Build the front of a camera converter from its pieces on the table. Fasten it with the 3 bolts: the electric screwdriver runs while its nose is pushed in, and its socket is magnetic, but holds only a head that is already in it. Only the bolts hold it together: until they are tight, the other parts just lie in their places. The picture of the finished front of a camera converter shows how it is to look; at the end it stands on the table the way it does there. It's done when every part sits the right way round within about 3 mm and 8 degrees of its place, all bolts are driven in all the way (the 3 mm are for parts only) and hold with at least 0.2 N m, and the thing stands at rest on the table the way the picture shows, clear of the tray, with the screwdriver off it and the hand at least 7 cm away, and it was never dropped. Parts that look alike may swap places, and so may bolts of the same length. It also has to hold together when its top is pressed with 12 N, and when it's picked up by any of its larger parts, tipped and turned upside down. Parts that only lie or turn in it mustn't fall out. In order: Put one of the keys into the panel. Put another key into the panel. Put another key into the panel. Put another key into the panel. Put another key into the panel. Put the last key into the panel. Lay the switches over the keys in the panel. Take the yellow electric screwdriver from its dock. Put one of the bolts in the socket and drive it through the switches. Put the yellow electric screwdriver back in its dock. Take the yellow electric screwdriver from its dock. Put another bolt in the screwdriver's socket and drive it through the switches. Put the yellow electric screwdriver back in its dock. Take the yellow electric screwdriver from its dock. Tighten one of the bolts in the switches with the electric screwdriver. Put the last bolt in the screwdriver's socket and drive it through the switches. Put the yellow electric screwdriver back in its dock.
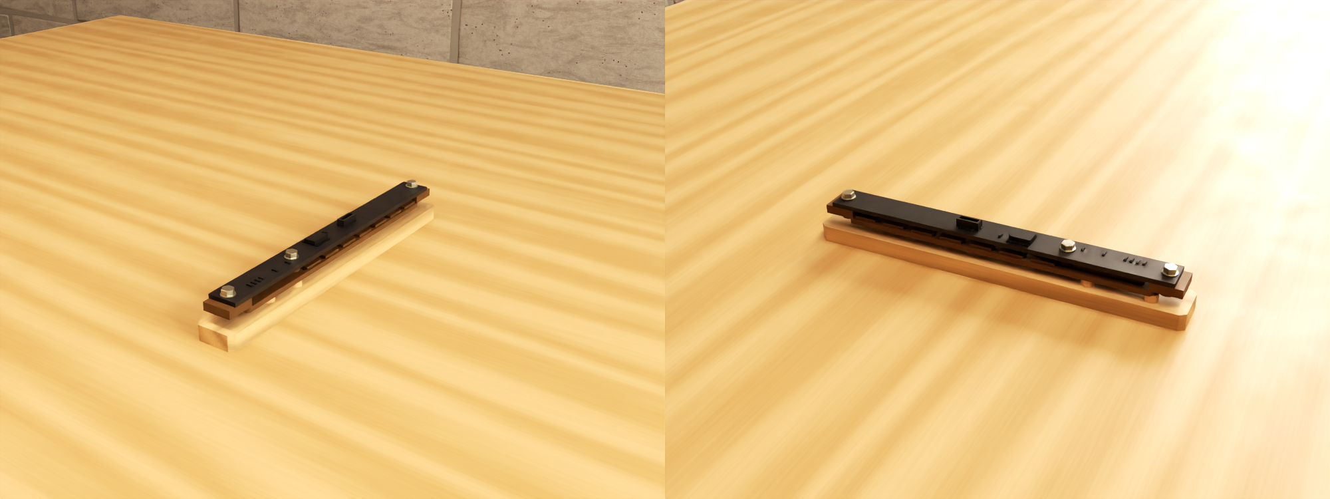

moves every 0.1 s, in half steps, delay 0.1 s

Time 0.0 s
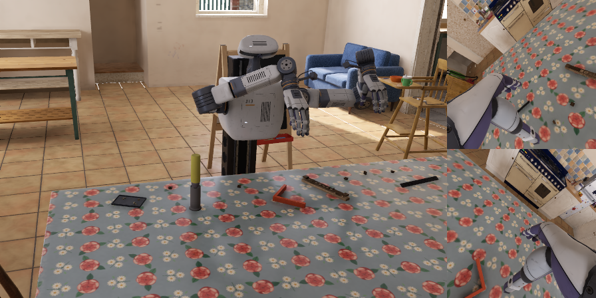C520 R571619641500600500528500404096t515488623i521606624m504606625r487607622l472604602e487603669 L660620723500600500471500596096t515512623i521394624m504394625r487393622l472396602e676629802

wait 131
R500494500 L500494500
R500482500e500482500 L500482500
R500466500e500466500 L500466500
R500454500e498452499 L500454500
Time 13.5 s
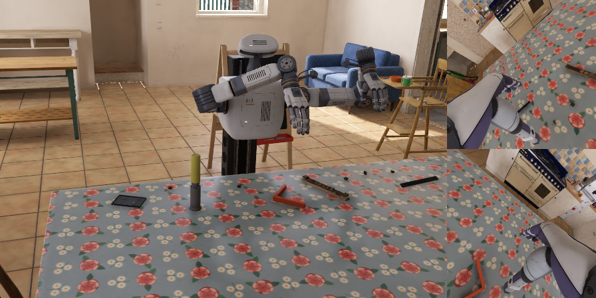C520 R571616641500600500528500404096t515488623i521606624m504606625r487607622l472604602e487600669 L661616723500600501471500596096t515512623i521394624m504394625r487393622l472396602e676625802

R500446500e498444499 L499446502e500448500
R500434500e498434499 L500436500e500436500
R500430500e500430497 L500430500e501432498
R500428500e498426496 L500426500e500428500
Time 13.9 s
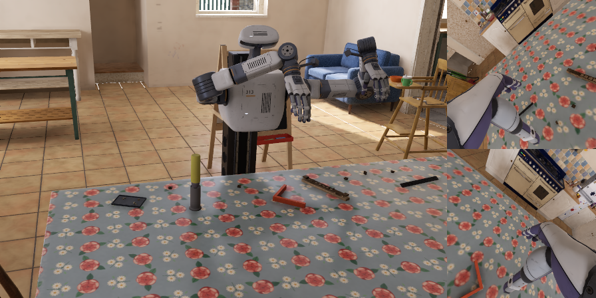C520 R571603641500600500528500404096t515488623i521606624m504606625r487607622l472604602e487588669 L660604723500600501472499596096t515512623i521394624m504394625r487393622l472396602e676613802

R500426500e498424493 L500424500e500426500
R500430500e497428490 L500428500e500428500
R500434500e498432486 L500430500e501430498
R500446500e497440483 L500440497e503436492
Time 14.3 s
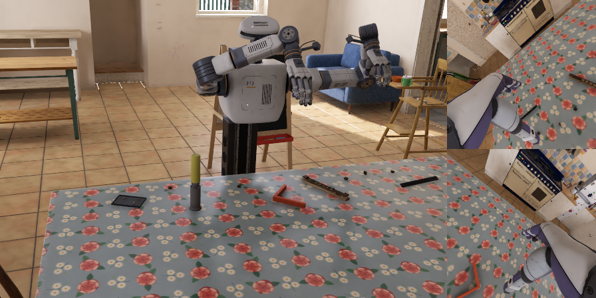C520 R571589641500600500528500404096t515488623i521606624m504606625r487607622l472604602e488574671 L660590723500600498472501596096t515512623i521394624m504394625r487393622l472396602e675600803

R500456500e496450482 L499450494e502442491
R500468500e496462482 L499464494e503452492
R500482500e497476483 L498480496
Le502488497
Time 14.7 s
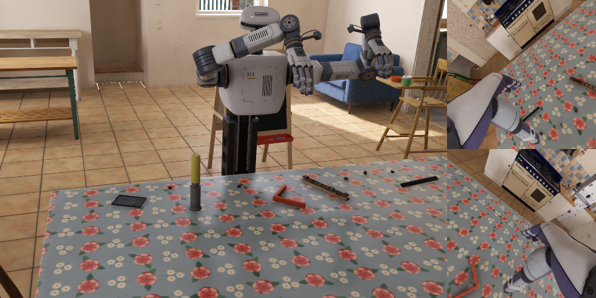C520 R571582641500600500528500404096t515488623i521606624m504606625r487607622l472604602e487566670 L660581723500600500472500596096t515512623i521394624m504394625r487393622l472396602e675590803

Re498496489
Le503514490
Re497490490
Le504512488
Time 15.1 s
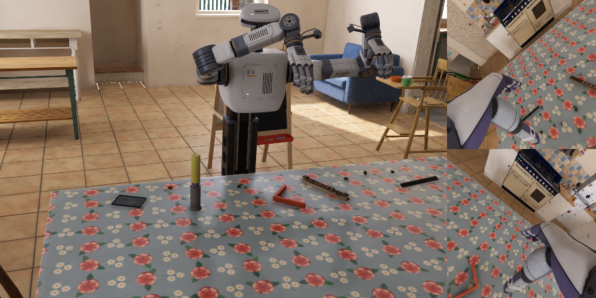C520 R571582641500600500528500404096t515488623i521606624m504606625r487607622l472604602e488567670 L660583723500600501471499596096t515512623i521394624m504394625r487393622l472396602e675590803

Re497490490
Le504512488
Re497490490
Le504512488
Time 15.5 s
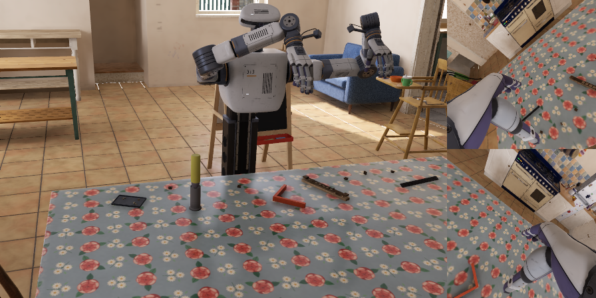C520 R571582641500600500528500404096t515488623i521606624m504606625r487607622l472604602e488567670 L660583723500600500471500596096t515512623i521394624m504394625r487393622l472396602e675590803

Re497490490
Le505514486
Re496490492
Le504512488
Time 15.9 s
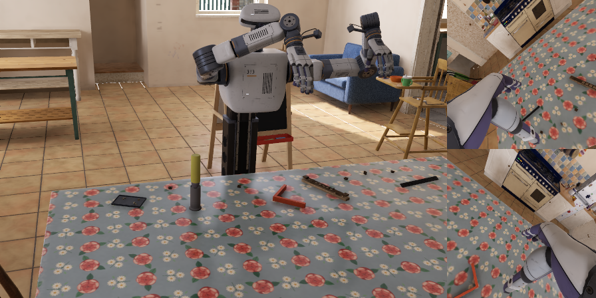C520 R571582641500600500528500404096t515488623i521606624m504606625r487607622l472604602e488567670 L660583723500600501471499596096t515512623i521394624m504394625r487393622l472396602e675590803

Re497490490
Le503514485
Re497490490
Le503514485
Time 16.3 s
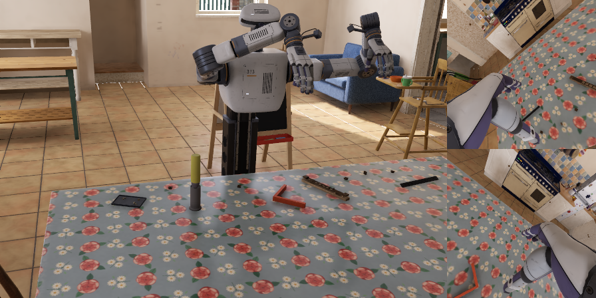C520 R571582641500600500528500404096t515488623i521606624m504606625r487607622l472604602e488567670 L660583723500600501471499596096t515512623i521394624m504394625r487393622l472396602e675590803

Re496490492
Le505514484
Re497490490
Le503516485
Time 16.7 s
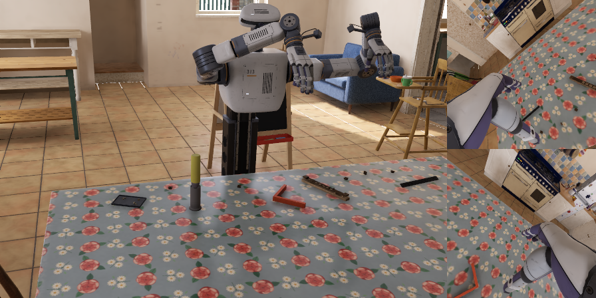C520 R571582641500600500528500404096t515488623i521606624m504606625r487607622l472604602e488567670 L660583723500600501471500596096t515512623i521394624m504394625r487393622l472396602e675590803

Re497492490
Le505516484
Re496490492
R500504500 Le505516484
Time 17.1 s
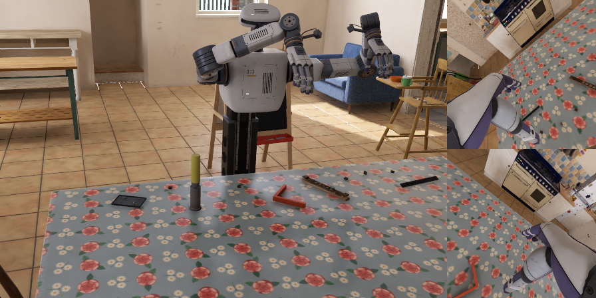C520 R571582641500600500528500404096t515488623i521606624m504606625r487607622l472604602e488567670 L660583723500600501471500596096t515512623i521394624m504394625r487393622l472396602e675590803

Re496490492
Le505516484
Re497490490
Le505516484
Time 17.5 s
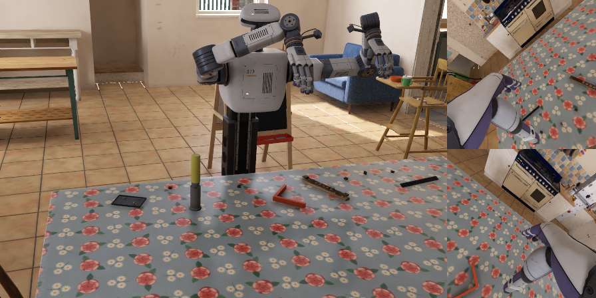C520 R571582641500600500528500404096t515488623i521606624m504606625r487607622l472604602e488567670 L660583723500600501471500596096t515512623i521394624m504394625r487393622l472396602e675590804

Re497492490
Le506518482
Re496490492
Le505516484
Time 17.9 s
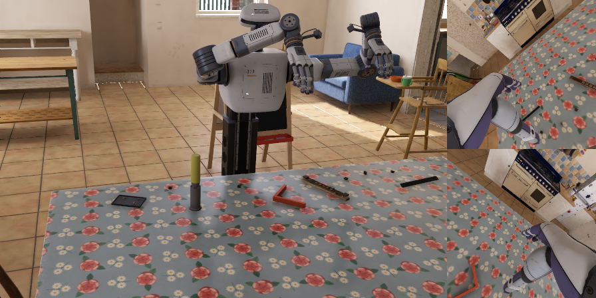C520 R571582641500600500528500404096t515488623i521606624m504606625r487607622l472604602e488567670 L660583723500600501471499596096t515512623i521394624m504394625r487393622l472396602e675590804

Re496490492
Le505520479
Re496492492
Le505520479
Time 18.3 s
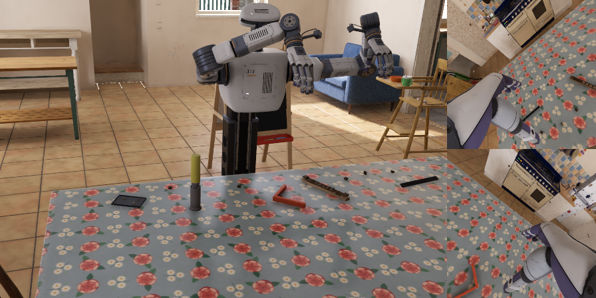C520 R571582641500600500528500404096t515488623i521606624m504606625r487607622l472604602e487567670 L660583723500600501472499596096t515512623i521394624m504394625r487393622l472396602e675589804

Re496492492
Le507522478
Re496490492
Le508522476
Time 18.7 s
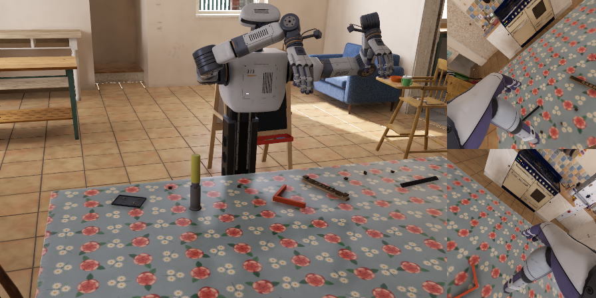C520 R571582641500600500528500404096t515488623i521606624m504606625r487607622l472604602e487567670 L660583723500600501472500596096t515512623i521394624m504394625r487393622l472396602e675589804

Re496492492
Le506524475
Re496492492
Le508524476
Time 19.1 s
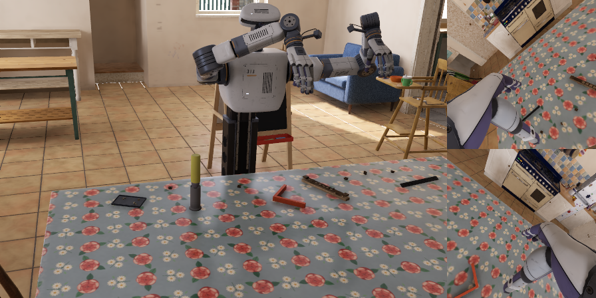C520 R571582641500600500528500404096t515488623i521606624m504606625r487607622l472604602e487567670 L660583723500600501472500596096t515512623i521394624m504394625r487393622l472396602e675589804

hold
B500506500
B500519500
B500536500
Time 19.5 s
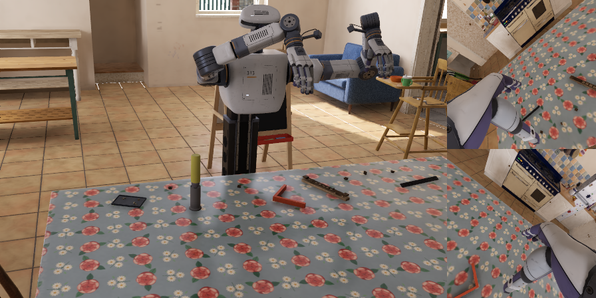C520 R573582641501600500528500404096t515488623i521606624m504606625r487607622l472604602e491567671 L662582723501600501471500596096t515512623i521394624m504394625r487393622l472396602e679591803

B500548500
B500552500
B500548500
L497498498 B500537500
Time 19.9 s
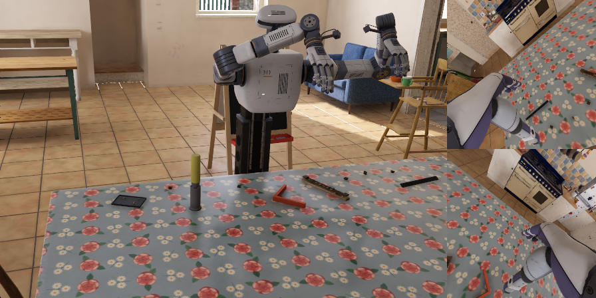C520 R596582648500600499528500404096t515488623i521606624m504606625r487607622l472604602e511567677 L685583730500600500471500596096t515512623i521394624m504394625r487393622l472396602e699591808

B500521500
hold
hold
hold
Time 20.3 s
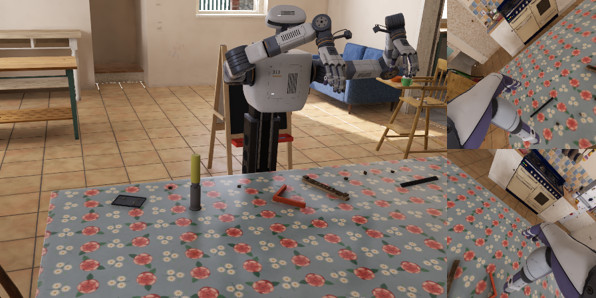C520 R599582649500600500528500404096t515488623i521606624m504606625r487607622l472604602e516567678 L689582731500600500471500596096t515512623i521394624m504394625r487393622l472396602e704591810

hold
hold
hold
hold
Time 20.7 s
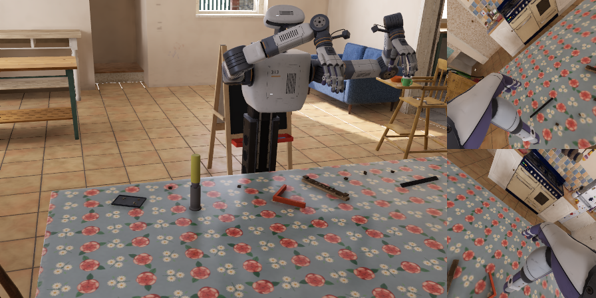C520 R600582649500600500528500404096t515488623i521606624m504606625r487607622l472604602e516567678 L689582731500600500471500596096t515512623i521394624m504394625r487393622l472396602e704591810

hold
hold
hold
hold
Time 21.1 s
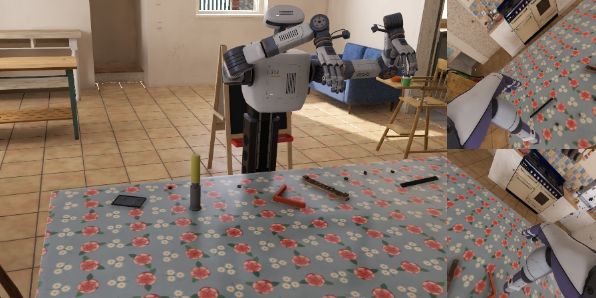C520 R599582649500600500528500404096t515488623i521606624m504606625r487607622l472604602e516567678 L688582731500600500471500596096t515512623i521394624m504394625r487393622l472396602e704591810

hold
hold
hold
hold
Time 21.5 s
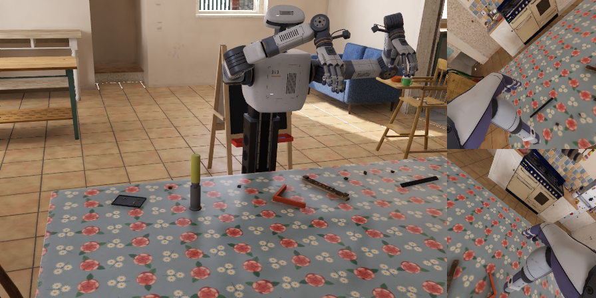C520 R599582649500600500528500404096t515488623i521606624m504606625r487607622l472604602e516567678 L688582731500600500471500596096t515512623i521394624m504394625r487393622l472396602e704591810

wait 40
Ri499500500m500496500
Ri497500500m500476497r500484501l500495502
Ri496500500m501449480r500456492l502471507
Ri495500500m502445456r502437465l506442492
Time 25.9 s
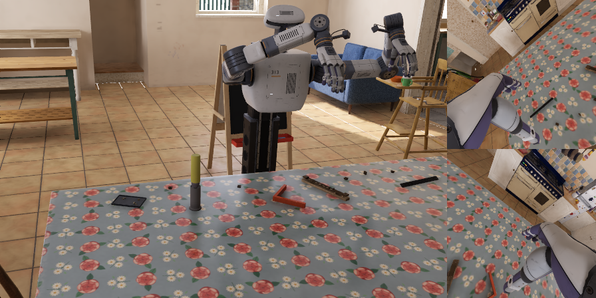C520 R599582649500600500528500404095t515488623i519606624m504591624r487598623l472601604e516567678 L688582731500600500471500596096t515512623i521394624m504394625r487393622l472396602e704591810

Rm502465456r503451448l507441464
Rm501487472r502477457l505465455
Rl501492465
Rm500498495l500500488
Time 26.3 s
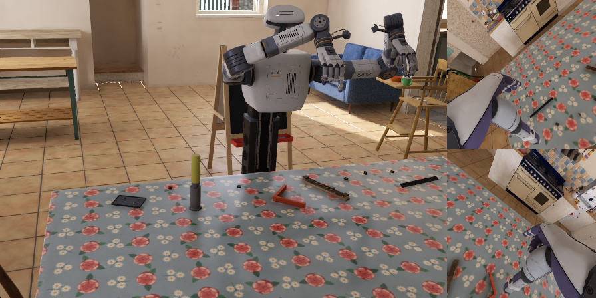C520 R599582649500600500528500404072t515488623i515605624m506545579r490539572l479538569e516567678 L688582731500600500471500596096t515512623i521394624m504394625r487393622l472396602e704591810

Rr500500498l501500498
Rr500501496l501500498
Rm500500499
Rr500500498l500500498
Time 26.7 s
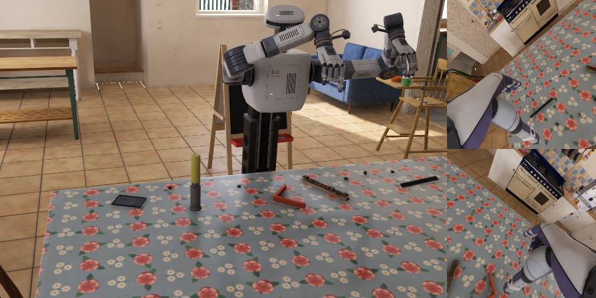C520 R599582649500600500528500404072t515488623i515605624m506543575r490540568l479539561e516567678 L688582731500600500471500596096t515512623i521394624m504394625r487393622l472396602e704591810

Rr500500499l500500499
R502504501501500498500
R505508504505498494500
R510514507510496490500
R516520509513496485500
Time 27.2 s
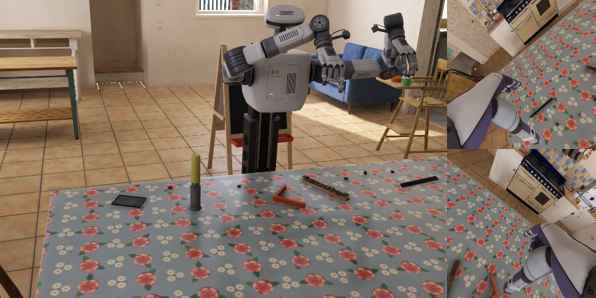C520 R600583650503600502529501404072t515488623i515605624m506543574r490540566l479539560e515569677 L688582731500600500471500596096t515512623i521394624m504394625r487393622l472396602e704591810

R521524513519496481500
R521528518522496477500e484532491
R525530523527496470500
R527528527533496465500
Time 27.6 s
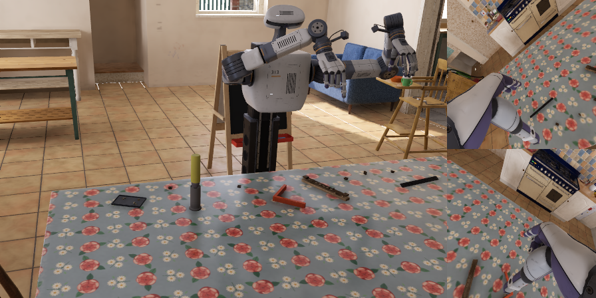C520 R605588653516597515532509406072t515488623i515605624m506543574r490540566l479539560e513576676 L689582731500600501471500596096t515512623i521394624m504394625r487393622l472396602e704591810

R528526530538496461500e477558491
R526522532544498458500
R522516534548502455500e468566496
R520506534553504452500 Le500500500
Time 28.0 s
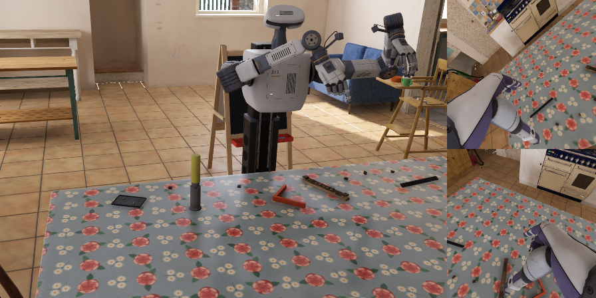C520 R611592660540582541539525411072t515488623i515605624m506543574r490540566l479539560e508588674 L689582731500600500471500596096t515512623i521394624m504394625r487393622l472396602e704592808

R514496532558506448500
R504484528565508446500e458582506
R490478520570512445500 Le499500502
R481466506576514444500
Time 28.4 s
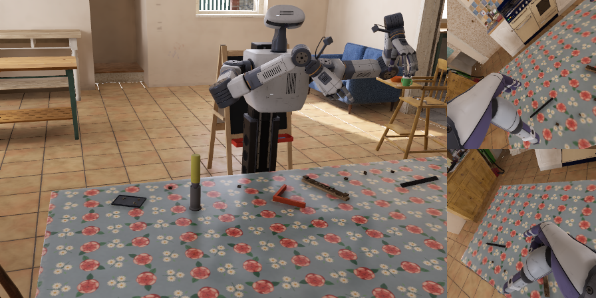C520 R614589668565540564547545424072t515488623i515605624m506543574r490540566l479539560e500604675 L688582731500600500471500596096t515512623i521394624m504394625r487393622l472396602e704592809

R467462491581516443500e450588528
R452460477584518443500 Le499500502
R436460463586522444500e442582542
R419466445590522445500 Le502504494
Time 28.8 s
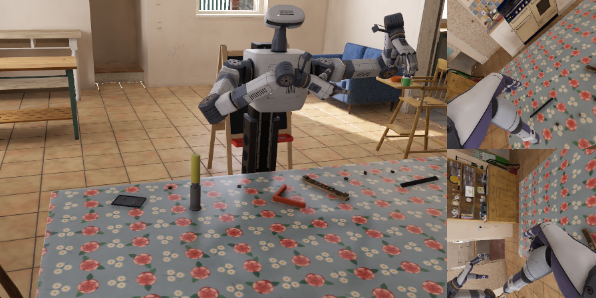C520 R607579665577475559560561448072t515488623i515605624m506543574r490540566l479539560e489621681 L688582731500600500472500596096t515512623i521394624m504394625r487393622l472396602e704591810

R403474429595524445500e437574555
R388490416596524444500
R376506409597524445500e435562569
R364526408597524445500
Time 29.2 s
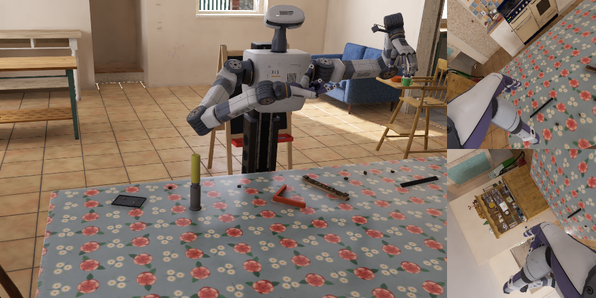C520 R586573648563423512577559477072t515488623i515605624m506543574r490540566l479539560e476635693 L688582731500600500471500596096t515512623i521394624m504394625r487393622l472396602e704591810

R357544410596526447500
R354566415595528448500
R351584426595528448500
R352602438592530449500
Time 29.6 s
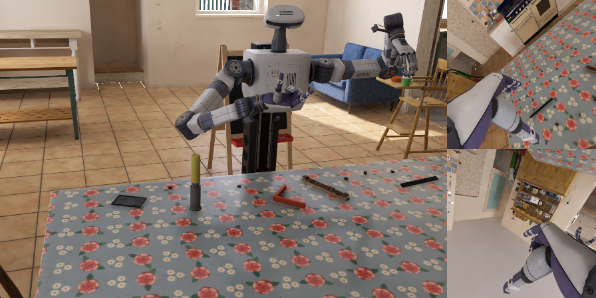C520 R556583628530420447593537495072t515488623i515605624m506543574r490540566l479539560e463642709 L688582731500600500471500596096t515512623i521394624m504394625r487393622l472396602e704591810

R357614455591532450500
R366622473587532452500e444496576
R373630494585534455500
R383634514585534458500e451484571
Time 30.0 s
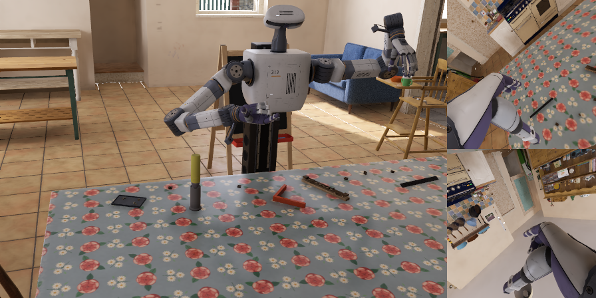C520 R527607618493464407599509490072t515488623i515605624m506543574r490540566l479539560e450641725 L688582731500600500471500596096t515512623i521394624m504394625r487393622l472396602e704591810

R388626527582538453500
R389602530573544442500
R384574529562552429500e494516552
R386554533551556423500
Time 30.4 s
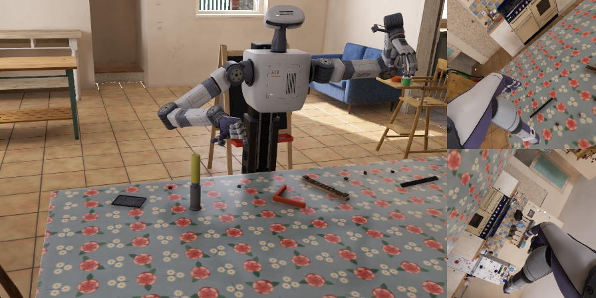C520 R503633623466524409592486462072t515488623i515605624m506543574r490540566l479539560e445641737 L688582731500600500471500596096t515512623i521394624m504394625r487393622l472396602e704591810

R392548540543556425500e511534553
R395548549539556427500
R401548557535554432500e511530555
R406548560530554435500t504498500e513528557
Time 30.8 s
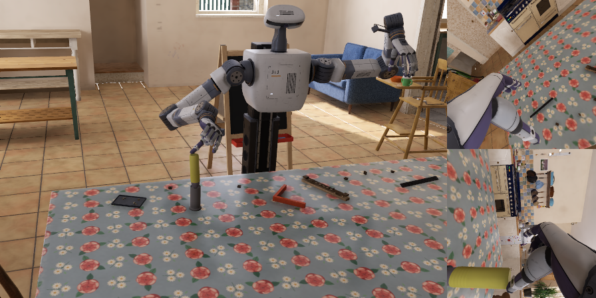C520 R481644633461568438556465426070t513489623i515605624m506543574r490540566l479539560e447647748 L689582731500600500471500596096t515512623i521394624m504394625r487393622l472396602e704591810

R413542565527554440500e511522555
R421536571525552446500e513518554
R430532572523548452500e511514553
R436528574520546455500e511512550
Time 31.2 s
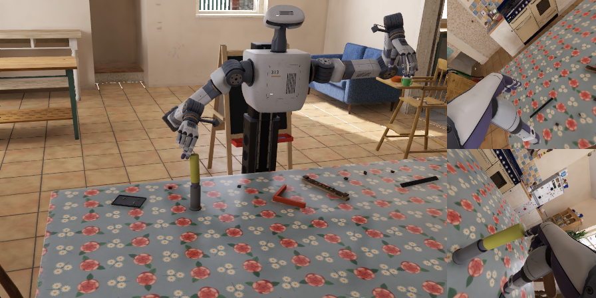C520 R465653647476590465512466407072t515488623i515605624m506543574r490540566l479539560e449650759 L688582731500600500471500596096t515512623i521394624m504394625r487393622l472396602e704591810

R441524571520544460500e510508547
R449520567516540465500e509506542 Le501500498
R456516560514534471500e507502538
R463514557512532474500e507502535
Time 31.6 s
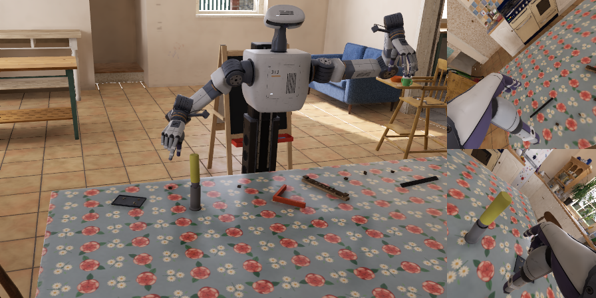C520 R455658662494598481477480405071t515488623i515605624m506543574r490540566l479539560e450652768 L688582731500600501471500596096t515512623i521394624m504394625r487393622l472396602e704591810

R469508549511528478500
R475508544509524482500e504498525
R480506535508518486500
R484504528505514489500
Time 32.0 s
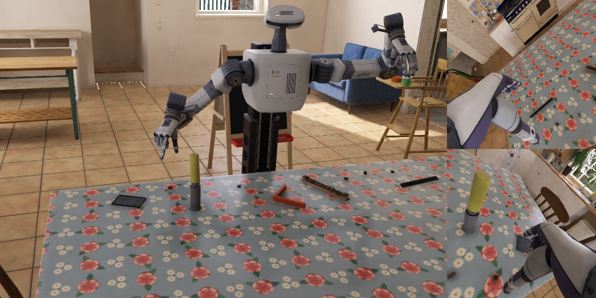C520 R449660672506599487457491410071t515488623i515605624m506543574r490540566l479539560e452652774 L688582731500600500471500596096t515512623i521394624m504394625r487393622l472396602e704591810

R489500519505510494500
R496500509502506497500
R498500503
hold
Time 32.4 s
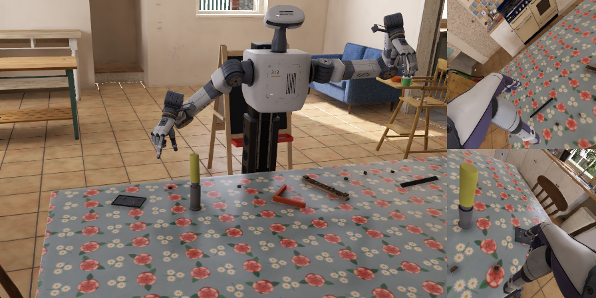C520 R448660675510599489452495413071t515488623i515605624m506543574r490540566l479539560e452652775 L688582731500600500471500596096t515512623i521394624m504394625r487393622l472396602e704591810

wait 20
Rt500503501i500498501
R500506500t500513501i500483499
R500514500t500513501e503498510
R502532501t500511500i500486496
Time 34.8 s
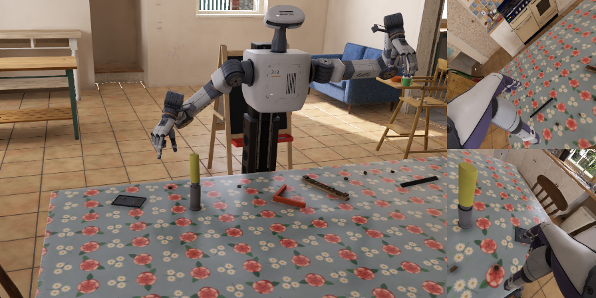C520 R448661675510599489452495413053t515499625i515591624m506543574r490540566l479539560e452652776 L688582731500600500471500596096t515512623i521394624m504394625r487393622l472396602e704591810

R504552501t500508496i501487483
R504570501t500510490i501489485
R500578500t500512483i501491488
R497578500t500509486i501491497
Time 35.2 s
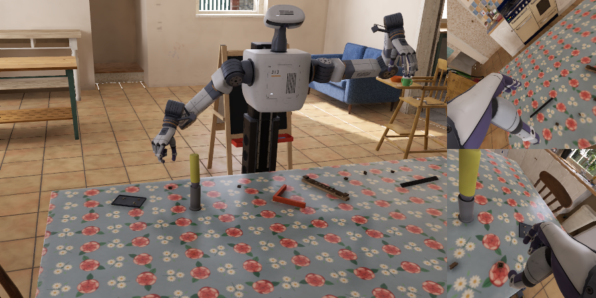C520 R448674675510599489452496413033t516511615i516577608m506543574r490540566l479539560e457655780 L688582731500600501471500596096t515512623i521394624m504394625r487393622l472396602e704591810

R499574502t501511491i501495500
R502562501t501510497i500495500
R501542498t501510499i500495500
R500524497t500499499i501497499
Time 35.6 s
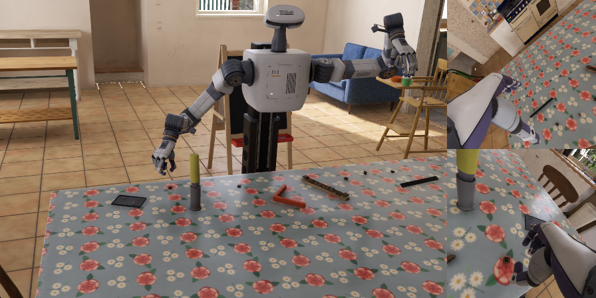C520 R448686675510599489452496413018t517524607i517569608m506543574r490540566l479539560e462658782 L688582731500600500471500596096t515512623i521394624m504394625r487393622l472396602e704591810

Rt500503498i501492497m500500497r500501498l500500498
Rt501510496i503487494r500500497l501500497
Rt502516495i503484493m500500497r500500497
Rt502514496i502489496m500500497r500500497l501501497
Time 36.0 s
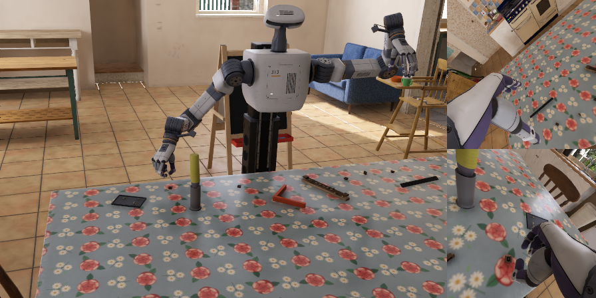C520 R448688675510599489452495413002t517532603i520556602m506543571r490540564l479539557e462659782 L688582731500600500471500596096t515512623i521394624m504394625r487393622l472396602e704591810

Rt500495503i498510505m500500502r500500502l500500502
Rm500500502r500500502l500500502
Rm500500503l500500502
Rm500500502r500500502l500500501
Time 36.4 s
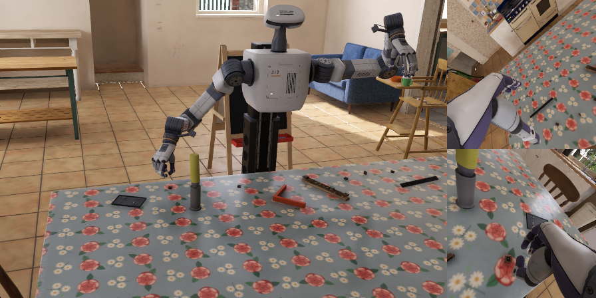C520 R448687675510599489452495413011t518529606i518565607m506543573r490540565l479539559e462659782 L688582731500600500471500596096t515512623i521394624m504394625r487393622l472396602e704591810

Rl500500501
hold
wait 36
R502502501502508501500
R503506500504522501500
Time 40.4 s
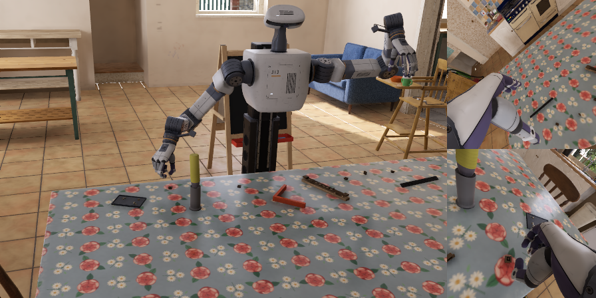C520 R448688675509599489450496413012t517528606i518566607m506543574r490540566l479539559e463659782 L688582731500600500471500596096t515512623i521394624m504394625r487393622l472396602e704591810

R506514499506542502500
R508522499509564502500
R510526500508578503500e561554441
R510526500505582504500
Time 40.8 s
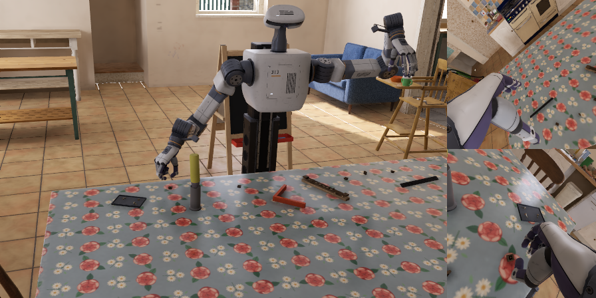C520 R449691675505600491421499439012t517527606i518566607m506543574r490540566l479539559e472668774 L688582731500600500471500596096t515512623i521394624m504394625r487393622l472396602e704591810

R509528502500582503500
R510530500495582504500
R510532500492574504500e571528448
R507530498495554504500
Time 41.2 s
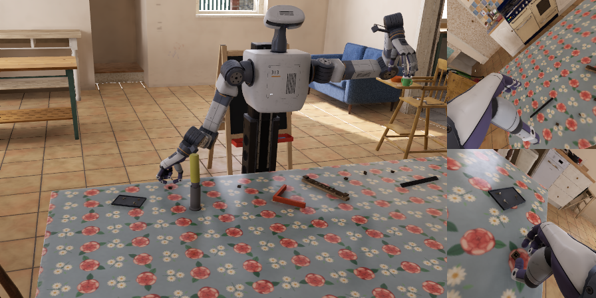C520 R451697675498599488401496490012t517527606i518566607m506543574r490540566l479539560e487676763 L688582731500600500471500596096t515512623i521394624m504394625r487393622l472396602e704591809

R502528497496532502500
R498522499499514502500
R499514502
R500506500
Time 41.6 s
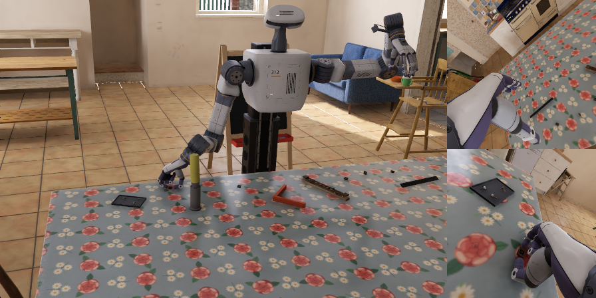C520 R451701675494599486400495504012t518528606i518566607m506543574r490540566l479539560e491677760 L689582731500600500471500596096t515512623i521394624m504394625r487393622l472396602e704591810

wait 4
Rt499499501
R499504502
R499500502t499499502
R499498502t500504501i500495500
hold
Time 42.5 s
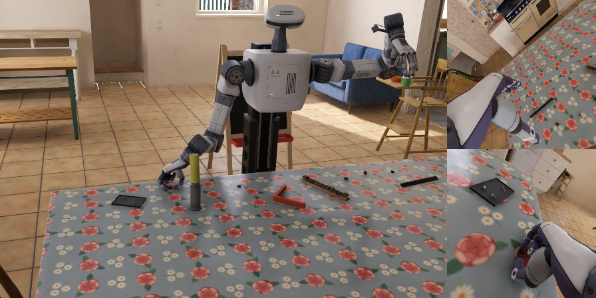C520 R451701675495599487400495504012t517528606i518566607m506543574r490540566l479539560e491677760 L688582731500600500471500596096t515512623i521394624m504394625r487393622l472396602e704591810

R500500500500500500500t500505499
Ri500495500
Rt500502500
Rt500498500i500499500
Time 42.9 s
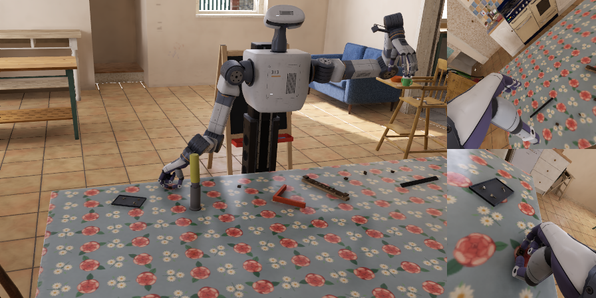C520 R451701675495599487400495504005t517532606i518562608m506543574r490540566l479539560e491677760 L688582731500600500471500596096t515512623i521394624m504394625r487393622l472396602e704591810

R500500500i500500499m500501498r500501498l500500499
Rt500499499m500500498r500500497l500500498
Rt500502499i500497499m500500497
Rr500500498l501501498
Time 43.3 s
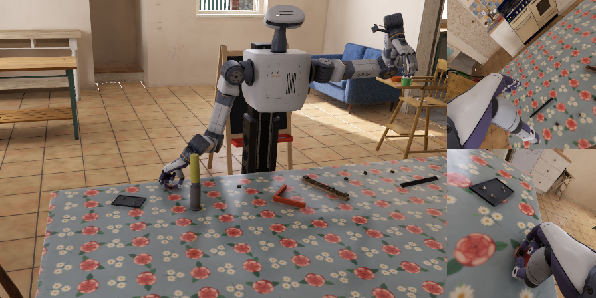C520 R451701675495599487400495504006t517531606i518560607m506543571r490540564l478539558e491677760 L688582731500600500471500596096t515512623i521394624m504394625r487393622l472396602e704591810

Rm500500498r500501498
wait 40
R498498499
R498496499
R500490500
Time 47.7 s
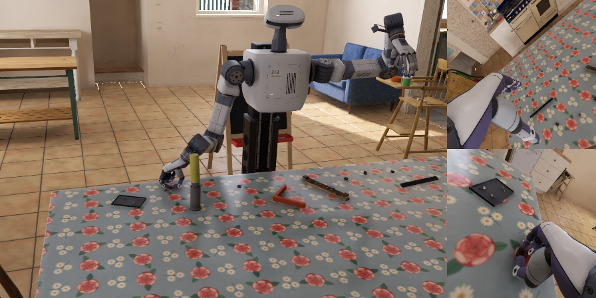C520 R451700675495599487400495504004t517532606i518559608m506543570r490541562l479540557e491677760 L688582731500600500471500596096t515512623i521394624m504394625r487393622l472396602e704591810

R502486501500498500500t500501500i500498499
R506480502500494500500
R513478502500490500500
R523476502500484497500i500498499
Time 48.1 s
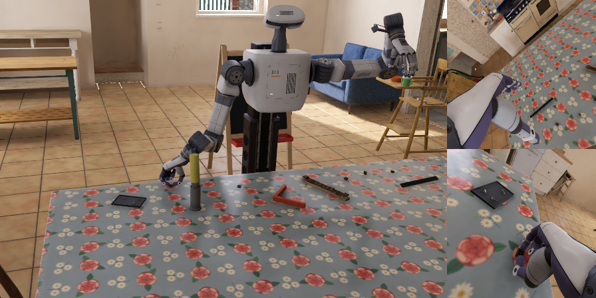C520 R452697675495599487400495501004t517532606i518559607m506543570r490541562l479540557e491677760 L688582731500600500471500596096t515512623i521394624m504394625r487393622l472396602e704591810

R533476502500478497500
R542476504500470497500
R548478503500464497500e485494531
R550478502500462497500
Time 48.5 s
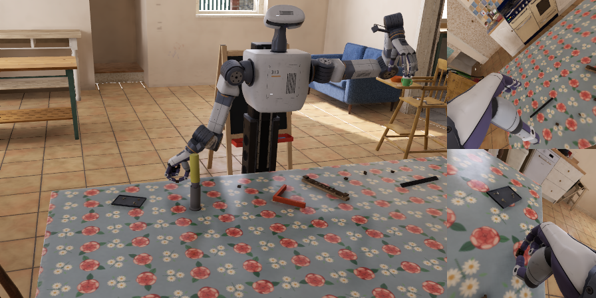C520 R460692676500599486402497481004t517532606i518559607m506543570r490541562l479540557e489676765 L688582731500600501471500596096t515512623i521394624m504394625r487393622l472396602e704591810

R555478503500460497500
R556478504500458497500
R555478506500458497500
R555478506500460497500
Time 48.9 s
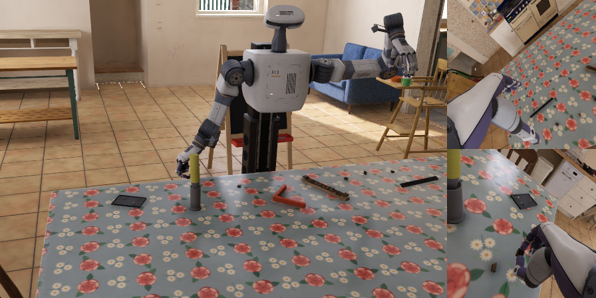C520 R471688677505599486411498454004t517532606i518559607m506543570r490541562l479540557e486674771 L688582731500600500471500596096t515512623i521394624m504394625r487393622l472396602e704591810

R557478507501460496500e476488522
R557478507501460496500
R557478507501458496500
R558482505501460496500
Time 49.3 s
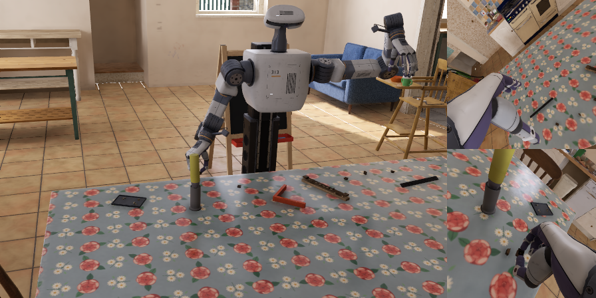C520 R483683678511599489427500431004t517532606i518559607m506543570r490541562l479540557e482672774 L688582731500600500471500596096t515512623i521394624m504394625r487393622l472396602e704591810

R558488505501460496500
R558492505502460497500
R556494504501460498500
R555494503501460498500
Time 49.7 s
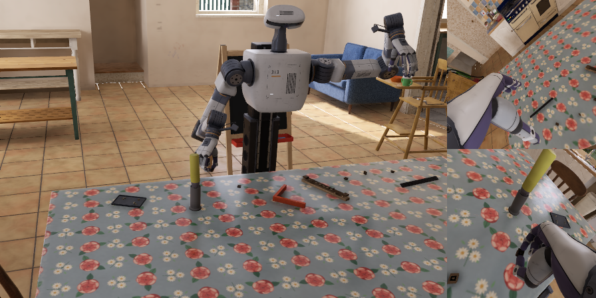C520 R495681680515599494449502414004t517532606i518559607m506543570r490541562l479540557e478670775 L688582731500600501471500596096t515512623i521394624m504394625r487393622l472396602e704591810

R555494503502460497500e470488490
R555496503502458497500
R555498503502458497500
R554500505502460497500
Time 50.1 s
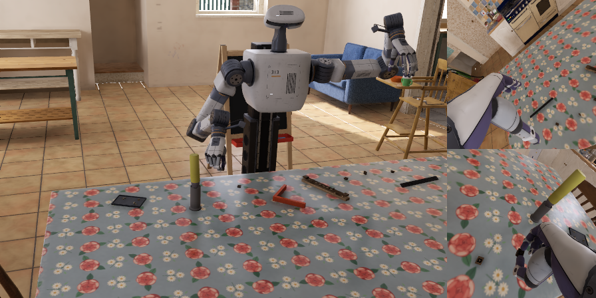C520 R506680681517599500476504403004t517532606i518559607m506543570r490541562l479540557e473668773 L688582731500600500471500596096t515512623i521394624m504394625r487393622l472396602e704591810

R558500503502460497500
R558500503502460497500
R559500504502460497500
R556498504502460497500
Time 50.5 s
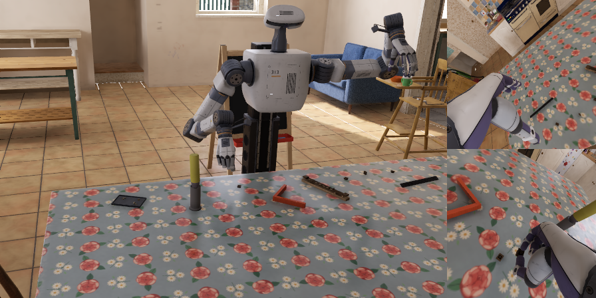C520 R517680682517598507504506400004t517532606i518559607m506543570r490541562l479540557e469667767 L688582731500600500471500596096t515512623i521394624m504394625r487393622l472396602e704591810

R556498504502460497500
R558498503501458498500
R558500503501460498500
R558500503503460500500
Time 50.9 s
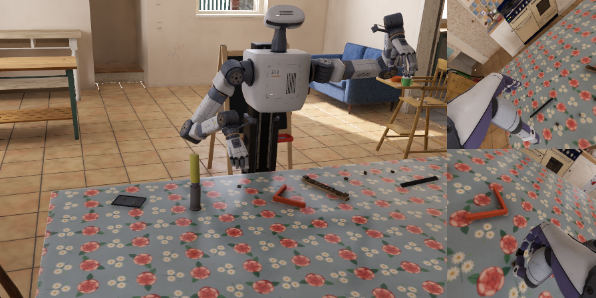C520 R529680683515598513532507406004t517532606i518559607m506543570r490541562l479540557e467666758 L688582731500600500471500596096t515512623i521394624m504394625r487393622l472396602e704591810

R558500503503460500500
R556500504503460500500
R556500504503460500500i500498500
R556502504504460501500
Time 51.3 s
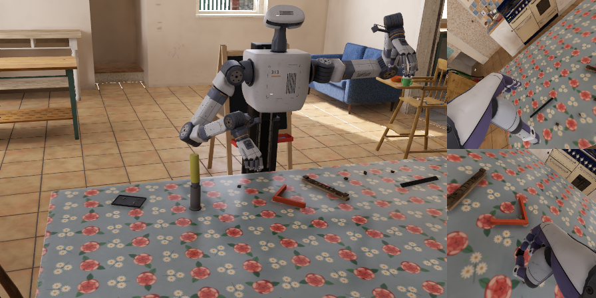C520 R540680684511598518557509418004t517532606i518559608m506543570r490541562l479540557e469666747 L688582731500600501471500596096t515512623i521394624m504394625r487393622l472396602e704591810

R559500504504460501500
R561500505503460500500
R561500505503460500500
R558502505503460500500
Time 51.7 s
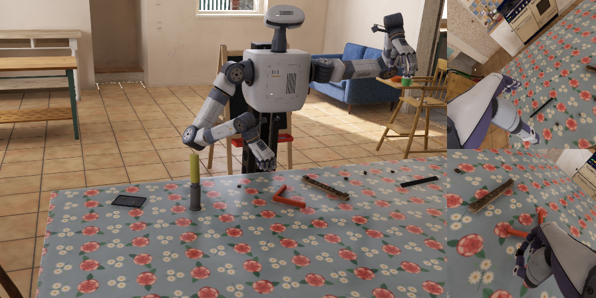C520 R550680685505597522575511435004t517532606i518559608m506543570r490541562l479540557e472666738 L688582731500600501471500596096t515512623i521394624m504394625r487393622l472396602e704591810

R556502504503460500500e544504450
R558502505503458500500
R560502507502460501500
R560504507502460501500
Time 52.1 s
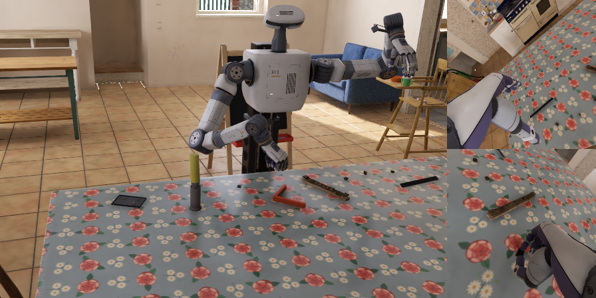C520 R563681686496597525592513463004t517532606i518559608m506543570r490541562l479540557e483667725 L688582731500600501471500596096t515512623i521394624m504394625r487393622l472396602e704591810

R560504507502460501500
R560504507502460501500
R560504507502460501500
R561506508503460502500
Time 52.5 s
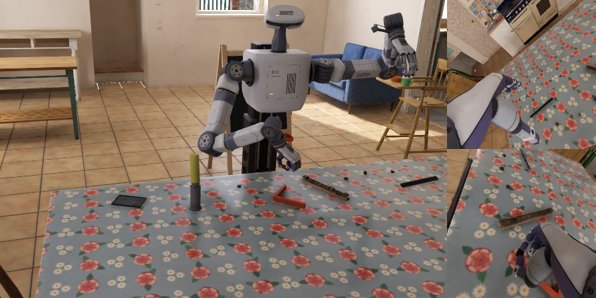C520 R575682687488596524598514490004t517532606i518559608m506543570r490541562l479540557e494666716 L688582731500600501471500596096t515512623i521394624m504394625r487393622l472396602e704591810

R561506508502460501500
R561508508502460501500
R560510507500460503500
R561510505500460503500
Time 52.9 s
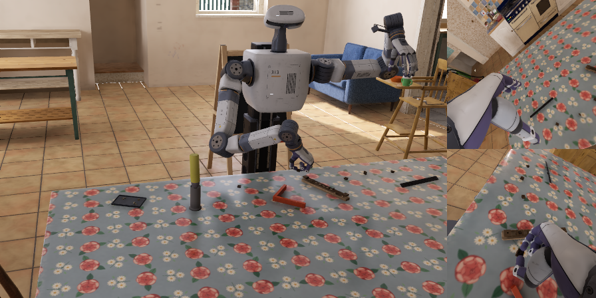C520 R587684689480596521597516518004t517532606i518559608m506543570r490541562l479540557e507663708 L688582731500600501471500596096t515512623i521394624m504394625r487393622l472396602e704591810

R560508502499460502500e555462451
R559504504500460503500e550450445
R556504504500460503500e551448448
R550506507502464501500e551456461
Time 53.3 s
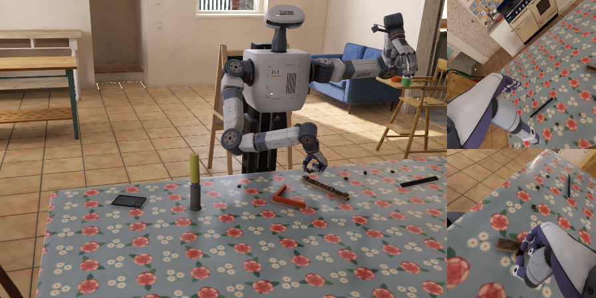C520 R599685689473595514588518545003t517532606i518559608m506543570r490541562l479540557e519654698 L688582731500600501471499596096t515512623i521394624m504394625r487393622l472396602e704591810

R542510506500470500500
R534512505500478500500i500498499
R524512505500484500500
R515510503500490500500
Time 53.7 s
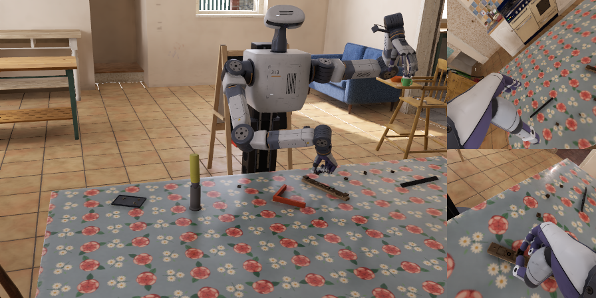C520 R606687690470595510578519559003t517532606i518559608m506543570r490541562l479540557e528650696 L689582731500600500471500596096t515512623i521394624m504394625r487393622l472396602e704591810

R507508500500494500500
hold
hold
hold
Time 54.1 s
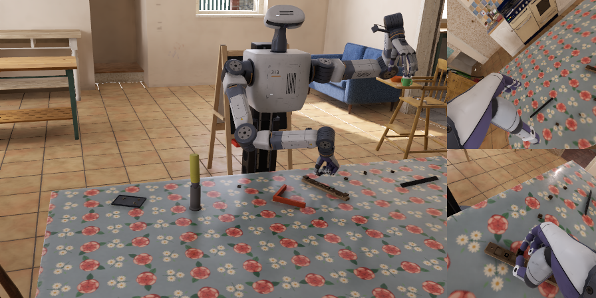C520 R607688690470595509577519561003t517532606i518559608m506543570r490541562l479540557e530649696 L688582731500600500471500596096t515512623i521394624m504394625r487393622l472396602e704591810

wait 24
R503500502
R510502510501500496500
R520504517501500488500
R531506525503500482500
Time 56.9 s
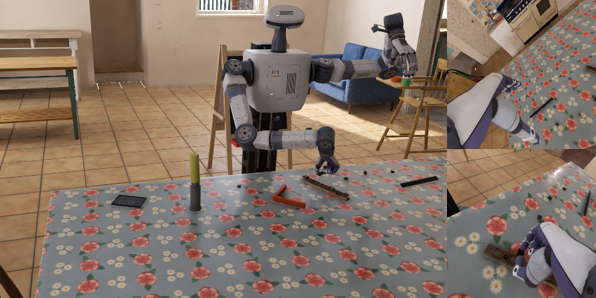C520 R609688692473596509577516561003t517532606i518559608m506543570r490541562l479540557e530650697 L688582731500600500471500596096t515512623i521394624m504394625r487393622l472396602e704591810

R539508531504500478500
R542508531505500476500
R540510527505500476500
R533514522504500481500
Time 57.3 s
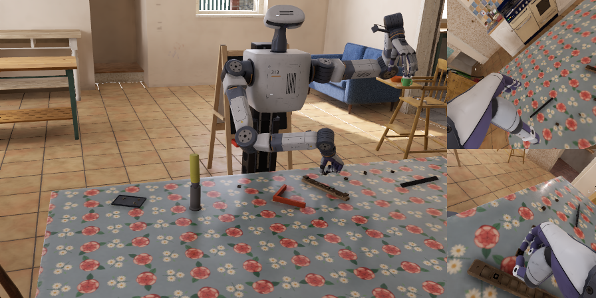C520 R617690698488599512579502562003t517532606i518559608m506543570r490541562l479540557e531655701 L688582731500600500471500596096t515512623i521394624m504394625r487393622l472396602e704591810

R523520519502500484500
R512526511
R504532505501500496500
R499534502
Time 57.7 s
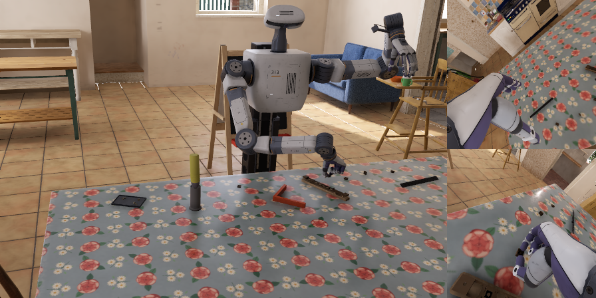C520 R620695701495599513578495562003t517532606i518559608m506543570r490541562l479540557e531658704 L688582731500600500471500596096t515512623i521394624m504394625r487393622l472396602e704591810

R499530502
R499520502
R502510501
hold
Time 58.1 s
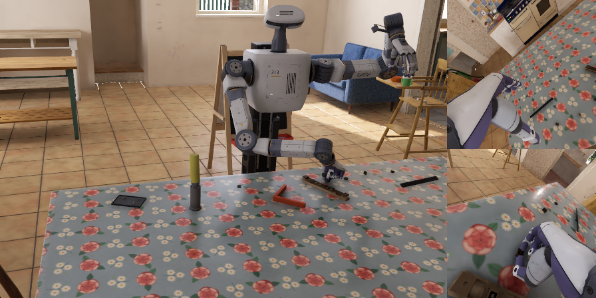C520 R620700701495599514578495562003t517532606i518559608m506543570r490541562l479540557e531659706 L688582731500600500471500596096t515512623i521394624m504394625r487393622l472396602e704591810

R500500500
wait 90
R500498500
R500496500
R500492500
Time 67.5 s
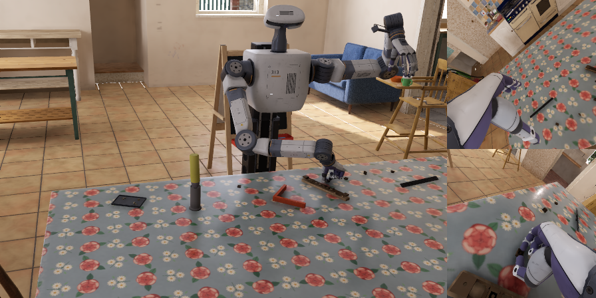C520 R620699701495599514578495562003t517532606i518559608m506543570r490541562l479540557e531659705 L688582731500600500471500596096t515512623i521394624m504394625r487393622l472396602e704591810

R498488499
R498482499
R498476499
R497470500500500503500
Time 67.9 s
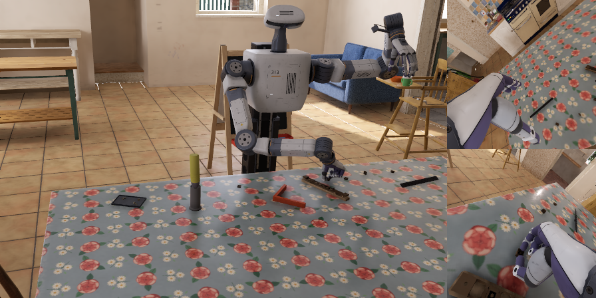C520 R620697701496599514579495562003t517532606i518559608m506543570r490541562l479540557e530658705 L688582731500600500471500596096t515512623i521394624m504394625r487393622l472396602e704591810

R494466498499500504500
R486466492498500509500
R477470483498500513500
R469480478497500518500
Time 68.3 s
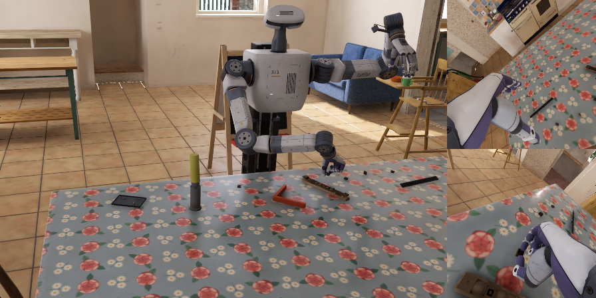C520 R618690700491599513579499562003t517532606i518559608m506543570r490541562l479540557e530655702 L688582731500600500471500596096t515512623i521394624m504394625r487393622l472396602e704591810

R462492474497500520500
R460502473496500522500
R463510473496500522500
R472516477497500518500
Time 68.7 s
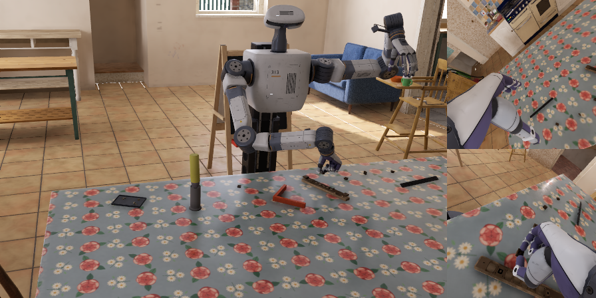C520 R610689695478597510578511562003t517532606i518559608m506543570r490541562l479540557e529652698 L688582731500600500471500596096t515512623i521394624m504394625r487393622l472396602e704591810

R480520483498500513500
R488518489
R496512495499500504500
R498506499
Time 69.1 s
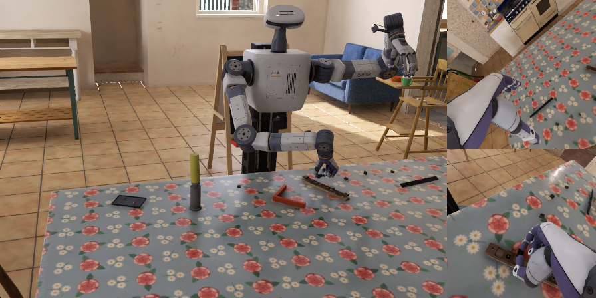C520 R606692691470595509577518561003t517532606i518559608m506543570r490541562l479540557e529651697 L688582731500600500471500596096t515512623i521394624m504394625r487393622l472396602e704591810

R502502501
hold
hold
R500500500
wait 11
R498502496503502510500
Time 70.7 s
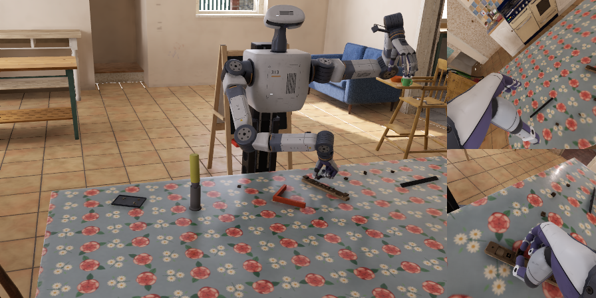C520 R606693691470595509577519561003t517532606i518559608m506543570r490541562l479540557e529651697 L688582731500600500471500596096t515512623i521394624m504394625r487393622l472396602e704591810

R496506492507502520500
R495508489512504528500e537468483
R494508491512504528500e535460479
R494506491507502520500
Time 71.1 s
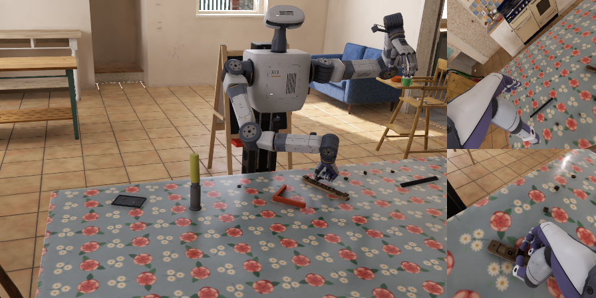C520 R605694690455588516574527561003t517532606i518559608m506543570r490541562l479540557e536646695 L689582731500600500471500596096t515512623i521394624m504394625r487393622l472396602e704591810

R498506496
R500506500
R499506502
R499508502
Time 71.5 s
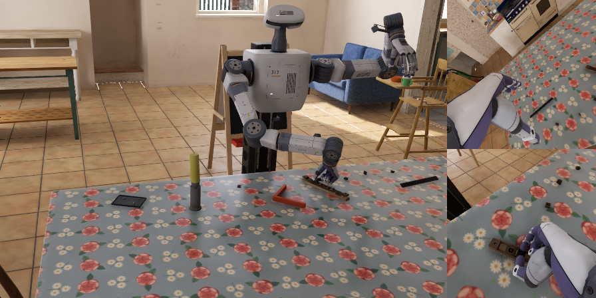C520 R604695689451586517573529561003t517532606i518559608m506543570r490541562l479540557e537644694 L688582731500600500471500596096t515512623i521394624m504394625r487393622l472396602e704591810

R500506500
R503502500501502498500
R504500501502502497500
R502500501509504487500
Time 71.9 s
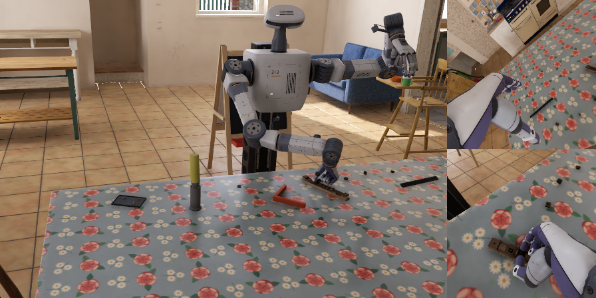C520 R605695690452586518574528561003t517532606i518559608m506543570r490541562l479540557e537645695 L688582731500600500471500596096t515512623i521394624m504394625r487393622l472396602e704591810

R500500500517506477500
R497500498521506471500
R497502498521506471500
R498502499517500480500
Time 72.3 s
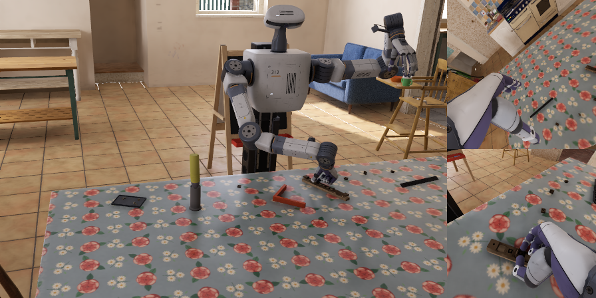C520 R605696690469590531579507560003t517532606i518559608m506543570r490541562l479540557e532649696 L688582731500600500471500596096t515512623i521394624m504394625r487393622l472396602e704591810

R500504500511496488500
R501502498504500495500
R498500499496512499500
R498500499491506496500
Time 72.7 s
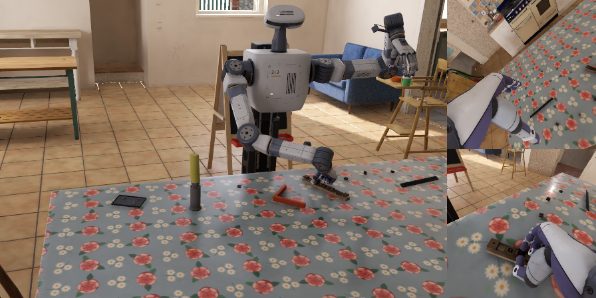C520 R605696690474590535581501559003t517532606i518559608m506543570r490541562l479540557e531650697 L689582731500600500471500596096t515512623i521394624m504394625r487393622l472396602e704591810

R500500500488492489500
R500500500487494488500
R500500500483508490500
R500498500484506488500
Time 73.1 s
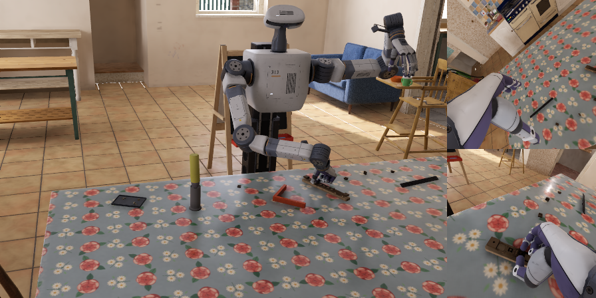C520 R605696689480595526581501559003t517532606i518559608m506543570r490541562l479540557e526652697 L689582731500600500471500596096t515512623i521394624m504394625r487393622l472396602e704591810

R500498500485492487500
R500500500485494487500
R498500499484508488500e462510504
R498500499485506489500
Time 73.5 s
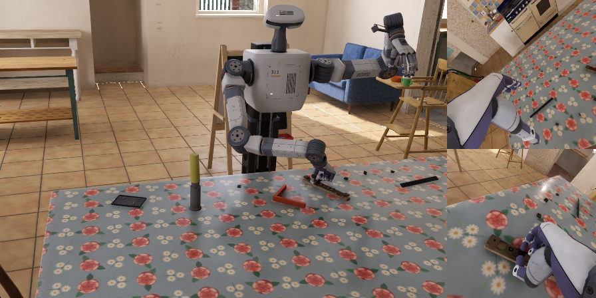C520 R606696689489598515581500559003t517532606i518559608m506543570r490541562l479540557e520654698 L689582731500600500471500596096t515512623i521394624m504394625r487393622l472396602e704591810

R499498502488492489500
R500500503495494494500
R500502500500508500500
R501502498505506504500
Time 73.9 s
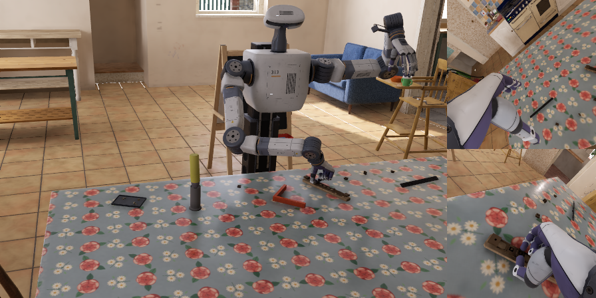C520 R606696689493599510581499559003t517532606i518559608m506543570r490541562l479540557e517655699 L688582731500600500471500596096t515512623i521394624m504394625r487393622l472396602e704591810

R500502500506492505500
R500502500506494505500
R500502500505506504500
R499502502503506502500
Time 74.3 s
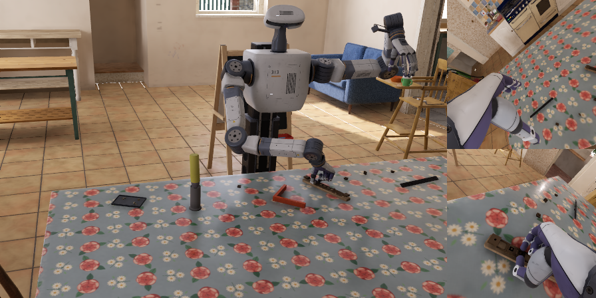C520 R606697689490599514580499559003t517532606i518559608m506543570r490541562l479540557e519654698 L689582731500600500471500596096t515512623i521394624m504394625r487393622l472396602e704591810

R499502502502494501500
R499504502500492500500
R502506501497500498500
hold
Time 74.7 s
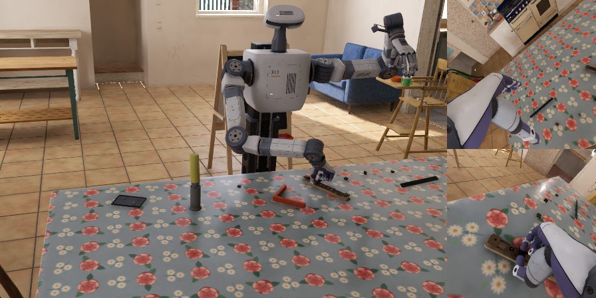C520 R606697689490599514579499561003t518532606i518559608m506543570r490541562l479540557e520654698 L688582731500600500471500596096t515512623i521394624m504394625r487393622l472396602e704591810

hold
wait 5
Ri500499499
Rt500499500i500501500
Rt500497500i500503500
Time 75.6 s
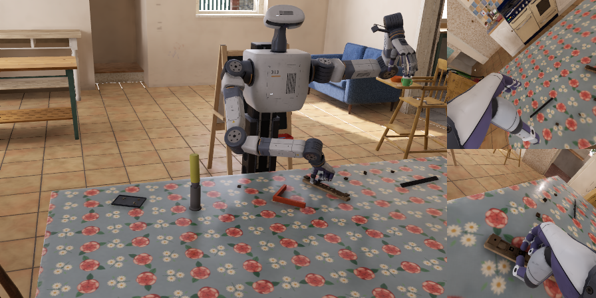C520 R606697689491599513580499560004t518532606i518559608m506543570r490541562l479540557e519654698 L688582731500600500471500596096t515512623i521394624m504394625r487393622l472396602e704591810

Rt500495500i500505500
Rt500493502i499509501m500500502r500500501l500500501
Rt499493502i498509501r500500502l500500502
R498502499t499494502i499504500m500500503
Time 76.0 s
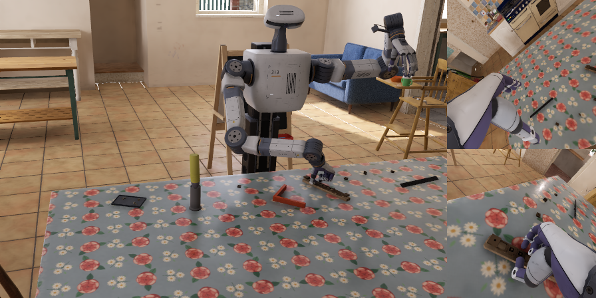C520 R606697689491599513580499560012t518528605i517567608m506543571r490541563l479540557e519654698 L689582731500600500471500596096t515512623i521394624m504394625r487393622l472396602e704591810

Rt499494502i500500499m500500503r500500502
R498502499i500498500l500499501
R500496500500502500500t500502500r500499502
R504486498t501504499
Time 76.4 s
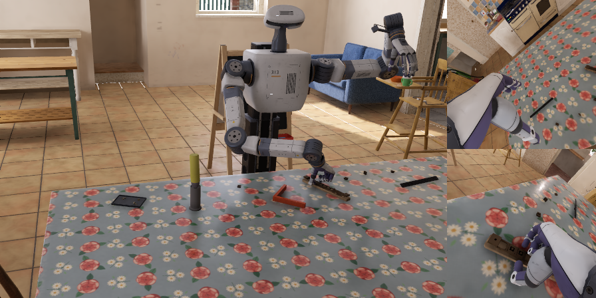C520 R606697689491599513580499560017t517523607i517567608m506543574r490541565l479539559e519654698 L688582731500600501471500596096t515512623i521394624m504394625r487393622l472396602e704591810

R505476494
R508472493
R506474492t500501500
R504484495
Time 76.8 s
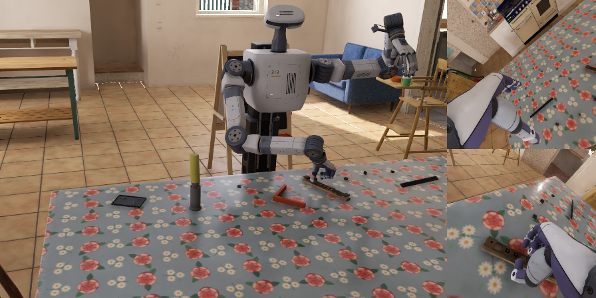C520 R607692688491599513580500560013t517527606i517567608m506543574r490540566l479539559e520653697 L688582731500600500471500596096t515512623i521394624m504394625r487393622l472396602e704591810

R502492497
hold
hold
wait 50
R491498498500502500500
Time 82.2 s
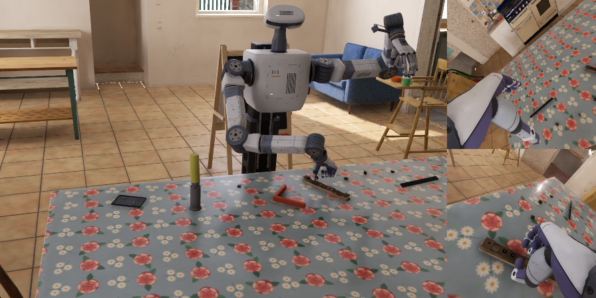C520 R607691688491599513580499560013t517527606i517567608m506543574r490540566l479539559e521652697 L688582731500600500471500596096t515512623i521394624m504394625r487393622l472396602e704591810

R478494496502506501500
R452486492502514501500
R427478488504522501500
R408472487504528501500
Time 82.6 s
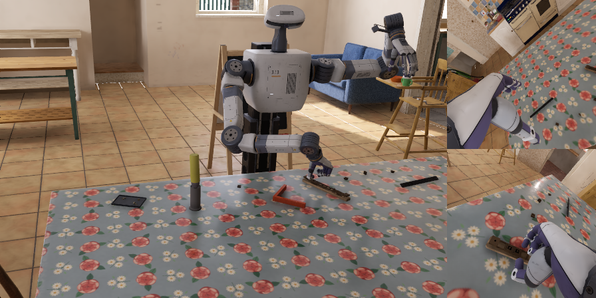C520 R599689686492599515585499552013t517527606i517567608m506543574r490540566l479539559e511653697 L689582731500600500471500596096t515512623i521394624m504394625r487393622l472396602e704591810

R396470486506530502500
R393470486506530502500
R392472485506532502500
R392480485504532501500
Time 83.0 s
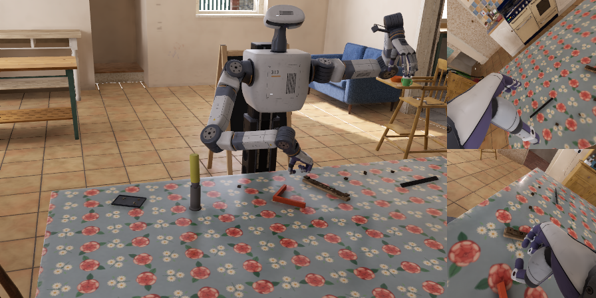C520 R577683683495598520595498532013t517527606i517567608m506543574r490540566l479539559e489653701 L688582731500600500471500596096t515512623i521394624m504394625r487393622l472396602e704591810

R393488484504532501500
R393494484507532500500
R396496483507532500500
R393498484507532500500
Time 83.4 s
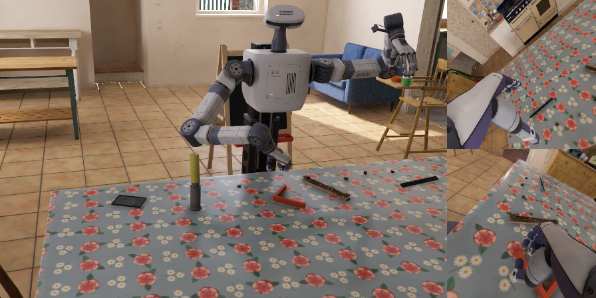C520 R556681680500597524599498510013t517527606i517567608m506543574r490540566l479539559e468648710 L688582731500600500471500596096t515512623i521394624m504394625r487393622l472396602e704591810

R390500484506532499500
R390502484506532499500e410444555
R393502484506534499500
R393502484506534499500
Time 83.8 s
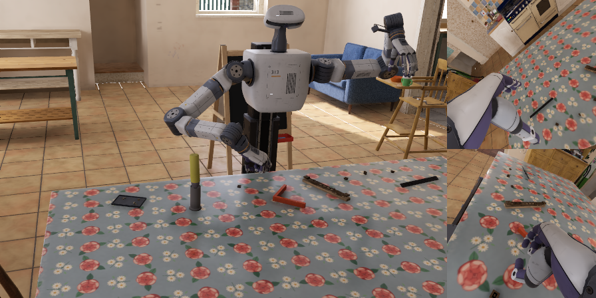C520 R534681677507596527599497487013t517527606i517567608m506543574r490540566l479539559e450638721 L688582731500600500471500596096t515512623i521394624m504394625r487393622l472396602e704591810

R391502482504532498500
R390502484504532498500
R391504487506532499500
R390512484506532499500
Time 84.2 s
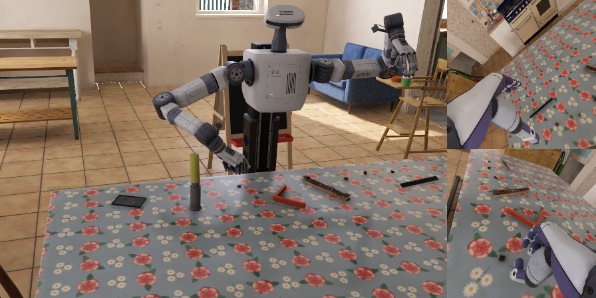C520 R513681674514595528593496464013t517527606i517567608m506543574r490540566l479539559e437623732 L688582731500600500471500596096t515512623i521394624m504394625r487393622l472396602e704591810

R390520481504532498500
R393526484504532498500
R395532490504532498500
R402532492504532495500
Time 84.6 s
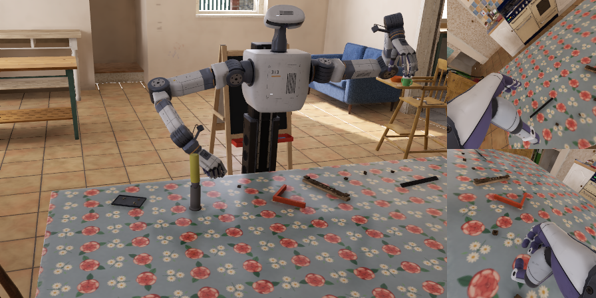C520 R492685670522594526583496444013t517527606i517567608m506543574r490540566l479539559e432612738 L688582731500600500471500596096t515512623i521394624m504394625r487393622l472396602e704591810

R406532493502528497500
R424524492504522498500
R448516494503516500500
R472508494
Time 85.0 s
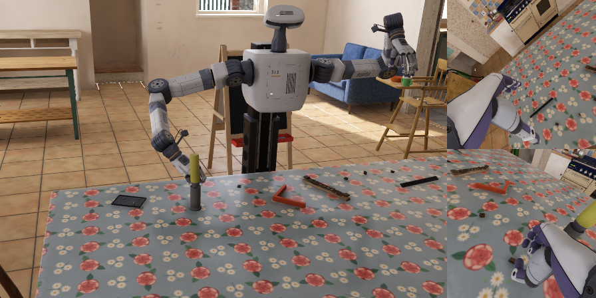C520 R476690669529593524572495431013t517527606i517567608m506543574r490540566l479539559e432616745 L688582731500600500471500596096t515512623i521394624m504394625r487393622l472396602e704591810

hold
hold
hold
hold
hold
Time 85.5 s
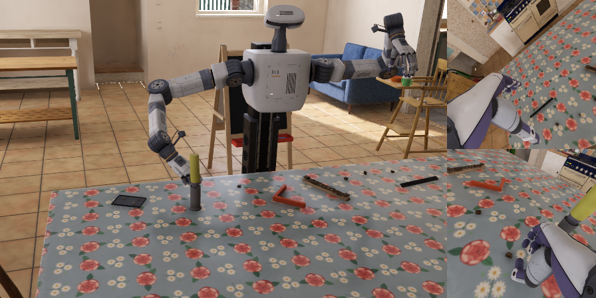C520 R475691668529593524572495431013t517527606i517567608m506543574r490540566l479539559e432617745 L688582731500600500471500596096t515512623i521394624m504394625r487393622l472396602e704591810

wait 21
R502502501500502500500t499493500i499507500
R510510503
R524518505500502500500
R532528506500504500500
R532534506
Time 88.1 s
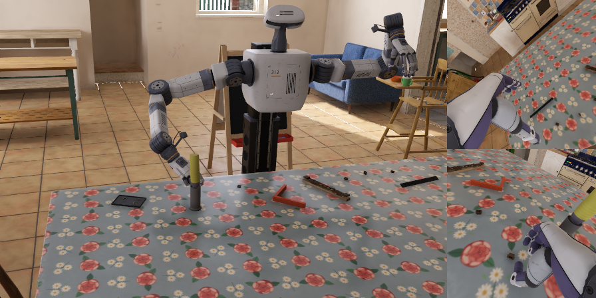C520 R478693669529593523571496430023t516521606i516573608m506543574r490540566l479539559e432618745 L688582731500600500471500596096t515512623i521394624m504394625r487393622l472396602e704591810

R521532505500504500500e504512495
R512524501
R505514496
R505506494
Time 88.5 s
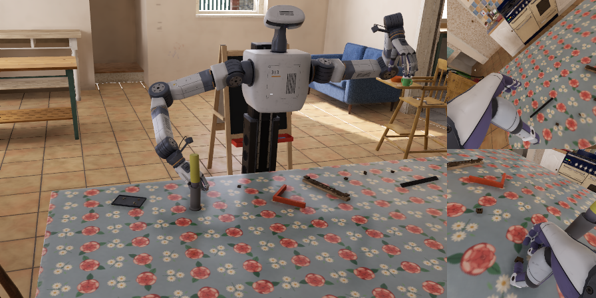C520 R482699670530593523569496428023t516520606i516574608m506543574r490540566l479539559e433620745 L688582731500600500471500596096t515512623i521394624m504394625r487393622l472396602e704592809

R507500490
R509498492
R508492493
R501488496t501505500i501495500
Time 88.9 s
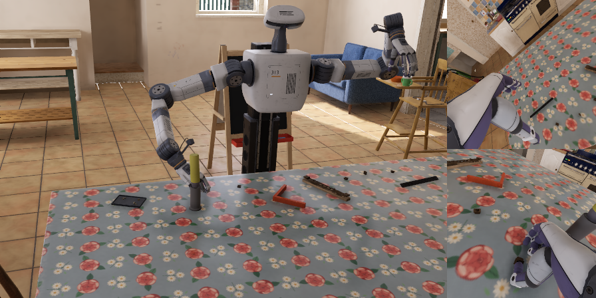C520 R483699668530593523569496428023t516520606i516574608m506543574r490540566l479539559e433621743 L688582731500600500471500596096t515512623i521394624m504394625r487393622l472396602e704591809

R488480496
R477478501i501495500
R473478500t500502500i500497500
R477484501t500501500i500498500
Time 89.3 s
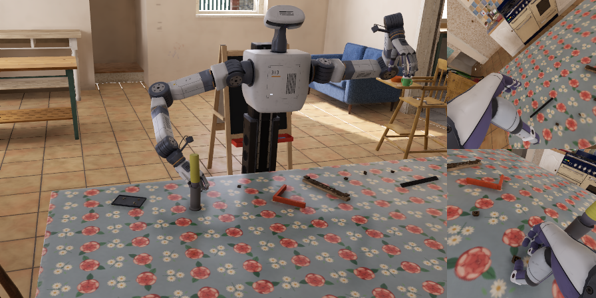C520 R481695668530593523569496428016t517525606i517568608m506543574r490540566l479539559e432618744 L688582731500600500471500596096t515512623i521394624m504394625r487393622l472396602e704591809

R486492499t500502500
Rt500499500i501497499
Rt500503499i501494498m500500498r500501498l500500499
Rt500499500i500500499m500500499r500500499
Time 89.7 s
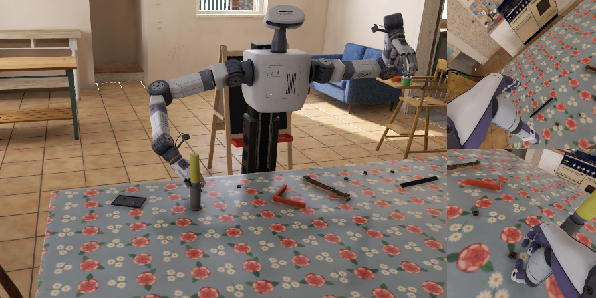C520 R478694668530593523569496428013t517526606i518566608m506543574r490540566l479539559e432618745 L688582731500600500471500596096t515512623i521394624m504394625r487393622l472396602e704591809

Rt500501500i499502500m500500501r499500500l500500501
Ri499503501r500500501
hold
hold
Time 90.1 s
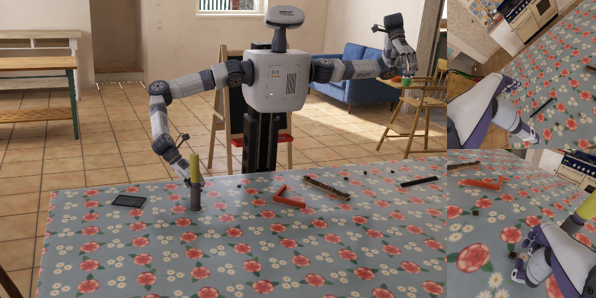C520 R478694668530593523569496428013t517527606i517567608m506543575r490540566l478539560e432618744 L688582731500600500471500596096t515512623i521394624m504394625r487393622l472396602e704591809

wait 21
R502500501500508503500e496484502
R502502504498520509500
R504502505498532513500e488470526
R504502508495540516500e490476535
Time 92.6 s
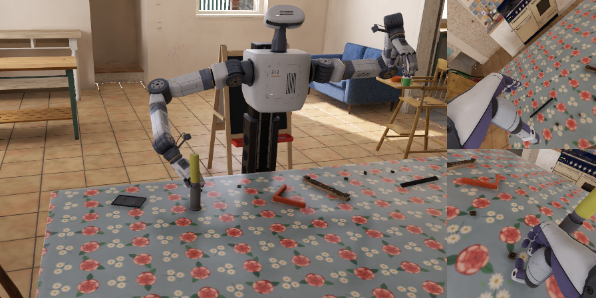C520 R478694668528594520563498422013t517527606i517567608m506543575r490540566l478539560e431614747 L688582731500600501471499596096t515512623i521394624m504394625r487393622l472396602e704591810

R504502505496544519500e492470528
R505502506494544518500e493472522 Le500496503
R506500505495540516500e498494523
R506502505497538515500e503534540 Le502506494
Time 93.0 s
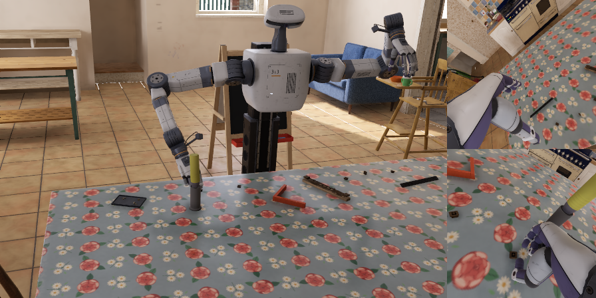C520 R479695669520597510538501407013t517527606i517567608m506543575r490540566l478539560e429610752 L688582731500600500472500596096t515512623i521394624m504394625r487393622l472396602e704591810

R503500500494538515500e515572553
R500504503494542515500e530602564
R503504502495554514500
R506504505496568512500
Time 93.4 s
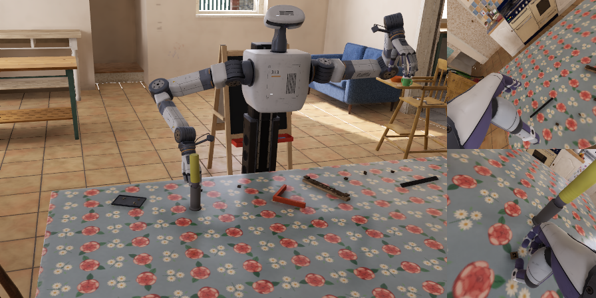C520 R480695670512599502510501401013t517527606i517567608m506543575r490540566l478539560e434627764 L688582731500600500471500596096t515512623i521394624m504394625r487393622l472396602e704591810

R506504505494578505500
R504506505493580500500
R502510507492582497500
R502512507495576496500
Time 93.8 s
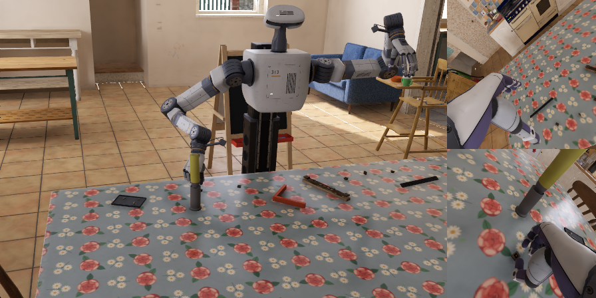C520 R481696670509599492458497409013t517527606i517567608m506543575r490540566l478539560e451652771 L688582731500600501471500596096t515512623i521394624m504394625r487393622l472396602e704591810

R502518504497556498500
R502522501498534499500
R500520500
R500514500500504500500t500505500i500495500
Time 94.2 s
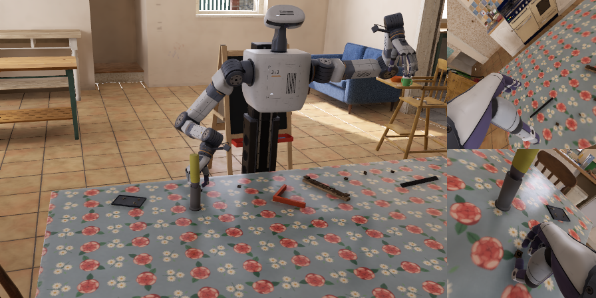C520 R481699671507599487430496429013t517527606i517567608m506543575r490540566l478539560e462661771 L689582731500600501471500596096t515512623i521394624m504394625r487393622l472396602e704591810

hold
hold
Ri501495500
Rt500501500i500495500
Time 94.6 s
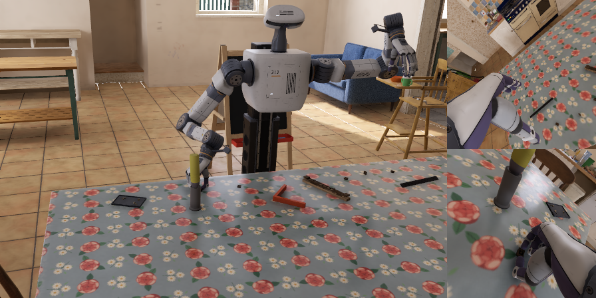C520 R481700671507599487429496430006t517532606i518562608m506543575r490540566l478539560e462662771 L688582731500600500471500596096t515512623i521394624m504394625r487393622l472396602e704591810

Rt501501500i501495500
Rt500499499i500499499m500500499l501500499
Rm500500498r500500498l501500498
Rt500500499m500500497r500500497l501500497
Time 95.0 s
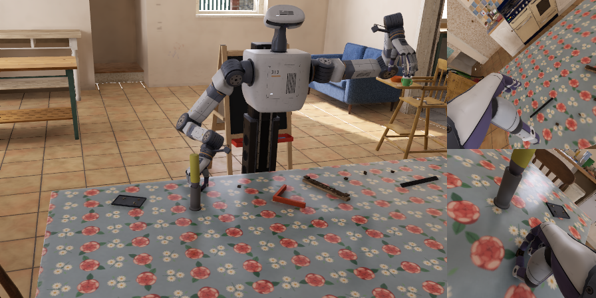C520 R481700671507599487429496429005t517531606i518560608m506543574r490540566l479539559e462662771 L688582731500600500471500596096t515512623i521394624m504394625r487393622l472396602e704591810

Rt500502500i500497499m500500497
Rl500501498
Rm500501498r500501499
hold
hold
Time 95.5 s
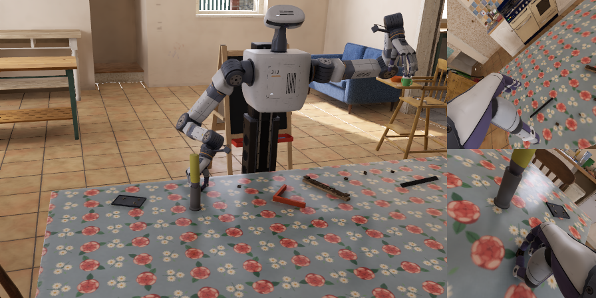C520 R481700671507599487429496429005t517532606i518559608m506544570r490541562l479540556e462662771 L689582731500600500471500596096t515512623i521394624m504394625r487393622l472396602e704591810

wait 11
R498498499e492496497
R499492502
R502488501500498500500
R508482503500494500500
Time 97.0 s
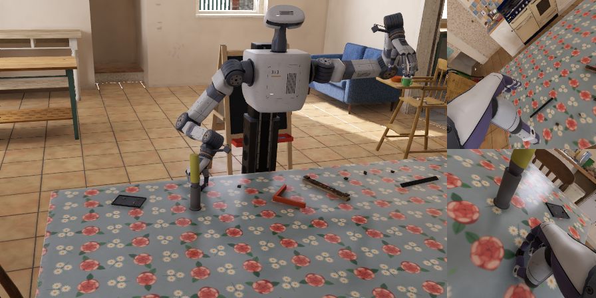C520 R481699671507599487429496429005t517532607i518559608m506544570r490541562l479540556e461661771 L688582731500600500471500596096t515512623i521394624m504394625r487393622l472396602e704591810

R514476505500490500500
R524472505501484498500
R532468506501478498500i500498499
R543468509502470497500
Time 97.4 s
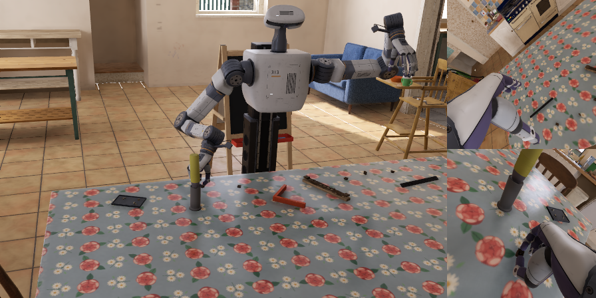C520 R485694672509599488436496424005t517532607i518559608m506544570r490541562l479540556e458659770 L688582731500600500471500596096t515512623i521394624m504394625r487393622l472396602e704591810

R548472513502466497500
R549474511502464497500e470472490
R550472509502462497500
R551472508502460497500
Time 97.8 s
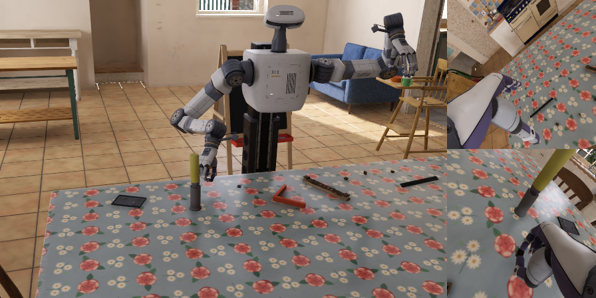C520 R494688674513599492455498411004t517532607i518559608m506544570r490541562l479540556e453654769 L688582731500600500471500596096t515512623i521394624m504394625r487393622l472396602e704591810

R551474508502460497500
R551478508502460497500
R553480509502462497500
R555484510502462497500
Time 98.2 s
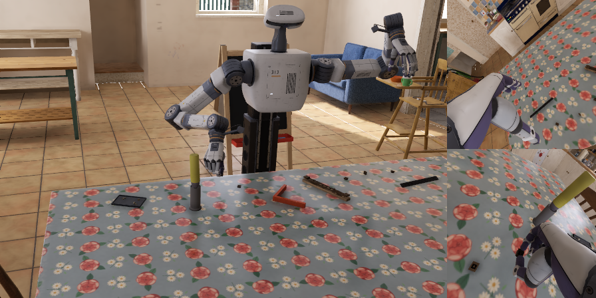C520 R505684676515599498482500402004t517532607i518559608m506544570r490541562l479540556e448649764 L688582731500600501471500596096t515512623i521394624m504394625r487393622l472396602e704591810

R555488510504460498500
R553492512504460498500e478474459
R552494511504460498500
R552496511504462498500
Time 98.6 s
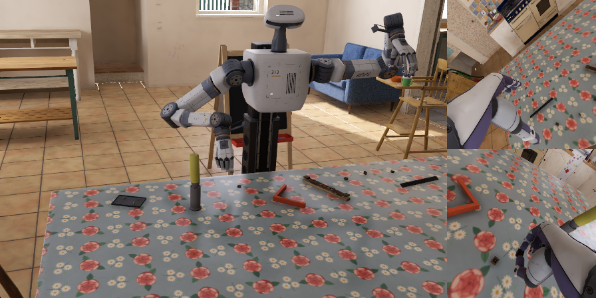C520 R515681679516599504509503400004t517532607i518559608m506544570r490541562l479540556e444644756 L688582731500600500471500596096t515512623i521394624m504394625r487393622l472396602e704591810

R553498509504462498500
R553498509503462500500
R556498511503460500500
R556496511504460498500
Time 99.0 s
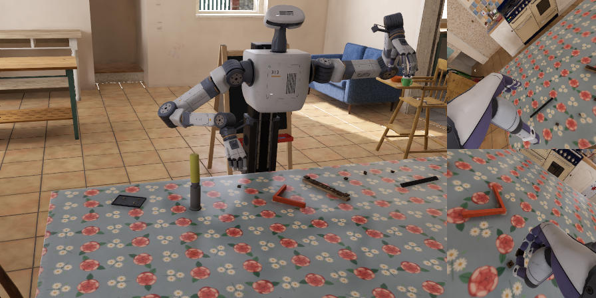C520 R526681681514598511536505407004t517532607i518559608m506544570r490541562l479540556e444643746 L688582731500600500471500596096t515512623i521394624m504394625r487393622l472396602e704591810

R559496511504460498500
R557496510504460498500
R556498509503460500500
R553498512503460500500
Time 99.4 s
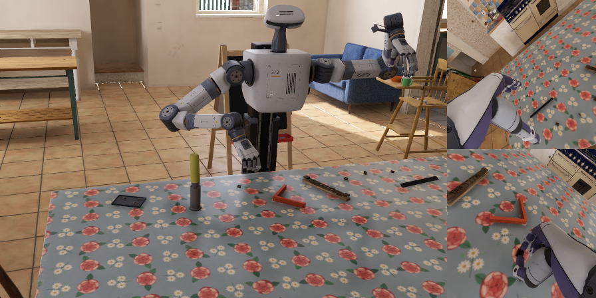C520 R537680684511598517560507421004t517532607i518559608m506544570r490541562l479540556e448645736 L688582731500600501471500596096t515512623i521394624m504394625r487393622l472396602e704591809

R555500513503462500500
R557500514504462501500
R557500514503460502500
R558500515503460502500
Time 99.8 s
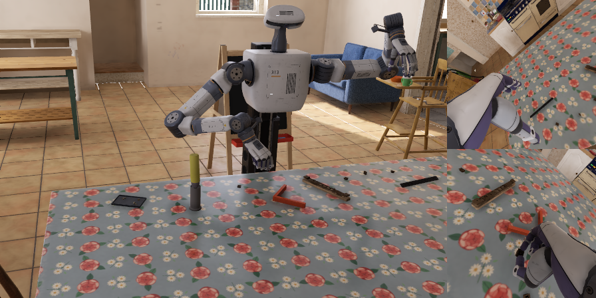C520 R548680686505598522579509440004t517532607i518559608m506544570r490541562l479540556e457650726 L688582731500600501471500596096t515512623i521394624m504394625r487393622l472396602e704591809

R559504514502460501500
R559504514503462500500
R557504514503462502500
R554504515503462502500
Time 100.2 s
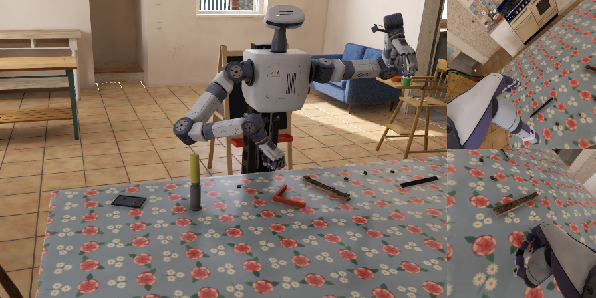C520 R560681689497597524593511464004t517532607i518559608m506544570r490541562l479540556e468654717 L688582731500600501471500596096t515512623i521394624m504394625r487393622l472396602e704591809

R555502513503460502500
R555502510503460502500
R557502510502460501500
R557508510502462501500
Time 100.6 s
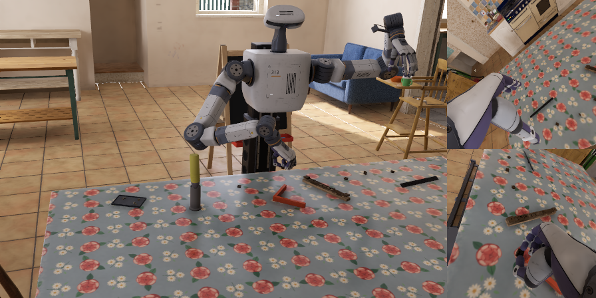C520 R570681692489597524599514492004t517532607i518559608m506544570r490541562l479540556e482656709 L688582731500600501471500596096t515512623i521394624m504394625r487393622l472396602e704591809

R556514511500462503500
R558518513500460503500
R556518511500462503500
R555518510500462503500
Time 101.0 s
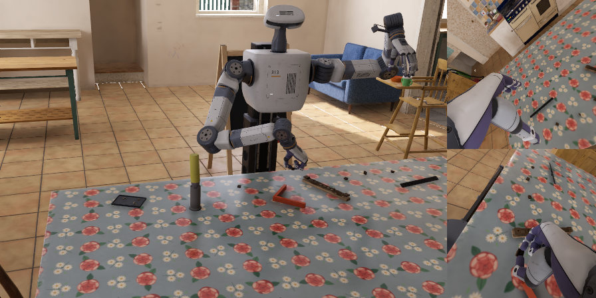C520 R582684694481596520597515519004t517532607i518559608m506544570r490541562l479540556e496656703 L688582731500600501471500596096t515512623i521394624m504394625r487393622l472396602e704591809

R555516513500462503500
R555516513500462503500
R552516513500464503500
R546518512500468503500
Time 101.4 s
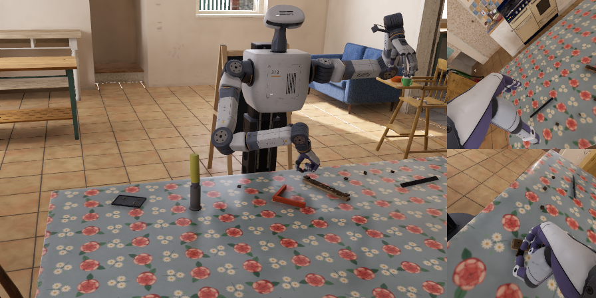C520 R592688696474595515588517544004t517532607i518559608m506544570r490541562l479540556e511655699 L688582731500600501471500596096t515512623i521394624m504394625r487393622l472396602e704591809

R540518510500472503500
R531518505500478500500
R522514504500486500500
R514512505500492500500
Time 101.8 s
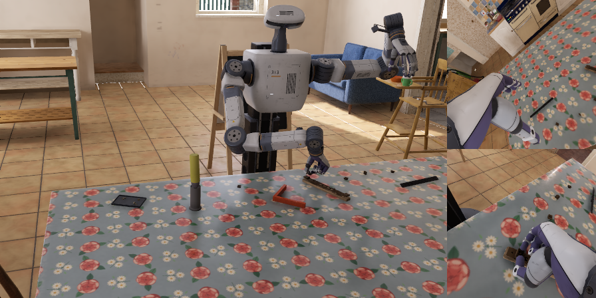C520 R600691698470595510579518559004t517532607i518559608m506544570r490541562l479540556e521654698 L689582731500600500471500596096t515512623i521394624m504394625r487393622l472396602e704591810

R508508503
hold
hold
hold
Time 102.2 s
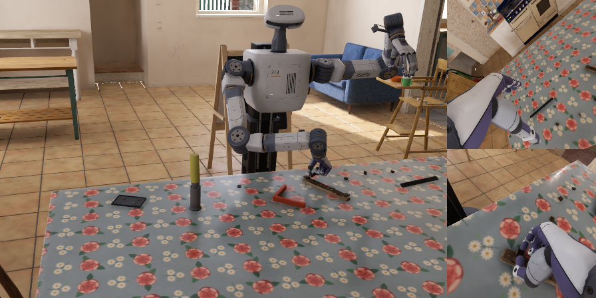C520 R601693698470595509577518561004t517532607i518559608m506544570r490541562l479540556e522654698 L688582731500600500471500596096t515512623i521394624m504394625r487393622l472396602e704591810

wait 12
R498502499
R495504496502502497500
R492506491505504494500
R491506488506506492500
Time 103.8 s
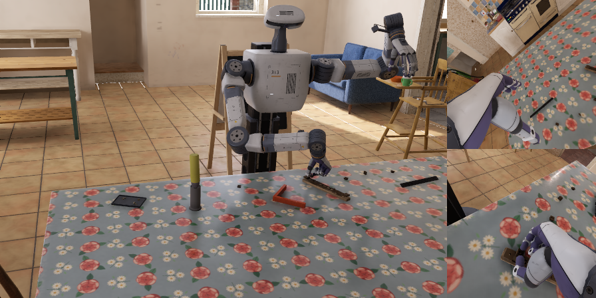C520 R600693698472595511578516560004t517532607i518559608m506544570r490541562l479540556e520654698 L689582731500600500471500596096t515512623i521394624m504394625r487393622l472396602e704591810

R493506490506504495500
R495506496505502496500
R498504499504500495500
R500504500504500495500
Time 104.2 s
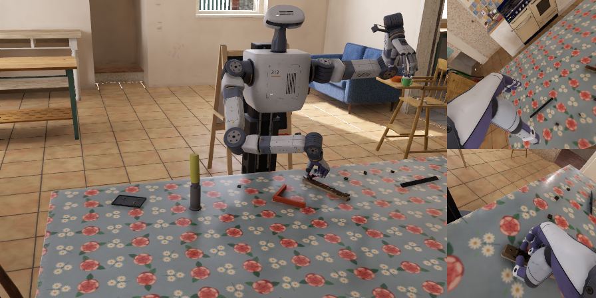C520 R599694697476596515580511559004t517532607i518559608m506544570r490541562l479540556e518655699 L688582731500600500471500596096t515512623i521394624m504394625r487393622l472396602e704591810

R500504500501500498500
R499504502499500504500
R500502503499500514500
R503502502501500526500
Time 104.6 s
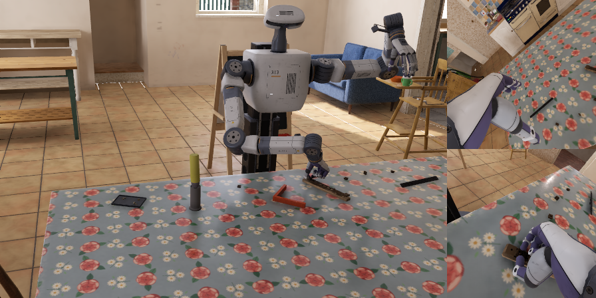C520 R599695697473595515579513559004t517532607i518559608m506544570r490541562l479540556e519655699 L688582731500600500471500596096t515512623i521394624m504394625r487393622l472396602e704591810

R504504501504500532500i500498500
R504504501504500535500e553468479
R504502501504500528500
R504502501503502512500t500501499
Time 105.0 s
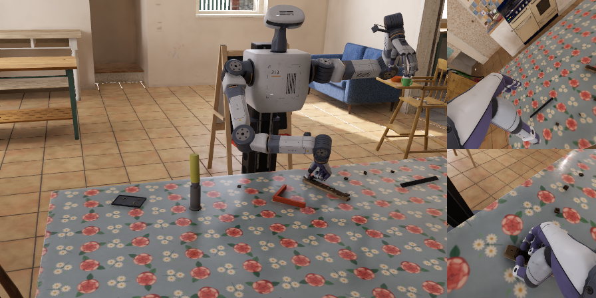C520 R599695697453587517575529560004t517532607i518559609m506544570r490541562l479540556e529650696 L689582731500600500471500596096t515512623i521394624m504394625r487393622l472396602e704591810

R502502501506504495500
R498502499514506481500e473510503
R497502498520506473500
R497502498521506471500
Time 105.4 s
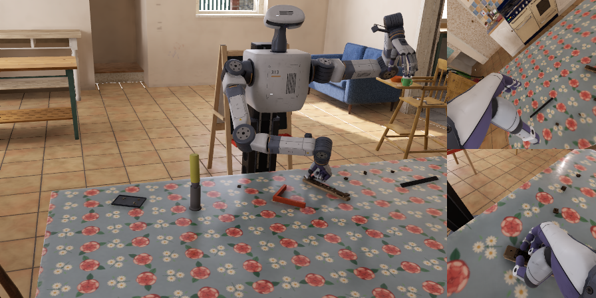C520 R600696697462589527579516559004t518532606i518559609m506544570r490541562l479540556e525651696 L688582731500600500471500596096t515512623i521394624m504394625r487393622l472396602e704591810

R498502499518502476500
R500502500512496484500
R500502500506498492500
R500502500498508499500
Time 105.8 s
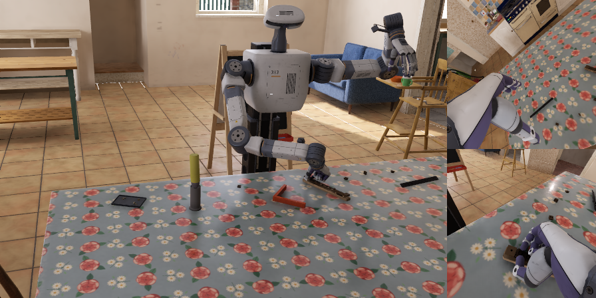C520 R600696697473590535580501560004t518532606i518559609m506544570r490541562l479540556e523654698 L688582731500600500471500596096t515512623i521394624m504394625r487393622l472396602e704591810

R498502499494510498500
R500502500489496492500
R502500501487492488500
R502500501484504488500
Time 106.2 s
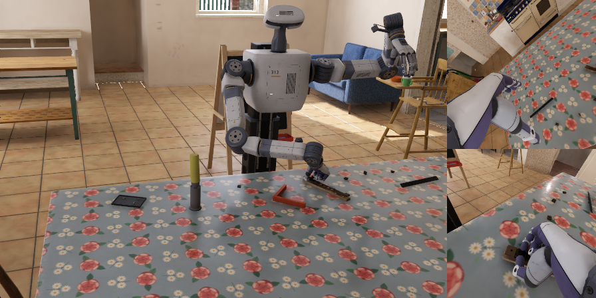C520 R600696697478593529580500560004t518532606i518559608m506544570r490541562l479540556e520654699 L688582731500600500471500596096t515512623i521394624m504394625r487393622l472396602e704591810

R500500500484508488500
R500500500484496488500
R502500501484494488500
R503500500484506488500
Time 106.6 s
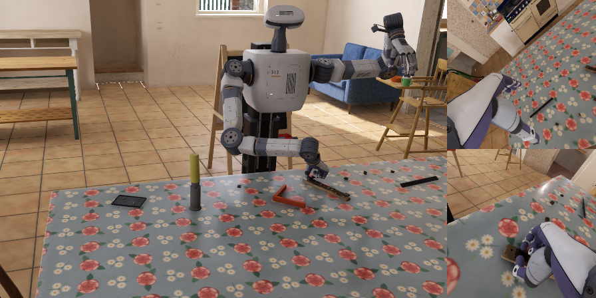C520 R600696697486597519580500560004t518532606i518559609m506544570r490541562l479540556e515656700 L688582731500600500471500596096t515512623i521394624m504394625r487393622l472396602e704591810

R500500500484508488500
R498500499485496489500
hold
R500502497503504502500
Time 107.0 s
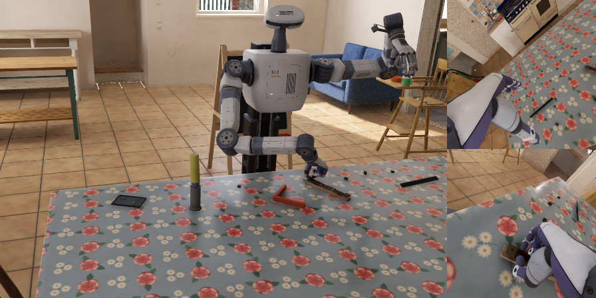C520 R601696697493599510580500559004t518532606i518559609m506544570r490541562l479540556e511657701 L688582731500600500471500596096t515512623i521394624m504394625r487393622l472396602e704591810

R498504499510508507500
R499504502511496508500
R499504502510492507500
R499506502506502505500
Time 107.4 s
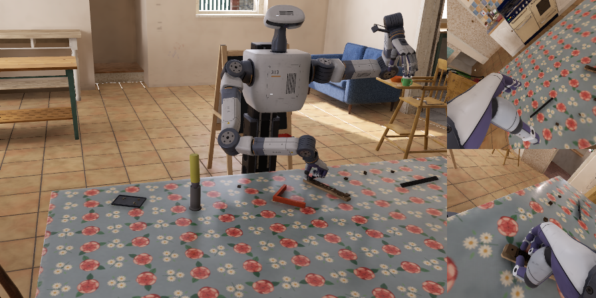C520 R600696697488598516580500559004t517533606i518560609m506544570r490541562l479540556e513656700 L688582731500600500471500596096t515512623i521394624m504394625r487393622l472396602e704591810

R497506500502506501500i501497498
R499504502497496498500
R499506502495492496500
R499506502494498495500
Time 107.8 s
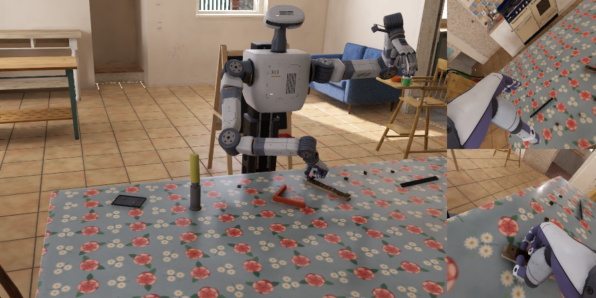C520 R600696697488598515580500560004t517533605i518560609m506544570r490541562l479540556e513656700 L688582731500600500471500596096t515512623i521394624m504394625r487393622l472396602e704591810

R499506502495504496500
R499506502497504498500
hold
hold
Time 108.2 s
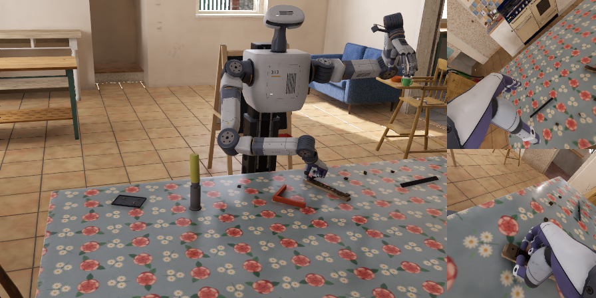C520 R600696697491599513581500558004t517533605i518560608m506544570r490541562l479540556e512657701 L688582731500600500471500596096t515512623i521394624m504394625r487393622l472396602e704591810

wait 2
Rt499499501
hold
R500504500502500501500t500499501
R503502500505500504500
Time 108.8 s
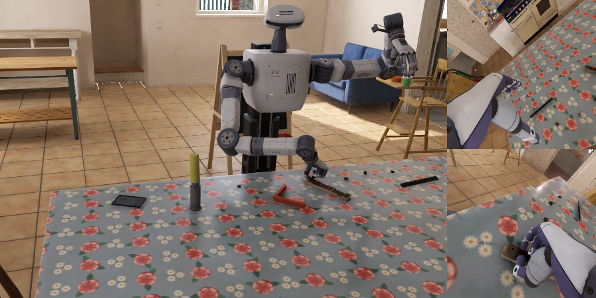C520 R600696697491599513581500558004t517533605i519560608m506544570r490541562l479540556e512657701 L688582731500600500471500596096t515512623i521394624m504394625r487393622l472396602e704591810

R503500500510496507500
R500502500511496508500
R500502500508504506500
R498502499503510502500t500501500
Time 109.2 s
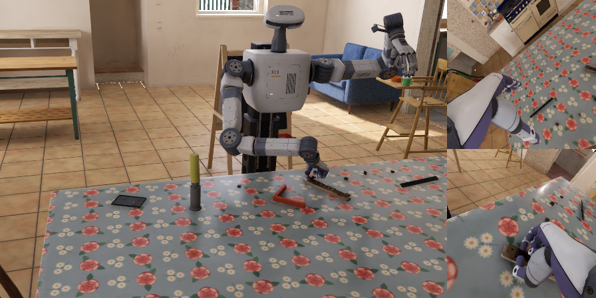C520 R600696697486597519580500560005t517532606i519559608m506544570r490541562l479540556e515656700 L688582731500600500471500596096t515512623i521394624m504394625r487393622l472396602e704591810

R498504499497500498500
R499504502492492494500
R499502502490500493500
R499504502492508494500
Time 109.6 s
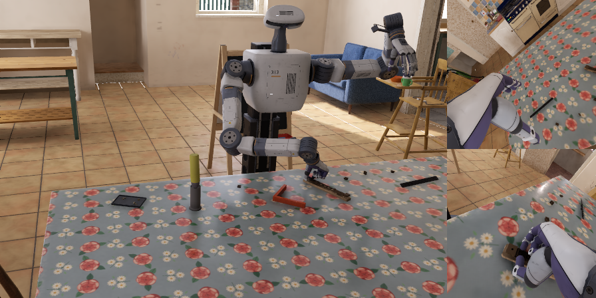C520 R600697697488598516580500559005t518532606i519559608m506544570r490541562l479540556e513657700 L688582731500600500471500596096t515512623i521394624m504394625r487393622l472396602e704591810

R499504502492504494500
R498504503494498495500
R499504502497496498500
hold
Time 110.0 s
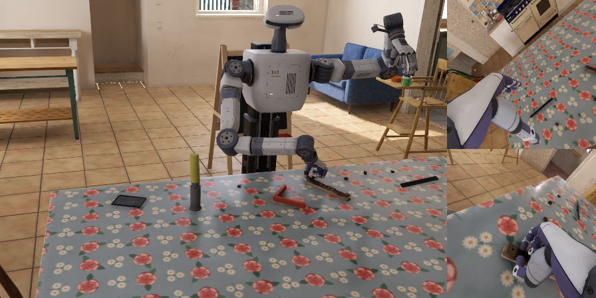C520 R600697697492599512582500558004t517532606i519560608m506544570r490541562l479540556e511657701 L688582731500600500471500596096t515512623i521394624m504394625r487393622l472396602e704591810

hold
R499504502
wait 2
Ri500498499
Ri500499500
Rt500498500i500502500
Rt500496500i500504500
Rt500493502i499507500m500500501r500500501l500500501
Rt500493502i499508500m500500502r500500502l500500502
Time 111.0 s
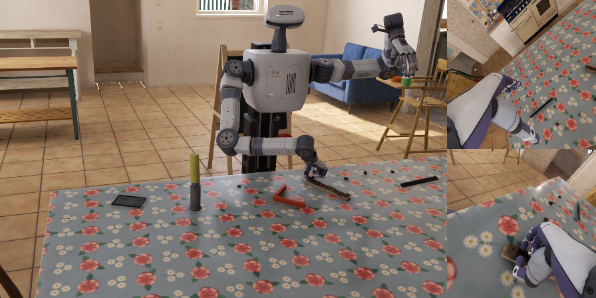C520 R600697697492599512581500558007t517530605i519562607m506544570r490541562l479540556e511657701 L688582731500600500471500596096t515512623i521394624m504394625r487393622l472396602e704591810

Rt500494501i499504500m500500503l500499502
Rm500500503r500500502
Rt500501499i500499500l500500501
R500498500t500503500r500499501l500500501
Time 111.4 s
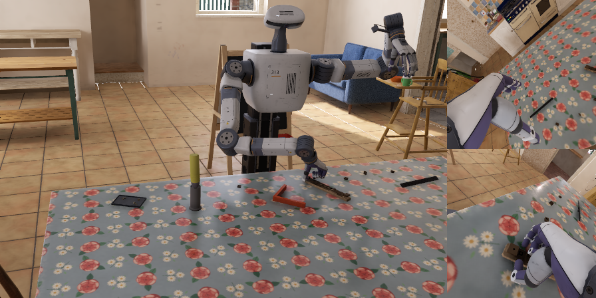C520 R600697697492599512581500558016t517524607i517567608m506544573r490541565l479539558e511657701 L688582731500600500471500596096t515512623i521394624m504394625r487393622l472396602e704591809

R501492498
R502480497m500500501
R505472494
R505472494
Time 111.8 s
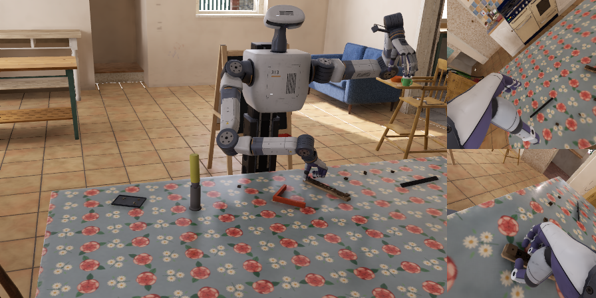C520 R600695697492599512581500558013t517527607i518567608m506544574r491540566l478539559e511656700 L688582731500600500471500596096t515512623i521394624m504394625r487393622l472396602e704591809

R504480495
R504488498
hold
R500500500
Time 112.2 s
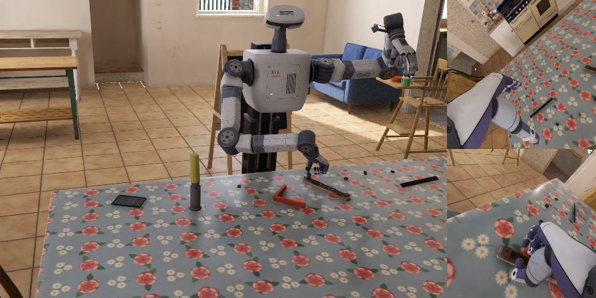C520 R601691696492599512581500558013t517527607i518567608m506544574r491540566l478539559e512656699 L688582731500600500471500596096t515512623i521394624m504394625r487393622l472396602e704591810

hold
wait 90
R494496498
R482492494
R458480486
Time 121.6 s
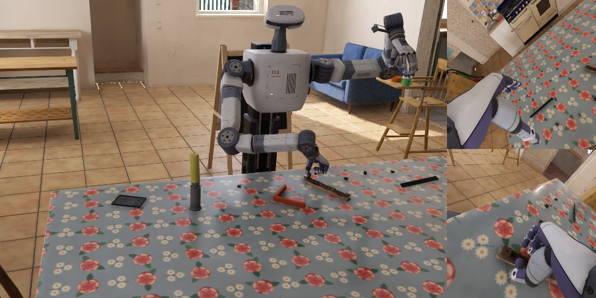C520 R600691696492599512581500558013t517527607i518567608m506544574r491540566l478539559e511655699 L689582731500600500471500596096t515512623i521394624m504394625r487393622l472396602e704591810

R434466479501498498500
R415462475
R403466473501498498500
R400478474501498498500
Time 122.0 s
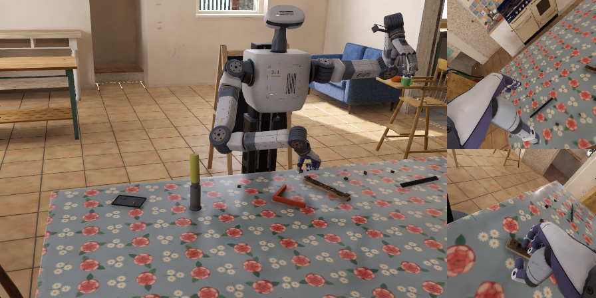C520 R586684691493599512581499559013t517527607i518567608m506544574r491540566l478539559e497653698 L688582731500600500471500596096t515512623i521394624m504394625r487393622l472396602e704591810

R400490474
R399498475501498498500
R401502477
R398502477503496500500
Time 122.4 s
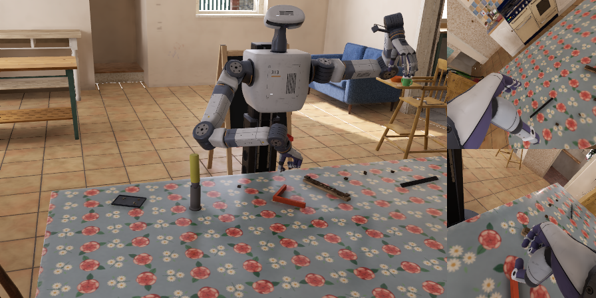C520 R566682686494599512580497560013t517527607i518567608m506544574r491540566l478539559e480649702 L688582731500600500471500596096t515512623i521394624m504394625r487393622l472396602e704591810

R396504476
R396506473
R400510474500498500500
R406514476501496498500
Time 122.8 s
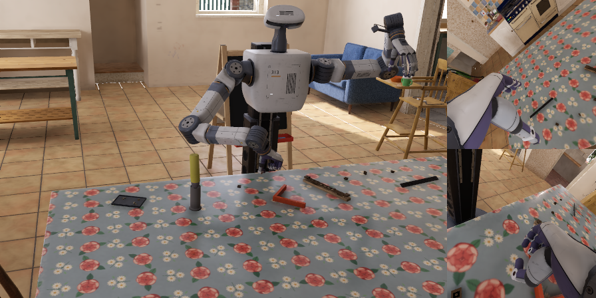C520 R545683681494599513579496561013t517527607i518567608m506544574r491540566l478539559e467644707 L688582731500600500471500596096t515512623i521394624m504394625r487393622l472396602e704591810

R408518477
R421518482
R443514486
R469508492
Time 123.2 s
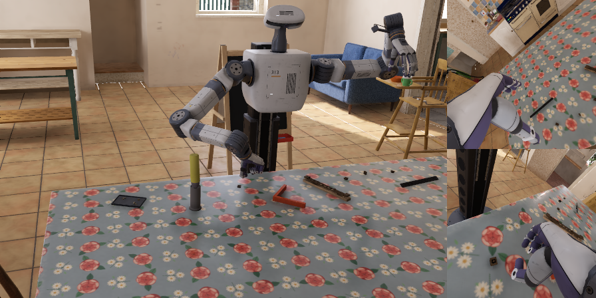C520 R529686677495599514578495562013t517527607i518567608m506544574r491540566l478539559e459640711 L688582731500600500471500596096t515512623i521394624m504394625r487393622l472396602e704591810

hold
hold
hold
hold
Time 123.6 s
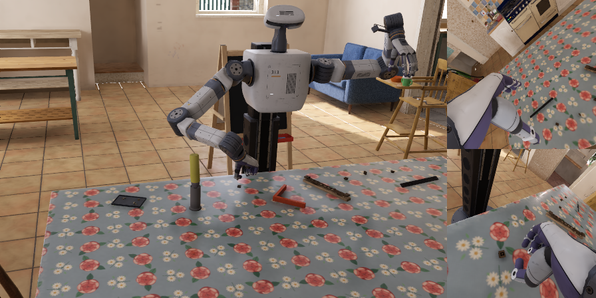C520 R526687676495599514578496562013t517527607i518567608m506544574r491540566l478539559e458639711 L688582731500600500471500596096t515512623i521394624m504394625r487393622l472396602e704591810

hold
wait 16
R500500500500504500500e494492501
R497502500500518500500
R496506502497538500500
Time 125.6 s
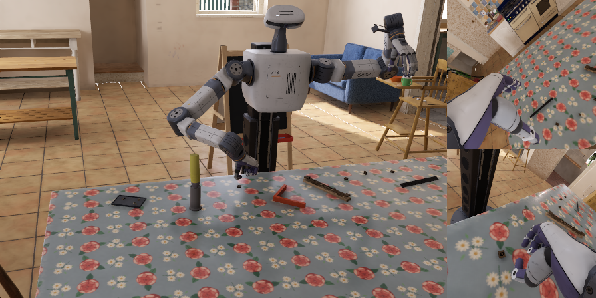C520 R526687676495599514581496559013t517527607i518567608m506544574r491540566l478539559e457638712 L689582731500600501471500596096t515512623i521394624m504394625r487393622l472396602e704591810

R494512505496562502500
R492512507493580502500
R491512508493588502500
R493512510493590502500
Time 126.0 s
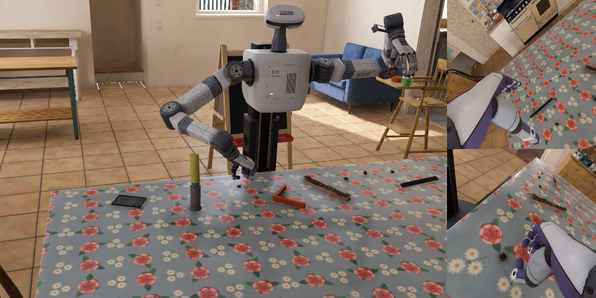C520 R525689677499599511599499513013t517527607i518567608m506544574r491540566l478539559e446633723 L688582731500600500471500596096t515512623i521394624m504394625r487393622l472396602e704591810

R494512508493592502500
R496512509494590501500e459452549
R497512510496590499500e474494563
R497512510495588496500e497552589
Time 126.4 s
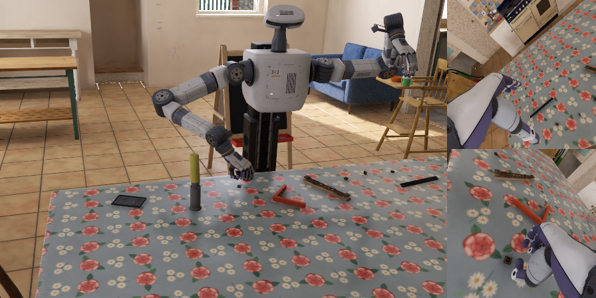C520 R524692679504600507588500452013t517527607i518567608m506544574r491540566l478539559e437625733 L688582731500600500471500596096t515512623i521394624m504394625r487393622l472396602e704591810

R495512511496588495500e518590607
R491514508498588496500
R490514507498590496500
R491514506498590496500
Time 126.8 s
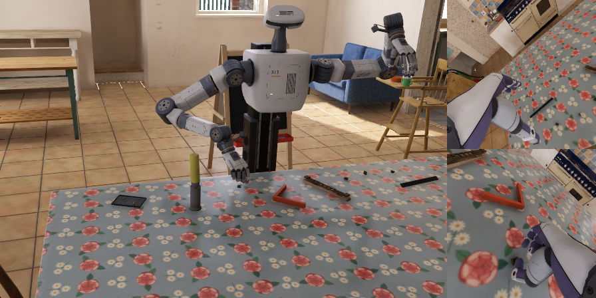C520 R523695681510599502545497411013t517527607i518567608m506544574r491540566l478539559e444644755 L688582731500600500471500596096t515512623i521394624m504394625r487393622l472396602e704591810

R491516508498590496500
R492516507498586496500
R495518506500570497500
R498520506500548497500
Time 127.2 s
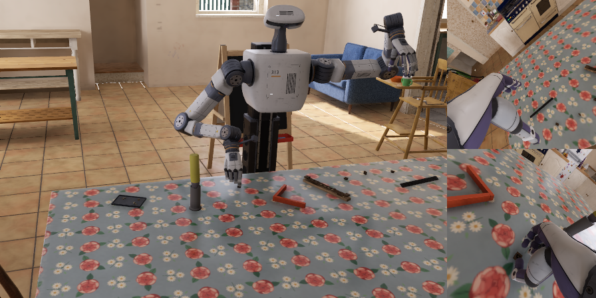C520 R522697682513599494490495401013t517527607i518567608m506544574r491540566l478539559e465664773 L688582731500600500471500596096t515512623i521394624m504394625r487393622l472396602e704591810

R498520503500524500500
R498518503t500504500i500495500
hold
Ri500495500
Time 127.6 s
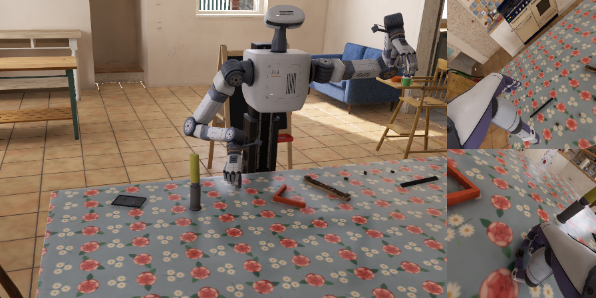C520 R521701682512599492479495402009t517530607i518563608m506544574r491540566l478539559e470666776 L688582731500600500471500596096t515512623i521394624m504394625r487393622l472396602e704591810

Rt500502500i500495500
Rt500502500i500495500
Rt500502500i500499500
R500502500t500499499i500499499m500500499
R500502500m500500498r500501498l501500499
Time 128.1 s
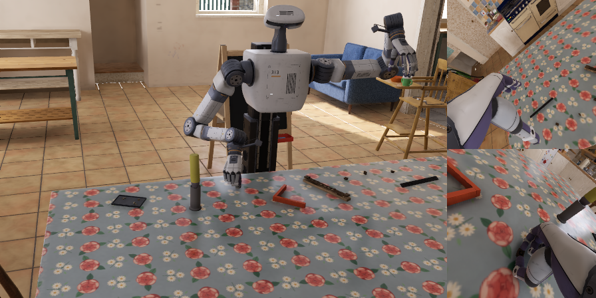C520 R521701682512599492479495402006t517532607i518561608m506544574r491540566l478539559e470666776 L688582731500600500471500596096t515512623i521394624m504394625r487393622l472396602e704591810

Rt501501499i501497499m500500497l501500498
Rm500500497r500500498
Rr499500498l500500498
hold
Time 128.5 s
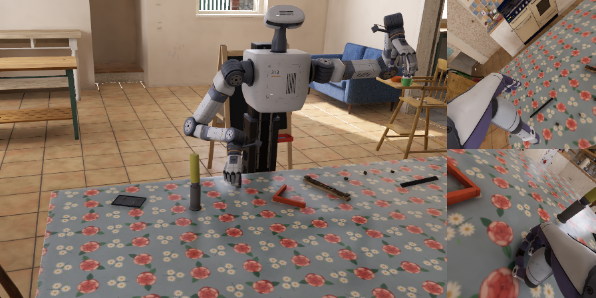C520 R521701682512599492479495402005t518532606i519560608m506544571r490540563l479539557e470666776 L688582731500600500471500596096t515512623i521394624m504394625r487393622l472396602e704591810

Rm500500499
Ri500498499
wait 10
R500500500
R500498500
R501494498
R501488498t499501499
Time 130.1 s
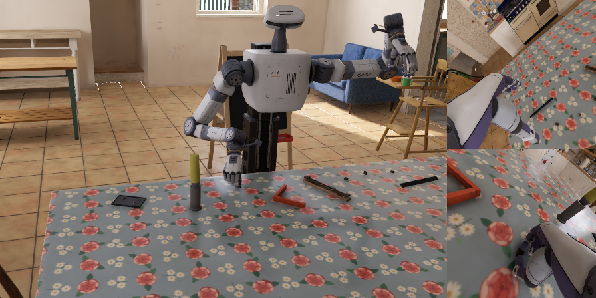C520 R521700682512599492479495402004t518532606i518559607m506544570r490540562l479539556e470666776 L688582731500600500471500596096t515512623i521394624m504394625r487393622l472396602e704591810

R506482499500496500500i500498500
R510478500501490498500
R517472500503484500500
R526468499503480500500t500501500
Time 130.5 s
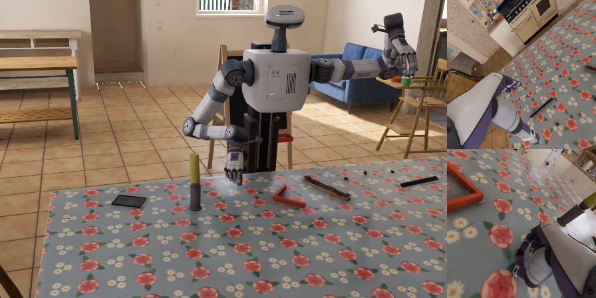C520 R523696682513599494485496401004t517532606i518559608m506544570r490540562l479539556e469666773 L688582731500600500471500596096t515512623i521394624m504394625r487393622l472396602e704591810

R536466502503474500500
R543468502504466498500
R548468503504462498500
R550468502504462498500
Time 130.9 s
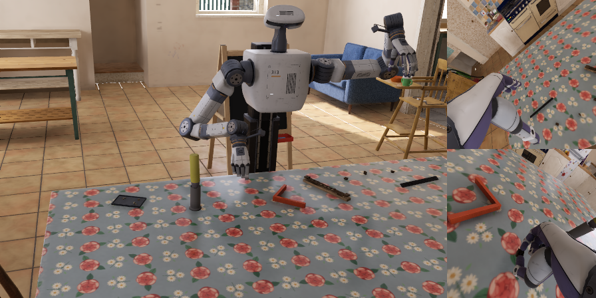C520 R531689683514599499507498400004t517532607i518559608m506544570r490540562l479539556e465665764 L688582731500600500471500596096t515512623i521394624m504394625r487393622l472396602e704591810

R550470502504462498500i500498499
R546474502504462498500
R546478499504462498500
R548482498504460498500
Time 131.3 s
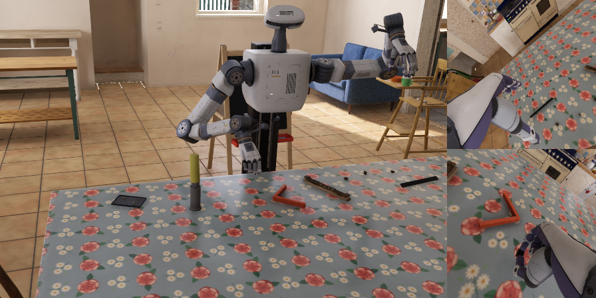C520 R541684684514599506533501406004t517532607i518559608m506544570r490540562l479539556e464664752 L688582731500600500471500596096t515512623i521394624m504394625r487393622l472396602e704591810

R551488498506460499500
R553492499506460499500
R551494498504460501500
R550494499504462501500
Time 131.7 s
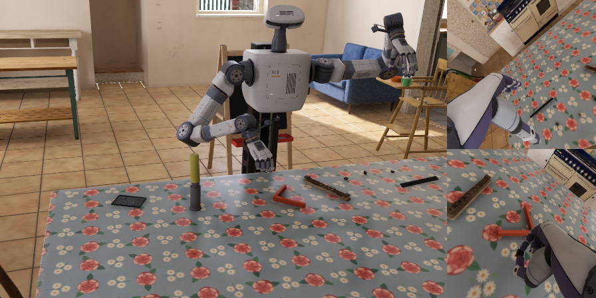C520 R551682683512599513558504418004t517532607i518559608m506544570r490540562l479539556e467663739 L688582731500600501471500596096t515512623i521394624m504394625r487393622l472396602e704591809

R550494499504462501500
R550494502506462499500
R550496502506460499500
R550496502504460501500
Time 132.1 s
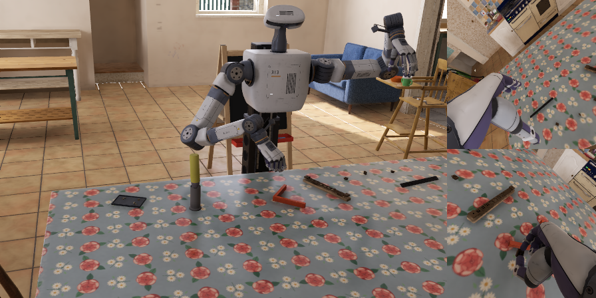C520 R561681684507598519577507437004t517532607i518559608m506544570r490540562l479539556e473663728 L688582731500600501471500596096t515512623i521394624m504394625r487393622l472396602e704591809

R550498502502462501500
R550500502502462501500
R549502504503462502500
R552502503503462502500
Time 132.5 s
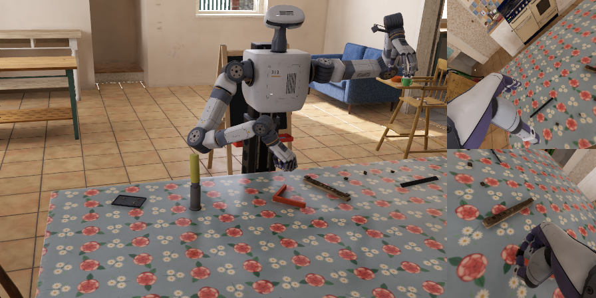C520 R571681685500598521591509460004t517532607i518559608m506544570r490540562l479539556e482663718 L688582731500600501471500596096t515512623i521394624m504394625r487393622l472396602e704591809

R553502502503462502500
R552504501503460502500
R552502501503460502500
R550502502503462502500
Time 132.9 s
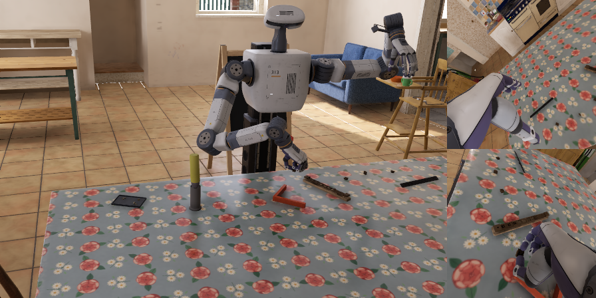C520 R581682685492597522599512487004t517532607i518559608m506544570r490540562l479539556e493661709 L688582731500600501471500596096t515512623i521394624m504394625r487393622l472396602e704591809

R550504502502462504500
R549508504502462504500
R551510505502462504500
R549510504502464504500
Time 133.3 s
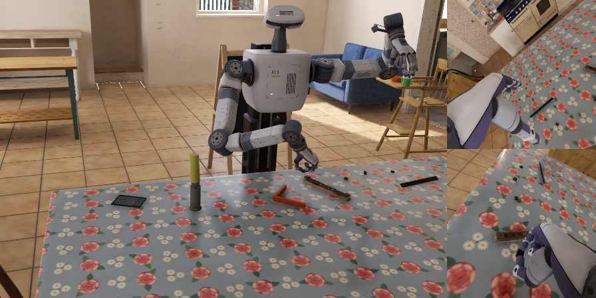C520 R591683686483596521598514514004t517532607i518559608m506544570r490540562l479539556e506658702 L688582731500600501471500596096t515512623i521394624m504394625r487393622l472396602e704591809

R551514505500462503500
R552520506500460503500e561472471
R550524507500462503500
R548524503500464503500e564468477
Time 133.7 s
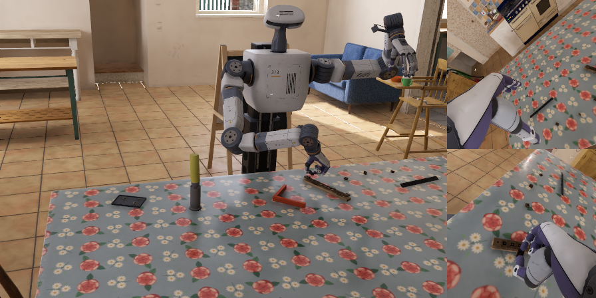C520 R601687686475596516590517540004t517532607i518559608m506544570r490540562l479539556e519653697 L688582731500600501471500596096t515512623i521394624m504394625r487393622l472396602e704591809

R542524504500468503500
R538522503499472502500
R530520502499478502500
R523516499499484502500
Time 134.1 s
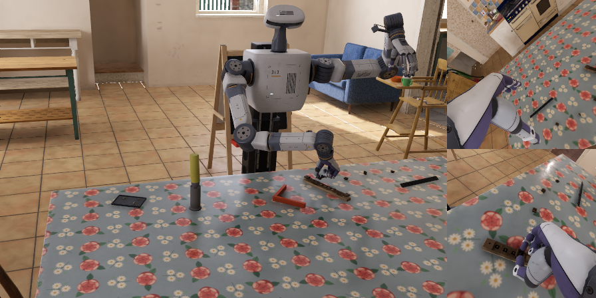C520 R609691687471595510580518557004t517533607i518559608m506544570r490540562l479539556e531649696 L688582731500600501471500596096t515512623i521394624m504394625r487393622l472396602e704591810

R514512498499490502500
R507510500
hold
R500502500
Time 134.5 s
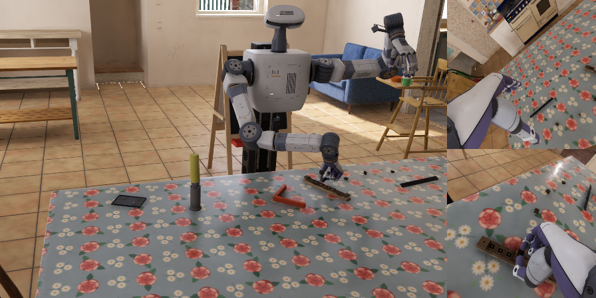C520 R611693687470595509577519561004t517533607i518559608m506544570r490540562l479539556e534648696 L688582731500600501471500596096t515512623i521394624m504394625r487393622l472396602e704591810

hold
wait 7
Rt501500499
hold
hold
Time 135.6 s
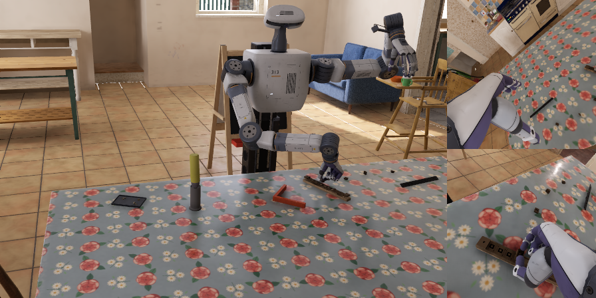C520 R611693687470595509577519561004t518532607i518559608m506544570r490540562l479539556e534648696 L688582731500600500471500596096t515512623i521394624m504394625r487393622l472396602e704591810

hold
Rt500501500
hold
R500498500
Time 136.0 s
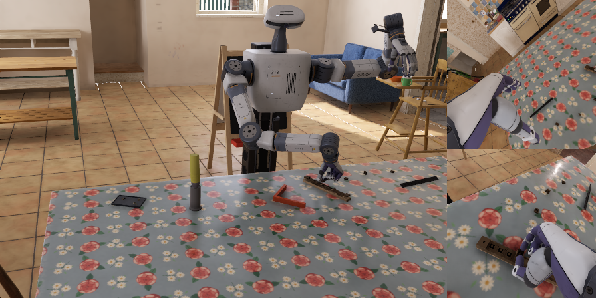C520 R611693687470595509577519561004t518532607i518559608m506544570r490540562l479539556e534648696 L688582731500600500471500596096t515512623i521394624m504394625r487393622l472396602e704591810

R502492501
R506490505502498497500
R515490511502498491500
R526496519503500485500
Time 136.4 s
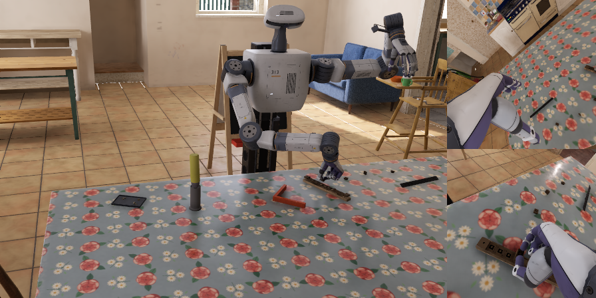C520 R611692687471595509577517561004t518532607i518559608m506544570r490540562l479539556e534648696 L688582731500600500471500596096t515512623i521394624m504394625r487393622l472396602e704591810

R539500528504500478500
R545504533505500476500
R545506533503500475500
R537514527504500478500
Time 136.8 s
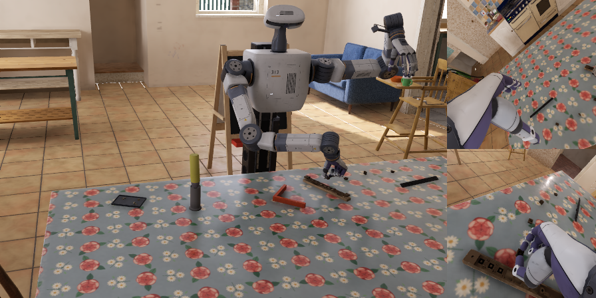C520 R620692693485598512579505562004t518532607i518559608m506544570r490540562l479539556e535652700 L688582731500600500471500596096t515512623i521394624m504394625r487393622l472396602e704591810

R525522521503500482500
R513528512t499501499
R507530508501500496500
R502526504
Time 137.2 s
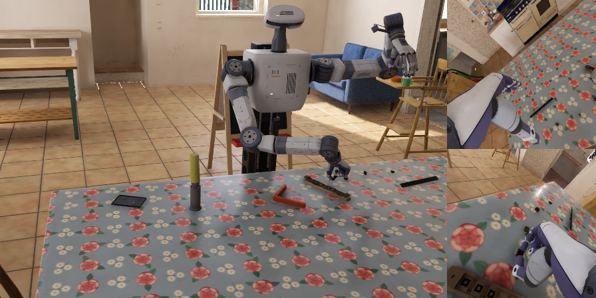C520 R625696697495599514579496562004t518532607i518559608m506544570r490540562l479539556e536655703 L688582731500600500471500596096t515512623i521394624m504394625r487393622l472396602e704591810

R499518502
R498508499
R498504499
hold
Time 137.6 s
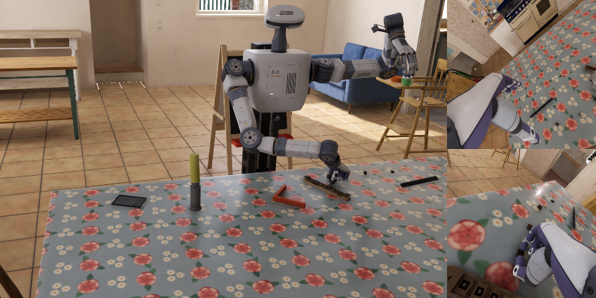C520 R625700697495599514579495562004t517532607i518559608m506544570r490540562l479539556e536656704 L688582731500600500471500596096t515512623i521394624m504394625r487393622l472396602e704591810

hold
hold
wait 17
Rt501500499
hold
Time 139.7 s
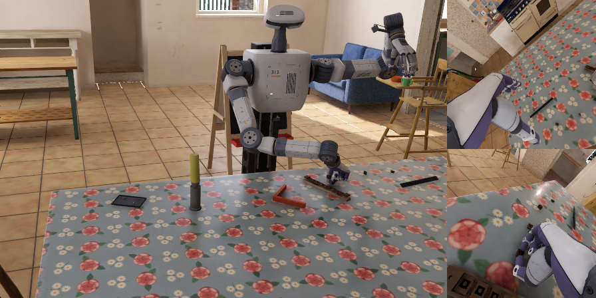C520 R624700697495599514579495562004t517532607i518559608m506544570r490540562l479539556e536656704 L688582731500600500471500596096t515512623i521394624m504394625r487393622l472396602e704591810

hold
Rt500501500
hold
hold
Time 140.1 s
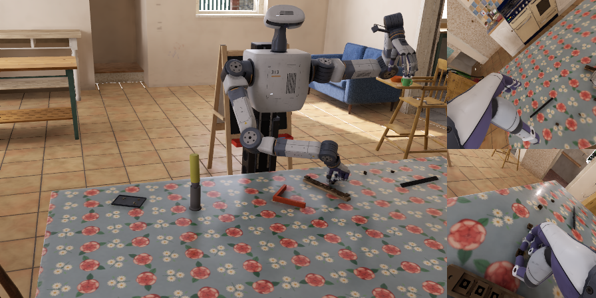C520 R624700697495599514579495562004t518532607i518559608m506544570r490540562l479539556e536656704 L688582731500600500471500596096t515512623i521394624m504394625r487393622l472396602e704591810

hold
hold
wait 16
Rt499501499
hold
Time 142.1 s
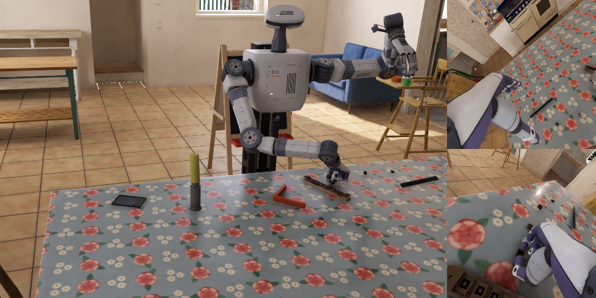C520 R624700697495599514579495562004t518532607i518559608m506544570r490540562l479539556e536656704 L688582731500600500471500596096t515512623i521394624m504394625r487393622l472396602e704591810

hold
hold
Rt500500499
hold
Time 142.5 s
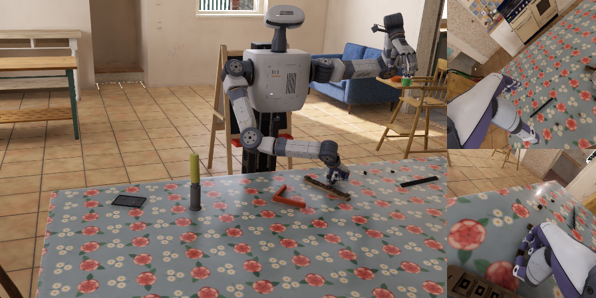C520 R624700697495599514579495562004t517532607i518559608m506544570r490540562l479539556e536656704 L688582731500600500471500596096t515512623i521394624m504394625r487393622l472396602e704591810

hold
Rt500501500
hold
hold
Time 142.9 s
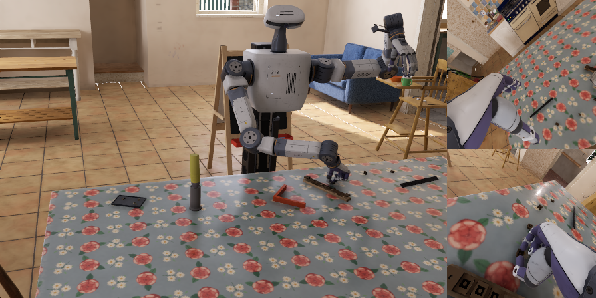C520 R624700697495599514579495562004t517532607i518559608m506544570r490540562l479539556e536656704 L688582731500600500471500596096t515512623i521394624m504394625r487393622l472396602e704591810

hold
hold
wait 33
Rt501501499
hold
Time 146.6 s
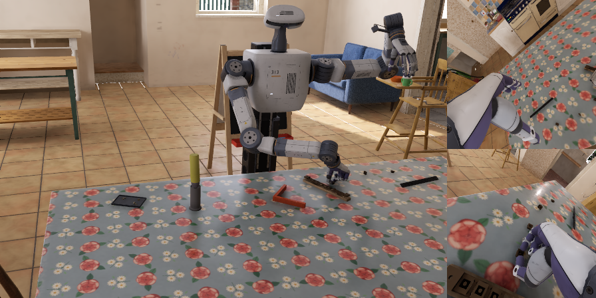C520 R624700697495599514579495562004t517532607i518559608m506544570r490540562l479539556e536656704 L688582731500600500471500596096t515512623i521394624m504394625r487393622l472396602e704591810

R500498500
R500494500
R500490500
R500484500
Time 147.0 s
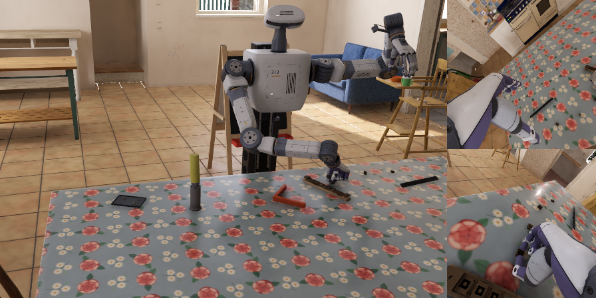C520 R624699697495599514579495562004t518532607i518559608m506544570r490540562l479539556e536656704 L688582731500600500471500596096t515512623i521394624m504394625r487393622l472396602e704591810

R501478498
R500474497
R498470496500500503500
R492468494499500504500
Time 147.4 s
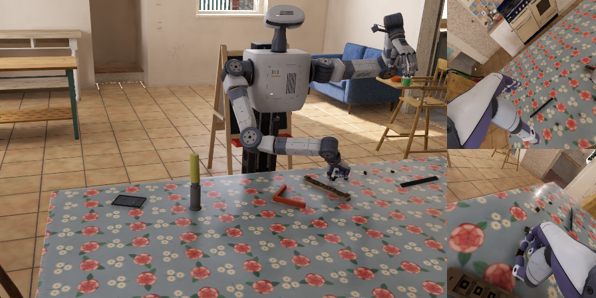C520 R624695697495599514579495562004t518532607i518559608m506544570r490540562l479539556e535654703 L688582731500600500471500596096t515512623i521394624m504394625r487393622l472396602e704591810

R483468490497500510500
R473476483498500516500
R467486474497500520500
R464498468496502522500
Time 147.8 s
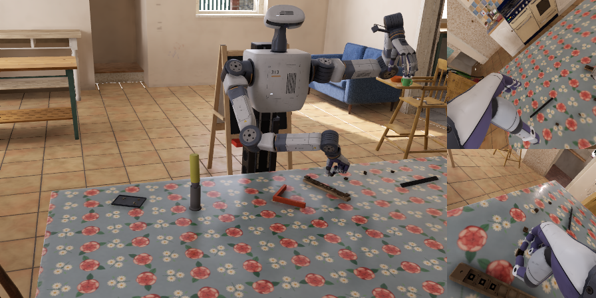C520 R620689694487598512579502562004t518532607i518559608m506544570r490540562l479539556e535651699 L688582731500600500471500596096t515512623i521394624m504394625r487393622l472396602e704591810

R464506468496502522500
R466514475497500520500t499500499
R473520480497500515500
R482522487497500510500
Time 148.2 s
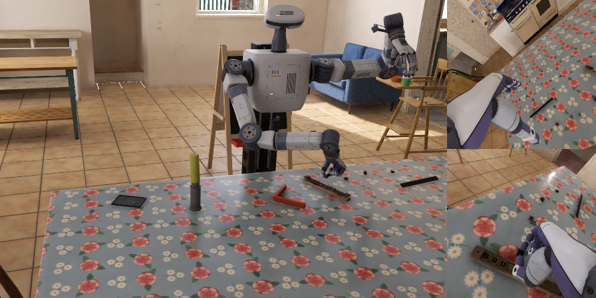C520 R613690688473596510578515561004t518532607i518559608m506544570r490540562l479539556e534648696 L688582731500600500471500596096t515512623i521394624m504394625r487393622l472396602e704591810

R490516493t500501500
R497510498
hold
hold
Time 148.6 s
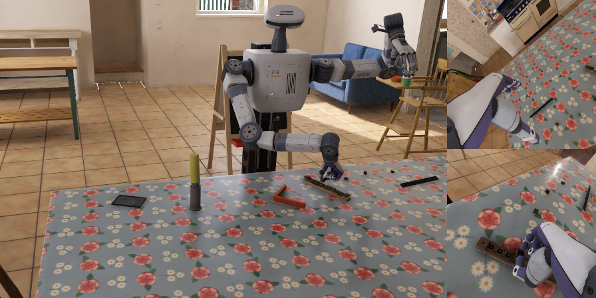C520 R611693687470595509577518561004t517532607i518559608m506544570r490540562l479539556e534648696 L688582731500600500471500596096t515512623i521394624m504394625r487393622l472396602e704591810

hold
hold
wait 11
R500500497503500510500
R498504493507502520500e531472488
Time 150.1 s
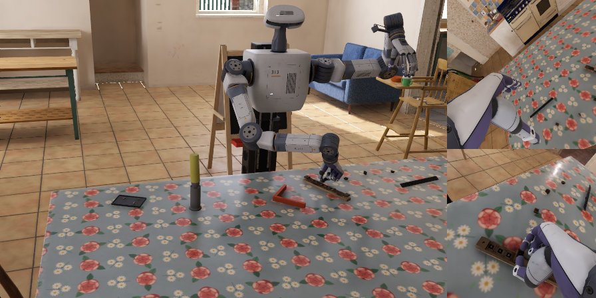C520 R611694687468594510577519561004t517532607i518559608m506544570r490540562l479539556e535648696 L688582731500600500471500596096t515512623i521394624m504394625r487393622l472396602e704591810

R496504492512504528500e543458482
R497506490512504531500e549454484
R498506493508502523500
R498504496505502511500e519478494
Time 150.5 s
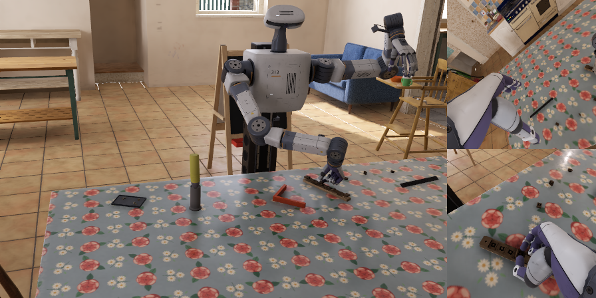C520 R610694685452586517574529561004t517532607i518559608m506544570r490540562l479539556e544640694 L689582731500600500471500596096t515512623i521394624m504394625r487393622l472396602e704592809

R498504499
R500504500e499490492
R502506501
Re498492493
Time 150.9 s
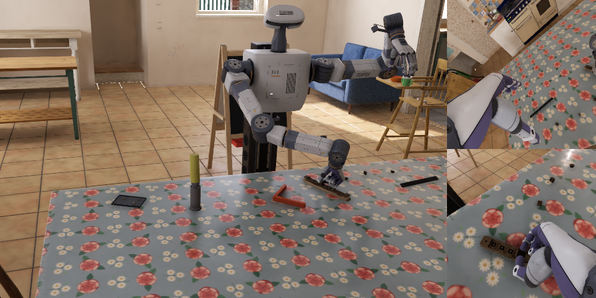C520 R609695685451585518574530561004t517532607i518559608m506544570r490540562l479539556e544638693 L688582731500600500471500596096t515512623i521394624m504394625r487393622l472396602e704592809

R502504501
R500500503500500497500e495492494
R500500503507502488500e483496490
R498500499517506477500
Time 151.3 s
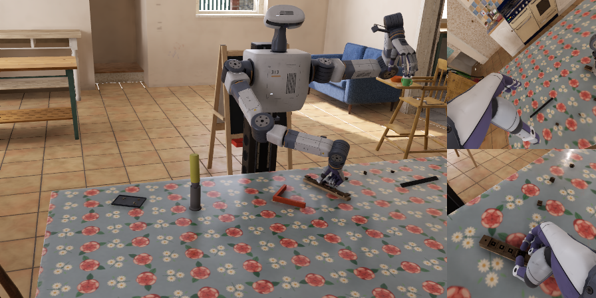C520 R610696686453586519575527561004t518532607i518559608m506544570r490540562l479539556e543637691 L688582731500600500471500596096t515512623i521394624m504394625r487393622l472396602e704591810

R498502496523506472500
R497502498523506472500
R498500499517502477500t500502498i500497499
R498500499511496485500
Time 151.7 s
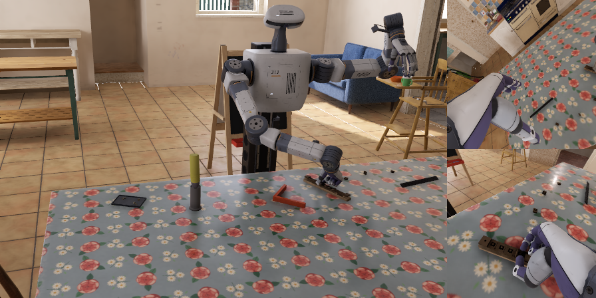C520 R610696686470589533580504560004t518532607i518558608m506544570r490541562l479539556e538641692 L688582731500600501471500596096t515512623i521394624m504394625r487393622l472396602e704591810

R500500500504500495500t500502499
R500500500497510500500
R501500498492508497500
R503498500488492489500
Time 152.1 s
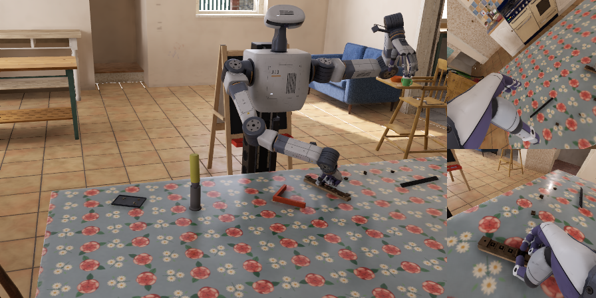C520 R610696686474590534581502558003t518533607i518558608m506544570r490541562l479539556e535642692 L688582731500600500471500596096t515512623i521394624m504394625r487393622l472396602e704591810

R502500501485494487500
R500500500483508490500e456508492
R497500500484506488500
R497498500485492487500
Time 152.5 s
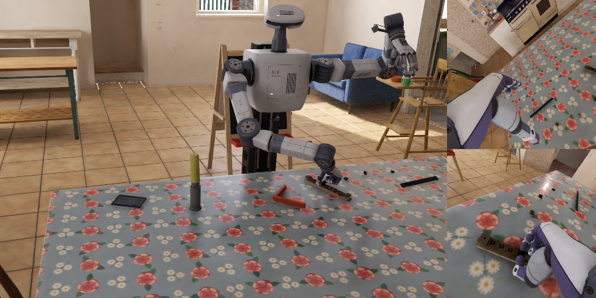C520 R610696685482596523581502558003t518533607i518558608m506544570r490541562l479539556e528643691 L689582731500600500471500596096t515512623i521394624m504394625r487393622l472396602e704591810

R499498502485494487500
R498498499485508489500
R500498500485506489500
R500500500488492489500
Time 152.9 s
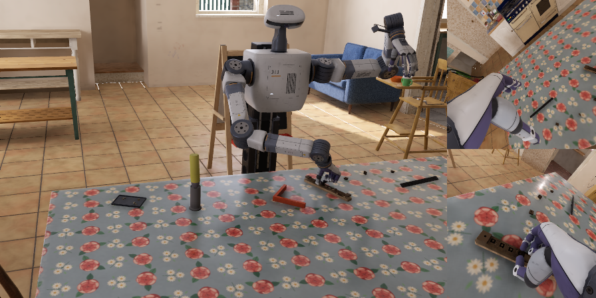C520 R610696685490599513581501558003t517532607i518558608m506544570r490541562l479539556e522645691 L688582731500600500471500596096t515512623i521394624m504394625r487393622l472396602e704591810

R502502501493494492500
R501502498498508499500
R500502500503506502500
R500500500506492505500
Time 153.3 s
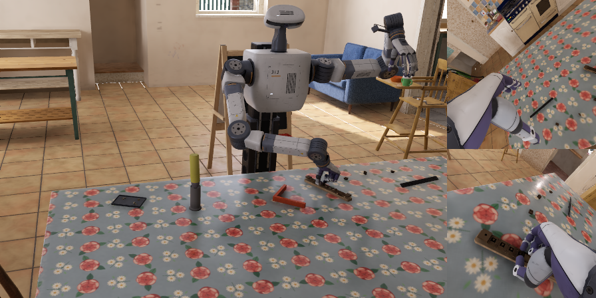C520 R610696685492599511581500558003t517533607i518558608m506544570r490541562l479539556e521645691 L688582731500600500471500596096t515512623i521394624m504394625r487393622l472396602e704591810

R502500501508492506500
R501502498505506506500
R500504500503506502500
R498504499500496500500
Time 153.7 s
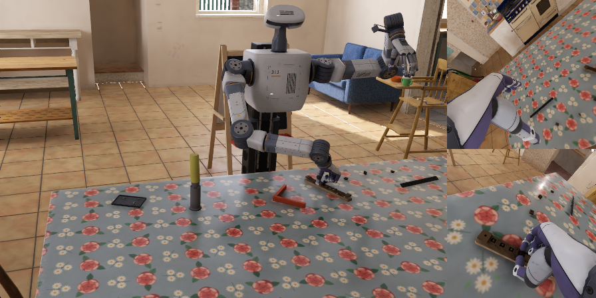C520 R611696685489598514581501559003t517533607i518558608m506544570r490541562l479539556e524645691 L689582731500600500471500596096t515512623i521394624m504394625r487393622l472396602e704591810

hold
R500504500498500499500t500501499
R500504500498504499500
hold
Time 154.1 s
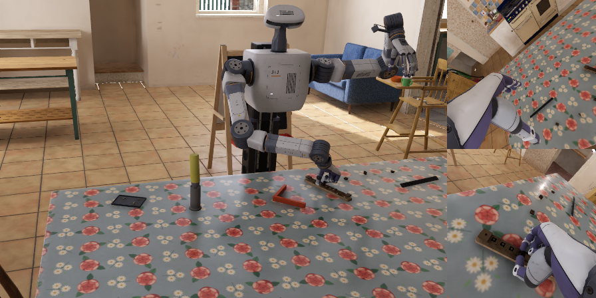C520 R611696685489599513580501560003t518533607i518558608m506544570r490541562l479539556e524645691 L688582731500600500471500596096t515512623i521394624m504394625r487393622l472396602e704591810

hold
Ri501497498
hold
hold
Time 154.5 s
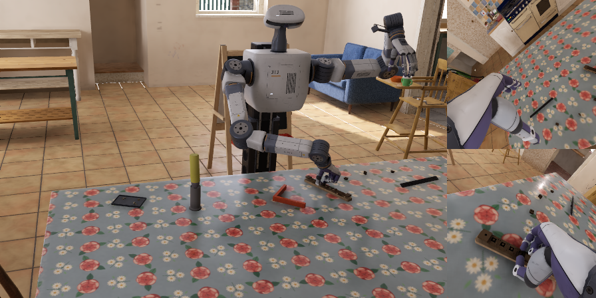C520 R611697685489599513580501559003t518533606i518559608m506544570r490541562l479539556e523645691 L688582731500600500471500596096t515512623i521394624m504394625r487393622l472396602e704591810

hold
Ri500498499
Rt500499500i499500500
Rt500497500i500502500
Rt500495500i500505500
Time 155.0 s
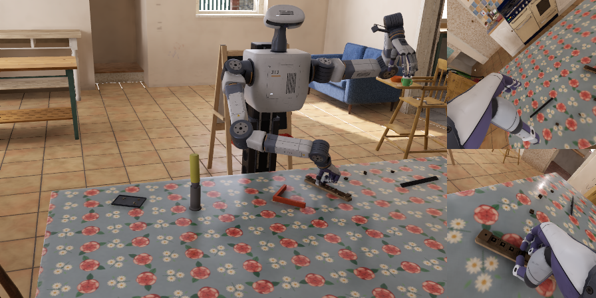C520 R610697685489599513580501559004t518532606i518559608m506544570r490541562l479539556e523645691 L688582731500600500471500596096t515512623i521394624m504394625r487393622l472396602e704591810

Rt500493502i499509500m500500501r500500501l500500501
Rt500494501i499509500m500500503r500500502l500500502
Rt500499500i499507500
Ri500501500m500500503r500500503l500500502
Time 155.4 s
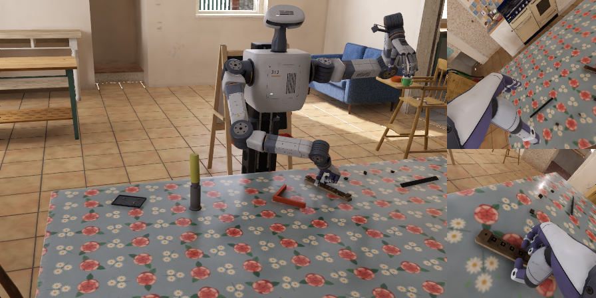C520 R610697685489599513580501560015t518526607i518567608m506544572r490541563l479539558e523645691 L688582731500600500471500596096t515512623i521394624m504394625r487393622l472396602e704591810

hold
R500496500i500498500
R503488500
R505478494
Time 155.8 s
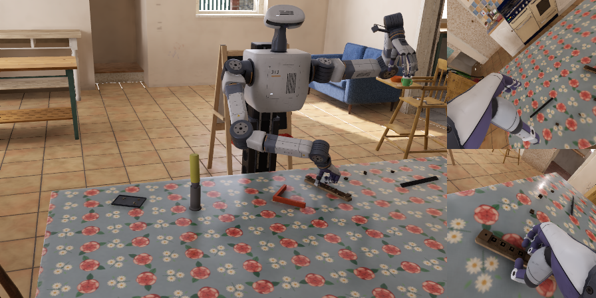C520 R611696685489599513580501559013t518527607i517567608m506544574r490541566l479539559e523645691 L688582731500600500471500596096t515512623i521394624m504394625r487393622l472396602e704591810

R506474492
R508476493
R506484495
R502492497
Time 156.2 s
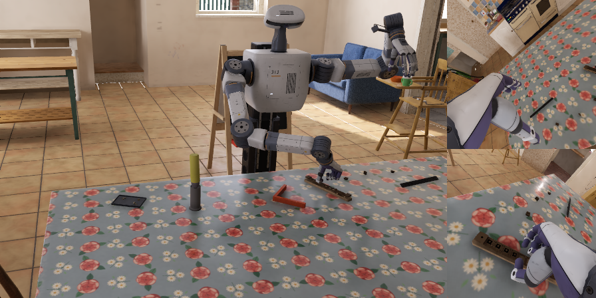C520 R612691683489599513580501560013t518527607i517567607m506544574r490541566l479539559e525643690 L688582731500600500471500596096t515512623i521394624m504394625r487393622l472396602e704591810

hold
hold
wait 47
Lm500502500
Li498500500m500519499r500511501l500502501
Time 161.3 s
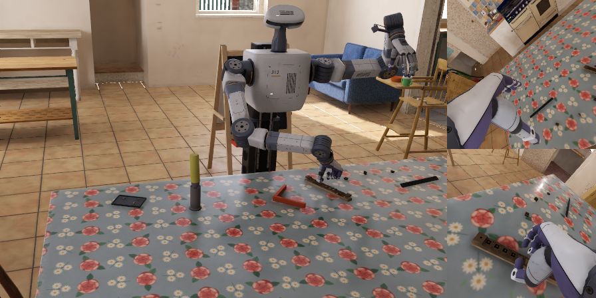C520 R612691683489599513580501560013t518527607i517567607m506544574r490541566l479539559e525643690 L688582731500600500471500596096t515512623i521394624m504394625r487393622l472396602e704591810

Li496500500m500544485r500542494l502524507
Li495500500m502556462r502564467l506554496
Lm502542456r503552448l507562468
Li498500500m502519468r502525453l504539454
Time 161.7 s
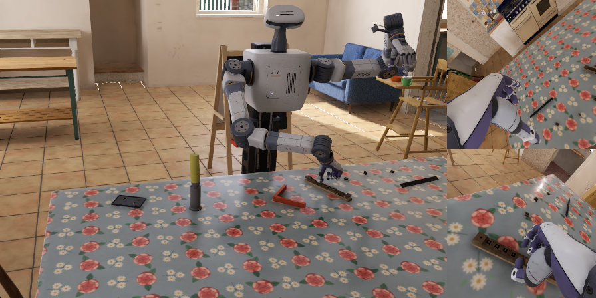C520 R612691683489599513580501560013t518527607i517567607m506544574r490541566l479539559e525643690 L688582731500600500471500596074t515512623i516395624m505452592r489456592l477449599e704591810

Ll502512462
Lm500502493
Lm500500495r500499497
Lr500500498l500500498
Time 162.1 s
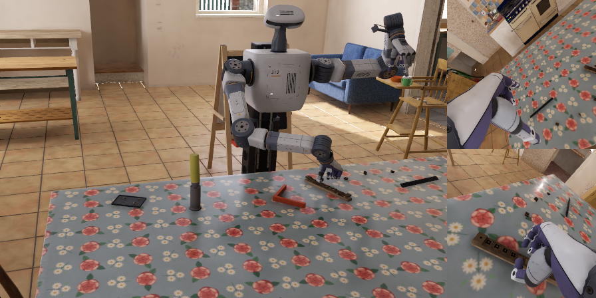C520 R612691683489599513580501560013t518527607i517567607m506544574r490541566l479539559e525643690 L688582731500600500471500596072t515512623i516395624m506457576r490460567l479461561e704591810

Lr500499499
hold
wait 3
R491496498498504499500
R476490495498512499500
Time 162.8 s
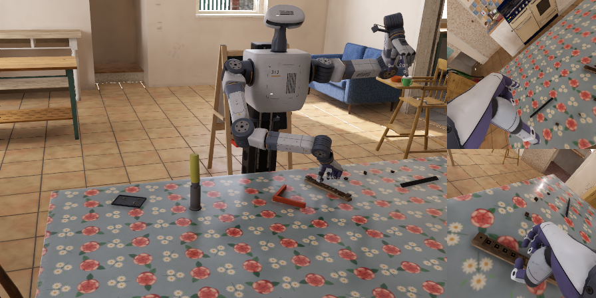C520 R611691683490599513581501559013t518527607i517567607m506544574r490541566l479539559e524643690 L689582731500600500471500596072t515512623i516395624m506456574r490460566l478461560e704591810

R448480489498524499500
R421470482497540498500e385500498
R401464477495550496500
R393462476497554498500
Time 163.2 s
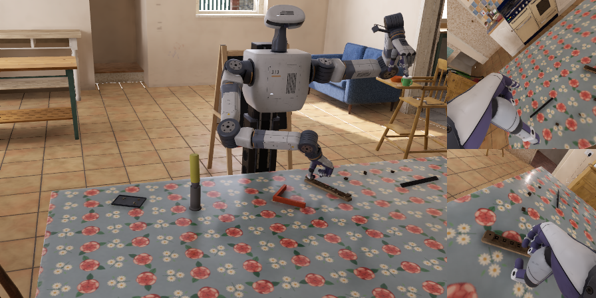C520 R598686680494599513593501537013t518527607i517567607m506544574r490541566l479539559e503643689 L688582731500600500471500596072t515512623i516395624m506456574r490460566l478461560e704591810

R390468474496556499500
R389476473494558501500
R385484470494560501500
R382488471496560499500
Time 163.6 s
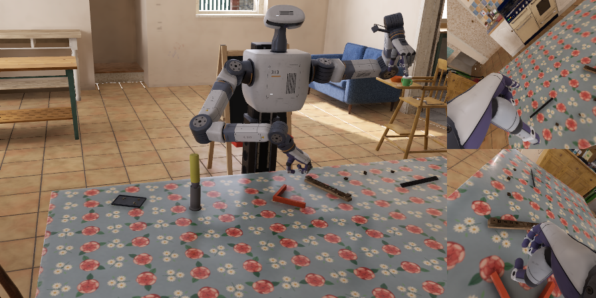C520 R575680674499600510600501497013t518527607i517567607m506544574r490541566l479539559e476640697 L689582731500600500471500596072t515512623i516395624m506456574r490460566l478461560e704591810

R384490472496558499500
R384490472494558501500
R385488470495558504500
R385488470495558504500
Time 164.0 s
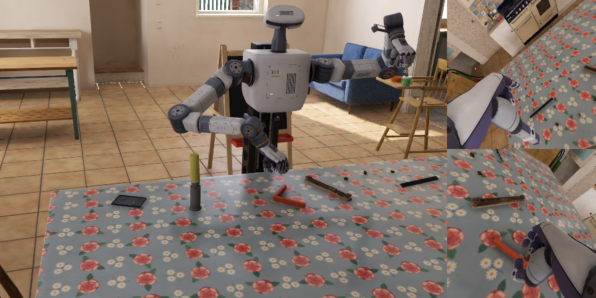C520 R552678668502600506591500458013t518527607i517567607m506544574r490541566l479539559e454632709 L688582731500600500471500596072t515512623i516395624m506456574r490460566l478461560e704591810

R386490469495560504500
R391494470495558504500
R394492472496556505500
R397486474496554505500
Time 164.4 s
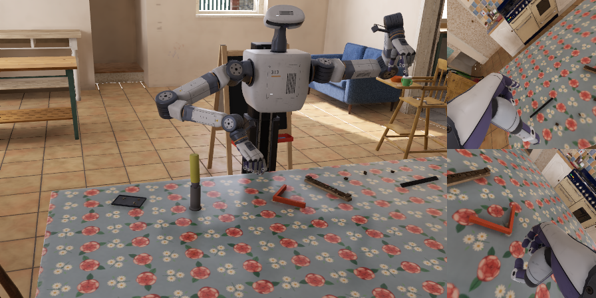C520 R529676662501600502566500425013t518527607i517567607m506544574r490541566l479539559e441620720 L688582731500600500471500596072t515512623i516395624m506456574r490460566l478461560e704591810

R413484481498546503500
R435488484498534503500
R460494490499520502500
R482498494
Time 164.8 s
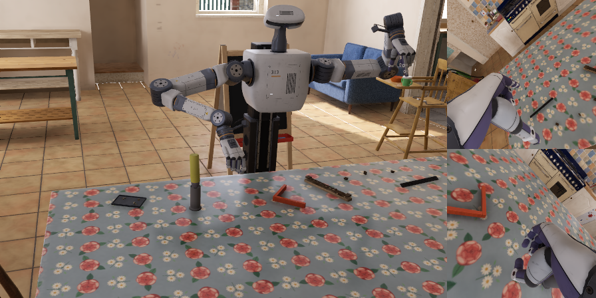C520 R515674659500600500545500411013t518527607i517567607m506544574r490541566l479539559e436610725 L688582731500600500471500596072t515512623i516395624m506456574r490460566l478461560e704591810

hold
hold
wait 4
L500504497
L498510489501502498500
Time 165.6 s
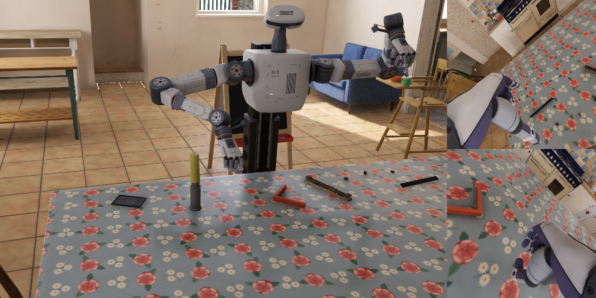C520 R515674658500600500545500411013t518527607i517567607m506544574r490541566l479539559e436610725 L688582731500600500471500596072t515512623i516395624m506456574r490460566l478461560e704591810

L497520478501504498500
L493534465501506498500
L492546457504508498500e506518475
L488558449504510498500e506528465
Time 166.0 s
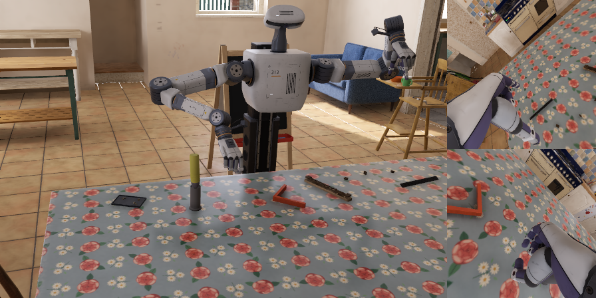C520 R515674658500600500545500411013t518527607i517567607m506544574r490541566l479539559e436610725 L688587726501600501474499597072t515512623i516395624m506456574r490460566l478461560e704593806

Re500496497 L484570444504512498500e506536465
L479582440501514498500e504540468
L473592443501516498500e501548468
L467600446502516501500e497556470
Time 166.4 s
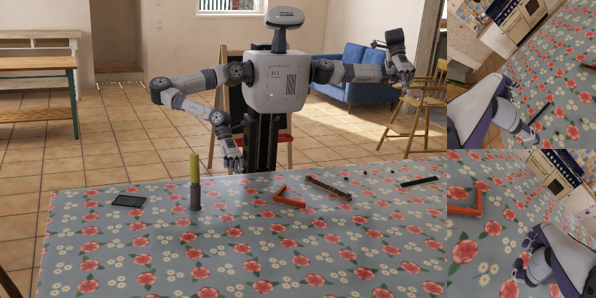C520 R515674658500600500545500411013t518527607i517567607m506544574r490541566l479539559e436610725 L684602715503600504483497599072t515512623i516394624m506456574r490460566l478461560e705601799

R500498500 L461610449500516503500e493560475
L455618457499516504500e488564486
L450622466499516504500e485574489
L446618475498516506500e480576497
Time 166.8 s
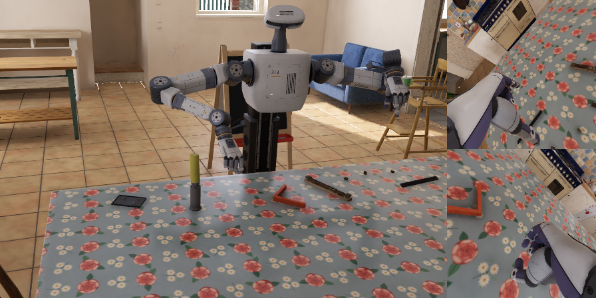C520 R515674658500600500545500411013t518527607i517567607m506544574r490541566l479539559e436609725 L676625705501600504495496600072t515512623i516394624m506456574r490459566l478461560e703615795

L443616486495514506500e475578507
L441610496494512508500e471576516
L442606505496510509500e468574524
L445592511496508509500e464566528
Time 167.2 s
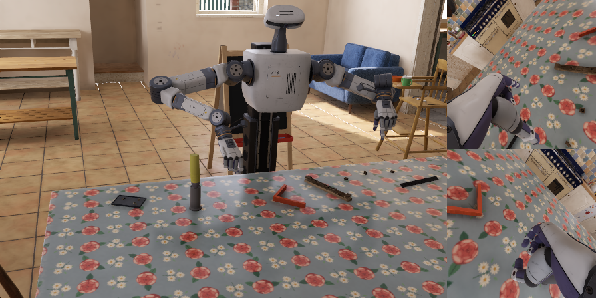C520 R515674658500600500545500411013t518527607i517567607m506544574r490541566l479539559e436609725 L664648702496600502504498600072t515512623i516394624m506456574r490459566l478461560e698630797

L447584515496508509500e464560533
L451574519496506509500
L457562521497504508500e468544536
L465550521495502506500
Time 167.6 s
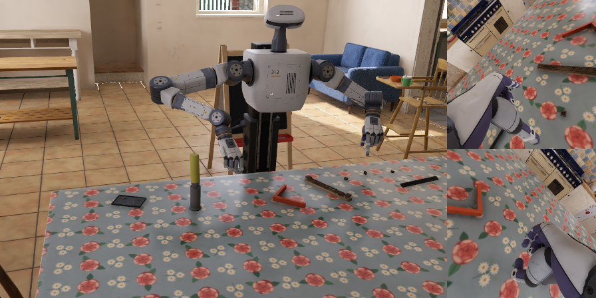C520 R515674658500600500545500411013t518527607i517567607m506544574r490541566l479539559e436609725 L654664705490600500509501600072t515512623i516394624m506456574r490459566l478461560e691641804

L469540519496500505500e471532533
L478530516498500503500
L483522513499500504500
L490514507
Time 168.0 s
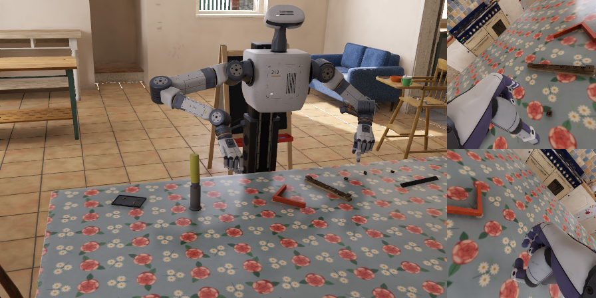C520 R515673658500600500545500411013t518527607i517567607m506544574r490541566l479539559e436609725 L648672709487599498510504599072t515512623i516394624m506456574r490459566l478461560e686645810

hold
hold
hold
hold
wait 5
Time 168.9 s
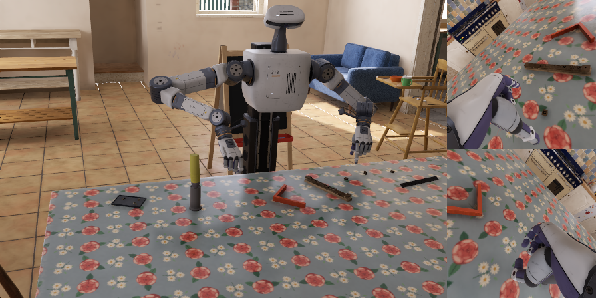C520 R515674658500600500545500411013t518527607i517567607m506544574r490541566l479539559e436609725 L647673710486599498510504599072t515512623i516394624m506456574r490459566l478461560e686645810

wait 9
L500502500500502500500t500491501i500509501
L500504500500506500500t500488501i500511501
L498510499500512500500t500487501i500513501
L498518496500520500500t500490497i499513491
L498526496500528500500t500489491i500514486
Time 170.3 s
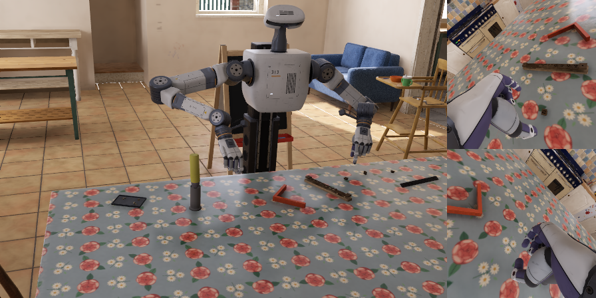C520 R515674659500600500545500411013t518527607i517567607m506544574r490541566l479539559e436609725 L647675710486599499518504598050t515498624i515411624m506456574r490459566l478461560e687644810

L498530496500534500500t501487483i501512483
L495532496500536500500t500490485i501510490
L494534495500538500500t500489490i501510496e501504481
L494536495500538500500t501489496
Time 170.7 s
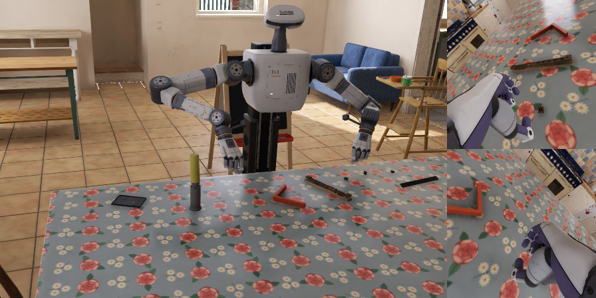C520 R515673658500600500545500411013t518527607i517567607m506544574r490541566l479539559e436609725 L646682709486599503541503591027t516484607i516426608m506456574r490459566l478461560e689643807

L494536495499536502500t502490499i501505500
L495534496500536500500t501498500i501504500
L494532495500534500500t500501500
L494528495500530500500t499501500i500502500
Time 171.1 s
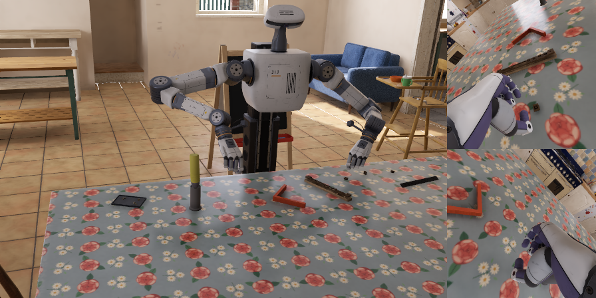C520 R515674659500600500545500411013t518527607i517567607m506544574r490541566l479539559e436609725 L645688708487599506563503578017t517476607i518432608m506456574r490459566l478461560e688645801

L497522498500520500500t500497500
L500512500500512500500t500497500
L499506502500506500500t500498499i500503499m500500499r500500499l501500499
Lt500496498i501506497m500500497r500500497l501500497
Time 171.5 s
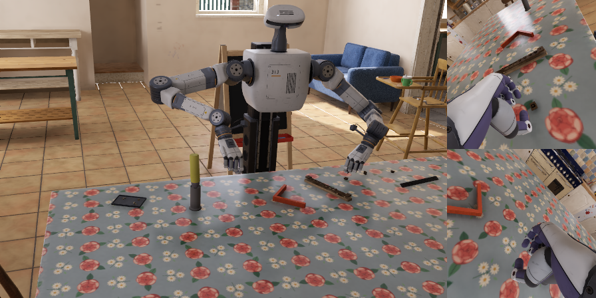C520 R515674658500600500545500411013t518527607i517567607m506544574r490541566l479539559e436609725 L644692708488599507571503571014t517474606i517433608m506456574r490459566l478461560e687647799

L500500500t500494498i501508497
Lt501499501i500498501m500500501r500500501l500500501
Ll500500502
Lt500503501i499495502
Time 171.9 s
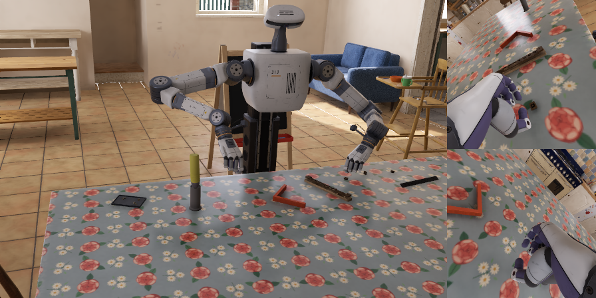C520 R515674658500600500545500411013t518527607i517567607m506544574r490541566l479539559e436609725 L644692708488599507571503570010t518471606i518435607m506457573r490460566l479461559e687647799

Lm500500501
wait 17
L499504502
L495512504
L491524508500498500500
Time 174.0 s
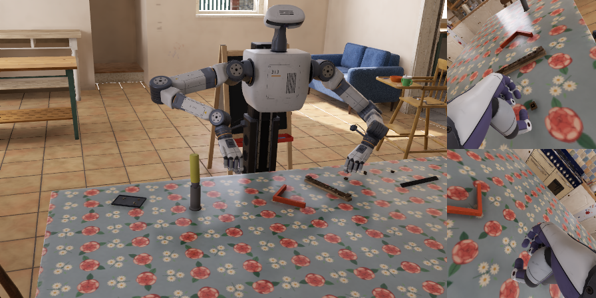C520 R515674658500600500545500411013t518527607i517567607m506544574r490541566l479539559e436609725 L644692708488599507571503570013t517473606i517434608m506457574r490460566l479461560e687647799

L487536511500496500500
L488538509
L494534505
L499526502
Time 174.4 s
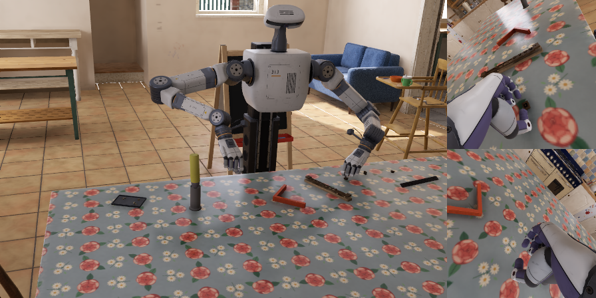C520 R515674659500600500545500411013t518527607i517567607m506544574r490541566l479539559e436609725 L642699710488599507570503572013t517473606i517434608m506457574r490460566l479461560e685649801

L500516500
L498508499
hold
Lt500500501
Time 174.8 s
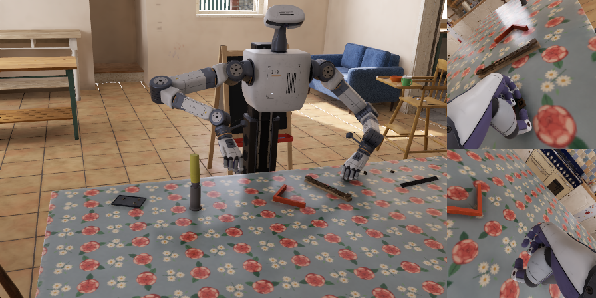C520 R515673659500600500545500411013t518527607i517567607m506544574r490541566l479539559e436609725 L642701710488599507570503572013t517473606i517434608m506457574r490460566l479461560e684650801

L500504500
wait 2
L500504500499498502500
L500500500
L499496502
L500494500t500500501
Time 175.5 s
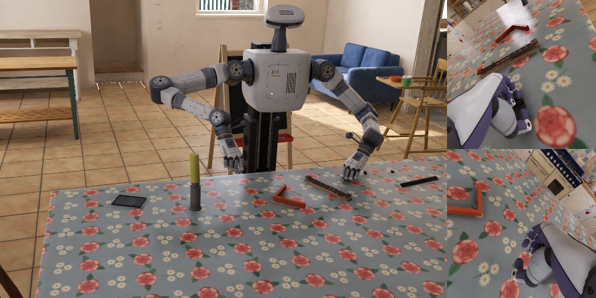C520 R515674659500600500545500411013t518527607i517567607m506544574r490541566l479539559e436609725 L642701710487599507569504572013t517473606i517434608m506457574r490460566l479461560e685650802

hold
L500498500
Lt500499500i500501500
Lt500495500i500505500
hold
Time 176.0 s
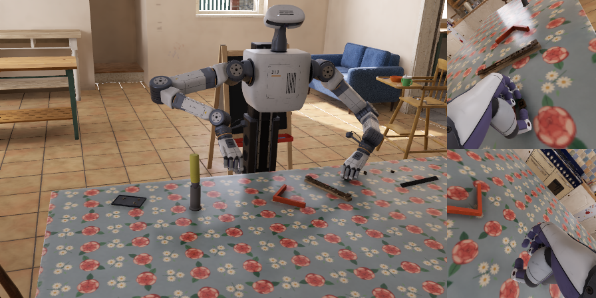C520 R515674658500600500545500411013t518527607i517567607m506544574r490541566l479539559e436609725 L642701710487599507569504572011t517471607i517435608m506457574r490460566l479461560e685649802

Li500505500
Li500505500
Lt500499500i501505500
Lt500503499i500501499
Lt500501498i500501498m500500499r500500498l500500499
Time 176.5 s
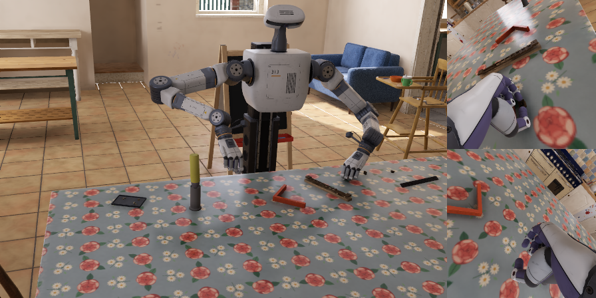C520 R515674658500600500545500411013t518527607i517567607m506544574r490541566l479539559e436609725 L642700710487599506569504572005t517468607i518440609m506457574r490460566l479461560e685649802

Lt500499499i500503499m500500497r500500497l500500498
hold
Lm500500497r500500498l501500498
Li500502499
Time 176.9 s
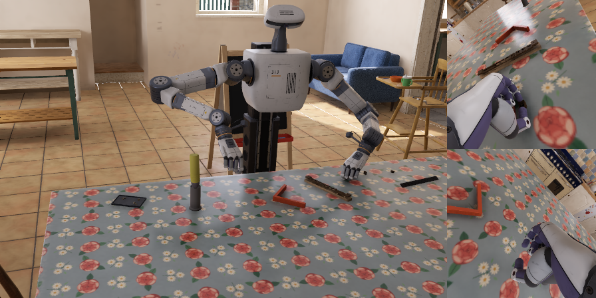C520 R515673659500600500545500411013t518527607i517567607m506544574r490541566l479539559e436609725 L642700710487599506569504572005t517468606i518441608m506457571r490460564l478461558e685649802

hold
Lr500499499
hold
Ll500500499
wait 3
L500500500
L501498498
L500492497
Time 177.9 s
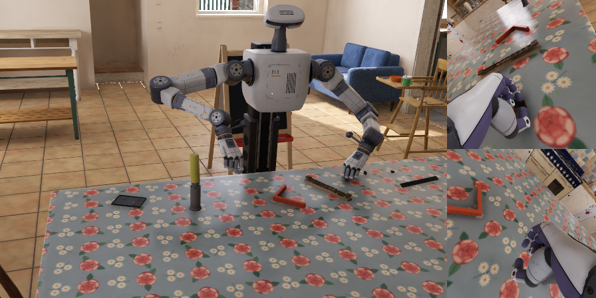C520 R515674659500600500545500411013t518527607i517567607m506544574r490541566l479539559e436609725 L642700710487599507569504572005t517468606i518441608m506457570r490459562l479461556e685649802

L498486496
L492476494501502498500
L485466489
L479458482504502498500
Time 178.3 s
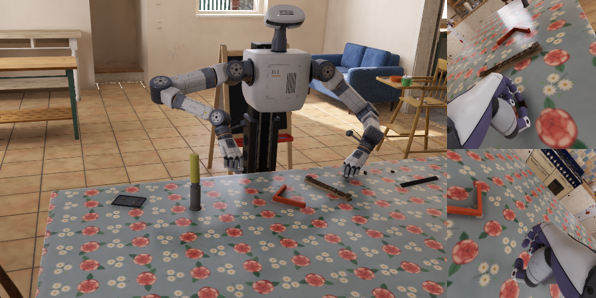C520 R515673659500600500545500411013t518527607i517567607m506544574r490541566l479539559e436609725 L641697709488599507569503572005t517468607i518441608m506457570r490459562l479461556e686649800

L470456473507504498500
L463456463510506497500
L454458451512506497500
L445468443514508495500
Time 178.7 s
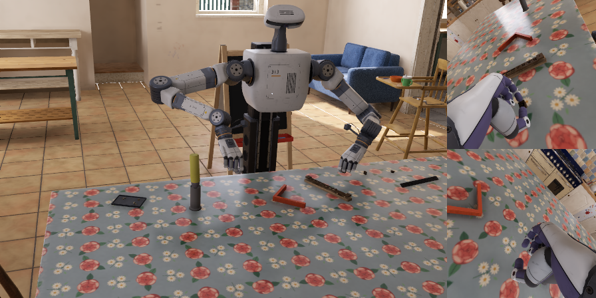C520 R515673659500600500545500411013t518527607i517567607m506544574r490541566l479539559e436609725 L635688704490599512572499570005t517468607i518441608m506457570r490459562l479461556e684651786

L441482439515508493500
L436496438515508493500t500499499
L433510439515508493500
L438520442514508495500
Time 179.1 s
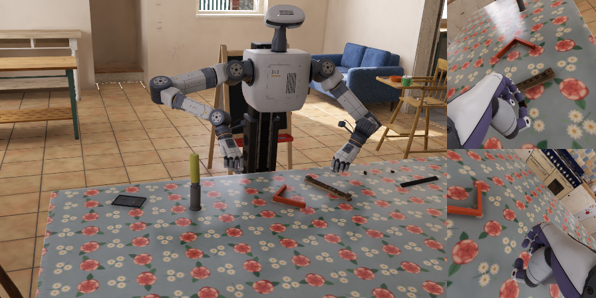C520 R515674658500600500545500411013t518527607i517567607m506544574r490541566l479539559e436609725 L623685692495597523575489565005t517468607i518441608m506457570r490459562l479461556e675655765

L446524448511508495500
L459524458508506496500
L470524470505504496500
L480522480
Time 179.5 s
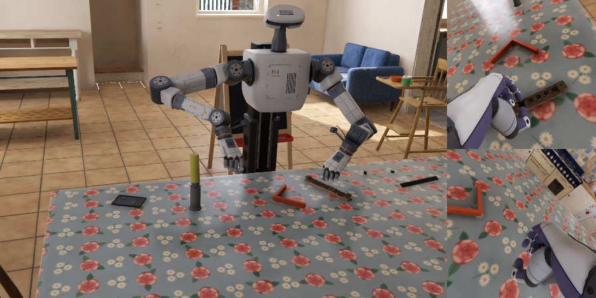C520 R515674658500600500545500411013t518527607i517567607m506544574r490541566l479539559e436609725 L613690682499595531578481560005t517468607i518441608m506457570r490459562l479461556e666655752

L488516489
L496510495500500500500
hold
hold
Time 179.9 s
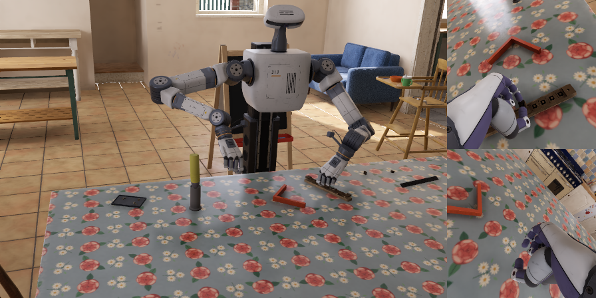C520 R515674658500600500545500411013t518527607i517567607m506544574r490541566l479539559e436609725 L611693680500595532578480560005t517468607i518441608m506457570r490459562l479461556e664655750

hold
hold
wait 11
L502500501504500501500
L506504502516500502500
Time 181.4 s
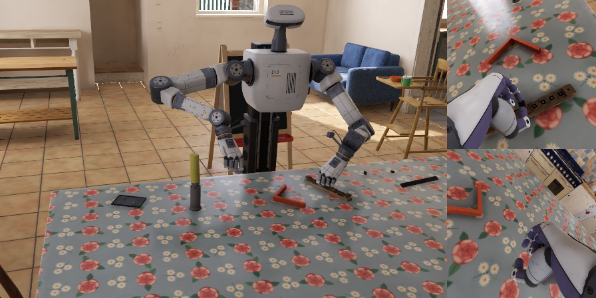C520 R515674658500600500545500411013t518527607i517567607m506544574r490541566l479539559e436609725 L611693680500595533578480559005t517468607i518441608m506457570r490459562l479461556e665655750

L510508503526498505500
L512510504532498506500
L512508504528498506500
L506506502
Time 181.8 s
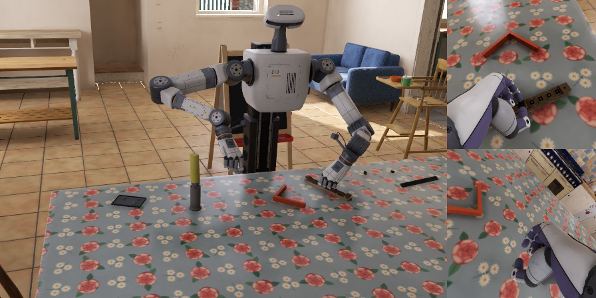C520 R515674658500600500545500411013t518527607i517567607m506544574r490541566l479539559e436609725 L613694682496586550578472556005t517468607i518441608m506457570r490459562l479461556e662654745

L504504501504500501500
L502504501
L500504500
L498506499
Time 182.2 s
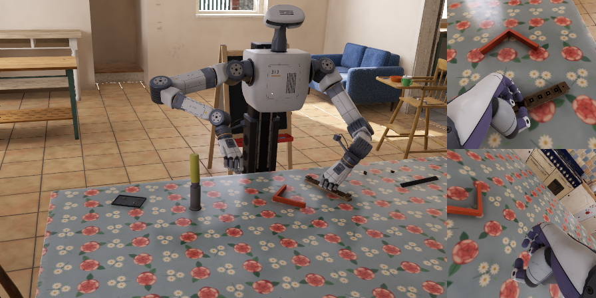C520 R515674659500600500545500411013t518527607i517567607m506544574r490541566l479539559e436609725 L614695682495585552578471555005t517468607i518441608m506457570r490459562l479461556e662654745

hold
L496502499499500502500
L496500499495498506500
L497500500487496518500
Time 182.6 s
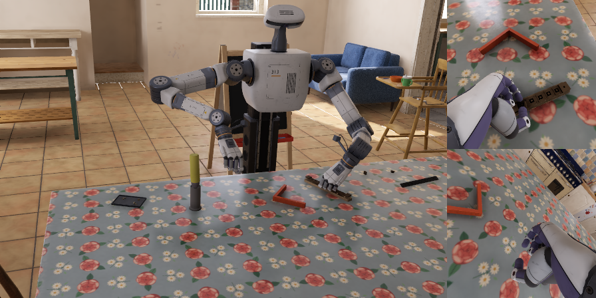C520 R515674658500600500545500411013t518527607i517567607m506544574r490541566l479539559e436609725 L613696682494586551579473556005t517468607i518441608m506457570r490459562l479461556e662654746

L503500500480494527500
L504500501479494529500
L504500501481492523500
L503502500488490513500
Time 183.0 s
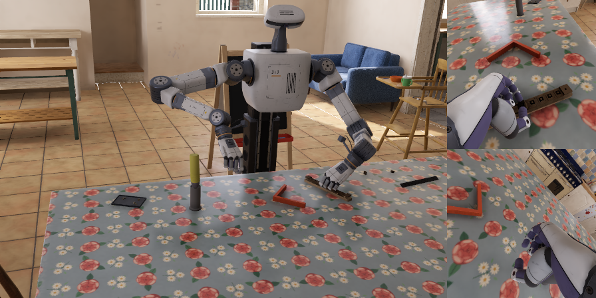C520 R515673659500600500545500411013t518527607i517567607m506544574r490541566l479539559e436608725 L613696681477589538579495561005t517468607i518441608m506457570r490459562l479461556e664658754

L500502500495494506500
L500502500495506504500
L500500500493512500500
L501500498490500493500
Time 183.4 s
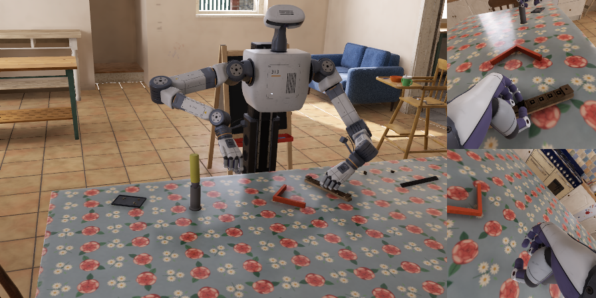C520 R515674658500600500545500411013t518527607i517567607m506544574r490541566l479539559e436609725 L613696681474590534580500560005t517468607i518441608m506457570r490459562l479461556e664659756

L501498498488492489500
L500498500484500488500
L499498502484508488500
L500500500484498488500
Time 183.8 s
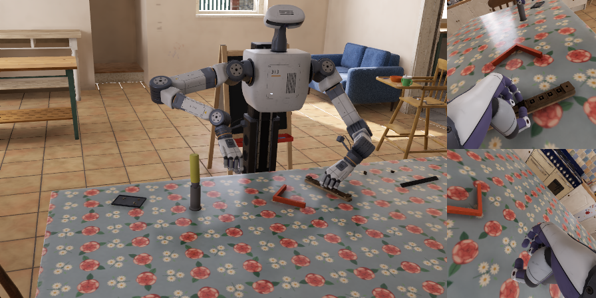C520 R515673659500600500545500411013t518527607i517567607m506544574r490541566l479539559e436609725 L613696681482595525580500560005t517468607i518441608m506457570r490459562l479461556e665659758

L500500500484492488500
L499500502484502488500
L498498503484508488500
L499500502485498489500
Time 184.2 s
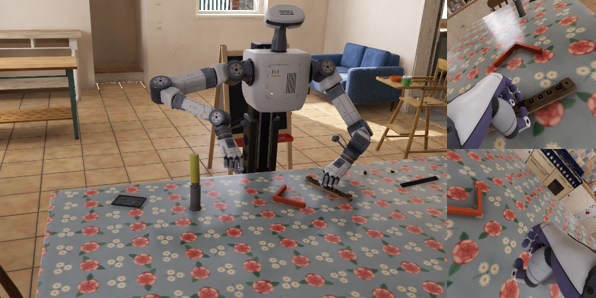C520 R515673659500600500545500411013t518527607i517567607m506544574r490541566l479539559e436609725 L613696680490599514580500560005t517468607i518441608m506457570r490459562l479461556e667660761

L499500502490492493500
L500502503497502498500
L502504501502508501500
L500504500506498505500
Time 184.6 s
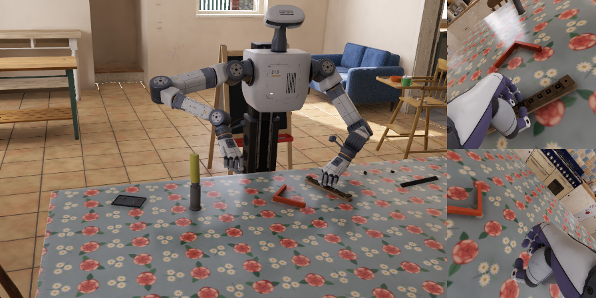C520 R515673659500600500545500411013t518527607i517567607m506544574r490541566l479539559e436609725 L613696681493599510580500560005t517468607i518441608m506457570r490459562l479461556e667660763

L500504500508492506500
L500502500506500505500
L500502500503508502500
L498502499502500501500
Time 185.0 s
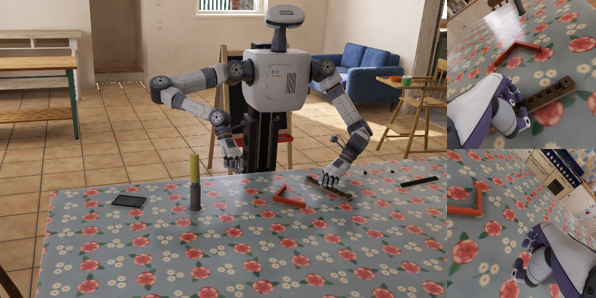C520 R515673659500600500545500411013t518527607i517567607m506544574r490541566l479539559e436609725 L613697681489598514580500561005t517468606i518441608m506457570r490459562l479461556e667660762

L498502499500492500500
L500504500498496499500
L500504500497504498500
hold
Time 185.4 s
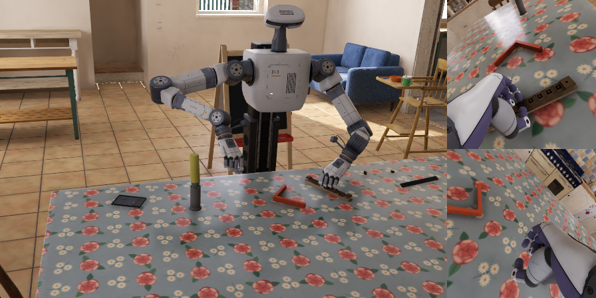C520 R515673659500600500545500411013t518527607i517567607m506544574r490541566l479539559e436609725 L613697681490599513579500562005t517468606i518440608m506457570r490459562l479461556e667660762

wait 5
Li500501500
Li500501500
Lt500502500i500498500
Lt500505501i500496500
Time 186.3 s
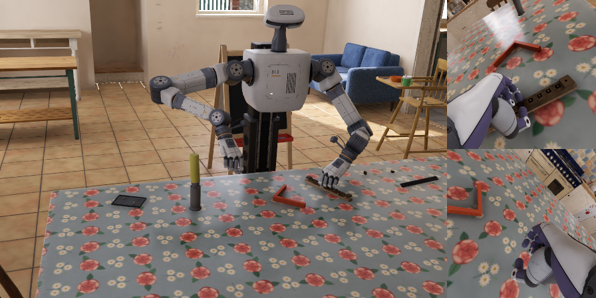C520 R515673659500600500545500411013t518527607i517567607m506544574r490541566l479539559e436609725 L613697681490599513579500561005t517468606i518440608m506457570r490459562l479461556e667660762

Lt499506501i499494500
hold
Lt499504501
Lt500501500i500498500m500500501r500500501l500500501
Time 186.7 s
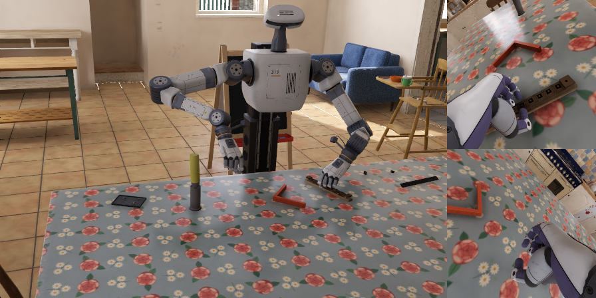C520 R515674658500600500545500411013t518527607i517567607m506544574r490541566l479539559e436609725 L613697681490599513579500561013t517473607i517435608m506457570r490459562l479461556e667660762

Lt501499500m500500503r500500502l500500502
L500496500r500501503
L501490498m500500503r500500502l500500502
L505480496r500500502
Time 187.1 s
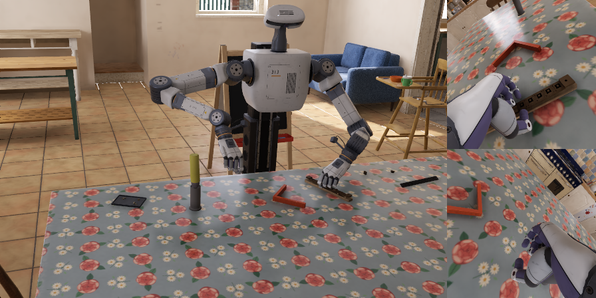C520 R515674658500600500545500411013t518527607i517567607m506544574r490541566l479539559e436609725 L613697681490599513579500561013t518473607i517433608m506457573r490459565l478461558e667660762

L508474493r500500501
L509474492l501500501
L506482495
L504490498
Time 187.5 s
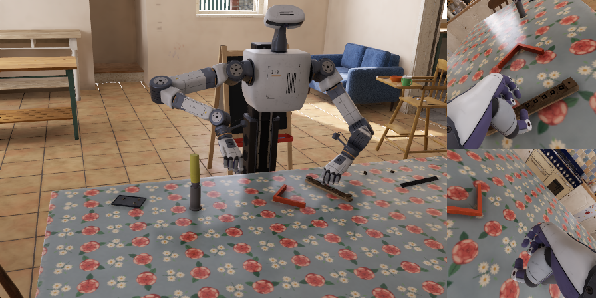C520 R515674658500600500545500411013t518527607i517567607m506544574r490541566l479539559e436609725 L615692679490599513579500561013t518473607i517433608m506457574r490459566l479461559e668658761

hold
L500500500
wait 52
L508494506
L519488514
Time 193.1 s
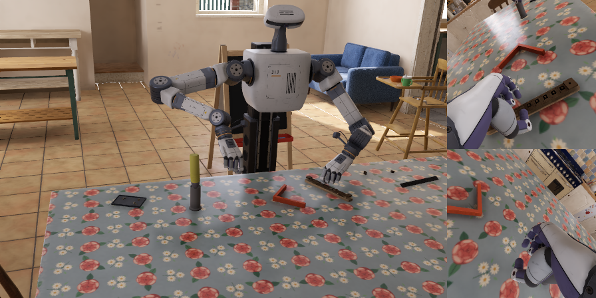C520 R515674658500600500545500411013t518527607i517567607m506544574r490541566l479539559e436609725 L615692679490599513579500561013t518473607i517433608m506457574r490459566l479461559e669658761

L540476530
L558466543499498502500
L571464555
L578472562
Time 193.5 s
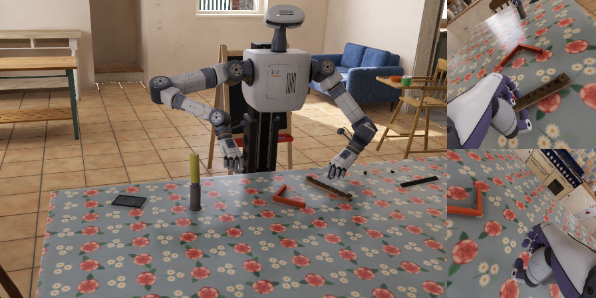C520 R515674658500600500545500411013t518527607i517567607m506544574r490541566l479539559e436608725 L624686686490599512579501562013t518473607i517433608m506457574r490459566l479461559e677655770

L585482567498500499500
L591490569497500500500
L591496569
L591502569499498502500
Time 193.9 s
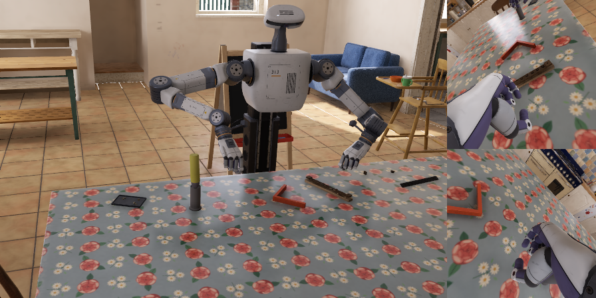C520 R515674658500600500545500411013t518527607i517567607m506544574r490541566l479539559e436608725 L641683699490599510578502562013t518473607i517433608m506457574r490459566l479461559e687648787

L589508565e530460581
L588514559
L585518557500500500500
L583516556497500500500
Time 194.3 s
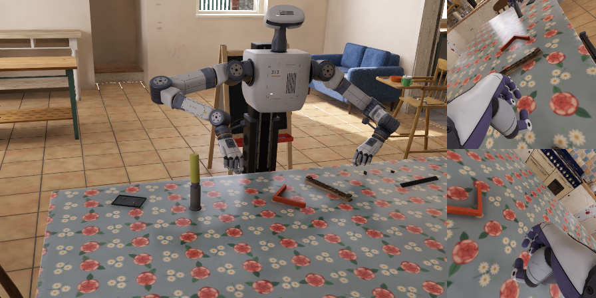C520 R515674659500600500545500411013t518527607i517567607m506544574r490541566l479539559e436609725 L659684712489599509578503563013t518473607i517433608m506457574r490459566l479461559e692639803

L566514548
L545512533
L524510518
hold
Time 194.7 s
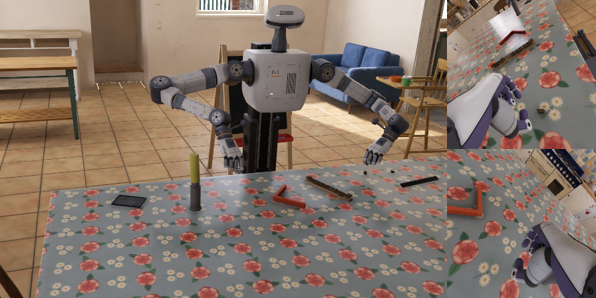C520 R515673659500600500545500411013t518527607i517567607m506544574r490541566l479539559e436609725 L671687721488599508578504563013t518473607i517433608m506457574r490459566l479461559e694634810

hold
hold
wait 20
Lt500501500i500499500
L499506504506508502500t499507500i499493500
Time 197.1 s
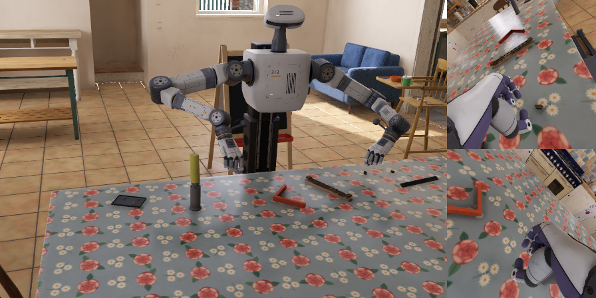C520 R515674658500600500545500411013t518527607i517567607m506544574r490541566l479539559e436609725 L671687721489599508578504563013t518473607i517433608m506457574r490459566l479461559e694634810

L497516508511522505500
L496530512520540510500
L496542519529558514500
L497544520529556514500
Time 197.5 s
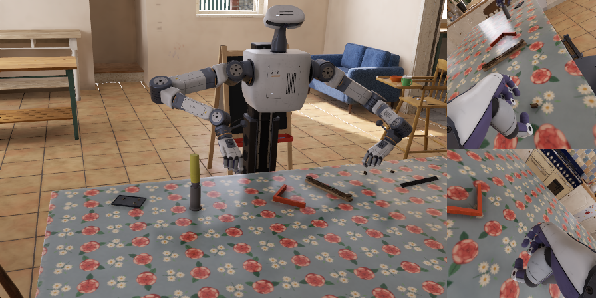C520 R515673659500600500545500411013t518527607i517567607m506544574r490541566l479539559e436609725 L670692724487597520588502547023t517479607i516426608m506457574r490459566l479461559e693639800

L499538514520540510500
L501528508512520504500
L506518505
L510510503
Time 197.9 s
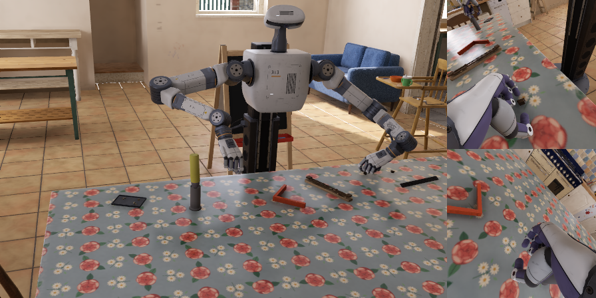C520 R515674658500600500545500411013t518527607i517567607m506544574r490541566l479539559e436609725 L670698727488592536597503525023t517480607i516426608m506457574r490459566l479461559e690644791

L513504502
L513498502
L512494504t500499500i500502500
L504486498t501495500i501505500
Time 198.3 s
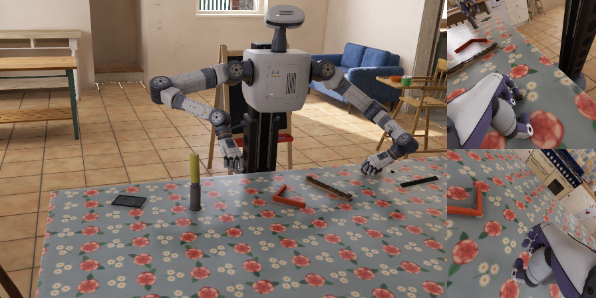C520 R515674658500600500545500411013t518527607i517567607m506544574r490541566l479539559e436609725 L673699728488592536597503525023t517480607i516426608m506457574r490459566l479461559e691643791

L494478488i501505500
L488474479t500496500i500505500
L488480479i500503500
L492488484t500499500
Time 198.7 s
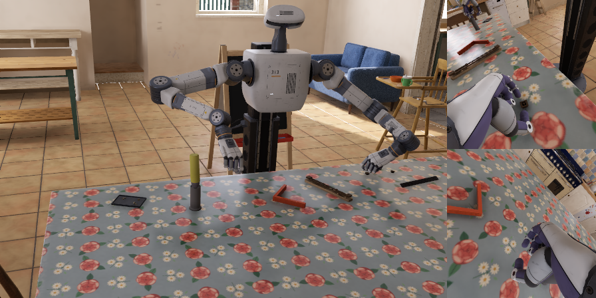C520 R515674658500600500545500411013t518527607i517567607m506544574r490541566l479539559e436609725 L672695725488592536597503525016t517475607i517432608m506457574r490459566l479461559e691643789

L496496492t499503499i500501499
Lt500499498i501504498m500500499r500500499l500500499
Lt500494498i501507497m500500497r500500497l500500497
Lt501491498i502509497
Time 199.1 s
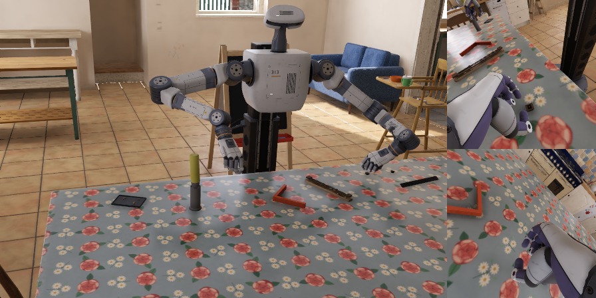C520 R515674658500600500545500411013t518527607i517567607m506544574r490541566l479539559e436609725 L671694724488592536597503525014t517475606i518435607m506457573r490459565l479461559e691643788

Lt500500501i499497501m500500502r500500501l500500501
Lt500503501m500500502l500500502
Lt500504502m500500502
Lm500499501r500500501l500500501
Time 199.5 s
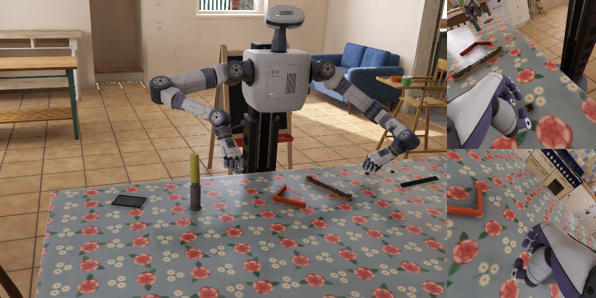C520 R515674658500600500545500411013t518527607i517567607m506544574r490541566l479539559e436609725 L671694724488592536597503525012t517472606i517434607m506457573r490460565l479461559e691643788

hold
Lm500500501
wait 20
L500500500498498499500
L500500503495488496500
L501502506492472491500
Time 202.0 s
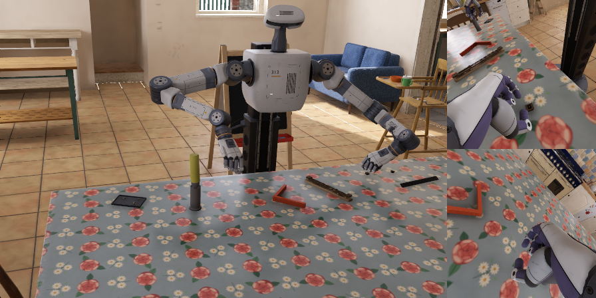C520 R515674658500600500545500411013t518527607i517567607m506544574r490541566l479539559e436609725 L671694724488593535597503526013t517473607i517433607m506457575r490460566l478461559e691642789

L501504508485452487500
L500504510480436483500
L500502510478428479500
L498502509477426478500
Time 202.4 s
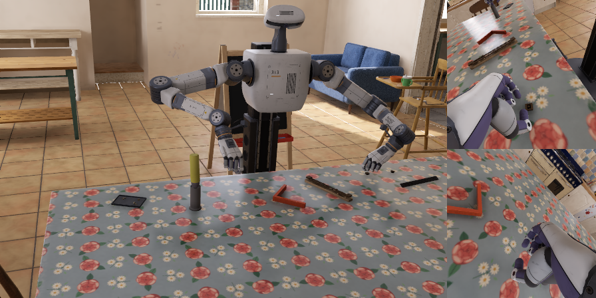C520 R515674658500600500545500411013t518527607i517567607m506544574r490541566l479539559e436609725 L671695725488597521582498558013t517473607i517433607m506457575r490460566l478461560e693635808

L498504506480424483500e493452597
L498506506484424488500
L498508506490422497500e466506574
L497508508492422504500
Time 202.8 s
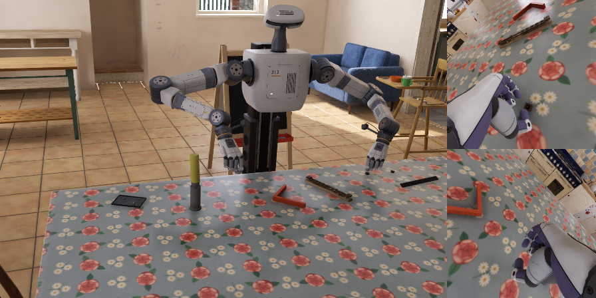C520 R515674658500600500545500411013t518527607i517567607m506544574r490541566l479539559e436609725 L671696725493600504542499591013t517473607i517433607m506457575r490460566l478461560e690629825

L498510509494420508500e417574566
L500508507495422506500
L501514506496438505500
L502518504499460502500
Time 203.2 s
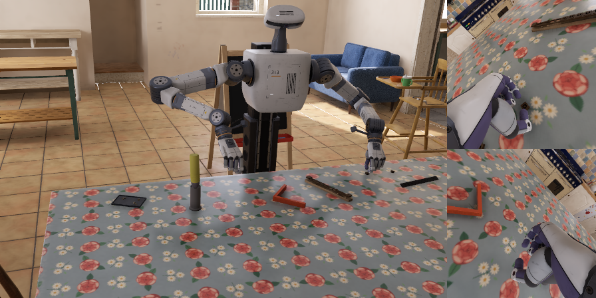C520 R515673659500600500545500411013t518527607i517567607m506544574r490541566l479539559e436609725 L671697726488599496495504600013t517473607i517433607m506457575r490460566l478461560e678640834

L502518501502482501500
L501514498t500495500i500504501
hold
Li501505500
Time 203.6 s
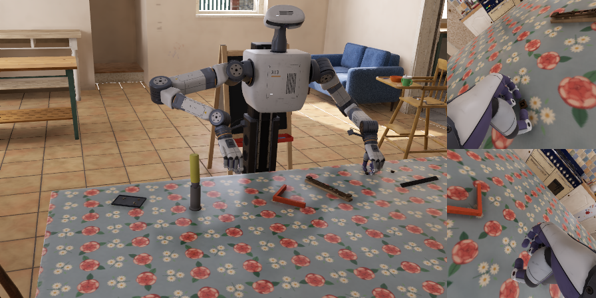C520 R515674658500600500545500411013t518527607i517567607m506544574r490541566l479539559e436609725 L671701726488599493477504597010t517471607i517435608m506457575r490460566l478461560e669648836

L499500502i501506500
Lt500499500i501506500
Lt500499500i500503500
L500502500t500501499i500501499m500500499
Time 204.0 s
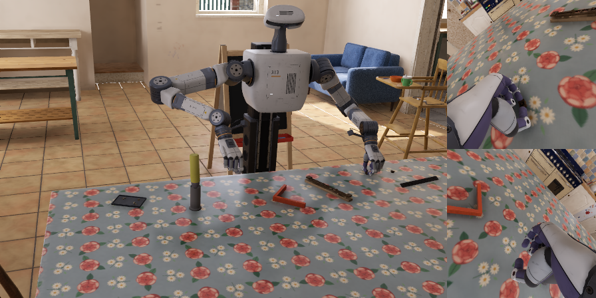C520 R515674658500600500545500411013t518527607i517567607m506544574r490541566l479539559e436609725 L671700726488599493477504597005t517468607i518440609m506457574r490460566l478461560e669648836

Li500501498m500500498r500500498l501500498
Lm500500497r500500497
Lt500498499i500502499m500500497l500500498
Ll500499498
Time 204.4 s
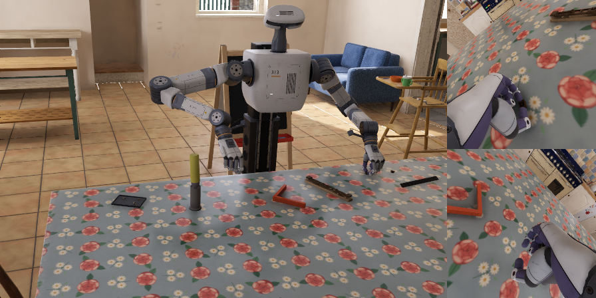C520 R515674659500600500545500411013t518527607i517567607m506544574r490541566l479539559e436609725 L671701726488599494477503597005t517468606i518440607m506457571r490460563l479461557e669648836

Lm500500498
Lr500499499
Li500502500
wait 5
L500500500
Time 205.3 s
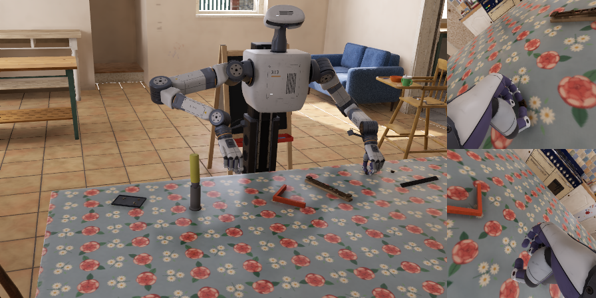C520 R515674659500600500545500411013t518527607i517567607m506544574r490541566l479539559e436609725 L671701726488599493477504597004t517468606i518440608m506457570r490459562l479460556e669648836

L500498500
L500494500
L498488499
L494480495500504500500
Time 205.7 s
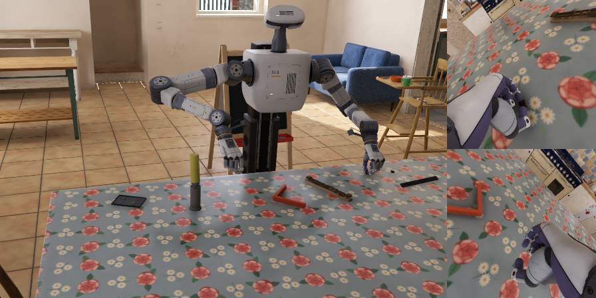C520 R515674658500600500545500411013t518527607i517567607m506544574r490541566l479539559e436609725 L671699726488599494477504597004t517467606i518440608m506457570r490459562l479460556e669648836

L490472490500508500500
L481462481502512501500
L474456471503516502500
L462454460505522504500
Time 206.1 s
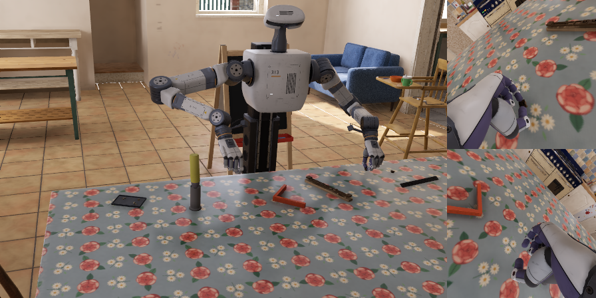C520 R515673659500600500545500411013t518527607i517567607m506544574r490541566l479539559e436609725 L667692723487599495484502599004t517467606i518440608m506457570r490459562l479460556e674646832

L452454450506528505500t500500501
L443458446506532505500
L440466443508536503500
L438474442508536503500t500499499i500503498
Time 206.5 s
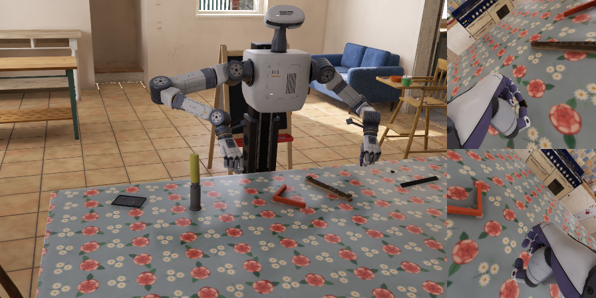C520 R515674658500600500545500411013t518527607i517567607m506544574r490541566l479539559e436609725 L656684713484599503506498600004t517468607i518441608m506457570r490459562l479460556e685645816

L435484440508538503500
L434492442509538504500i500503499
L434496442508538503500
L435498440509538502500
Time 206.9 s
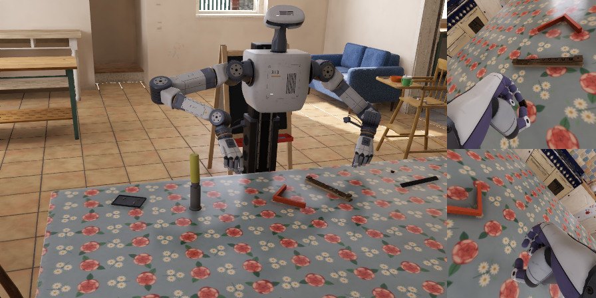C520 R515674658500600500545500411013t518527607i517567607m506544574r490541566l479539559e436609725 L644682701485598514532492595004t518468607i518441608m506457570r490459562l479460556e685650794

L436504438509538502500
L435508437509538502500
L431512439507538500500
L430516444508538499500
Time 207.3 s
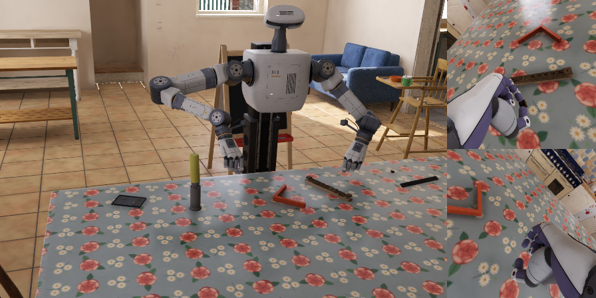C520 R515674658500600500545500411013t518527607i517567607m506544574r490541566l479539559e436609725 L631683689489597523556486582004t518468607i518441608m506457570r490459562l479460556e678654771

L434524444507536498500
L442528450507532498500
L450528456506528499500
L462524467504520498500
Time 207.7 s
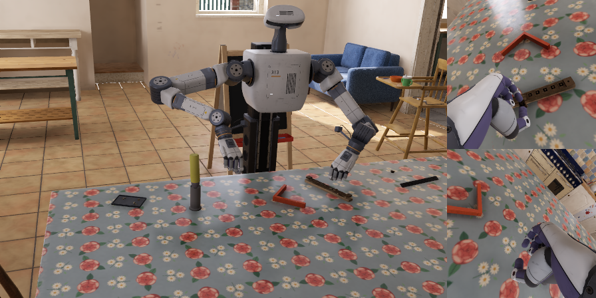C520 R515674658500600500545500411013t518527607i517567607m506544574r490541566l479539559e436609725 L619689680497595531573481566004t518468607i518441608m506457570r490459562l479460556e669655753

L470522473503516500500
L481518481500510500500
L493512490500504500500
L500508497
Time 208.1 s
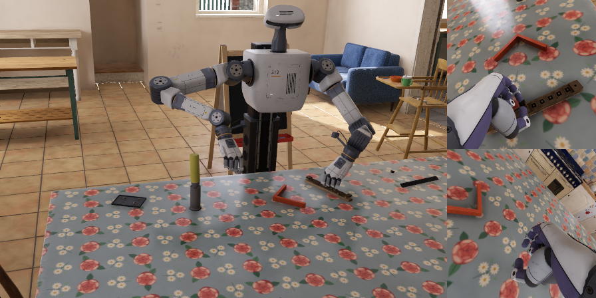C520 R515674658500600500545500411013t518527607i517567607m506544574r490541566l479539559e436609725 L615692676500595532578480560004t518468607i518441608m506457570r490459562l479460556e664654748

hold
hold
hold
hold
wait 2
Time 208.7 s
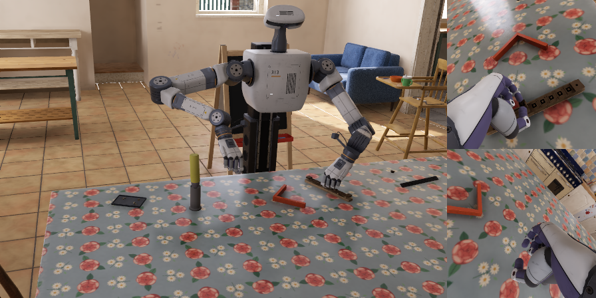C520 R515674658500600500545500411013t518527607i517567607m506544574r490541566l479539559e436609725 L615693676500595532578480560004t518468607i518441608m506457570r490459562l479460556e664654748

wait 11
L500500500502500501500
L503502500512500501500
L506506499523500502500
L509508502532498504500
L509510502531498505500
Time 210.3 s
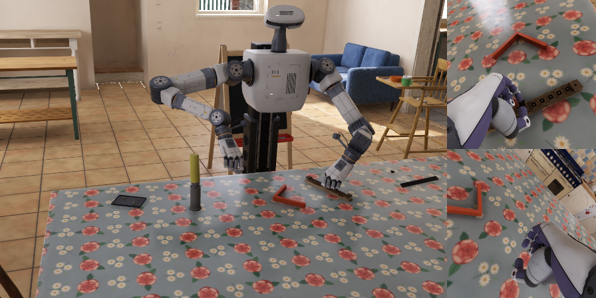C520 R515673659500600500545500411013t518527607i517567607m506544574r490541566l479539559e436609725 L616693676498591542578475558004t518468607i518441608m506457570r490459562l479460556e662653743

L506508502520498503500
L502508501
hold
L500504500
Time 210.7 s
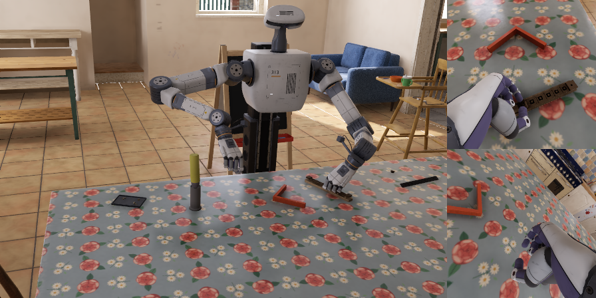C520 R515674658500600500545500411013t518527607i517567607m506544574r490541566l479539559e436609725 L617695677496585553578469555004t518468607i518441608m506457570r490459562l479460556e660652741

L500504500
L502504501
L500502500499500502500
L498502499496500505500
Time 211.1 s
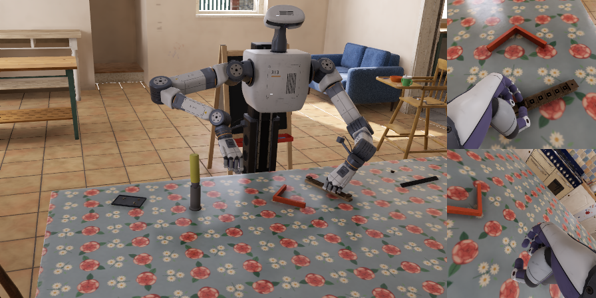C520 R515674658500600500545500411013t518527607i517567607m506544574r490541566l479539559e436609725 L617695677496585552578469555004t518468607i518441608m506457570r490459562l479460556e660652741

L497502498489498515500
L499500502482496524500
L502500501479494529500
L503500502478494526500
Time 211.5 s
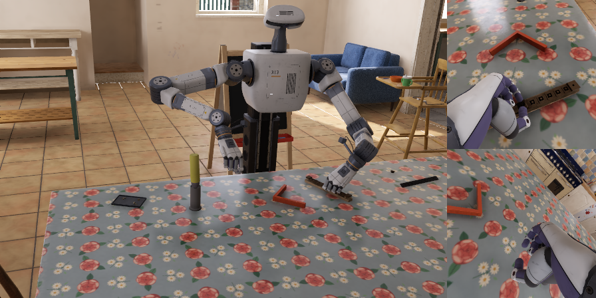C520 R515674658500600500545500411013t518527607i517567607m506544574r490541566l479539559e436609725 L616696676485588545579484559004t518468607i518441608m506457570r490459562l479460556e662656747

L503502500485492517500
L502502501494490508500
L498502499496502505500
L500502500493512502500
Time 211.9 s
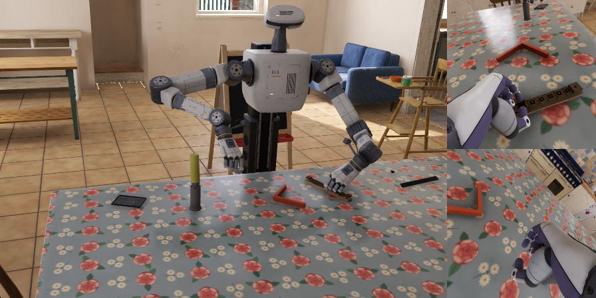C520 R515674658500600500545500411013t518527607i517567607m506544574r490541566l479539559e436609725 L616696676474590536577497564004t518468607i518441608m506457570r490459562l479460556e663658752

L501500498491504496500
L501500498489490487500
L500500500485496487500
L502500501483510490500
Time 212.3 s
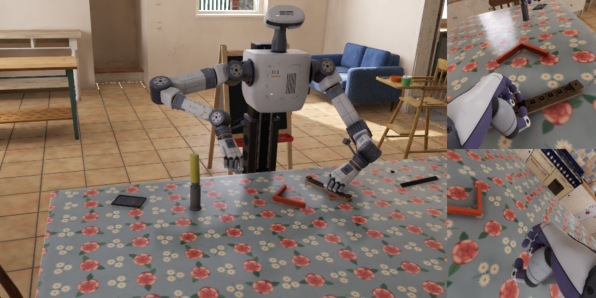C520 R515674658500600500545500411013t518527607i517567607m506544574r490541566l479539559e436609725 L616696676478593530578498563004t518468607i518441608m506457570r490459562l479460556e664658754

L500500500484504488500
L501500498485490487500i501503498
L500498500484496488500
L499498502483510490500
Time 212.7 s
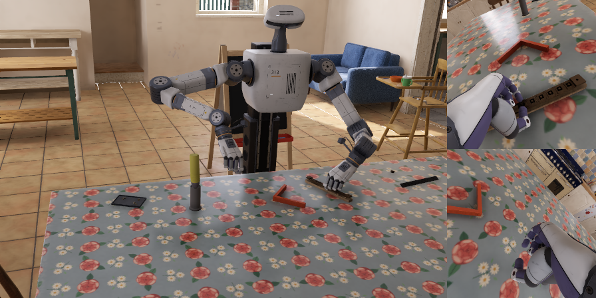C520 R515674658500600500545500411013t518527607i517567607m506544574r490541566l479539559e436609725 L617696675487597519577498563004t518468607i518441608m506457570r490459562l479460556e665659757

L497498500485504489500
L497500500489490492500
L497502500495496496500
L500502500500510500500
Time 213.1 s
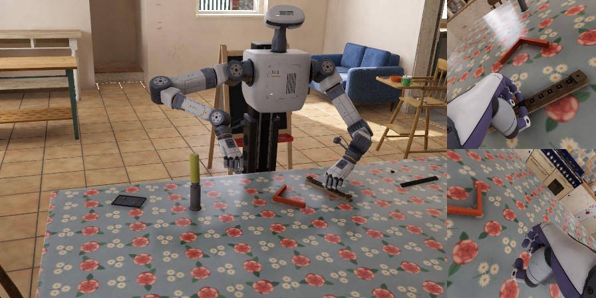C520 R515674658500600500545500411013t518527607i517567607m506544574r490541566l479539559e436609725 L616696675493599510577499564004t518468607i519441608m506457570r490459562l479460556e666660759

L500500500505504504500i500503499
L500502500506490505500
L499502502506496505500
L499502502505508504500
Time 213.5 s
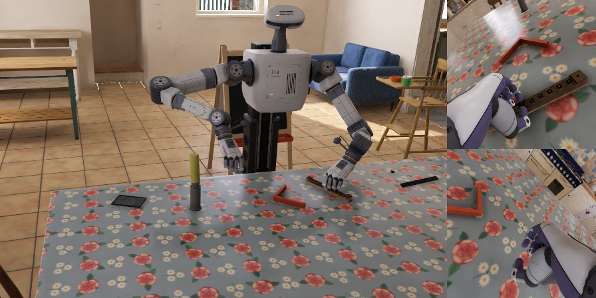C520 R515674658500600500545500411013t518527607i517567607m506544574r490541566l479539559e436609725 L616697675491599513577499563004t518468607i518441608m506457570r490459562l479460556e666660759

L500502500503504502500
L500504500502492501500
L500502500498494499500
L500504500497502498500
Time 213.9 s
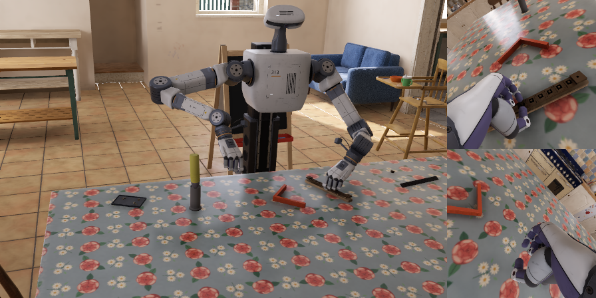C520 R515674658500600500545500411013t518527607i517567607m506544574r490541566l479539559e436609725 L616697675489598515577499563004t518468606i518441608m506457570r490459562l479460556e666660758

hold
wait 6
Li500501500
Lt500501500i500499500
Lt500503500i500497500
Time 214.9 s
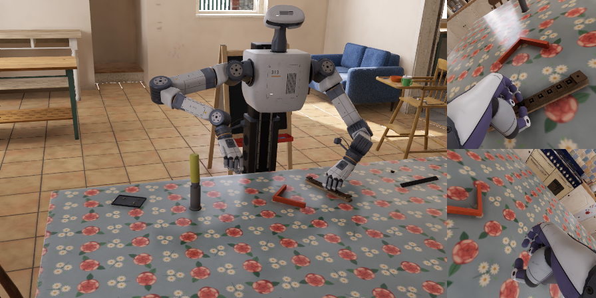C520 R515673659500600500545500411013t518527607i517567607m506544574r490541566l479539559e436609725 L616697675491599513578499562004t518468606i518441608m506457570r490459562l479460556e666659758

Lt500505500i500495500
Lt500507502i499491500m500500502r500500501l500500501
Lt499507502i498491500m500500503r500500502l500500502
Lt499502501i499496500m500500503l500501503
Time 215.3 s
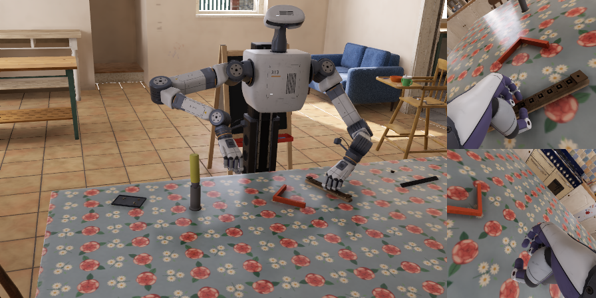C520 R515674658500600500545500411013t518527607i517567607m506544574r490541566l479539559e436609725 L616697675491599514579499562013t518473607i518435608m506457571r490459563l479460557e666660758

Lt500499499i500501500m500500503r500500502
L500498500t500497499i500502500
L500496500r500501501
L502486497r500501501
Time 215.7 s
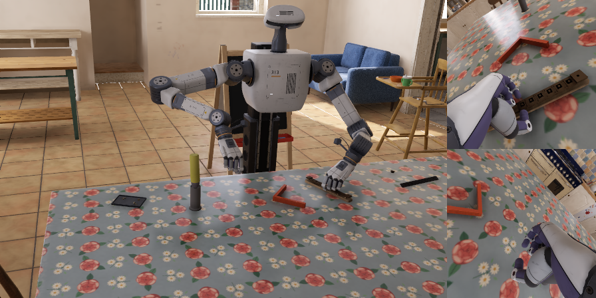C520 R515674658500600500545500411013t518527607i517567607m506544574r490541566l479539559e436609725 L616697675491599514579499562013t517473607i517433608m506457574r490459565l478461559e666660758

L505476496
L505472494
L505476494
L505484494
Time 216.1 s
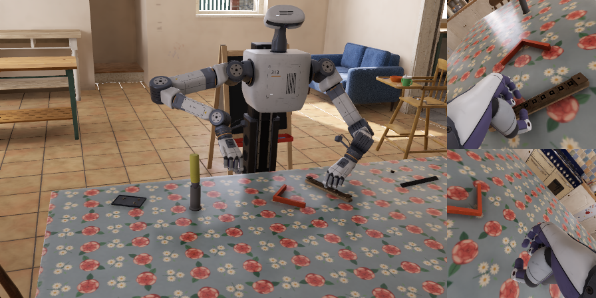C520 R515674658500600500545500411013t518527607i517567607m506544574r490541566l479539559e436609725 L617693675491599514579499562012t517472607i517433608m506457574r490460566l478461559e667658757

hold
hold
hold
hold
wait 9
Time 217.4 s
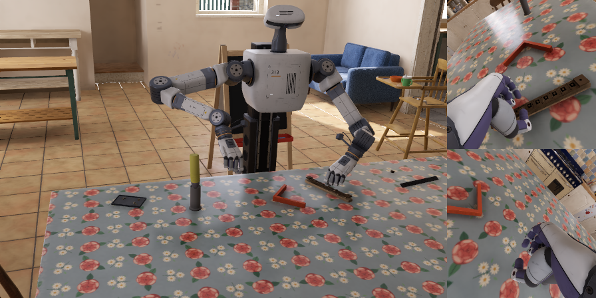C520 R515674658500600500545500411013t518527607i517567607m506544574r490541566l479539559e436609725 L618691674491599514578499562012t517472607i517433608m506457574r490460566l478461559e667658756

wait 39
L503498502
L513494509
L529486518
L552472531
L571462542
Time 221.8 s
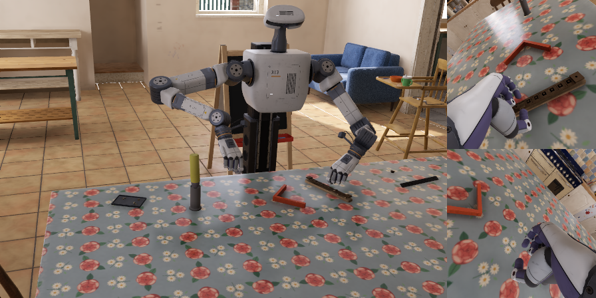C520 R515674658500600500545500411013t518527607i517567607m506544574r490541566l479539559e436609725 L623689677491599514578499562012t517472607i517433608m506457574r490460566l478461559e671656760

L585460550497500500500
L592468557
L592476560
L592486560
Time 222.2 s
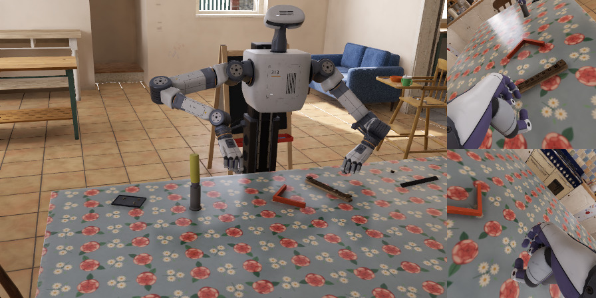C520 R515674659500600500545500411013t518527607i517567607m506544574r490541566l479539559e436609725 L641682689491599512578500562012t517472607i517433608m506457574r490460566l478461559e682651773

L593490559499500502500
L597494557e535470570
L597496554
L598500552500498500500
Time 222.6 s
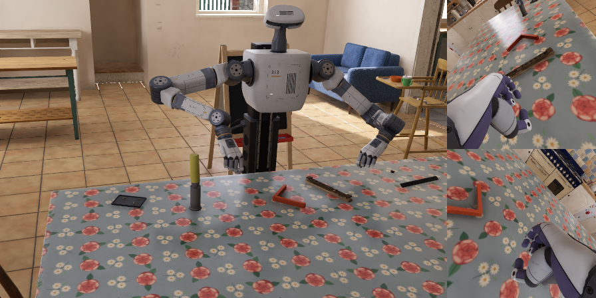C520 R515674659500600500545500411013t518527607i517567607m506544574r490541566l479539559e436609725 L660680700490599511578501562012t517472607i517433608m506457574r490460566l478461559e689645787

L596500555
L595504560499500502500
L593510559
L595514557
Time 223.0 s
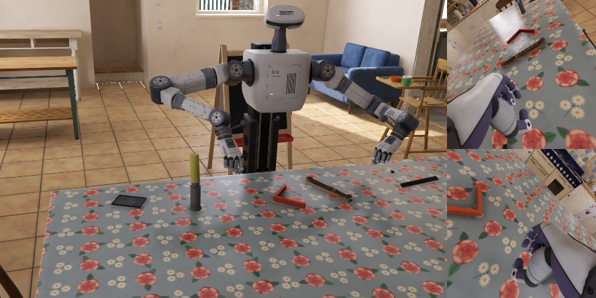C520 R515674659500600500545500411013t518527607i517567607m506544574r490541566l479539559e436609725 L679681712489599510578503562012t517472607i517433608m506457574r490460566l478461559e694638799

L595518557500498500500
L587520557
L583522556
L574520552498500499500
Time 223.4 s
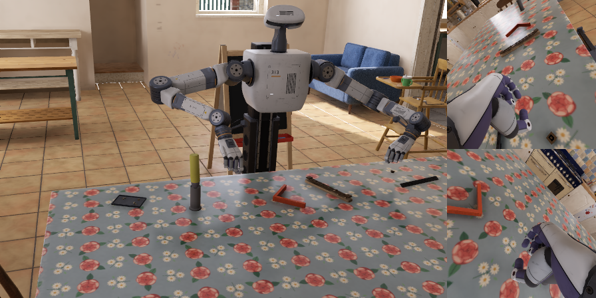C520 R515674659500600500545500411013t518527607i517567607m506544574r490541566l479539559e436609725 L697685723488599509577503563012t517472607i517433608m506457574r490460566l478461559e695633806

L556518541
L537514527
hold
L505502504
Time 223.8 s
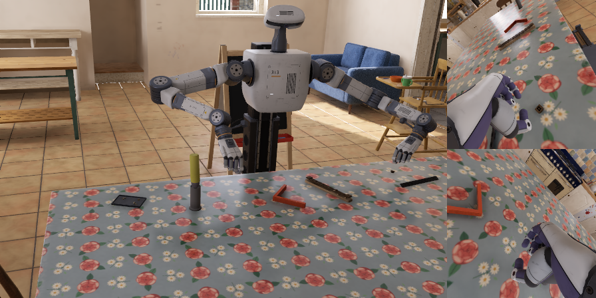C520 R515674659500600500545500411013t518527607i517567607m506544574r490541566l479539559e436609725 L705687730488599508577504563012t517472607i517433608m506457574r490460566l478461559e695632809

hold
L500500500
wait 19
L500502500500496500500
L499504502500482500500
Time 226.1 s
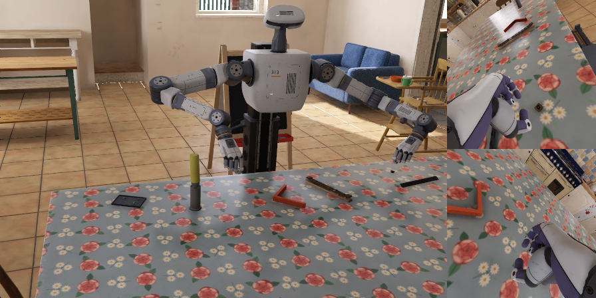C520 R515674658500600500545500411013t518527607i517567607m506544574r490541566l479539559e436609725 L705687730489599508577503563012t517472607i517433608m506457574r490460566l478461559e695632809

L498506503500464497500
L498510506501442496500
L498514509500426493500
L497514510500418493500
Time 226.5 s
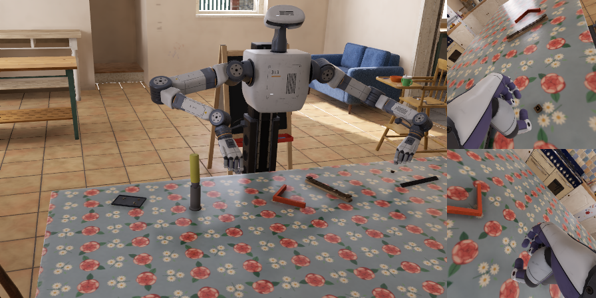C520 R515674658500600500545500411013t518527607i517567607m506544574r490541566l479539559e436609725 L705689730489599506555501583012t517472607i517433608m506457574r490460566l478461559e692631820

L496512509500416493500
L495512506500416493500e457514562
L494514505499420494500
L492516507497418498500e442548539
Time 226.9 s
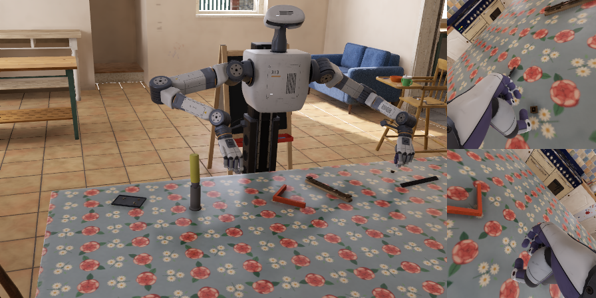C520 R515673659500600500545500411013t518527607i517567607m506544574r490541566l479539559e436609725 L704692731492600501501499600012t517472607i517433608m506457574r490460566l478461559e684633833

L493516510494416501500
L494516508493414502500
L496516509493416502500
L494518508493418502500
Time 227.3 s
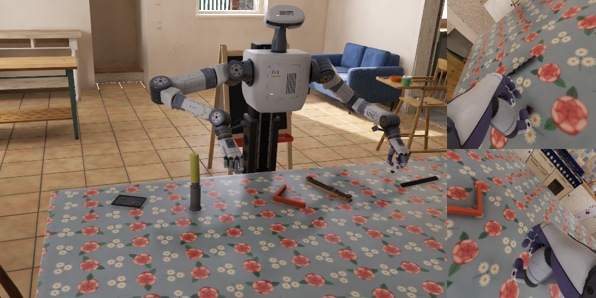C520 R515673659500600500545500411013t518527607i517567607m506544574r490541566l479539559e436609725 L703695733494600492446503584012t517472607i517433608m506457574r490460566l478461559e667649836

L494520508495426504500
L496520505496444502500
L498520503499464502500
L497520500
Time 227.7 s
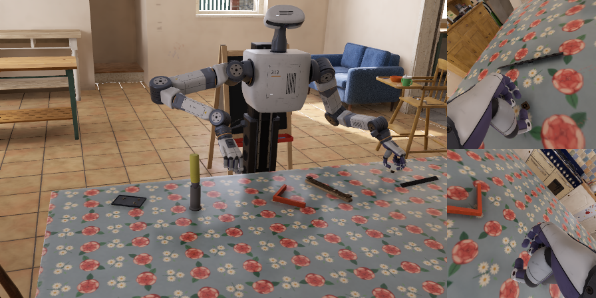C520 R515674658500600500545500411013t518527607i517567607m506544574r490541566l479539559e436609725 L703698734497599486415505552012t517472607i517433608m506457574r490460566l478461559e652663830

L498516499502494501500t500496500i500505500
L500510500
L500504500500500500500i500505500
Lt501498500i501505500
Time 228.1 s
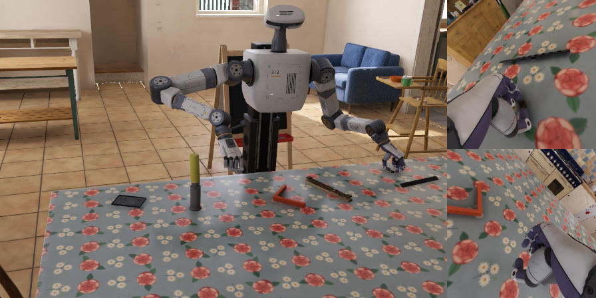C520 R515674658500600500545500411013t518527607i517567607m506544574r490541566l479539559e436609725 L703701734497599486412504548007t517469607i518437608m506457574r490460566l478461559e650664829

L500500500t500498500i500505500
Lt500499500i500501500
Lt500501499i500501499m500500499r500500499
Lm500500498r500500498l500500498
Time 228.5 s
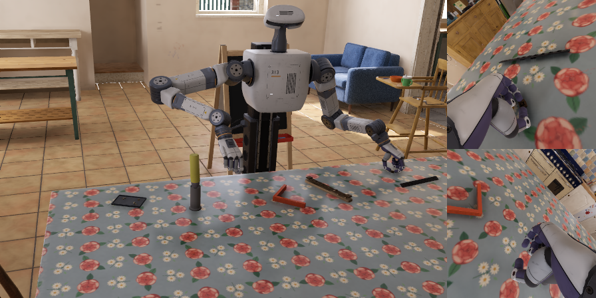C520 R515674658500600500545500411013t518527607i517567607m506544574r490541566l479539559e436609725 L703701734497599486412504548005t517468607i518439608m506457574r490460566l478461559e650664829

Lt500499499i500503499m500500497
Lr500499498
Lm500500498l501500499
Lr500499498
hold
Ll500499499
hold
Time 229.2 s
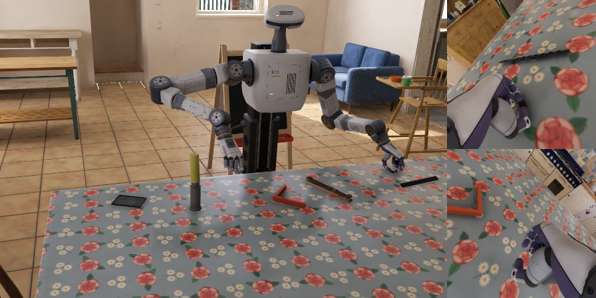C520 R515674659500600500545500411013t518527607i517567607m506544574r490541566l479539559e436609725 L703701734497599486412504548005t518468606i518440608m507457570r490459562l479460556e650664829

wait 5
L500500500
L500498500
L498494499
L498490499
L495482494500504500500t500499499i500502499
L490476490500508500500
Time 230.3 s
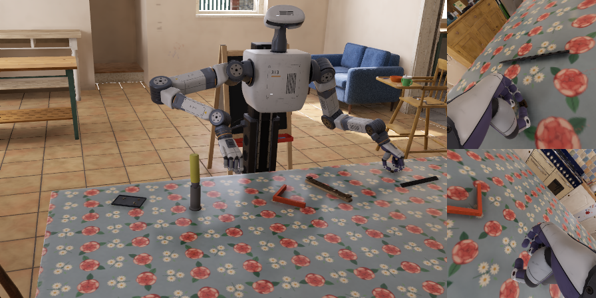C520 R515674658500600500545500411013t518527607i517567607m506544574r490541566l479539559e436609725 L702699734497599486412504548004t518468606i518441608m507457570r490459562l479460556e651664829

L482470484500514503500
L471464479500520503500t500499500
L462458470502526504500
L453456463502532504500
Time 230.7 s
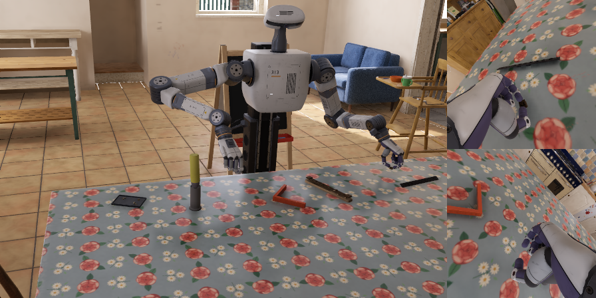C520 R515674658500600500545500411013t518527607i517567607m506544574r490541566l479539559e436609725 L698693730495599487418503557004t518468606i518441608m507457570r490459562l479460556e656662829

L449456458501536506500
L447460454501538506500
L447466454501538506500
L443474456501538506500
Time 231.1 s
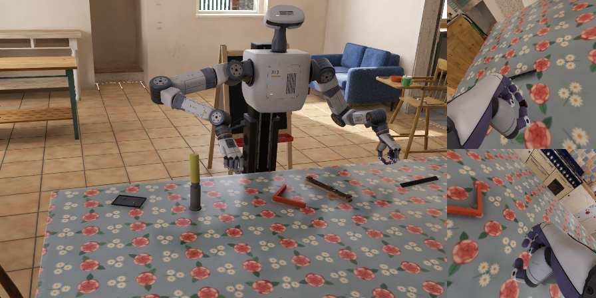C520 R515674659500600500545500411013t518527607i517567607m506544574r490541566l479539559e436609725 L687685722489599490435500576004t518468607i518441608m507457570r490459562l479460556e666658824

L442482457504538505500
L445486457504540505500
L446492458504538505500t500499499
L443494456504538505500
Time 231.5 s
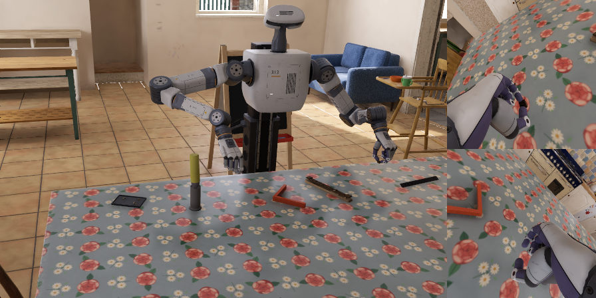C520 R515674658500600500545500411013t518527607i517567607m506544574r490541566l479539559e436609725 L676681713484599496458496590004t518468607i518441608m507457570r490459562l479460556e674656816

L442496457502538504500
L445496457502538504500
L445498457504538505500
L443500456505540504500
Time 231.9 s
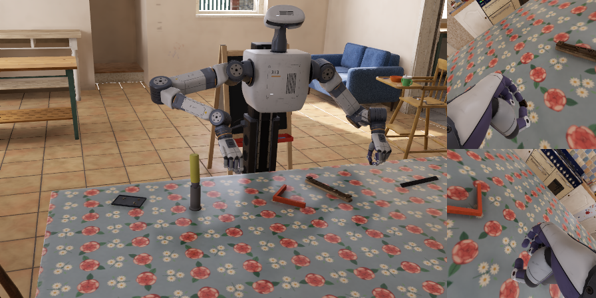C520 R515674658500600500545500411013t518527607i517567607m506544574r490541566l479539559e436609725 L664680705481598504483493598004t518468607i518441608m507457570r490459562l479460556e679655804

L443500453505540504500
L443500453503540502500
L444500454503538502500
L443502453503538502500
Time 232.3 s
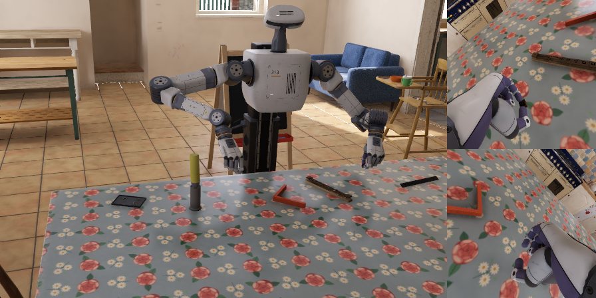C520 R515674658500600500545500411013t518527607i517567607m506544574r490541566l479539559e436609725 L653680696481597512511489599004t518468607i518441608m507457570r490459562l479460556e680656789

L443504453504538501500
L439506455504538501500
L438510457504538501500
L438514459506538502500
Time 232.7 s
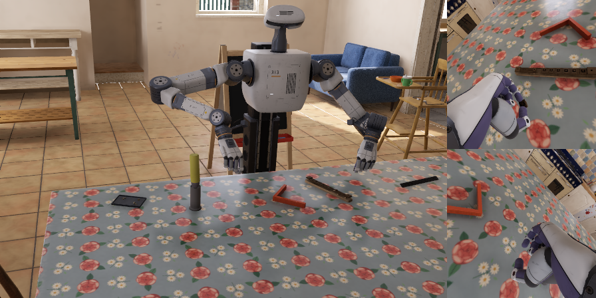C520 R515674658500600500545500411013t518527607i517567607m506544574r490541566l479539559e436609725 L641681687485597520537486592004t518468607i518441608m507457570r490459562l479460556e676657773

L441518459504538501500
L442522457504538501500
L443524456503536500500
L444526459504534498500
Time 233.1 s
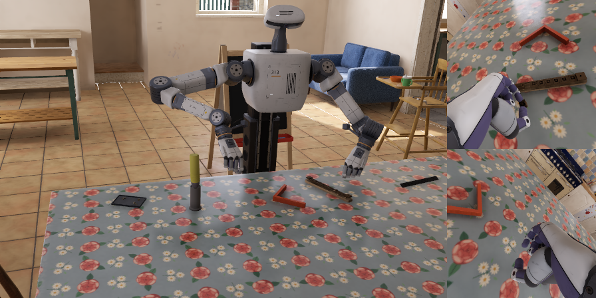C520 R515674659500600500545500411013t518527607i517567607m506544574r490541566l479539559e436609725 L630685679491596527560483578004t518468607i518441608m507457570r490459562l479460556e669656757

L449526465504532498500
L457524471503528500500
L468522479503520500500
L476518485500514500500
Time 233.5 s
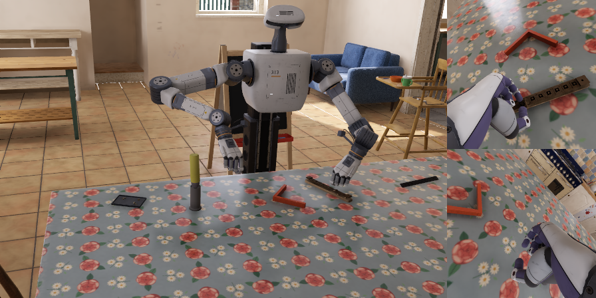C520 R515674658500600500545500411013t518527607i517567607m506544574r490541566l479539559e436609725 L620690672498595531575481563004t518468607i518441608m507457570r490459562l479460556e662655746

L485514489500510500500
L492510494
L497506498
L500504500
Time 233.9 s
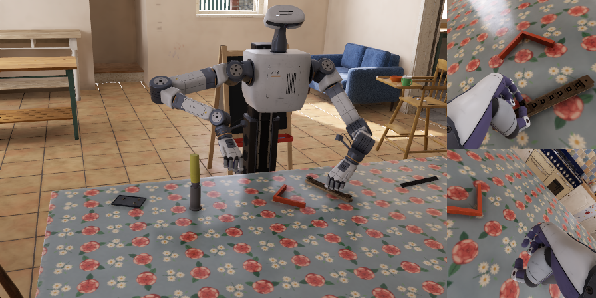C520 R515674658500600500545500411013t518527607i517567607m506544574r490541566l479539559e436609725 L618693670500595532579480559004t518468607i518441608m507457570r490459562l479460556e660655744

hold
hold
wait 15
L502500501494500498500
L504502505482502491500
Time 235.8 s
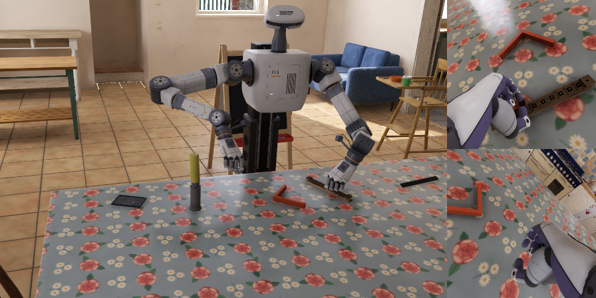C520 R515674658500600500545500411013t518527607i517567607m506544574r490541566l479539559e436609725 L618693670500595532578480559004t518468607i518441608m507457570r490459562l479460556e660655745

L508502509471502489500
L507502510468502489500
L506504509473502493500
L501504506485502497500
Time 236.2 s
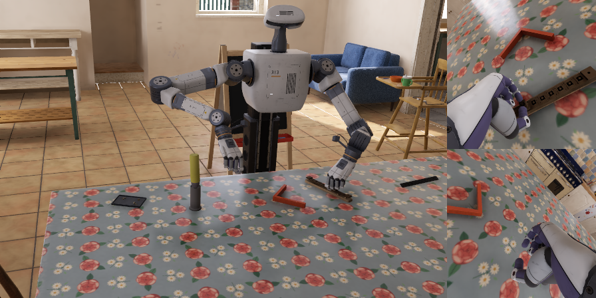C520 R515674659500600500545500411013t518527607i517567607m506544574r490541566l479539559e436609725 L619694671507599516578485561004t518468607i518441608m507457570r490459562l479460556e663657751

L500504503494502501500
L500504500498500503500
L501504498
L502502497500500497500
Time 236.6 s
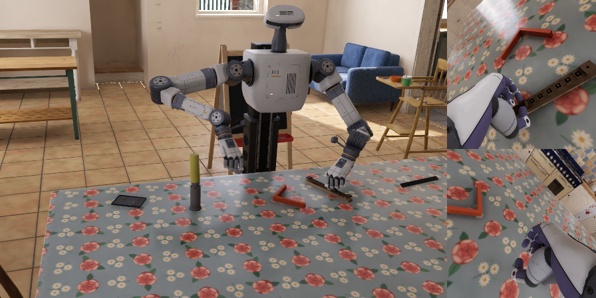C520 R515674658500600500545500411013t518527607i517567607m506544574r490541566l479539559e436609725 L619695671507599508578489561004t518468607i518441608m507457570r490459562l479460556e665659755

L502500497499500487500
L498500499497500473500
L497502500495500466500
L496502502493500465500
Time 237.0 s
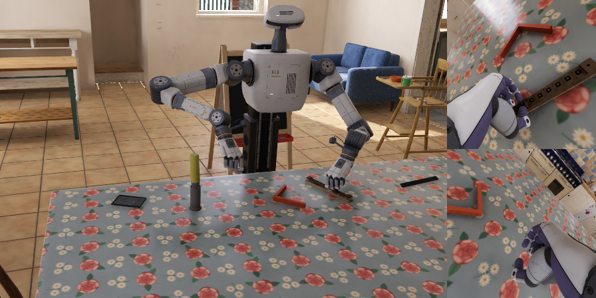C520 R515674658500600500545500411013t518527607i517567607m506544574r490541566l479539559e436609725 L620695671519598507577481561004t518468607i518441608m507457570r490459562l479460556e664657753

L496502499495500474500
L495500496
L495500496494502505500
L500502500486504519500
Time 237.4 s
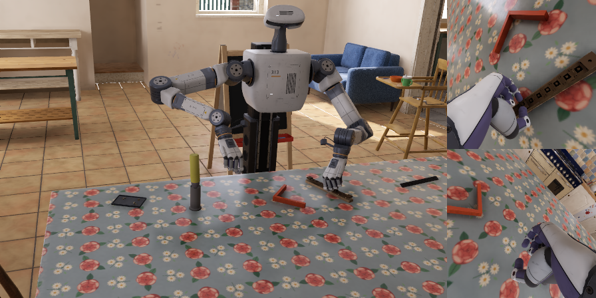C520 R515674658500600500545500411013t518527607i517567607m506544574r490541566l479539559e436609725 L620695671533594504573472562004t518468607i518441608m507457570r490459562l479460556e663657751

L503502502480506527500
L505500504479506529500
L503500502482502524500
L502502501488496516500
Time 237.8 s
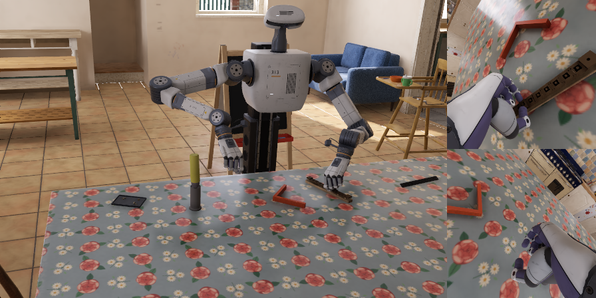C520 R515673659500600500545500411013t518527607i517567607m506544574r490541566l479539559e436609725 L619695670515598490579494561004t518468607i518441608m507457570r490459562l479460556e667660761

L500502500496498509500
L502500501503510502500
L502500501508510503500
L502500501511496508500
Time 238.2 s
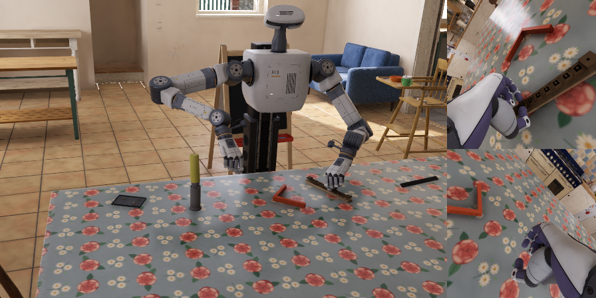C520 R515674659500600500545500411013t518527607i517567607m506544574r490541566l479539559e436609725 L619696671510599488580499559004t518468607i518441608m507457570r490459562l479460556e668660762

L500500500513492512500i501503499
L499502502517504510500
L499502502517508510500
L498502499516496512500
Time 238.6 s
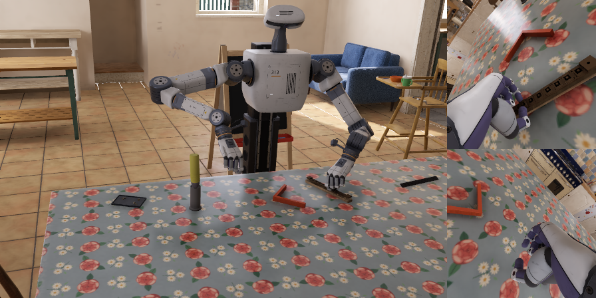C520 R515673659500600500545500411013t518527607i517567607m506544574r490541566l479539559e436609725 L619696671503600498580499560004t518468607i519441608m507457570r490459562l479460556e667659759

L498504499515492513500
L500502500516504512500
L500500500515508511500
L500500497513496509500
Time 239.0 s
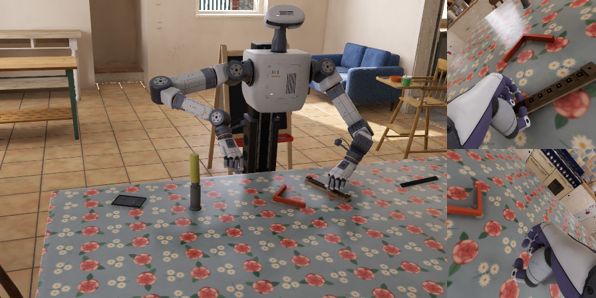C520 R515673659500600500545500411013t518527607i517567607m506544574r490541566l479539559e436609725 L619696671494599510580499559004t518468607i519441608m507457570r490459562l479460556e666658755

L500502500510492507500
L499502502503504502500
L499502502498508499500
L499502502495496496500
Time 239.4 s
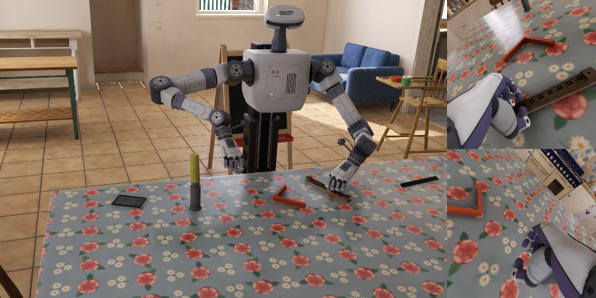C520 R515673659500600500545500411013t518527607i517567607m506544574r490541566l479539559e436609725 L618696672490599514581499559004t518468607i519441608m507457570r490459562l479460556e665658754

hold
L499504502500502500500
hold
L498502499502498501500
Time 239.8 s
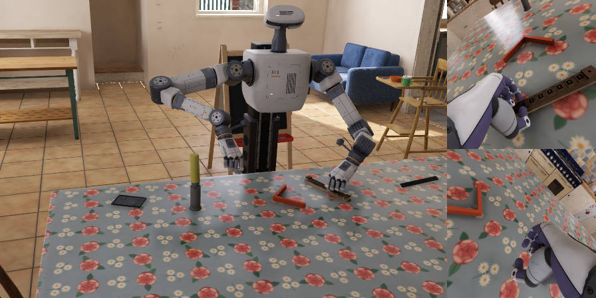C520 R515673659500600500545500411013t518527607i517567607m506544574r490541566l479539559e436609725 L618697672491599513580499560004t518468607i519441608m507457570r490459562l479460556e665658755

L500502500500492500500
L500504500498498499500
L501504498498504499500
hold
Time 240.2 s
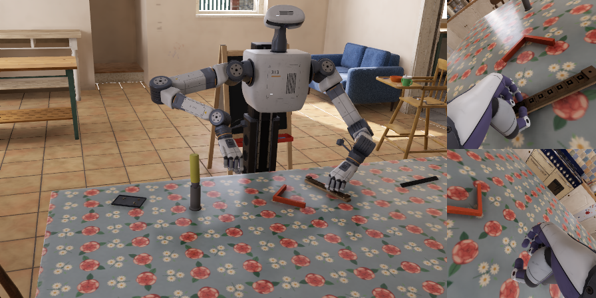C520 R515673659500600500545500411013t518527607i517567607m506544574r490541566l479539559e436609725 L618697672491599512579499561004t518468606i519441608m507457570r490459562l479460556e665658756

hold
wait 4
Li500501499
Lt500499500i500501500
Lt500503501i500498500
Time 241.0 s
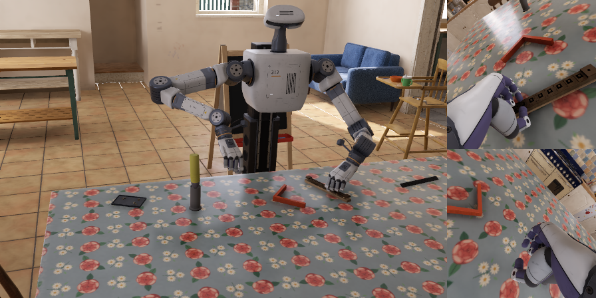C520 R515673659500600500545500411013t518527607i517567607m506544574r490541566l479539559e436609725 L618697672491599512580499561004t518468606i519441608m507457570r490459562l479460556e665658755

Lt500505500i500496500
Lt499507500i499492500m500500501r500500501l500500501
L500502500t499507501i498491500m500500502r500500502l500500502
Lt500503501i499495500m500500503
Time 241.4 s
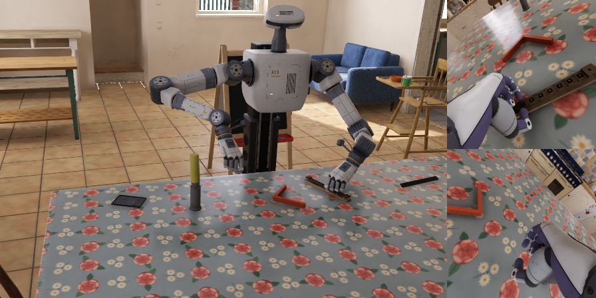C520 R515674658500600500545500411013t518527607i517567607m506544574r490541566l479539559e436609725 L619697671492599512580499561014t517474606i518434608m506457571r490459563l479460557e665658755

Lt500499500i500499500r499500502
L500498500l500501501
Li500501500m500499501r500500502
L502490497r500501501
L504478495r500501501l501500501
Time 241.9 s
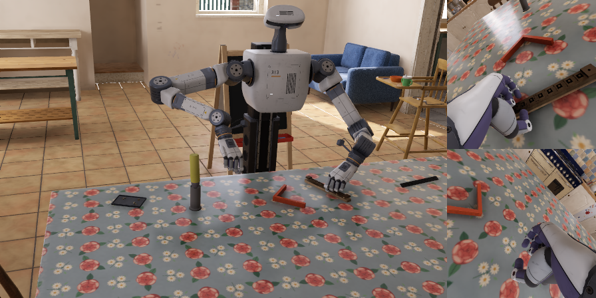C520 R515674658500600500545500411013t518527607i517567607m506544574r490541566l479539559e436609725 L618697671491599512580499561014t517473606i518433608m506457574r490459565l478461559e666658755

L506472492i500501500
L508474493
L506482495
L504490498
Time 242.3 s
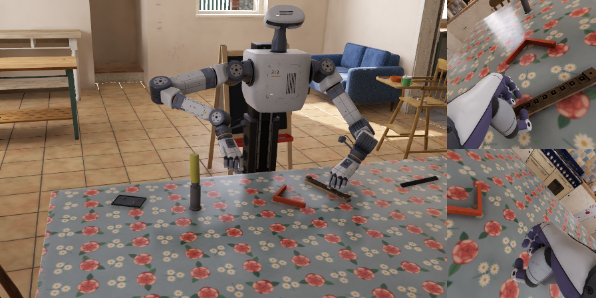C520 R515674658500600500545500411013t518527607i517567607m506544574r490541566l479539559e436609725 L620692670492599512580499561013t517473606i518434608m506456574r490460566l479461559e667656754

hold
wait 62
Lt500502500i500497500
L510496503500496500500
L522488507500490500500t500502500
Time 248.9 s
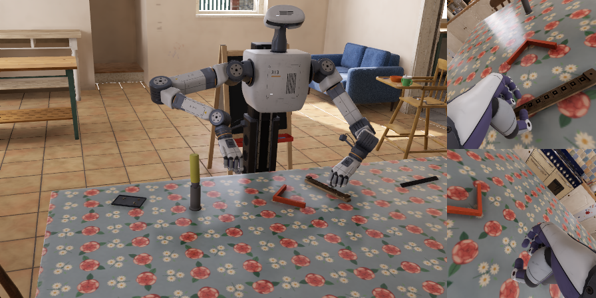C520 R515674658500600500545500411013t518527607i517567607m506544574r490541566l479539559e436609725 L620691670491599512580499561014t517474606i518432608m506456574r490460566l479461559e667656754

L550480517500482500500
L573472526500472500500
L588468532502466501500
L592468533502464501500
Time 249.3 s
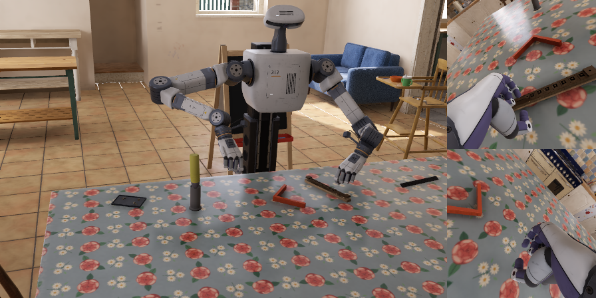C520 R515674658500600500545500411013t518527607i517567607m506544574r490541566l479539559e436609725 L631687674490599511570499572017t517475606i518431608m506456574r490460566l479461559e675655763

L595474533502464501500e540488567
L595480533500464503500
L594488534500462503500
L596494535502462501500
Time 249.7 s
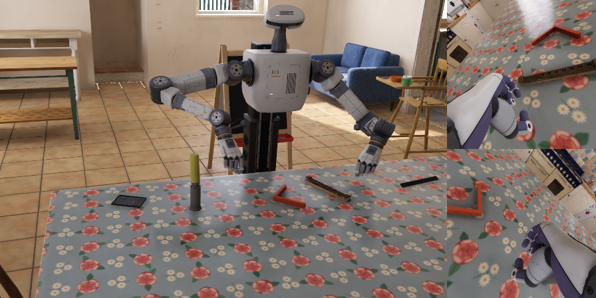C520 R515674658500600500545500411013t518527607i517567607m506544574r490541566l479539559e436609725 L650682680486599508549500587017t517475606i518431608m506456574r490460566l479461559e682652777

L597496537502462501500
L597494537500462500500
L596496535499462502500
L597502534499462502500
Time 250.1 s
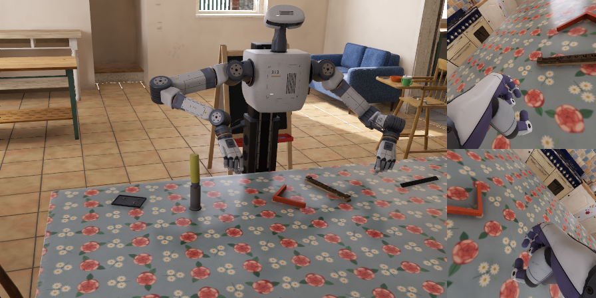C520 R515674658500600500545500411013t518527607i517567607m506544574r490541566l479539559e436609725 L669680688483598504524500597017t517475606i518431608m506456574r490460566l479461559e688647791

L598506532502462501500
L602506533502462501500e507486548
L601504535500462500500
L598506535499462502500
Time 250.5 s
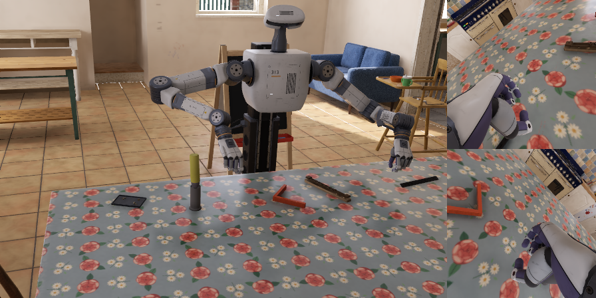C520 R515674658500600500545500411013t518527607i517567607m506544574r490541566l479539559e436609725 L689681694481598499497500600017t517475606i518431608m506456574r490460566l479461559e689644801

L597514537500462500500
L596522538500462500500
L594526537500462500500
L590524533499466502500
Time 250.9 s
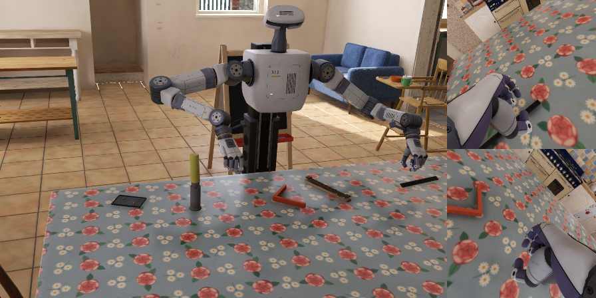C520 R515674658500600500545500411013t518527607i517567607m506544574r490541566l479539559e436609725 L709684702481598494471501596017t517475606i518431608m506456574r490460566l479461559e689643808

L568518525500474500500
L544510515500482500500
L521506508
L508502503
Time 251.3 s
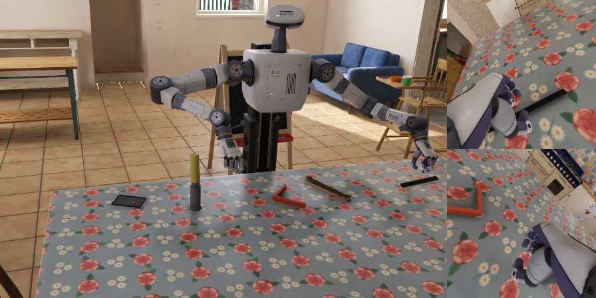C520 R515674659500600500545500411013t518527607i517567607m506544574r490541566l479539559e436609725 L721687706482598490455501589017t517475606i518431608m506456574r490460566l479461559e688643809

hold
hold
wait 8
L500500500500498500500
hold
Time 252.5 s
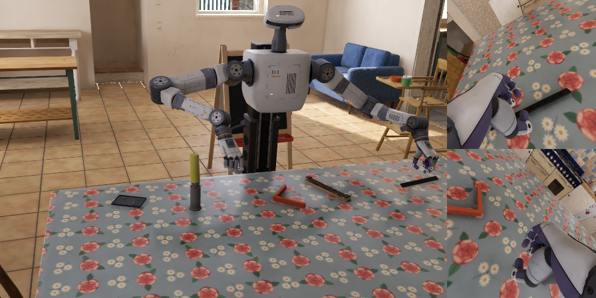C520 R515674658500600500545500411013t518527607i517567607m506544574r490541566l479539559e436609725 L721687706482598490455501589017t517475606i518431608m506456574r490460566l479461559e688643809

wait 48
Lt499501500i499499500
L501506498501502496500t498509501i498492499
L502518497505502489500
L503534492511502481500t499507500
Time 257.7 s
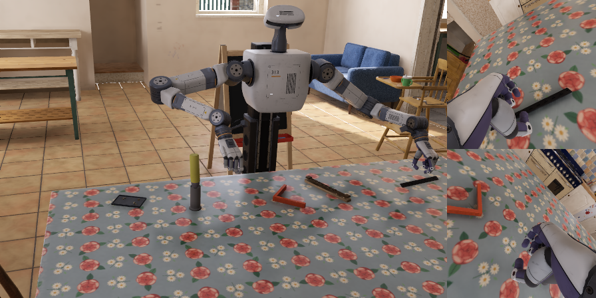C520 R515674659500600500545500411013t518527607i517567607m506544574r490541566l479539559e436609725 L722689706485599492455501589026t516481607i516425607m506456574r490460566l479461559e688643809

L504548488513502475500i500498500
L504550488512502477500
L503544492508500486500
L504532495505500494500
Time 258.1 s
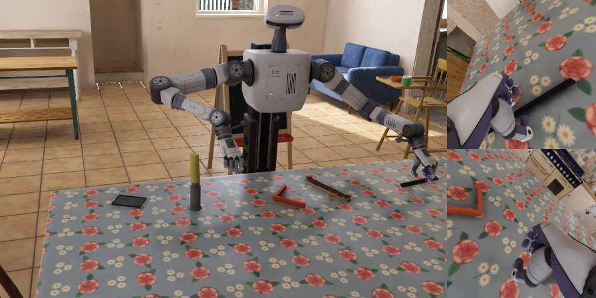C520 R515674658500600500545500411013t518527607i517567607m506544574r490541566l479539559e436609725 L723698704499600500456500590029t516484607i516423607m506456574r490460566l479461559e687646805

L502520497
L502512494
L503506492
L505500489
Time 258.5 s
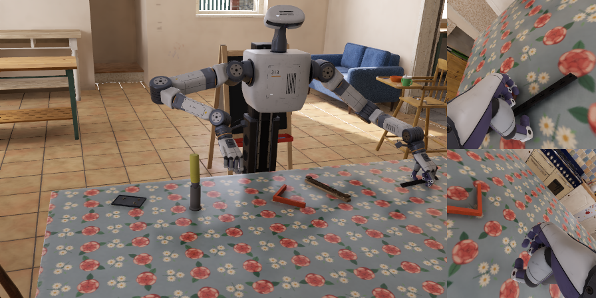C520 R515674659500600500545500411013t518527607i517567607m506544574r490541566l479539559e436609725 L724701703500600501456499590029t516484607i516423607m506456574r490460566l479461559e687647803

L504496491
L504492491
L504490491
L505488489
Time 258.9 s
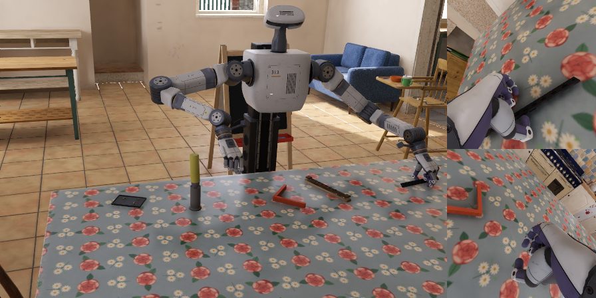C520 R515674659500600500545500411013t518527607i517567607m506544574r490541566l479539559e436609725 L725700701500600501456499590029t516484607i516423607m506456574r490460566l479461559e687647801

L505490489
L507490488
L507490488
L506494485
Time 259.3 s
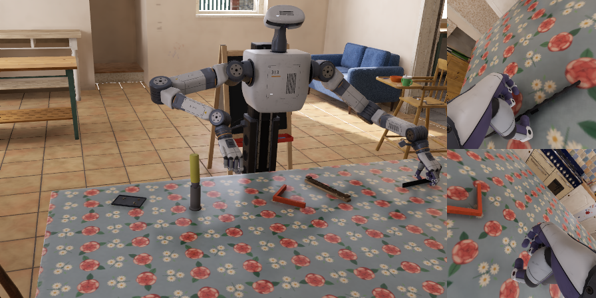C520 R515674658500600500545500411013t518527607i517567607m506544574r490541566l479539559e436609725 L726698699500600501456499590029t516484607i516423607m506456574r490460566l479461559e688647798

L507498480
L507500483
hold
hold
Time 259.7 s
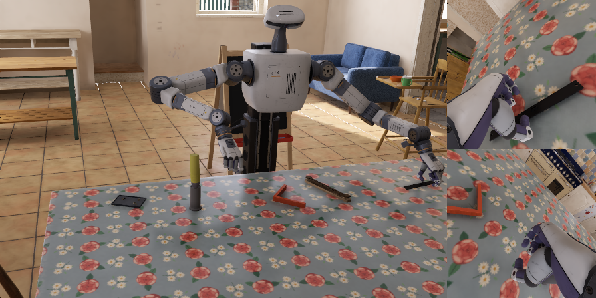C520 R515674658500600500545500411013t518527607i517567607m506544574r490541566l479539559e436609725 L727698696500600501456499590029t516484607i516423607m506456574r490460566l479461559e688647795

hold
L498500499
hold
hold
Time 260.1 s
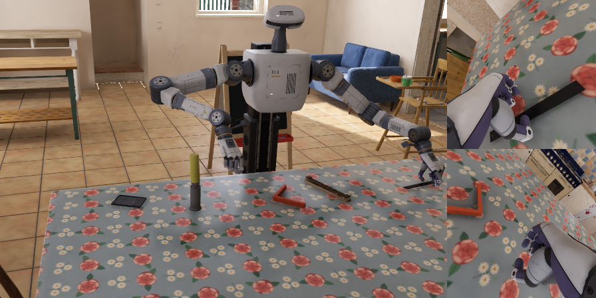C520 R515674658500600500545500411013t518527607i517567607m506544574r490541566l479539559e436609725 L727698696500600501456499590029t516484607i516423607m506456574r490460566l479461559e688647795

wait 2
L502498501
L502490501
L500480503t501495499i500505500
L496468505496500505500
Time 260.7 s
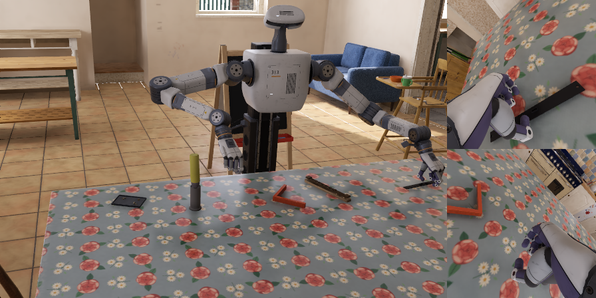C520 R515674658500600500545500411013t518527607i517567607m506544574r490541566l479539559e436609725 L727697696500600501456499590029t516484607i516423607m506456574r490460566l479461559e688646795

L493464512493500512500t501495500
L492464521487500521500t501497500i501505500
L492470524487500525500
L495478521490500520500
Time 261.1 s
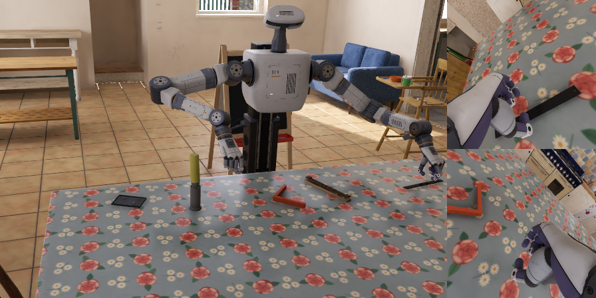C520 R515674658500600500545500411013t518527607i517567607m506544574r490541566l479539559e436609725 L725690699490599494456501590020t517478606i517429607m506456574r490460566l479461559e689644801

L495486514493500512500t500499500
Lt500501500i500501500
Lt500497499i500504499m500500498r500500499l500500499
L500500500499500502500t500493498i501507497m500500497r500500497l500500497
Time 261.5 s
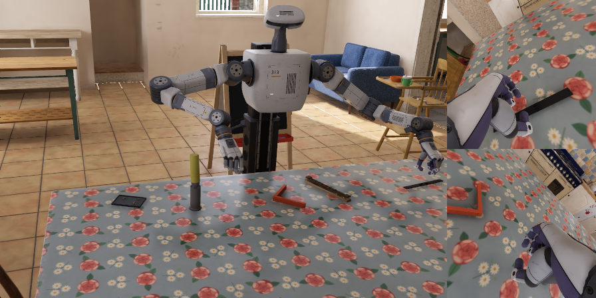C520 R515674658500600500545500411013t518527607i517567607m506544574r490541566l479539559e436609725 L724687701483598490456501590018t517477606i517432607m506456574r490460566l479461559e689644803

Lt500498500i500499500m500500501r500500501l500500501
Lm500500502r500500501l500500501
Li499495502r500500502
hold
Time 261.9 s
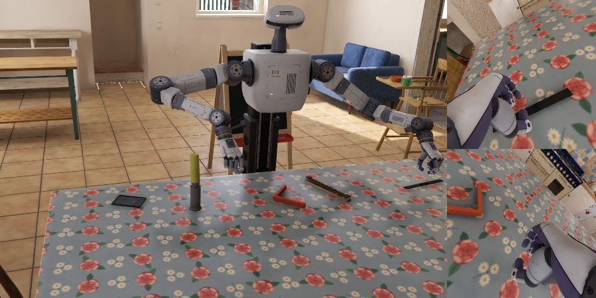C520 R515674659500600500545500411013t518527607i517567607m506544574r490541566l479539559e436609725 L724687701482598490456501590015t517474606i517432607m507456574r490460566l479461559e689644803

hold
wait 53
L500508500
L498518499
L500536500
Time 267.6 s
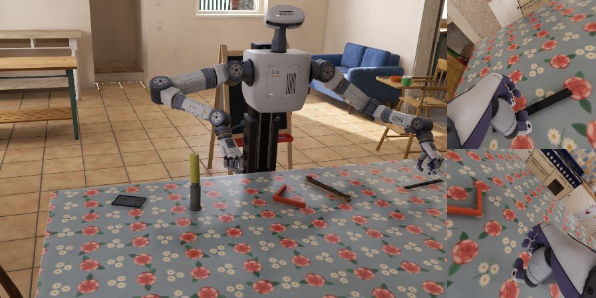C520 R515674659500600500545500411013t518527607i517567607m506544574r490541566l479539559e436609725 L724689701482598490456501590016t517475606i517431607m507456574r490460566l479461559e689644803

L502550501
L499552502
L497544500500502500500
L498530499
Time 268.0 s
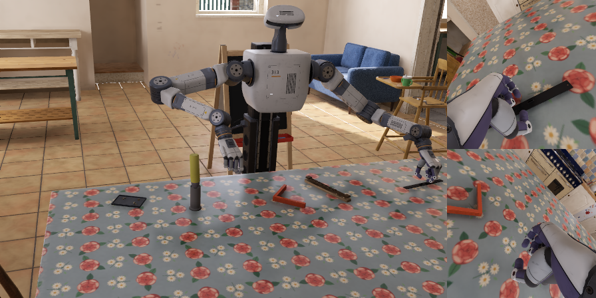C520 R515674658500600500545500411013t518527607i517567607m506544574r490541566l479539559e436609725 L724698701482598490457501590016t517475606i517431607m507456574r490460566l479461559e686648802

L501520498
L501510498
hold
hold
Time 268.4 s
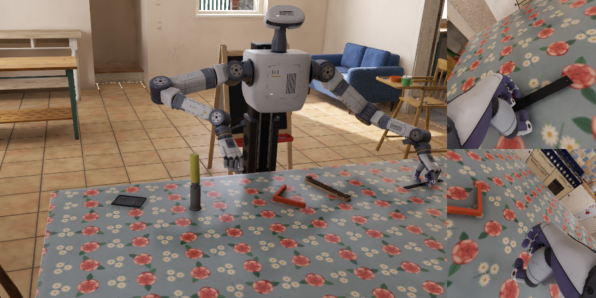C520 R515674658500600500545500411013t518527607i517567607m506544574r490541566l479539559e436609725 L724701701482598490457501590016t517475606i517431607m507456574r490460566l479461559e686649801

L500500500t500498500i500502500
Lt501496500i501505500
hold
Lt500497500i500505500
Lt500498500i500505500
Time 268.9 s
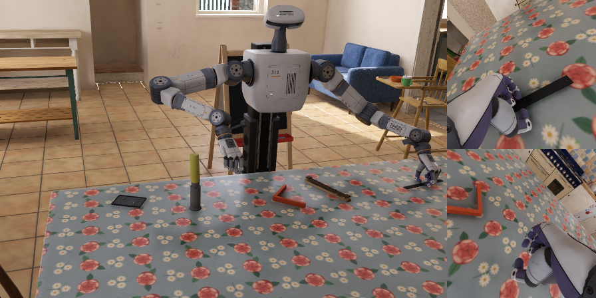C520 R515674658500600500545500411013t518527607i517567607m506544574r490541566l479539559e436609725 L724701701482598490457501590010t518471606i518436608m507456574r490460566l479461559e686649801

Li499500500
Lt500498500i500498500
Lt500497500
Lt500496500i500499500
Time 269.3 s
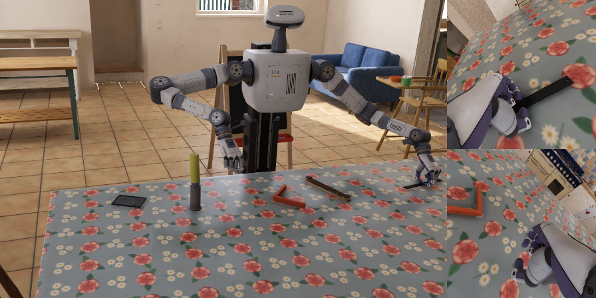C520 R515674658500600500545500411013t518527607i517567607m506544574r490541566l479539559e436609725 L724701701482598490457501590008t518469606i518436608m507456574r490460566l479461559e686649801

Lt500496500
Lt500501500i500501500
Lt500500499i500502499m500500498r500500498l500500499
Lm500500497r500500497l500500498
Lm500500497l501500497
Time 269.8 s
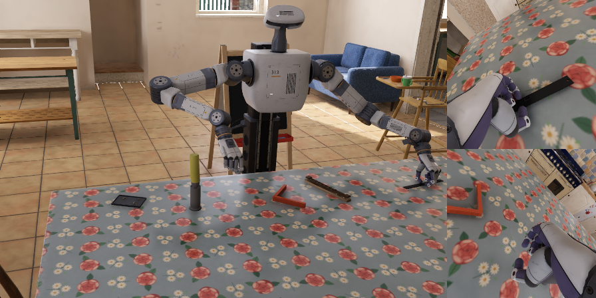C520 R515674658500600500545500411013t518527607i517567607m506544574r490541566l479539559e436609725 L724701701482598490457501590007t517467606i518436607m507456573r490460565l478461559e686649801

L500498500m500500497r500499498
L501496498r500499498
hold
L500498500
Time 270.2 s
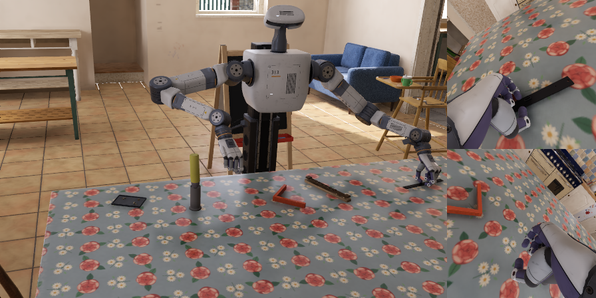C520 R515674659500600500545500411013t518527607i517567607m506544574r490541566l479539559e436609725 L724700701482598490457501590007t517468606i518436607m507456570r490459562l479461556e686649800

hold
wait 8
Li500502500
L500498500t501497499i501504499m500500498r500499498l500499499
L501496498m500500497r500500497l500499498
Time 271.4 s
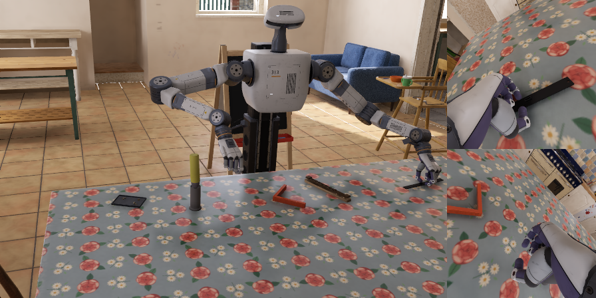C520 R515674658500600500545500411013t518527607i517567607m506544574r490541566l479539559e436609725 L724700701482598490457501590007t518468606i518437608m507456569r490459562l479460556e686649801

L501490498t501496499m500500497
L501486498m500500497r500499497l500499498
L501480498m500500497r500499498l500499498
L498476499t500496498
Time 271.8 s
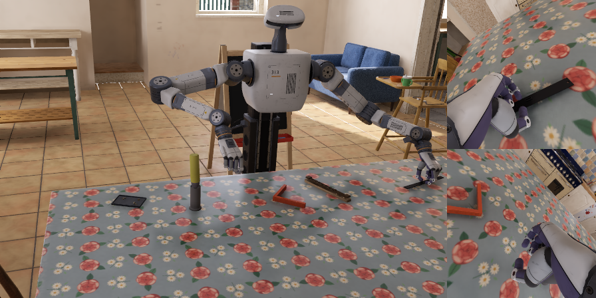C520 R515674658500600500545500411013t518527607i517567607m506544574r490541566l479539559e436609725 L724698700482598490457501590006t518468606i518437608m507456565r490458558l478459553e687648801

L497470498m500499498r500499498l500500498
L492468497500502500500l500500499
L484466495500506500500
L473466493500510500500i500504498
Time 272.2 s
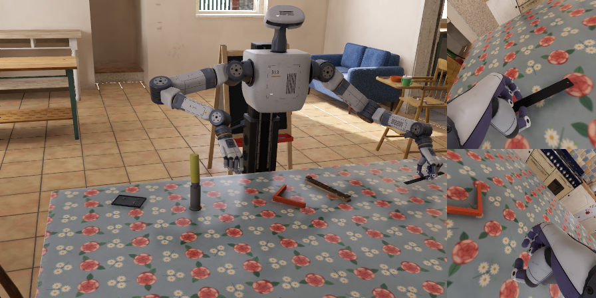C520 R515674658500600500545500411013t518527607i517567607m506544574r490541566l479539559e436609725 L723691700482598490458501591007t518468606i518437608m507455563r490457556l478459552e688646802

L459466492500516500500
L444466491502520501500
L430472491502526501500
L421478486500530500500
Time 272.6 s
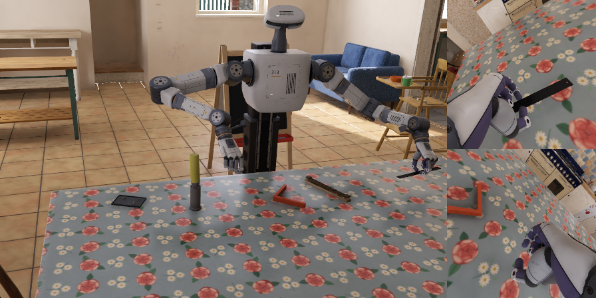C520 R515674659500600500545500411013t518527607i517567607m506544574r490541566l479539559e436609725 L712685698481598493471501596007t518468606i518437608m507455563r490457556l478459552e689644802

L414482482500532500500
L411484477500532500500
L409488475499532502500
L407492479499534502500
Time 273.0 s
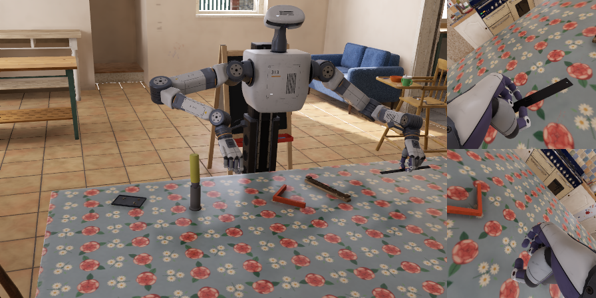C520 R515674658500600500545500411013t518527607i517567607m506544574r490541566l479539559e436609725 L694682694480598498493501600007t518468606i518437608m507455563r490457556l478459552e689645799

L406494483502534501500
L403494486500534500500
L405494487500534500500
L405494487499534502500
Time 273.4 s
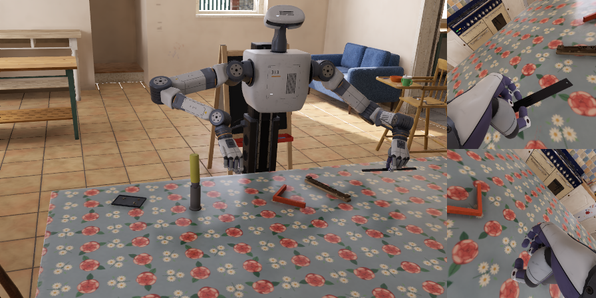C520 R515674658500600500545500411013t518527607i517567607m506544574r490541566l479539559e436609725 L675681691480598503517501599007t518468606i518437608m507455563r490457556l478459552e688647794

L409496485499534502500
L407500484500534503500
L409504483502534501500
L411508479500532500500
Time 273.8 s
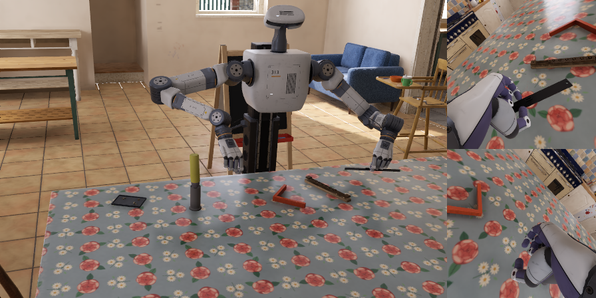C520 R515674658500600500545500411013t518527607i517567607m506544574r490541566l479539559e436609725 L657680688481598507540501592007t518468606i518437608m507455563r490457556l478459552e685650785

L409512478500534500500
L407514479500534500500
L404516479500534500500
L407518481500532500500
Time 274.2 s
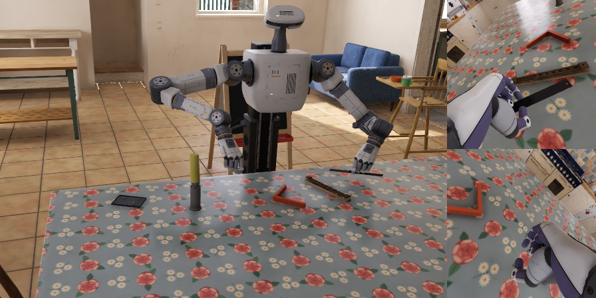C520 R515674658500600500545500411013t518527607i517567607m506544574r490541566l479539559e436609725 L638683684484598512560501580007t518468606i518437608m507455563r490457556l478459552e679654773

L413520481499530502500
L418522480499530502500
L428524480500526500500
L441524486500522500500
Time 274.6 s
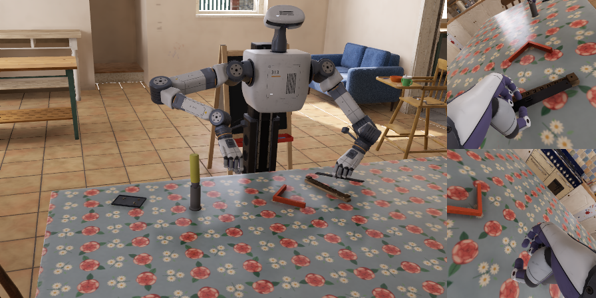C520 R515674658500600500545500411013t518527607i517567607m506544574r490541566l479539559e436609725 L621688680486598515575501566007t518468606i518437608m507455563r490457556l478459552e671657763

L454522491500516500500
L466516495499512502500
L478512496500508500500
L488510499
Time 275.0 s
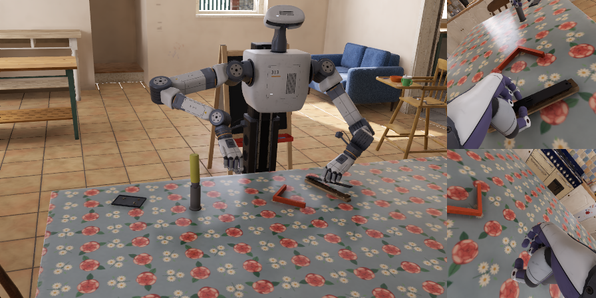C520 R515674659500600500545500411013t518527607i517567607m506544574r490541566l479539559e436609725 L614691679487598516581501558007t518468606i518437608m507455563r490457556l478459552e667659758

L496506499500500500500
hold
hold
hold
hold
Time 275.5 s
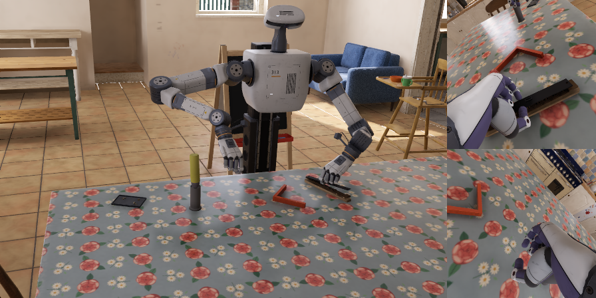C520 R515674658500600500545500411013t518527607i517567607m506544574r490541566l479539559e436609725 L613692678487598516581501558007t518468606i518437608m507455563r490457556l478459552e667659758

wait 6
Lt499495498
hold
hold
hold
hold
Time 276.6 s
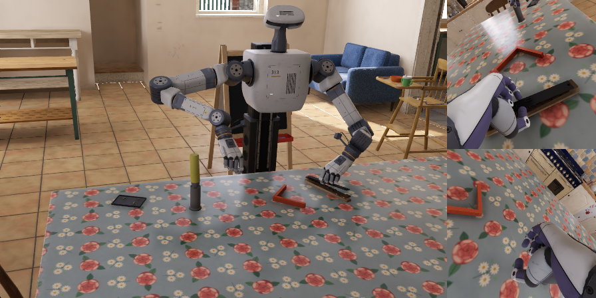C520 R515674658500600500545500411013t518527607i517567607m506544574r490541566l479539559e436609725 L613692678487598516581501558007t517468606i518437608m507455563r490457556l478459552e667659758

hold
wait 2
Li501504499
hold
Lt501496498
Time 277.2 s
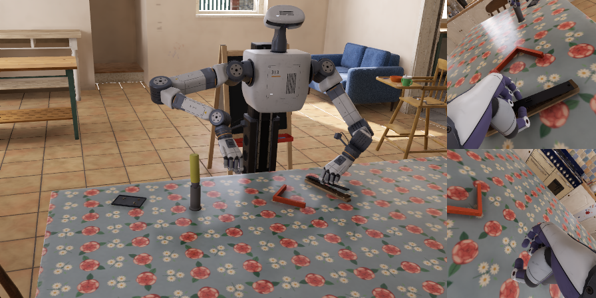C520 R515674658500600500545500411013t518527607i517567607m506544574r490541566l479539559e436609725 L613692678487598516581501558007t517467606i518437608m507455563r490457556l478459552e667659758

Lt501496498
hold
hold
hold
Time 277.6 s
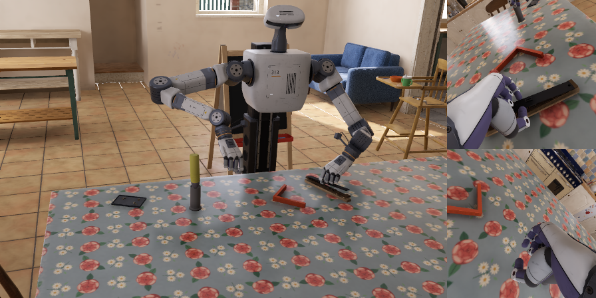C520 R515674658500600500545500411013t518527607i517567607m506544574r490541566l479539559e436609725 L613692678487598516581501558007t517467606i518437608m507455563r490457556l478459552e667659758

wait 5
Li500504498
hold
hold
hold
Lt501497498i501503498
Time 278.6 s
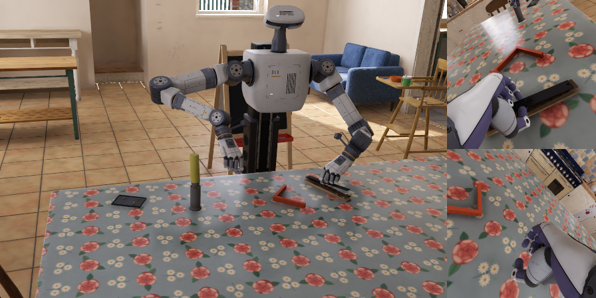C520 R515674658500600500545500411013t518527607i517567607m506544574r490541566l479539559e436609725 L613692678487598516581501558007t517467606i518437608m507455563r490457556l478459552e667659758

L502500501502500501500t501497499m500501501r499500501
L502500501502500504500m500501502l501500501
L503502502504502505500t500498499i500502499m500501503r500501502l501501502
L502504504505502506500r500501502
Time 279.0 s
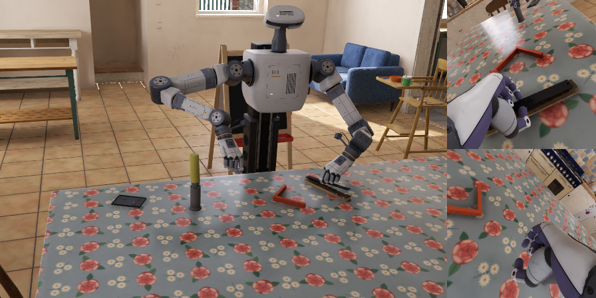C520 R515674658500600500545500411013t518527607i517567607m506544574r490541566l479539559e436609725 L614692679486597517581502558006t518468606i518437607m507456565r490457557l478459552e667659758

L500506503507502508500m500500502r500501502l500501502
L502508501507502508500
L500508500507502508500i500501500m500500502r500500501
L499506502505502506500r500500501
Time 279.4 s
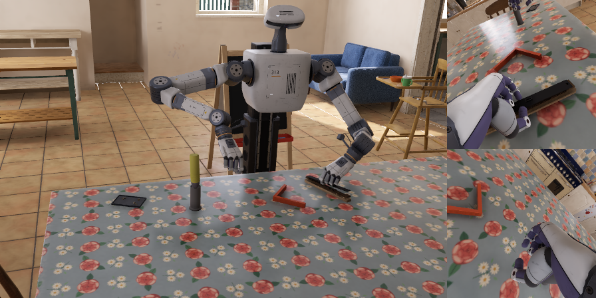C520 R515674658500600500545500411013t518527607i517567607m506544574r490541566l479539559e436609725 L614693679481596522582503557006t518468606i518437607m507456567r490459560l478460554e666659757

L499506502l501500501
L499508502r500500501
L500506500502500501500
L500504500
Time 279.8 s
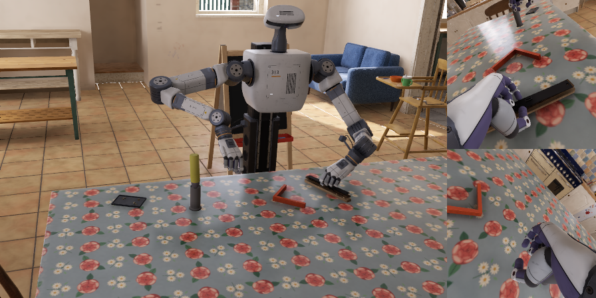C520 R515674658500600500545500411013t518527607i517567607m506544574r490541566l479539559e436609725 L613695680479595524583504556006t518468606i518437608m507456568r490459561l479460555e665659757

L500502500
L499502502
hold
Lm500500501
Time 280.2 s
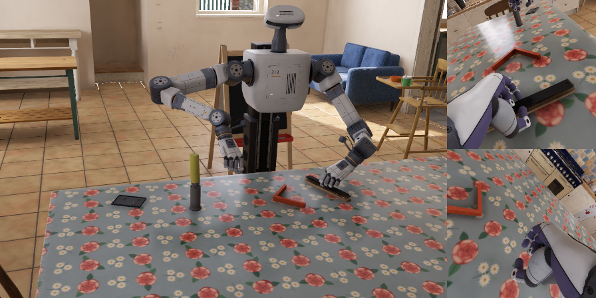C520 R515674658500600500545500411013t518527607i517567607m506544574r490541566l479539559e436609725 L613695680479595524582504556006t518468606i518437608m507456568r490459561l479460555e665660757

Li500502499
hold
hold
hold
L500502500
L500504500
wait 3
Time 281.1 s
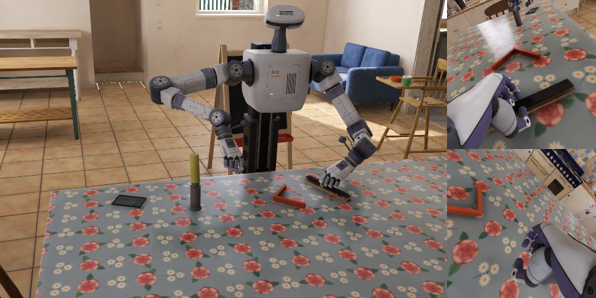C520 R515674659500600500545500411013t518527607i517567607m506544574r490541566l479539559e436609725 L613695680479595524582504556006t518468606i518437608m507456569r490459561l479460555e665660757

hold
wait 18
L501502498500496500500
hold
L503502500
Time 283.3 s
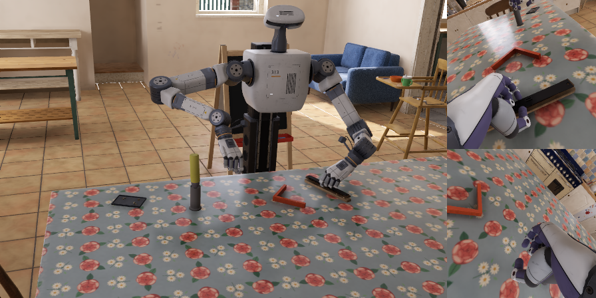C520 R515674659500600500545500411013t518527607i517567607m506544574r490541566l479539559e436609725 L613695680478595524582504558006t518468606i518437607m507456569r490459561l479460555e665660758

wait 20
L500500497
hold
hold
hold
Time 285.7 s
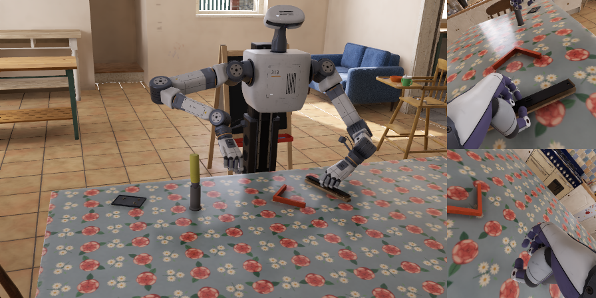C520 R515674659500600500545500411013t518527607i517567607m506544574r490541566l479539559e436609725 L614695679478595524581504558006t518468606i518437608m507456569r490459561l479460555e665660758

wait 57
Lt500499500i500501500
Lt500499500i500501500
Lt500502500i500498500
Lt500504500i500496500
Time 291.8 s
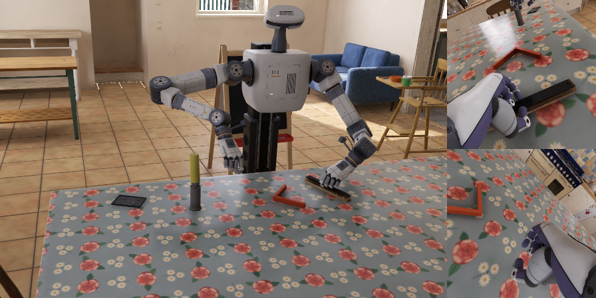C520 R515674659500600500545500411013t518527607i517567607m506544574r490541566l479539559e436609725 L613695679478595524581504558006t518468606i518437608m507456569r490459561l479460555e665660758

Lt500505501i500495500
Lt500505501m500500502r500501502l500500501
Lt500503500m500500503r500501503l500501503
Lm500500504r500501504l500501503
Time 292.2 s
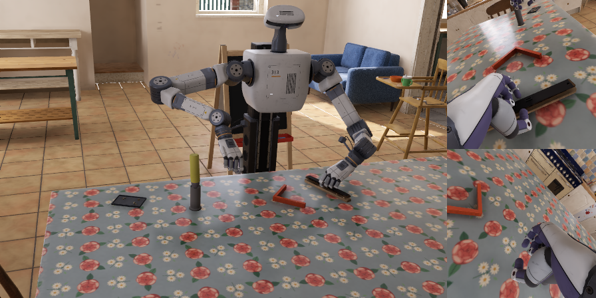C520 R515674658500600500545500411013t518527607i517567607m506544574r490541566l479539559e436609725 L614695679478595524581504558014t518473607i518432608m507456571r490459563l479460556e665660758

L502496501i499500500l500501503
L508484503498496499500r500500502
L521470508497490498500l500500501
L540454520496478495500m500500501
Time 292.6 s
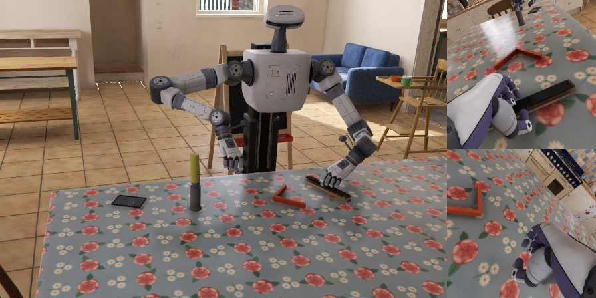C520 R515674658500600500545500411013t518527607i517567607m506544574r490541566l479539559e436609725 L615693680478595522580504560015t518474606i517432608m507456573r490460566l479461559e667659759

L562448531493468492500e544494565
L579454538493458490500
L591466542492452487500
L597478544493450485500
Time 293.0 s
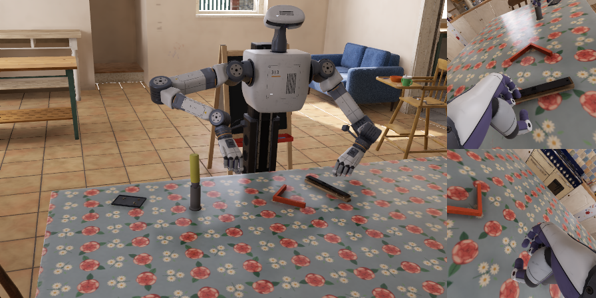C520 R515674659500600500545500411013t518527607i517567607m506544574r490541566l479539559e436609725 L630684687481597512561502579015t518474606i517432608m507456574r490460566l479461559e677657775

L600484543495450486500
L599484541495450486500
L599480538496450485500
L595478540499450484500e521470570
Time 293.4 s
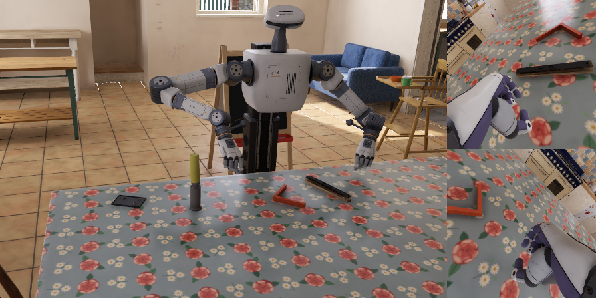C520 R515674659500600500545500411013t518527607i517567607m506544574r490541566l479539559e436609725 L650680695488599502529501596015t518474606i517432608m507456574r490460566l479461559e685651794

L592476540500450483500
L586478541502452484500
L574480537502460487500
L554486527502472491500
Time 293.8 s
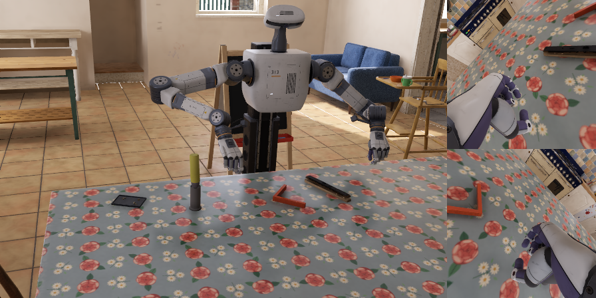C520 R515674659500600500545500411013t518527607i517567607m506544574r490541566l479539559e436609725 L668675703498600500497500600015t518474606i517432608m507456574r490460566l479461559e688645805

L534492515502482494500
hold
L504500501
hold
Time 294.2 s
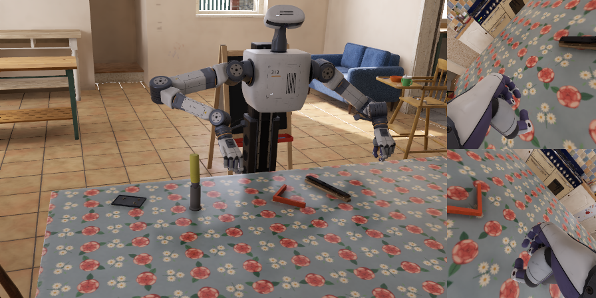C520 R515674658500600500545500411013t518527607i517567607m506544574r490541566l479539559e436609725 L672674705500600501489499599015t518474606i517432608m507456574r490460566l479461559e688644808

L500500500
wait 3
Rt505503501i500501500m500500502
Rt527516502i501505500m499503510r500500505l500500502
Rt544533495i503509499m498514524r499506519l498501508
Rt543549482i505511498m498528530r498522532l494510519
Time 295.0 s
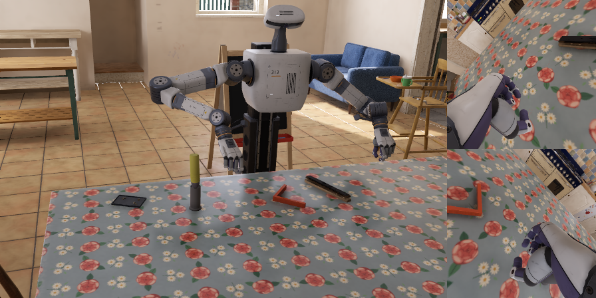C520 R515674658500600500545500411008t533535610i518570607m506545580r490540569l479539560e436609725 L672674705500600501489499599015t518474606i517432608m507456574r490460566l479461559e688644807

Rt522556469i504508498m499531525r498530531l491520526
Rt505539476i503505498r498528520l489525522
Rt499518487m501513506l493519513
Rt495506497m500509502r499511503l498509504
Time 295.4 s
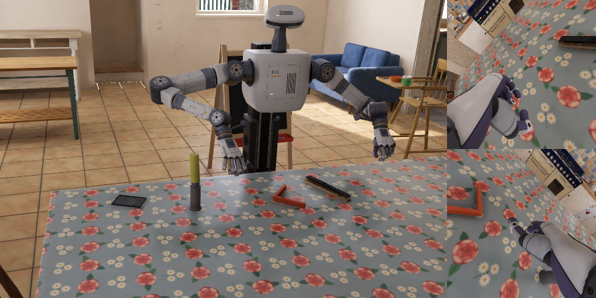C520 R515674658500600500545500411000t568592581i523579605m505576609r487570604l469561588e436609725 L672674705500600501489499599015t518474606i517432608m507456574r490460566l479461559e688644807

Rt496502501l499504501
Rt497502499r500504501l500502500
hold
Rt500501499
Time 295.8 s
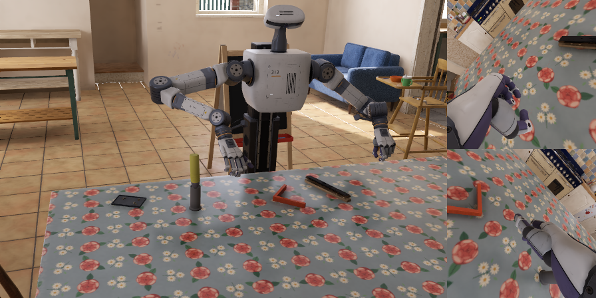C520 R515674658500600500545500411000t564595580i523580605m504584611r487578606l469568591e436609725 L672674705500600501489499599015t518474606i517432608m507456574r490460566l479461559e688644807

R506500499499496502500
R511498498496490502500e503516500
R520496497493484502500
R524494498490476503500e506526499
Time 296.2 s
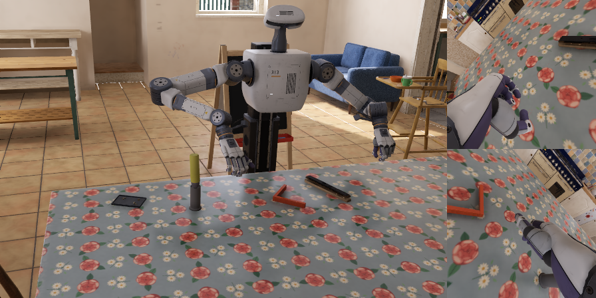C520 R517673658499600497550498414000t564596580i523580605m504584611r487578606l469568591e437611725 L672674705500600501489499599015t518474606i517432608m507456574r490460566l479461559e688644807

R531490495488470503500e507532500
R534488495484466505500e509538504
R533486492479464505500e511544505
R532484491475462504500e512548511
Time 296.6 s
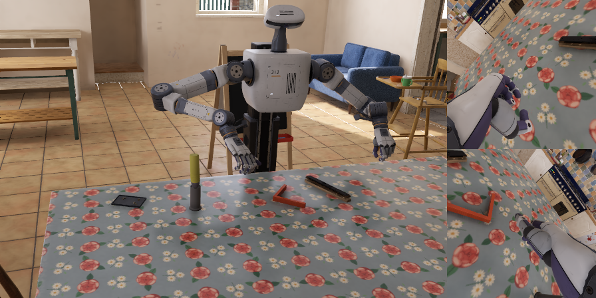C520 R523671657498599486569491428000t564596580i523580605m504584611r487578606l469568591e439618725 L672674705500600501489499599015t518474606i517432608m507456574r490460566l479461559e688644807

R527482490471460506500e511554515
R521478485467460508500e513554522
R512480484466464510500e516558529
R500478480462468512500e516558536
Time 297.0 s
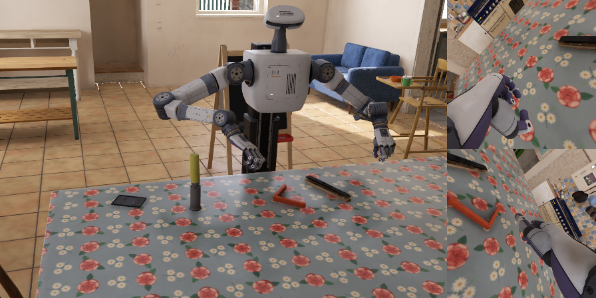C520 R528667653500594465586482452000t564596580i523580605m504584611r487578606l469568591e441629729 L672674705500600501489499599015t518474606i517432608m507456574r490460566l479461559e688644807

R487480481459470515500e515558543
R474480478458474516500e515556551
R461480479457480518500e514552555
R449484482459484522500e513548559
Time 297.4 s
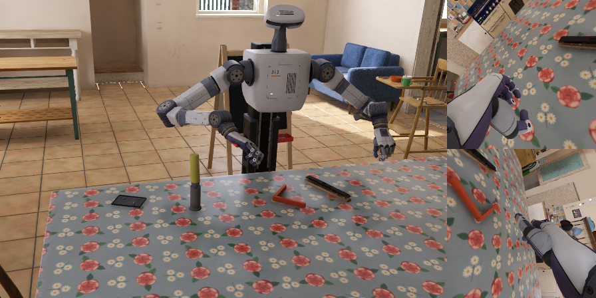C520 R523662648500580440595481474000t564596580i523580605m504584611r487578606l469568591e444640739 L672674705500600501489499599015t518474606i517432608m507456574r490460566l479461559e688644807

R437486484459488525500e514542562
R429488488463494527500e515534563
R426492493467498528500e514530562
R425492497470498528500e513524559
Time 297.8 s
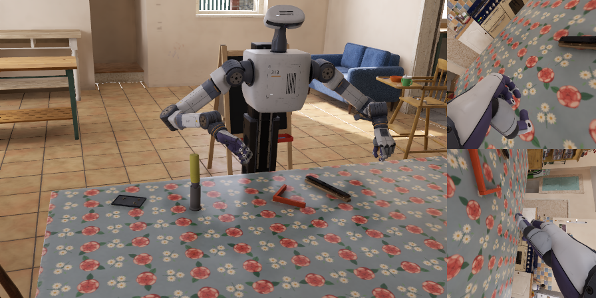C520 R509659645491560421598492483000t564596580i523580605m504584611r487578606l469568591e447647751 L672674705500600501489499599015t518474606i517432608m507456574r490460566l479461559e688644807

R426494500474500528500e514520555
R430496504478502526500e512514548
R441496506483502523500e509510542
R454496506487502518500
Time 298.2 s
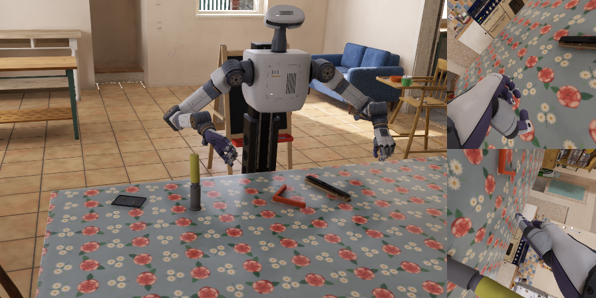C520 R495657645482545412598507483000t564596580i523580605m504584611r487578606l469568591e448650762 L672674705500600501489499599015t518474606i517432608m507456574r490460566l479461559e688644807

R466498505491502513500e508506523
R479500502494502508500
R489500502498502506500
hold
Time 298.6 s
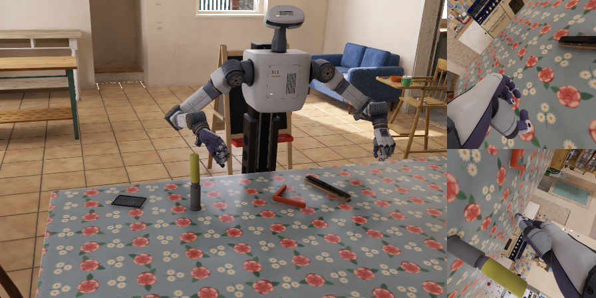C520 R490656646478539411598513482000t564596580i523580605m504584611r487578606l469568591e449651765 L672674705500600501489499599015t518474606i517432608m507456574r490460566l479461559e688644807

hold
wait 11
R498502496
R491506488
R482512477
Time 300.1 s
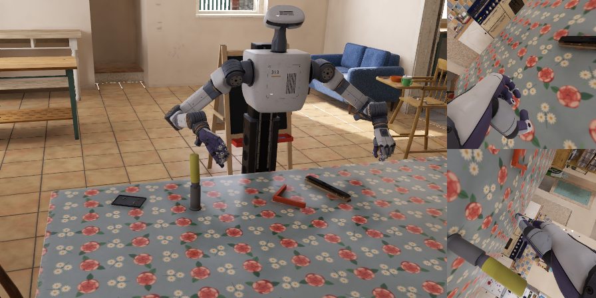C520 R490657645478539411597513482000t564596580i523580605m504584611r487578606l469568591e449650764 L672674705500600501489499599015t518474606i517432608m507456574r490460566l479461559e688644807

R470520466
R462526454
R456524448
R459522448e488484462
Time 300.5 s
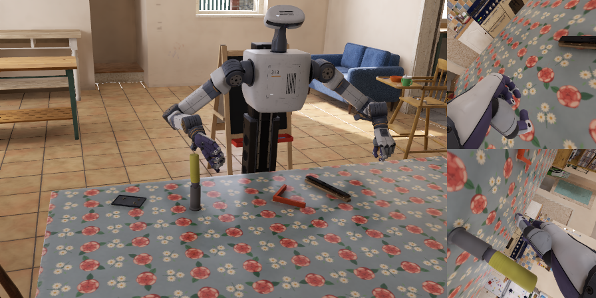C520 R483661638478539411597513482000t564596580i523580605m504584611r487578606l469568591e446647759 L672674705500600501489499599015t518474606i517432608m507456574r490460566l479461559e688644807

R465520452
R474518461
R476514468
R476510475
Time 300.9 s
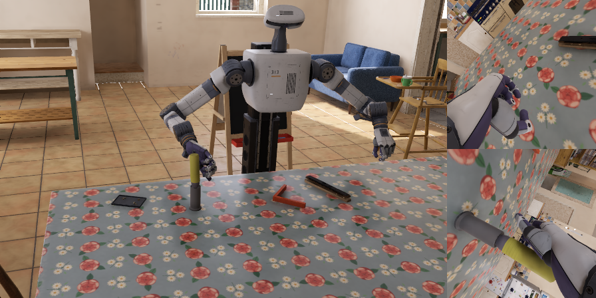C520 R477665628478539411597513482000t564596580i523580605m504584611r487578606l469568591e445645752 L672674705500600501489499599015t518474606i517432608m507456574r490460566l479461559e688644807

R475506484
R474502491
R479502495
R487502498
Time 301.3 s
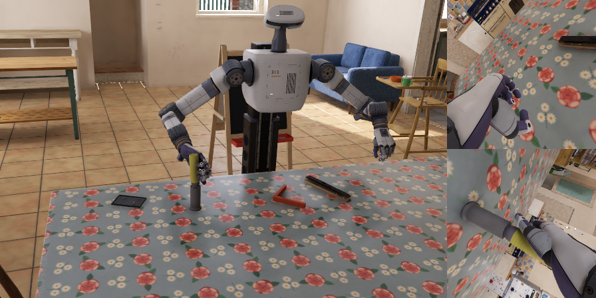C520 R472666625478539411597513482000t564596580i523580605m504584611r487578606l469568591e444644750 L672674705500600501489499599015t518474606i517432608m507456574r490460566l479461559e688644807

R493502500
hold
R496502499i500499500
Rm500486492r501487492
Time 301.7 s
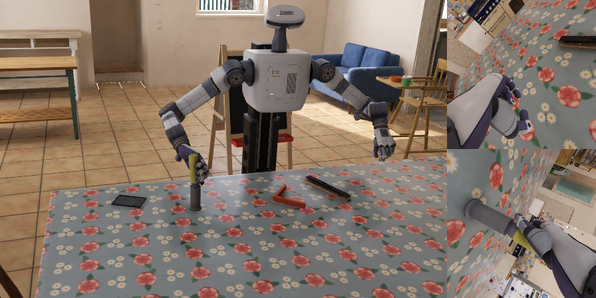C520 R471666625478539411597514482000t564596580i523581605m504584611r487578606l469568591e444644751 L672674705500600501489499599015t518474606i517432608m507456574r490460566l479461559e688644807

hold
Rm500486492r501487492
Rm500488490r500489490
Rm500490490r500490490
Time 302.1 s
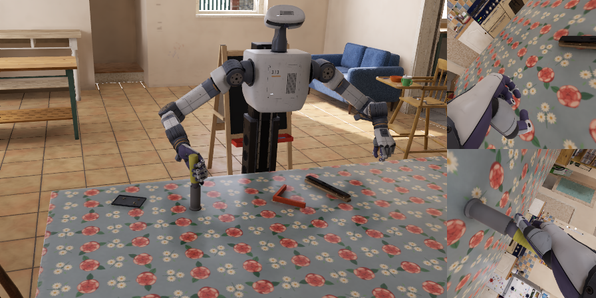C520 R471666625477539411597514481000t564596580i523581605m504567601r488562595l469568591e444643750 L672674705500600501489499599015t518474606i517432608m507456574r490460566l479461559e688644807

Rm501500501r500492489
Ri500494495m501498498r500499498l500495496
Ri500493495m501498498r500498498
Ri500493496l500495497
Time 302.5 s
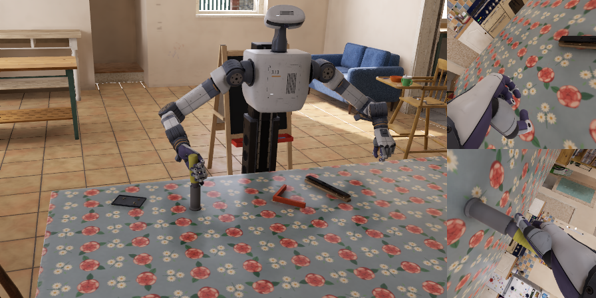C520 R471666625477539411597514481000t564596580i523578603m505564599r487558592l469565588e444644750 L672674705500600501489499599015t518474606i517432608m507456574r490460566l479461559e688644807

Ri500493497m500496496l501496498
Ri500493496r501497497l501496498
Rm500496496
Ri499494496r500498497l500498498
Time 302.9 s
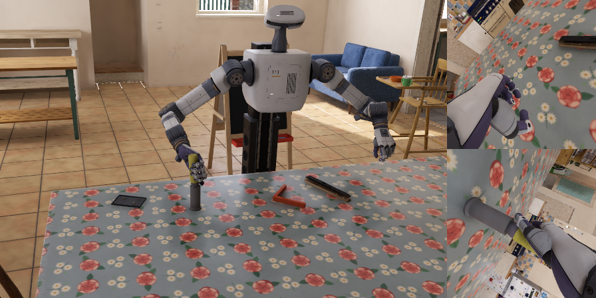C520 R471666625477538410597514481000t564596580i523575602m505562598r488556591l470560585e444644750 L672674704500600501489499599015t518474606i517432608m507456574r490460566l479461559e688644807

Rr500498497
Rm500497496l500499499
Rr500498497
Rl500499499
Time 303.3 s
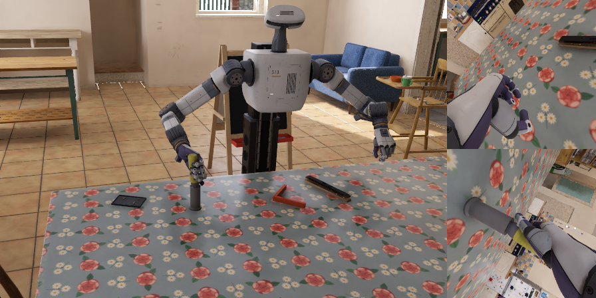C520 R471666624477538410597513481000t564596579i522574602m505560597r488555590l469559584e444644750 L672674704500600501489499599015t518474606i517432608m507456574r490460566l479461559e688644807

Rr500498497
Rl500499499
Rm499497496
Rr500498497
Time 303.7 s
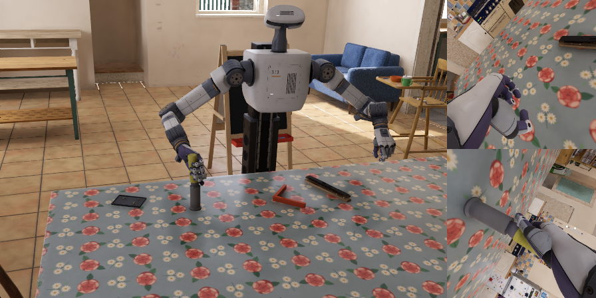C520 R471666624477538410597513481000t564596579i522574602m505560597r488554590l469558583e444644750 L672674704500600501489499599015t518474606i517432608m507456574r490460566l479461559e688644807

Rl500499499
hold
Rr500498497
Rm501497497
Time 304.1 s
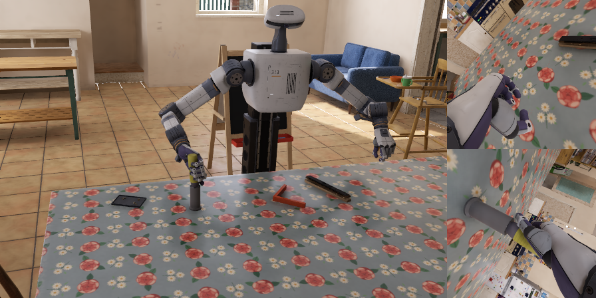C520 R471666625477538410597513481000t564596579i522574602m504559597r488553590l469558583e444644750 L672674704500600501489499599015t518474606i517432608m507456574r490460566l479461559e688644807

Rl501499499
Rr501498497
Rm500497496
Rl500499499
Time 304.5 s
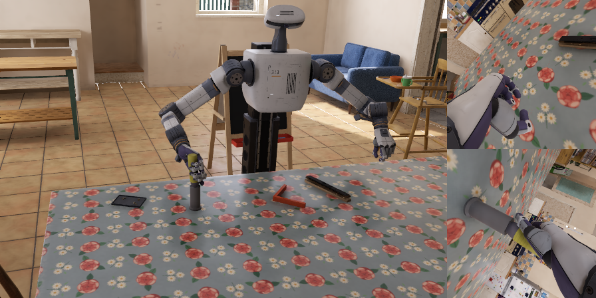C520 R471666624477538410597513481000t564597579i522573602m505558597r487552589l470557582e444644750 L672674704500600501489499599015t518474606i517432608m507456574r490460566l479461559e688644807

Rr501498497
Ri500496497l500499499
hold
Rr500498496
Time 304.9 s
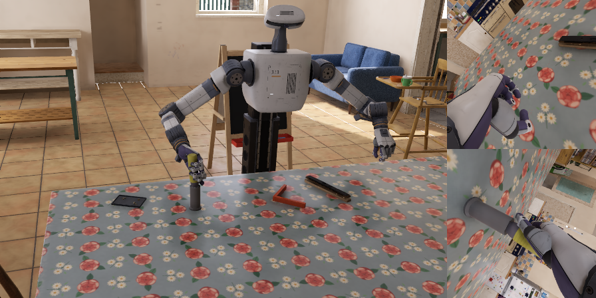C520 R471666624477538410597513481000t564597579i522573602m505557596r488551589l470556582e444644750 L672674704500600501489499599015t518474606i517432608m507456574r490460566l479461559e688644807

hold
Ri500496497m500497496l500499499
hold
hold
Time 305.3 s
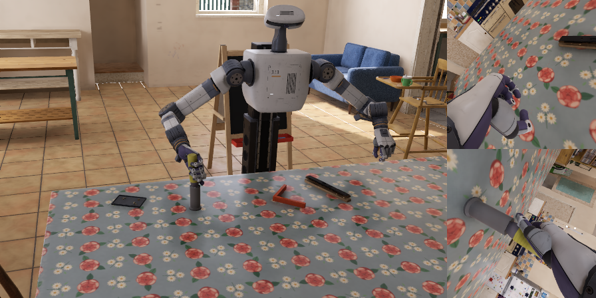C520 R471666624477538410597513481000t564597579i522572601m505557596r488551589l470555582e444644750 L672674704500600501489499599015t518474606i517432608m507456574r490460566l479461559e688644807

Ri500496497
Rl501499499
hold
hold
Ri500496497l500499499
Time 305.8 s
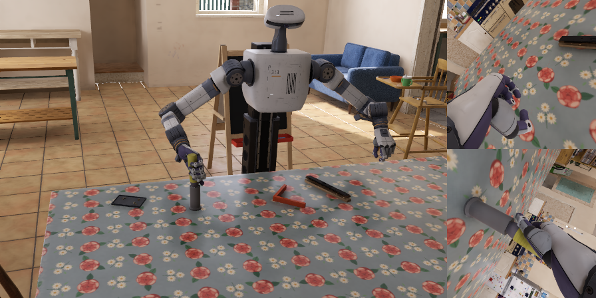C520 R471666624477538410597513481000t564597579i522571601m505556596r488550589l471555582e444644750 L672674704500600501489499599015t518474606i517432608m507456574r490460566l479461559e688644807

hold
hold
Rm500498496r500498496l500499499
hold
hold
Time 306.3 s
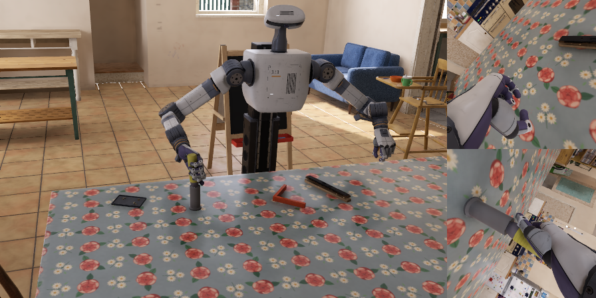C520 R471666624477538410597513481000t564597579i523570601m506556596r488549588l470554582e444644750 L672674704500600501489499599015t518474606i517432608m507456574r490460566l479461559e688644807

Ri499496497m499498496l500499499
hold
Rm499498496
Rm499498496
hold
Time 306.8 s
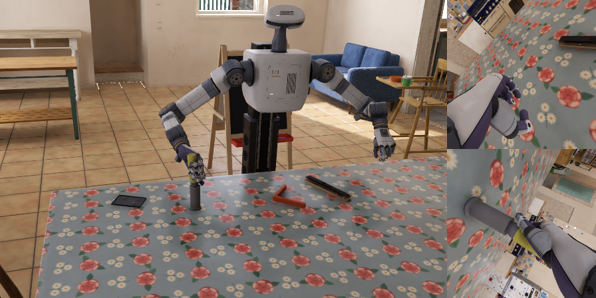C520 R471666624477538410597513481000t564597579i523570601m506555595r488549588l470553582e444644750 L672674704500600501489499599015t518474606i517432608m507456574r490460566l479461559e688644807

Rl500499499
Rm499498496
Ri499496497r500499496
hold
Rm499498496
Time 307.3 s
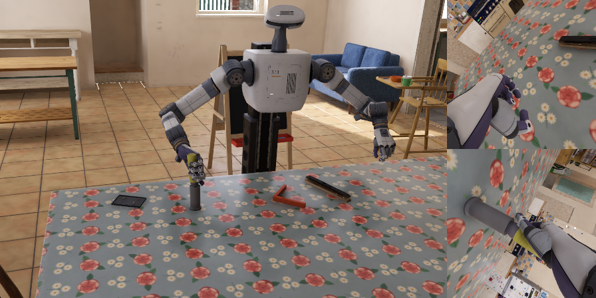C520 R471666624477538410597513481000t564597579i523569602m506554595r488549588l470553582e444644750 L672674704500600501489499599015t518474606i517432608m507456574r490460566l479461559e688644807

Rr500499496 Lt499499500i500502500
L491500498t500498499m500500499
R499498504m499498496 L478500496498498499500t500495499i501504498m500500497r500500498l500499498
R500496503r500499496 L457504491498496499500t500500501i500501500m499500500r500500501l500500501
R504494501 L438506487500496500500t500501501i500499500m500500501r500500501l500500501
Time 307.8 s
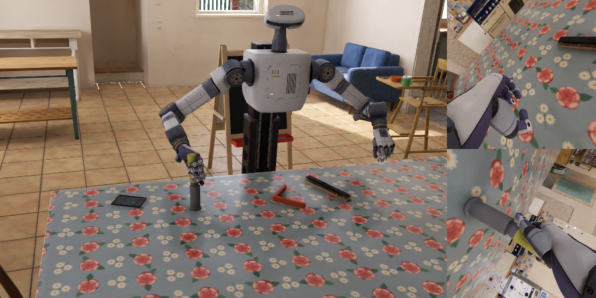C520 R471666624477538410597513481000t564597579i523569601m506554595r488548588l470553582e444644750 L670675704501600501488500599010t517471605i518435607m507456572r490460565l479461558e687646806

R506488499504498498500i499496497 L417510484500496500500m500500502
R506482499r500499496 L405510485500494500500
R506472499m500498496 L399510488500494500500
R510466497502498497500i499496497m500498496r500499496l501499499 L398510487500494500500
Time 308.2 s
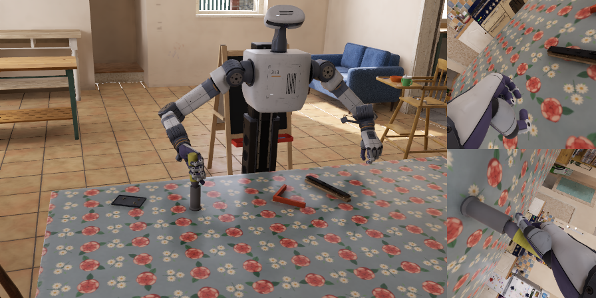C520 R472664624477539411597514481000t565596579i523567601m505553594r488548587l470553582e443643749 L653677700500600501485499599013t517473606i517433607m506456574r490460566l479461560e679656796

R512456494501500496500m500498496 L399510485500494500500
R511450495501500496500m500498496r500499496 L405508485500494500500
R508440499501500496500i500497497m500498496r500499496 L405508487500494500500
R509434502501498496500i500497497 L407512489500494500500
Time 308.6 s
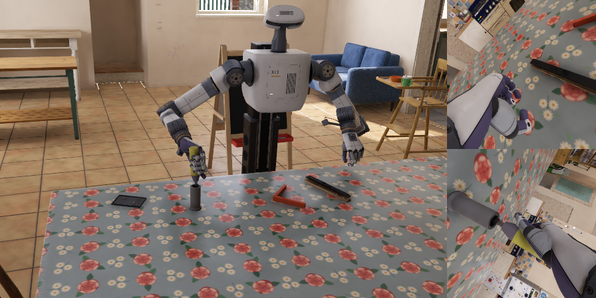C520 R473656622478539410597513482000t566596579i522565600m505551594r489547587l471552582e442640747 L633679697501600501481499598013t517473606i517433607m506456574r490460566l479461560e667666785

R516432505501496496500i500497498m500498496r500499496 L405514487500494500500
R528434508501492496500i500497498 L406512486500494500500
R544440515502488497500i500497498m500498495r500499496 L404510482500494500500
R553448522503484500500t497501500i500497498 L403508481500494500500
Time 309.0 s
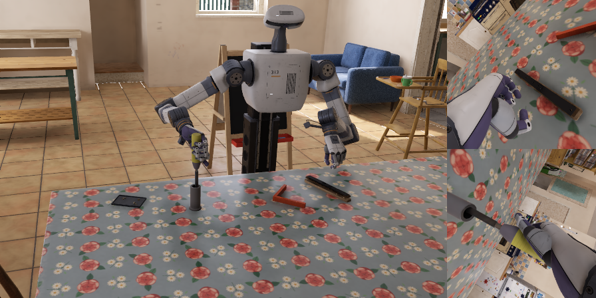C520 R478643623482538409598511485000t565596579i522562598m505550593r489546587l471552581e440635744 L614681694501600501476499597013t517473606i517433607m506456574r490460566l479461560e652672775

R565458526502478501500t500500501i500497498m500498496r500499496 L407508481
R580468529500474500500m500498496 L411508482500496500500
R592476533500470500500i500497498r500499496l500499498 L432506488500496500500
R596478535500468500500m500498496r500499496 L455504494
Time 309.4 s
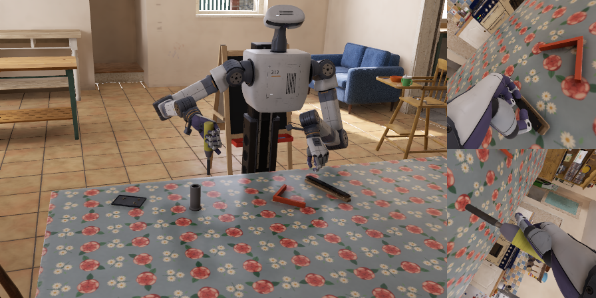C520 R492635628496538408599511501000t567596579i522560597m505548592r489545586l471552581e438632742 L595683690501600501473499596013t517473606i517433607m506456574r490460566l479461560e637675767

R597480537500468500500i500497498 L477502501499498502500
R597482534498468499500m500498496r500499496l500499499
R595482533498468499500i500497498
R595480533500466500500m500498496r500499496
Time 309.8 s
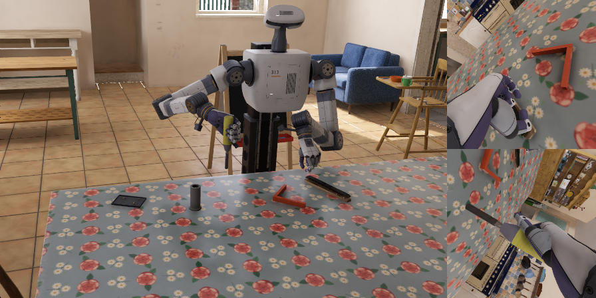C520 R512632635516537409597512522000t567595579i522559597m505547591r489544585l471551581e439630736 L591683690500600500472500596013t517473606i517433607m506456574r490460566l479461560e635675766

R597478534500466500500i500497497m500498495l500499499
R598474535500468500500r500499496
R594474534498470499500
R585478533498472499500t498500501i500497497r500499496l500499499
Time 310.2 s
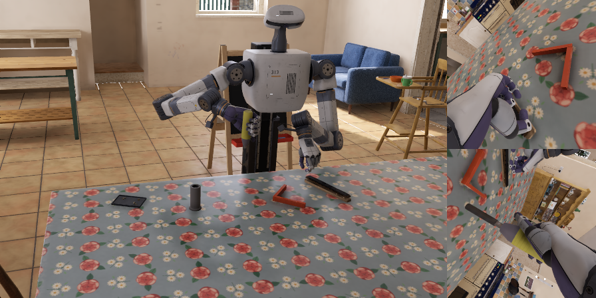C520 R533627642536536414589512543000t567596579i522558596m505546590r489543585l471550580e442629726 L591683690500600500472500596013t517473606i517433607m506456574r490460566l479461560e635675766

R570486526500476500500m500498495 L500500500
R556488521500480500500r500499495
R539490514500486500500l500499498
R526492509500490500500i500497497
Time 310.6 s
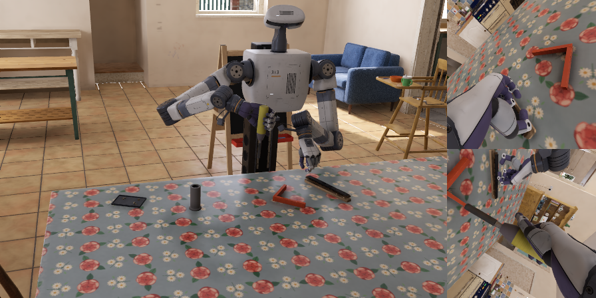C520 R546624648549535420582513556000t564597579i522557596m505545590r489542584l471549580e448633719 L591683690500600500472500596013t517473606i517433607m506456574r490460566l479461560e635675766

R512494504r500499495
Rm500499495
Rl500499499
Ri500497497m500499495
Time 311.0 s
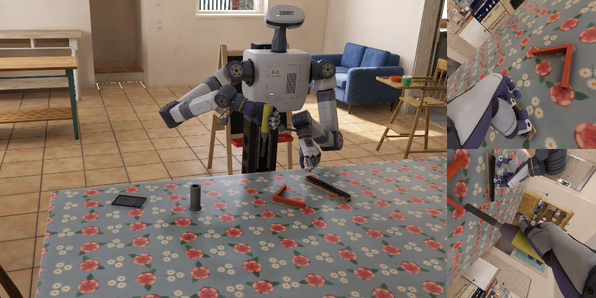C520 R549624648551535422580513558000t564597579i522556596m505544589r489541583l471548580e449633718 L591683690500600500472500596013t517473606i517433607m506456574r490460566l479461560e635675766

R500498503502500501500
Rm500499495l500499498
hold
R500498500m500499495
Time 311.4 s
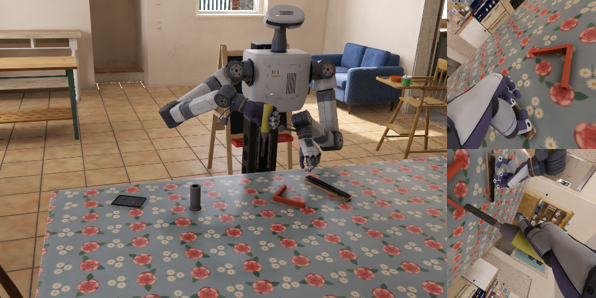C520 R549624649551536422580513558000t564597579i521555595m505544589r489540583l471547579e449633718 L591683690500600500472500596013t517473606i517433607m506456574r490460566l479461560e635675766

Rr500499495
Rm500499495 B500497500
Ri500497497 B500492500
R497500500m500499495l500499498 B500485500
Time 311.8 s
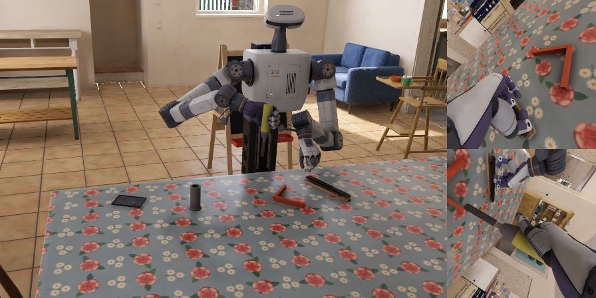C520 R548624648551536422580513558000t564597579i521555595m505543589r489540583l471547579e448633717 L590683689500600500472500596013t517473606i517433607m506456574r490460566l479461560e634675766

B500479499
Rm500499495 B500472499
Rr500500495 B500466499
B500459500
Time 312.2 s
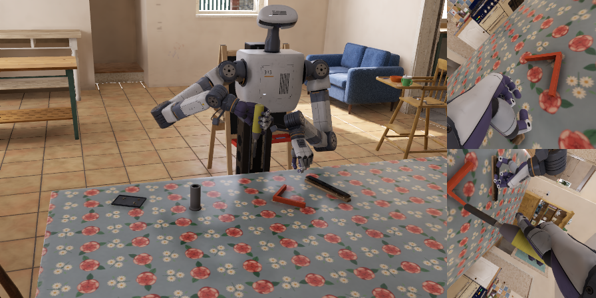C520 R537624645551535422580513558000t564597579i521554595m505542588r489539582l471547579e437633714 L579683686500600500472500596013t517473606i517433607m506456574r490460566l479461560e623675763

Rm500499495 B500454499
Ri501497497 B500449499
B500446499
B500440499
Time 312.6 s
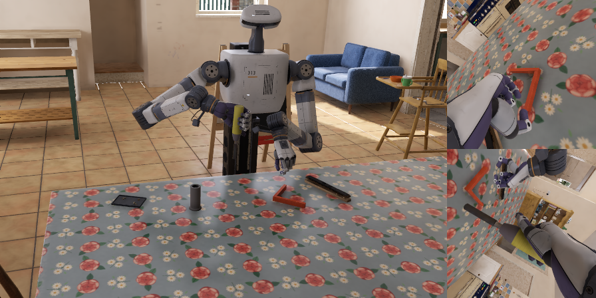C520 R516624639551535421580513558000t564597579i523553595m505542588r489539582l471546579e416633709 L558683680500600500472500596013t517473606i517433607m506456574r490460566l479461560e602675757

Rm500499495r499500495l500499498 B501437499
B501433499
B500431498
Rm500499494r500500495 B500428498
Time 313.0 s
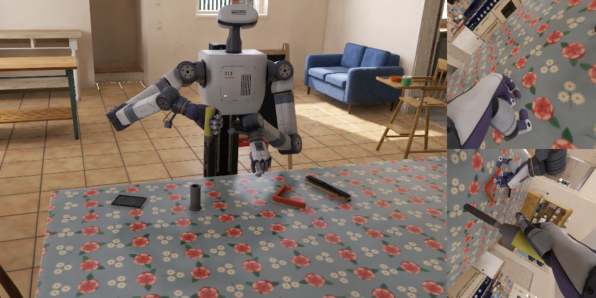C520 R488624631550536421581513558000t564597579i523553595m505541588r489539582l471546579e389633701 L531683672500600500473500596013t517473606i517433607m506456574r490460566l479461560e575675748

B501427499
B501426499
Rr500500495 B500425498
Rl500499498 B501426498
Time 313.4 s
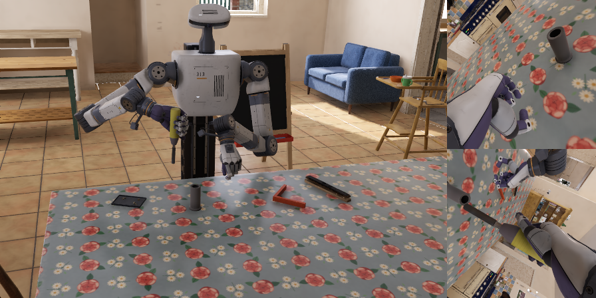C520 R457624622550536421581513557000t564597579i523552595m505541588r489538582l471546579e358633693 L500683663500600500473500596013t517473606i517433607m506456574r490460566l479461560e544675739

B502428499
B501429499
Ri499498496 B500432499
B501435499
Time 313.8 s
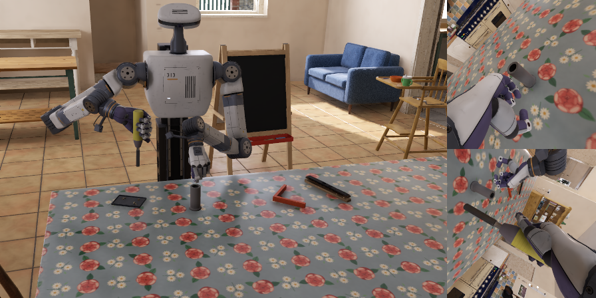C520 R427624614550536421581513557000t564597578i523552595m505541588r489538582l472545578e328633685 L470683654500600500473500596013t517473606i517433607m506456574r490460566l479461560e515675730

B501437499
B501440498
B501446498
B501451499
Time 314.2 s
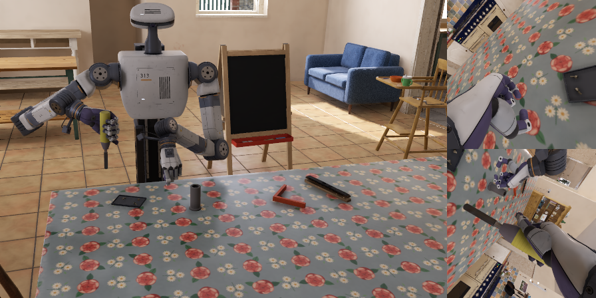C520 R401624606550535421581513557000t564597578i523552595m505541587r489538582l472545578e303633678 L444683647501600500474500597013t517473606i517433607m506456574r490460566l479461560e490675723

B501456500
B501462500
B501467499
B500473499
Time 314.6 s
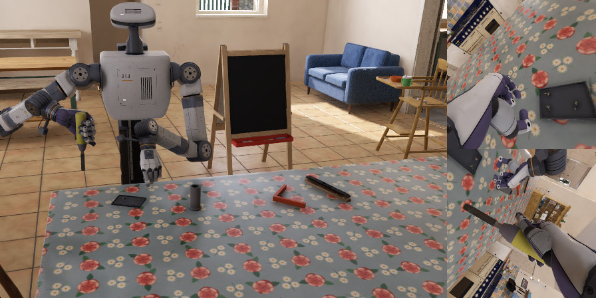C520 R385624602549535421581513557000t564597578i523552595m505541587r489538582l472545578e287633673 L428683642500600500474500597013t517473606i517433607m506456574r490460566l479461560e474675718

B500480499
B501487500
B500493500
hold
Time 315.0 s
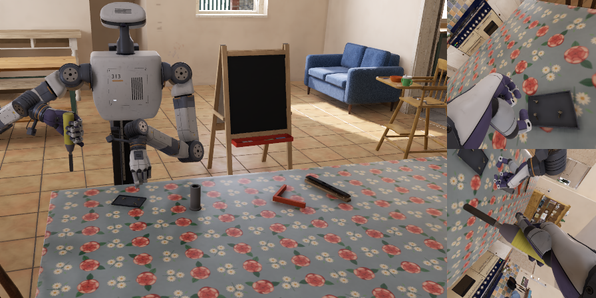C520 R379624600549535421582513556000t564597578i523552595m505541587r489538582l472545578e281633672 L422683640500600500474500597013t517473606i517433607m506456574r490460566l479461560e468675716

hold
hold
hold
hold
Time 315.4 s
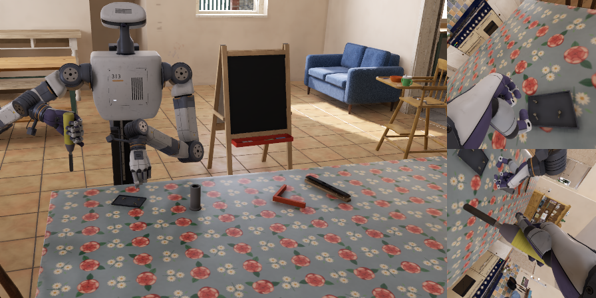C520 R379624600549535421582513556000t564597578i523552595m505541587r489538582l472545578e281633672 L422683640500600500474500597013t517473606i517433607m506456574r490460566l479461560e468675716

hold
hold
hold
hold
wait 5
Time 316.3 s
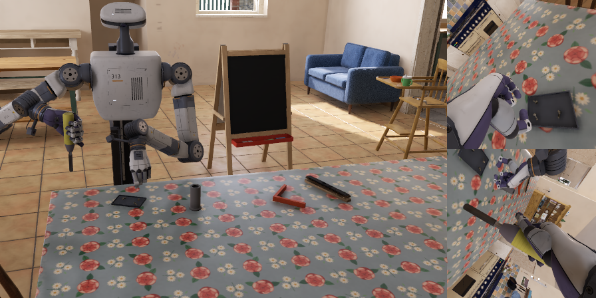C520 R379624600549535421582513556000t564597578i523552595m505541587r489538582l472545578e281633672 L422683640500600500474500597013t517473606i517433607m506456574r490460566l479461560e468675716

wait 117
Lt500495500i500504500
L499502502499496502500i500505500
L495504504499492502500
L488508509499482504500t500498499i500503499m500500499r500500499l500500499
L483512513498474506500t501493496i501507496m500500497r500500497l500500497
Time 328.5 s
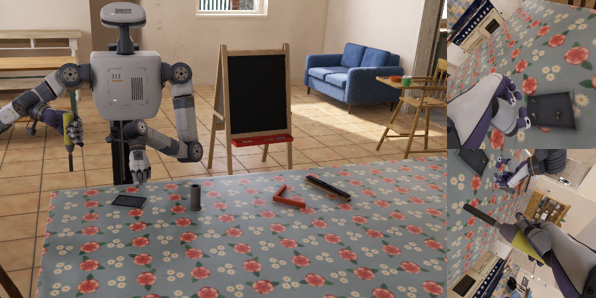C520 R379624600549535421582513556000t564597578i523552595m505541587r489538582l472545578e281633672 L421684641499600500468500595006t517468606i518438607m506456574r490460566l479461560e465676717

L483512517497468508500t502487493i503512493
L481508519495466506500t501489495i502510495m500500497r500500497l501500497
L480506517494464508500t500506503i499495504m500500502r500500502l500500502
L478506516494464508500t499509504m500500503r500500502l500500502
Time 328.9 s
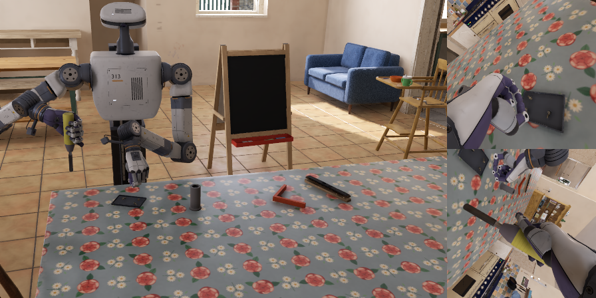C520 R379624600549535421582513556000t564597578i523552595m505541587r489538582l472545578e281633672 L417686644494600496447500585000t518459602i520446603m506456571r490460563l479461557e457677722

L478510516494464508500t499508504m500500502e461504516
L478516516495464506500m500500501r500500501l500500501e472502507
L479526515495466506500t500501501e486500502
L483534513494470505500e496498499
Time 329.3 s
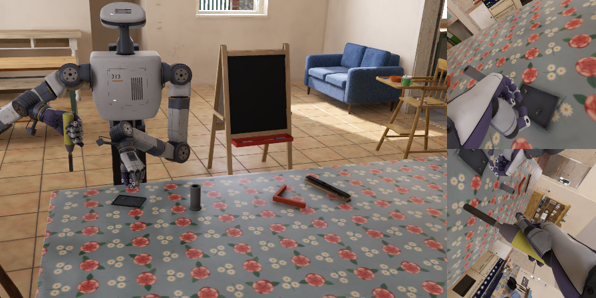C520 R379624600549535421582513556000t564597578i523552595m505541587r489538582l472545578e281633672 L412689647490599490428500569005t517467606i518439608m507456574r490460566l479461559e451678724

L486532509495476504500e501500498
L491524508498484503500e502500497
L495510504499492502500
hold
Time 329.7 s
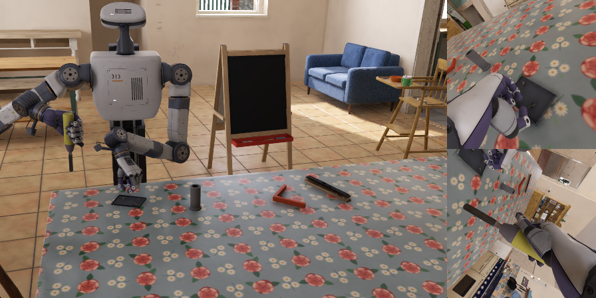C520 R379624600549535421582513556000t564597578i523552595m505541587r489538582l472545578e281633672 L410694648490599486420500560005t518467606i518439608m507456574r490460566l479461559e452678724

L500500500
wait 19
L498502499
L497506498
L495512494
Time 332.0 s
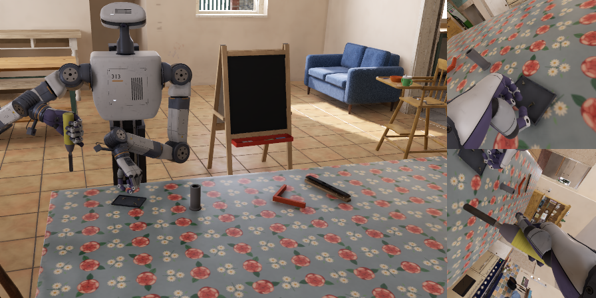C520 R379624600549535421582513556000t564597578i523552595m505541587r489538582l472545578e281633672 L410694648490599486420500560005t518467606i518439608m507456574r490460566l479461559e451678724

L493520490502502501500e505498489
L493524490
L496524495e510498493
L498520499
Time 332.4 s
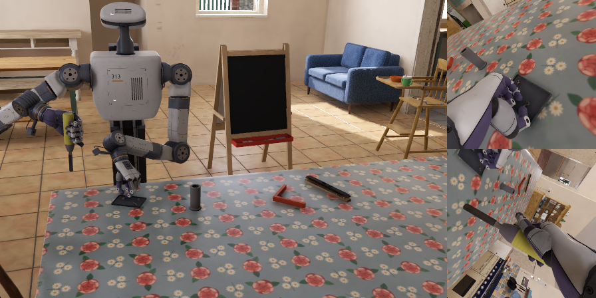C520 R379624600549535421582513556000t564597578i523552595m505541587r489538582l472545578e281633672 L409698646490599487420500560005t518467606i518439608m507456574r490460566l479461559e452678722

L500512500
L500506500
hold
L502502501
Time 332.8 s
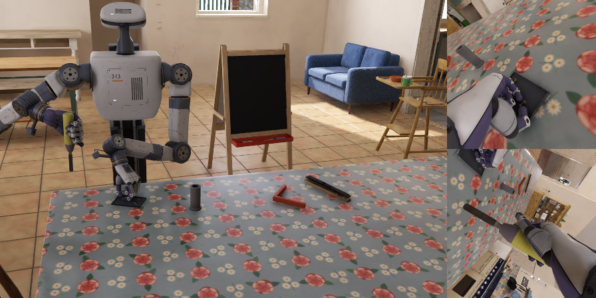C520 R379624600549535421582513556000t564597578i523552595m505541587r489538582l472545578e281633672 L409700646489599487420500560005t518467606i518439608m507456574r490460566l479461559e453678722

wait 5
L500502500
hold
hold
L500502500
hold
Lt499501500
hold
Li499499500
L500504500
Lt500499500i500502500
hold
Lt501496499i501504499m500500498r500500498l500500498
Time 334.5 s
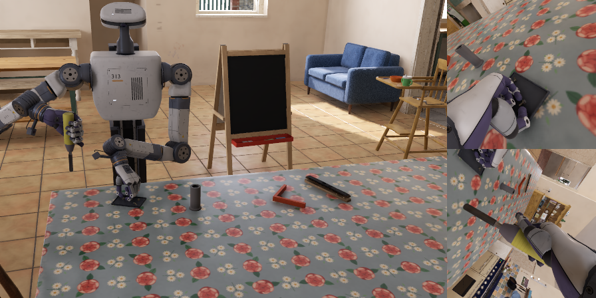C520 R379624600549535421582513556000t564597578i523552595m505541587r489538582l472545578e281633672 L409701646489599487420500560005t517467606i518440607m507456574r490460566l479461559e453678722

Lt501493498i501505498m500500497r500500497
Li501505498m500500497l501500497
Lm500500497r500500497l501500497
Lt500497499i500503499m500500497r500500497
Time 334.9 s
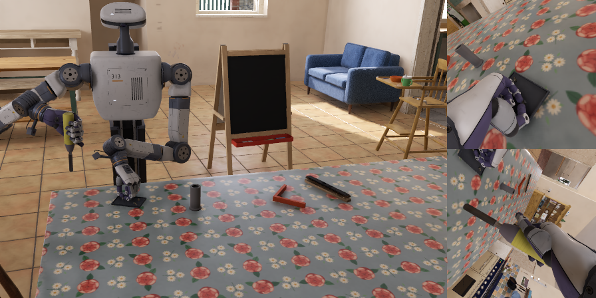C520 R379624600549535421582513556000t564597578i523552595m505541587r489538582l472545578e281633672 L409701646489599487420499560000t518461604i519445606m507456570r490460563l480461556e453678723

Lm500500497l500500498
Lt500498500i500503500m500500497r500500497l500500498
Lt500497499m500500497l500500498
Li500504499m500500497r500499497l500499498
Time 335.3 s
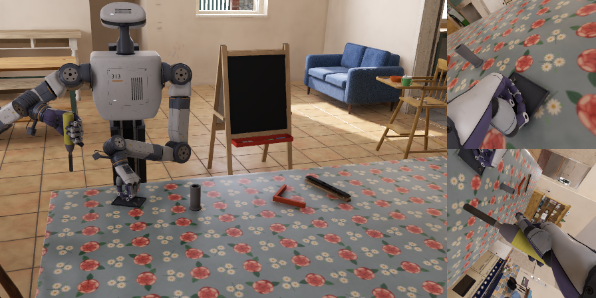C520 R379624600549535421582513556000t564597578i523552595m505541587r489538582l472545578e281633672 L409701646489599487420500560000t518461604i519446606m507456567r490460559l479461554e453678723

L499502502t500496499m500500497
Li501504498r500499498l500499499
Lm500499498r500499498l500499499
hold
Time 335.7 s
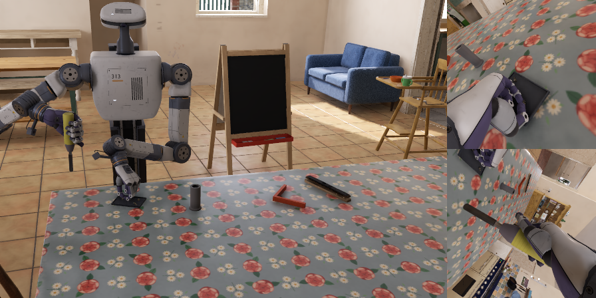C520 R379624600549535421582513556000t564597578i523552595m505541587r489538582l472545578e281633672 L409701646490599487420500560000t518460605i519446607m507456564r490459557l479460552e453678723

Lr500499499
Lr500498499l500499499
hold
L500500500t500498500i500503499
L500498500
L500494500t500499500i500502499r499500501l500500501
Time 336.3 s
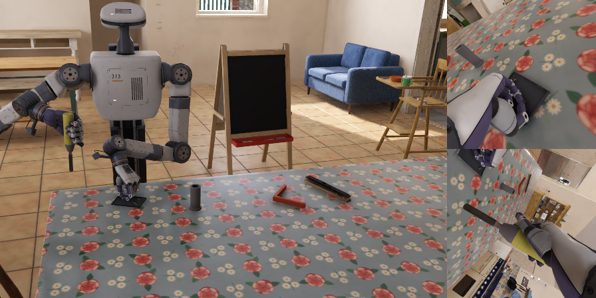C520 R379624600549535421582513556000t564597578i523552595m505541587r489538582l472545578e281633672 L409701646490599487420500560000t518460605i519446607m507455563r490457556l479458551e453678723

L502488501m500500501
L500482500m500500502r500501501
L500478500r500501501l500501501
L498484499m500500502r500501502l500501501
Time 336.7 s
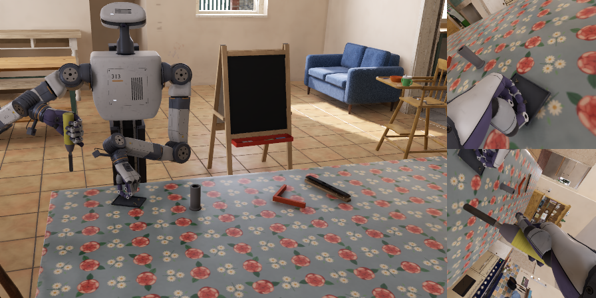C520 R379624600549535421582513556000t564597578i523552595m505541587r489538582l472545578e281633672 L409698646489599487420500560000t518460605i519446607m507455564r490457557l478458552e452678722

hold
Ll501500501
Lm500500501
hold
Lr500500501l500500501
Lm500500501
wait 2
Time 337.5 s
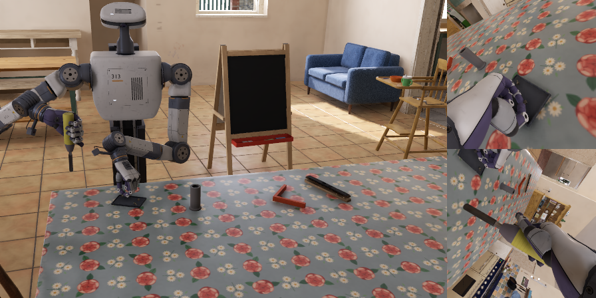C520 R379624600549535421582513556000t564597578i523552595m505541587r489538582l472545578e281633672 L409697646489599487420500560000t518460605i519446607m507456567r490458560l479459554e452677721

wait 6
L501498498499504502500
R502500501502500497500 L500494493498512503500
R504502501503502492500 L499490487497524508500
R509506502502502487500 L497482478494544515500t500499500e559496494
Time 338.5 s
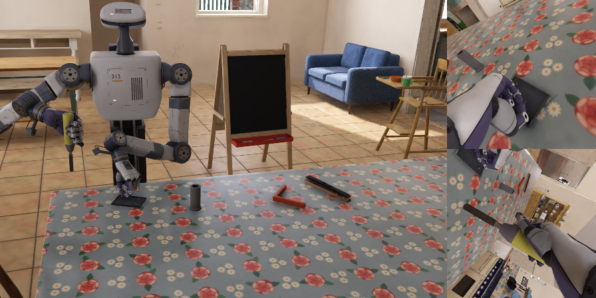C520 R379624600550535421582510556000t564597578i523552595m505541587r489538582l472545578e281634672 L408696645486598487426499567000t518460605i519446607m507456567r490458560l479459554e455677721

R515508503501504481500 L495478469493560520500
R520510503503504475500 L494474464491570523500
R524510505504504468500 L493472462489572525500
R524512505503506465500 L492470460489574525500e595470468
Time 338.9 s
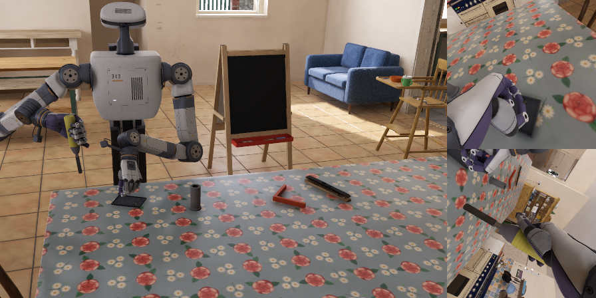C520 R383626601553527420584496554000t564597578i523552595m505541587r489538582l472545578e284642677 L406691638467594492462495592000t518460605i519446607m507456567r490458560l479459554e471675719

R524514508504506464500 L494468458490572527500
R525514506503506465500 L495468459491564533500
R521512505504506468500 L496470462492546541500
R516510505503504475500 L497466463495522554500
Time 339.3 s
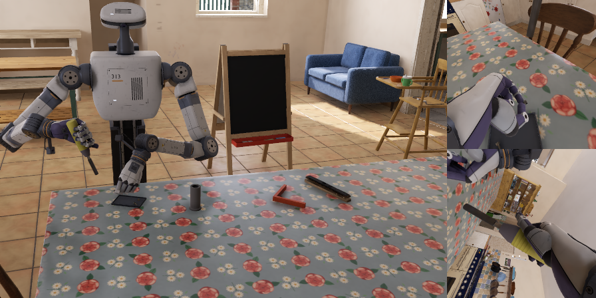C520 R388628602555516418582474550000t564597578i523552595m505541587r489538582l472545578e292655684 L404685631447585505506498600000t518460606i519446607m507456567r490458560l479459554e486668712

R512508504503504480500 L500466463500502564500
R508506503502502487500 L500468466504490572500
R506504502500502493500 L500470466503484577500
L499470467500482577500
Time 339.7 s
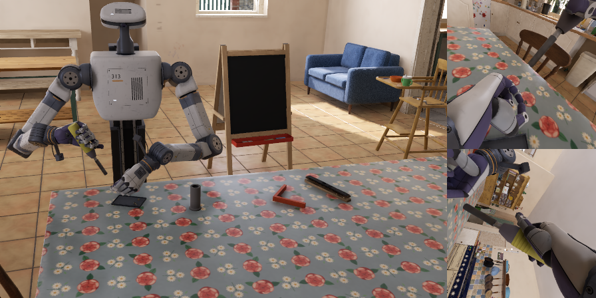C520 R390630602555511417580465549000t564597578i523552595m505541587r489538582l472545578e298661688 L403677624414551503503500600000t518460606i519446607m507456567r490458560l479459554e488669716

L500470470500482574500
L500470470498484573500e449526525
L498472472497484565500
L498480479497488548500
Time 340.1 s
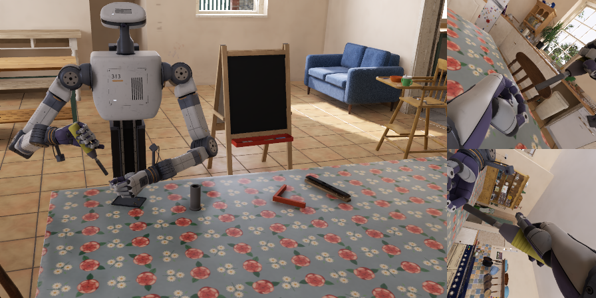C520 R390630602555510417580465548000t564597578i523552595m505541587r489538582l472545578e298661689 L402669617400505492492500600000t518460606i519446607m507456567r490458560l479459554e479674721

L498486489499492529500
L498492496499496514500
Li500502500
L500500500
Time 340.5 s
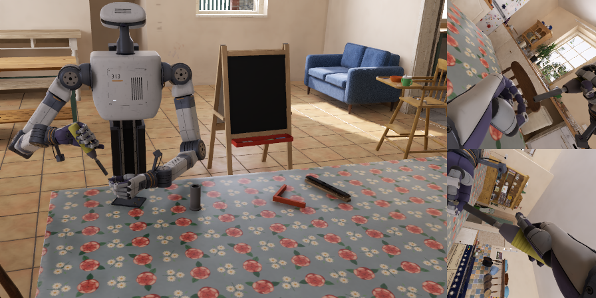C520 R390630602555510417580465548000t564597578i523552595m505541587r489538582l472545578e298661689 L402667615401491488488500599000t518460606i519446607m507456567r490458560l479459554e470676724

Lt500498499
hold
hold
Lt500496498i501504498
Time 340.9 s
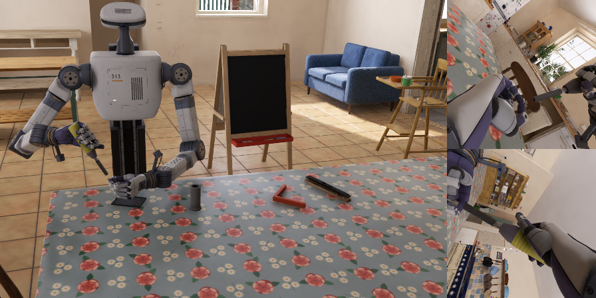C520 R390630602555510417580465548000t564597578i523552595m505541587r489538582l472545578e298661689 L402667615401491488488500599000t518460606i519446607m507456567r490458560l479459554e470676723

Lt500494497i501505497m500500499r500500498l500500499
Lm500500497l500500498
Lr500499497
Li501506497l500499498
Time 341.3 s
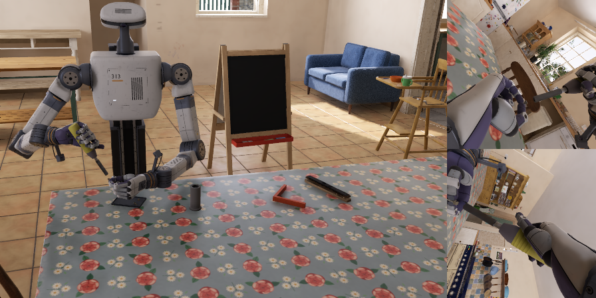C520 R390630602555510417580465548000t564597578i523552595m505541587r489538582l472545578e298661689 L402667615401491488488500599000t518460606i519446607m507456564r490458558l478459552e470676723

Lm500499499
Lt501494497
Lr500500499
Lm500500499
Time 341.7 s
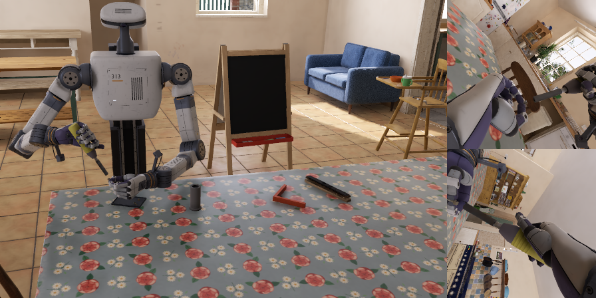C520 R390630602555510417580465548000t564597578i523552595m505541587r489538582l472545578e298661689 L402667615401491488488500599000t518460606i519447608m507455563r490457556l478458551e470676723

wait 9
R497500500
R497504500501500498500
R498508499501500496500
R498514499i499498497
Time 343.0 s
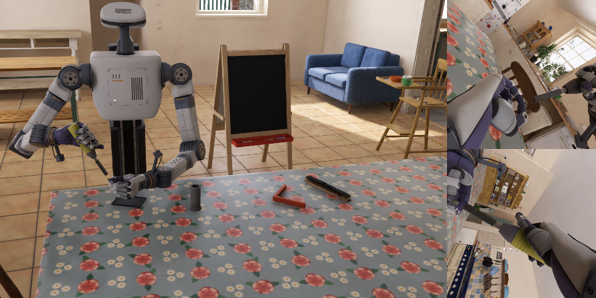C520 R389630602555510417580464548000t564597578i523552595m505541587r489538582l472545578e299663690 L402667615401491488488500599000t518460606i519447608m507455562r490457556l478458551e470676723

R498514499500500497500
R498512499
R500506500i499498496
R502504501
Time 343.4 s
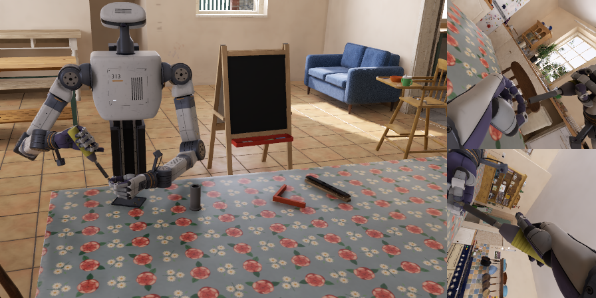C520 R389633602555508417579462549000t564597578i523552595m505541587r489538581l472545578e302665692 L402667615401491488488500599000t518460606i519447608m507455562r490457556l478458551e470676723

R502504501
R500506503i500498497
R500504503m500499494
R502504501
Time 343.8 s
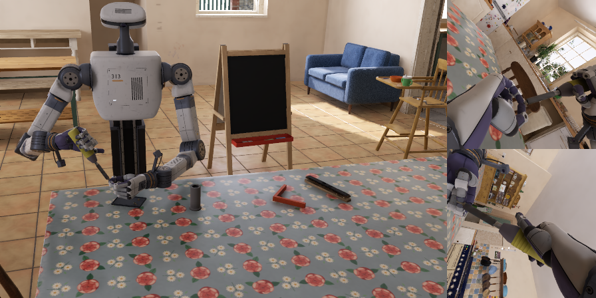C520 R389634602555508417579462549000t564597578i522551594m505541587r489538581l472545578e302665692 L402667615401491488488500599000t518460606i519447608m507455562r490457556l478458551e470676723

R500502500502500501500i499498496r500500495 Li501506496
R500502500
Ri499498496
L499498502
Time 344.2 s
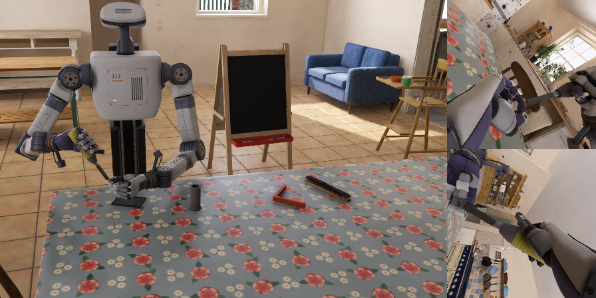C520 R389635602555509417579462549000t564597578i522551594m505540587r489538581l472545578e302665692 L402667615401491488488500599000t517460606i519447608m507455562r490457556l478458551e470676724

hold
hold
Ri500498496
R500498500
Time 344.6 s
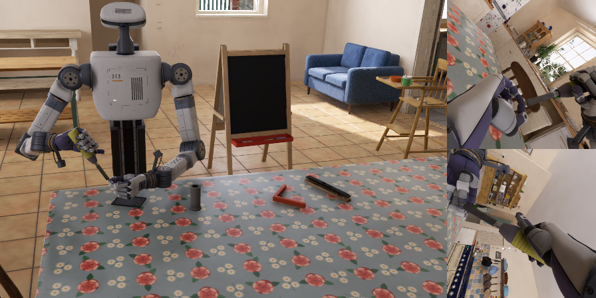C520 R389635602555509417579462548000t564597578i522551594m505540587r489537581l472545578e302665692 L402667615401491488488500599000t517460606i519447608m507455562r490457556l478458551e470676724

R501496498
R501494498
R503494500
R504496501
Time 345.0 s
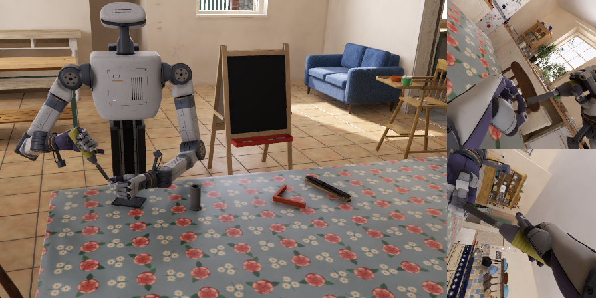C520 R390634602555509417579462548000t564597578i521550594m505540587r489537581l472545578e302665692 L402667615401491489488500599000t518460606i519447608m507455562r490457556l478458551e470676724

R504498501
R504498501
R504498501
hold
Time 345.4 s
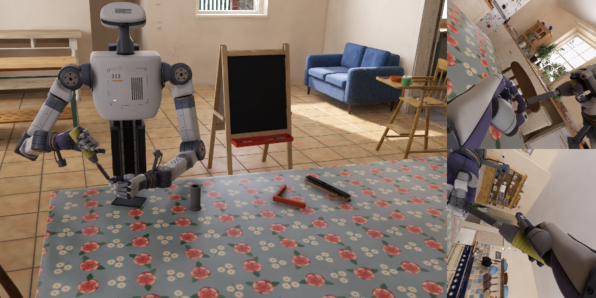C520 R391634602555509417579463549000t564597578i521550594m505540587r489537581l472545578e302665691 L402667615401491488488500599000t518460606i519447608m507455562r490457556l478458551e470676724

hold
R502500501
hold
hold
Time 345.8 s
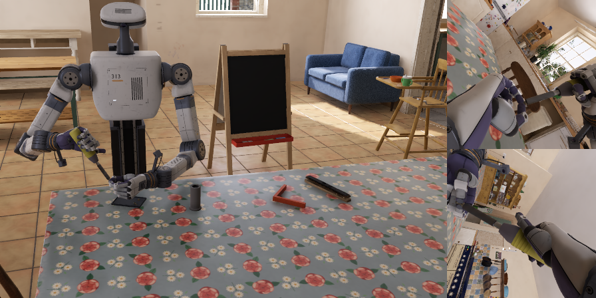C520 R391634602555509417579463549000t564597578i521550594m505540587r489537581l472545578e302665691 L402667615401491488488500599000t518460606i519447608m507455562r490457556l478458551e470676724

hold
Lt501495498
hold
hold
R509496502499500504500 Lt501490495i502510493m500500501r500500501l501500501
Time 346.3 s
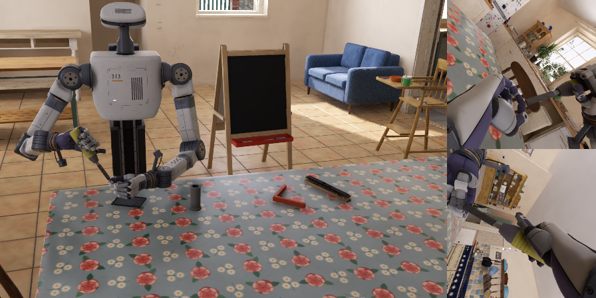C520 R391634602555509417579463549000t564597578i521550594m505540587r489537581l472545578e302665691 L402667615401491488488500599000t518460606i519447608m507455562r490457556l478458551e470676724

R520490503498500516500e467468464 Lt502485491i503515489
R530488502497500525500i500498497 Lt503484490i504516488
R533490502496500529500 Lt502483489r500500499
R532492504497500528500 Ll500500499
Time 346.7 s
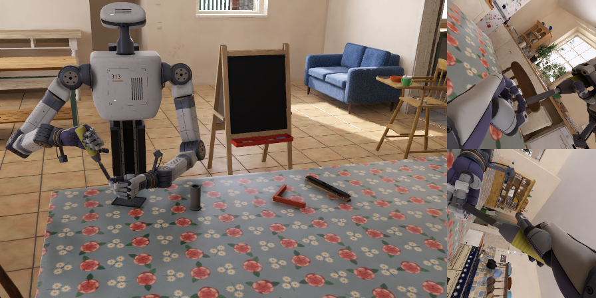C520 R396633602554516417583476550000t565597578i522550594m505540587r489537581l472545578e295657682 L402667615401491488488500599000t518460606i519446608m507455563r490457557l479458552e470677724

R529494504498500526500i500498496 Lm500500499
R529498504497500525500
R525502503496500522500 Li504517487
R520506503497500518500 Lt503484490
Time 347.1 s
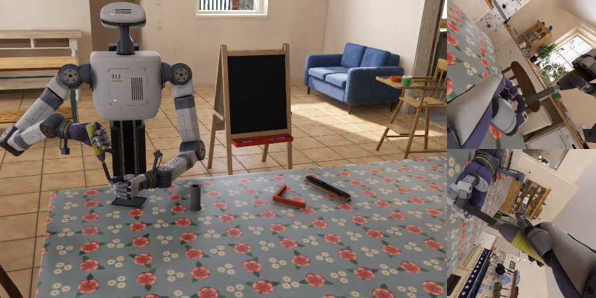C520 R401632603551523417586492550000t564597578i522550594m505540587r489537581l472545578e296653673 L402667615401491488488500599000t517459606i519446608m507455562r490457556l478458551e470677724

R516508502498500513500
R513508502498500509500
R509510502500500507500l500499498
R507508500498500506500
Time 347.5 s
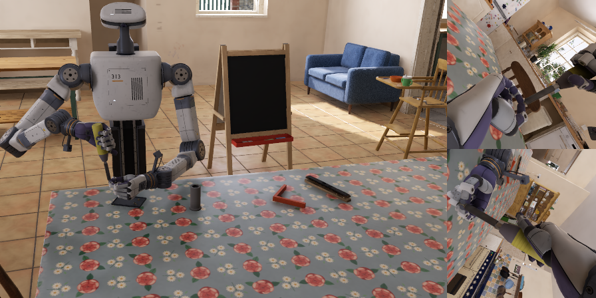C520 R404633603549527417586498550000t564597578i522550594m505540587r489537581l472545578e299652670 L402667615401491489489500599000t517459606i519446608m507455562r490457556l478458551e470677724

R506506502498500506500
hold
R503504502r499500495
hold
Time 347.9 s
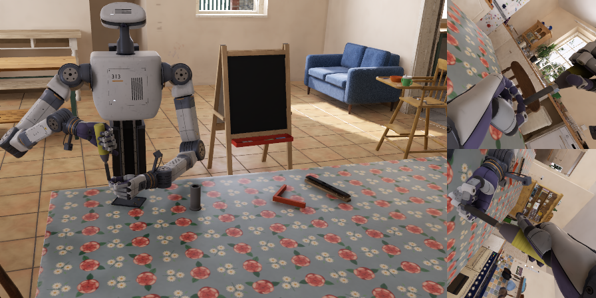C520 R405633604548527417586501550000t564597578i522550594m505540587r489537581l472544578e300652669 L402667615401491489489500599000t517459606i519446608m507455562r490457556l478458551e470677724

hold
hold
hold
hold
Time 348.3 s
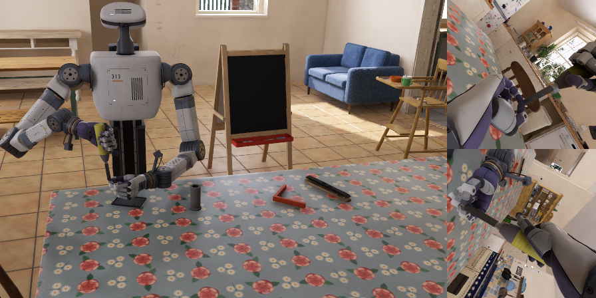C520 R405633604548527417586501550000t564597578i522550594m505540587r489537581l472544578e300652669 L402667615401491489489500599000t517459606i519446608m507455562r490457556l478458551e470677724

hold
hold
R497502500
R496498499500500497500
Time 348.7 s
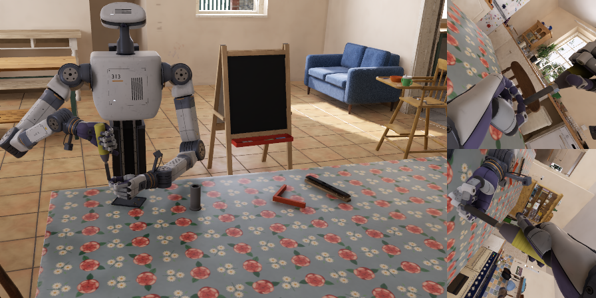C520 R405633604548527417586501550000t564597578i522550594m505540587r489537581l472544578e300652669 L402667615401491489489500599000t517459606i519446608m507455562r490457556l478458551e470677724

R494498501
R494500501 Lt503484490i504516488
R497500500r500500495 Lt502492496i502508495
R498500499 Lt500501500i500499500
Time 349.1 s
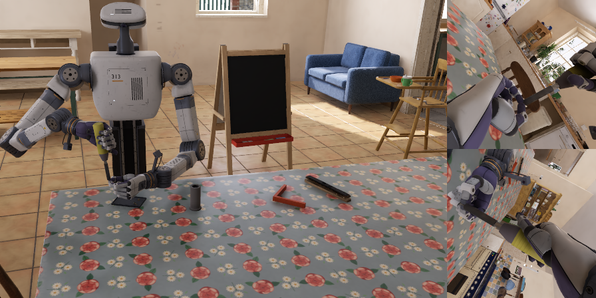C520 R404632604548527417586500550000t564597578i522550594m505540587r489537581l472544578e299652669 L402667615401491489489500599000t518459606i519446608m507455562r490457556l478458551e470677724

Lt500503500i500498500
R498500499 Lt499505500i498495500
Rm500499494 Lt500509501i499491500m500501503r500501502l500501502
Ri500498496 Lt500506500i498491499m500502507r500501504l500501503
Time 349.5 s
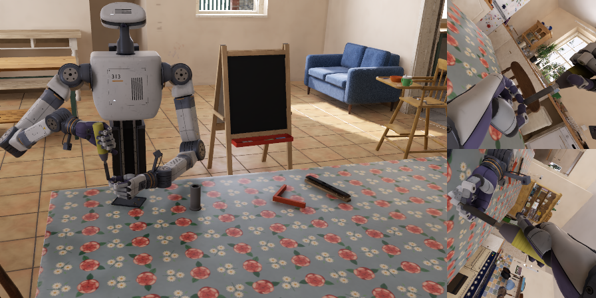C520 R404632603548527417586500550000t564597578i522550594m505540587r489537581l472544578e299652669 L402667615401491488488500599001t517464607i518442608m507455563r490458556l478458551e470677724

Lm500502508r500503505l501503504
Li500499500m499501507r500501506l500502505
Li500502501m499500505r500500504l500501504
Lr500500504l500500503
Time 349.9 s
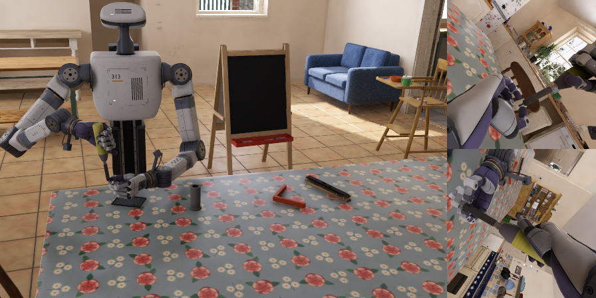C520 R404632603548526417586500550000t564597578i522550593m505539586r489537581l472544578e299652669 L402667615401491488488500599006t517468606i518437608m506457572r490459563l478461557e470676723

Lr500500503l501500503
Lm500499501
Lm500499501
hold
hold
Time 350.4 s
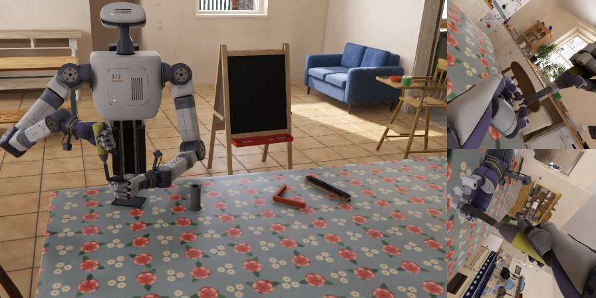C520 R404632603549526417586500550000t564597578i522550593m505539586r489537581l472544578e299652669 L402667615401491488488500599006t517468606i518438608m506456574r490459566l479461559e470676723

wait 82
R500496500 L503500502499500494500
R500492500 L508502509501502488500
R497484500 L520500517503502475500
R497474500 L529498524504502461500
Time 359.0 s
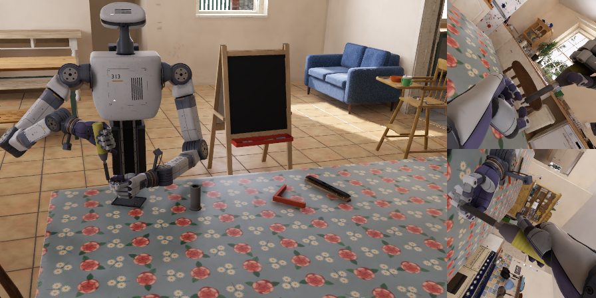C520 R404631603549526417586500550000t564597578i522550593m505539586r489537581l472544578e299652668 L403668617401500489489499599006t517468606i518438608m506456574r490459566l479461559e478675723

R496468499 L536492529504502451500e614452487
R496468499i500498496 L532492531505502449500
R494474501 L522492528505500449500
R496480502 L515492526505500446500
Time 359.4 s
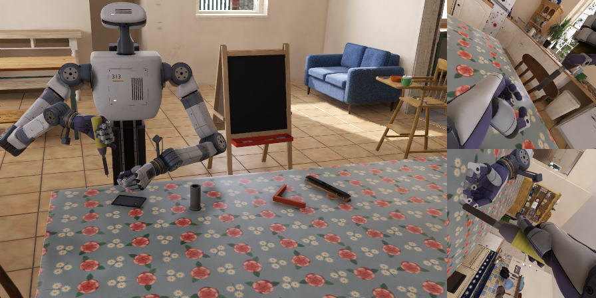C520 R403625603548526417586500550000t564597578i522549593m505539586r489537581l472544578e299649666 L410668623406534491490500600006t517468606i518438608m506456574r490459566l479461559e493668722

L511492525504500444500
R500494500 L505492524506500445500
L496494522506502445500
L486494522504502444500
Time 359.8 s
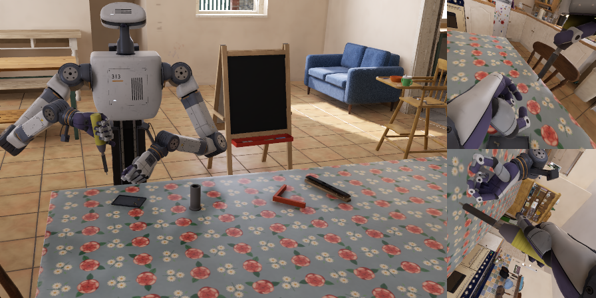C520 R403624603548526417586500550000t564597578i522549593m505539586r489537581l472544578e299649665 L411667628426567493490500599006t517468606i518438608m506456574r490459566l479461559e493667717

L479494522505502442500
L470492518505502442500
L461494513505502442500
L452496512506502445500
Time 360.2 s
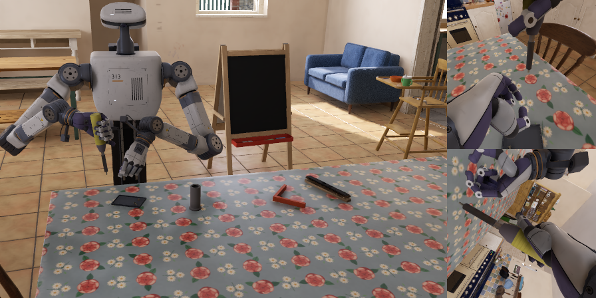C520 R403624603548526416587500550000t564597578i522549593m505539586r489537581l472544578e299649665 L407667631457590496490500600006t517468606i518438608m506456574r490459566l479461559e485664702

L446498510506502445500
L442498507506502445500
L449498505504500454500
L462498504502500467500e444470451
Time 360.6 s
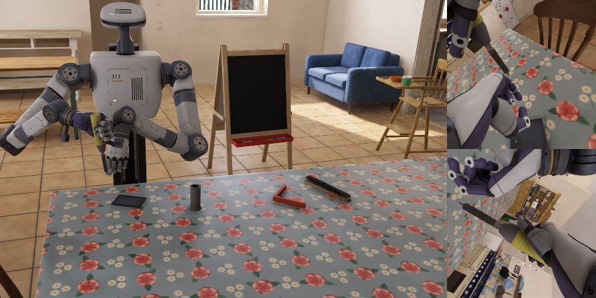C520 R402624603548526416587500550000t564597578i522549593m505539586r489537581l472544578e299649665 L398667633492600499491500600006t517468606i518438608m506456574r490459566l479461559e469658685

L479500505501502481500
hold
hold
L500500500500500500500
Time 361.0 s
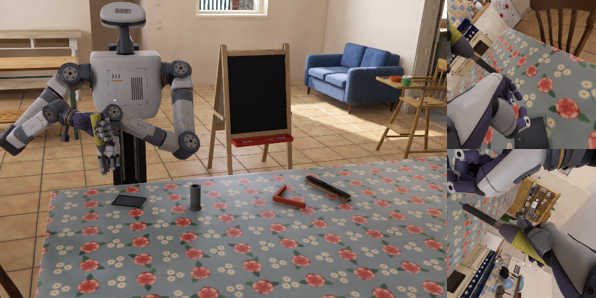C520 R403624603549526417586500550000t564597578i522549593m505539586r489537581l472544578e299649665 L396667633500600500492500600006t517468606i518438608m506456574r490459566l479461559e465655682

hold
hold
hold
B500502500
B500508500
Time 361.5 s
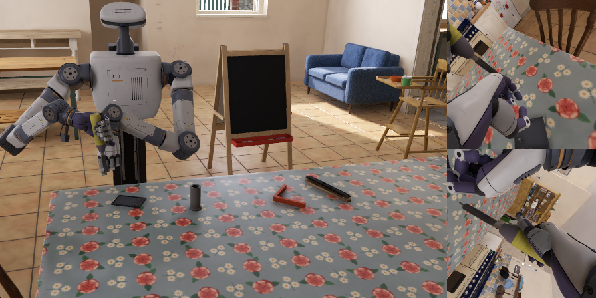C520 R403624603549526417586500550000t564597578i522549593m505539586r489537581l472544578e299649665 L395667633500600500492500600006t517468606i518438608m506456574r490459566l479461559e465655682

B500515500
B500523500
B499530500
B499536500
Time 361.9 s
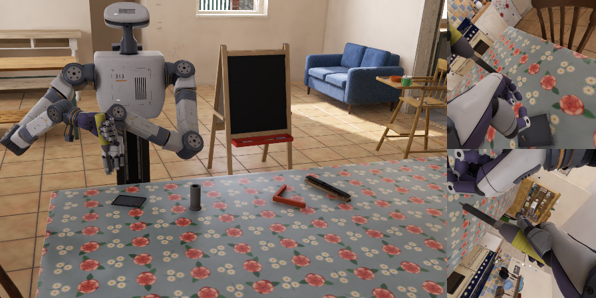C520 R409624605549526417586500550000t564597578i522549593m505539586r489537581l472544578e307649668 L402667635501600500492500600006t517468606i518438608m506456574r490459566l479461559e474655684

B499542500
B499548500
B499554500
B499558500
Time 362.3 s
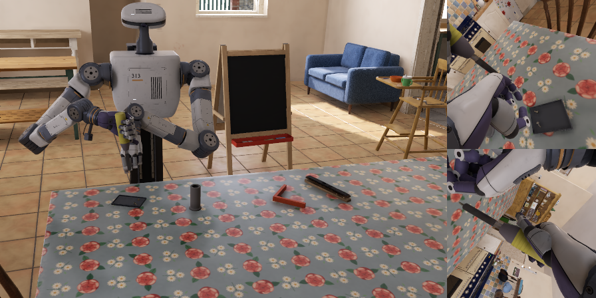C520 R427624610549526417586500550000t564597578i522549593m505539586r489537581l472544578e327649673 L420667640500600500492500600006t517468606i518438608m506456574r490459566l479461559e493655690

B498563500
B498566500
B499569499
B498570499
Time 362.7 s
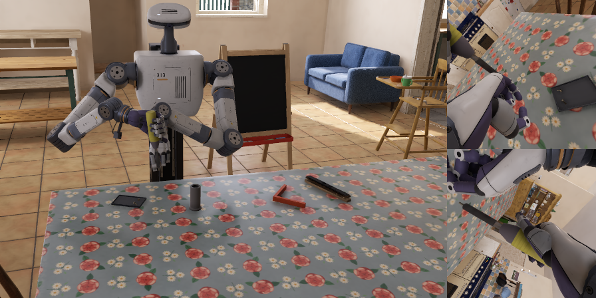C520 R450624617549526417586500550000t564597578i522549593m505539586r489537581l472544578e347649679 L443667647500600500492500600006t517468606i518438608m506456574r490459566l479461559e513655696

B498573500
B499572500
B498573500
B498573500
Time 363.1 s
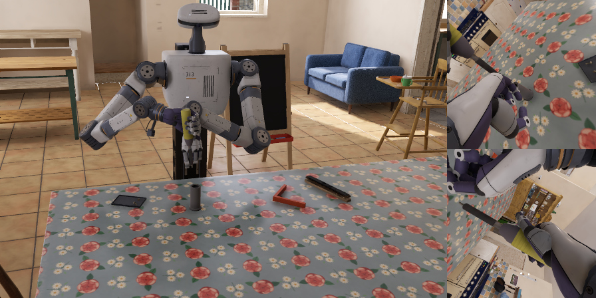C520 R484624626548526416587500550000t564597578i522549593m505539586r489537581l472544578e384649690 L477667657500600500492500600006t517468606i518438608m506456574r490459566l479461559e550655706

B498572500
B498568500
B498565500
B498562500
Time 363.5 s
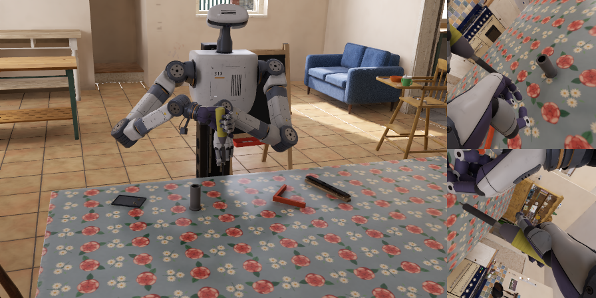C520 R513624635548526416587500550000t564597578i522549593m505539586r489537581l472544578e412649699 L506667665500600500492500600006t517468606i518438608m506456574r490459566l479461559e579655715

B499559499
B499553500
B499548500
B499541500
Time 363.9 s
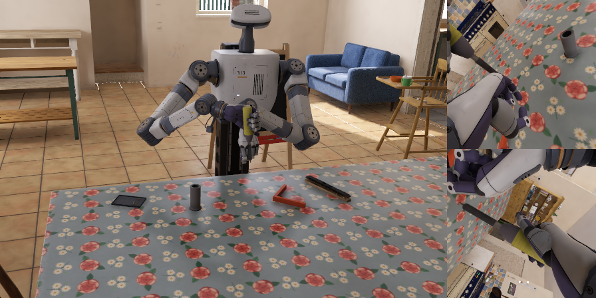C520 R537624642548526416587500550000t564597578i522549593m505539586r489537581l472544578e435649705 L530667672500600500492500600006t517468606i518438608m506456574r490459566l479461559e602655721

B499535500
B499530500
B499523500
B500516500
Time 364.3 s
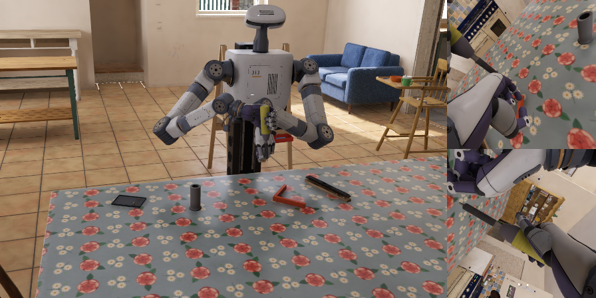C520 R550624646548526416587500550000t564597578i522549593m505539586r489537581l472544578e447649709 L543667676500600500492500600006t517468606i518438608m506456574r490459566l479461559e614655725

B500508500
hold
hold
hold
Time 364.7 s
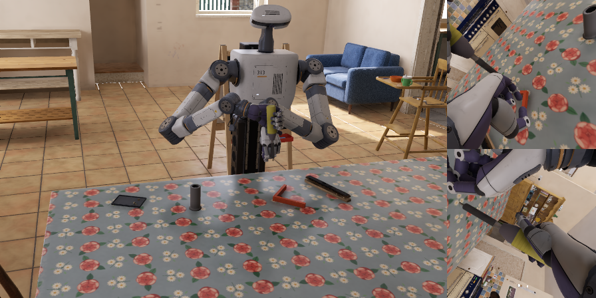C520 R553624647548526416587500550000t564597578i522549593m505539586r489537581l472544578e449649709 L546667677500600500492500600006t517468606i518438608m506456574r490459566l479461559e616655726

hold
hold
hold
hold
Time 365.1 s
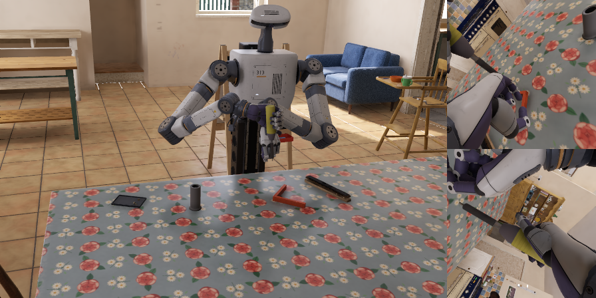C520 R553624647548526416587500550000t564597578i522549593m505539586r489537581l472544578e449649709 L546667677500600500492500600006t517468606i518438608m506456574r490459566l479461559e616655726

hold
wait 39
Lt500498500i500503499
L507496508t500496500i501506499
L514492518t500496500
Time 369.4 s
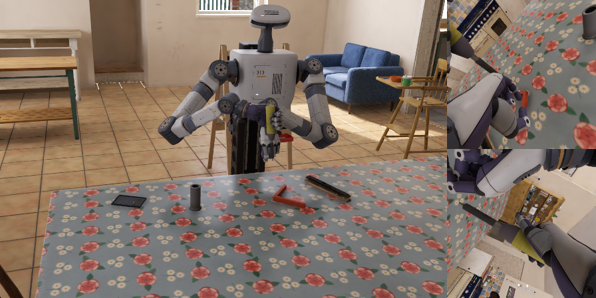C520 R553624647548526416587500550000t564597578i522549593m505539586r489537581l472544578e449649709 L546667677500600500492500600004t517467606i518439608m506456574r490459566l479461559e616655726

L530488530500502500500t500497500i501505500
L549488538500506500500t500498500i500505500
L565496530500514503500i500505500
L573510512501524506500t500502500i500501500
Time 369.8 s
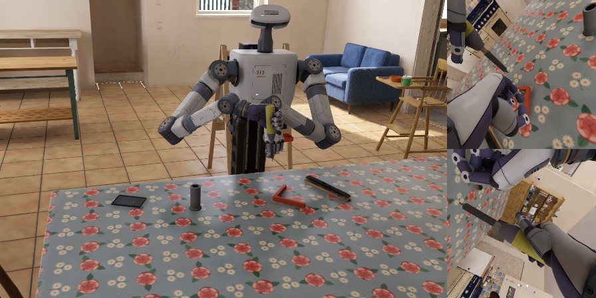C520 R553624647548526416587500550000t564597578i522549593m505539586r489537581l472544578e449649709 L553665683500600500495500600000t517463607i519446608m506456574r490459566l479461559e625657730

R506500502 L579518491501532506500t501496497i501505497m500500499r500500499l500500499
R509504504 L583522479501538506500t501489493i502511493m500500497r500500497l500500498e615480550
R521508508500500500500 L583528472501540506500t502483489i503516489l500500497
R532514511497500500500 L582532469501538508500t502485491i503514491m500500497r500500497
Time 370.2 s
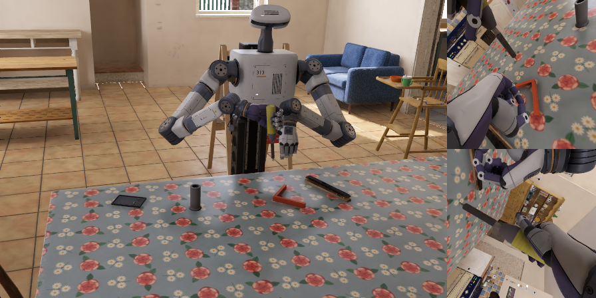C520 R554624647548526416587500550000t564597578i522549593m505539586r489537581l472544578e451650709 L569669681497600501518500598000t518461605i520450606m506456572r490459564l479461558e647654740

R549518514496500499500r500500494 L584532467501538508500m500500497r500500497l501500497
R563522519496500499500 L584528467501540508500t502484491m500500497r500500497
R578528522494500501500 L585528465502540507500t503483490i503514490m500500497r500500497l501499498
R587534524494500501500e581550508 L585532465504538508500i503514490m500500497r500499497l500500498
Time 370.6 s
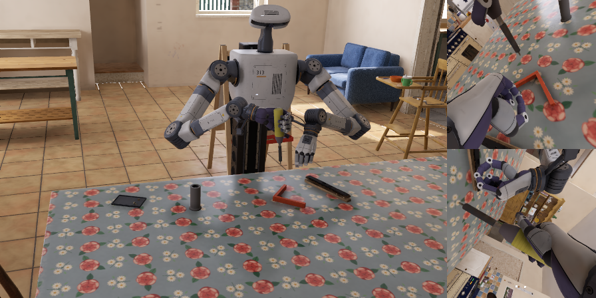C520 R565628650549523416587501550000t564597578i522549593m505539586r489537580l472544578e461656709 L586675675493600504544500590000t517460605i520451606m506456568r490460561l480461555e662647749

R590538526494500501500 L584530463504538508500m500500497l500500498
R590538529493500500500 L583522464502538507500m500500497r500499497l500500498
R589534528493500500500i500498496 L581518468502538507500t503483489m500500497
R585530525494500498500e581534522 L581520470504540505500m500499498r500499498l500499499
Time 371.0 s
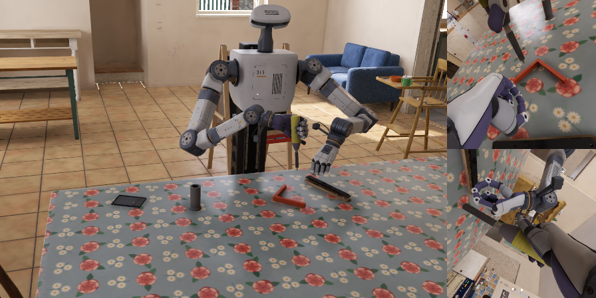C520 R583636656548518414587504550000t564597578i522549593m505539586r489536580l472544578e478665712 L603681669490599509566500575000t517460606i520450607m506456565r490459558l479461552e668641750

R590530526494500498500 L585526468504540505500
R593536529494498501500 L585530465504540505500m500499499r499499499l500499499
R592538530494498501500e564512515 L576534471505536504500r499499499l500499499
R585538525493498500500 L561534478503530502500
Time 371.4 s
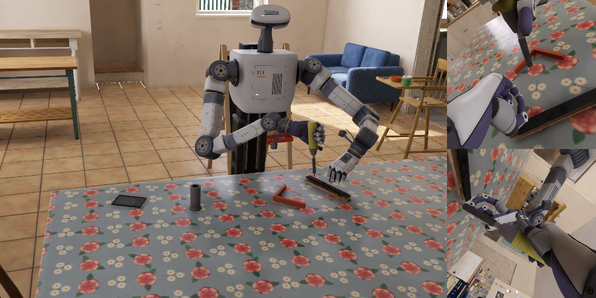C520 R602643661549514414587506550000t564597578i521549593m505539586r489536580l472544578e493670717 L620686663489598515584501554000t517460606i520450607m506455563r490458556l479459551e665639743

R573534522 L538530486502520501500l500499500
R561532522497500500500 L520524493l500499500
R544524518498500499500 L508512496501504498500
R531522512498500499500
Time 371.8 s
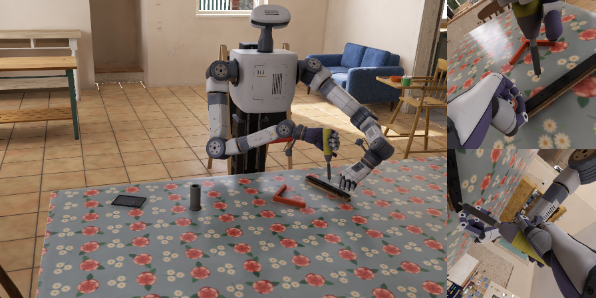C520 R616650665549510413587507550000t564597578i521549593m505539586r489536580l472544578e503672721 L627692660489598518590502544000t517460606i520450607m506455563r490457556l478458551e662639739

R516514505 L500500500
R509510502
R503502500
hold
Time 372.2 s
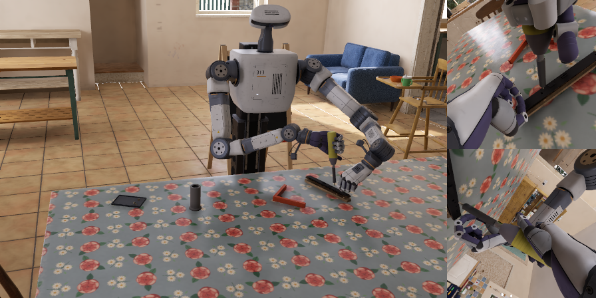C520 R619653666549509413587507549000t564597578i521549593m505539586r489536580l472544578e505672723 L627692660490598519590501543000t517460606i520450607m506455563r490457556l478458551e662638738

hold
hold
hold
hold
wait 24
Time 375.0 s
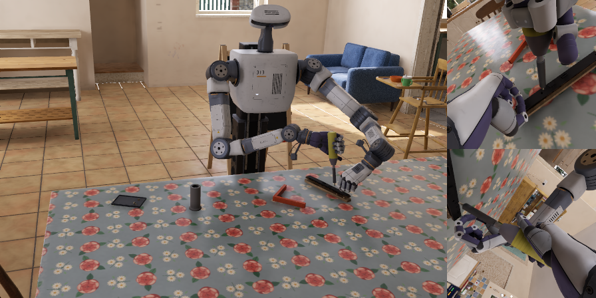C520 R620653666549509413587507550000t564597578i521549593m505539586r489536580l472544578e505672723 L627692660490598519590501543000t517460606i520450607m506455563r490457556l478458551e662638738

hold
hold
hold
hold
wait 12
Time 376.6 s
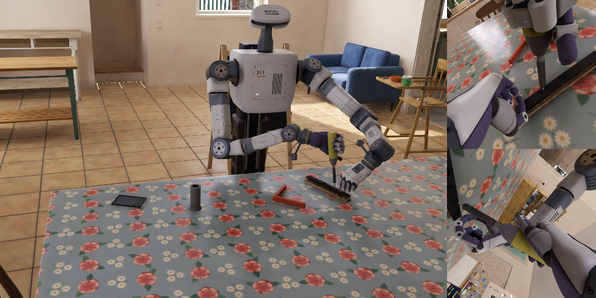C520 R620653666549509413587507550000t564597578i521549593m505539586r489536580l472544578e505672723 L627692660490598519590501543000t517460606i520450607m506455563r490457556l478458551e662638738

hold
hold
hold
hold
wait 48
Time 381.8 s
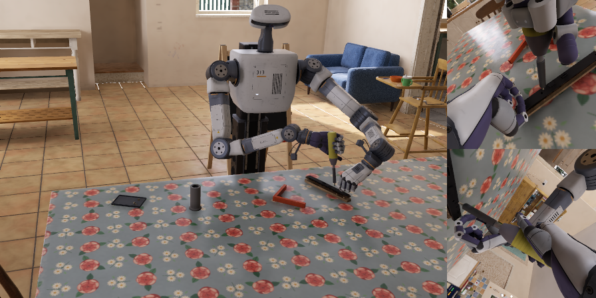C520 R620653666549509413587507550000t564597578i521549593m505539586r489536580l472544578e505672723 L627692660490598519590501543000t517460606i520450607m506455563r490457556l478458551e662638738

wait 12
R500500500
R502504497500500500500
R504508495
R503508492
R502508494500500500500
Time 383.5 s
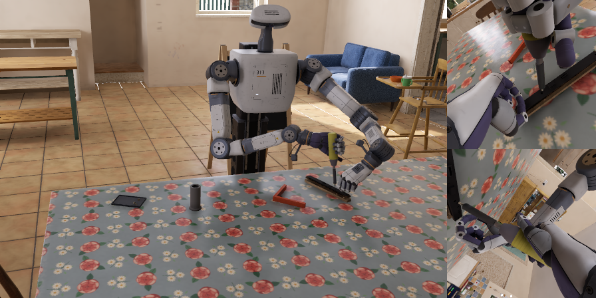C520 R620654665549509413587507549000t564597578i521549593m505539586r489536580l472544578e505672722 L627692660490598519590501543000t517460606i520450607m506455563r490457556l478458551e662638738

R501508496
R500508500500500500500
R502506501
R502506501
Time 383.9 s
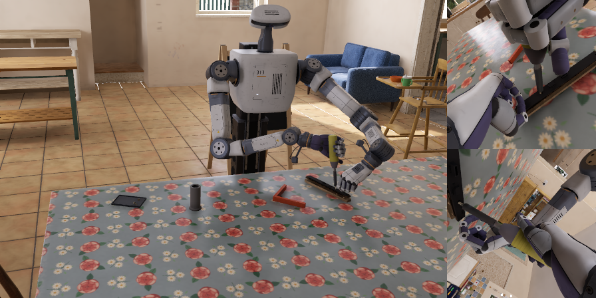C520 R620655665549508413587507549000t564597578i521549593m505539586r489536580l472544578e504672722 L627692660490598519590501543000t517460606i520450607m506455563r490457556l478458551e662638738

Ri500498496
R502506501
R500506500
R497504500
R496504502
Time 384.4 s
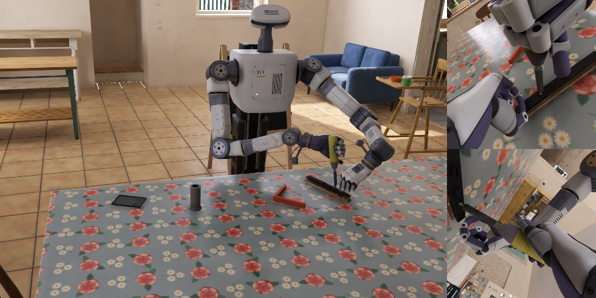C520 R620656665549508413587507550000t564597578i521549593m505539586r489536580l472544578e504672722 L627692660490598519590501543000t517460606i520450607m506455563r490457556l478458551e662638738

hold
R498504503
R500496500502500501500
R508496493508500506500
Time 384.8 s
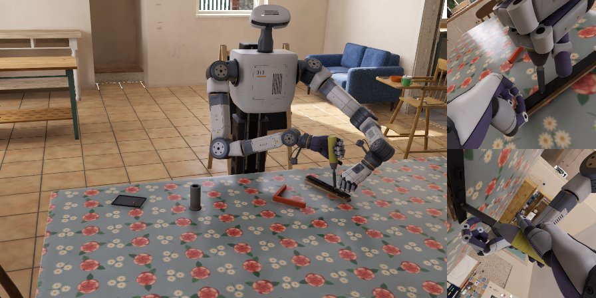C520 R620657665549508413587507549000t564597578i521549593m505539586r489536580l472544578e504673723 L627692660490598519590501543000t517460606i520450607m506455563r490457556l478458551e662638738

R515496483513500509500
R517498477516500512500
R515502479516500512500
R515502483515500511500
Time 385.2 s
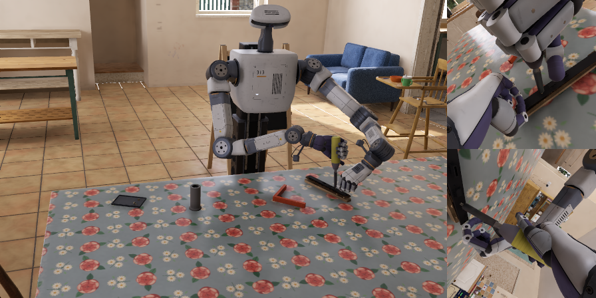C520 R623657661548520414586509550000t564597578i521549593m505539586r489536580l472544578e508669717 L627692660490598519590501543000t517460606i520450607m506455563r490457556l478458551e662638738

R512500487513500509500
hold
R502498497
R500500500
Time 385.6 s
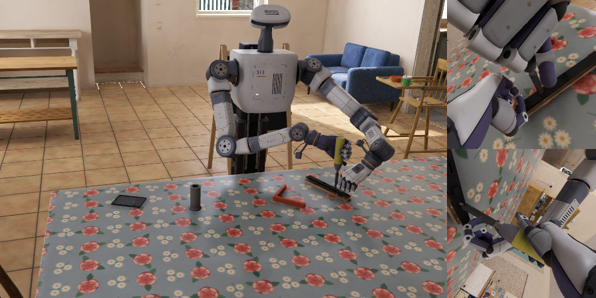C520 R625658659547526416586510551000t564597578i521549593m505539586r489536580l472544578e511667714 L627692660490598519590501543000t517460606i520450607m506455563r490457556l478458551e662638738

hold
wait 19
R499500502
R498502503
hold
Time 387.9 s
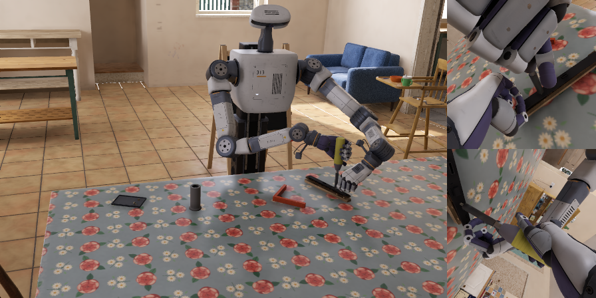C520 R625658660547526416586510551000t564597578i521549593m505539586r489536580l472544578e511668714 L627692660490598519590501543000t517460606i520450607m506455563r490457556l478458551e662638738

R499502502
hold
R498502503
hold
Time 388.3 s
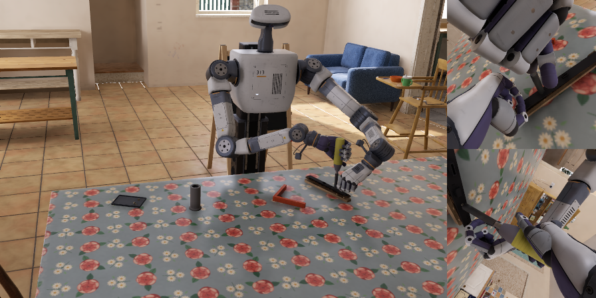C520 R624658660547526416586510551000t564597578i521549593m505539586r489536580l472544578e511668715 L627692660490598519590501543000t517460606i520450607m506455563r490457556l478458551e662638738

R497502500
R500502497
R501502496
R502500497
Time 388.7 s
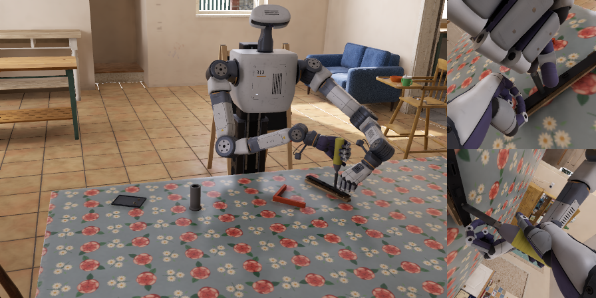C520 R624659660547526416586510551000t564597578i521549593m505539586r489536580l472544578e510668715 L627692660490598519590501543000t517460606i520450607m506455563r490457556l478458551e662638738

hold
R503500500
hold
R502500501
R499500502
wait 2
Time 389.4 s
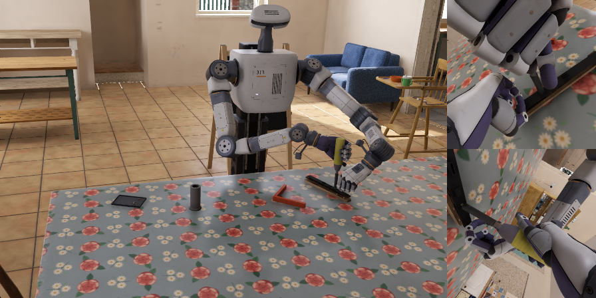C520 R624659660547526416586510551000t564597578i521549593m505539586r489536580l472544578e511667714 L627692660490598519590501543000t517460606i520450607m506455563r490457556l478458551e662638738

R501500498
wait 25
R503498500
hold
R504500498
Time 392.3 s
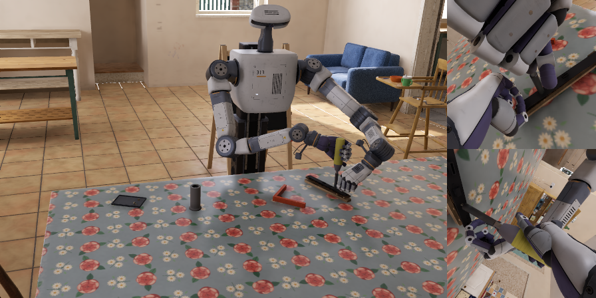C520 R625659659547527416586510551000t564597578i521549593m505539586r489536580l472544578e511667714 L627692660490598519590501543000t517460606i520450607m506455563r490457556l478458551e662638738

R500498500
R499498502
R496498502i500498496
R496500502
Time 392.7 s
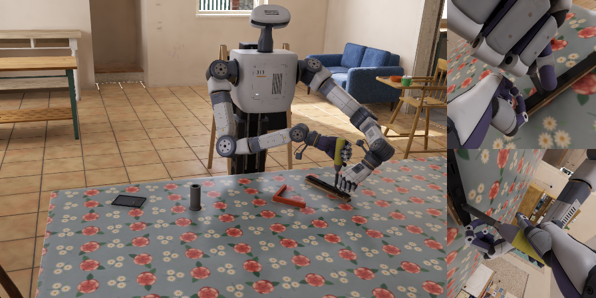C520 R625659660547527416586510551000t565597578i521549593m505539586r489536580l472544578e511667714 L627692660490598519590501543000t517460606i520450607m506455563r490457556l478458551e662638738

hold
hold
R500500497
hold
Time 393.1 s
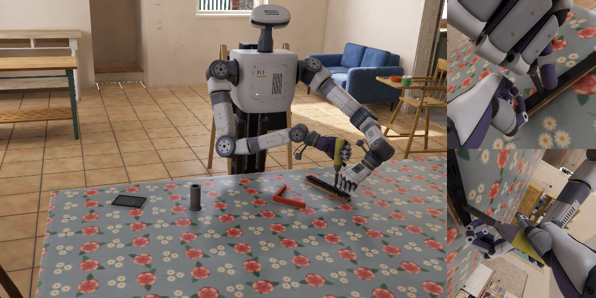C520 R624659660547526416586510551000t564597578i521549593m505539586r489536580l472544578e511668714 L627692660490598519590501543000t517460606i520450607m506455563r490457556l478458551e662638738

R501500498
R503500500
hold
R502500501
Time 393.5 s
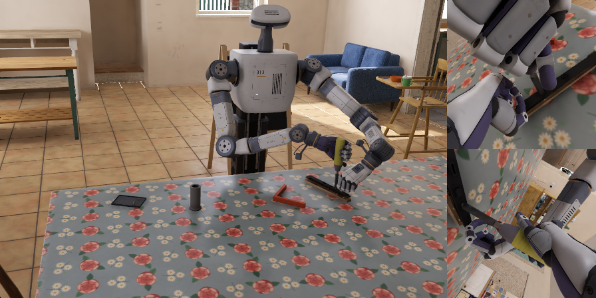C520 R625659659547527416586510551000t564597578i521548593m505539586r489536580l472544578e511667714 L627692660490598519590501543000t517460606i520450607m506455563r490457556l478458551e662638738

R499500502
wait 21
R500502500
R500504500
R500506500
R500508500
hold
R500508500
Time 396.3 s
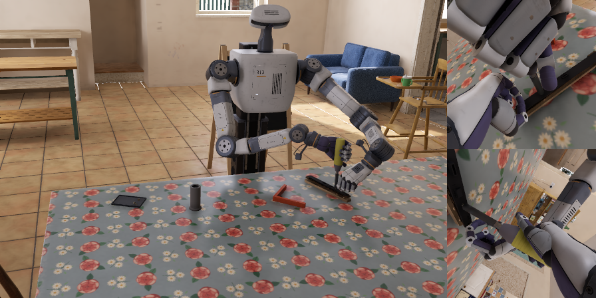C520 R625659660547526416586510551000t564597578i521548593m505539586r489536580l472544578e511667714 L627692660490598519590501543000t517460606i520450607m506455563r490457556l478458551e662638738

hold
R500508500
hold
R500508500
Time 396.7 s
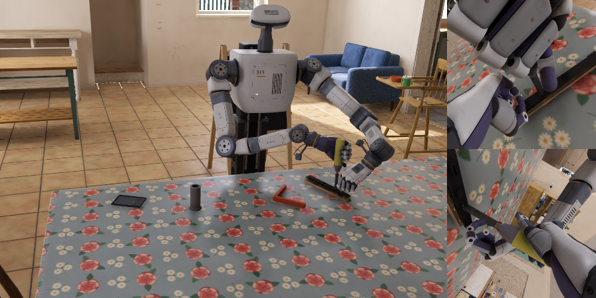C520 R625659660547526416586510551000t564597578i521548593m505539586r489536580l472544578e511667714 L627692660490598519590501543000t517460606i520450607m506455563r490457556l478458551e662638738

hold
R498510499500502500500
hold
R500508500
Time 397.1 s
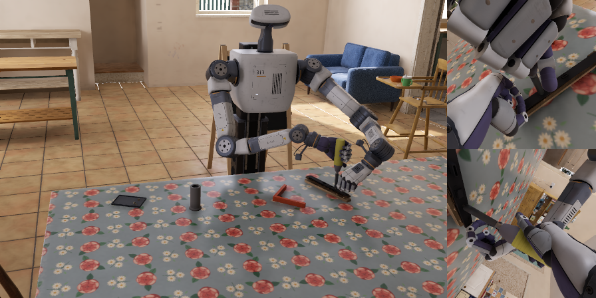C520 R625660660546527416586510550000t564597578i521548593m505539586r489536580l472544578e511668715 L627692660490598519590501543000t517460606i520450607m506455563r490457556l478458551e662638738

hold
R500508500
hold
hold
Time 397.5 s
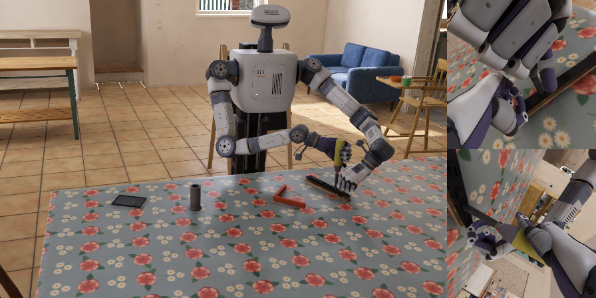C520 R625660660546527415586510550000t564597578i521548593m505539586r489536580l472544578e511668715 L627692660490598519590501543000t517460606i520450607m506455563r490457556l478458551e662638738

R500508500
hold
R500510500500502500500
hold
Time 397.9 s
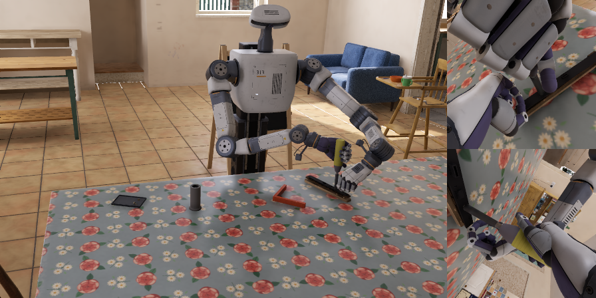C520 R625660660546527415586510550000t564597578i521548593m505539586r489536580l472544578e511668715 L627692660490598519590501543000t517460606i520450607m506455563r490457556l478458551e662638738

hold
hold
hold
hold
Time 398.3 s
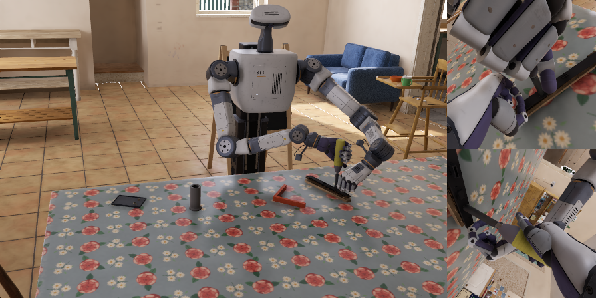C520 R625660660546527415586510549000t564597578i521548593m505539586r489536580l472544578e511668715 L627692660490598519590501543000t517460606i520450607m506455563r490457556l478458551e662638738

hold
R500510500
R498510499500502500500
hold
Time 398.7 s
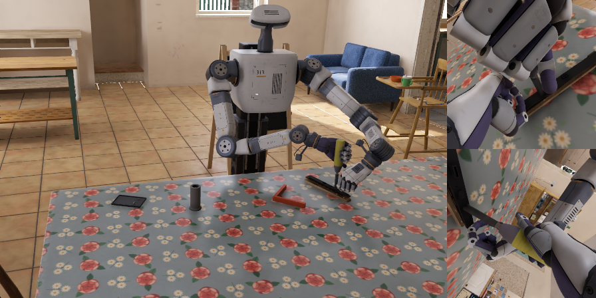C520 R625660659546527415586510549000t564597578i521548593m505539586r489536580l472544578e511668716 L627692660490598519590501543000t517460606i520450607m506455563r490457556l478458551e662638738

hold
hold
hold
hold
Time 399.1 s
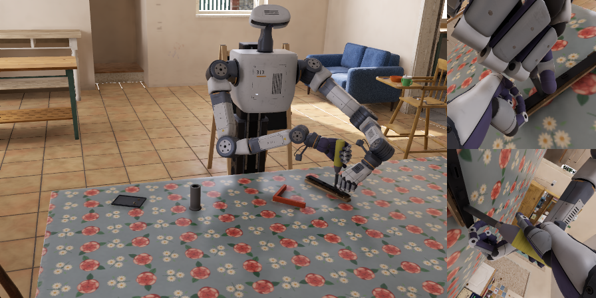C520 R625660659545527415587509549000t564597578i521548593m505539586r489536580l472544578e511668716 L627692660490598519590501543000t517460606i520450607m506455563r490457556l478458551e662638738

R500510500
hold
hold
R500508500499502502500
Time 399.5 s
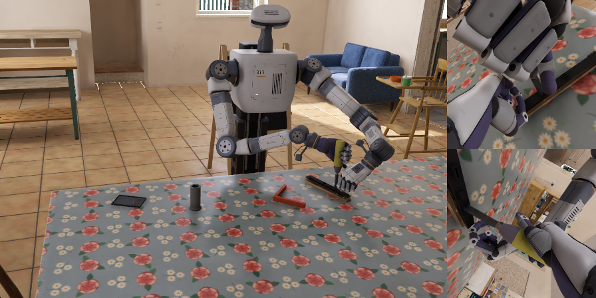C520 R625661659545527415587509549000t564597578i521548593m505539586r489536580l472544578e511668716 L627692660490598519590501543000t517460606i520450607m506455563r490457556l478458551e662638738

hold
R500500500500500500500i500497496m500499494
hold
hold
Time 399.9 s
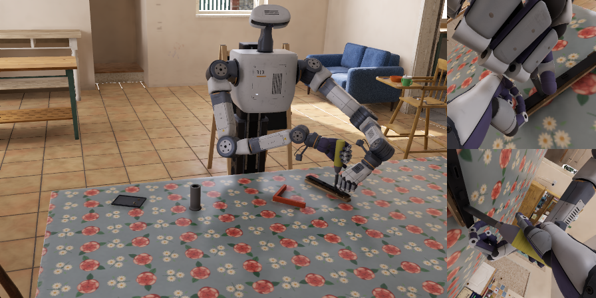C520 R625660659545527415587510549000t565597578i521548593m505539586r489536580l472544578e512668716 L627692660490598519590501543000t517460606i520450607m506455563r490457556l478458551e662638738

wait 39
R500502500
hold
R500500500 L500504500
R500500500 L500506500
L498510499
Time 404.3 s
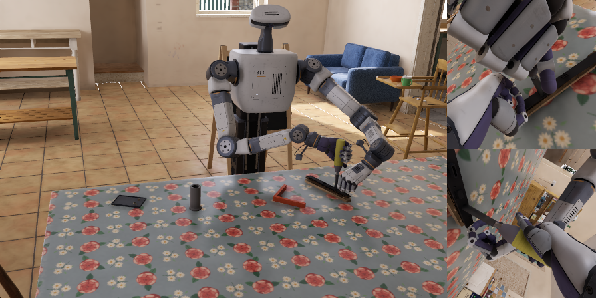C520 R625660659545527415587510549000t565597578i521548593m505539586r489536580l472544578e512668716 L627692660490598519590501543000t517460606i520450607m506455563r490457556l478458551e662639738

L498512499
Rl500499498 L498512499
L500510500
L500508500
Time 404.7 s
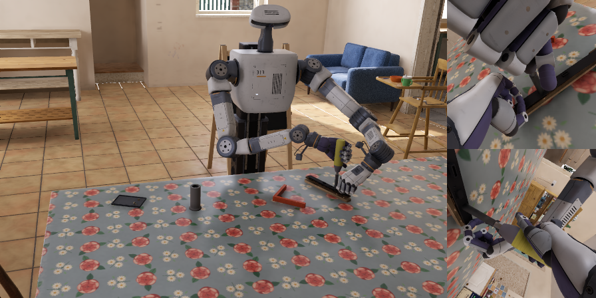C520 R625660659545527415587510549000t565597578i521548593m505539586r489536580l472544578e512668716 L627694660490598519590501543000t517460606i520450607m506455563r490457556l478458551e661639738

L499508502
L499508502
L499510502
L499512502
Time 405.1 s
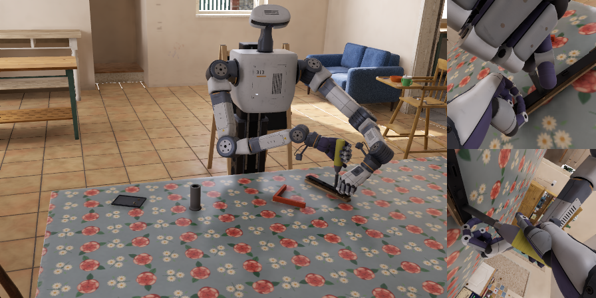C520 R625660660545526415587510549000t565597578i521548593m505539586r489536580l472544578e512668716 L627695660490598518590501543000t517460606i520450607m506455563r490457556l478458551e661640738

L499514502
hold
R501500498
hold
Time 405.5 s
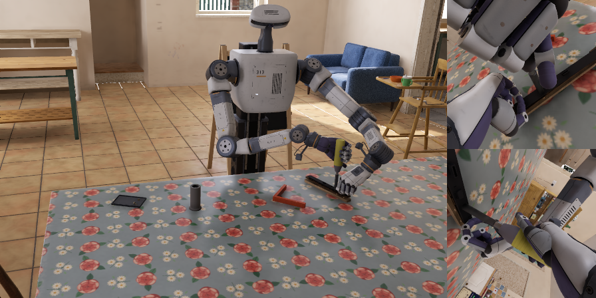C520 R625660660545526415587510549000t565597578i521548593m505539586r489536580l472544578e512668716 L627695660490598518590501543000t517460605i520450607m506455563r490457556l478458551e660640738

hold
hold
hold
hold
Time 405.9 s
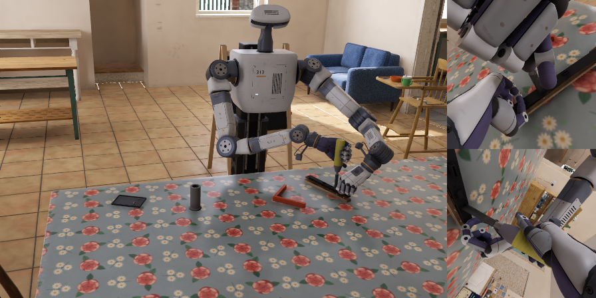C520 R625660660545526415587510549000t565597578i521548593m505539586r489536580l472544578e512668716 L627695660490598518590501543000t517460605i520450607m506455563r490457556l478458551e660640738

hold
L500514500
hold
hold
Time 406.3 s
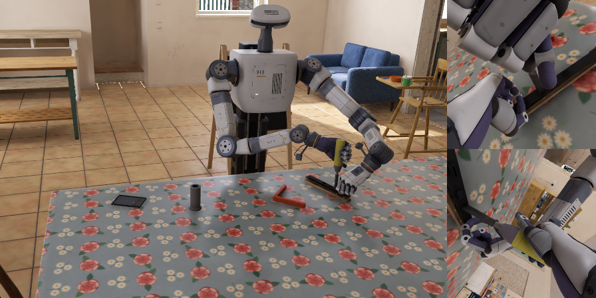C520 R625660660545526415587510549000t565597578i521548593m505539586r489536580l472544578e512668716 L627695660490598518590501543000t518460605i520450607m506455563r490457556l478458551e660640738

L500512500
R501498498
R501496498
R501494498
R500492497503500500500
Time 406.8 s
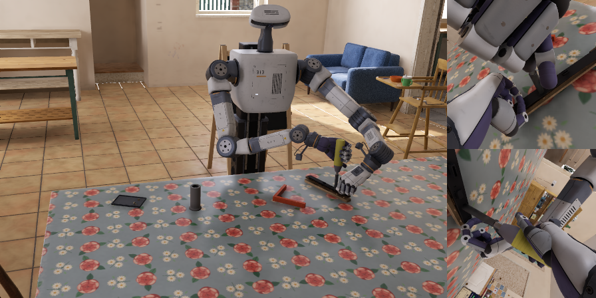C520 R625660660545526415587510549000t565597578i521548593m505539586r489536580l472544578e512668716 L627695660490598518590501543000t518460605i520450607m506455563r490457556l478458551e660640738

R500490497
R500494497
R500496500
R500496500
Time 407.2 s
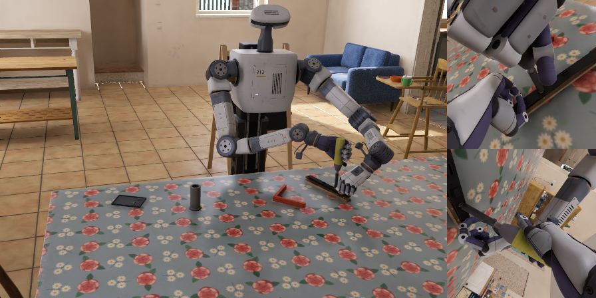C520 R625658660545526415587509549000t565597578i521548593m505539586r489536580l472544578e512668715 L627695660490598518590501543000t518460605i520450607m506455563r490457556l478458551e660640738

R500496497502500501500
hold
R500498497
hold
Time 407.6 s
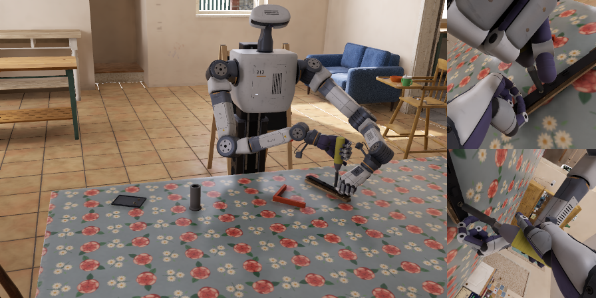C520 R624657660545527415587509549000t565597578i521548593m505539586r489536580l472544578e512668715 L627695660490598518590501543000t518460605i520450607m506455563r490457556l478458551e660640738

R501500498
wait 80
R500498500
R500494500
R500488500
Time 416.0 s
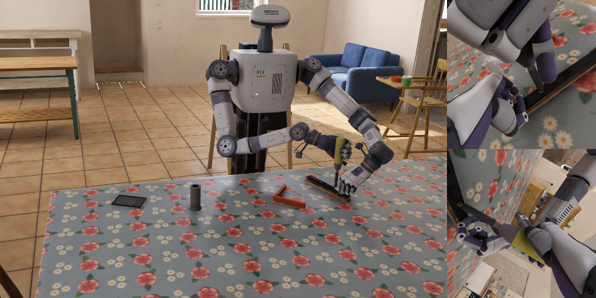C520 R624657660545527415587509549000t565597578i521548593m505539586r489536580l472544578e512668715 L627695660490598518590501543000t518460605i520450607m506455563r490457556l478458551e660640738

R501482498
R501476498
R503472500
R503474500e501488481
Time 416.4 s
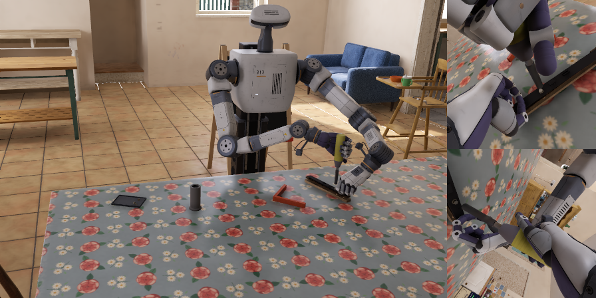C520 R624653660545527415587509549000t565597578i521548593m505539586r489536580l472544578e513667714 L627695660490598518590501543000t518460605i520450607m506455563r490457556l478458551e660640738

R501482498e495488476
R500492497 L500510503
R501498498 L502508504
L502506504
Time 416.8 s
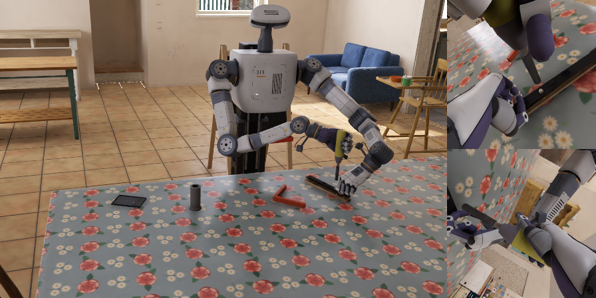C520 R625650660545527415587510549000t565597578i521548593m505539586r489536580l472544578e512665711 L627695660490598518590501543000t517460605i520450607m506455563r490457556l478458551e660640738

L500502503
L500496503
L502488501
L504478501t503485491i503512491m500500501
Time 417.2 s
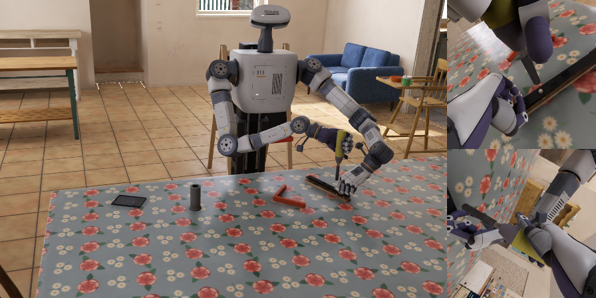C520 R625650659545527415587509549000t565597578i521548593m505539586r489536580l472544578e513665711 L627695660490598519590501543000t517460606i520450607m506455563r490457556l478458551e661639738

L510468503t501496497i500500497m500501505r500501502l500500502
L525466506t500511501i498485500m500501509r500502506l501502504
L548466513t499518502i497480501m500501506r501503507l501503507
L561472525498498499500t499519502r500501507l501502504
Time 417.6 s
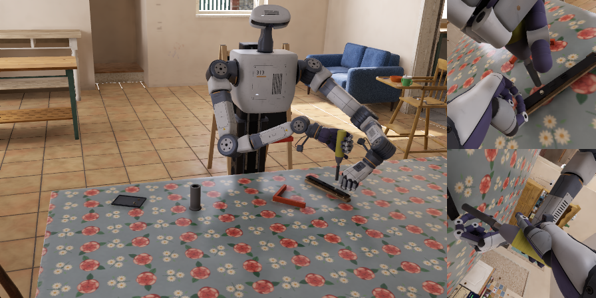C520 R625650659545527415587509549000t565597578i521548593m505539586r489536580l472544578e513665711 L630689661490598519590501543000t518463605i519443606m506456569r490459560l478459554e664637740

L558478545t499511500i498488501m500500502r500500505
L544488569496496499500t500505499m500500504r500500502l500500502
L523492594492492497500r500500502e561490609
L501496607491490496500i500499500r500500501
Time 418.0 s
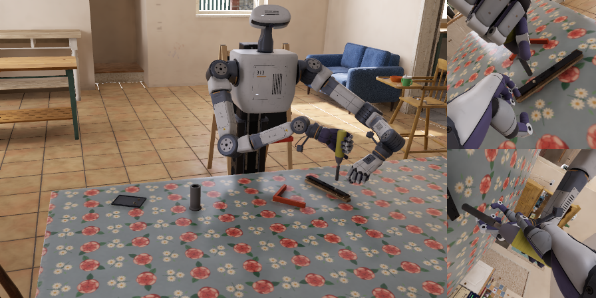C520 R625650659545527415587509549000t565597578i521548593m505539586r489536580l472544578e513665711 L641685671491598516589501545022t517479606i516427608m506456573r490460565l479461558e674635755

L480498609491492496500l500500501
L461500600490492497500
L447502590490490497500
L430504578491490496500
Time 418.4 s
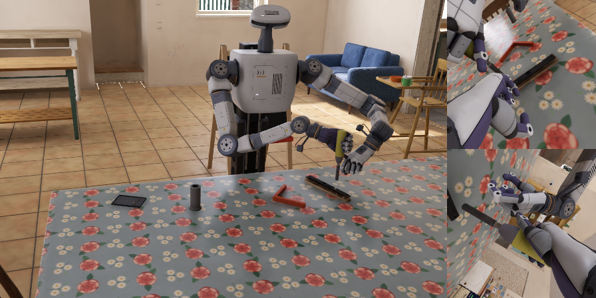C520 R625650659545527415587509549000t565597578i521548593m505539586r489536580l472544578e513665711 L636684692494599508586502551023t517479606i516427608m506456574r490460566l478461559e682630778

L415506565491492496500
L404510546491492496500
L401520527492492497500
L401526509494494498500
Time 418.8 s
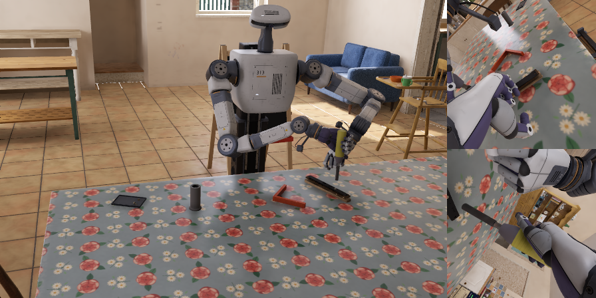C520 R625650660545527415587509549000t565597578i521548593m505539586r489536580l472544578e513665711 L619686703497600501583502556023t517479606i517427608m506456574r490460566l478461559e682631783

L410530494
L425528484
L447520481
L469510485
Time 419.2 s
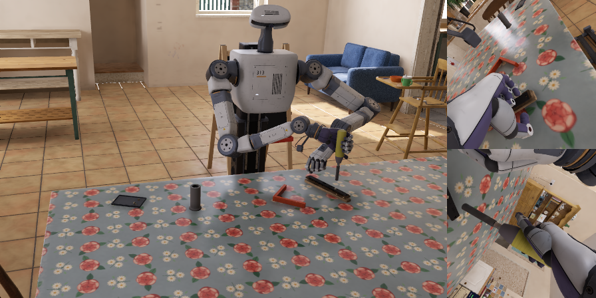C520 R625650659545527415587509549000t565597578i521548593m505539586r489536580l472544578e513665711 L602692701498600499582502558023t517479606i517427608m506456574r490460566l478461559e675642777

hold
L497500498
hold
hold
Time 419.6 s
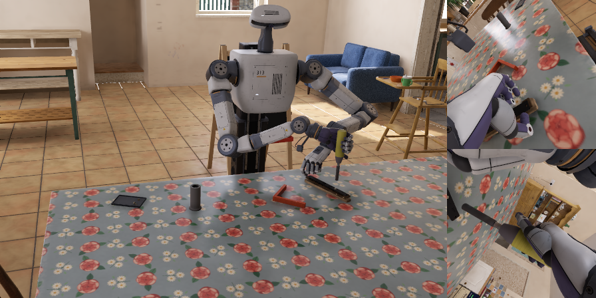C520 R625650659545527415587509549000t565597578i521548593m505539586r489536580l472544578e513665711 L600693700498600499582503558023t517479606i517427608m506456574r490460566l478461559e674644775

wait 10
L500504500
L500510500497500500500
L500516500
L502520501
L500516503
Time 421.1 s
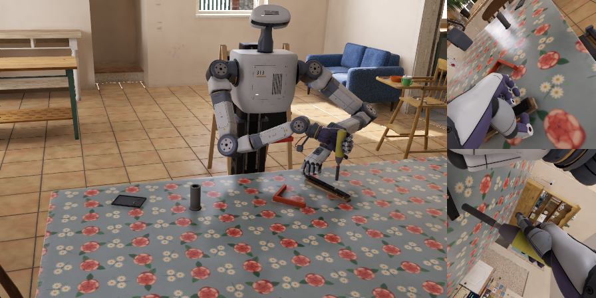C520 R625650659545527415587509549000t565597578i521548593m505539586r489536580l472544578e513665711 L600695700498600498582503558023t517479606i517427608m506456574r490460566l478461559e674644776

L499510502
L499504502
L500502500
hold
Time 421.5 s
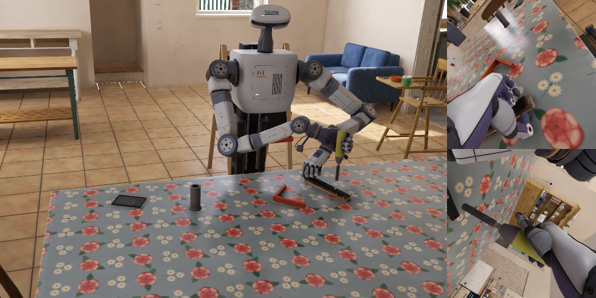C520 R625650659545527415587509549000t565597578i521548593m505539586r489536580l472544578e513665711 L599697700497600498582503558023t517479606i517427608m506456574r490460566l478461559e673645776

Lt500495500i500505500
hold
Li500505500
Lt500498500i500505500
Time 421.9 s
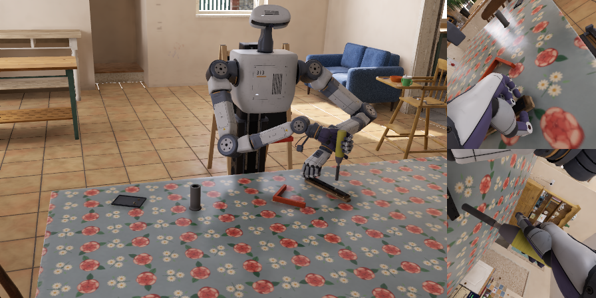C520 R625650659545527415587509549000t565597578i521548593m505539586r489536580l472544578e513665711 L600697700497600498582503558016t517475606i517431608m506456574r490460566l478461559e673645776

Lt500499500i500505500
Lt501499500i501505500
Lt500497500i500500499
Lt500496500
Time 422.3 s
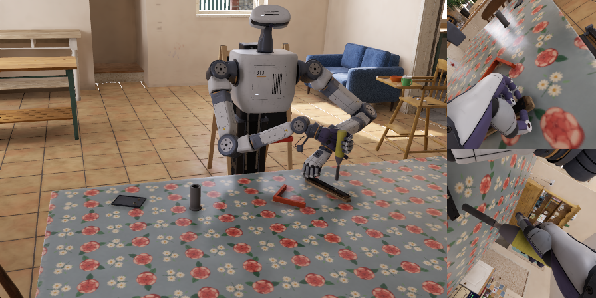C520 R625650659545527415587509549000t565597578i521548593m505539586r489536580l472544578e513665711 L600697700498600498582503558012t517473606i518435608m506456574r490460566l478461559e673645776

Lt500496500i500499500
Lt500498499i500505499r500500499
Lt501493496i502511496m500500497r500500497l501500498
Lt501487493i503516492
Lt502484492i503516491m500500497r500500497l501500497
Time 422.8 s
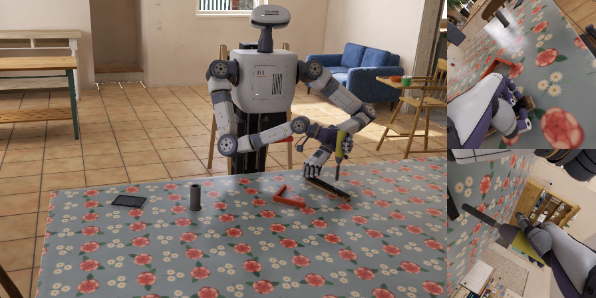C520 R625650659545527415587509549000t565597578i521547591m505538584r489536578l472544577e513665711 L600697700497600498582503558007t517470605i518439607m506456572r490460564l479461558e673645776

Ri500498497m500499496r500500496 Lt502484494i503515492m500500497r500500497
Ri500498497m500499496l500499499 Lt502484493m500500497l500500498
L499502502i503516492m500500497r500500497l500500498
Ri500498497m500499496r500500496 L499504502i503516490m500500497l500500498
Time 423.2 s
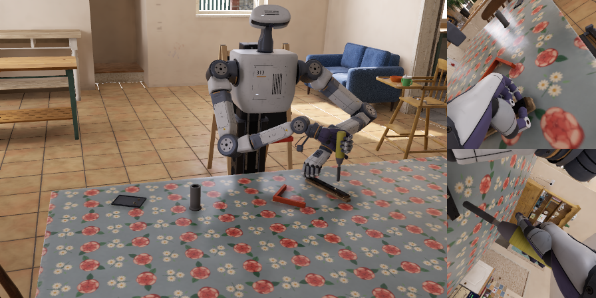C520 R625650660545527415587510549000t565597579i521546590m505538582r489536578l472543576e513665711 L600697700498600498582503558006t518469606i519438608m506456568r490460561l479461555e673645776

Rm500499496l500499499 Lm500500497r500499497l500499498
Ri500498497r500500496 Lm500500497r500499497l500499498
Rm500499496r500500496 Lm500500497l500499498
Ri500498497l501499499 Li499516490m500499498r500499498
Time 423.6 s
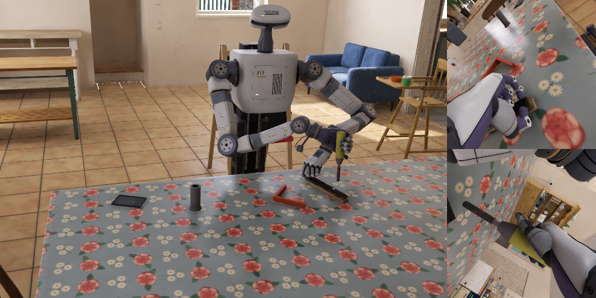C520 R625650659545527415587509549000t565597579i521545590m505537582r489535577l472542576e513665711 L600697699498600497581504558006t519468606i522439608m506456565r490459558l479460552e673645776

Rm500499496r500500496 Lm500499498l500499499
Ri500498497m500499495l500499498 Lr500499499l500499499
Lr500499499
Rr500500496
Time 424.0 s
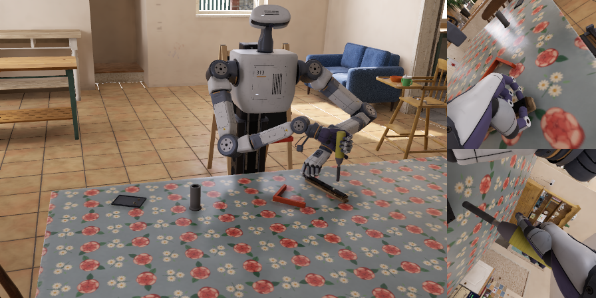C520 R625650660545527415587509549000t565597579i521544589m505536581r489534576l472541575e513665711 L600697700497600497582504558006t518468606i521439608m506455563r490458556l479459551e673645776

Ri500498497 Lt502485492
hold
Rr500500496
Ri500498496
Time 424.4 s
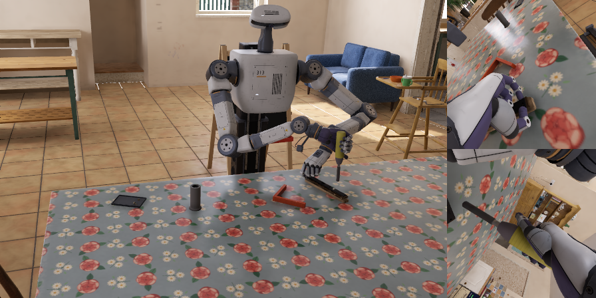C520 R625650659545527415587509549000t565597579i521543589m505536581r489534576l472541575e513665711 L600697700497600498582504558006t518468606i521439608m506455563r490458556l479459551e673645776

hold
Rr500500496
hold
hold
Rr500500495
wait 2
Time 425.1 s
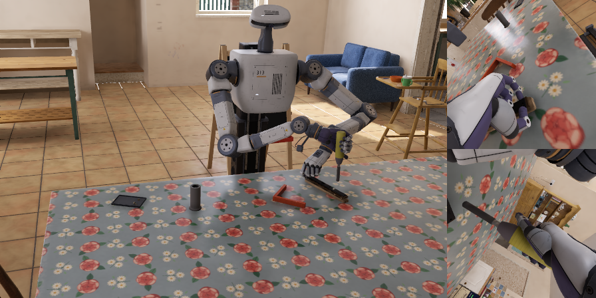C520 R625650659545527415587509549000t565597579i521543589m505535581r489533576l472541575e513665711 L600697700497600498582504558006t518468606i521439608m506455563r490458556l479459551e673645776

Rm500500495 Lt503485492
hold
hold
hold
hold
hold
hold
hold
hold
hold
hold
hold
hold
hold
Lt504485492
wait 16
Lt505485492
hold
hold
hold
hold
hold
hold
hold
hold
hold
hold
hold
hold
hold
Lt505485492
hold
hold
hold
hold
hold
Li501517489
Lt506485492
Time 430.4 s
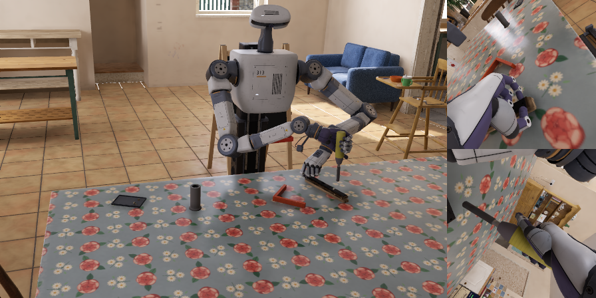C520 R625650659545527415587509549000t565597579i521543589m505535581r489533576l472541575e513665711 L600697700497600498582503557007t519468606i520438608m506455563r490458556l479459551e673645776

hold
Li503515491
Lt504484492
hold
Lt503484492i503515491
hold
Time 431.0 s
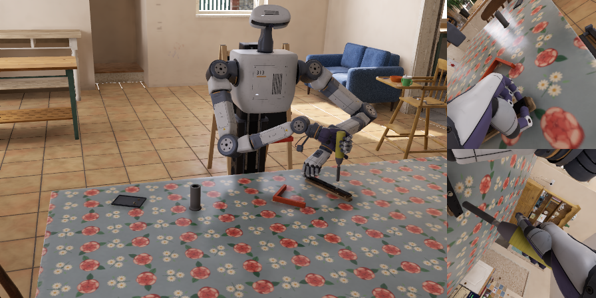C520 R625650659545527415587509549000t565597579i521543589m505535581r489533575l472541575e513665711 L600697700498600498582503557007t521469606i518439608m506455563r490458556l479459551e673645776

L499504502500500500500
Li501516490
Lt501484492i501516490
hold
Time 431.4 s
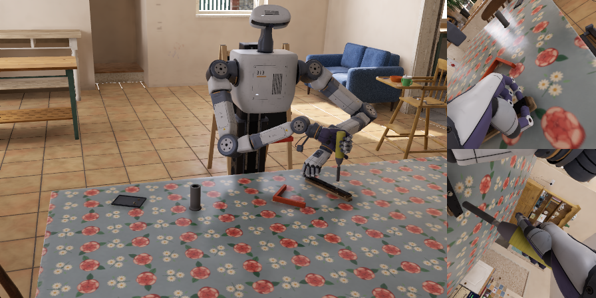C520 R625650659545527415587509549000t565597579i521543589m505535581r489533575l472541575e513665711 L600697699498600497582504557007t523469606i522439608m506455563r490458556l479459551e673645776

Li500517489
Li500516490
hold
hold
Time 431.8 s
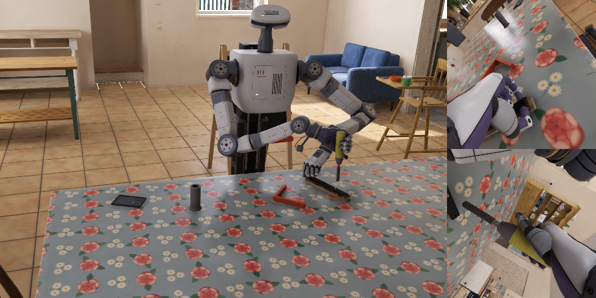C520 R625650660545527415587509549000t565597579i521543589m505535581r489533575l472541575e513665711 L599697700498600497582503557007t521469606i519439608m506455563r490458556l479459551e673645776

hold
Lt501484492
hold
hold
hold
hold
hold
hold
hold
hold
Lt500484492
hold
hold
hold
hold
hold
hold
hold
hold
hold
hold
hold
hold
hold
Lt499484492
hold
hold
hold
hold
hold
hold
hold
hold
hold
hold
hold
hold
hold
hold
hold
Lt498485492
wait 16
Lt497485492
hold
hold
hold
hold
Lt498489494i501512493
Lt499497498i500504498
Lt500501500i500499500
Lt500504500i500496500
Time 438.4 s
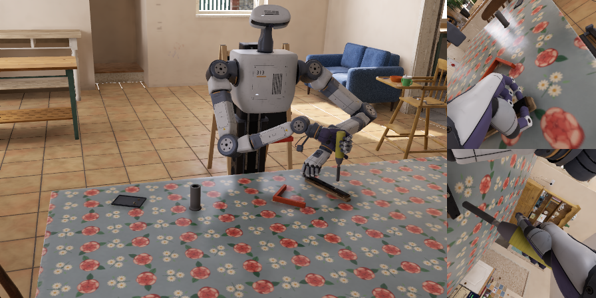C520 R625650660545527415587509549000t565597579i521543589m505535581r489533575l472541575e513665711 L600697700497600497582504558007t521469606i520439608m506455563r490458556l479459551e673645776

Lt500506500i500494500m500500501
Lt498510501i499489500m500501505r500502503l500502503
Lt497506501i497493500m500502507r500502506l500502505
Lt497503500m500502508r500501505l500501504
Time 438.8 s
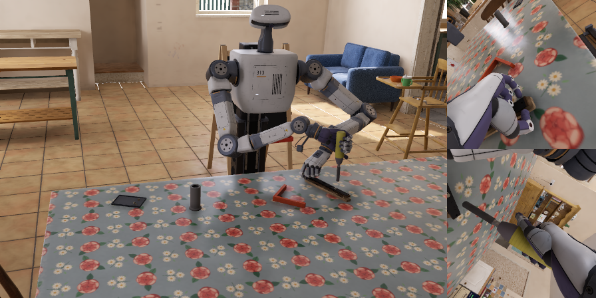C520 R625650659545527415587509549000t565597579i521543589m505535581r489533575l472541575e513665711 L600697700498600498582503557020t519478607i519429608m506456567r490459559l479460554e673645776

Lt498499499i498500500m500500506r500500503l500500502
L500498500m500499504r500500502l500500502
L500494500m500499503r500501504l500501504
L500484500
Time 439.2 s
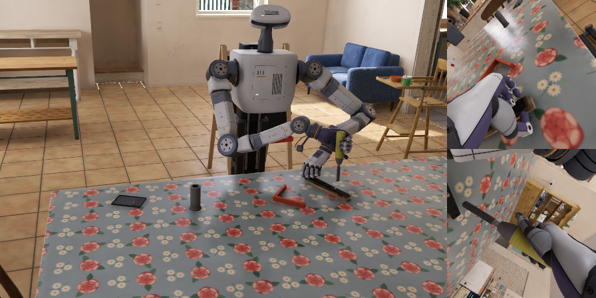C520 R625650659545527415587509549000t565597579i521543589m505535581r489533575l472541575e513665711 L600697700498600498582503557020t517477606i517429608m506456573r490460563l478461557e673645776

L502478501r500500503
L502478501
L500482500
hold
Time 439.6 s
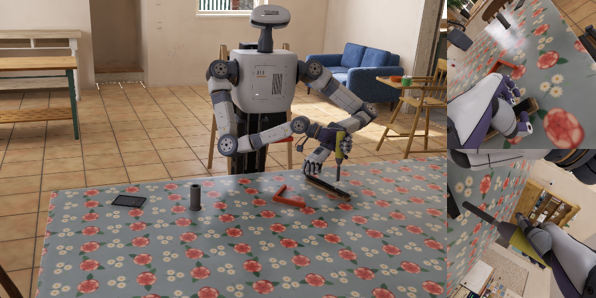C520 R625650659545527415587509549000t565597579i521543589m505535581r489533575l472541575e513665711 L600693700498600497582503557019t517477606i517429608m506456574r490460566l478461559e674643776

L499496502
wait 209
L499504502
L499510502
L498518503
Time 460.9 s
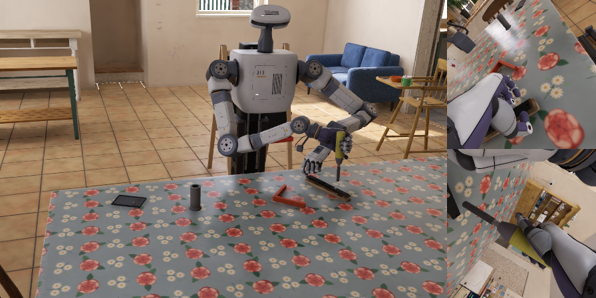C520 R625650659545527415587509549000t565597579i521543589m505535581r489533575l472541575e513665711 L600693700498600498582503557019t517477606i517429608m506456574r490460566l478461559e674643776

L500522503
L500522503
L500516500
L498510499
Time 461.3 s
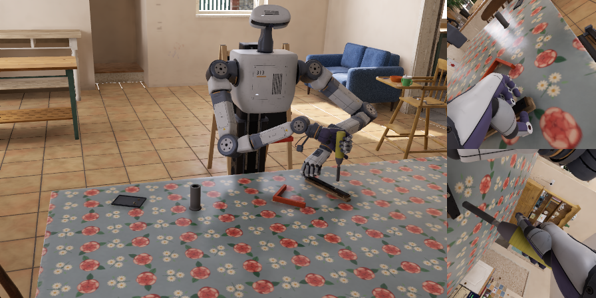C520 R625650659545527415587509549000t565597579i521543589m505535581r489533575l472541575e513665711 L600697701497600498582503557019t517477606i517429608m506456574r490460566l478461559e673645777

hold
hold
Lt500499500i500501500
Lt500495500i500505500
hold
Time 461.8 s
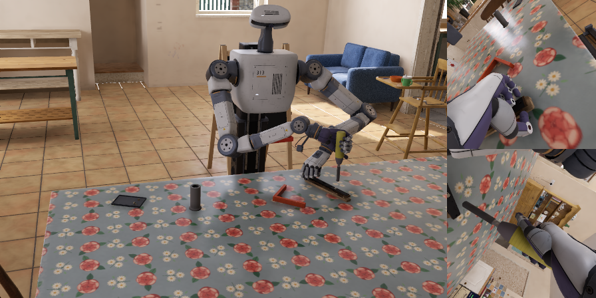C520 R625650659545527415587509549000t565597579i521543589m505535581r489533575l472541575e513665711 L599698700498600498582503557018t517476606i517430608m506456574r490460566l478461559e673645777

Li501505500
Li501505500
Li501505500
Lt500504500i500505500
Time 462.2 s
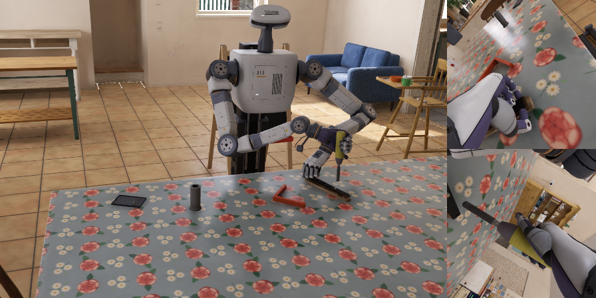C520 R625650659545527415587509549000t565597579i521543589m505535581r489533575l472541575e513665711 L599698700498600498582503557010t517472606i518436608m506456574r490460566l478461559e673645777

Lt500502500i500501500
Lt501496499i501504498m500500499r500500499l501500499
Lt501488496i502509494m500500497r500500497l501499498
Lt502483493i503515491l501500497
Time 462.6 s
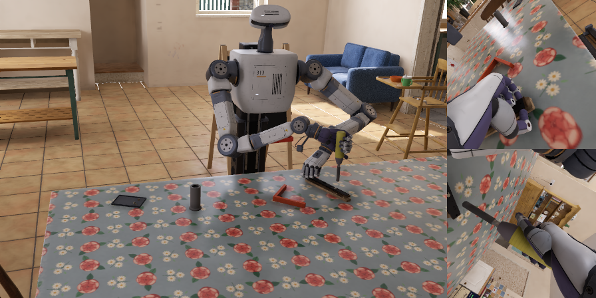C520 R625650659545527415587509549000t565597579i521543589m505535581r489533575l472541575e513665711 L600698700498600498582503557008t517471606i519439607m506456573r490460565l479461558e673645777

Lt502485493m500500497r500500497
Lt502484493i502514493m500500497r500500497l500500498
L502500501i501515493m500500497l500500498
Lm500500497r500500497l500500498
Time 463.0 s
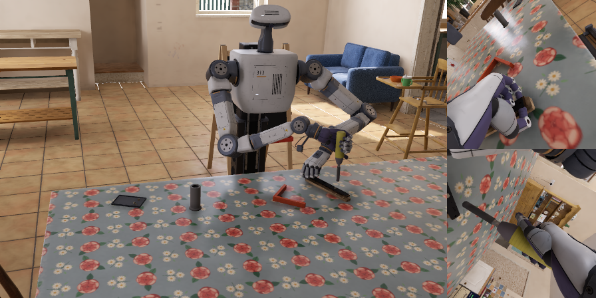C520 R625650659545527415587509549000t565597579i521543589m505535581r489533575l472541575e513665711 L600698700498600498582503557005t518468605i520440607m506456569r490460561l479461556e673645777

L500502503m500500497r500500497l500499498
Li502516490m500500497l500499498
Lm500500497r500499497l500499498
L500500500m500500497l500499498
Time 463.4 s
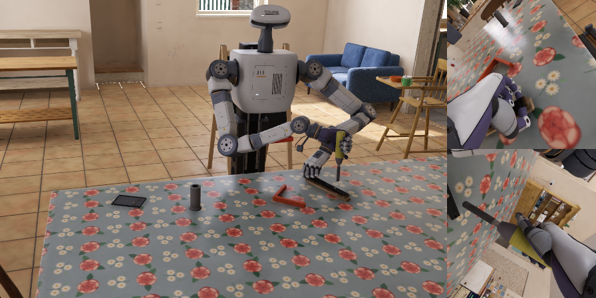C520 R625650659545527415587509549000t565597579i521543589m505535581r489533575l472541575e513665711 L600698701498600497582503557004t518467606i519440607m507456566r491460558l479460553e673645777

hold
Lm500499498r499499499l500499499
L500500500501500498500l500499499
Lr499499499
Lr500498499
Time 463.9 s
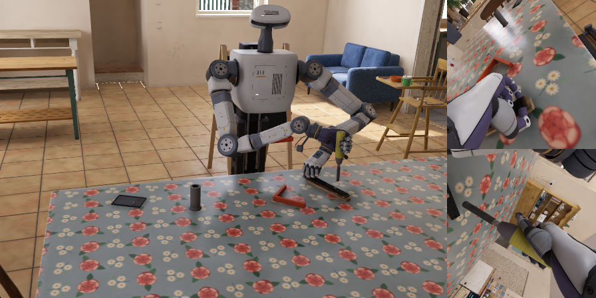C520 R625650659545527415587509549000t565597579i521543589m505535581r489533575l472541575e513665711 L600698701498600498582503557005t518467606i519440607m506455563r490457556l478458551e673645777

hold
Lt501492496i501510495r500499500
Lt500499500i500501500r500501500
Lt500502500i500498500
Lt500505501i500497500r500501500
Lt499510499i499491499m500501502r500501502l500501501
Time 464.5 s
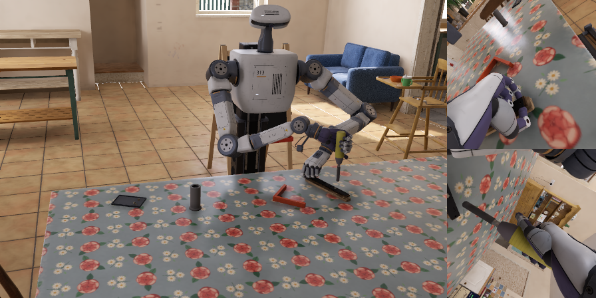C520 R625650660545527415587509549000t565597579i521543589m505535581r489533575l472541575e513665711 L600698701498600498582503557007t518469606i519438608m506455563r490458556l478458551e673645777

Lt499510500i498490500m500501506r500501504l500502504
Lt499506500i498493500m500502507r500503505l501502506
Lt500501500i499498500m500501507r500501506
Lm500500506l500500502
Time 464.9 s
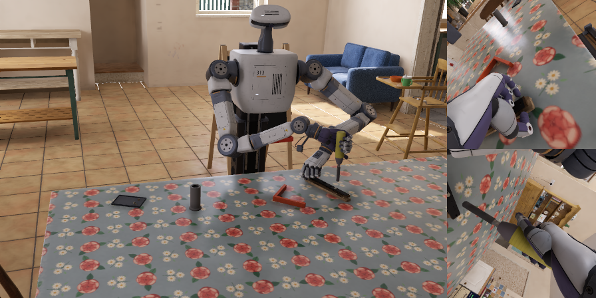C520 R625650659545527415587509549000t565597579i521543589m505535581r489533575l472541575e513665711 L600698701498600498582503557021t517479606i517428607m506457569r490460560l479460555e673645777

L500498500r500499503l500500502
L497490500r500500502
L496480499r500500502
L496474499r500500502l500500502
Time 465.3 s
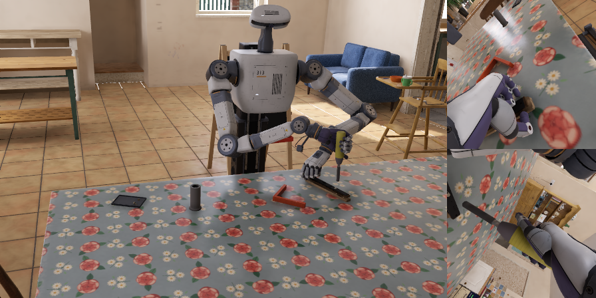C520 R625650659545527415587509549000t565597579i521543589m505535581r489533575l472541575e513665711 L599697701498600498582503557020t517478606i517429607m506457574r490460564l479461558e673645776

L498476499
L500484500
L500492500
hold
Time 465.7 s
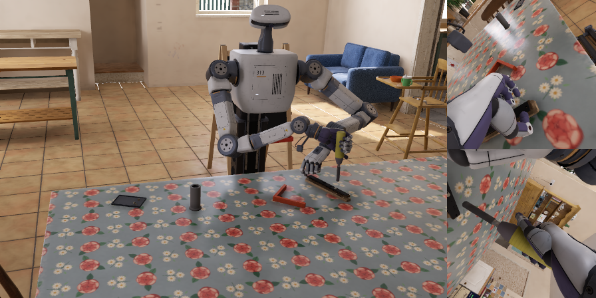C520 R625650659545527415587509549000t565597579i521543589m505535581r489533575l472541575e513665711 L599693700498600498582503557020t517478606i517429607m506457574r490460566l478461560e674644776

hold
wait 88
L500502503501502498500
L500508503505502494500
L500514503508502489500
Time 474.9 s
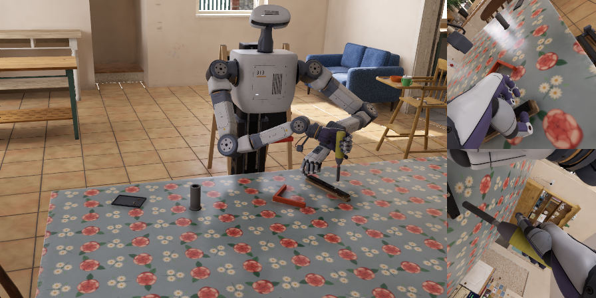C520 R625650660545527415587509549000t565597579i521543589m505535581r489533575l472541575e513665711 L599693701500600499582501557020t517478606i517429607m506457574r490460566l478461560e674644775

L500520503511504485500
L500520503508504489500
L502514501
hold
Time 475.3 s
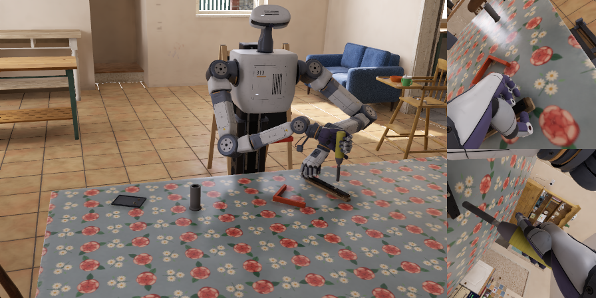C520 R625650659545527415587509549000t565597579i521543589m505535581r489533575l472541575e513665711 L600697701507600505583491555020t517478606i517429607m506457574r490460566l478461560e672646771

L502502501
Lt500499500i500501500
Lt500495500i500505500
hold
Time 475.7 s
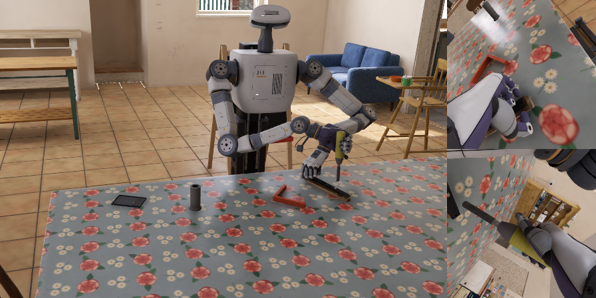C520 R625650659545527415587509549000t565597579i521543589m505535581r489533575l472541575e513665711 L600697701507600505583492555018t517476606i517430607m506457574r490460566l478461560e672646772

Li500505500
Li500505500
Lt500499500
Lt500503500i501505500
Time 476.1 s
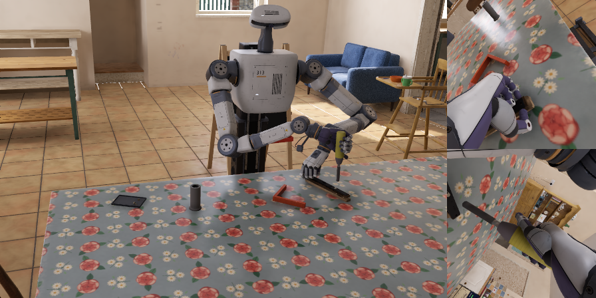C520 R625650659545527415587509549000t565597579i521543589m505535581r489533575l472541575e513665711 L600697701507600505583492555011t517472606i518436608m507457574r490460566l478461560e672646772

Li501505500
Lt500498500i500502499
Lt501491498i501506497m500500498r500500498l501500498
Lt501484494i502510493m500500497r500500497
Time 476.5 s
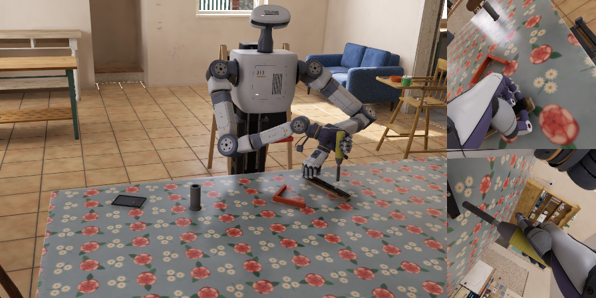C520 R625650659545527415587509549000t565597579i521543589m505535581r489533575l472541575e513665711 L600697701507600505583492555010t517472606i518439607m507457573r490460566l479461559e672646772

Lt502483493i503514492m500500497l501500497
Rt499499502i500498495m500500494 Lt502483493i503514493m500500497r500500497
Rt500499502 Lm500500497r500500497l500500498
Lt501483492i502515492m500500497l500500498
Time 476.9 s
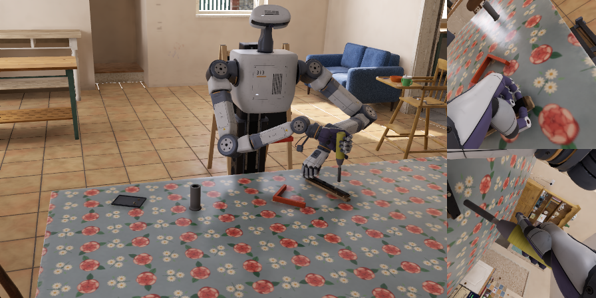C520 R625650659545527415587510549000t565597578i521542588m505535578r489533573l472541574e513665711 L600697701507600505583492555002t518467605i518442607m507457569r490460562l479461556e672645772

Ri500498496m500499496r500500497 Lm500500497r500500497l500500498
Rl500499499 Li503515491m500500497l500500498
Lm500500497r500499497l500499498
Rm500499496r499500497 Lm500500497l500499498
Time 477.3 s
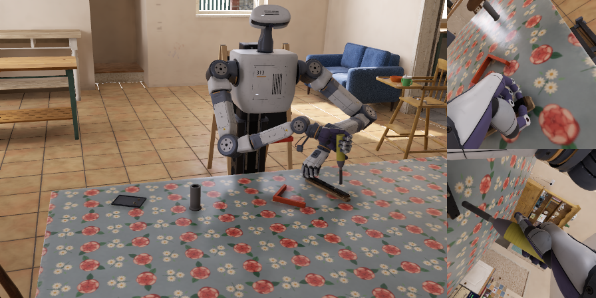C520 R625650660545527415587510549000t566596579i521541587m505534577r489533572l472540574e513665711 L600697701507600504583492555002t518466606i519442608m507457566r490460559l479460554e672645772

Ri500498497l501499499 L499502502m500499498r500499498l500499498
Lr499499498
Rr500500497 Lm500499499l500499499
Ri500498496m500499496l500499498 Lr500499499
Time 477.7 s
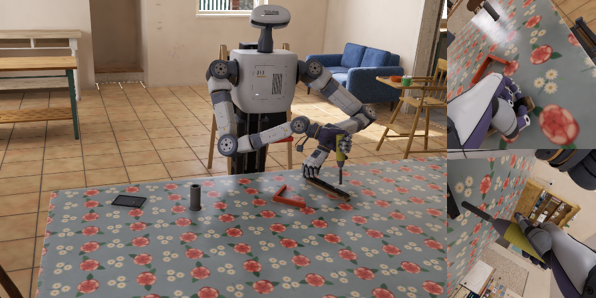C520 R625650659545527415587510549000t566596579i521540586m505533576r489532571l473539573e513665711 L600697701507600504583492555002t518466606i519442608m507456563r490458556l479459552e672645772

Rr500500497
Lr500499500
Rm500500496r500500497
Lt501491496i502510494
Rm500500496 Lt500498499i500503499
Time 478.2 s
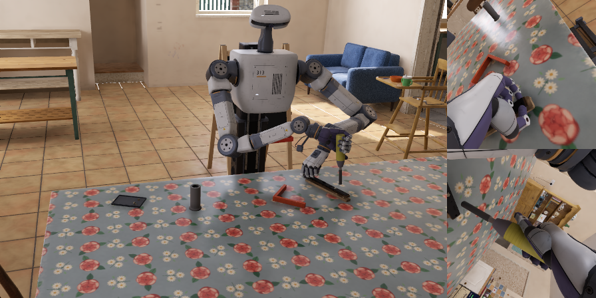C520 R625650659545527415587510549000t566596579i521539586m505532575r489531571l473539572e513665711 L600697701507600504583492555002t518466606i519442608m507455563r490457556l479459551e672645772

Rr500500497 Lt500502500i500499500
Lt499504500i499496500
Lt500507501i499492500m500500501r500501501l500500501
Lt499511501i498486499m500501505r500502504l500501502
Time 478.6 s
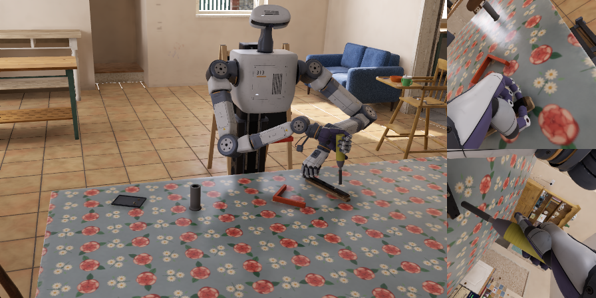C520 R625650659545527415587509549000t566596579i521539586m505532575r489531570l473539572e513665711 L600697701507600505583491555006t518468606i519439608m507455563r490457556l479459551e672646772

Lt499508502i498490500m500502507r500501504l500502505
Lt499504500i498495500m500501507r500501503l500501504
Lm500500506r500501506
Ll500500502
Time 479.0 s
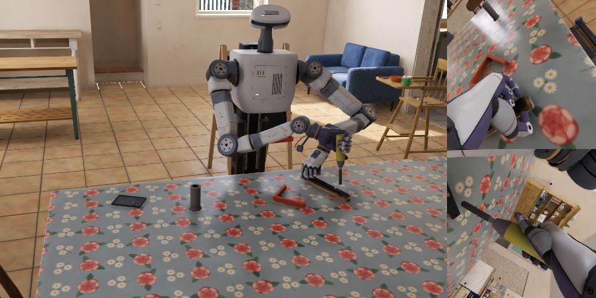C520 R625650659545527415587509549000t566596579i521539586m505532575r489531570l473539572e513665711 L600697701507600505583492555020t517477607i517428608m507457570r490459560l479460556e672646772

L500498500m500500503
L500496500r500500502l500501503
L500492500
L499484502
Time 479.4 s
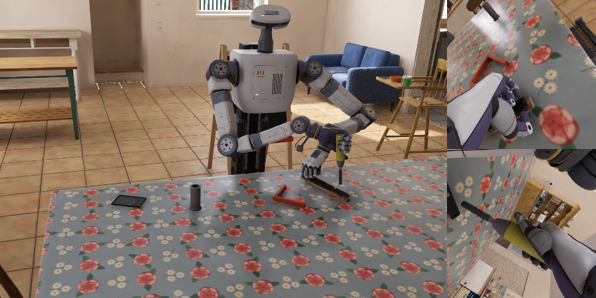C520 R625650659545527415587509549000t566596579i521539586m505532575r489531570l473539572e513665711 L600697701507600505583492555019t517477606i517429608m507457574r490460566l479461558e672645772

L499476502
L500476503
L502482501
hold
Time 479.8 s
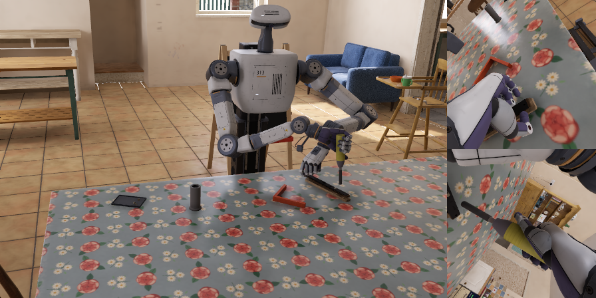C520 R625650659545527415587509549000t566596579i521539586m505532575r489531570l473539572e513665711 L600693702507600504583492555019t517477606i517429608m507457574r490460566l478461559e673644771

hold
hold
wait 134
L502498501500498500500t500496500i500505500
R494498498 L512492501500494500500t500496499i501504499m500500499r500500499
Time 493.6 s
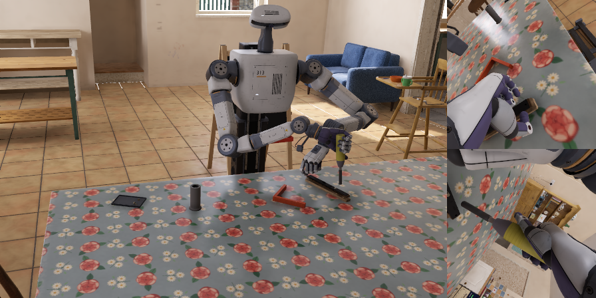C520 R625650659545527415587509549000t566596579i521539586m505532575r489531570l473539572e513665711 L600692701507600505583492555019t517477606i517429608m507457574r490460566l478461559e673644771

R485498497502502501500 L526484499500486500500t501489497i502510496m500500497r500500497l500500498
R470494493502504501500 L548472495499472502500t502484494i503514493l501500497
R457492491502504501500 L570462492499458502500m500500497r500500497
R439490485502506501500e449498488 L588466492496450502500t501492497i501507498m500500497r500500497l501499497
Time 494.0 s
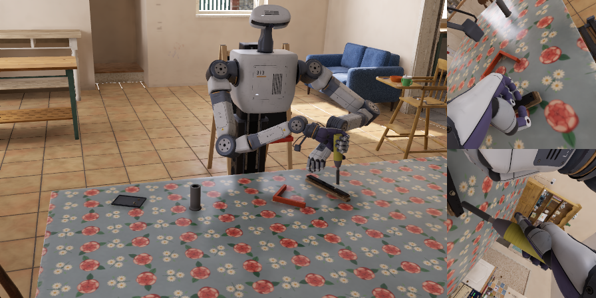C520 R620650658543527414588510547000t566596579i521539586m505532575r489531570l473539572e509666710 L609687701505600505572492569000t519461602i520444602m507457571r490460563l479461557e677639777

R425488484502508501500e431492476 L594474490496446502500t499511505i498490506m500500502r500500502l500500502
R413488481502510501500 L599482493496444502500i498489506m500500502r500499503
R407490479502512504500 L605484492496440502500i498490505m500500504l500500503
R402490475502512504500m500500496 L605478492496442502500r500500502l500500502
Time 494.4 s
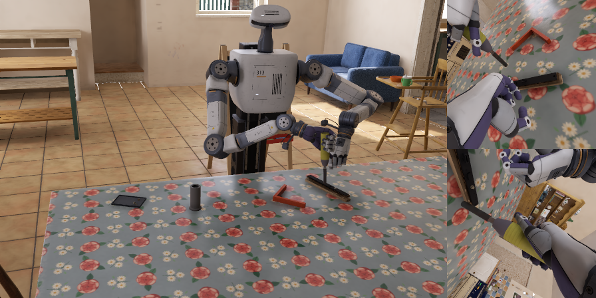C520 R603648654537528412590510542000t566596579i521539586m505532575r489531570l473539572e494665707 L629683699502600504540496592010t518471606i518435607m507457572r490459565l479461559e683628788

R400488474503512502500 L602472493497442500500
R401488472503512502500 L595470493496446499500
R403488473503512502500 L585472493496450499500
R399486475502512501500 L566476494496460499500
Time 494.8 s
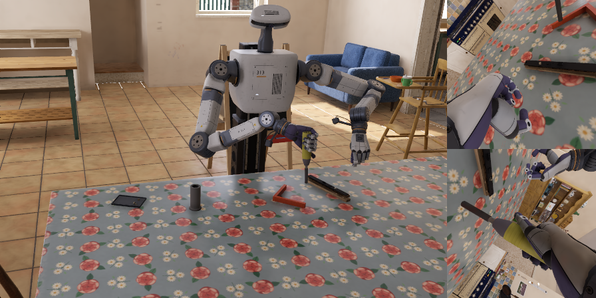C520 R583646648530530409593511535000t566596579i521539586m505532575r489531570l473539572e479662707 L648677697500600501503499600012t518472606i517434608m507457574r490460566l479461560e686617795

R398486477502512501500 L542482496498474499500
R398486477503512502500e421478516 L520490497500488500500
R401490477503512502500
R402490478502512504500
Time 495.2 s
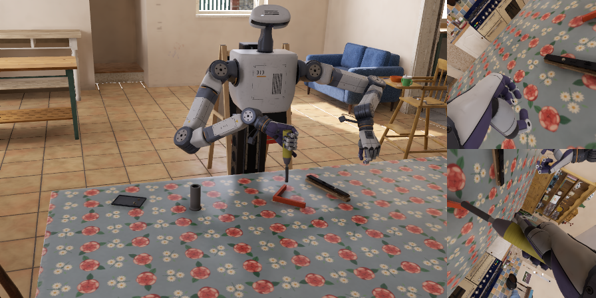C520 R562643644523531408595512527000t566596579i521539586m505532575r489531570l473539572e462658710 L654674696500600500491500600012t518472606i517434608m507457574r490460566l479461560e687615796

R407490479502512504500
R408490477502512501500
R409492475502512501500r500500497
R406494476503512502500e432460529
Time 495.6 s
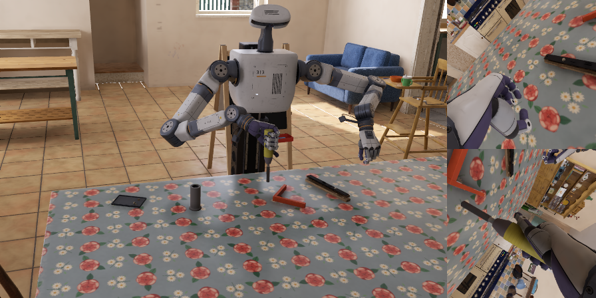C520 R543642639515532406597513520000t566596579i521539586m505532575r489531570l473539572e447650714 L654675696500600500491500600012t518472606i517434608m507457574r490460566l479461560e687615796

R403494476503512502500
R401492477503512502500m500500496
R399488475503512502500
R403488473502512501500
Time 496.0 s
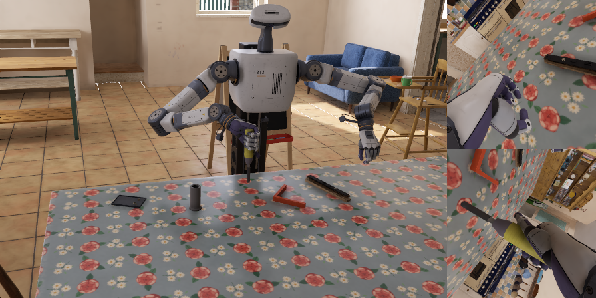C520 R523640634507534406598514512000t566596579i521539586m506531574r490531570l473539572e433640721 L654675696500600500491499600012t518472606i517434608m507457574r490460566l479461560e687615796

R404490472502512501500e448444531
R403490473503512502500i500499496e455448534
R402488478503512502500r499500497
R402488478503512502500
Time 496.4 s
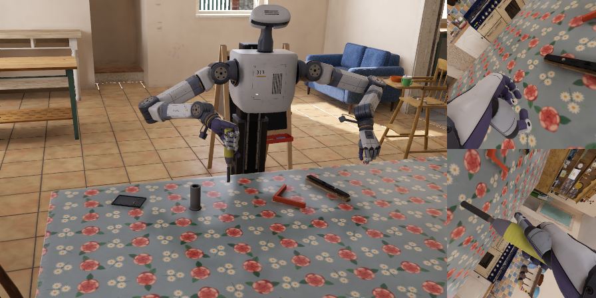C520 R503638628499535406599515504000t566596579i521539585m506531574r489531570l473539572e423627728 L654674696500600500491500600012t518472606i517434608m507457574r490460566l479461560e687615796

R405490477503512502500
R411492477502510501500e469420522
R419494478503508500500r500500497
R433494480503508500500
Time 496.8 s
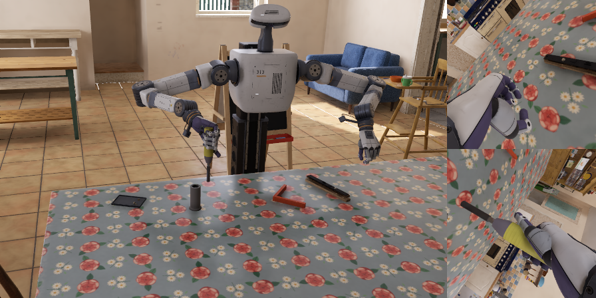C520 R484637623493536407599515498000t566596579i521539585m506531574r489530570l473539572e416611732 L654675696500600501491499600012t518472606i517434608m507457574r490460566l479461560e687615796

R446492485502508501500
R464494491
R478496496r500500496
R491496498502502501500
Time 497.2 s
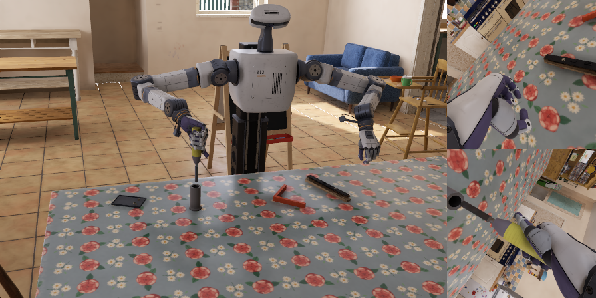C520 R476636621489536407599516495000t566596579i521539585m506531574r489530570l473539572e415608734 L654674696500600501491499600012t518472606i517434608m507457574r490460566l479461560e687615796

hold
Ri500499496
hold
hold
Rm500500496
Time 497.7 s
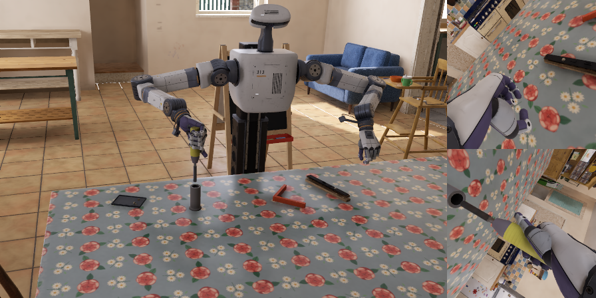C520 R476636621488536407599516494000t566596579i521539585m506531574r489530569l473539572e415609734 L654674696500600501491499600012t518472606i517434608m507457574r490460566l479461560e687615796

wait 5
R502500501
R504504501
R506510499
R506518499
R506526499
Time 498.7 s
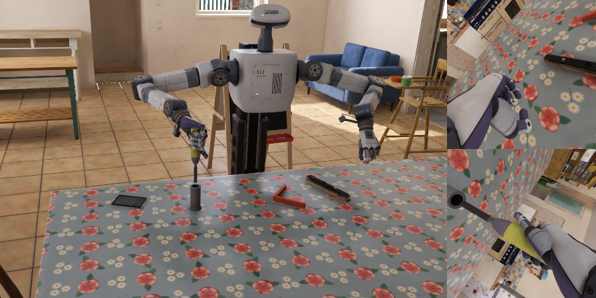C520 R477638621488536408599516494000t566596579i521539585m506531574r489530569l473539572e415608733 L654674696500600501491499600012t518472606i517434608m507457574r490460566l479461560e687615796

R504532501
R503538502
R502548504
R503554502
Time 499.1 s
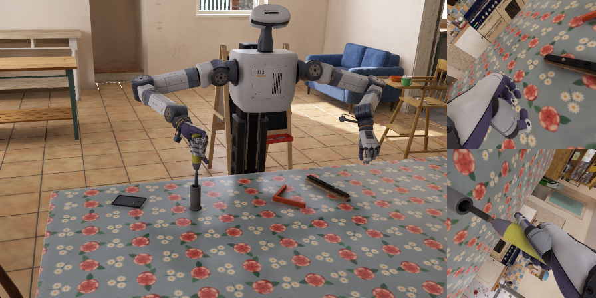C520 R477645621488536407599516494000t566596579i521539585m506531574r489530569l473539572e416611733 L654674696500600501491499600012t518472606i517434608m507457574r490460566l479461560e687615796

R503558502
R503554502i500499496
R503544502
R502532501
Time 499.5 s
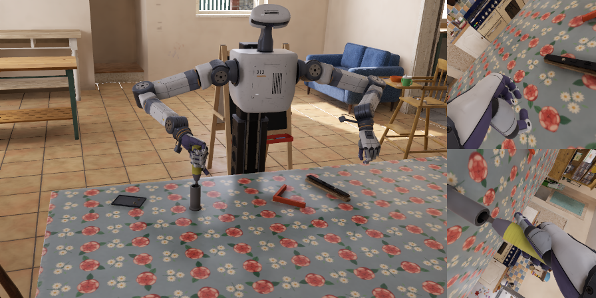C520 R478656621488536408599516494000t566596579i521538585m506531574r489530569l473539572e418619734 L654674696500600501491499600012t518472606i517434608m507457574r490460566l479461560e687615796

R500522503
R500518503
R499510502
R497512500i500499496
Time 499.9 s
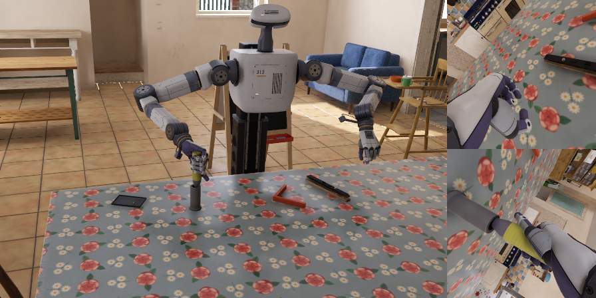C520 R478660621489536407599516494000t566596579i521538585m506531574r489530569l473538572e418620733 L654674697500600500491500600012t518472606i517434608m507457574r490460566l479461560e687615796

hold
hold
R499512502500500500500
L500500500
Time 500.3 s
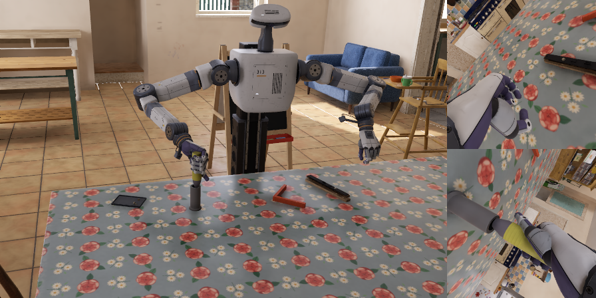C520 R478660621489536407599516494000t566596579i521538585m506531574r489530569l473538572e418619733 L654675697500600500491500600012t518472606i517434608m507457574r490460566l479461560e687615796

hold
Rm500500496
hold
Ri500499497
Rm500500497r500500497
Ri500499498r500500498
Rm500500498
hold
Ri500500498
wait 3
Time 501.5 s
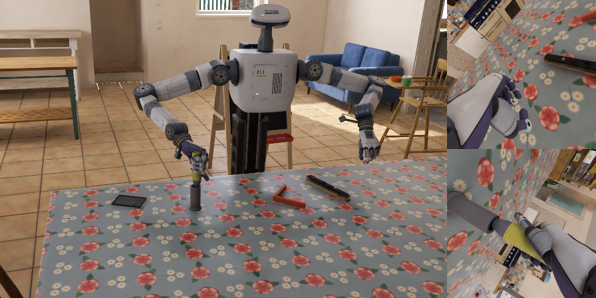C520 R478660621489536407599515494000t566596579i521538585m506530574r489530569l473538572e418619733 L654674697500600500491500600012t518472606i517434608m507457574r490460566l479461560e687614796

R498514499t496501500i500501500m500501501r500501501l500501501
Ri500512509m499513518r500512516l499506507
Rt498500500i501527516m499537533r499533532l497520516
Rt502498501i501537517m500546532r498541531l497524516
Ri502533510m500541519r498535518l497522511
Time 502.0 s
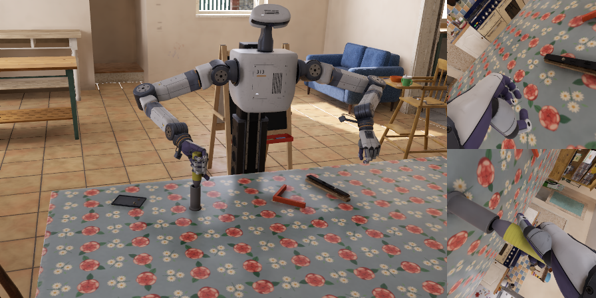C520 R478661621489537408599516494000t562597579i521556598m505551599r489548594l471550584e418619733 L654674697500600500491500600012t518472606i517434608m507457574r490460566l479461560e687614796

R498502499497500500500i502516504m500522506r499521507l498513504
Ri501507500m500510501r499510502l499507501
hold
R502500501i500501500m500502500
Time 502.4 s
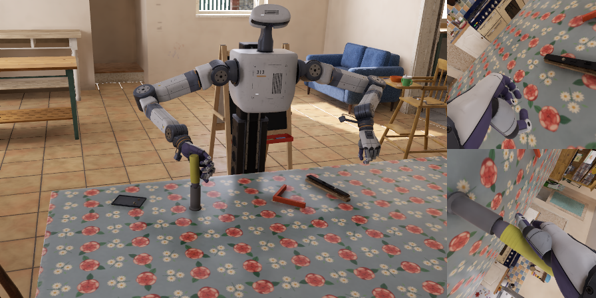C520 R477661621489536407599516494000t564595580i523580605m505583611r487577606l469568591e418620733 L654674697500600500491500600012t518472606i517434608m507457574r490460566l479461560e687614796

R504498505
R504494515
R507490528
R513488537
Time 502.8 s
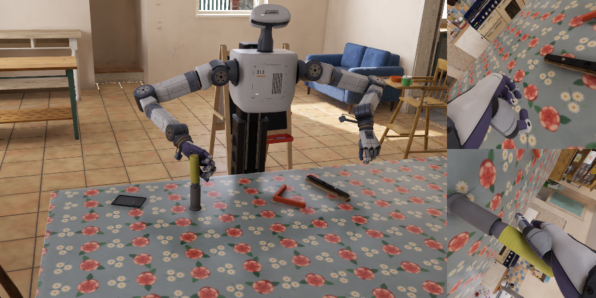C520 R478661623489536407599516494000t564595580i523580605m505584611r487578605l468569591e418621736 L654674697500600501491499600012t518472606i517434608m507457574r490460566l479461560e687614796

R518488543501500498500
R518494546504500498500e504532542
R519502549505500496500
R517508545506502495500
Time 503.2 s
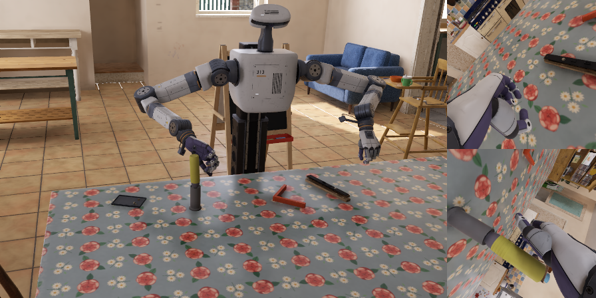C520 R482659632489537408599515495000t564595580i523580605m505584611r487578605l468569591e418627744 L654675697500600501491499600012t518472606i517434608m507457574r490460566l479461560e687615796

R514506535
R509504522502500497500
hold
hold
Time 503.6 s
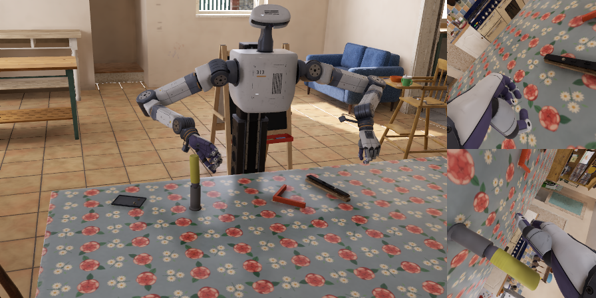C520 R484660638490540409599512494000t564595580i523580605m505584611r487578605l468569591e419629749 L654674697500600500491500600012t518472606i517434608m507457574r490460566l479461560e687614796

hold
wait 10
R500502497
R497506488
R491512476
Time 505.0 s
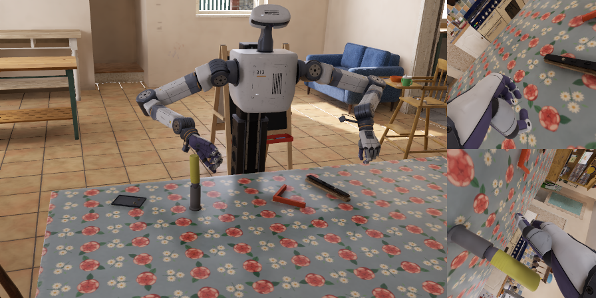C520 R484660638490540409599512495000t564595580i523580605m505584611r487578605l468569591e419629748 L654674697500600501491499600012t518472606i517434608m507457574r490460566l479461560e687615796

R484516464499502502500
R480520456
R479518457
R476514462
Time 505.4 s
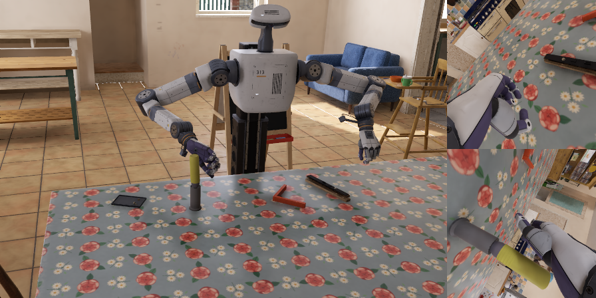C520 R481664630489539409599513494000t564595580i523580605m505584611r487578605l468569591e418626741 L654674697500600501491499600012t518472606i517434608m507457574r490460566l479461560e687615796

R475512469
R475508477
R474506488
R475502497
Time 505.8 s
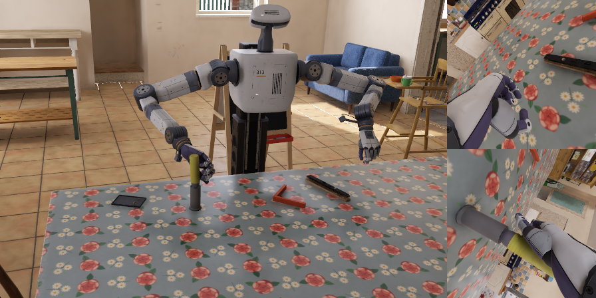C520 R476666624489539409599513494000t564595580i523580605m505584611r487578605l468569591e417617735 L654674697500600501491499600012t518472606i517434608m507457574r490460566l479461560e687615796

R480500500
R487498501
hold
hold
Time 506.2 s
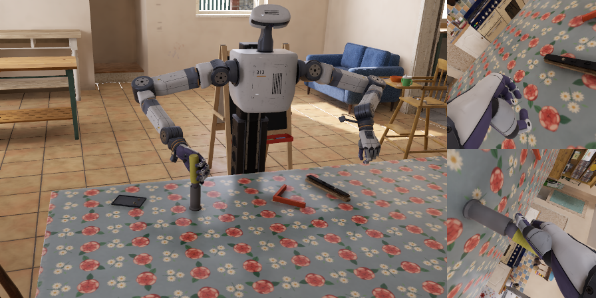C520 R472666624489539409599513494000t564595580i523581605m505584611r487578605l468569591e416611733 L654675697500600501491499600012t518472606i517434608m507457574r490460566l479461560e687615796

hold
hold
hold
Rm500485492r501486492
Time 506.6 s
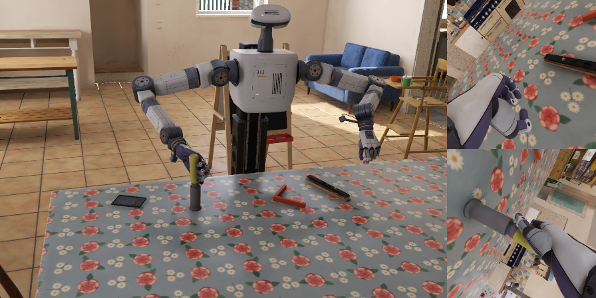C520 R472666624489539409599513493000t564595580i523581605m505584611r487578605l468569591e416611733 L654675697500600501491499600012t518472606i517434608m507457574r490460566l479461560e687615796

hold
Rm500486492r501487492
Rm500489490r500489490
Rm500490490r500491490
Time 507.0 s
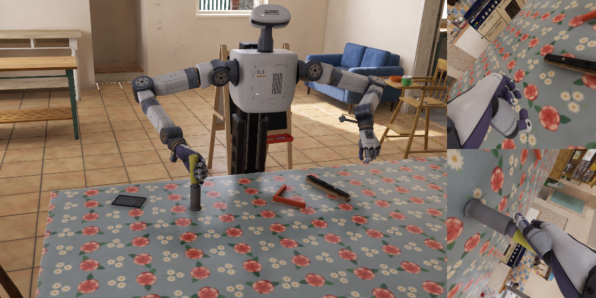C520 R472666624489539409599513493000t564595580i523581605m505569602r488564597l468569591e416611733 L654675697500600501491499600012t518472606i517434608m507457574r490460566l479461560e687615796

Ri500494495m500498498r500498498l500495496
Rt499501500i500493495m500498498r501498498
Rt497502500i500493496m500497497r500498498l501495497
Rt495502499i500494497l501497498
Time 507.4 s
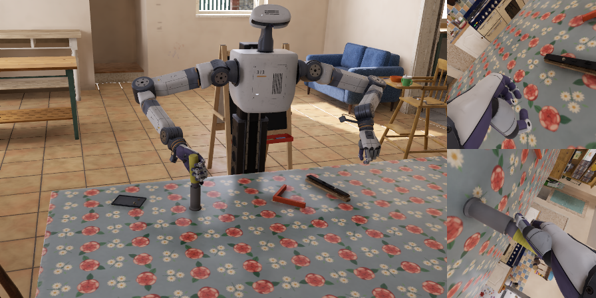C520 R472666624488538408599514493000t564596580i523578603m505565599r488559593l468564587e416612734 L654675697500600501491499600012t518472606i517434608m507457574r490460566l479461560e687615796

Rt496502499i500493496m500496496r500497497l501496498
Ri500493496m500496496r500497496
Rt502499501l500497498
Rt503498501
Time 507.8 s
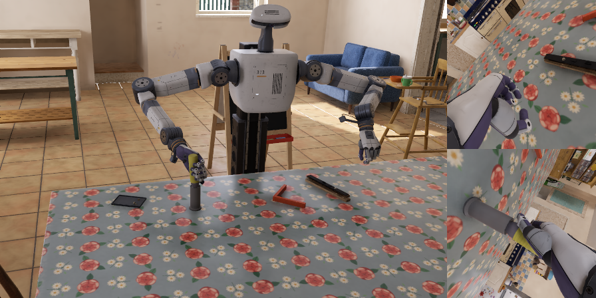C520 R472666623488538408599513493000t561598579i523575602m505561598r488555591l470560585e416613734 L654675697500600501491499600012t518472606i517434608m507457574r490460566l479461560e687615796

Rm500497496r501498497
Rl500499499
hold
Rm500497496r500498497
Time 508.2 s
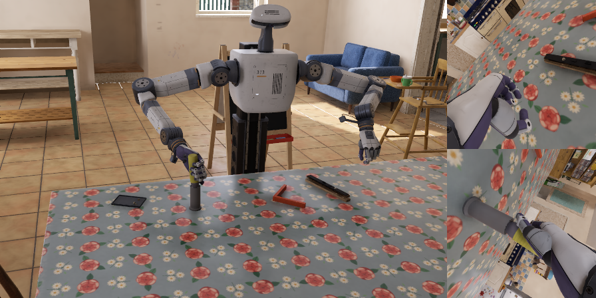C520 R472666623488538408599513493000t563597579i523574602m505560597r489554591l469559584e416613734 L654675697500600501491499600012t518472606i517434608m507457574r490460566l479461560e687615796

Rl500499499
hold
R500500507r499498497
Rm500497496l501499499
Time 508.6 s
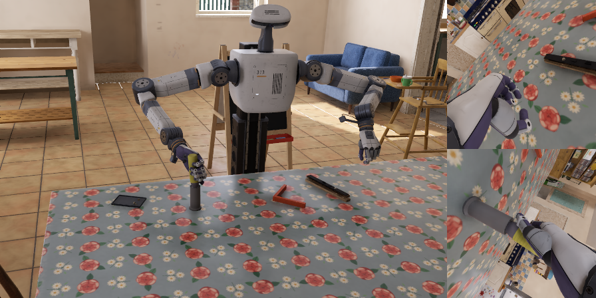C520 R472666623488538408599513493000t563597579i523573602m505559597r489553590l469558583e416613734 L654675697500600501491499600012t518472606i517434608m507457574r490460566l479461560e687615796

hold
Rr501498497
Rl500499499
hold
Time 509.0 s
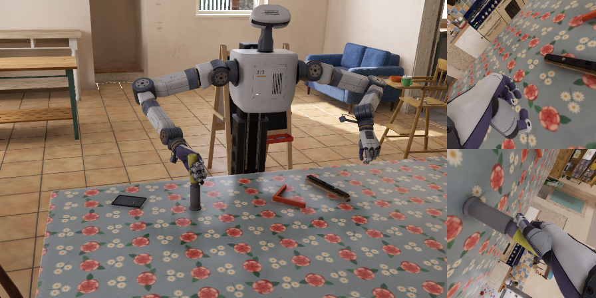C520 R472666623488538408599513493000t563597579i523573602m505558597r488552590l470558583e416613734 L654675697500600501491499600012t518472606i517434608m507457574r490460566l479461560e687615796

Ri500496497r501498497
hold
Rl501499499
Rm500497496r500498497
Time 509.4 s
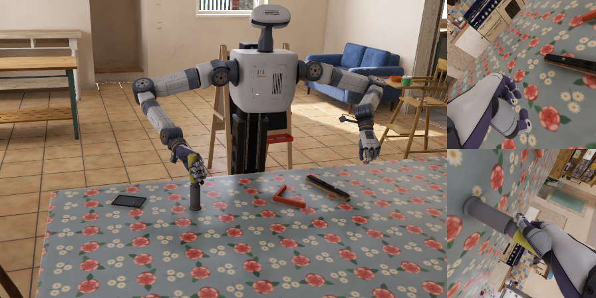C520 R472666623488538408599513493000t563597579i523572602m505558596r488551589l469557583e416613734 L654675697500600501491499600012t518472606i517434608m507457574r490460566l479461560e687615796

hold
Ri499496497l500499499
Rr500498496
Rl500499499
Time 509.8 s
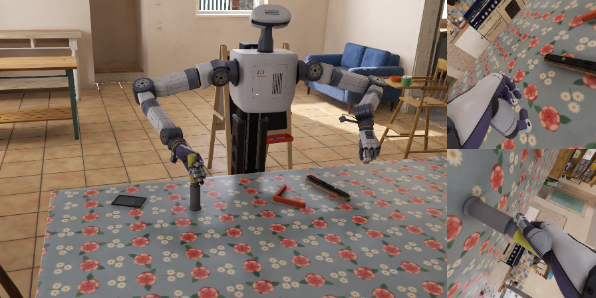C520 R472666623488538408599513493000t563597579i523571602m504556596r488550589l470557583e416613734 L654675697500600501491499600012t518472606i517434608m507457574r490460566l479461560e687615796

Ri500496497
Rm501498496l500499499
Rr500498497
Ri500496497
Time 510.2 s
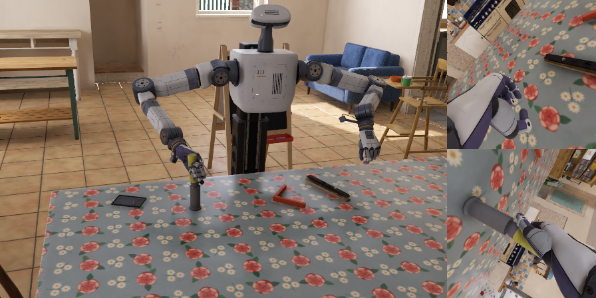C520 R472666623488538408599513493000t563597579i522571602m505556596r488549588l470556582e416613734 L654675697500600501491499600012t518472606i517434608m507457574r490460566l479461560e687615796

Rm499498496l500499499
Rr500498496
Rm499498496
Ri500496497m500498496l500499499
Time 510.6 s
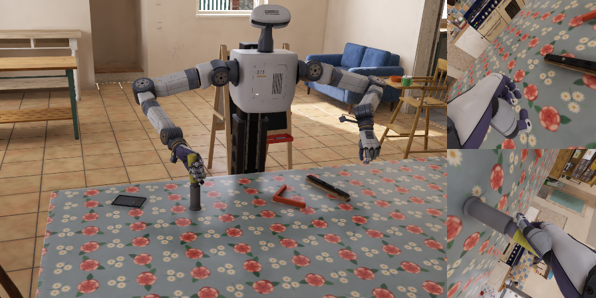C520 R472666623488538408599513493000t563597578i523570601m504555595r488548588l470555582e416613734 L654675697500600501491499600012t518472606i517434608m507457574r490460566l479461560e687615796

hold
Rr500498496
Rm501498497
hold
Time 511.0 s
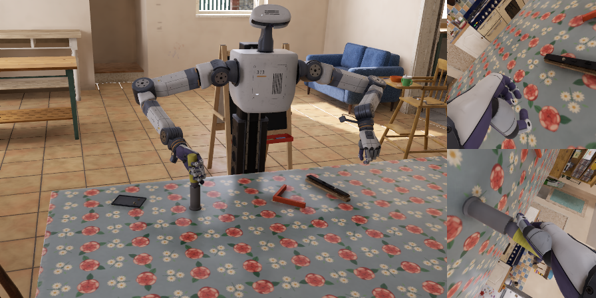C520 R472666623488538408599513493000t562597578i523570601m504555595r489547587l470555582e416613734 L654675697500600501491499600012t518472606i517434608m507457574r490460566l479461560e687615796

Ri500496497
Rm500498496l500499499
hold
hold
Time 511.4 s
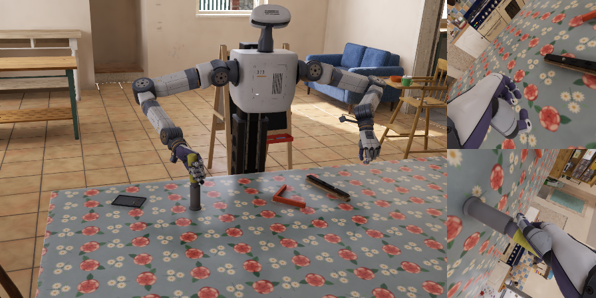C520 R472666623488538408599513493000t562597578i523569601m505554595r489546587l470554582e416613734 L654675697500600501491499600012t518472606i517434608m507457574r490460566l479461560e687615796

Ri499496497m499498496
Rl501499499
Rr500499496
Rm500498496
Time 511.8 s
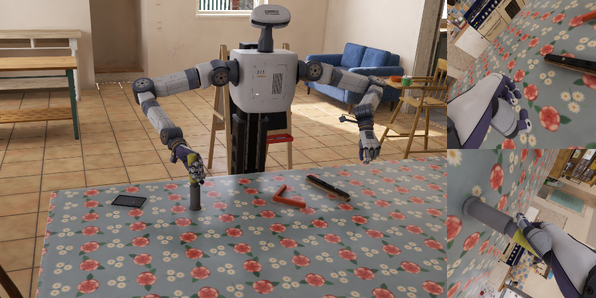C520 R472666623488538408599513492000t563597578i523568601m505554595r489546587l470554582e416613734 L654675697500600501491499600012t518472606i517434608m507457574r490460566l479461560e687615796

Rr500499496l500499499
Rm500498496
Rm500498496
Rr500499496
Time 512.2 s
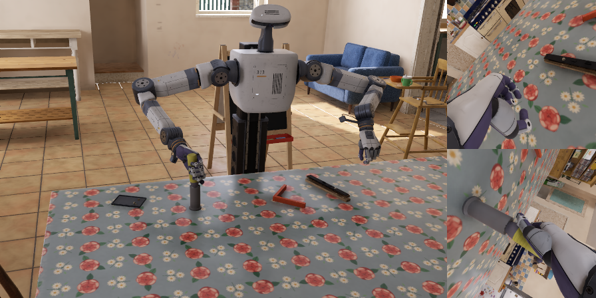C520 R472666623488538408599513493000t562597578i522568601m505553594r489545586l470553581e416613734 L654675697500600501491499600012t518472606i517434608m507457574r490460566l479461560e687615796

Ri500496497m500498496l500499499
L493498500
Rr500499496 L481500499500498500500
R502498507m500498496 L462502497
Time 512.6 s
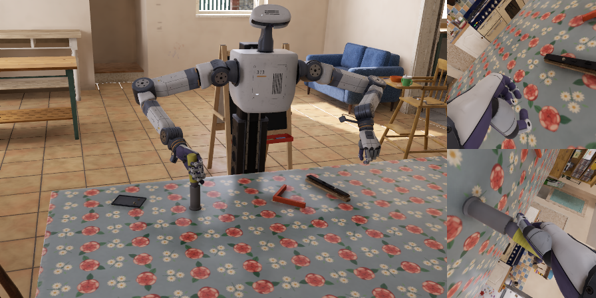C520 R472666623488538408599513493000t562597578i522567601m505552594r489545586l470553581e416613734 L653675696500600501491499600012t518472606i517434608m507457574r490460566l479461560e686616796

R505496504r500499496l500499499 L438506497500496500500
R508490503 L416508496498494499500
R509484502m500498496r500499496 L401510497498492499500e468588452
R510474503504496498500i500496496 L394512496501494498500
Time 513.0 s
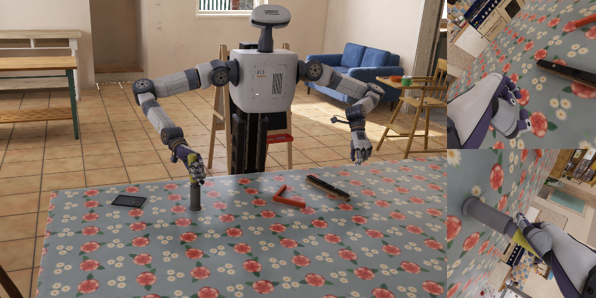C520 R473665623488538408599514492000t563597578i522566601m505552594r489544586l470552581e416615734 L640676695500600500488500599012t518472606i517434608m507457574r490460566l479461560e682630789

R513466499m500498496r500499496 L395514495501494498500
R515460496 L397516491500494500500
R517456497504500495500i500497497m500498496r500499496 L397514489500492500500
R513446499i500497497 L392510488500494500500
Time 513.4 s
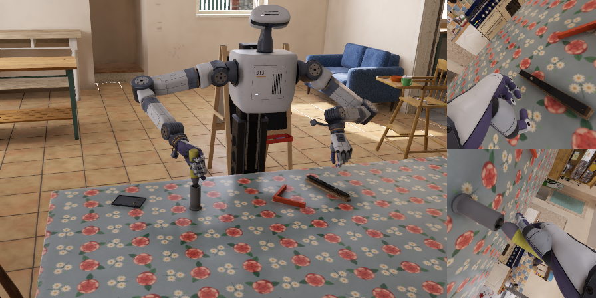C520 R475659622489539409599513494000t565596579i522564599m505550593r489543586l470552581e416609732 L619679694500600500483500599012t518472606i517434608m507457574r490460566l479461560e670649776

R507438500501500496500i500497498m500498496 L391510490500494500500
R508436499i500497498r500499496e495460496 L394512492500494500500
R519432491502500497500m500498495e500484493 L396512493500494500500e413548439
R531434488502498497500i500497498 L399510493500494500500
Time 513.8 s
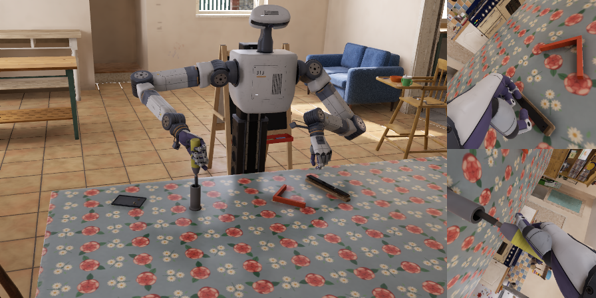C520 R476647621490539408599512494000t565596579i523562599m505549593r489543585l470552581e415604732 L597681691500600500478500598012t518472606i517434608m507457574r490460566l479461560e653662762

R544438490502496497500r500499495 L398508490500494500500
R556452499501492498500i499497498m500498496 L410508491500494500500
R568460505500484500500 L434506492
R575466516500478500500i500497498m500498496 L464504496500498500500
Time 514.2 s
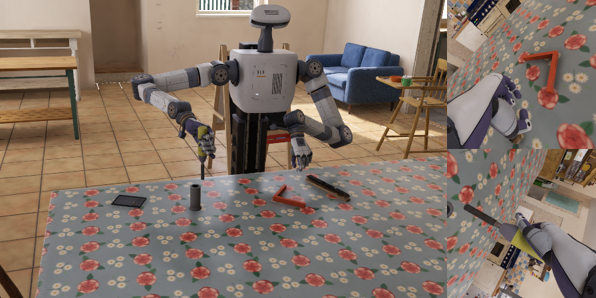C520 R486636620494539408599510498000t564596579i522560597m505547592r489542585l470552581e417611728 L578683689500600500474500597012t518472606i517434608m507457574r490460566l479461560e637667754

R581474528500474500500i500497498m500498495r500499495l500499499 L487502498
R583478539499470502500
R585474547497464500500i500497497
R584470552497462500500r500499495
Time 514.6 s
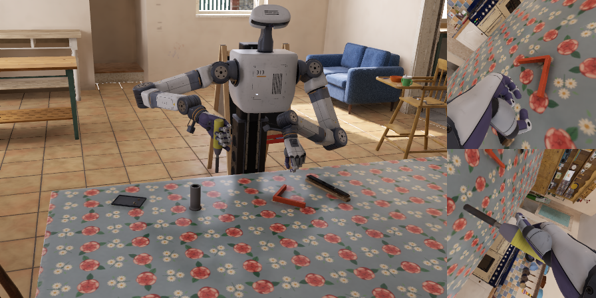C520 R503631626511539408598512517000t564596579i522558597m505546591r489541584l470551581e420616724 L575683689500600500474500596012t518472606i517434608m507457574r490460566l479461560e635668753

R579472551498462499500m500498495l501499499
R575476550500462500500i500497497
R572478548500464500500
R565480543497470500500l500499499
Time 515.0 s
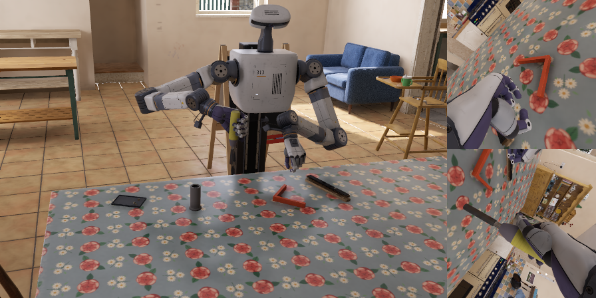C520 R519626636535537414590512542000t564596578i522557596m505545590r489540583l471551580e424622719 L575683689500600500474500596012t518472606i517434608m507457574r490460566l479461560e635668753

R560482534498476499500r500499495
R548488525500480500500 L499500502
R531492515502486501500m500499495l500499499
R517496510502492501500i500497497
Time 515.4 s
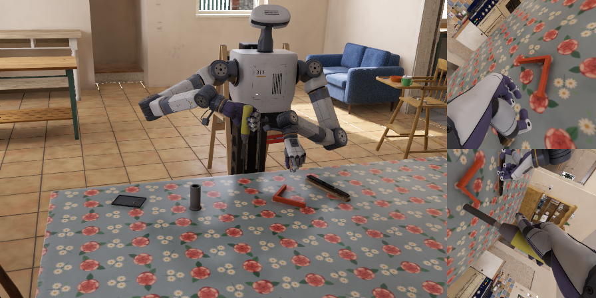C520 R531623643548536420582513555000t564596578i522556596m505545590r489539583l471550580e429627714 L575683689500600500474500596012t518472606i517434608m507457574r490460566l479461560e635668753

Rm500499495 L500500500
Rl500499499
Rm500499495r500500495
hold
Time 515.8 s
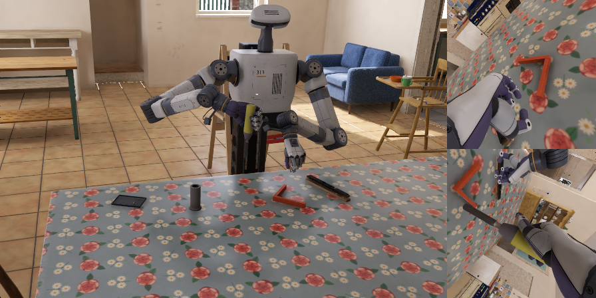C520 R532623643550536421581513557000t564596578i523556596m505544589r489538582l471549580e430627713 L575683689500600500474500596012t518472606i517434608m507457574r490460566l479461560e635668753

Rm500499495
hold
Rr499500495 B500499500
Rm500499495 B500495500
Rl500499499 B500489500
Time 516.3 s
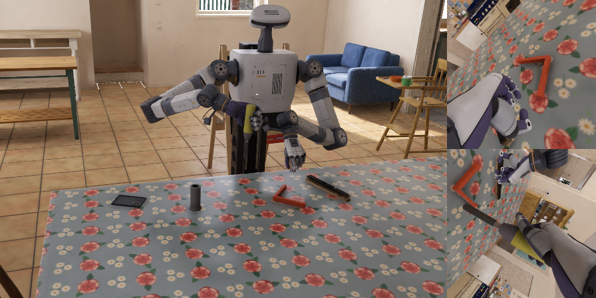C520 R532623643550536421581513557000t564596578i523555596m505544589r489538582l471549580e429627713 L575683689500600500474500596012t518472606i517434608m507457574r490460566l479461560e634668753

B501481500
Rr500500495 B501474501
Rm500499495 B501466501
B501460501
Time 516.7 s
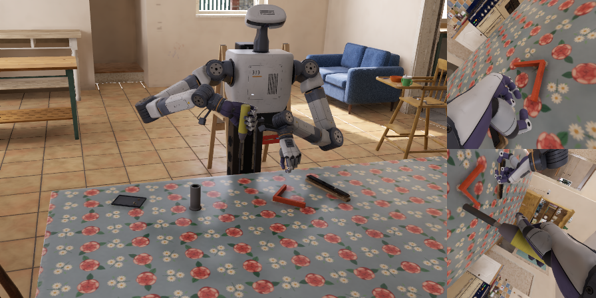C520 R524623641550536421581513557000t564596578i523555596m505544589r489538582l471548580e419627710 L567683686500600500474500596012t518472606i517434608m507457574r490460566l479461560e624668750

R497498500 B501454500
Rr500500495 B501449500
B501443501
Rm500499495 B502440501
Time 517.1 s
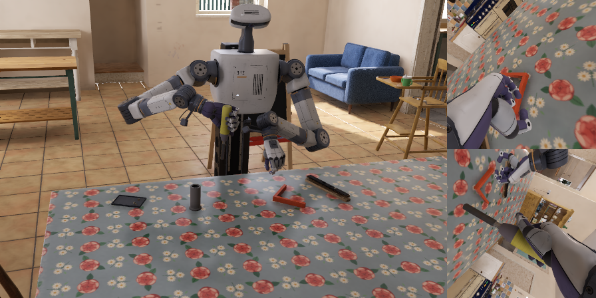C520 R504623635550536421581513557000t564596578i523555596m505543589r489538582l471548580e399627704 L547683681500600500473500596012t518472606i517434608m507457574r490460566l479461560e603668744

B502436501
Ri499497497 B501432501
B501430501
B502427501
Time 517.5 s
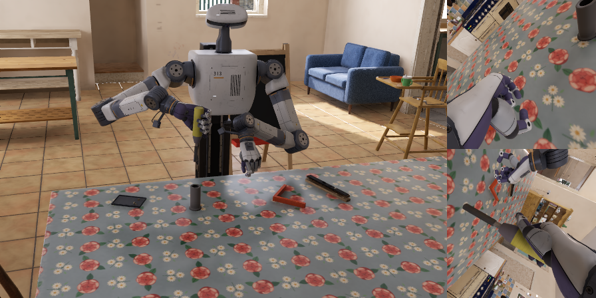C520 R478623627550536422581513558000t564596578i522555595m505543589r489537582l471548580e371627695 L521683673500600500473500596012t518472606i517434608m507457574r490460566l479461560e576668736

Rm500499495 B502427501
B501426502
B501428502
Rr500500495 B501429501
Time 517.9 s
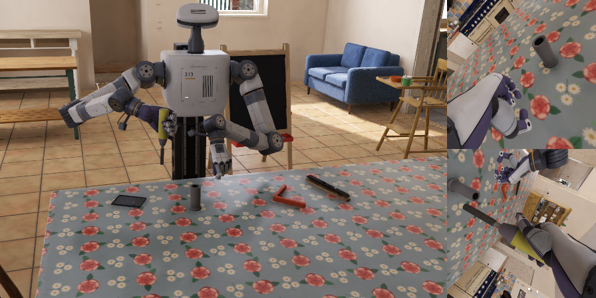C520 R448623618551536422580513558000t564596578i522554595m505543589r489537582l471548580e341627686 L490683664500600500473500596012t518472606i517434608m507457574r490460566l479461560e546668728

Rm500499495 B501431501
B501433501
Rl501499499 B501437501
B501441501
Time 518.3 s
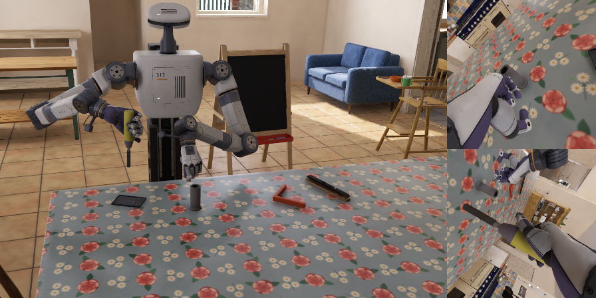C520 R420623610551536422580513558000t564596578i522554595m505543589r489537582l471548580e314627677 L462683656500600500472500596012t518472606i517434608m507457574r490460566l479461560e518668720

Rm500499495 B501446501
Ri500497497l500499498 B501450501
B500456500
Rr499500495 B500462500
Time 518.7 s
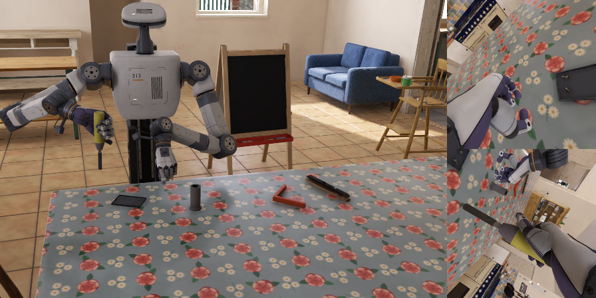C520 R398623603551536422580513559000t564597578i521554595m505542589r489537581l471548579e293627671 L441683649500600500472500596012t518472606i517434608m507457574r490460566l479461560e497668714

Rm500499495 B501469500
B500476501
Rr500500495 B500483501
B500491500
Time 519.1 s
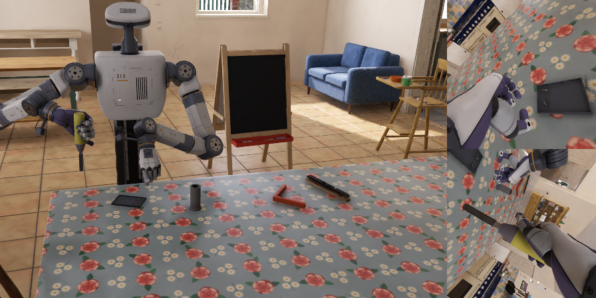C520 R386623600551536422580513559000t564597578i521553595m505542588r489536581l471547579e282627668 L429683646500600501472500596012t518472606i517434608m507457574r490460566l479461560e487668711

hold
Rm500499495r500500494
Ri500497497
hold
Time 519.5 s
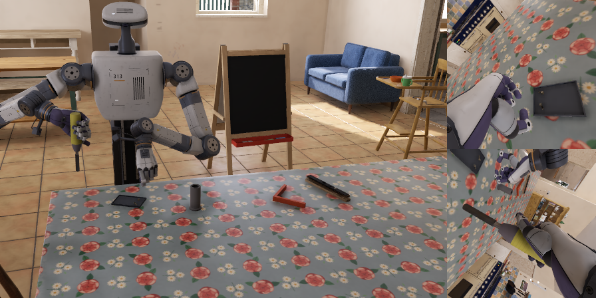C520 R385623600551536422580513559000t564597578i521553595m505542588r489536581l471547579e282627668 L428683646500600500472500596012t518472606i517434608m507457574r490460566l479461560e486668711

Rm500499494
hold
hold
hold
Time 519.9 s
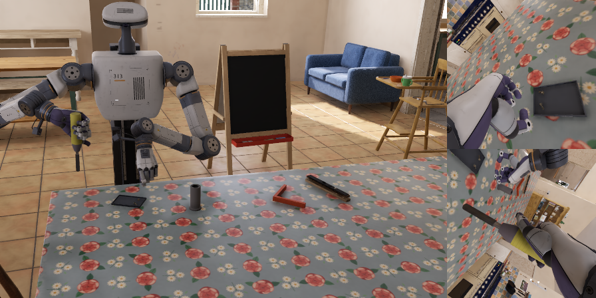C520 R385623600551536422580513559000t564597578i521552595m505541588r489535580l471547579e282627668 L427683646500600500472500596012t518472606i517434608m507457574r490460566l479461560e486668711

Rl500499499
hold
hold
Ri501498497m500499494l500499498
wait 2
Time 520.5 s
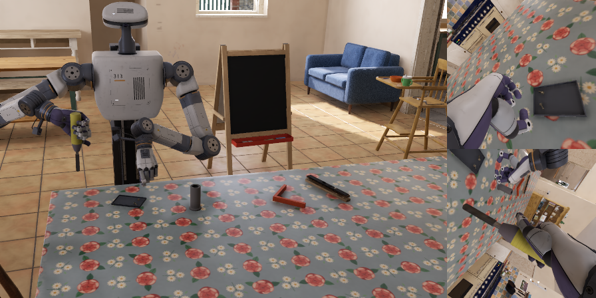C520 R385623600551536422580513559000t564597578i521552595m505540587r489535580l471546579e282627668 L427683646500600500472500596012t518472606i517434608m507457574r490460566l479461560e486668711

Ri501498497
hold
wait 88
Lt499503500i499497500
L500500500500502500500t498512503i498485503
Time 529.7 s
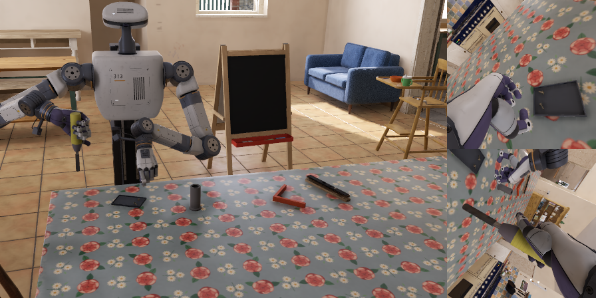C520 R385623600551536422580513559000t564597578i521552594m506540587r489535580l471546579e282627668 L427683646500600500472500596013t517473607i517433608m507457574r490460566l479461560e486668711

L499500502500506500500t498517511i498478515
L496500499497510500500t499524517i499466515
L492502497496516499500t500527513i500474509
L492502494496522499500t501523505
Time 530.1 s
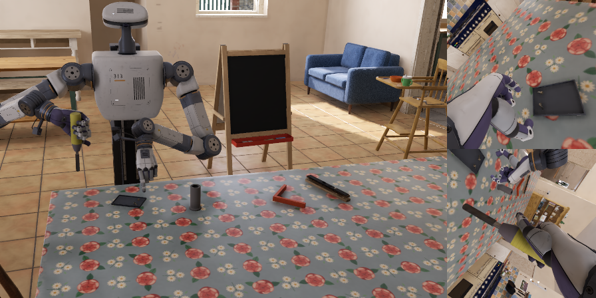C520 R385623600551536422580513559000t564597578i521552594m506540587r489535580l471546579e282627668 L427684645501600499479501598056t516499623i515398624m507457574r490460566l479461560e488667711

L490504493496524499500t500513500i500497500
L489504492494528501500t499505499
L484504491493536500500t499502500
L478504489490548500500
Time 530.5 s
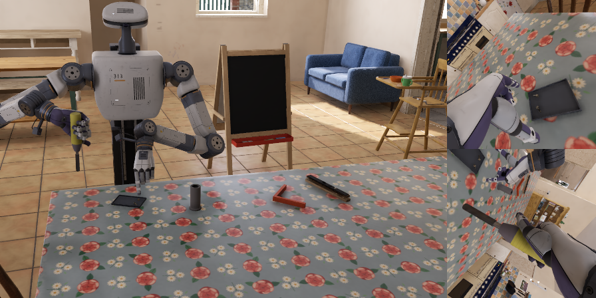C520 R385623600551536422580513559000t564597578i521552594m506540587r489535580l471546579e282627668 L424684644501600495499505600071t515512623i515394624m507457574r490460566l479461560e492665711

L475506487489558502500
L472506484488566506500e555462493
L470506480487572508500
L470506480487570508500
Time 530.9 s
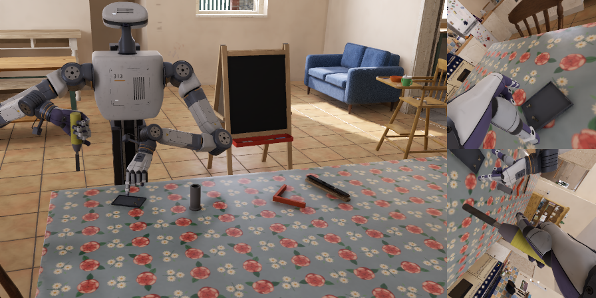C520 R385623600551536422580513559000t564597578i521552594m506540587r489535580l471546579e282627668 L418686640495599488542513590072t515512623i515395624m507457574r490460566l479461560e502658710

L474508481488564509500
L482506484492550507500
L488504489495534506500
L494502495498516503500
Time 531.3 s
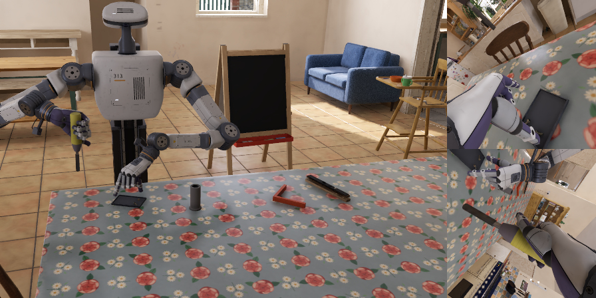C520 R385623600551536422580513559000t564597578i521552594m506540587r489535580l471546579e282627668 L414687637487598486570519569072t515512623i515395624m507457574r490460566l479461560e507651705

L498502499499506502500
L500500500
hold
hold
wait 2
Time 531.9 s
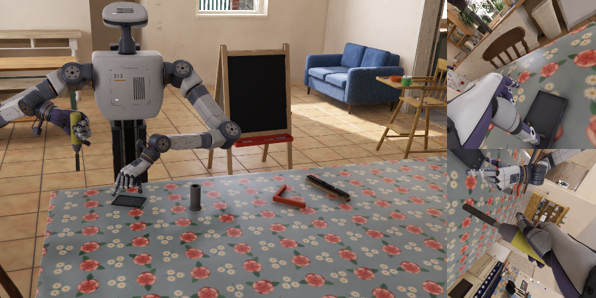C520 R385623600551536422580513559000t564597578i521552594m506540587r489535580l471546579e282627668 L414687637486598486571520567072t515512623i515395624m507457574r490460566l479461560e508650704

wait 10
L500502500
L502508501
L504516501
L506524502
L504526501
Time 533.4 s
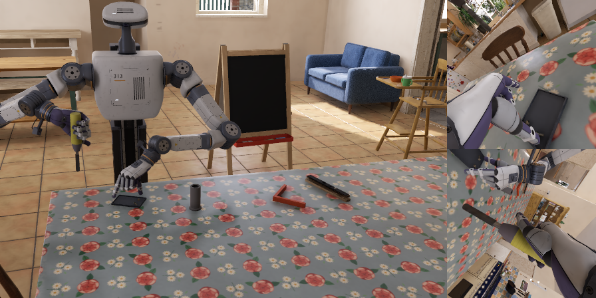C520 R385623600551536422580513559000t564597578i521552594m506540587r489535580l471546579e282627668 L414690637486598486571520567072t515512623i515395624m507457574r490460566l479461560e508651705

L503522500
L500512497
L495508494
L492504494
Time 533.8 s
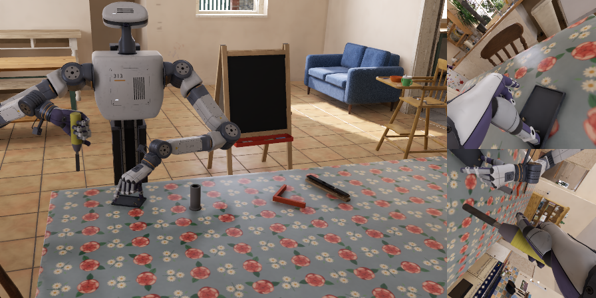C520 R385623600551536422580513559000t564597578i521552594m506540587r489535580l471546579e282627668 L414693636486598486571520567072t515512623i515395624m507457574r490460566l479461560e507652706

L492502494
hold
hold
hold
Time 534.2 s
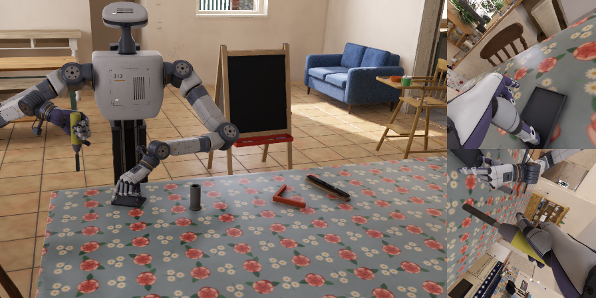C520 R385623600551536422580513559000t564597578i521552594m506540587r489535580l471546579e282627668 L413694635486598486571520567072t515512623i515395624m507457574r490460566l479461560e506652705

hold
hold
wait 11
L500496500t500490501i500510501
L499490502t500488501i500511501
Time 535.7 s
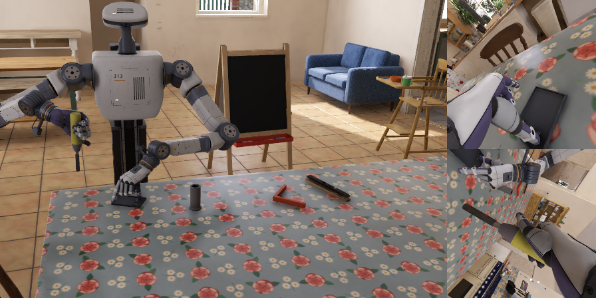C520 R385623600551536422580513559000t564597578i521552594m506540587r489535580l471546579e282627668 L413694635486598486571520567071t515512623i515395624m507457574r490460566l479461560e506652705

L500482503500498500500t500486500i500513500
L502474504500494500500t500489496i500513490
L505472504502488501500t499489490i500514484
L504478508504478501500t500488484i501511484
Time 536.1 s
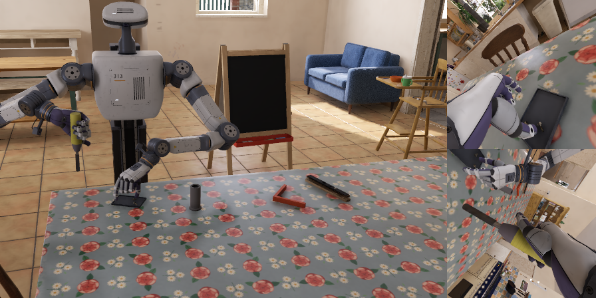C520 R385623600551536422580513559000t564597578i521552594m506540587r489535580l471546579e282627668 L413690636486598486569520569044t516495622i515415620m507457574r490460566l479461560e506652705

L506486509506470499500t500490486i501510491
L505492511506466499500t501489491i501510497
L507494510504462501500t501489497i501511500
L509494512504458501500t502488499i502512500e473530520
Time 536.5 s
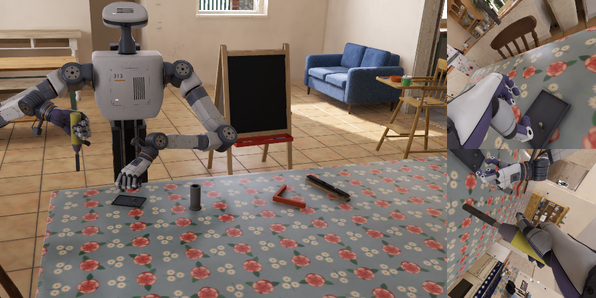C520 R385623600551536422580513559000t564597578i521552594m506540587r489535580l471546579e282627668 L415687637488598487554518583024t516481607i517428608m507457574r490460566l479461560e502658709

L509494514506452502500i500505500
L511494515508442503500t501494500i501505500
L511496518509434504500t500496500i500502500
L513496519509426504500t499503499i501505498l500500499
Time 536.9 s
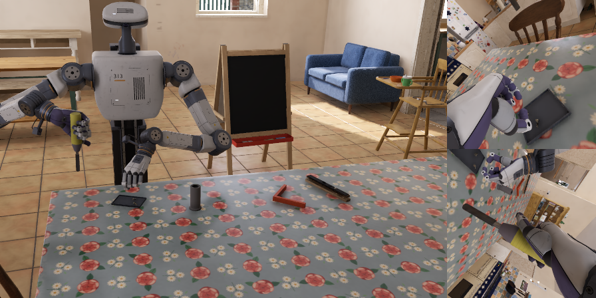C520 R385623600551536422580513559000t564597578i521552594m506540587r489535580l471546579e282627668 L417686640491599487520514597009t518470607i518437608m507457574r490460566l479461560e493666714

L515498521508424506500t500496497i502510496m500500498r500500498l500500498e424540519
L516500522510424507500t501489494i503514492m500500497r500500497l500500497
L516506522507426508500i502510494m500500497r500500497l501500497
L515512523506424509500t500502503i498492504m499500502r500500502l500500502e423526520
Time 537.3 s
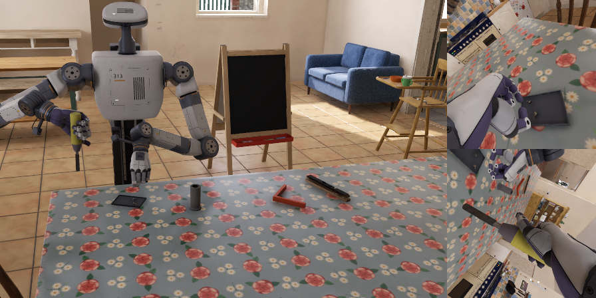C520 R385623600551536422580513559000t564597578i521552594m506540587r489535580l471546579e282627668 L420685644491599489468508594000t518464603i521449602m507457572r490460564l479461557e478673719

L514520525504426508500t500505503r500500502l500500502
Rr500500494 L514528525504426508500t500506504
L512528521504438508500r500500501l500500501
Rl500499498 L510522517502454507500
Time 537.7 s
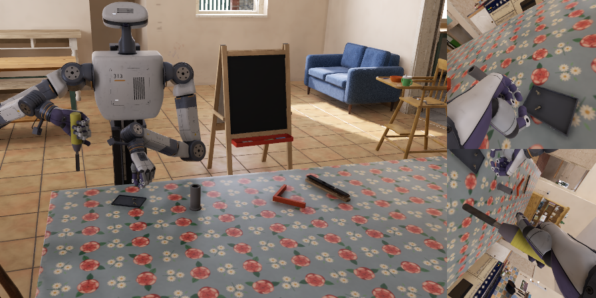C520 R385623600551536422580513559000t564597578i521551594m506540587r489535580l471546579e282627668 L423689649491599486425502567004t518467606i518439608m506457574r490460565l479461559e465677724

Ri501498497 L507514510500474503500e482504507
hold
hold
L500500500500500500500
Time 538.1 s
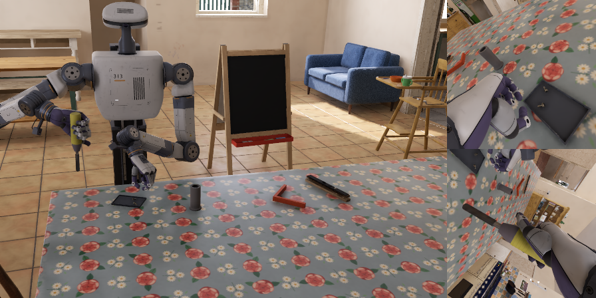C520 R385623600551536422580513559000t564597578i521551594m506540587r490534579l471545578e282627668 L425692650491598485416500554005t518468607i518439608m506457574r490460566l479461560e463678725

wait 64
L498502499500502500500
L493510492500508500500
L486518485500518500500
L478524479500528500500
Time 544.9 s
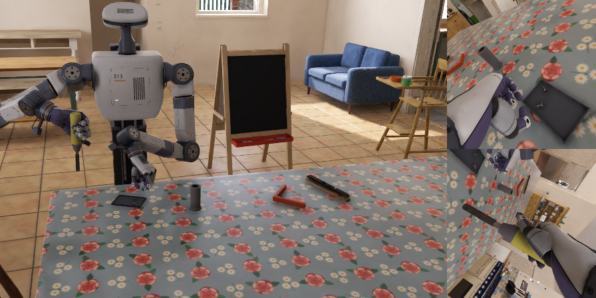C520 R385623600551536422580513559000t564597578i521551594m506540587r490534579l471545578e282627668 L424693649490598486418500557005t518468607i518439608m506457574r490460566l479461560e463678725

L475528477500534500500
L480532483500528500500
L489528492500518500500
L494522498
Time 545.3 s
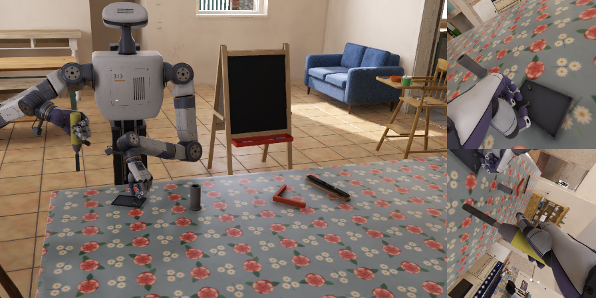C520 R385623600551536422580513559000t564597578i521551594m506540587r490534579l471545578e282627668 L419699646488599488430500572005t518468607i518439608m506457574r490460566l479461560e466677724

L498514499
hold
hold
Lt499498501i500502500
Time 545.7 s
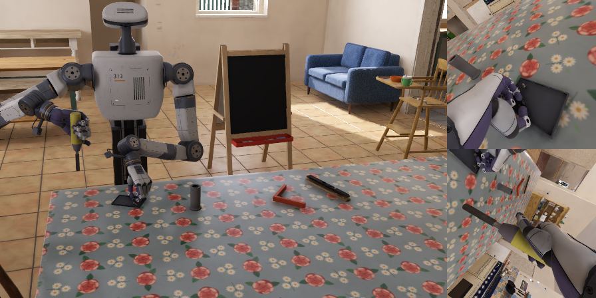C520 R385623600551536422580513559000t564597578i521551594m506540587r490534579l471545578e282627668 L419701645487599488432500573004t518467606i518439608m506457574r490460566l479461560e467677724

Lt499498500i500502499
Lt500496499i501505498m500500498r500500498l500500498
L500506503t500494498i501506497m501500497r500500497l501500497
Lt500495498m501500497r500500497
Lt499502501i499498501m500500499r500500499l501500500
L500500500500500500500m500500502r500500502l500500502
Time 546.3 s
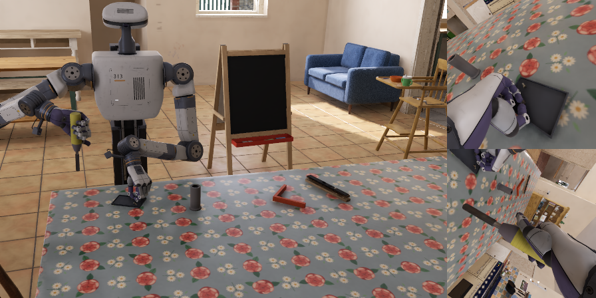C520 R385623600551536422580513559000t564597578i521551594m506540587r490534579l471545578e282627668 L419701645488599489432500573000t519461604i519445605m507457571r490460563l479461557e467677725

Lt498505502i499496502
Lt499504503m500500502r500500502
Lt499503503i500499501m500499502l500500501
Lt499503503
hold
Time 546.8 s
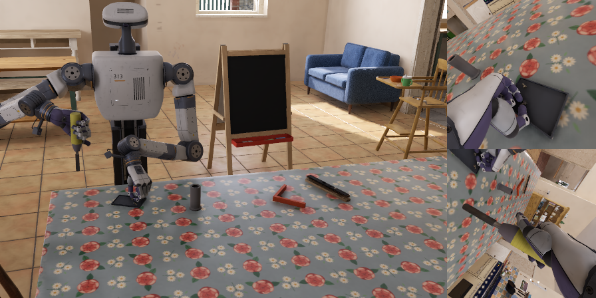C520 R385623600551536422580513559000t564597578i521551594m506540587r490534579l471545578e282627668 L419701645487599489432500573002t518465607i518441608m507456574r490460566l479461560e467677725

Lt499503502
L502506501
L503508500t499502501
Lt500498499i500503499m500500499
Lt501495498i501505498m500500497r500500498l500500498
L502508501t501494497i501506497r500500497
Lt500495498m500500497l501500497
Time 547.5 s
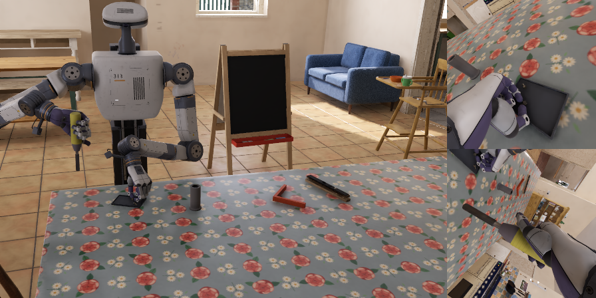C520 R385623600551536422580513559000t564597578i521551594m506540587r490534579l471545578e282627668 L419701645487599489432500573000t518462605i519444607m507456572r490460565l479461559e467677725

Lt500496499i500503499m500500497r500500497l501500497
Lm500500497r500500497
Lm500500497l500500498
Lt500496499i501503499m500500497r500500497l500500498
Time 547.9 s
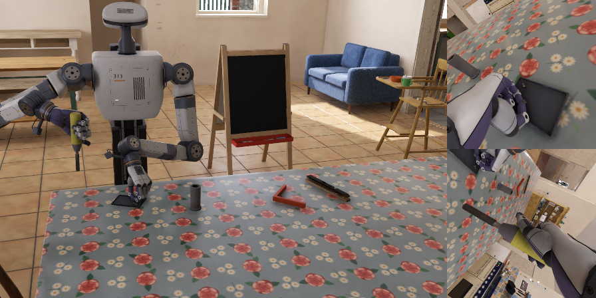C520 R385623600551536422580513559000t564597578i521551594m506540587r490534579l471545578e282627668 L419701645487599489432500573000t518461605i519446606m507456569r490460561l480461555e467677725

Lm500500497l500500498
Li501504499m500500497r500499497l500499498
Lm500500497l500499498
Lt500496498
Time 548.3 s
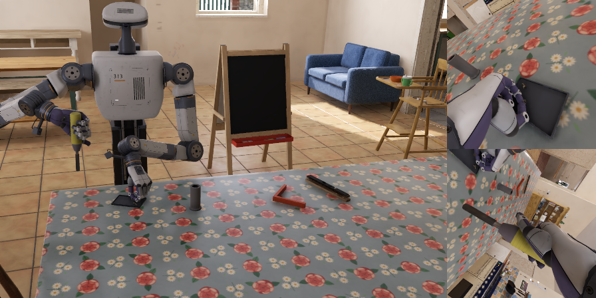C520 R385623600551536422580513559000t564597578i521551594m506540587r490534579l471545578e282627668 L419701645487599488432500573000t519460605i520446606m507456565r490460558l479460553e467677725

Lm500499498r500499499l500499499
L502504501t500497499i500502499
L503502500r499499499l500499499
L503496500t500498499i500501499r499498499
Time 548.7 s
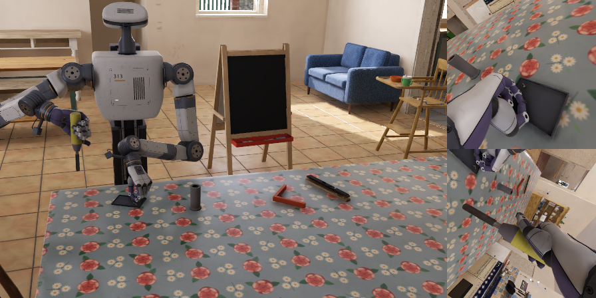C520 R385623600551536422580513559000t564597578i521551594m506540587r490534579l471545578e282627668 L419701645487599488432500573000t519460605i519446607m507455563r490459557l479459552e467677725

L503492500m500500501r499499500
L500484500t500499500m500500502l500500501
L500480500i500502500r500500501
Lm500501502r500500502l500500502
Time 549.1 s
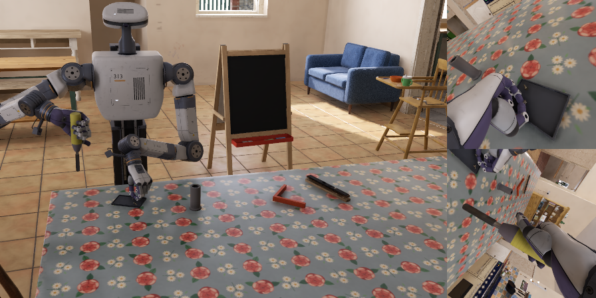C520 R385623600551536422580513559000t564597578i521551594m506540587r490534579l471545578e282627668 L419698645487599489432500573000t518460605i519446607m507455564r490458557l478459552e466677724

L500494500i500501500
Lt499498499i500502499l501501501
Lm500500501
hold
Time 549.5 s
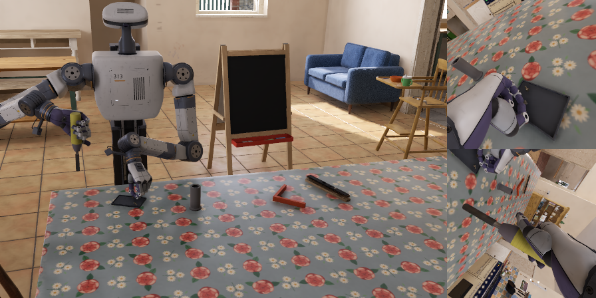C520 R385623600551536422580513559000t564597578i521551594m506540587r490534579l471545578e282627668 L419698645488599489432500573000t518461605i519446607m507456566r490458559l479459553e466677724

Lt500498499l500500501
Lr500500501
hold
Lm500500501
hold
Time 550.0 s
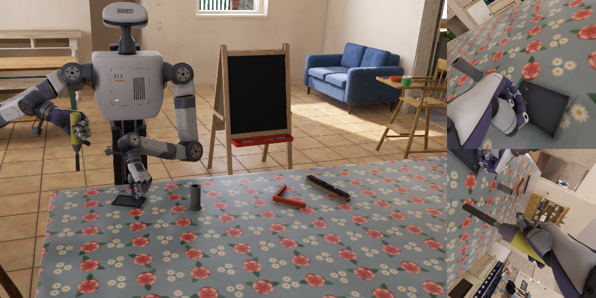C520 R385623600551536422580513559000t564597578i521551594m506540587r490534579l471545578e282627668 L419698645488599489432500573000t518461605i519446607m507456567r490458560l478459554e466677724

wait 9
L500500500500502500500
R502500501501500498500 L498496496498508503500
R503502502502502494500 L494490491497518508500
R505506504502502487500 L491482478495534514500
R506508505503502482500 L486474468493550520500e559484484
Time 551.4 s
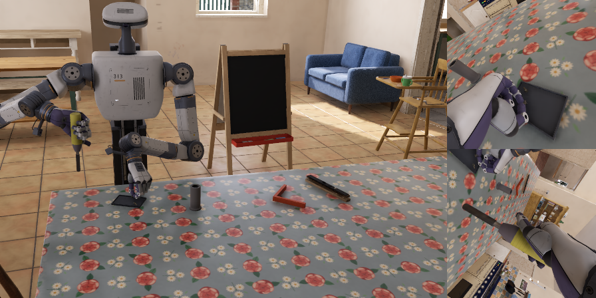C520 R386623600552535422581510558000t564597578i521551594m506540587r490534579l471545578e282628669 L418697644483598489438499579000t518461605i519446607m507456567r490458560l478459554e470676723

R508510506503504475500 L483470463492560524500
R511512505504506471500 L481466461493564527500
R514516508505506466500 L480466460492566528500
R514516508504506464500i500498497 L481468459490562530500
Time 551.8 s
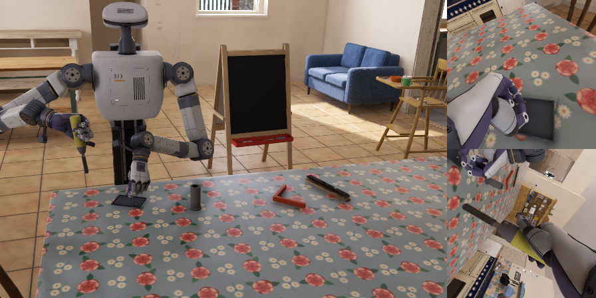C520 R388626601555527421583494556000t564597578i521551594m506540587r490534579l471545578e283636675 L414691636464593495476496597000t518461605i519446607m507456567r490458560l478459554e484671718

R514516508504506464500 L482468460493550537500
R512516507505506466500m500499494r499500494 L484466464496534546500
R509512504503506472500 L488464466497512558500
R508510503503506480500i499498496 L490464466499496569500
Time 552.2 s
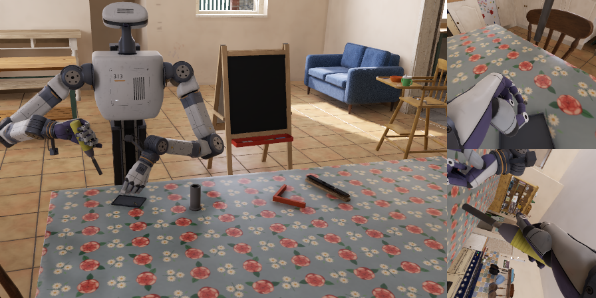C520 R390629602557515419581472552000t564597578i522551594m506539587r489534579l471545578e290651683 L409684629441581505507499600000t518460605i519446607m507456567r490458560l478459554e491667714

R505506504502504487500 L492468467501488573500
R505504504502502491500 L492470470501484573500
R502502501501500496500i500498496 L490470473501484573500
R500500500r500501494 L490470473500484572500
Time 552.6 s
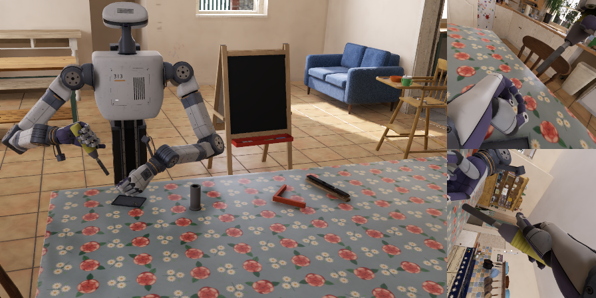C520 R392630602557510418579464550000t564597578i522550594m506539587r489533579l471545578e295657687 L406675622410543499500500600000t518460605i519446607m507456567r490458560l478459554e489670720

L487472473497484565500
Ri500498496l500499498 L486476475497484558500
L490480483497488545500
L494486491498492530500t501498500
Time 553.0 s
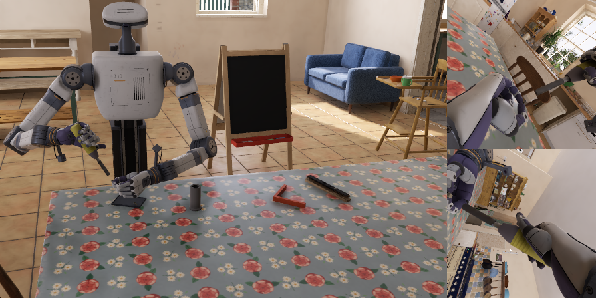C520 R392630602557510418579464550000t564597578i522550594m506539586r489533579l472545578e295657687 L404668617401501489489500599000t518460605i519446607m507456567r490458560l478459554e476675724

L498494496
L498498499499500504500
L500500500499500502500
Lt500498499
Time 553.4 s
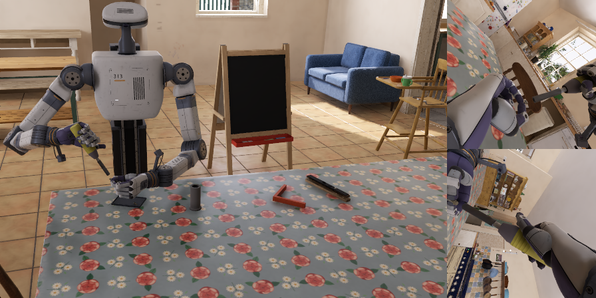C520 R392630602557510418579464550000t564597578i522550594m506539586r489533579l472545578e295657687 L403667616401492487487500599000t518460606i519446607m507456567r490458560l478459554e471676725

L499500502
hold
hold
Lt500497498i500503498
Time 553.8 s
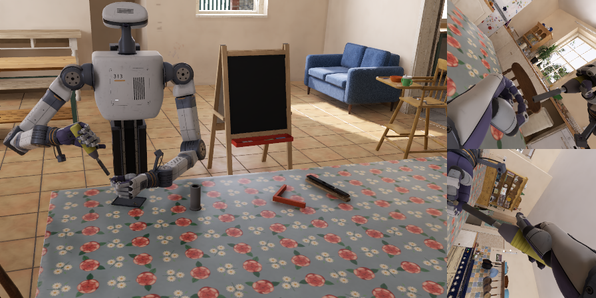C520 R391630602557510418579464550000t564597578i522550594m506539586r489533579l472545578e295657687 L403667616401492487487500599000t518460606i519446607m507456567r490458560l478459554e471676725

Lt500495497i501505497m500500499r500500499l501500499
Lm500500497r500499497l500499498
hold
Ll500499498
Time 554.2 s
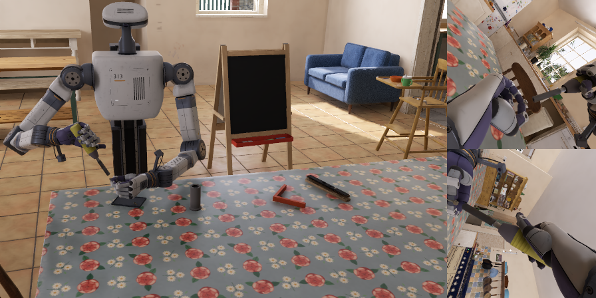C520 R391630602557510418579464550000t564597578i522550594m506539586r489533579l472545578e295657687 L403667616401492487487500599000t518460606i519446607m507456565r490457558l478459552e471676725

Lt501495497m500499498r500500498
hold
hold
hold
hold
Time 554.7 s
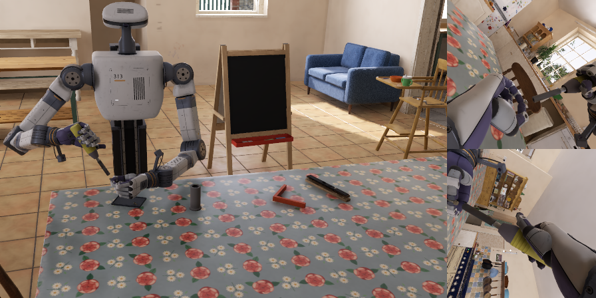C520 R391630602557510418579464550000t564597578i522550594m506539586r489533579l472545578e295657687 L403667616401492487487500599000t519460606i519446607m507455563r490457556l478458551e471676725

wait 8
Lt500495497
hold
hold
hold
R499500502501500498500
R499504502500502497500
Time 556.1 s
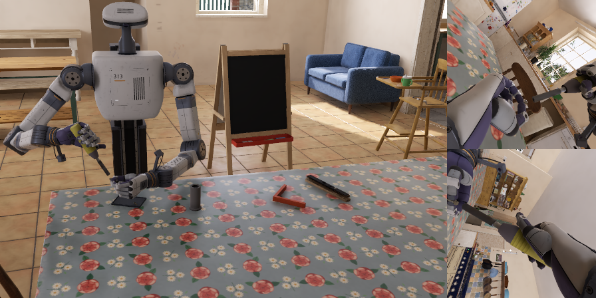C520 R391630602557510418579464550000t564597578i522550594m506539586r489533579l472545578e295657687 L403667616401492487487500599000t518460606i519446607m507455563r490457556l478458551e471676725

R499510502500502497500
R502514501500502497500
R502512501500500497500e510512510 L500498500
R500510500
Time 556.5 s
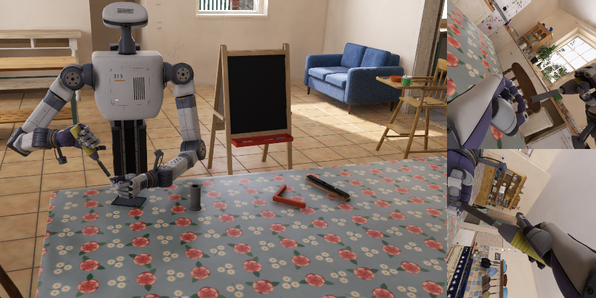C520 R391632603556508418578462550000t564597578i522550594m506539586r489533579l472545578e298660690 L403667616401492487487500599000t518460606i519446607m507455563r490457556l478458551e471676725

R500506500
R501504498
R502502501i500498496
R502502501 Li501506497
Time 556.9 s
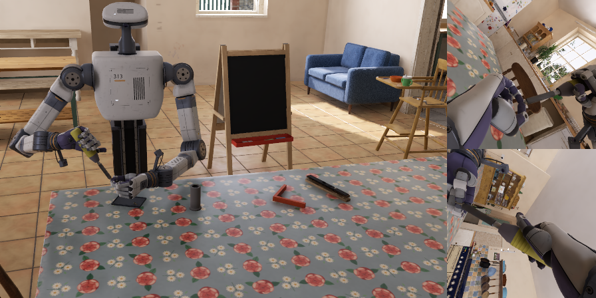C520 R392633602556508418578462550000t564597578i522550594m506539586r489533578l472545578e299661690 L403667616401492487487500599000t518460606i519446607m507455563r490457556l478458551e471676725

hold
hold
hold
hold
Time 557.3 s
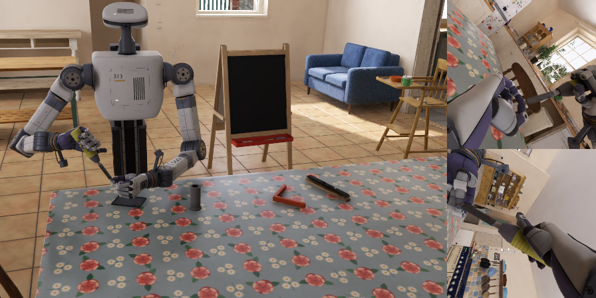C520 R392634603556508418578462550000t564597578i522550594m506539586r489533578l472544578e299661690 L403667616401492487487500599000t518460606i519446607m507455563r490457556l478458551e471676725

R500500500
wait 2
R499498502
R497496500
R500494500
R503494500
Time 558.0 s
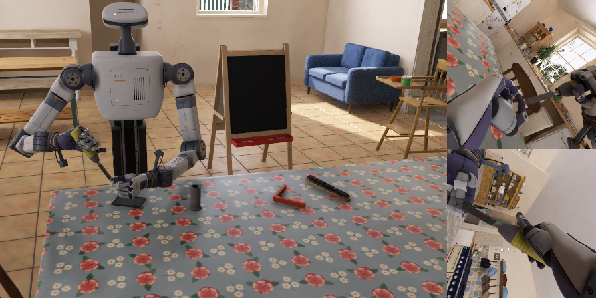C520 R391633603556508418578462550000t564597578i522550593m506539586r489533578l472544578e298661690 L403667616401492487487500599000t518460606i519446607m507455563r490457556l478458551e471676725

R504496501
R504498501
hold
R503500502
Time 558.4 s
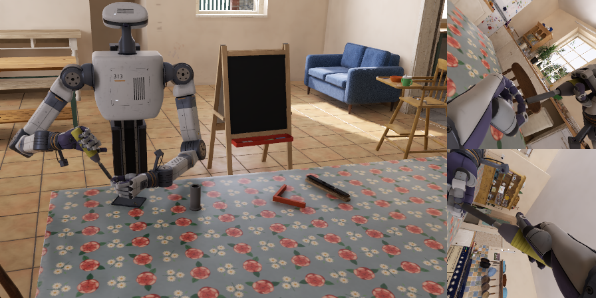C520 R392633603556508418578462550000t564597578i522549593m506539586r489533578l472545578e298661690 L403667616401492487487500599000t518460606i519446607m507455563r490457556l478458551e471676725

Rm500500494
hold
hold
Rr499501494
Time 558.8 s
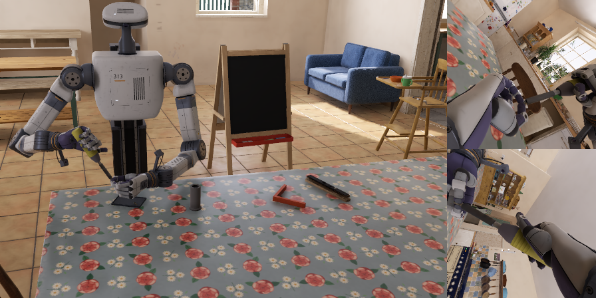C520 R392633603556508418578463550000t564597578i522549593m506539586r489533578l472544578e298661690 L403667616401492487487500599000t518460606i519446607m507455563r490457556l478458551e471676725

Ri500498496
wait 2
R507496500501500506500 Lt502490495i502509494m500500501r500500501
R519492501498500516500 Lt502485491i503514490
R529488501497500525500r500501494e449430438 Lt503484490i504515489
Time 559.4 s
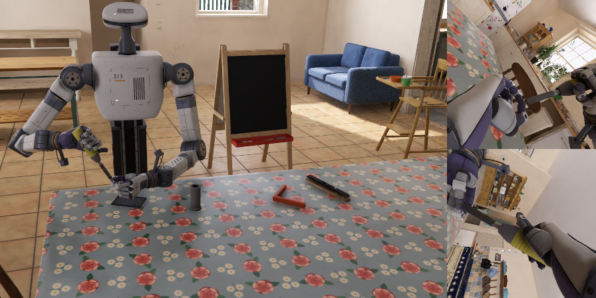C520 R394633603556510418580467550000t564597578i522549593m506539586r489533578l472544578e296657686 L403667616401492487487500599000t518460606i519446607m507455563r490457557l478458551e471676725

R533492502496500529500 Lt503484490r500499499
R532492504497500528500 Lm500500499
R530494507497500528500m500500494
R527496507497498525500
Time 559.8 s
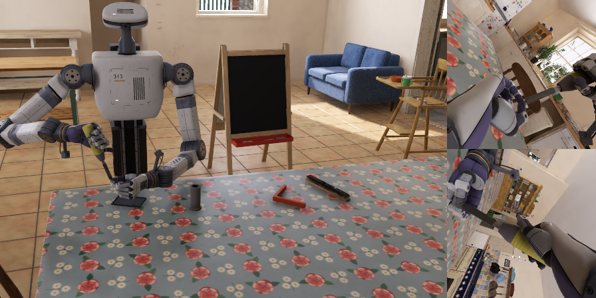C520 R400631604553519418584484551000t563597577i522549593m506538586r489533578l472544578e288643673 L403667616401492487487500599000t518459606i519446607m507455563r490457556l478458551e471677725

R525502506496498522500 Li504516489
R522504504497500518500e518500476
R518506503498500513500
R513506502500500510500 Lt503483489
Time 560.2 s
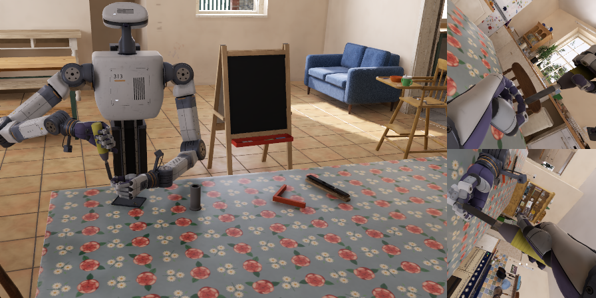C520 R405632604551524417585496552000t563597577i522549593m506538586r489533578l472544578e291641667 L403667616401492487487500599000t518460606i519447608m507455563r490457556l478458551e471676725

R509508502500500507500
R506508502498500506500 Li504516488
R506506502499500504500
R506504502
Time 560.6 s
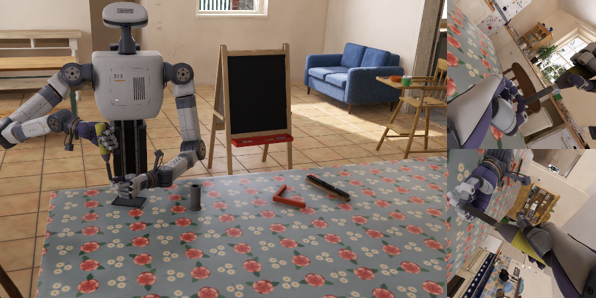C520 R406632604550526417585500552000t563597577i521549593m506538586r489533578l472544578e293642666 L403667616401491487487500599000t517459606i519446608m507455563r490457556l478458551e471676725

R503504502499500502500
hold
hold
hold
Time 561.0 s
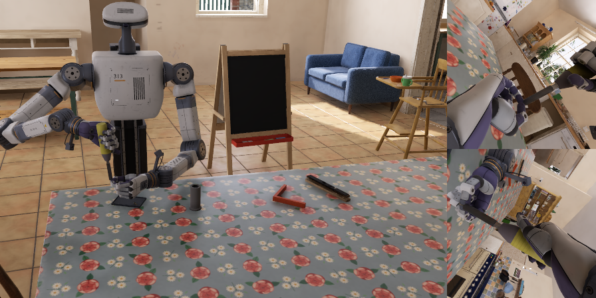C520 R407632605550526417585501552000t563597577i522549593m506538586r489533578l472544578e294642665 L403667616401491487487500599000t517459606i519446608m507455563r490457556l478458551e471676725

hold
Lt504484490
hold
hold
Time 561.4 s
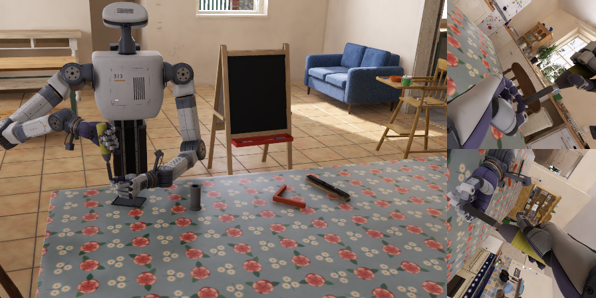C520 R407632605550526417585501552000t563597577i521549593m506538586r489533578l472544578e294642665 L403667616401491487487500599000t517459606i519446608m507455563r490457556l478458551e471676725

R497502500501500498500
R496500499
R496498499501502496500
R496498499 Lt504485490i504515488
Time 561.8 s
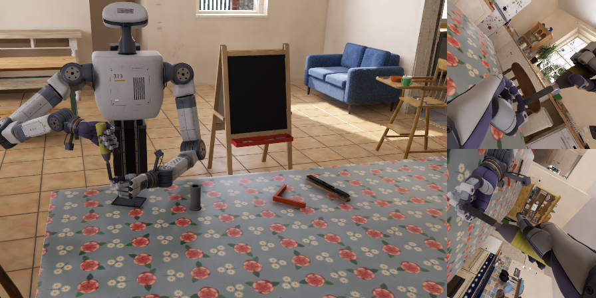C520 R406632604550526417586500552000t563597577i521549593m506538586r489533578l472544578e293642666 L403667616401491487487500599000t517459606i519446608m507455563r490457556l478458551e471676725

R497498500 Lt502493496i502508495
Lt500501500i500500501
Lt500503500i500498500
Lt499505500i498495500
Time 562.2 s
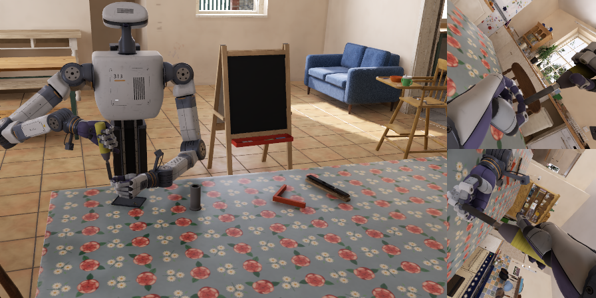C520 R406631604550526417586499551000t564597577i521549593m506538586r489533578l472544578e293642666 L403667616401492487487500599000t518460606i519446608m507455563r490457556l478458551e471676725

Ri500498496 L499500502t500508501i499491500m500501503r500502502l500501502
Lt500509501i498491500m500501506r500501503l501502503
Lt500504500i499495499r500502507l501503504
Li500499500m499500506r500500504l501501505
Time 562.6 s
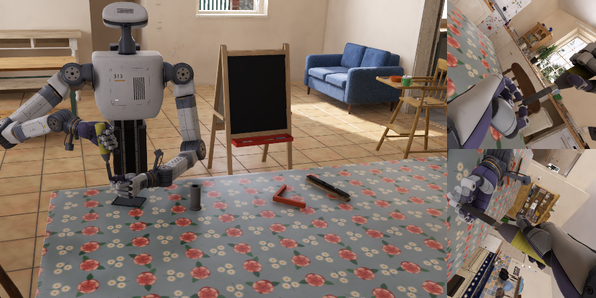C520 R406632604550525417586499551000t564597577i521549593m506538586r489533578l472544578e293642666 L403667616401492487487500599008t517469607i518437608m507456568r490458560l479460554e471676725

Li500501500m499500506r500501503
Lr500500502l500500503
Li500501500m500500502
R500498500502498501500 Lm500500502r500500502l500500502
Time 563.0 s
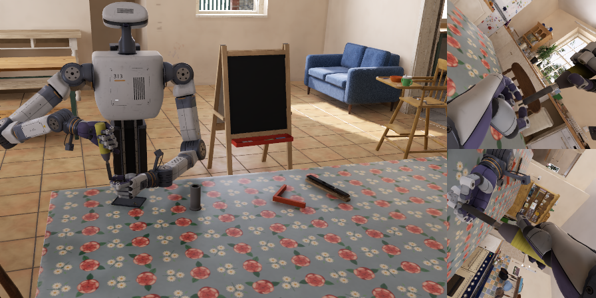C520 R406632604550525417586499551000t564597577i521549593m506538586r489533578l472544578e293642666 L403667616401492487487500599006t517468606i518437608m506456573r490459563l479461558e471676725

Lr500500502
hold
Lr500501501
Lr500501501
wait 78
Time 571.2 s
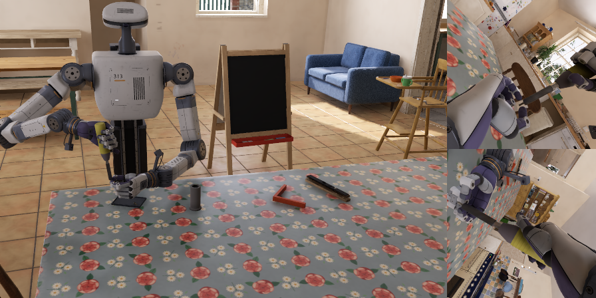C520 R406632604551525418585499552000t564597577i521549593m506538586r489533578l472544578e293642666 L403667616401492487487500599006t517468606i518438608m506457574r490460566l479461560e471676725

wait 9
L503500502501500498500
R499494502 L508500506502500491500
R499488502 L516500512503502480500
R498478499 L526498522505502466500
R498472499 L536494529505502456500
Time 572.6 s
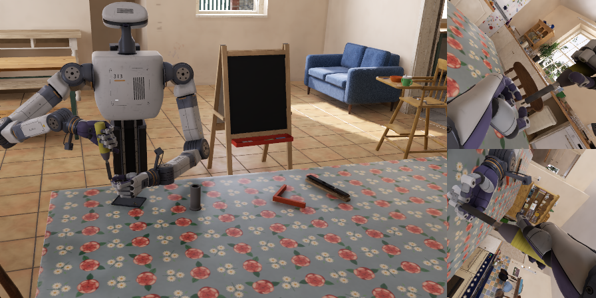C520 R405630604551525418585499552000t564597577i521549593m506538586r489533578l472544578e293641665 L405667617401501488488500599006t517468606i518438608m506457574r490460566l479461560e483673724

R497466500 L535492533504502451500
R494468501 L528492533505502449500
R494476501 L520492530507500446500
R496486499 L515494526507500443500
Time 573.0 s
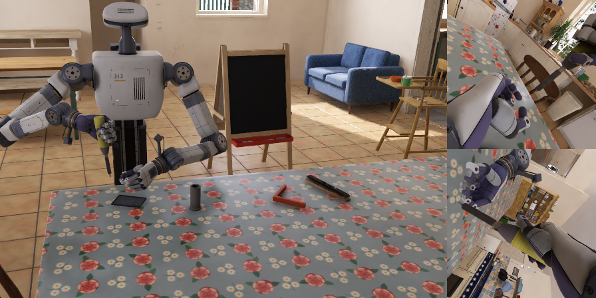C520 R405625604550525418585499552000t564597577i521549593m506538586r489533578l472544578e293639663 L412667624407535489488500599006t517468606i518438608m506457574r490460566l479461560e494668724

L508494523506500445500
R500498500 L500494520506502445500
L489494519506502445500
R499498502 L481492516505502442500
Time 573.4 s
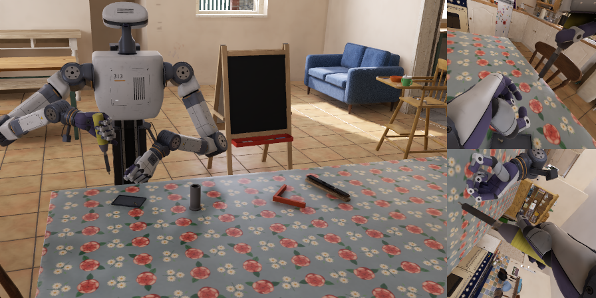C520 R405623604550525418585499552000t564597577i521549593m506538586r489533578l472544578e293638663 L414668629427568492488500599006t517468606i518438608m506457574r490460566l479461560e493667718

L473494517507502443500
L465494514507502443500
L456496512507502443500
L449498512505502442500
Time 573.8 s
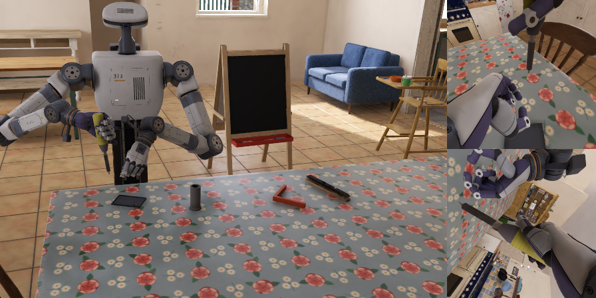C520 R405623604550525417585499552000t564597577i521549593m506538586r489533578l472544578e293638663 L409667632458591495489500599006t517468606i518438608m506457574r490460566l479461560e484664701

L443498513506502445500
L445498511505502449500
L455500507503502462500
L470500503502500477500
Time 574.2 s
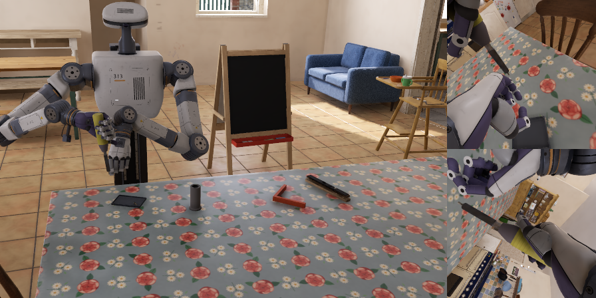C520 R404623604550525417585499552000t564597577i521549593m506538586r489533578l472544578e293638663 L399667634493600499490500599006t517468606i518438608m506457574r490460566l479461560e469658686

L487500501501500488500
hold
hold
hold
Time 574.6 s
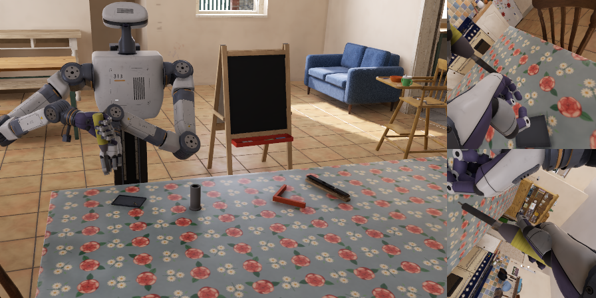C520 R405623604551525418585499552000t564597577i521549593m506538586r489533578l472544578e293638663 L397668634501600500490500600006t517468606i518438608m506457574r490460566l479461560e466656684

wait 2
B500501500
B500506500
B500513500
B500521500
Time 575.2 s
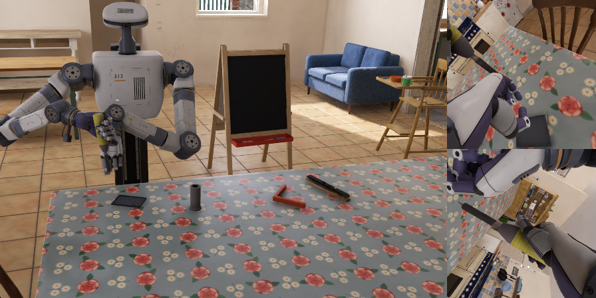C520 R406623604551525418585499552000t564597577i521549593m506538586r489533578l472544578e295638664 L399668634501600500490500600006t517468606i518438608m506457574r490460566l479461560e468656685

B500528500
B500536500
B500542500
B499549499
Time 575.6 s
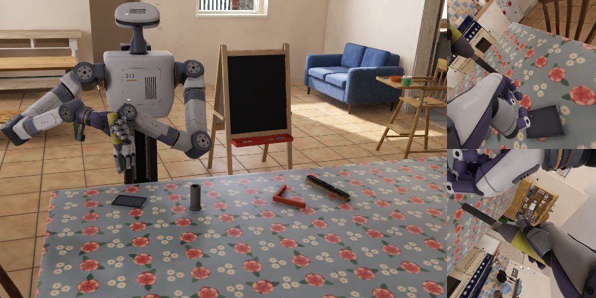C520 R421623608551525418585499552000t564597577i521549593m506538586r489533578l472544578e309638668 L413668638501600500490500600006t517468606i518438608m506457574r490460566l479461560e482656689

B499554499
B500559500
B500563500
B499566500
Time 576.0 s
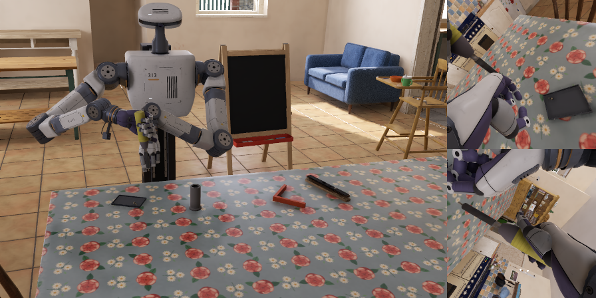C520 R445623616550525417585499552000t564597577i521549593m506538586r489533578l472544578e333638675 L437668645501600500490500600006t517468606i518438608m506457574r490460566l479461560e506656695

B499569499
B499571499
B499573500
B499573500
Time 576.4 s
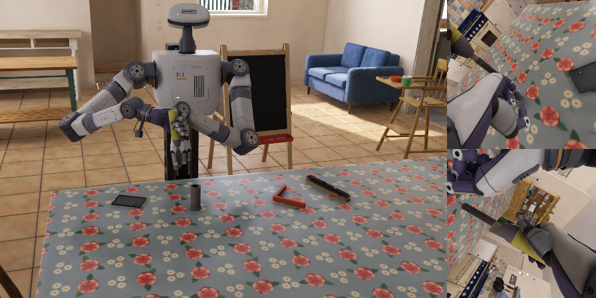C520 R474623624550525417586499552000t564597577i521549593m506538586r489533578l472544578e362638684 L466668654501600500490500600006t517468606i518438608m506457574r490460566l479461560e535656704

L502500501 B499571500
B499569499
B499567499
B499564500
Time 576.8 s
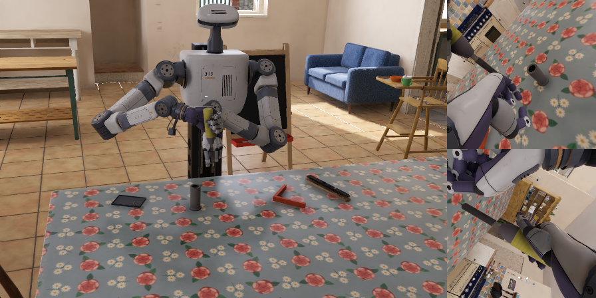C520 R502623633550525417586499552000t564597577i521549593m506538586r489533578l472544578e391638692 L495668663500600500491500600006t517468606i518438608m506457574r490460566l479461560e564656712

B499562500
B500557500
B500551499
B499545500
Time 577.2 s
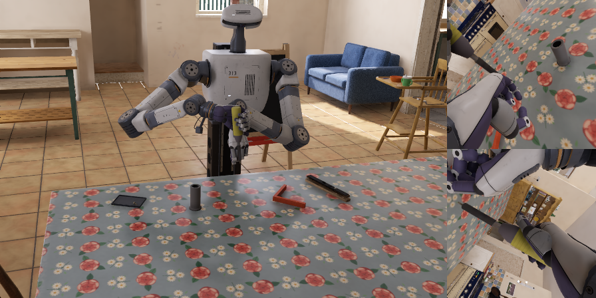C520 R527623639550525417586499552000t564597577i521549593m506538586r489533578l472544578e414638699 L519668669500600500491500600006t517468606i518438608m506457574r490460566l479461560e588656719

B499539500
B499532500
B500524500
B500516500
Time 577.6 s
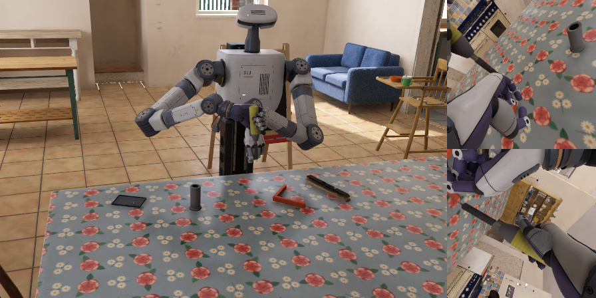C520 R540623644550525417586499552000t564597577i521549593m506538586r489533578l472544578e428638703 L533667674500600500491500600006t517468606i518438608m506457574r490460566l479461560e601656723

B500508500
hold
hold
hold
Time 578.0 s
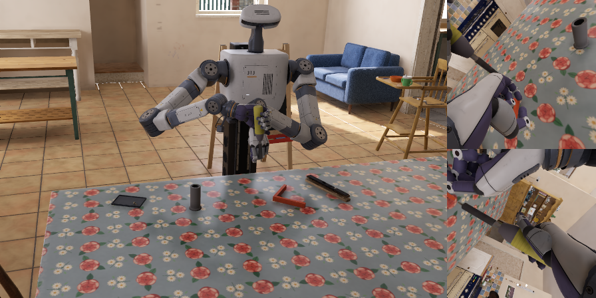C520 R542623644550525417586499552000t564597577i521549593m506538586r489533578l472544578e430638704 L534668674501600500491500600006t517468606i518438608m506457574r490460566l479461560e603656724

hold
hold
hold
hold
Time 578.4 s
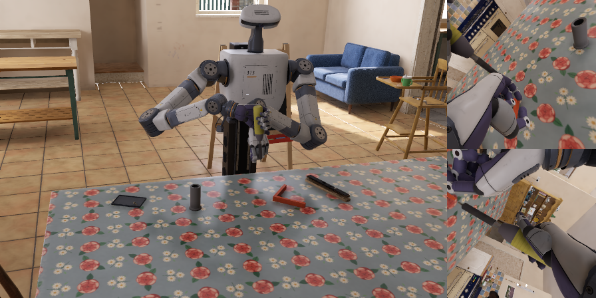C520 R542623644550525417586499552000t564597577i521549593m506538586r489533578l472544578e430638704 L534668674501600500491500600006t517468606i518438608m506457574r490460566l479461560e603656724

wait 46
Lt500498500i500503500
L507502500500504500500t500496500i500505500
L519504501499508502500t500496500i500505500
R505500504 L542510504500518503500t500497500i501506499
R510502507 L564516505501528506500i501506499
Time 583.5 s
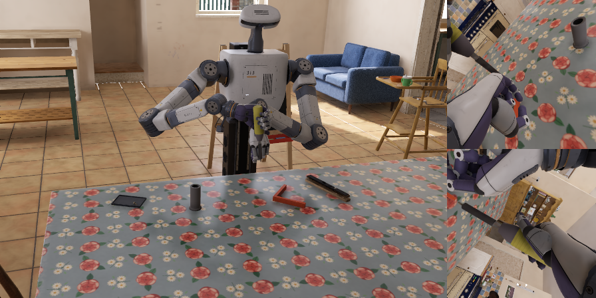C520 R542623644550525417586499552000t564597577i521549593m506538586r489533578l472544578e430639704 L537668674500600499494501600000t517464606i518442608m506457574r490460566l479461560e609657726

R520506517500500500500 L582520506500534507500t500499500i501505500
R528512526497502500500 L591518507500538507500t500503500i500505500
R540518537 L590520509500540507500t500499499i500503499m500500499r500500499
R548520545497502500500 L588526508502540507500t501492496i501508495m500500497r500500497l500500498
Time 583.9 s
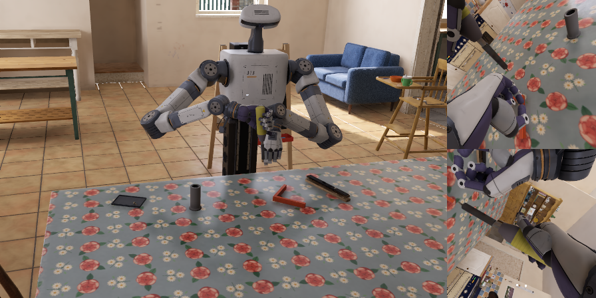C520 R546625648550524417586500551000t564597577i521549593m506538586r489533578l472544578e434644704 L553672676496600500519501598000t517464606i519448608m506457574r490460566l479461560e631656737

R558526553496502499500 L587528507502538507500t502484492i503512491e604466561
R565530560496502499500 L588526502502538507500t502483491i503514490m500500497r500500497l501500497
R570530564494502501500e581578532 L589522501502538507500t502484491m500500497r500500497l501499497
R570526566494502501500 L590520502504538508500i503514490m500500497r500500497
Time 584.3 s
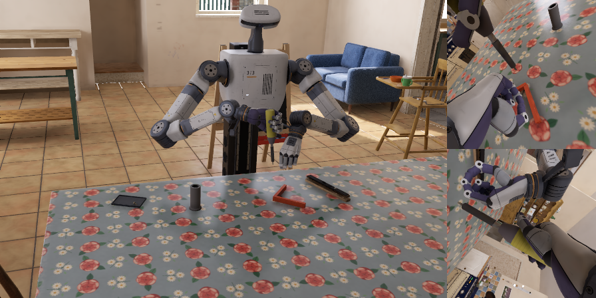C520 R558631658549521415587501550000t564597577i521549593m506538586r489533578l472544578e448657708 L570677677492600504545500589000t517460605i520450606m506457571r490460563l479461557e650649749

R571526569494502501500m500500494 L592520503504540508500t502484490m500500497r500500497l500500498
R571528569496502499500 L592520503505540506500t503484490i503515490m500500497r500500497l500500498
R572530570496502499500 L592520503504540505500m500500497l500500498
R570534571494502501500e578552572 L589522503504538505500t503483489m500500497r500499498l500499498
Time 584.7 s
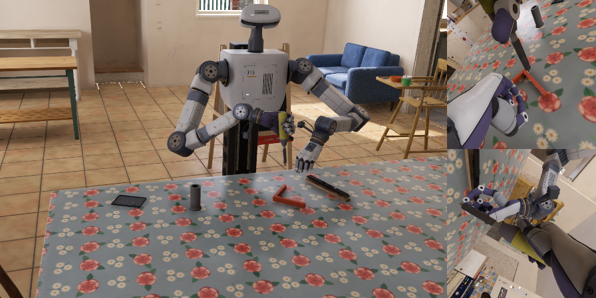C520 R572637672547517414587503549000t564597577i521549593m506538586r489533578l472544578e464670718 L589682678490599509567500574000t517460606i520450607m506457567r490460559l479460554e661640756

R566532568494502501500r500501494 L586528504505538506500m500500497r500499498l500499498
R566530566494502501500 L588530502506538505500i503514489m500499498
R564530562496502499500 L579532504505536504500r499499499l500499498
R562532558496502499500 L564532505503530502500m500499499l500499499
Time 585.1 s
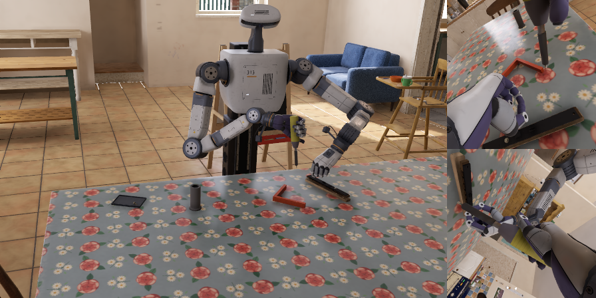C520 R586643685546513412588506547000t564597577i521549593m506538586r490532578l472544578e478677734 L607687679489598515584501554000t517460606i520450607m506456564r490459557l478459552e663637758

R555532553496502499500 L541528505503520502500m500499499r499499499
R549530548 L519518504502510501500r500498499
R536526539497500500500e525506551
R524520525i500498496 L499504502
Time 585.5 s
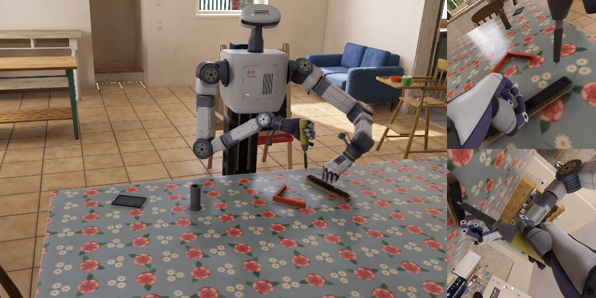C520 R596650696545510411589506545000t564597577i521549593m506538586r490532577l472544578e485679746 L614692680489598518590502544000t517460606i520450607m506455563r490458556l478458551e662638757

R512514514
R505508506
R502506504m500500494
hold
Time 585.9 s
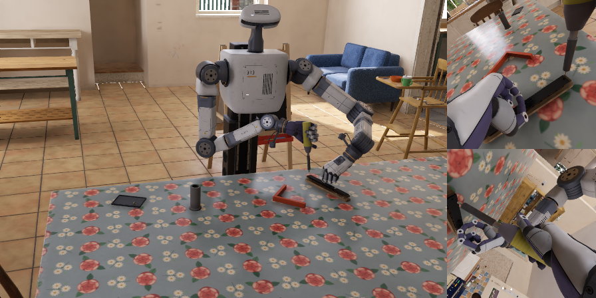C520 R599652698545509411589507545000t564597577i521549593m506538586r490532577l472544578e486679749 L614692680490598518590501544000t517460606i520450607m506455563r490457556l478458551e662638757

hold
hold
hold
hold
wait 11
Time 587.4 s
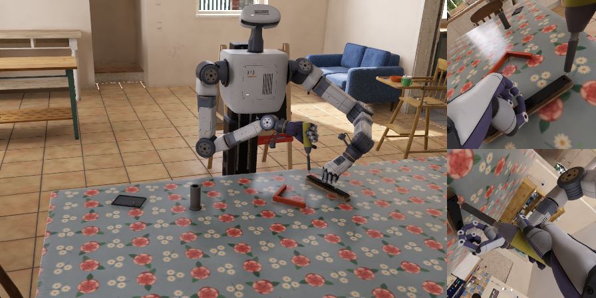C520 R599652698545509411589507545000t564597577i521548593m506538585r490532577l472544578e486679749 L614692680490598518590501544000t517460606i520450607m506455563r490457556l478458551e662638757

hold
hold
hold
hold
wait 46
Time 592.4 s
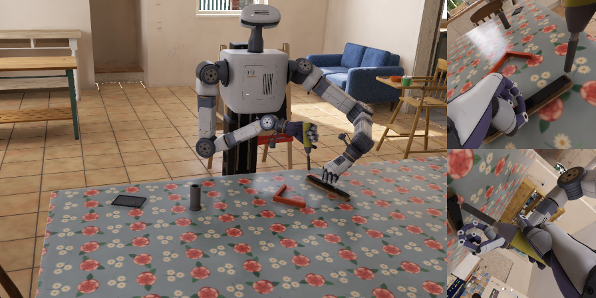C520 R599652698545509411589507545000t564597577i521548593m506538585r490532577l472544578e486679749 L614692680490598518590501544000t517460606i520450607m506455563r490457556l478458551e662638757

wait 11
R501502498500500500500
R504506495
R503510492
R503510492500500500500
R502510497
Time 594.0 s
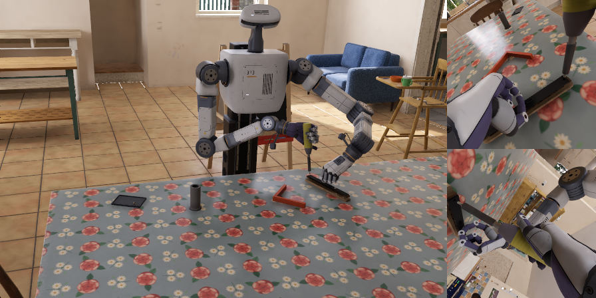C520 R599654697545508411589507545000t564597577i521548593m506538585r490532577l472544578e486679748 L614692680490598518590501544000t517460606i520450607m506455563r490457556l478458551e662638757

R501506498
R500506500
R500506500
R500506503
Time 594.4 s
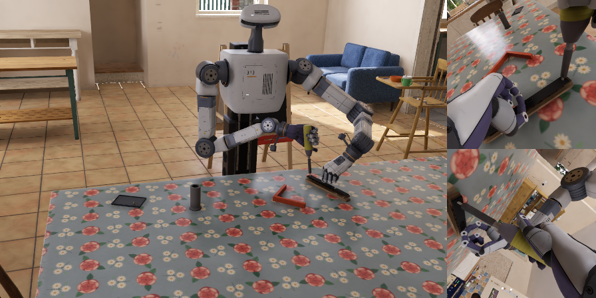C520 R600655697545508411589507545000t564597577i521548593m506538585r490532577l472544578e486679748 L614692680490598518590501544000t517460606i520450607m506455563r490457556l478458551e662638757

hold
R499504502500500500500 L501500498
R497504500
hold
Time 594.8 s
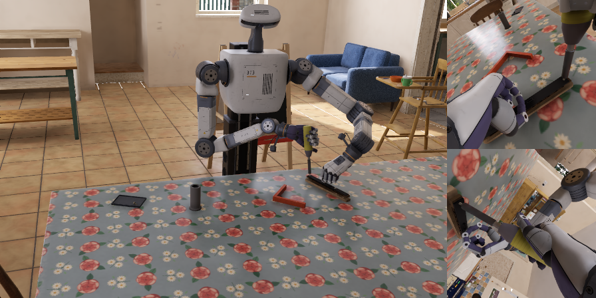C520 R600656697545508411589507545000t564597577i521548593m505538585r490532577l472544578e485679749 L614692680490598518590501544000t517460606i520450607m506455563r490457556l478458551e662638757

R498496503
R498496503
R499496502502500501500
R504498491508500506500
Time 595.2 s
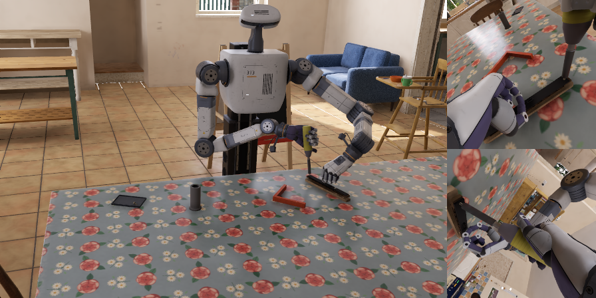C520 R599656698545507411589507545000t564597577i521548593m505538585r490532577l472544578e485679749 L614692680490598518590501544000t517460606i520450607m506455563r490457556l478458551e662638757

R510498483515500511500
R515500476518500513500
R517502477518500513500
R514504481517500510500
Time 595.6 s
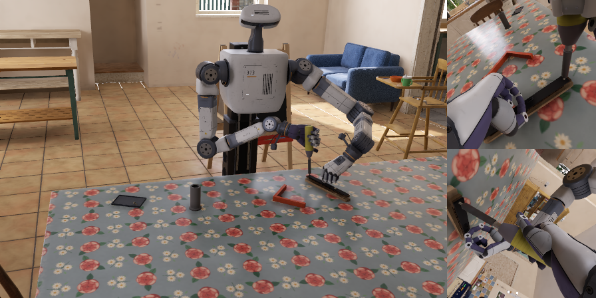C520 R601657694544518412588509546000t564597577i521548593m505538585r490532577l472544578e490679743 L614692680490598518590501544000t517460606i520450607m506455563r490457556l478458551e662638757

R512504484514500508500
R506502492508500506500
hold
hold
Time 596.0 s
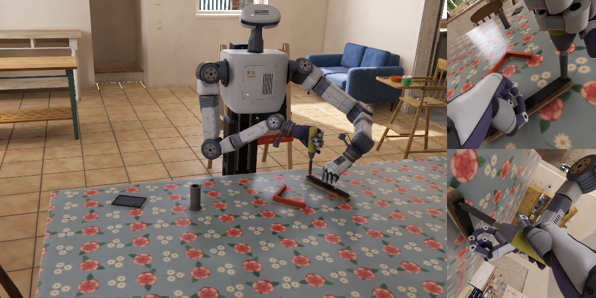C520 R603658691543526414588510546000t564597577i521548593m505538585r490532577l472544578e494678740 L614692680490598518590501544000t517460606i520450607m506455563r490457556l478458551e662638757

hold
R500498500
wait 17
L499504502500502500500
L499508502
L499512502
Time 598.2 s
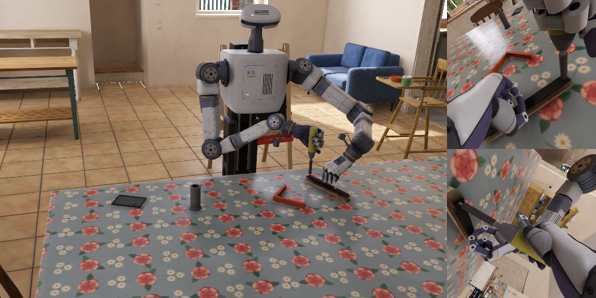C520 R604658691543526414588510546000t564597577i521548593m505538585r490532577l472544578e494678740 L614693680490598518590501543000t517460606i520450607m506455563r490457556l478458551e662638757

L500510500
L500510500
L500510500
L500510500
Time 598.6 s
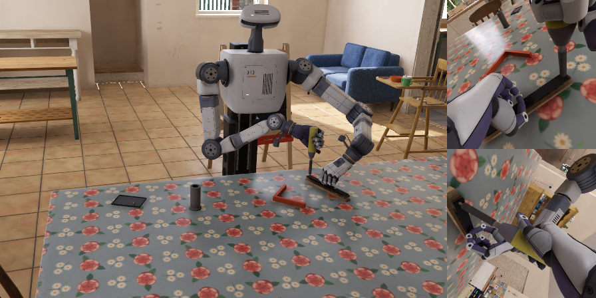C520 R604658691543526414588510546000t564597577i521548593m505538585r490532577l472544578e494678740 L614695680490598518590501543000t517460606i520450607m506455563r490457556l478458551e662639756

L499510502
L499512502
hold
hold
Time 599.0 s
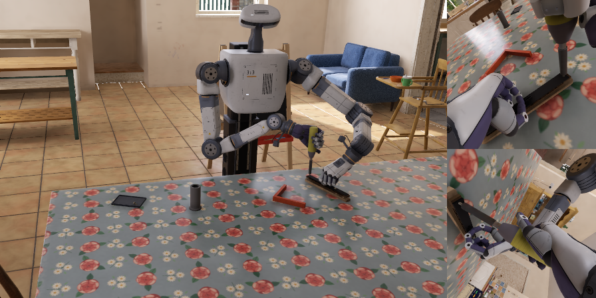C520 R603657692543526413588510546000t564597577i521548593m505538585r490532577l472544578e494678740 L614695680490598518590501543000t518460606i520450607m506455563r490457556l478458551e662639756

hold
Ri500498497m500499496r499500496
Rl500499499 Le486524505
hold
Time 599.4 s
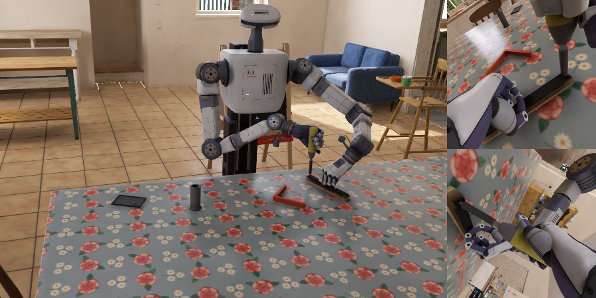C520 R603657692543526413588510546000t564597578i521547591m505538583r489532574l471544577e494678740 L614695680490598518590501543000t518459605i520451606m506455563r490457556l478458551e661640757

R500502500i500498497m500499495r500500496
R500506500l500499499
R500508500r500500496
R501508498i500498497r500500496 L500508500
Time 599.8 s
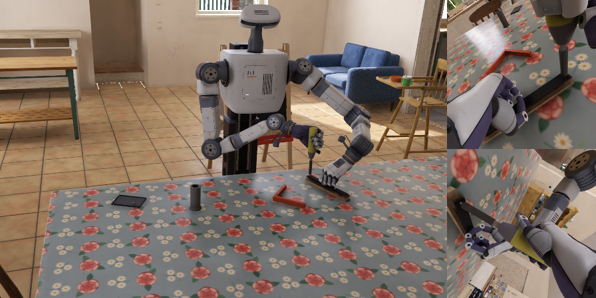C520 R603658692543526413588509546000t564597578i521546591m505537582r489531574l472543576e493678740 L614695680490598518590501543000t518459605i520451606m506455563r490457556l478458551e660642757

R501510498l500499498
Rr500500496
Ri500498497m500499495 L500510500
Rr500500495
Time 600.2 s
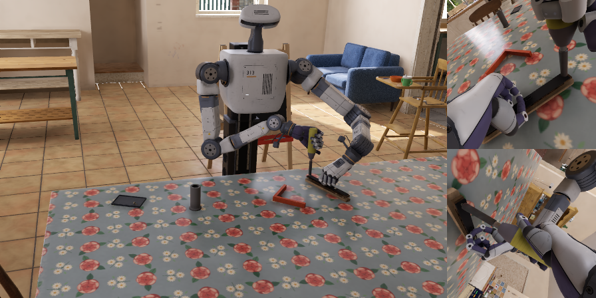C520 R603659692543526414588509546000t563597578i521546590m505536582r489530573l472542576e493678740 L614695680490598518590501543000t518459605i520451606m506455563r490457556l478458551e660642757

R500508500
Ri500498496
R500508497502502501500m500500495
R500508497
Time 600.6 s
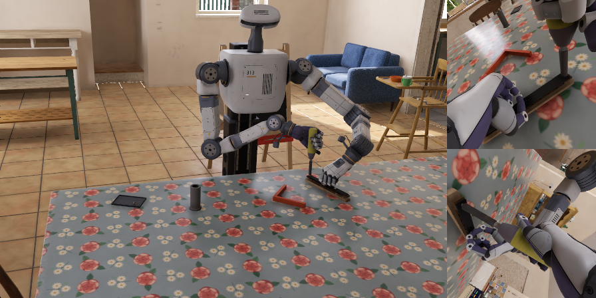C520 R603659692543526413588509546000t563597578i521545590m505535581r489530572l472542576e493678740 L614695680490598518590501543000t518459605i520451606m506455563r490457556l478458551e660642757

Rr500501495
Ri500498496
R500508500
R502506501i500498497m500499496r500500497 L500506500t503486492i503513491
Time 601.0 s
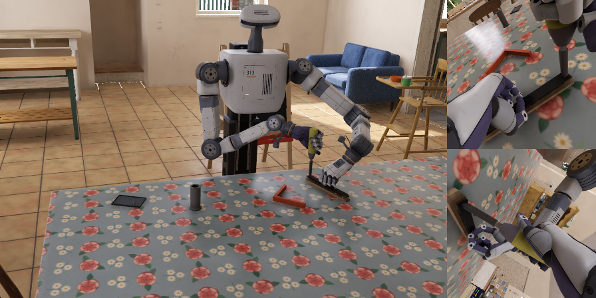C520 R603659691542527413588509546000t563596579i521543588m505535578r489530569l472542575e493678740 L614695680490598518590501543000t517457603i520453605m506455563r490457556l478458551e660642757

R500508500i500498497r500500497l501499499
Rm500499496 L498508499
R498506499500502500500i500498497r500500497
R500508500i500498497m500499496l500499499
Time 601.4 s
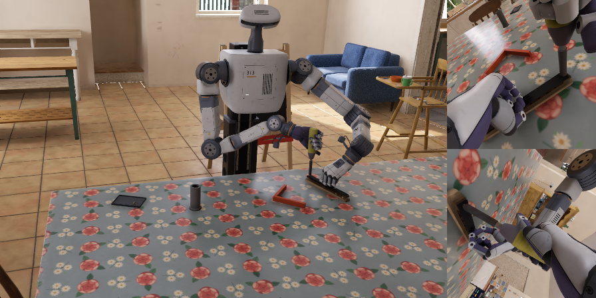C520 R603659692542526413588509546000t563596579i521542587m505533577r489529568l472541574e493678741 L614696680490598518590501543000t515456603i521456604m506455562r490457556l478458551e660642757

Ri500498497r500500497 Li502510492
Ri500498497l500499499
Ri500498496m500500496r500500497l500499498
hold
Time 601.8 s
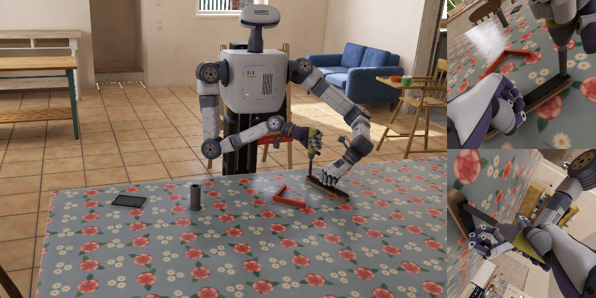C520 R603660692541526413589509545000t563596579i521540586m505532576r489529567l472540574e493678741 L614696680490598518590501543000t515456603i521456604m506455562r490457556l478458551e660642757

R498508499m500500496
R498510499m500500496r500500497
Ri500498496
R500508500m500500496
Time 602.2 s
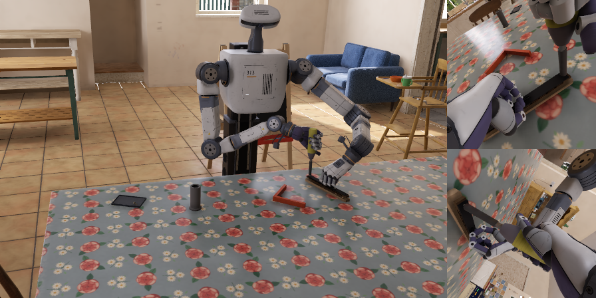C520 R603660692541526413589509545000t563596579i521540586m505532575r489528566l472540573e493679741 L614696680490598518590501543000t515456603i521456604m506455562r490457556l478458551e660642757

R500508500502502501500r500500497
Lt504501503i499494504m500500501r500500501
R500502497502500501500m500501494l500499497 Lt503504504i498491506m500501504r500502504l501502503
L500506500t503504505m500501506r500502505l501502504
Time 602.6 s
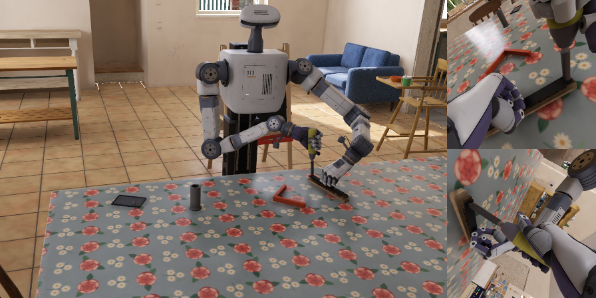C520 R603660692541527413589509544000t564598576i521539587m505530575r489526569l472540574e494678741 L614696680490598518590501543000t514452601i521459602m506455563r490457556l478458551e660642757

Lt503506505i498492505m500501507r500502506l500502505
Rm500501494 Li498492505m500500506r500501505l500501504
Lm500500505r500501504l500501504
Lr500500503
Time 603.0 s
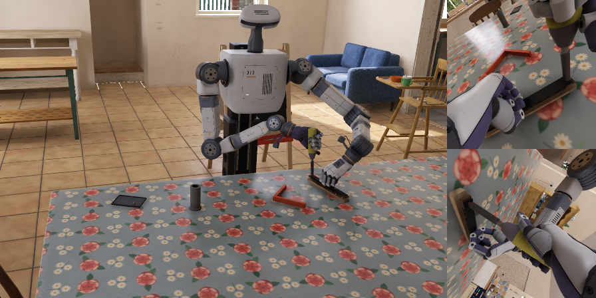C520 R603659692541527413589509545000t563598576i521539587m505530575r489526569l472540574e493678741 L614695680490598518590501543000t514452602i521457603m507456571r490459563l479461557e660642757

Lm500500502r500500502l500500502
Lm500500502
hold
hold
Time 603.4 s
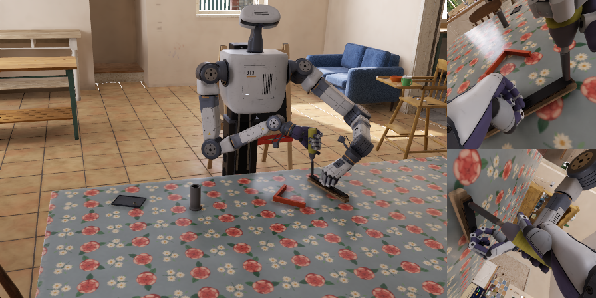C520 R603659691541527413589509545000t563598576i521539587m505530575r489526569l472540574e493678741 L614695680490598518590501543000t514452602i521457603m507457573r490460566l479461559e660642757

hold
L502510501
hold
hold
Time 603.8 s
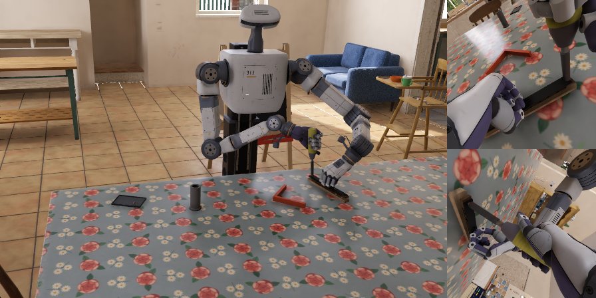C520 R603659691541527413589509545000t563598576i521539587m505530575r489526569l472540574e493678741 L614695680490598518590502543000t514452602i521457603m507457573r490460566l479461559e660642757

hold
hold
hold
hold
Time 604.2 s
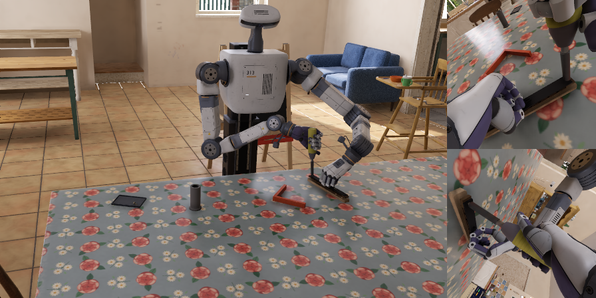C520 R603659691541527413589509545000t563598576i521539587m505530575r489526569l472540574e493678741 L614695680490598518590502543000t514452602i521457603m507457573r490460566l479461559e660642757

hold
hold
hold
R501504498
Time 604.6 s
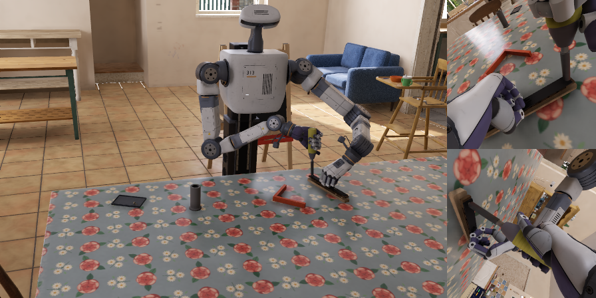C520 R603659691541527413589509545000t563598576i521539587m505530575r489526569l472540574e493678741 L614695680490598518590502543000t514452602i521457603m507457573r490460566l479461559e660642757

hold
hold
hold
hold
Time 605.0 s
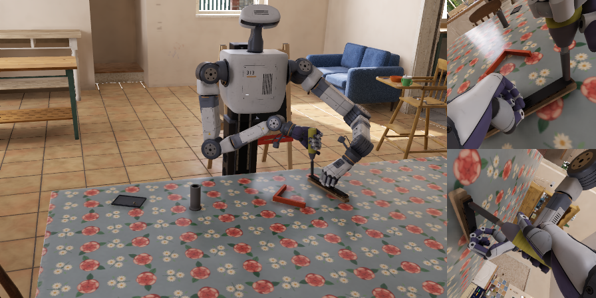C520 R603659691541527413589509545000t563598576i521539587m505530575r489526569l472540574e493678741 L614695680490598518590502543000t514452602i521457603m507457573r490460566l479461559e660642757

hold
hold
hold
hold
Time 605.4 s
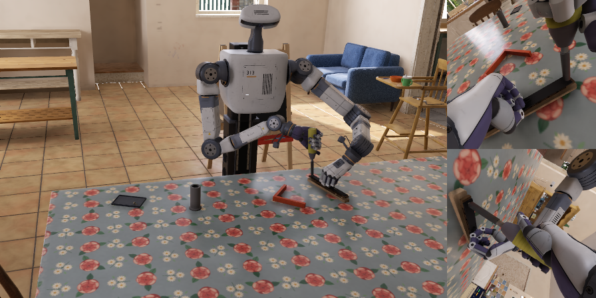C520 R603659691541527413589509545000t563598576i521539587m505530575r489526569l472540574e493678741 L613695680490598518590502543000t514452602i521455604m507457574r490460566l479461559e660642757

L502510501
hold
hold
hold
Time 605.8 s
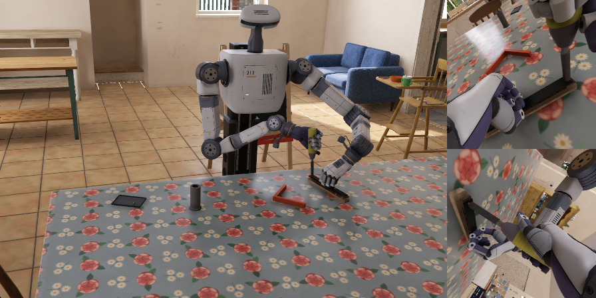C520 R603659691541527413589509545000t563598576i521539587m505530575r489526569l472540574e493678741 L613695680490598518590502543000t514452602i521455604m507456574r490460566l479461559e660642757

hold
hold
hold
hold
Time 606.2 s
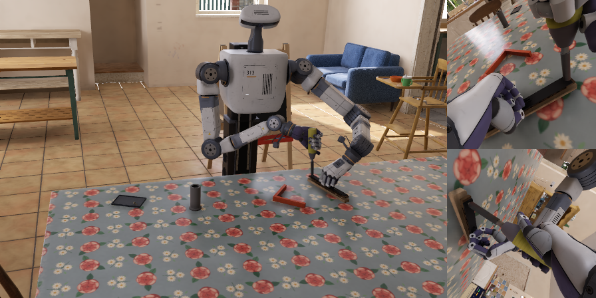C520 R603659691541527413589509545000t563598576i521539587m505530575r489526569l472540574e494678741 L613695680490598518590502543000t514452602i521455604m507456574r490460566l479461559e660642757

hold
hold
Ri500499496m500500496r500501496
hold
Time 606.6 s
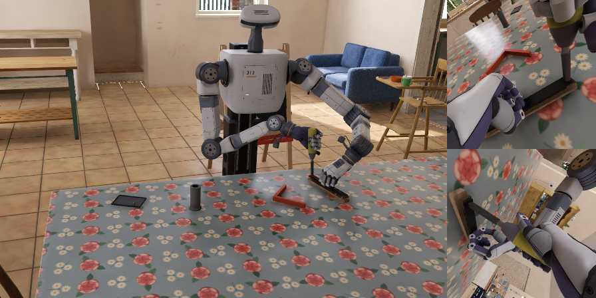C520 R603660692541527413589509545000t563597577i521538585m505530572r489527566l472539573e494678741 L613695680490598518590502543000t514453602i520454604m507456574r490460566l479461559e660642757

Ri500499496m500500496r500501496
hold
Ri500499496m500500496
hold
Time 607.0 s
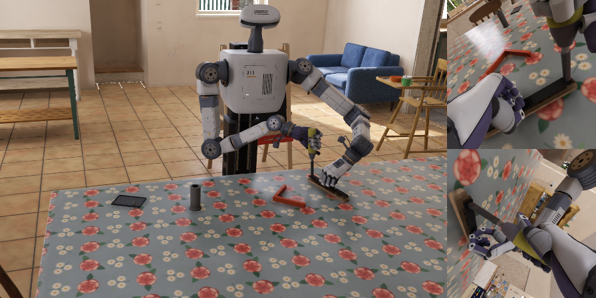C520 R603660692541527413589509545000t563597577i521538584m505530571r490527565l472539573e494678741 L613695680490598518590502543000t514453602i520454604m507456574r490460566l479461559e660642757

Rr500501496
Ri500499496
R500506497m500500496
hold
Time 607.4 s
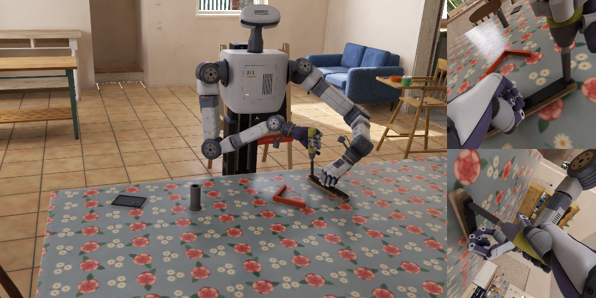C520 R603660692541527413589509545000t563597577i521537584m505529571r490526565l472539572e493678741 L613695680490598518590502543000t514453602i520454604m507456574r490460566l479461559e660642757

Ri500499496
R501506498
hold
R500506497i500499497m500500496r500501496 L502508501t504503503i499497502
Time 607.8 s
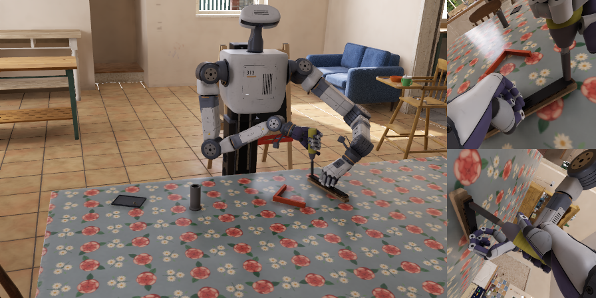C520 R603660692541528413589509545000t563597578i521537582m505529569r490526563l472539572e493678741 L613695680490598518590502543000t514453602i520454605m507456574r490460566l479461559e660642757

R500506497i500499497
R500506497499502502500 Lm500500499
Ri500499497m500500496r499501497
R500506497l500500499 L502510501
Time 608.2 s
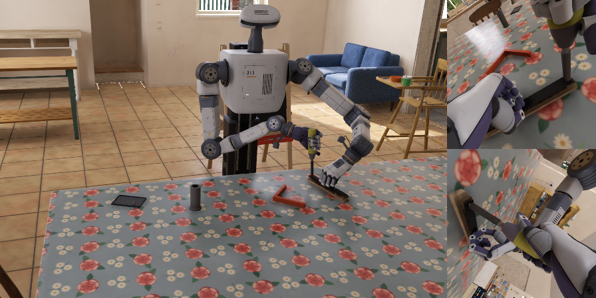C520 R603660692541528413589509544000t563597578i521536582m505529569r490526563l472539572e494679742 L613695680490598518590501543000t514453602i520454605m507456574r490460566l479461559e660642757

R500508497i500499497
Rr500501497
Ri500499497 Lr500500499
Rm500500496
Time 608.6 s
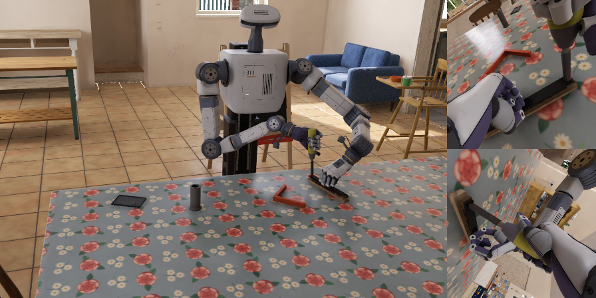C520 R603660692540528413589509544000t563597578i521536582m505528568r489526562l472539572e494679742 L613695680490598518590501543000t514453602i520454605m507456573r490460566l479461559e660642757

Rr500501497 Ll500500499
hold
Ri500499497l500500499
R498508499r500501497
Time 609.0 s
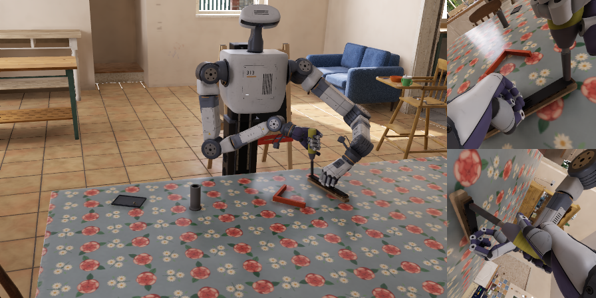C520 R603660692540528413589509544000t563597578i521536581m505528568r489526562l472539572e494679742 L613695680490598518590502543000t514453602i520454605m507456573r490460565l479461558e660642757

R498508499499502502500
hold
hold
Ri500499496
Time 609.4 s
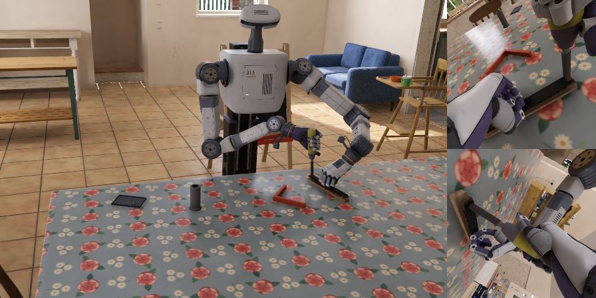C520 R603661692540527412590508543000t563597578i521536581m505528568r490526562l472539572e494679743 L613695680490598518590502543000t514453602i520454605m507456573r490460565l479461558e660642757

hold
R500508497
Lt504500502i500500501m499500499
Rr500502493 Lt504498501i500502499m500500498r500500498l500500499
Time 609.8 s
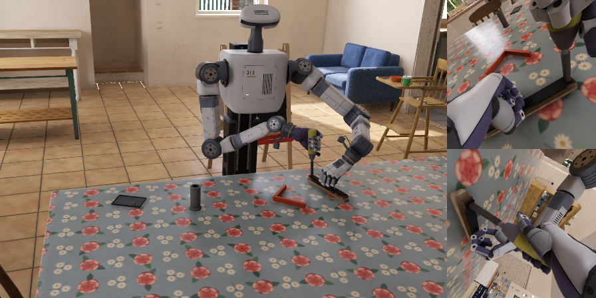C520 R603661691540527412590509543000t563598576i521536583m505527570r489524565l472539573e494679743 L613695680490598518590502543000t514454602i520453605m507456573r490460565l479461558e660642757

R498506499499500502500l500499497 Lm500500497r500500497l500500498
Lt504501502i500499501
R501508498 Lr500500499
R503510500 Lt504503503i499498502m500500501r500500501
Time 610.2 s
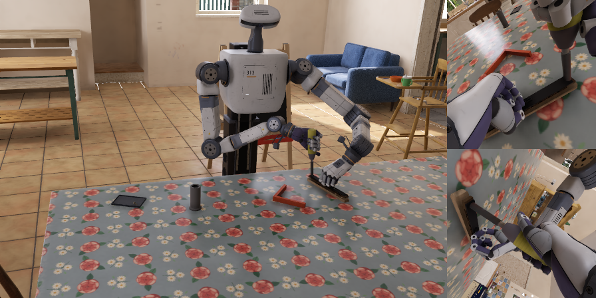C520 R602661691539526412590509543000t564598577i521536583m505527570r489525566l472540574e493679743 L613696680490598518590502543000t514453602i520454605m507457570r490460562l479461556e660642757

R501504498 Lt504502503l500500501
R501504498500502500500i500499496m500501495
R501506498 Lm500500501r500500501
Lt504502503
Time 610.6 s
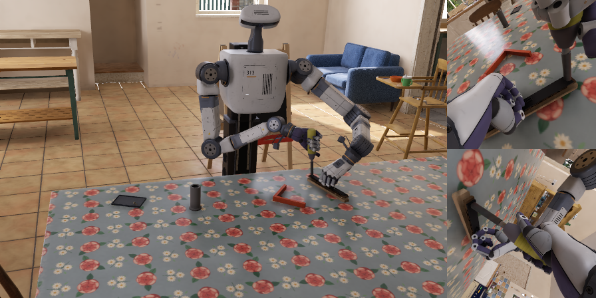C520 R603661691539527412590509542000t564597577i521535581m505527568r489525563l472539572e494679744 L613695680490598518590501543000t514453602i520454605m507457571r490460563l479461557e660642757

hold
Ll500500501
R501506496r500501496 Lm500500501r500500501
R500506497i501499496m500500496
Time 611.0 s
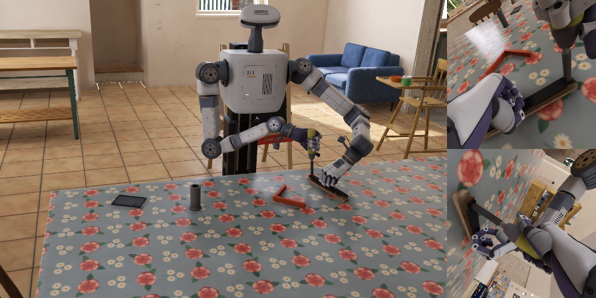C520 R603661692539527412590509542000t563597577i521534580m505527567r489525562l472539572e494679744 L613695680490598518590502543000t514454602i520454605m507457572r490460564l479461558e660642757

hold
R501506498r500501496
Ri500499496m500501496
hold
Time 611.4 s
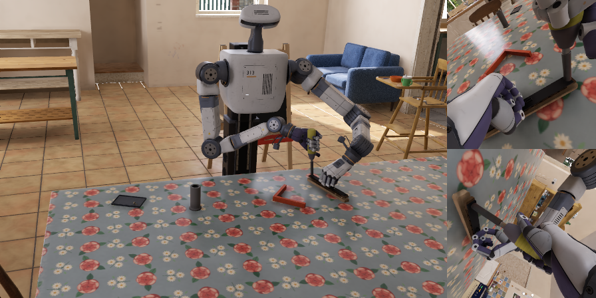C520 R603662692539527412590509542000t563597577i521534580m505527566r489524561l472539571e493679744 L613695680490598518590502543000t514454602i520454605m507457572r490460565l478461558e660642757

R500506497499502502500r500501496
R500508497
hold
Rm500501496
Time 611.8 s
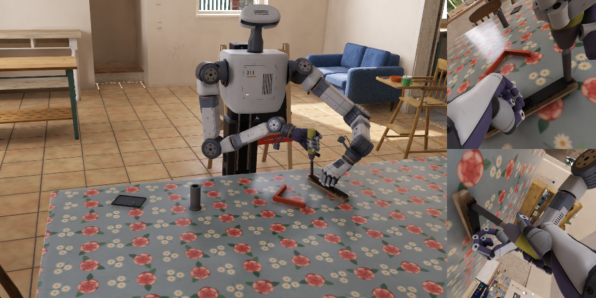C520 R603662692538527411591509541000t563597577i521534580m505527566r489524561l472539571e494679745 L613695680490598518590502543000t514454602i520454605m507457572r490460565l478461558e660642757

hold
hold
hold
hold
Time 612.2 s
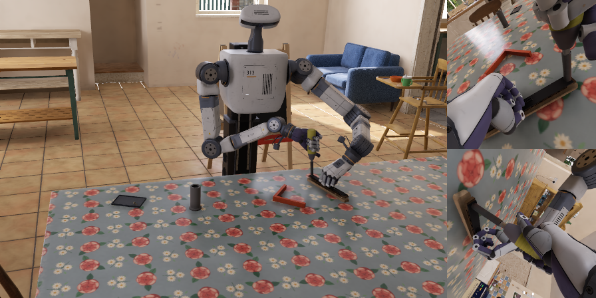C520 R603662691538527411591509541000t563597577i521534580m505527566r489524561l472539571e494679745 L613695680490598518590502543000t514454602i520454605m507457572r490460565l478461558e660642757

hold
R501508498
Rr500504484
R500508500500502500500t498498506 Lt505495498i501504497m499499500r500500499l501500499
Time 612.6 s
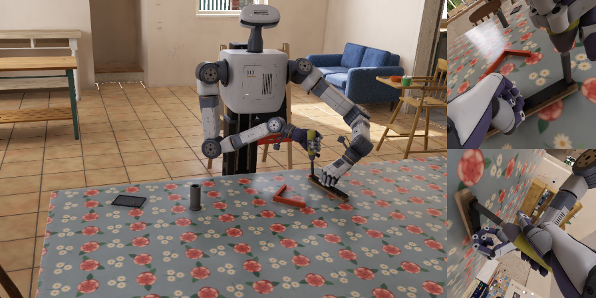C520 R602662691538527412590510542000t565598574i521536589m504525577r489521571l472542577e493679744 L613695680490598518590501543000t514456604i520452607m507457572r490460565l478461558e660642757

R504504495504500501500t494499506 Lt505484491i503513490m499500497r500500497l501499498
Rt492500506 Lt505483490i503515489
L504510498t505485492i503513491r500500497l501499498
Rt493499507 Lt504506505i499495503m499500497r500500497l501499498
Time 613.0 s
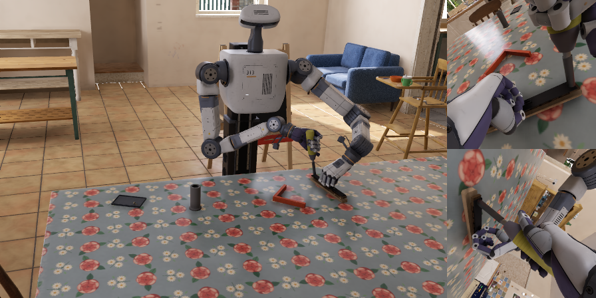C520 R602662691538527412590510542000t562601572i521537589m504525576r489520571l472542575e494679743 L613696680490598518590501543000t514450600i521457603m507457569r490460562l478460557e660642757

R503506500 Lt503509506m499500501r499499499l501500499
Rt497498505 Lt503509507m500500503r500500502l500501502
Rt499497506 L503512502501500498500m500500505r500500504
R504500495t499497505 L502512501t507499501i500499500r500500503
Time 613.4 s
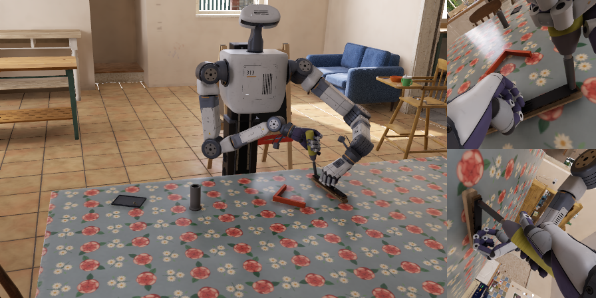C520 R602661691538527411590509541000t558602572i521539592m504525578r489520572l472542575e494679744 L613695680490598518590501543000t512456605i520451607m506457570r490460562l478460556e660642757

R506496499 Lt506483490i503515489m500499499r500499499l501500499
R502498497t501496507 Lt506482490m500500497r500500497l501499498
R503500500t500496507
R502500501 L503504500t504506505i499494504m500500497r499500497l500500498
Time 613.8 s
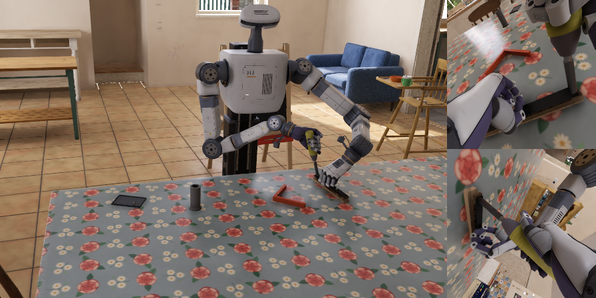C520 R603660691538529412590509542000t559602573i521537586m505524573r490520569l472539572e495679743 L613696680491598518590501543000t514450601i521456603m507456570r491460562l479460556e660642757

R500498497t501496506 L503504500m499500500r499499500l501500500
Rt499496507 L501506498i498490506m499500502r499499502l501501501
Rt500497506 L504512498t505504503m500500504r500500504l501501503
Rt503495506r499505490 L503510500m500500504r500501504l500501503
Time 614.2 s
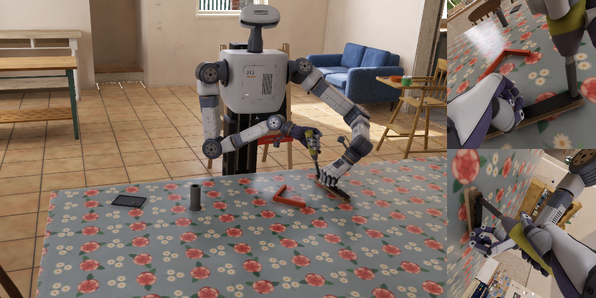C520 R602659691538528412591508542000t559601573i521536585m505524570r490521566l472539571e495679743 L613696680491598518590501543000t513453604i520454605m506456570r490459562l479460556e660642757

Rt505495506
Lm500500502r500500502
Re490498473 Ll501500501
Rt503495506 Lm500500501
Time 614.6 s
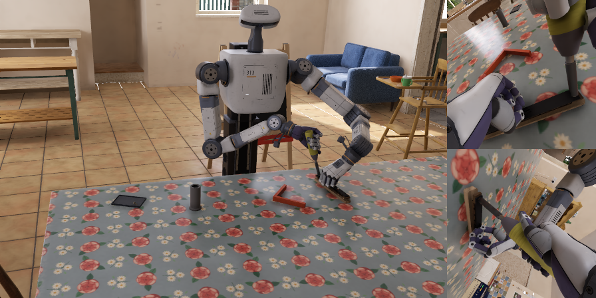C520 R602659691538528412591508542000t562601574i521536585m505524570r490521566l472539571e494678742 L613696680491598518590501543000t514453604i520453605m506457573r490460565l478461559e660642757

hold
hold
hold
hold
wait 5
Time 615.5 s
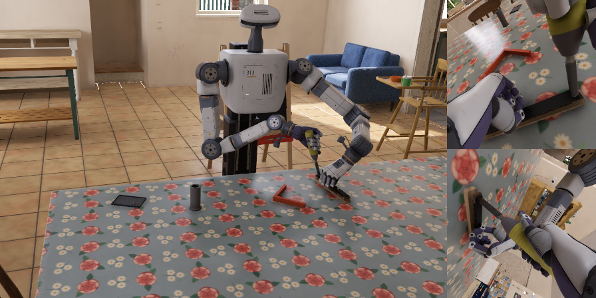C520 R603659691538528412591508542000t562601574i521536585m505524570r490521566l472539571e494678740 L613696680491598518590501543000t514453604i520453605m506457574r490460566l479461559e660642757

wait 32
R501506498
hold
hold
R500506500
R500508500
hold
R501506498499502504500
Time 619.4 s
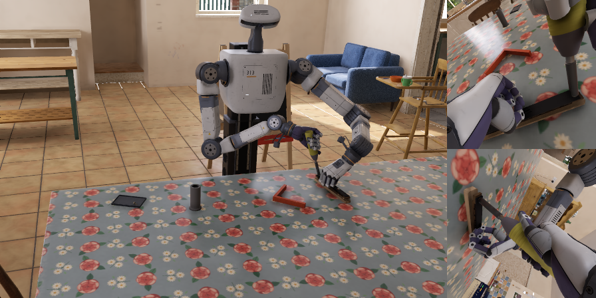C520 R602660691538528412591508542000t562601574i521536585m505524570r490521566l472539571e493678740 L613696680491598518590501543000t514453604i520453605m506457574r490460566l479461559e660642757

R501506498
hold
R501508498
hold
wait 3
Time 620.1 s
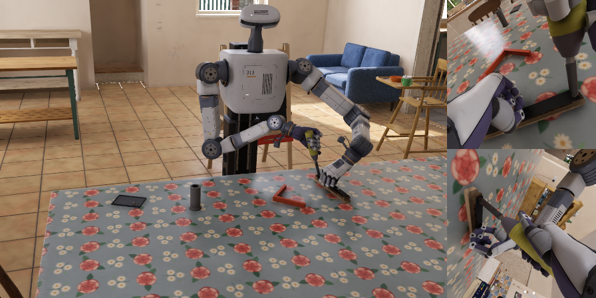C520 R603660691537528411591508541000t562601574i521536585m505524570r490521566l472539571e494678741 L613696680491598518590501543000t514453604i520453605m506457574r490460566l479461559e660642757

R500508500
hold
hold
Rt502495506l500499498
R503510500504500505500t496497507 L507510498t505493496i501506496r500500499
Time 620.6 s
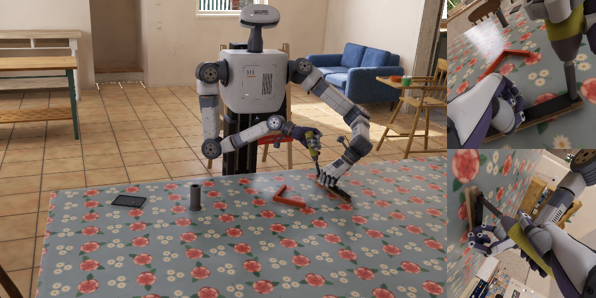C520 R602660692537527411591508540000t566599574i521538587m505525572r490521566l472539571e494678742 L613696680491598518590501543000t515457606i519449608m506456574r490460566l479461559e660642757

R504506495 L504508501t505485490i503514490m500500497r500500497l501500497
Rt499497506 Lt505482488i503517488
Rt497497507 L502508501t504490495i501509495m500500497r500500497l501499497
R498510499t496498507 Lt504506505i499493504m500500497r500500497l501499498
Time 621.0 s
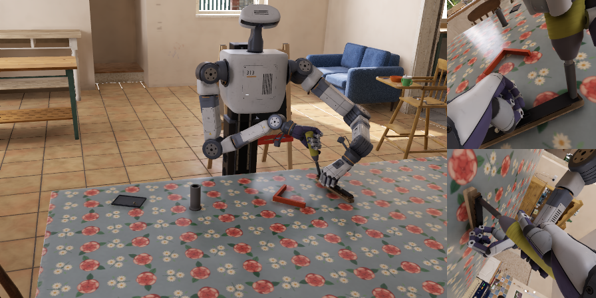C520 R603659691537528411591507540000t566599572i521538590m505524575r490520570l473540572e495678741 L613696681491598518590500543000t514448600i521460601m507456569r490460563l478461557e660642757

Rt495498507 L502506497i498489507m500500501r500499500l501499500
R502500497502500501500 L502506497m500500502r500500502l500500502
Rt499497506l500500499 Lt503508505m500500504r500500503
Rt500497505 Lr500500503l500501502
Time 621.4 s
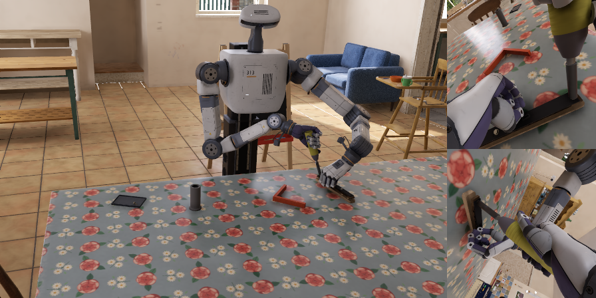C520 R602658692537530412591505541000t565598575i521536584m505525569r489521565l473538569e495678742 L613696680491598518590501543000t514449602i521456604m507456571r490460564l479460558e660642757

R502504497l500500499 Lm500500503r500500502l500500502
Rl499500499 Ll500500501
hold
Rl499500499 L503508500
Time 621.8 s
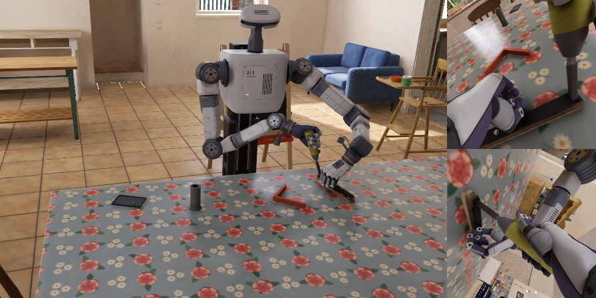C520 R602658692537529412591506540000t566597575i521536585m505525569r489522565l473539569e495678742 L613696680491598518590501543000t514451603i520454605m507456573r490460566l478461559e660642757

R503506500l500499498
R502500494
R502498494l500500499 L504510501
R502498497l500500499
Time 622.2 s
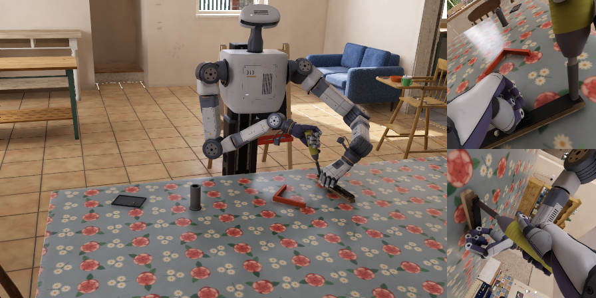C520 R602658692537530412591506541000t566597576i521535582m505525567r489523563l473538567e495678741 L613696680491598518590501543000t514451603i520454606m507456574r490460566l479461559e659642757

R502498497
Rl500500499
R501498496
hold
Rl499500499
L504510501
hold
Rl500500499e492498474
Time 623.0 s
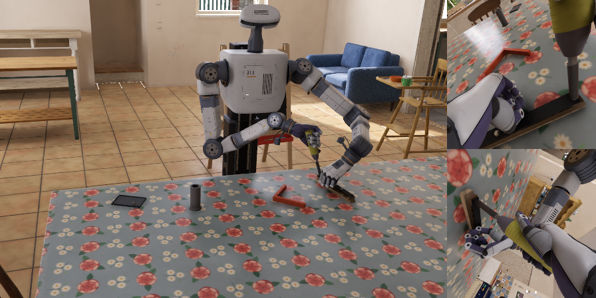C520 R603657692537530412591506541000t566597576i521535582m505525567r489523563l472538566e495678741 L613696680491598518590501543000t514451603i520454606m507456574r490460566l479461559e660642757

hold
hold
hold
hold
hold
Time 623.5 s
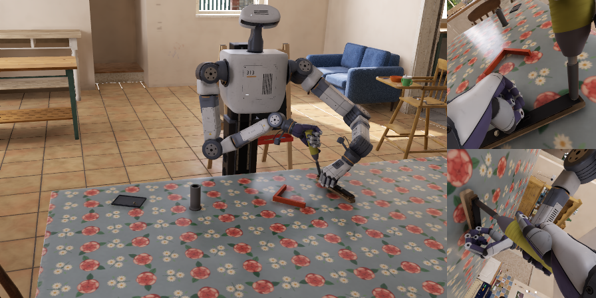C520 R603657692537530412591506541000t566597576i521535582m505525567r489523563l473538566e494678738 L613696680491598518590500543000t514451603i520454606m507456574r490460566l479461559e660642757

hold
hold
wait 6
R501504498
R501506498
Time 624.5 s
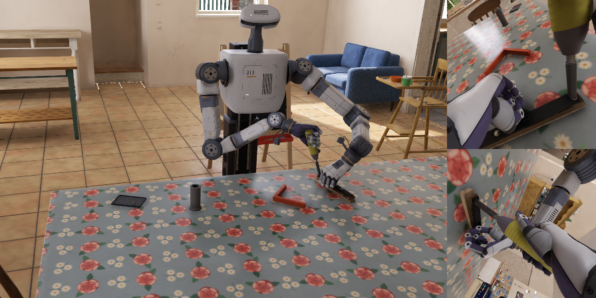C520 R602657692537530412591506541000t566597576i521535582m505525567r489523563l473538566e494678738 L613696680491598518590500543000t514451603i520454606m507456574r490460566l479461559e659642757

R501508498
R504508498499502502500
hold
R503508500
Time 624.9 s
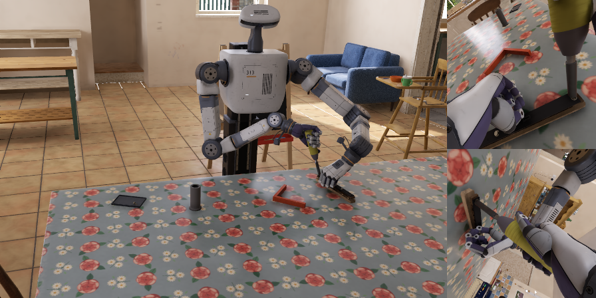C520 R602657692537530412591506540000t566597576i521535582m505525567r489523563l473538566e494678738 L613696680491598518590500543000t514451603i520454606m507456574r490460566l479461559e659642757

Rl500500499
Rl500500499
hold
R502508497
hold
R502510497l500500499
hold
R502508497
hold
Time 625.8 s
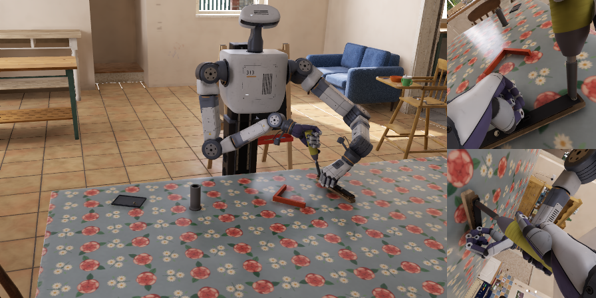C520 R602658692537530412591506540000t566597576i521535581m505525566r489523562l473538565e494678739 L613696680491598518590500543000t514451603i520454606m507456574r490460566l479461559e659642757

R502508497496502502500
hold
R502510497
R502510497499502502500
hold
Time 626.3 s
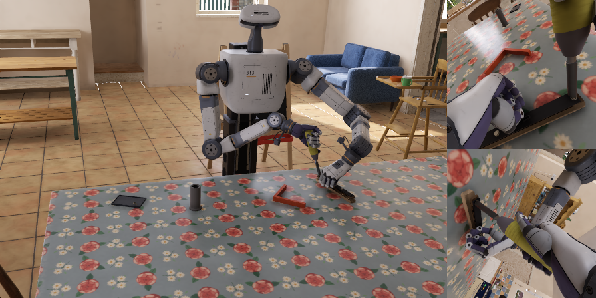C520 R602658692537530412592506540000t566597576i521535581m505525566r489523562l473538565e494678739 L613696680491598518590500543000t514451603i520454606m507456574r490460566l479461559e659642757

R502508497
hold
R502508497498502503500
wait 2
R502510497496502502500
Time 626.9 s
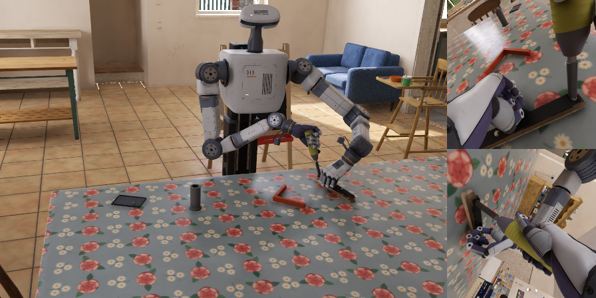C520 R602658692536530412592506539000t566597576i521535581m505525566r489523562l473538565e494678740 L613696680491598518590500543000t514451603i520454606m507456574r490460566l479461559e659642757

hold
hold
hold
R502508497498502503500
hold
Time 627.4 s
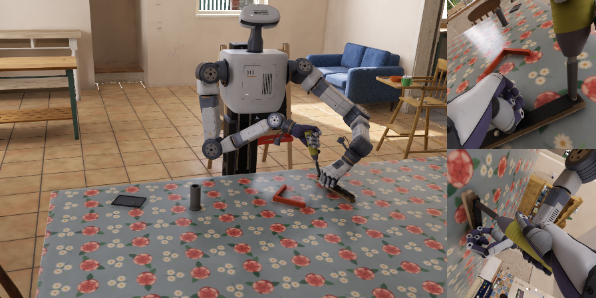C520 R602658692536530411592506539000t566597576i521535581m505525566r489523562l473538565e494678740 L613696680491598518590500543000t514451603i520454606m507456574r490460566l479461559e659642757

R502510497
hold
hold
R502508497
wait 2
R502510497498502503500
hold
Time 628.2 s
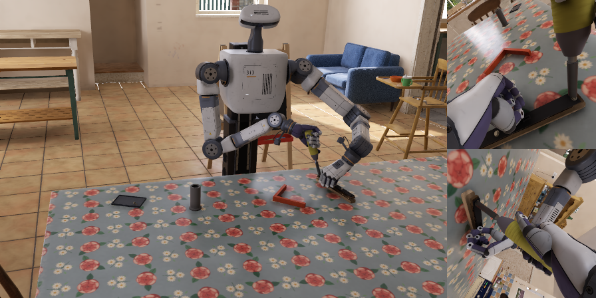C520 R602658692535530411592506538000t566597576i521535581m505525566r489523562l473538565e495678741 L613696680491598518590500543000t514451603i520454606m507456574r490460566l479461559e659642757

hold
R502508497496502502500
hold
hold
R504510495498502503500
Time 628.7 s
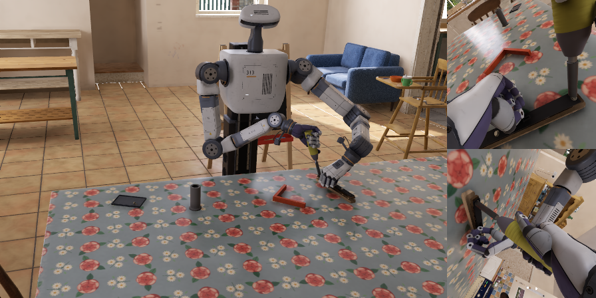C520 R602658693535530411592506538000t566597576i521535581m505525566r489523562l473538565e495678741 L613696680491598518590500543000t514451603i520454606m507456574r490460566l479461559e659642757

hold
R501508496
hold
hold
hold
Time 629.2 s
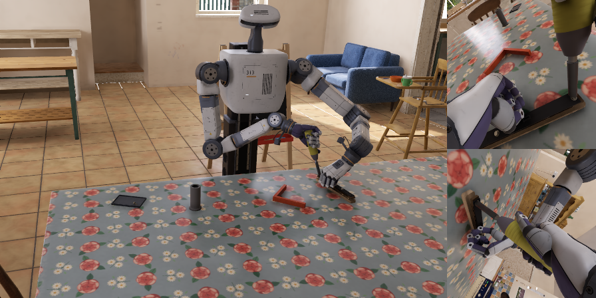C520 R602658692534530411592506538000t566597576i521535581m505525566r489523562l473538565e495678741 L613696680491598518590500543000t514451603i520454606m507456574r490460566l479461559e659642757

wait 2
R504510495498504503500
hold
R502508497
hold
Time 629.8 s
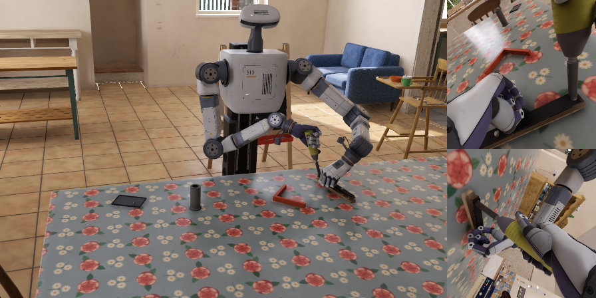C520 R602658692533531411593506536000t566597576i521535581m505525566r489523562l473538565e495678742 L613696680491598518590501543000t514451603i520453606m507456574r490460566l479461559e659642757

hold
hold
hold
R502510497496502502500
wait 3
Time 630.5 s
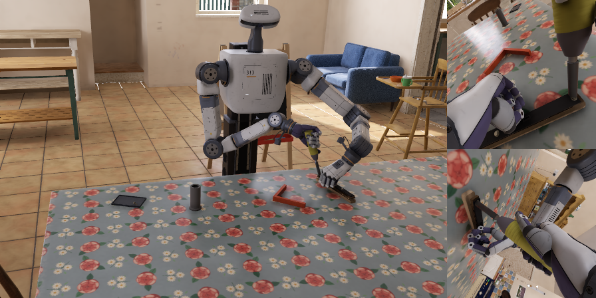C520 R602658693533530411593505536000t566597576i521535581m505525566r489523562l473538565e495678742 L613696680491598518590500543000t514451603i520453606m507456574r490460566l479461559e659642757

hold
hold
hold
Re470482389
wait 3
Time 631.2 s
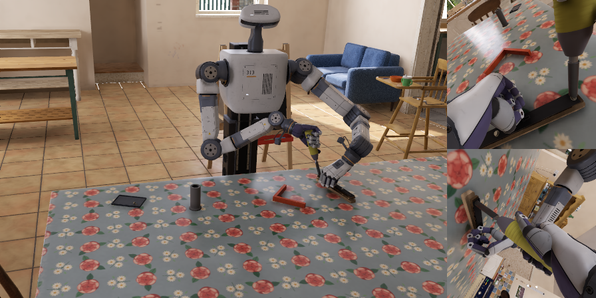C520 R602658693533530411593505536000t566597576i521535581m505525566r489523562l473538565e492676728 L613696680491598518590500543000t514452603i520453606m507456574r490460566l479461559e660642757

hold
hold
R502508494
hold
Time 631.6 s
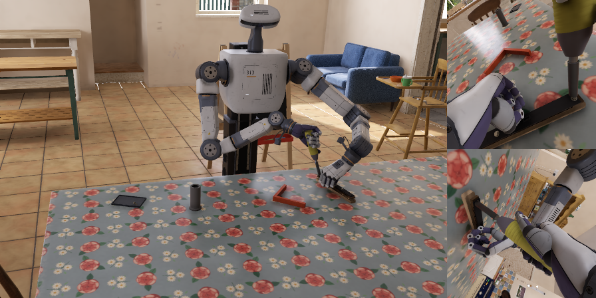C520 R602658693533530411593505536000t566597576i521535581m505525566r489523562l473538565e492676728 L613696680491598518590500543000t514452603i520453606m507456574r490460566l479461559e659642757

R504506495
R502504494
R502502494
hold
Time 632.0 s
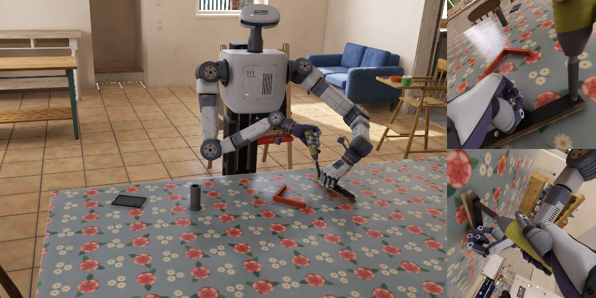C520 R602658692533530411593506536000t566597576i521535581m505525566r489523562l473538565e492676728 L613696680491598518590500543000t514452603i520453606m507456574r490460566l479461559e659642757

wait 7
R502504494
R503504492
R504506495
R506506499
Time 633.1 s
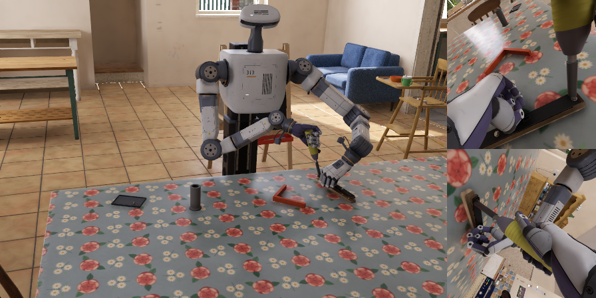C520 R602658692533530411593506536000t567597576i521535581m505525566r489523562l473539565e492676728 L613696680491598518590500543000t514452603i520453606m507456574r490460566l479461559e659642757

R504506501
R503506500
R501506498
R500506497
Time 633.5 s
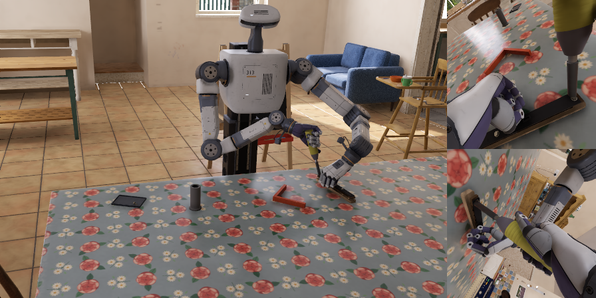C520 R602658693533530410593506536000t567596576i521535581m505525566r489523562l473539565e493676728 L613696680491598518590500543000t514452603i520453606m507456574r490460566l479461559e659642757

R499506494
R499506492
R502506491
R505506494
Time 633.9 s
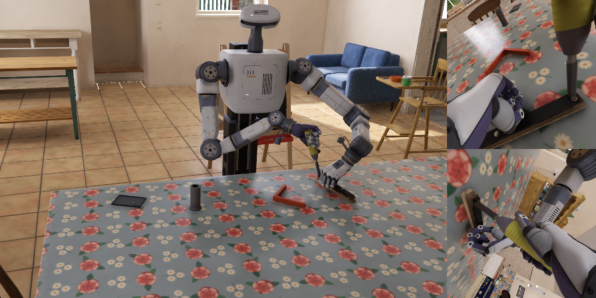C520 R602658692533530410593506536000t567596576i521535581m505525566r489523562l473539565e492676728 L613696680491598518590500543000t514452603i520453606m507456574r490460566l479461559e659642757

hold
R503504502
hold
Rl499500499
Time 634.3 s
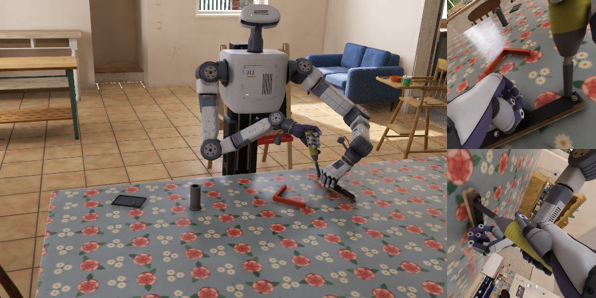C520 R602658692532529410593507536000t567596577i521534581m505525566r489523562l473539565e492676728 L613696680491598518590500543000t514452603i520453606m507456574r490460566l479461559e659642757

hold
hold
Rl500500499
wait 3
R503506500
R503508500
hold
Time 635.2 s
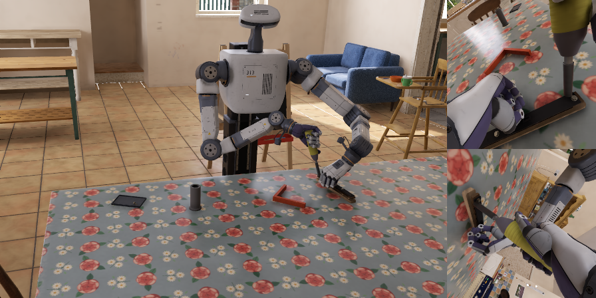C520 R602658692532529410593507536000t567596577i521534581m505525566r489523562l472539565e492676728 L613696680491598518590500543000t514452603i520453606m507456574r490460566l479461559e660642757

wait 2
R501508498
hold
R503508500502502501500
Rl500500499
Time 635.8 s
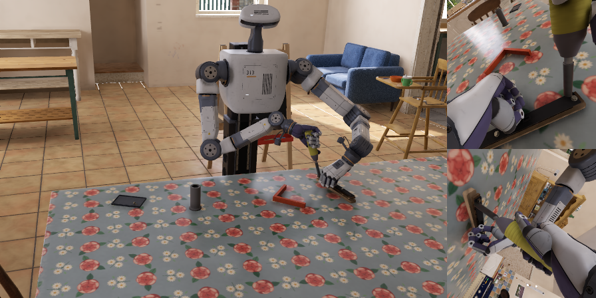C520 R602658692532529410593506536000t567596577i521534581m505525566r489523562l472539565e492676728 L613696680491598518590500543000t514452603i520453606m507456574r490460566l479461559e659642757

hold
hold
R502508501
hold
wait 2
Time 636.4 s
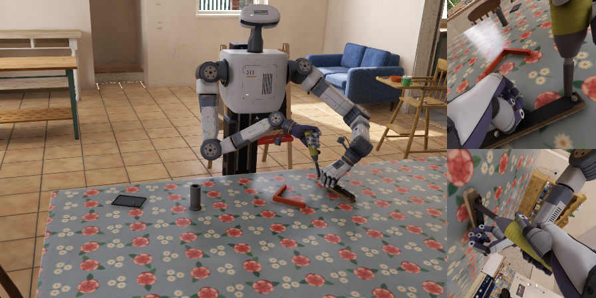C520 R602658692532529410594506535000t567596577i521534581m505525566r489523562l473539564e492676729 L613696680491598518590500543000t514452603i520453606m507456574r490460566l479461559e659642757

R503508500499502502500
hold
hold
R501508498
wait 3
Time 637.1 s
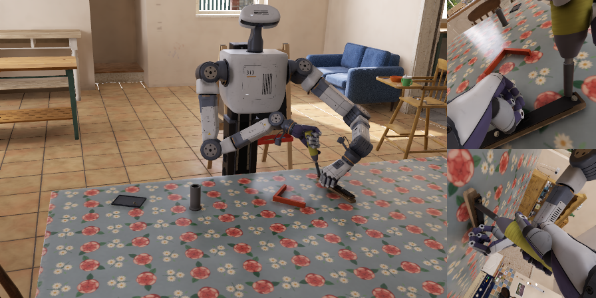C520 R602658692531529409594506534000t567596577i521534581m505525566r489523562l473539564e492676729 L613696680491598518590500543000t514452603i520453606m507456574r490460566l479461559e659642757

R503506500500502503500
hold
R503508500
hold
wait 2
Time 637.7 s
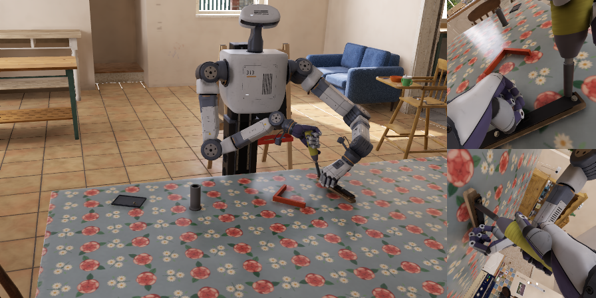C520 R602658692530529409594506534000t567596577i521534581m505525566r489523562l473539564e493676730 L613696680491598518590500543000t514452603i520453606m507456574r490460566l479461559e659642757

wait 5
R501508498500502503500
hold
R503506500
R503506500
hold
R503508500
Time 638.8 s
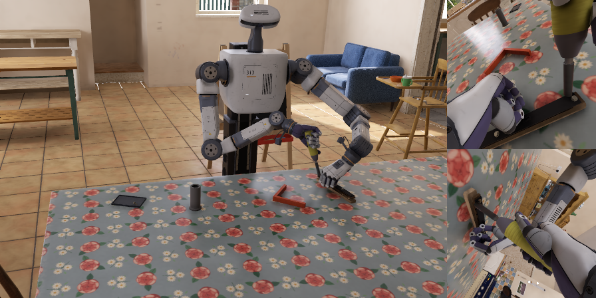C520 R601659692530529409594507533000t566596577i521534581m505525566r489523562l473539564e493676730 L613696680491598518590500543000t514452603i520453606m507456574r490460566l479461559e659642757

hold
R503508500500502500500
hold
R503506500
hold
R503506500
hold
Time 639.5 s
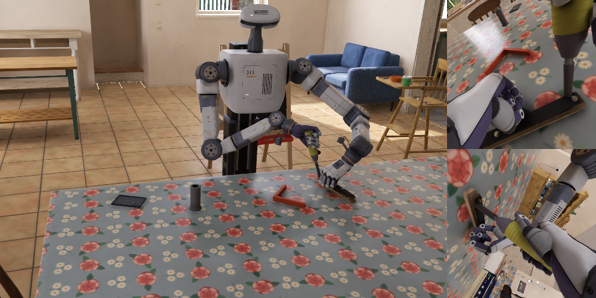C520 R601659692529529409595506532000t567596577i521534581m505525566r489523562l473539564e493677731 L613696680491598518590500543000t514452603i520453606m507456574r490460566l479461559e660642757

hold
hold
hold
R503508500500502503500
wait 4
R503506500
hold
hold
R501508498
R501508498499502502500
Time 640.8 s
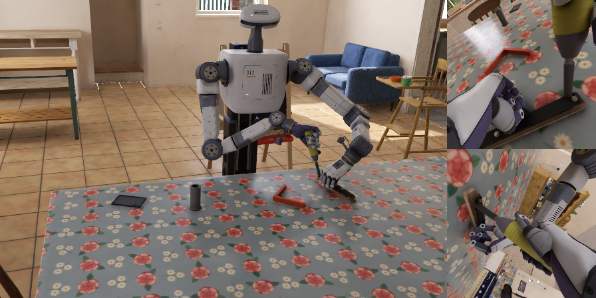C520 R601658692528529409595507531000t567596577i521534581m505525566r489523562l473539564e493677731 L613696680491598518590500543000t514452603i520453606m507456574r490460566l479461559e660642757

hold
hold
R504504501
R503498502
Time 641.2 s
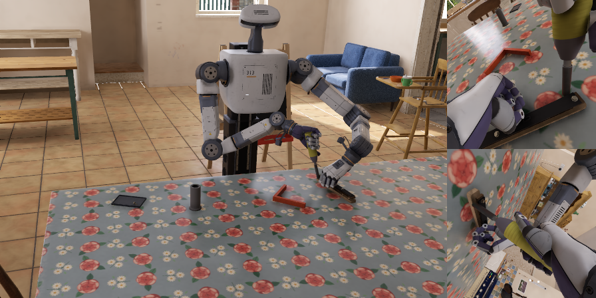C520 R601660692527529408595508530000t567595577i521534581m505525566r489523562l473539564e493677732 L613696680491598518590500543000t514452603i520453606m507456574r490460566l479461559e660642757

R502502501
R502504501 L503508502
R501506498
R503506500 L502510501
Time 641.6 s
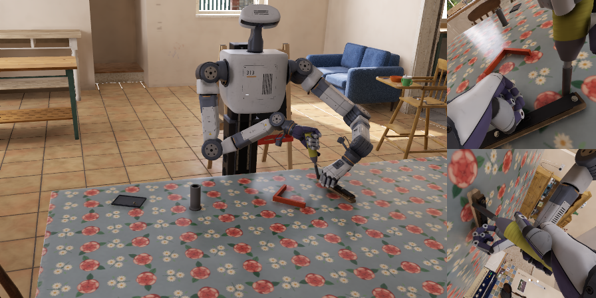C520 R601660692527528408595508530000t567595577i521534581m505525566r489523562l473539564e493677732 L614696680491598518590500543000t514452603i520453606m507456574r490460566l479461559e660642757

R503508500503502500500
R502508501
R500508500
R501508498
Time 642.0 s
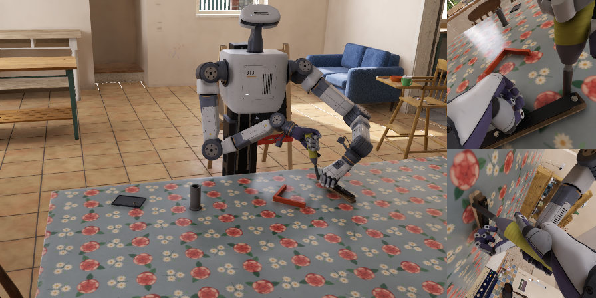C520 R601662693526529408595508530000t567595577i521534581m505525566r489523562l473539564e493677733 L613696680491598518590500543000t514452603i520453606m507456574r490460566l479461559e660642757

R501510498
hold
hold
hold
R503508500500502500500
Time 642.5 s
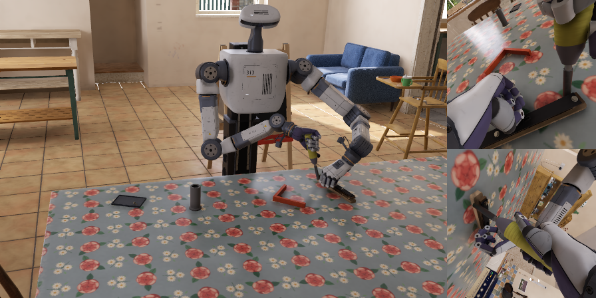C520 R601662693527529408595507530000t567595577i521534581m505525566r489523562l473539564e492677733 L613696680491598518590500543000t514452603i520453606m507456574r490460566l479461559e659642757

hold
hold
R503508500
hold
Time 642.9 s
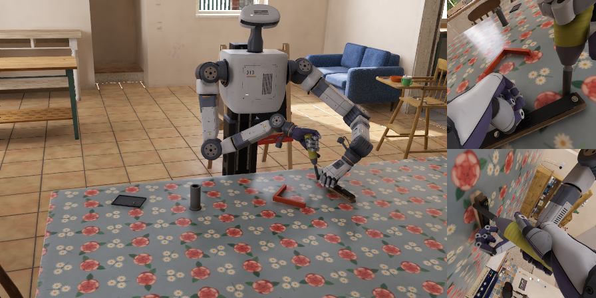C520 R601662693526529408595508529000t568595578i521534581m505525566r489523562l473539564e492677734 L613696680491598518590500543000t514452603i520453606m507456574r490460566l479461559e659642757

hold
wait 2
L503508502
hold
L503510502
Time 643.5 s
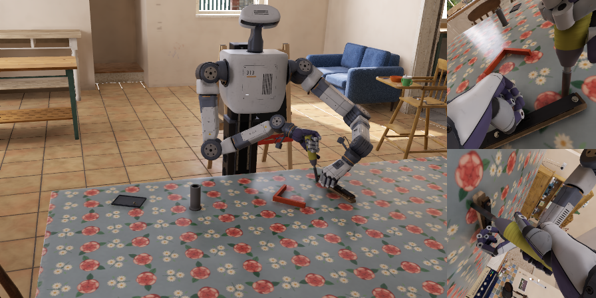C520 R601663693526528408595508529000t568595578i521534581m505525566r489523562l473539564e492677734 L613696680491598518590500543000t514452603i520453606m507456574r490460566l479461559e660642757

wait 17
R503502500
hold
hold
hold
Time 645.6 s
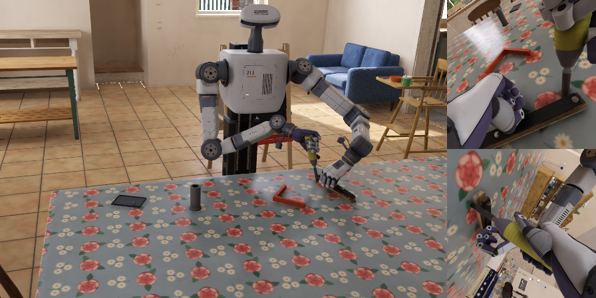C520 R601664693526528408595508529000t568595578i521534581m505525566r489523562l473539564e492677734 L613696680491598518590500543000t514452603i520453606m507456574r490460566l479461559e659642757

hold
hold
hold
hold
hold
hold
hold
hold
hold
hold
hold
hold
hold
hold
hold
R500498500
hold
hold
R503500500
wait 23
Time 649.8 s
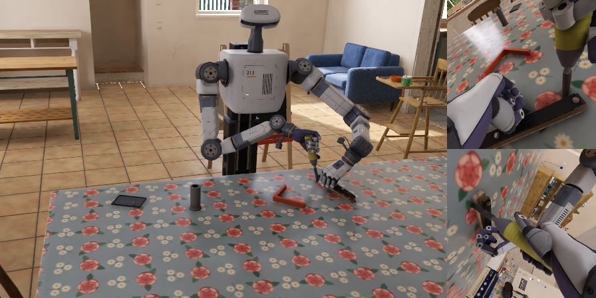C520 R601663693526528408595508529000t568595578i521534581m505525566r489523562l473539564e492677734 L613697680491598518590500543000t514452603i520453606m507456574r490460566l479461559e659642757

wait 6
L503510502
hold
hold
hold
hold
L505510504
hold
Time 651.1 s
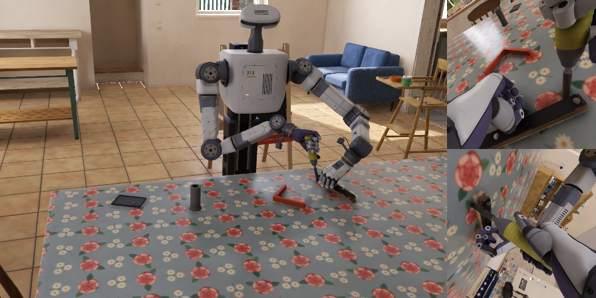C520 R601663693526529408595508529000t567595578i521534581m505525566r489523562l473539564e492677734 L613697680491598518591500542000t514452603i520453606m507456574r490460566l479461559e659642756

hold
hold
Rl500500499 L502504501
L502506501
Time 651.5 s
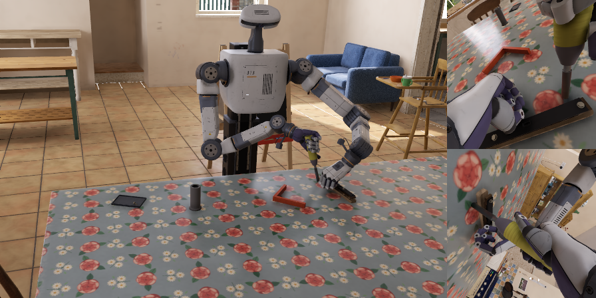C520 R601663693526529408595507529000t567595578i521534581m505525566r489523562l473539564e492677734 L613698680491598518590501543000t514452604i520453606m507456574r490460566l479461559e659643757

L502506501
L503506502
L503508502
hold
hold
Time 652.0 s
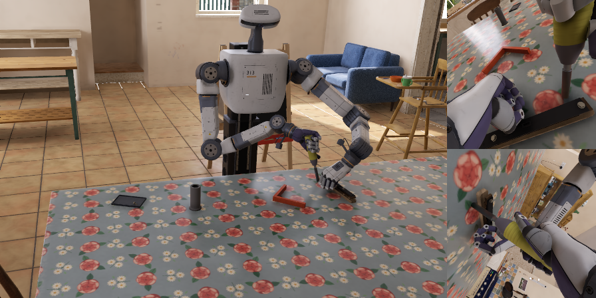C520 R601663693526529408595507529000t567595578i521534581m505525566r489523562l473539564e492677734 L613699680491598518590500543000t514452603i520453606m507456574r490460566l479461559e659643757

hold
L503508502
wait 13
L504506501
hold
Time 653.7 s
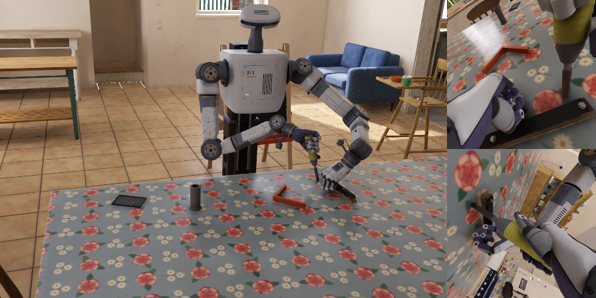C520 R601663693526529408595507529000t567595578i521534581m505525566r489523562l473539564e492677734 L613699680491598518590500543000t514452604i520453606m507456574r490460566l479461559e659643757

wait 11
L505506504
R500498500 L505508504
R498496499
R498494499
R497490498 L505504504
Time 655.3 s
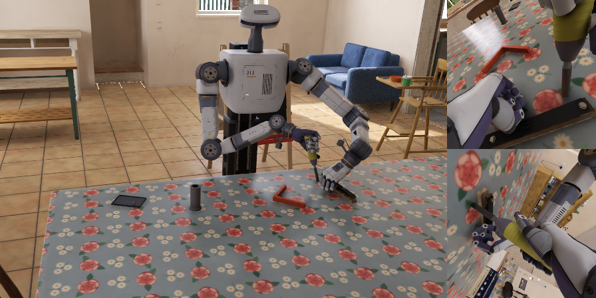C520 R601663692526529408595507529000t567595578i521534581m505525566r489523562l473539564e492677734 L613699680491598518590500543000t514452604i520453606m507456574r490460566l479461559e659643757

R497488498 L505500504
R497484498 L504494501
R498478499 L498486499
R499472502 L497478498
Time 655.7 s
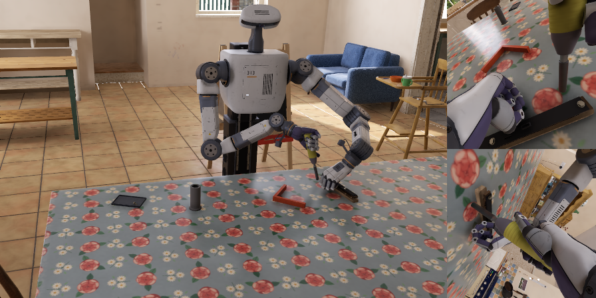C520 R600660692526529408595507529000t567595578i521534581m505525566r489523562l473539564e492677733 L614699680491598519590500543000t514452604i520453606m507456574r490460566l479461559e659643757

R498468503 L497472500
R498468503 L500470500
R498468503 L498478499
R499468502 L497486498
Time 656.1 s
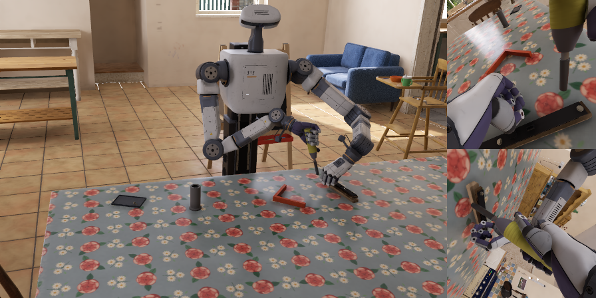C520 R600654692526529408595507529000t567595578i521534581m505525566r489523562l473539564e495676731 L614693680491598518590501543000t514452604i520453606m507456574r490460566l479461559e660641757

R500470500
R500472500
R498480499
R498486499
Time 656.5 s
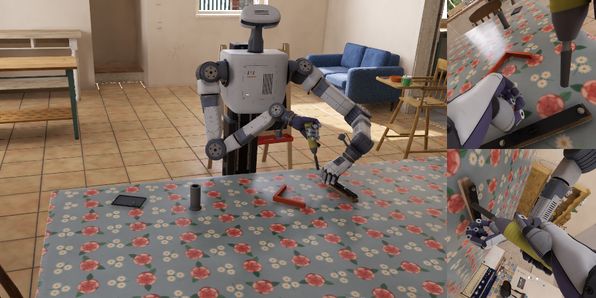C520 R600649692526529408595507529000t567595578i521534581m505525566r489523562l473539564e498676730 L613693680490598518590501543000t514452604i520453606m507456574r490460566l479461559e660641757

hold
hold
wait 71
R495498496
R486496492
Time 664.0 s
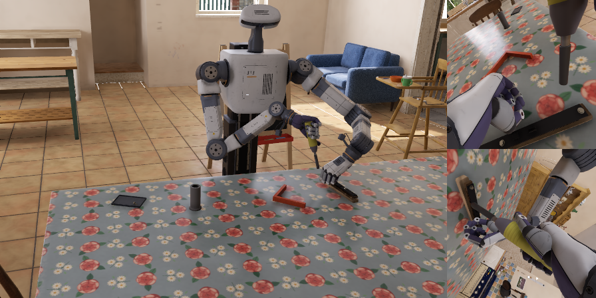C520 R600648692526529408595507529000t567595578i521534581m505525566r489523562l473539564e498675729 L613693680490598518590501543000t514452604i520453606m507456574r490460566l479461559e660641757

R473492485502502501500
R459492478503504502500
R445492467504504505500
R431494459504504505500
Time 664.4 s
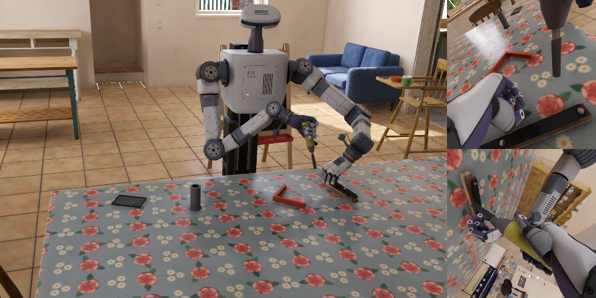C520 R594647688524530408596508528000t567595578i521534581m505525566r489523562l473539564e493675726 L613693680490598518590501543000t514452604i520453606m507456574r490460566l479461559e660641757

R419494451504506505500
R410494447504506505500
R409492445504506505500
R407490447504506505500
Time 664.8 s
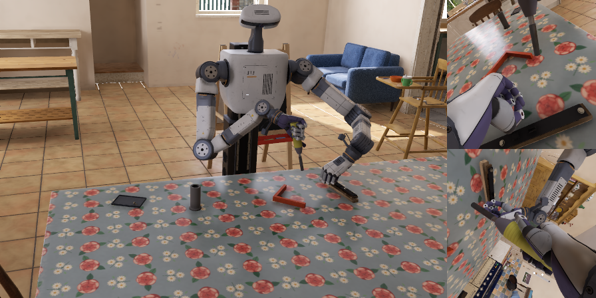C520 R577646678520532407596511525000t567595578i521534581m505525566r489523562l473539564e479673720 L613693680490598518590501543000t514452604i520453606m507456574r490460566l479461559e660641757

R407488447504508505500
R407488447504508508500
R407488447504506508500
R407488447505506506500
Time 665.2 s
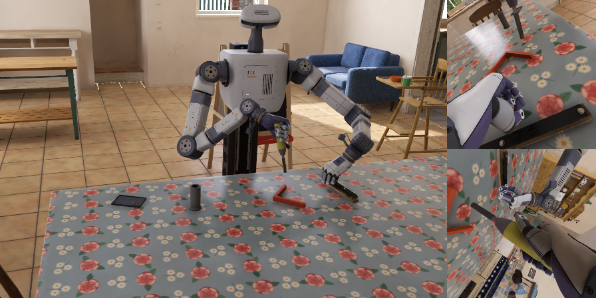C520 R558644667515535407597515521000t567595578i521534581m505525566r489523562l473539564e462667715 L613693680490598518590501543000t514452604i520453606m507456574r490460566l479461559e660641757

R409490448504506505500
R412490448504508505500
R409492448504508505500e415452505
R405492447505508506500
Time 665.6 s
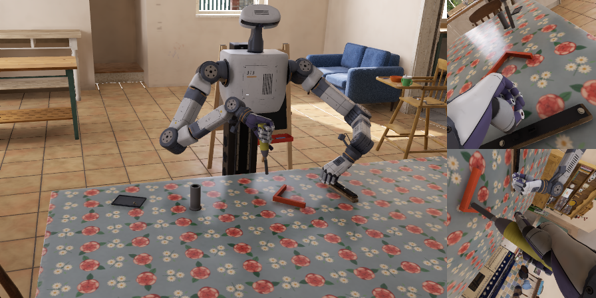C520 R540642657509537408597518517000t567595578i521534581m505525566r489523562l473539564e444658713 L613693680490598518590501543000t514452604i520453606m507456574r490460566l479461559e660641757

R403494449505506506500
R406490449504506505500
R410490447504506505500e428436514
R411492445505506506500
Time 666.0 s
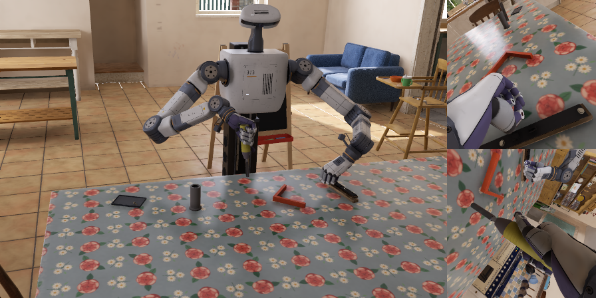C520 R521641646504540408597521514000t567595578i521534581m505525566r489523562l473539564e427645716 L613693680490598518590501543000t514452604i520453606m507456574r490460566l479461559e660641757

R411490445505506506500
R409488445504506505500 L500498500
R407490447504506505500
R405494450504506505500e455432521
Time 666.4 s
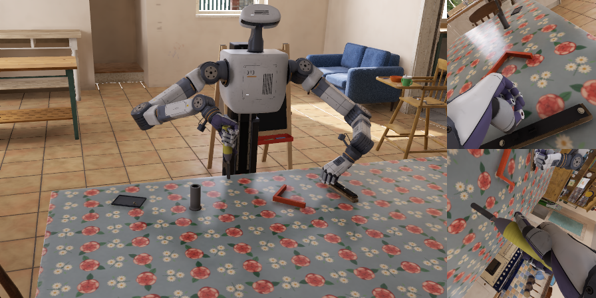C520 R503639635499542409596525510000t567595578i521534581m505525566r489523562l473539564e415630719 L613693680490598518590501543000t514452604i520453606m507456574r490460566l479461559e660641757

R411494452504506505500
R419492455505506504500
R434488459505506504500
R449490468505504504500
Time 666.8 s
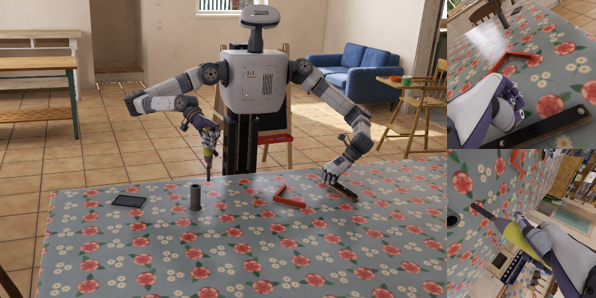C520 R485638625494544410596527507000t567595578i521534581m505525566r489523562l473539564e409619722 L613692680490598518590501543000t514452604i520453606m507456574r490460566l479461559e660641757

R467492478
R477496488502502501500
R488498496
hold
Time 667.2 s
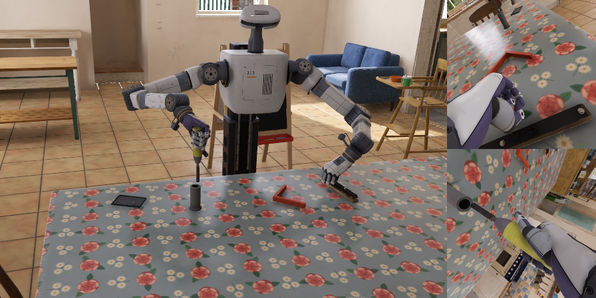C520 R478637620492545411596528506000t567595578i521534581m505525566r489523562l473539564e408616722 L613693680490598518590501543000t514452604i520453606m507456574r490460566l479461559e660641757

hold
hold
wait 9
R498502499502500501500
R498508499
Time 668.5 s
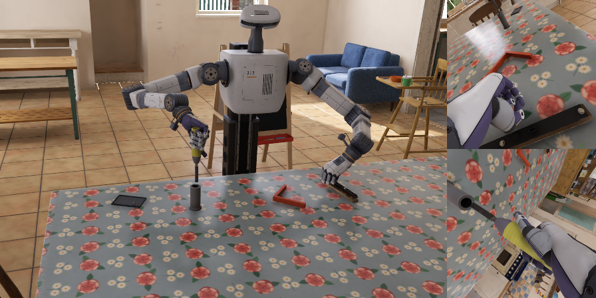C520 R478637620492545411596529506000t567595578i521534581m505525566r489523562l473539564e408616722 L613692680490598518590501543000t514452604i520453606m507456574r490460566l479461559e660641757

R498514499502500501500
R498522499500500503500
R497528500
R499532502502500501500
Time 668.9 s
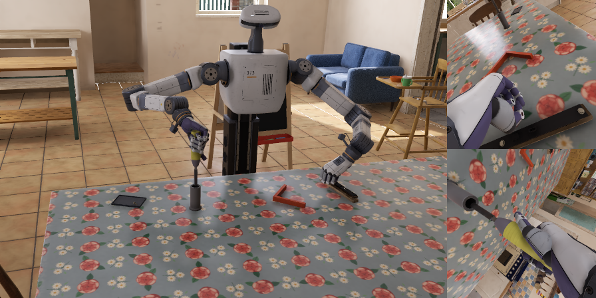C520 R478642620491545411595530506000t567595578i521534581m505525566r489523562l473539564e409618722 L613693680490598518590501543000t514452604i520453606m507456574r490460566l479461559e660641757

R500540503
R503552502
R502558501
R499556502e508532509
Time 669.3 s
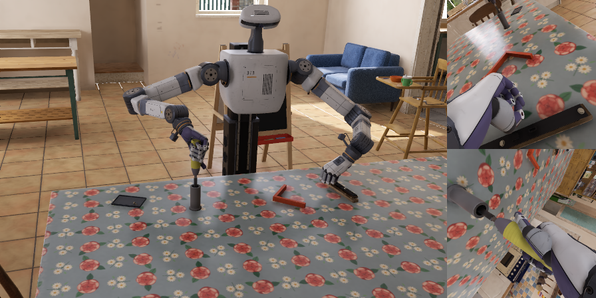C520 R478651620491545411595530506000t567595578i521534581m505525566r489523562l473539564e410622723 L613693680490598518590501543000t514452604i520453606m507456574r490460566l479461559e660641757

R499548502
R500536500
R500526500
R500518500
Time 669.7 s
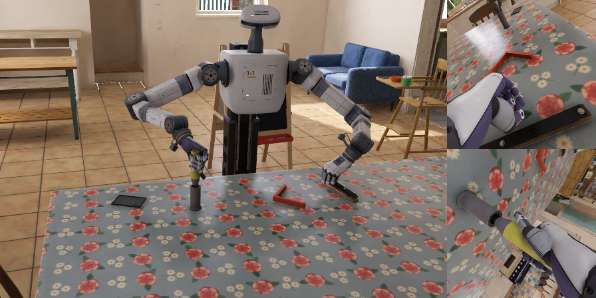C520 R478660620491545411595530506000t567595578i521534581m505525566r489523562l473539564e411627724 L613693680490598518590501543000t514452604i520453606m507456574r490460566l479461559e660641757

R502512501
R500508503
hold
hold
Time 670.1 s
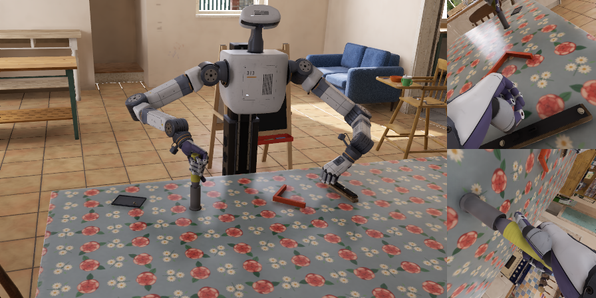C520 R478662620491545411595530506000t567595578i521534581m505525566r489523562l473539564e411628725 L613692680490598518590501543000t514452604i520453606m507456574r490460566l479461559e660641757

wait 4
Rm500502496
Ri500499495r500502496
Ri500499496m500502497
hold
hold
Rm500501497r500502497
Ri500500497
hold
hold
R500500500i500500498m500502500r500502499l500500501
Ri500509508m499511519r500510517l499505508
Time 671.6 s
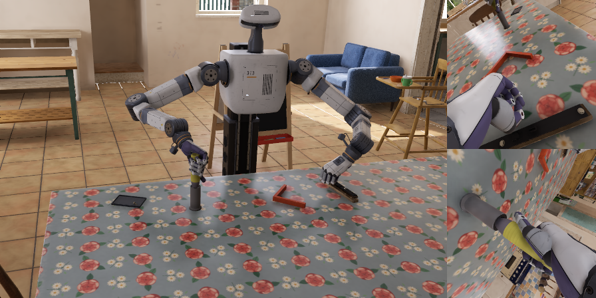C520 R478662620491545411595530506000t567595578i521534582m506525566r489524562l473539564e411628724 L613692680490598518590501543000t514452604i520453606m507456574r490460566l479461559e660641757

Ri501531520m499533538r499530536l497518522
Ri502540520m500554540r498547539l496526524
Ri502535513r498544526l497522515
R501502498500500500500t497501502i501519505m500527510l499512506
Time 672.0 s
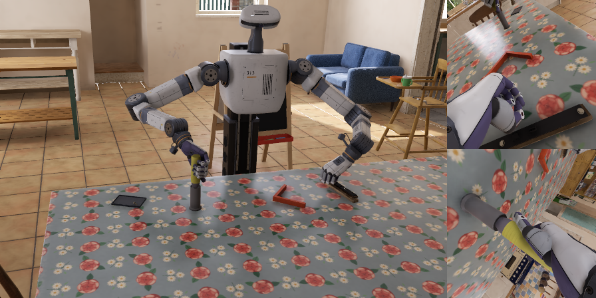C520 R478662620491545411595530506000t566595579i522567603m505564607r488558601l469559588e411628724 L613692680490598518590501543000t514452604i520453606m507456574r490460566l479461559e660641757

R500502497t497501502i500509501m500512502l499506502
Rt497501502r500505501
R498500499
R500498503t498500501
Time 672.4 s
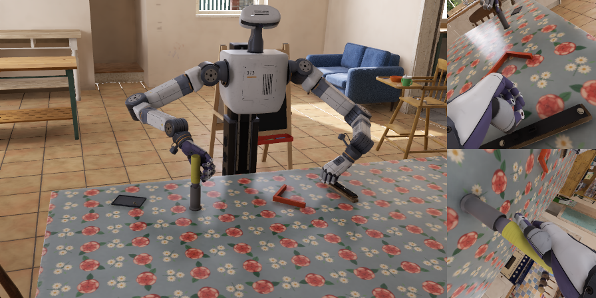C520 R478662620491545411595530506000t565596580i523580605m505584611r487578606l468568591e411628725 L613692680490598518590501543000t514452604i520453606m507456574r490460566l479461559e660641757

R501494508t496501501
R504492518
R507490528t499500500
R511488535500500497500t502499499
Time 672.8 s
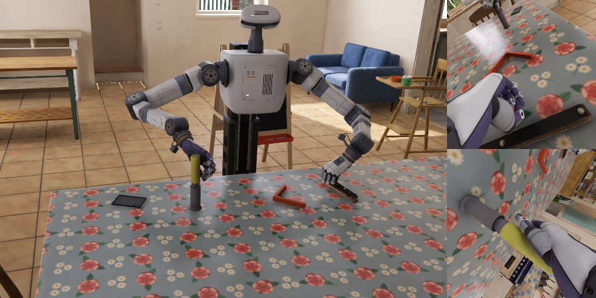C520 R478661623491545411595530506000t562596581i523581605m505584611r487579606l468568591e410626726 L613693680490598518590501543000t514452604i520453606m507456574r490460566l479461559e660641757

R514490538498500493500
R514496542494500488500
R511502545493500482500
R511506545493500480500
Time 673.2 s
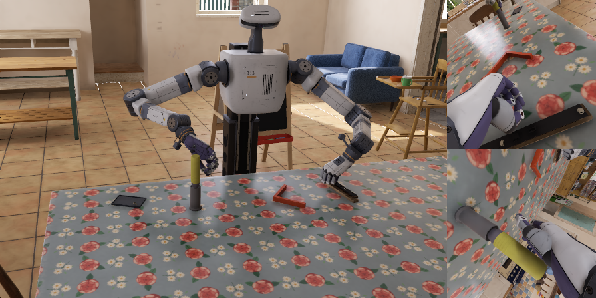C520 R481659631494543410597524505000t564595580i523581605m505584611r487579606l468568591e408625733 L613693680490598518590501543000t514452604i520453606m507456574r490460566l479461559e660641757

R512506538493500480500
R509506529493500485500
R506504519497500490500
R501502508
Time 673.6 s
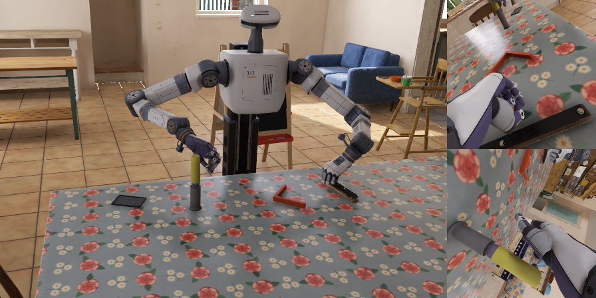C520 R483660638499540408599513504000t564595580i523581605m505584611r487579606l468568591e408628741 L613692680490598518590501543000t514452604i520453606m507456574r490460566l479461559e660641757

hold
hold
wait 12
R498502496
R497506488499500502500
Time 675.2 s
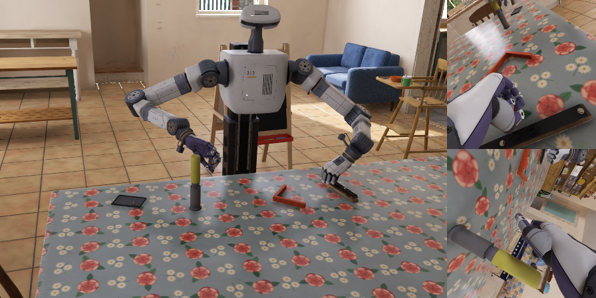C520 R483660638499540408599512504000t564595580i523581605m505584611r487579606l468568591e407628742 L613692680490598518590501543000t514452604i520453606m507456574r490460566l479461559e660641757

R493510472
R486516458e501490468
R482518450499500502500
R481518449
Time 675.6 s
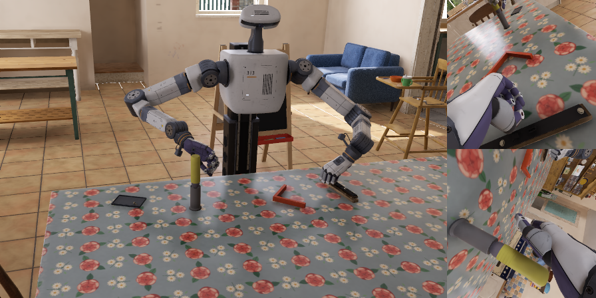C520 R481663631499539408599513504000t564595580i523581605m505584611r487579606l468568591e408626736 L613692680490598518590501543000t514452604i520453606m507456574r490460566l479461559e660641757

R480514456
R480510466
R481506476
R479502487
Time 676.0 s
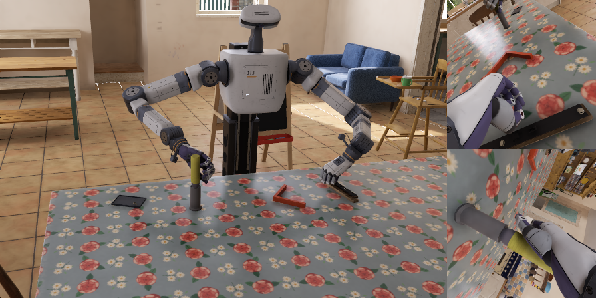C520 R477666623499539408599513504000t564595580i523581605m505584611r487579606l468568591e407620728 L613693680490598518590501543000t514452604i520453606m507456574r490460566l479461559e660641757

R478500493
R482500497
R485500497
hold
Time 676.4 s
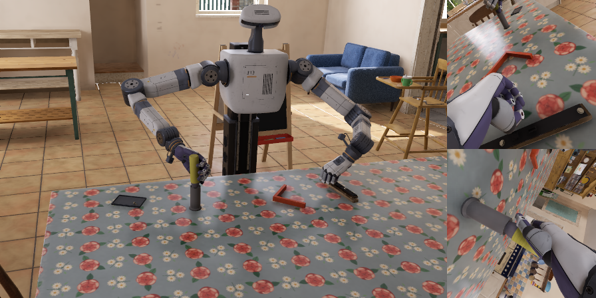C520 R473665623499539408599513504000t564596579i523581605m505584611r487579606l468568591e406611725 L614692680490598518590501543000t514452604i520453606m507456574r490460566l479461559e660641757

hold
Rt501499501
Ri500487493m500486493r500487492
Rr500486492
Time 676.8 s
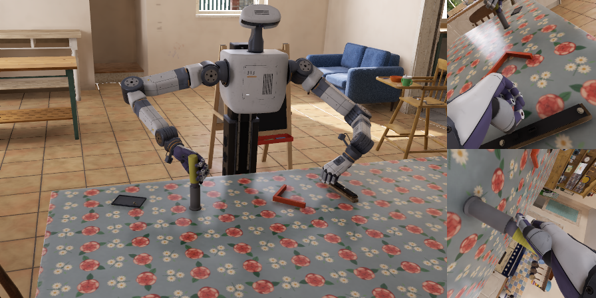C520 R473665622498539408599513504000t564596579i523578604m505581610r487576605l468568591e406610725 L613692680490598518590501543000t514452604i520453606m507456574r490460566l479461559e660641757

Ri500495498m500486492r500487492
Ri500504502m500489490r501489490
Ri500504502m500490490r501490490
Rm500491489r500492489
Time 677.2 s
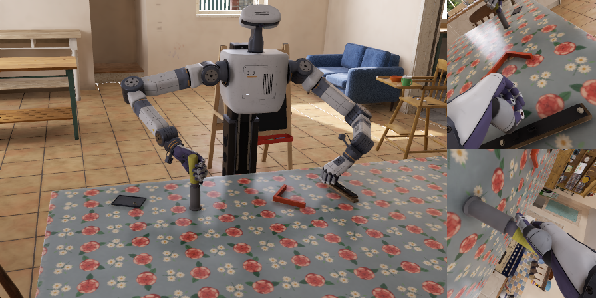C520 R473665622498539408599513504000t564596579i523577604m505565598r488559592l468568591e406610725 L614692680490598518590501543000t514452604i520453606m507456574r490460566l479461559e660641757

Ri500495497m500498498r500499499l501495496
Ri500494496m500498498r500498498
Ri500494496m500498497r501498498l501495496
Ri500494497l501496498
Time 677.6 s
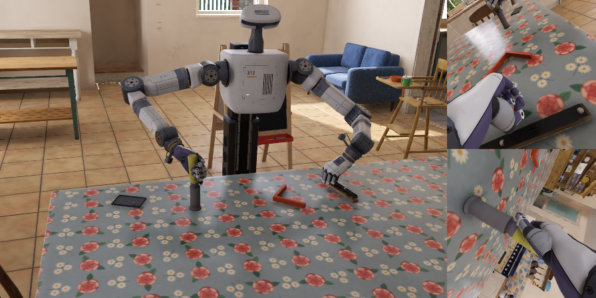C520 R473665622498539408599513504000t564596578i523574602m505562597r488557591l469563587e406611725 L614693680490598518590501543000t514452604i520453606m507456574r490460566l479461559e660641757

Ri500494497m500496496r500497497l501496498
Ri500494496l500497498
Ri500494496m500497496r500498497l500497498
Rr500498497
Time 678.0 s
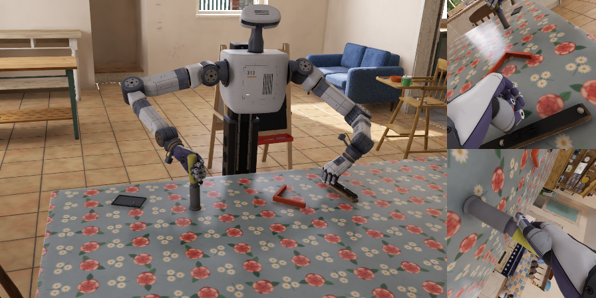C520 R473666622498539408599513504000t564597578i523571601m505560596r488554590l469559584e406611725 L614693680490598518590501543000t514452604i520453606m507456574r490460566l479461559e660641757

Rm500497496
Rr500498497l500499499
hold
Rm500498496r500498497l500499499
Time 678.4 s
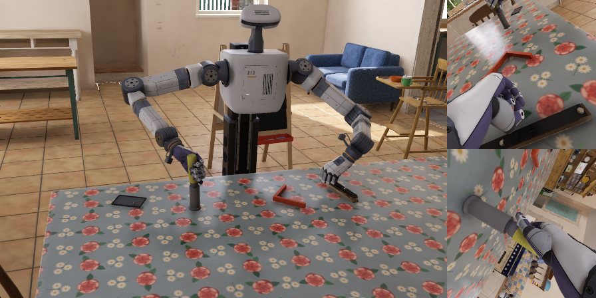C520 R473666622498538408599513503000t564597578i523570601m505558596r489553589l469558583e406611725 L614693680490598518590501543000t514452604i520453606m507456574r490460566l479461559e660641757

Rm500498496
Ri500496497
Rm500498496r500498497l501499499
Rm500498496
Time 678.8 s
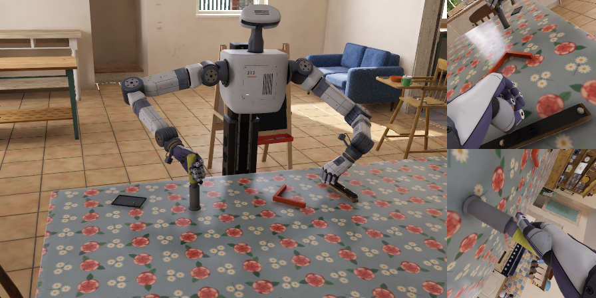C520 R473666622498538408599513503000t564597578i523569601m505557595r488551589l470557583e406611725 L614693680490598518590501543000t514452604i520453606m507456574r490460566l479461559e660641757

hold
Ri500496497m500498496r500498497l500499499
Rm500498496
Rl500499499
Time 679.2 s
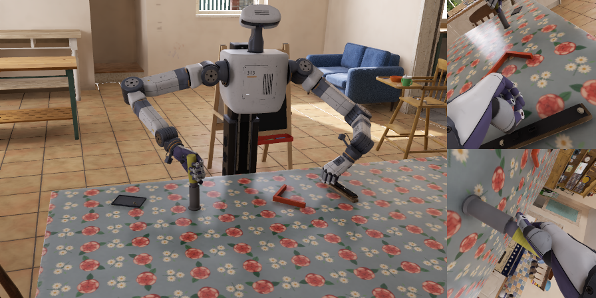C520 R473666622498538408599513503000t564597578i523567600m505556595r488550588l470556582e406611725 L614693680490598518590501543000t514452604i520453606m507456574r490460566l479461559e660641757

Rm500498496r500498496l500499499
Ri500496497
Rl500499499
Rm499498496
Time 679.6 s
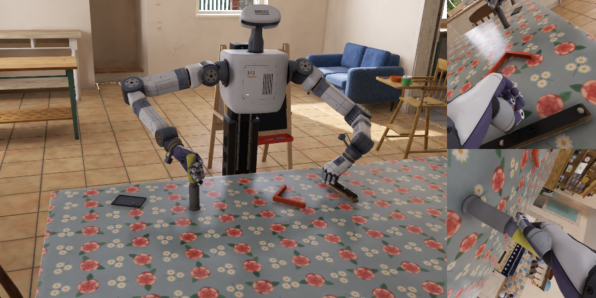C520 R473665622498538408599513503000t564597578i523566600m506555594r488548587l470555582e406611725 L614693680490598518590501543000t514452604i520453606m507456574r490460566l479461559e660641757

Rm499498496r500499496l500499499
Ri499497497
Ri499497497m499498496r500499496l500499499
Ri499497497r500499496
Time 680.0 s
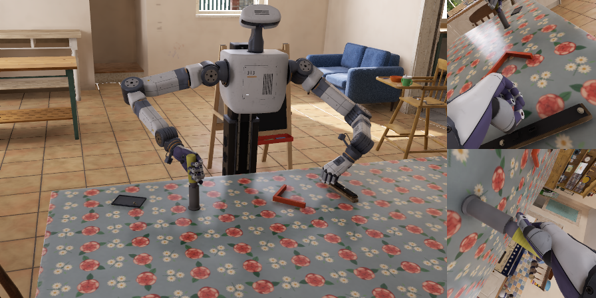C520 R472666622498538408599513503000t564597578i523565600m506554594r488548587l470554581e406611725 L614693680490598518590501543000t514452604i520453606m507456574r490460566l479461559e660641757

hold
Ri499497497m500498496r500499496l500499499
hold
Ri500497497m500498496r500499496
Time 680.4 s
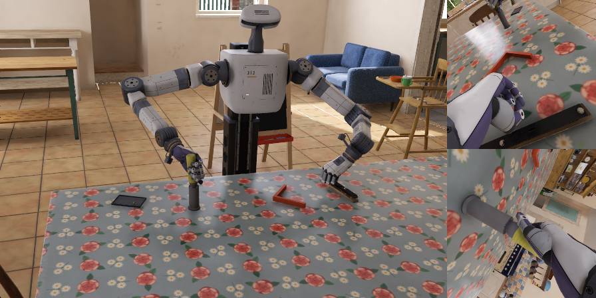C520 R472666622498538408599513503000t564597578i522564600m505553593r488547586l470554581e406611725 L614693680490598518590501543000t514452604i520453606m507456574r490460566l479461559e660641757

Ri500497497m500498496
Rr500499496
Ri500497497m500498496l500499499
Rr500499496
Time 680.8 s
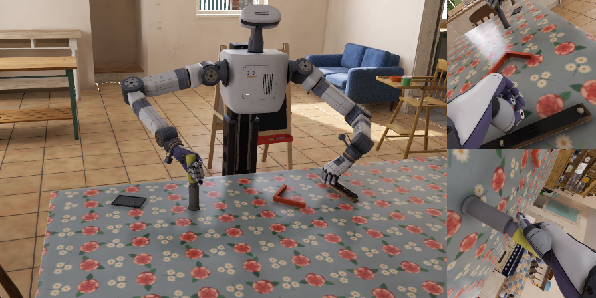C520 R472666622498538408599513503000t563597578i522563600m505552593r489546586l470553581e406611725 L614693680490598518590501543000t514452604i520453606m507456574r490460566l479461559e660641757

Ri500497497
Rm500498496r500499496
Ri500497496
Rr500499496l501499499
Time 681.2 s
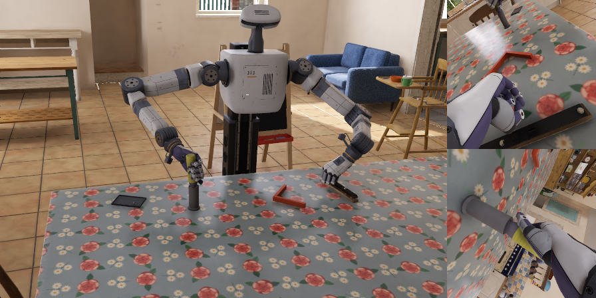C520 R472666622498538408599513503000t563598578i522562600m505552593r489545586l470553581e406611725 L614693680490598518590501543000t514452604i520453606m507456574r490460566l479461559e660641757

Ri500497496m500498496
Rr500499496
Rl500499499
Ri499497496m500498495r500499496
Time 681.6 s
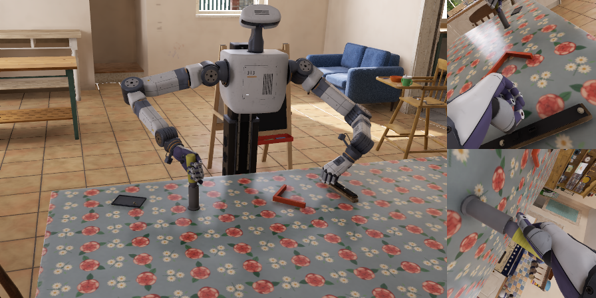C520 R472666622498538408599513503000t563598577i523562599m505551593r489544585l471552580e406611725 L614693680490598518590501543000t514452604i520453606m507456574r490460566l479461559e660641757

hold
Rr500499496l500499499
Ri500497497
Rr500499496
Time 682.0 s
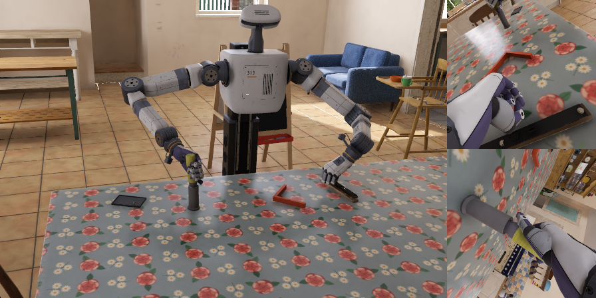C520 R472666622498538408599514503000t563597578i521561599m505550592r489544585l471551580e406611725 L614693680490598518590501543000t514452604i520453606m507456574r490460566l479461559e660641757

Rl500499499
Ri500497497m500498495
Rr500499496
R506498502
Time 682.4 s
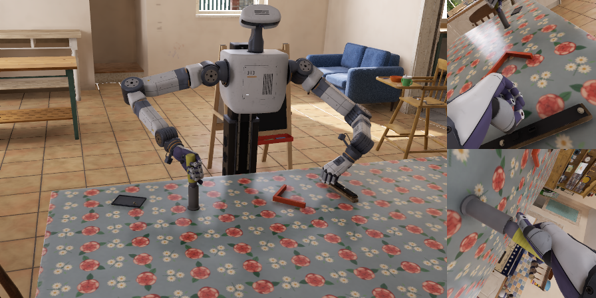C520 R472666622498538408599513503000t564597578i521560599m505549592r489543584l471551580e406611725 L614693680490598518590501543000t514452604i520453606m507456574r490460566l479461559e660641757

R512494501503498500500i500497497
R514488501r500499495l500499499e502518504
R516476499504500498500i500497497m500498495
R517468500504500495500
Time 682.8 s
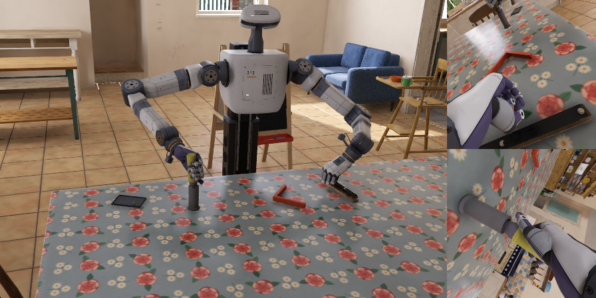C520 R474664621498539408599514504000t565596578i521558598m505548591r489542584l470550580e406614726 L613693680490598519590501543000t514452604i520453606m507456574r490460566l479461559e660641757

R517458500i500497496
R514454501501500496500
R512442501502500494500i500497497m500499495e496476499
R506432502m500499495r500499495
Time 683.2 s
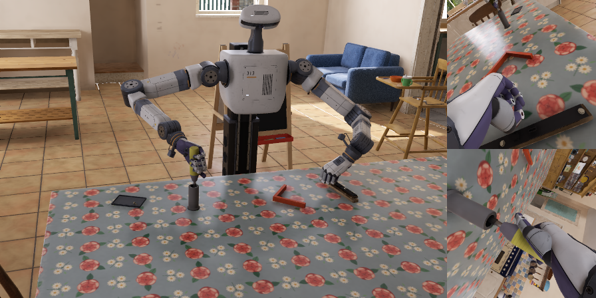C520 R476655620499539408599512504000t565595579i521556597m505547590r489541584l470550580e406612726 L613692680490598519590501543000t514452604i520453606m507456574r490460566l479461559e660641757

R503422502i501497497m500499495
R502420504502502497500m500499495
R502434501i500497497m500499495
R502456504m500499495e503406485
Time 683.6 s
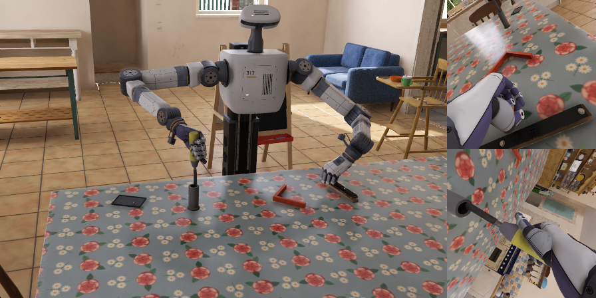C520 R476641620499539408599511504000t565596578i522554596m505546590r489540583l470550580e404596724 L613692680490598518590501543000t514452604i520453606m507456574r490460566l479461559e660641757

R500478503r500500495
Ri500497497m500499495
hold
Rm500499495r500500495
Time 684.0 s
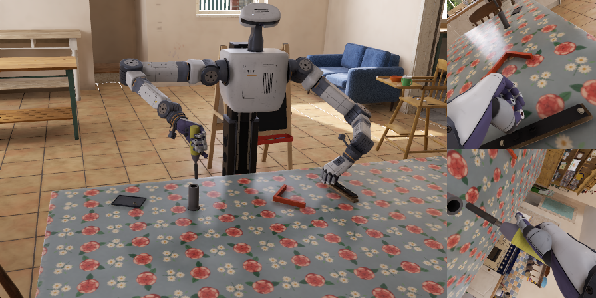C520 R476639621499539408599510503000t565596578i521553596m505545589r489540583l470550579e405590723 L613693680490598519590501543000t514452604i520453606m507456574r490460566l479461559e660640757

Rm500499495
Rl501499499
R500498500503500500500m500499495r500500495
Ri501497497
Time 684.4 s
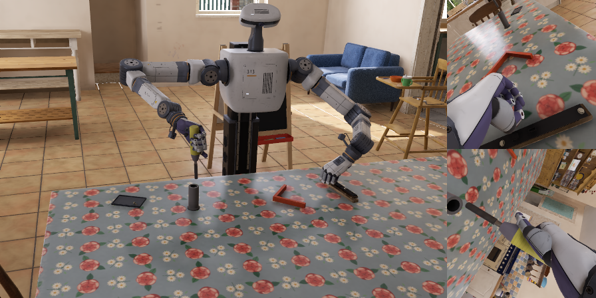C520 R476638621499540408599510503000t565596578i521553595m505545589r489540582l471549579e405590723 L613693680490598518590501543000t514452604i520453606m507456574r490460566l479461559e660640757

Rm500499495l500499499
Rr500500495
Rm500499495
hold
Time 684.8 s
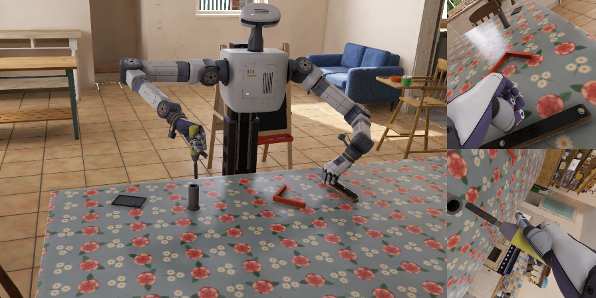C520 R476638620499540408599510503000t565596578i521552595m505544589r489539582l471549579e405589723 L613692680490598518590501543000t514452604i520453606m507456574r490460566l479461559e660640757

Rl500499499
Rr499500495
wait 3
Rr500500495
hold
Rm500499495
Ri501498497
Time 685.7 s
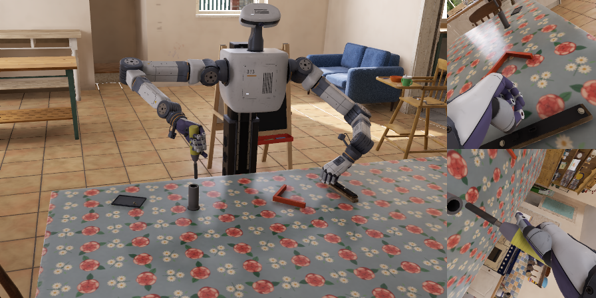C520 R476638620499540408599510503000t565596578i521551595m505544589r489538582l471548579e405589723 L613693680490598518590501543000t514452604i520453606m507456574r490460566l479461559e660640757

hold
Rm500499494
Rl500499499
hold
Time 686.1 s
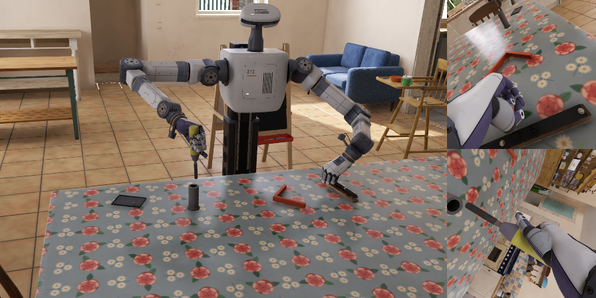C520 R476638620499540408599510503000t565596578i521551595m505543588r489538582l471548579e405589723 L613693680490598518590501543000t514452604i520453606m507456574r490460566l479461559e660640757

Ri500498497r500500494
hold
hold
Ri499498497
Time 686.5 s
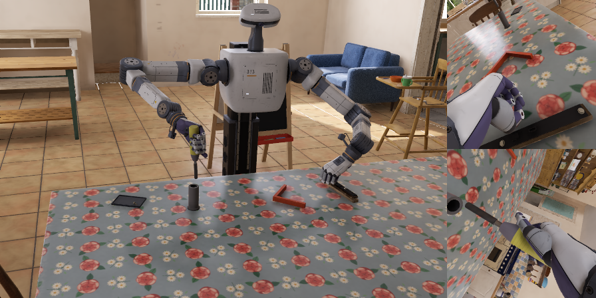C520 R476638620499540408599510503000t565596578i522550595m505543588r489538581l471548579e405589723 L613693680490598518590501543000t514452604i520453606m507456574r490460566l479461559e660640757

hold
hold
Ri500498496
hold
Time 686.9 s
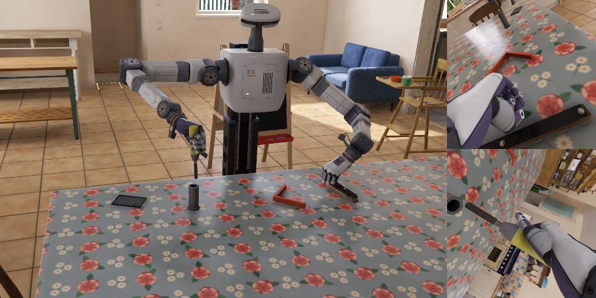C520 R476638620499540408599510503000t565596578i522550594m505543588r489538581l471548579e405589723 L613693680490598518590501543000t514452604i520453606m507456574r490460566l479461559e660640757

hold
Ri500498497
hold
hold
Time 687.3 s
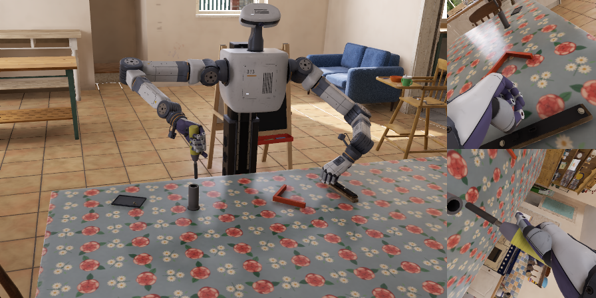C520 R476638620499540408599510503000t565596578i521550594m505543588r489538581l471548579e405589723 L613693680490598518590501543000t514452604i520453606m507456574r490460566l479461559e660640757

hold
Ri500498496
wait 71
L502494501
L502488501
L502476501
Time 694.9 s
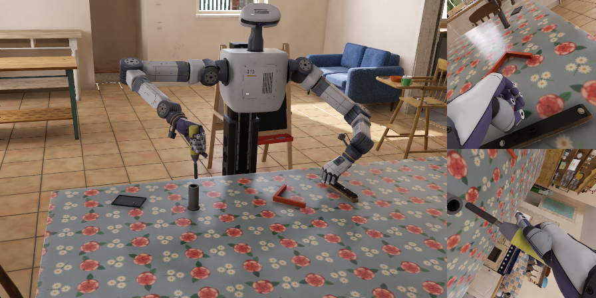C520 R476638620499540408599510503000t565596578i521549594m505543588r489538581l471548579e405589723 L614692680490598518590501543000t514452604i520453606m507456574r490460566l479461559e660640757

L502468501
L502470501
L500480503
L500488503
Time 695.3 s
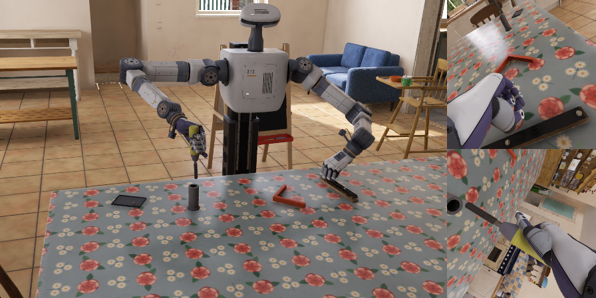C520 R476638620499540408599510503000t565596578i521549594m505543588r489538581l471548579e405589723 L614687680490598518590501543000t514452604i520453606m507456574r490460566l479461559e662638757

hold
hold
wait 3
B500501500
B499510500
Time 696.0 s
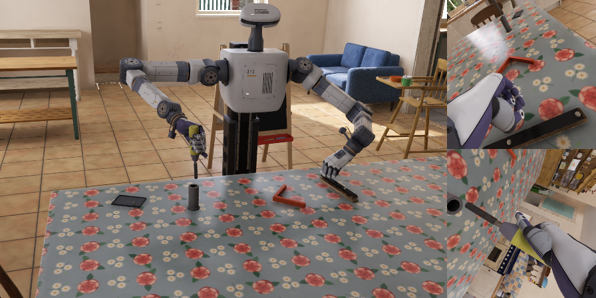C520 R476638620499540408599510503000t565596578i521549594m505543588r489538581l471548579e405589723 L614685680490598518590501543000t514452604i520453606m507456574r490460566l479461559e662638757

B499524500
B500535500
B500535500
B499525500
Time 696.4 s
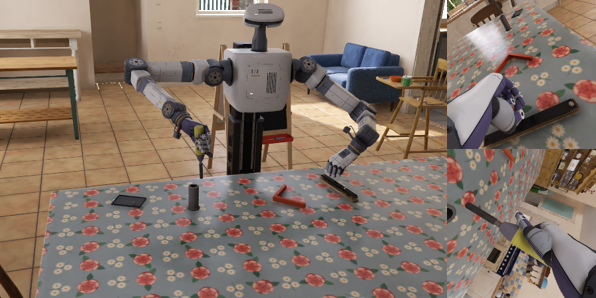C520 R486639623499540408599510504000t565596578i521549594m505543588r489538581l471548579e417589726 L624685683491598518590501543000t514452604i520453606m507456574r490460566l479461559e674638760

hold
hold
hold
R500500500
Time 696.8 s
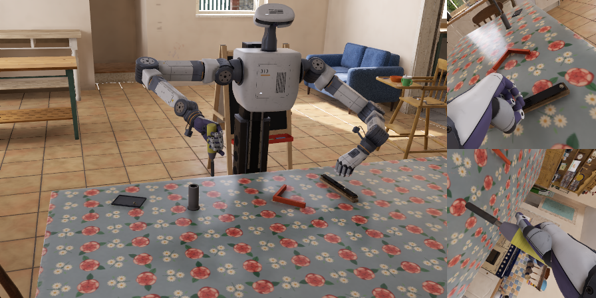C520 R490639625499540408599510503000t565596578i521549594m505543588r489538581l471548579e419589727 L627685685491598518590501543000t514452604i520453606m507456574r490460566l479461559e676638761

hold
hold
hold
hold
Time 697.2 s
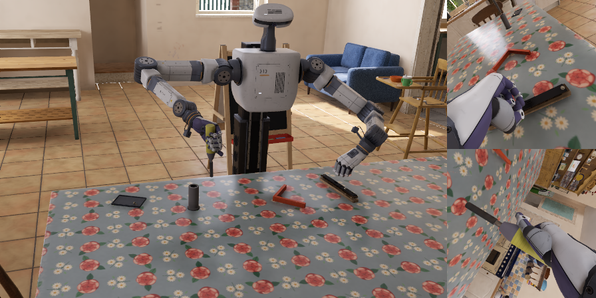C520 R491638625499540408599510503000t565596578i521549594m505543588r489538581l471548579e419589727 L628686685490598518590501543000t514452604i520453606m507456574r490460566l479461559e676638761

L498500499
hold
hold
hold
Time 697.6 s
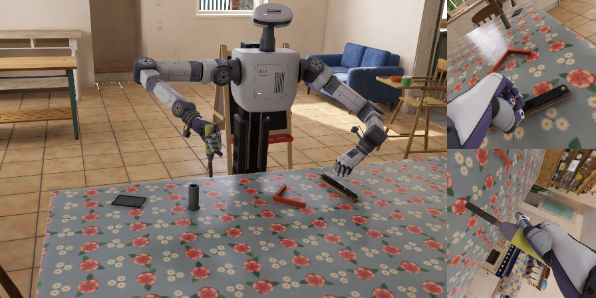C520 R490638625499540408599510503000t565596578i521549594m505543588r489538581l471548579e419589727 L628686684490598518590501543000t514452604i520453606m507456574r490460566l479461559e676638761

hold
hold
hold
hold
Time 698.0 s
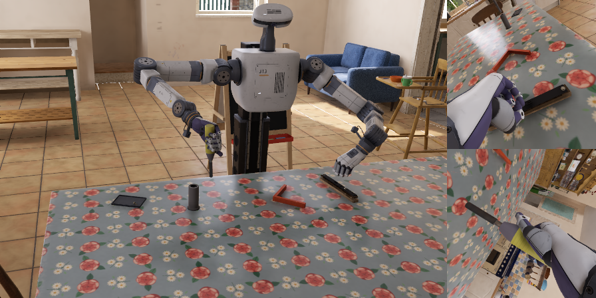C520 R490638625499540408599510503000t565596578i521549594m505543588r489538581l471548579e419589727 L628686684490598518590501543000t514452604i520453606m507456574r490460566l479461559e676638761

hold
hold
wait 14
R502498501 L501500498500502500500
R506498505 L505500489500506500500
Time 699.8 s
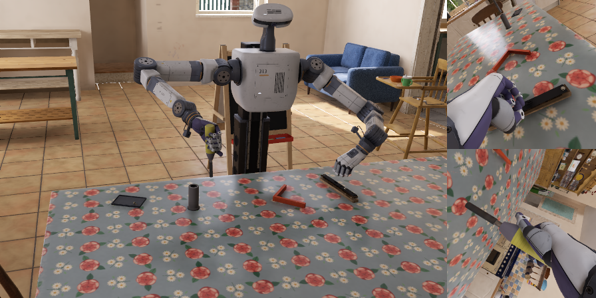C520 R490638625499540408599510503000t565596578i521549594m505543588r489538581l471548579e419589727 L628686684491598519591501542000t514452604i520453606m507456574r490460566l479461559e676638761

R516500512500498500500 L511500471500512500500
R529502521497496500500 L516500447500520500500
R542504531497496500500e499528504 L519502427500528500500
R555506540496494499500e500534503 L523508415500532500500
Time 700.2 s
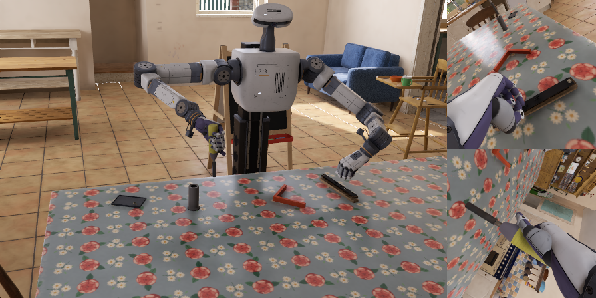C520 R496639628501538408599510505000t565596578i521549594m505543588r489538581l471548579e418596729 L631686675493598520595501530000t514452604i520453606m507456574r490460566l479461559e670638749

R566508546494492501500e503550502 L524514416500532500500e432472386
R575508553493492500500e508570503 L521522431500528500500
R582504558491490498500 L514526453498520499500
R585512563493490500500l500499499 L508526479
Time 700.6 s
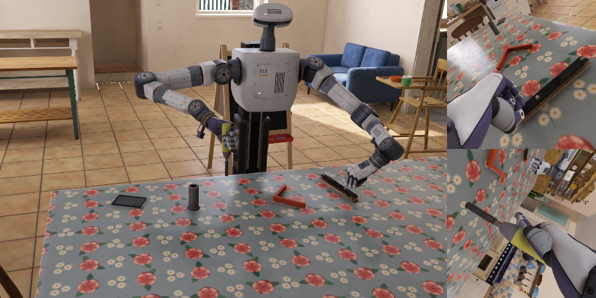C520 R510641638506533406599511510000t565596578i521549594m505543588r489538581l471548579e420609729 L635690661496598521599502512000t514452604i520453606m507456574r490460566l479461559e657633729

R591508562492490501500 L506514492498504499500
R591508562493490500500 L503508500
R588508562493490500500
R583508559493490500500i500498497l500499498
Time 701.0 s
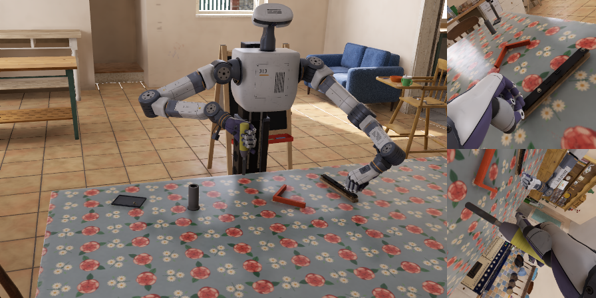C520 R528642650512527405598512515000t565597578i521549594m505543588r489537581l471547578e427629729 L636692660496598521600502510000t514452604i520453606m507456574r490460566l479461559e655632727

R585508557493490500500
R584508554493490500500
R586508555493490500500
R589510558493490500500
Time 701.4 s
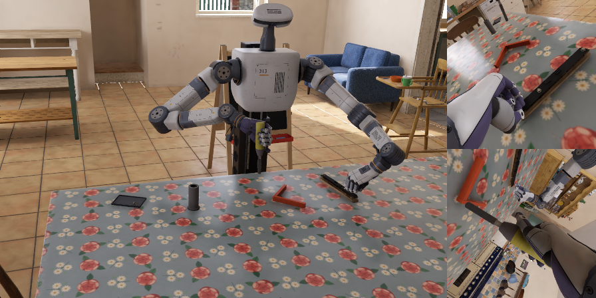C520 R545644662518521404597513521000t565597578i521549594m505543588r489537581l471547578e439647728 L636692660497598521600501510000t514452604i520453606m507456574r490460566l479461559e655632727

R590508556491488498500
R591508559491488498500
R586508558493490500500e585570520
R585508557494490498500
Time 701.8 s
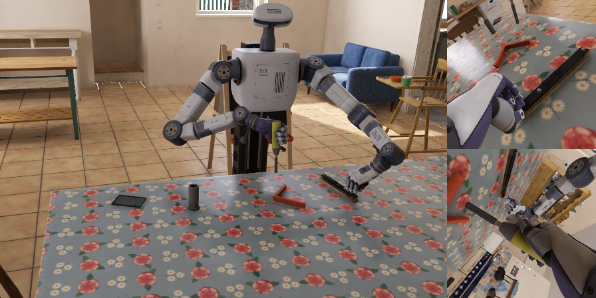C520 R563646673525515404595514527000t565597578i521549594m505543588r489537581l471547578e456662731 L636692660497598521600501510000t514452604i520453606m507456574r490460566l479461559e655632727

R584508554494490498500
R583510553493490500500i500498496
R583514553493490500500
R584514554491490498500
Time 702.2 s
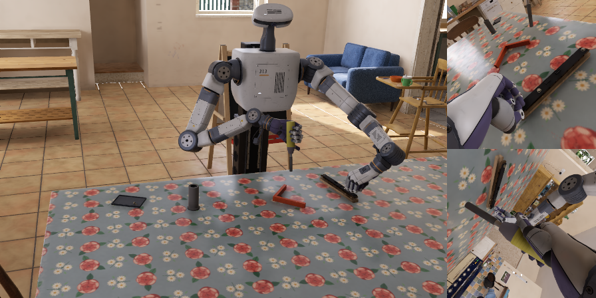C520 R580648684531509405593515532000t565597578i521549594m505543588r489537581l471547578e471671736 L636692660496598521600502510000t514452604i520453606m507456574r490460566l479461559e655632727

R587512557492490497500r500500495
R589508558494490498500m500499495
R589508558494490498500
R583508553493490500500r500500494
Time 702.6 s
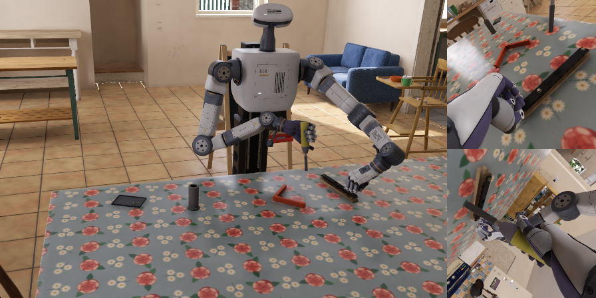C520 R598650696537503407592516537000t565597578i521549594m505543588r489537581l471547578e487676743 L636692660496598521600502510000t514452604i520453606m507456574r490460566l479461559e655632727

R575512547494490498500i500498497m500499494
R564512542494492498500
R553512536496494499500
R538512530497494500500
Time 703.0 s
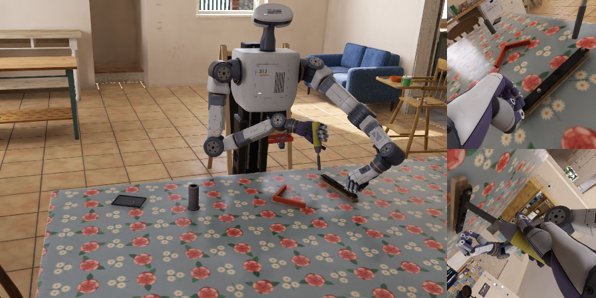C520 R612652704542498409590517541000t565597578i521548593m505542587r489536580l471546578e497678748 L636692660496598521600502510000t514452604i520453606m507456574r490460566l479461559e655632727

R525512521i500498496
R510510510
R503506502
hold
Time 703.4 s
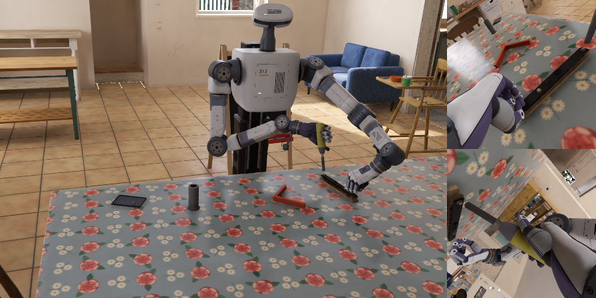C520 R615654707543497410589517542000t565597578i521548593m505542587r489536580l471546578e498678750 L636692660496598521600502510000t514452604i520453606m507456574r490460566l479461559e655632727

R498500499
hold
hold
R500498500500500500500
hold
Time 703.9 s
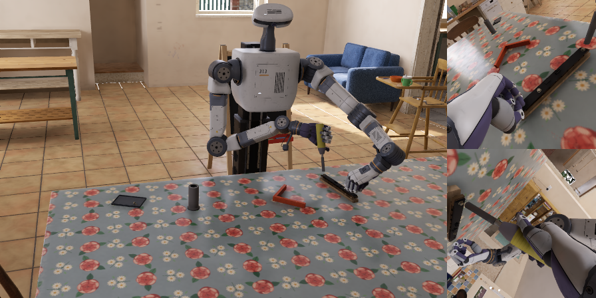C520 R615655707543497410589517542000t565597578i521548593m505542587r489536580l471546578e498678750 L636692660496598521600502510000t514452604i520453606m507456574r490460566l479461559e655632727

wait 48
Lt503508503i499493502
Lt502513503i498487502
Lt502516503i498484502
Lt502517504
Lt502516505i497483504
Lt502516505
Lt502517506
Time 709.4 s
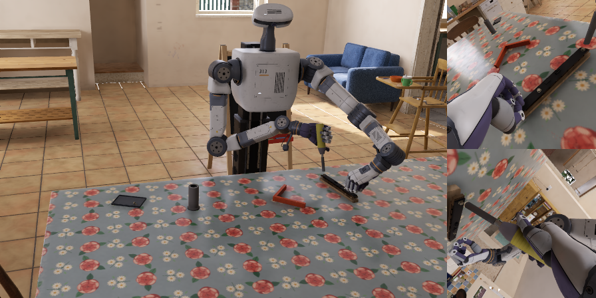C520 R615655707543497410589517542000t565597578i521548593m505542587r489536580l471546578e498678750 L636692660496598521600502510000t513453602i520452604m507456574r490460566l479461559e655632727

hold
Lt503517506
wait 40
Lt504510505i499495504
Lt504509505i499497504
Lt504508504
Lt504505503i499496502
Lt504503503i499496502
Lt504502502i499496501m500500499
Lt504503503i499496502r500500499
Lt504504503i499495502
Lm500500501r499500500
Lr500500501
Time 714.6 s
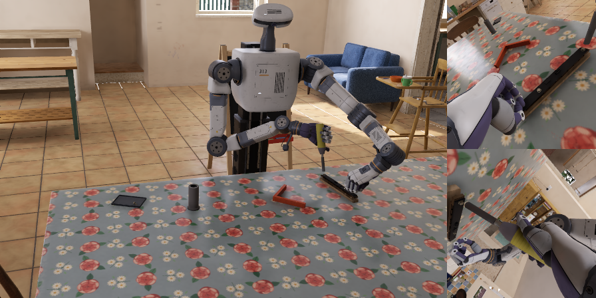C520 R615655707543497410589517542000t565597578i521548593m505542587r489536580l471546578e498678750 L636692660496598521600502510000t514454603i520454606m507456574r490460566l479461559e655632727

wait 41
Li499495502
Lt503509504i498490503
Lt502516504i497481503
Lt502520502i497477502
Lt501522505i497478503
Lt501522505i497479503
hold
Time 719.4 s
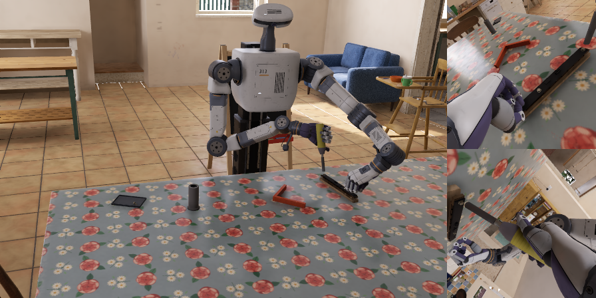C520 R615655707543497410589517542000t565597578i521548593m505542587r489536580l471546578e498678750 L636692660496598521600502510000t513454602i520452604m507456574r490460566l479461559e655632727

hold
Lt501523505
Lt502522505
Lt501522505
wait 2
Lt502522505
Lt501522505
Lt502523505
Lt501522505
Lt502523505
Lt501522505
Lt502523505
Lt501522505
Lt502523505
Lt501522505
Lt502523505
Lt501522505
Lt502523505
Lt501522505
Lt502523505
Lt501522505
Lt502523505
Lt501522505
Lt502523505
Lt501522505
Lt502523505
Lt501522505
Lt502523505
Lt501522505
Lt502523505
Lt501522505
Lt502523505
Lt501522505
Lt502523505
Lt501522505
Lt502523505
Lt501522505
Lt502523505
Lt501522505
Lt502523505
Lt501522505
Lt502523505
Lt501522505
Lt502523505
Lt501522505
Lt502523505
Lt501522505
Lt502523505
Lt501522505
Lt502523505
Lt501522505
Lt502523505
Lt501522505
Lt502523505
Lt501522505
Lt502523505
Lt501522505
Lt502523505
Lt501522505
Lt502523505
Lt501522505
Lt502523505
Lt501522505
Lt502523505
Lt501522505
Lt502523505
Lt501522505
Lt502523505
Lt501522505
Lt502523505
Lt501522505
Lt502523505
Lt501522505
Lt502523505
Lt501522505
Lt502523505
Lt501522505
Lt502523505
Lt501522505
Lt502523505
Lt501522505
Lt502523505
Lt501522505
Lt502523505
Lt501522505
Lt502523505
Lt501522505
Lt502523505
Lt501522505
Lt502523505
Lt501522505
Lt502523505
L500496500t501522505
L499490502t502523505
L499482502t501522505
L500476500t502523505
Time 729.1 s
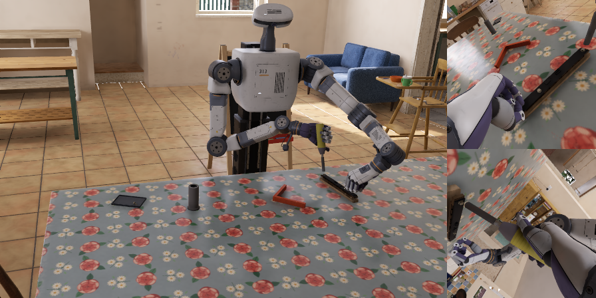C520 R615655707543497410589517542000t565597578i521548593m505542587r489536580l471546578e498678750 L636691660496598521600502510000t513453603i520452605m507456574r490460566l479461559e656632728

L500474500t501522505
L497474500t502523505
L497478500t501522505
L498484499t502523505
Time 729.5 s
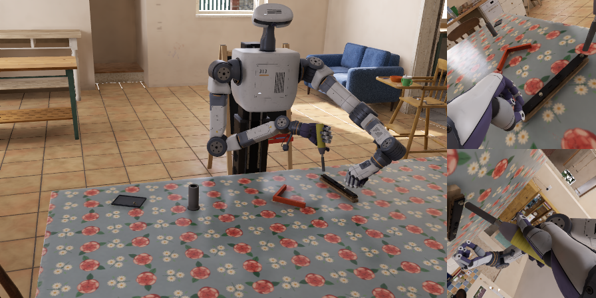C520 R615655707543497410589517542000t565597578i521548593m505542587r489536580l471546578e498678750 L635686660497598521600501510000t513453603i520452605m507456574r490460566l479461559e658631728

Lt501522505
Lt502523505
Lt501522505
Lt502523505
Lt501522505
Lt502523505
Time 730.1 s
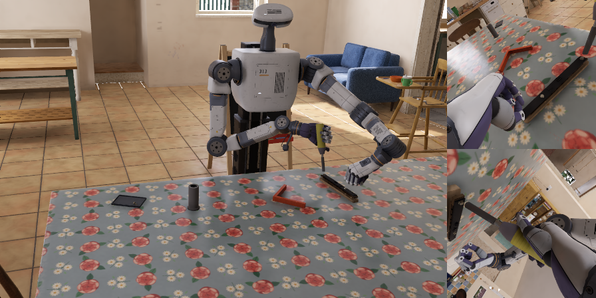C520 R615655707543497410589517542000t565597578i521548593m505542587r489536580l471546578e498678750 L635684660496598521600502510000t513453603i520452605m507456574r490460566l479461559e658631728

Lt502517504i498484503
Lt503527505i497475503
Lt501531511i495469513
Lt502539519i495454521
Lt502555521i495443519
Lt503545512i498457507
Lt501525501
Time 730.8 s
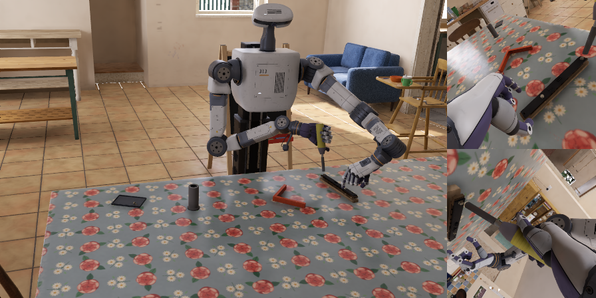C520 R615655707543497410589517542000t565597578i521548593m505542587r489536580l471546578e498678750 L635684660496598521600502510062t515503625i515397625m507456574r490460566l479461559e658631728

Lt500509498
hold
hold
hold
hold
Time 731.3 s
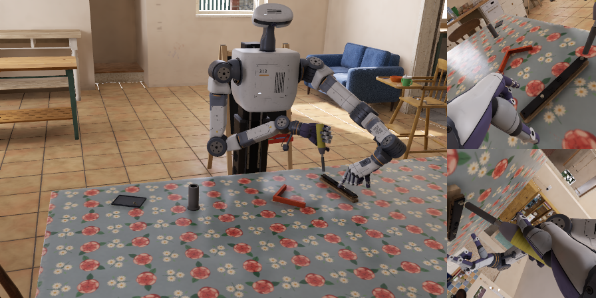C520 R615655707543497410589517542000t565597578i521548593m505542587r489536580l471546578e498678750 L635684660496598521600502510071t515512623i515395624m507456574r490460566l479461559e658631728

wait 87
Lt500492501i500505501
Lt500484500i500512501
Lt500483498i500512501
Lt500486492i500508499
Lt501486484i500509490
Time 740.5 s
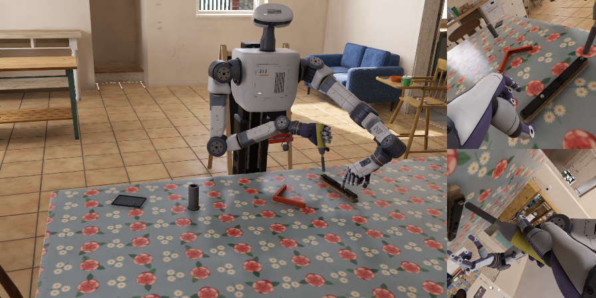C520 R615655707543497410589517542000t565597578i521548593m505542587r489536580l471546578e498678750 L635684660496598521600502510046t515494621i515409626m507456574r490460566l479461559e658631728

Li500511484
Lt501489490i501511484
Lt500489496i501510490
Lt501488499i501510497
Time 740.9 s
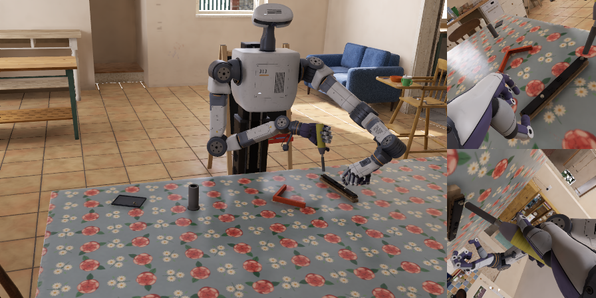C520 R615655707543497410589517542000t565597578i521548593m505542587r489536580l471546578e498678750 L635684660496598521600502510025t517480607i516423609m507456574r490460566l479461559e658631728

Lt501490499i501510499
Lt501494500i502512500
Li501505500
Lt500497500i501505500
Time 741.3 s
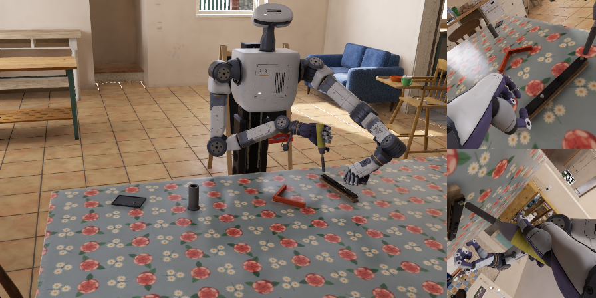C520 R615655707543497410589517542000t565597578i521548593m505542587r489536580l471546578e498678750 L635684660496598521600502510009t518470607i518436608m507456574r490460566l479461559e658631728

Lt499503499i500503498m500500499r500500499
Lt500496497i501510496m500500497r500500497l500500498
Lt501489494i503515492
Lt502487494i503514493m500500497r500500497l501500497
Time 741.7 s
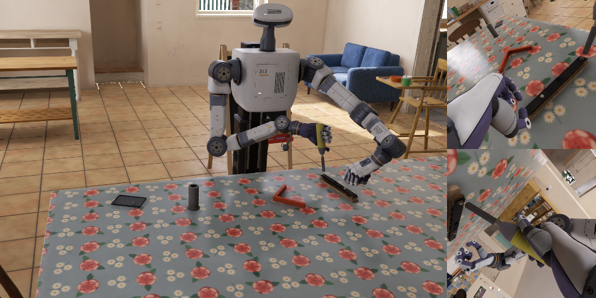C520 R615655707543497410589517542000t565597578i521548593m505542587r489536580l471546578e498678750 L635684660496598521600502510000t517466604i519445604m507456572r490460564l478461558e658631728

Lt500503503i498493504m500500502r500500502l500500502
Lt499506503i497489506r500500502l500500502
Lt499506503
Lt500502501r500500501l500500501
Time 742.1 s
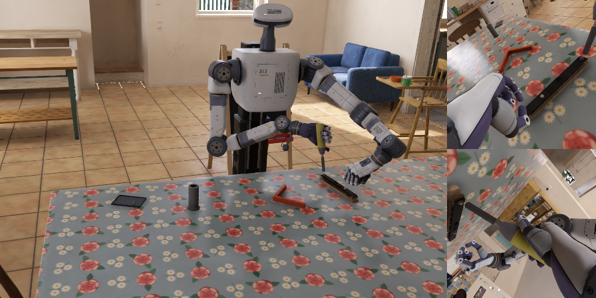C520 R615655707543497410589517542000t565597578i521548593m505542587r489536580l471546578e498678750 L635684660496598521600502510004t517467605i519439608m507456574r490460565l478461559e658631728

Lt500501501
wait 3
Lt500499500i500501500
Lt500495500i500505500
L500504500
L500512500i500505500
L499522502i501505500
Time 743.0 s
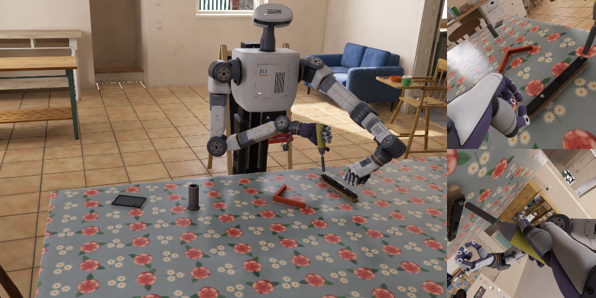C520 R615655707543497410589517542000t565597578i521548593m505542587r489536580l471546578e498678750 L635685660496598521600502510000t517463606i518442608m507456574r490460566l478461559e658631728

L500526503i501505500
L500528500t500504500i501505500
L501524498t501498498i501504497l500500499
L498518499t501490495i501509494m500500497r500500497l501500497
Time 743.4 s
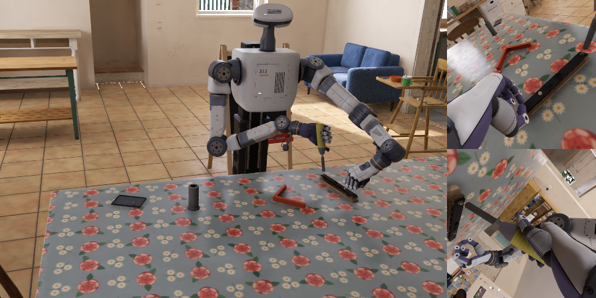C520 R615655707543497410589517542000t565597578i521548593m505542587r489536580l471546578e498678750 L635690660496598521600502510000t517464606i519448608m507456574r490460566l478461559e656633727

L500508500t502483491i503513490
Lt502484491i502513491m500500497r500500497
L500500500t502485491m500500497r500500497l501500498
Lt503485491i502514491m500500497l500500498
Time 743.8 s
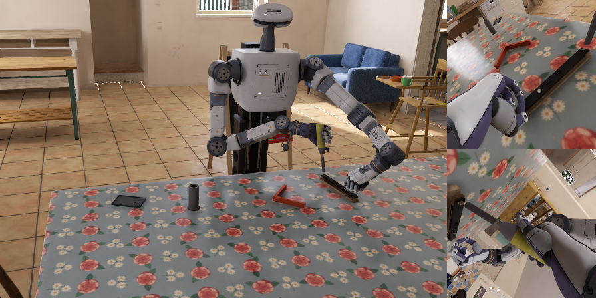C520 R615655707543497410589517542000t565597578i521548593m505542587r489536580l471546578e498678750 L635692660496598521600502510000t517460605i520450606m507456571r490460563l479461557e655633727

Lt503484490m500500497r500500497l500500498
Lm500500497r500500497l500500498
Lt503483490i503514490m500500497l500499498
Lm500500497r500499497l500499498
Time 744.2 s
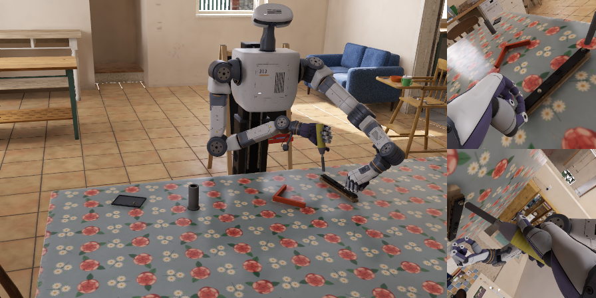C520 R615655707543497410589517542000t565597578i521548593m505542587r489536580l471546578e498678750 L635692660496598521600502510000t517460605i520450607m507456566r491460559l479460553e655633727

Lm500500497l500499498
Li503515489m500499498
Li503514489m500499498r499499499l500499499
hold
Lr499498499
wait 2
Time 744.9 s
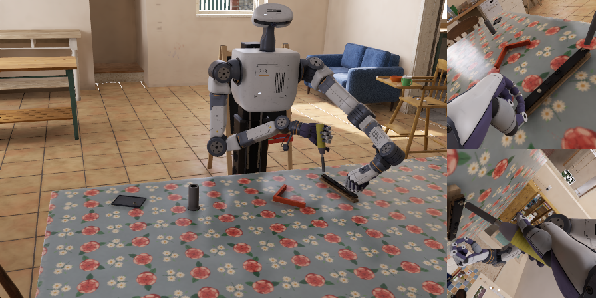C520 R615655707543497410589517542000t565597578i521548593m505542587r489536580l471546578e498678750 L635692660496598521600502510000t516459606i520450607m507455563r490457556l478459551e655633727

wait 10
L500502500
L500508500
L498512499
L498512499
L500510500
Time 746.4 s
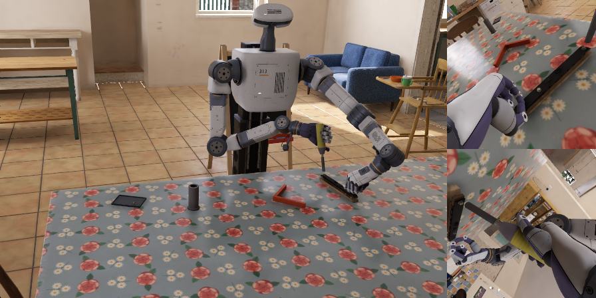C520 R615655707543497410589517542000t565597578i521548593m505542587r489536580l471546578e498678750 L635694660496598521600502510000t516459606i520450607m507455563r490457556l478459551e654633727

L500508500
L500508500
L500508500
L500510500i503515489
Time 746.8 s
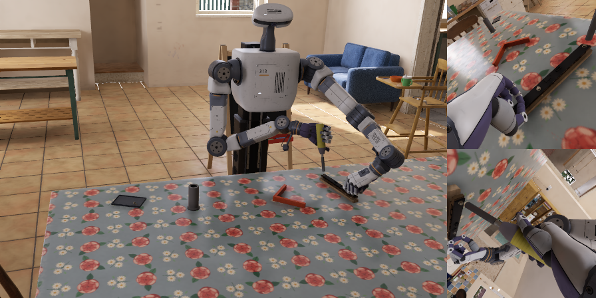C520 R615654707543497410589517542000t565597578i521548593m505542587r489536580l471546578e498678750 L635695660496598521600502510000t517459606i520450607m507455563r490457556l478459551e653633726

R500500500 Lt504483489
hold
hold
hold
Le486516499
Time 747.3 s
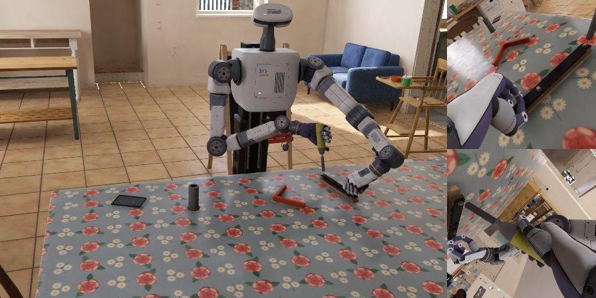C520 R615654707543497410589517542000t565597578i521548593m505542587r489536580l471546578e498678750 L635695660496598520600502510000t517459606i520450607m507455563r490457556l478459551e653633726

L500512500
L500510500
hold
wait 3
L500508500
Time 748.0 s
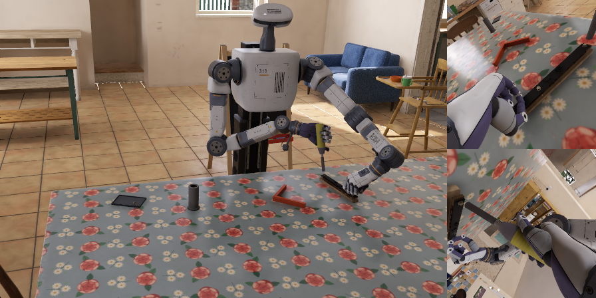C520 R615654707543497410589517542000t565597578i521548593m505542587r489536580l471546578e498678750 L635695660496598520600502510000t517459606i520450607m507455563r490457556l478459551e652635726

hold
hold
hold
hold
hold
hold
hold
hold
hold
hold
hold
hold
hold
hold
hold
hold
hold
hold
hold
hold
hold
hold
hold
L502510501
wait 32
R501502496
R500504493500500500500
R502504491
R502502494
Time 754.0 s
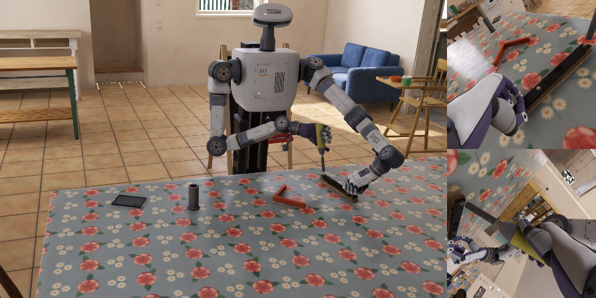C520 R615655707543496410589517542000t565597578i521548593m505542587r489536580l471546578e498678749 L635695660496598520600502510000t517459606i520450607m507455563r490457556l478459551e652635726

hold
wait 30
R501498496
hold
R501498496500500500500
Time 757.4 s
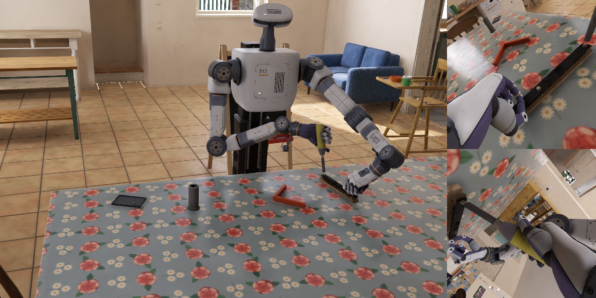C520 R615655706543496410589517542000t565597578i521548593m505542587r489536580l471546578e498678749 L635695660496598520600502510000t517459606i520450607m507455563r490457556l478459551e652635726

R500500497
hold
hold
hold
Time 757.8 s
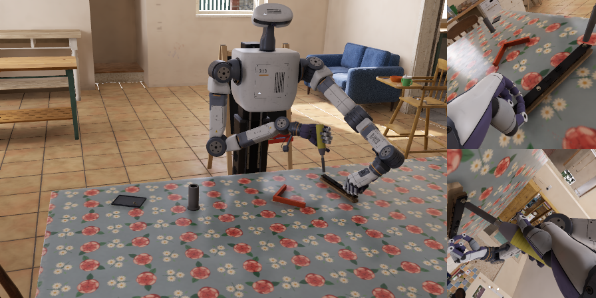C520 R615655706543496410589517542000t565597578i521548593m505542587r489536580l471546578e498678749 L635695660496598520600502510000t517459606i520450607m507455563r490457556l478459551e652635726

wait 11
R501500498
R501502498
R501504498
R502506501
R502508501
R502508501
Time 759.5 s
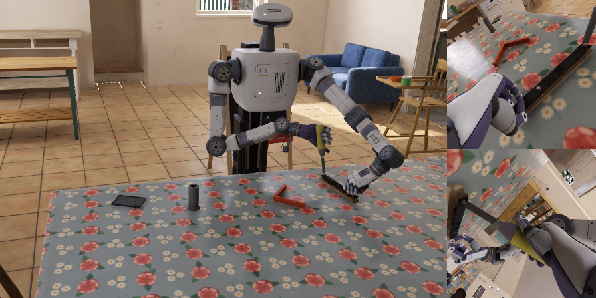C520 R615656706543495410589517542000t565597578i521548593m505542587r489536580l471546578e498678749 L635695660496598520600502510000t517459606i520450607m507455563r490457556l478459551e652635726

R501506498
R501504498
R500504497
hold
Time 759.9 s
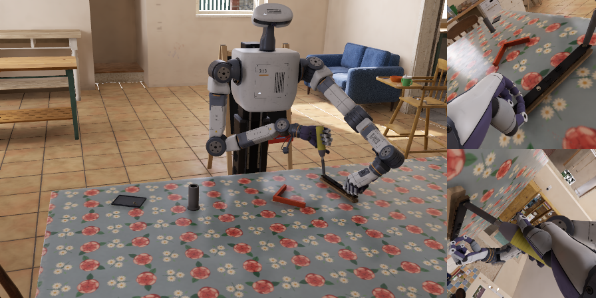C520 R615657706543495410589517542000t565597578i521548593m505542587r489536580l471546578e497678750 L635695660496598520600502510000t517459606i520450607m507455563r490457556l478459551e652635726

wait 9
R501498498i500498497
R501498496
R502500494
R502500494i500498496
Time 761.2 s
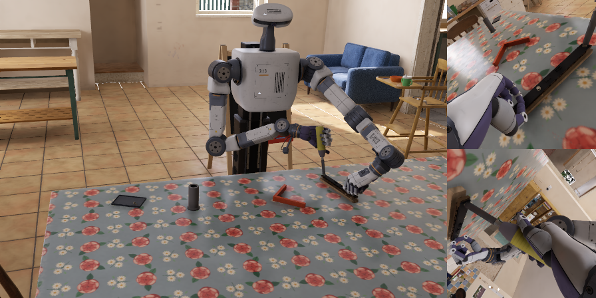C520 R615657706543496410589517542000t565597578i521548593m505542587r489536580l471546578e497678749 L635695660496598520600502510000t517459606i520450607m507455563r490457556l478459551e652635726

R502500494
R502500494
R502500494l500499499
hold
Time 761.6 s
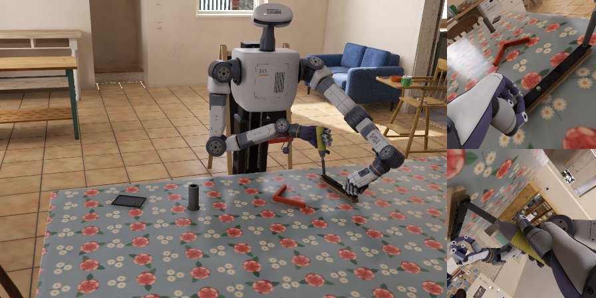C520 R615657705543496410589517542000t565597577i521548593m505542587r489536580l471546578e498678749 L635695660496598520600502510000t517459606i520450607m507455563r490457556l478459551e652635726

R501500496500500500500
hold
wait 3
R504500491503500502500
R510500480511500505500
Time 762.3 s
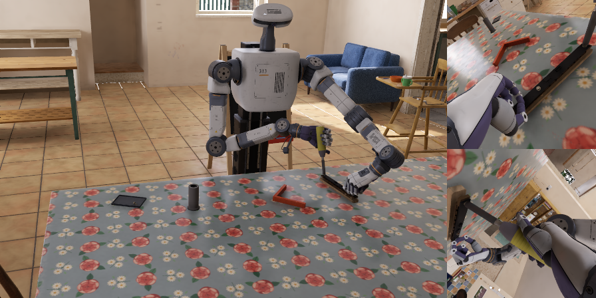C520 R615657705543497410589517542000t564597577i521547593m505542587r489536580l471546578e498678748 L635695660496598520600502510000t517459606i520450607m507455563r490457556l478459551e652635726

R513500472518500509500
R514500468523500509500i500498497
R511500471518500509500
R507500483509500504500
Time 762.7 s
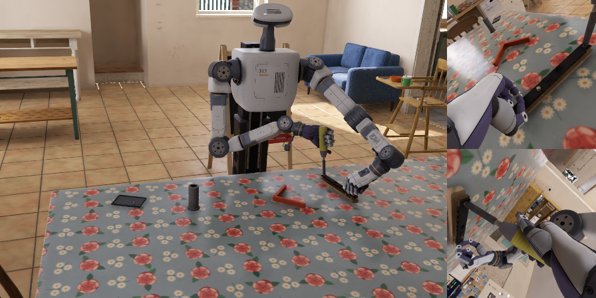C520 R618657700543511410588516544000t564597577i521547593m505542587r489536580l471546578e503676739 L635695660496598520600502510000t517459606i520450607m507455563r490457556l478459551e652635726

L500510503
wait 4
R501502498
R501504498
R501506496500500500500
R502508494502500501500
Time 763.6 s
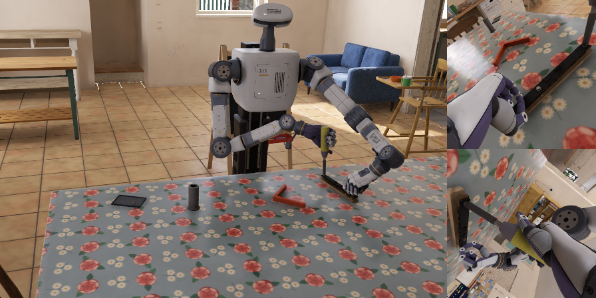C520 R618657699543514411588516545000t564597577i521547593m505542587r489536580l471546578e503676738 L635695660496598520600502510000t517459606i520450607m507455563r490457556l478459551e652635726

R503508492503500502500
R504508491503500502500
R504508491505500504500i500498496
R504508491506500502500
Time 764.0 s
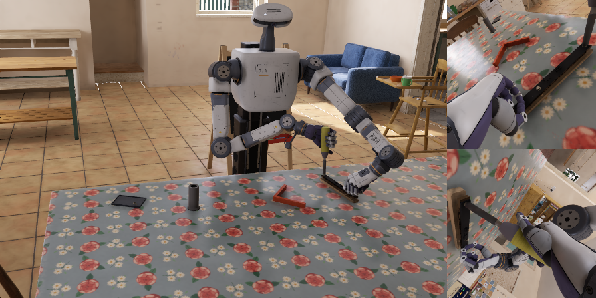C520 R618658698543517411588516545000t564597577i521547593m505542587r489536580l471546578e504676737 L635695660496598520600502510000t517459606i520450607m507455563r490457556l478459551e652635726

R505508489506500502500
R504508491505500504500
R504508488506500505500
R504508488508500503500
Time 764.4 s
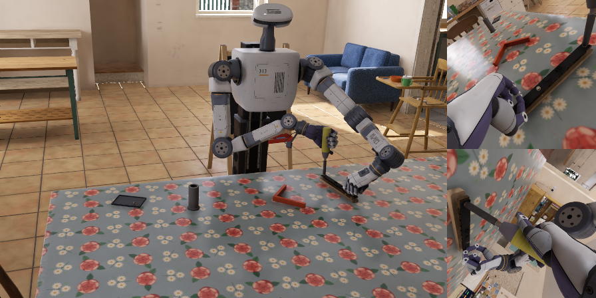C520 R619659697542522412587515546000t564597577i521547593m505542587r489536580l471546578e506675734 L635695660497598520600502510000t517459606i520450607m507455563r490457556l478459551e652635726

R504506488509500504500l500499498
R504506488509500504500
R505506489508500503500
R503506492506500502500
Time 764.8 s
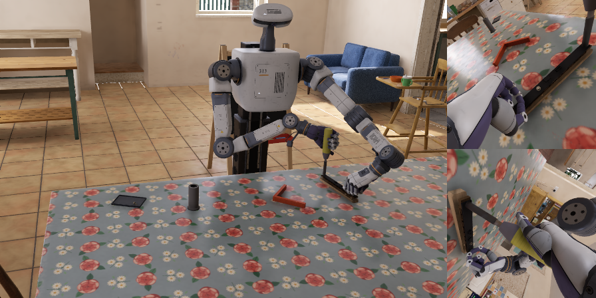C520 R620660694542528414587514547000t564597577i521547592m505542587r489536580l471545577e507674732 L635695660496598520600502510000t517459606i520450607m507455563r490457556l478459551e652635726

R502506497503500502500
hold
hold
hold
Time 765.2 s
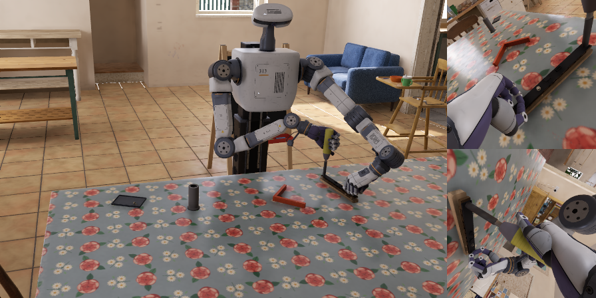C520 R620660694541530414587514547000t564597577i521547592m505542587r489536580l471545577e508674731 L635695660496598520600502510000t517459606i520450607m507455563r490457556l478459551e652635726

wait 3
Re488488459
hold
R500504497m500499494
R501500498
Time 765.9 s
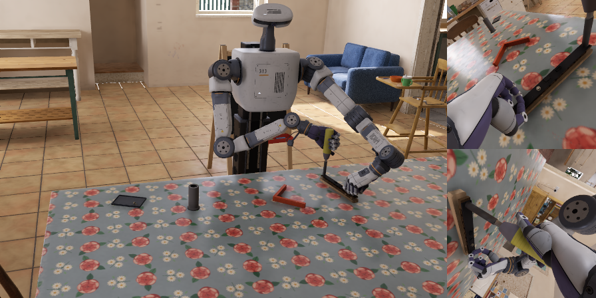C520 R620660694541530414587514547000t564597577i521547592m505542587r489536580l471545577e507673726 L635695660497598520600502510000t517459606i520450607m507455563r490457556l478459551e652635726

R501498498
R501498498r500500494
R500498500
R500496500
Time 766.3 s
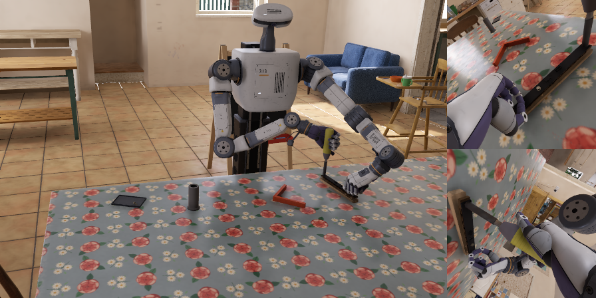C520 R620660694541530414587515547000t564597577i521547592m505541587r489536580l471545577e507672726 L635695660496598520600502510000t517459606i520450607m507455563r490457556l478459551e652635726

Ri500498496
hold
hold
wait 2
Re497494483
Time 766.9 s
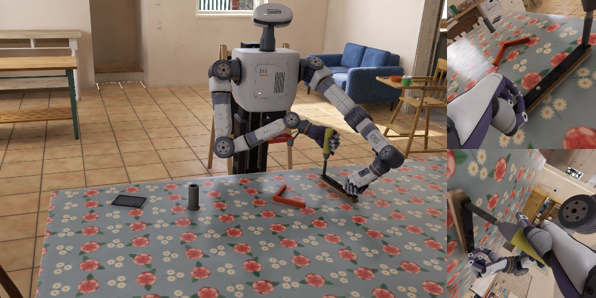C520 R620659694542530414587515547000t564597577i521546592m505541586r489535579l471545577e507672726 L635695660496598520600502510000t517459606i520450607m507455563r490457556l478459551e652635726

hold
hold
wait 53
R501500498
R501504498
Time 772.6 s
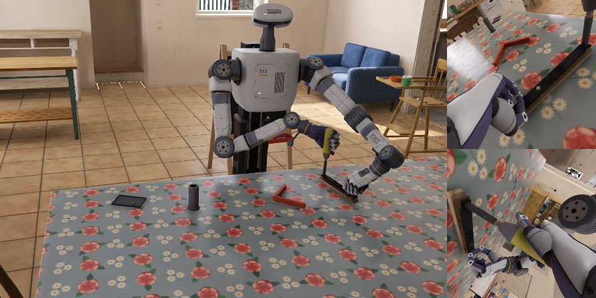C520 R620659694542530414587515547000t564597577i521546592m505541586r489535579l471545577e506672724 L635695660496598520600502510000t517459606i520450607m507455563r490457556l478459551e652635726

R501508498
R500510500i500498496
R500514500
R501514498502502501500
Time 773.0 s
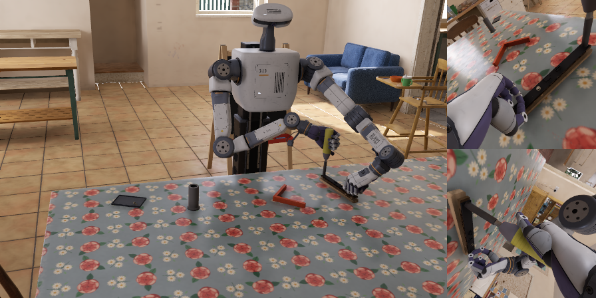C520 R620660694542530414587514547000t564597577i521546592m505541586r489535579l471545577e506672724 L635695660496598520600502510000t517459606i520450607m507455563r490457556l478459551e652635726

R501510498
Rt499499503
R500508500t497499503i500498496r500501493 Lt503497500i500501499m499500501r500500501l500500501
Rt500499502i500498497m500499496 Lt504500502i499498502m500501503r500501502l501501502
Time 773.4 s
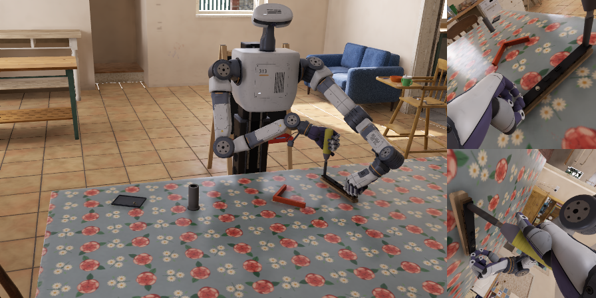C520 R620661694541531414587514547000t565597578i521544590m505541585r489535577l471545576e506672724 L635696660496598521600502510000t514453602i521456603m507455563r490457556l477459551e652635726

Rl500499499 L501506498m500501504r500501504l501501503
R500508497i500498497r500500495 L501508498t504500502i499498501m500501504
R500510497i500498497m500499496 L500512500t504501503i499497502m500500504r500501503l501500502
Rl500499499 L500510500m500500504r500501503l501500502
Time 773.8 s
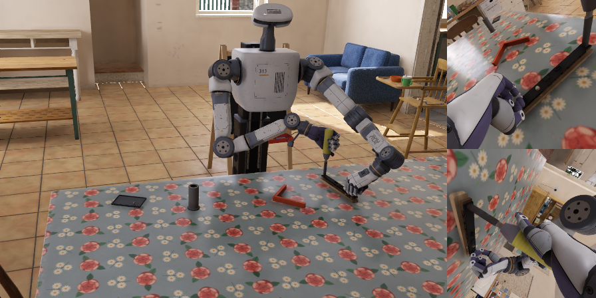C520 R620661694541531414587514547000t565597578i521543589m505540584r489534576l471544576e506672725 L635695660496598520600502510000t514454602i520455604m507456567r490458560l478460554e651635726

Ri500498497m500499496 L500508500l501501502
L500510500t504502503m500500502r500500502l500501502
R500510497500502500500i500498496m500499496l500499499 Li499497502m500500502
Rr500500495 Lr500500502l500500501
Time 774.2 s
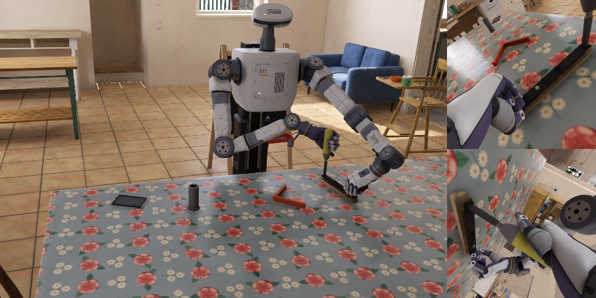C520 R620661694541531414587514547000t565597578i521542589m505540584r489534576l471544576e506672725 L635695660496598520600502510000t514454603i520454605m507456570r490459563l478461557e652635726

Ll501500501
Rm500499495 Lm499500501
R501500498502500501500
Rt498498504i500499492 Lt506499501i500499500m499500500r500500499l501500500
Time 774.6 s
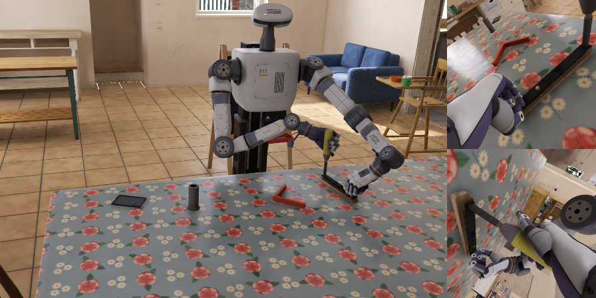C520 R620661694541531414587514547000t565598576i521541590m505540586r489532577l471544578e506672725 L635695660496598520600502510000t511456603i520453606m506457572r490459564l479461558e652635726

Rr500501493 Lt507495499i501504498m500500498r500500498l500499498
Rt500498503 Lt507494498i501504497m500500497r500500497
Ri500499495 Li501505497m500500497r500500497l500500498
L502510501t507496499i501503498r500499498l500500498
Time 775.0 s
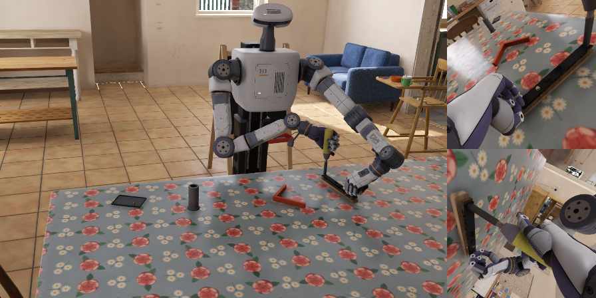C520 R620661694541531414587514547000t564598577i521540589m505539585r489532576l471544576e506672725 L635695660496598520600502510000t511455603i520453606m506457569r490459562l478460556e652635726

Rt500498503
Ri501499495 Lt506498501i500501500
Lt504502503i498497503m500500501r500500501l501500501
Lt504503503m500500503r500501502l501500503
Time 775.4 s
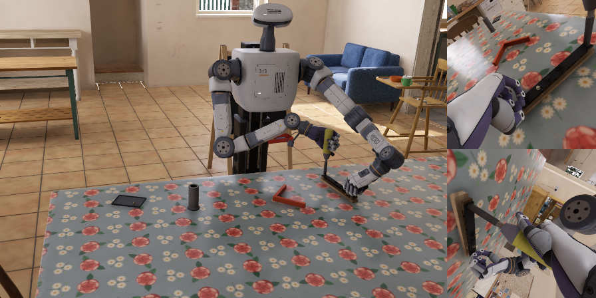C520 R620661694541531414587514547000t565597577i521540589m505539585r489532576l471544576e506672725 L635695660496598520600502510000t513454603i521453605m506457568r490458561l478460555e652635726

Lt505504503i499496502m500500504r500501503l501501503
Li499496502m500500504r500501503l500501503
Lr500500503
Lt506502502i500498501
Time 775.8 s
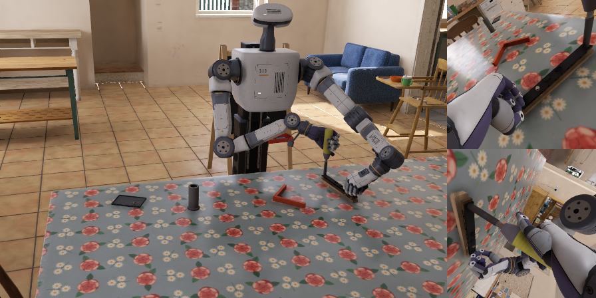C520 R620661694541531414587514547000t565597577i521540589m505539585r489532576l471544576e506672725 L635695660496598520600502510000t512455603i520453605m506457573r490459565l479461559e652635726

Lt506501502
hold
Lr500500499
hold
Lm500500499
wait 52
L502506501
L502504501
L502500501t505502503i499497502
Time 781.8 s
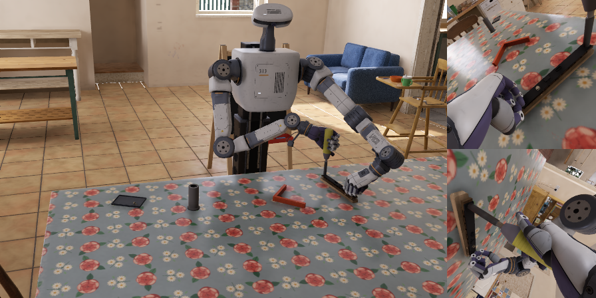C520 R620661694541531414587514547000t565597577i521540589m505539585r489532576l471544576e506672725 L635695660496598520600502510000t512454603i520453605m506457572r490459565l479461559e652635726

L500490503t505503503m500500501
L499478504t505504503i499496502r500500501
Ri500499494 L497470510l500500501
Rl500499498 L492468521m500500501
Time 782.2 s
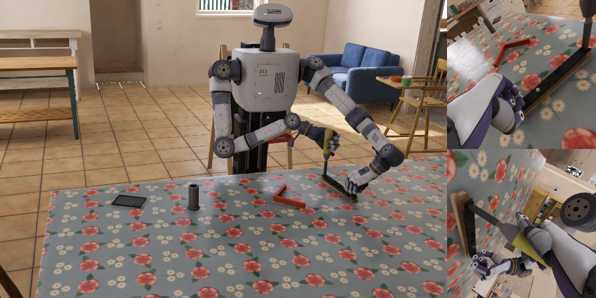C520 R620661694541532414587514547000t565597577i521540589m505539585r489532576l471544576e506672725 L635692661497598521600501510000t512454604i520453606m506457573r490459565l479461559e654636728

L487472538
L478480553501498498500
L474492563
L475504564
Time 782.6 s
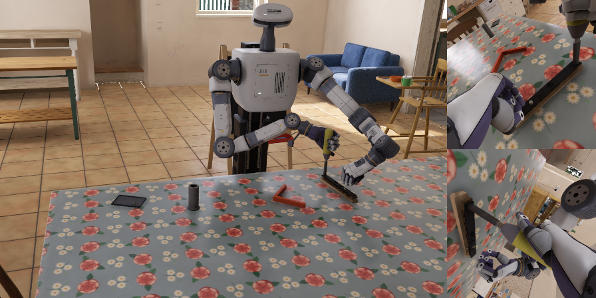C520 R620661694541532414587514547000t565597577i521540589m505539585r489532576l471543576e506672724 L631688670498598521599500511000t512454604i520453606m506457574r490459565l479461559e661640739

L479516556
L481526546
L485528531502498501500
L491522518
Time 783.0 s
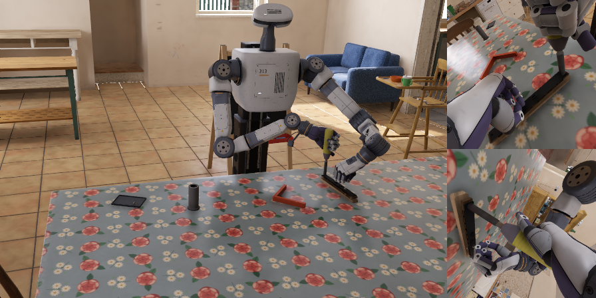C520 R620661694541532414587514547000t565597577i521540589m505539585r489532576l471543576e506672724 L627692680497598521599500511000t512454604i520453606m506457574r490459565l479461559e664645748

L497514508
hold
hold
hold
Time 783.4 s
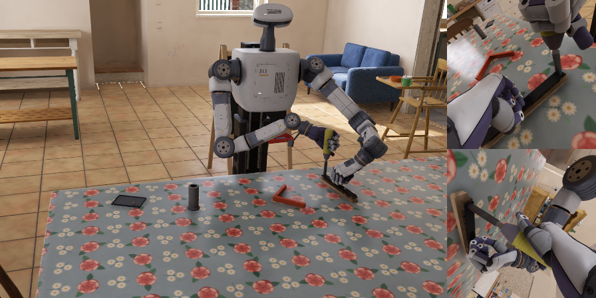C520 R620661694541532414587514547000t565597577i521540589m505539585r489532576l471543576e506672725 L627693681497598521599501511000t512454604i520453606m506457574r490459565l479461559e664646749

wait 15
R500498497
L500502500
R500496500 L497506500
R500496500 L496508502499502502500
L497508500
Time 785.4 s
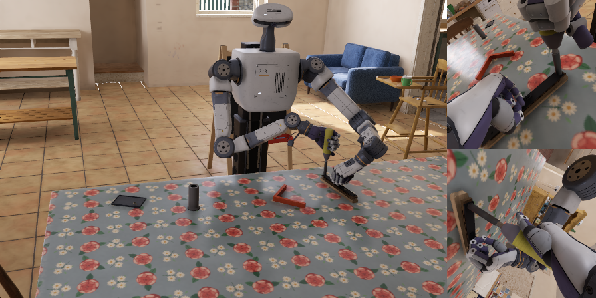C520 R620661694541532414587514547000t565597577i521540589m505539585r489532576l471543576e507672724 L626694681497598521599501511000t512454604i520453606m506457574r490459565l479461559e663646749

L499506502
L499508502
L500510503
L502512501
L502514501
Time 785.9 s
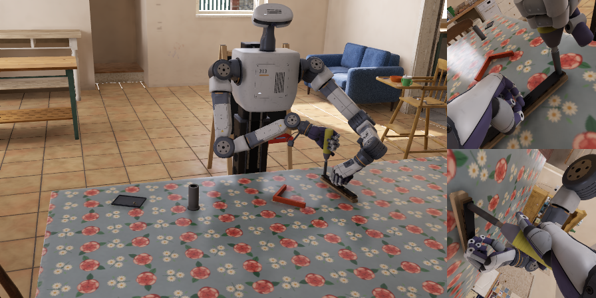C520 R620661694541531414587514547000t565597577i521540589m505539585r489532576l471543576e506672725 L626694681496598520599502510000t512454603i520453606m506457574r490459565l479461559e663646749

Lt505502503i499497502
Lt506502502
hold
Lt506503503
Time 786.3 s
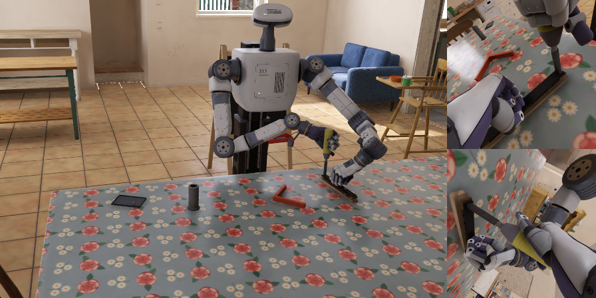C520 R620661694541531414587514547000t565597577i521540589m505539585r489532576l471543576e506672725 L626694681496598520599502510000t512454603i520453606m506457574r490459565l479461559e663646749

Lt506502503
hold
hold
Lt505503503i499496502
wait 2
Lt506502503i500497502
Lt506502502
L502512501
R501498498 L500512503t505503503i499497502
R501494498 L500510503
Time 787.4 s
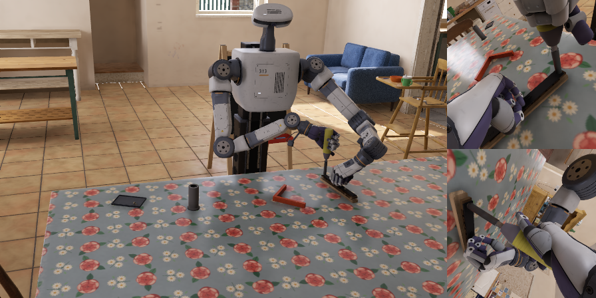C520 R620661694541531414587514547000t565597577i521540589m505539585r489532576l471543576e506672724 L626694681496598520599502510000t512454603i520453605m506457574r490459565l479461559e663646749

R501492498
R501492498 L500510503i499496502
R502496501
R502496501
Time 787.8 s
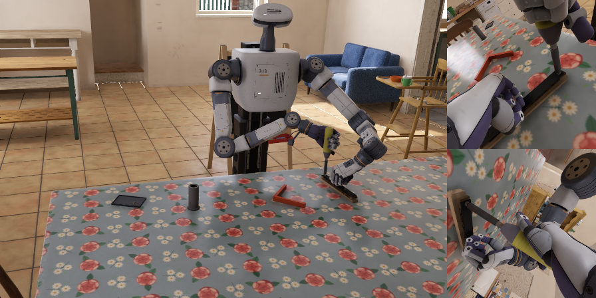C520 R621659694541531414587514547000t565597577i521540589m505539585r489532576l471543576e507672724 L626694681496598520599501510000t512454603i520453606m506457574r490459565l479461559e663646749

R500496500
R500494500
R500492500 Li499497502
R500492500
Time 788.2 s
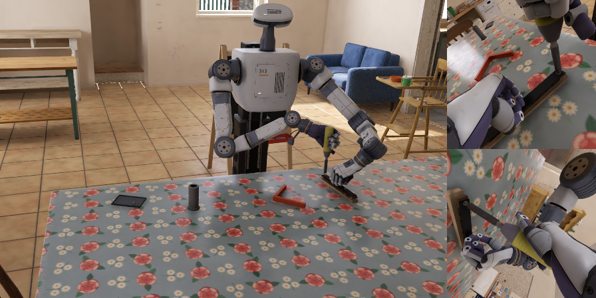C520 R621658694541531414587514547000t565597577i521540589m505539585r489532576l471543576e508672724 L626694681496598520599501510000t512454603i520453606m506457574r490459565l479461559e663646749

hold
R500498500 Li499496502
Lt506503503
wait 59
R500498500
R500494500
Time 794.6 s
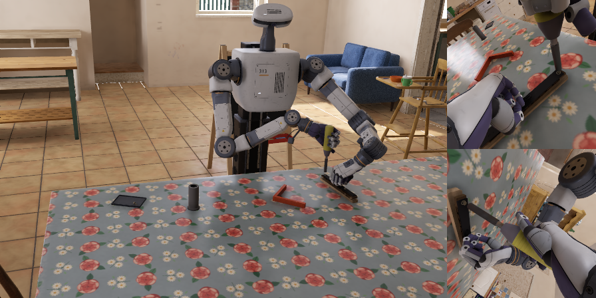C520 R620657694541531414587514547000t565597577i521540589m505539585r489532576l471543576e508672724 L626694681496598520599502510000t512454603i520453606m506457574r490459565l479461559e663646749

R500488500 L500506503
R501478498 L500504503
R501474498 L500498503
R498472499 L499488502
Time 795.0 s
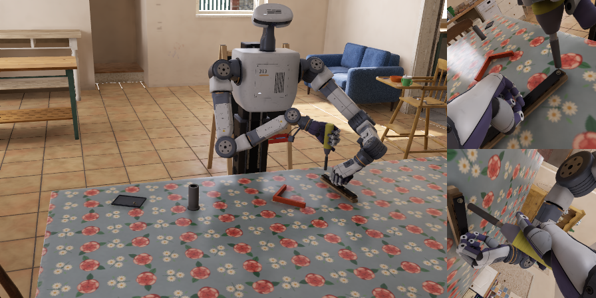C520 R621654694541531414587514547000t565597577i521540589m505539585r489532576l471543576e509671722 L626694681497598520599501510000t512454604i520453606m506457574r490459565l479461559e664646750

R498476499 L499476502
R500482500 L500468500
R500490500 L500470500
R500494500 L500476497
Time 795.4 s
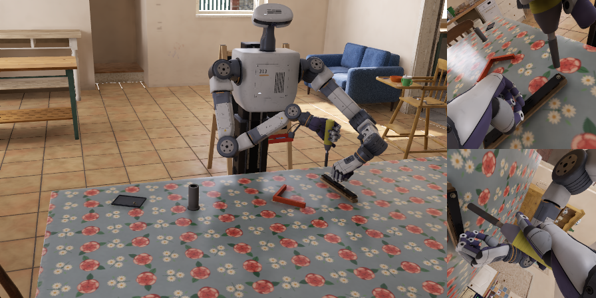C520 R620650694541531414587514547000t565597577i521540589m505539585r489532576l471543576e511670721 L626689681497598521599501511000t512454604i520453606m506457574r490459565l479461559e665645749

L498480499t503507507i498493506
L500480500t504523518i496475518e508488499
L499480502t501547521i493451519
L500482500t502550514i497447511
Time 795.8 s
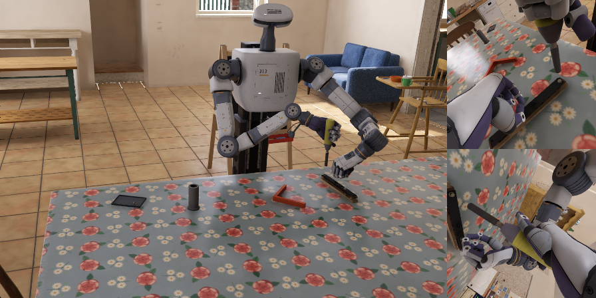C520 R620650694541531414587514547000t565597577i521540589m505539585r489532576l471543576e511670721 L626685681497598521599501511017t514474621i515429624m506457574r490459565l479461559e666643749

L499488502t501534503
L500490500t501518497i501486497
L500494500
hold
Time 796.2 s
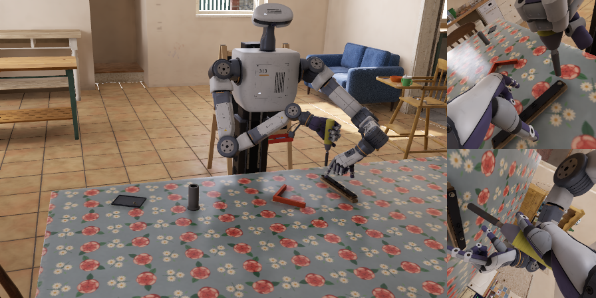C520 R620650694541531414587514547000t565597577i521540589m505539585r489532576l471543576e511670721 L626683681497598521599501511070t515510623i515395623m506457574r490459565l479461559e666642749

hold
hold
hold
L500500500
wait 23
R497498500 L497500500500498500500t500485502i500516501
R491496496 L493498500498494499500t500483499i500518498
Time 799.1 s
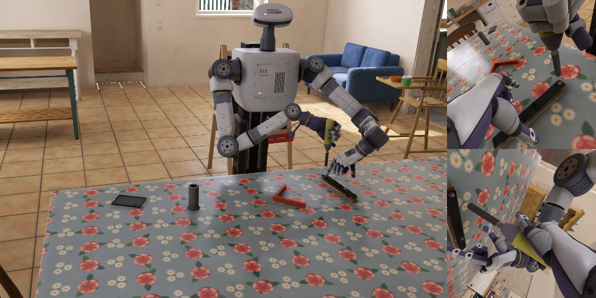C520 R620650694541531414587514547000t565597577i521540589m505539585r489532576l471543576e511670721 L626683681496598521599501511067t515509623i515398624m506457574r490459565l479461559e666642749

R481494489 L486498502498490499500t500484496i500516495
R469490482 L478498503498484499500t500489490i501514483
R455486477500498500500 L471500506496478499500t501489485i501511486
R442482470 L467500508496474499500t501489487i501510490
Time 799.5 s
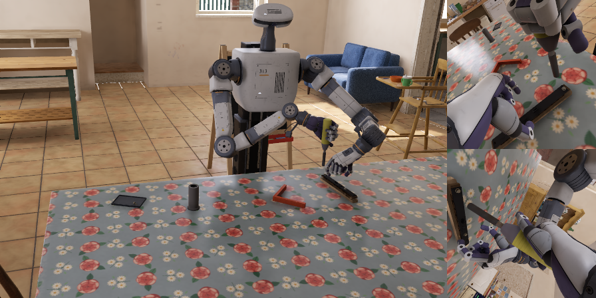C520 R615649690541531414587514547000t565597577i521540589m505539585r489532576l471543576e505669718 L622683681495598519598501521035t515489615i516422610m506457574r490459565l479461559e667644752

R431478462502496501500 L460502508494468498500t502488491i502510497
R425476457502496501500 L446504505495462496500t501490496i501506499
R418474452502496501500 L431504506494452495500t501495499i501505500
R411472449e405466467 L417504508490440493500i500504500
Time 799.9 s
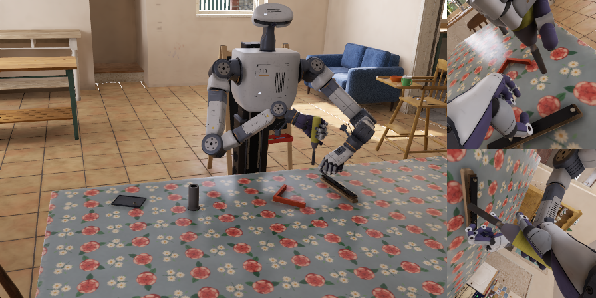C520 R600644682544531416586514549000t565597577i521540589m505539585r489532576l471543576e490664710 L611683682494599514589499546018t517477606i517430607m506457574r490459565l479461559e667648759

R408470450500496500500 L406504513489430492500
R409470455499496502500 L399504515492428491500
R412470455500496503500 L397502516492426491500t500497500
R414470455 L400500511493430490500t500499500i500501500e406570493
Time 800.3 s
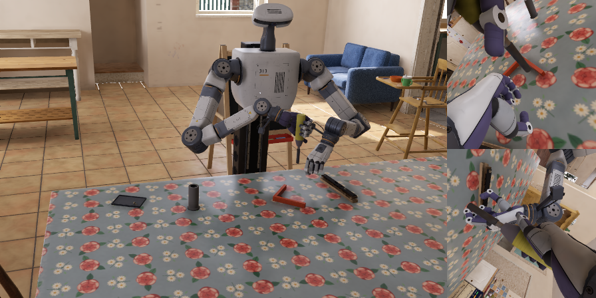C520 R582638672546531417584515552000t565597577i521540589m505539585r489532576l471543576e469654705 L592684684496600504556499583016t517476606i517433608m506457574r490459565l479461559e659657763

R415470453502498501500 L415496507494440491500t500496499i501505499m500500499r500500499l500500499
R414468452500496500500 L438496504496454492500t500492498i501508497m500500497r500500497l501500497
R415470453500496500500e405422512 L464498501496472495500t500492497
R418474452502496501500 L486500499500488497500t500500501i499496501m500500502r500500502l500500501
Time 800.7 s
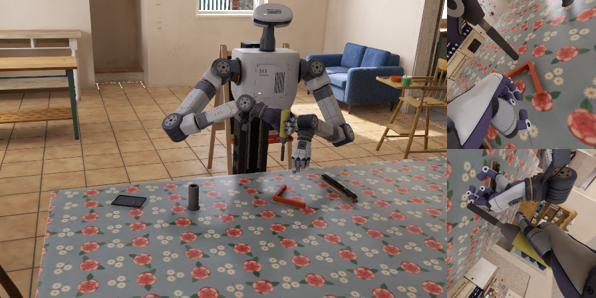C520 R565632663548531418583515554000t565597577i521540589m505539585r489532576l471543576e449639705 L579683685500600500527500596006t517469605i518440605m506457571r490459563l479461557e643666760

R421476452500496503500 Lm500500502r500500502l500500502
R419476451i500499495 Lm500500502
R420476454500496500500 Lm500499501r500500501l500500501
R423476456
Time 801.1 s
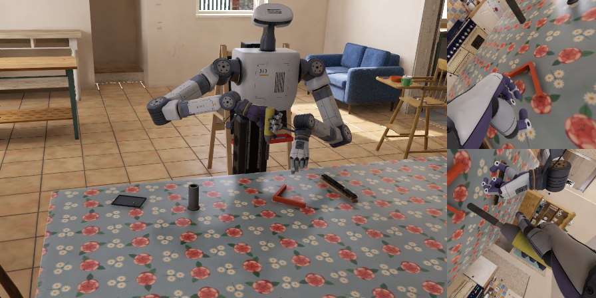C520 R549628653550531419581516556000t565597577i521540589m505539585r489532576l471543576e434623710 L578683685500600500525500597012t517472606i517434608m506457574r490459565l479461559e642666760

R436478463502498501500
R446482468502498501500
R461486476
R473490483
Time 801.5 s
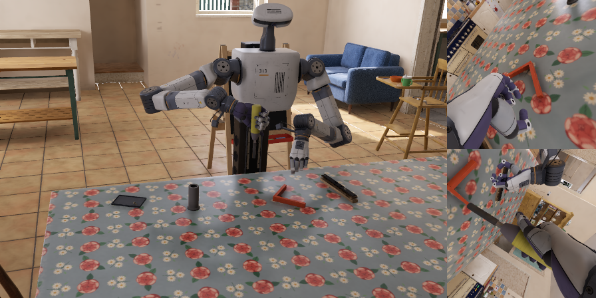C520 R538624646551531420581515557000t565597577i521540589m505539585r489532576l471543576e428616714 L578683685500600500525499597013t517472607i517434608m506456574r490460566l479461560e642666760

R484494491
hold
hold
R502498501
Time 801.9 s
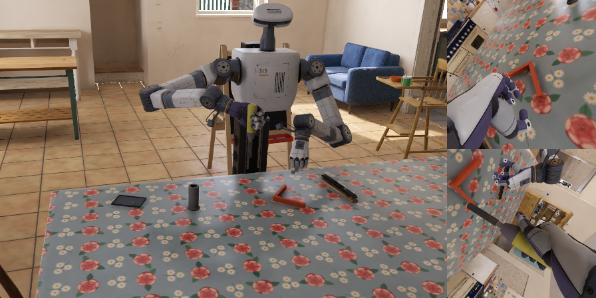C520 R536624645551531420581515557000t565597577i521540589m505539585r489532576l471543576e428615715 L578683685500600500525499597013t517472607i517434608m506456574r490460566l479461560e642666760

hold
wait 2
B500499500
B500495500
B501488500
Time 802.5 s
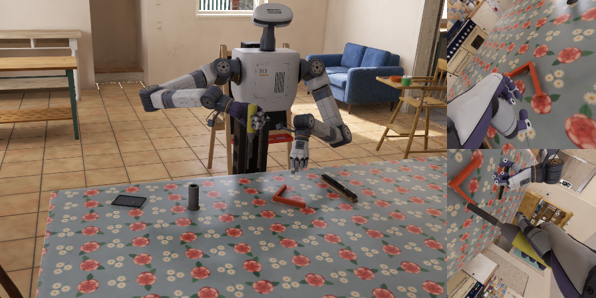C520 R536623645551531420581516557000t565597577i521540589m505539585r489532576l471543576e427615715 L578683685500600500525500597013t517472607i517434608m506456574r490459566l479461560e642666760

B501481500
B500474500
B500467499
B501460499
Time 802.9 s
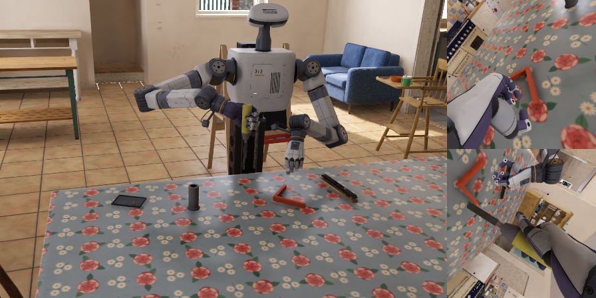C520 R527623642551531420581516557000t565597577i521540589m505539585r489532576l471543576e417615712 L570683682500600500525500597013t517472607i517434608m506456574r490460566l479461560e631666757

B501455500
B501450500
B501445499
B501440499
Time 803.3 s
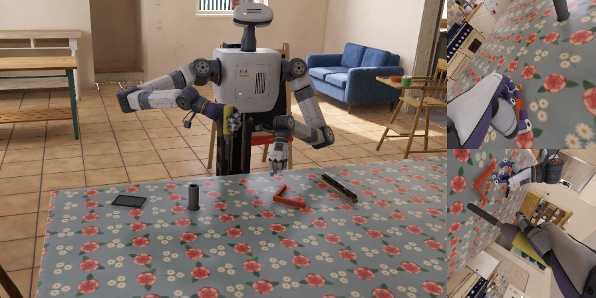C520 R508623636551531420581516557000t565597577i521540589m505539585r489532576l471543576e397615706 L550683676500600500526499597013t517472607i517434608m506456574r490460566l479461560e611666751

B501436499
B501433499
B501431499
B501429500
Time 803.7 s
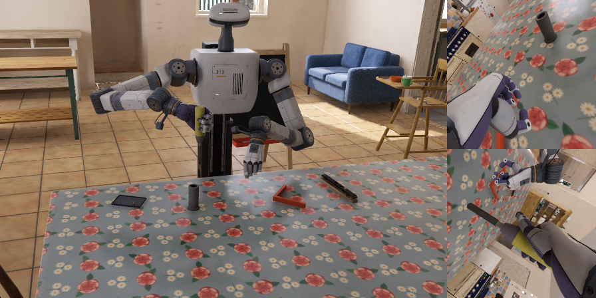C520 R480623629551531420581516557000t565597577i521540589m505539585r489532576l471543576e369615698 L523683668500600500526499597013t517472607i517434608m506456574r490460566l479461560e583666742

B502428500
B502427499
L500500500 B501428499
B501428499
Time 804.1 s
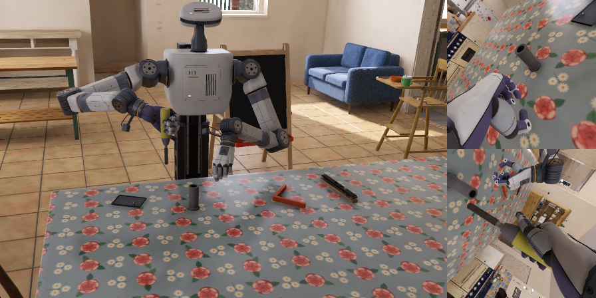C520 R450624620550531419581515557000t565597577i521540589m505539585r489532576l471543576e339615690 L493684659500600501526499597013t517472607i517434608m506456574r490459566l479461560e553666733

B502429499
B502431499
B501434499
B501439500
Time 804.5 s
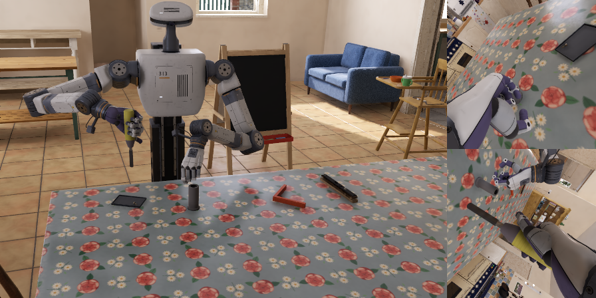C520 R420624611550531419581515556000t565597577i521540589m505539585r489532576l471543576e310615682 L463683651500600501526499596013t517472607i517434608m506456574r490459566l479461560e525666725

B502442500
B502447499
B501451499
B501458500
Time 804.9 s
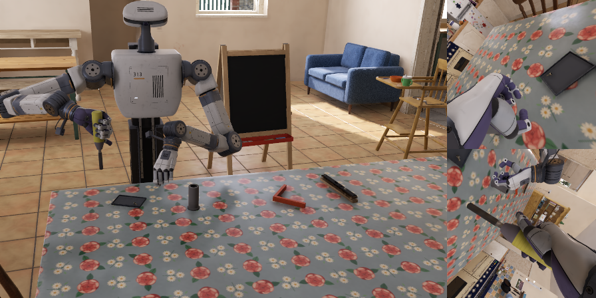C520 R397624605550531419581515556000t565597577i521540589m505539585r489532576l471543576e287615675 L440683644500600501527499596013t517472607i517434608m506456574r490459566l479461560e502666718

B501463500
B501470500
B501477500
B500484500
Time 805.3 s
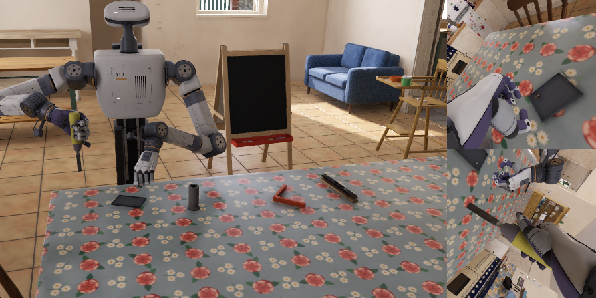C520 R382623601550531419581515556000t565597577i521540589m505539585r489532576l471543576e274615671 L425683640500600501527499596013t517472607i517434608m506456574r490459566l479461560e489666714

B500491499
hold
hold
hold
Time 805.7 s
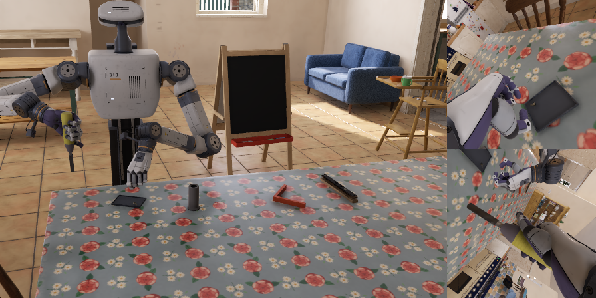C520 R379623600550531419581515556000t565597577i521540589m505539585r489532576l471543576e272615671 L422683639500600500527499596013t517472607i517434608m506456574r490459566l479461560e487666713

hold
hold
hold
hold
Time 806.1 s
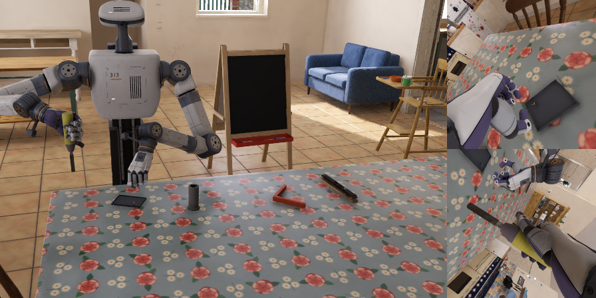C520 R379623600550531419581515556000t565597577i521540589m505539585r489532576l471543576e272615671 L422683639500600500527499596013t517472607i517434608m506456574r490459566l479461560e487666714

hold
hold
hold
hold
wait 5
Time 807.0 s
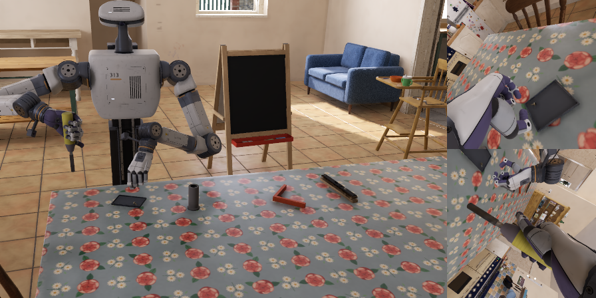C520 R379623600550531419581515556000t565597577i521540589m505539585r489532576l471543576e272615671 L422683639500600500527499596013t517472607i517434608m506456574r490459566l479461560e487666714

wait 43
L500500500500502500500t501495500i501505500
L501504498500508500500
L501508496499516502500t500497500i500502500
L500514493499524502500t500497498i500503498m500500499r500500499l500500499
L500518490497532500500t500492496i501507496m500500497r500500497l500500498
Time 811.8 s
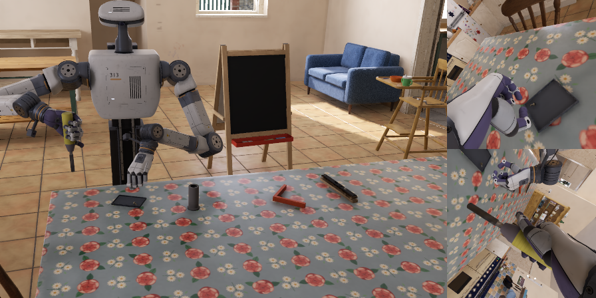C520 R379623600550531419581515556000t565597577i521540589m505539585r489532576l471543576e272615671 L422685638500600500536500593006t518468606i518437607m506456574r490459566l479461559e490665713

L499522487497538500500t501487494i502512494l501500497
L498522489498540503500m500500497r500500497
L498520489498540503500t500506503i499495503m500500502r500500502l500500502
L500518490498538503500i498493505l500500502
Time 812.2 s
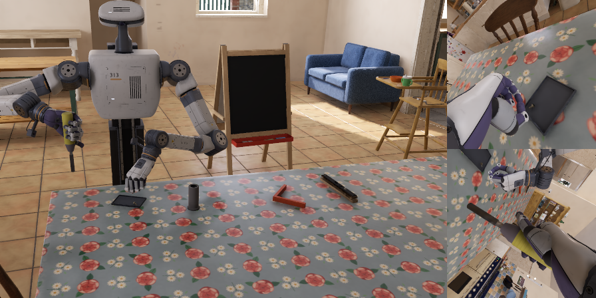C520 R379623600550531419581515556000t565597577i521540589m505539585r489532576l471543576e272615671 L422689636499600499560502580000t518459603i519446604m507456571r490460563l479461557e495661711

L501518488496536502500
L503516490496532502500l500500501
L502510491499524502500i500499500m500500501
L499506494499514502500
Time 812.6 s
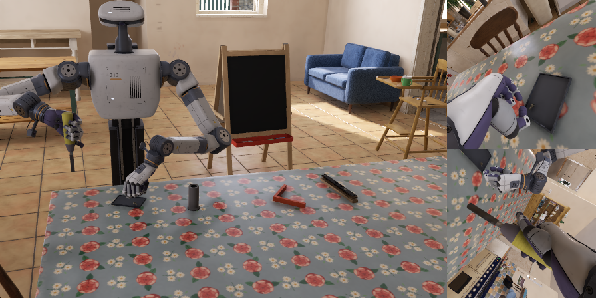C520 R379623600550531419581515556000t565597577i521540589m505539585r489532576l471543576e272615671 L422693634498600497576504565004t518467606i518439608m507456574r490459566l479461559e498658709

hold
L499500502500502500500
hold
hold
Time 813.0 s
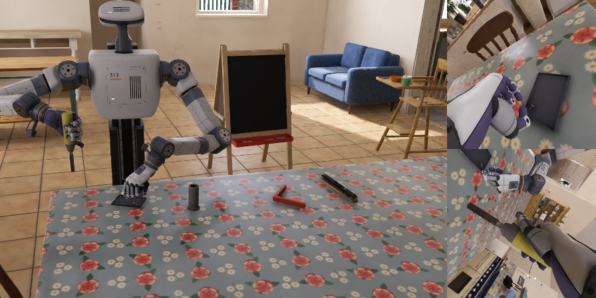C520 R379623600550531419581515556000t565597577i521540589m505539585r489532576l471543576e272615671 L422693633497600497578504562005t518467606i518439608m507456574r490459566l479461560e498658708

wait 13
L499504502
L496512505
L494522508
L495528511500498500500
L496528509
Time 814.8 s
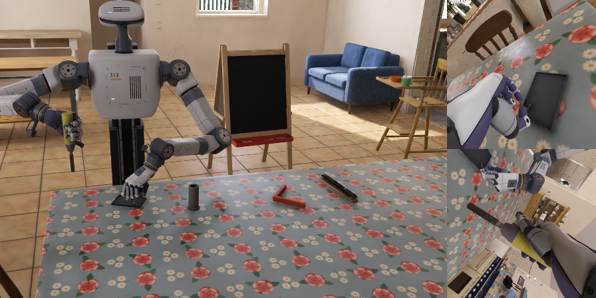C520 R379623600550531419581515556000t565597577i521540589m505539585r489532576l471543576e272615671 L421696634497600497578504562005t518467606i518439608m507456574r490459566l479461560e497659710

L497524508
L499516504
L498512503t500498500i500502500
L499508502i500502499m500500499
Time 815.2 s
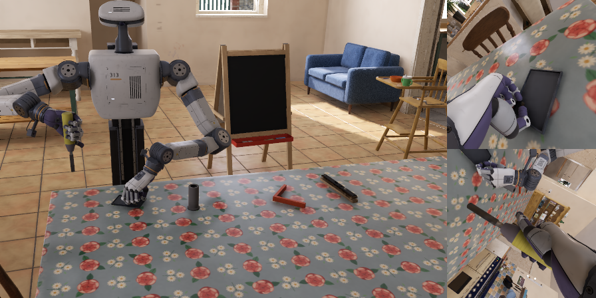C520 R379623600550531419581515556000t565597577i521540589m505539585r489532576l471543576e272615671 L421700636497600497577504563005t518467606i518439608m507456574r490459566l479461560e497660711

Lt500497499i500503499m500500497r500500497l500499498
L500504500t500497499i501503499l501500497
Lm500500497l501500497
L500500500t500497499m500500497r500500497l501500497
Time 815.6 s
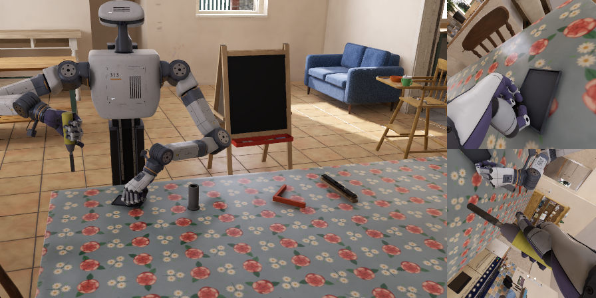C520 R379623600550531419581515556000t565597577i521540589m505539585r489532576l471543576e272615671 L420701636497600497577504563000t518464605i519442607m507456572r490459563l479461557e497660711

L502504501m500500497
Li500502500m500500497r500500497l500500498
Lt500498500m500500497r499500497l500499498
Lm500500497
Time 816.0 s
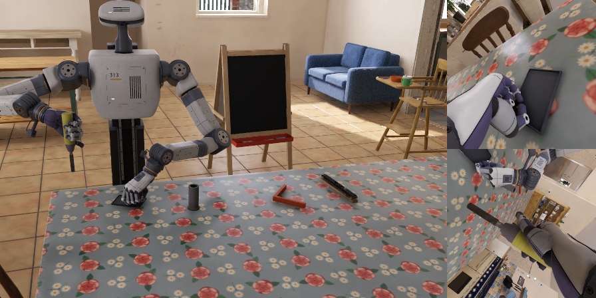C520 R379623600550531419581515556000t565597577i521540589m505539585r489532576l471543576e272615671 L420701636497600497577504563000t518463605i519443607m507456568r491460560l479461555e497660711

Li500503499m500500497r500499498
Lm500499498l500499499
Lt500498499r500499499
Lr499499499l500499499
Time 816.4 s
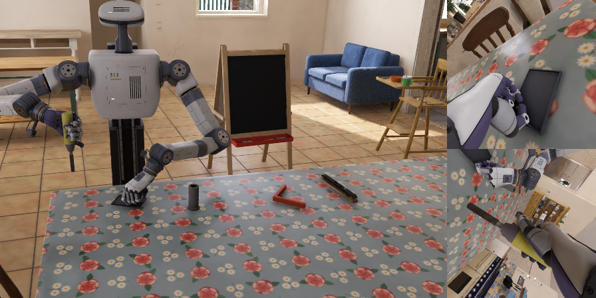C520 R379623600550531419581515556000t565597577i521540589m505539585r489532576l471543576e272615671 L420701636497600497578504563000t518463605i519443607m507456565r490459558l479459553e497660711

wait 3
L500502500
L500500500
L498498503
L492496507
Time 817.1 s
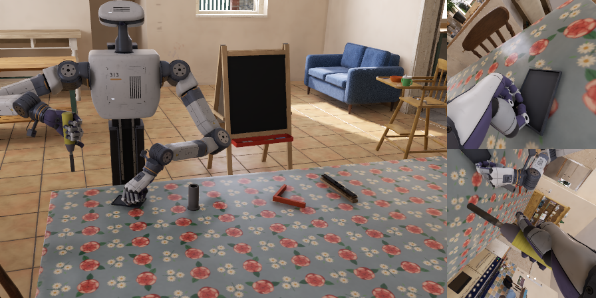C520 R379623600550531419581515556000t565597577i521540589m505539585r489532576l471543576e272615671 L420701636497600497578504563000t518462605i519443607m507455564r490458557l478459552e497660711

L486496512t500498500
L482496514
L482498514i501503498
L483500513i501504498
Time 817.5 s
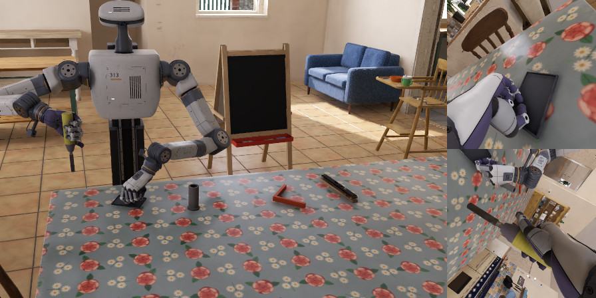C520 R379623600550531419581515556000t565597577i521540589m505539585r489532576l471543576e272615671 L418700638497600497578504563000t518462606i519443607m507455564r490458557l478459552e495661712

L487502511
L492504504t500497499
L497504500
hold
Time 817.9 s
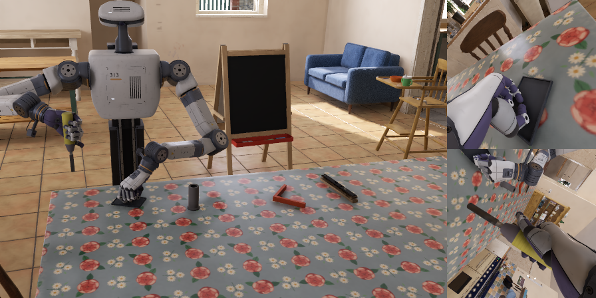C520 R379623600550531419581515556000t565597577i521540589m505539585r489532576l471543576e272615671 L415701639497600497577504563000t518463606i519444607m507455564r490458557l478459552e494662712

hold
hold
hold
hold
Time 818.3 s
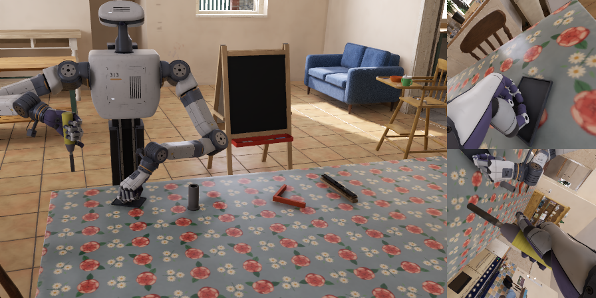C520 R379623600550531419581515556000t565597577i521540589m505539585r489532576l471543576e272615671 L415701639497600497577504563000t518462606i519444607m507455564r490458557l478459552e494662712

hold
hold
hold
Lt500498499i500502499
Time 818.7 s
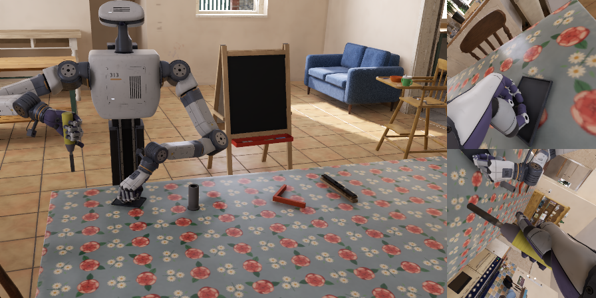C520 R379623600550531419581515556000t565597577i521540589m505539585r489532576l471543576e272615671 L415701639497600497577504563000t518462606i519444607m507455564r490458557l478459552e494662712

Lt500499500i500500501
Lt500502500i500498500
Lt500505501i500496500
Lt500505502i500496500
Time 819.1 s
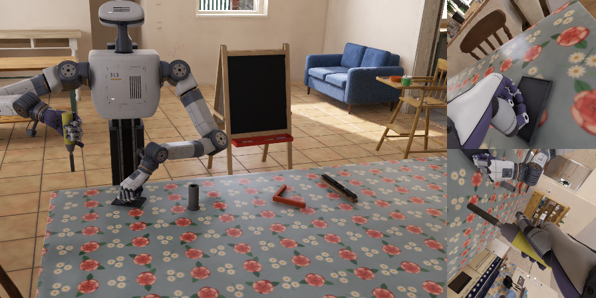C520 R379623600550531419581515556000t565597577i521540589m505539585r489532576l471543576e272615671 L415701639497600497577504563000t518462606i519443607m507455564r490458557l478459552e494662712

Lt500504500i499496500m500501503r500500502l500501502
Lt500502500m500501504
Lt500502500
Lm500500503r500500502l500500502
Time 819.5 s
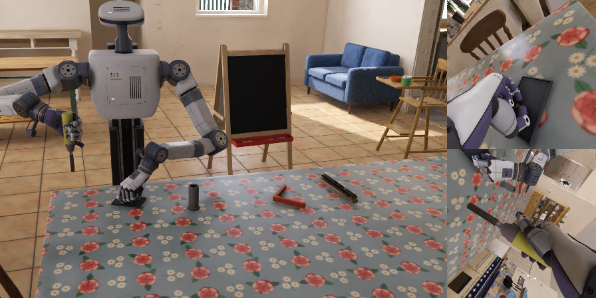C520 R379623600550531419581515556000t565597577i521540589m505539585r489532576l471543576e272615671 L415701639497600497577504563004t518467606i518439607m507456568r490458559l478460554e494662712

L500498503
L500494503r500500502
L500482503m500500501r500500502l501500501
L503470500i500500501m500500502r500500502l501501503
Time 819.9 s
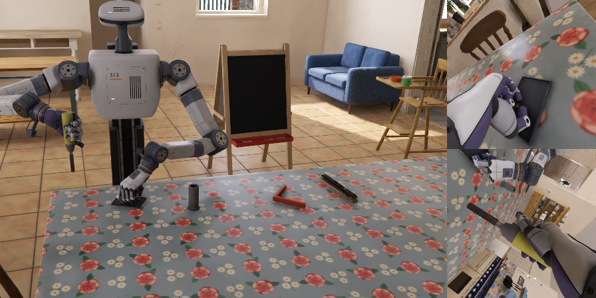C520 R379623600550531419581515556000t565597577i521540589m505539585r489532576l471543576e272615671 L415699640497600497578504563005t518467606i518439607m507456570r490458561l478460556e495662712

L504464498502496501500m500501503r500500502
L508468493505492504500m500500502r500500502l500501503
L514476488511484505500m499500502r500500502
L522486484514478508500m499500502
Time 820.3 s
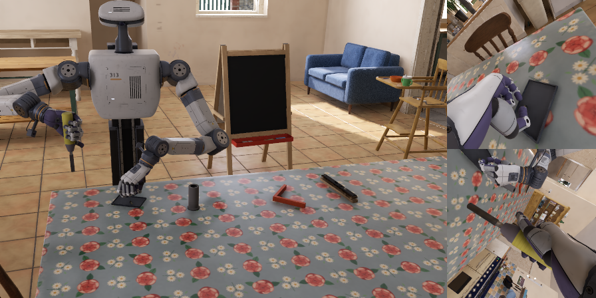C520 R379623600550531419581515556000t565597577i521540589m505539585r489532576l471543576e272615671 L417693639495600500574503567005t518468606i518438608m507457572r490458564l478461559e495661711

L527492480517474510500r500501501
L526496482516474509500m500500501
L519498487511478508500r500501501
L510502493506486505500
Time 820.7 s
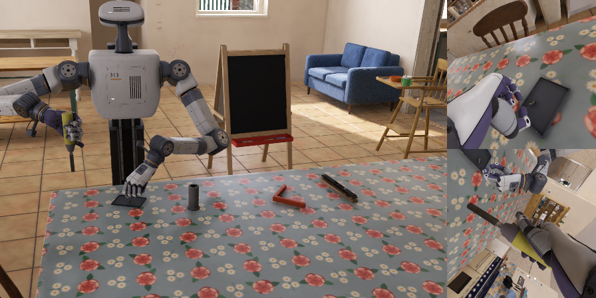C520 R379623600550531419581515556000t565597577i521540589m505539585r489532576l471543576e272615671 L421692635488599509561500579005t518468606i518438608m506457574r490459565l478461559e495661711

L505502496503494502500
hold
hold
L500500500500500500500
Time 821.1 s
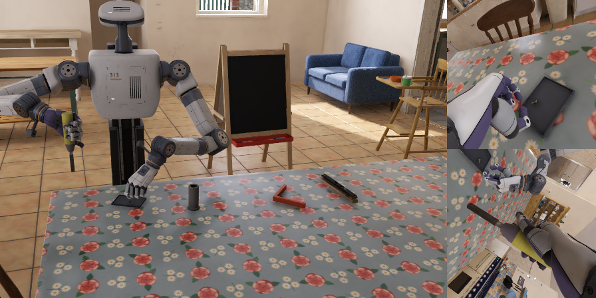C520 R379623600550531419581515556000t565597577i521540589m505539585r489532576l471543576e272615671 L422692635487599510559500581005t518468606i518438608m506457574r490460566l478461559e495661711

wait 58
L499502502500504500500
L495508504500514500500
L488518506500530500500
L482528507500546500500
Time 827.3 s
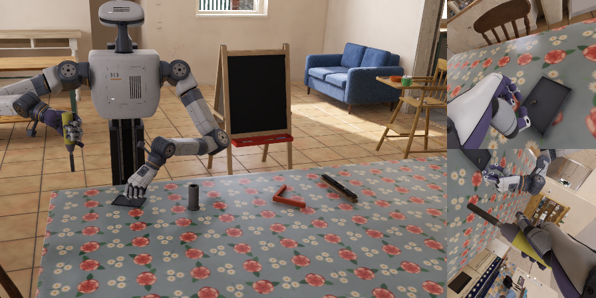C520 R379623600550531419581515556000t565597577i521540589m505539585r489532576l471543576e272615671 L421694636488599512566499575005t518468606i518438608m506457574r490460566l478461559e496660710

L480534507500554500500
L484532505500540500500
L488528503500524500500
L495520504
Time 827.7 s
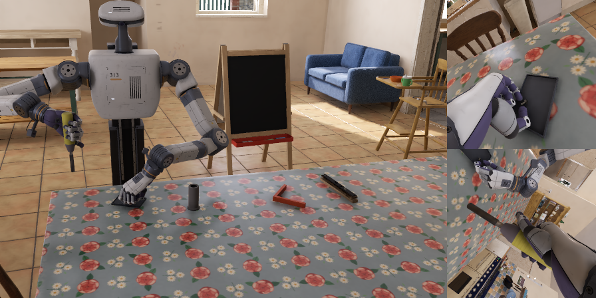C520 R379624600550531419581515556000t565597577i521540589m505539585r489532576l471543576e272615671 L418700637492599515585499553005t518468606i518439608m506457574r490460566l478461559e494659704

L500512503i500501500
Lt500497499i500502499m500500499r500500499l501500499
Lt501495498i501505498m500500497r500500497l501500497
Lt501494497i501505498
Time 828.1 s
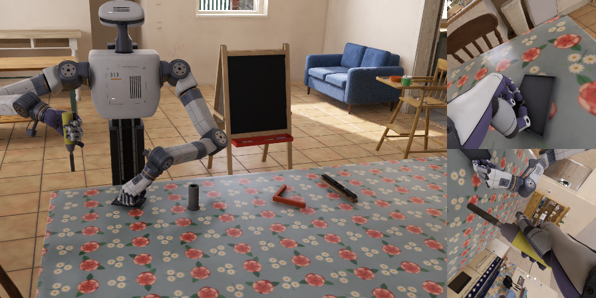C520 R379623600550531419581515556000t565597577i521540589m505539585r489532576l471543576e272615671 L417701637491599514585501552002t518465606i518440606m506457573r490460565l479461558e494659704

L502510504t500496498m500500497r500500497
Lt500497499m500500497r500500497l501499498
Li501503500m500500497l501499498
Li500503500m500500497r500500497l500499498
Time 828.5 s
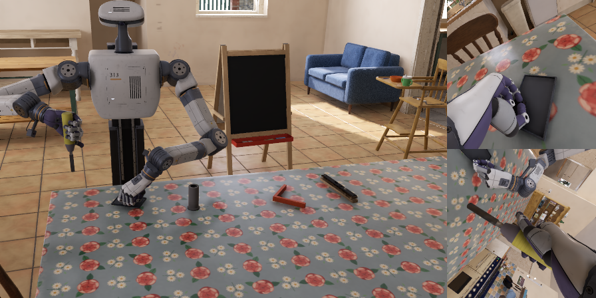C520 R379623600550531419581515556000t565597577i521540589m505539585r489532576l471543576e272615671 L417701637491599514585501552000t518461604i519443605m506457569r490460561l479460555e494659704

Lt500501501i500502501m500500497r500499497l500500498
Lt500498500i500503500m500500497l500500498
Li500504500m500500497r500499497l500499498
Lt500497499m500499498l500499498
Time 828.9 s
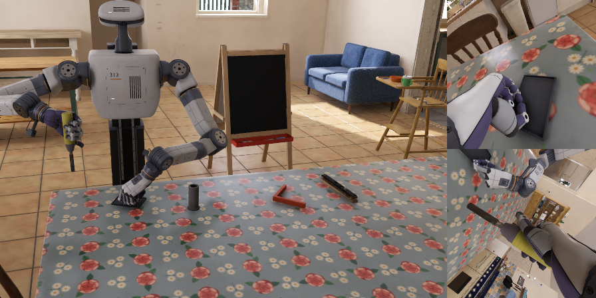C520 R379623600550531419581515556000t565597577i521540589m505539585r489532576l471543576e272615671 L417701637491599514586500552000t518460604i519445605m506457565r490459558l479460553e494659704

L501500498500500500500t500499500i500501501r500499499
Lm500499501l500500501
Lt500498499r500499501
Lt500497499i500501500m500500502r500500502
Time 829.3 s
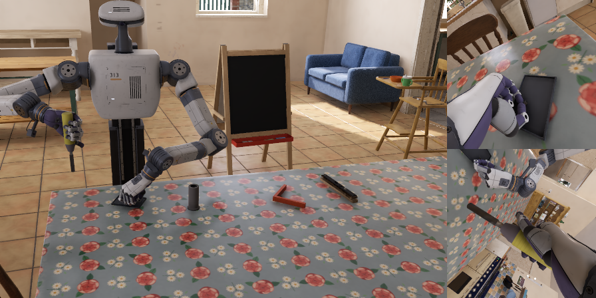C520 R379623600550531419581515556000t565597577i521540589m505539585r489532576l471543576e272615671 L417701637491599514586501552000t518461605i519446606m506456565r490458557l478459553e494659704

Lm500500502l501500501
hold
Lt500498499
L502506504501500498500t500499500m500500499l499500500
L505510506502498497500t500501500i500499500
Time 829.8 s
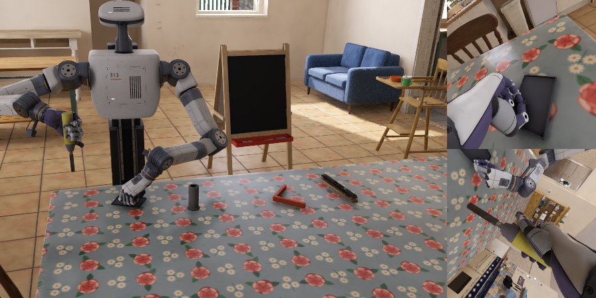C520 R379623600550531419581515556000t565597577i521540589m505539585r489532576l471543576e272615671 L417700637491599514586501552000t518460605i519446606m506456567r490458559l479459553e494659704

L505512506
hold
hold
Lt500502501i500501503m500500509r500502507l501502506
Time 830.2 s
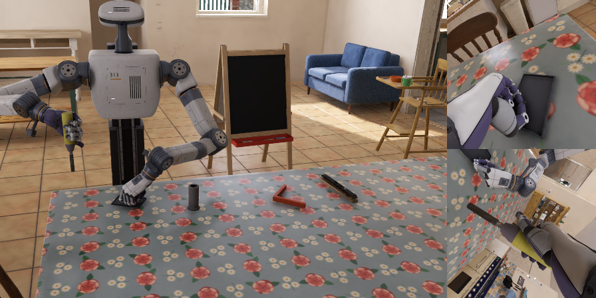C520 R379623600550531419581515556000t565597577i521540589m505539585r489532576l471543576e272615671 L418701637492599514585500552000t518461605i520446604m506456565r490458559l478459553e494659705

hold
Lr500501506
Li500501503m500500502
Lt500499500i499497502
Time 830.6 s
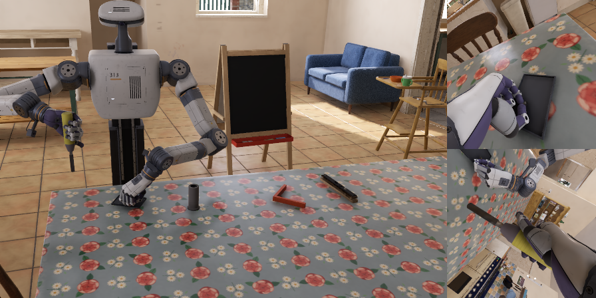C520 R379623600550531419581515556000t565597577i521540589m505539585r489532576l471543576e272615671 L417701637492599514585499552000t518463606i520448605m506456574r490460566l478461559e494659704

Lt500497499i499499501m500500499r500500499l500500499
Lt500496499i499500501m500500497r500500497l501500498
Ll501500497
Lm500500497r500500497
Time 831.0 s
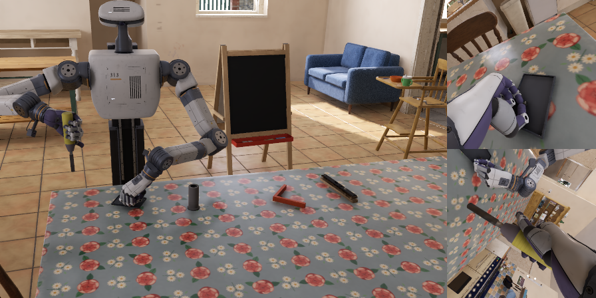C520 R379623600550531419581515556000t565597577i521540589m505539585r489532576l471543576e272615671 L418701637492599515585499552000t517462605i519448605m506456572r490460564l479461558e494659705

Li500500502m500500497r500500497l500499498
Lm500500497l500499498
L500504503m500500497r500499498
L500500503m500500497r500499498l500499498
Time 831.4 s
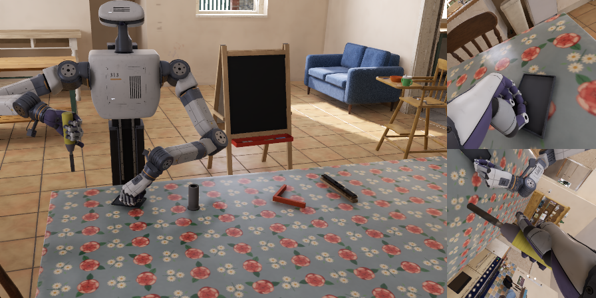C520 R379623600550531419581515556000t565597577i521540589m505539585r489532576l471543576e272615671 L418701637492599515585499552000t517462606i520448605m507456568r490460561l479460555e494659704

L502494501m500500497r500499498
L502486501l500499498
L502480501i500501501r499499499
L500482500i500501500
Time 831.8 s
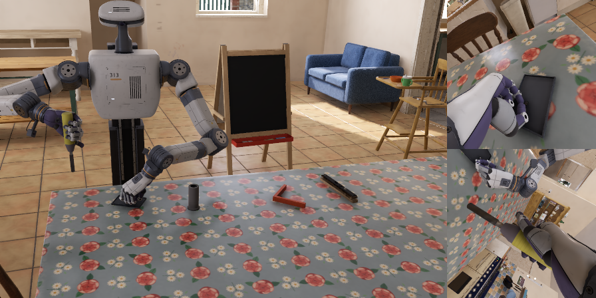C520 R379623600550531419581515556000t565597577i521540589m505539585r489532576l471543576e272615671 L418699637492599515585499552000t517460605i519447607m507456566r490459559l479459553e494658704

L500492500m500500501l500500501
L499506502i500501500
Lt500498499
hold
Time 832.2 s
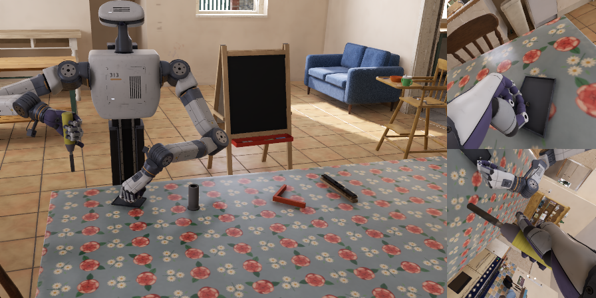C520 R379623600550531419581515556000t565597577i521540589m505539585r489532576l471543576e272615671 L418698637492599515585499552000t517460605i519448607m507456566r489458559l478459554e494658704

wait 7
Lr500500501
hold
Lm500500501l501501500
Lt501500500i500499500m500500502r500501501l500501501
Lt500505501i499494501r501502503l501502503
Lt500507501i498491501m500502505r500501505
Lt500507501l501502503
Lm500501504r500499503l500500502
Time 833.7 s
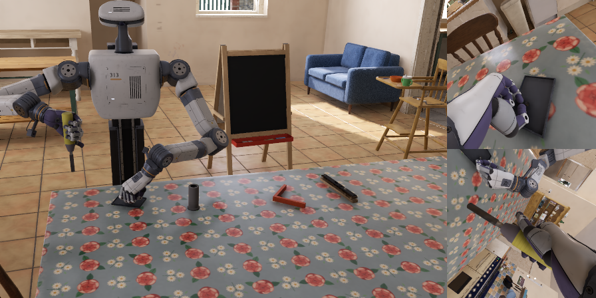C520 R379623600550531419581515556000t565597577i521540589m505539585r489532576l471543576e272615671 L418698637492599515585499552001t517465606i518441608m507457570r490460564l479461557e494658704

Lr500500502l500500502
hold
Lm500499501
L500498500
L501494498
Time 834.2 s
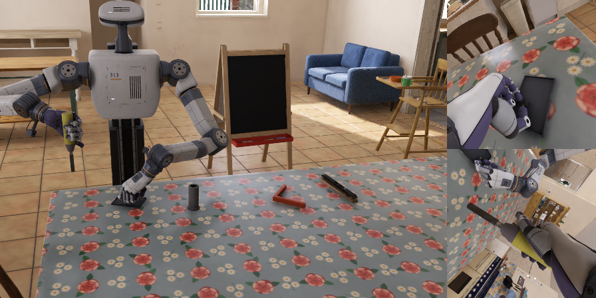C520 R379623600550531419581515556000t565597577i521540589m505539585r489532576l471543576e272615671 L418698637492599515585499552005t518468607i518438608m507457573r490460566l479461559e494658704

L502484497m500499501
L504476495
L504476491
L505482489499502502500
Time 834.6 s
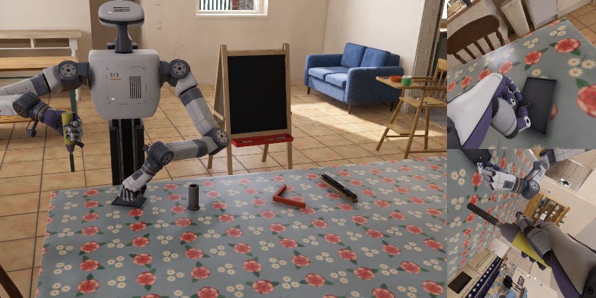C520 R379623600550531419581515556000t565597577i521540589m505539585r489532576l471543576e272615671 L418695636492599515585499553006t518468607i518438608m507456574r490460566l479461559e495657703

L506492492
hold
L500500500
hold
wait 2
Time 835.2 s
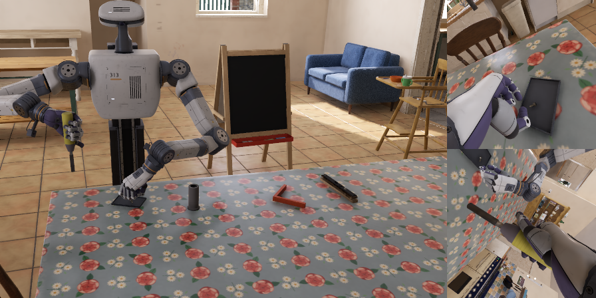C520 R379623600550531419581515556000t565597577i521540589m505539585r489532576l471543576e272615671 L419694635492599514586500552006t518468607i518438608m507456574r490460566l479461559e495656702

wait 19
L499502502500502500500
L496506505500508500500
L496514509500514500500
L495522514501520498500
L494526515503522500500
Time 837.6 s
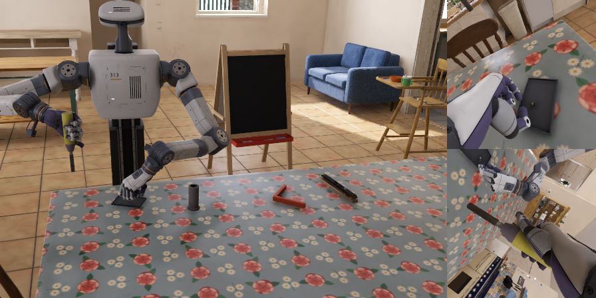C520 R379623600550531419581515556000t565597577i521540589m505539585r489532576l471543576e272615671 L418696636493599515589499546006t518468607i518438608m507456574r490460566l479461559e495656701

L496524509502516501500
L498522503
L500516500
L498510499
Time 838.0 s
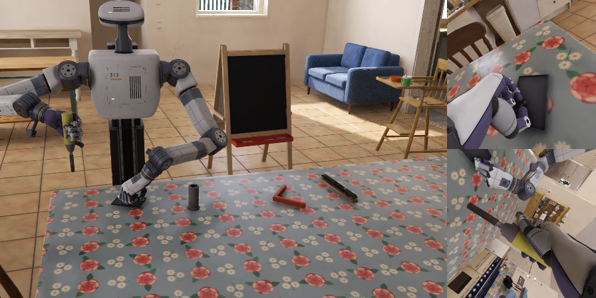C520 R379623600550531419581515556000t565597577i521540589m505539585r489532576l471543576e272615671 L418700638494598517593499537006t518468607i518438608m507456574r490460566l479461559e493657701

hold
hold
Li500499500
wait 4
L500504503t499500501
Lt500499500
Lt500497499i500503499m500500499r500500499
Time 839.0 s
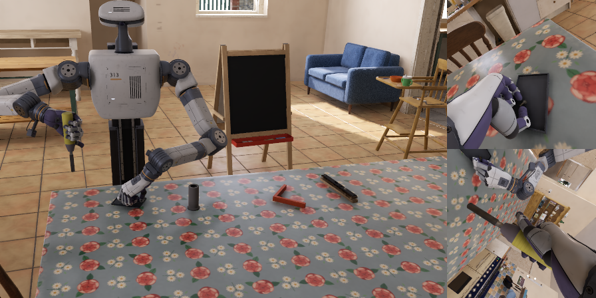C520 R379623600550531419581515556000t565597577i521540589m505539585r489532576l471543576e272615671 L418701638494598516593499538005t517468606i518438607m507456574r490460566l479461559e493657701

L500504500t501495498i501505498m500500497r500500497l500499498
L500504500t501494498i501506498l501500497
Lm500500497r500500497
Lt500497499m500500497r500500497l501499498
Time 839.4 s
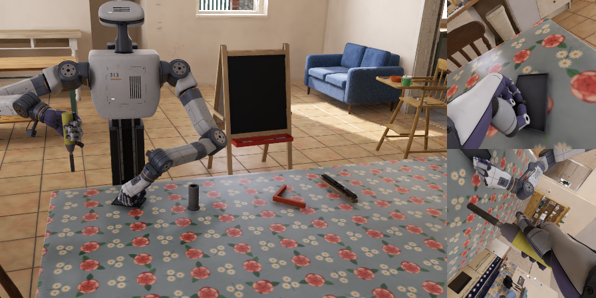C520 R379623600550531419581515556000t565597577i521540589m505539585r489532576l471543576e272615671 L417701638494598517593499538000t518462604i519444605m507456571r490460563l479461556e493657701

Lt500498500i500502500m500500497l500500498
Lt500498500i500502500m500500497r500500497l500500498
Lt500498500i500502500m500500497l500500498
Lt500497499i501503499m500500497r500499497l500499498
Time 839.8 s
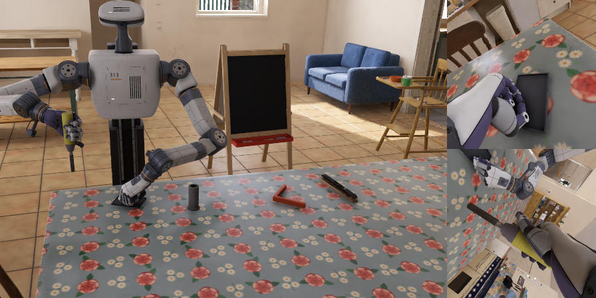C520 R379623600550531419581515556000t565597577i521540589m505539585r489532576l471543576e272615671 L417701638494598517593499538000t518460604i519445606m507456567r490460560l479461554e493657701

Lm500500497r500499497l500499498
Lt500496499i501504499m500500497
Lm500499498r500499498l500499499
Lm500499498l500499499
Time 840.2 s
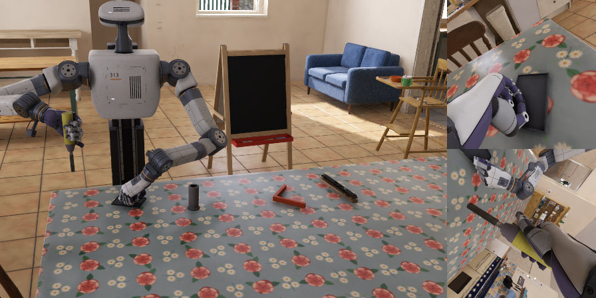C520 R379623600550531419581515556000t565597577i521540589m505539585r489532576l471543576e272615671 L418701638494598517593499538000t518460605i520445606m507456564r490459557l479460552e493657701

Lr500499499
Lt500498499i500503499
Lt500499500i500501500m500500501
Lt500502500i500498500m500501501r500501501l500501501
Lt500503500i500497500
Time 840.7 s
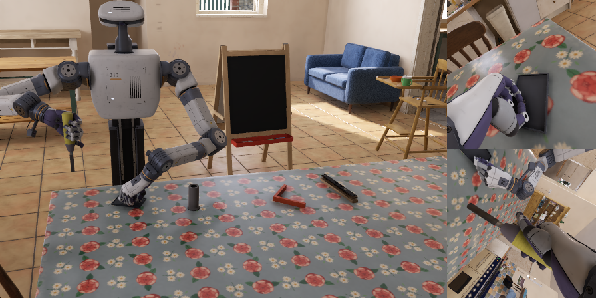C520 R379623600550531419581515556000t565597577i521540589m505539585r489532576l471543576e272615671 L417701638494598517593499538000t518460605i519445607m507455563r490458557l478459551e493657701

hold
hold
hold
L502504501
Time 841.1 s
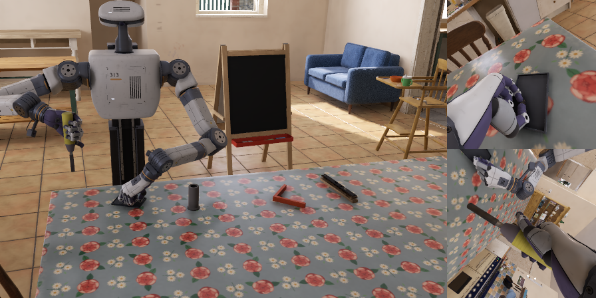C520 R379623600550531419581515556000t565597577i521540589m505539585r489532576l471543576e272615671 L418701638494598517593499538000t518462604i519443606m507456564r490459558l478460552e493657701

Lt499501501i499499501m499500510r500501508l501501507
Lt499498501i499501501m499500509r500500507l501501506
Lt500496499i500503499m500500504r500499503l501500503
Lt500495499i500504499m500500497r500500497l500500498
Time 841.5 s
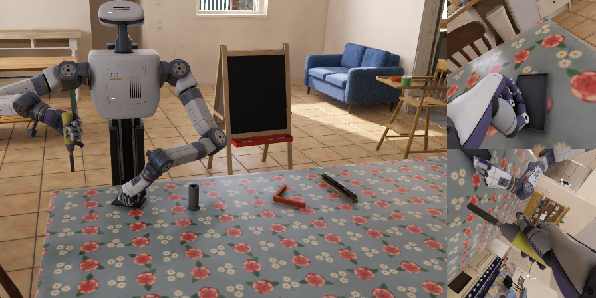C520 R379623600550531419581515556000t565597577i521540589m505539585r489532576l471543576e272615671 L418701638494598516593499538000t518462605i519443606m506457572r490460564l479461558e493657701

Lm500500497r500500497
Lm500500497r500500497l500500498
Lt500497499i500503499m500500497r500500497l501499498
Ll501499498
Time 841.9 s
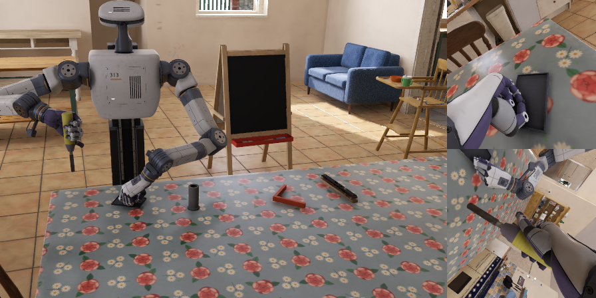C520 R379623600550531419581515556000t565597577i521540589m505539585r489532576l471543576e272615671 L418701638494598516593499538000t518460604i519445606m506457568r490459560l479461555e493657701

Lm500500497r500499497l500499498
Ll500499498
Lm500499498
Lm500499498r499499499l500499499
Lr499499499
Lm500499499
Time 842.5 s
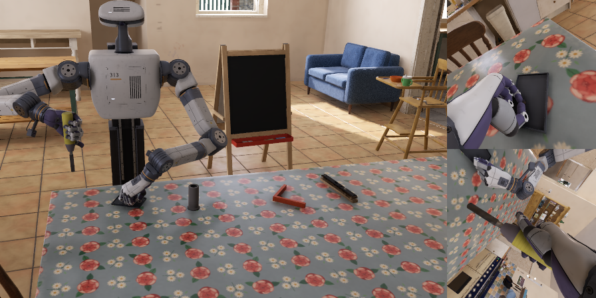C520 R379623600550531419581515556000t565597577i521540589m505539585r489532576l471543576e272615671 L418701638494598517593499538000t518460604i519445606m506455563r490458556l478458551e493657701

L499502502t500498500i500502500r500499499
L500498503t500499500
L500494503i500501500m500500501
L500486503i500502500r500500501
L500480500m500501502l500500501
L501480498m500501502r500501502l500501501
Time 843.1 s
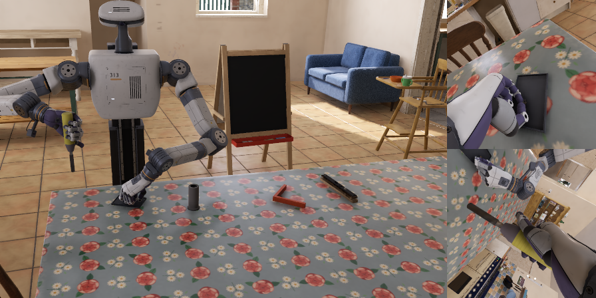C520 R379623600550531419581515556000t565597577i521540589m505539585r489532576l471543576e272615671 L418699638494598517593499538000t518460605i519445607m506455563r490457557l478458551e494657701

L500488500t500498500l500501502
Lm500500502
Lr500500501
L500500500
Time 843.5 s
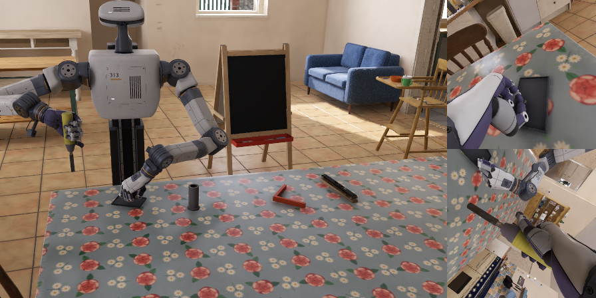C520 R379623600550531419581515556000t565597577i521540589m505539585r489532576l471543576e272615671 L418697638494598517593499538000t518460606i519445607m506456565r490458558l478459553e494656701

hold
Lm500500501
hold
hold
Lr500500501
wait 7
L500498500
R502500501501500498500 L500494500
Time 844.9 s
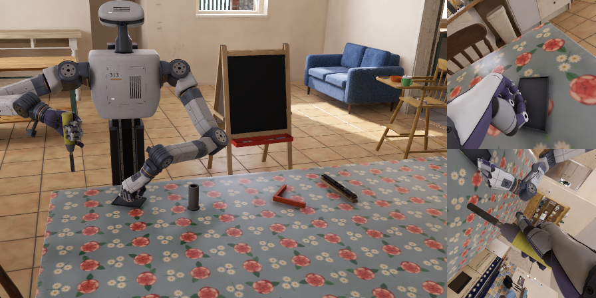C520 R379623600550531419581515556000t565597577i521540589m505539585r489532576l471543576e272615671 L418697638494598517593499538000t518459606i519445607m506456567r490458560l478459554e494656701

R504502501502500494500 L501486498
R509506502504502488500 L500478497502498501500
R513506502503504482500 L496468492509492504500
R518510503505504476500 L490462483521478513500
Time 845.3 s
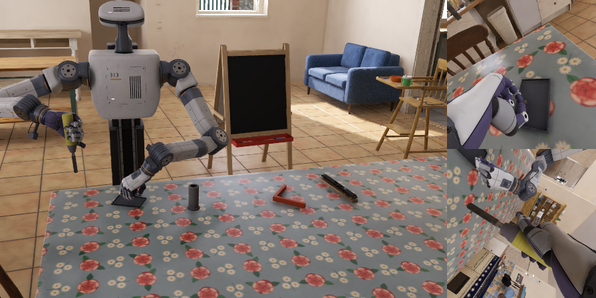C520 R381625600551528419583508555000t565597577i521540589m505539585r489532576l471543576e272618672 L417693638492598519592500540000t518459606i519445607m506456567r490458560l478459554e494655699

R521512505506504472500 L489460475533466519500
R522516504506504468500 L485464469542456528500
R524516505506504465500 L485468467547452534500
R522516504506504468500 L482472467546448542500
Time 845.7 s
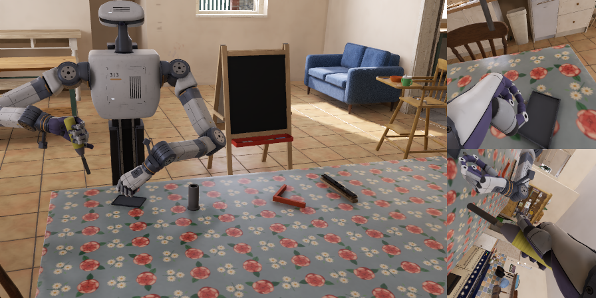C520 R385627601555520419584487553000t565597577i521540589m505539585r489532576l471543576e275629675 L414685632467587538577501564000t518459606i519445607m506456567r490458560l478459554e490657697

R520514503506504472500 L484474468542448544500
R516512502504504478500 L482474470537448547500
R512510504503504482500r500501494e527552520 L482474470532448548500i500502498
R508506503502502487500 L481474471528448553500
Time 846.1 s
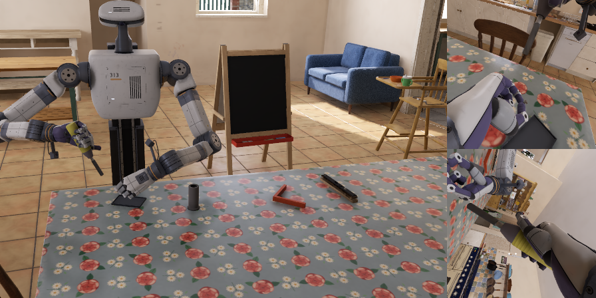C520 R389630601555513418582472550000t565597577i521540589m505539585r489531576l471543576e282643680 L409679626429559539549501587000t518459606i519445607m506456567r490458560l478459554e486663703

L480474473523448557500
L480476473517448557500i500502499
L480474473513448557500e443540565
L479472477509450556500e453530560
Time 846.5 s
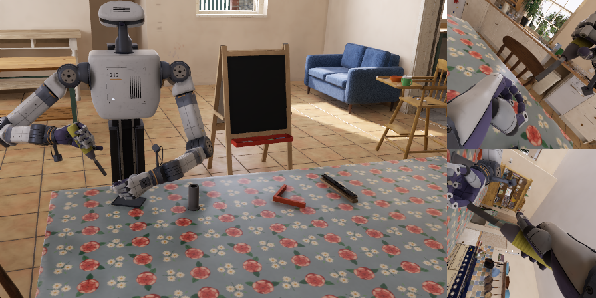C520 R389630601555511417581469550000t565597577i521540589m505539585r489531575l471543576e284646681 L404672619403521514514501599000t518459606i519445607m506456567r490458560l478459554e476671715

L481476481505456551500e458522551
Re496496499 L485486487502466538500
L490492490501478523500
L494496495500490510500
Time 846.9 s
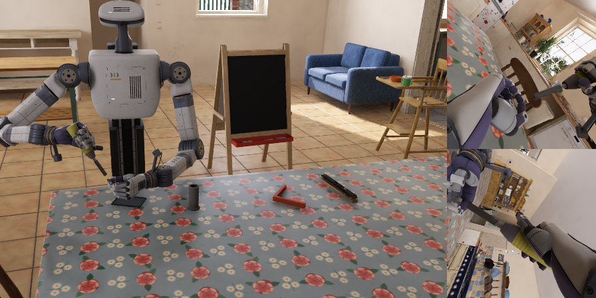C520 R389630601555511417581469550000t565597577i521540589m505539585r489531575l471543576e284646681 L401667615401493490490500599000t518459606i519445607m506456567r490458560l478459554e467675723

hold
hold
hold
hold
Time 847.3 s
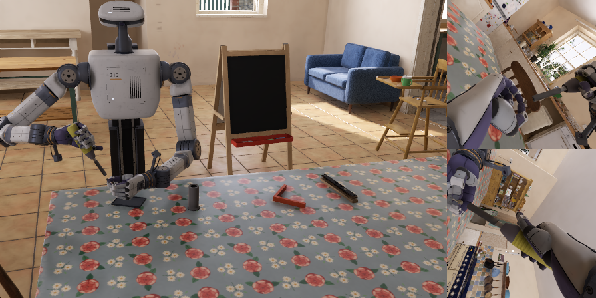C520 R389630601555511418581469550000t565597577i521540589m505539585r489531575l471543576e284646681 L401667614401492489489500599000t518459606i519445607m506456567r490458560l478459554e465676724

hold
Lt500497498i501504498
Lt500495497i501505497m500500499r500500498l501500499
Lm500499497l500499498
Lm500500497r500499497
Lm500499498
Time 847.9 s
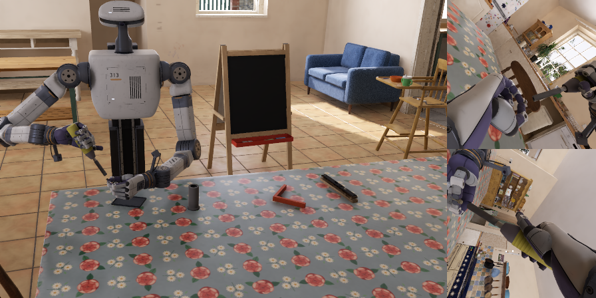C520 R389630601555511418581469550000t565597577i521540589m505539585r489531575l471543576e284646681 L400667614401492489489500599000t518459606i519445607m507455565r490458558l478459552e465676724

Lm500500499
hold
Lm500500499r499499499l500500499
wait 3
Lt501495498
hold
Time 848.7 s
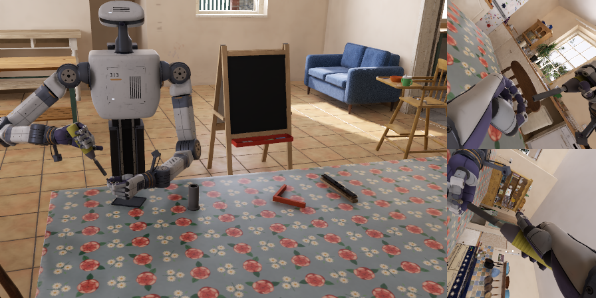C520 R389630601555511418581469550000t565597577i521540589m505539585r489531575l471543576e284646681 L400667614401492489489500599000t518459606i519445607m507455563r489457556l478458551e466676724

hold
Lt501495497
hold
hold
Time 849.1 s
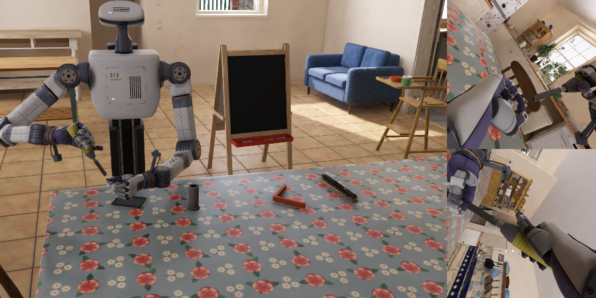C520 R389630601555511418581469550000t565597577i521540589m505539585r489531575l471543576e284646681 L400667614401492489489500599000t518459606i519445607m507455563r489457556l478458551e466676724

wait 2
R499500502501502498500
R496504502e503508510
R496508502501502496500e508516516
R494510501499500494500
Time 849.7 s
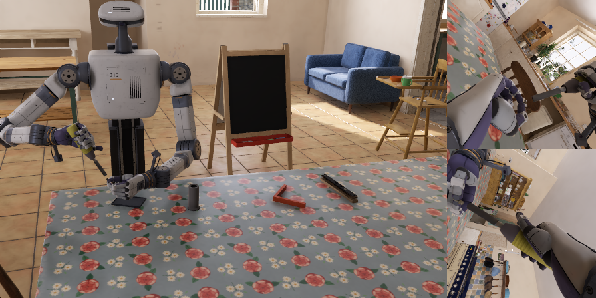C520 R389631601555510417581468549000t565597577i521539589m505539585r489531575l471543576e285648683 L400667614401492489489500599000t518459606i519445607m507455563r489457556l478458551e465676724

R497512500 L500500500
R499510502e506510509
R502508501e502504504 L500498500
R502506501e500502503
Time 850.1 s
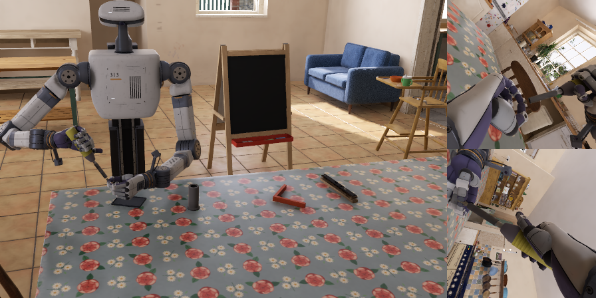C520 R389633601555509417580467550000t565597577i521539589m505539585r489531575l471543576e288651686 L400667614401492489489500599000t518459606i519445607m507455563r489457556l478458551e465675724

R500506500e499500502
R502504501
hold
R502502501i500499494
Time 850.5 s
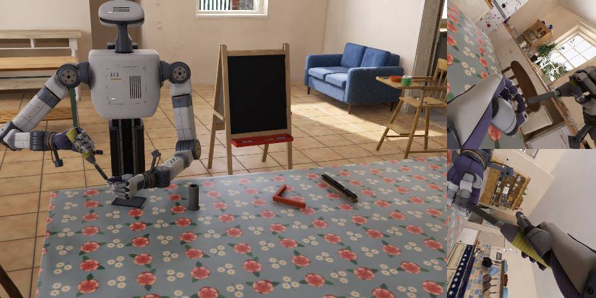C520 R389634601555509417580467550000t565597577i521539589m505539585r489531575l471543576e288652686 L401667614401492489489500599000t518459606i519445607m507455563r489457556l478458551e465675724

R499502502
hold
Rr500501494
hold
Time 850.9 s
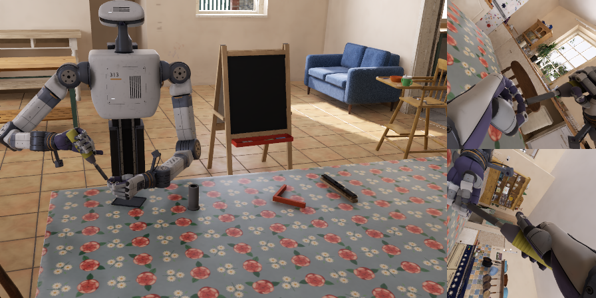C520 R389635601555509417580467550000t565597577i521539588m505539585r489531575l471543576e288652686 L401667614401492489489500599000t518459606i519445607m507455563r489457556l478458551e465675724

Li501505498
hold
hold
R500498500
R498496499
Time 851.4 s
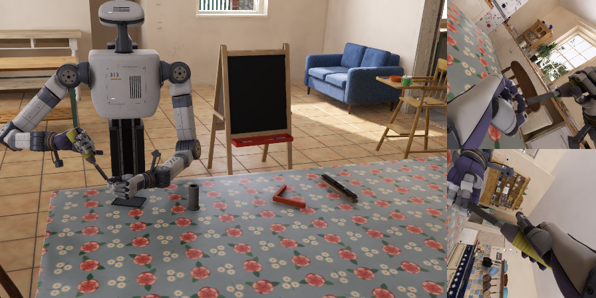C520 R389635601555509417580467550000t565597577i521539588m505539584r489531575l471543576e288652686 L401667614401492489489500599000t518459606i519446607m507455563r489457556l478458551e465675724

hold
R500496500
hold
R503496500
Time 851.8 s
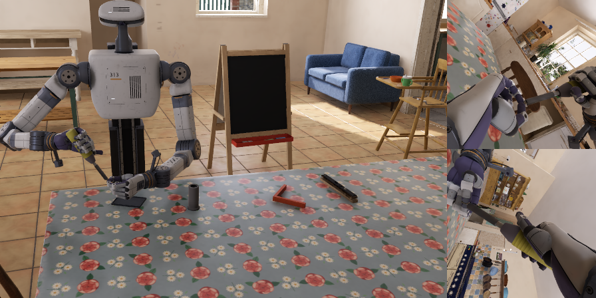C520 R389634601555509417580467550000t565597577i521539588m505539584r489531575l471543576e288652686 L400667614401492489489500599000t518459606i519446607m507455563r489457556l478458551e465675724

hold
R502498501
R502500501e497496498
hold
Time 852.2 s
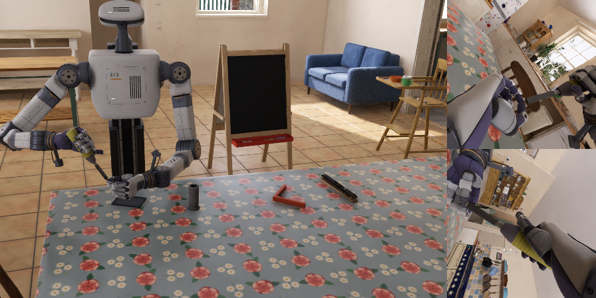C520 R389634601555509417580467550000t565597577i521539588m505539584r489531575l471543576e288652685 L400667614401492489489500599000t518459606i519446607m507455563r489457556l478458551e465675724

hold
hold
hold
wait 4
R509496502499500504500 Lt502491494i502508495m500500501r500501501l501500501
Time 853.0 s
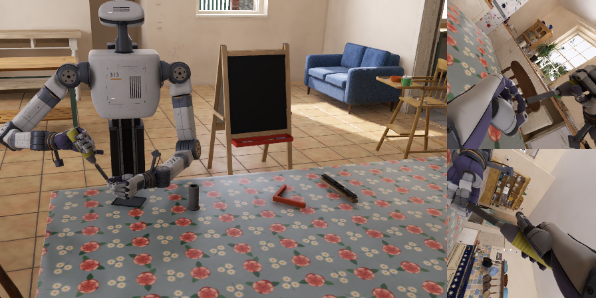C520 R389634601555509417580467550000t565597577i521539588m505539584r489531575l471543576e288652685 L400667614401492489489500599000t518459606i519446607m507455563r489457556l478458551e465675724

R520492503498500516500e466444455 Lt503485490i503513491
R529488504498500526500 Lt502484489i502515490
R530488502496500529500 Lr500500499
R528492503497500528500e470386423 Li503515490m500500499
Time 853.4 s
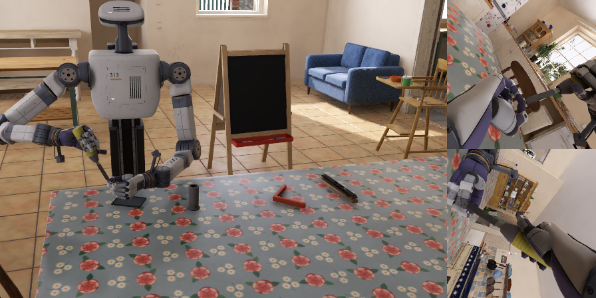C520 R394633602553515417584480550000t565597577i521539588m505539584r489531575l471543576e281635673 L401667614401492489489500599000t518459605i520446607m507455564r490457557l478458551e466676724

R523494502498500523500i500499495e488414442 Ll500500499
R522494504497498520500e504456461
R524496505499498519500
R524500505499500519500 Lt503484489r500499500
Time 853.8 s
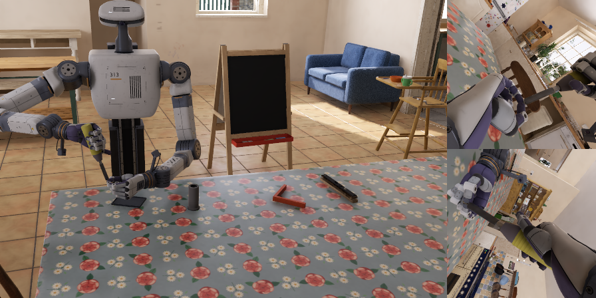C520 R399632602551522417586494551000t565598577i521539588m505539584r489531575l471543576e281625664 L400667614401492489489500599000t517459606i519446607m507455563r490457556l478458551e465675724

R519502504500500517500
R516506502499500514500
R513508502498500509500
R509508502500500507500
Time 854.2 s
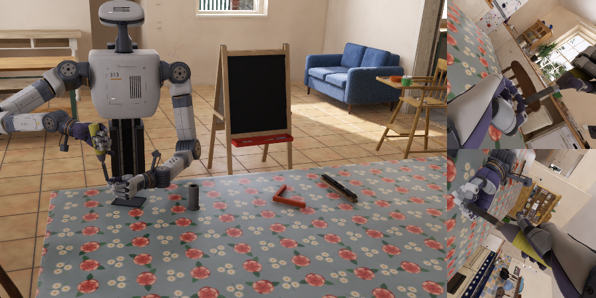C520 R402633603549526417586502551000t565598577i521539588m505539584r489531575l471543576e285629661 L401667614401492489489499599000t517459605i519445607m507455563r490457556l478458551e465675724

R508506503498500506500
R506506502499500504500
R503506502500500503500
hold
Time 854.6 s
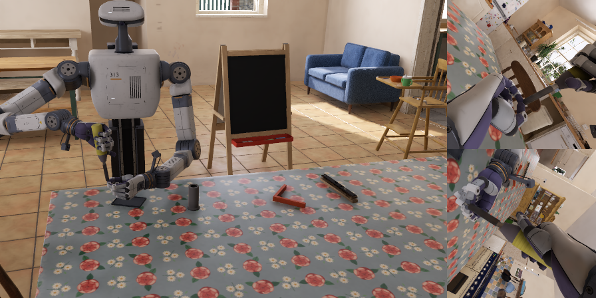C520 R403633603548527417586505551000t564598577i521539588m505539584r489531575l471543576e286630660 L401667614401492489489499599000t517458605i519446607m507455563r490457556l478458551e465675724

hold
hold
hold
hold
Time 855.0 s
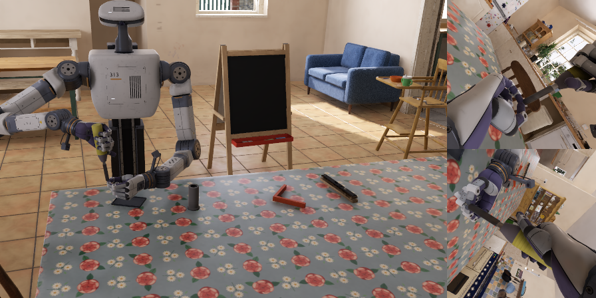C520 R403633603548527417586506551000t564598577i521539588m505539584r489531575l471543576e286630660 L401667614401492489489499599000t517459606i519445608m507455563r490457556l478458551e465675724

hold
hold
hold
R499502502
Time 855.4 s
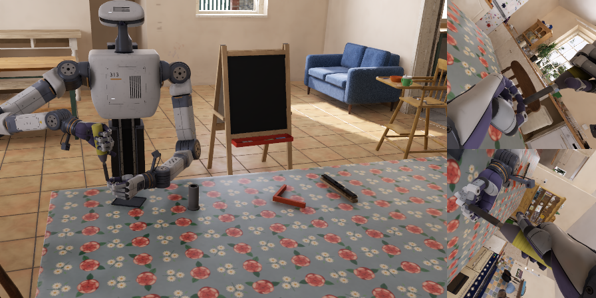C520 R403633603548527417586506551000t564598577i521539588m505539584r489531575l471543576e286630660 L401667614401492489489499599000t517459606i519446607m507455563r490457556l478458551e465675724

R496498502500500497500
R494496501
L500500500t503486491i503513491
R497500500 Lt501494497i501506497
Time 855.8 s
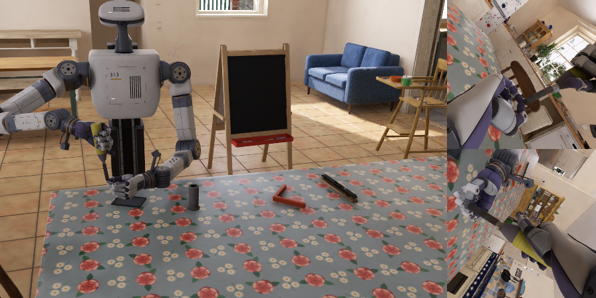C520 R403632603548527417586505551000t564598577i521539588m505539584r489531575l471543576e286629661 L400667614401492489489500599000t517459606i519446607m507455563r490457556l478458551e465675724

R500500500 Lt500501500i500499500
Lt500503500i500497500
Lt500505500i499495500
Lt500508501i499493500m500501504r500502503l500501503
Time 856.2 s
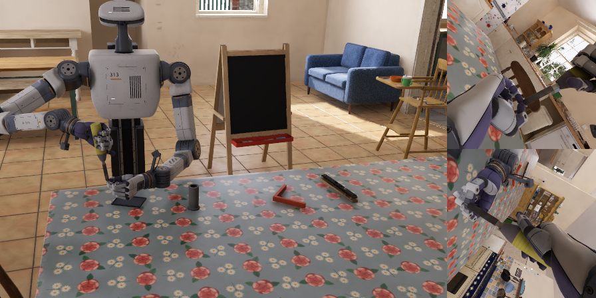C520 R403632603548526417586505551000t565598577i521539588m505539584r489531575l471543576e286629661 L401667614401492489489500599000t517461606i519443607m507455563r490457556l478458551e465675724

Li499493500m500501506r500501503
Li500497500r500502506l501502506
Lm500500506l501501503
Lm500500506
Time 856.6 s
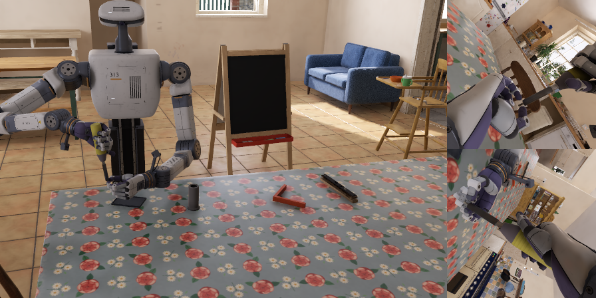C520 R403633603548526417586505551000t565598577i521539588m505539584r489531575l471543576e285629661 L401667614401492489489500599005t517467607i518438608m507456569r490459562l478461556e465675724

Lr500500502l500500502
Lr500500502
Lr500500502
Lr500500502l500500502
hold
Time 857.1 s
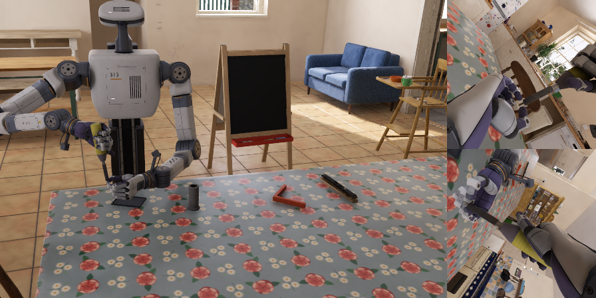C520 R403633603548526417586505551000t565598577i521539588m505539584r489531575l471543576e286629661 L401667614401492489489500599006t517468607i518438608m507456574r490459565l478461559e465675724

Lr500501501l501500501
Lr500501501l501500501
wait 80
R500496500 L497500508e509502504
R500492500 L495500516e515502511
R497484500 L491502536e524500525
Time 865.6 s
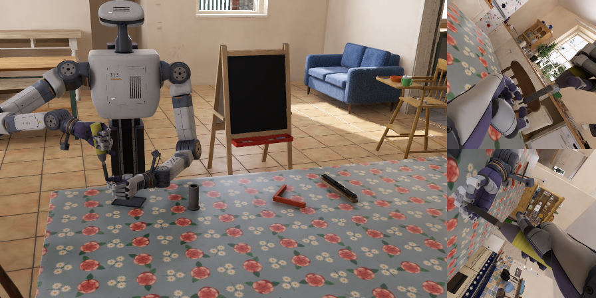C520 R403632603548526417586505551000t565598577i521539588m505539584r489531575l471543576e286629660 L400667616401492489489500599006t517468607i518438608m507456574r490460566l479461560e467676725

R497476500 L487504555e522502544
R494468498i500499494 L481506570i500502500
R495464494 L476504577i500505499
R495472496 L481502560
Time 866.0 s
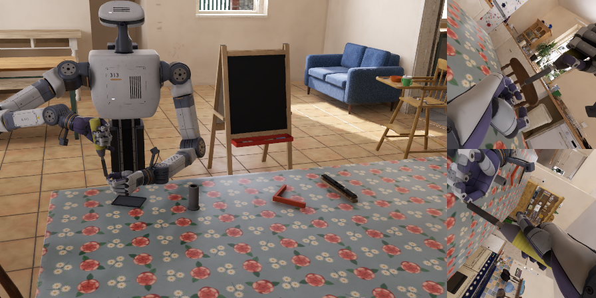C520 R402627603548527417586505551000t565598576i521539588m505539584r489531575l471543576e285626659 L397668628401492489489500599006t517468607i518438608m507456574r490460566l479461560e470676735

R496480499 L488500541
R497488500 L493498520499500502500
hold
L499500502
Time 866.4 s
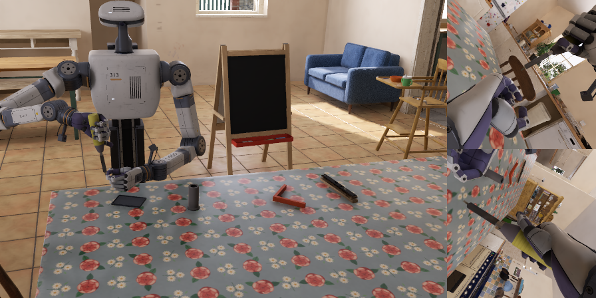C520 R401624602548526417586505551000t565598576i521539588m505539584r489531575l471543576e285625659 L395668633401492488488500599005t517468607i518439608m507456574r490460566l479461560e469677740

hold
hold
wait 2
B500502500
B500508500
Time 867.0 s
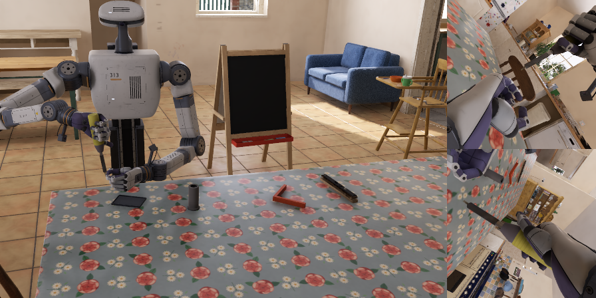C520 R401624602548526417586505551000t565598576i521539588m505539584r489531575l471543576e285625659 L395668633401492488488500599005t517468607i518439608m507456574r490460566l479461560e469677740

B499515500
B499521500
B500527500
B499534500
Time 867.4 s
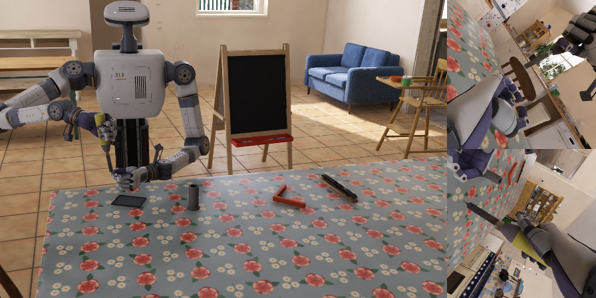C520 R409624605549526417586505551000t565598576i521539588m505539584r489531575l471543576e293625661 L403668636401492489488500599005t517468607i518439608m507456574r490460566l479461560e477677742

B498540500
B499545500
B499549500
B498554500
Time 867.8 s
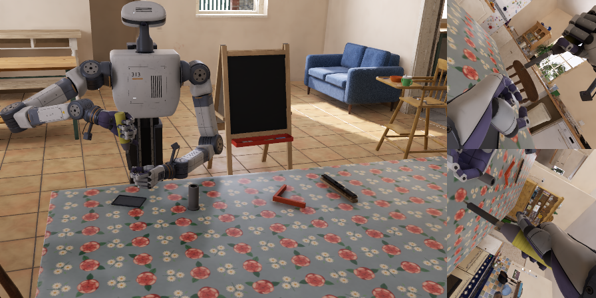C520 R428624610549526417586505551000t565598576i521539588m505539584r489531575l471543576e311625667 L421668641401492489488500599005t517468607i518439608m507456574r490460566l479461560e495677747

B498559500
B499563501
B498566501
R503500500 B498569500
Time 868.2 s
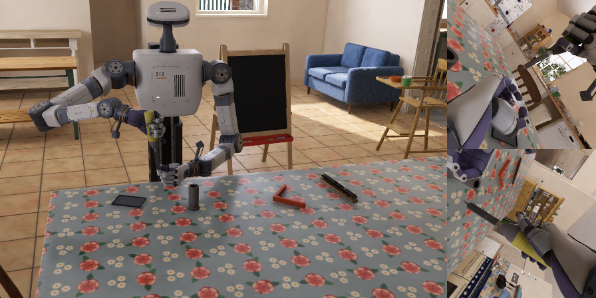C520 R453624617549526417586504551000t565598576i521539588m505539584r489531575l471543576e337625674 L447668649401492488488500599005t517468607i518439608m507456574r490460566l479461560e521677755

B498570500
B498573500
B498573500
B498574500
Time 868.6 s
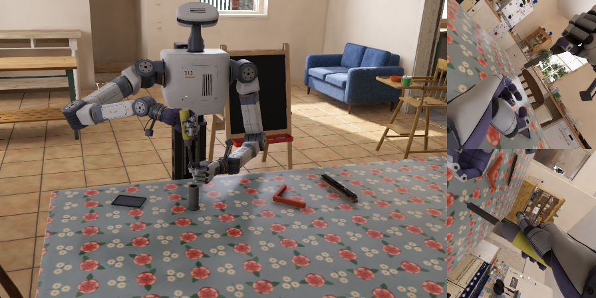C520 R483624626549526417586505551000t565598576i521539588m505539584r489531575l471543576e367626683 L477668657401492488488500599005t517468607i518439608m507456574r490460566l479461560e551677764

B498574500
B498573500
B498572500
B498570501
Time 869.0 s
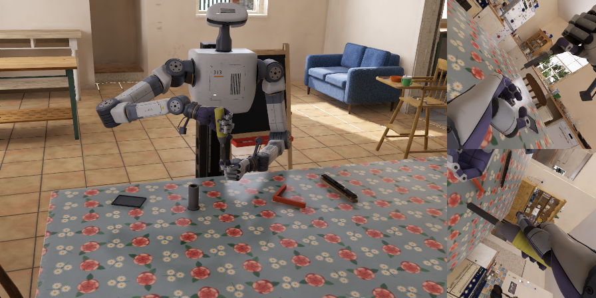C520 R514624635549526417586505551000t565598576i521539588m505539584r489531575l471543576e397626692 L507668666401492488488500599005t517468607i518439608m507456574r490460566l479461560e581677773

B499567501
B499565500
L500500500 B498561500
B498557500
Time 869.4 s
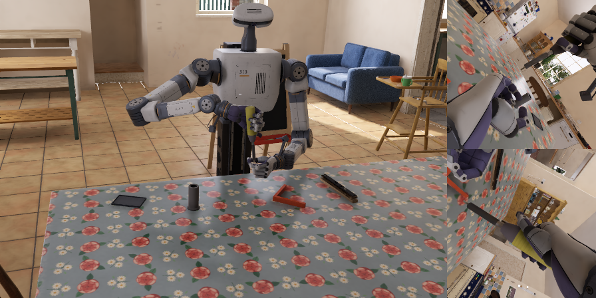C520 R541624643549526417586505551000t565598576i521539588m505539584r489531575l471543576e424626699 L534668674401492488488500599005t517468607i518439608m507456574r490460566l479461560e608677781

B499551500
B499546500
B499541500
B499536500
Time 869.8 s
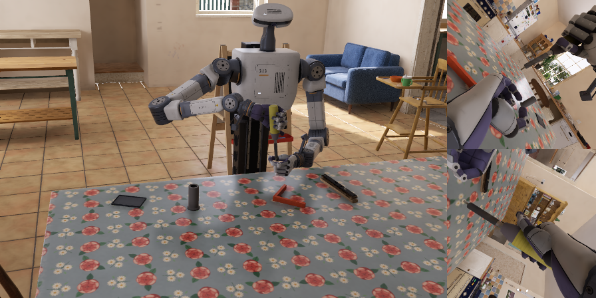C520 R561624649549526417586505551000t565598576i521539588m505539584r489531575l471543576e444626705 L554668680401492488488500599005t517468607i518439608m507456574r490460566l479461560e628677786

B499530500
B500524500
B500517500
B499511500
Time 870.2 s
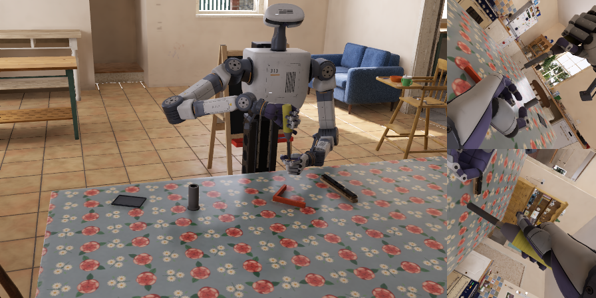C520 R571624652549526417586505551000t565598576i521539588m505539584r489531575l471543576e454626708 L565668683401491488488500599005t517468607i518439608m507456574r490460566l479461560e638677789

hold
hold
hold
hold
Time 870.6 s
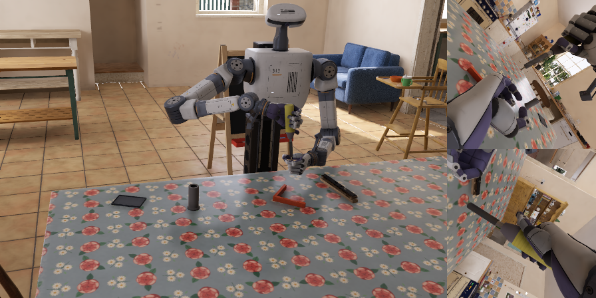C520 R572624652549526417586505551000t565598576i521539588m505539584r489531575l471543576e455626708 L565668683401492488488500599005t517468607i518439608m507456574r490460566l479461560e639677790

hold
hold
hold
hold
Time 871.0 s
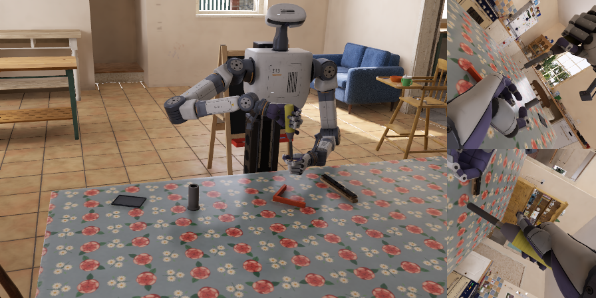C520 R572624652549526417586505551000t565598576i521539588m505539584r489531575l471543576e455626708 L565668683401492488488500599005t517468607i518439608m507456574r490460566l479461560e639677790

hold
hold
hold
hold
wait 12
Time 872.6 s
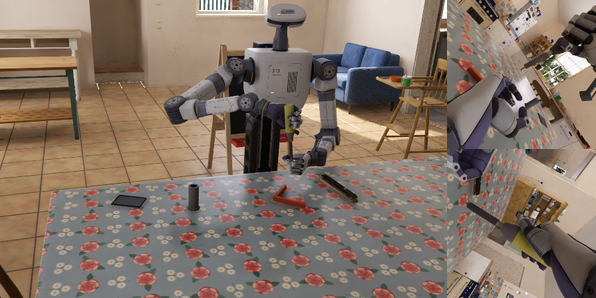C520 R572624652549526417586505551000t565598576i521539588m505539584r489531575l471543576e455626708 L565668683401492488488500599005t517468607i518439608m507456574r490460566l479461560e639677790

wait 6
L502500501t501497500i501505500
R507502500502498501500 L513504502502498491500
R516504499502496501500 L526508505501498481500t500497500i500505500
R527508497502494501500 L542514506504498468500t500497500i501505500
R534512495503492500500 L552514506504496461500i501505500e582472496
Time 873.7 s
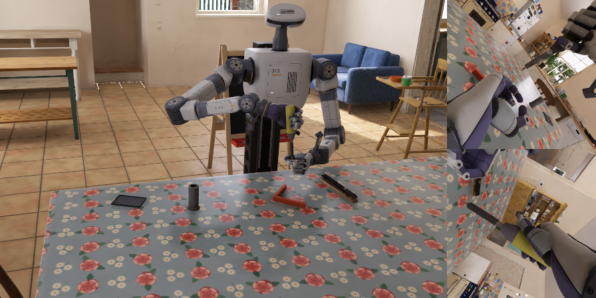C520 R575625652551526418584505554000t565598576i521539588m505539584r489531575l471543576e457627707 L570670684401504487487500599000t518464607i519444608m507456574r490460566l479461560e650674788

R541516495504490501500 L564516507506496455500t500498500i501505500
R555518493504486501500 L573520509509494444500t500497499
R572524490504482501500 L584524507511492434500t500496499
R588532485506478502500 L596528508512492429500t500496499
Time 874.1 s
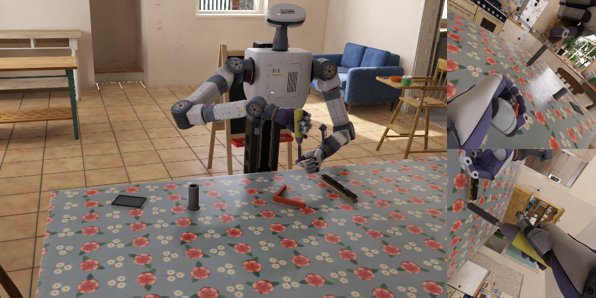C520 R586629650558528424579503561000t565598576i521539588m505539584r489531575l471543576e466630700 L584675686410540485483500599000t518462607i520449608m507456574r490460566l479461560e657671792

R595538483506476502500 L599528511513492428500t500495500
R597538487506476502500 L593526511513492428500t500498499i500503498
R594536490506476502500 L586524511512492429500t501492495i501509494m500500498r500499498l500500498
R590538489505478504500 L585526513514494431500t502486490i503514489m500500497r500500497l500500497
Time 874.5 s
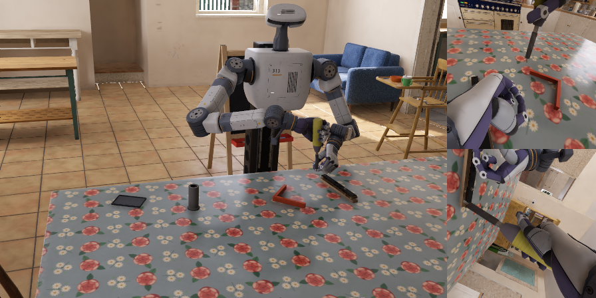C520 R606637648570532435568502574000t565598576i521539588m505539584r489531575l471543576e485635693 L605682688441579485477500597000t517460607i520449608m507456573r490460566l479461559e663668791

R589540486505478504500 L581530512515494436500t503483488i503516488m500500497
R592540486505476504500 L571534508513494445500m500500497r500500497l501500497
R595536485505476504500 L554536505510496455500m500500497r500500497
R595534485505478504500 L530528502507500473500m500500497l501499498
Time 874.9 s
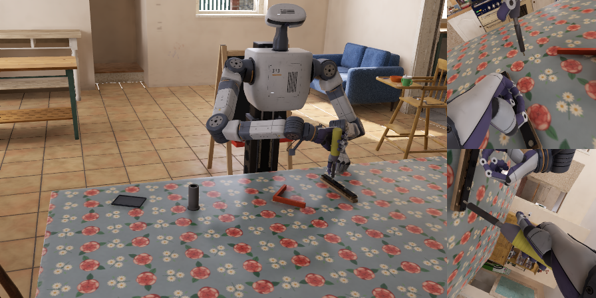C520 R625646645579535449554501584000t565598577i521539588m505539584r489531575l471543576e506639689 L621690690476597492473501596000t517459606i520450607m507456569r490460562l479461556e667666788

R589534486505480504500 L512518501m500500497r500500497l500500498
R576536491505482504500 L504508501m500500497l500500498
R562534493505484504500 L502502501500500500500m500500497r500499497l500500498
R547526497503488502500 Lm500500497l500499498
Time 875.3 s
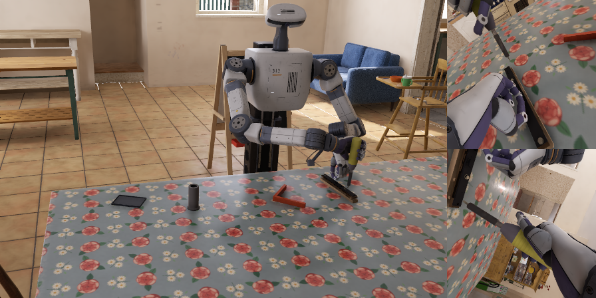C520 R641653644584537461543498590000t565598577i521539588m505539584r489531575l471543576e528637689 L623692690480598493473501596000t517459606i520450607m507456566r490460559l479460553e667666787

R531518498500494503500 Lr500499498
R516512499500498503500 Lm500499498r500499498l500499499
R506508499 L497500500l500499499
Lr500499499
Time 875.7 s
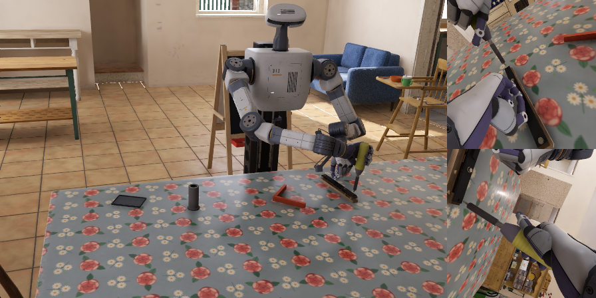C520 R646657644585538464540498592000t565598577i521539588m505539584r489531575l471543576e535635690 L623692690480598493473501596000t517459606i520450607m507455563r490458557l478459552e667666787

Lr500499499
Lr499498499
hold
hold
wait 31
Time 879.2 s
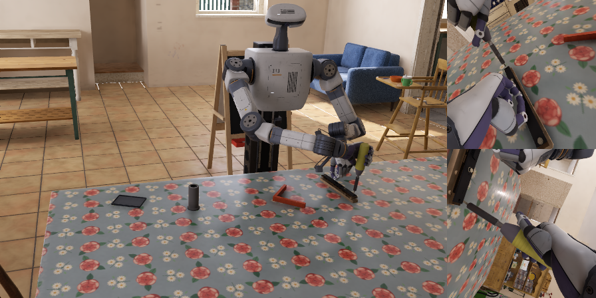C520 R646657643585538464540498592000t565598577i521539588m505539584r489531575l471543576e535635690 L622692690480598493473501596000t517459606i520450607m507455563r489457556l478458551e667666787

hold
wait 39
R500502503
R499506504499500502500e495498496
R501508506
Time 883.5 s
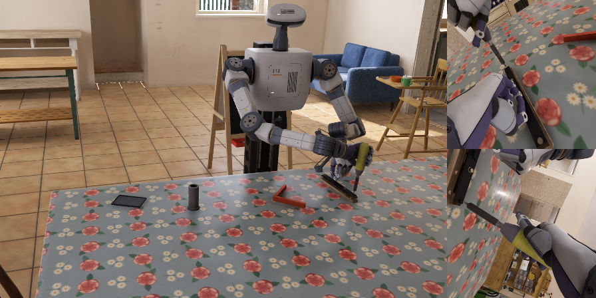C520 R646657644585538464540499592000t565598577i521539588m505539584r489531575l471543576e535636690 L622692690480598493473501596000t517459606i520450607m507455563r489457556l478458551e667666787

R500506503
R502506504
R502506501
R500504500
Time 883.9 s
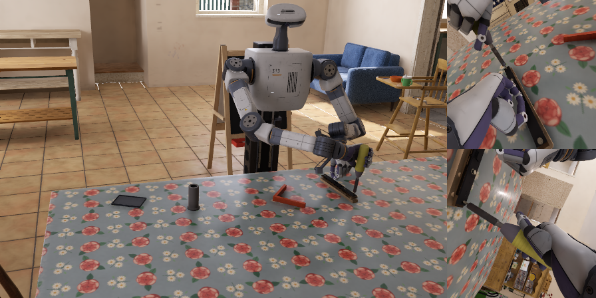C520 R646659644585538463540499592000t565598577i521539588m505539584r489531575l471543576e535636690 L622692690480598493473501596000t517459606i520450607m507455563r489457556l478458551e667666787

R497502500
R497502500
R497504500
R500502500
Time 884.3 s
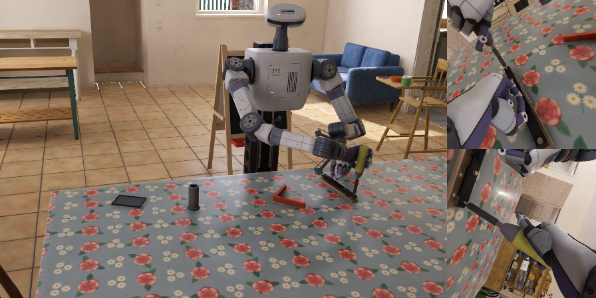C520 R646659644585538463540499592000t565598577i521539588m505539584r489531575l471543576e535636690 L622692690480598493473501596000t517459606i520450607m507455563r489457556l478458551e667666787

R503502500r500501494
R501502498
R500502497
hold
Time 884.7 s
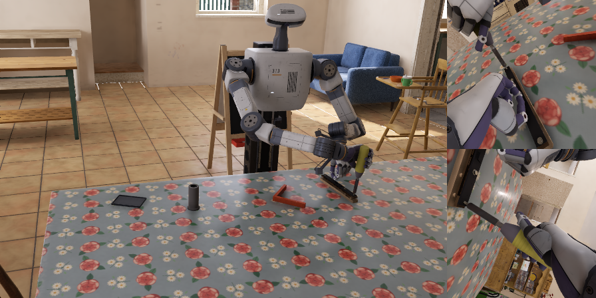C520 R646660644585539464540499592000t564598577i521539588m505539584r489531575l471543576e536636690 L622692690480598493473501596000t517459606i520450607m507455563r489457556l478458551e667666787

hold
R498498509491500498500
R497496520482500497500
R495494526480500497500
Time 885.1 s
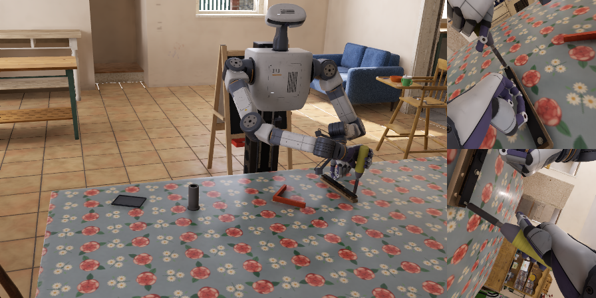C520 R646660645585536462540504592000t565598577i521539588m505539584r489531575l471543576e533638691 L622692690480598493473501596000t517459606i520450607m507455563r489457556l478458551e667666787

R497492525480500497500
R498496523481500499500
R500498520486498499500
R499498512493498500500
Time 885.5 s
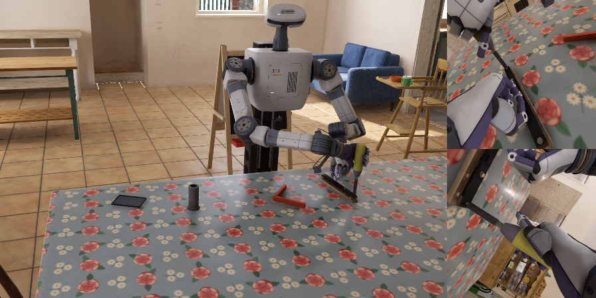C520 R645659650586529457540515590000t565598577i521539588m505539584r489531575l471543576e528641692 L622692690480598493473501596000t517459606i520450607m507455563r489457556l478458551e667666787

hold
hold
hold
hold
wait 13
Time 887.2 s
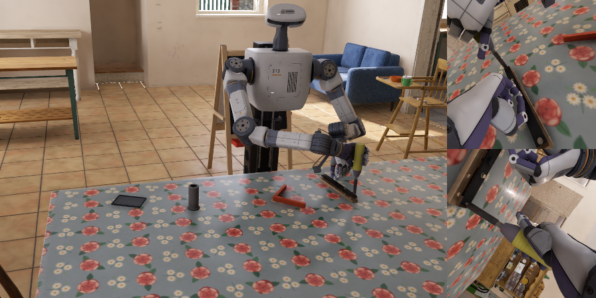C520 R645659650586528458539516591000t565598577i521539588m505539584r489531575l471543576e528641692 L622692690480598493473501596000t517459606i520450607m507455563r489457556l478458551e667666787

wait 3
L500502500
L497508500
L496514502
L497516500
L500516500
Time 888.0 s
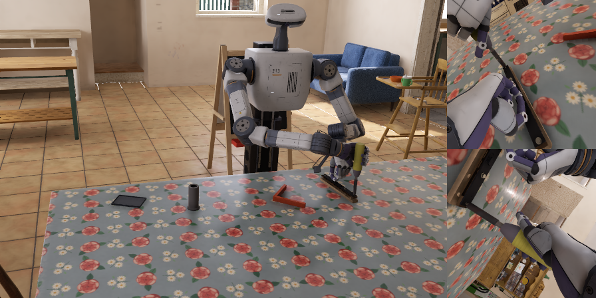C520 R645659650586528458539516591000t565598577i521539588m505539584r489531575l471543576e528641692 L622694690480598493473501596000t517459606i520450607m507455563r489457556l478458551e666666788

L500516500
L500518503
L500516503
hold
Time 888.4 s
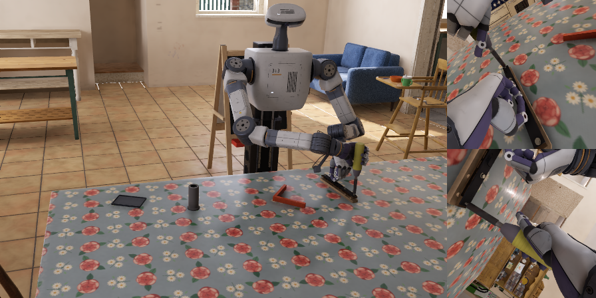C520 R645659651586528458539516591000t565598577i521539588m505539584r489531575l471543576e528641692 L622694690480598491473503596000t517459606i520450607m507455563r489457556l478458551e666666789

hold
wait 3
Le470516510
hold
hold
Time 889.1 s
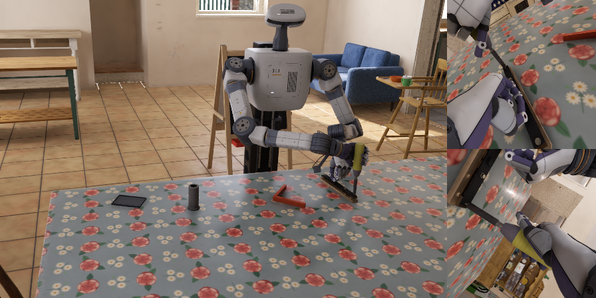C520 R645659651586528458539516591000t565597577i521539588m505539584r489531575l471543576e528641692 L622694690480598491473503596000t517459606i520450607m507455563r489457556l478458551e663668790

R501504498
R501508498502502501500
R501510498
R500508500i501499495
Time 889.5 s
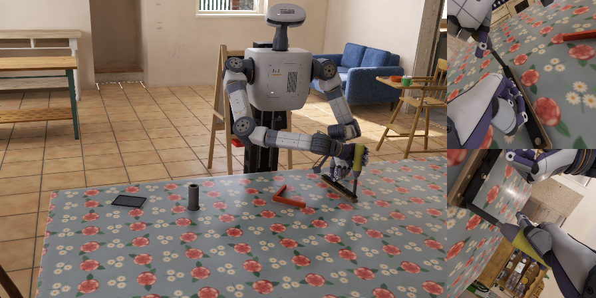C520 R645659651586528457540516590000t565597577i521539588m505539584r489531575l471543576e528642692 L622694690480598491473503596000t517459606i520450607m507455563r489457556l478458551e663668790

R500510500
hold
R500510497
R501510498
Ri500499494
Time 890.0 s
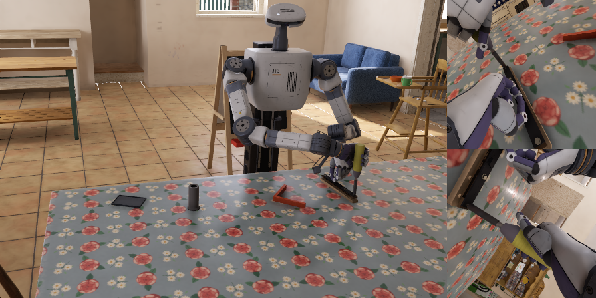C520 R645660651586529457540516590000t565597577i521538588m505539584r489531575l471543576e528642692 L622694690480598491473503596000t517459606i520450607m507455563r489457556l478458551e663668790

R500510500
R498510499500502500500
hold
hold
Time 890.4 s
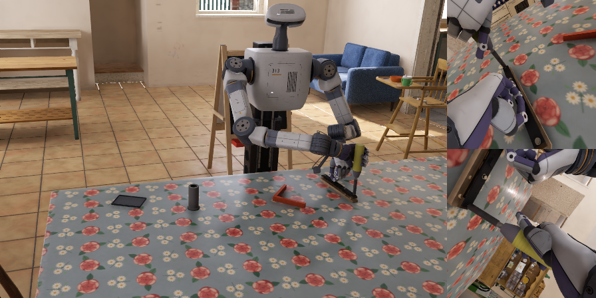C520 R645660651585528456541516590000t565597577i521538588m505539584r489531575l471543576e528642692 L622694690480598491473503596000t517459606i520450607m507455563r489457556l478458551e663668790

R500512497
hold
hold
hold
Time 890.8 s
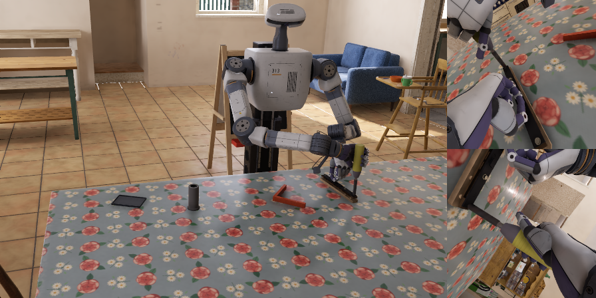C520 R645660650585529456541516590000t565598577i521538588m505539584r489531575l471543576e528642692 L622694690480598491473503596000t517459606i520450607m507455563r489457556l478458551e663668790

hold
hold
hold
R500512500500502500500
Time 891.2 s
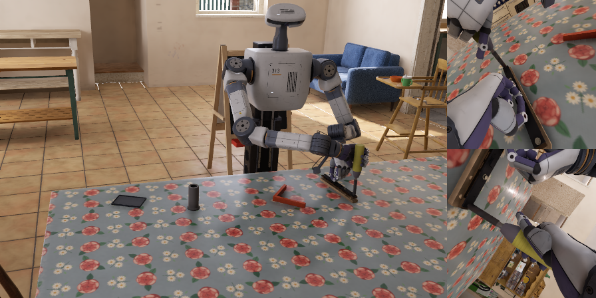C520 R645660650585529456541516590000t565598577i521538588m505539584r489531575l471543576e528642692 L622694690480598491473503596000t517459606i520450607m507455563r489457556l478458551e663668790

hold
hold
R500510497
hold
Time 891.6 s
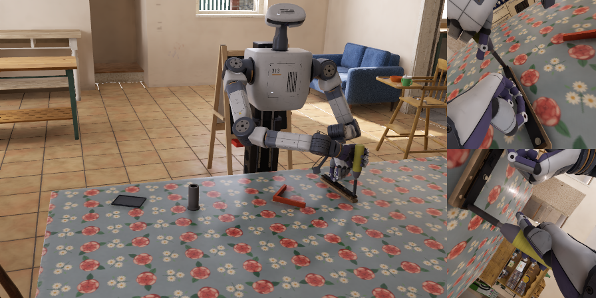C520 R645660651585528456541516590000t565598577i521538588m505539584r489531575l471543576e528642692 L622694690480598491473503596000t517459606i520450607m507455563r489457556l478458551e663668790

R500512497
hold
hold
R500510497502502501500
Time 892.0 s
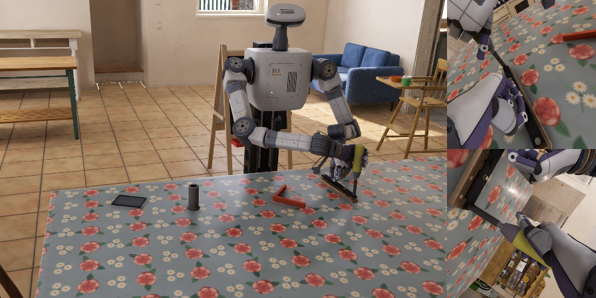C520 R645661650585529456541516590000t565598577i521538588m505539584r489531575l471543576e528642692 L622694690480598491473503596000t517459606i520450607m507455563r489457556l478458551e663668790

hold
hold
R498512499
hold
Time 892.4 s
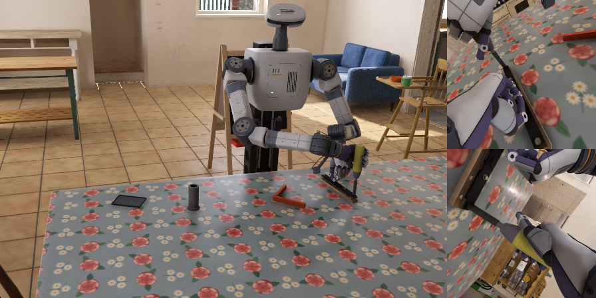C520 R645661650584529455542516589000t565598577i521538588m505539584r489531575l471543576e528642692 L622694690480598491473503596000t517459606i520450607m507455563r489457556l478458551e663668790

hold
hold
R498512499500502500500
hold
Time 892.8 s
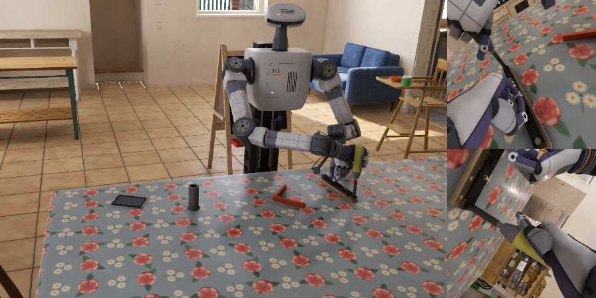C520 R645661650584529455542516589000t565598577i521538588m505539584r489531575l471543576e528642693 L622694690480598491473503596000t517459606i520450607m507455563r489457556l478458551e663668790

hold
hold
hold
R500512497r500501493
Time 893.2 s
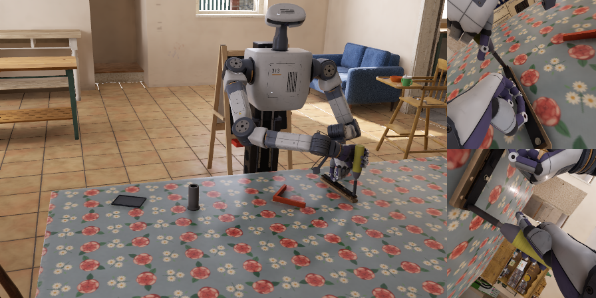C520 R645661651584529455542516589000t565597577i521538588m505539585r489531575l471543576e528642693 L622694690480598491473503596000t517459606i520450607m507455563r489457556l478458551e663668790

R501502498502500501500
hold
hold
hold
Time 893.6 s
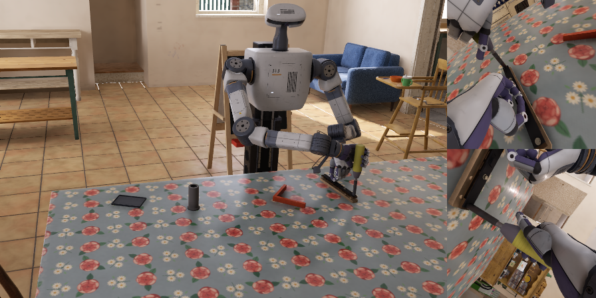C520 R645661650584529455542516589000t565597577i521538588m505539584r489531575l471543576e528642692 L622694690480598491473503596000t517459606i520450607m507455563r489457556l478458551e663668790

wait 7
R500504497
R500502497
R500500497
R501496498
R500494500
R500492500
R498488499
R498488499
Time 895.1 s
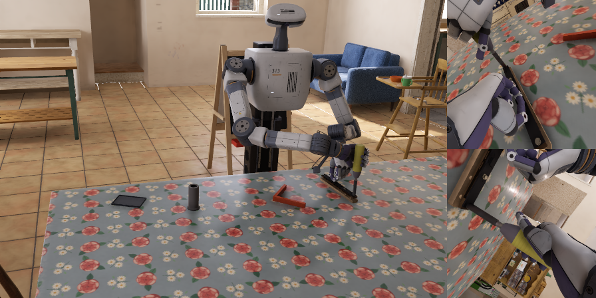C520 R645660650584529455542516589000t565597577i521538588m505539584r489531575l471543576e527642692 L622694690480598491473503596000t517459606i520450607m507455563r489457556l478458551e663668790

hold
R501498498
R502498497
hold
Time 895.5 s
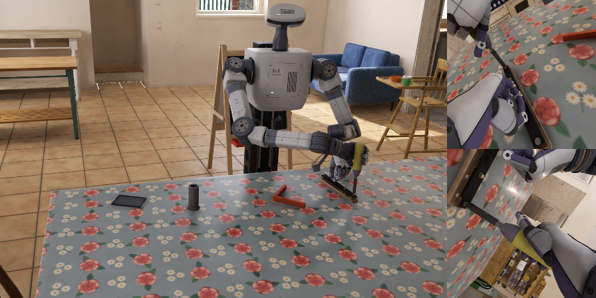C520 R645658650584529455542516589000t565597577i521538588m505539584r489531575l471543576e527642692 L622694690480598491473503596000t517459606i520450607m507455563r489457556l478458551e663668790

hold
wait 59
R501498498
R501494498 L502514501
R500486500 L499510502
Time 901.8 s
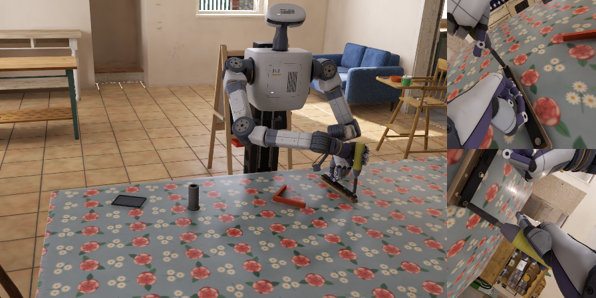C520 R645658650584529455542516589000t565597577i521538588m505539584r489531575l471543576e527641692 L622694690480598491473503596000t517459606i520450607m507455563r489457556l478458551e663668790

R498480499 L499508502
R490478497500502500500 L499502502
R479478495500506500500 L499494502503500500500
R460480493502508501500 L505482504
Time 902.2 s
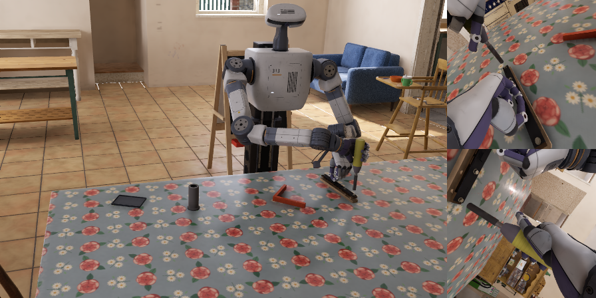C520 R643654650584529453544516588000t565597577i521538588m505539584r489531575l471543576e524641691 L622694690481598493473502596000t517459606i520450607m507455563r489457556l478458551e663668789

R445480494502512501500 L517466507501502498500
R428482494500516500500e418498497 L542462511502504494500t503489493i502509493m500500502r500501502l500500501
R418486494499518502500 L565464513503506492500t501501499i499496498m500501507r501503504l501503503
R407488491500520503500 L581468518504508491500t501511499i498485500m500500508r500501506l501502505
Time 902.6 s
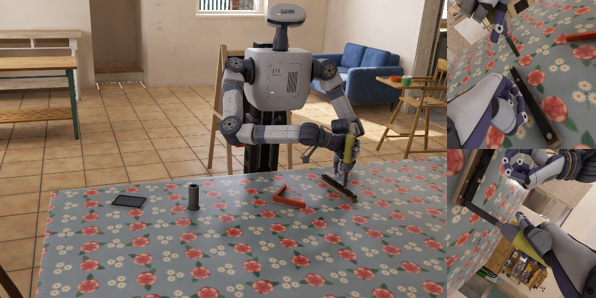C520 R630650648578529445553516583000t565597577i521538588m505539584r489531575l471543576e509640690 L629687692484598494475501597000t517459606i519449607m507456565r490458558l478459552e669664790

R400490491502522501500 L591468525505510489500t501513501i498484501m500501505r500501505l500501504
R398490490500524500500 L594470527504510488500t500512502m500500502l500500503
R399492488500524500500 L595472525504510488500t500506501m499500502r500500502
R399494488500522500500 L593476521504510488500m499500504r500500502l500500502
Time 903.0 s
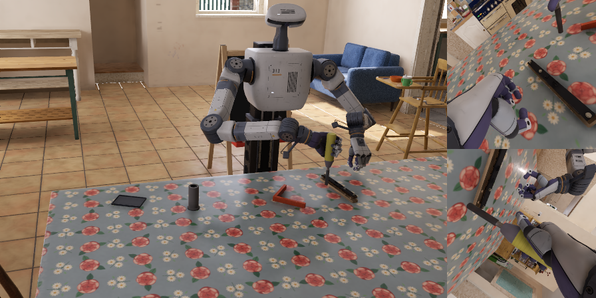C520 R609649645568529433566516574000t565597577i521538588m505539584r489531575l471543576e490640694 L648681697491600498482500598012t517472607i517433608m507456571r490459563l478461557e683653796

R397496489500522500500e408484531 L591478517504510491500r500500502
R395496488502522501500 L587478517503508490500m500500502r500500502l500500502
R395492485502524501500 L584476517503508490500
R397486481500524500500 L565480516503506492500r500501501
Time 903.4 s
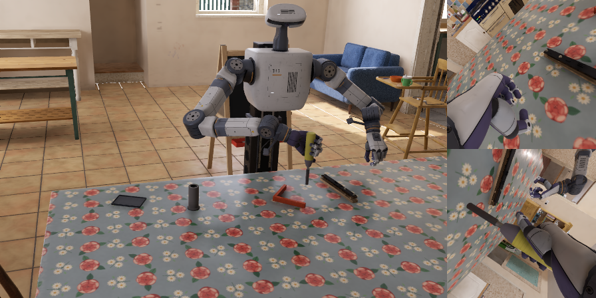C520 R588648642557529423576516563000t565597577i521538588m505539584r489531575l471543576e472636700 L666677701498600501488499599013t518473606i517433608m506456574r490459565l478461559e693639802

R399486483500524500500 L545488510502504494500r500501501l501500501
R401490482500524500500 L521496505
R400496484502524501500 L509500502
R397494484502522501500
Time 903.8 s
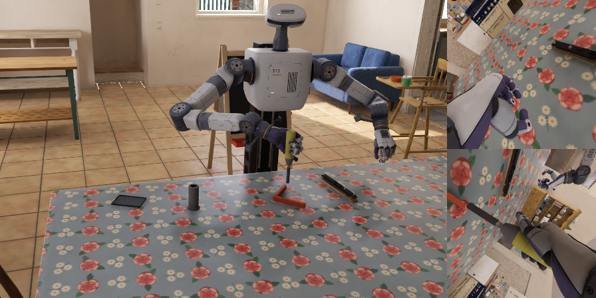C520 R567646638543529415586516549000t565597577i521538588m505539584r489531575l471543576e458631709 L672675702501600502490498600013t518473606i517433608m506456574r490460566l479461560e696634805

R395490485500522500500
R395490485500524500500
R402490485502524501500
R400492484502524501500
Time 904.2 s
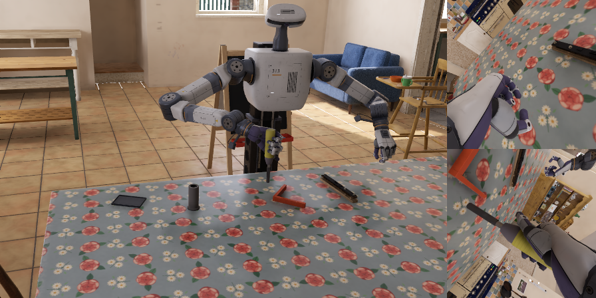C520 R546644635529529409592516535000t565597577i521538587m505539584r489531575l471543576e446622719 L672675702501600502490498600013t518473606i517433608m506456574r490460566l479461560e696634805

R400492484502524501500
R399492483500524500500
R400490481499524502500
R401490482502522501500
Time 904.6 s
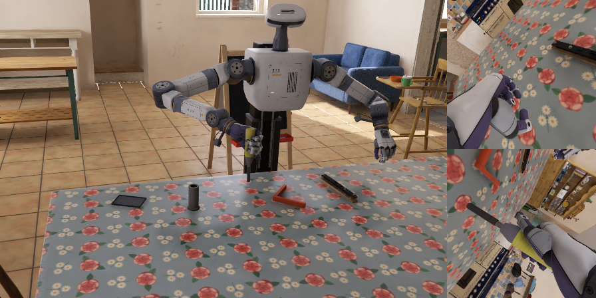C520 R525643631514529405597516519000t565597577i521538587m505539584r489531575l471543576e438611727 L672675702501600502490498600013t518473606i517433608m506456574r490460566l479461560e696634805

R406490483502522501500
R418490487500520500500
R434496492500516500500
R442496492500514500500
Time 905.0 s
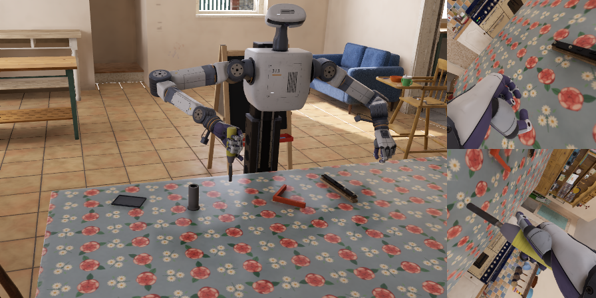C520 R508641628502528404599516506000t565597577i521538587m505539584r489531575l471543576e434601733 L672675702501600502490498600013t518473606i517433608m506456574r490460566l479461560e696634805

R449496492502514501500
R462496494502510501500
R475496497500508500500e497488508
R481498499500506500500e497500508 Le503494500
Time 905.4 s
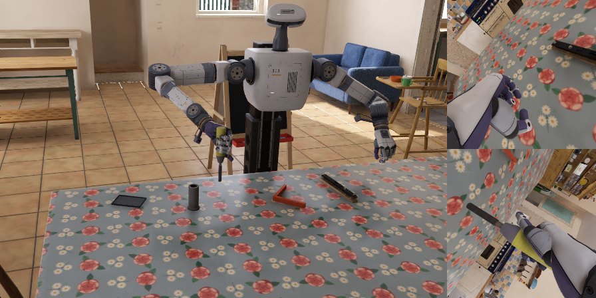C520 R499641626495529404599517500000t565597577i521538587m505539584r489531575l471543576e433596734 L672675702501600502490498599013t518473606i517433608m506456574r490460566l479461560e696635804

R478498499501506498500e496504512 Le500490500
R476494499501506498500e497504515 Le496484502
R473500500501506498500
R468504499501508498500
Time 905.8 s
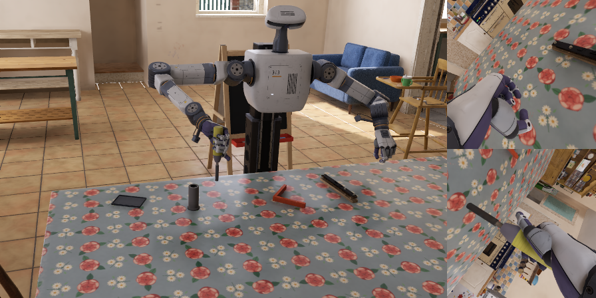C520 R497640626492529405599517497000t565597577i521538587m505539584r489531575l471543576e433595735 L672675702501600502490498599013t518473606i517433608m506456574r490460566l479461560e697634804

R464506496501508498500e495524521
R459504495501510498500 Le494496501
R444500491501514498500e495526526
R426496486500518497500e495532531 Le494492501
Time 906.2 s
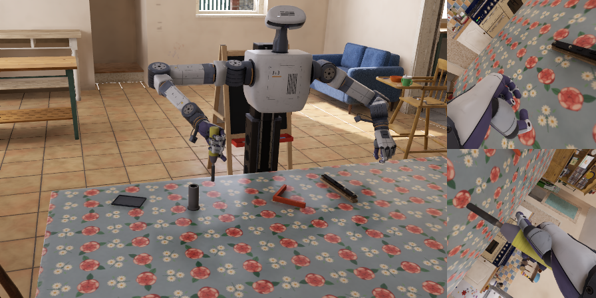C520 R492639625489528405598517494000t565597577i521538587m505539584r489531575l471543576e432595737 L672675702501600502490498600013t518473606i517433608m506456574r490460566l479461560e696634804

R417504484501520498500e495542531
R418492480500520497500
R429510485502518497500
R454500488
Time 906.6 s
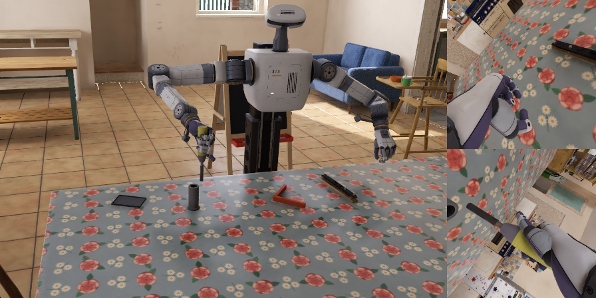C520 R478640623479529407597516483000t565597577i521538587m505539584r489531575l471543576e431600742 L672675702501600502490498599013t518473606i517433608m506456574r490460566l479461560e696634804

R481498496501504498500
R497496500
hold
hold
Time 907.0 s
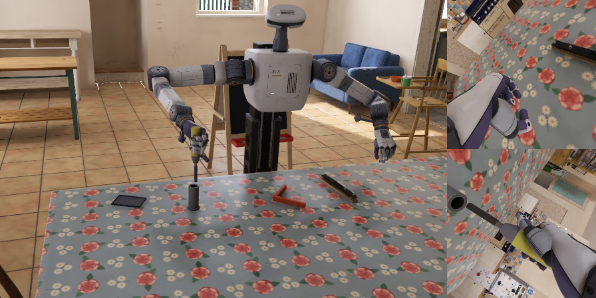C520 R476640622477529407597516481000t565597577i521538587m505539584r489531575l471543576e431601742 L672675702501600502490498599013t518473606i517433608m506456574r490460566l479461560e696634804

hold
hold
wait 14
Re500494497
Re501488496
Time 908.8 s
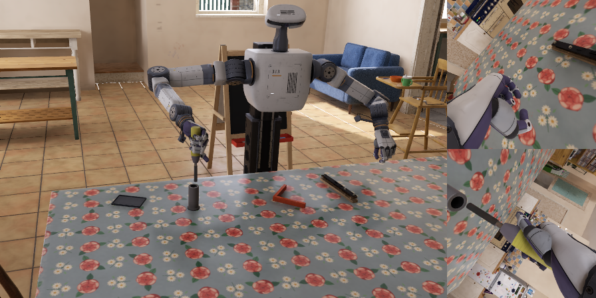C520 R475640622477529407597516481000t565597577i521538587m505539584r489531575l471543576e431600742 L672675702501600502490498599013t518473606i517433608m506456574r490460566l479461560e696634804

Re501486496
Re501486496
Re501488496 Le503504500
hold
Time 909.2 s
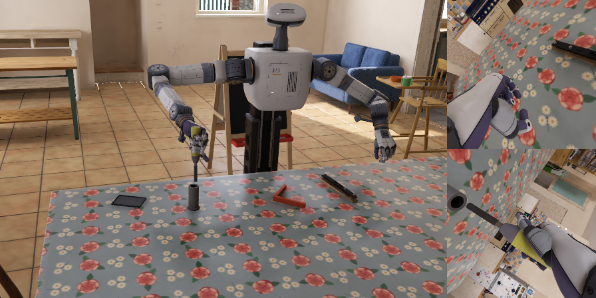C520 R475640622478529407597516481000t565597577i521538587m505539584r489531575l471543576e431598742 L672675702501600502490498600013t518473606i517433608m506456574r490460566l479461560e696633805

Re501490496
hold
Re501488496
Le501506498
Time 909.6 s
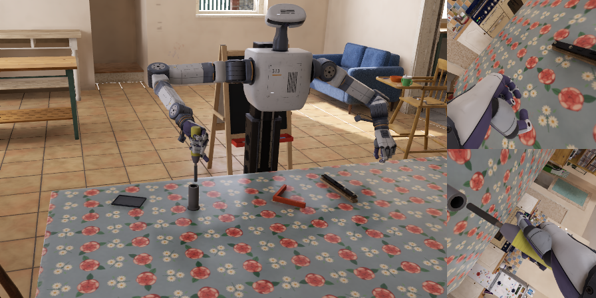C520 R475640622477529407597516481000t565597577i521538587m505539584r489531575l471543576e431596741 L672675702501600502490498600013t518473606i517433608m506456574r490460566l479461560e696633805

Re501490496
Le501504498
Re502486494
Le501506498
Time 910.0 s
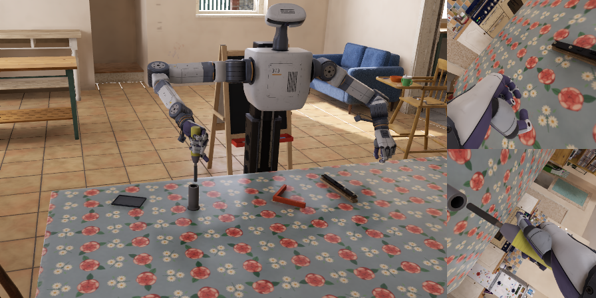C520 R475639622478529407597515481000t565597577i521538587m505539584r489531575l471543576e431595741 L672675702501600502490498599013t518473606i517433608m506456574r490460566l479461560e696634805

Re501488496
Le501504498
Re501490496
hold
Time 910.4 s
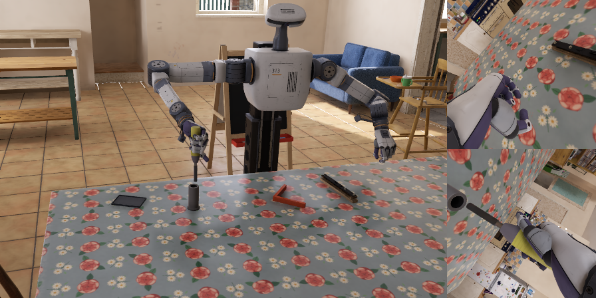C520 R475639622477529407597516481000t565597577i521538587m505539584r489531575l471543576e431594741 L672675702501600502490498599013t518473606i517433608m506456574r490460566l479461560e696634805

hold
Re501494496
Le504506498
Re501492496
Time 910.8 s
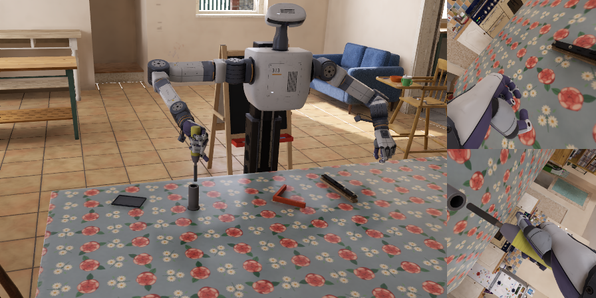C520 R475639622477529407597516481000t565597577i521538587m505539584r489531575l471543576e431593740 L672675702501600502490498600013t518473606i517433608m506456574r490460566l479461560e696633805

hold
hold
Re502494497
Le501506498
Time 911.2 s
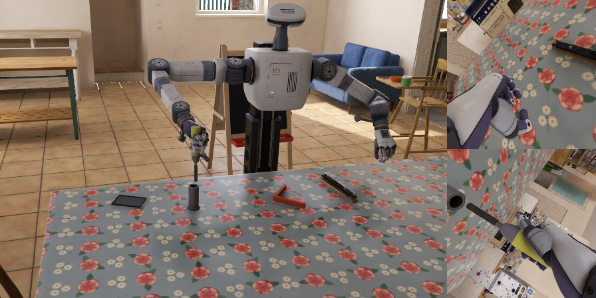C520 R476639622477529407597516481000t565597577i521538587m505539584r489531575l471543576e431592740 L672675702501600502490498600013t518473606i517433608m506456574r490460566l479461560e696633805

Re502492497
R500506503
R497500500
R493510500
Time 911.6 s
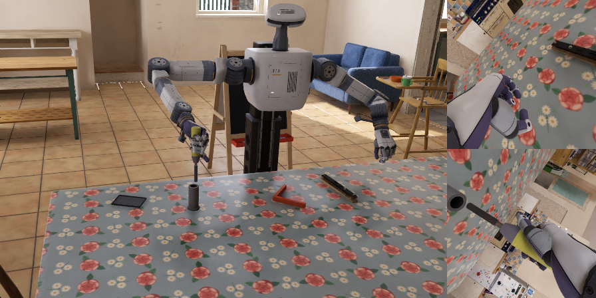C520 R476640622477529407597516481000t565597577i521538587m505539584r489531575l471543576e432591739 L672675702501600502490498600013t518473606i517433608m506456574r490460566l479461560e696633805

R491514498502500501500
R491522498
R492528501
R494532501501500498500
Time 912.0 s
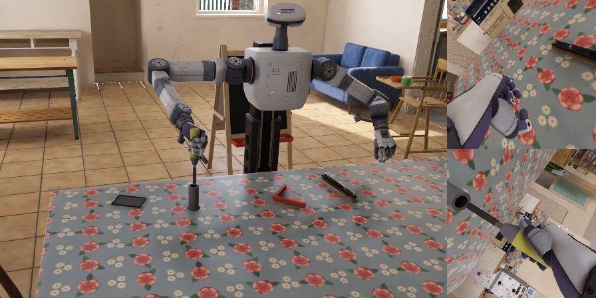C520 R474643621477529407597517481000t565597577i521538587m505539584r489531575l471543576e432593739 L672675702501600502490498599013t518473606i517433608m506456574r490460566l479461560e696633805

R496536502e502518494
R497544500
R500552500
R503566502
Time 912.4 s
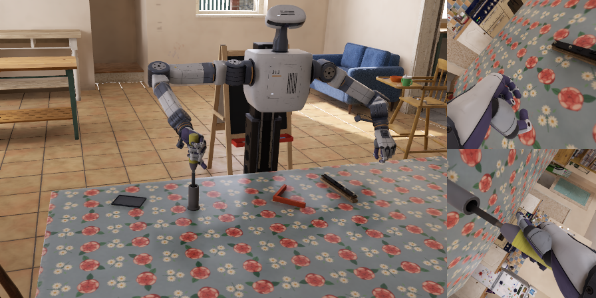C520 R474649621476529407597516480000t565597577i521538587m505539584r489531575l471543576e432595737 L672675702501600502490498599013t518473606i517433608m506456574r490460566l479461560e696634804

R503554502
R502542501
R503534502
R502526501
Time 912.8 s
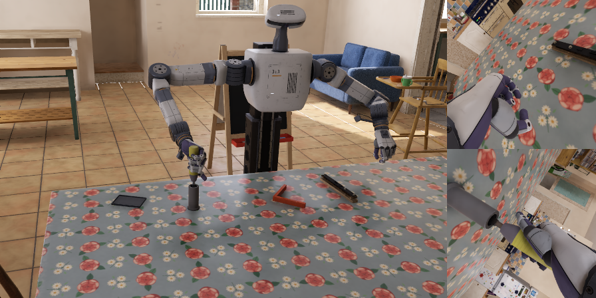C520 R474660621477529407597516481000t565597577i521538587m505539584r489531575l471543576e434597733 L672675702501600502490498599013t518473606i517433608m506456574r490460566l479461560e696634804

R500520500
R500516500
R499510502
R499504502
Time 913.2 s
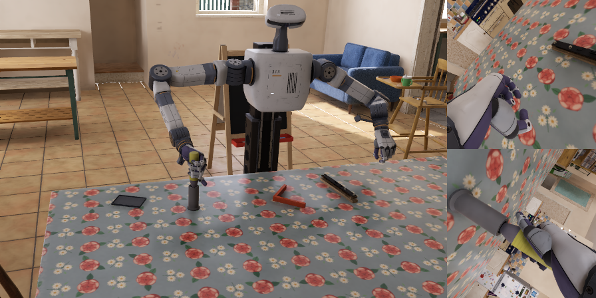C520 R474664621477529407597516481000t565597577i521538587m505539584r489531575l471543576e434598731 L672675702501600502490498599013t518473606i517433608m506456574r490460566l479461560e696634804

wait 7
Ri500499495
Rm500500496r500501495
Ri500499496
hold
Rm500500497
Ri500500497r500502496
hold
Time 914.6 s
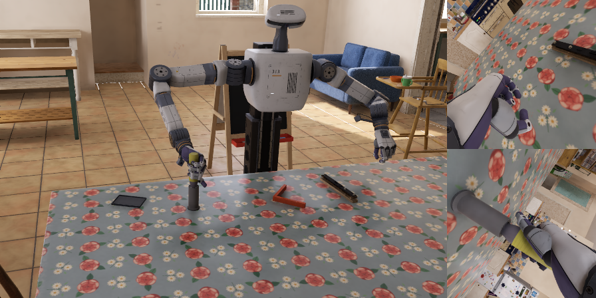C520 R474665621477530407597516481000t565597577i521538588m505539584r489531575l471543576e434598731 L672675702501600502490498599013t518473606i517433608m506456574r490460566l479461560e696634804

hold
hold
R501500498500500500500i500501498m500501498r500501498l500500499
Ri501508505m500507508r500510511l500506505
Ri501525514m500525521r499531526l499514511
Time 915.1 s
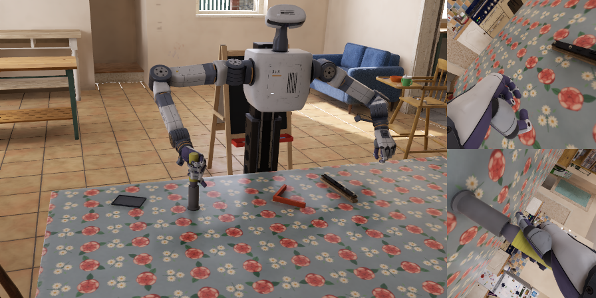C520 R474665621477529407597516481000t565597577i521539588m505540585r489532576l471544576e434598731 L672675702501600502490498599013t518473606i517433608m506456574r490460566l479461560e696634804

Ri502539515m500539524r498540525l497522514
R501500498i501536510r498538517
Rt498500501i502521504m500519507r499522507
Rt498500501m500510502l499506501
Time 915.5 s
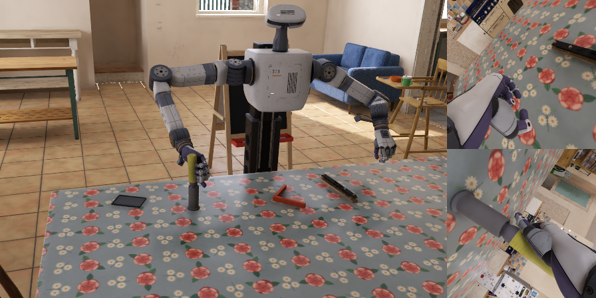C520 R474665621477529407597516481000t565595579i523578605m505577610r487573604l469565591e434598731 L672675702501600502490498599013t518473606i517433608m506456574r490460566l479461560e696634804

Ri500501500l500503500
Ri500499500m500504500
R502498504
R506496512
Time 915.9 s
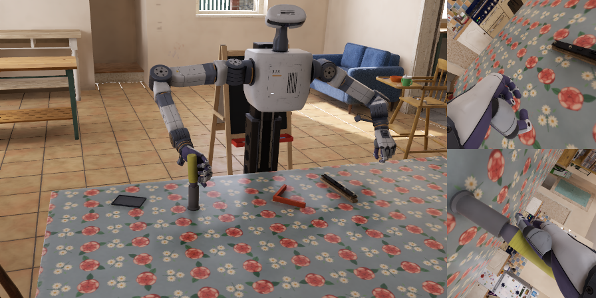C520 R474665621477529407597516481000t564596579i523581605m505584611r487578606l469569591e434598731 L672675702501600502490498599013t518473606i517433608m506456574r490460566l479461560e696634804

R512494524t500500501
R517492535
R522486544t501500500
R527482552
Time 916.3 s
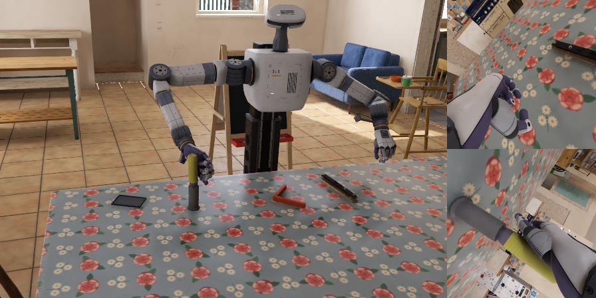C520 R477663627477529407597516481000t564596580i523580605m505584611r487578606l469569591e433596735 L672675702501600502490498599013t518473606i517433608m506456574r490460566l479461560e696634804

R535480563
R538480570
R537480572e491488546
R531480562
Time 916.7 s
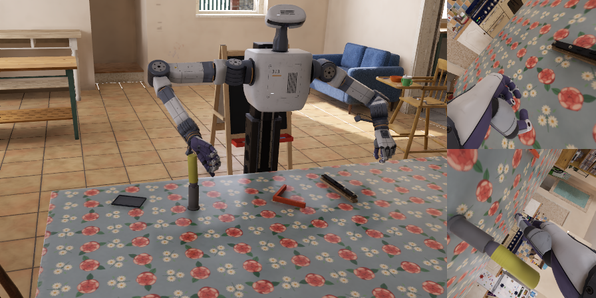C520 R483659639477530407597516481000t564596580i523580605m505584611r487578606l469569591e431593744 L672675702501600502490498599013t518473606i517433608m506456574r490460566l479461560e696634804

R525486548
R513492529
R507500515
hold
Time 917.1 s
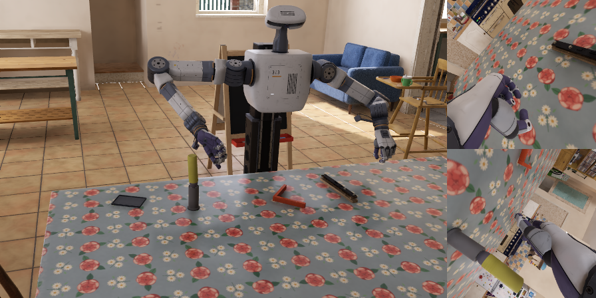C520 R487657648477530407597516481000t564596580i523580605m505584611r487578606l469569591e430592748 L672675702501600502490498599013t518473606i517433608m506456574r490460566l479461560e696635804

hold
hold
hold
hold
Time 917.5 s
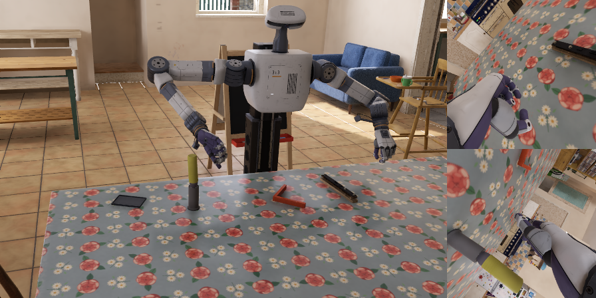C520 R488657649477530407597516481000t564596580i523580605m505584611r487578606l469569591e430592748 L672675702501600502490498599013t518473606i517433608m506456574r490460566l479461560e696635804

hold
hold
hold
hold
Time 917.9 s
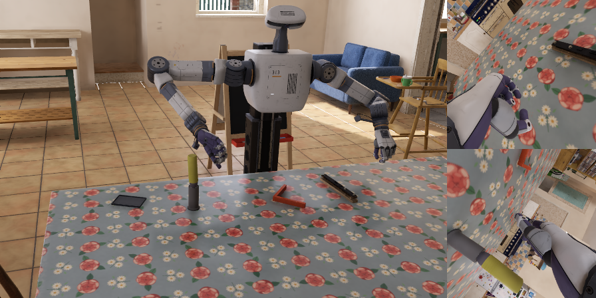C520 R488657648477530407597516481000t564596580i523580605m505584611r487578606l469569591e430592748 L672675702501600502490498599013t518473606i517433608m506456574r490460566l479461560e696635804

done
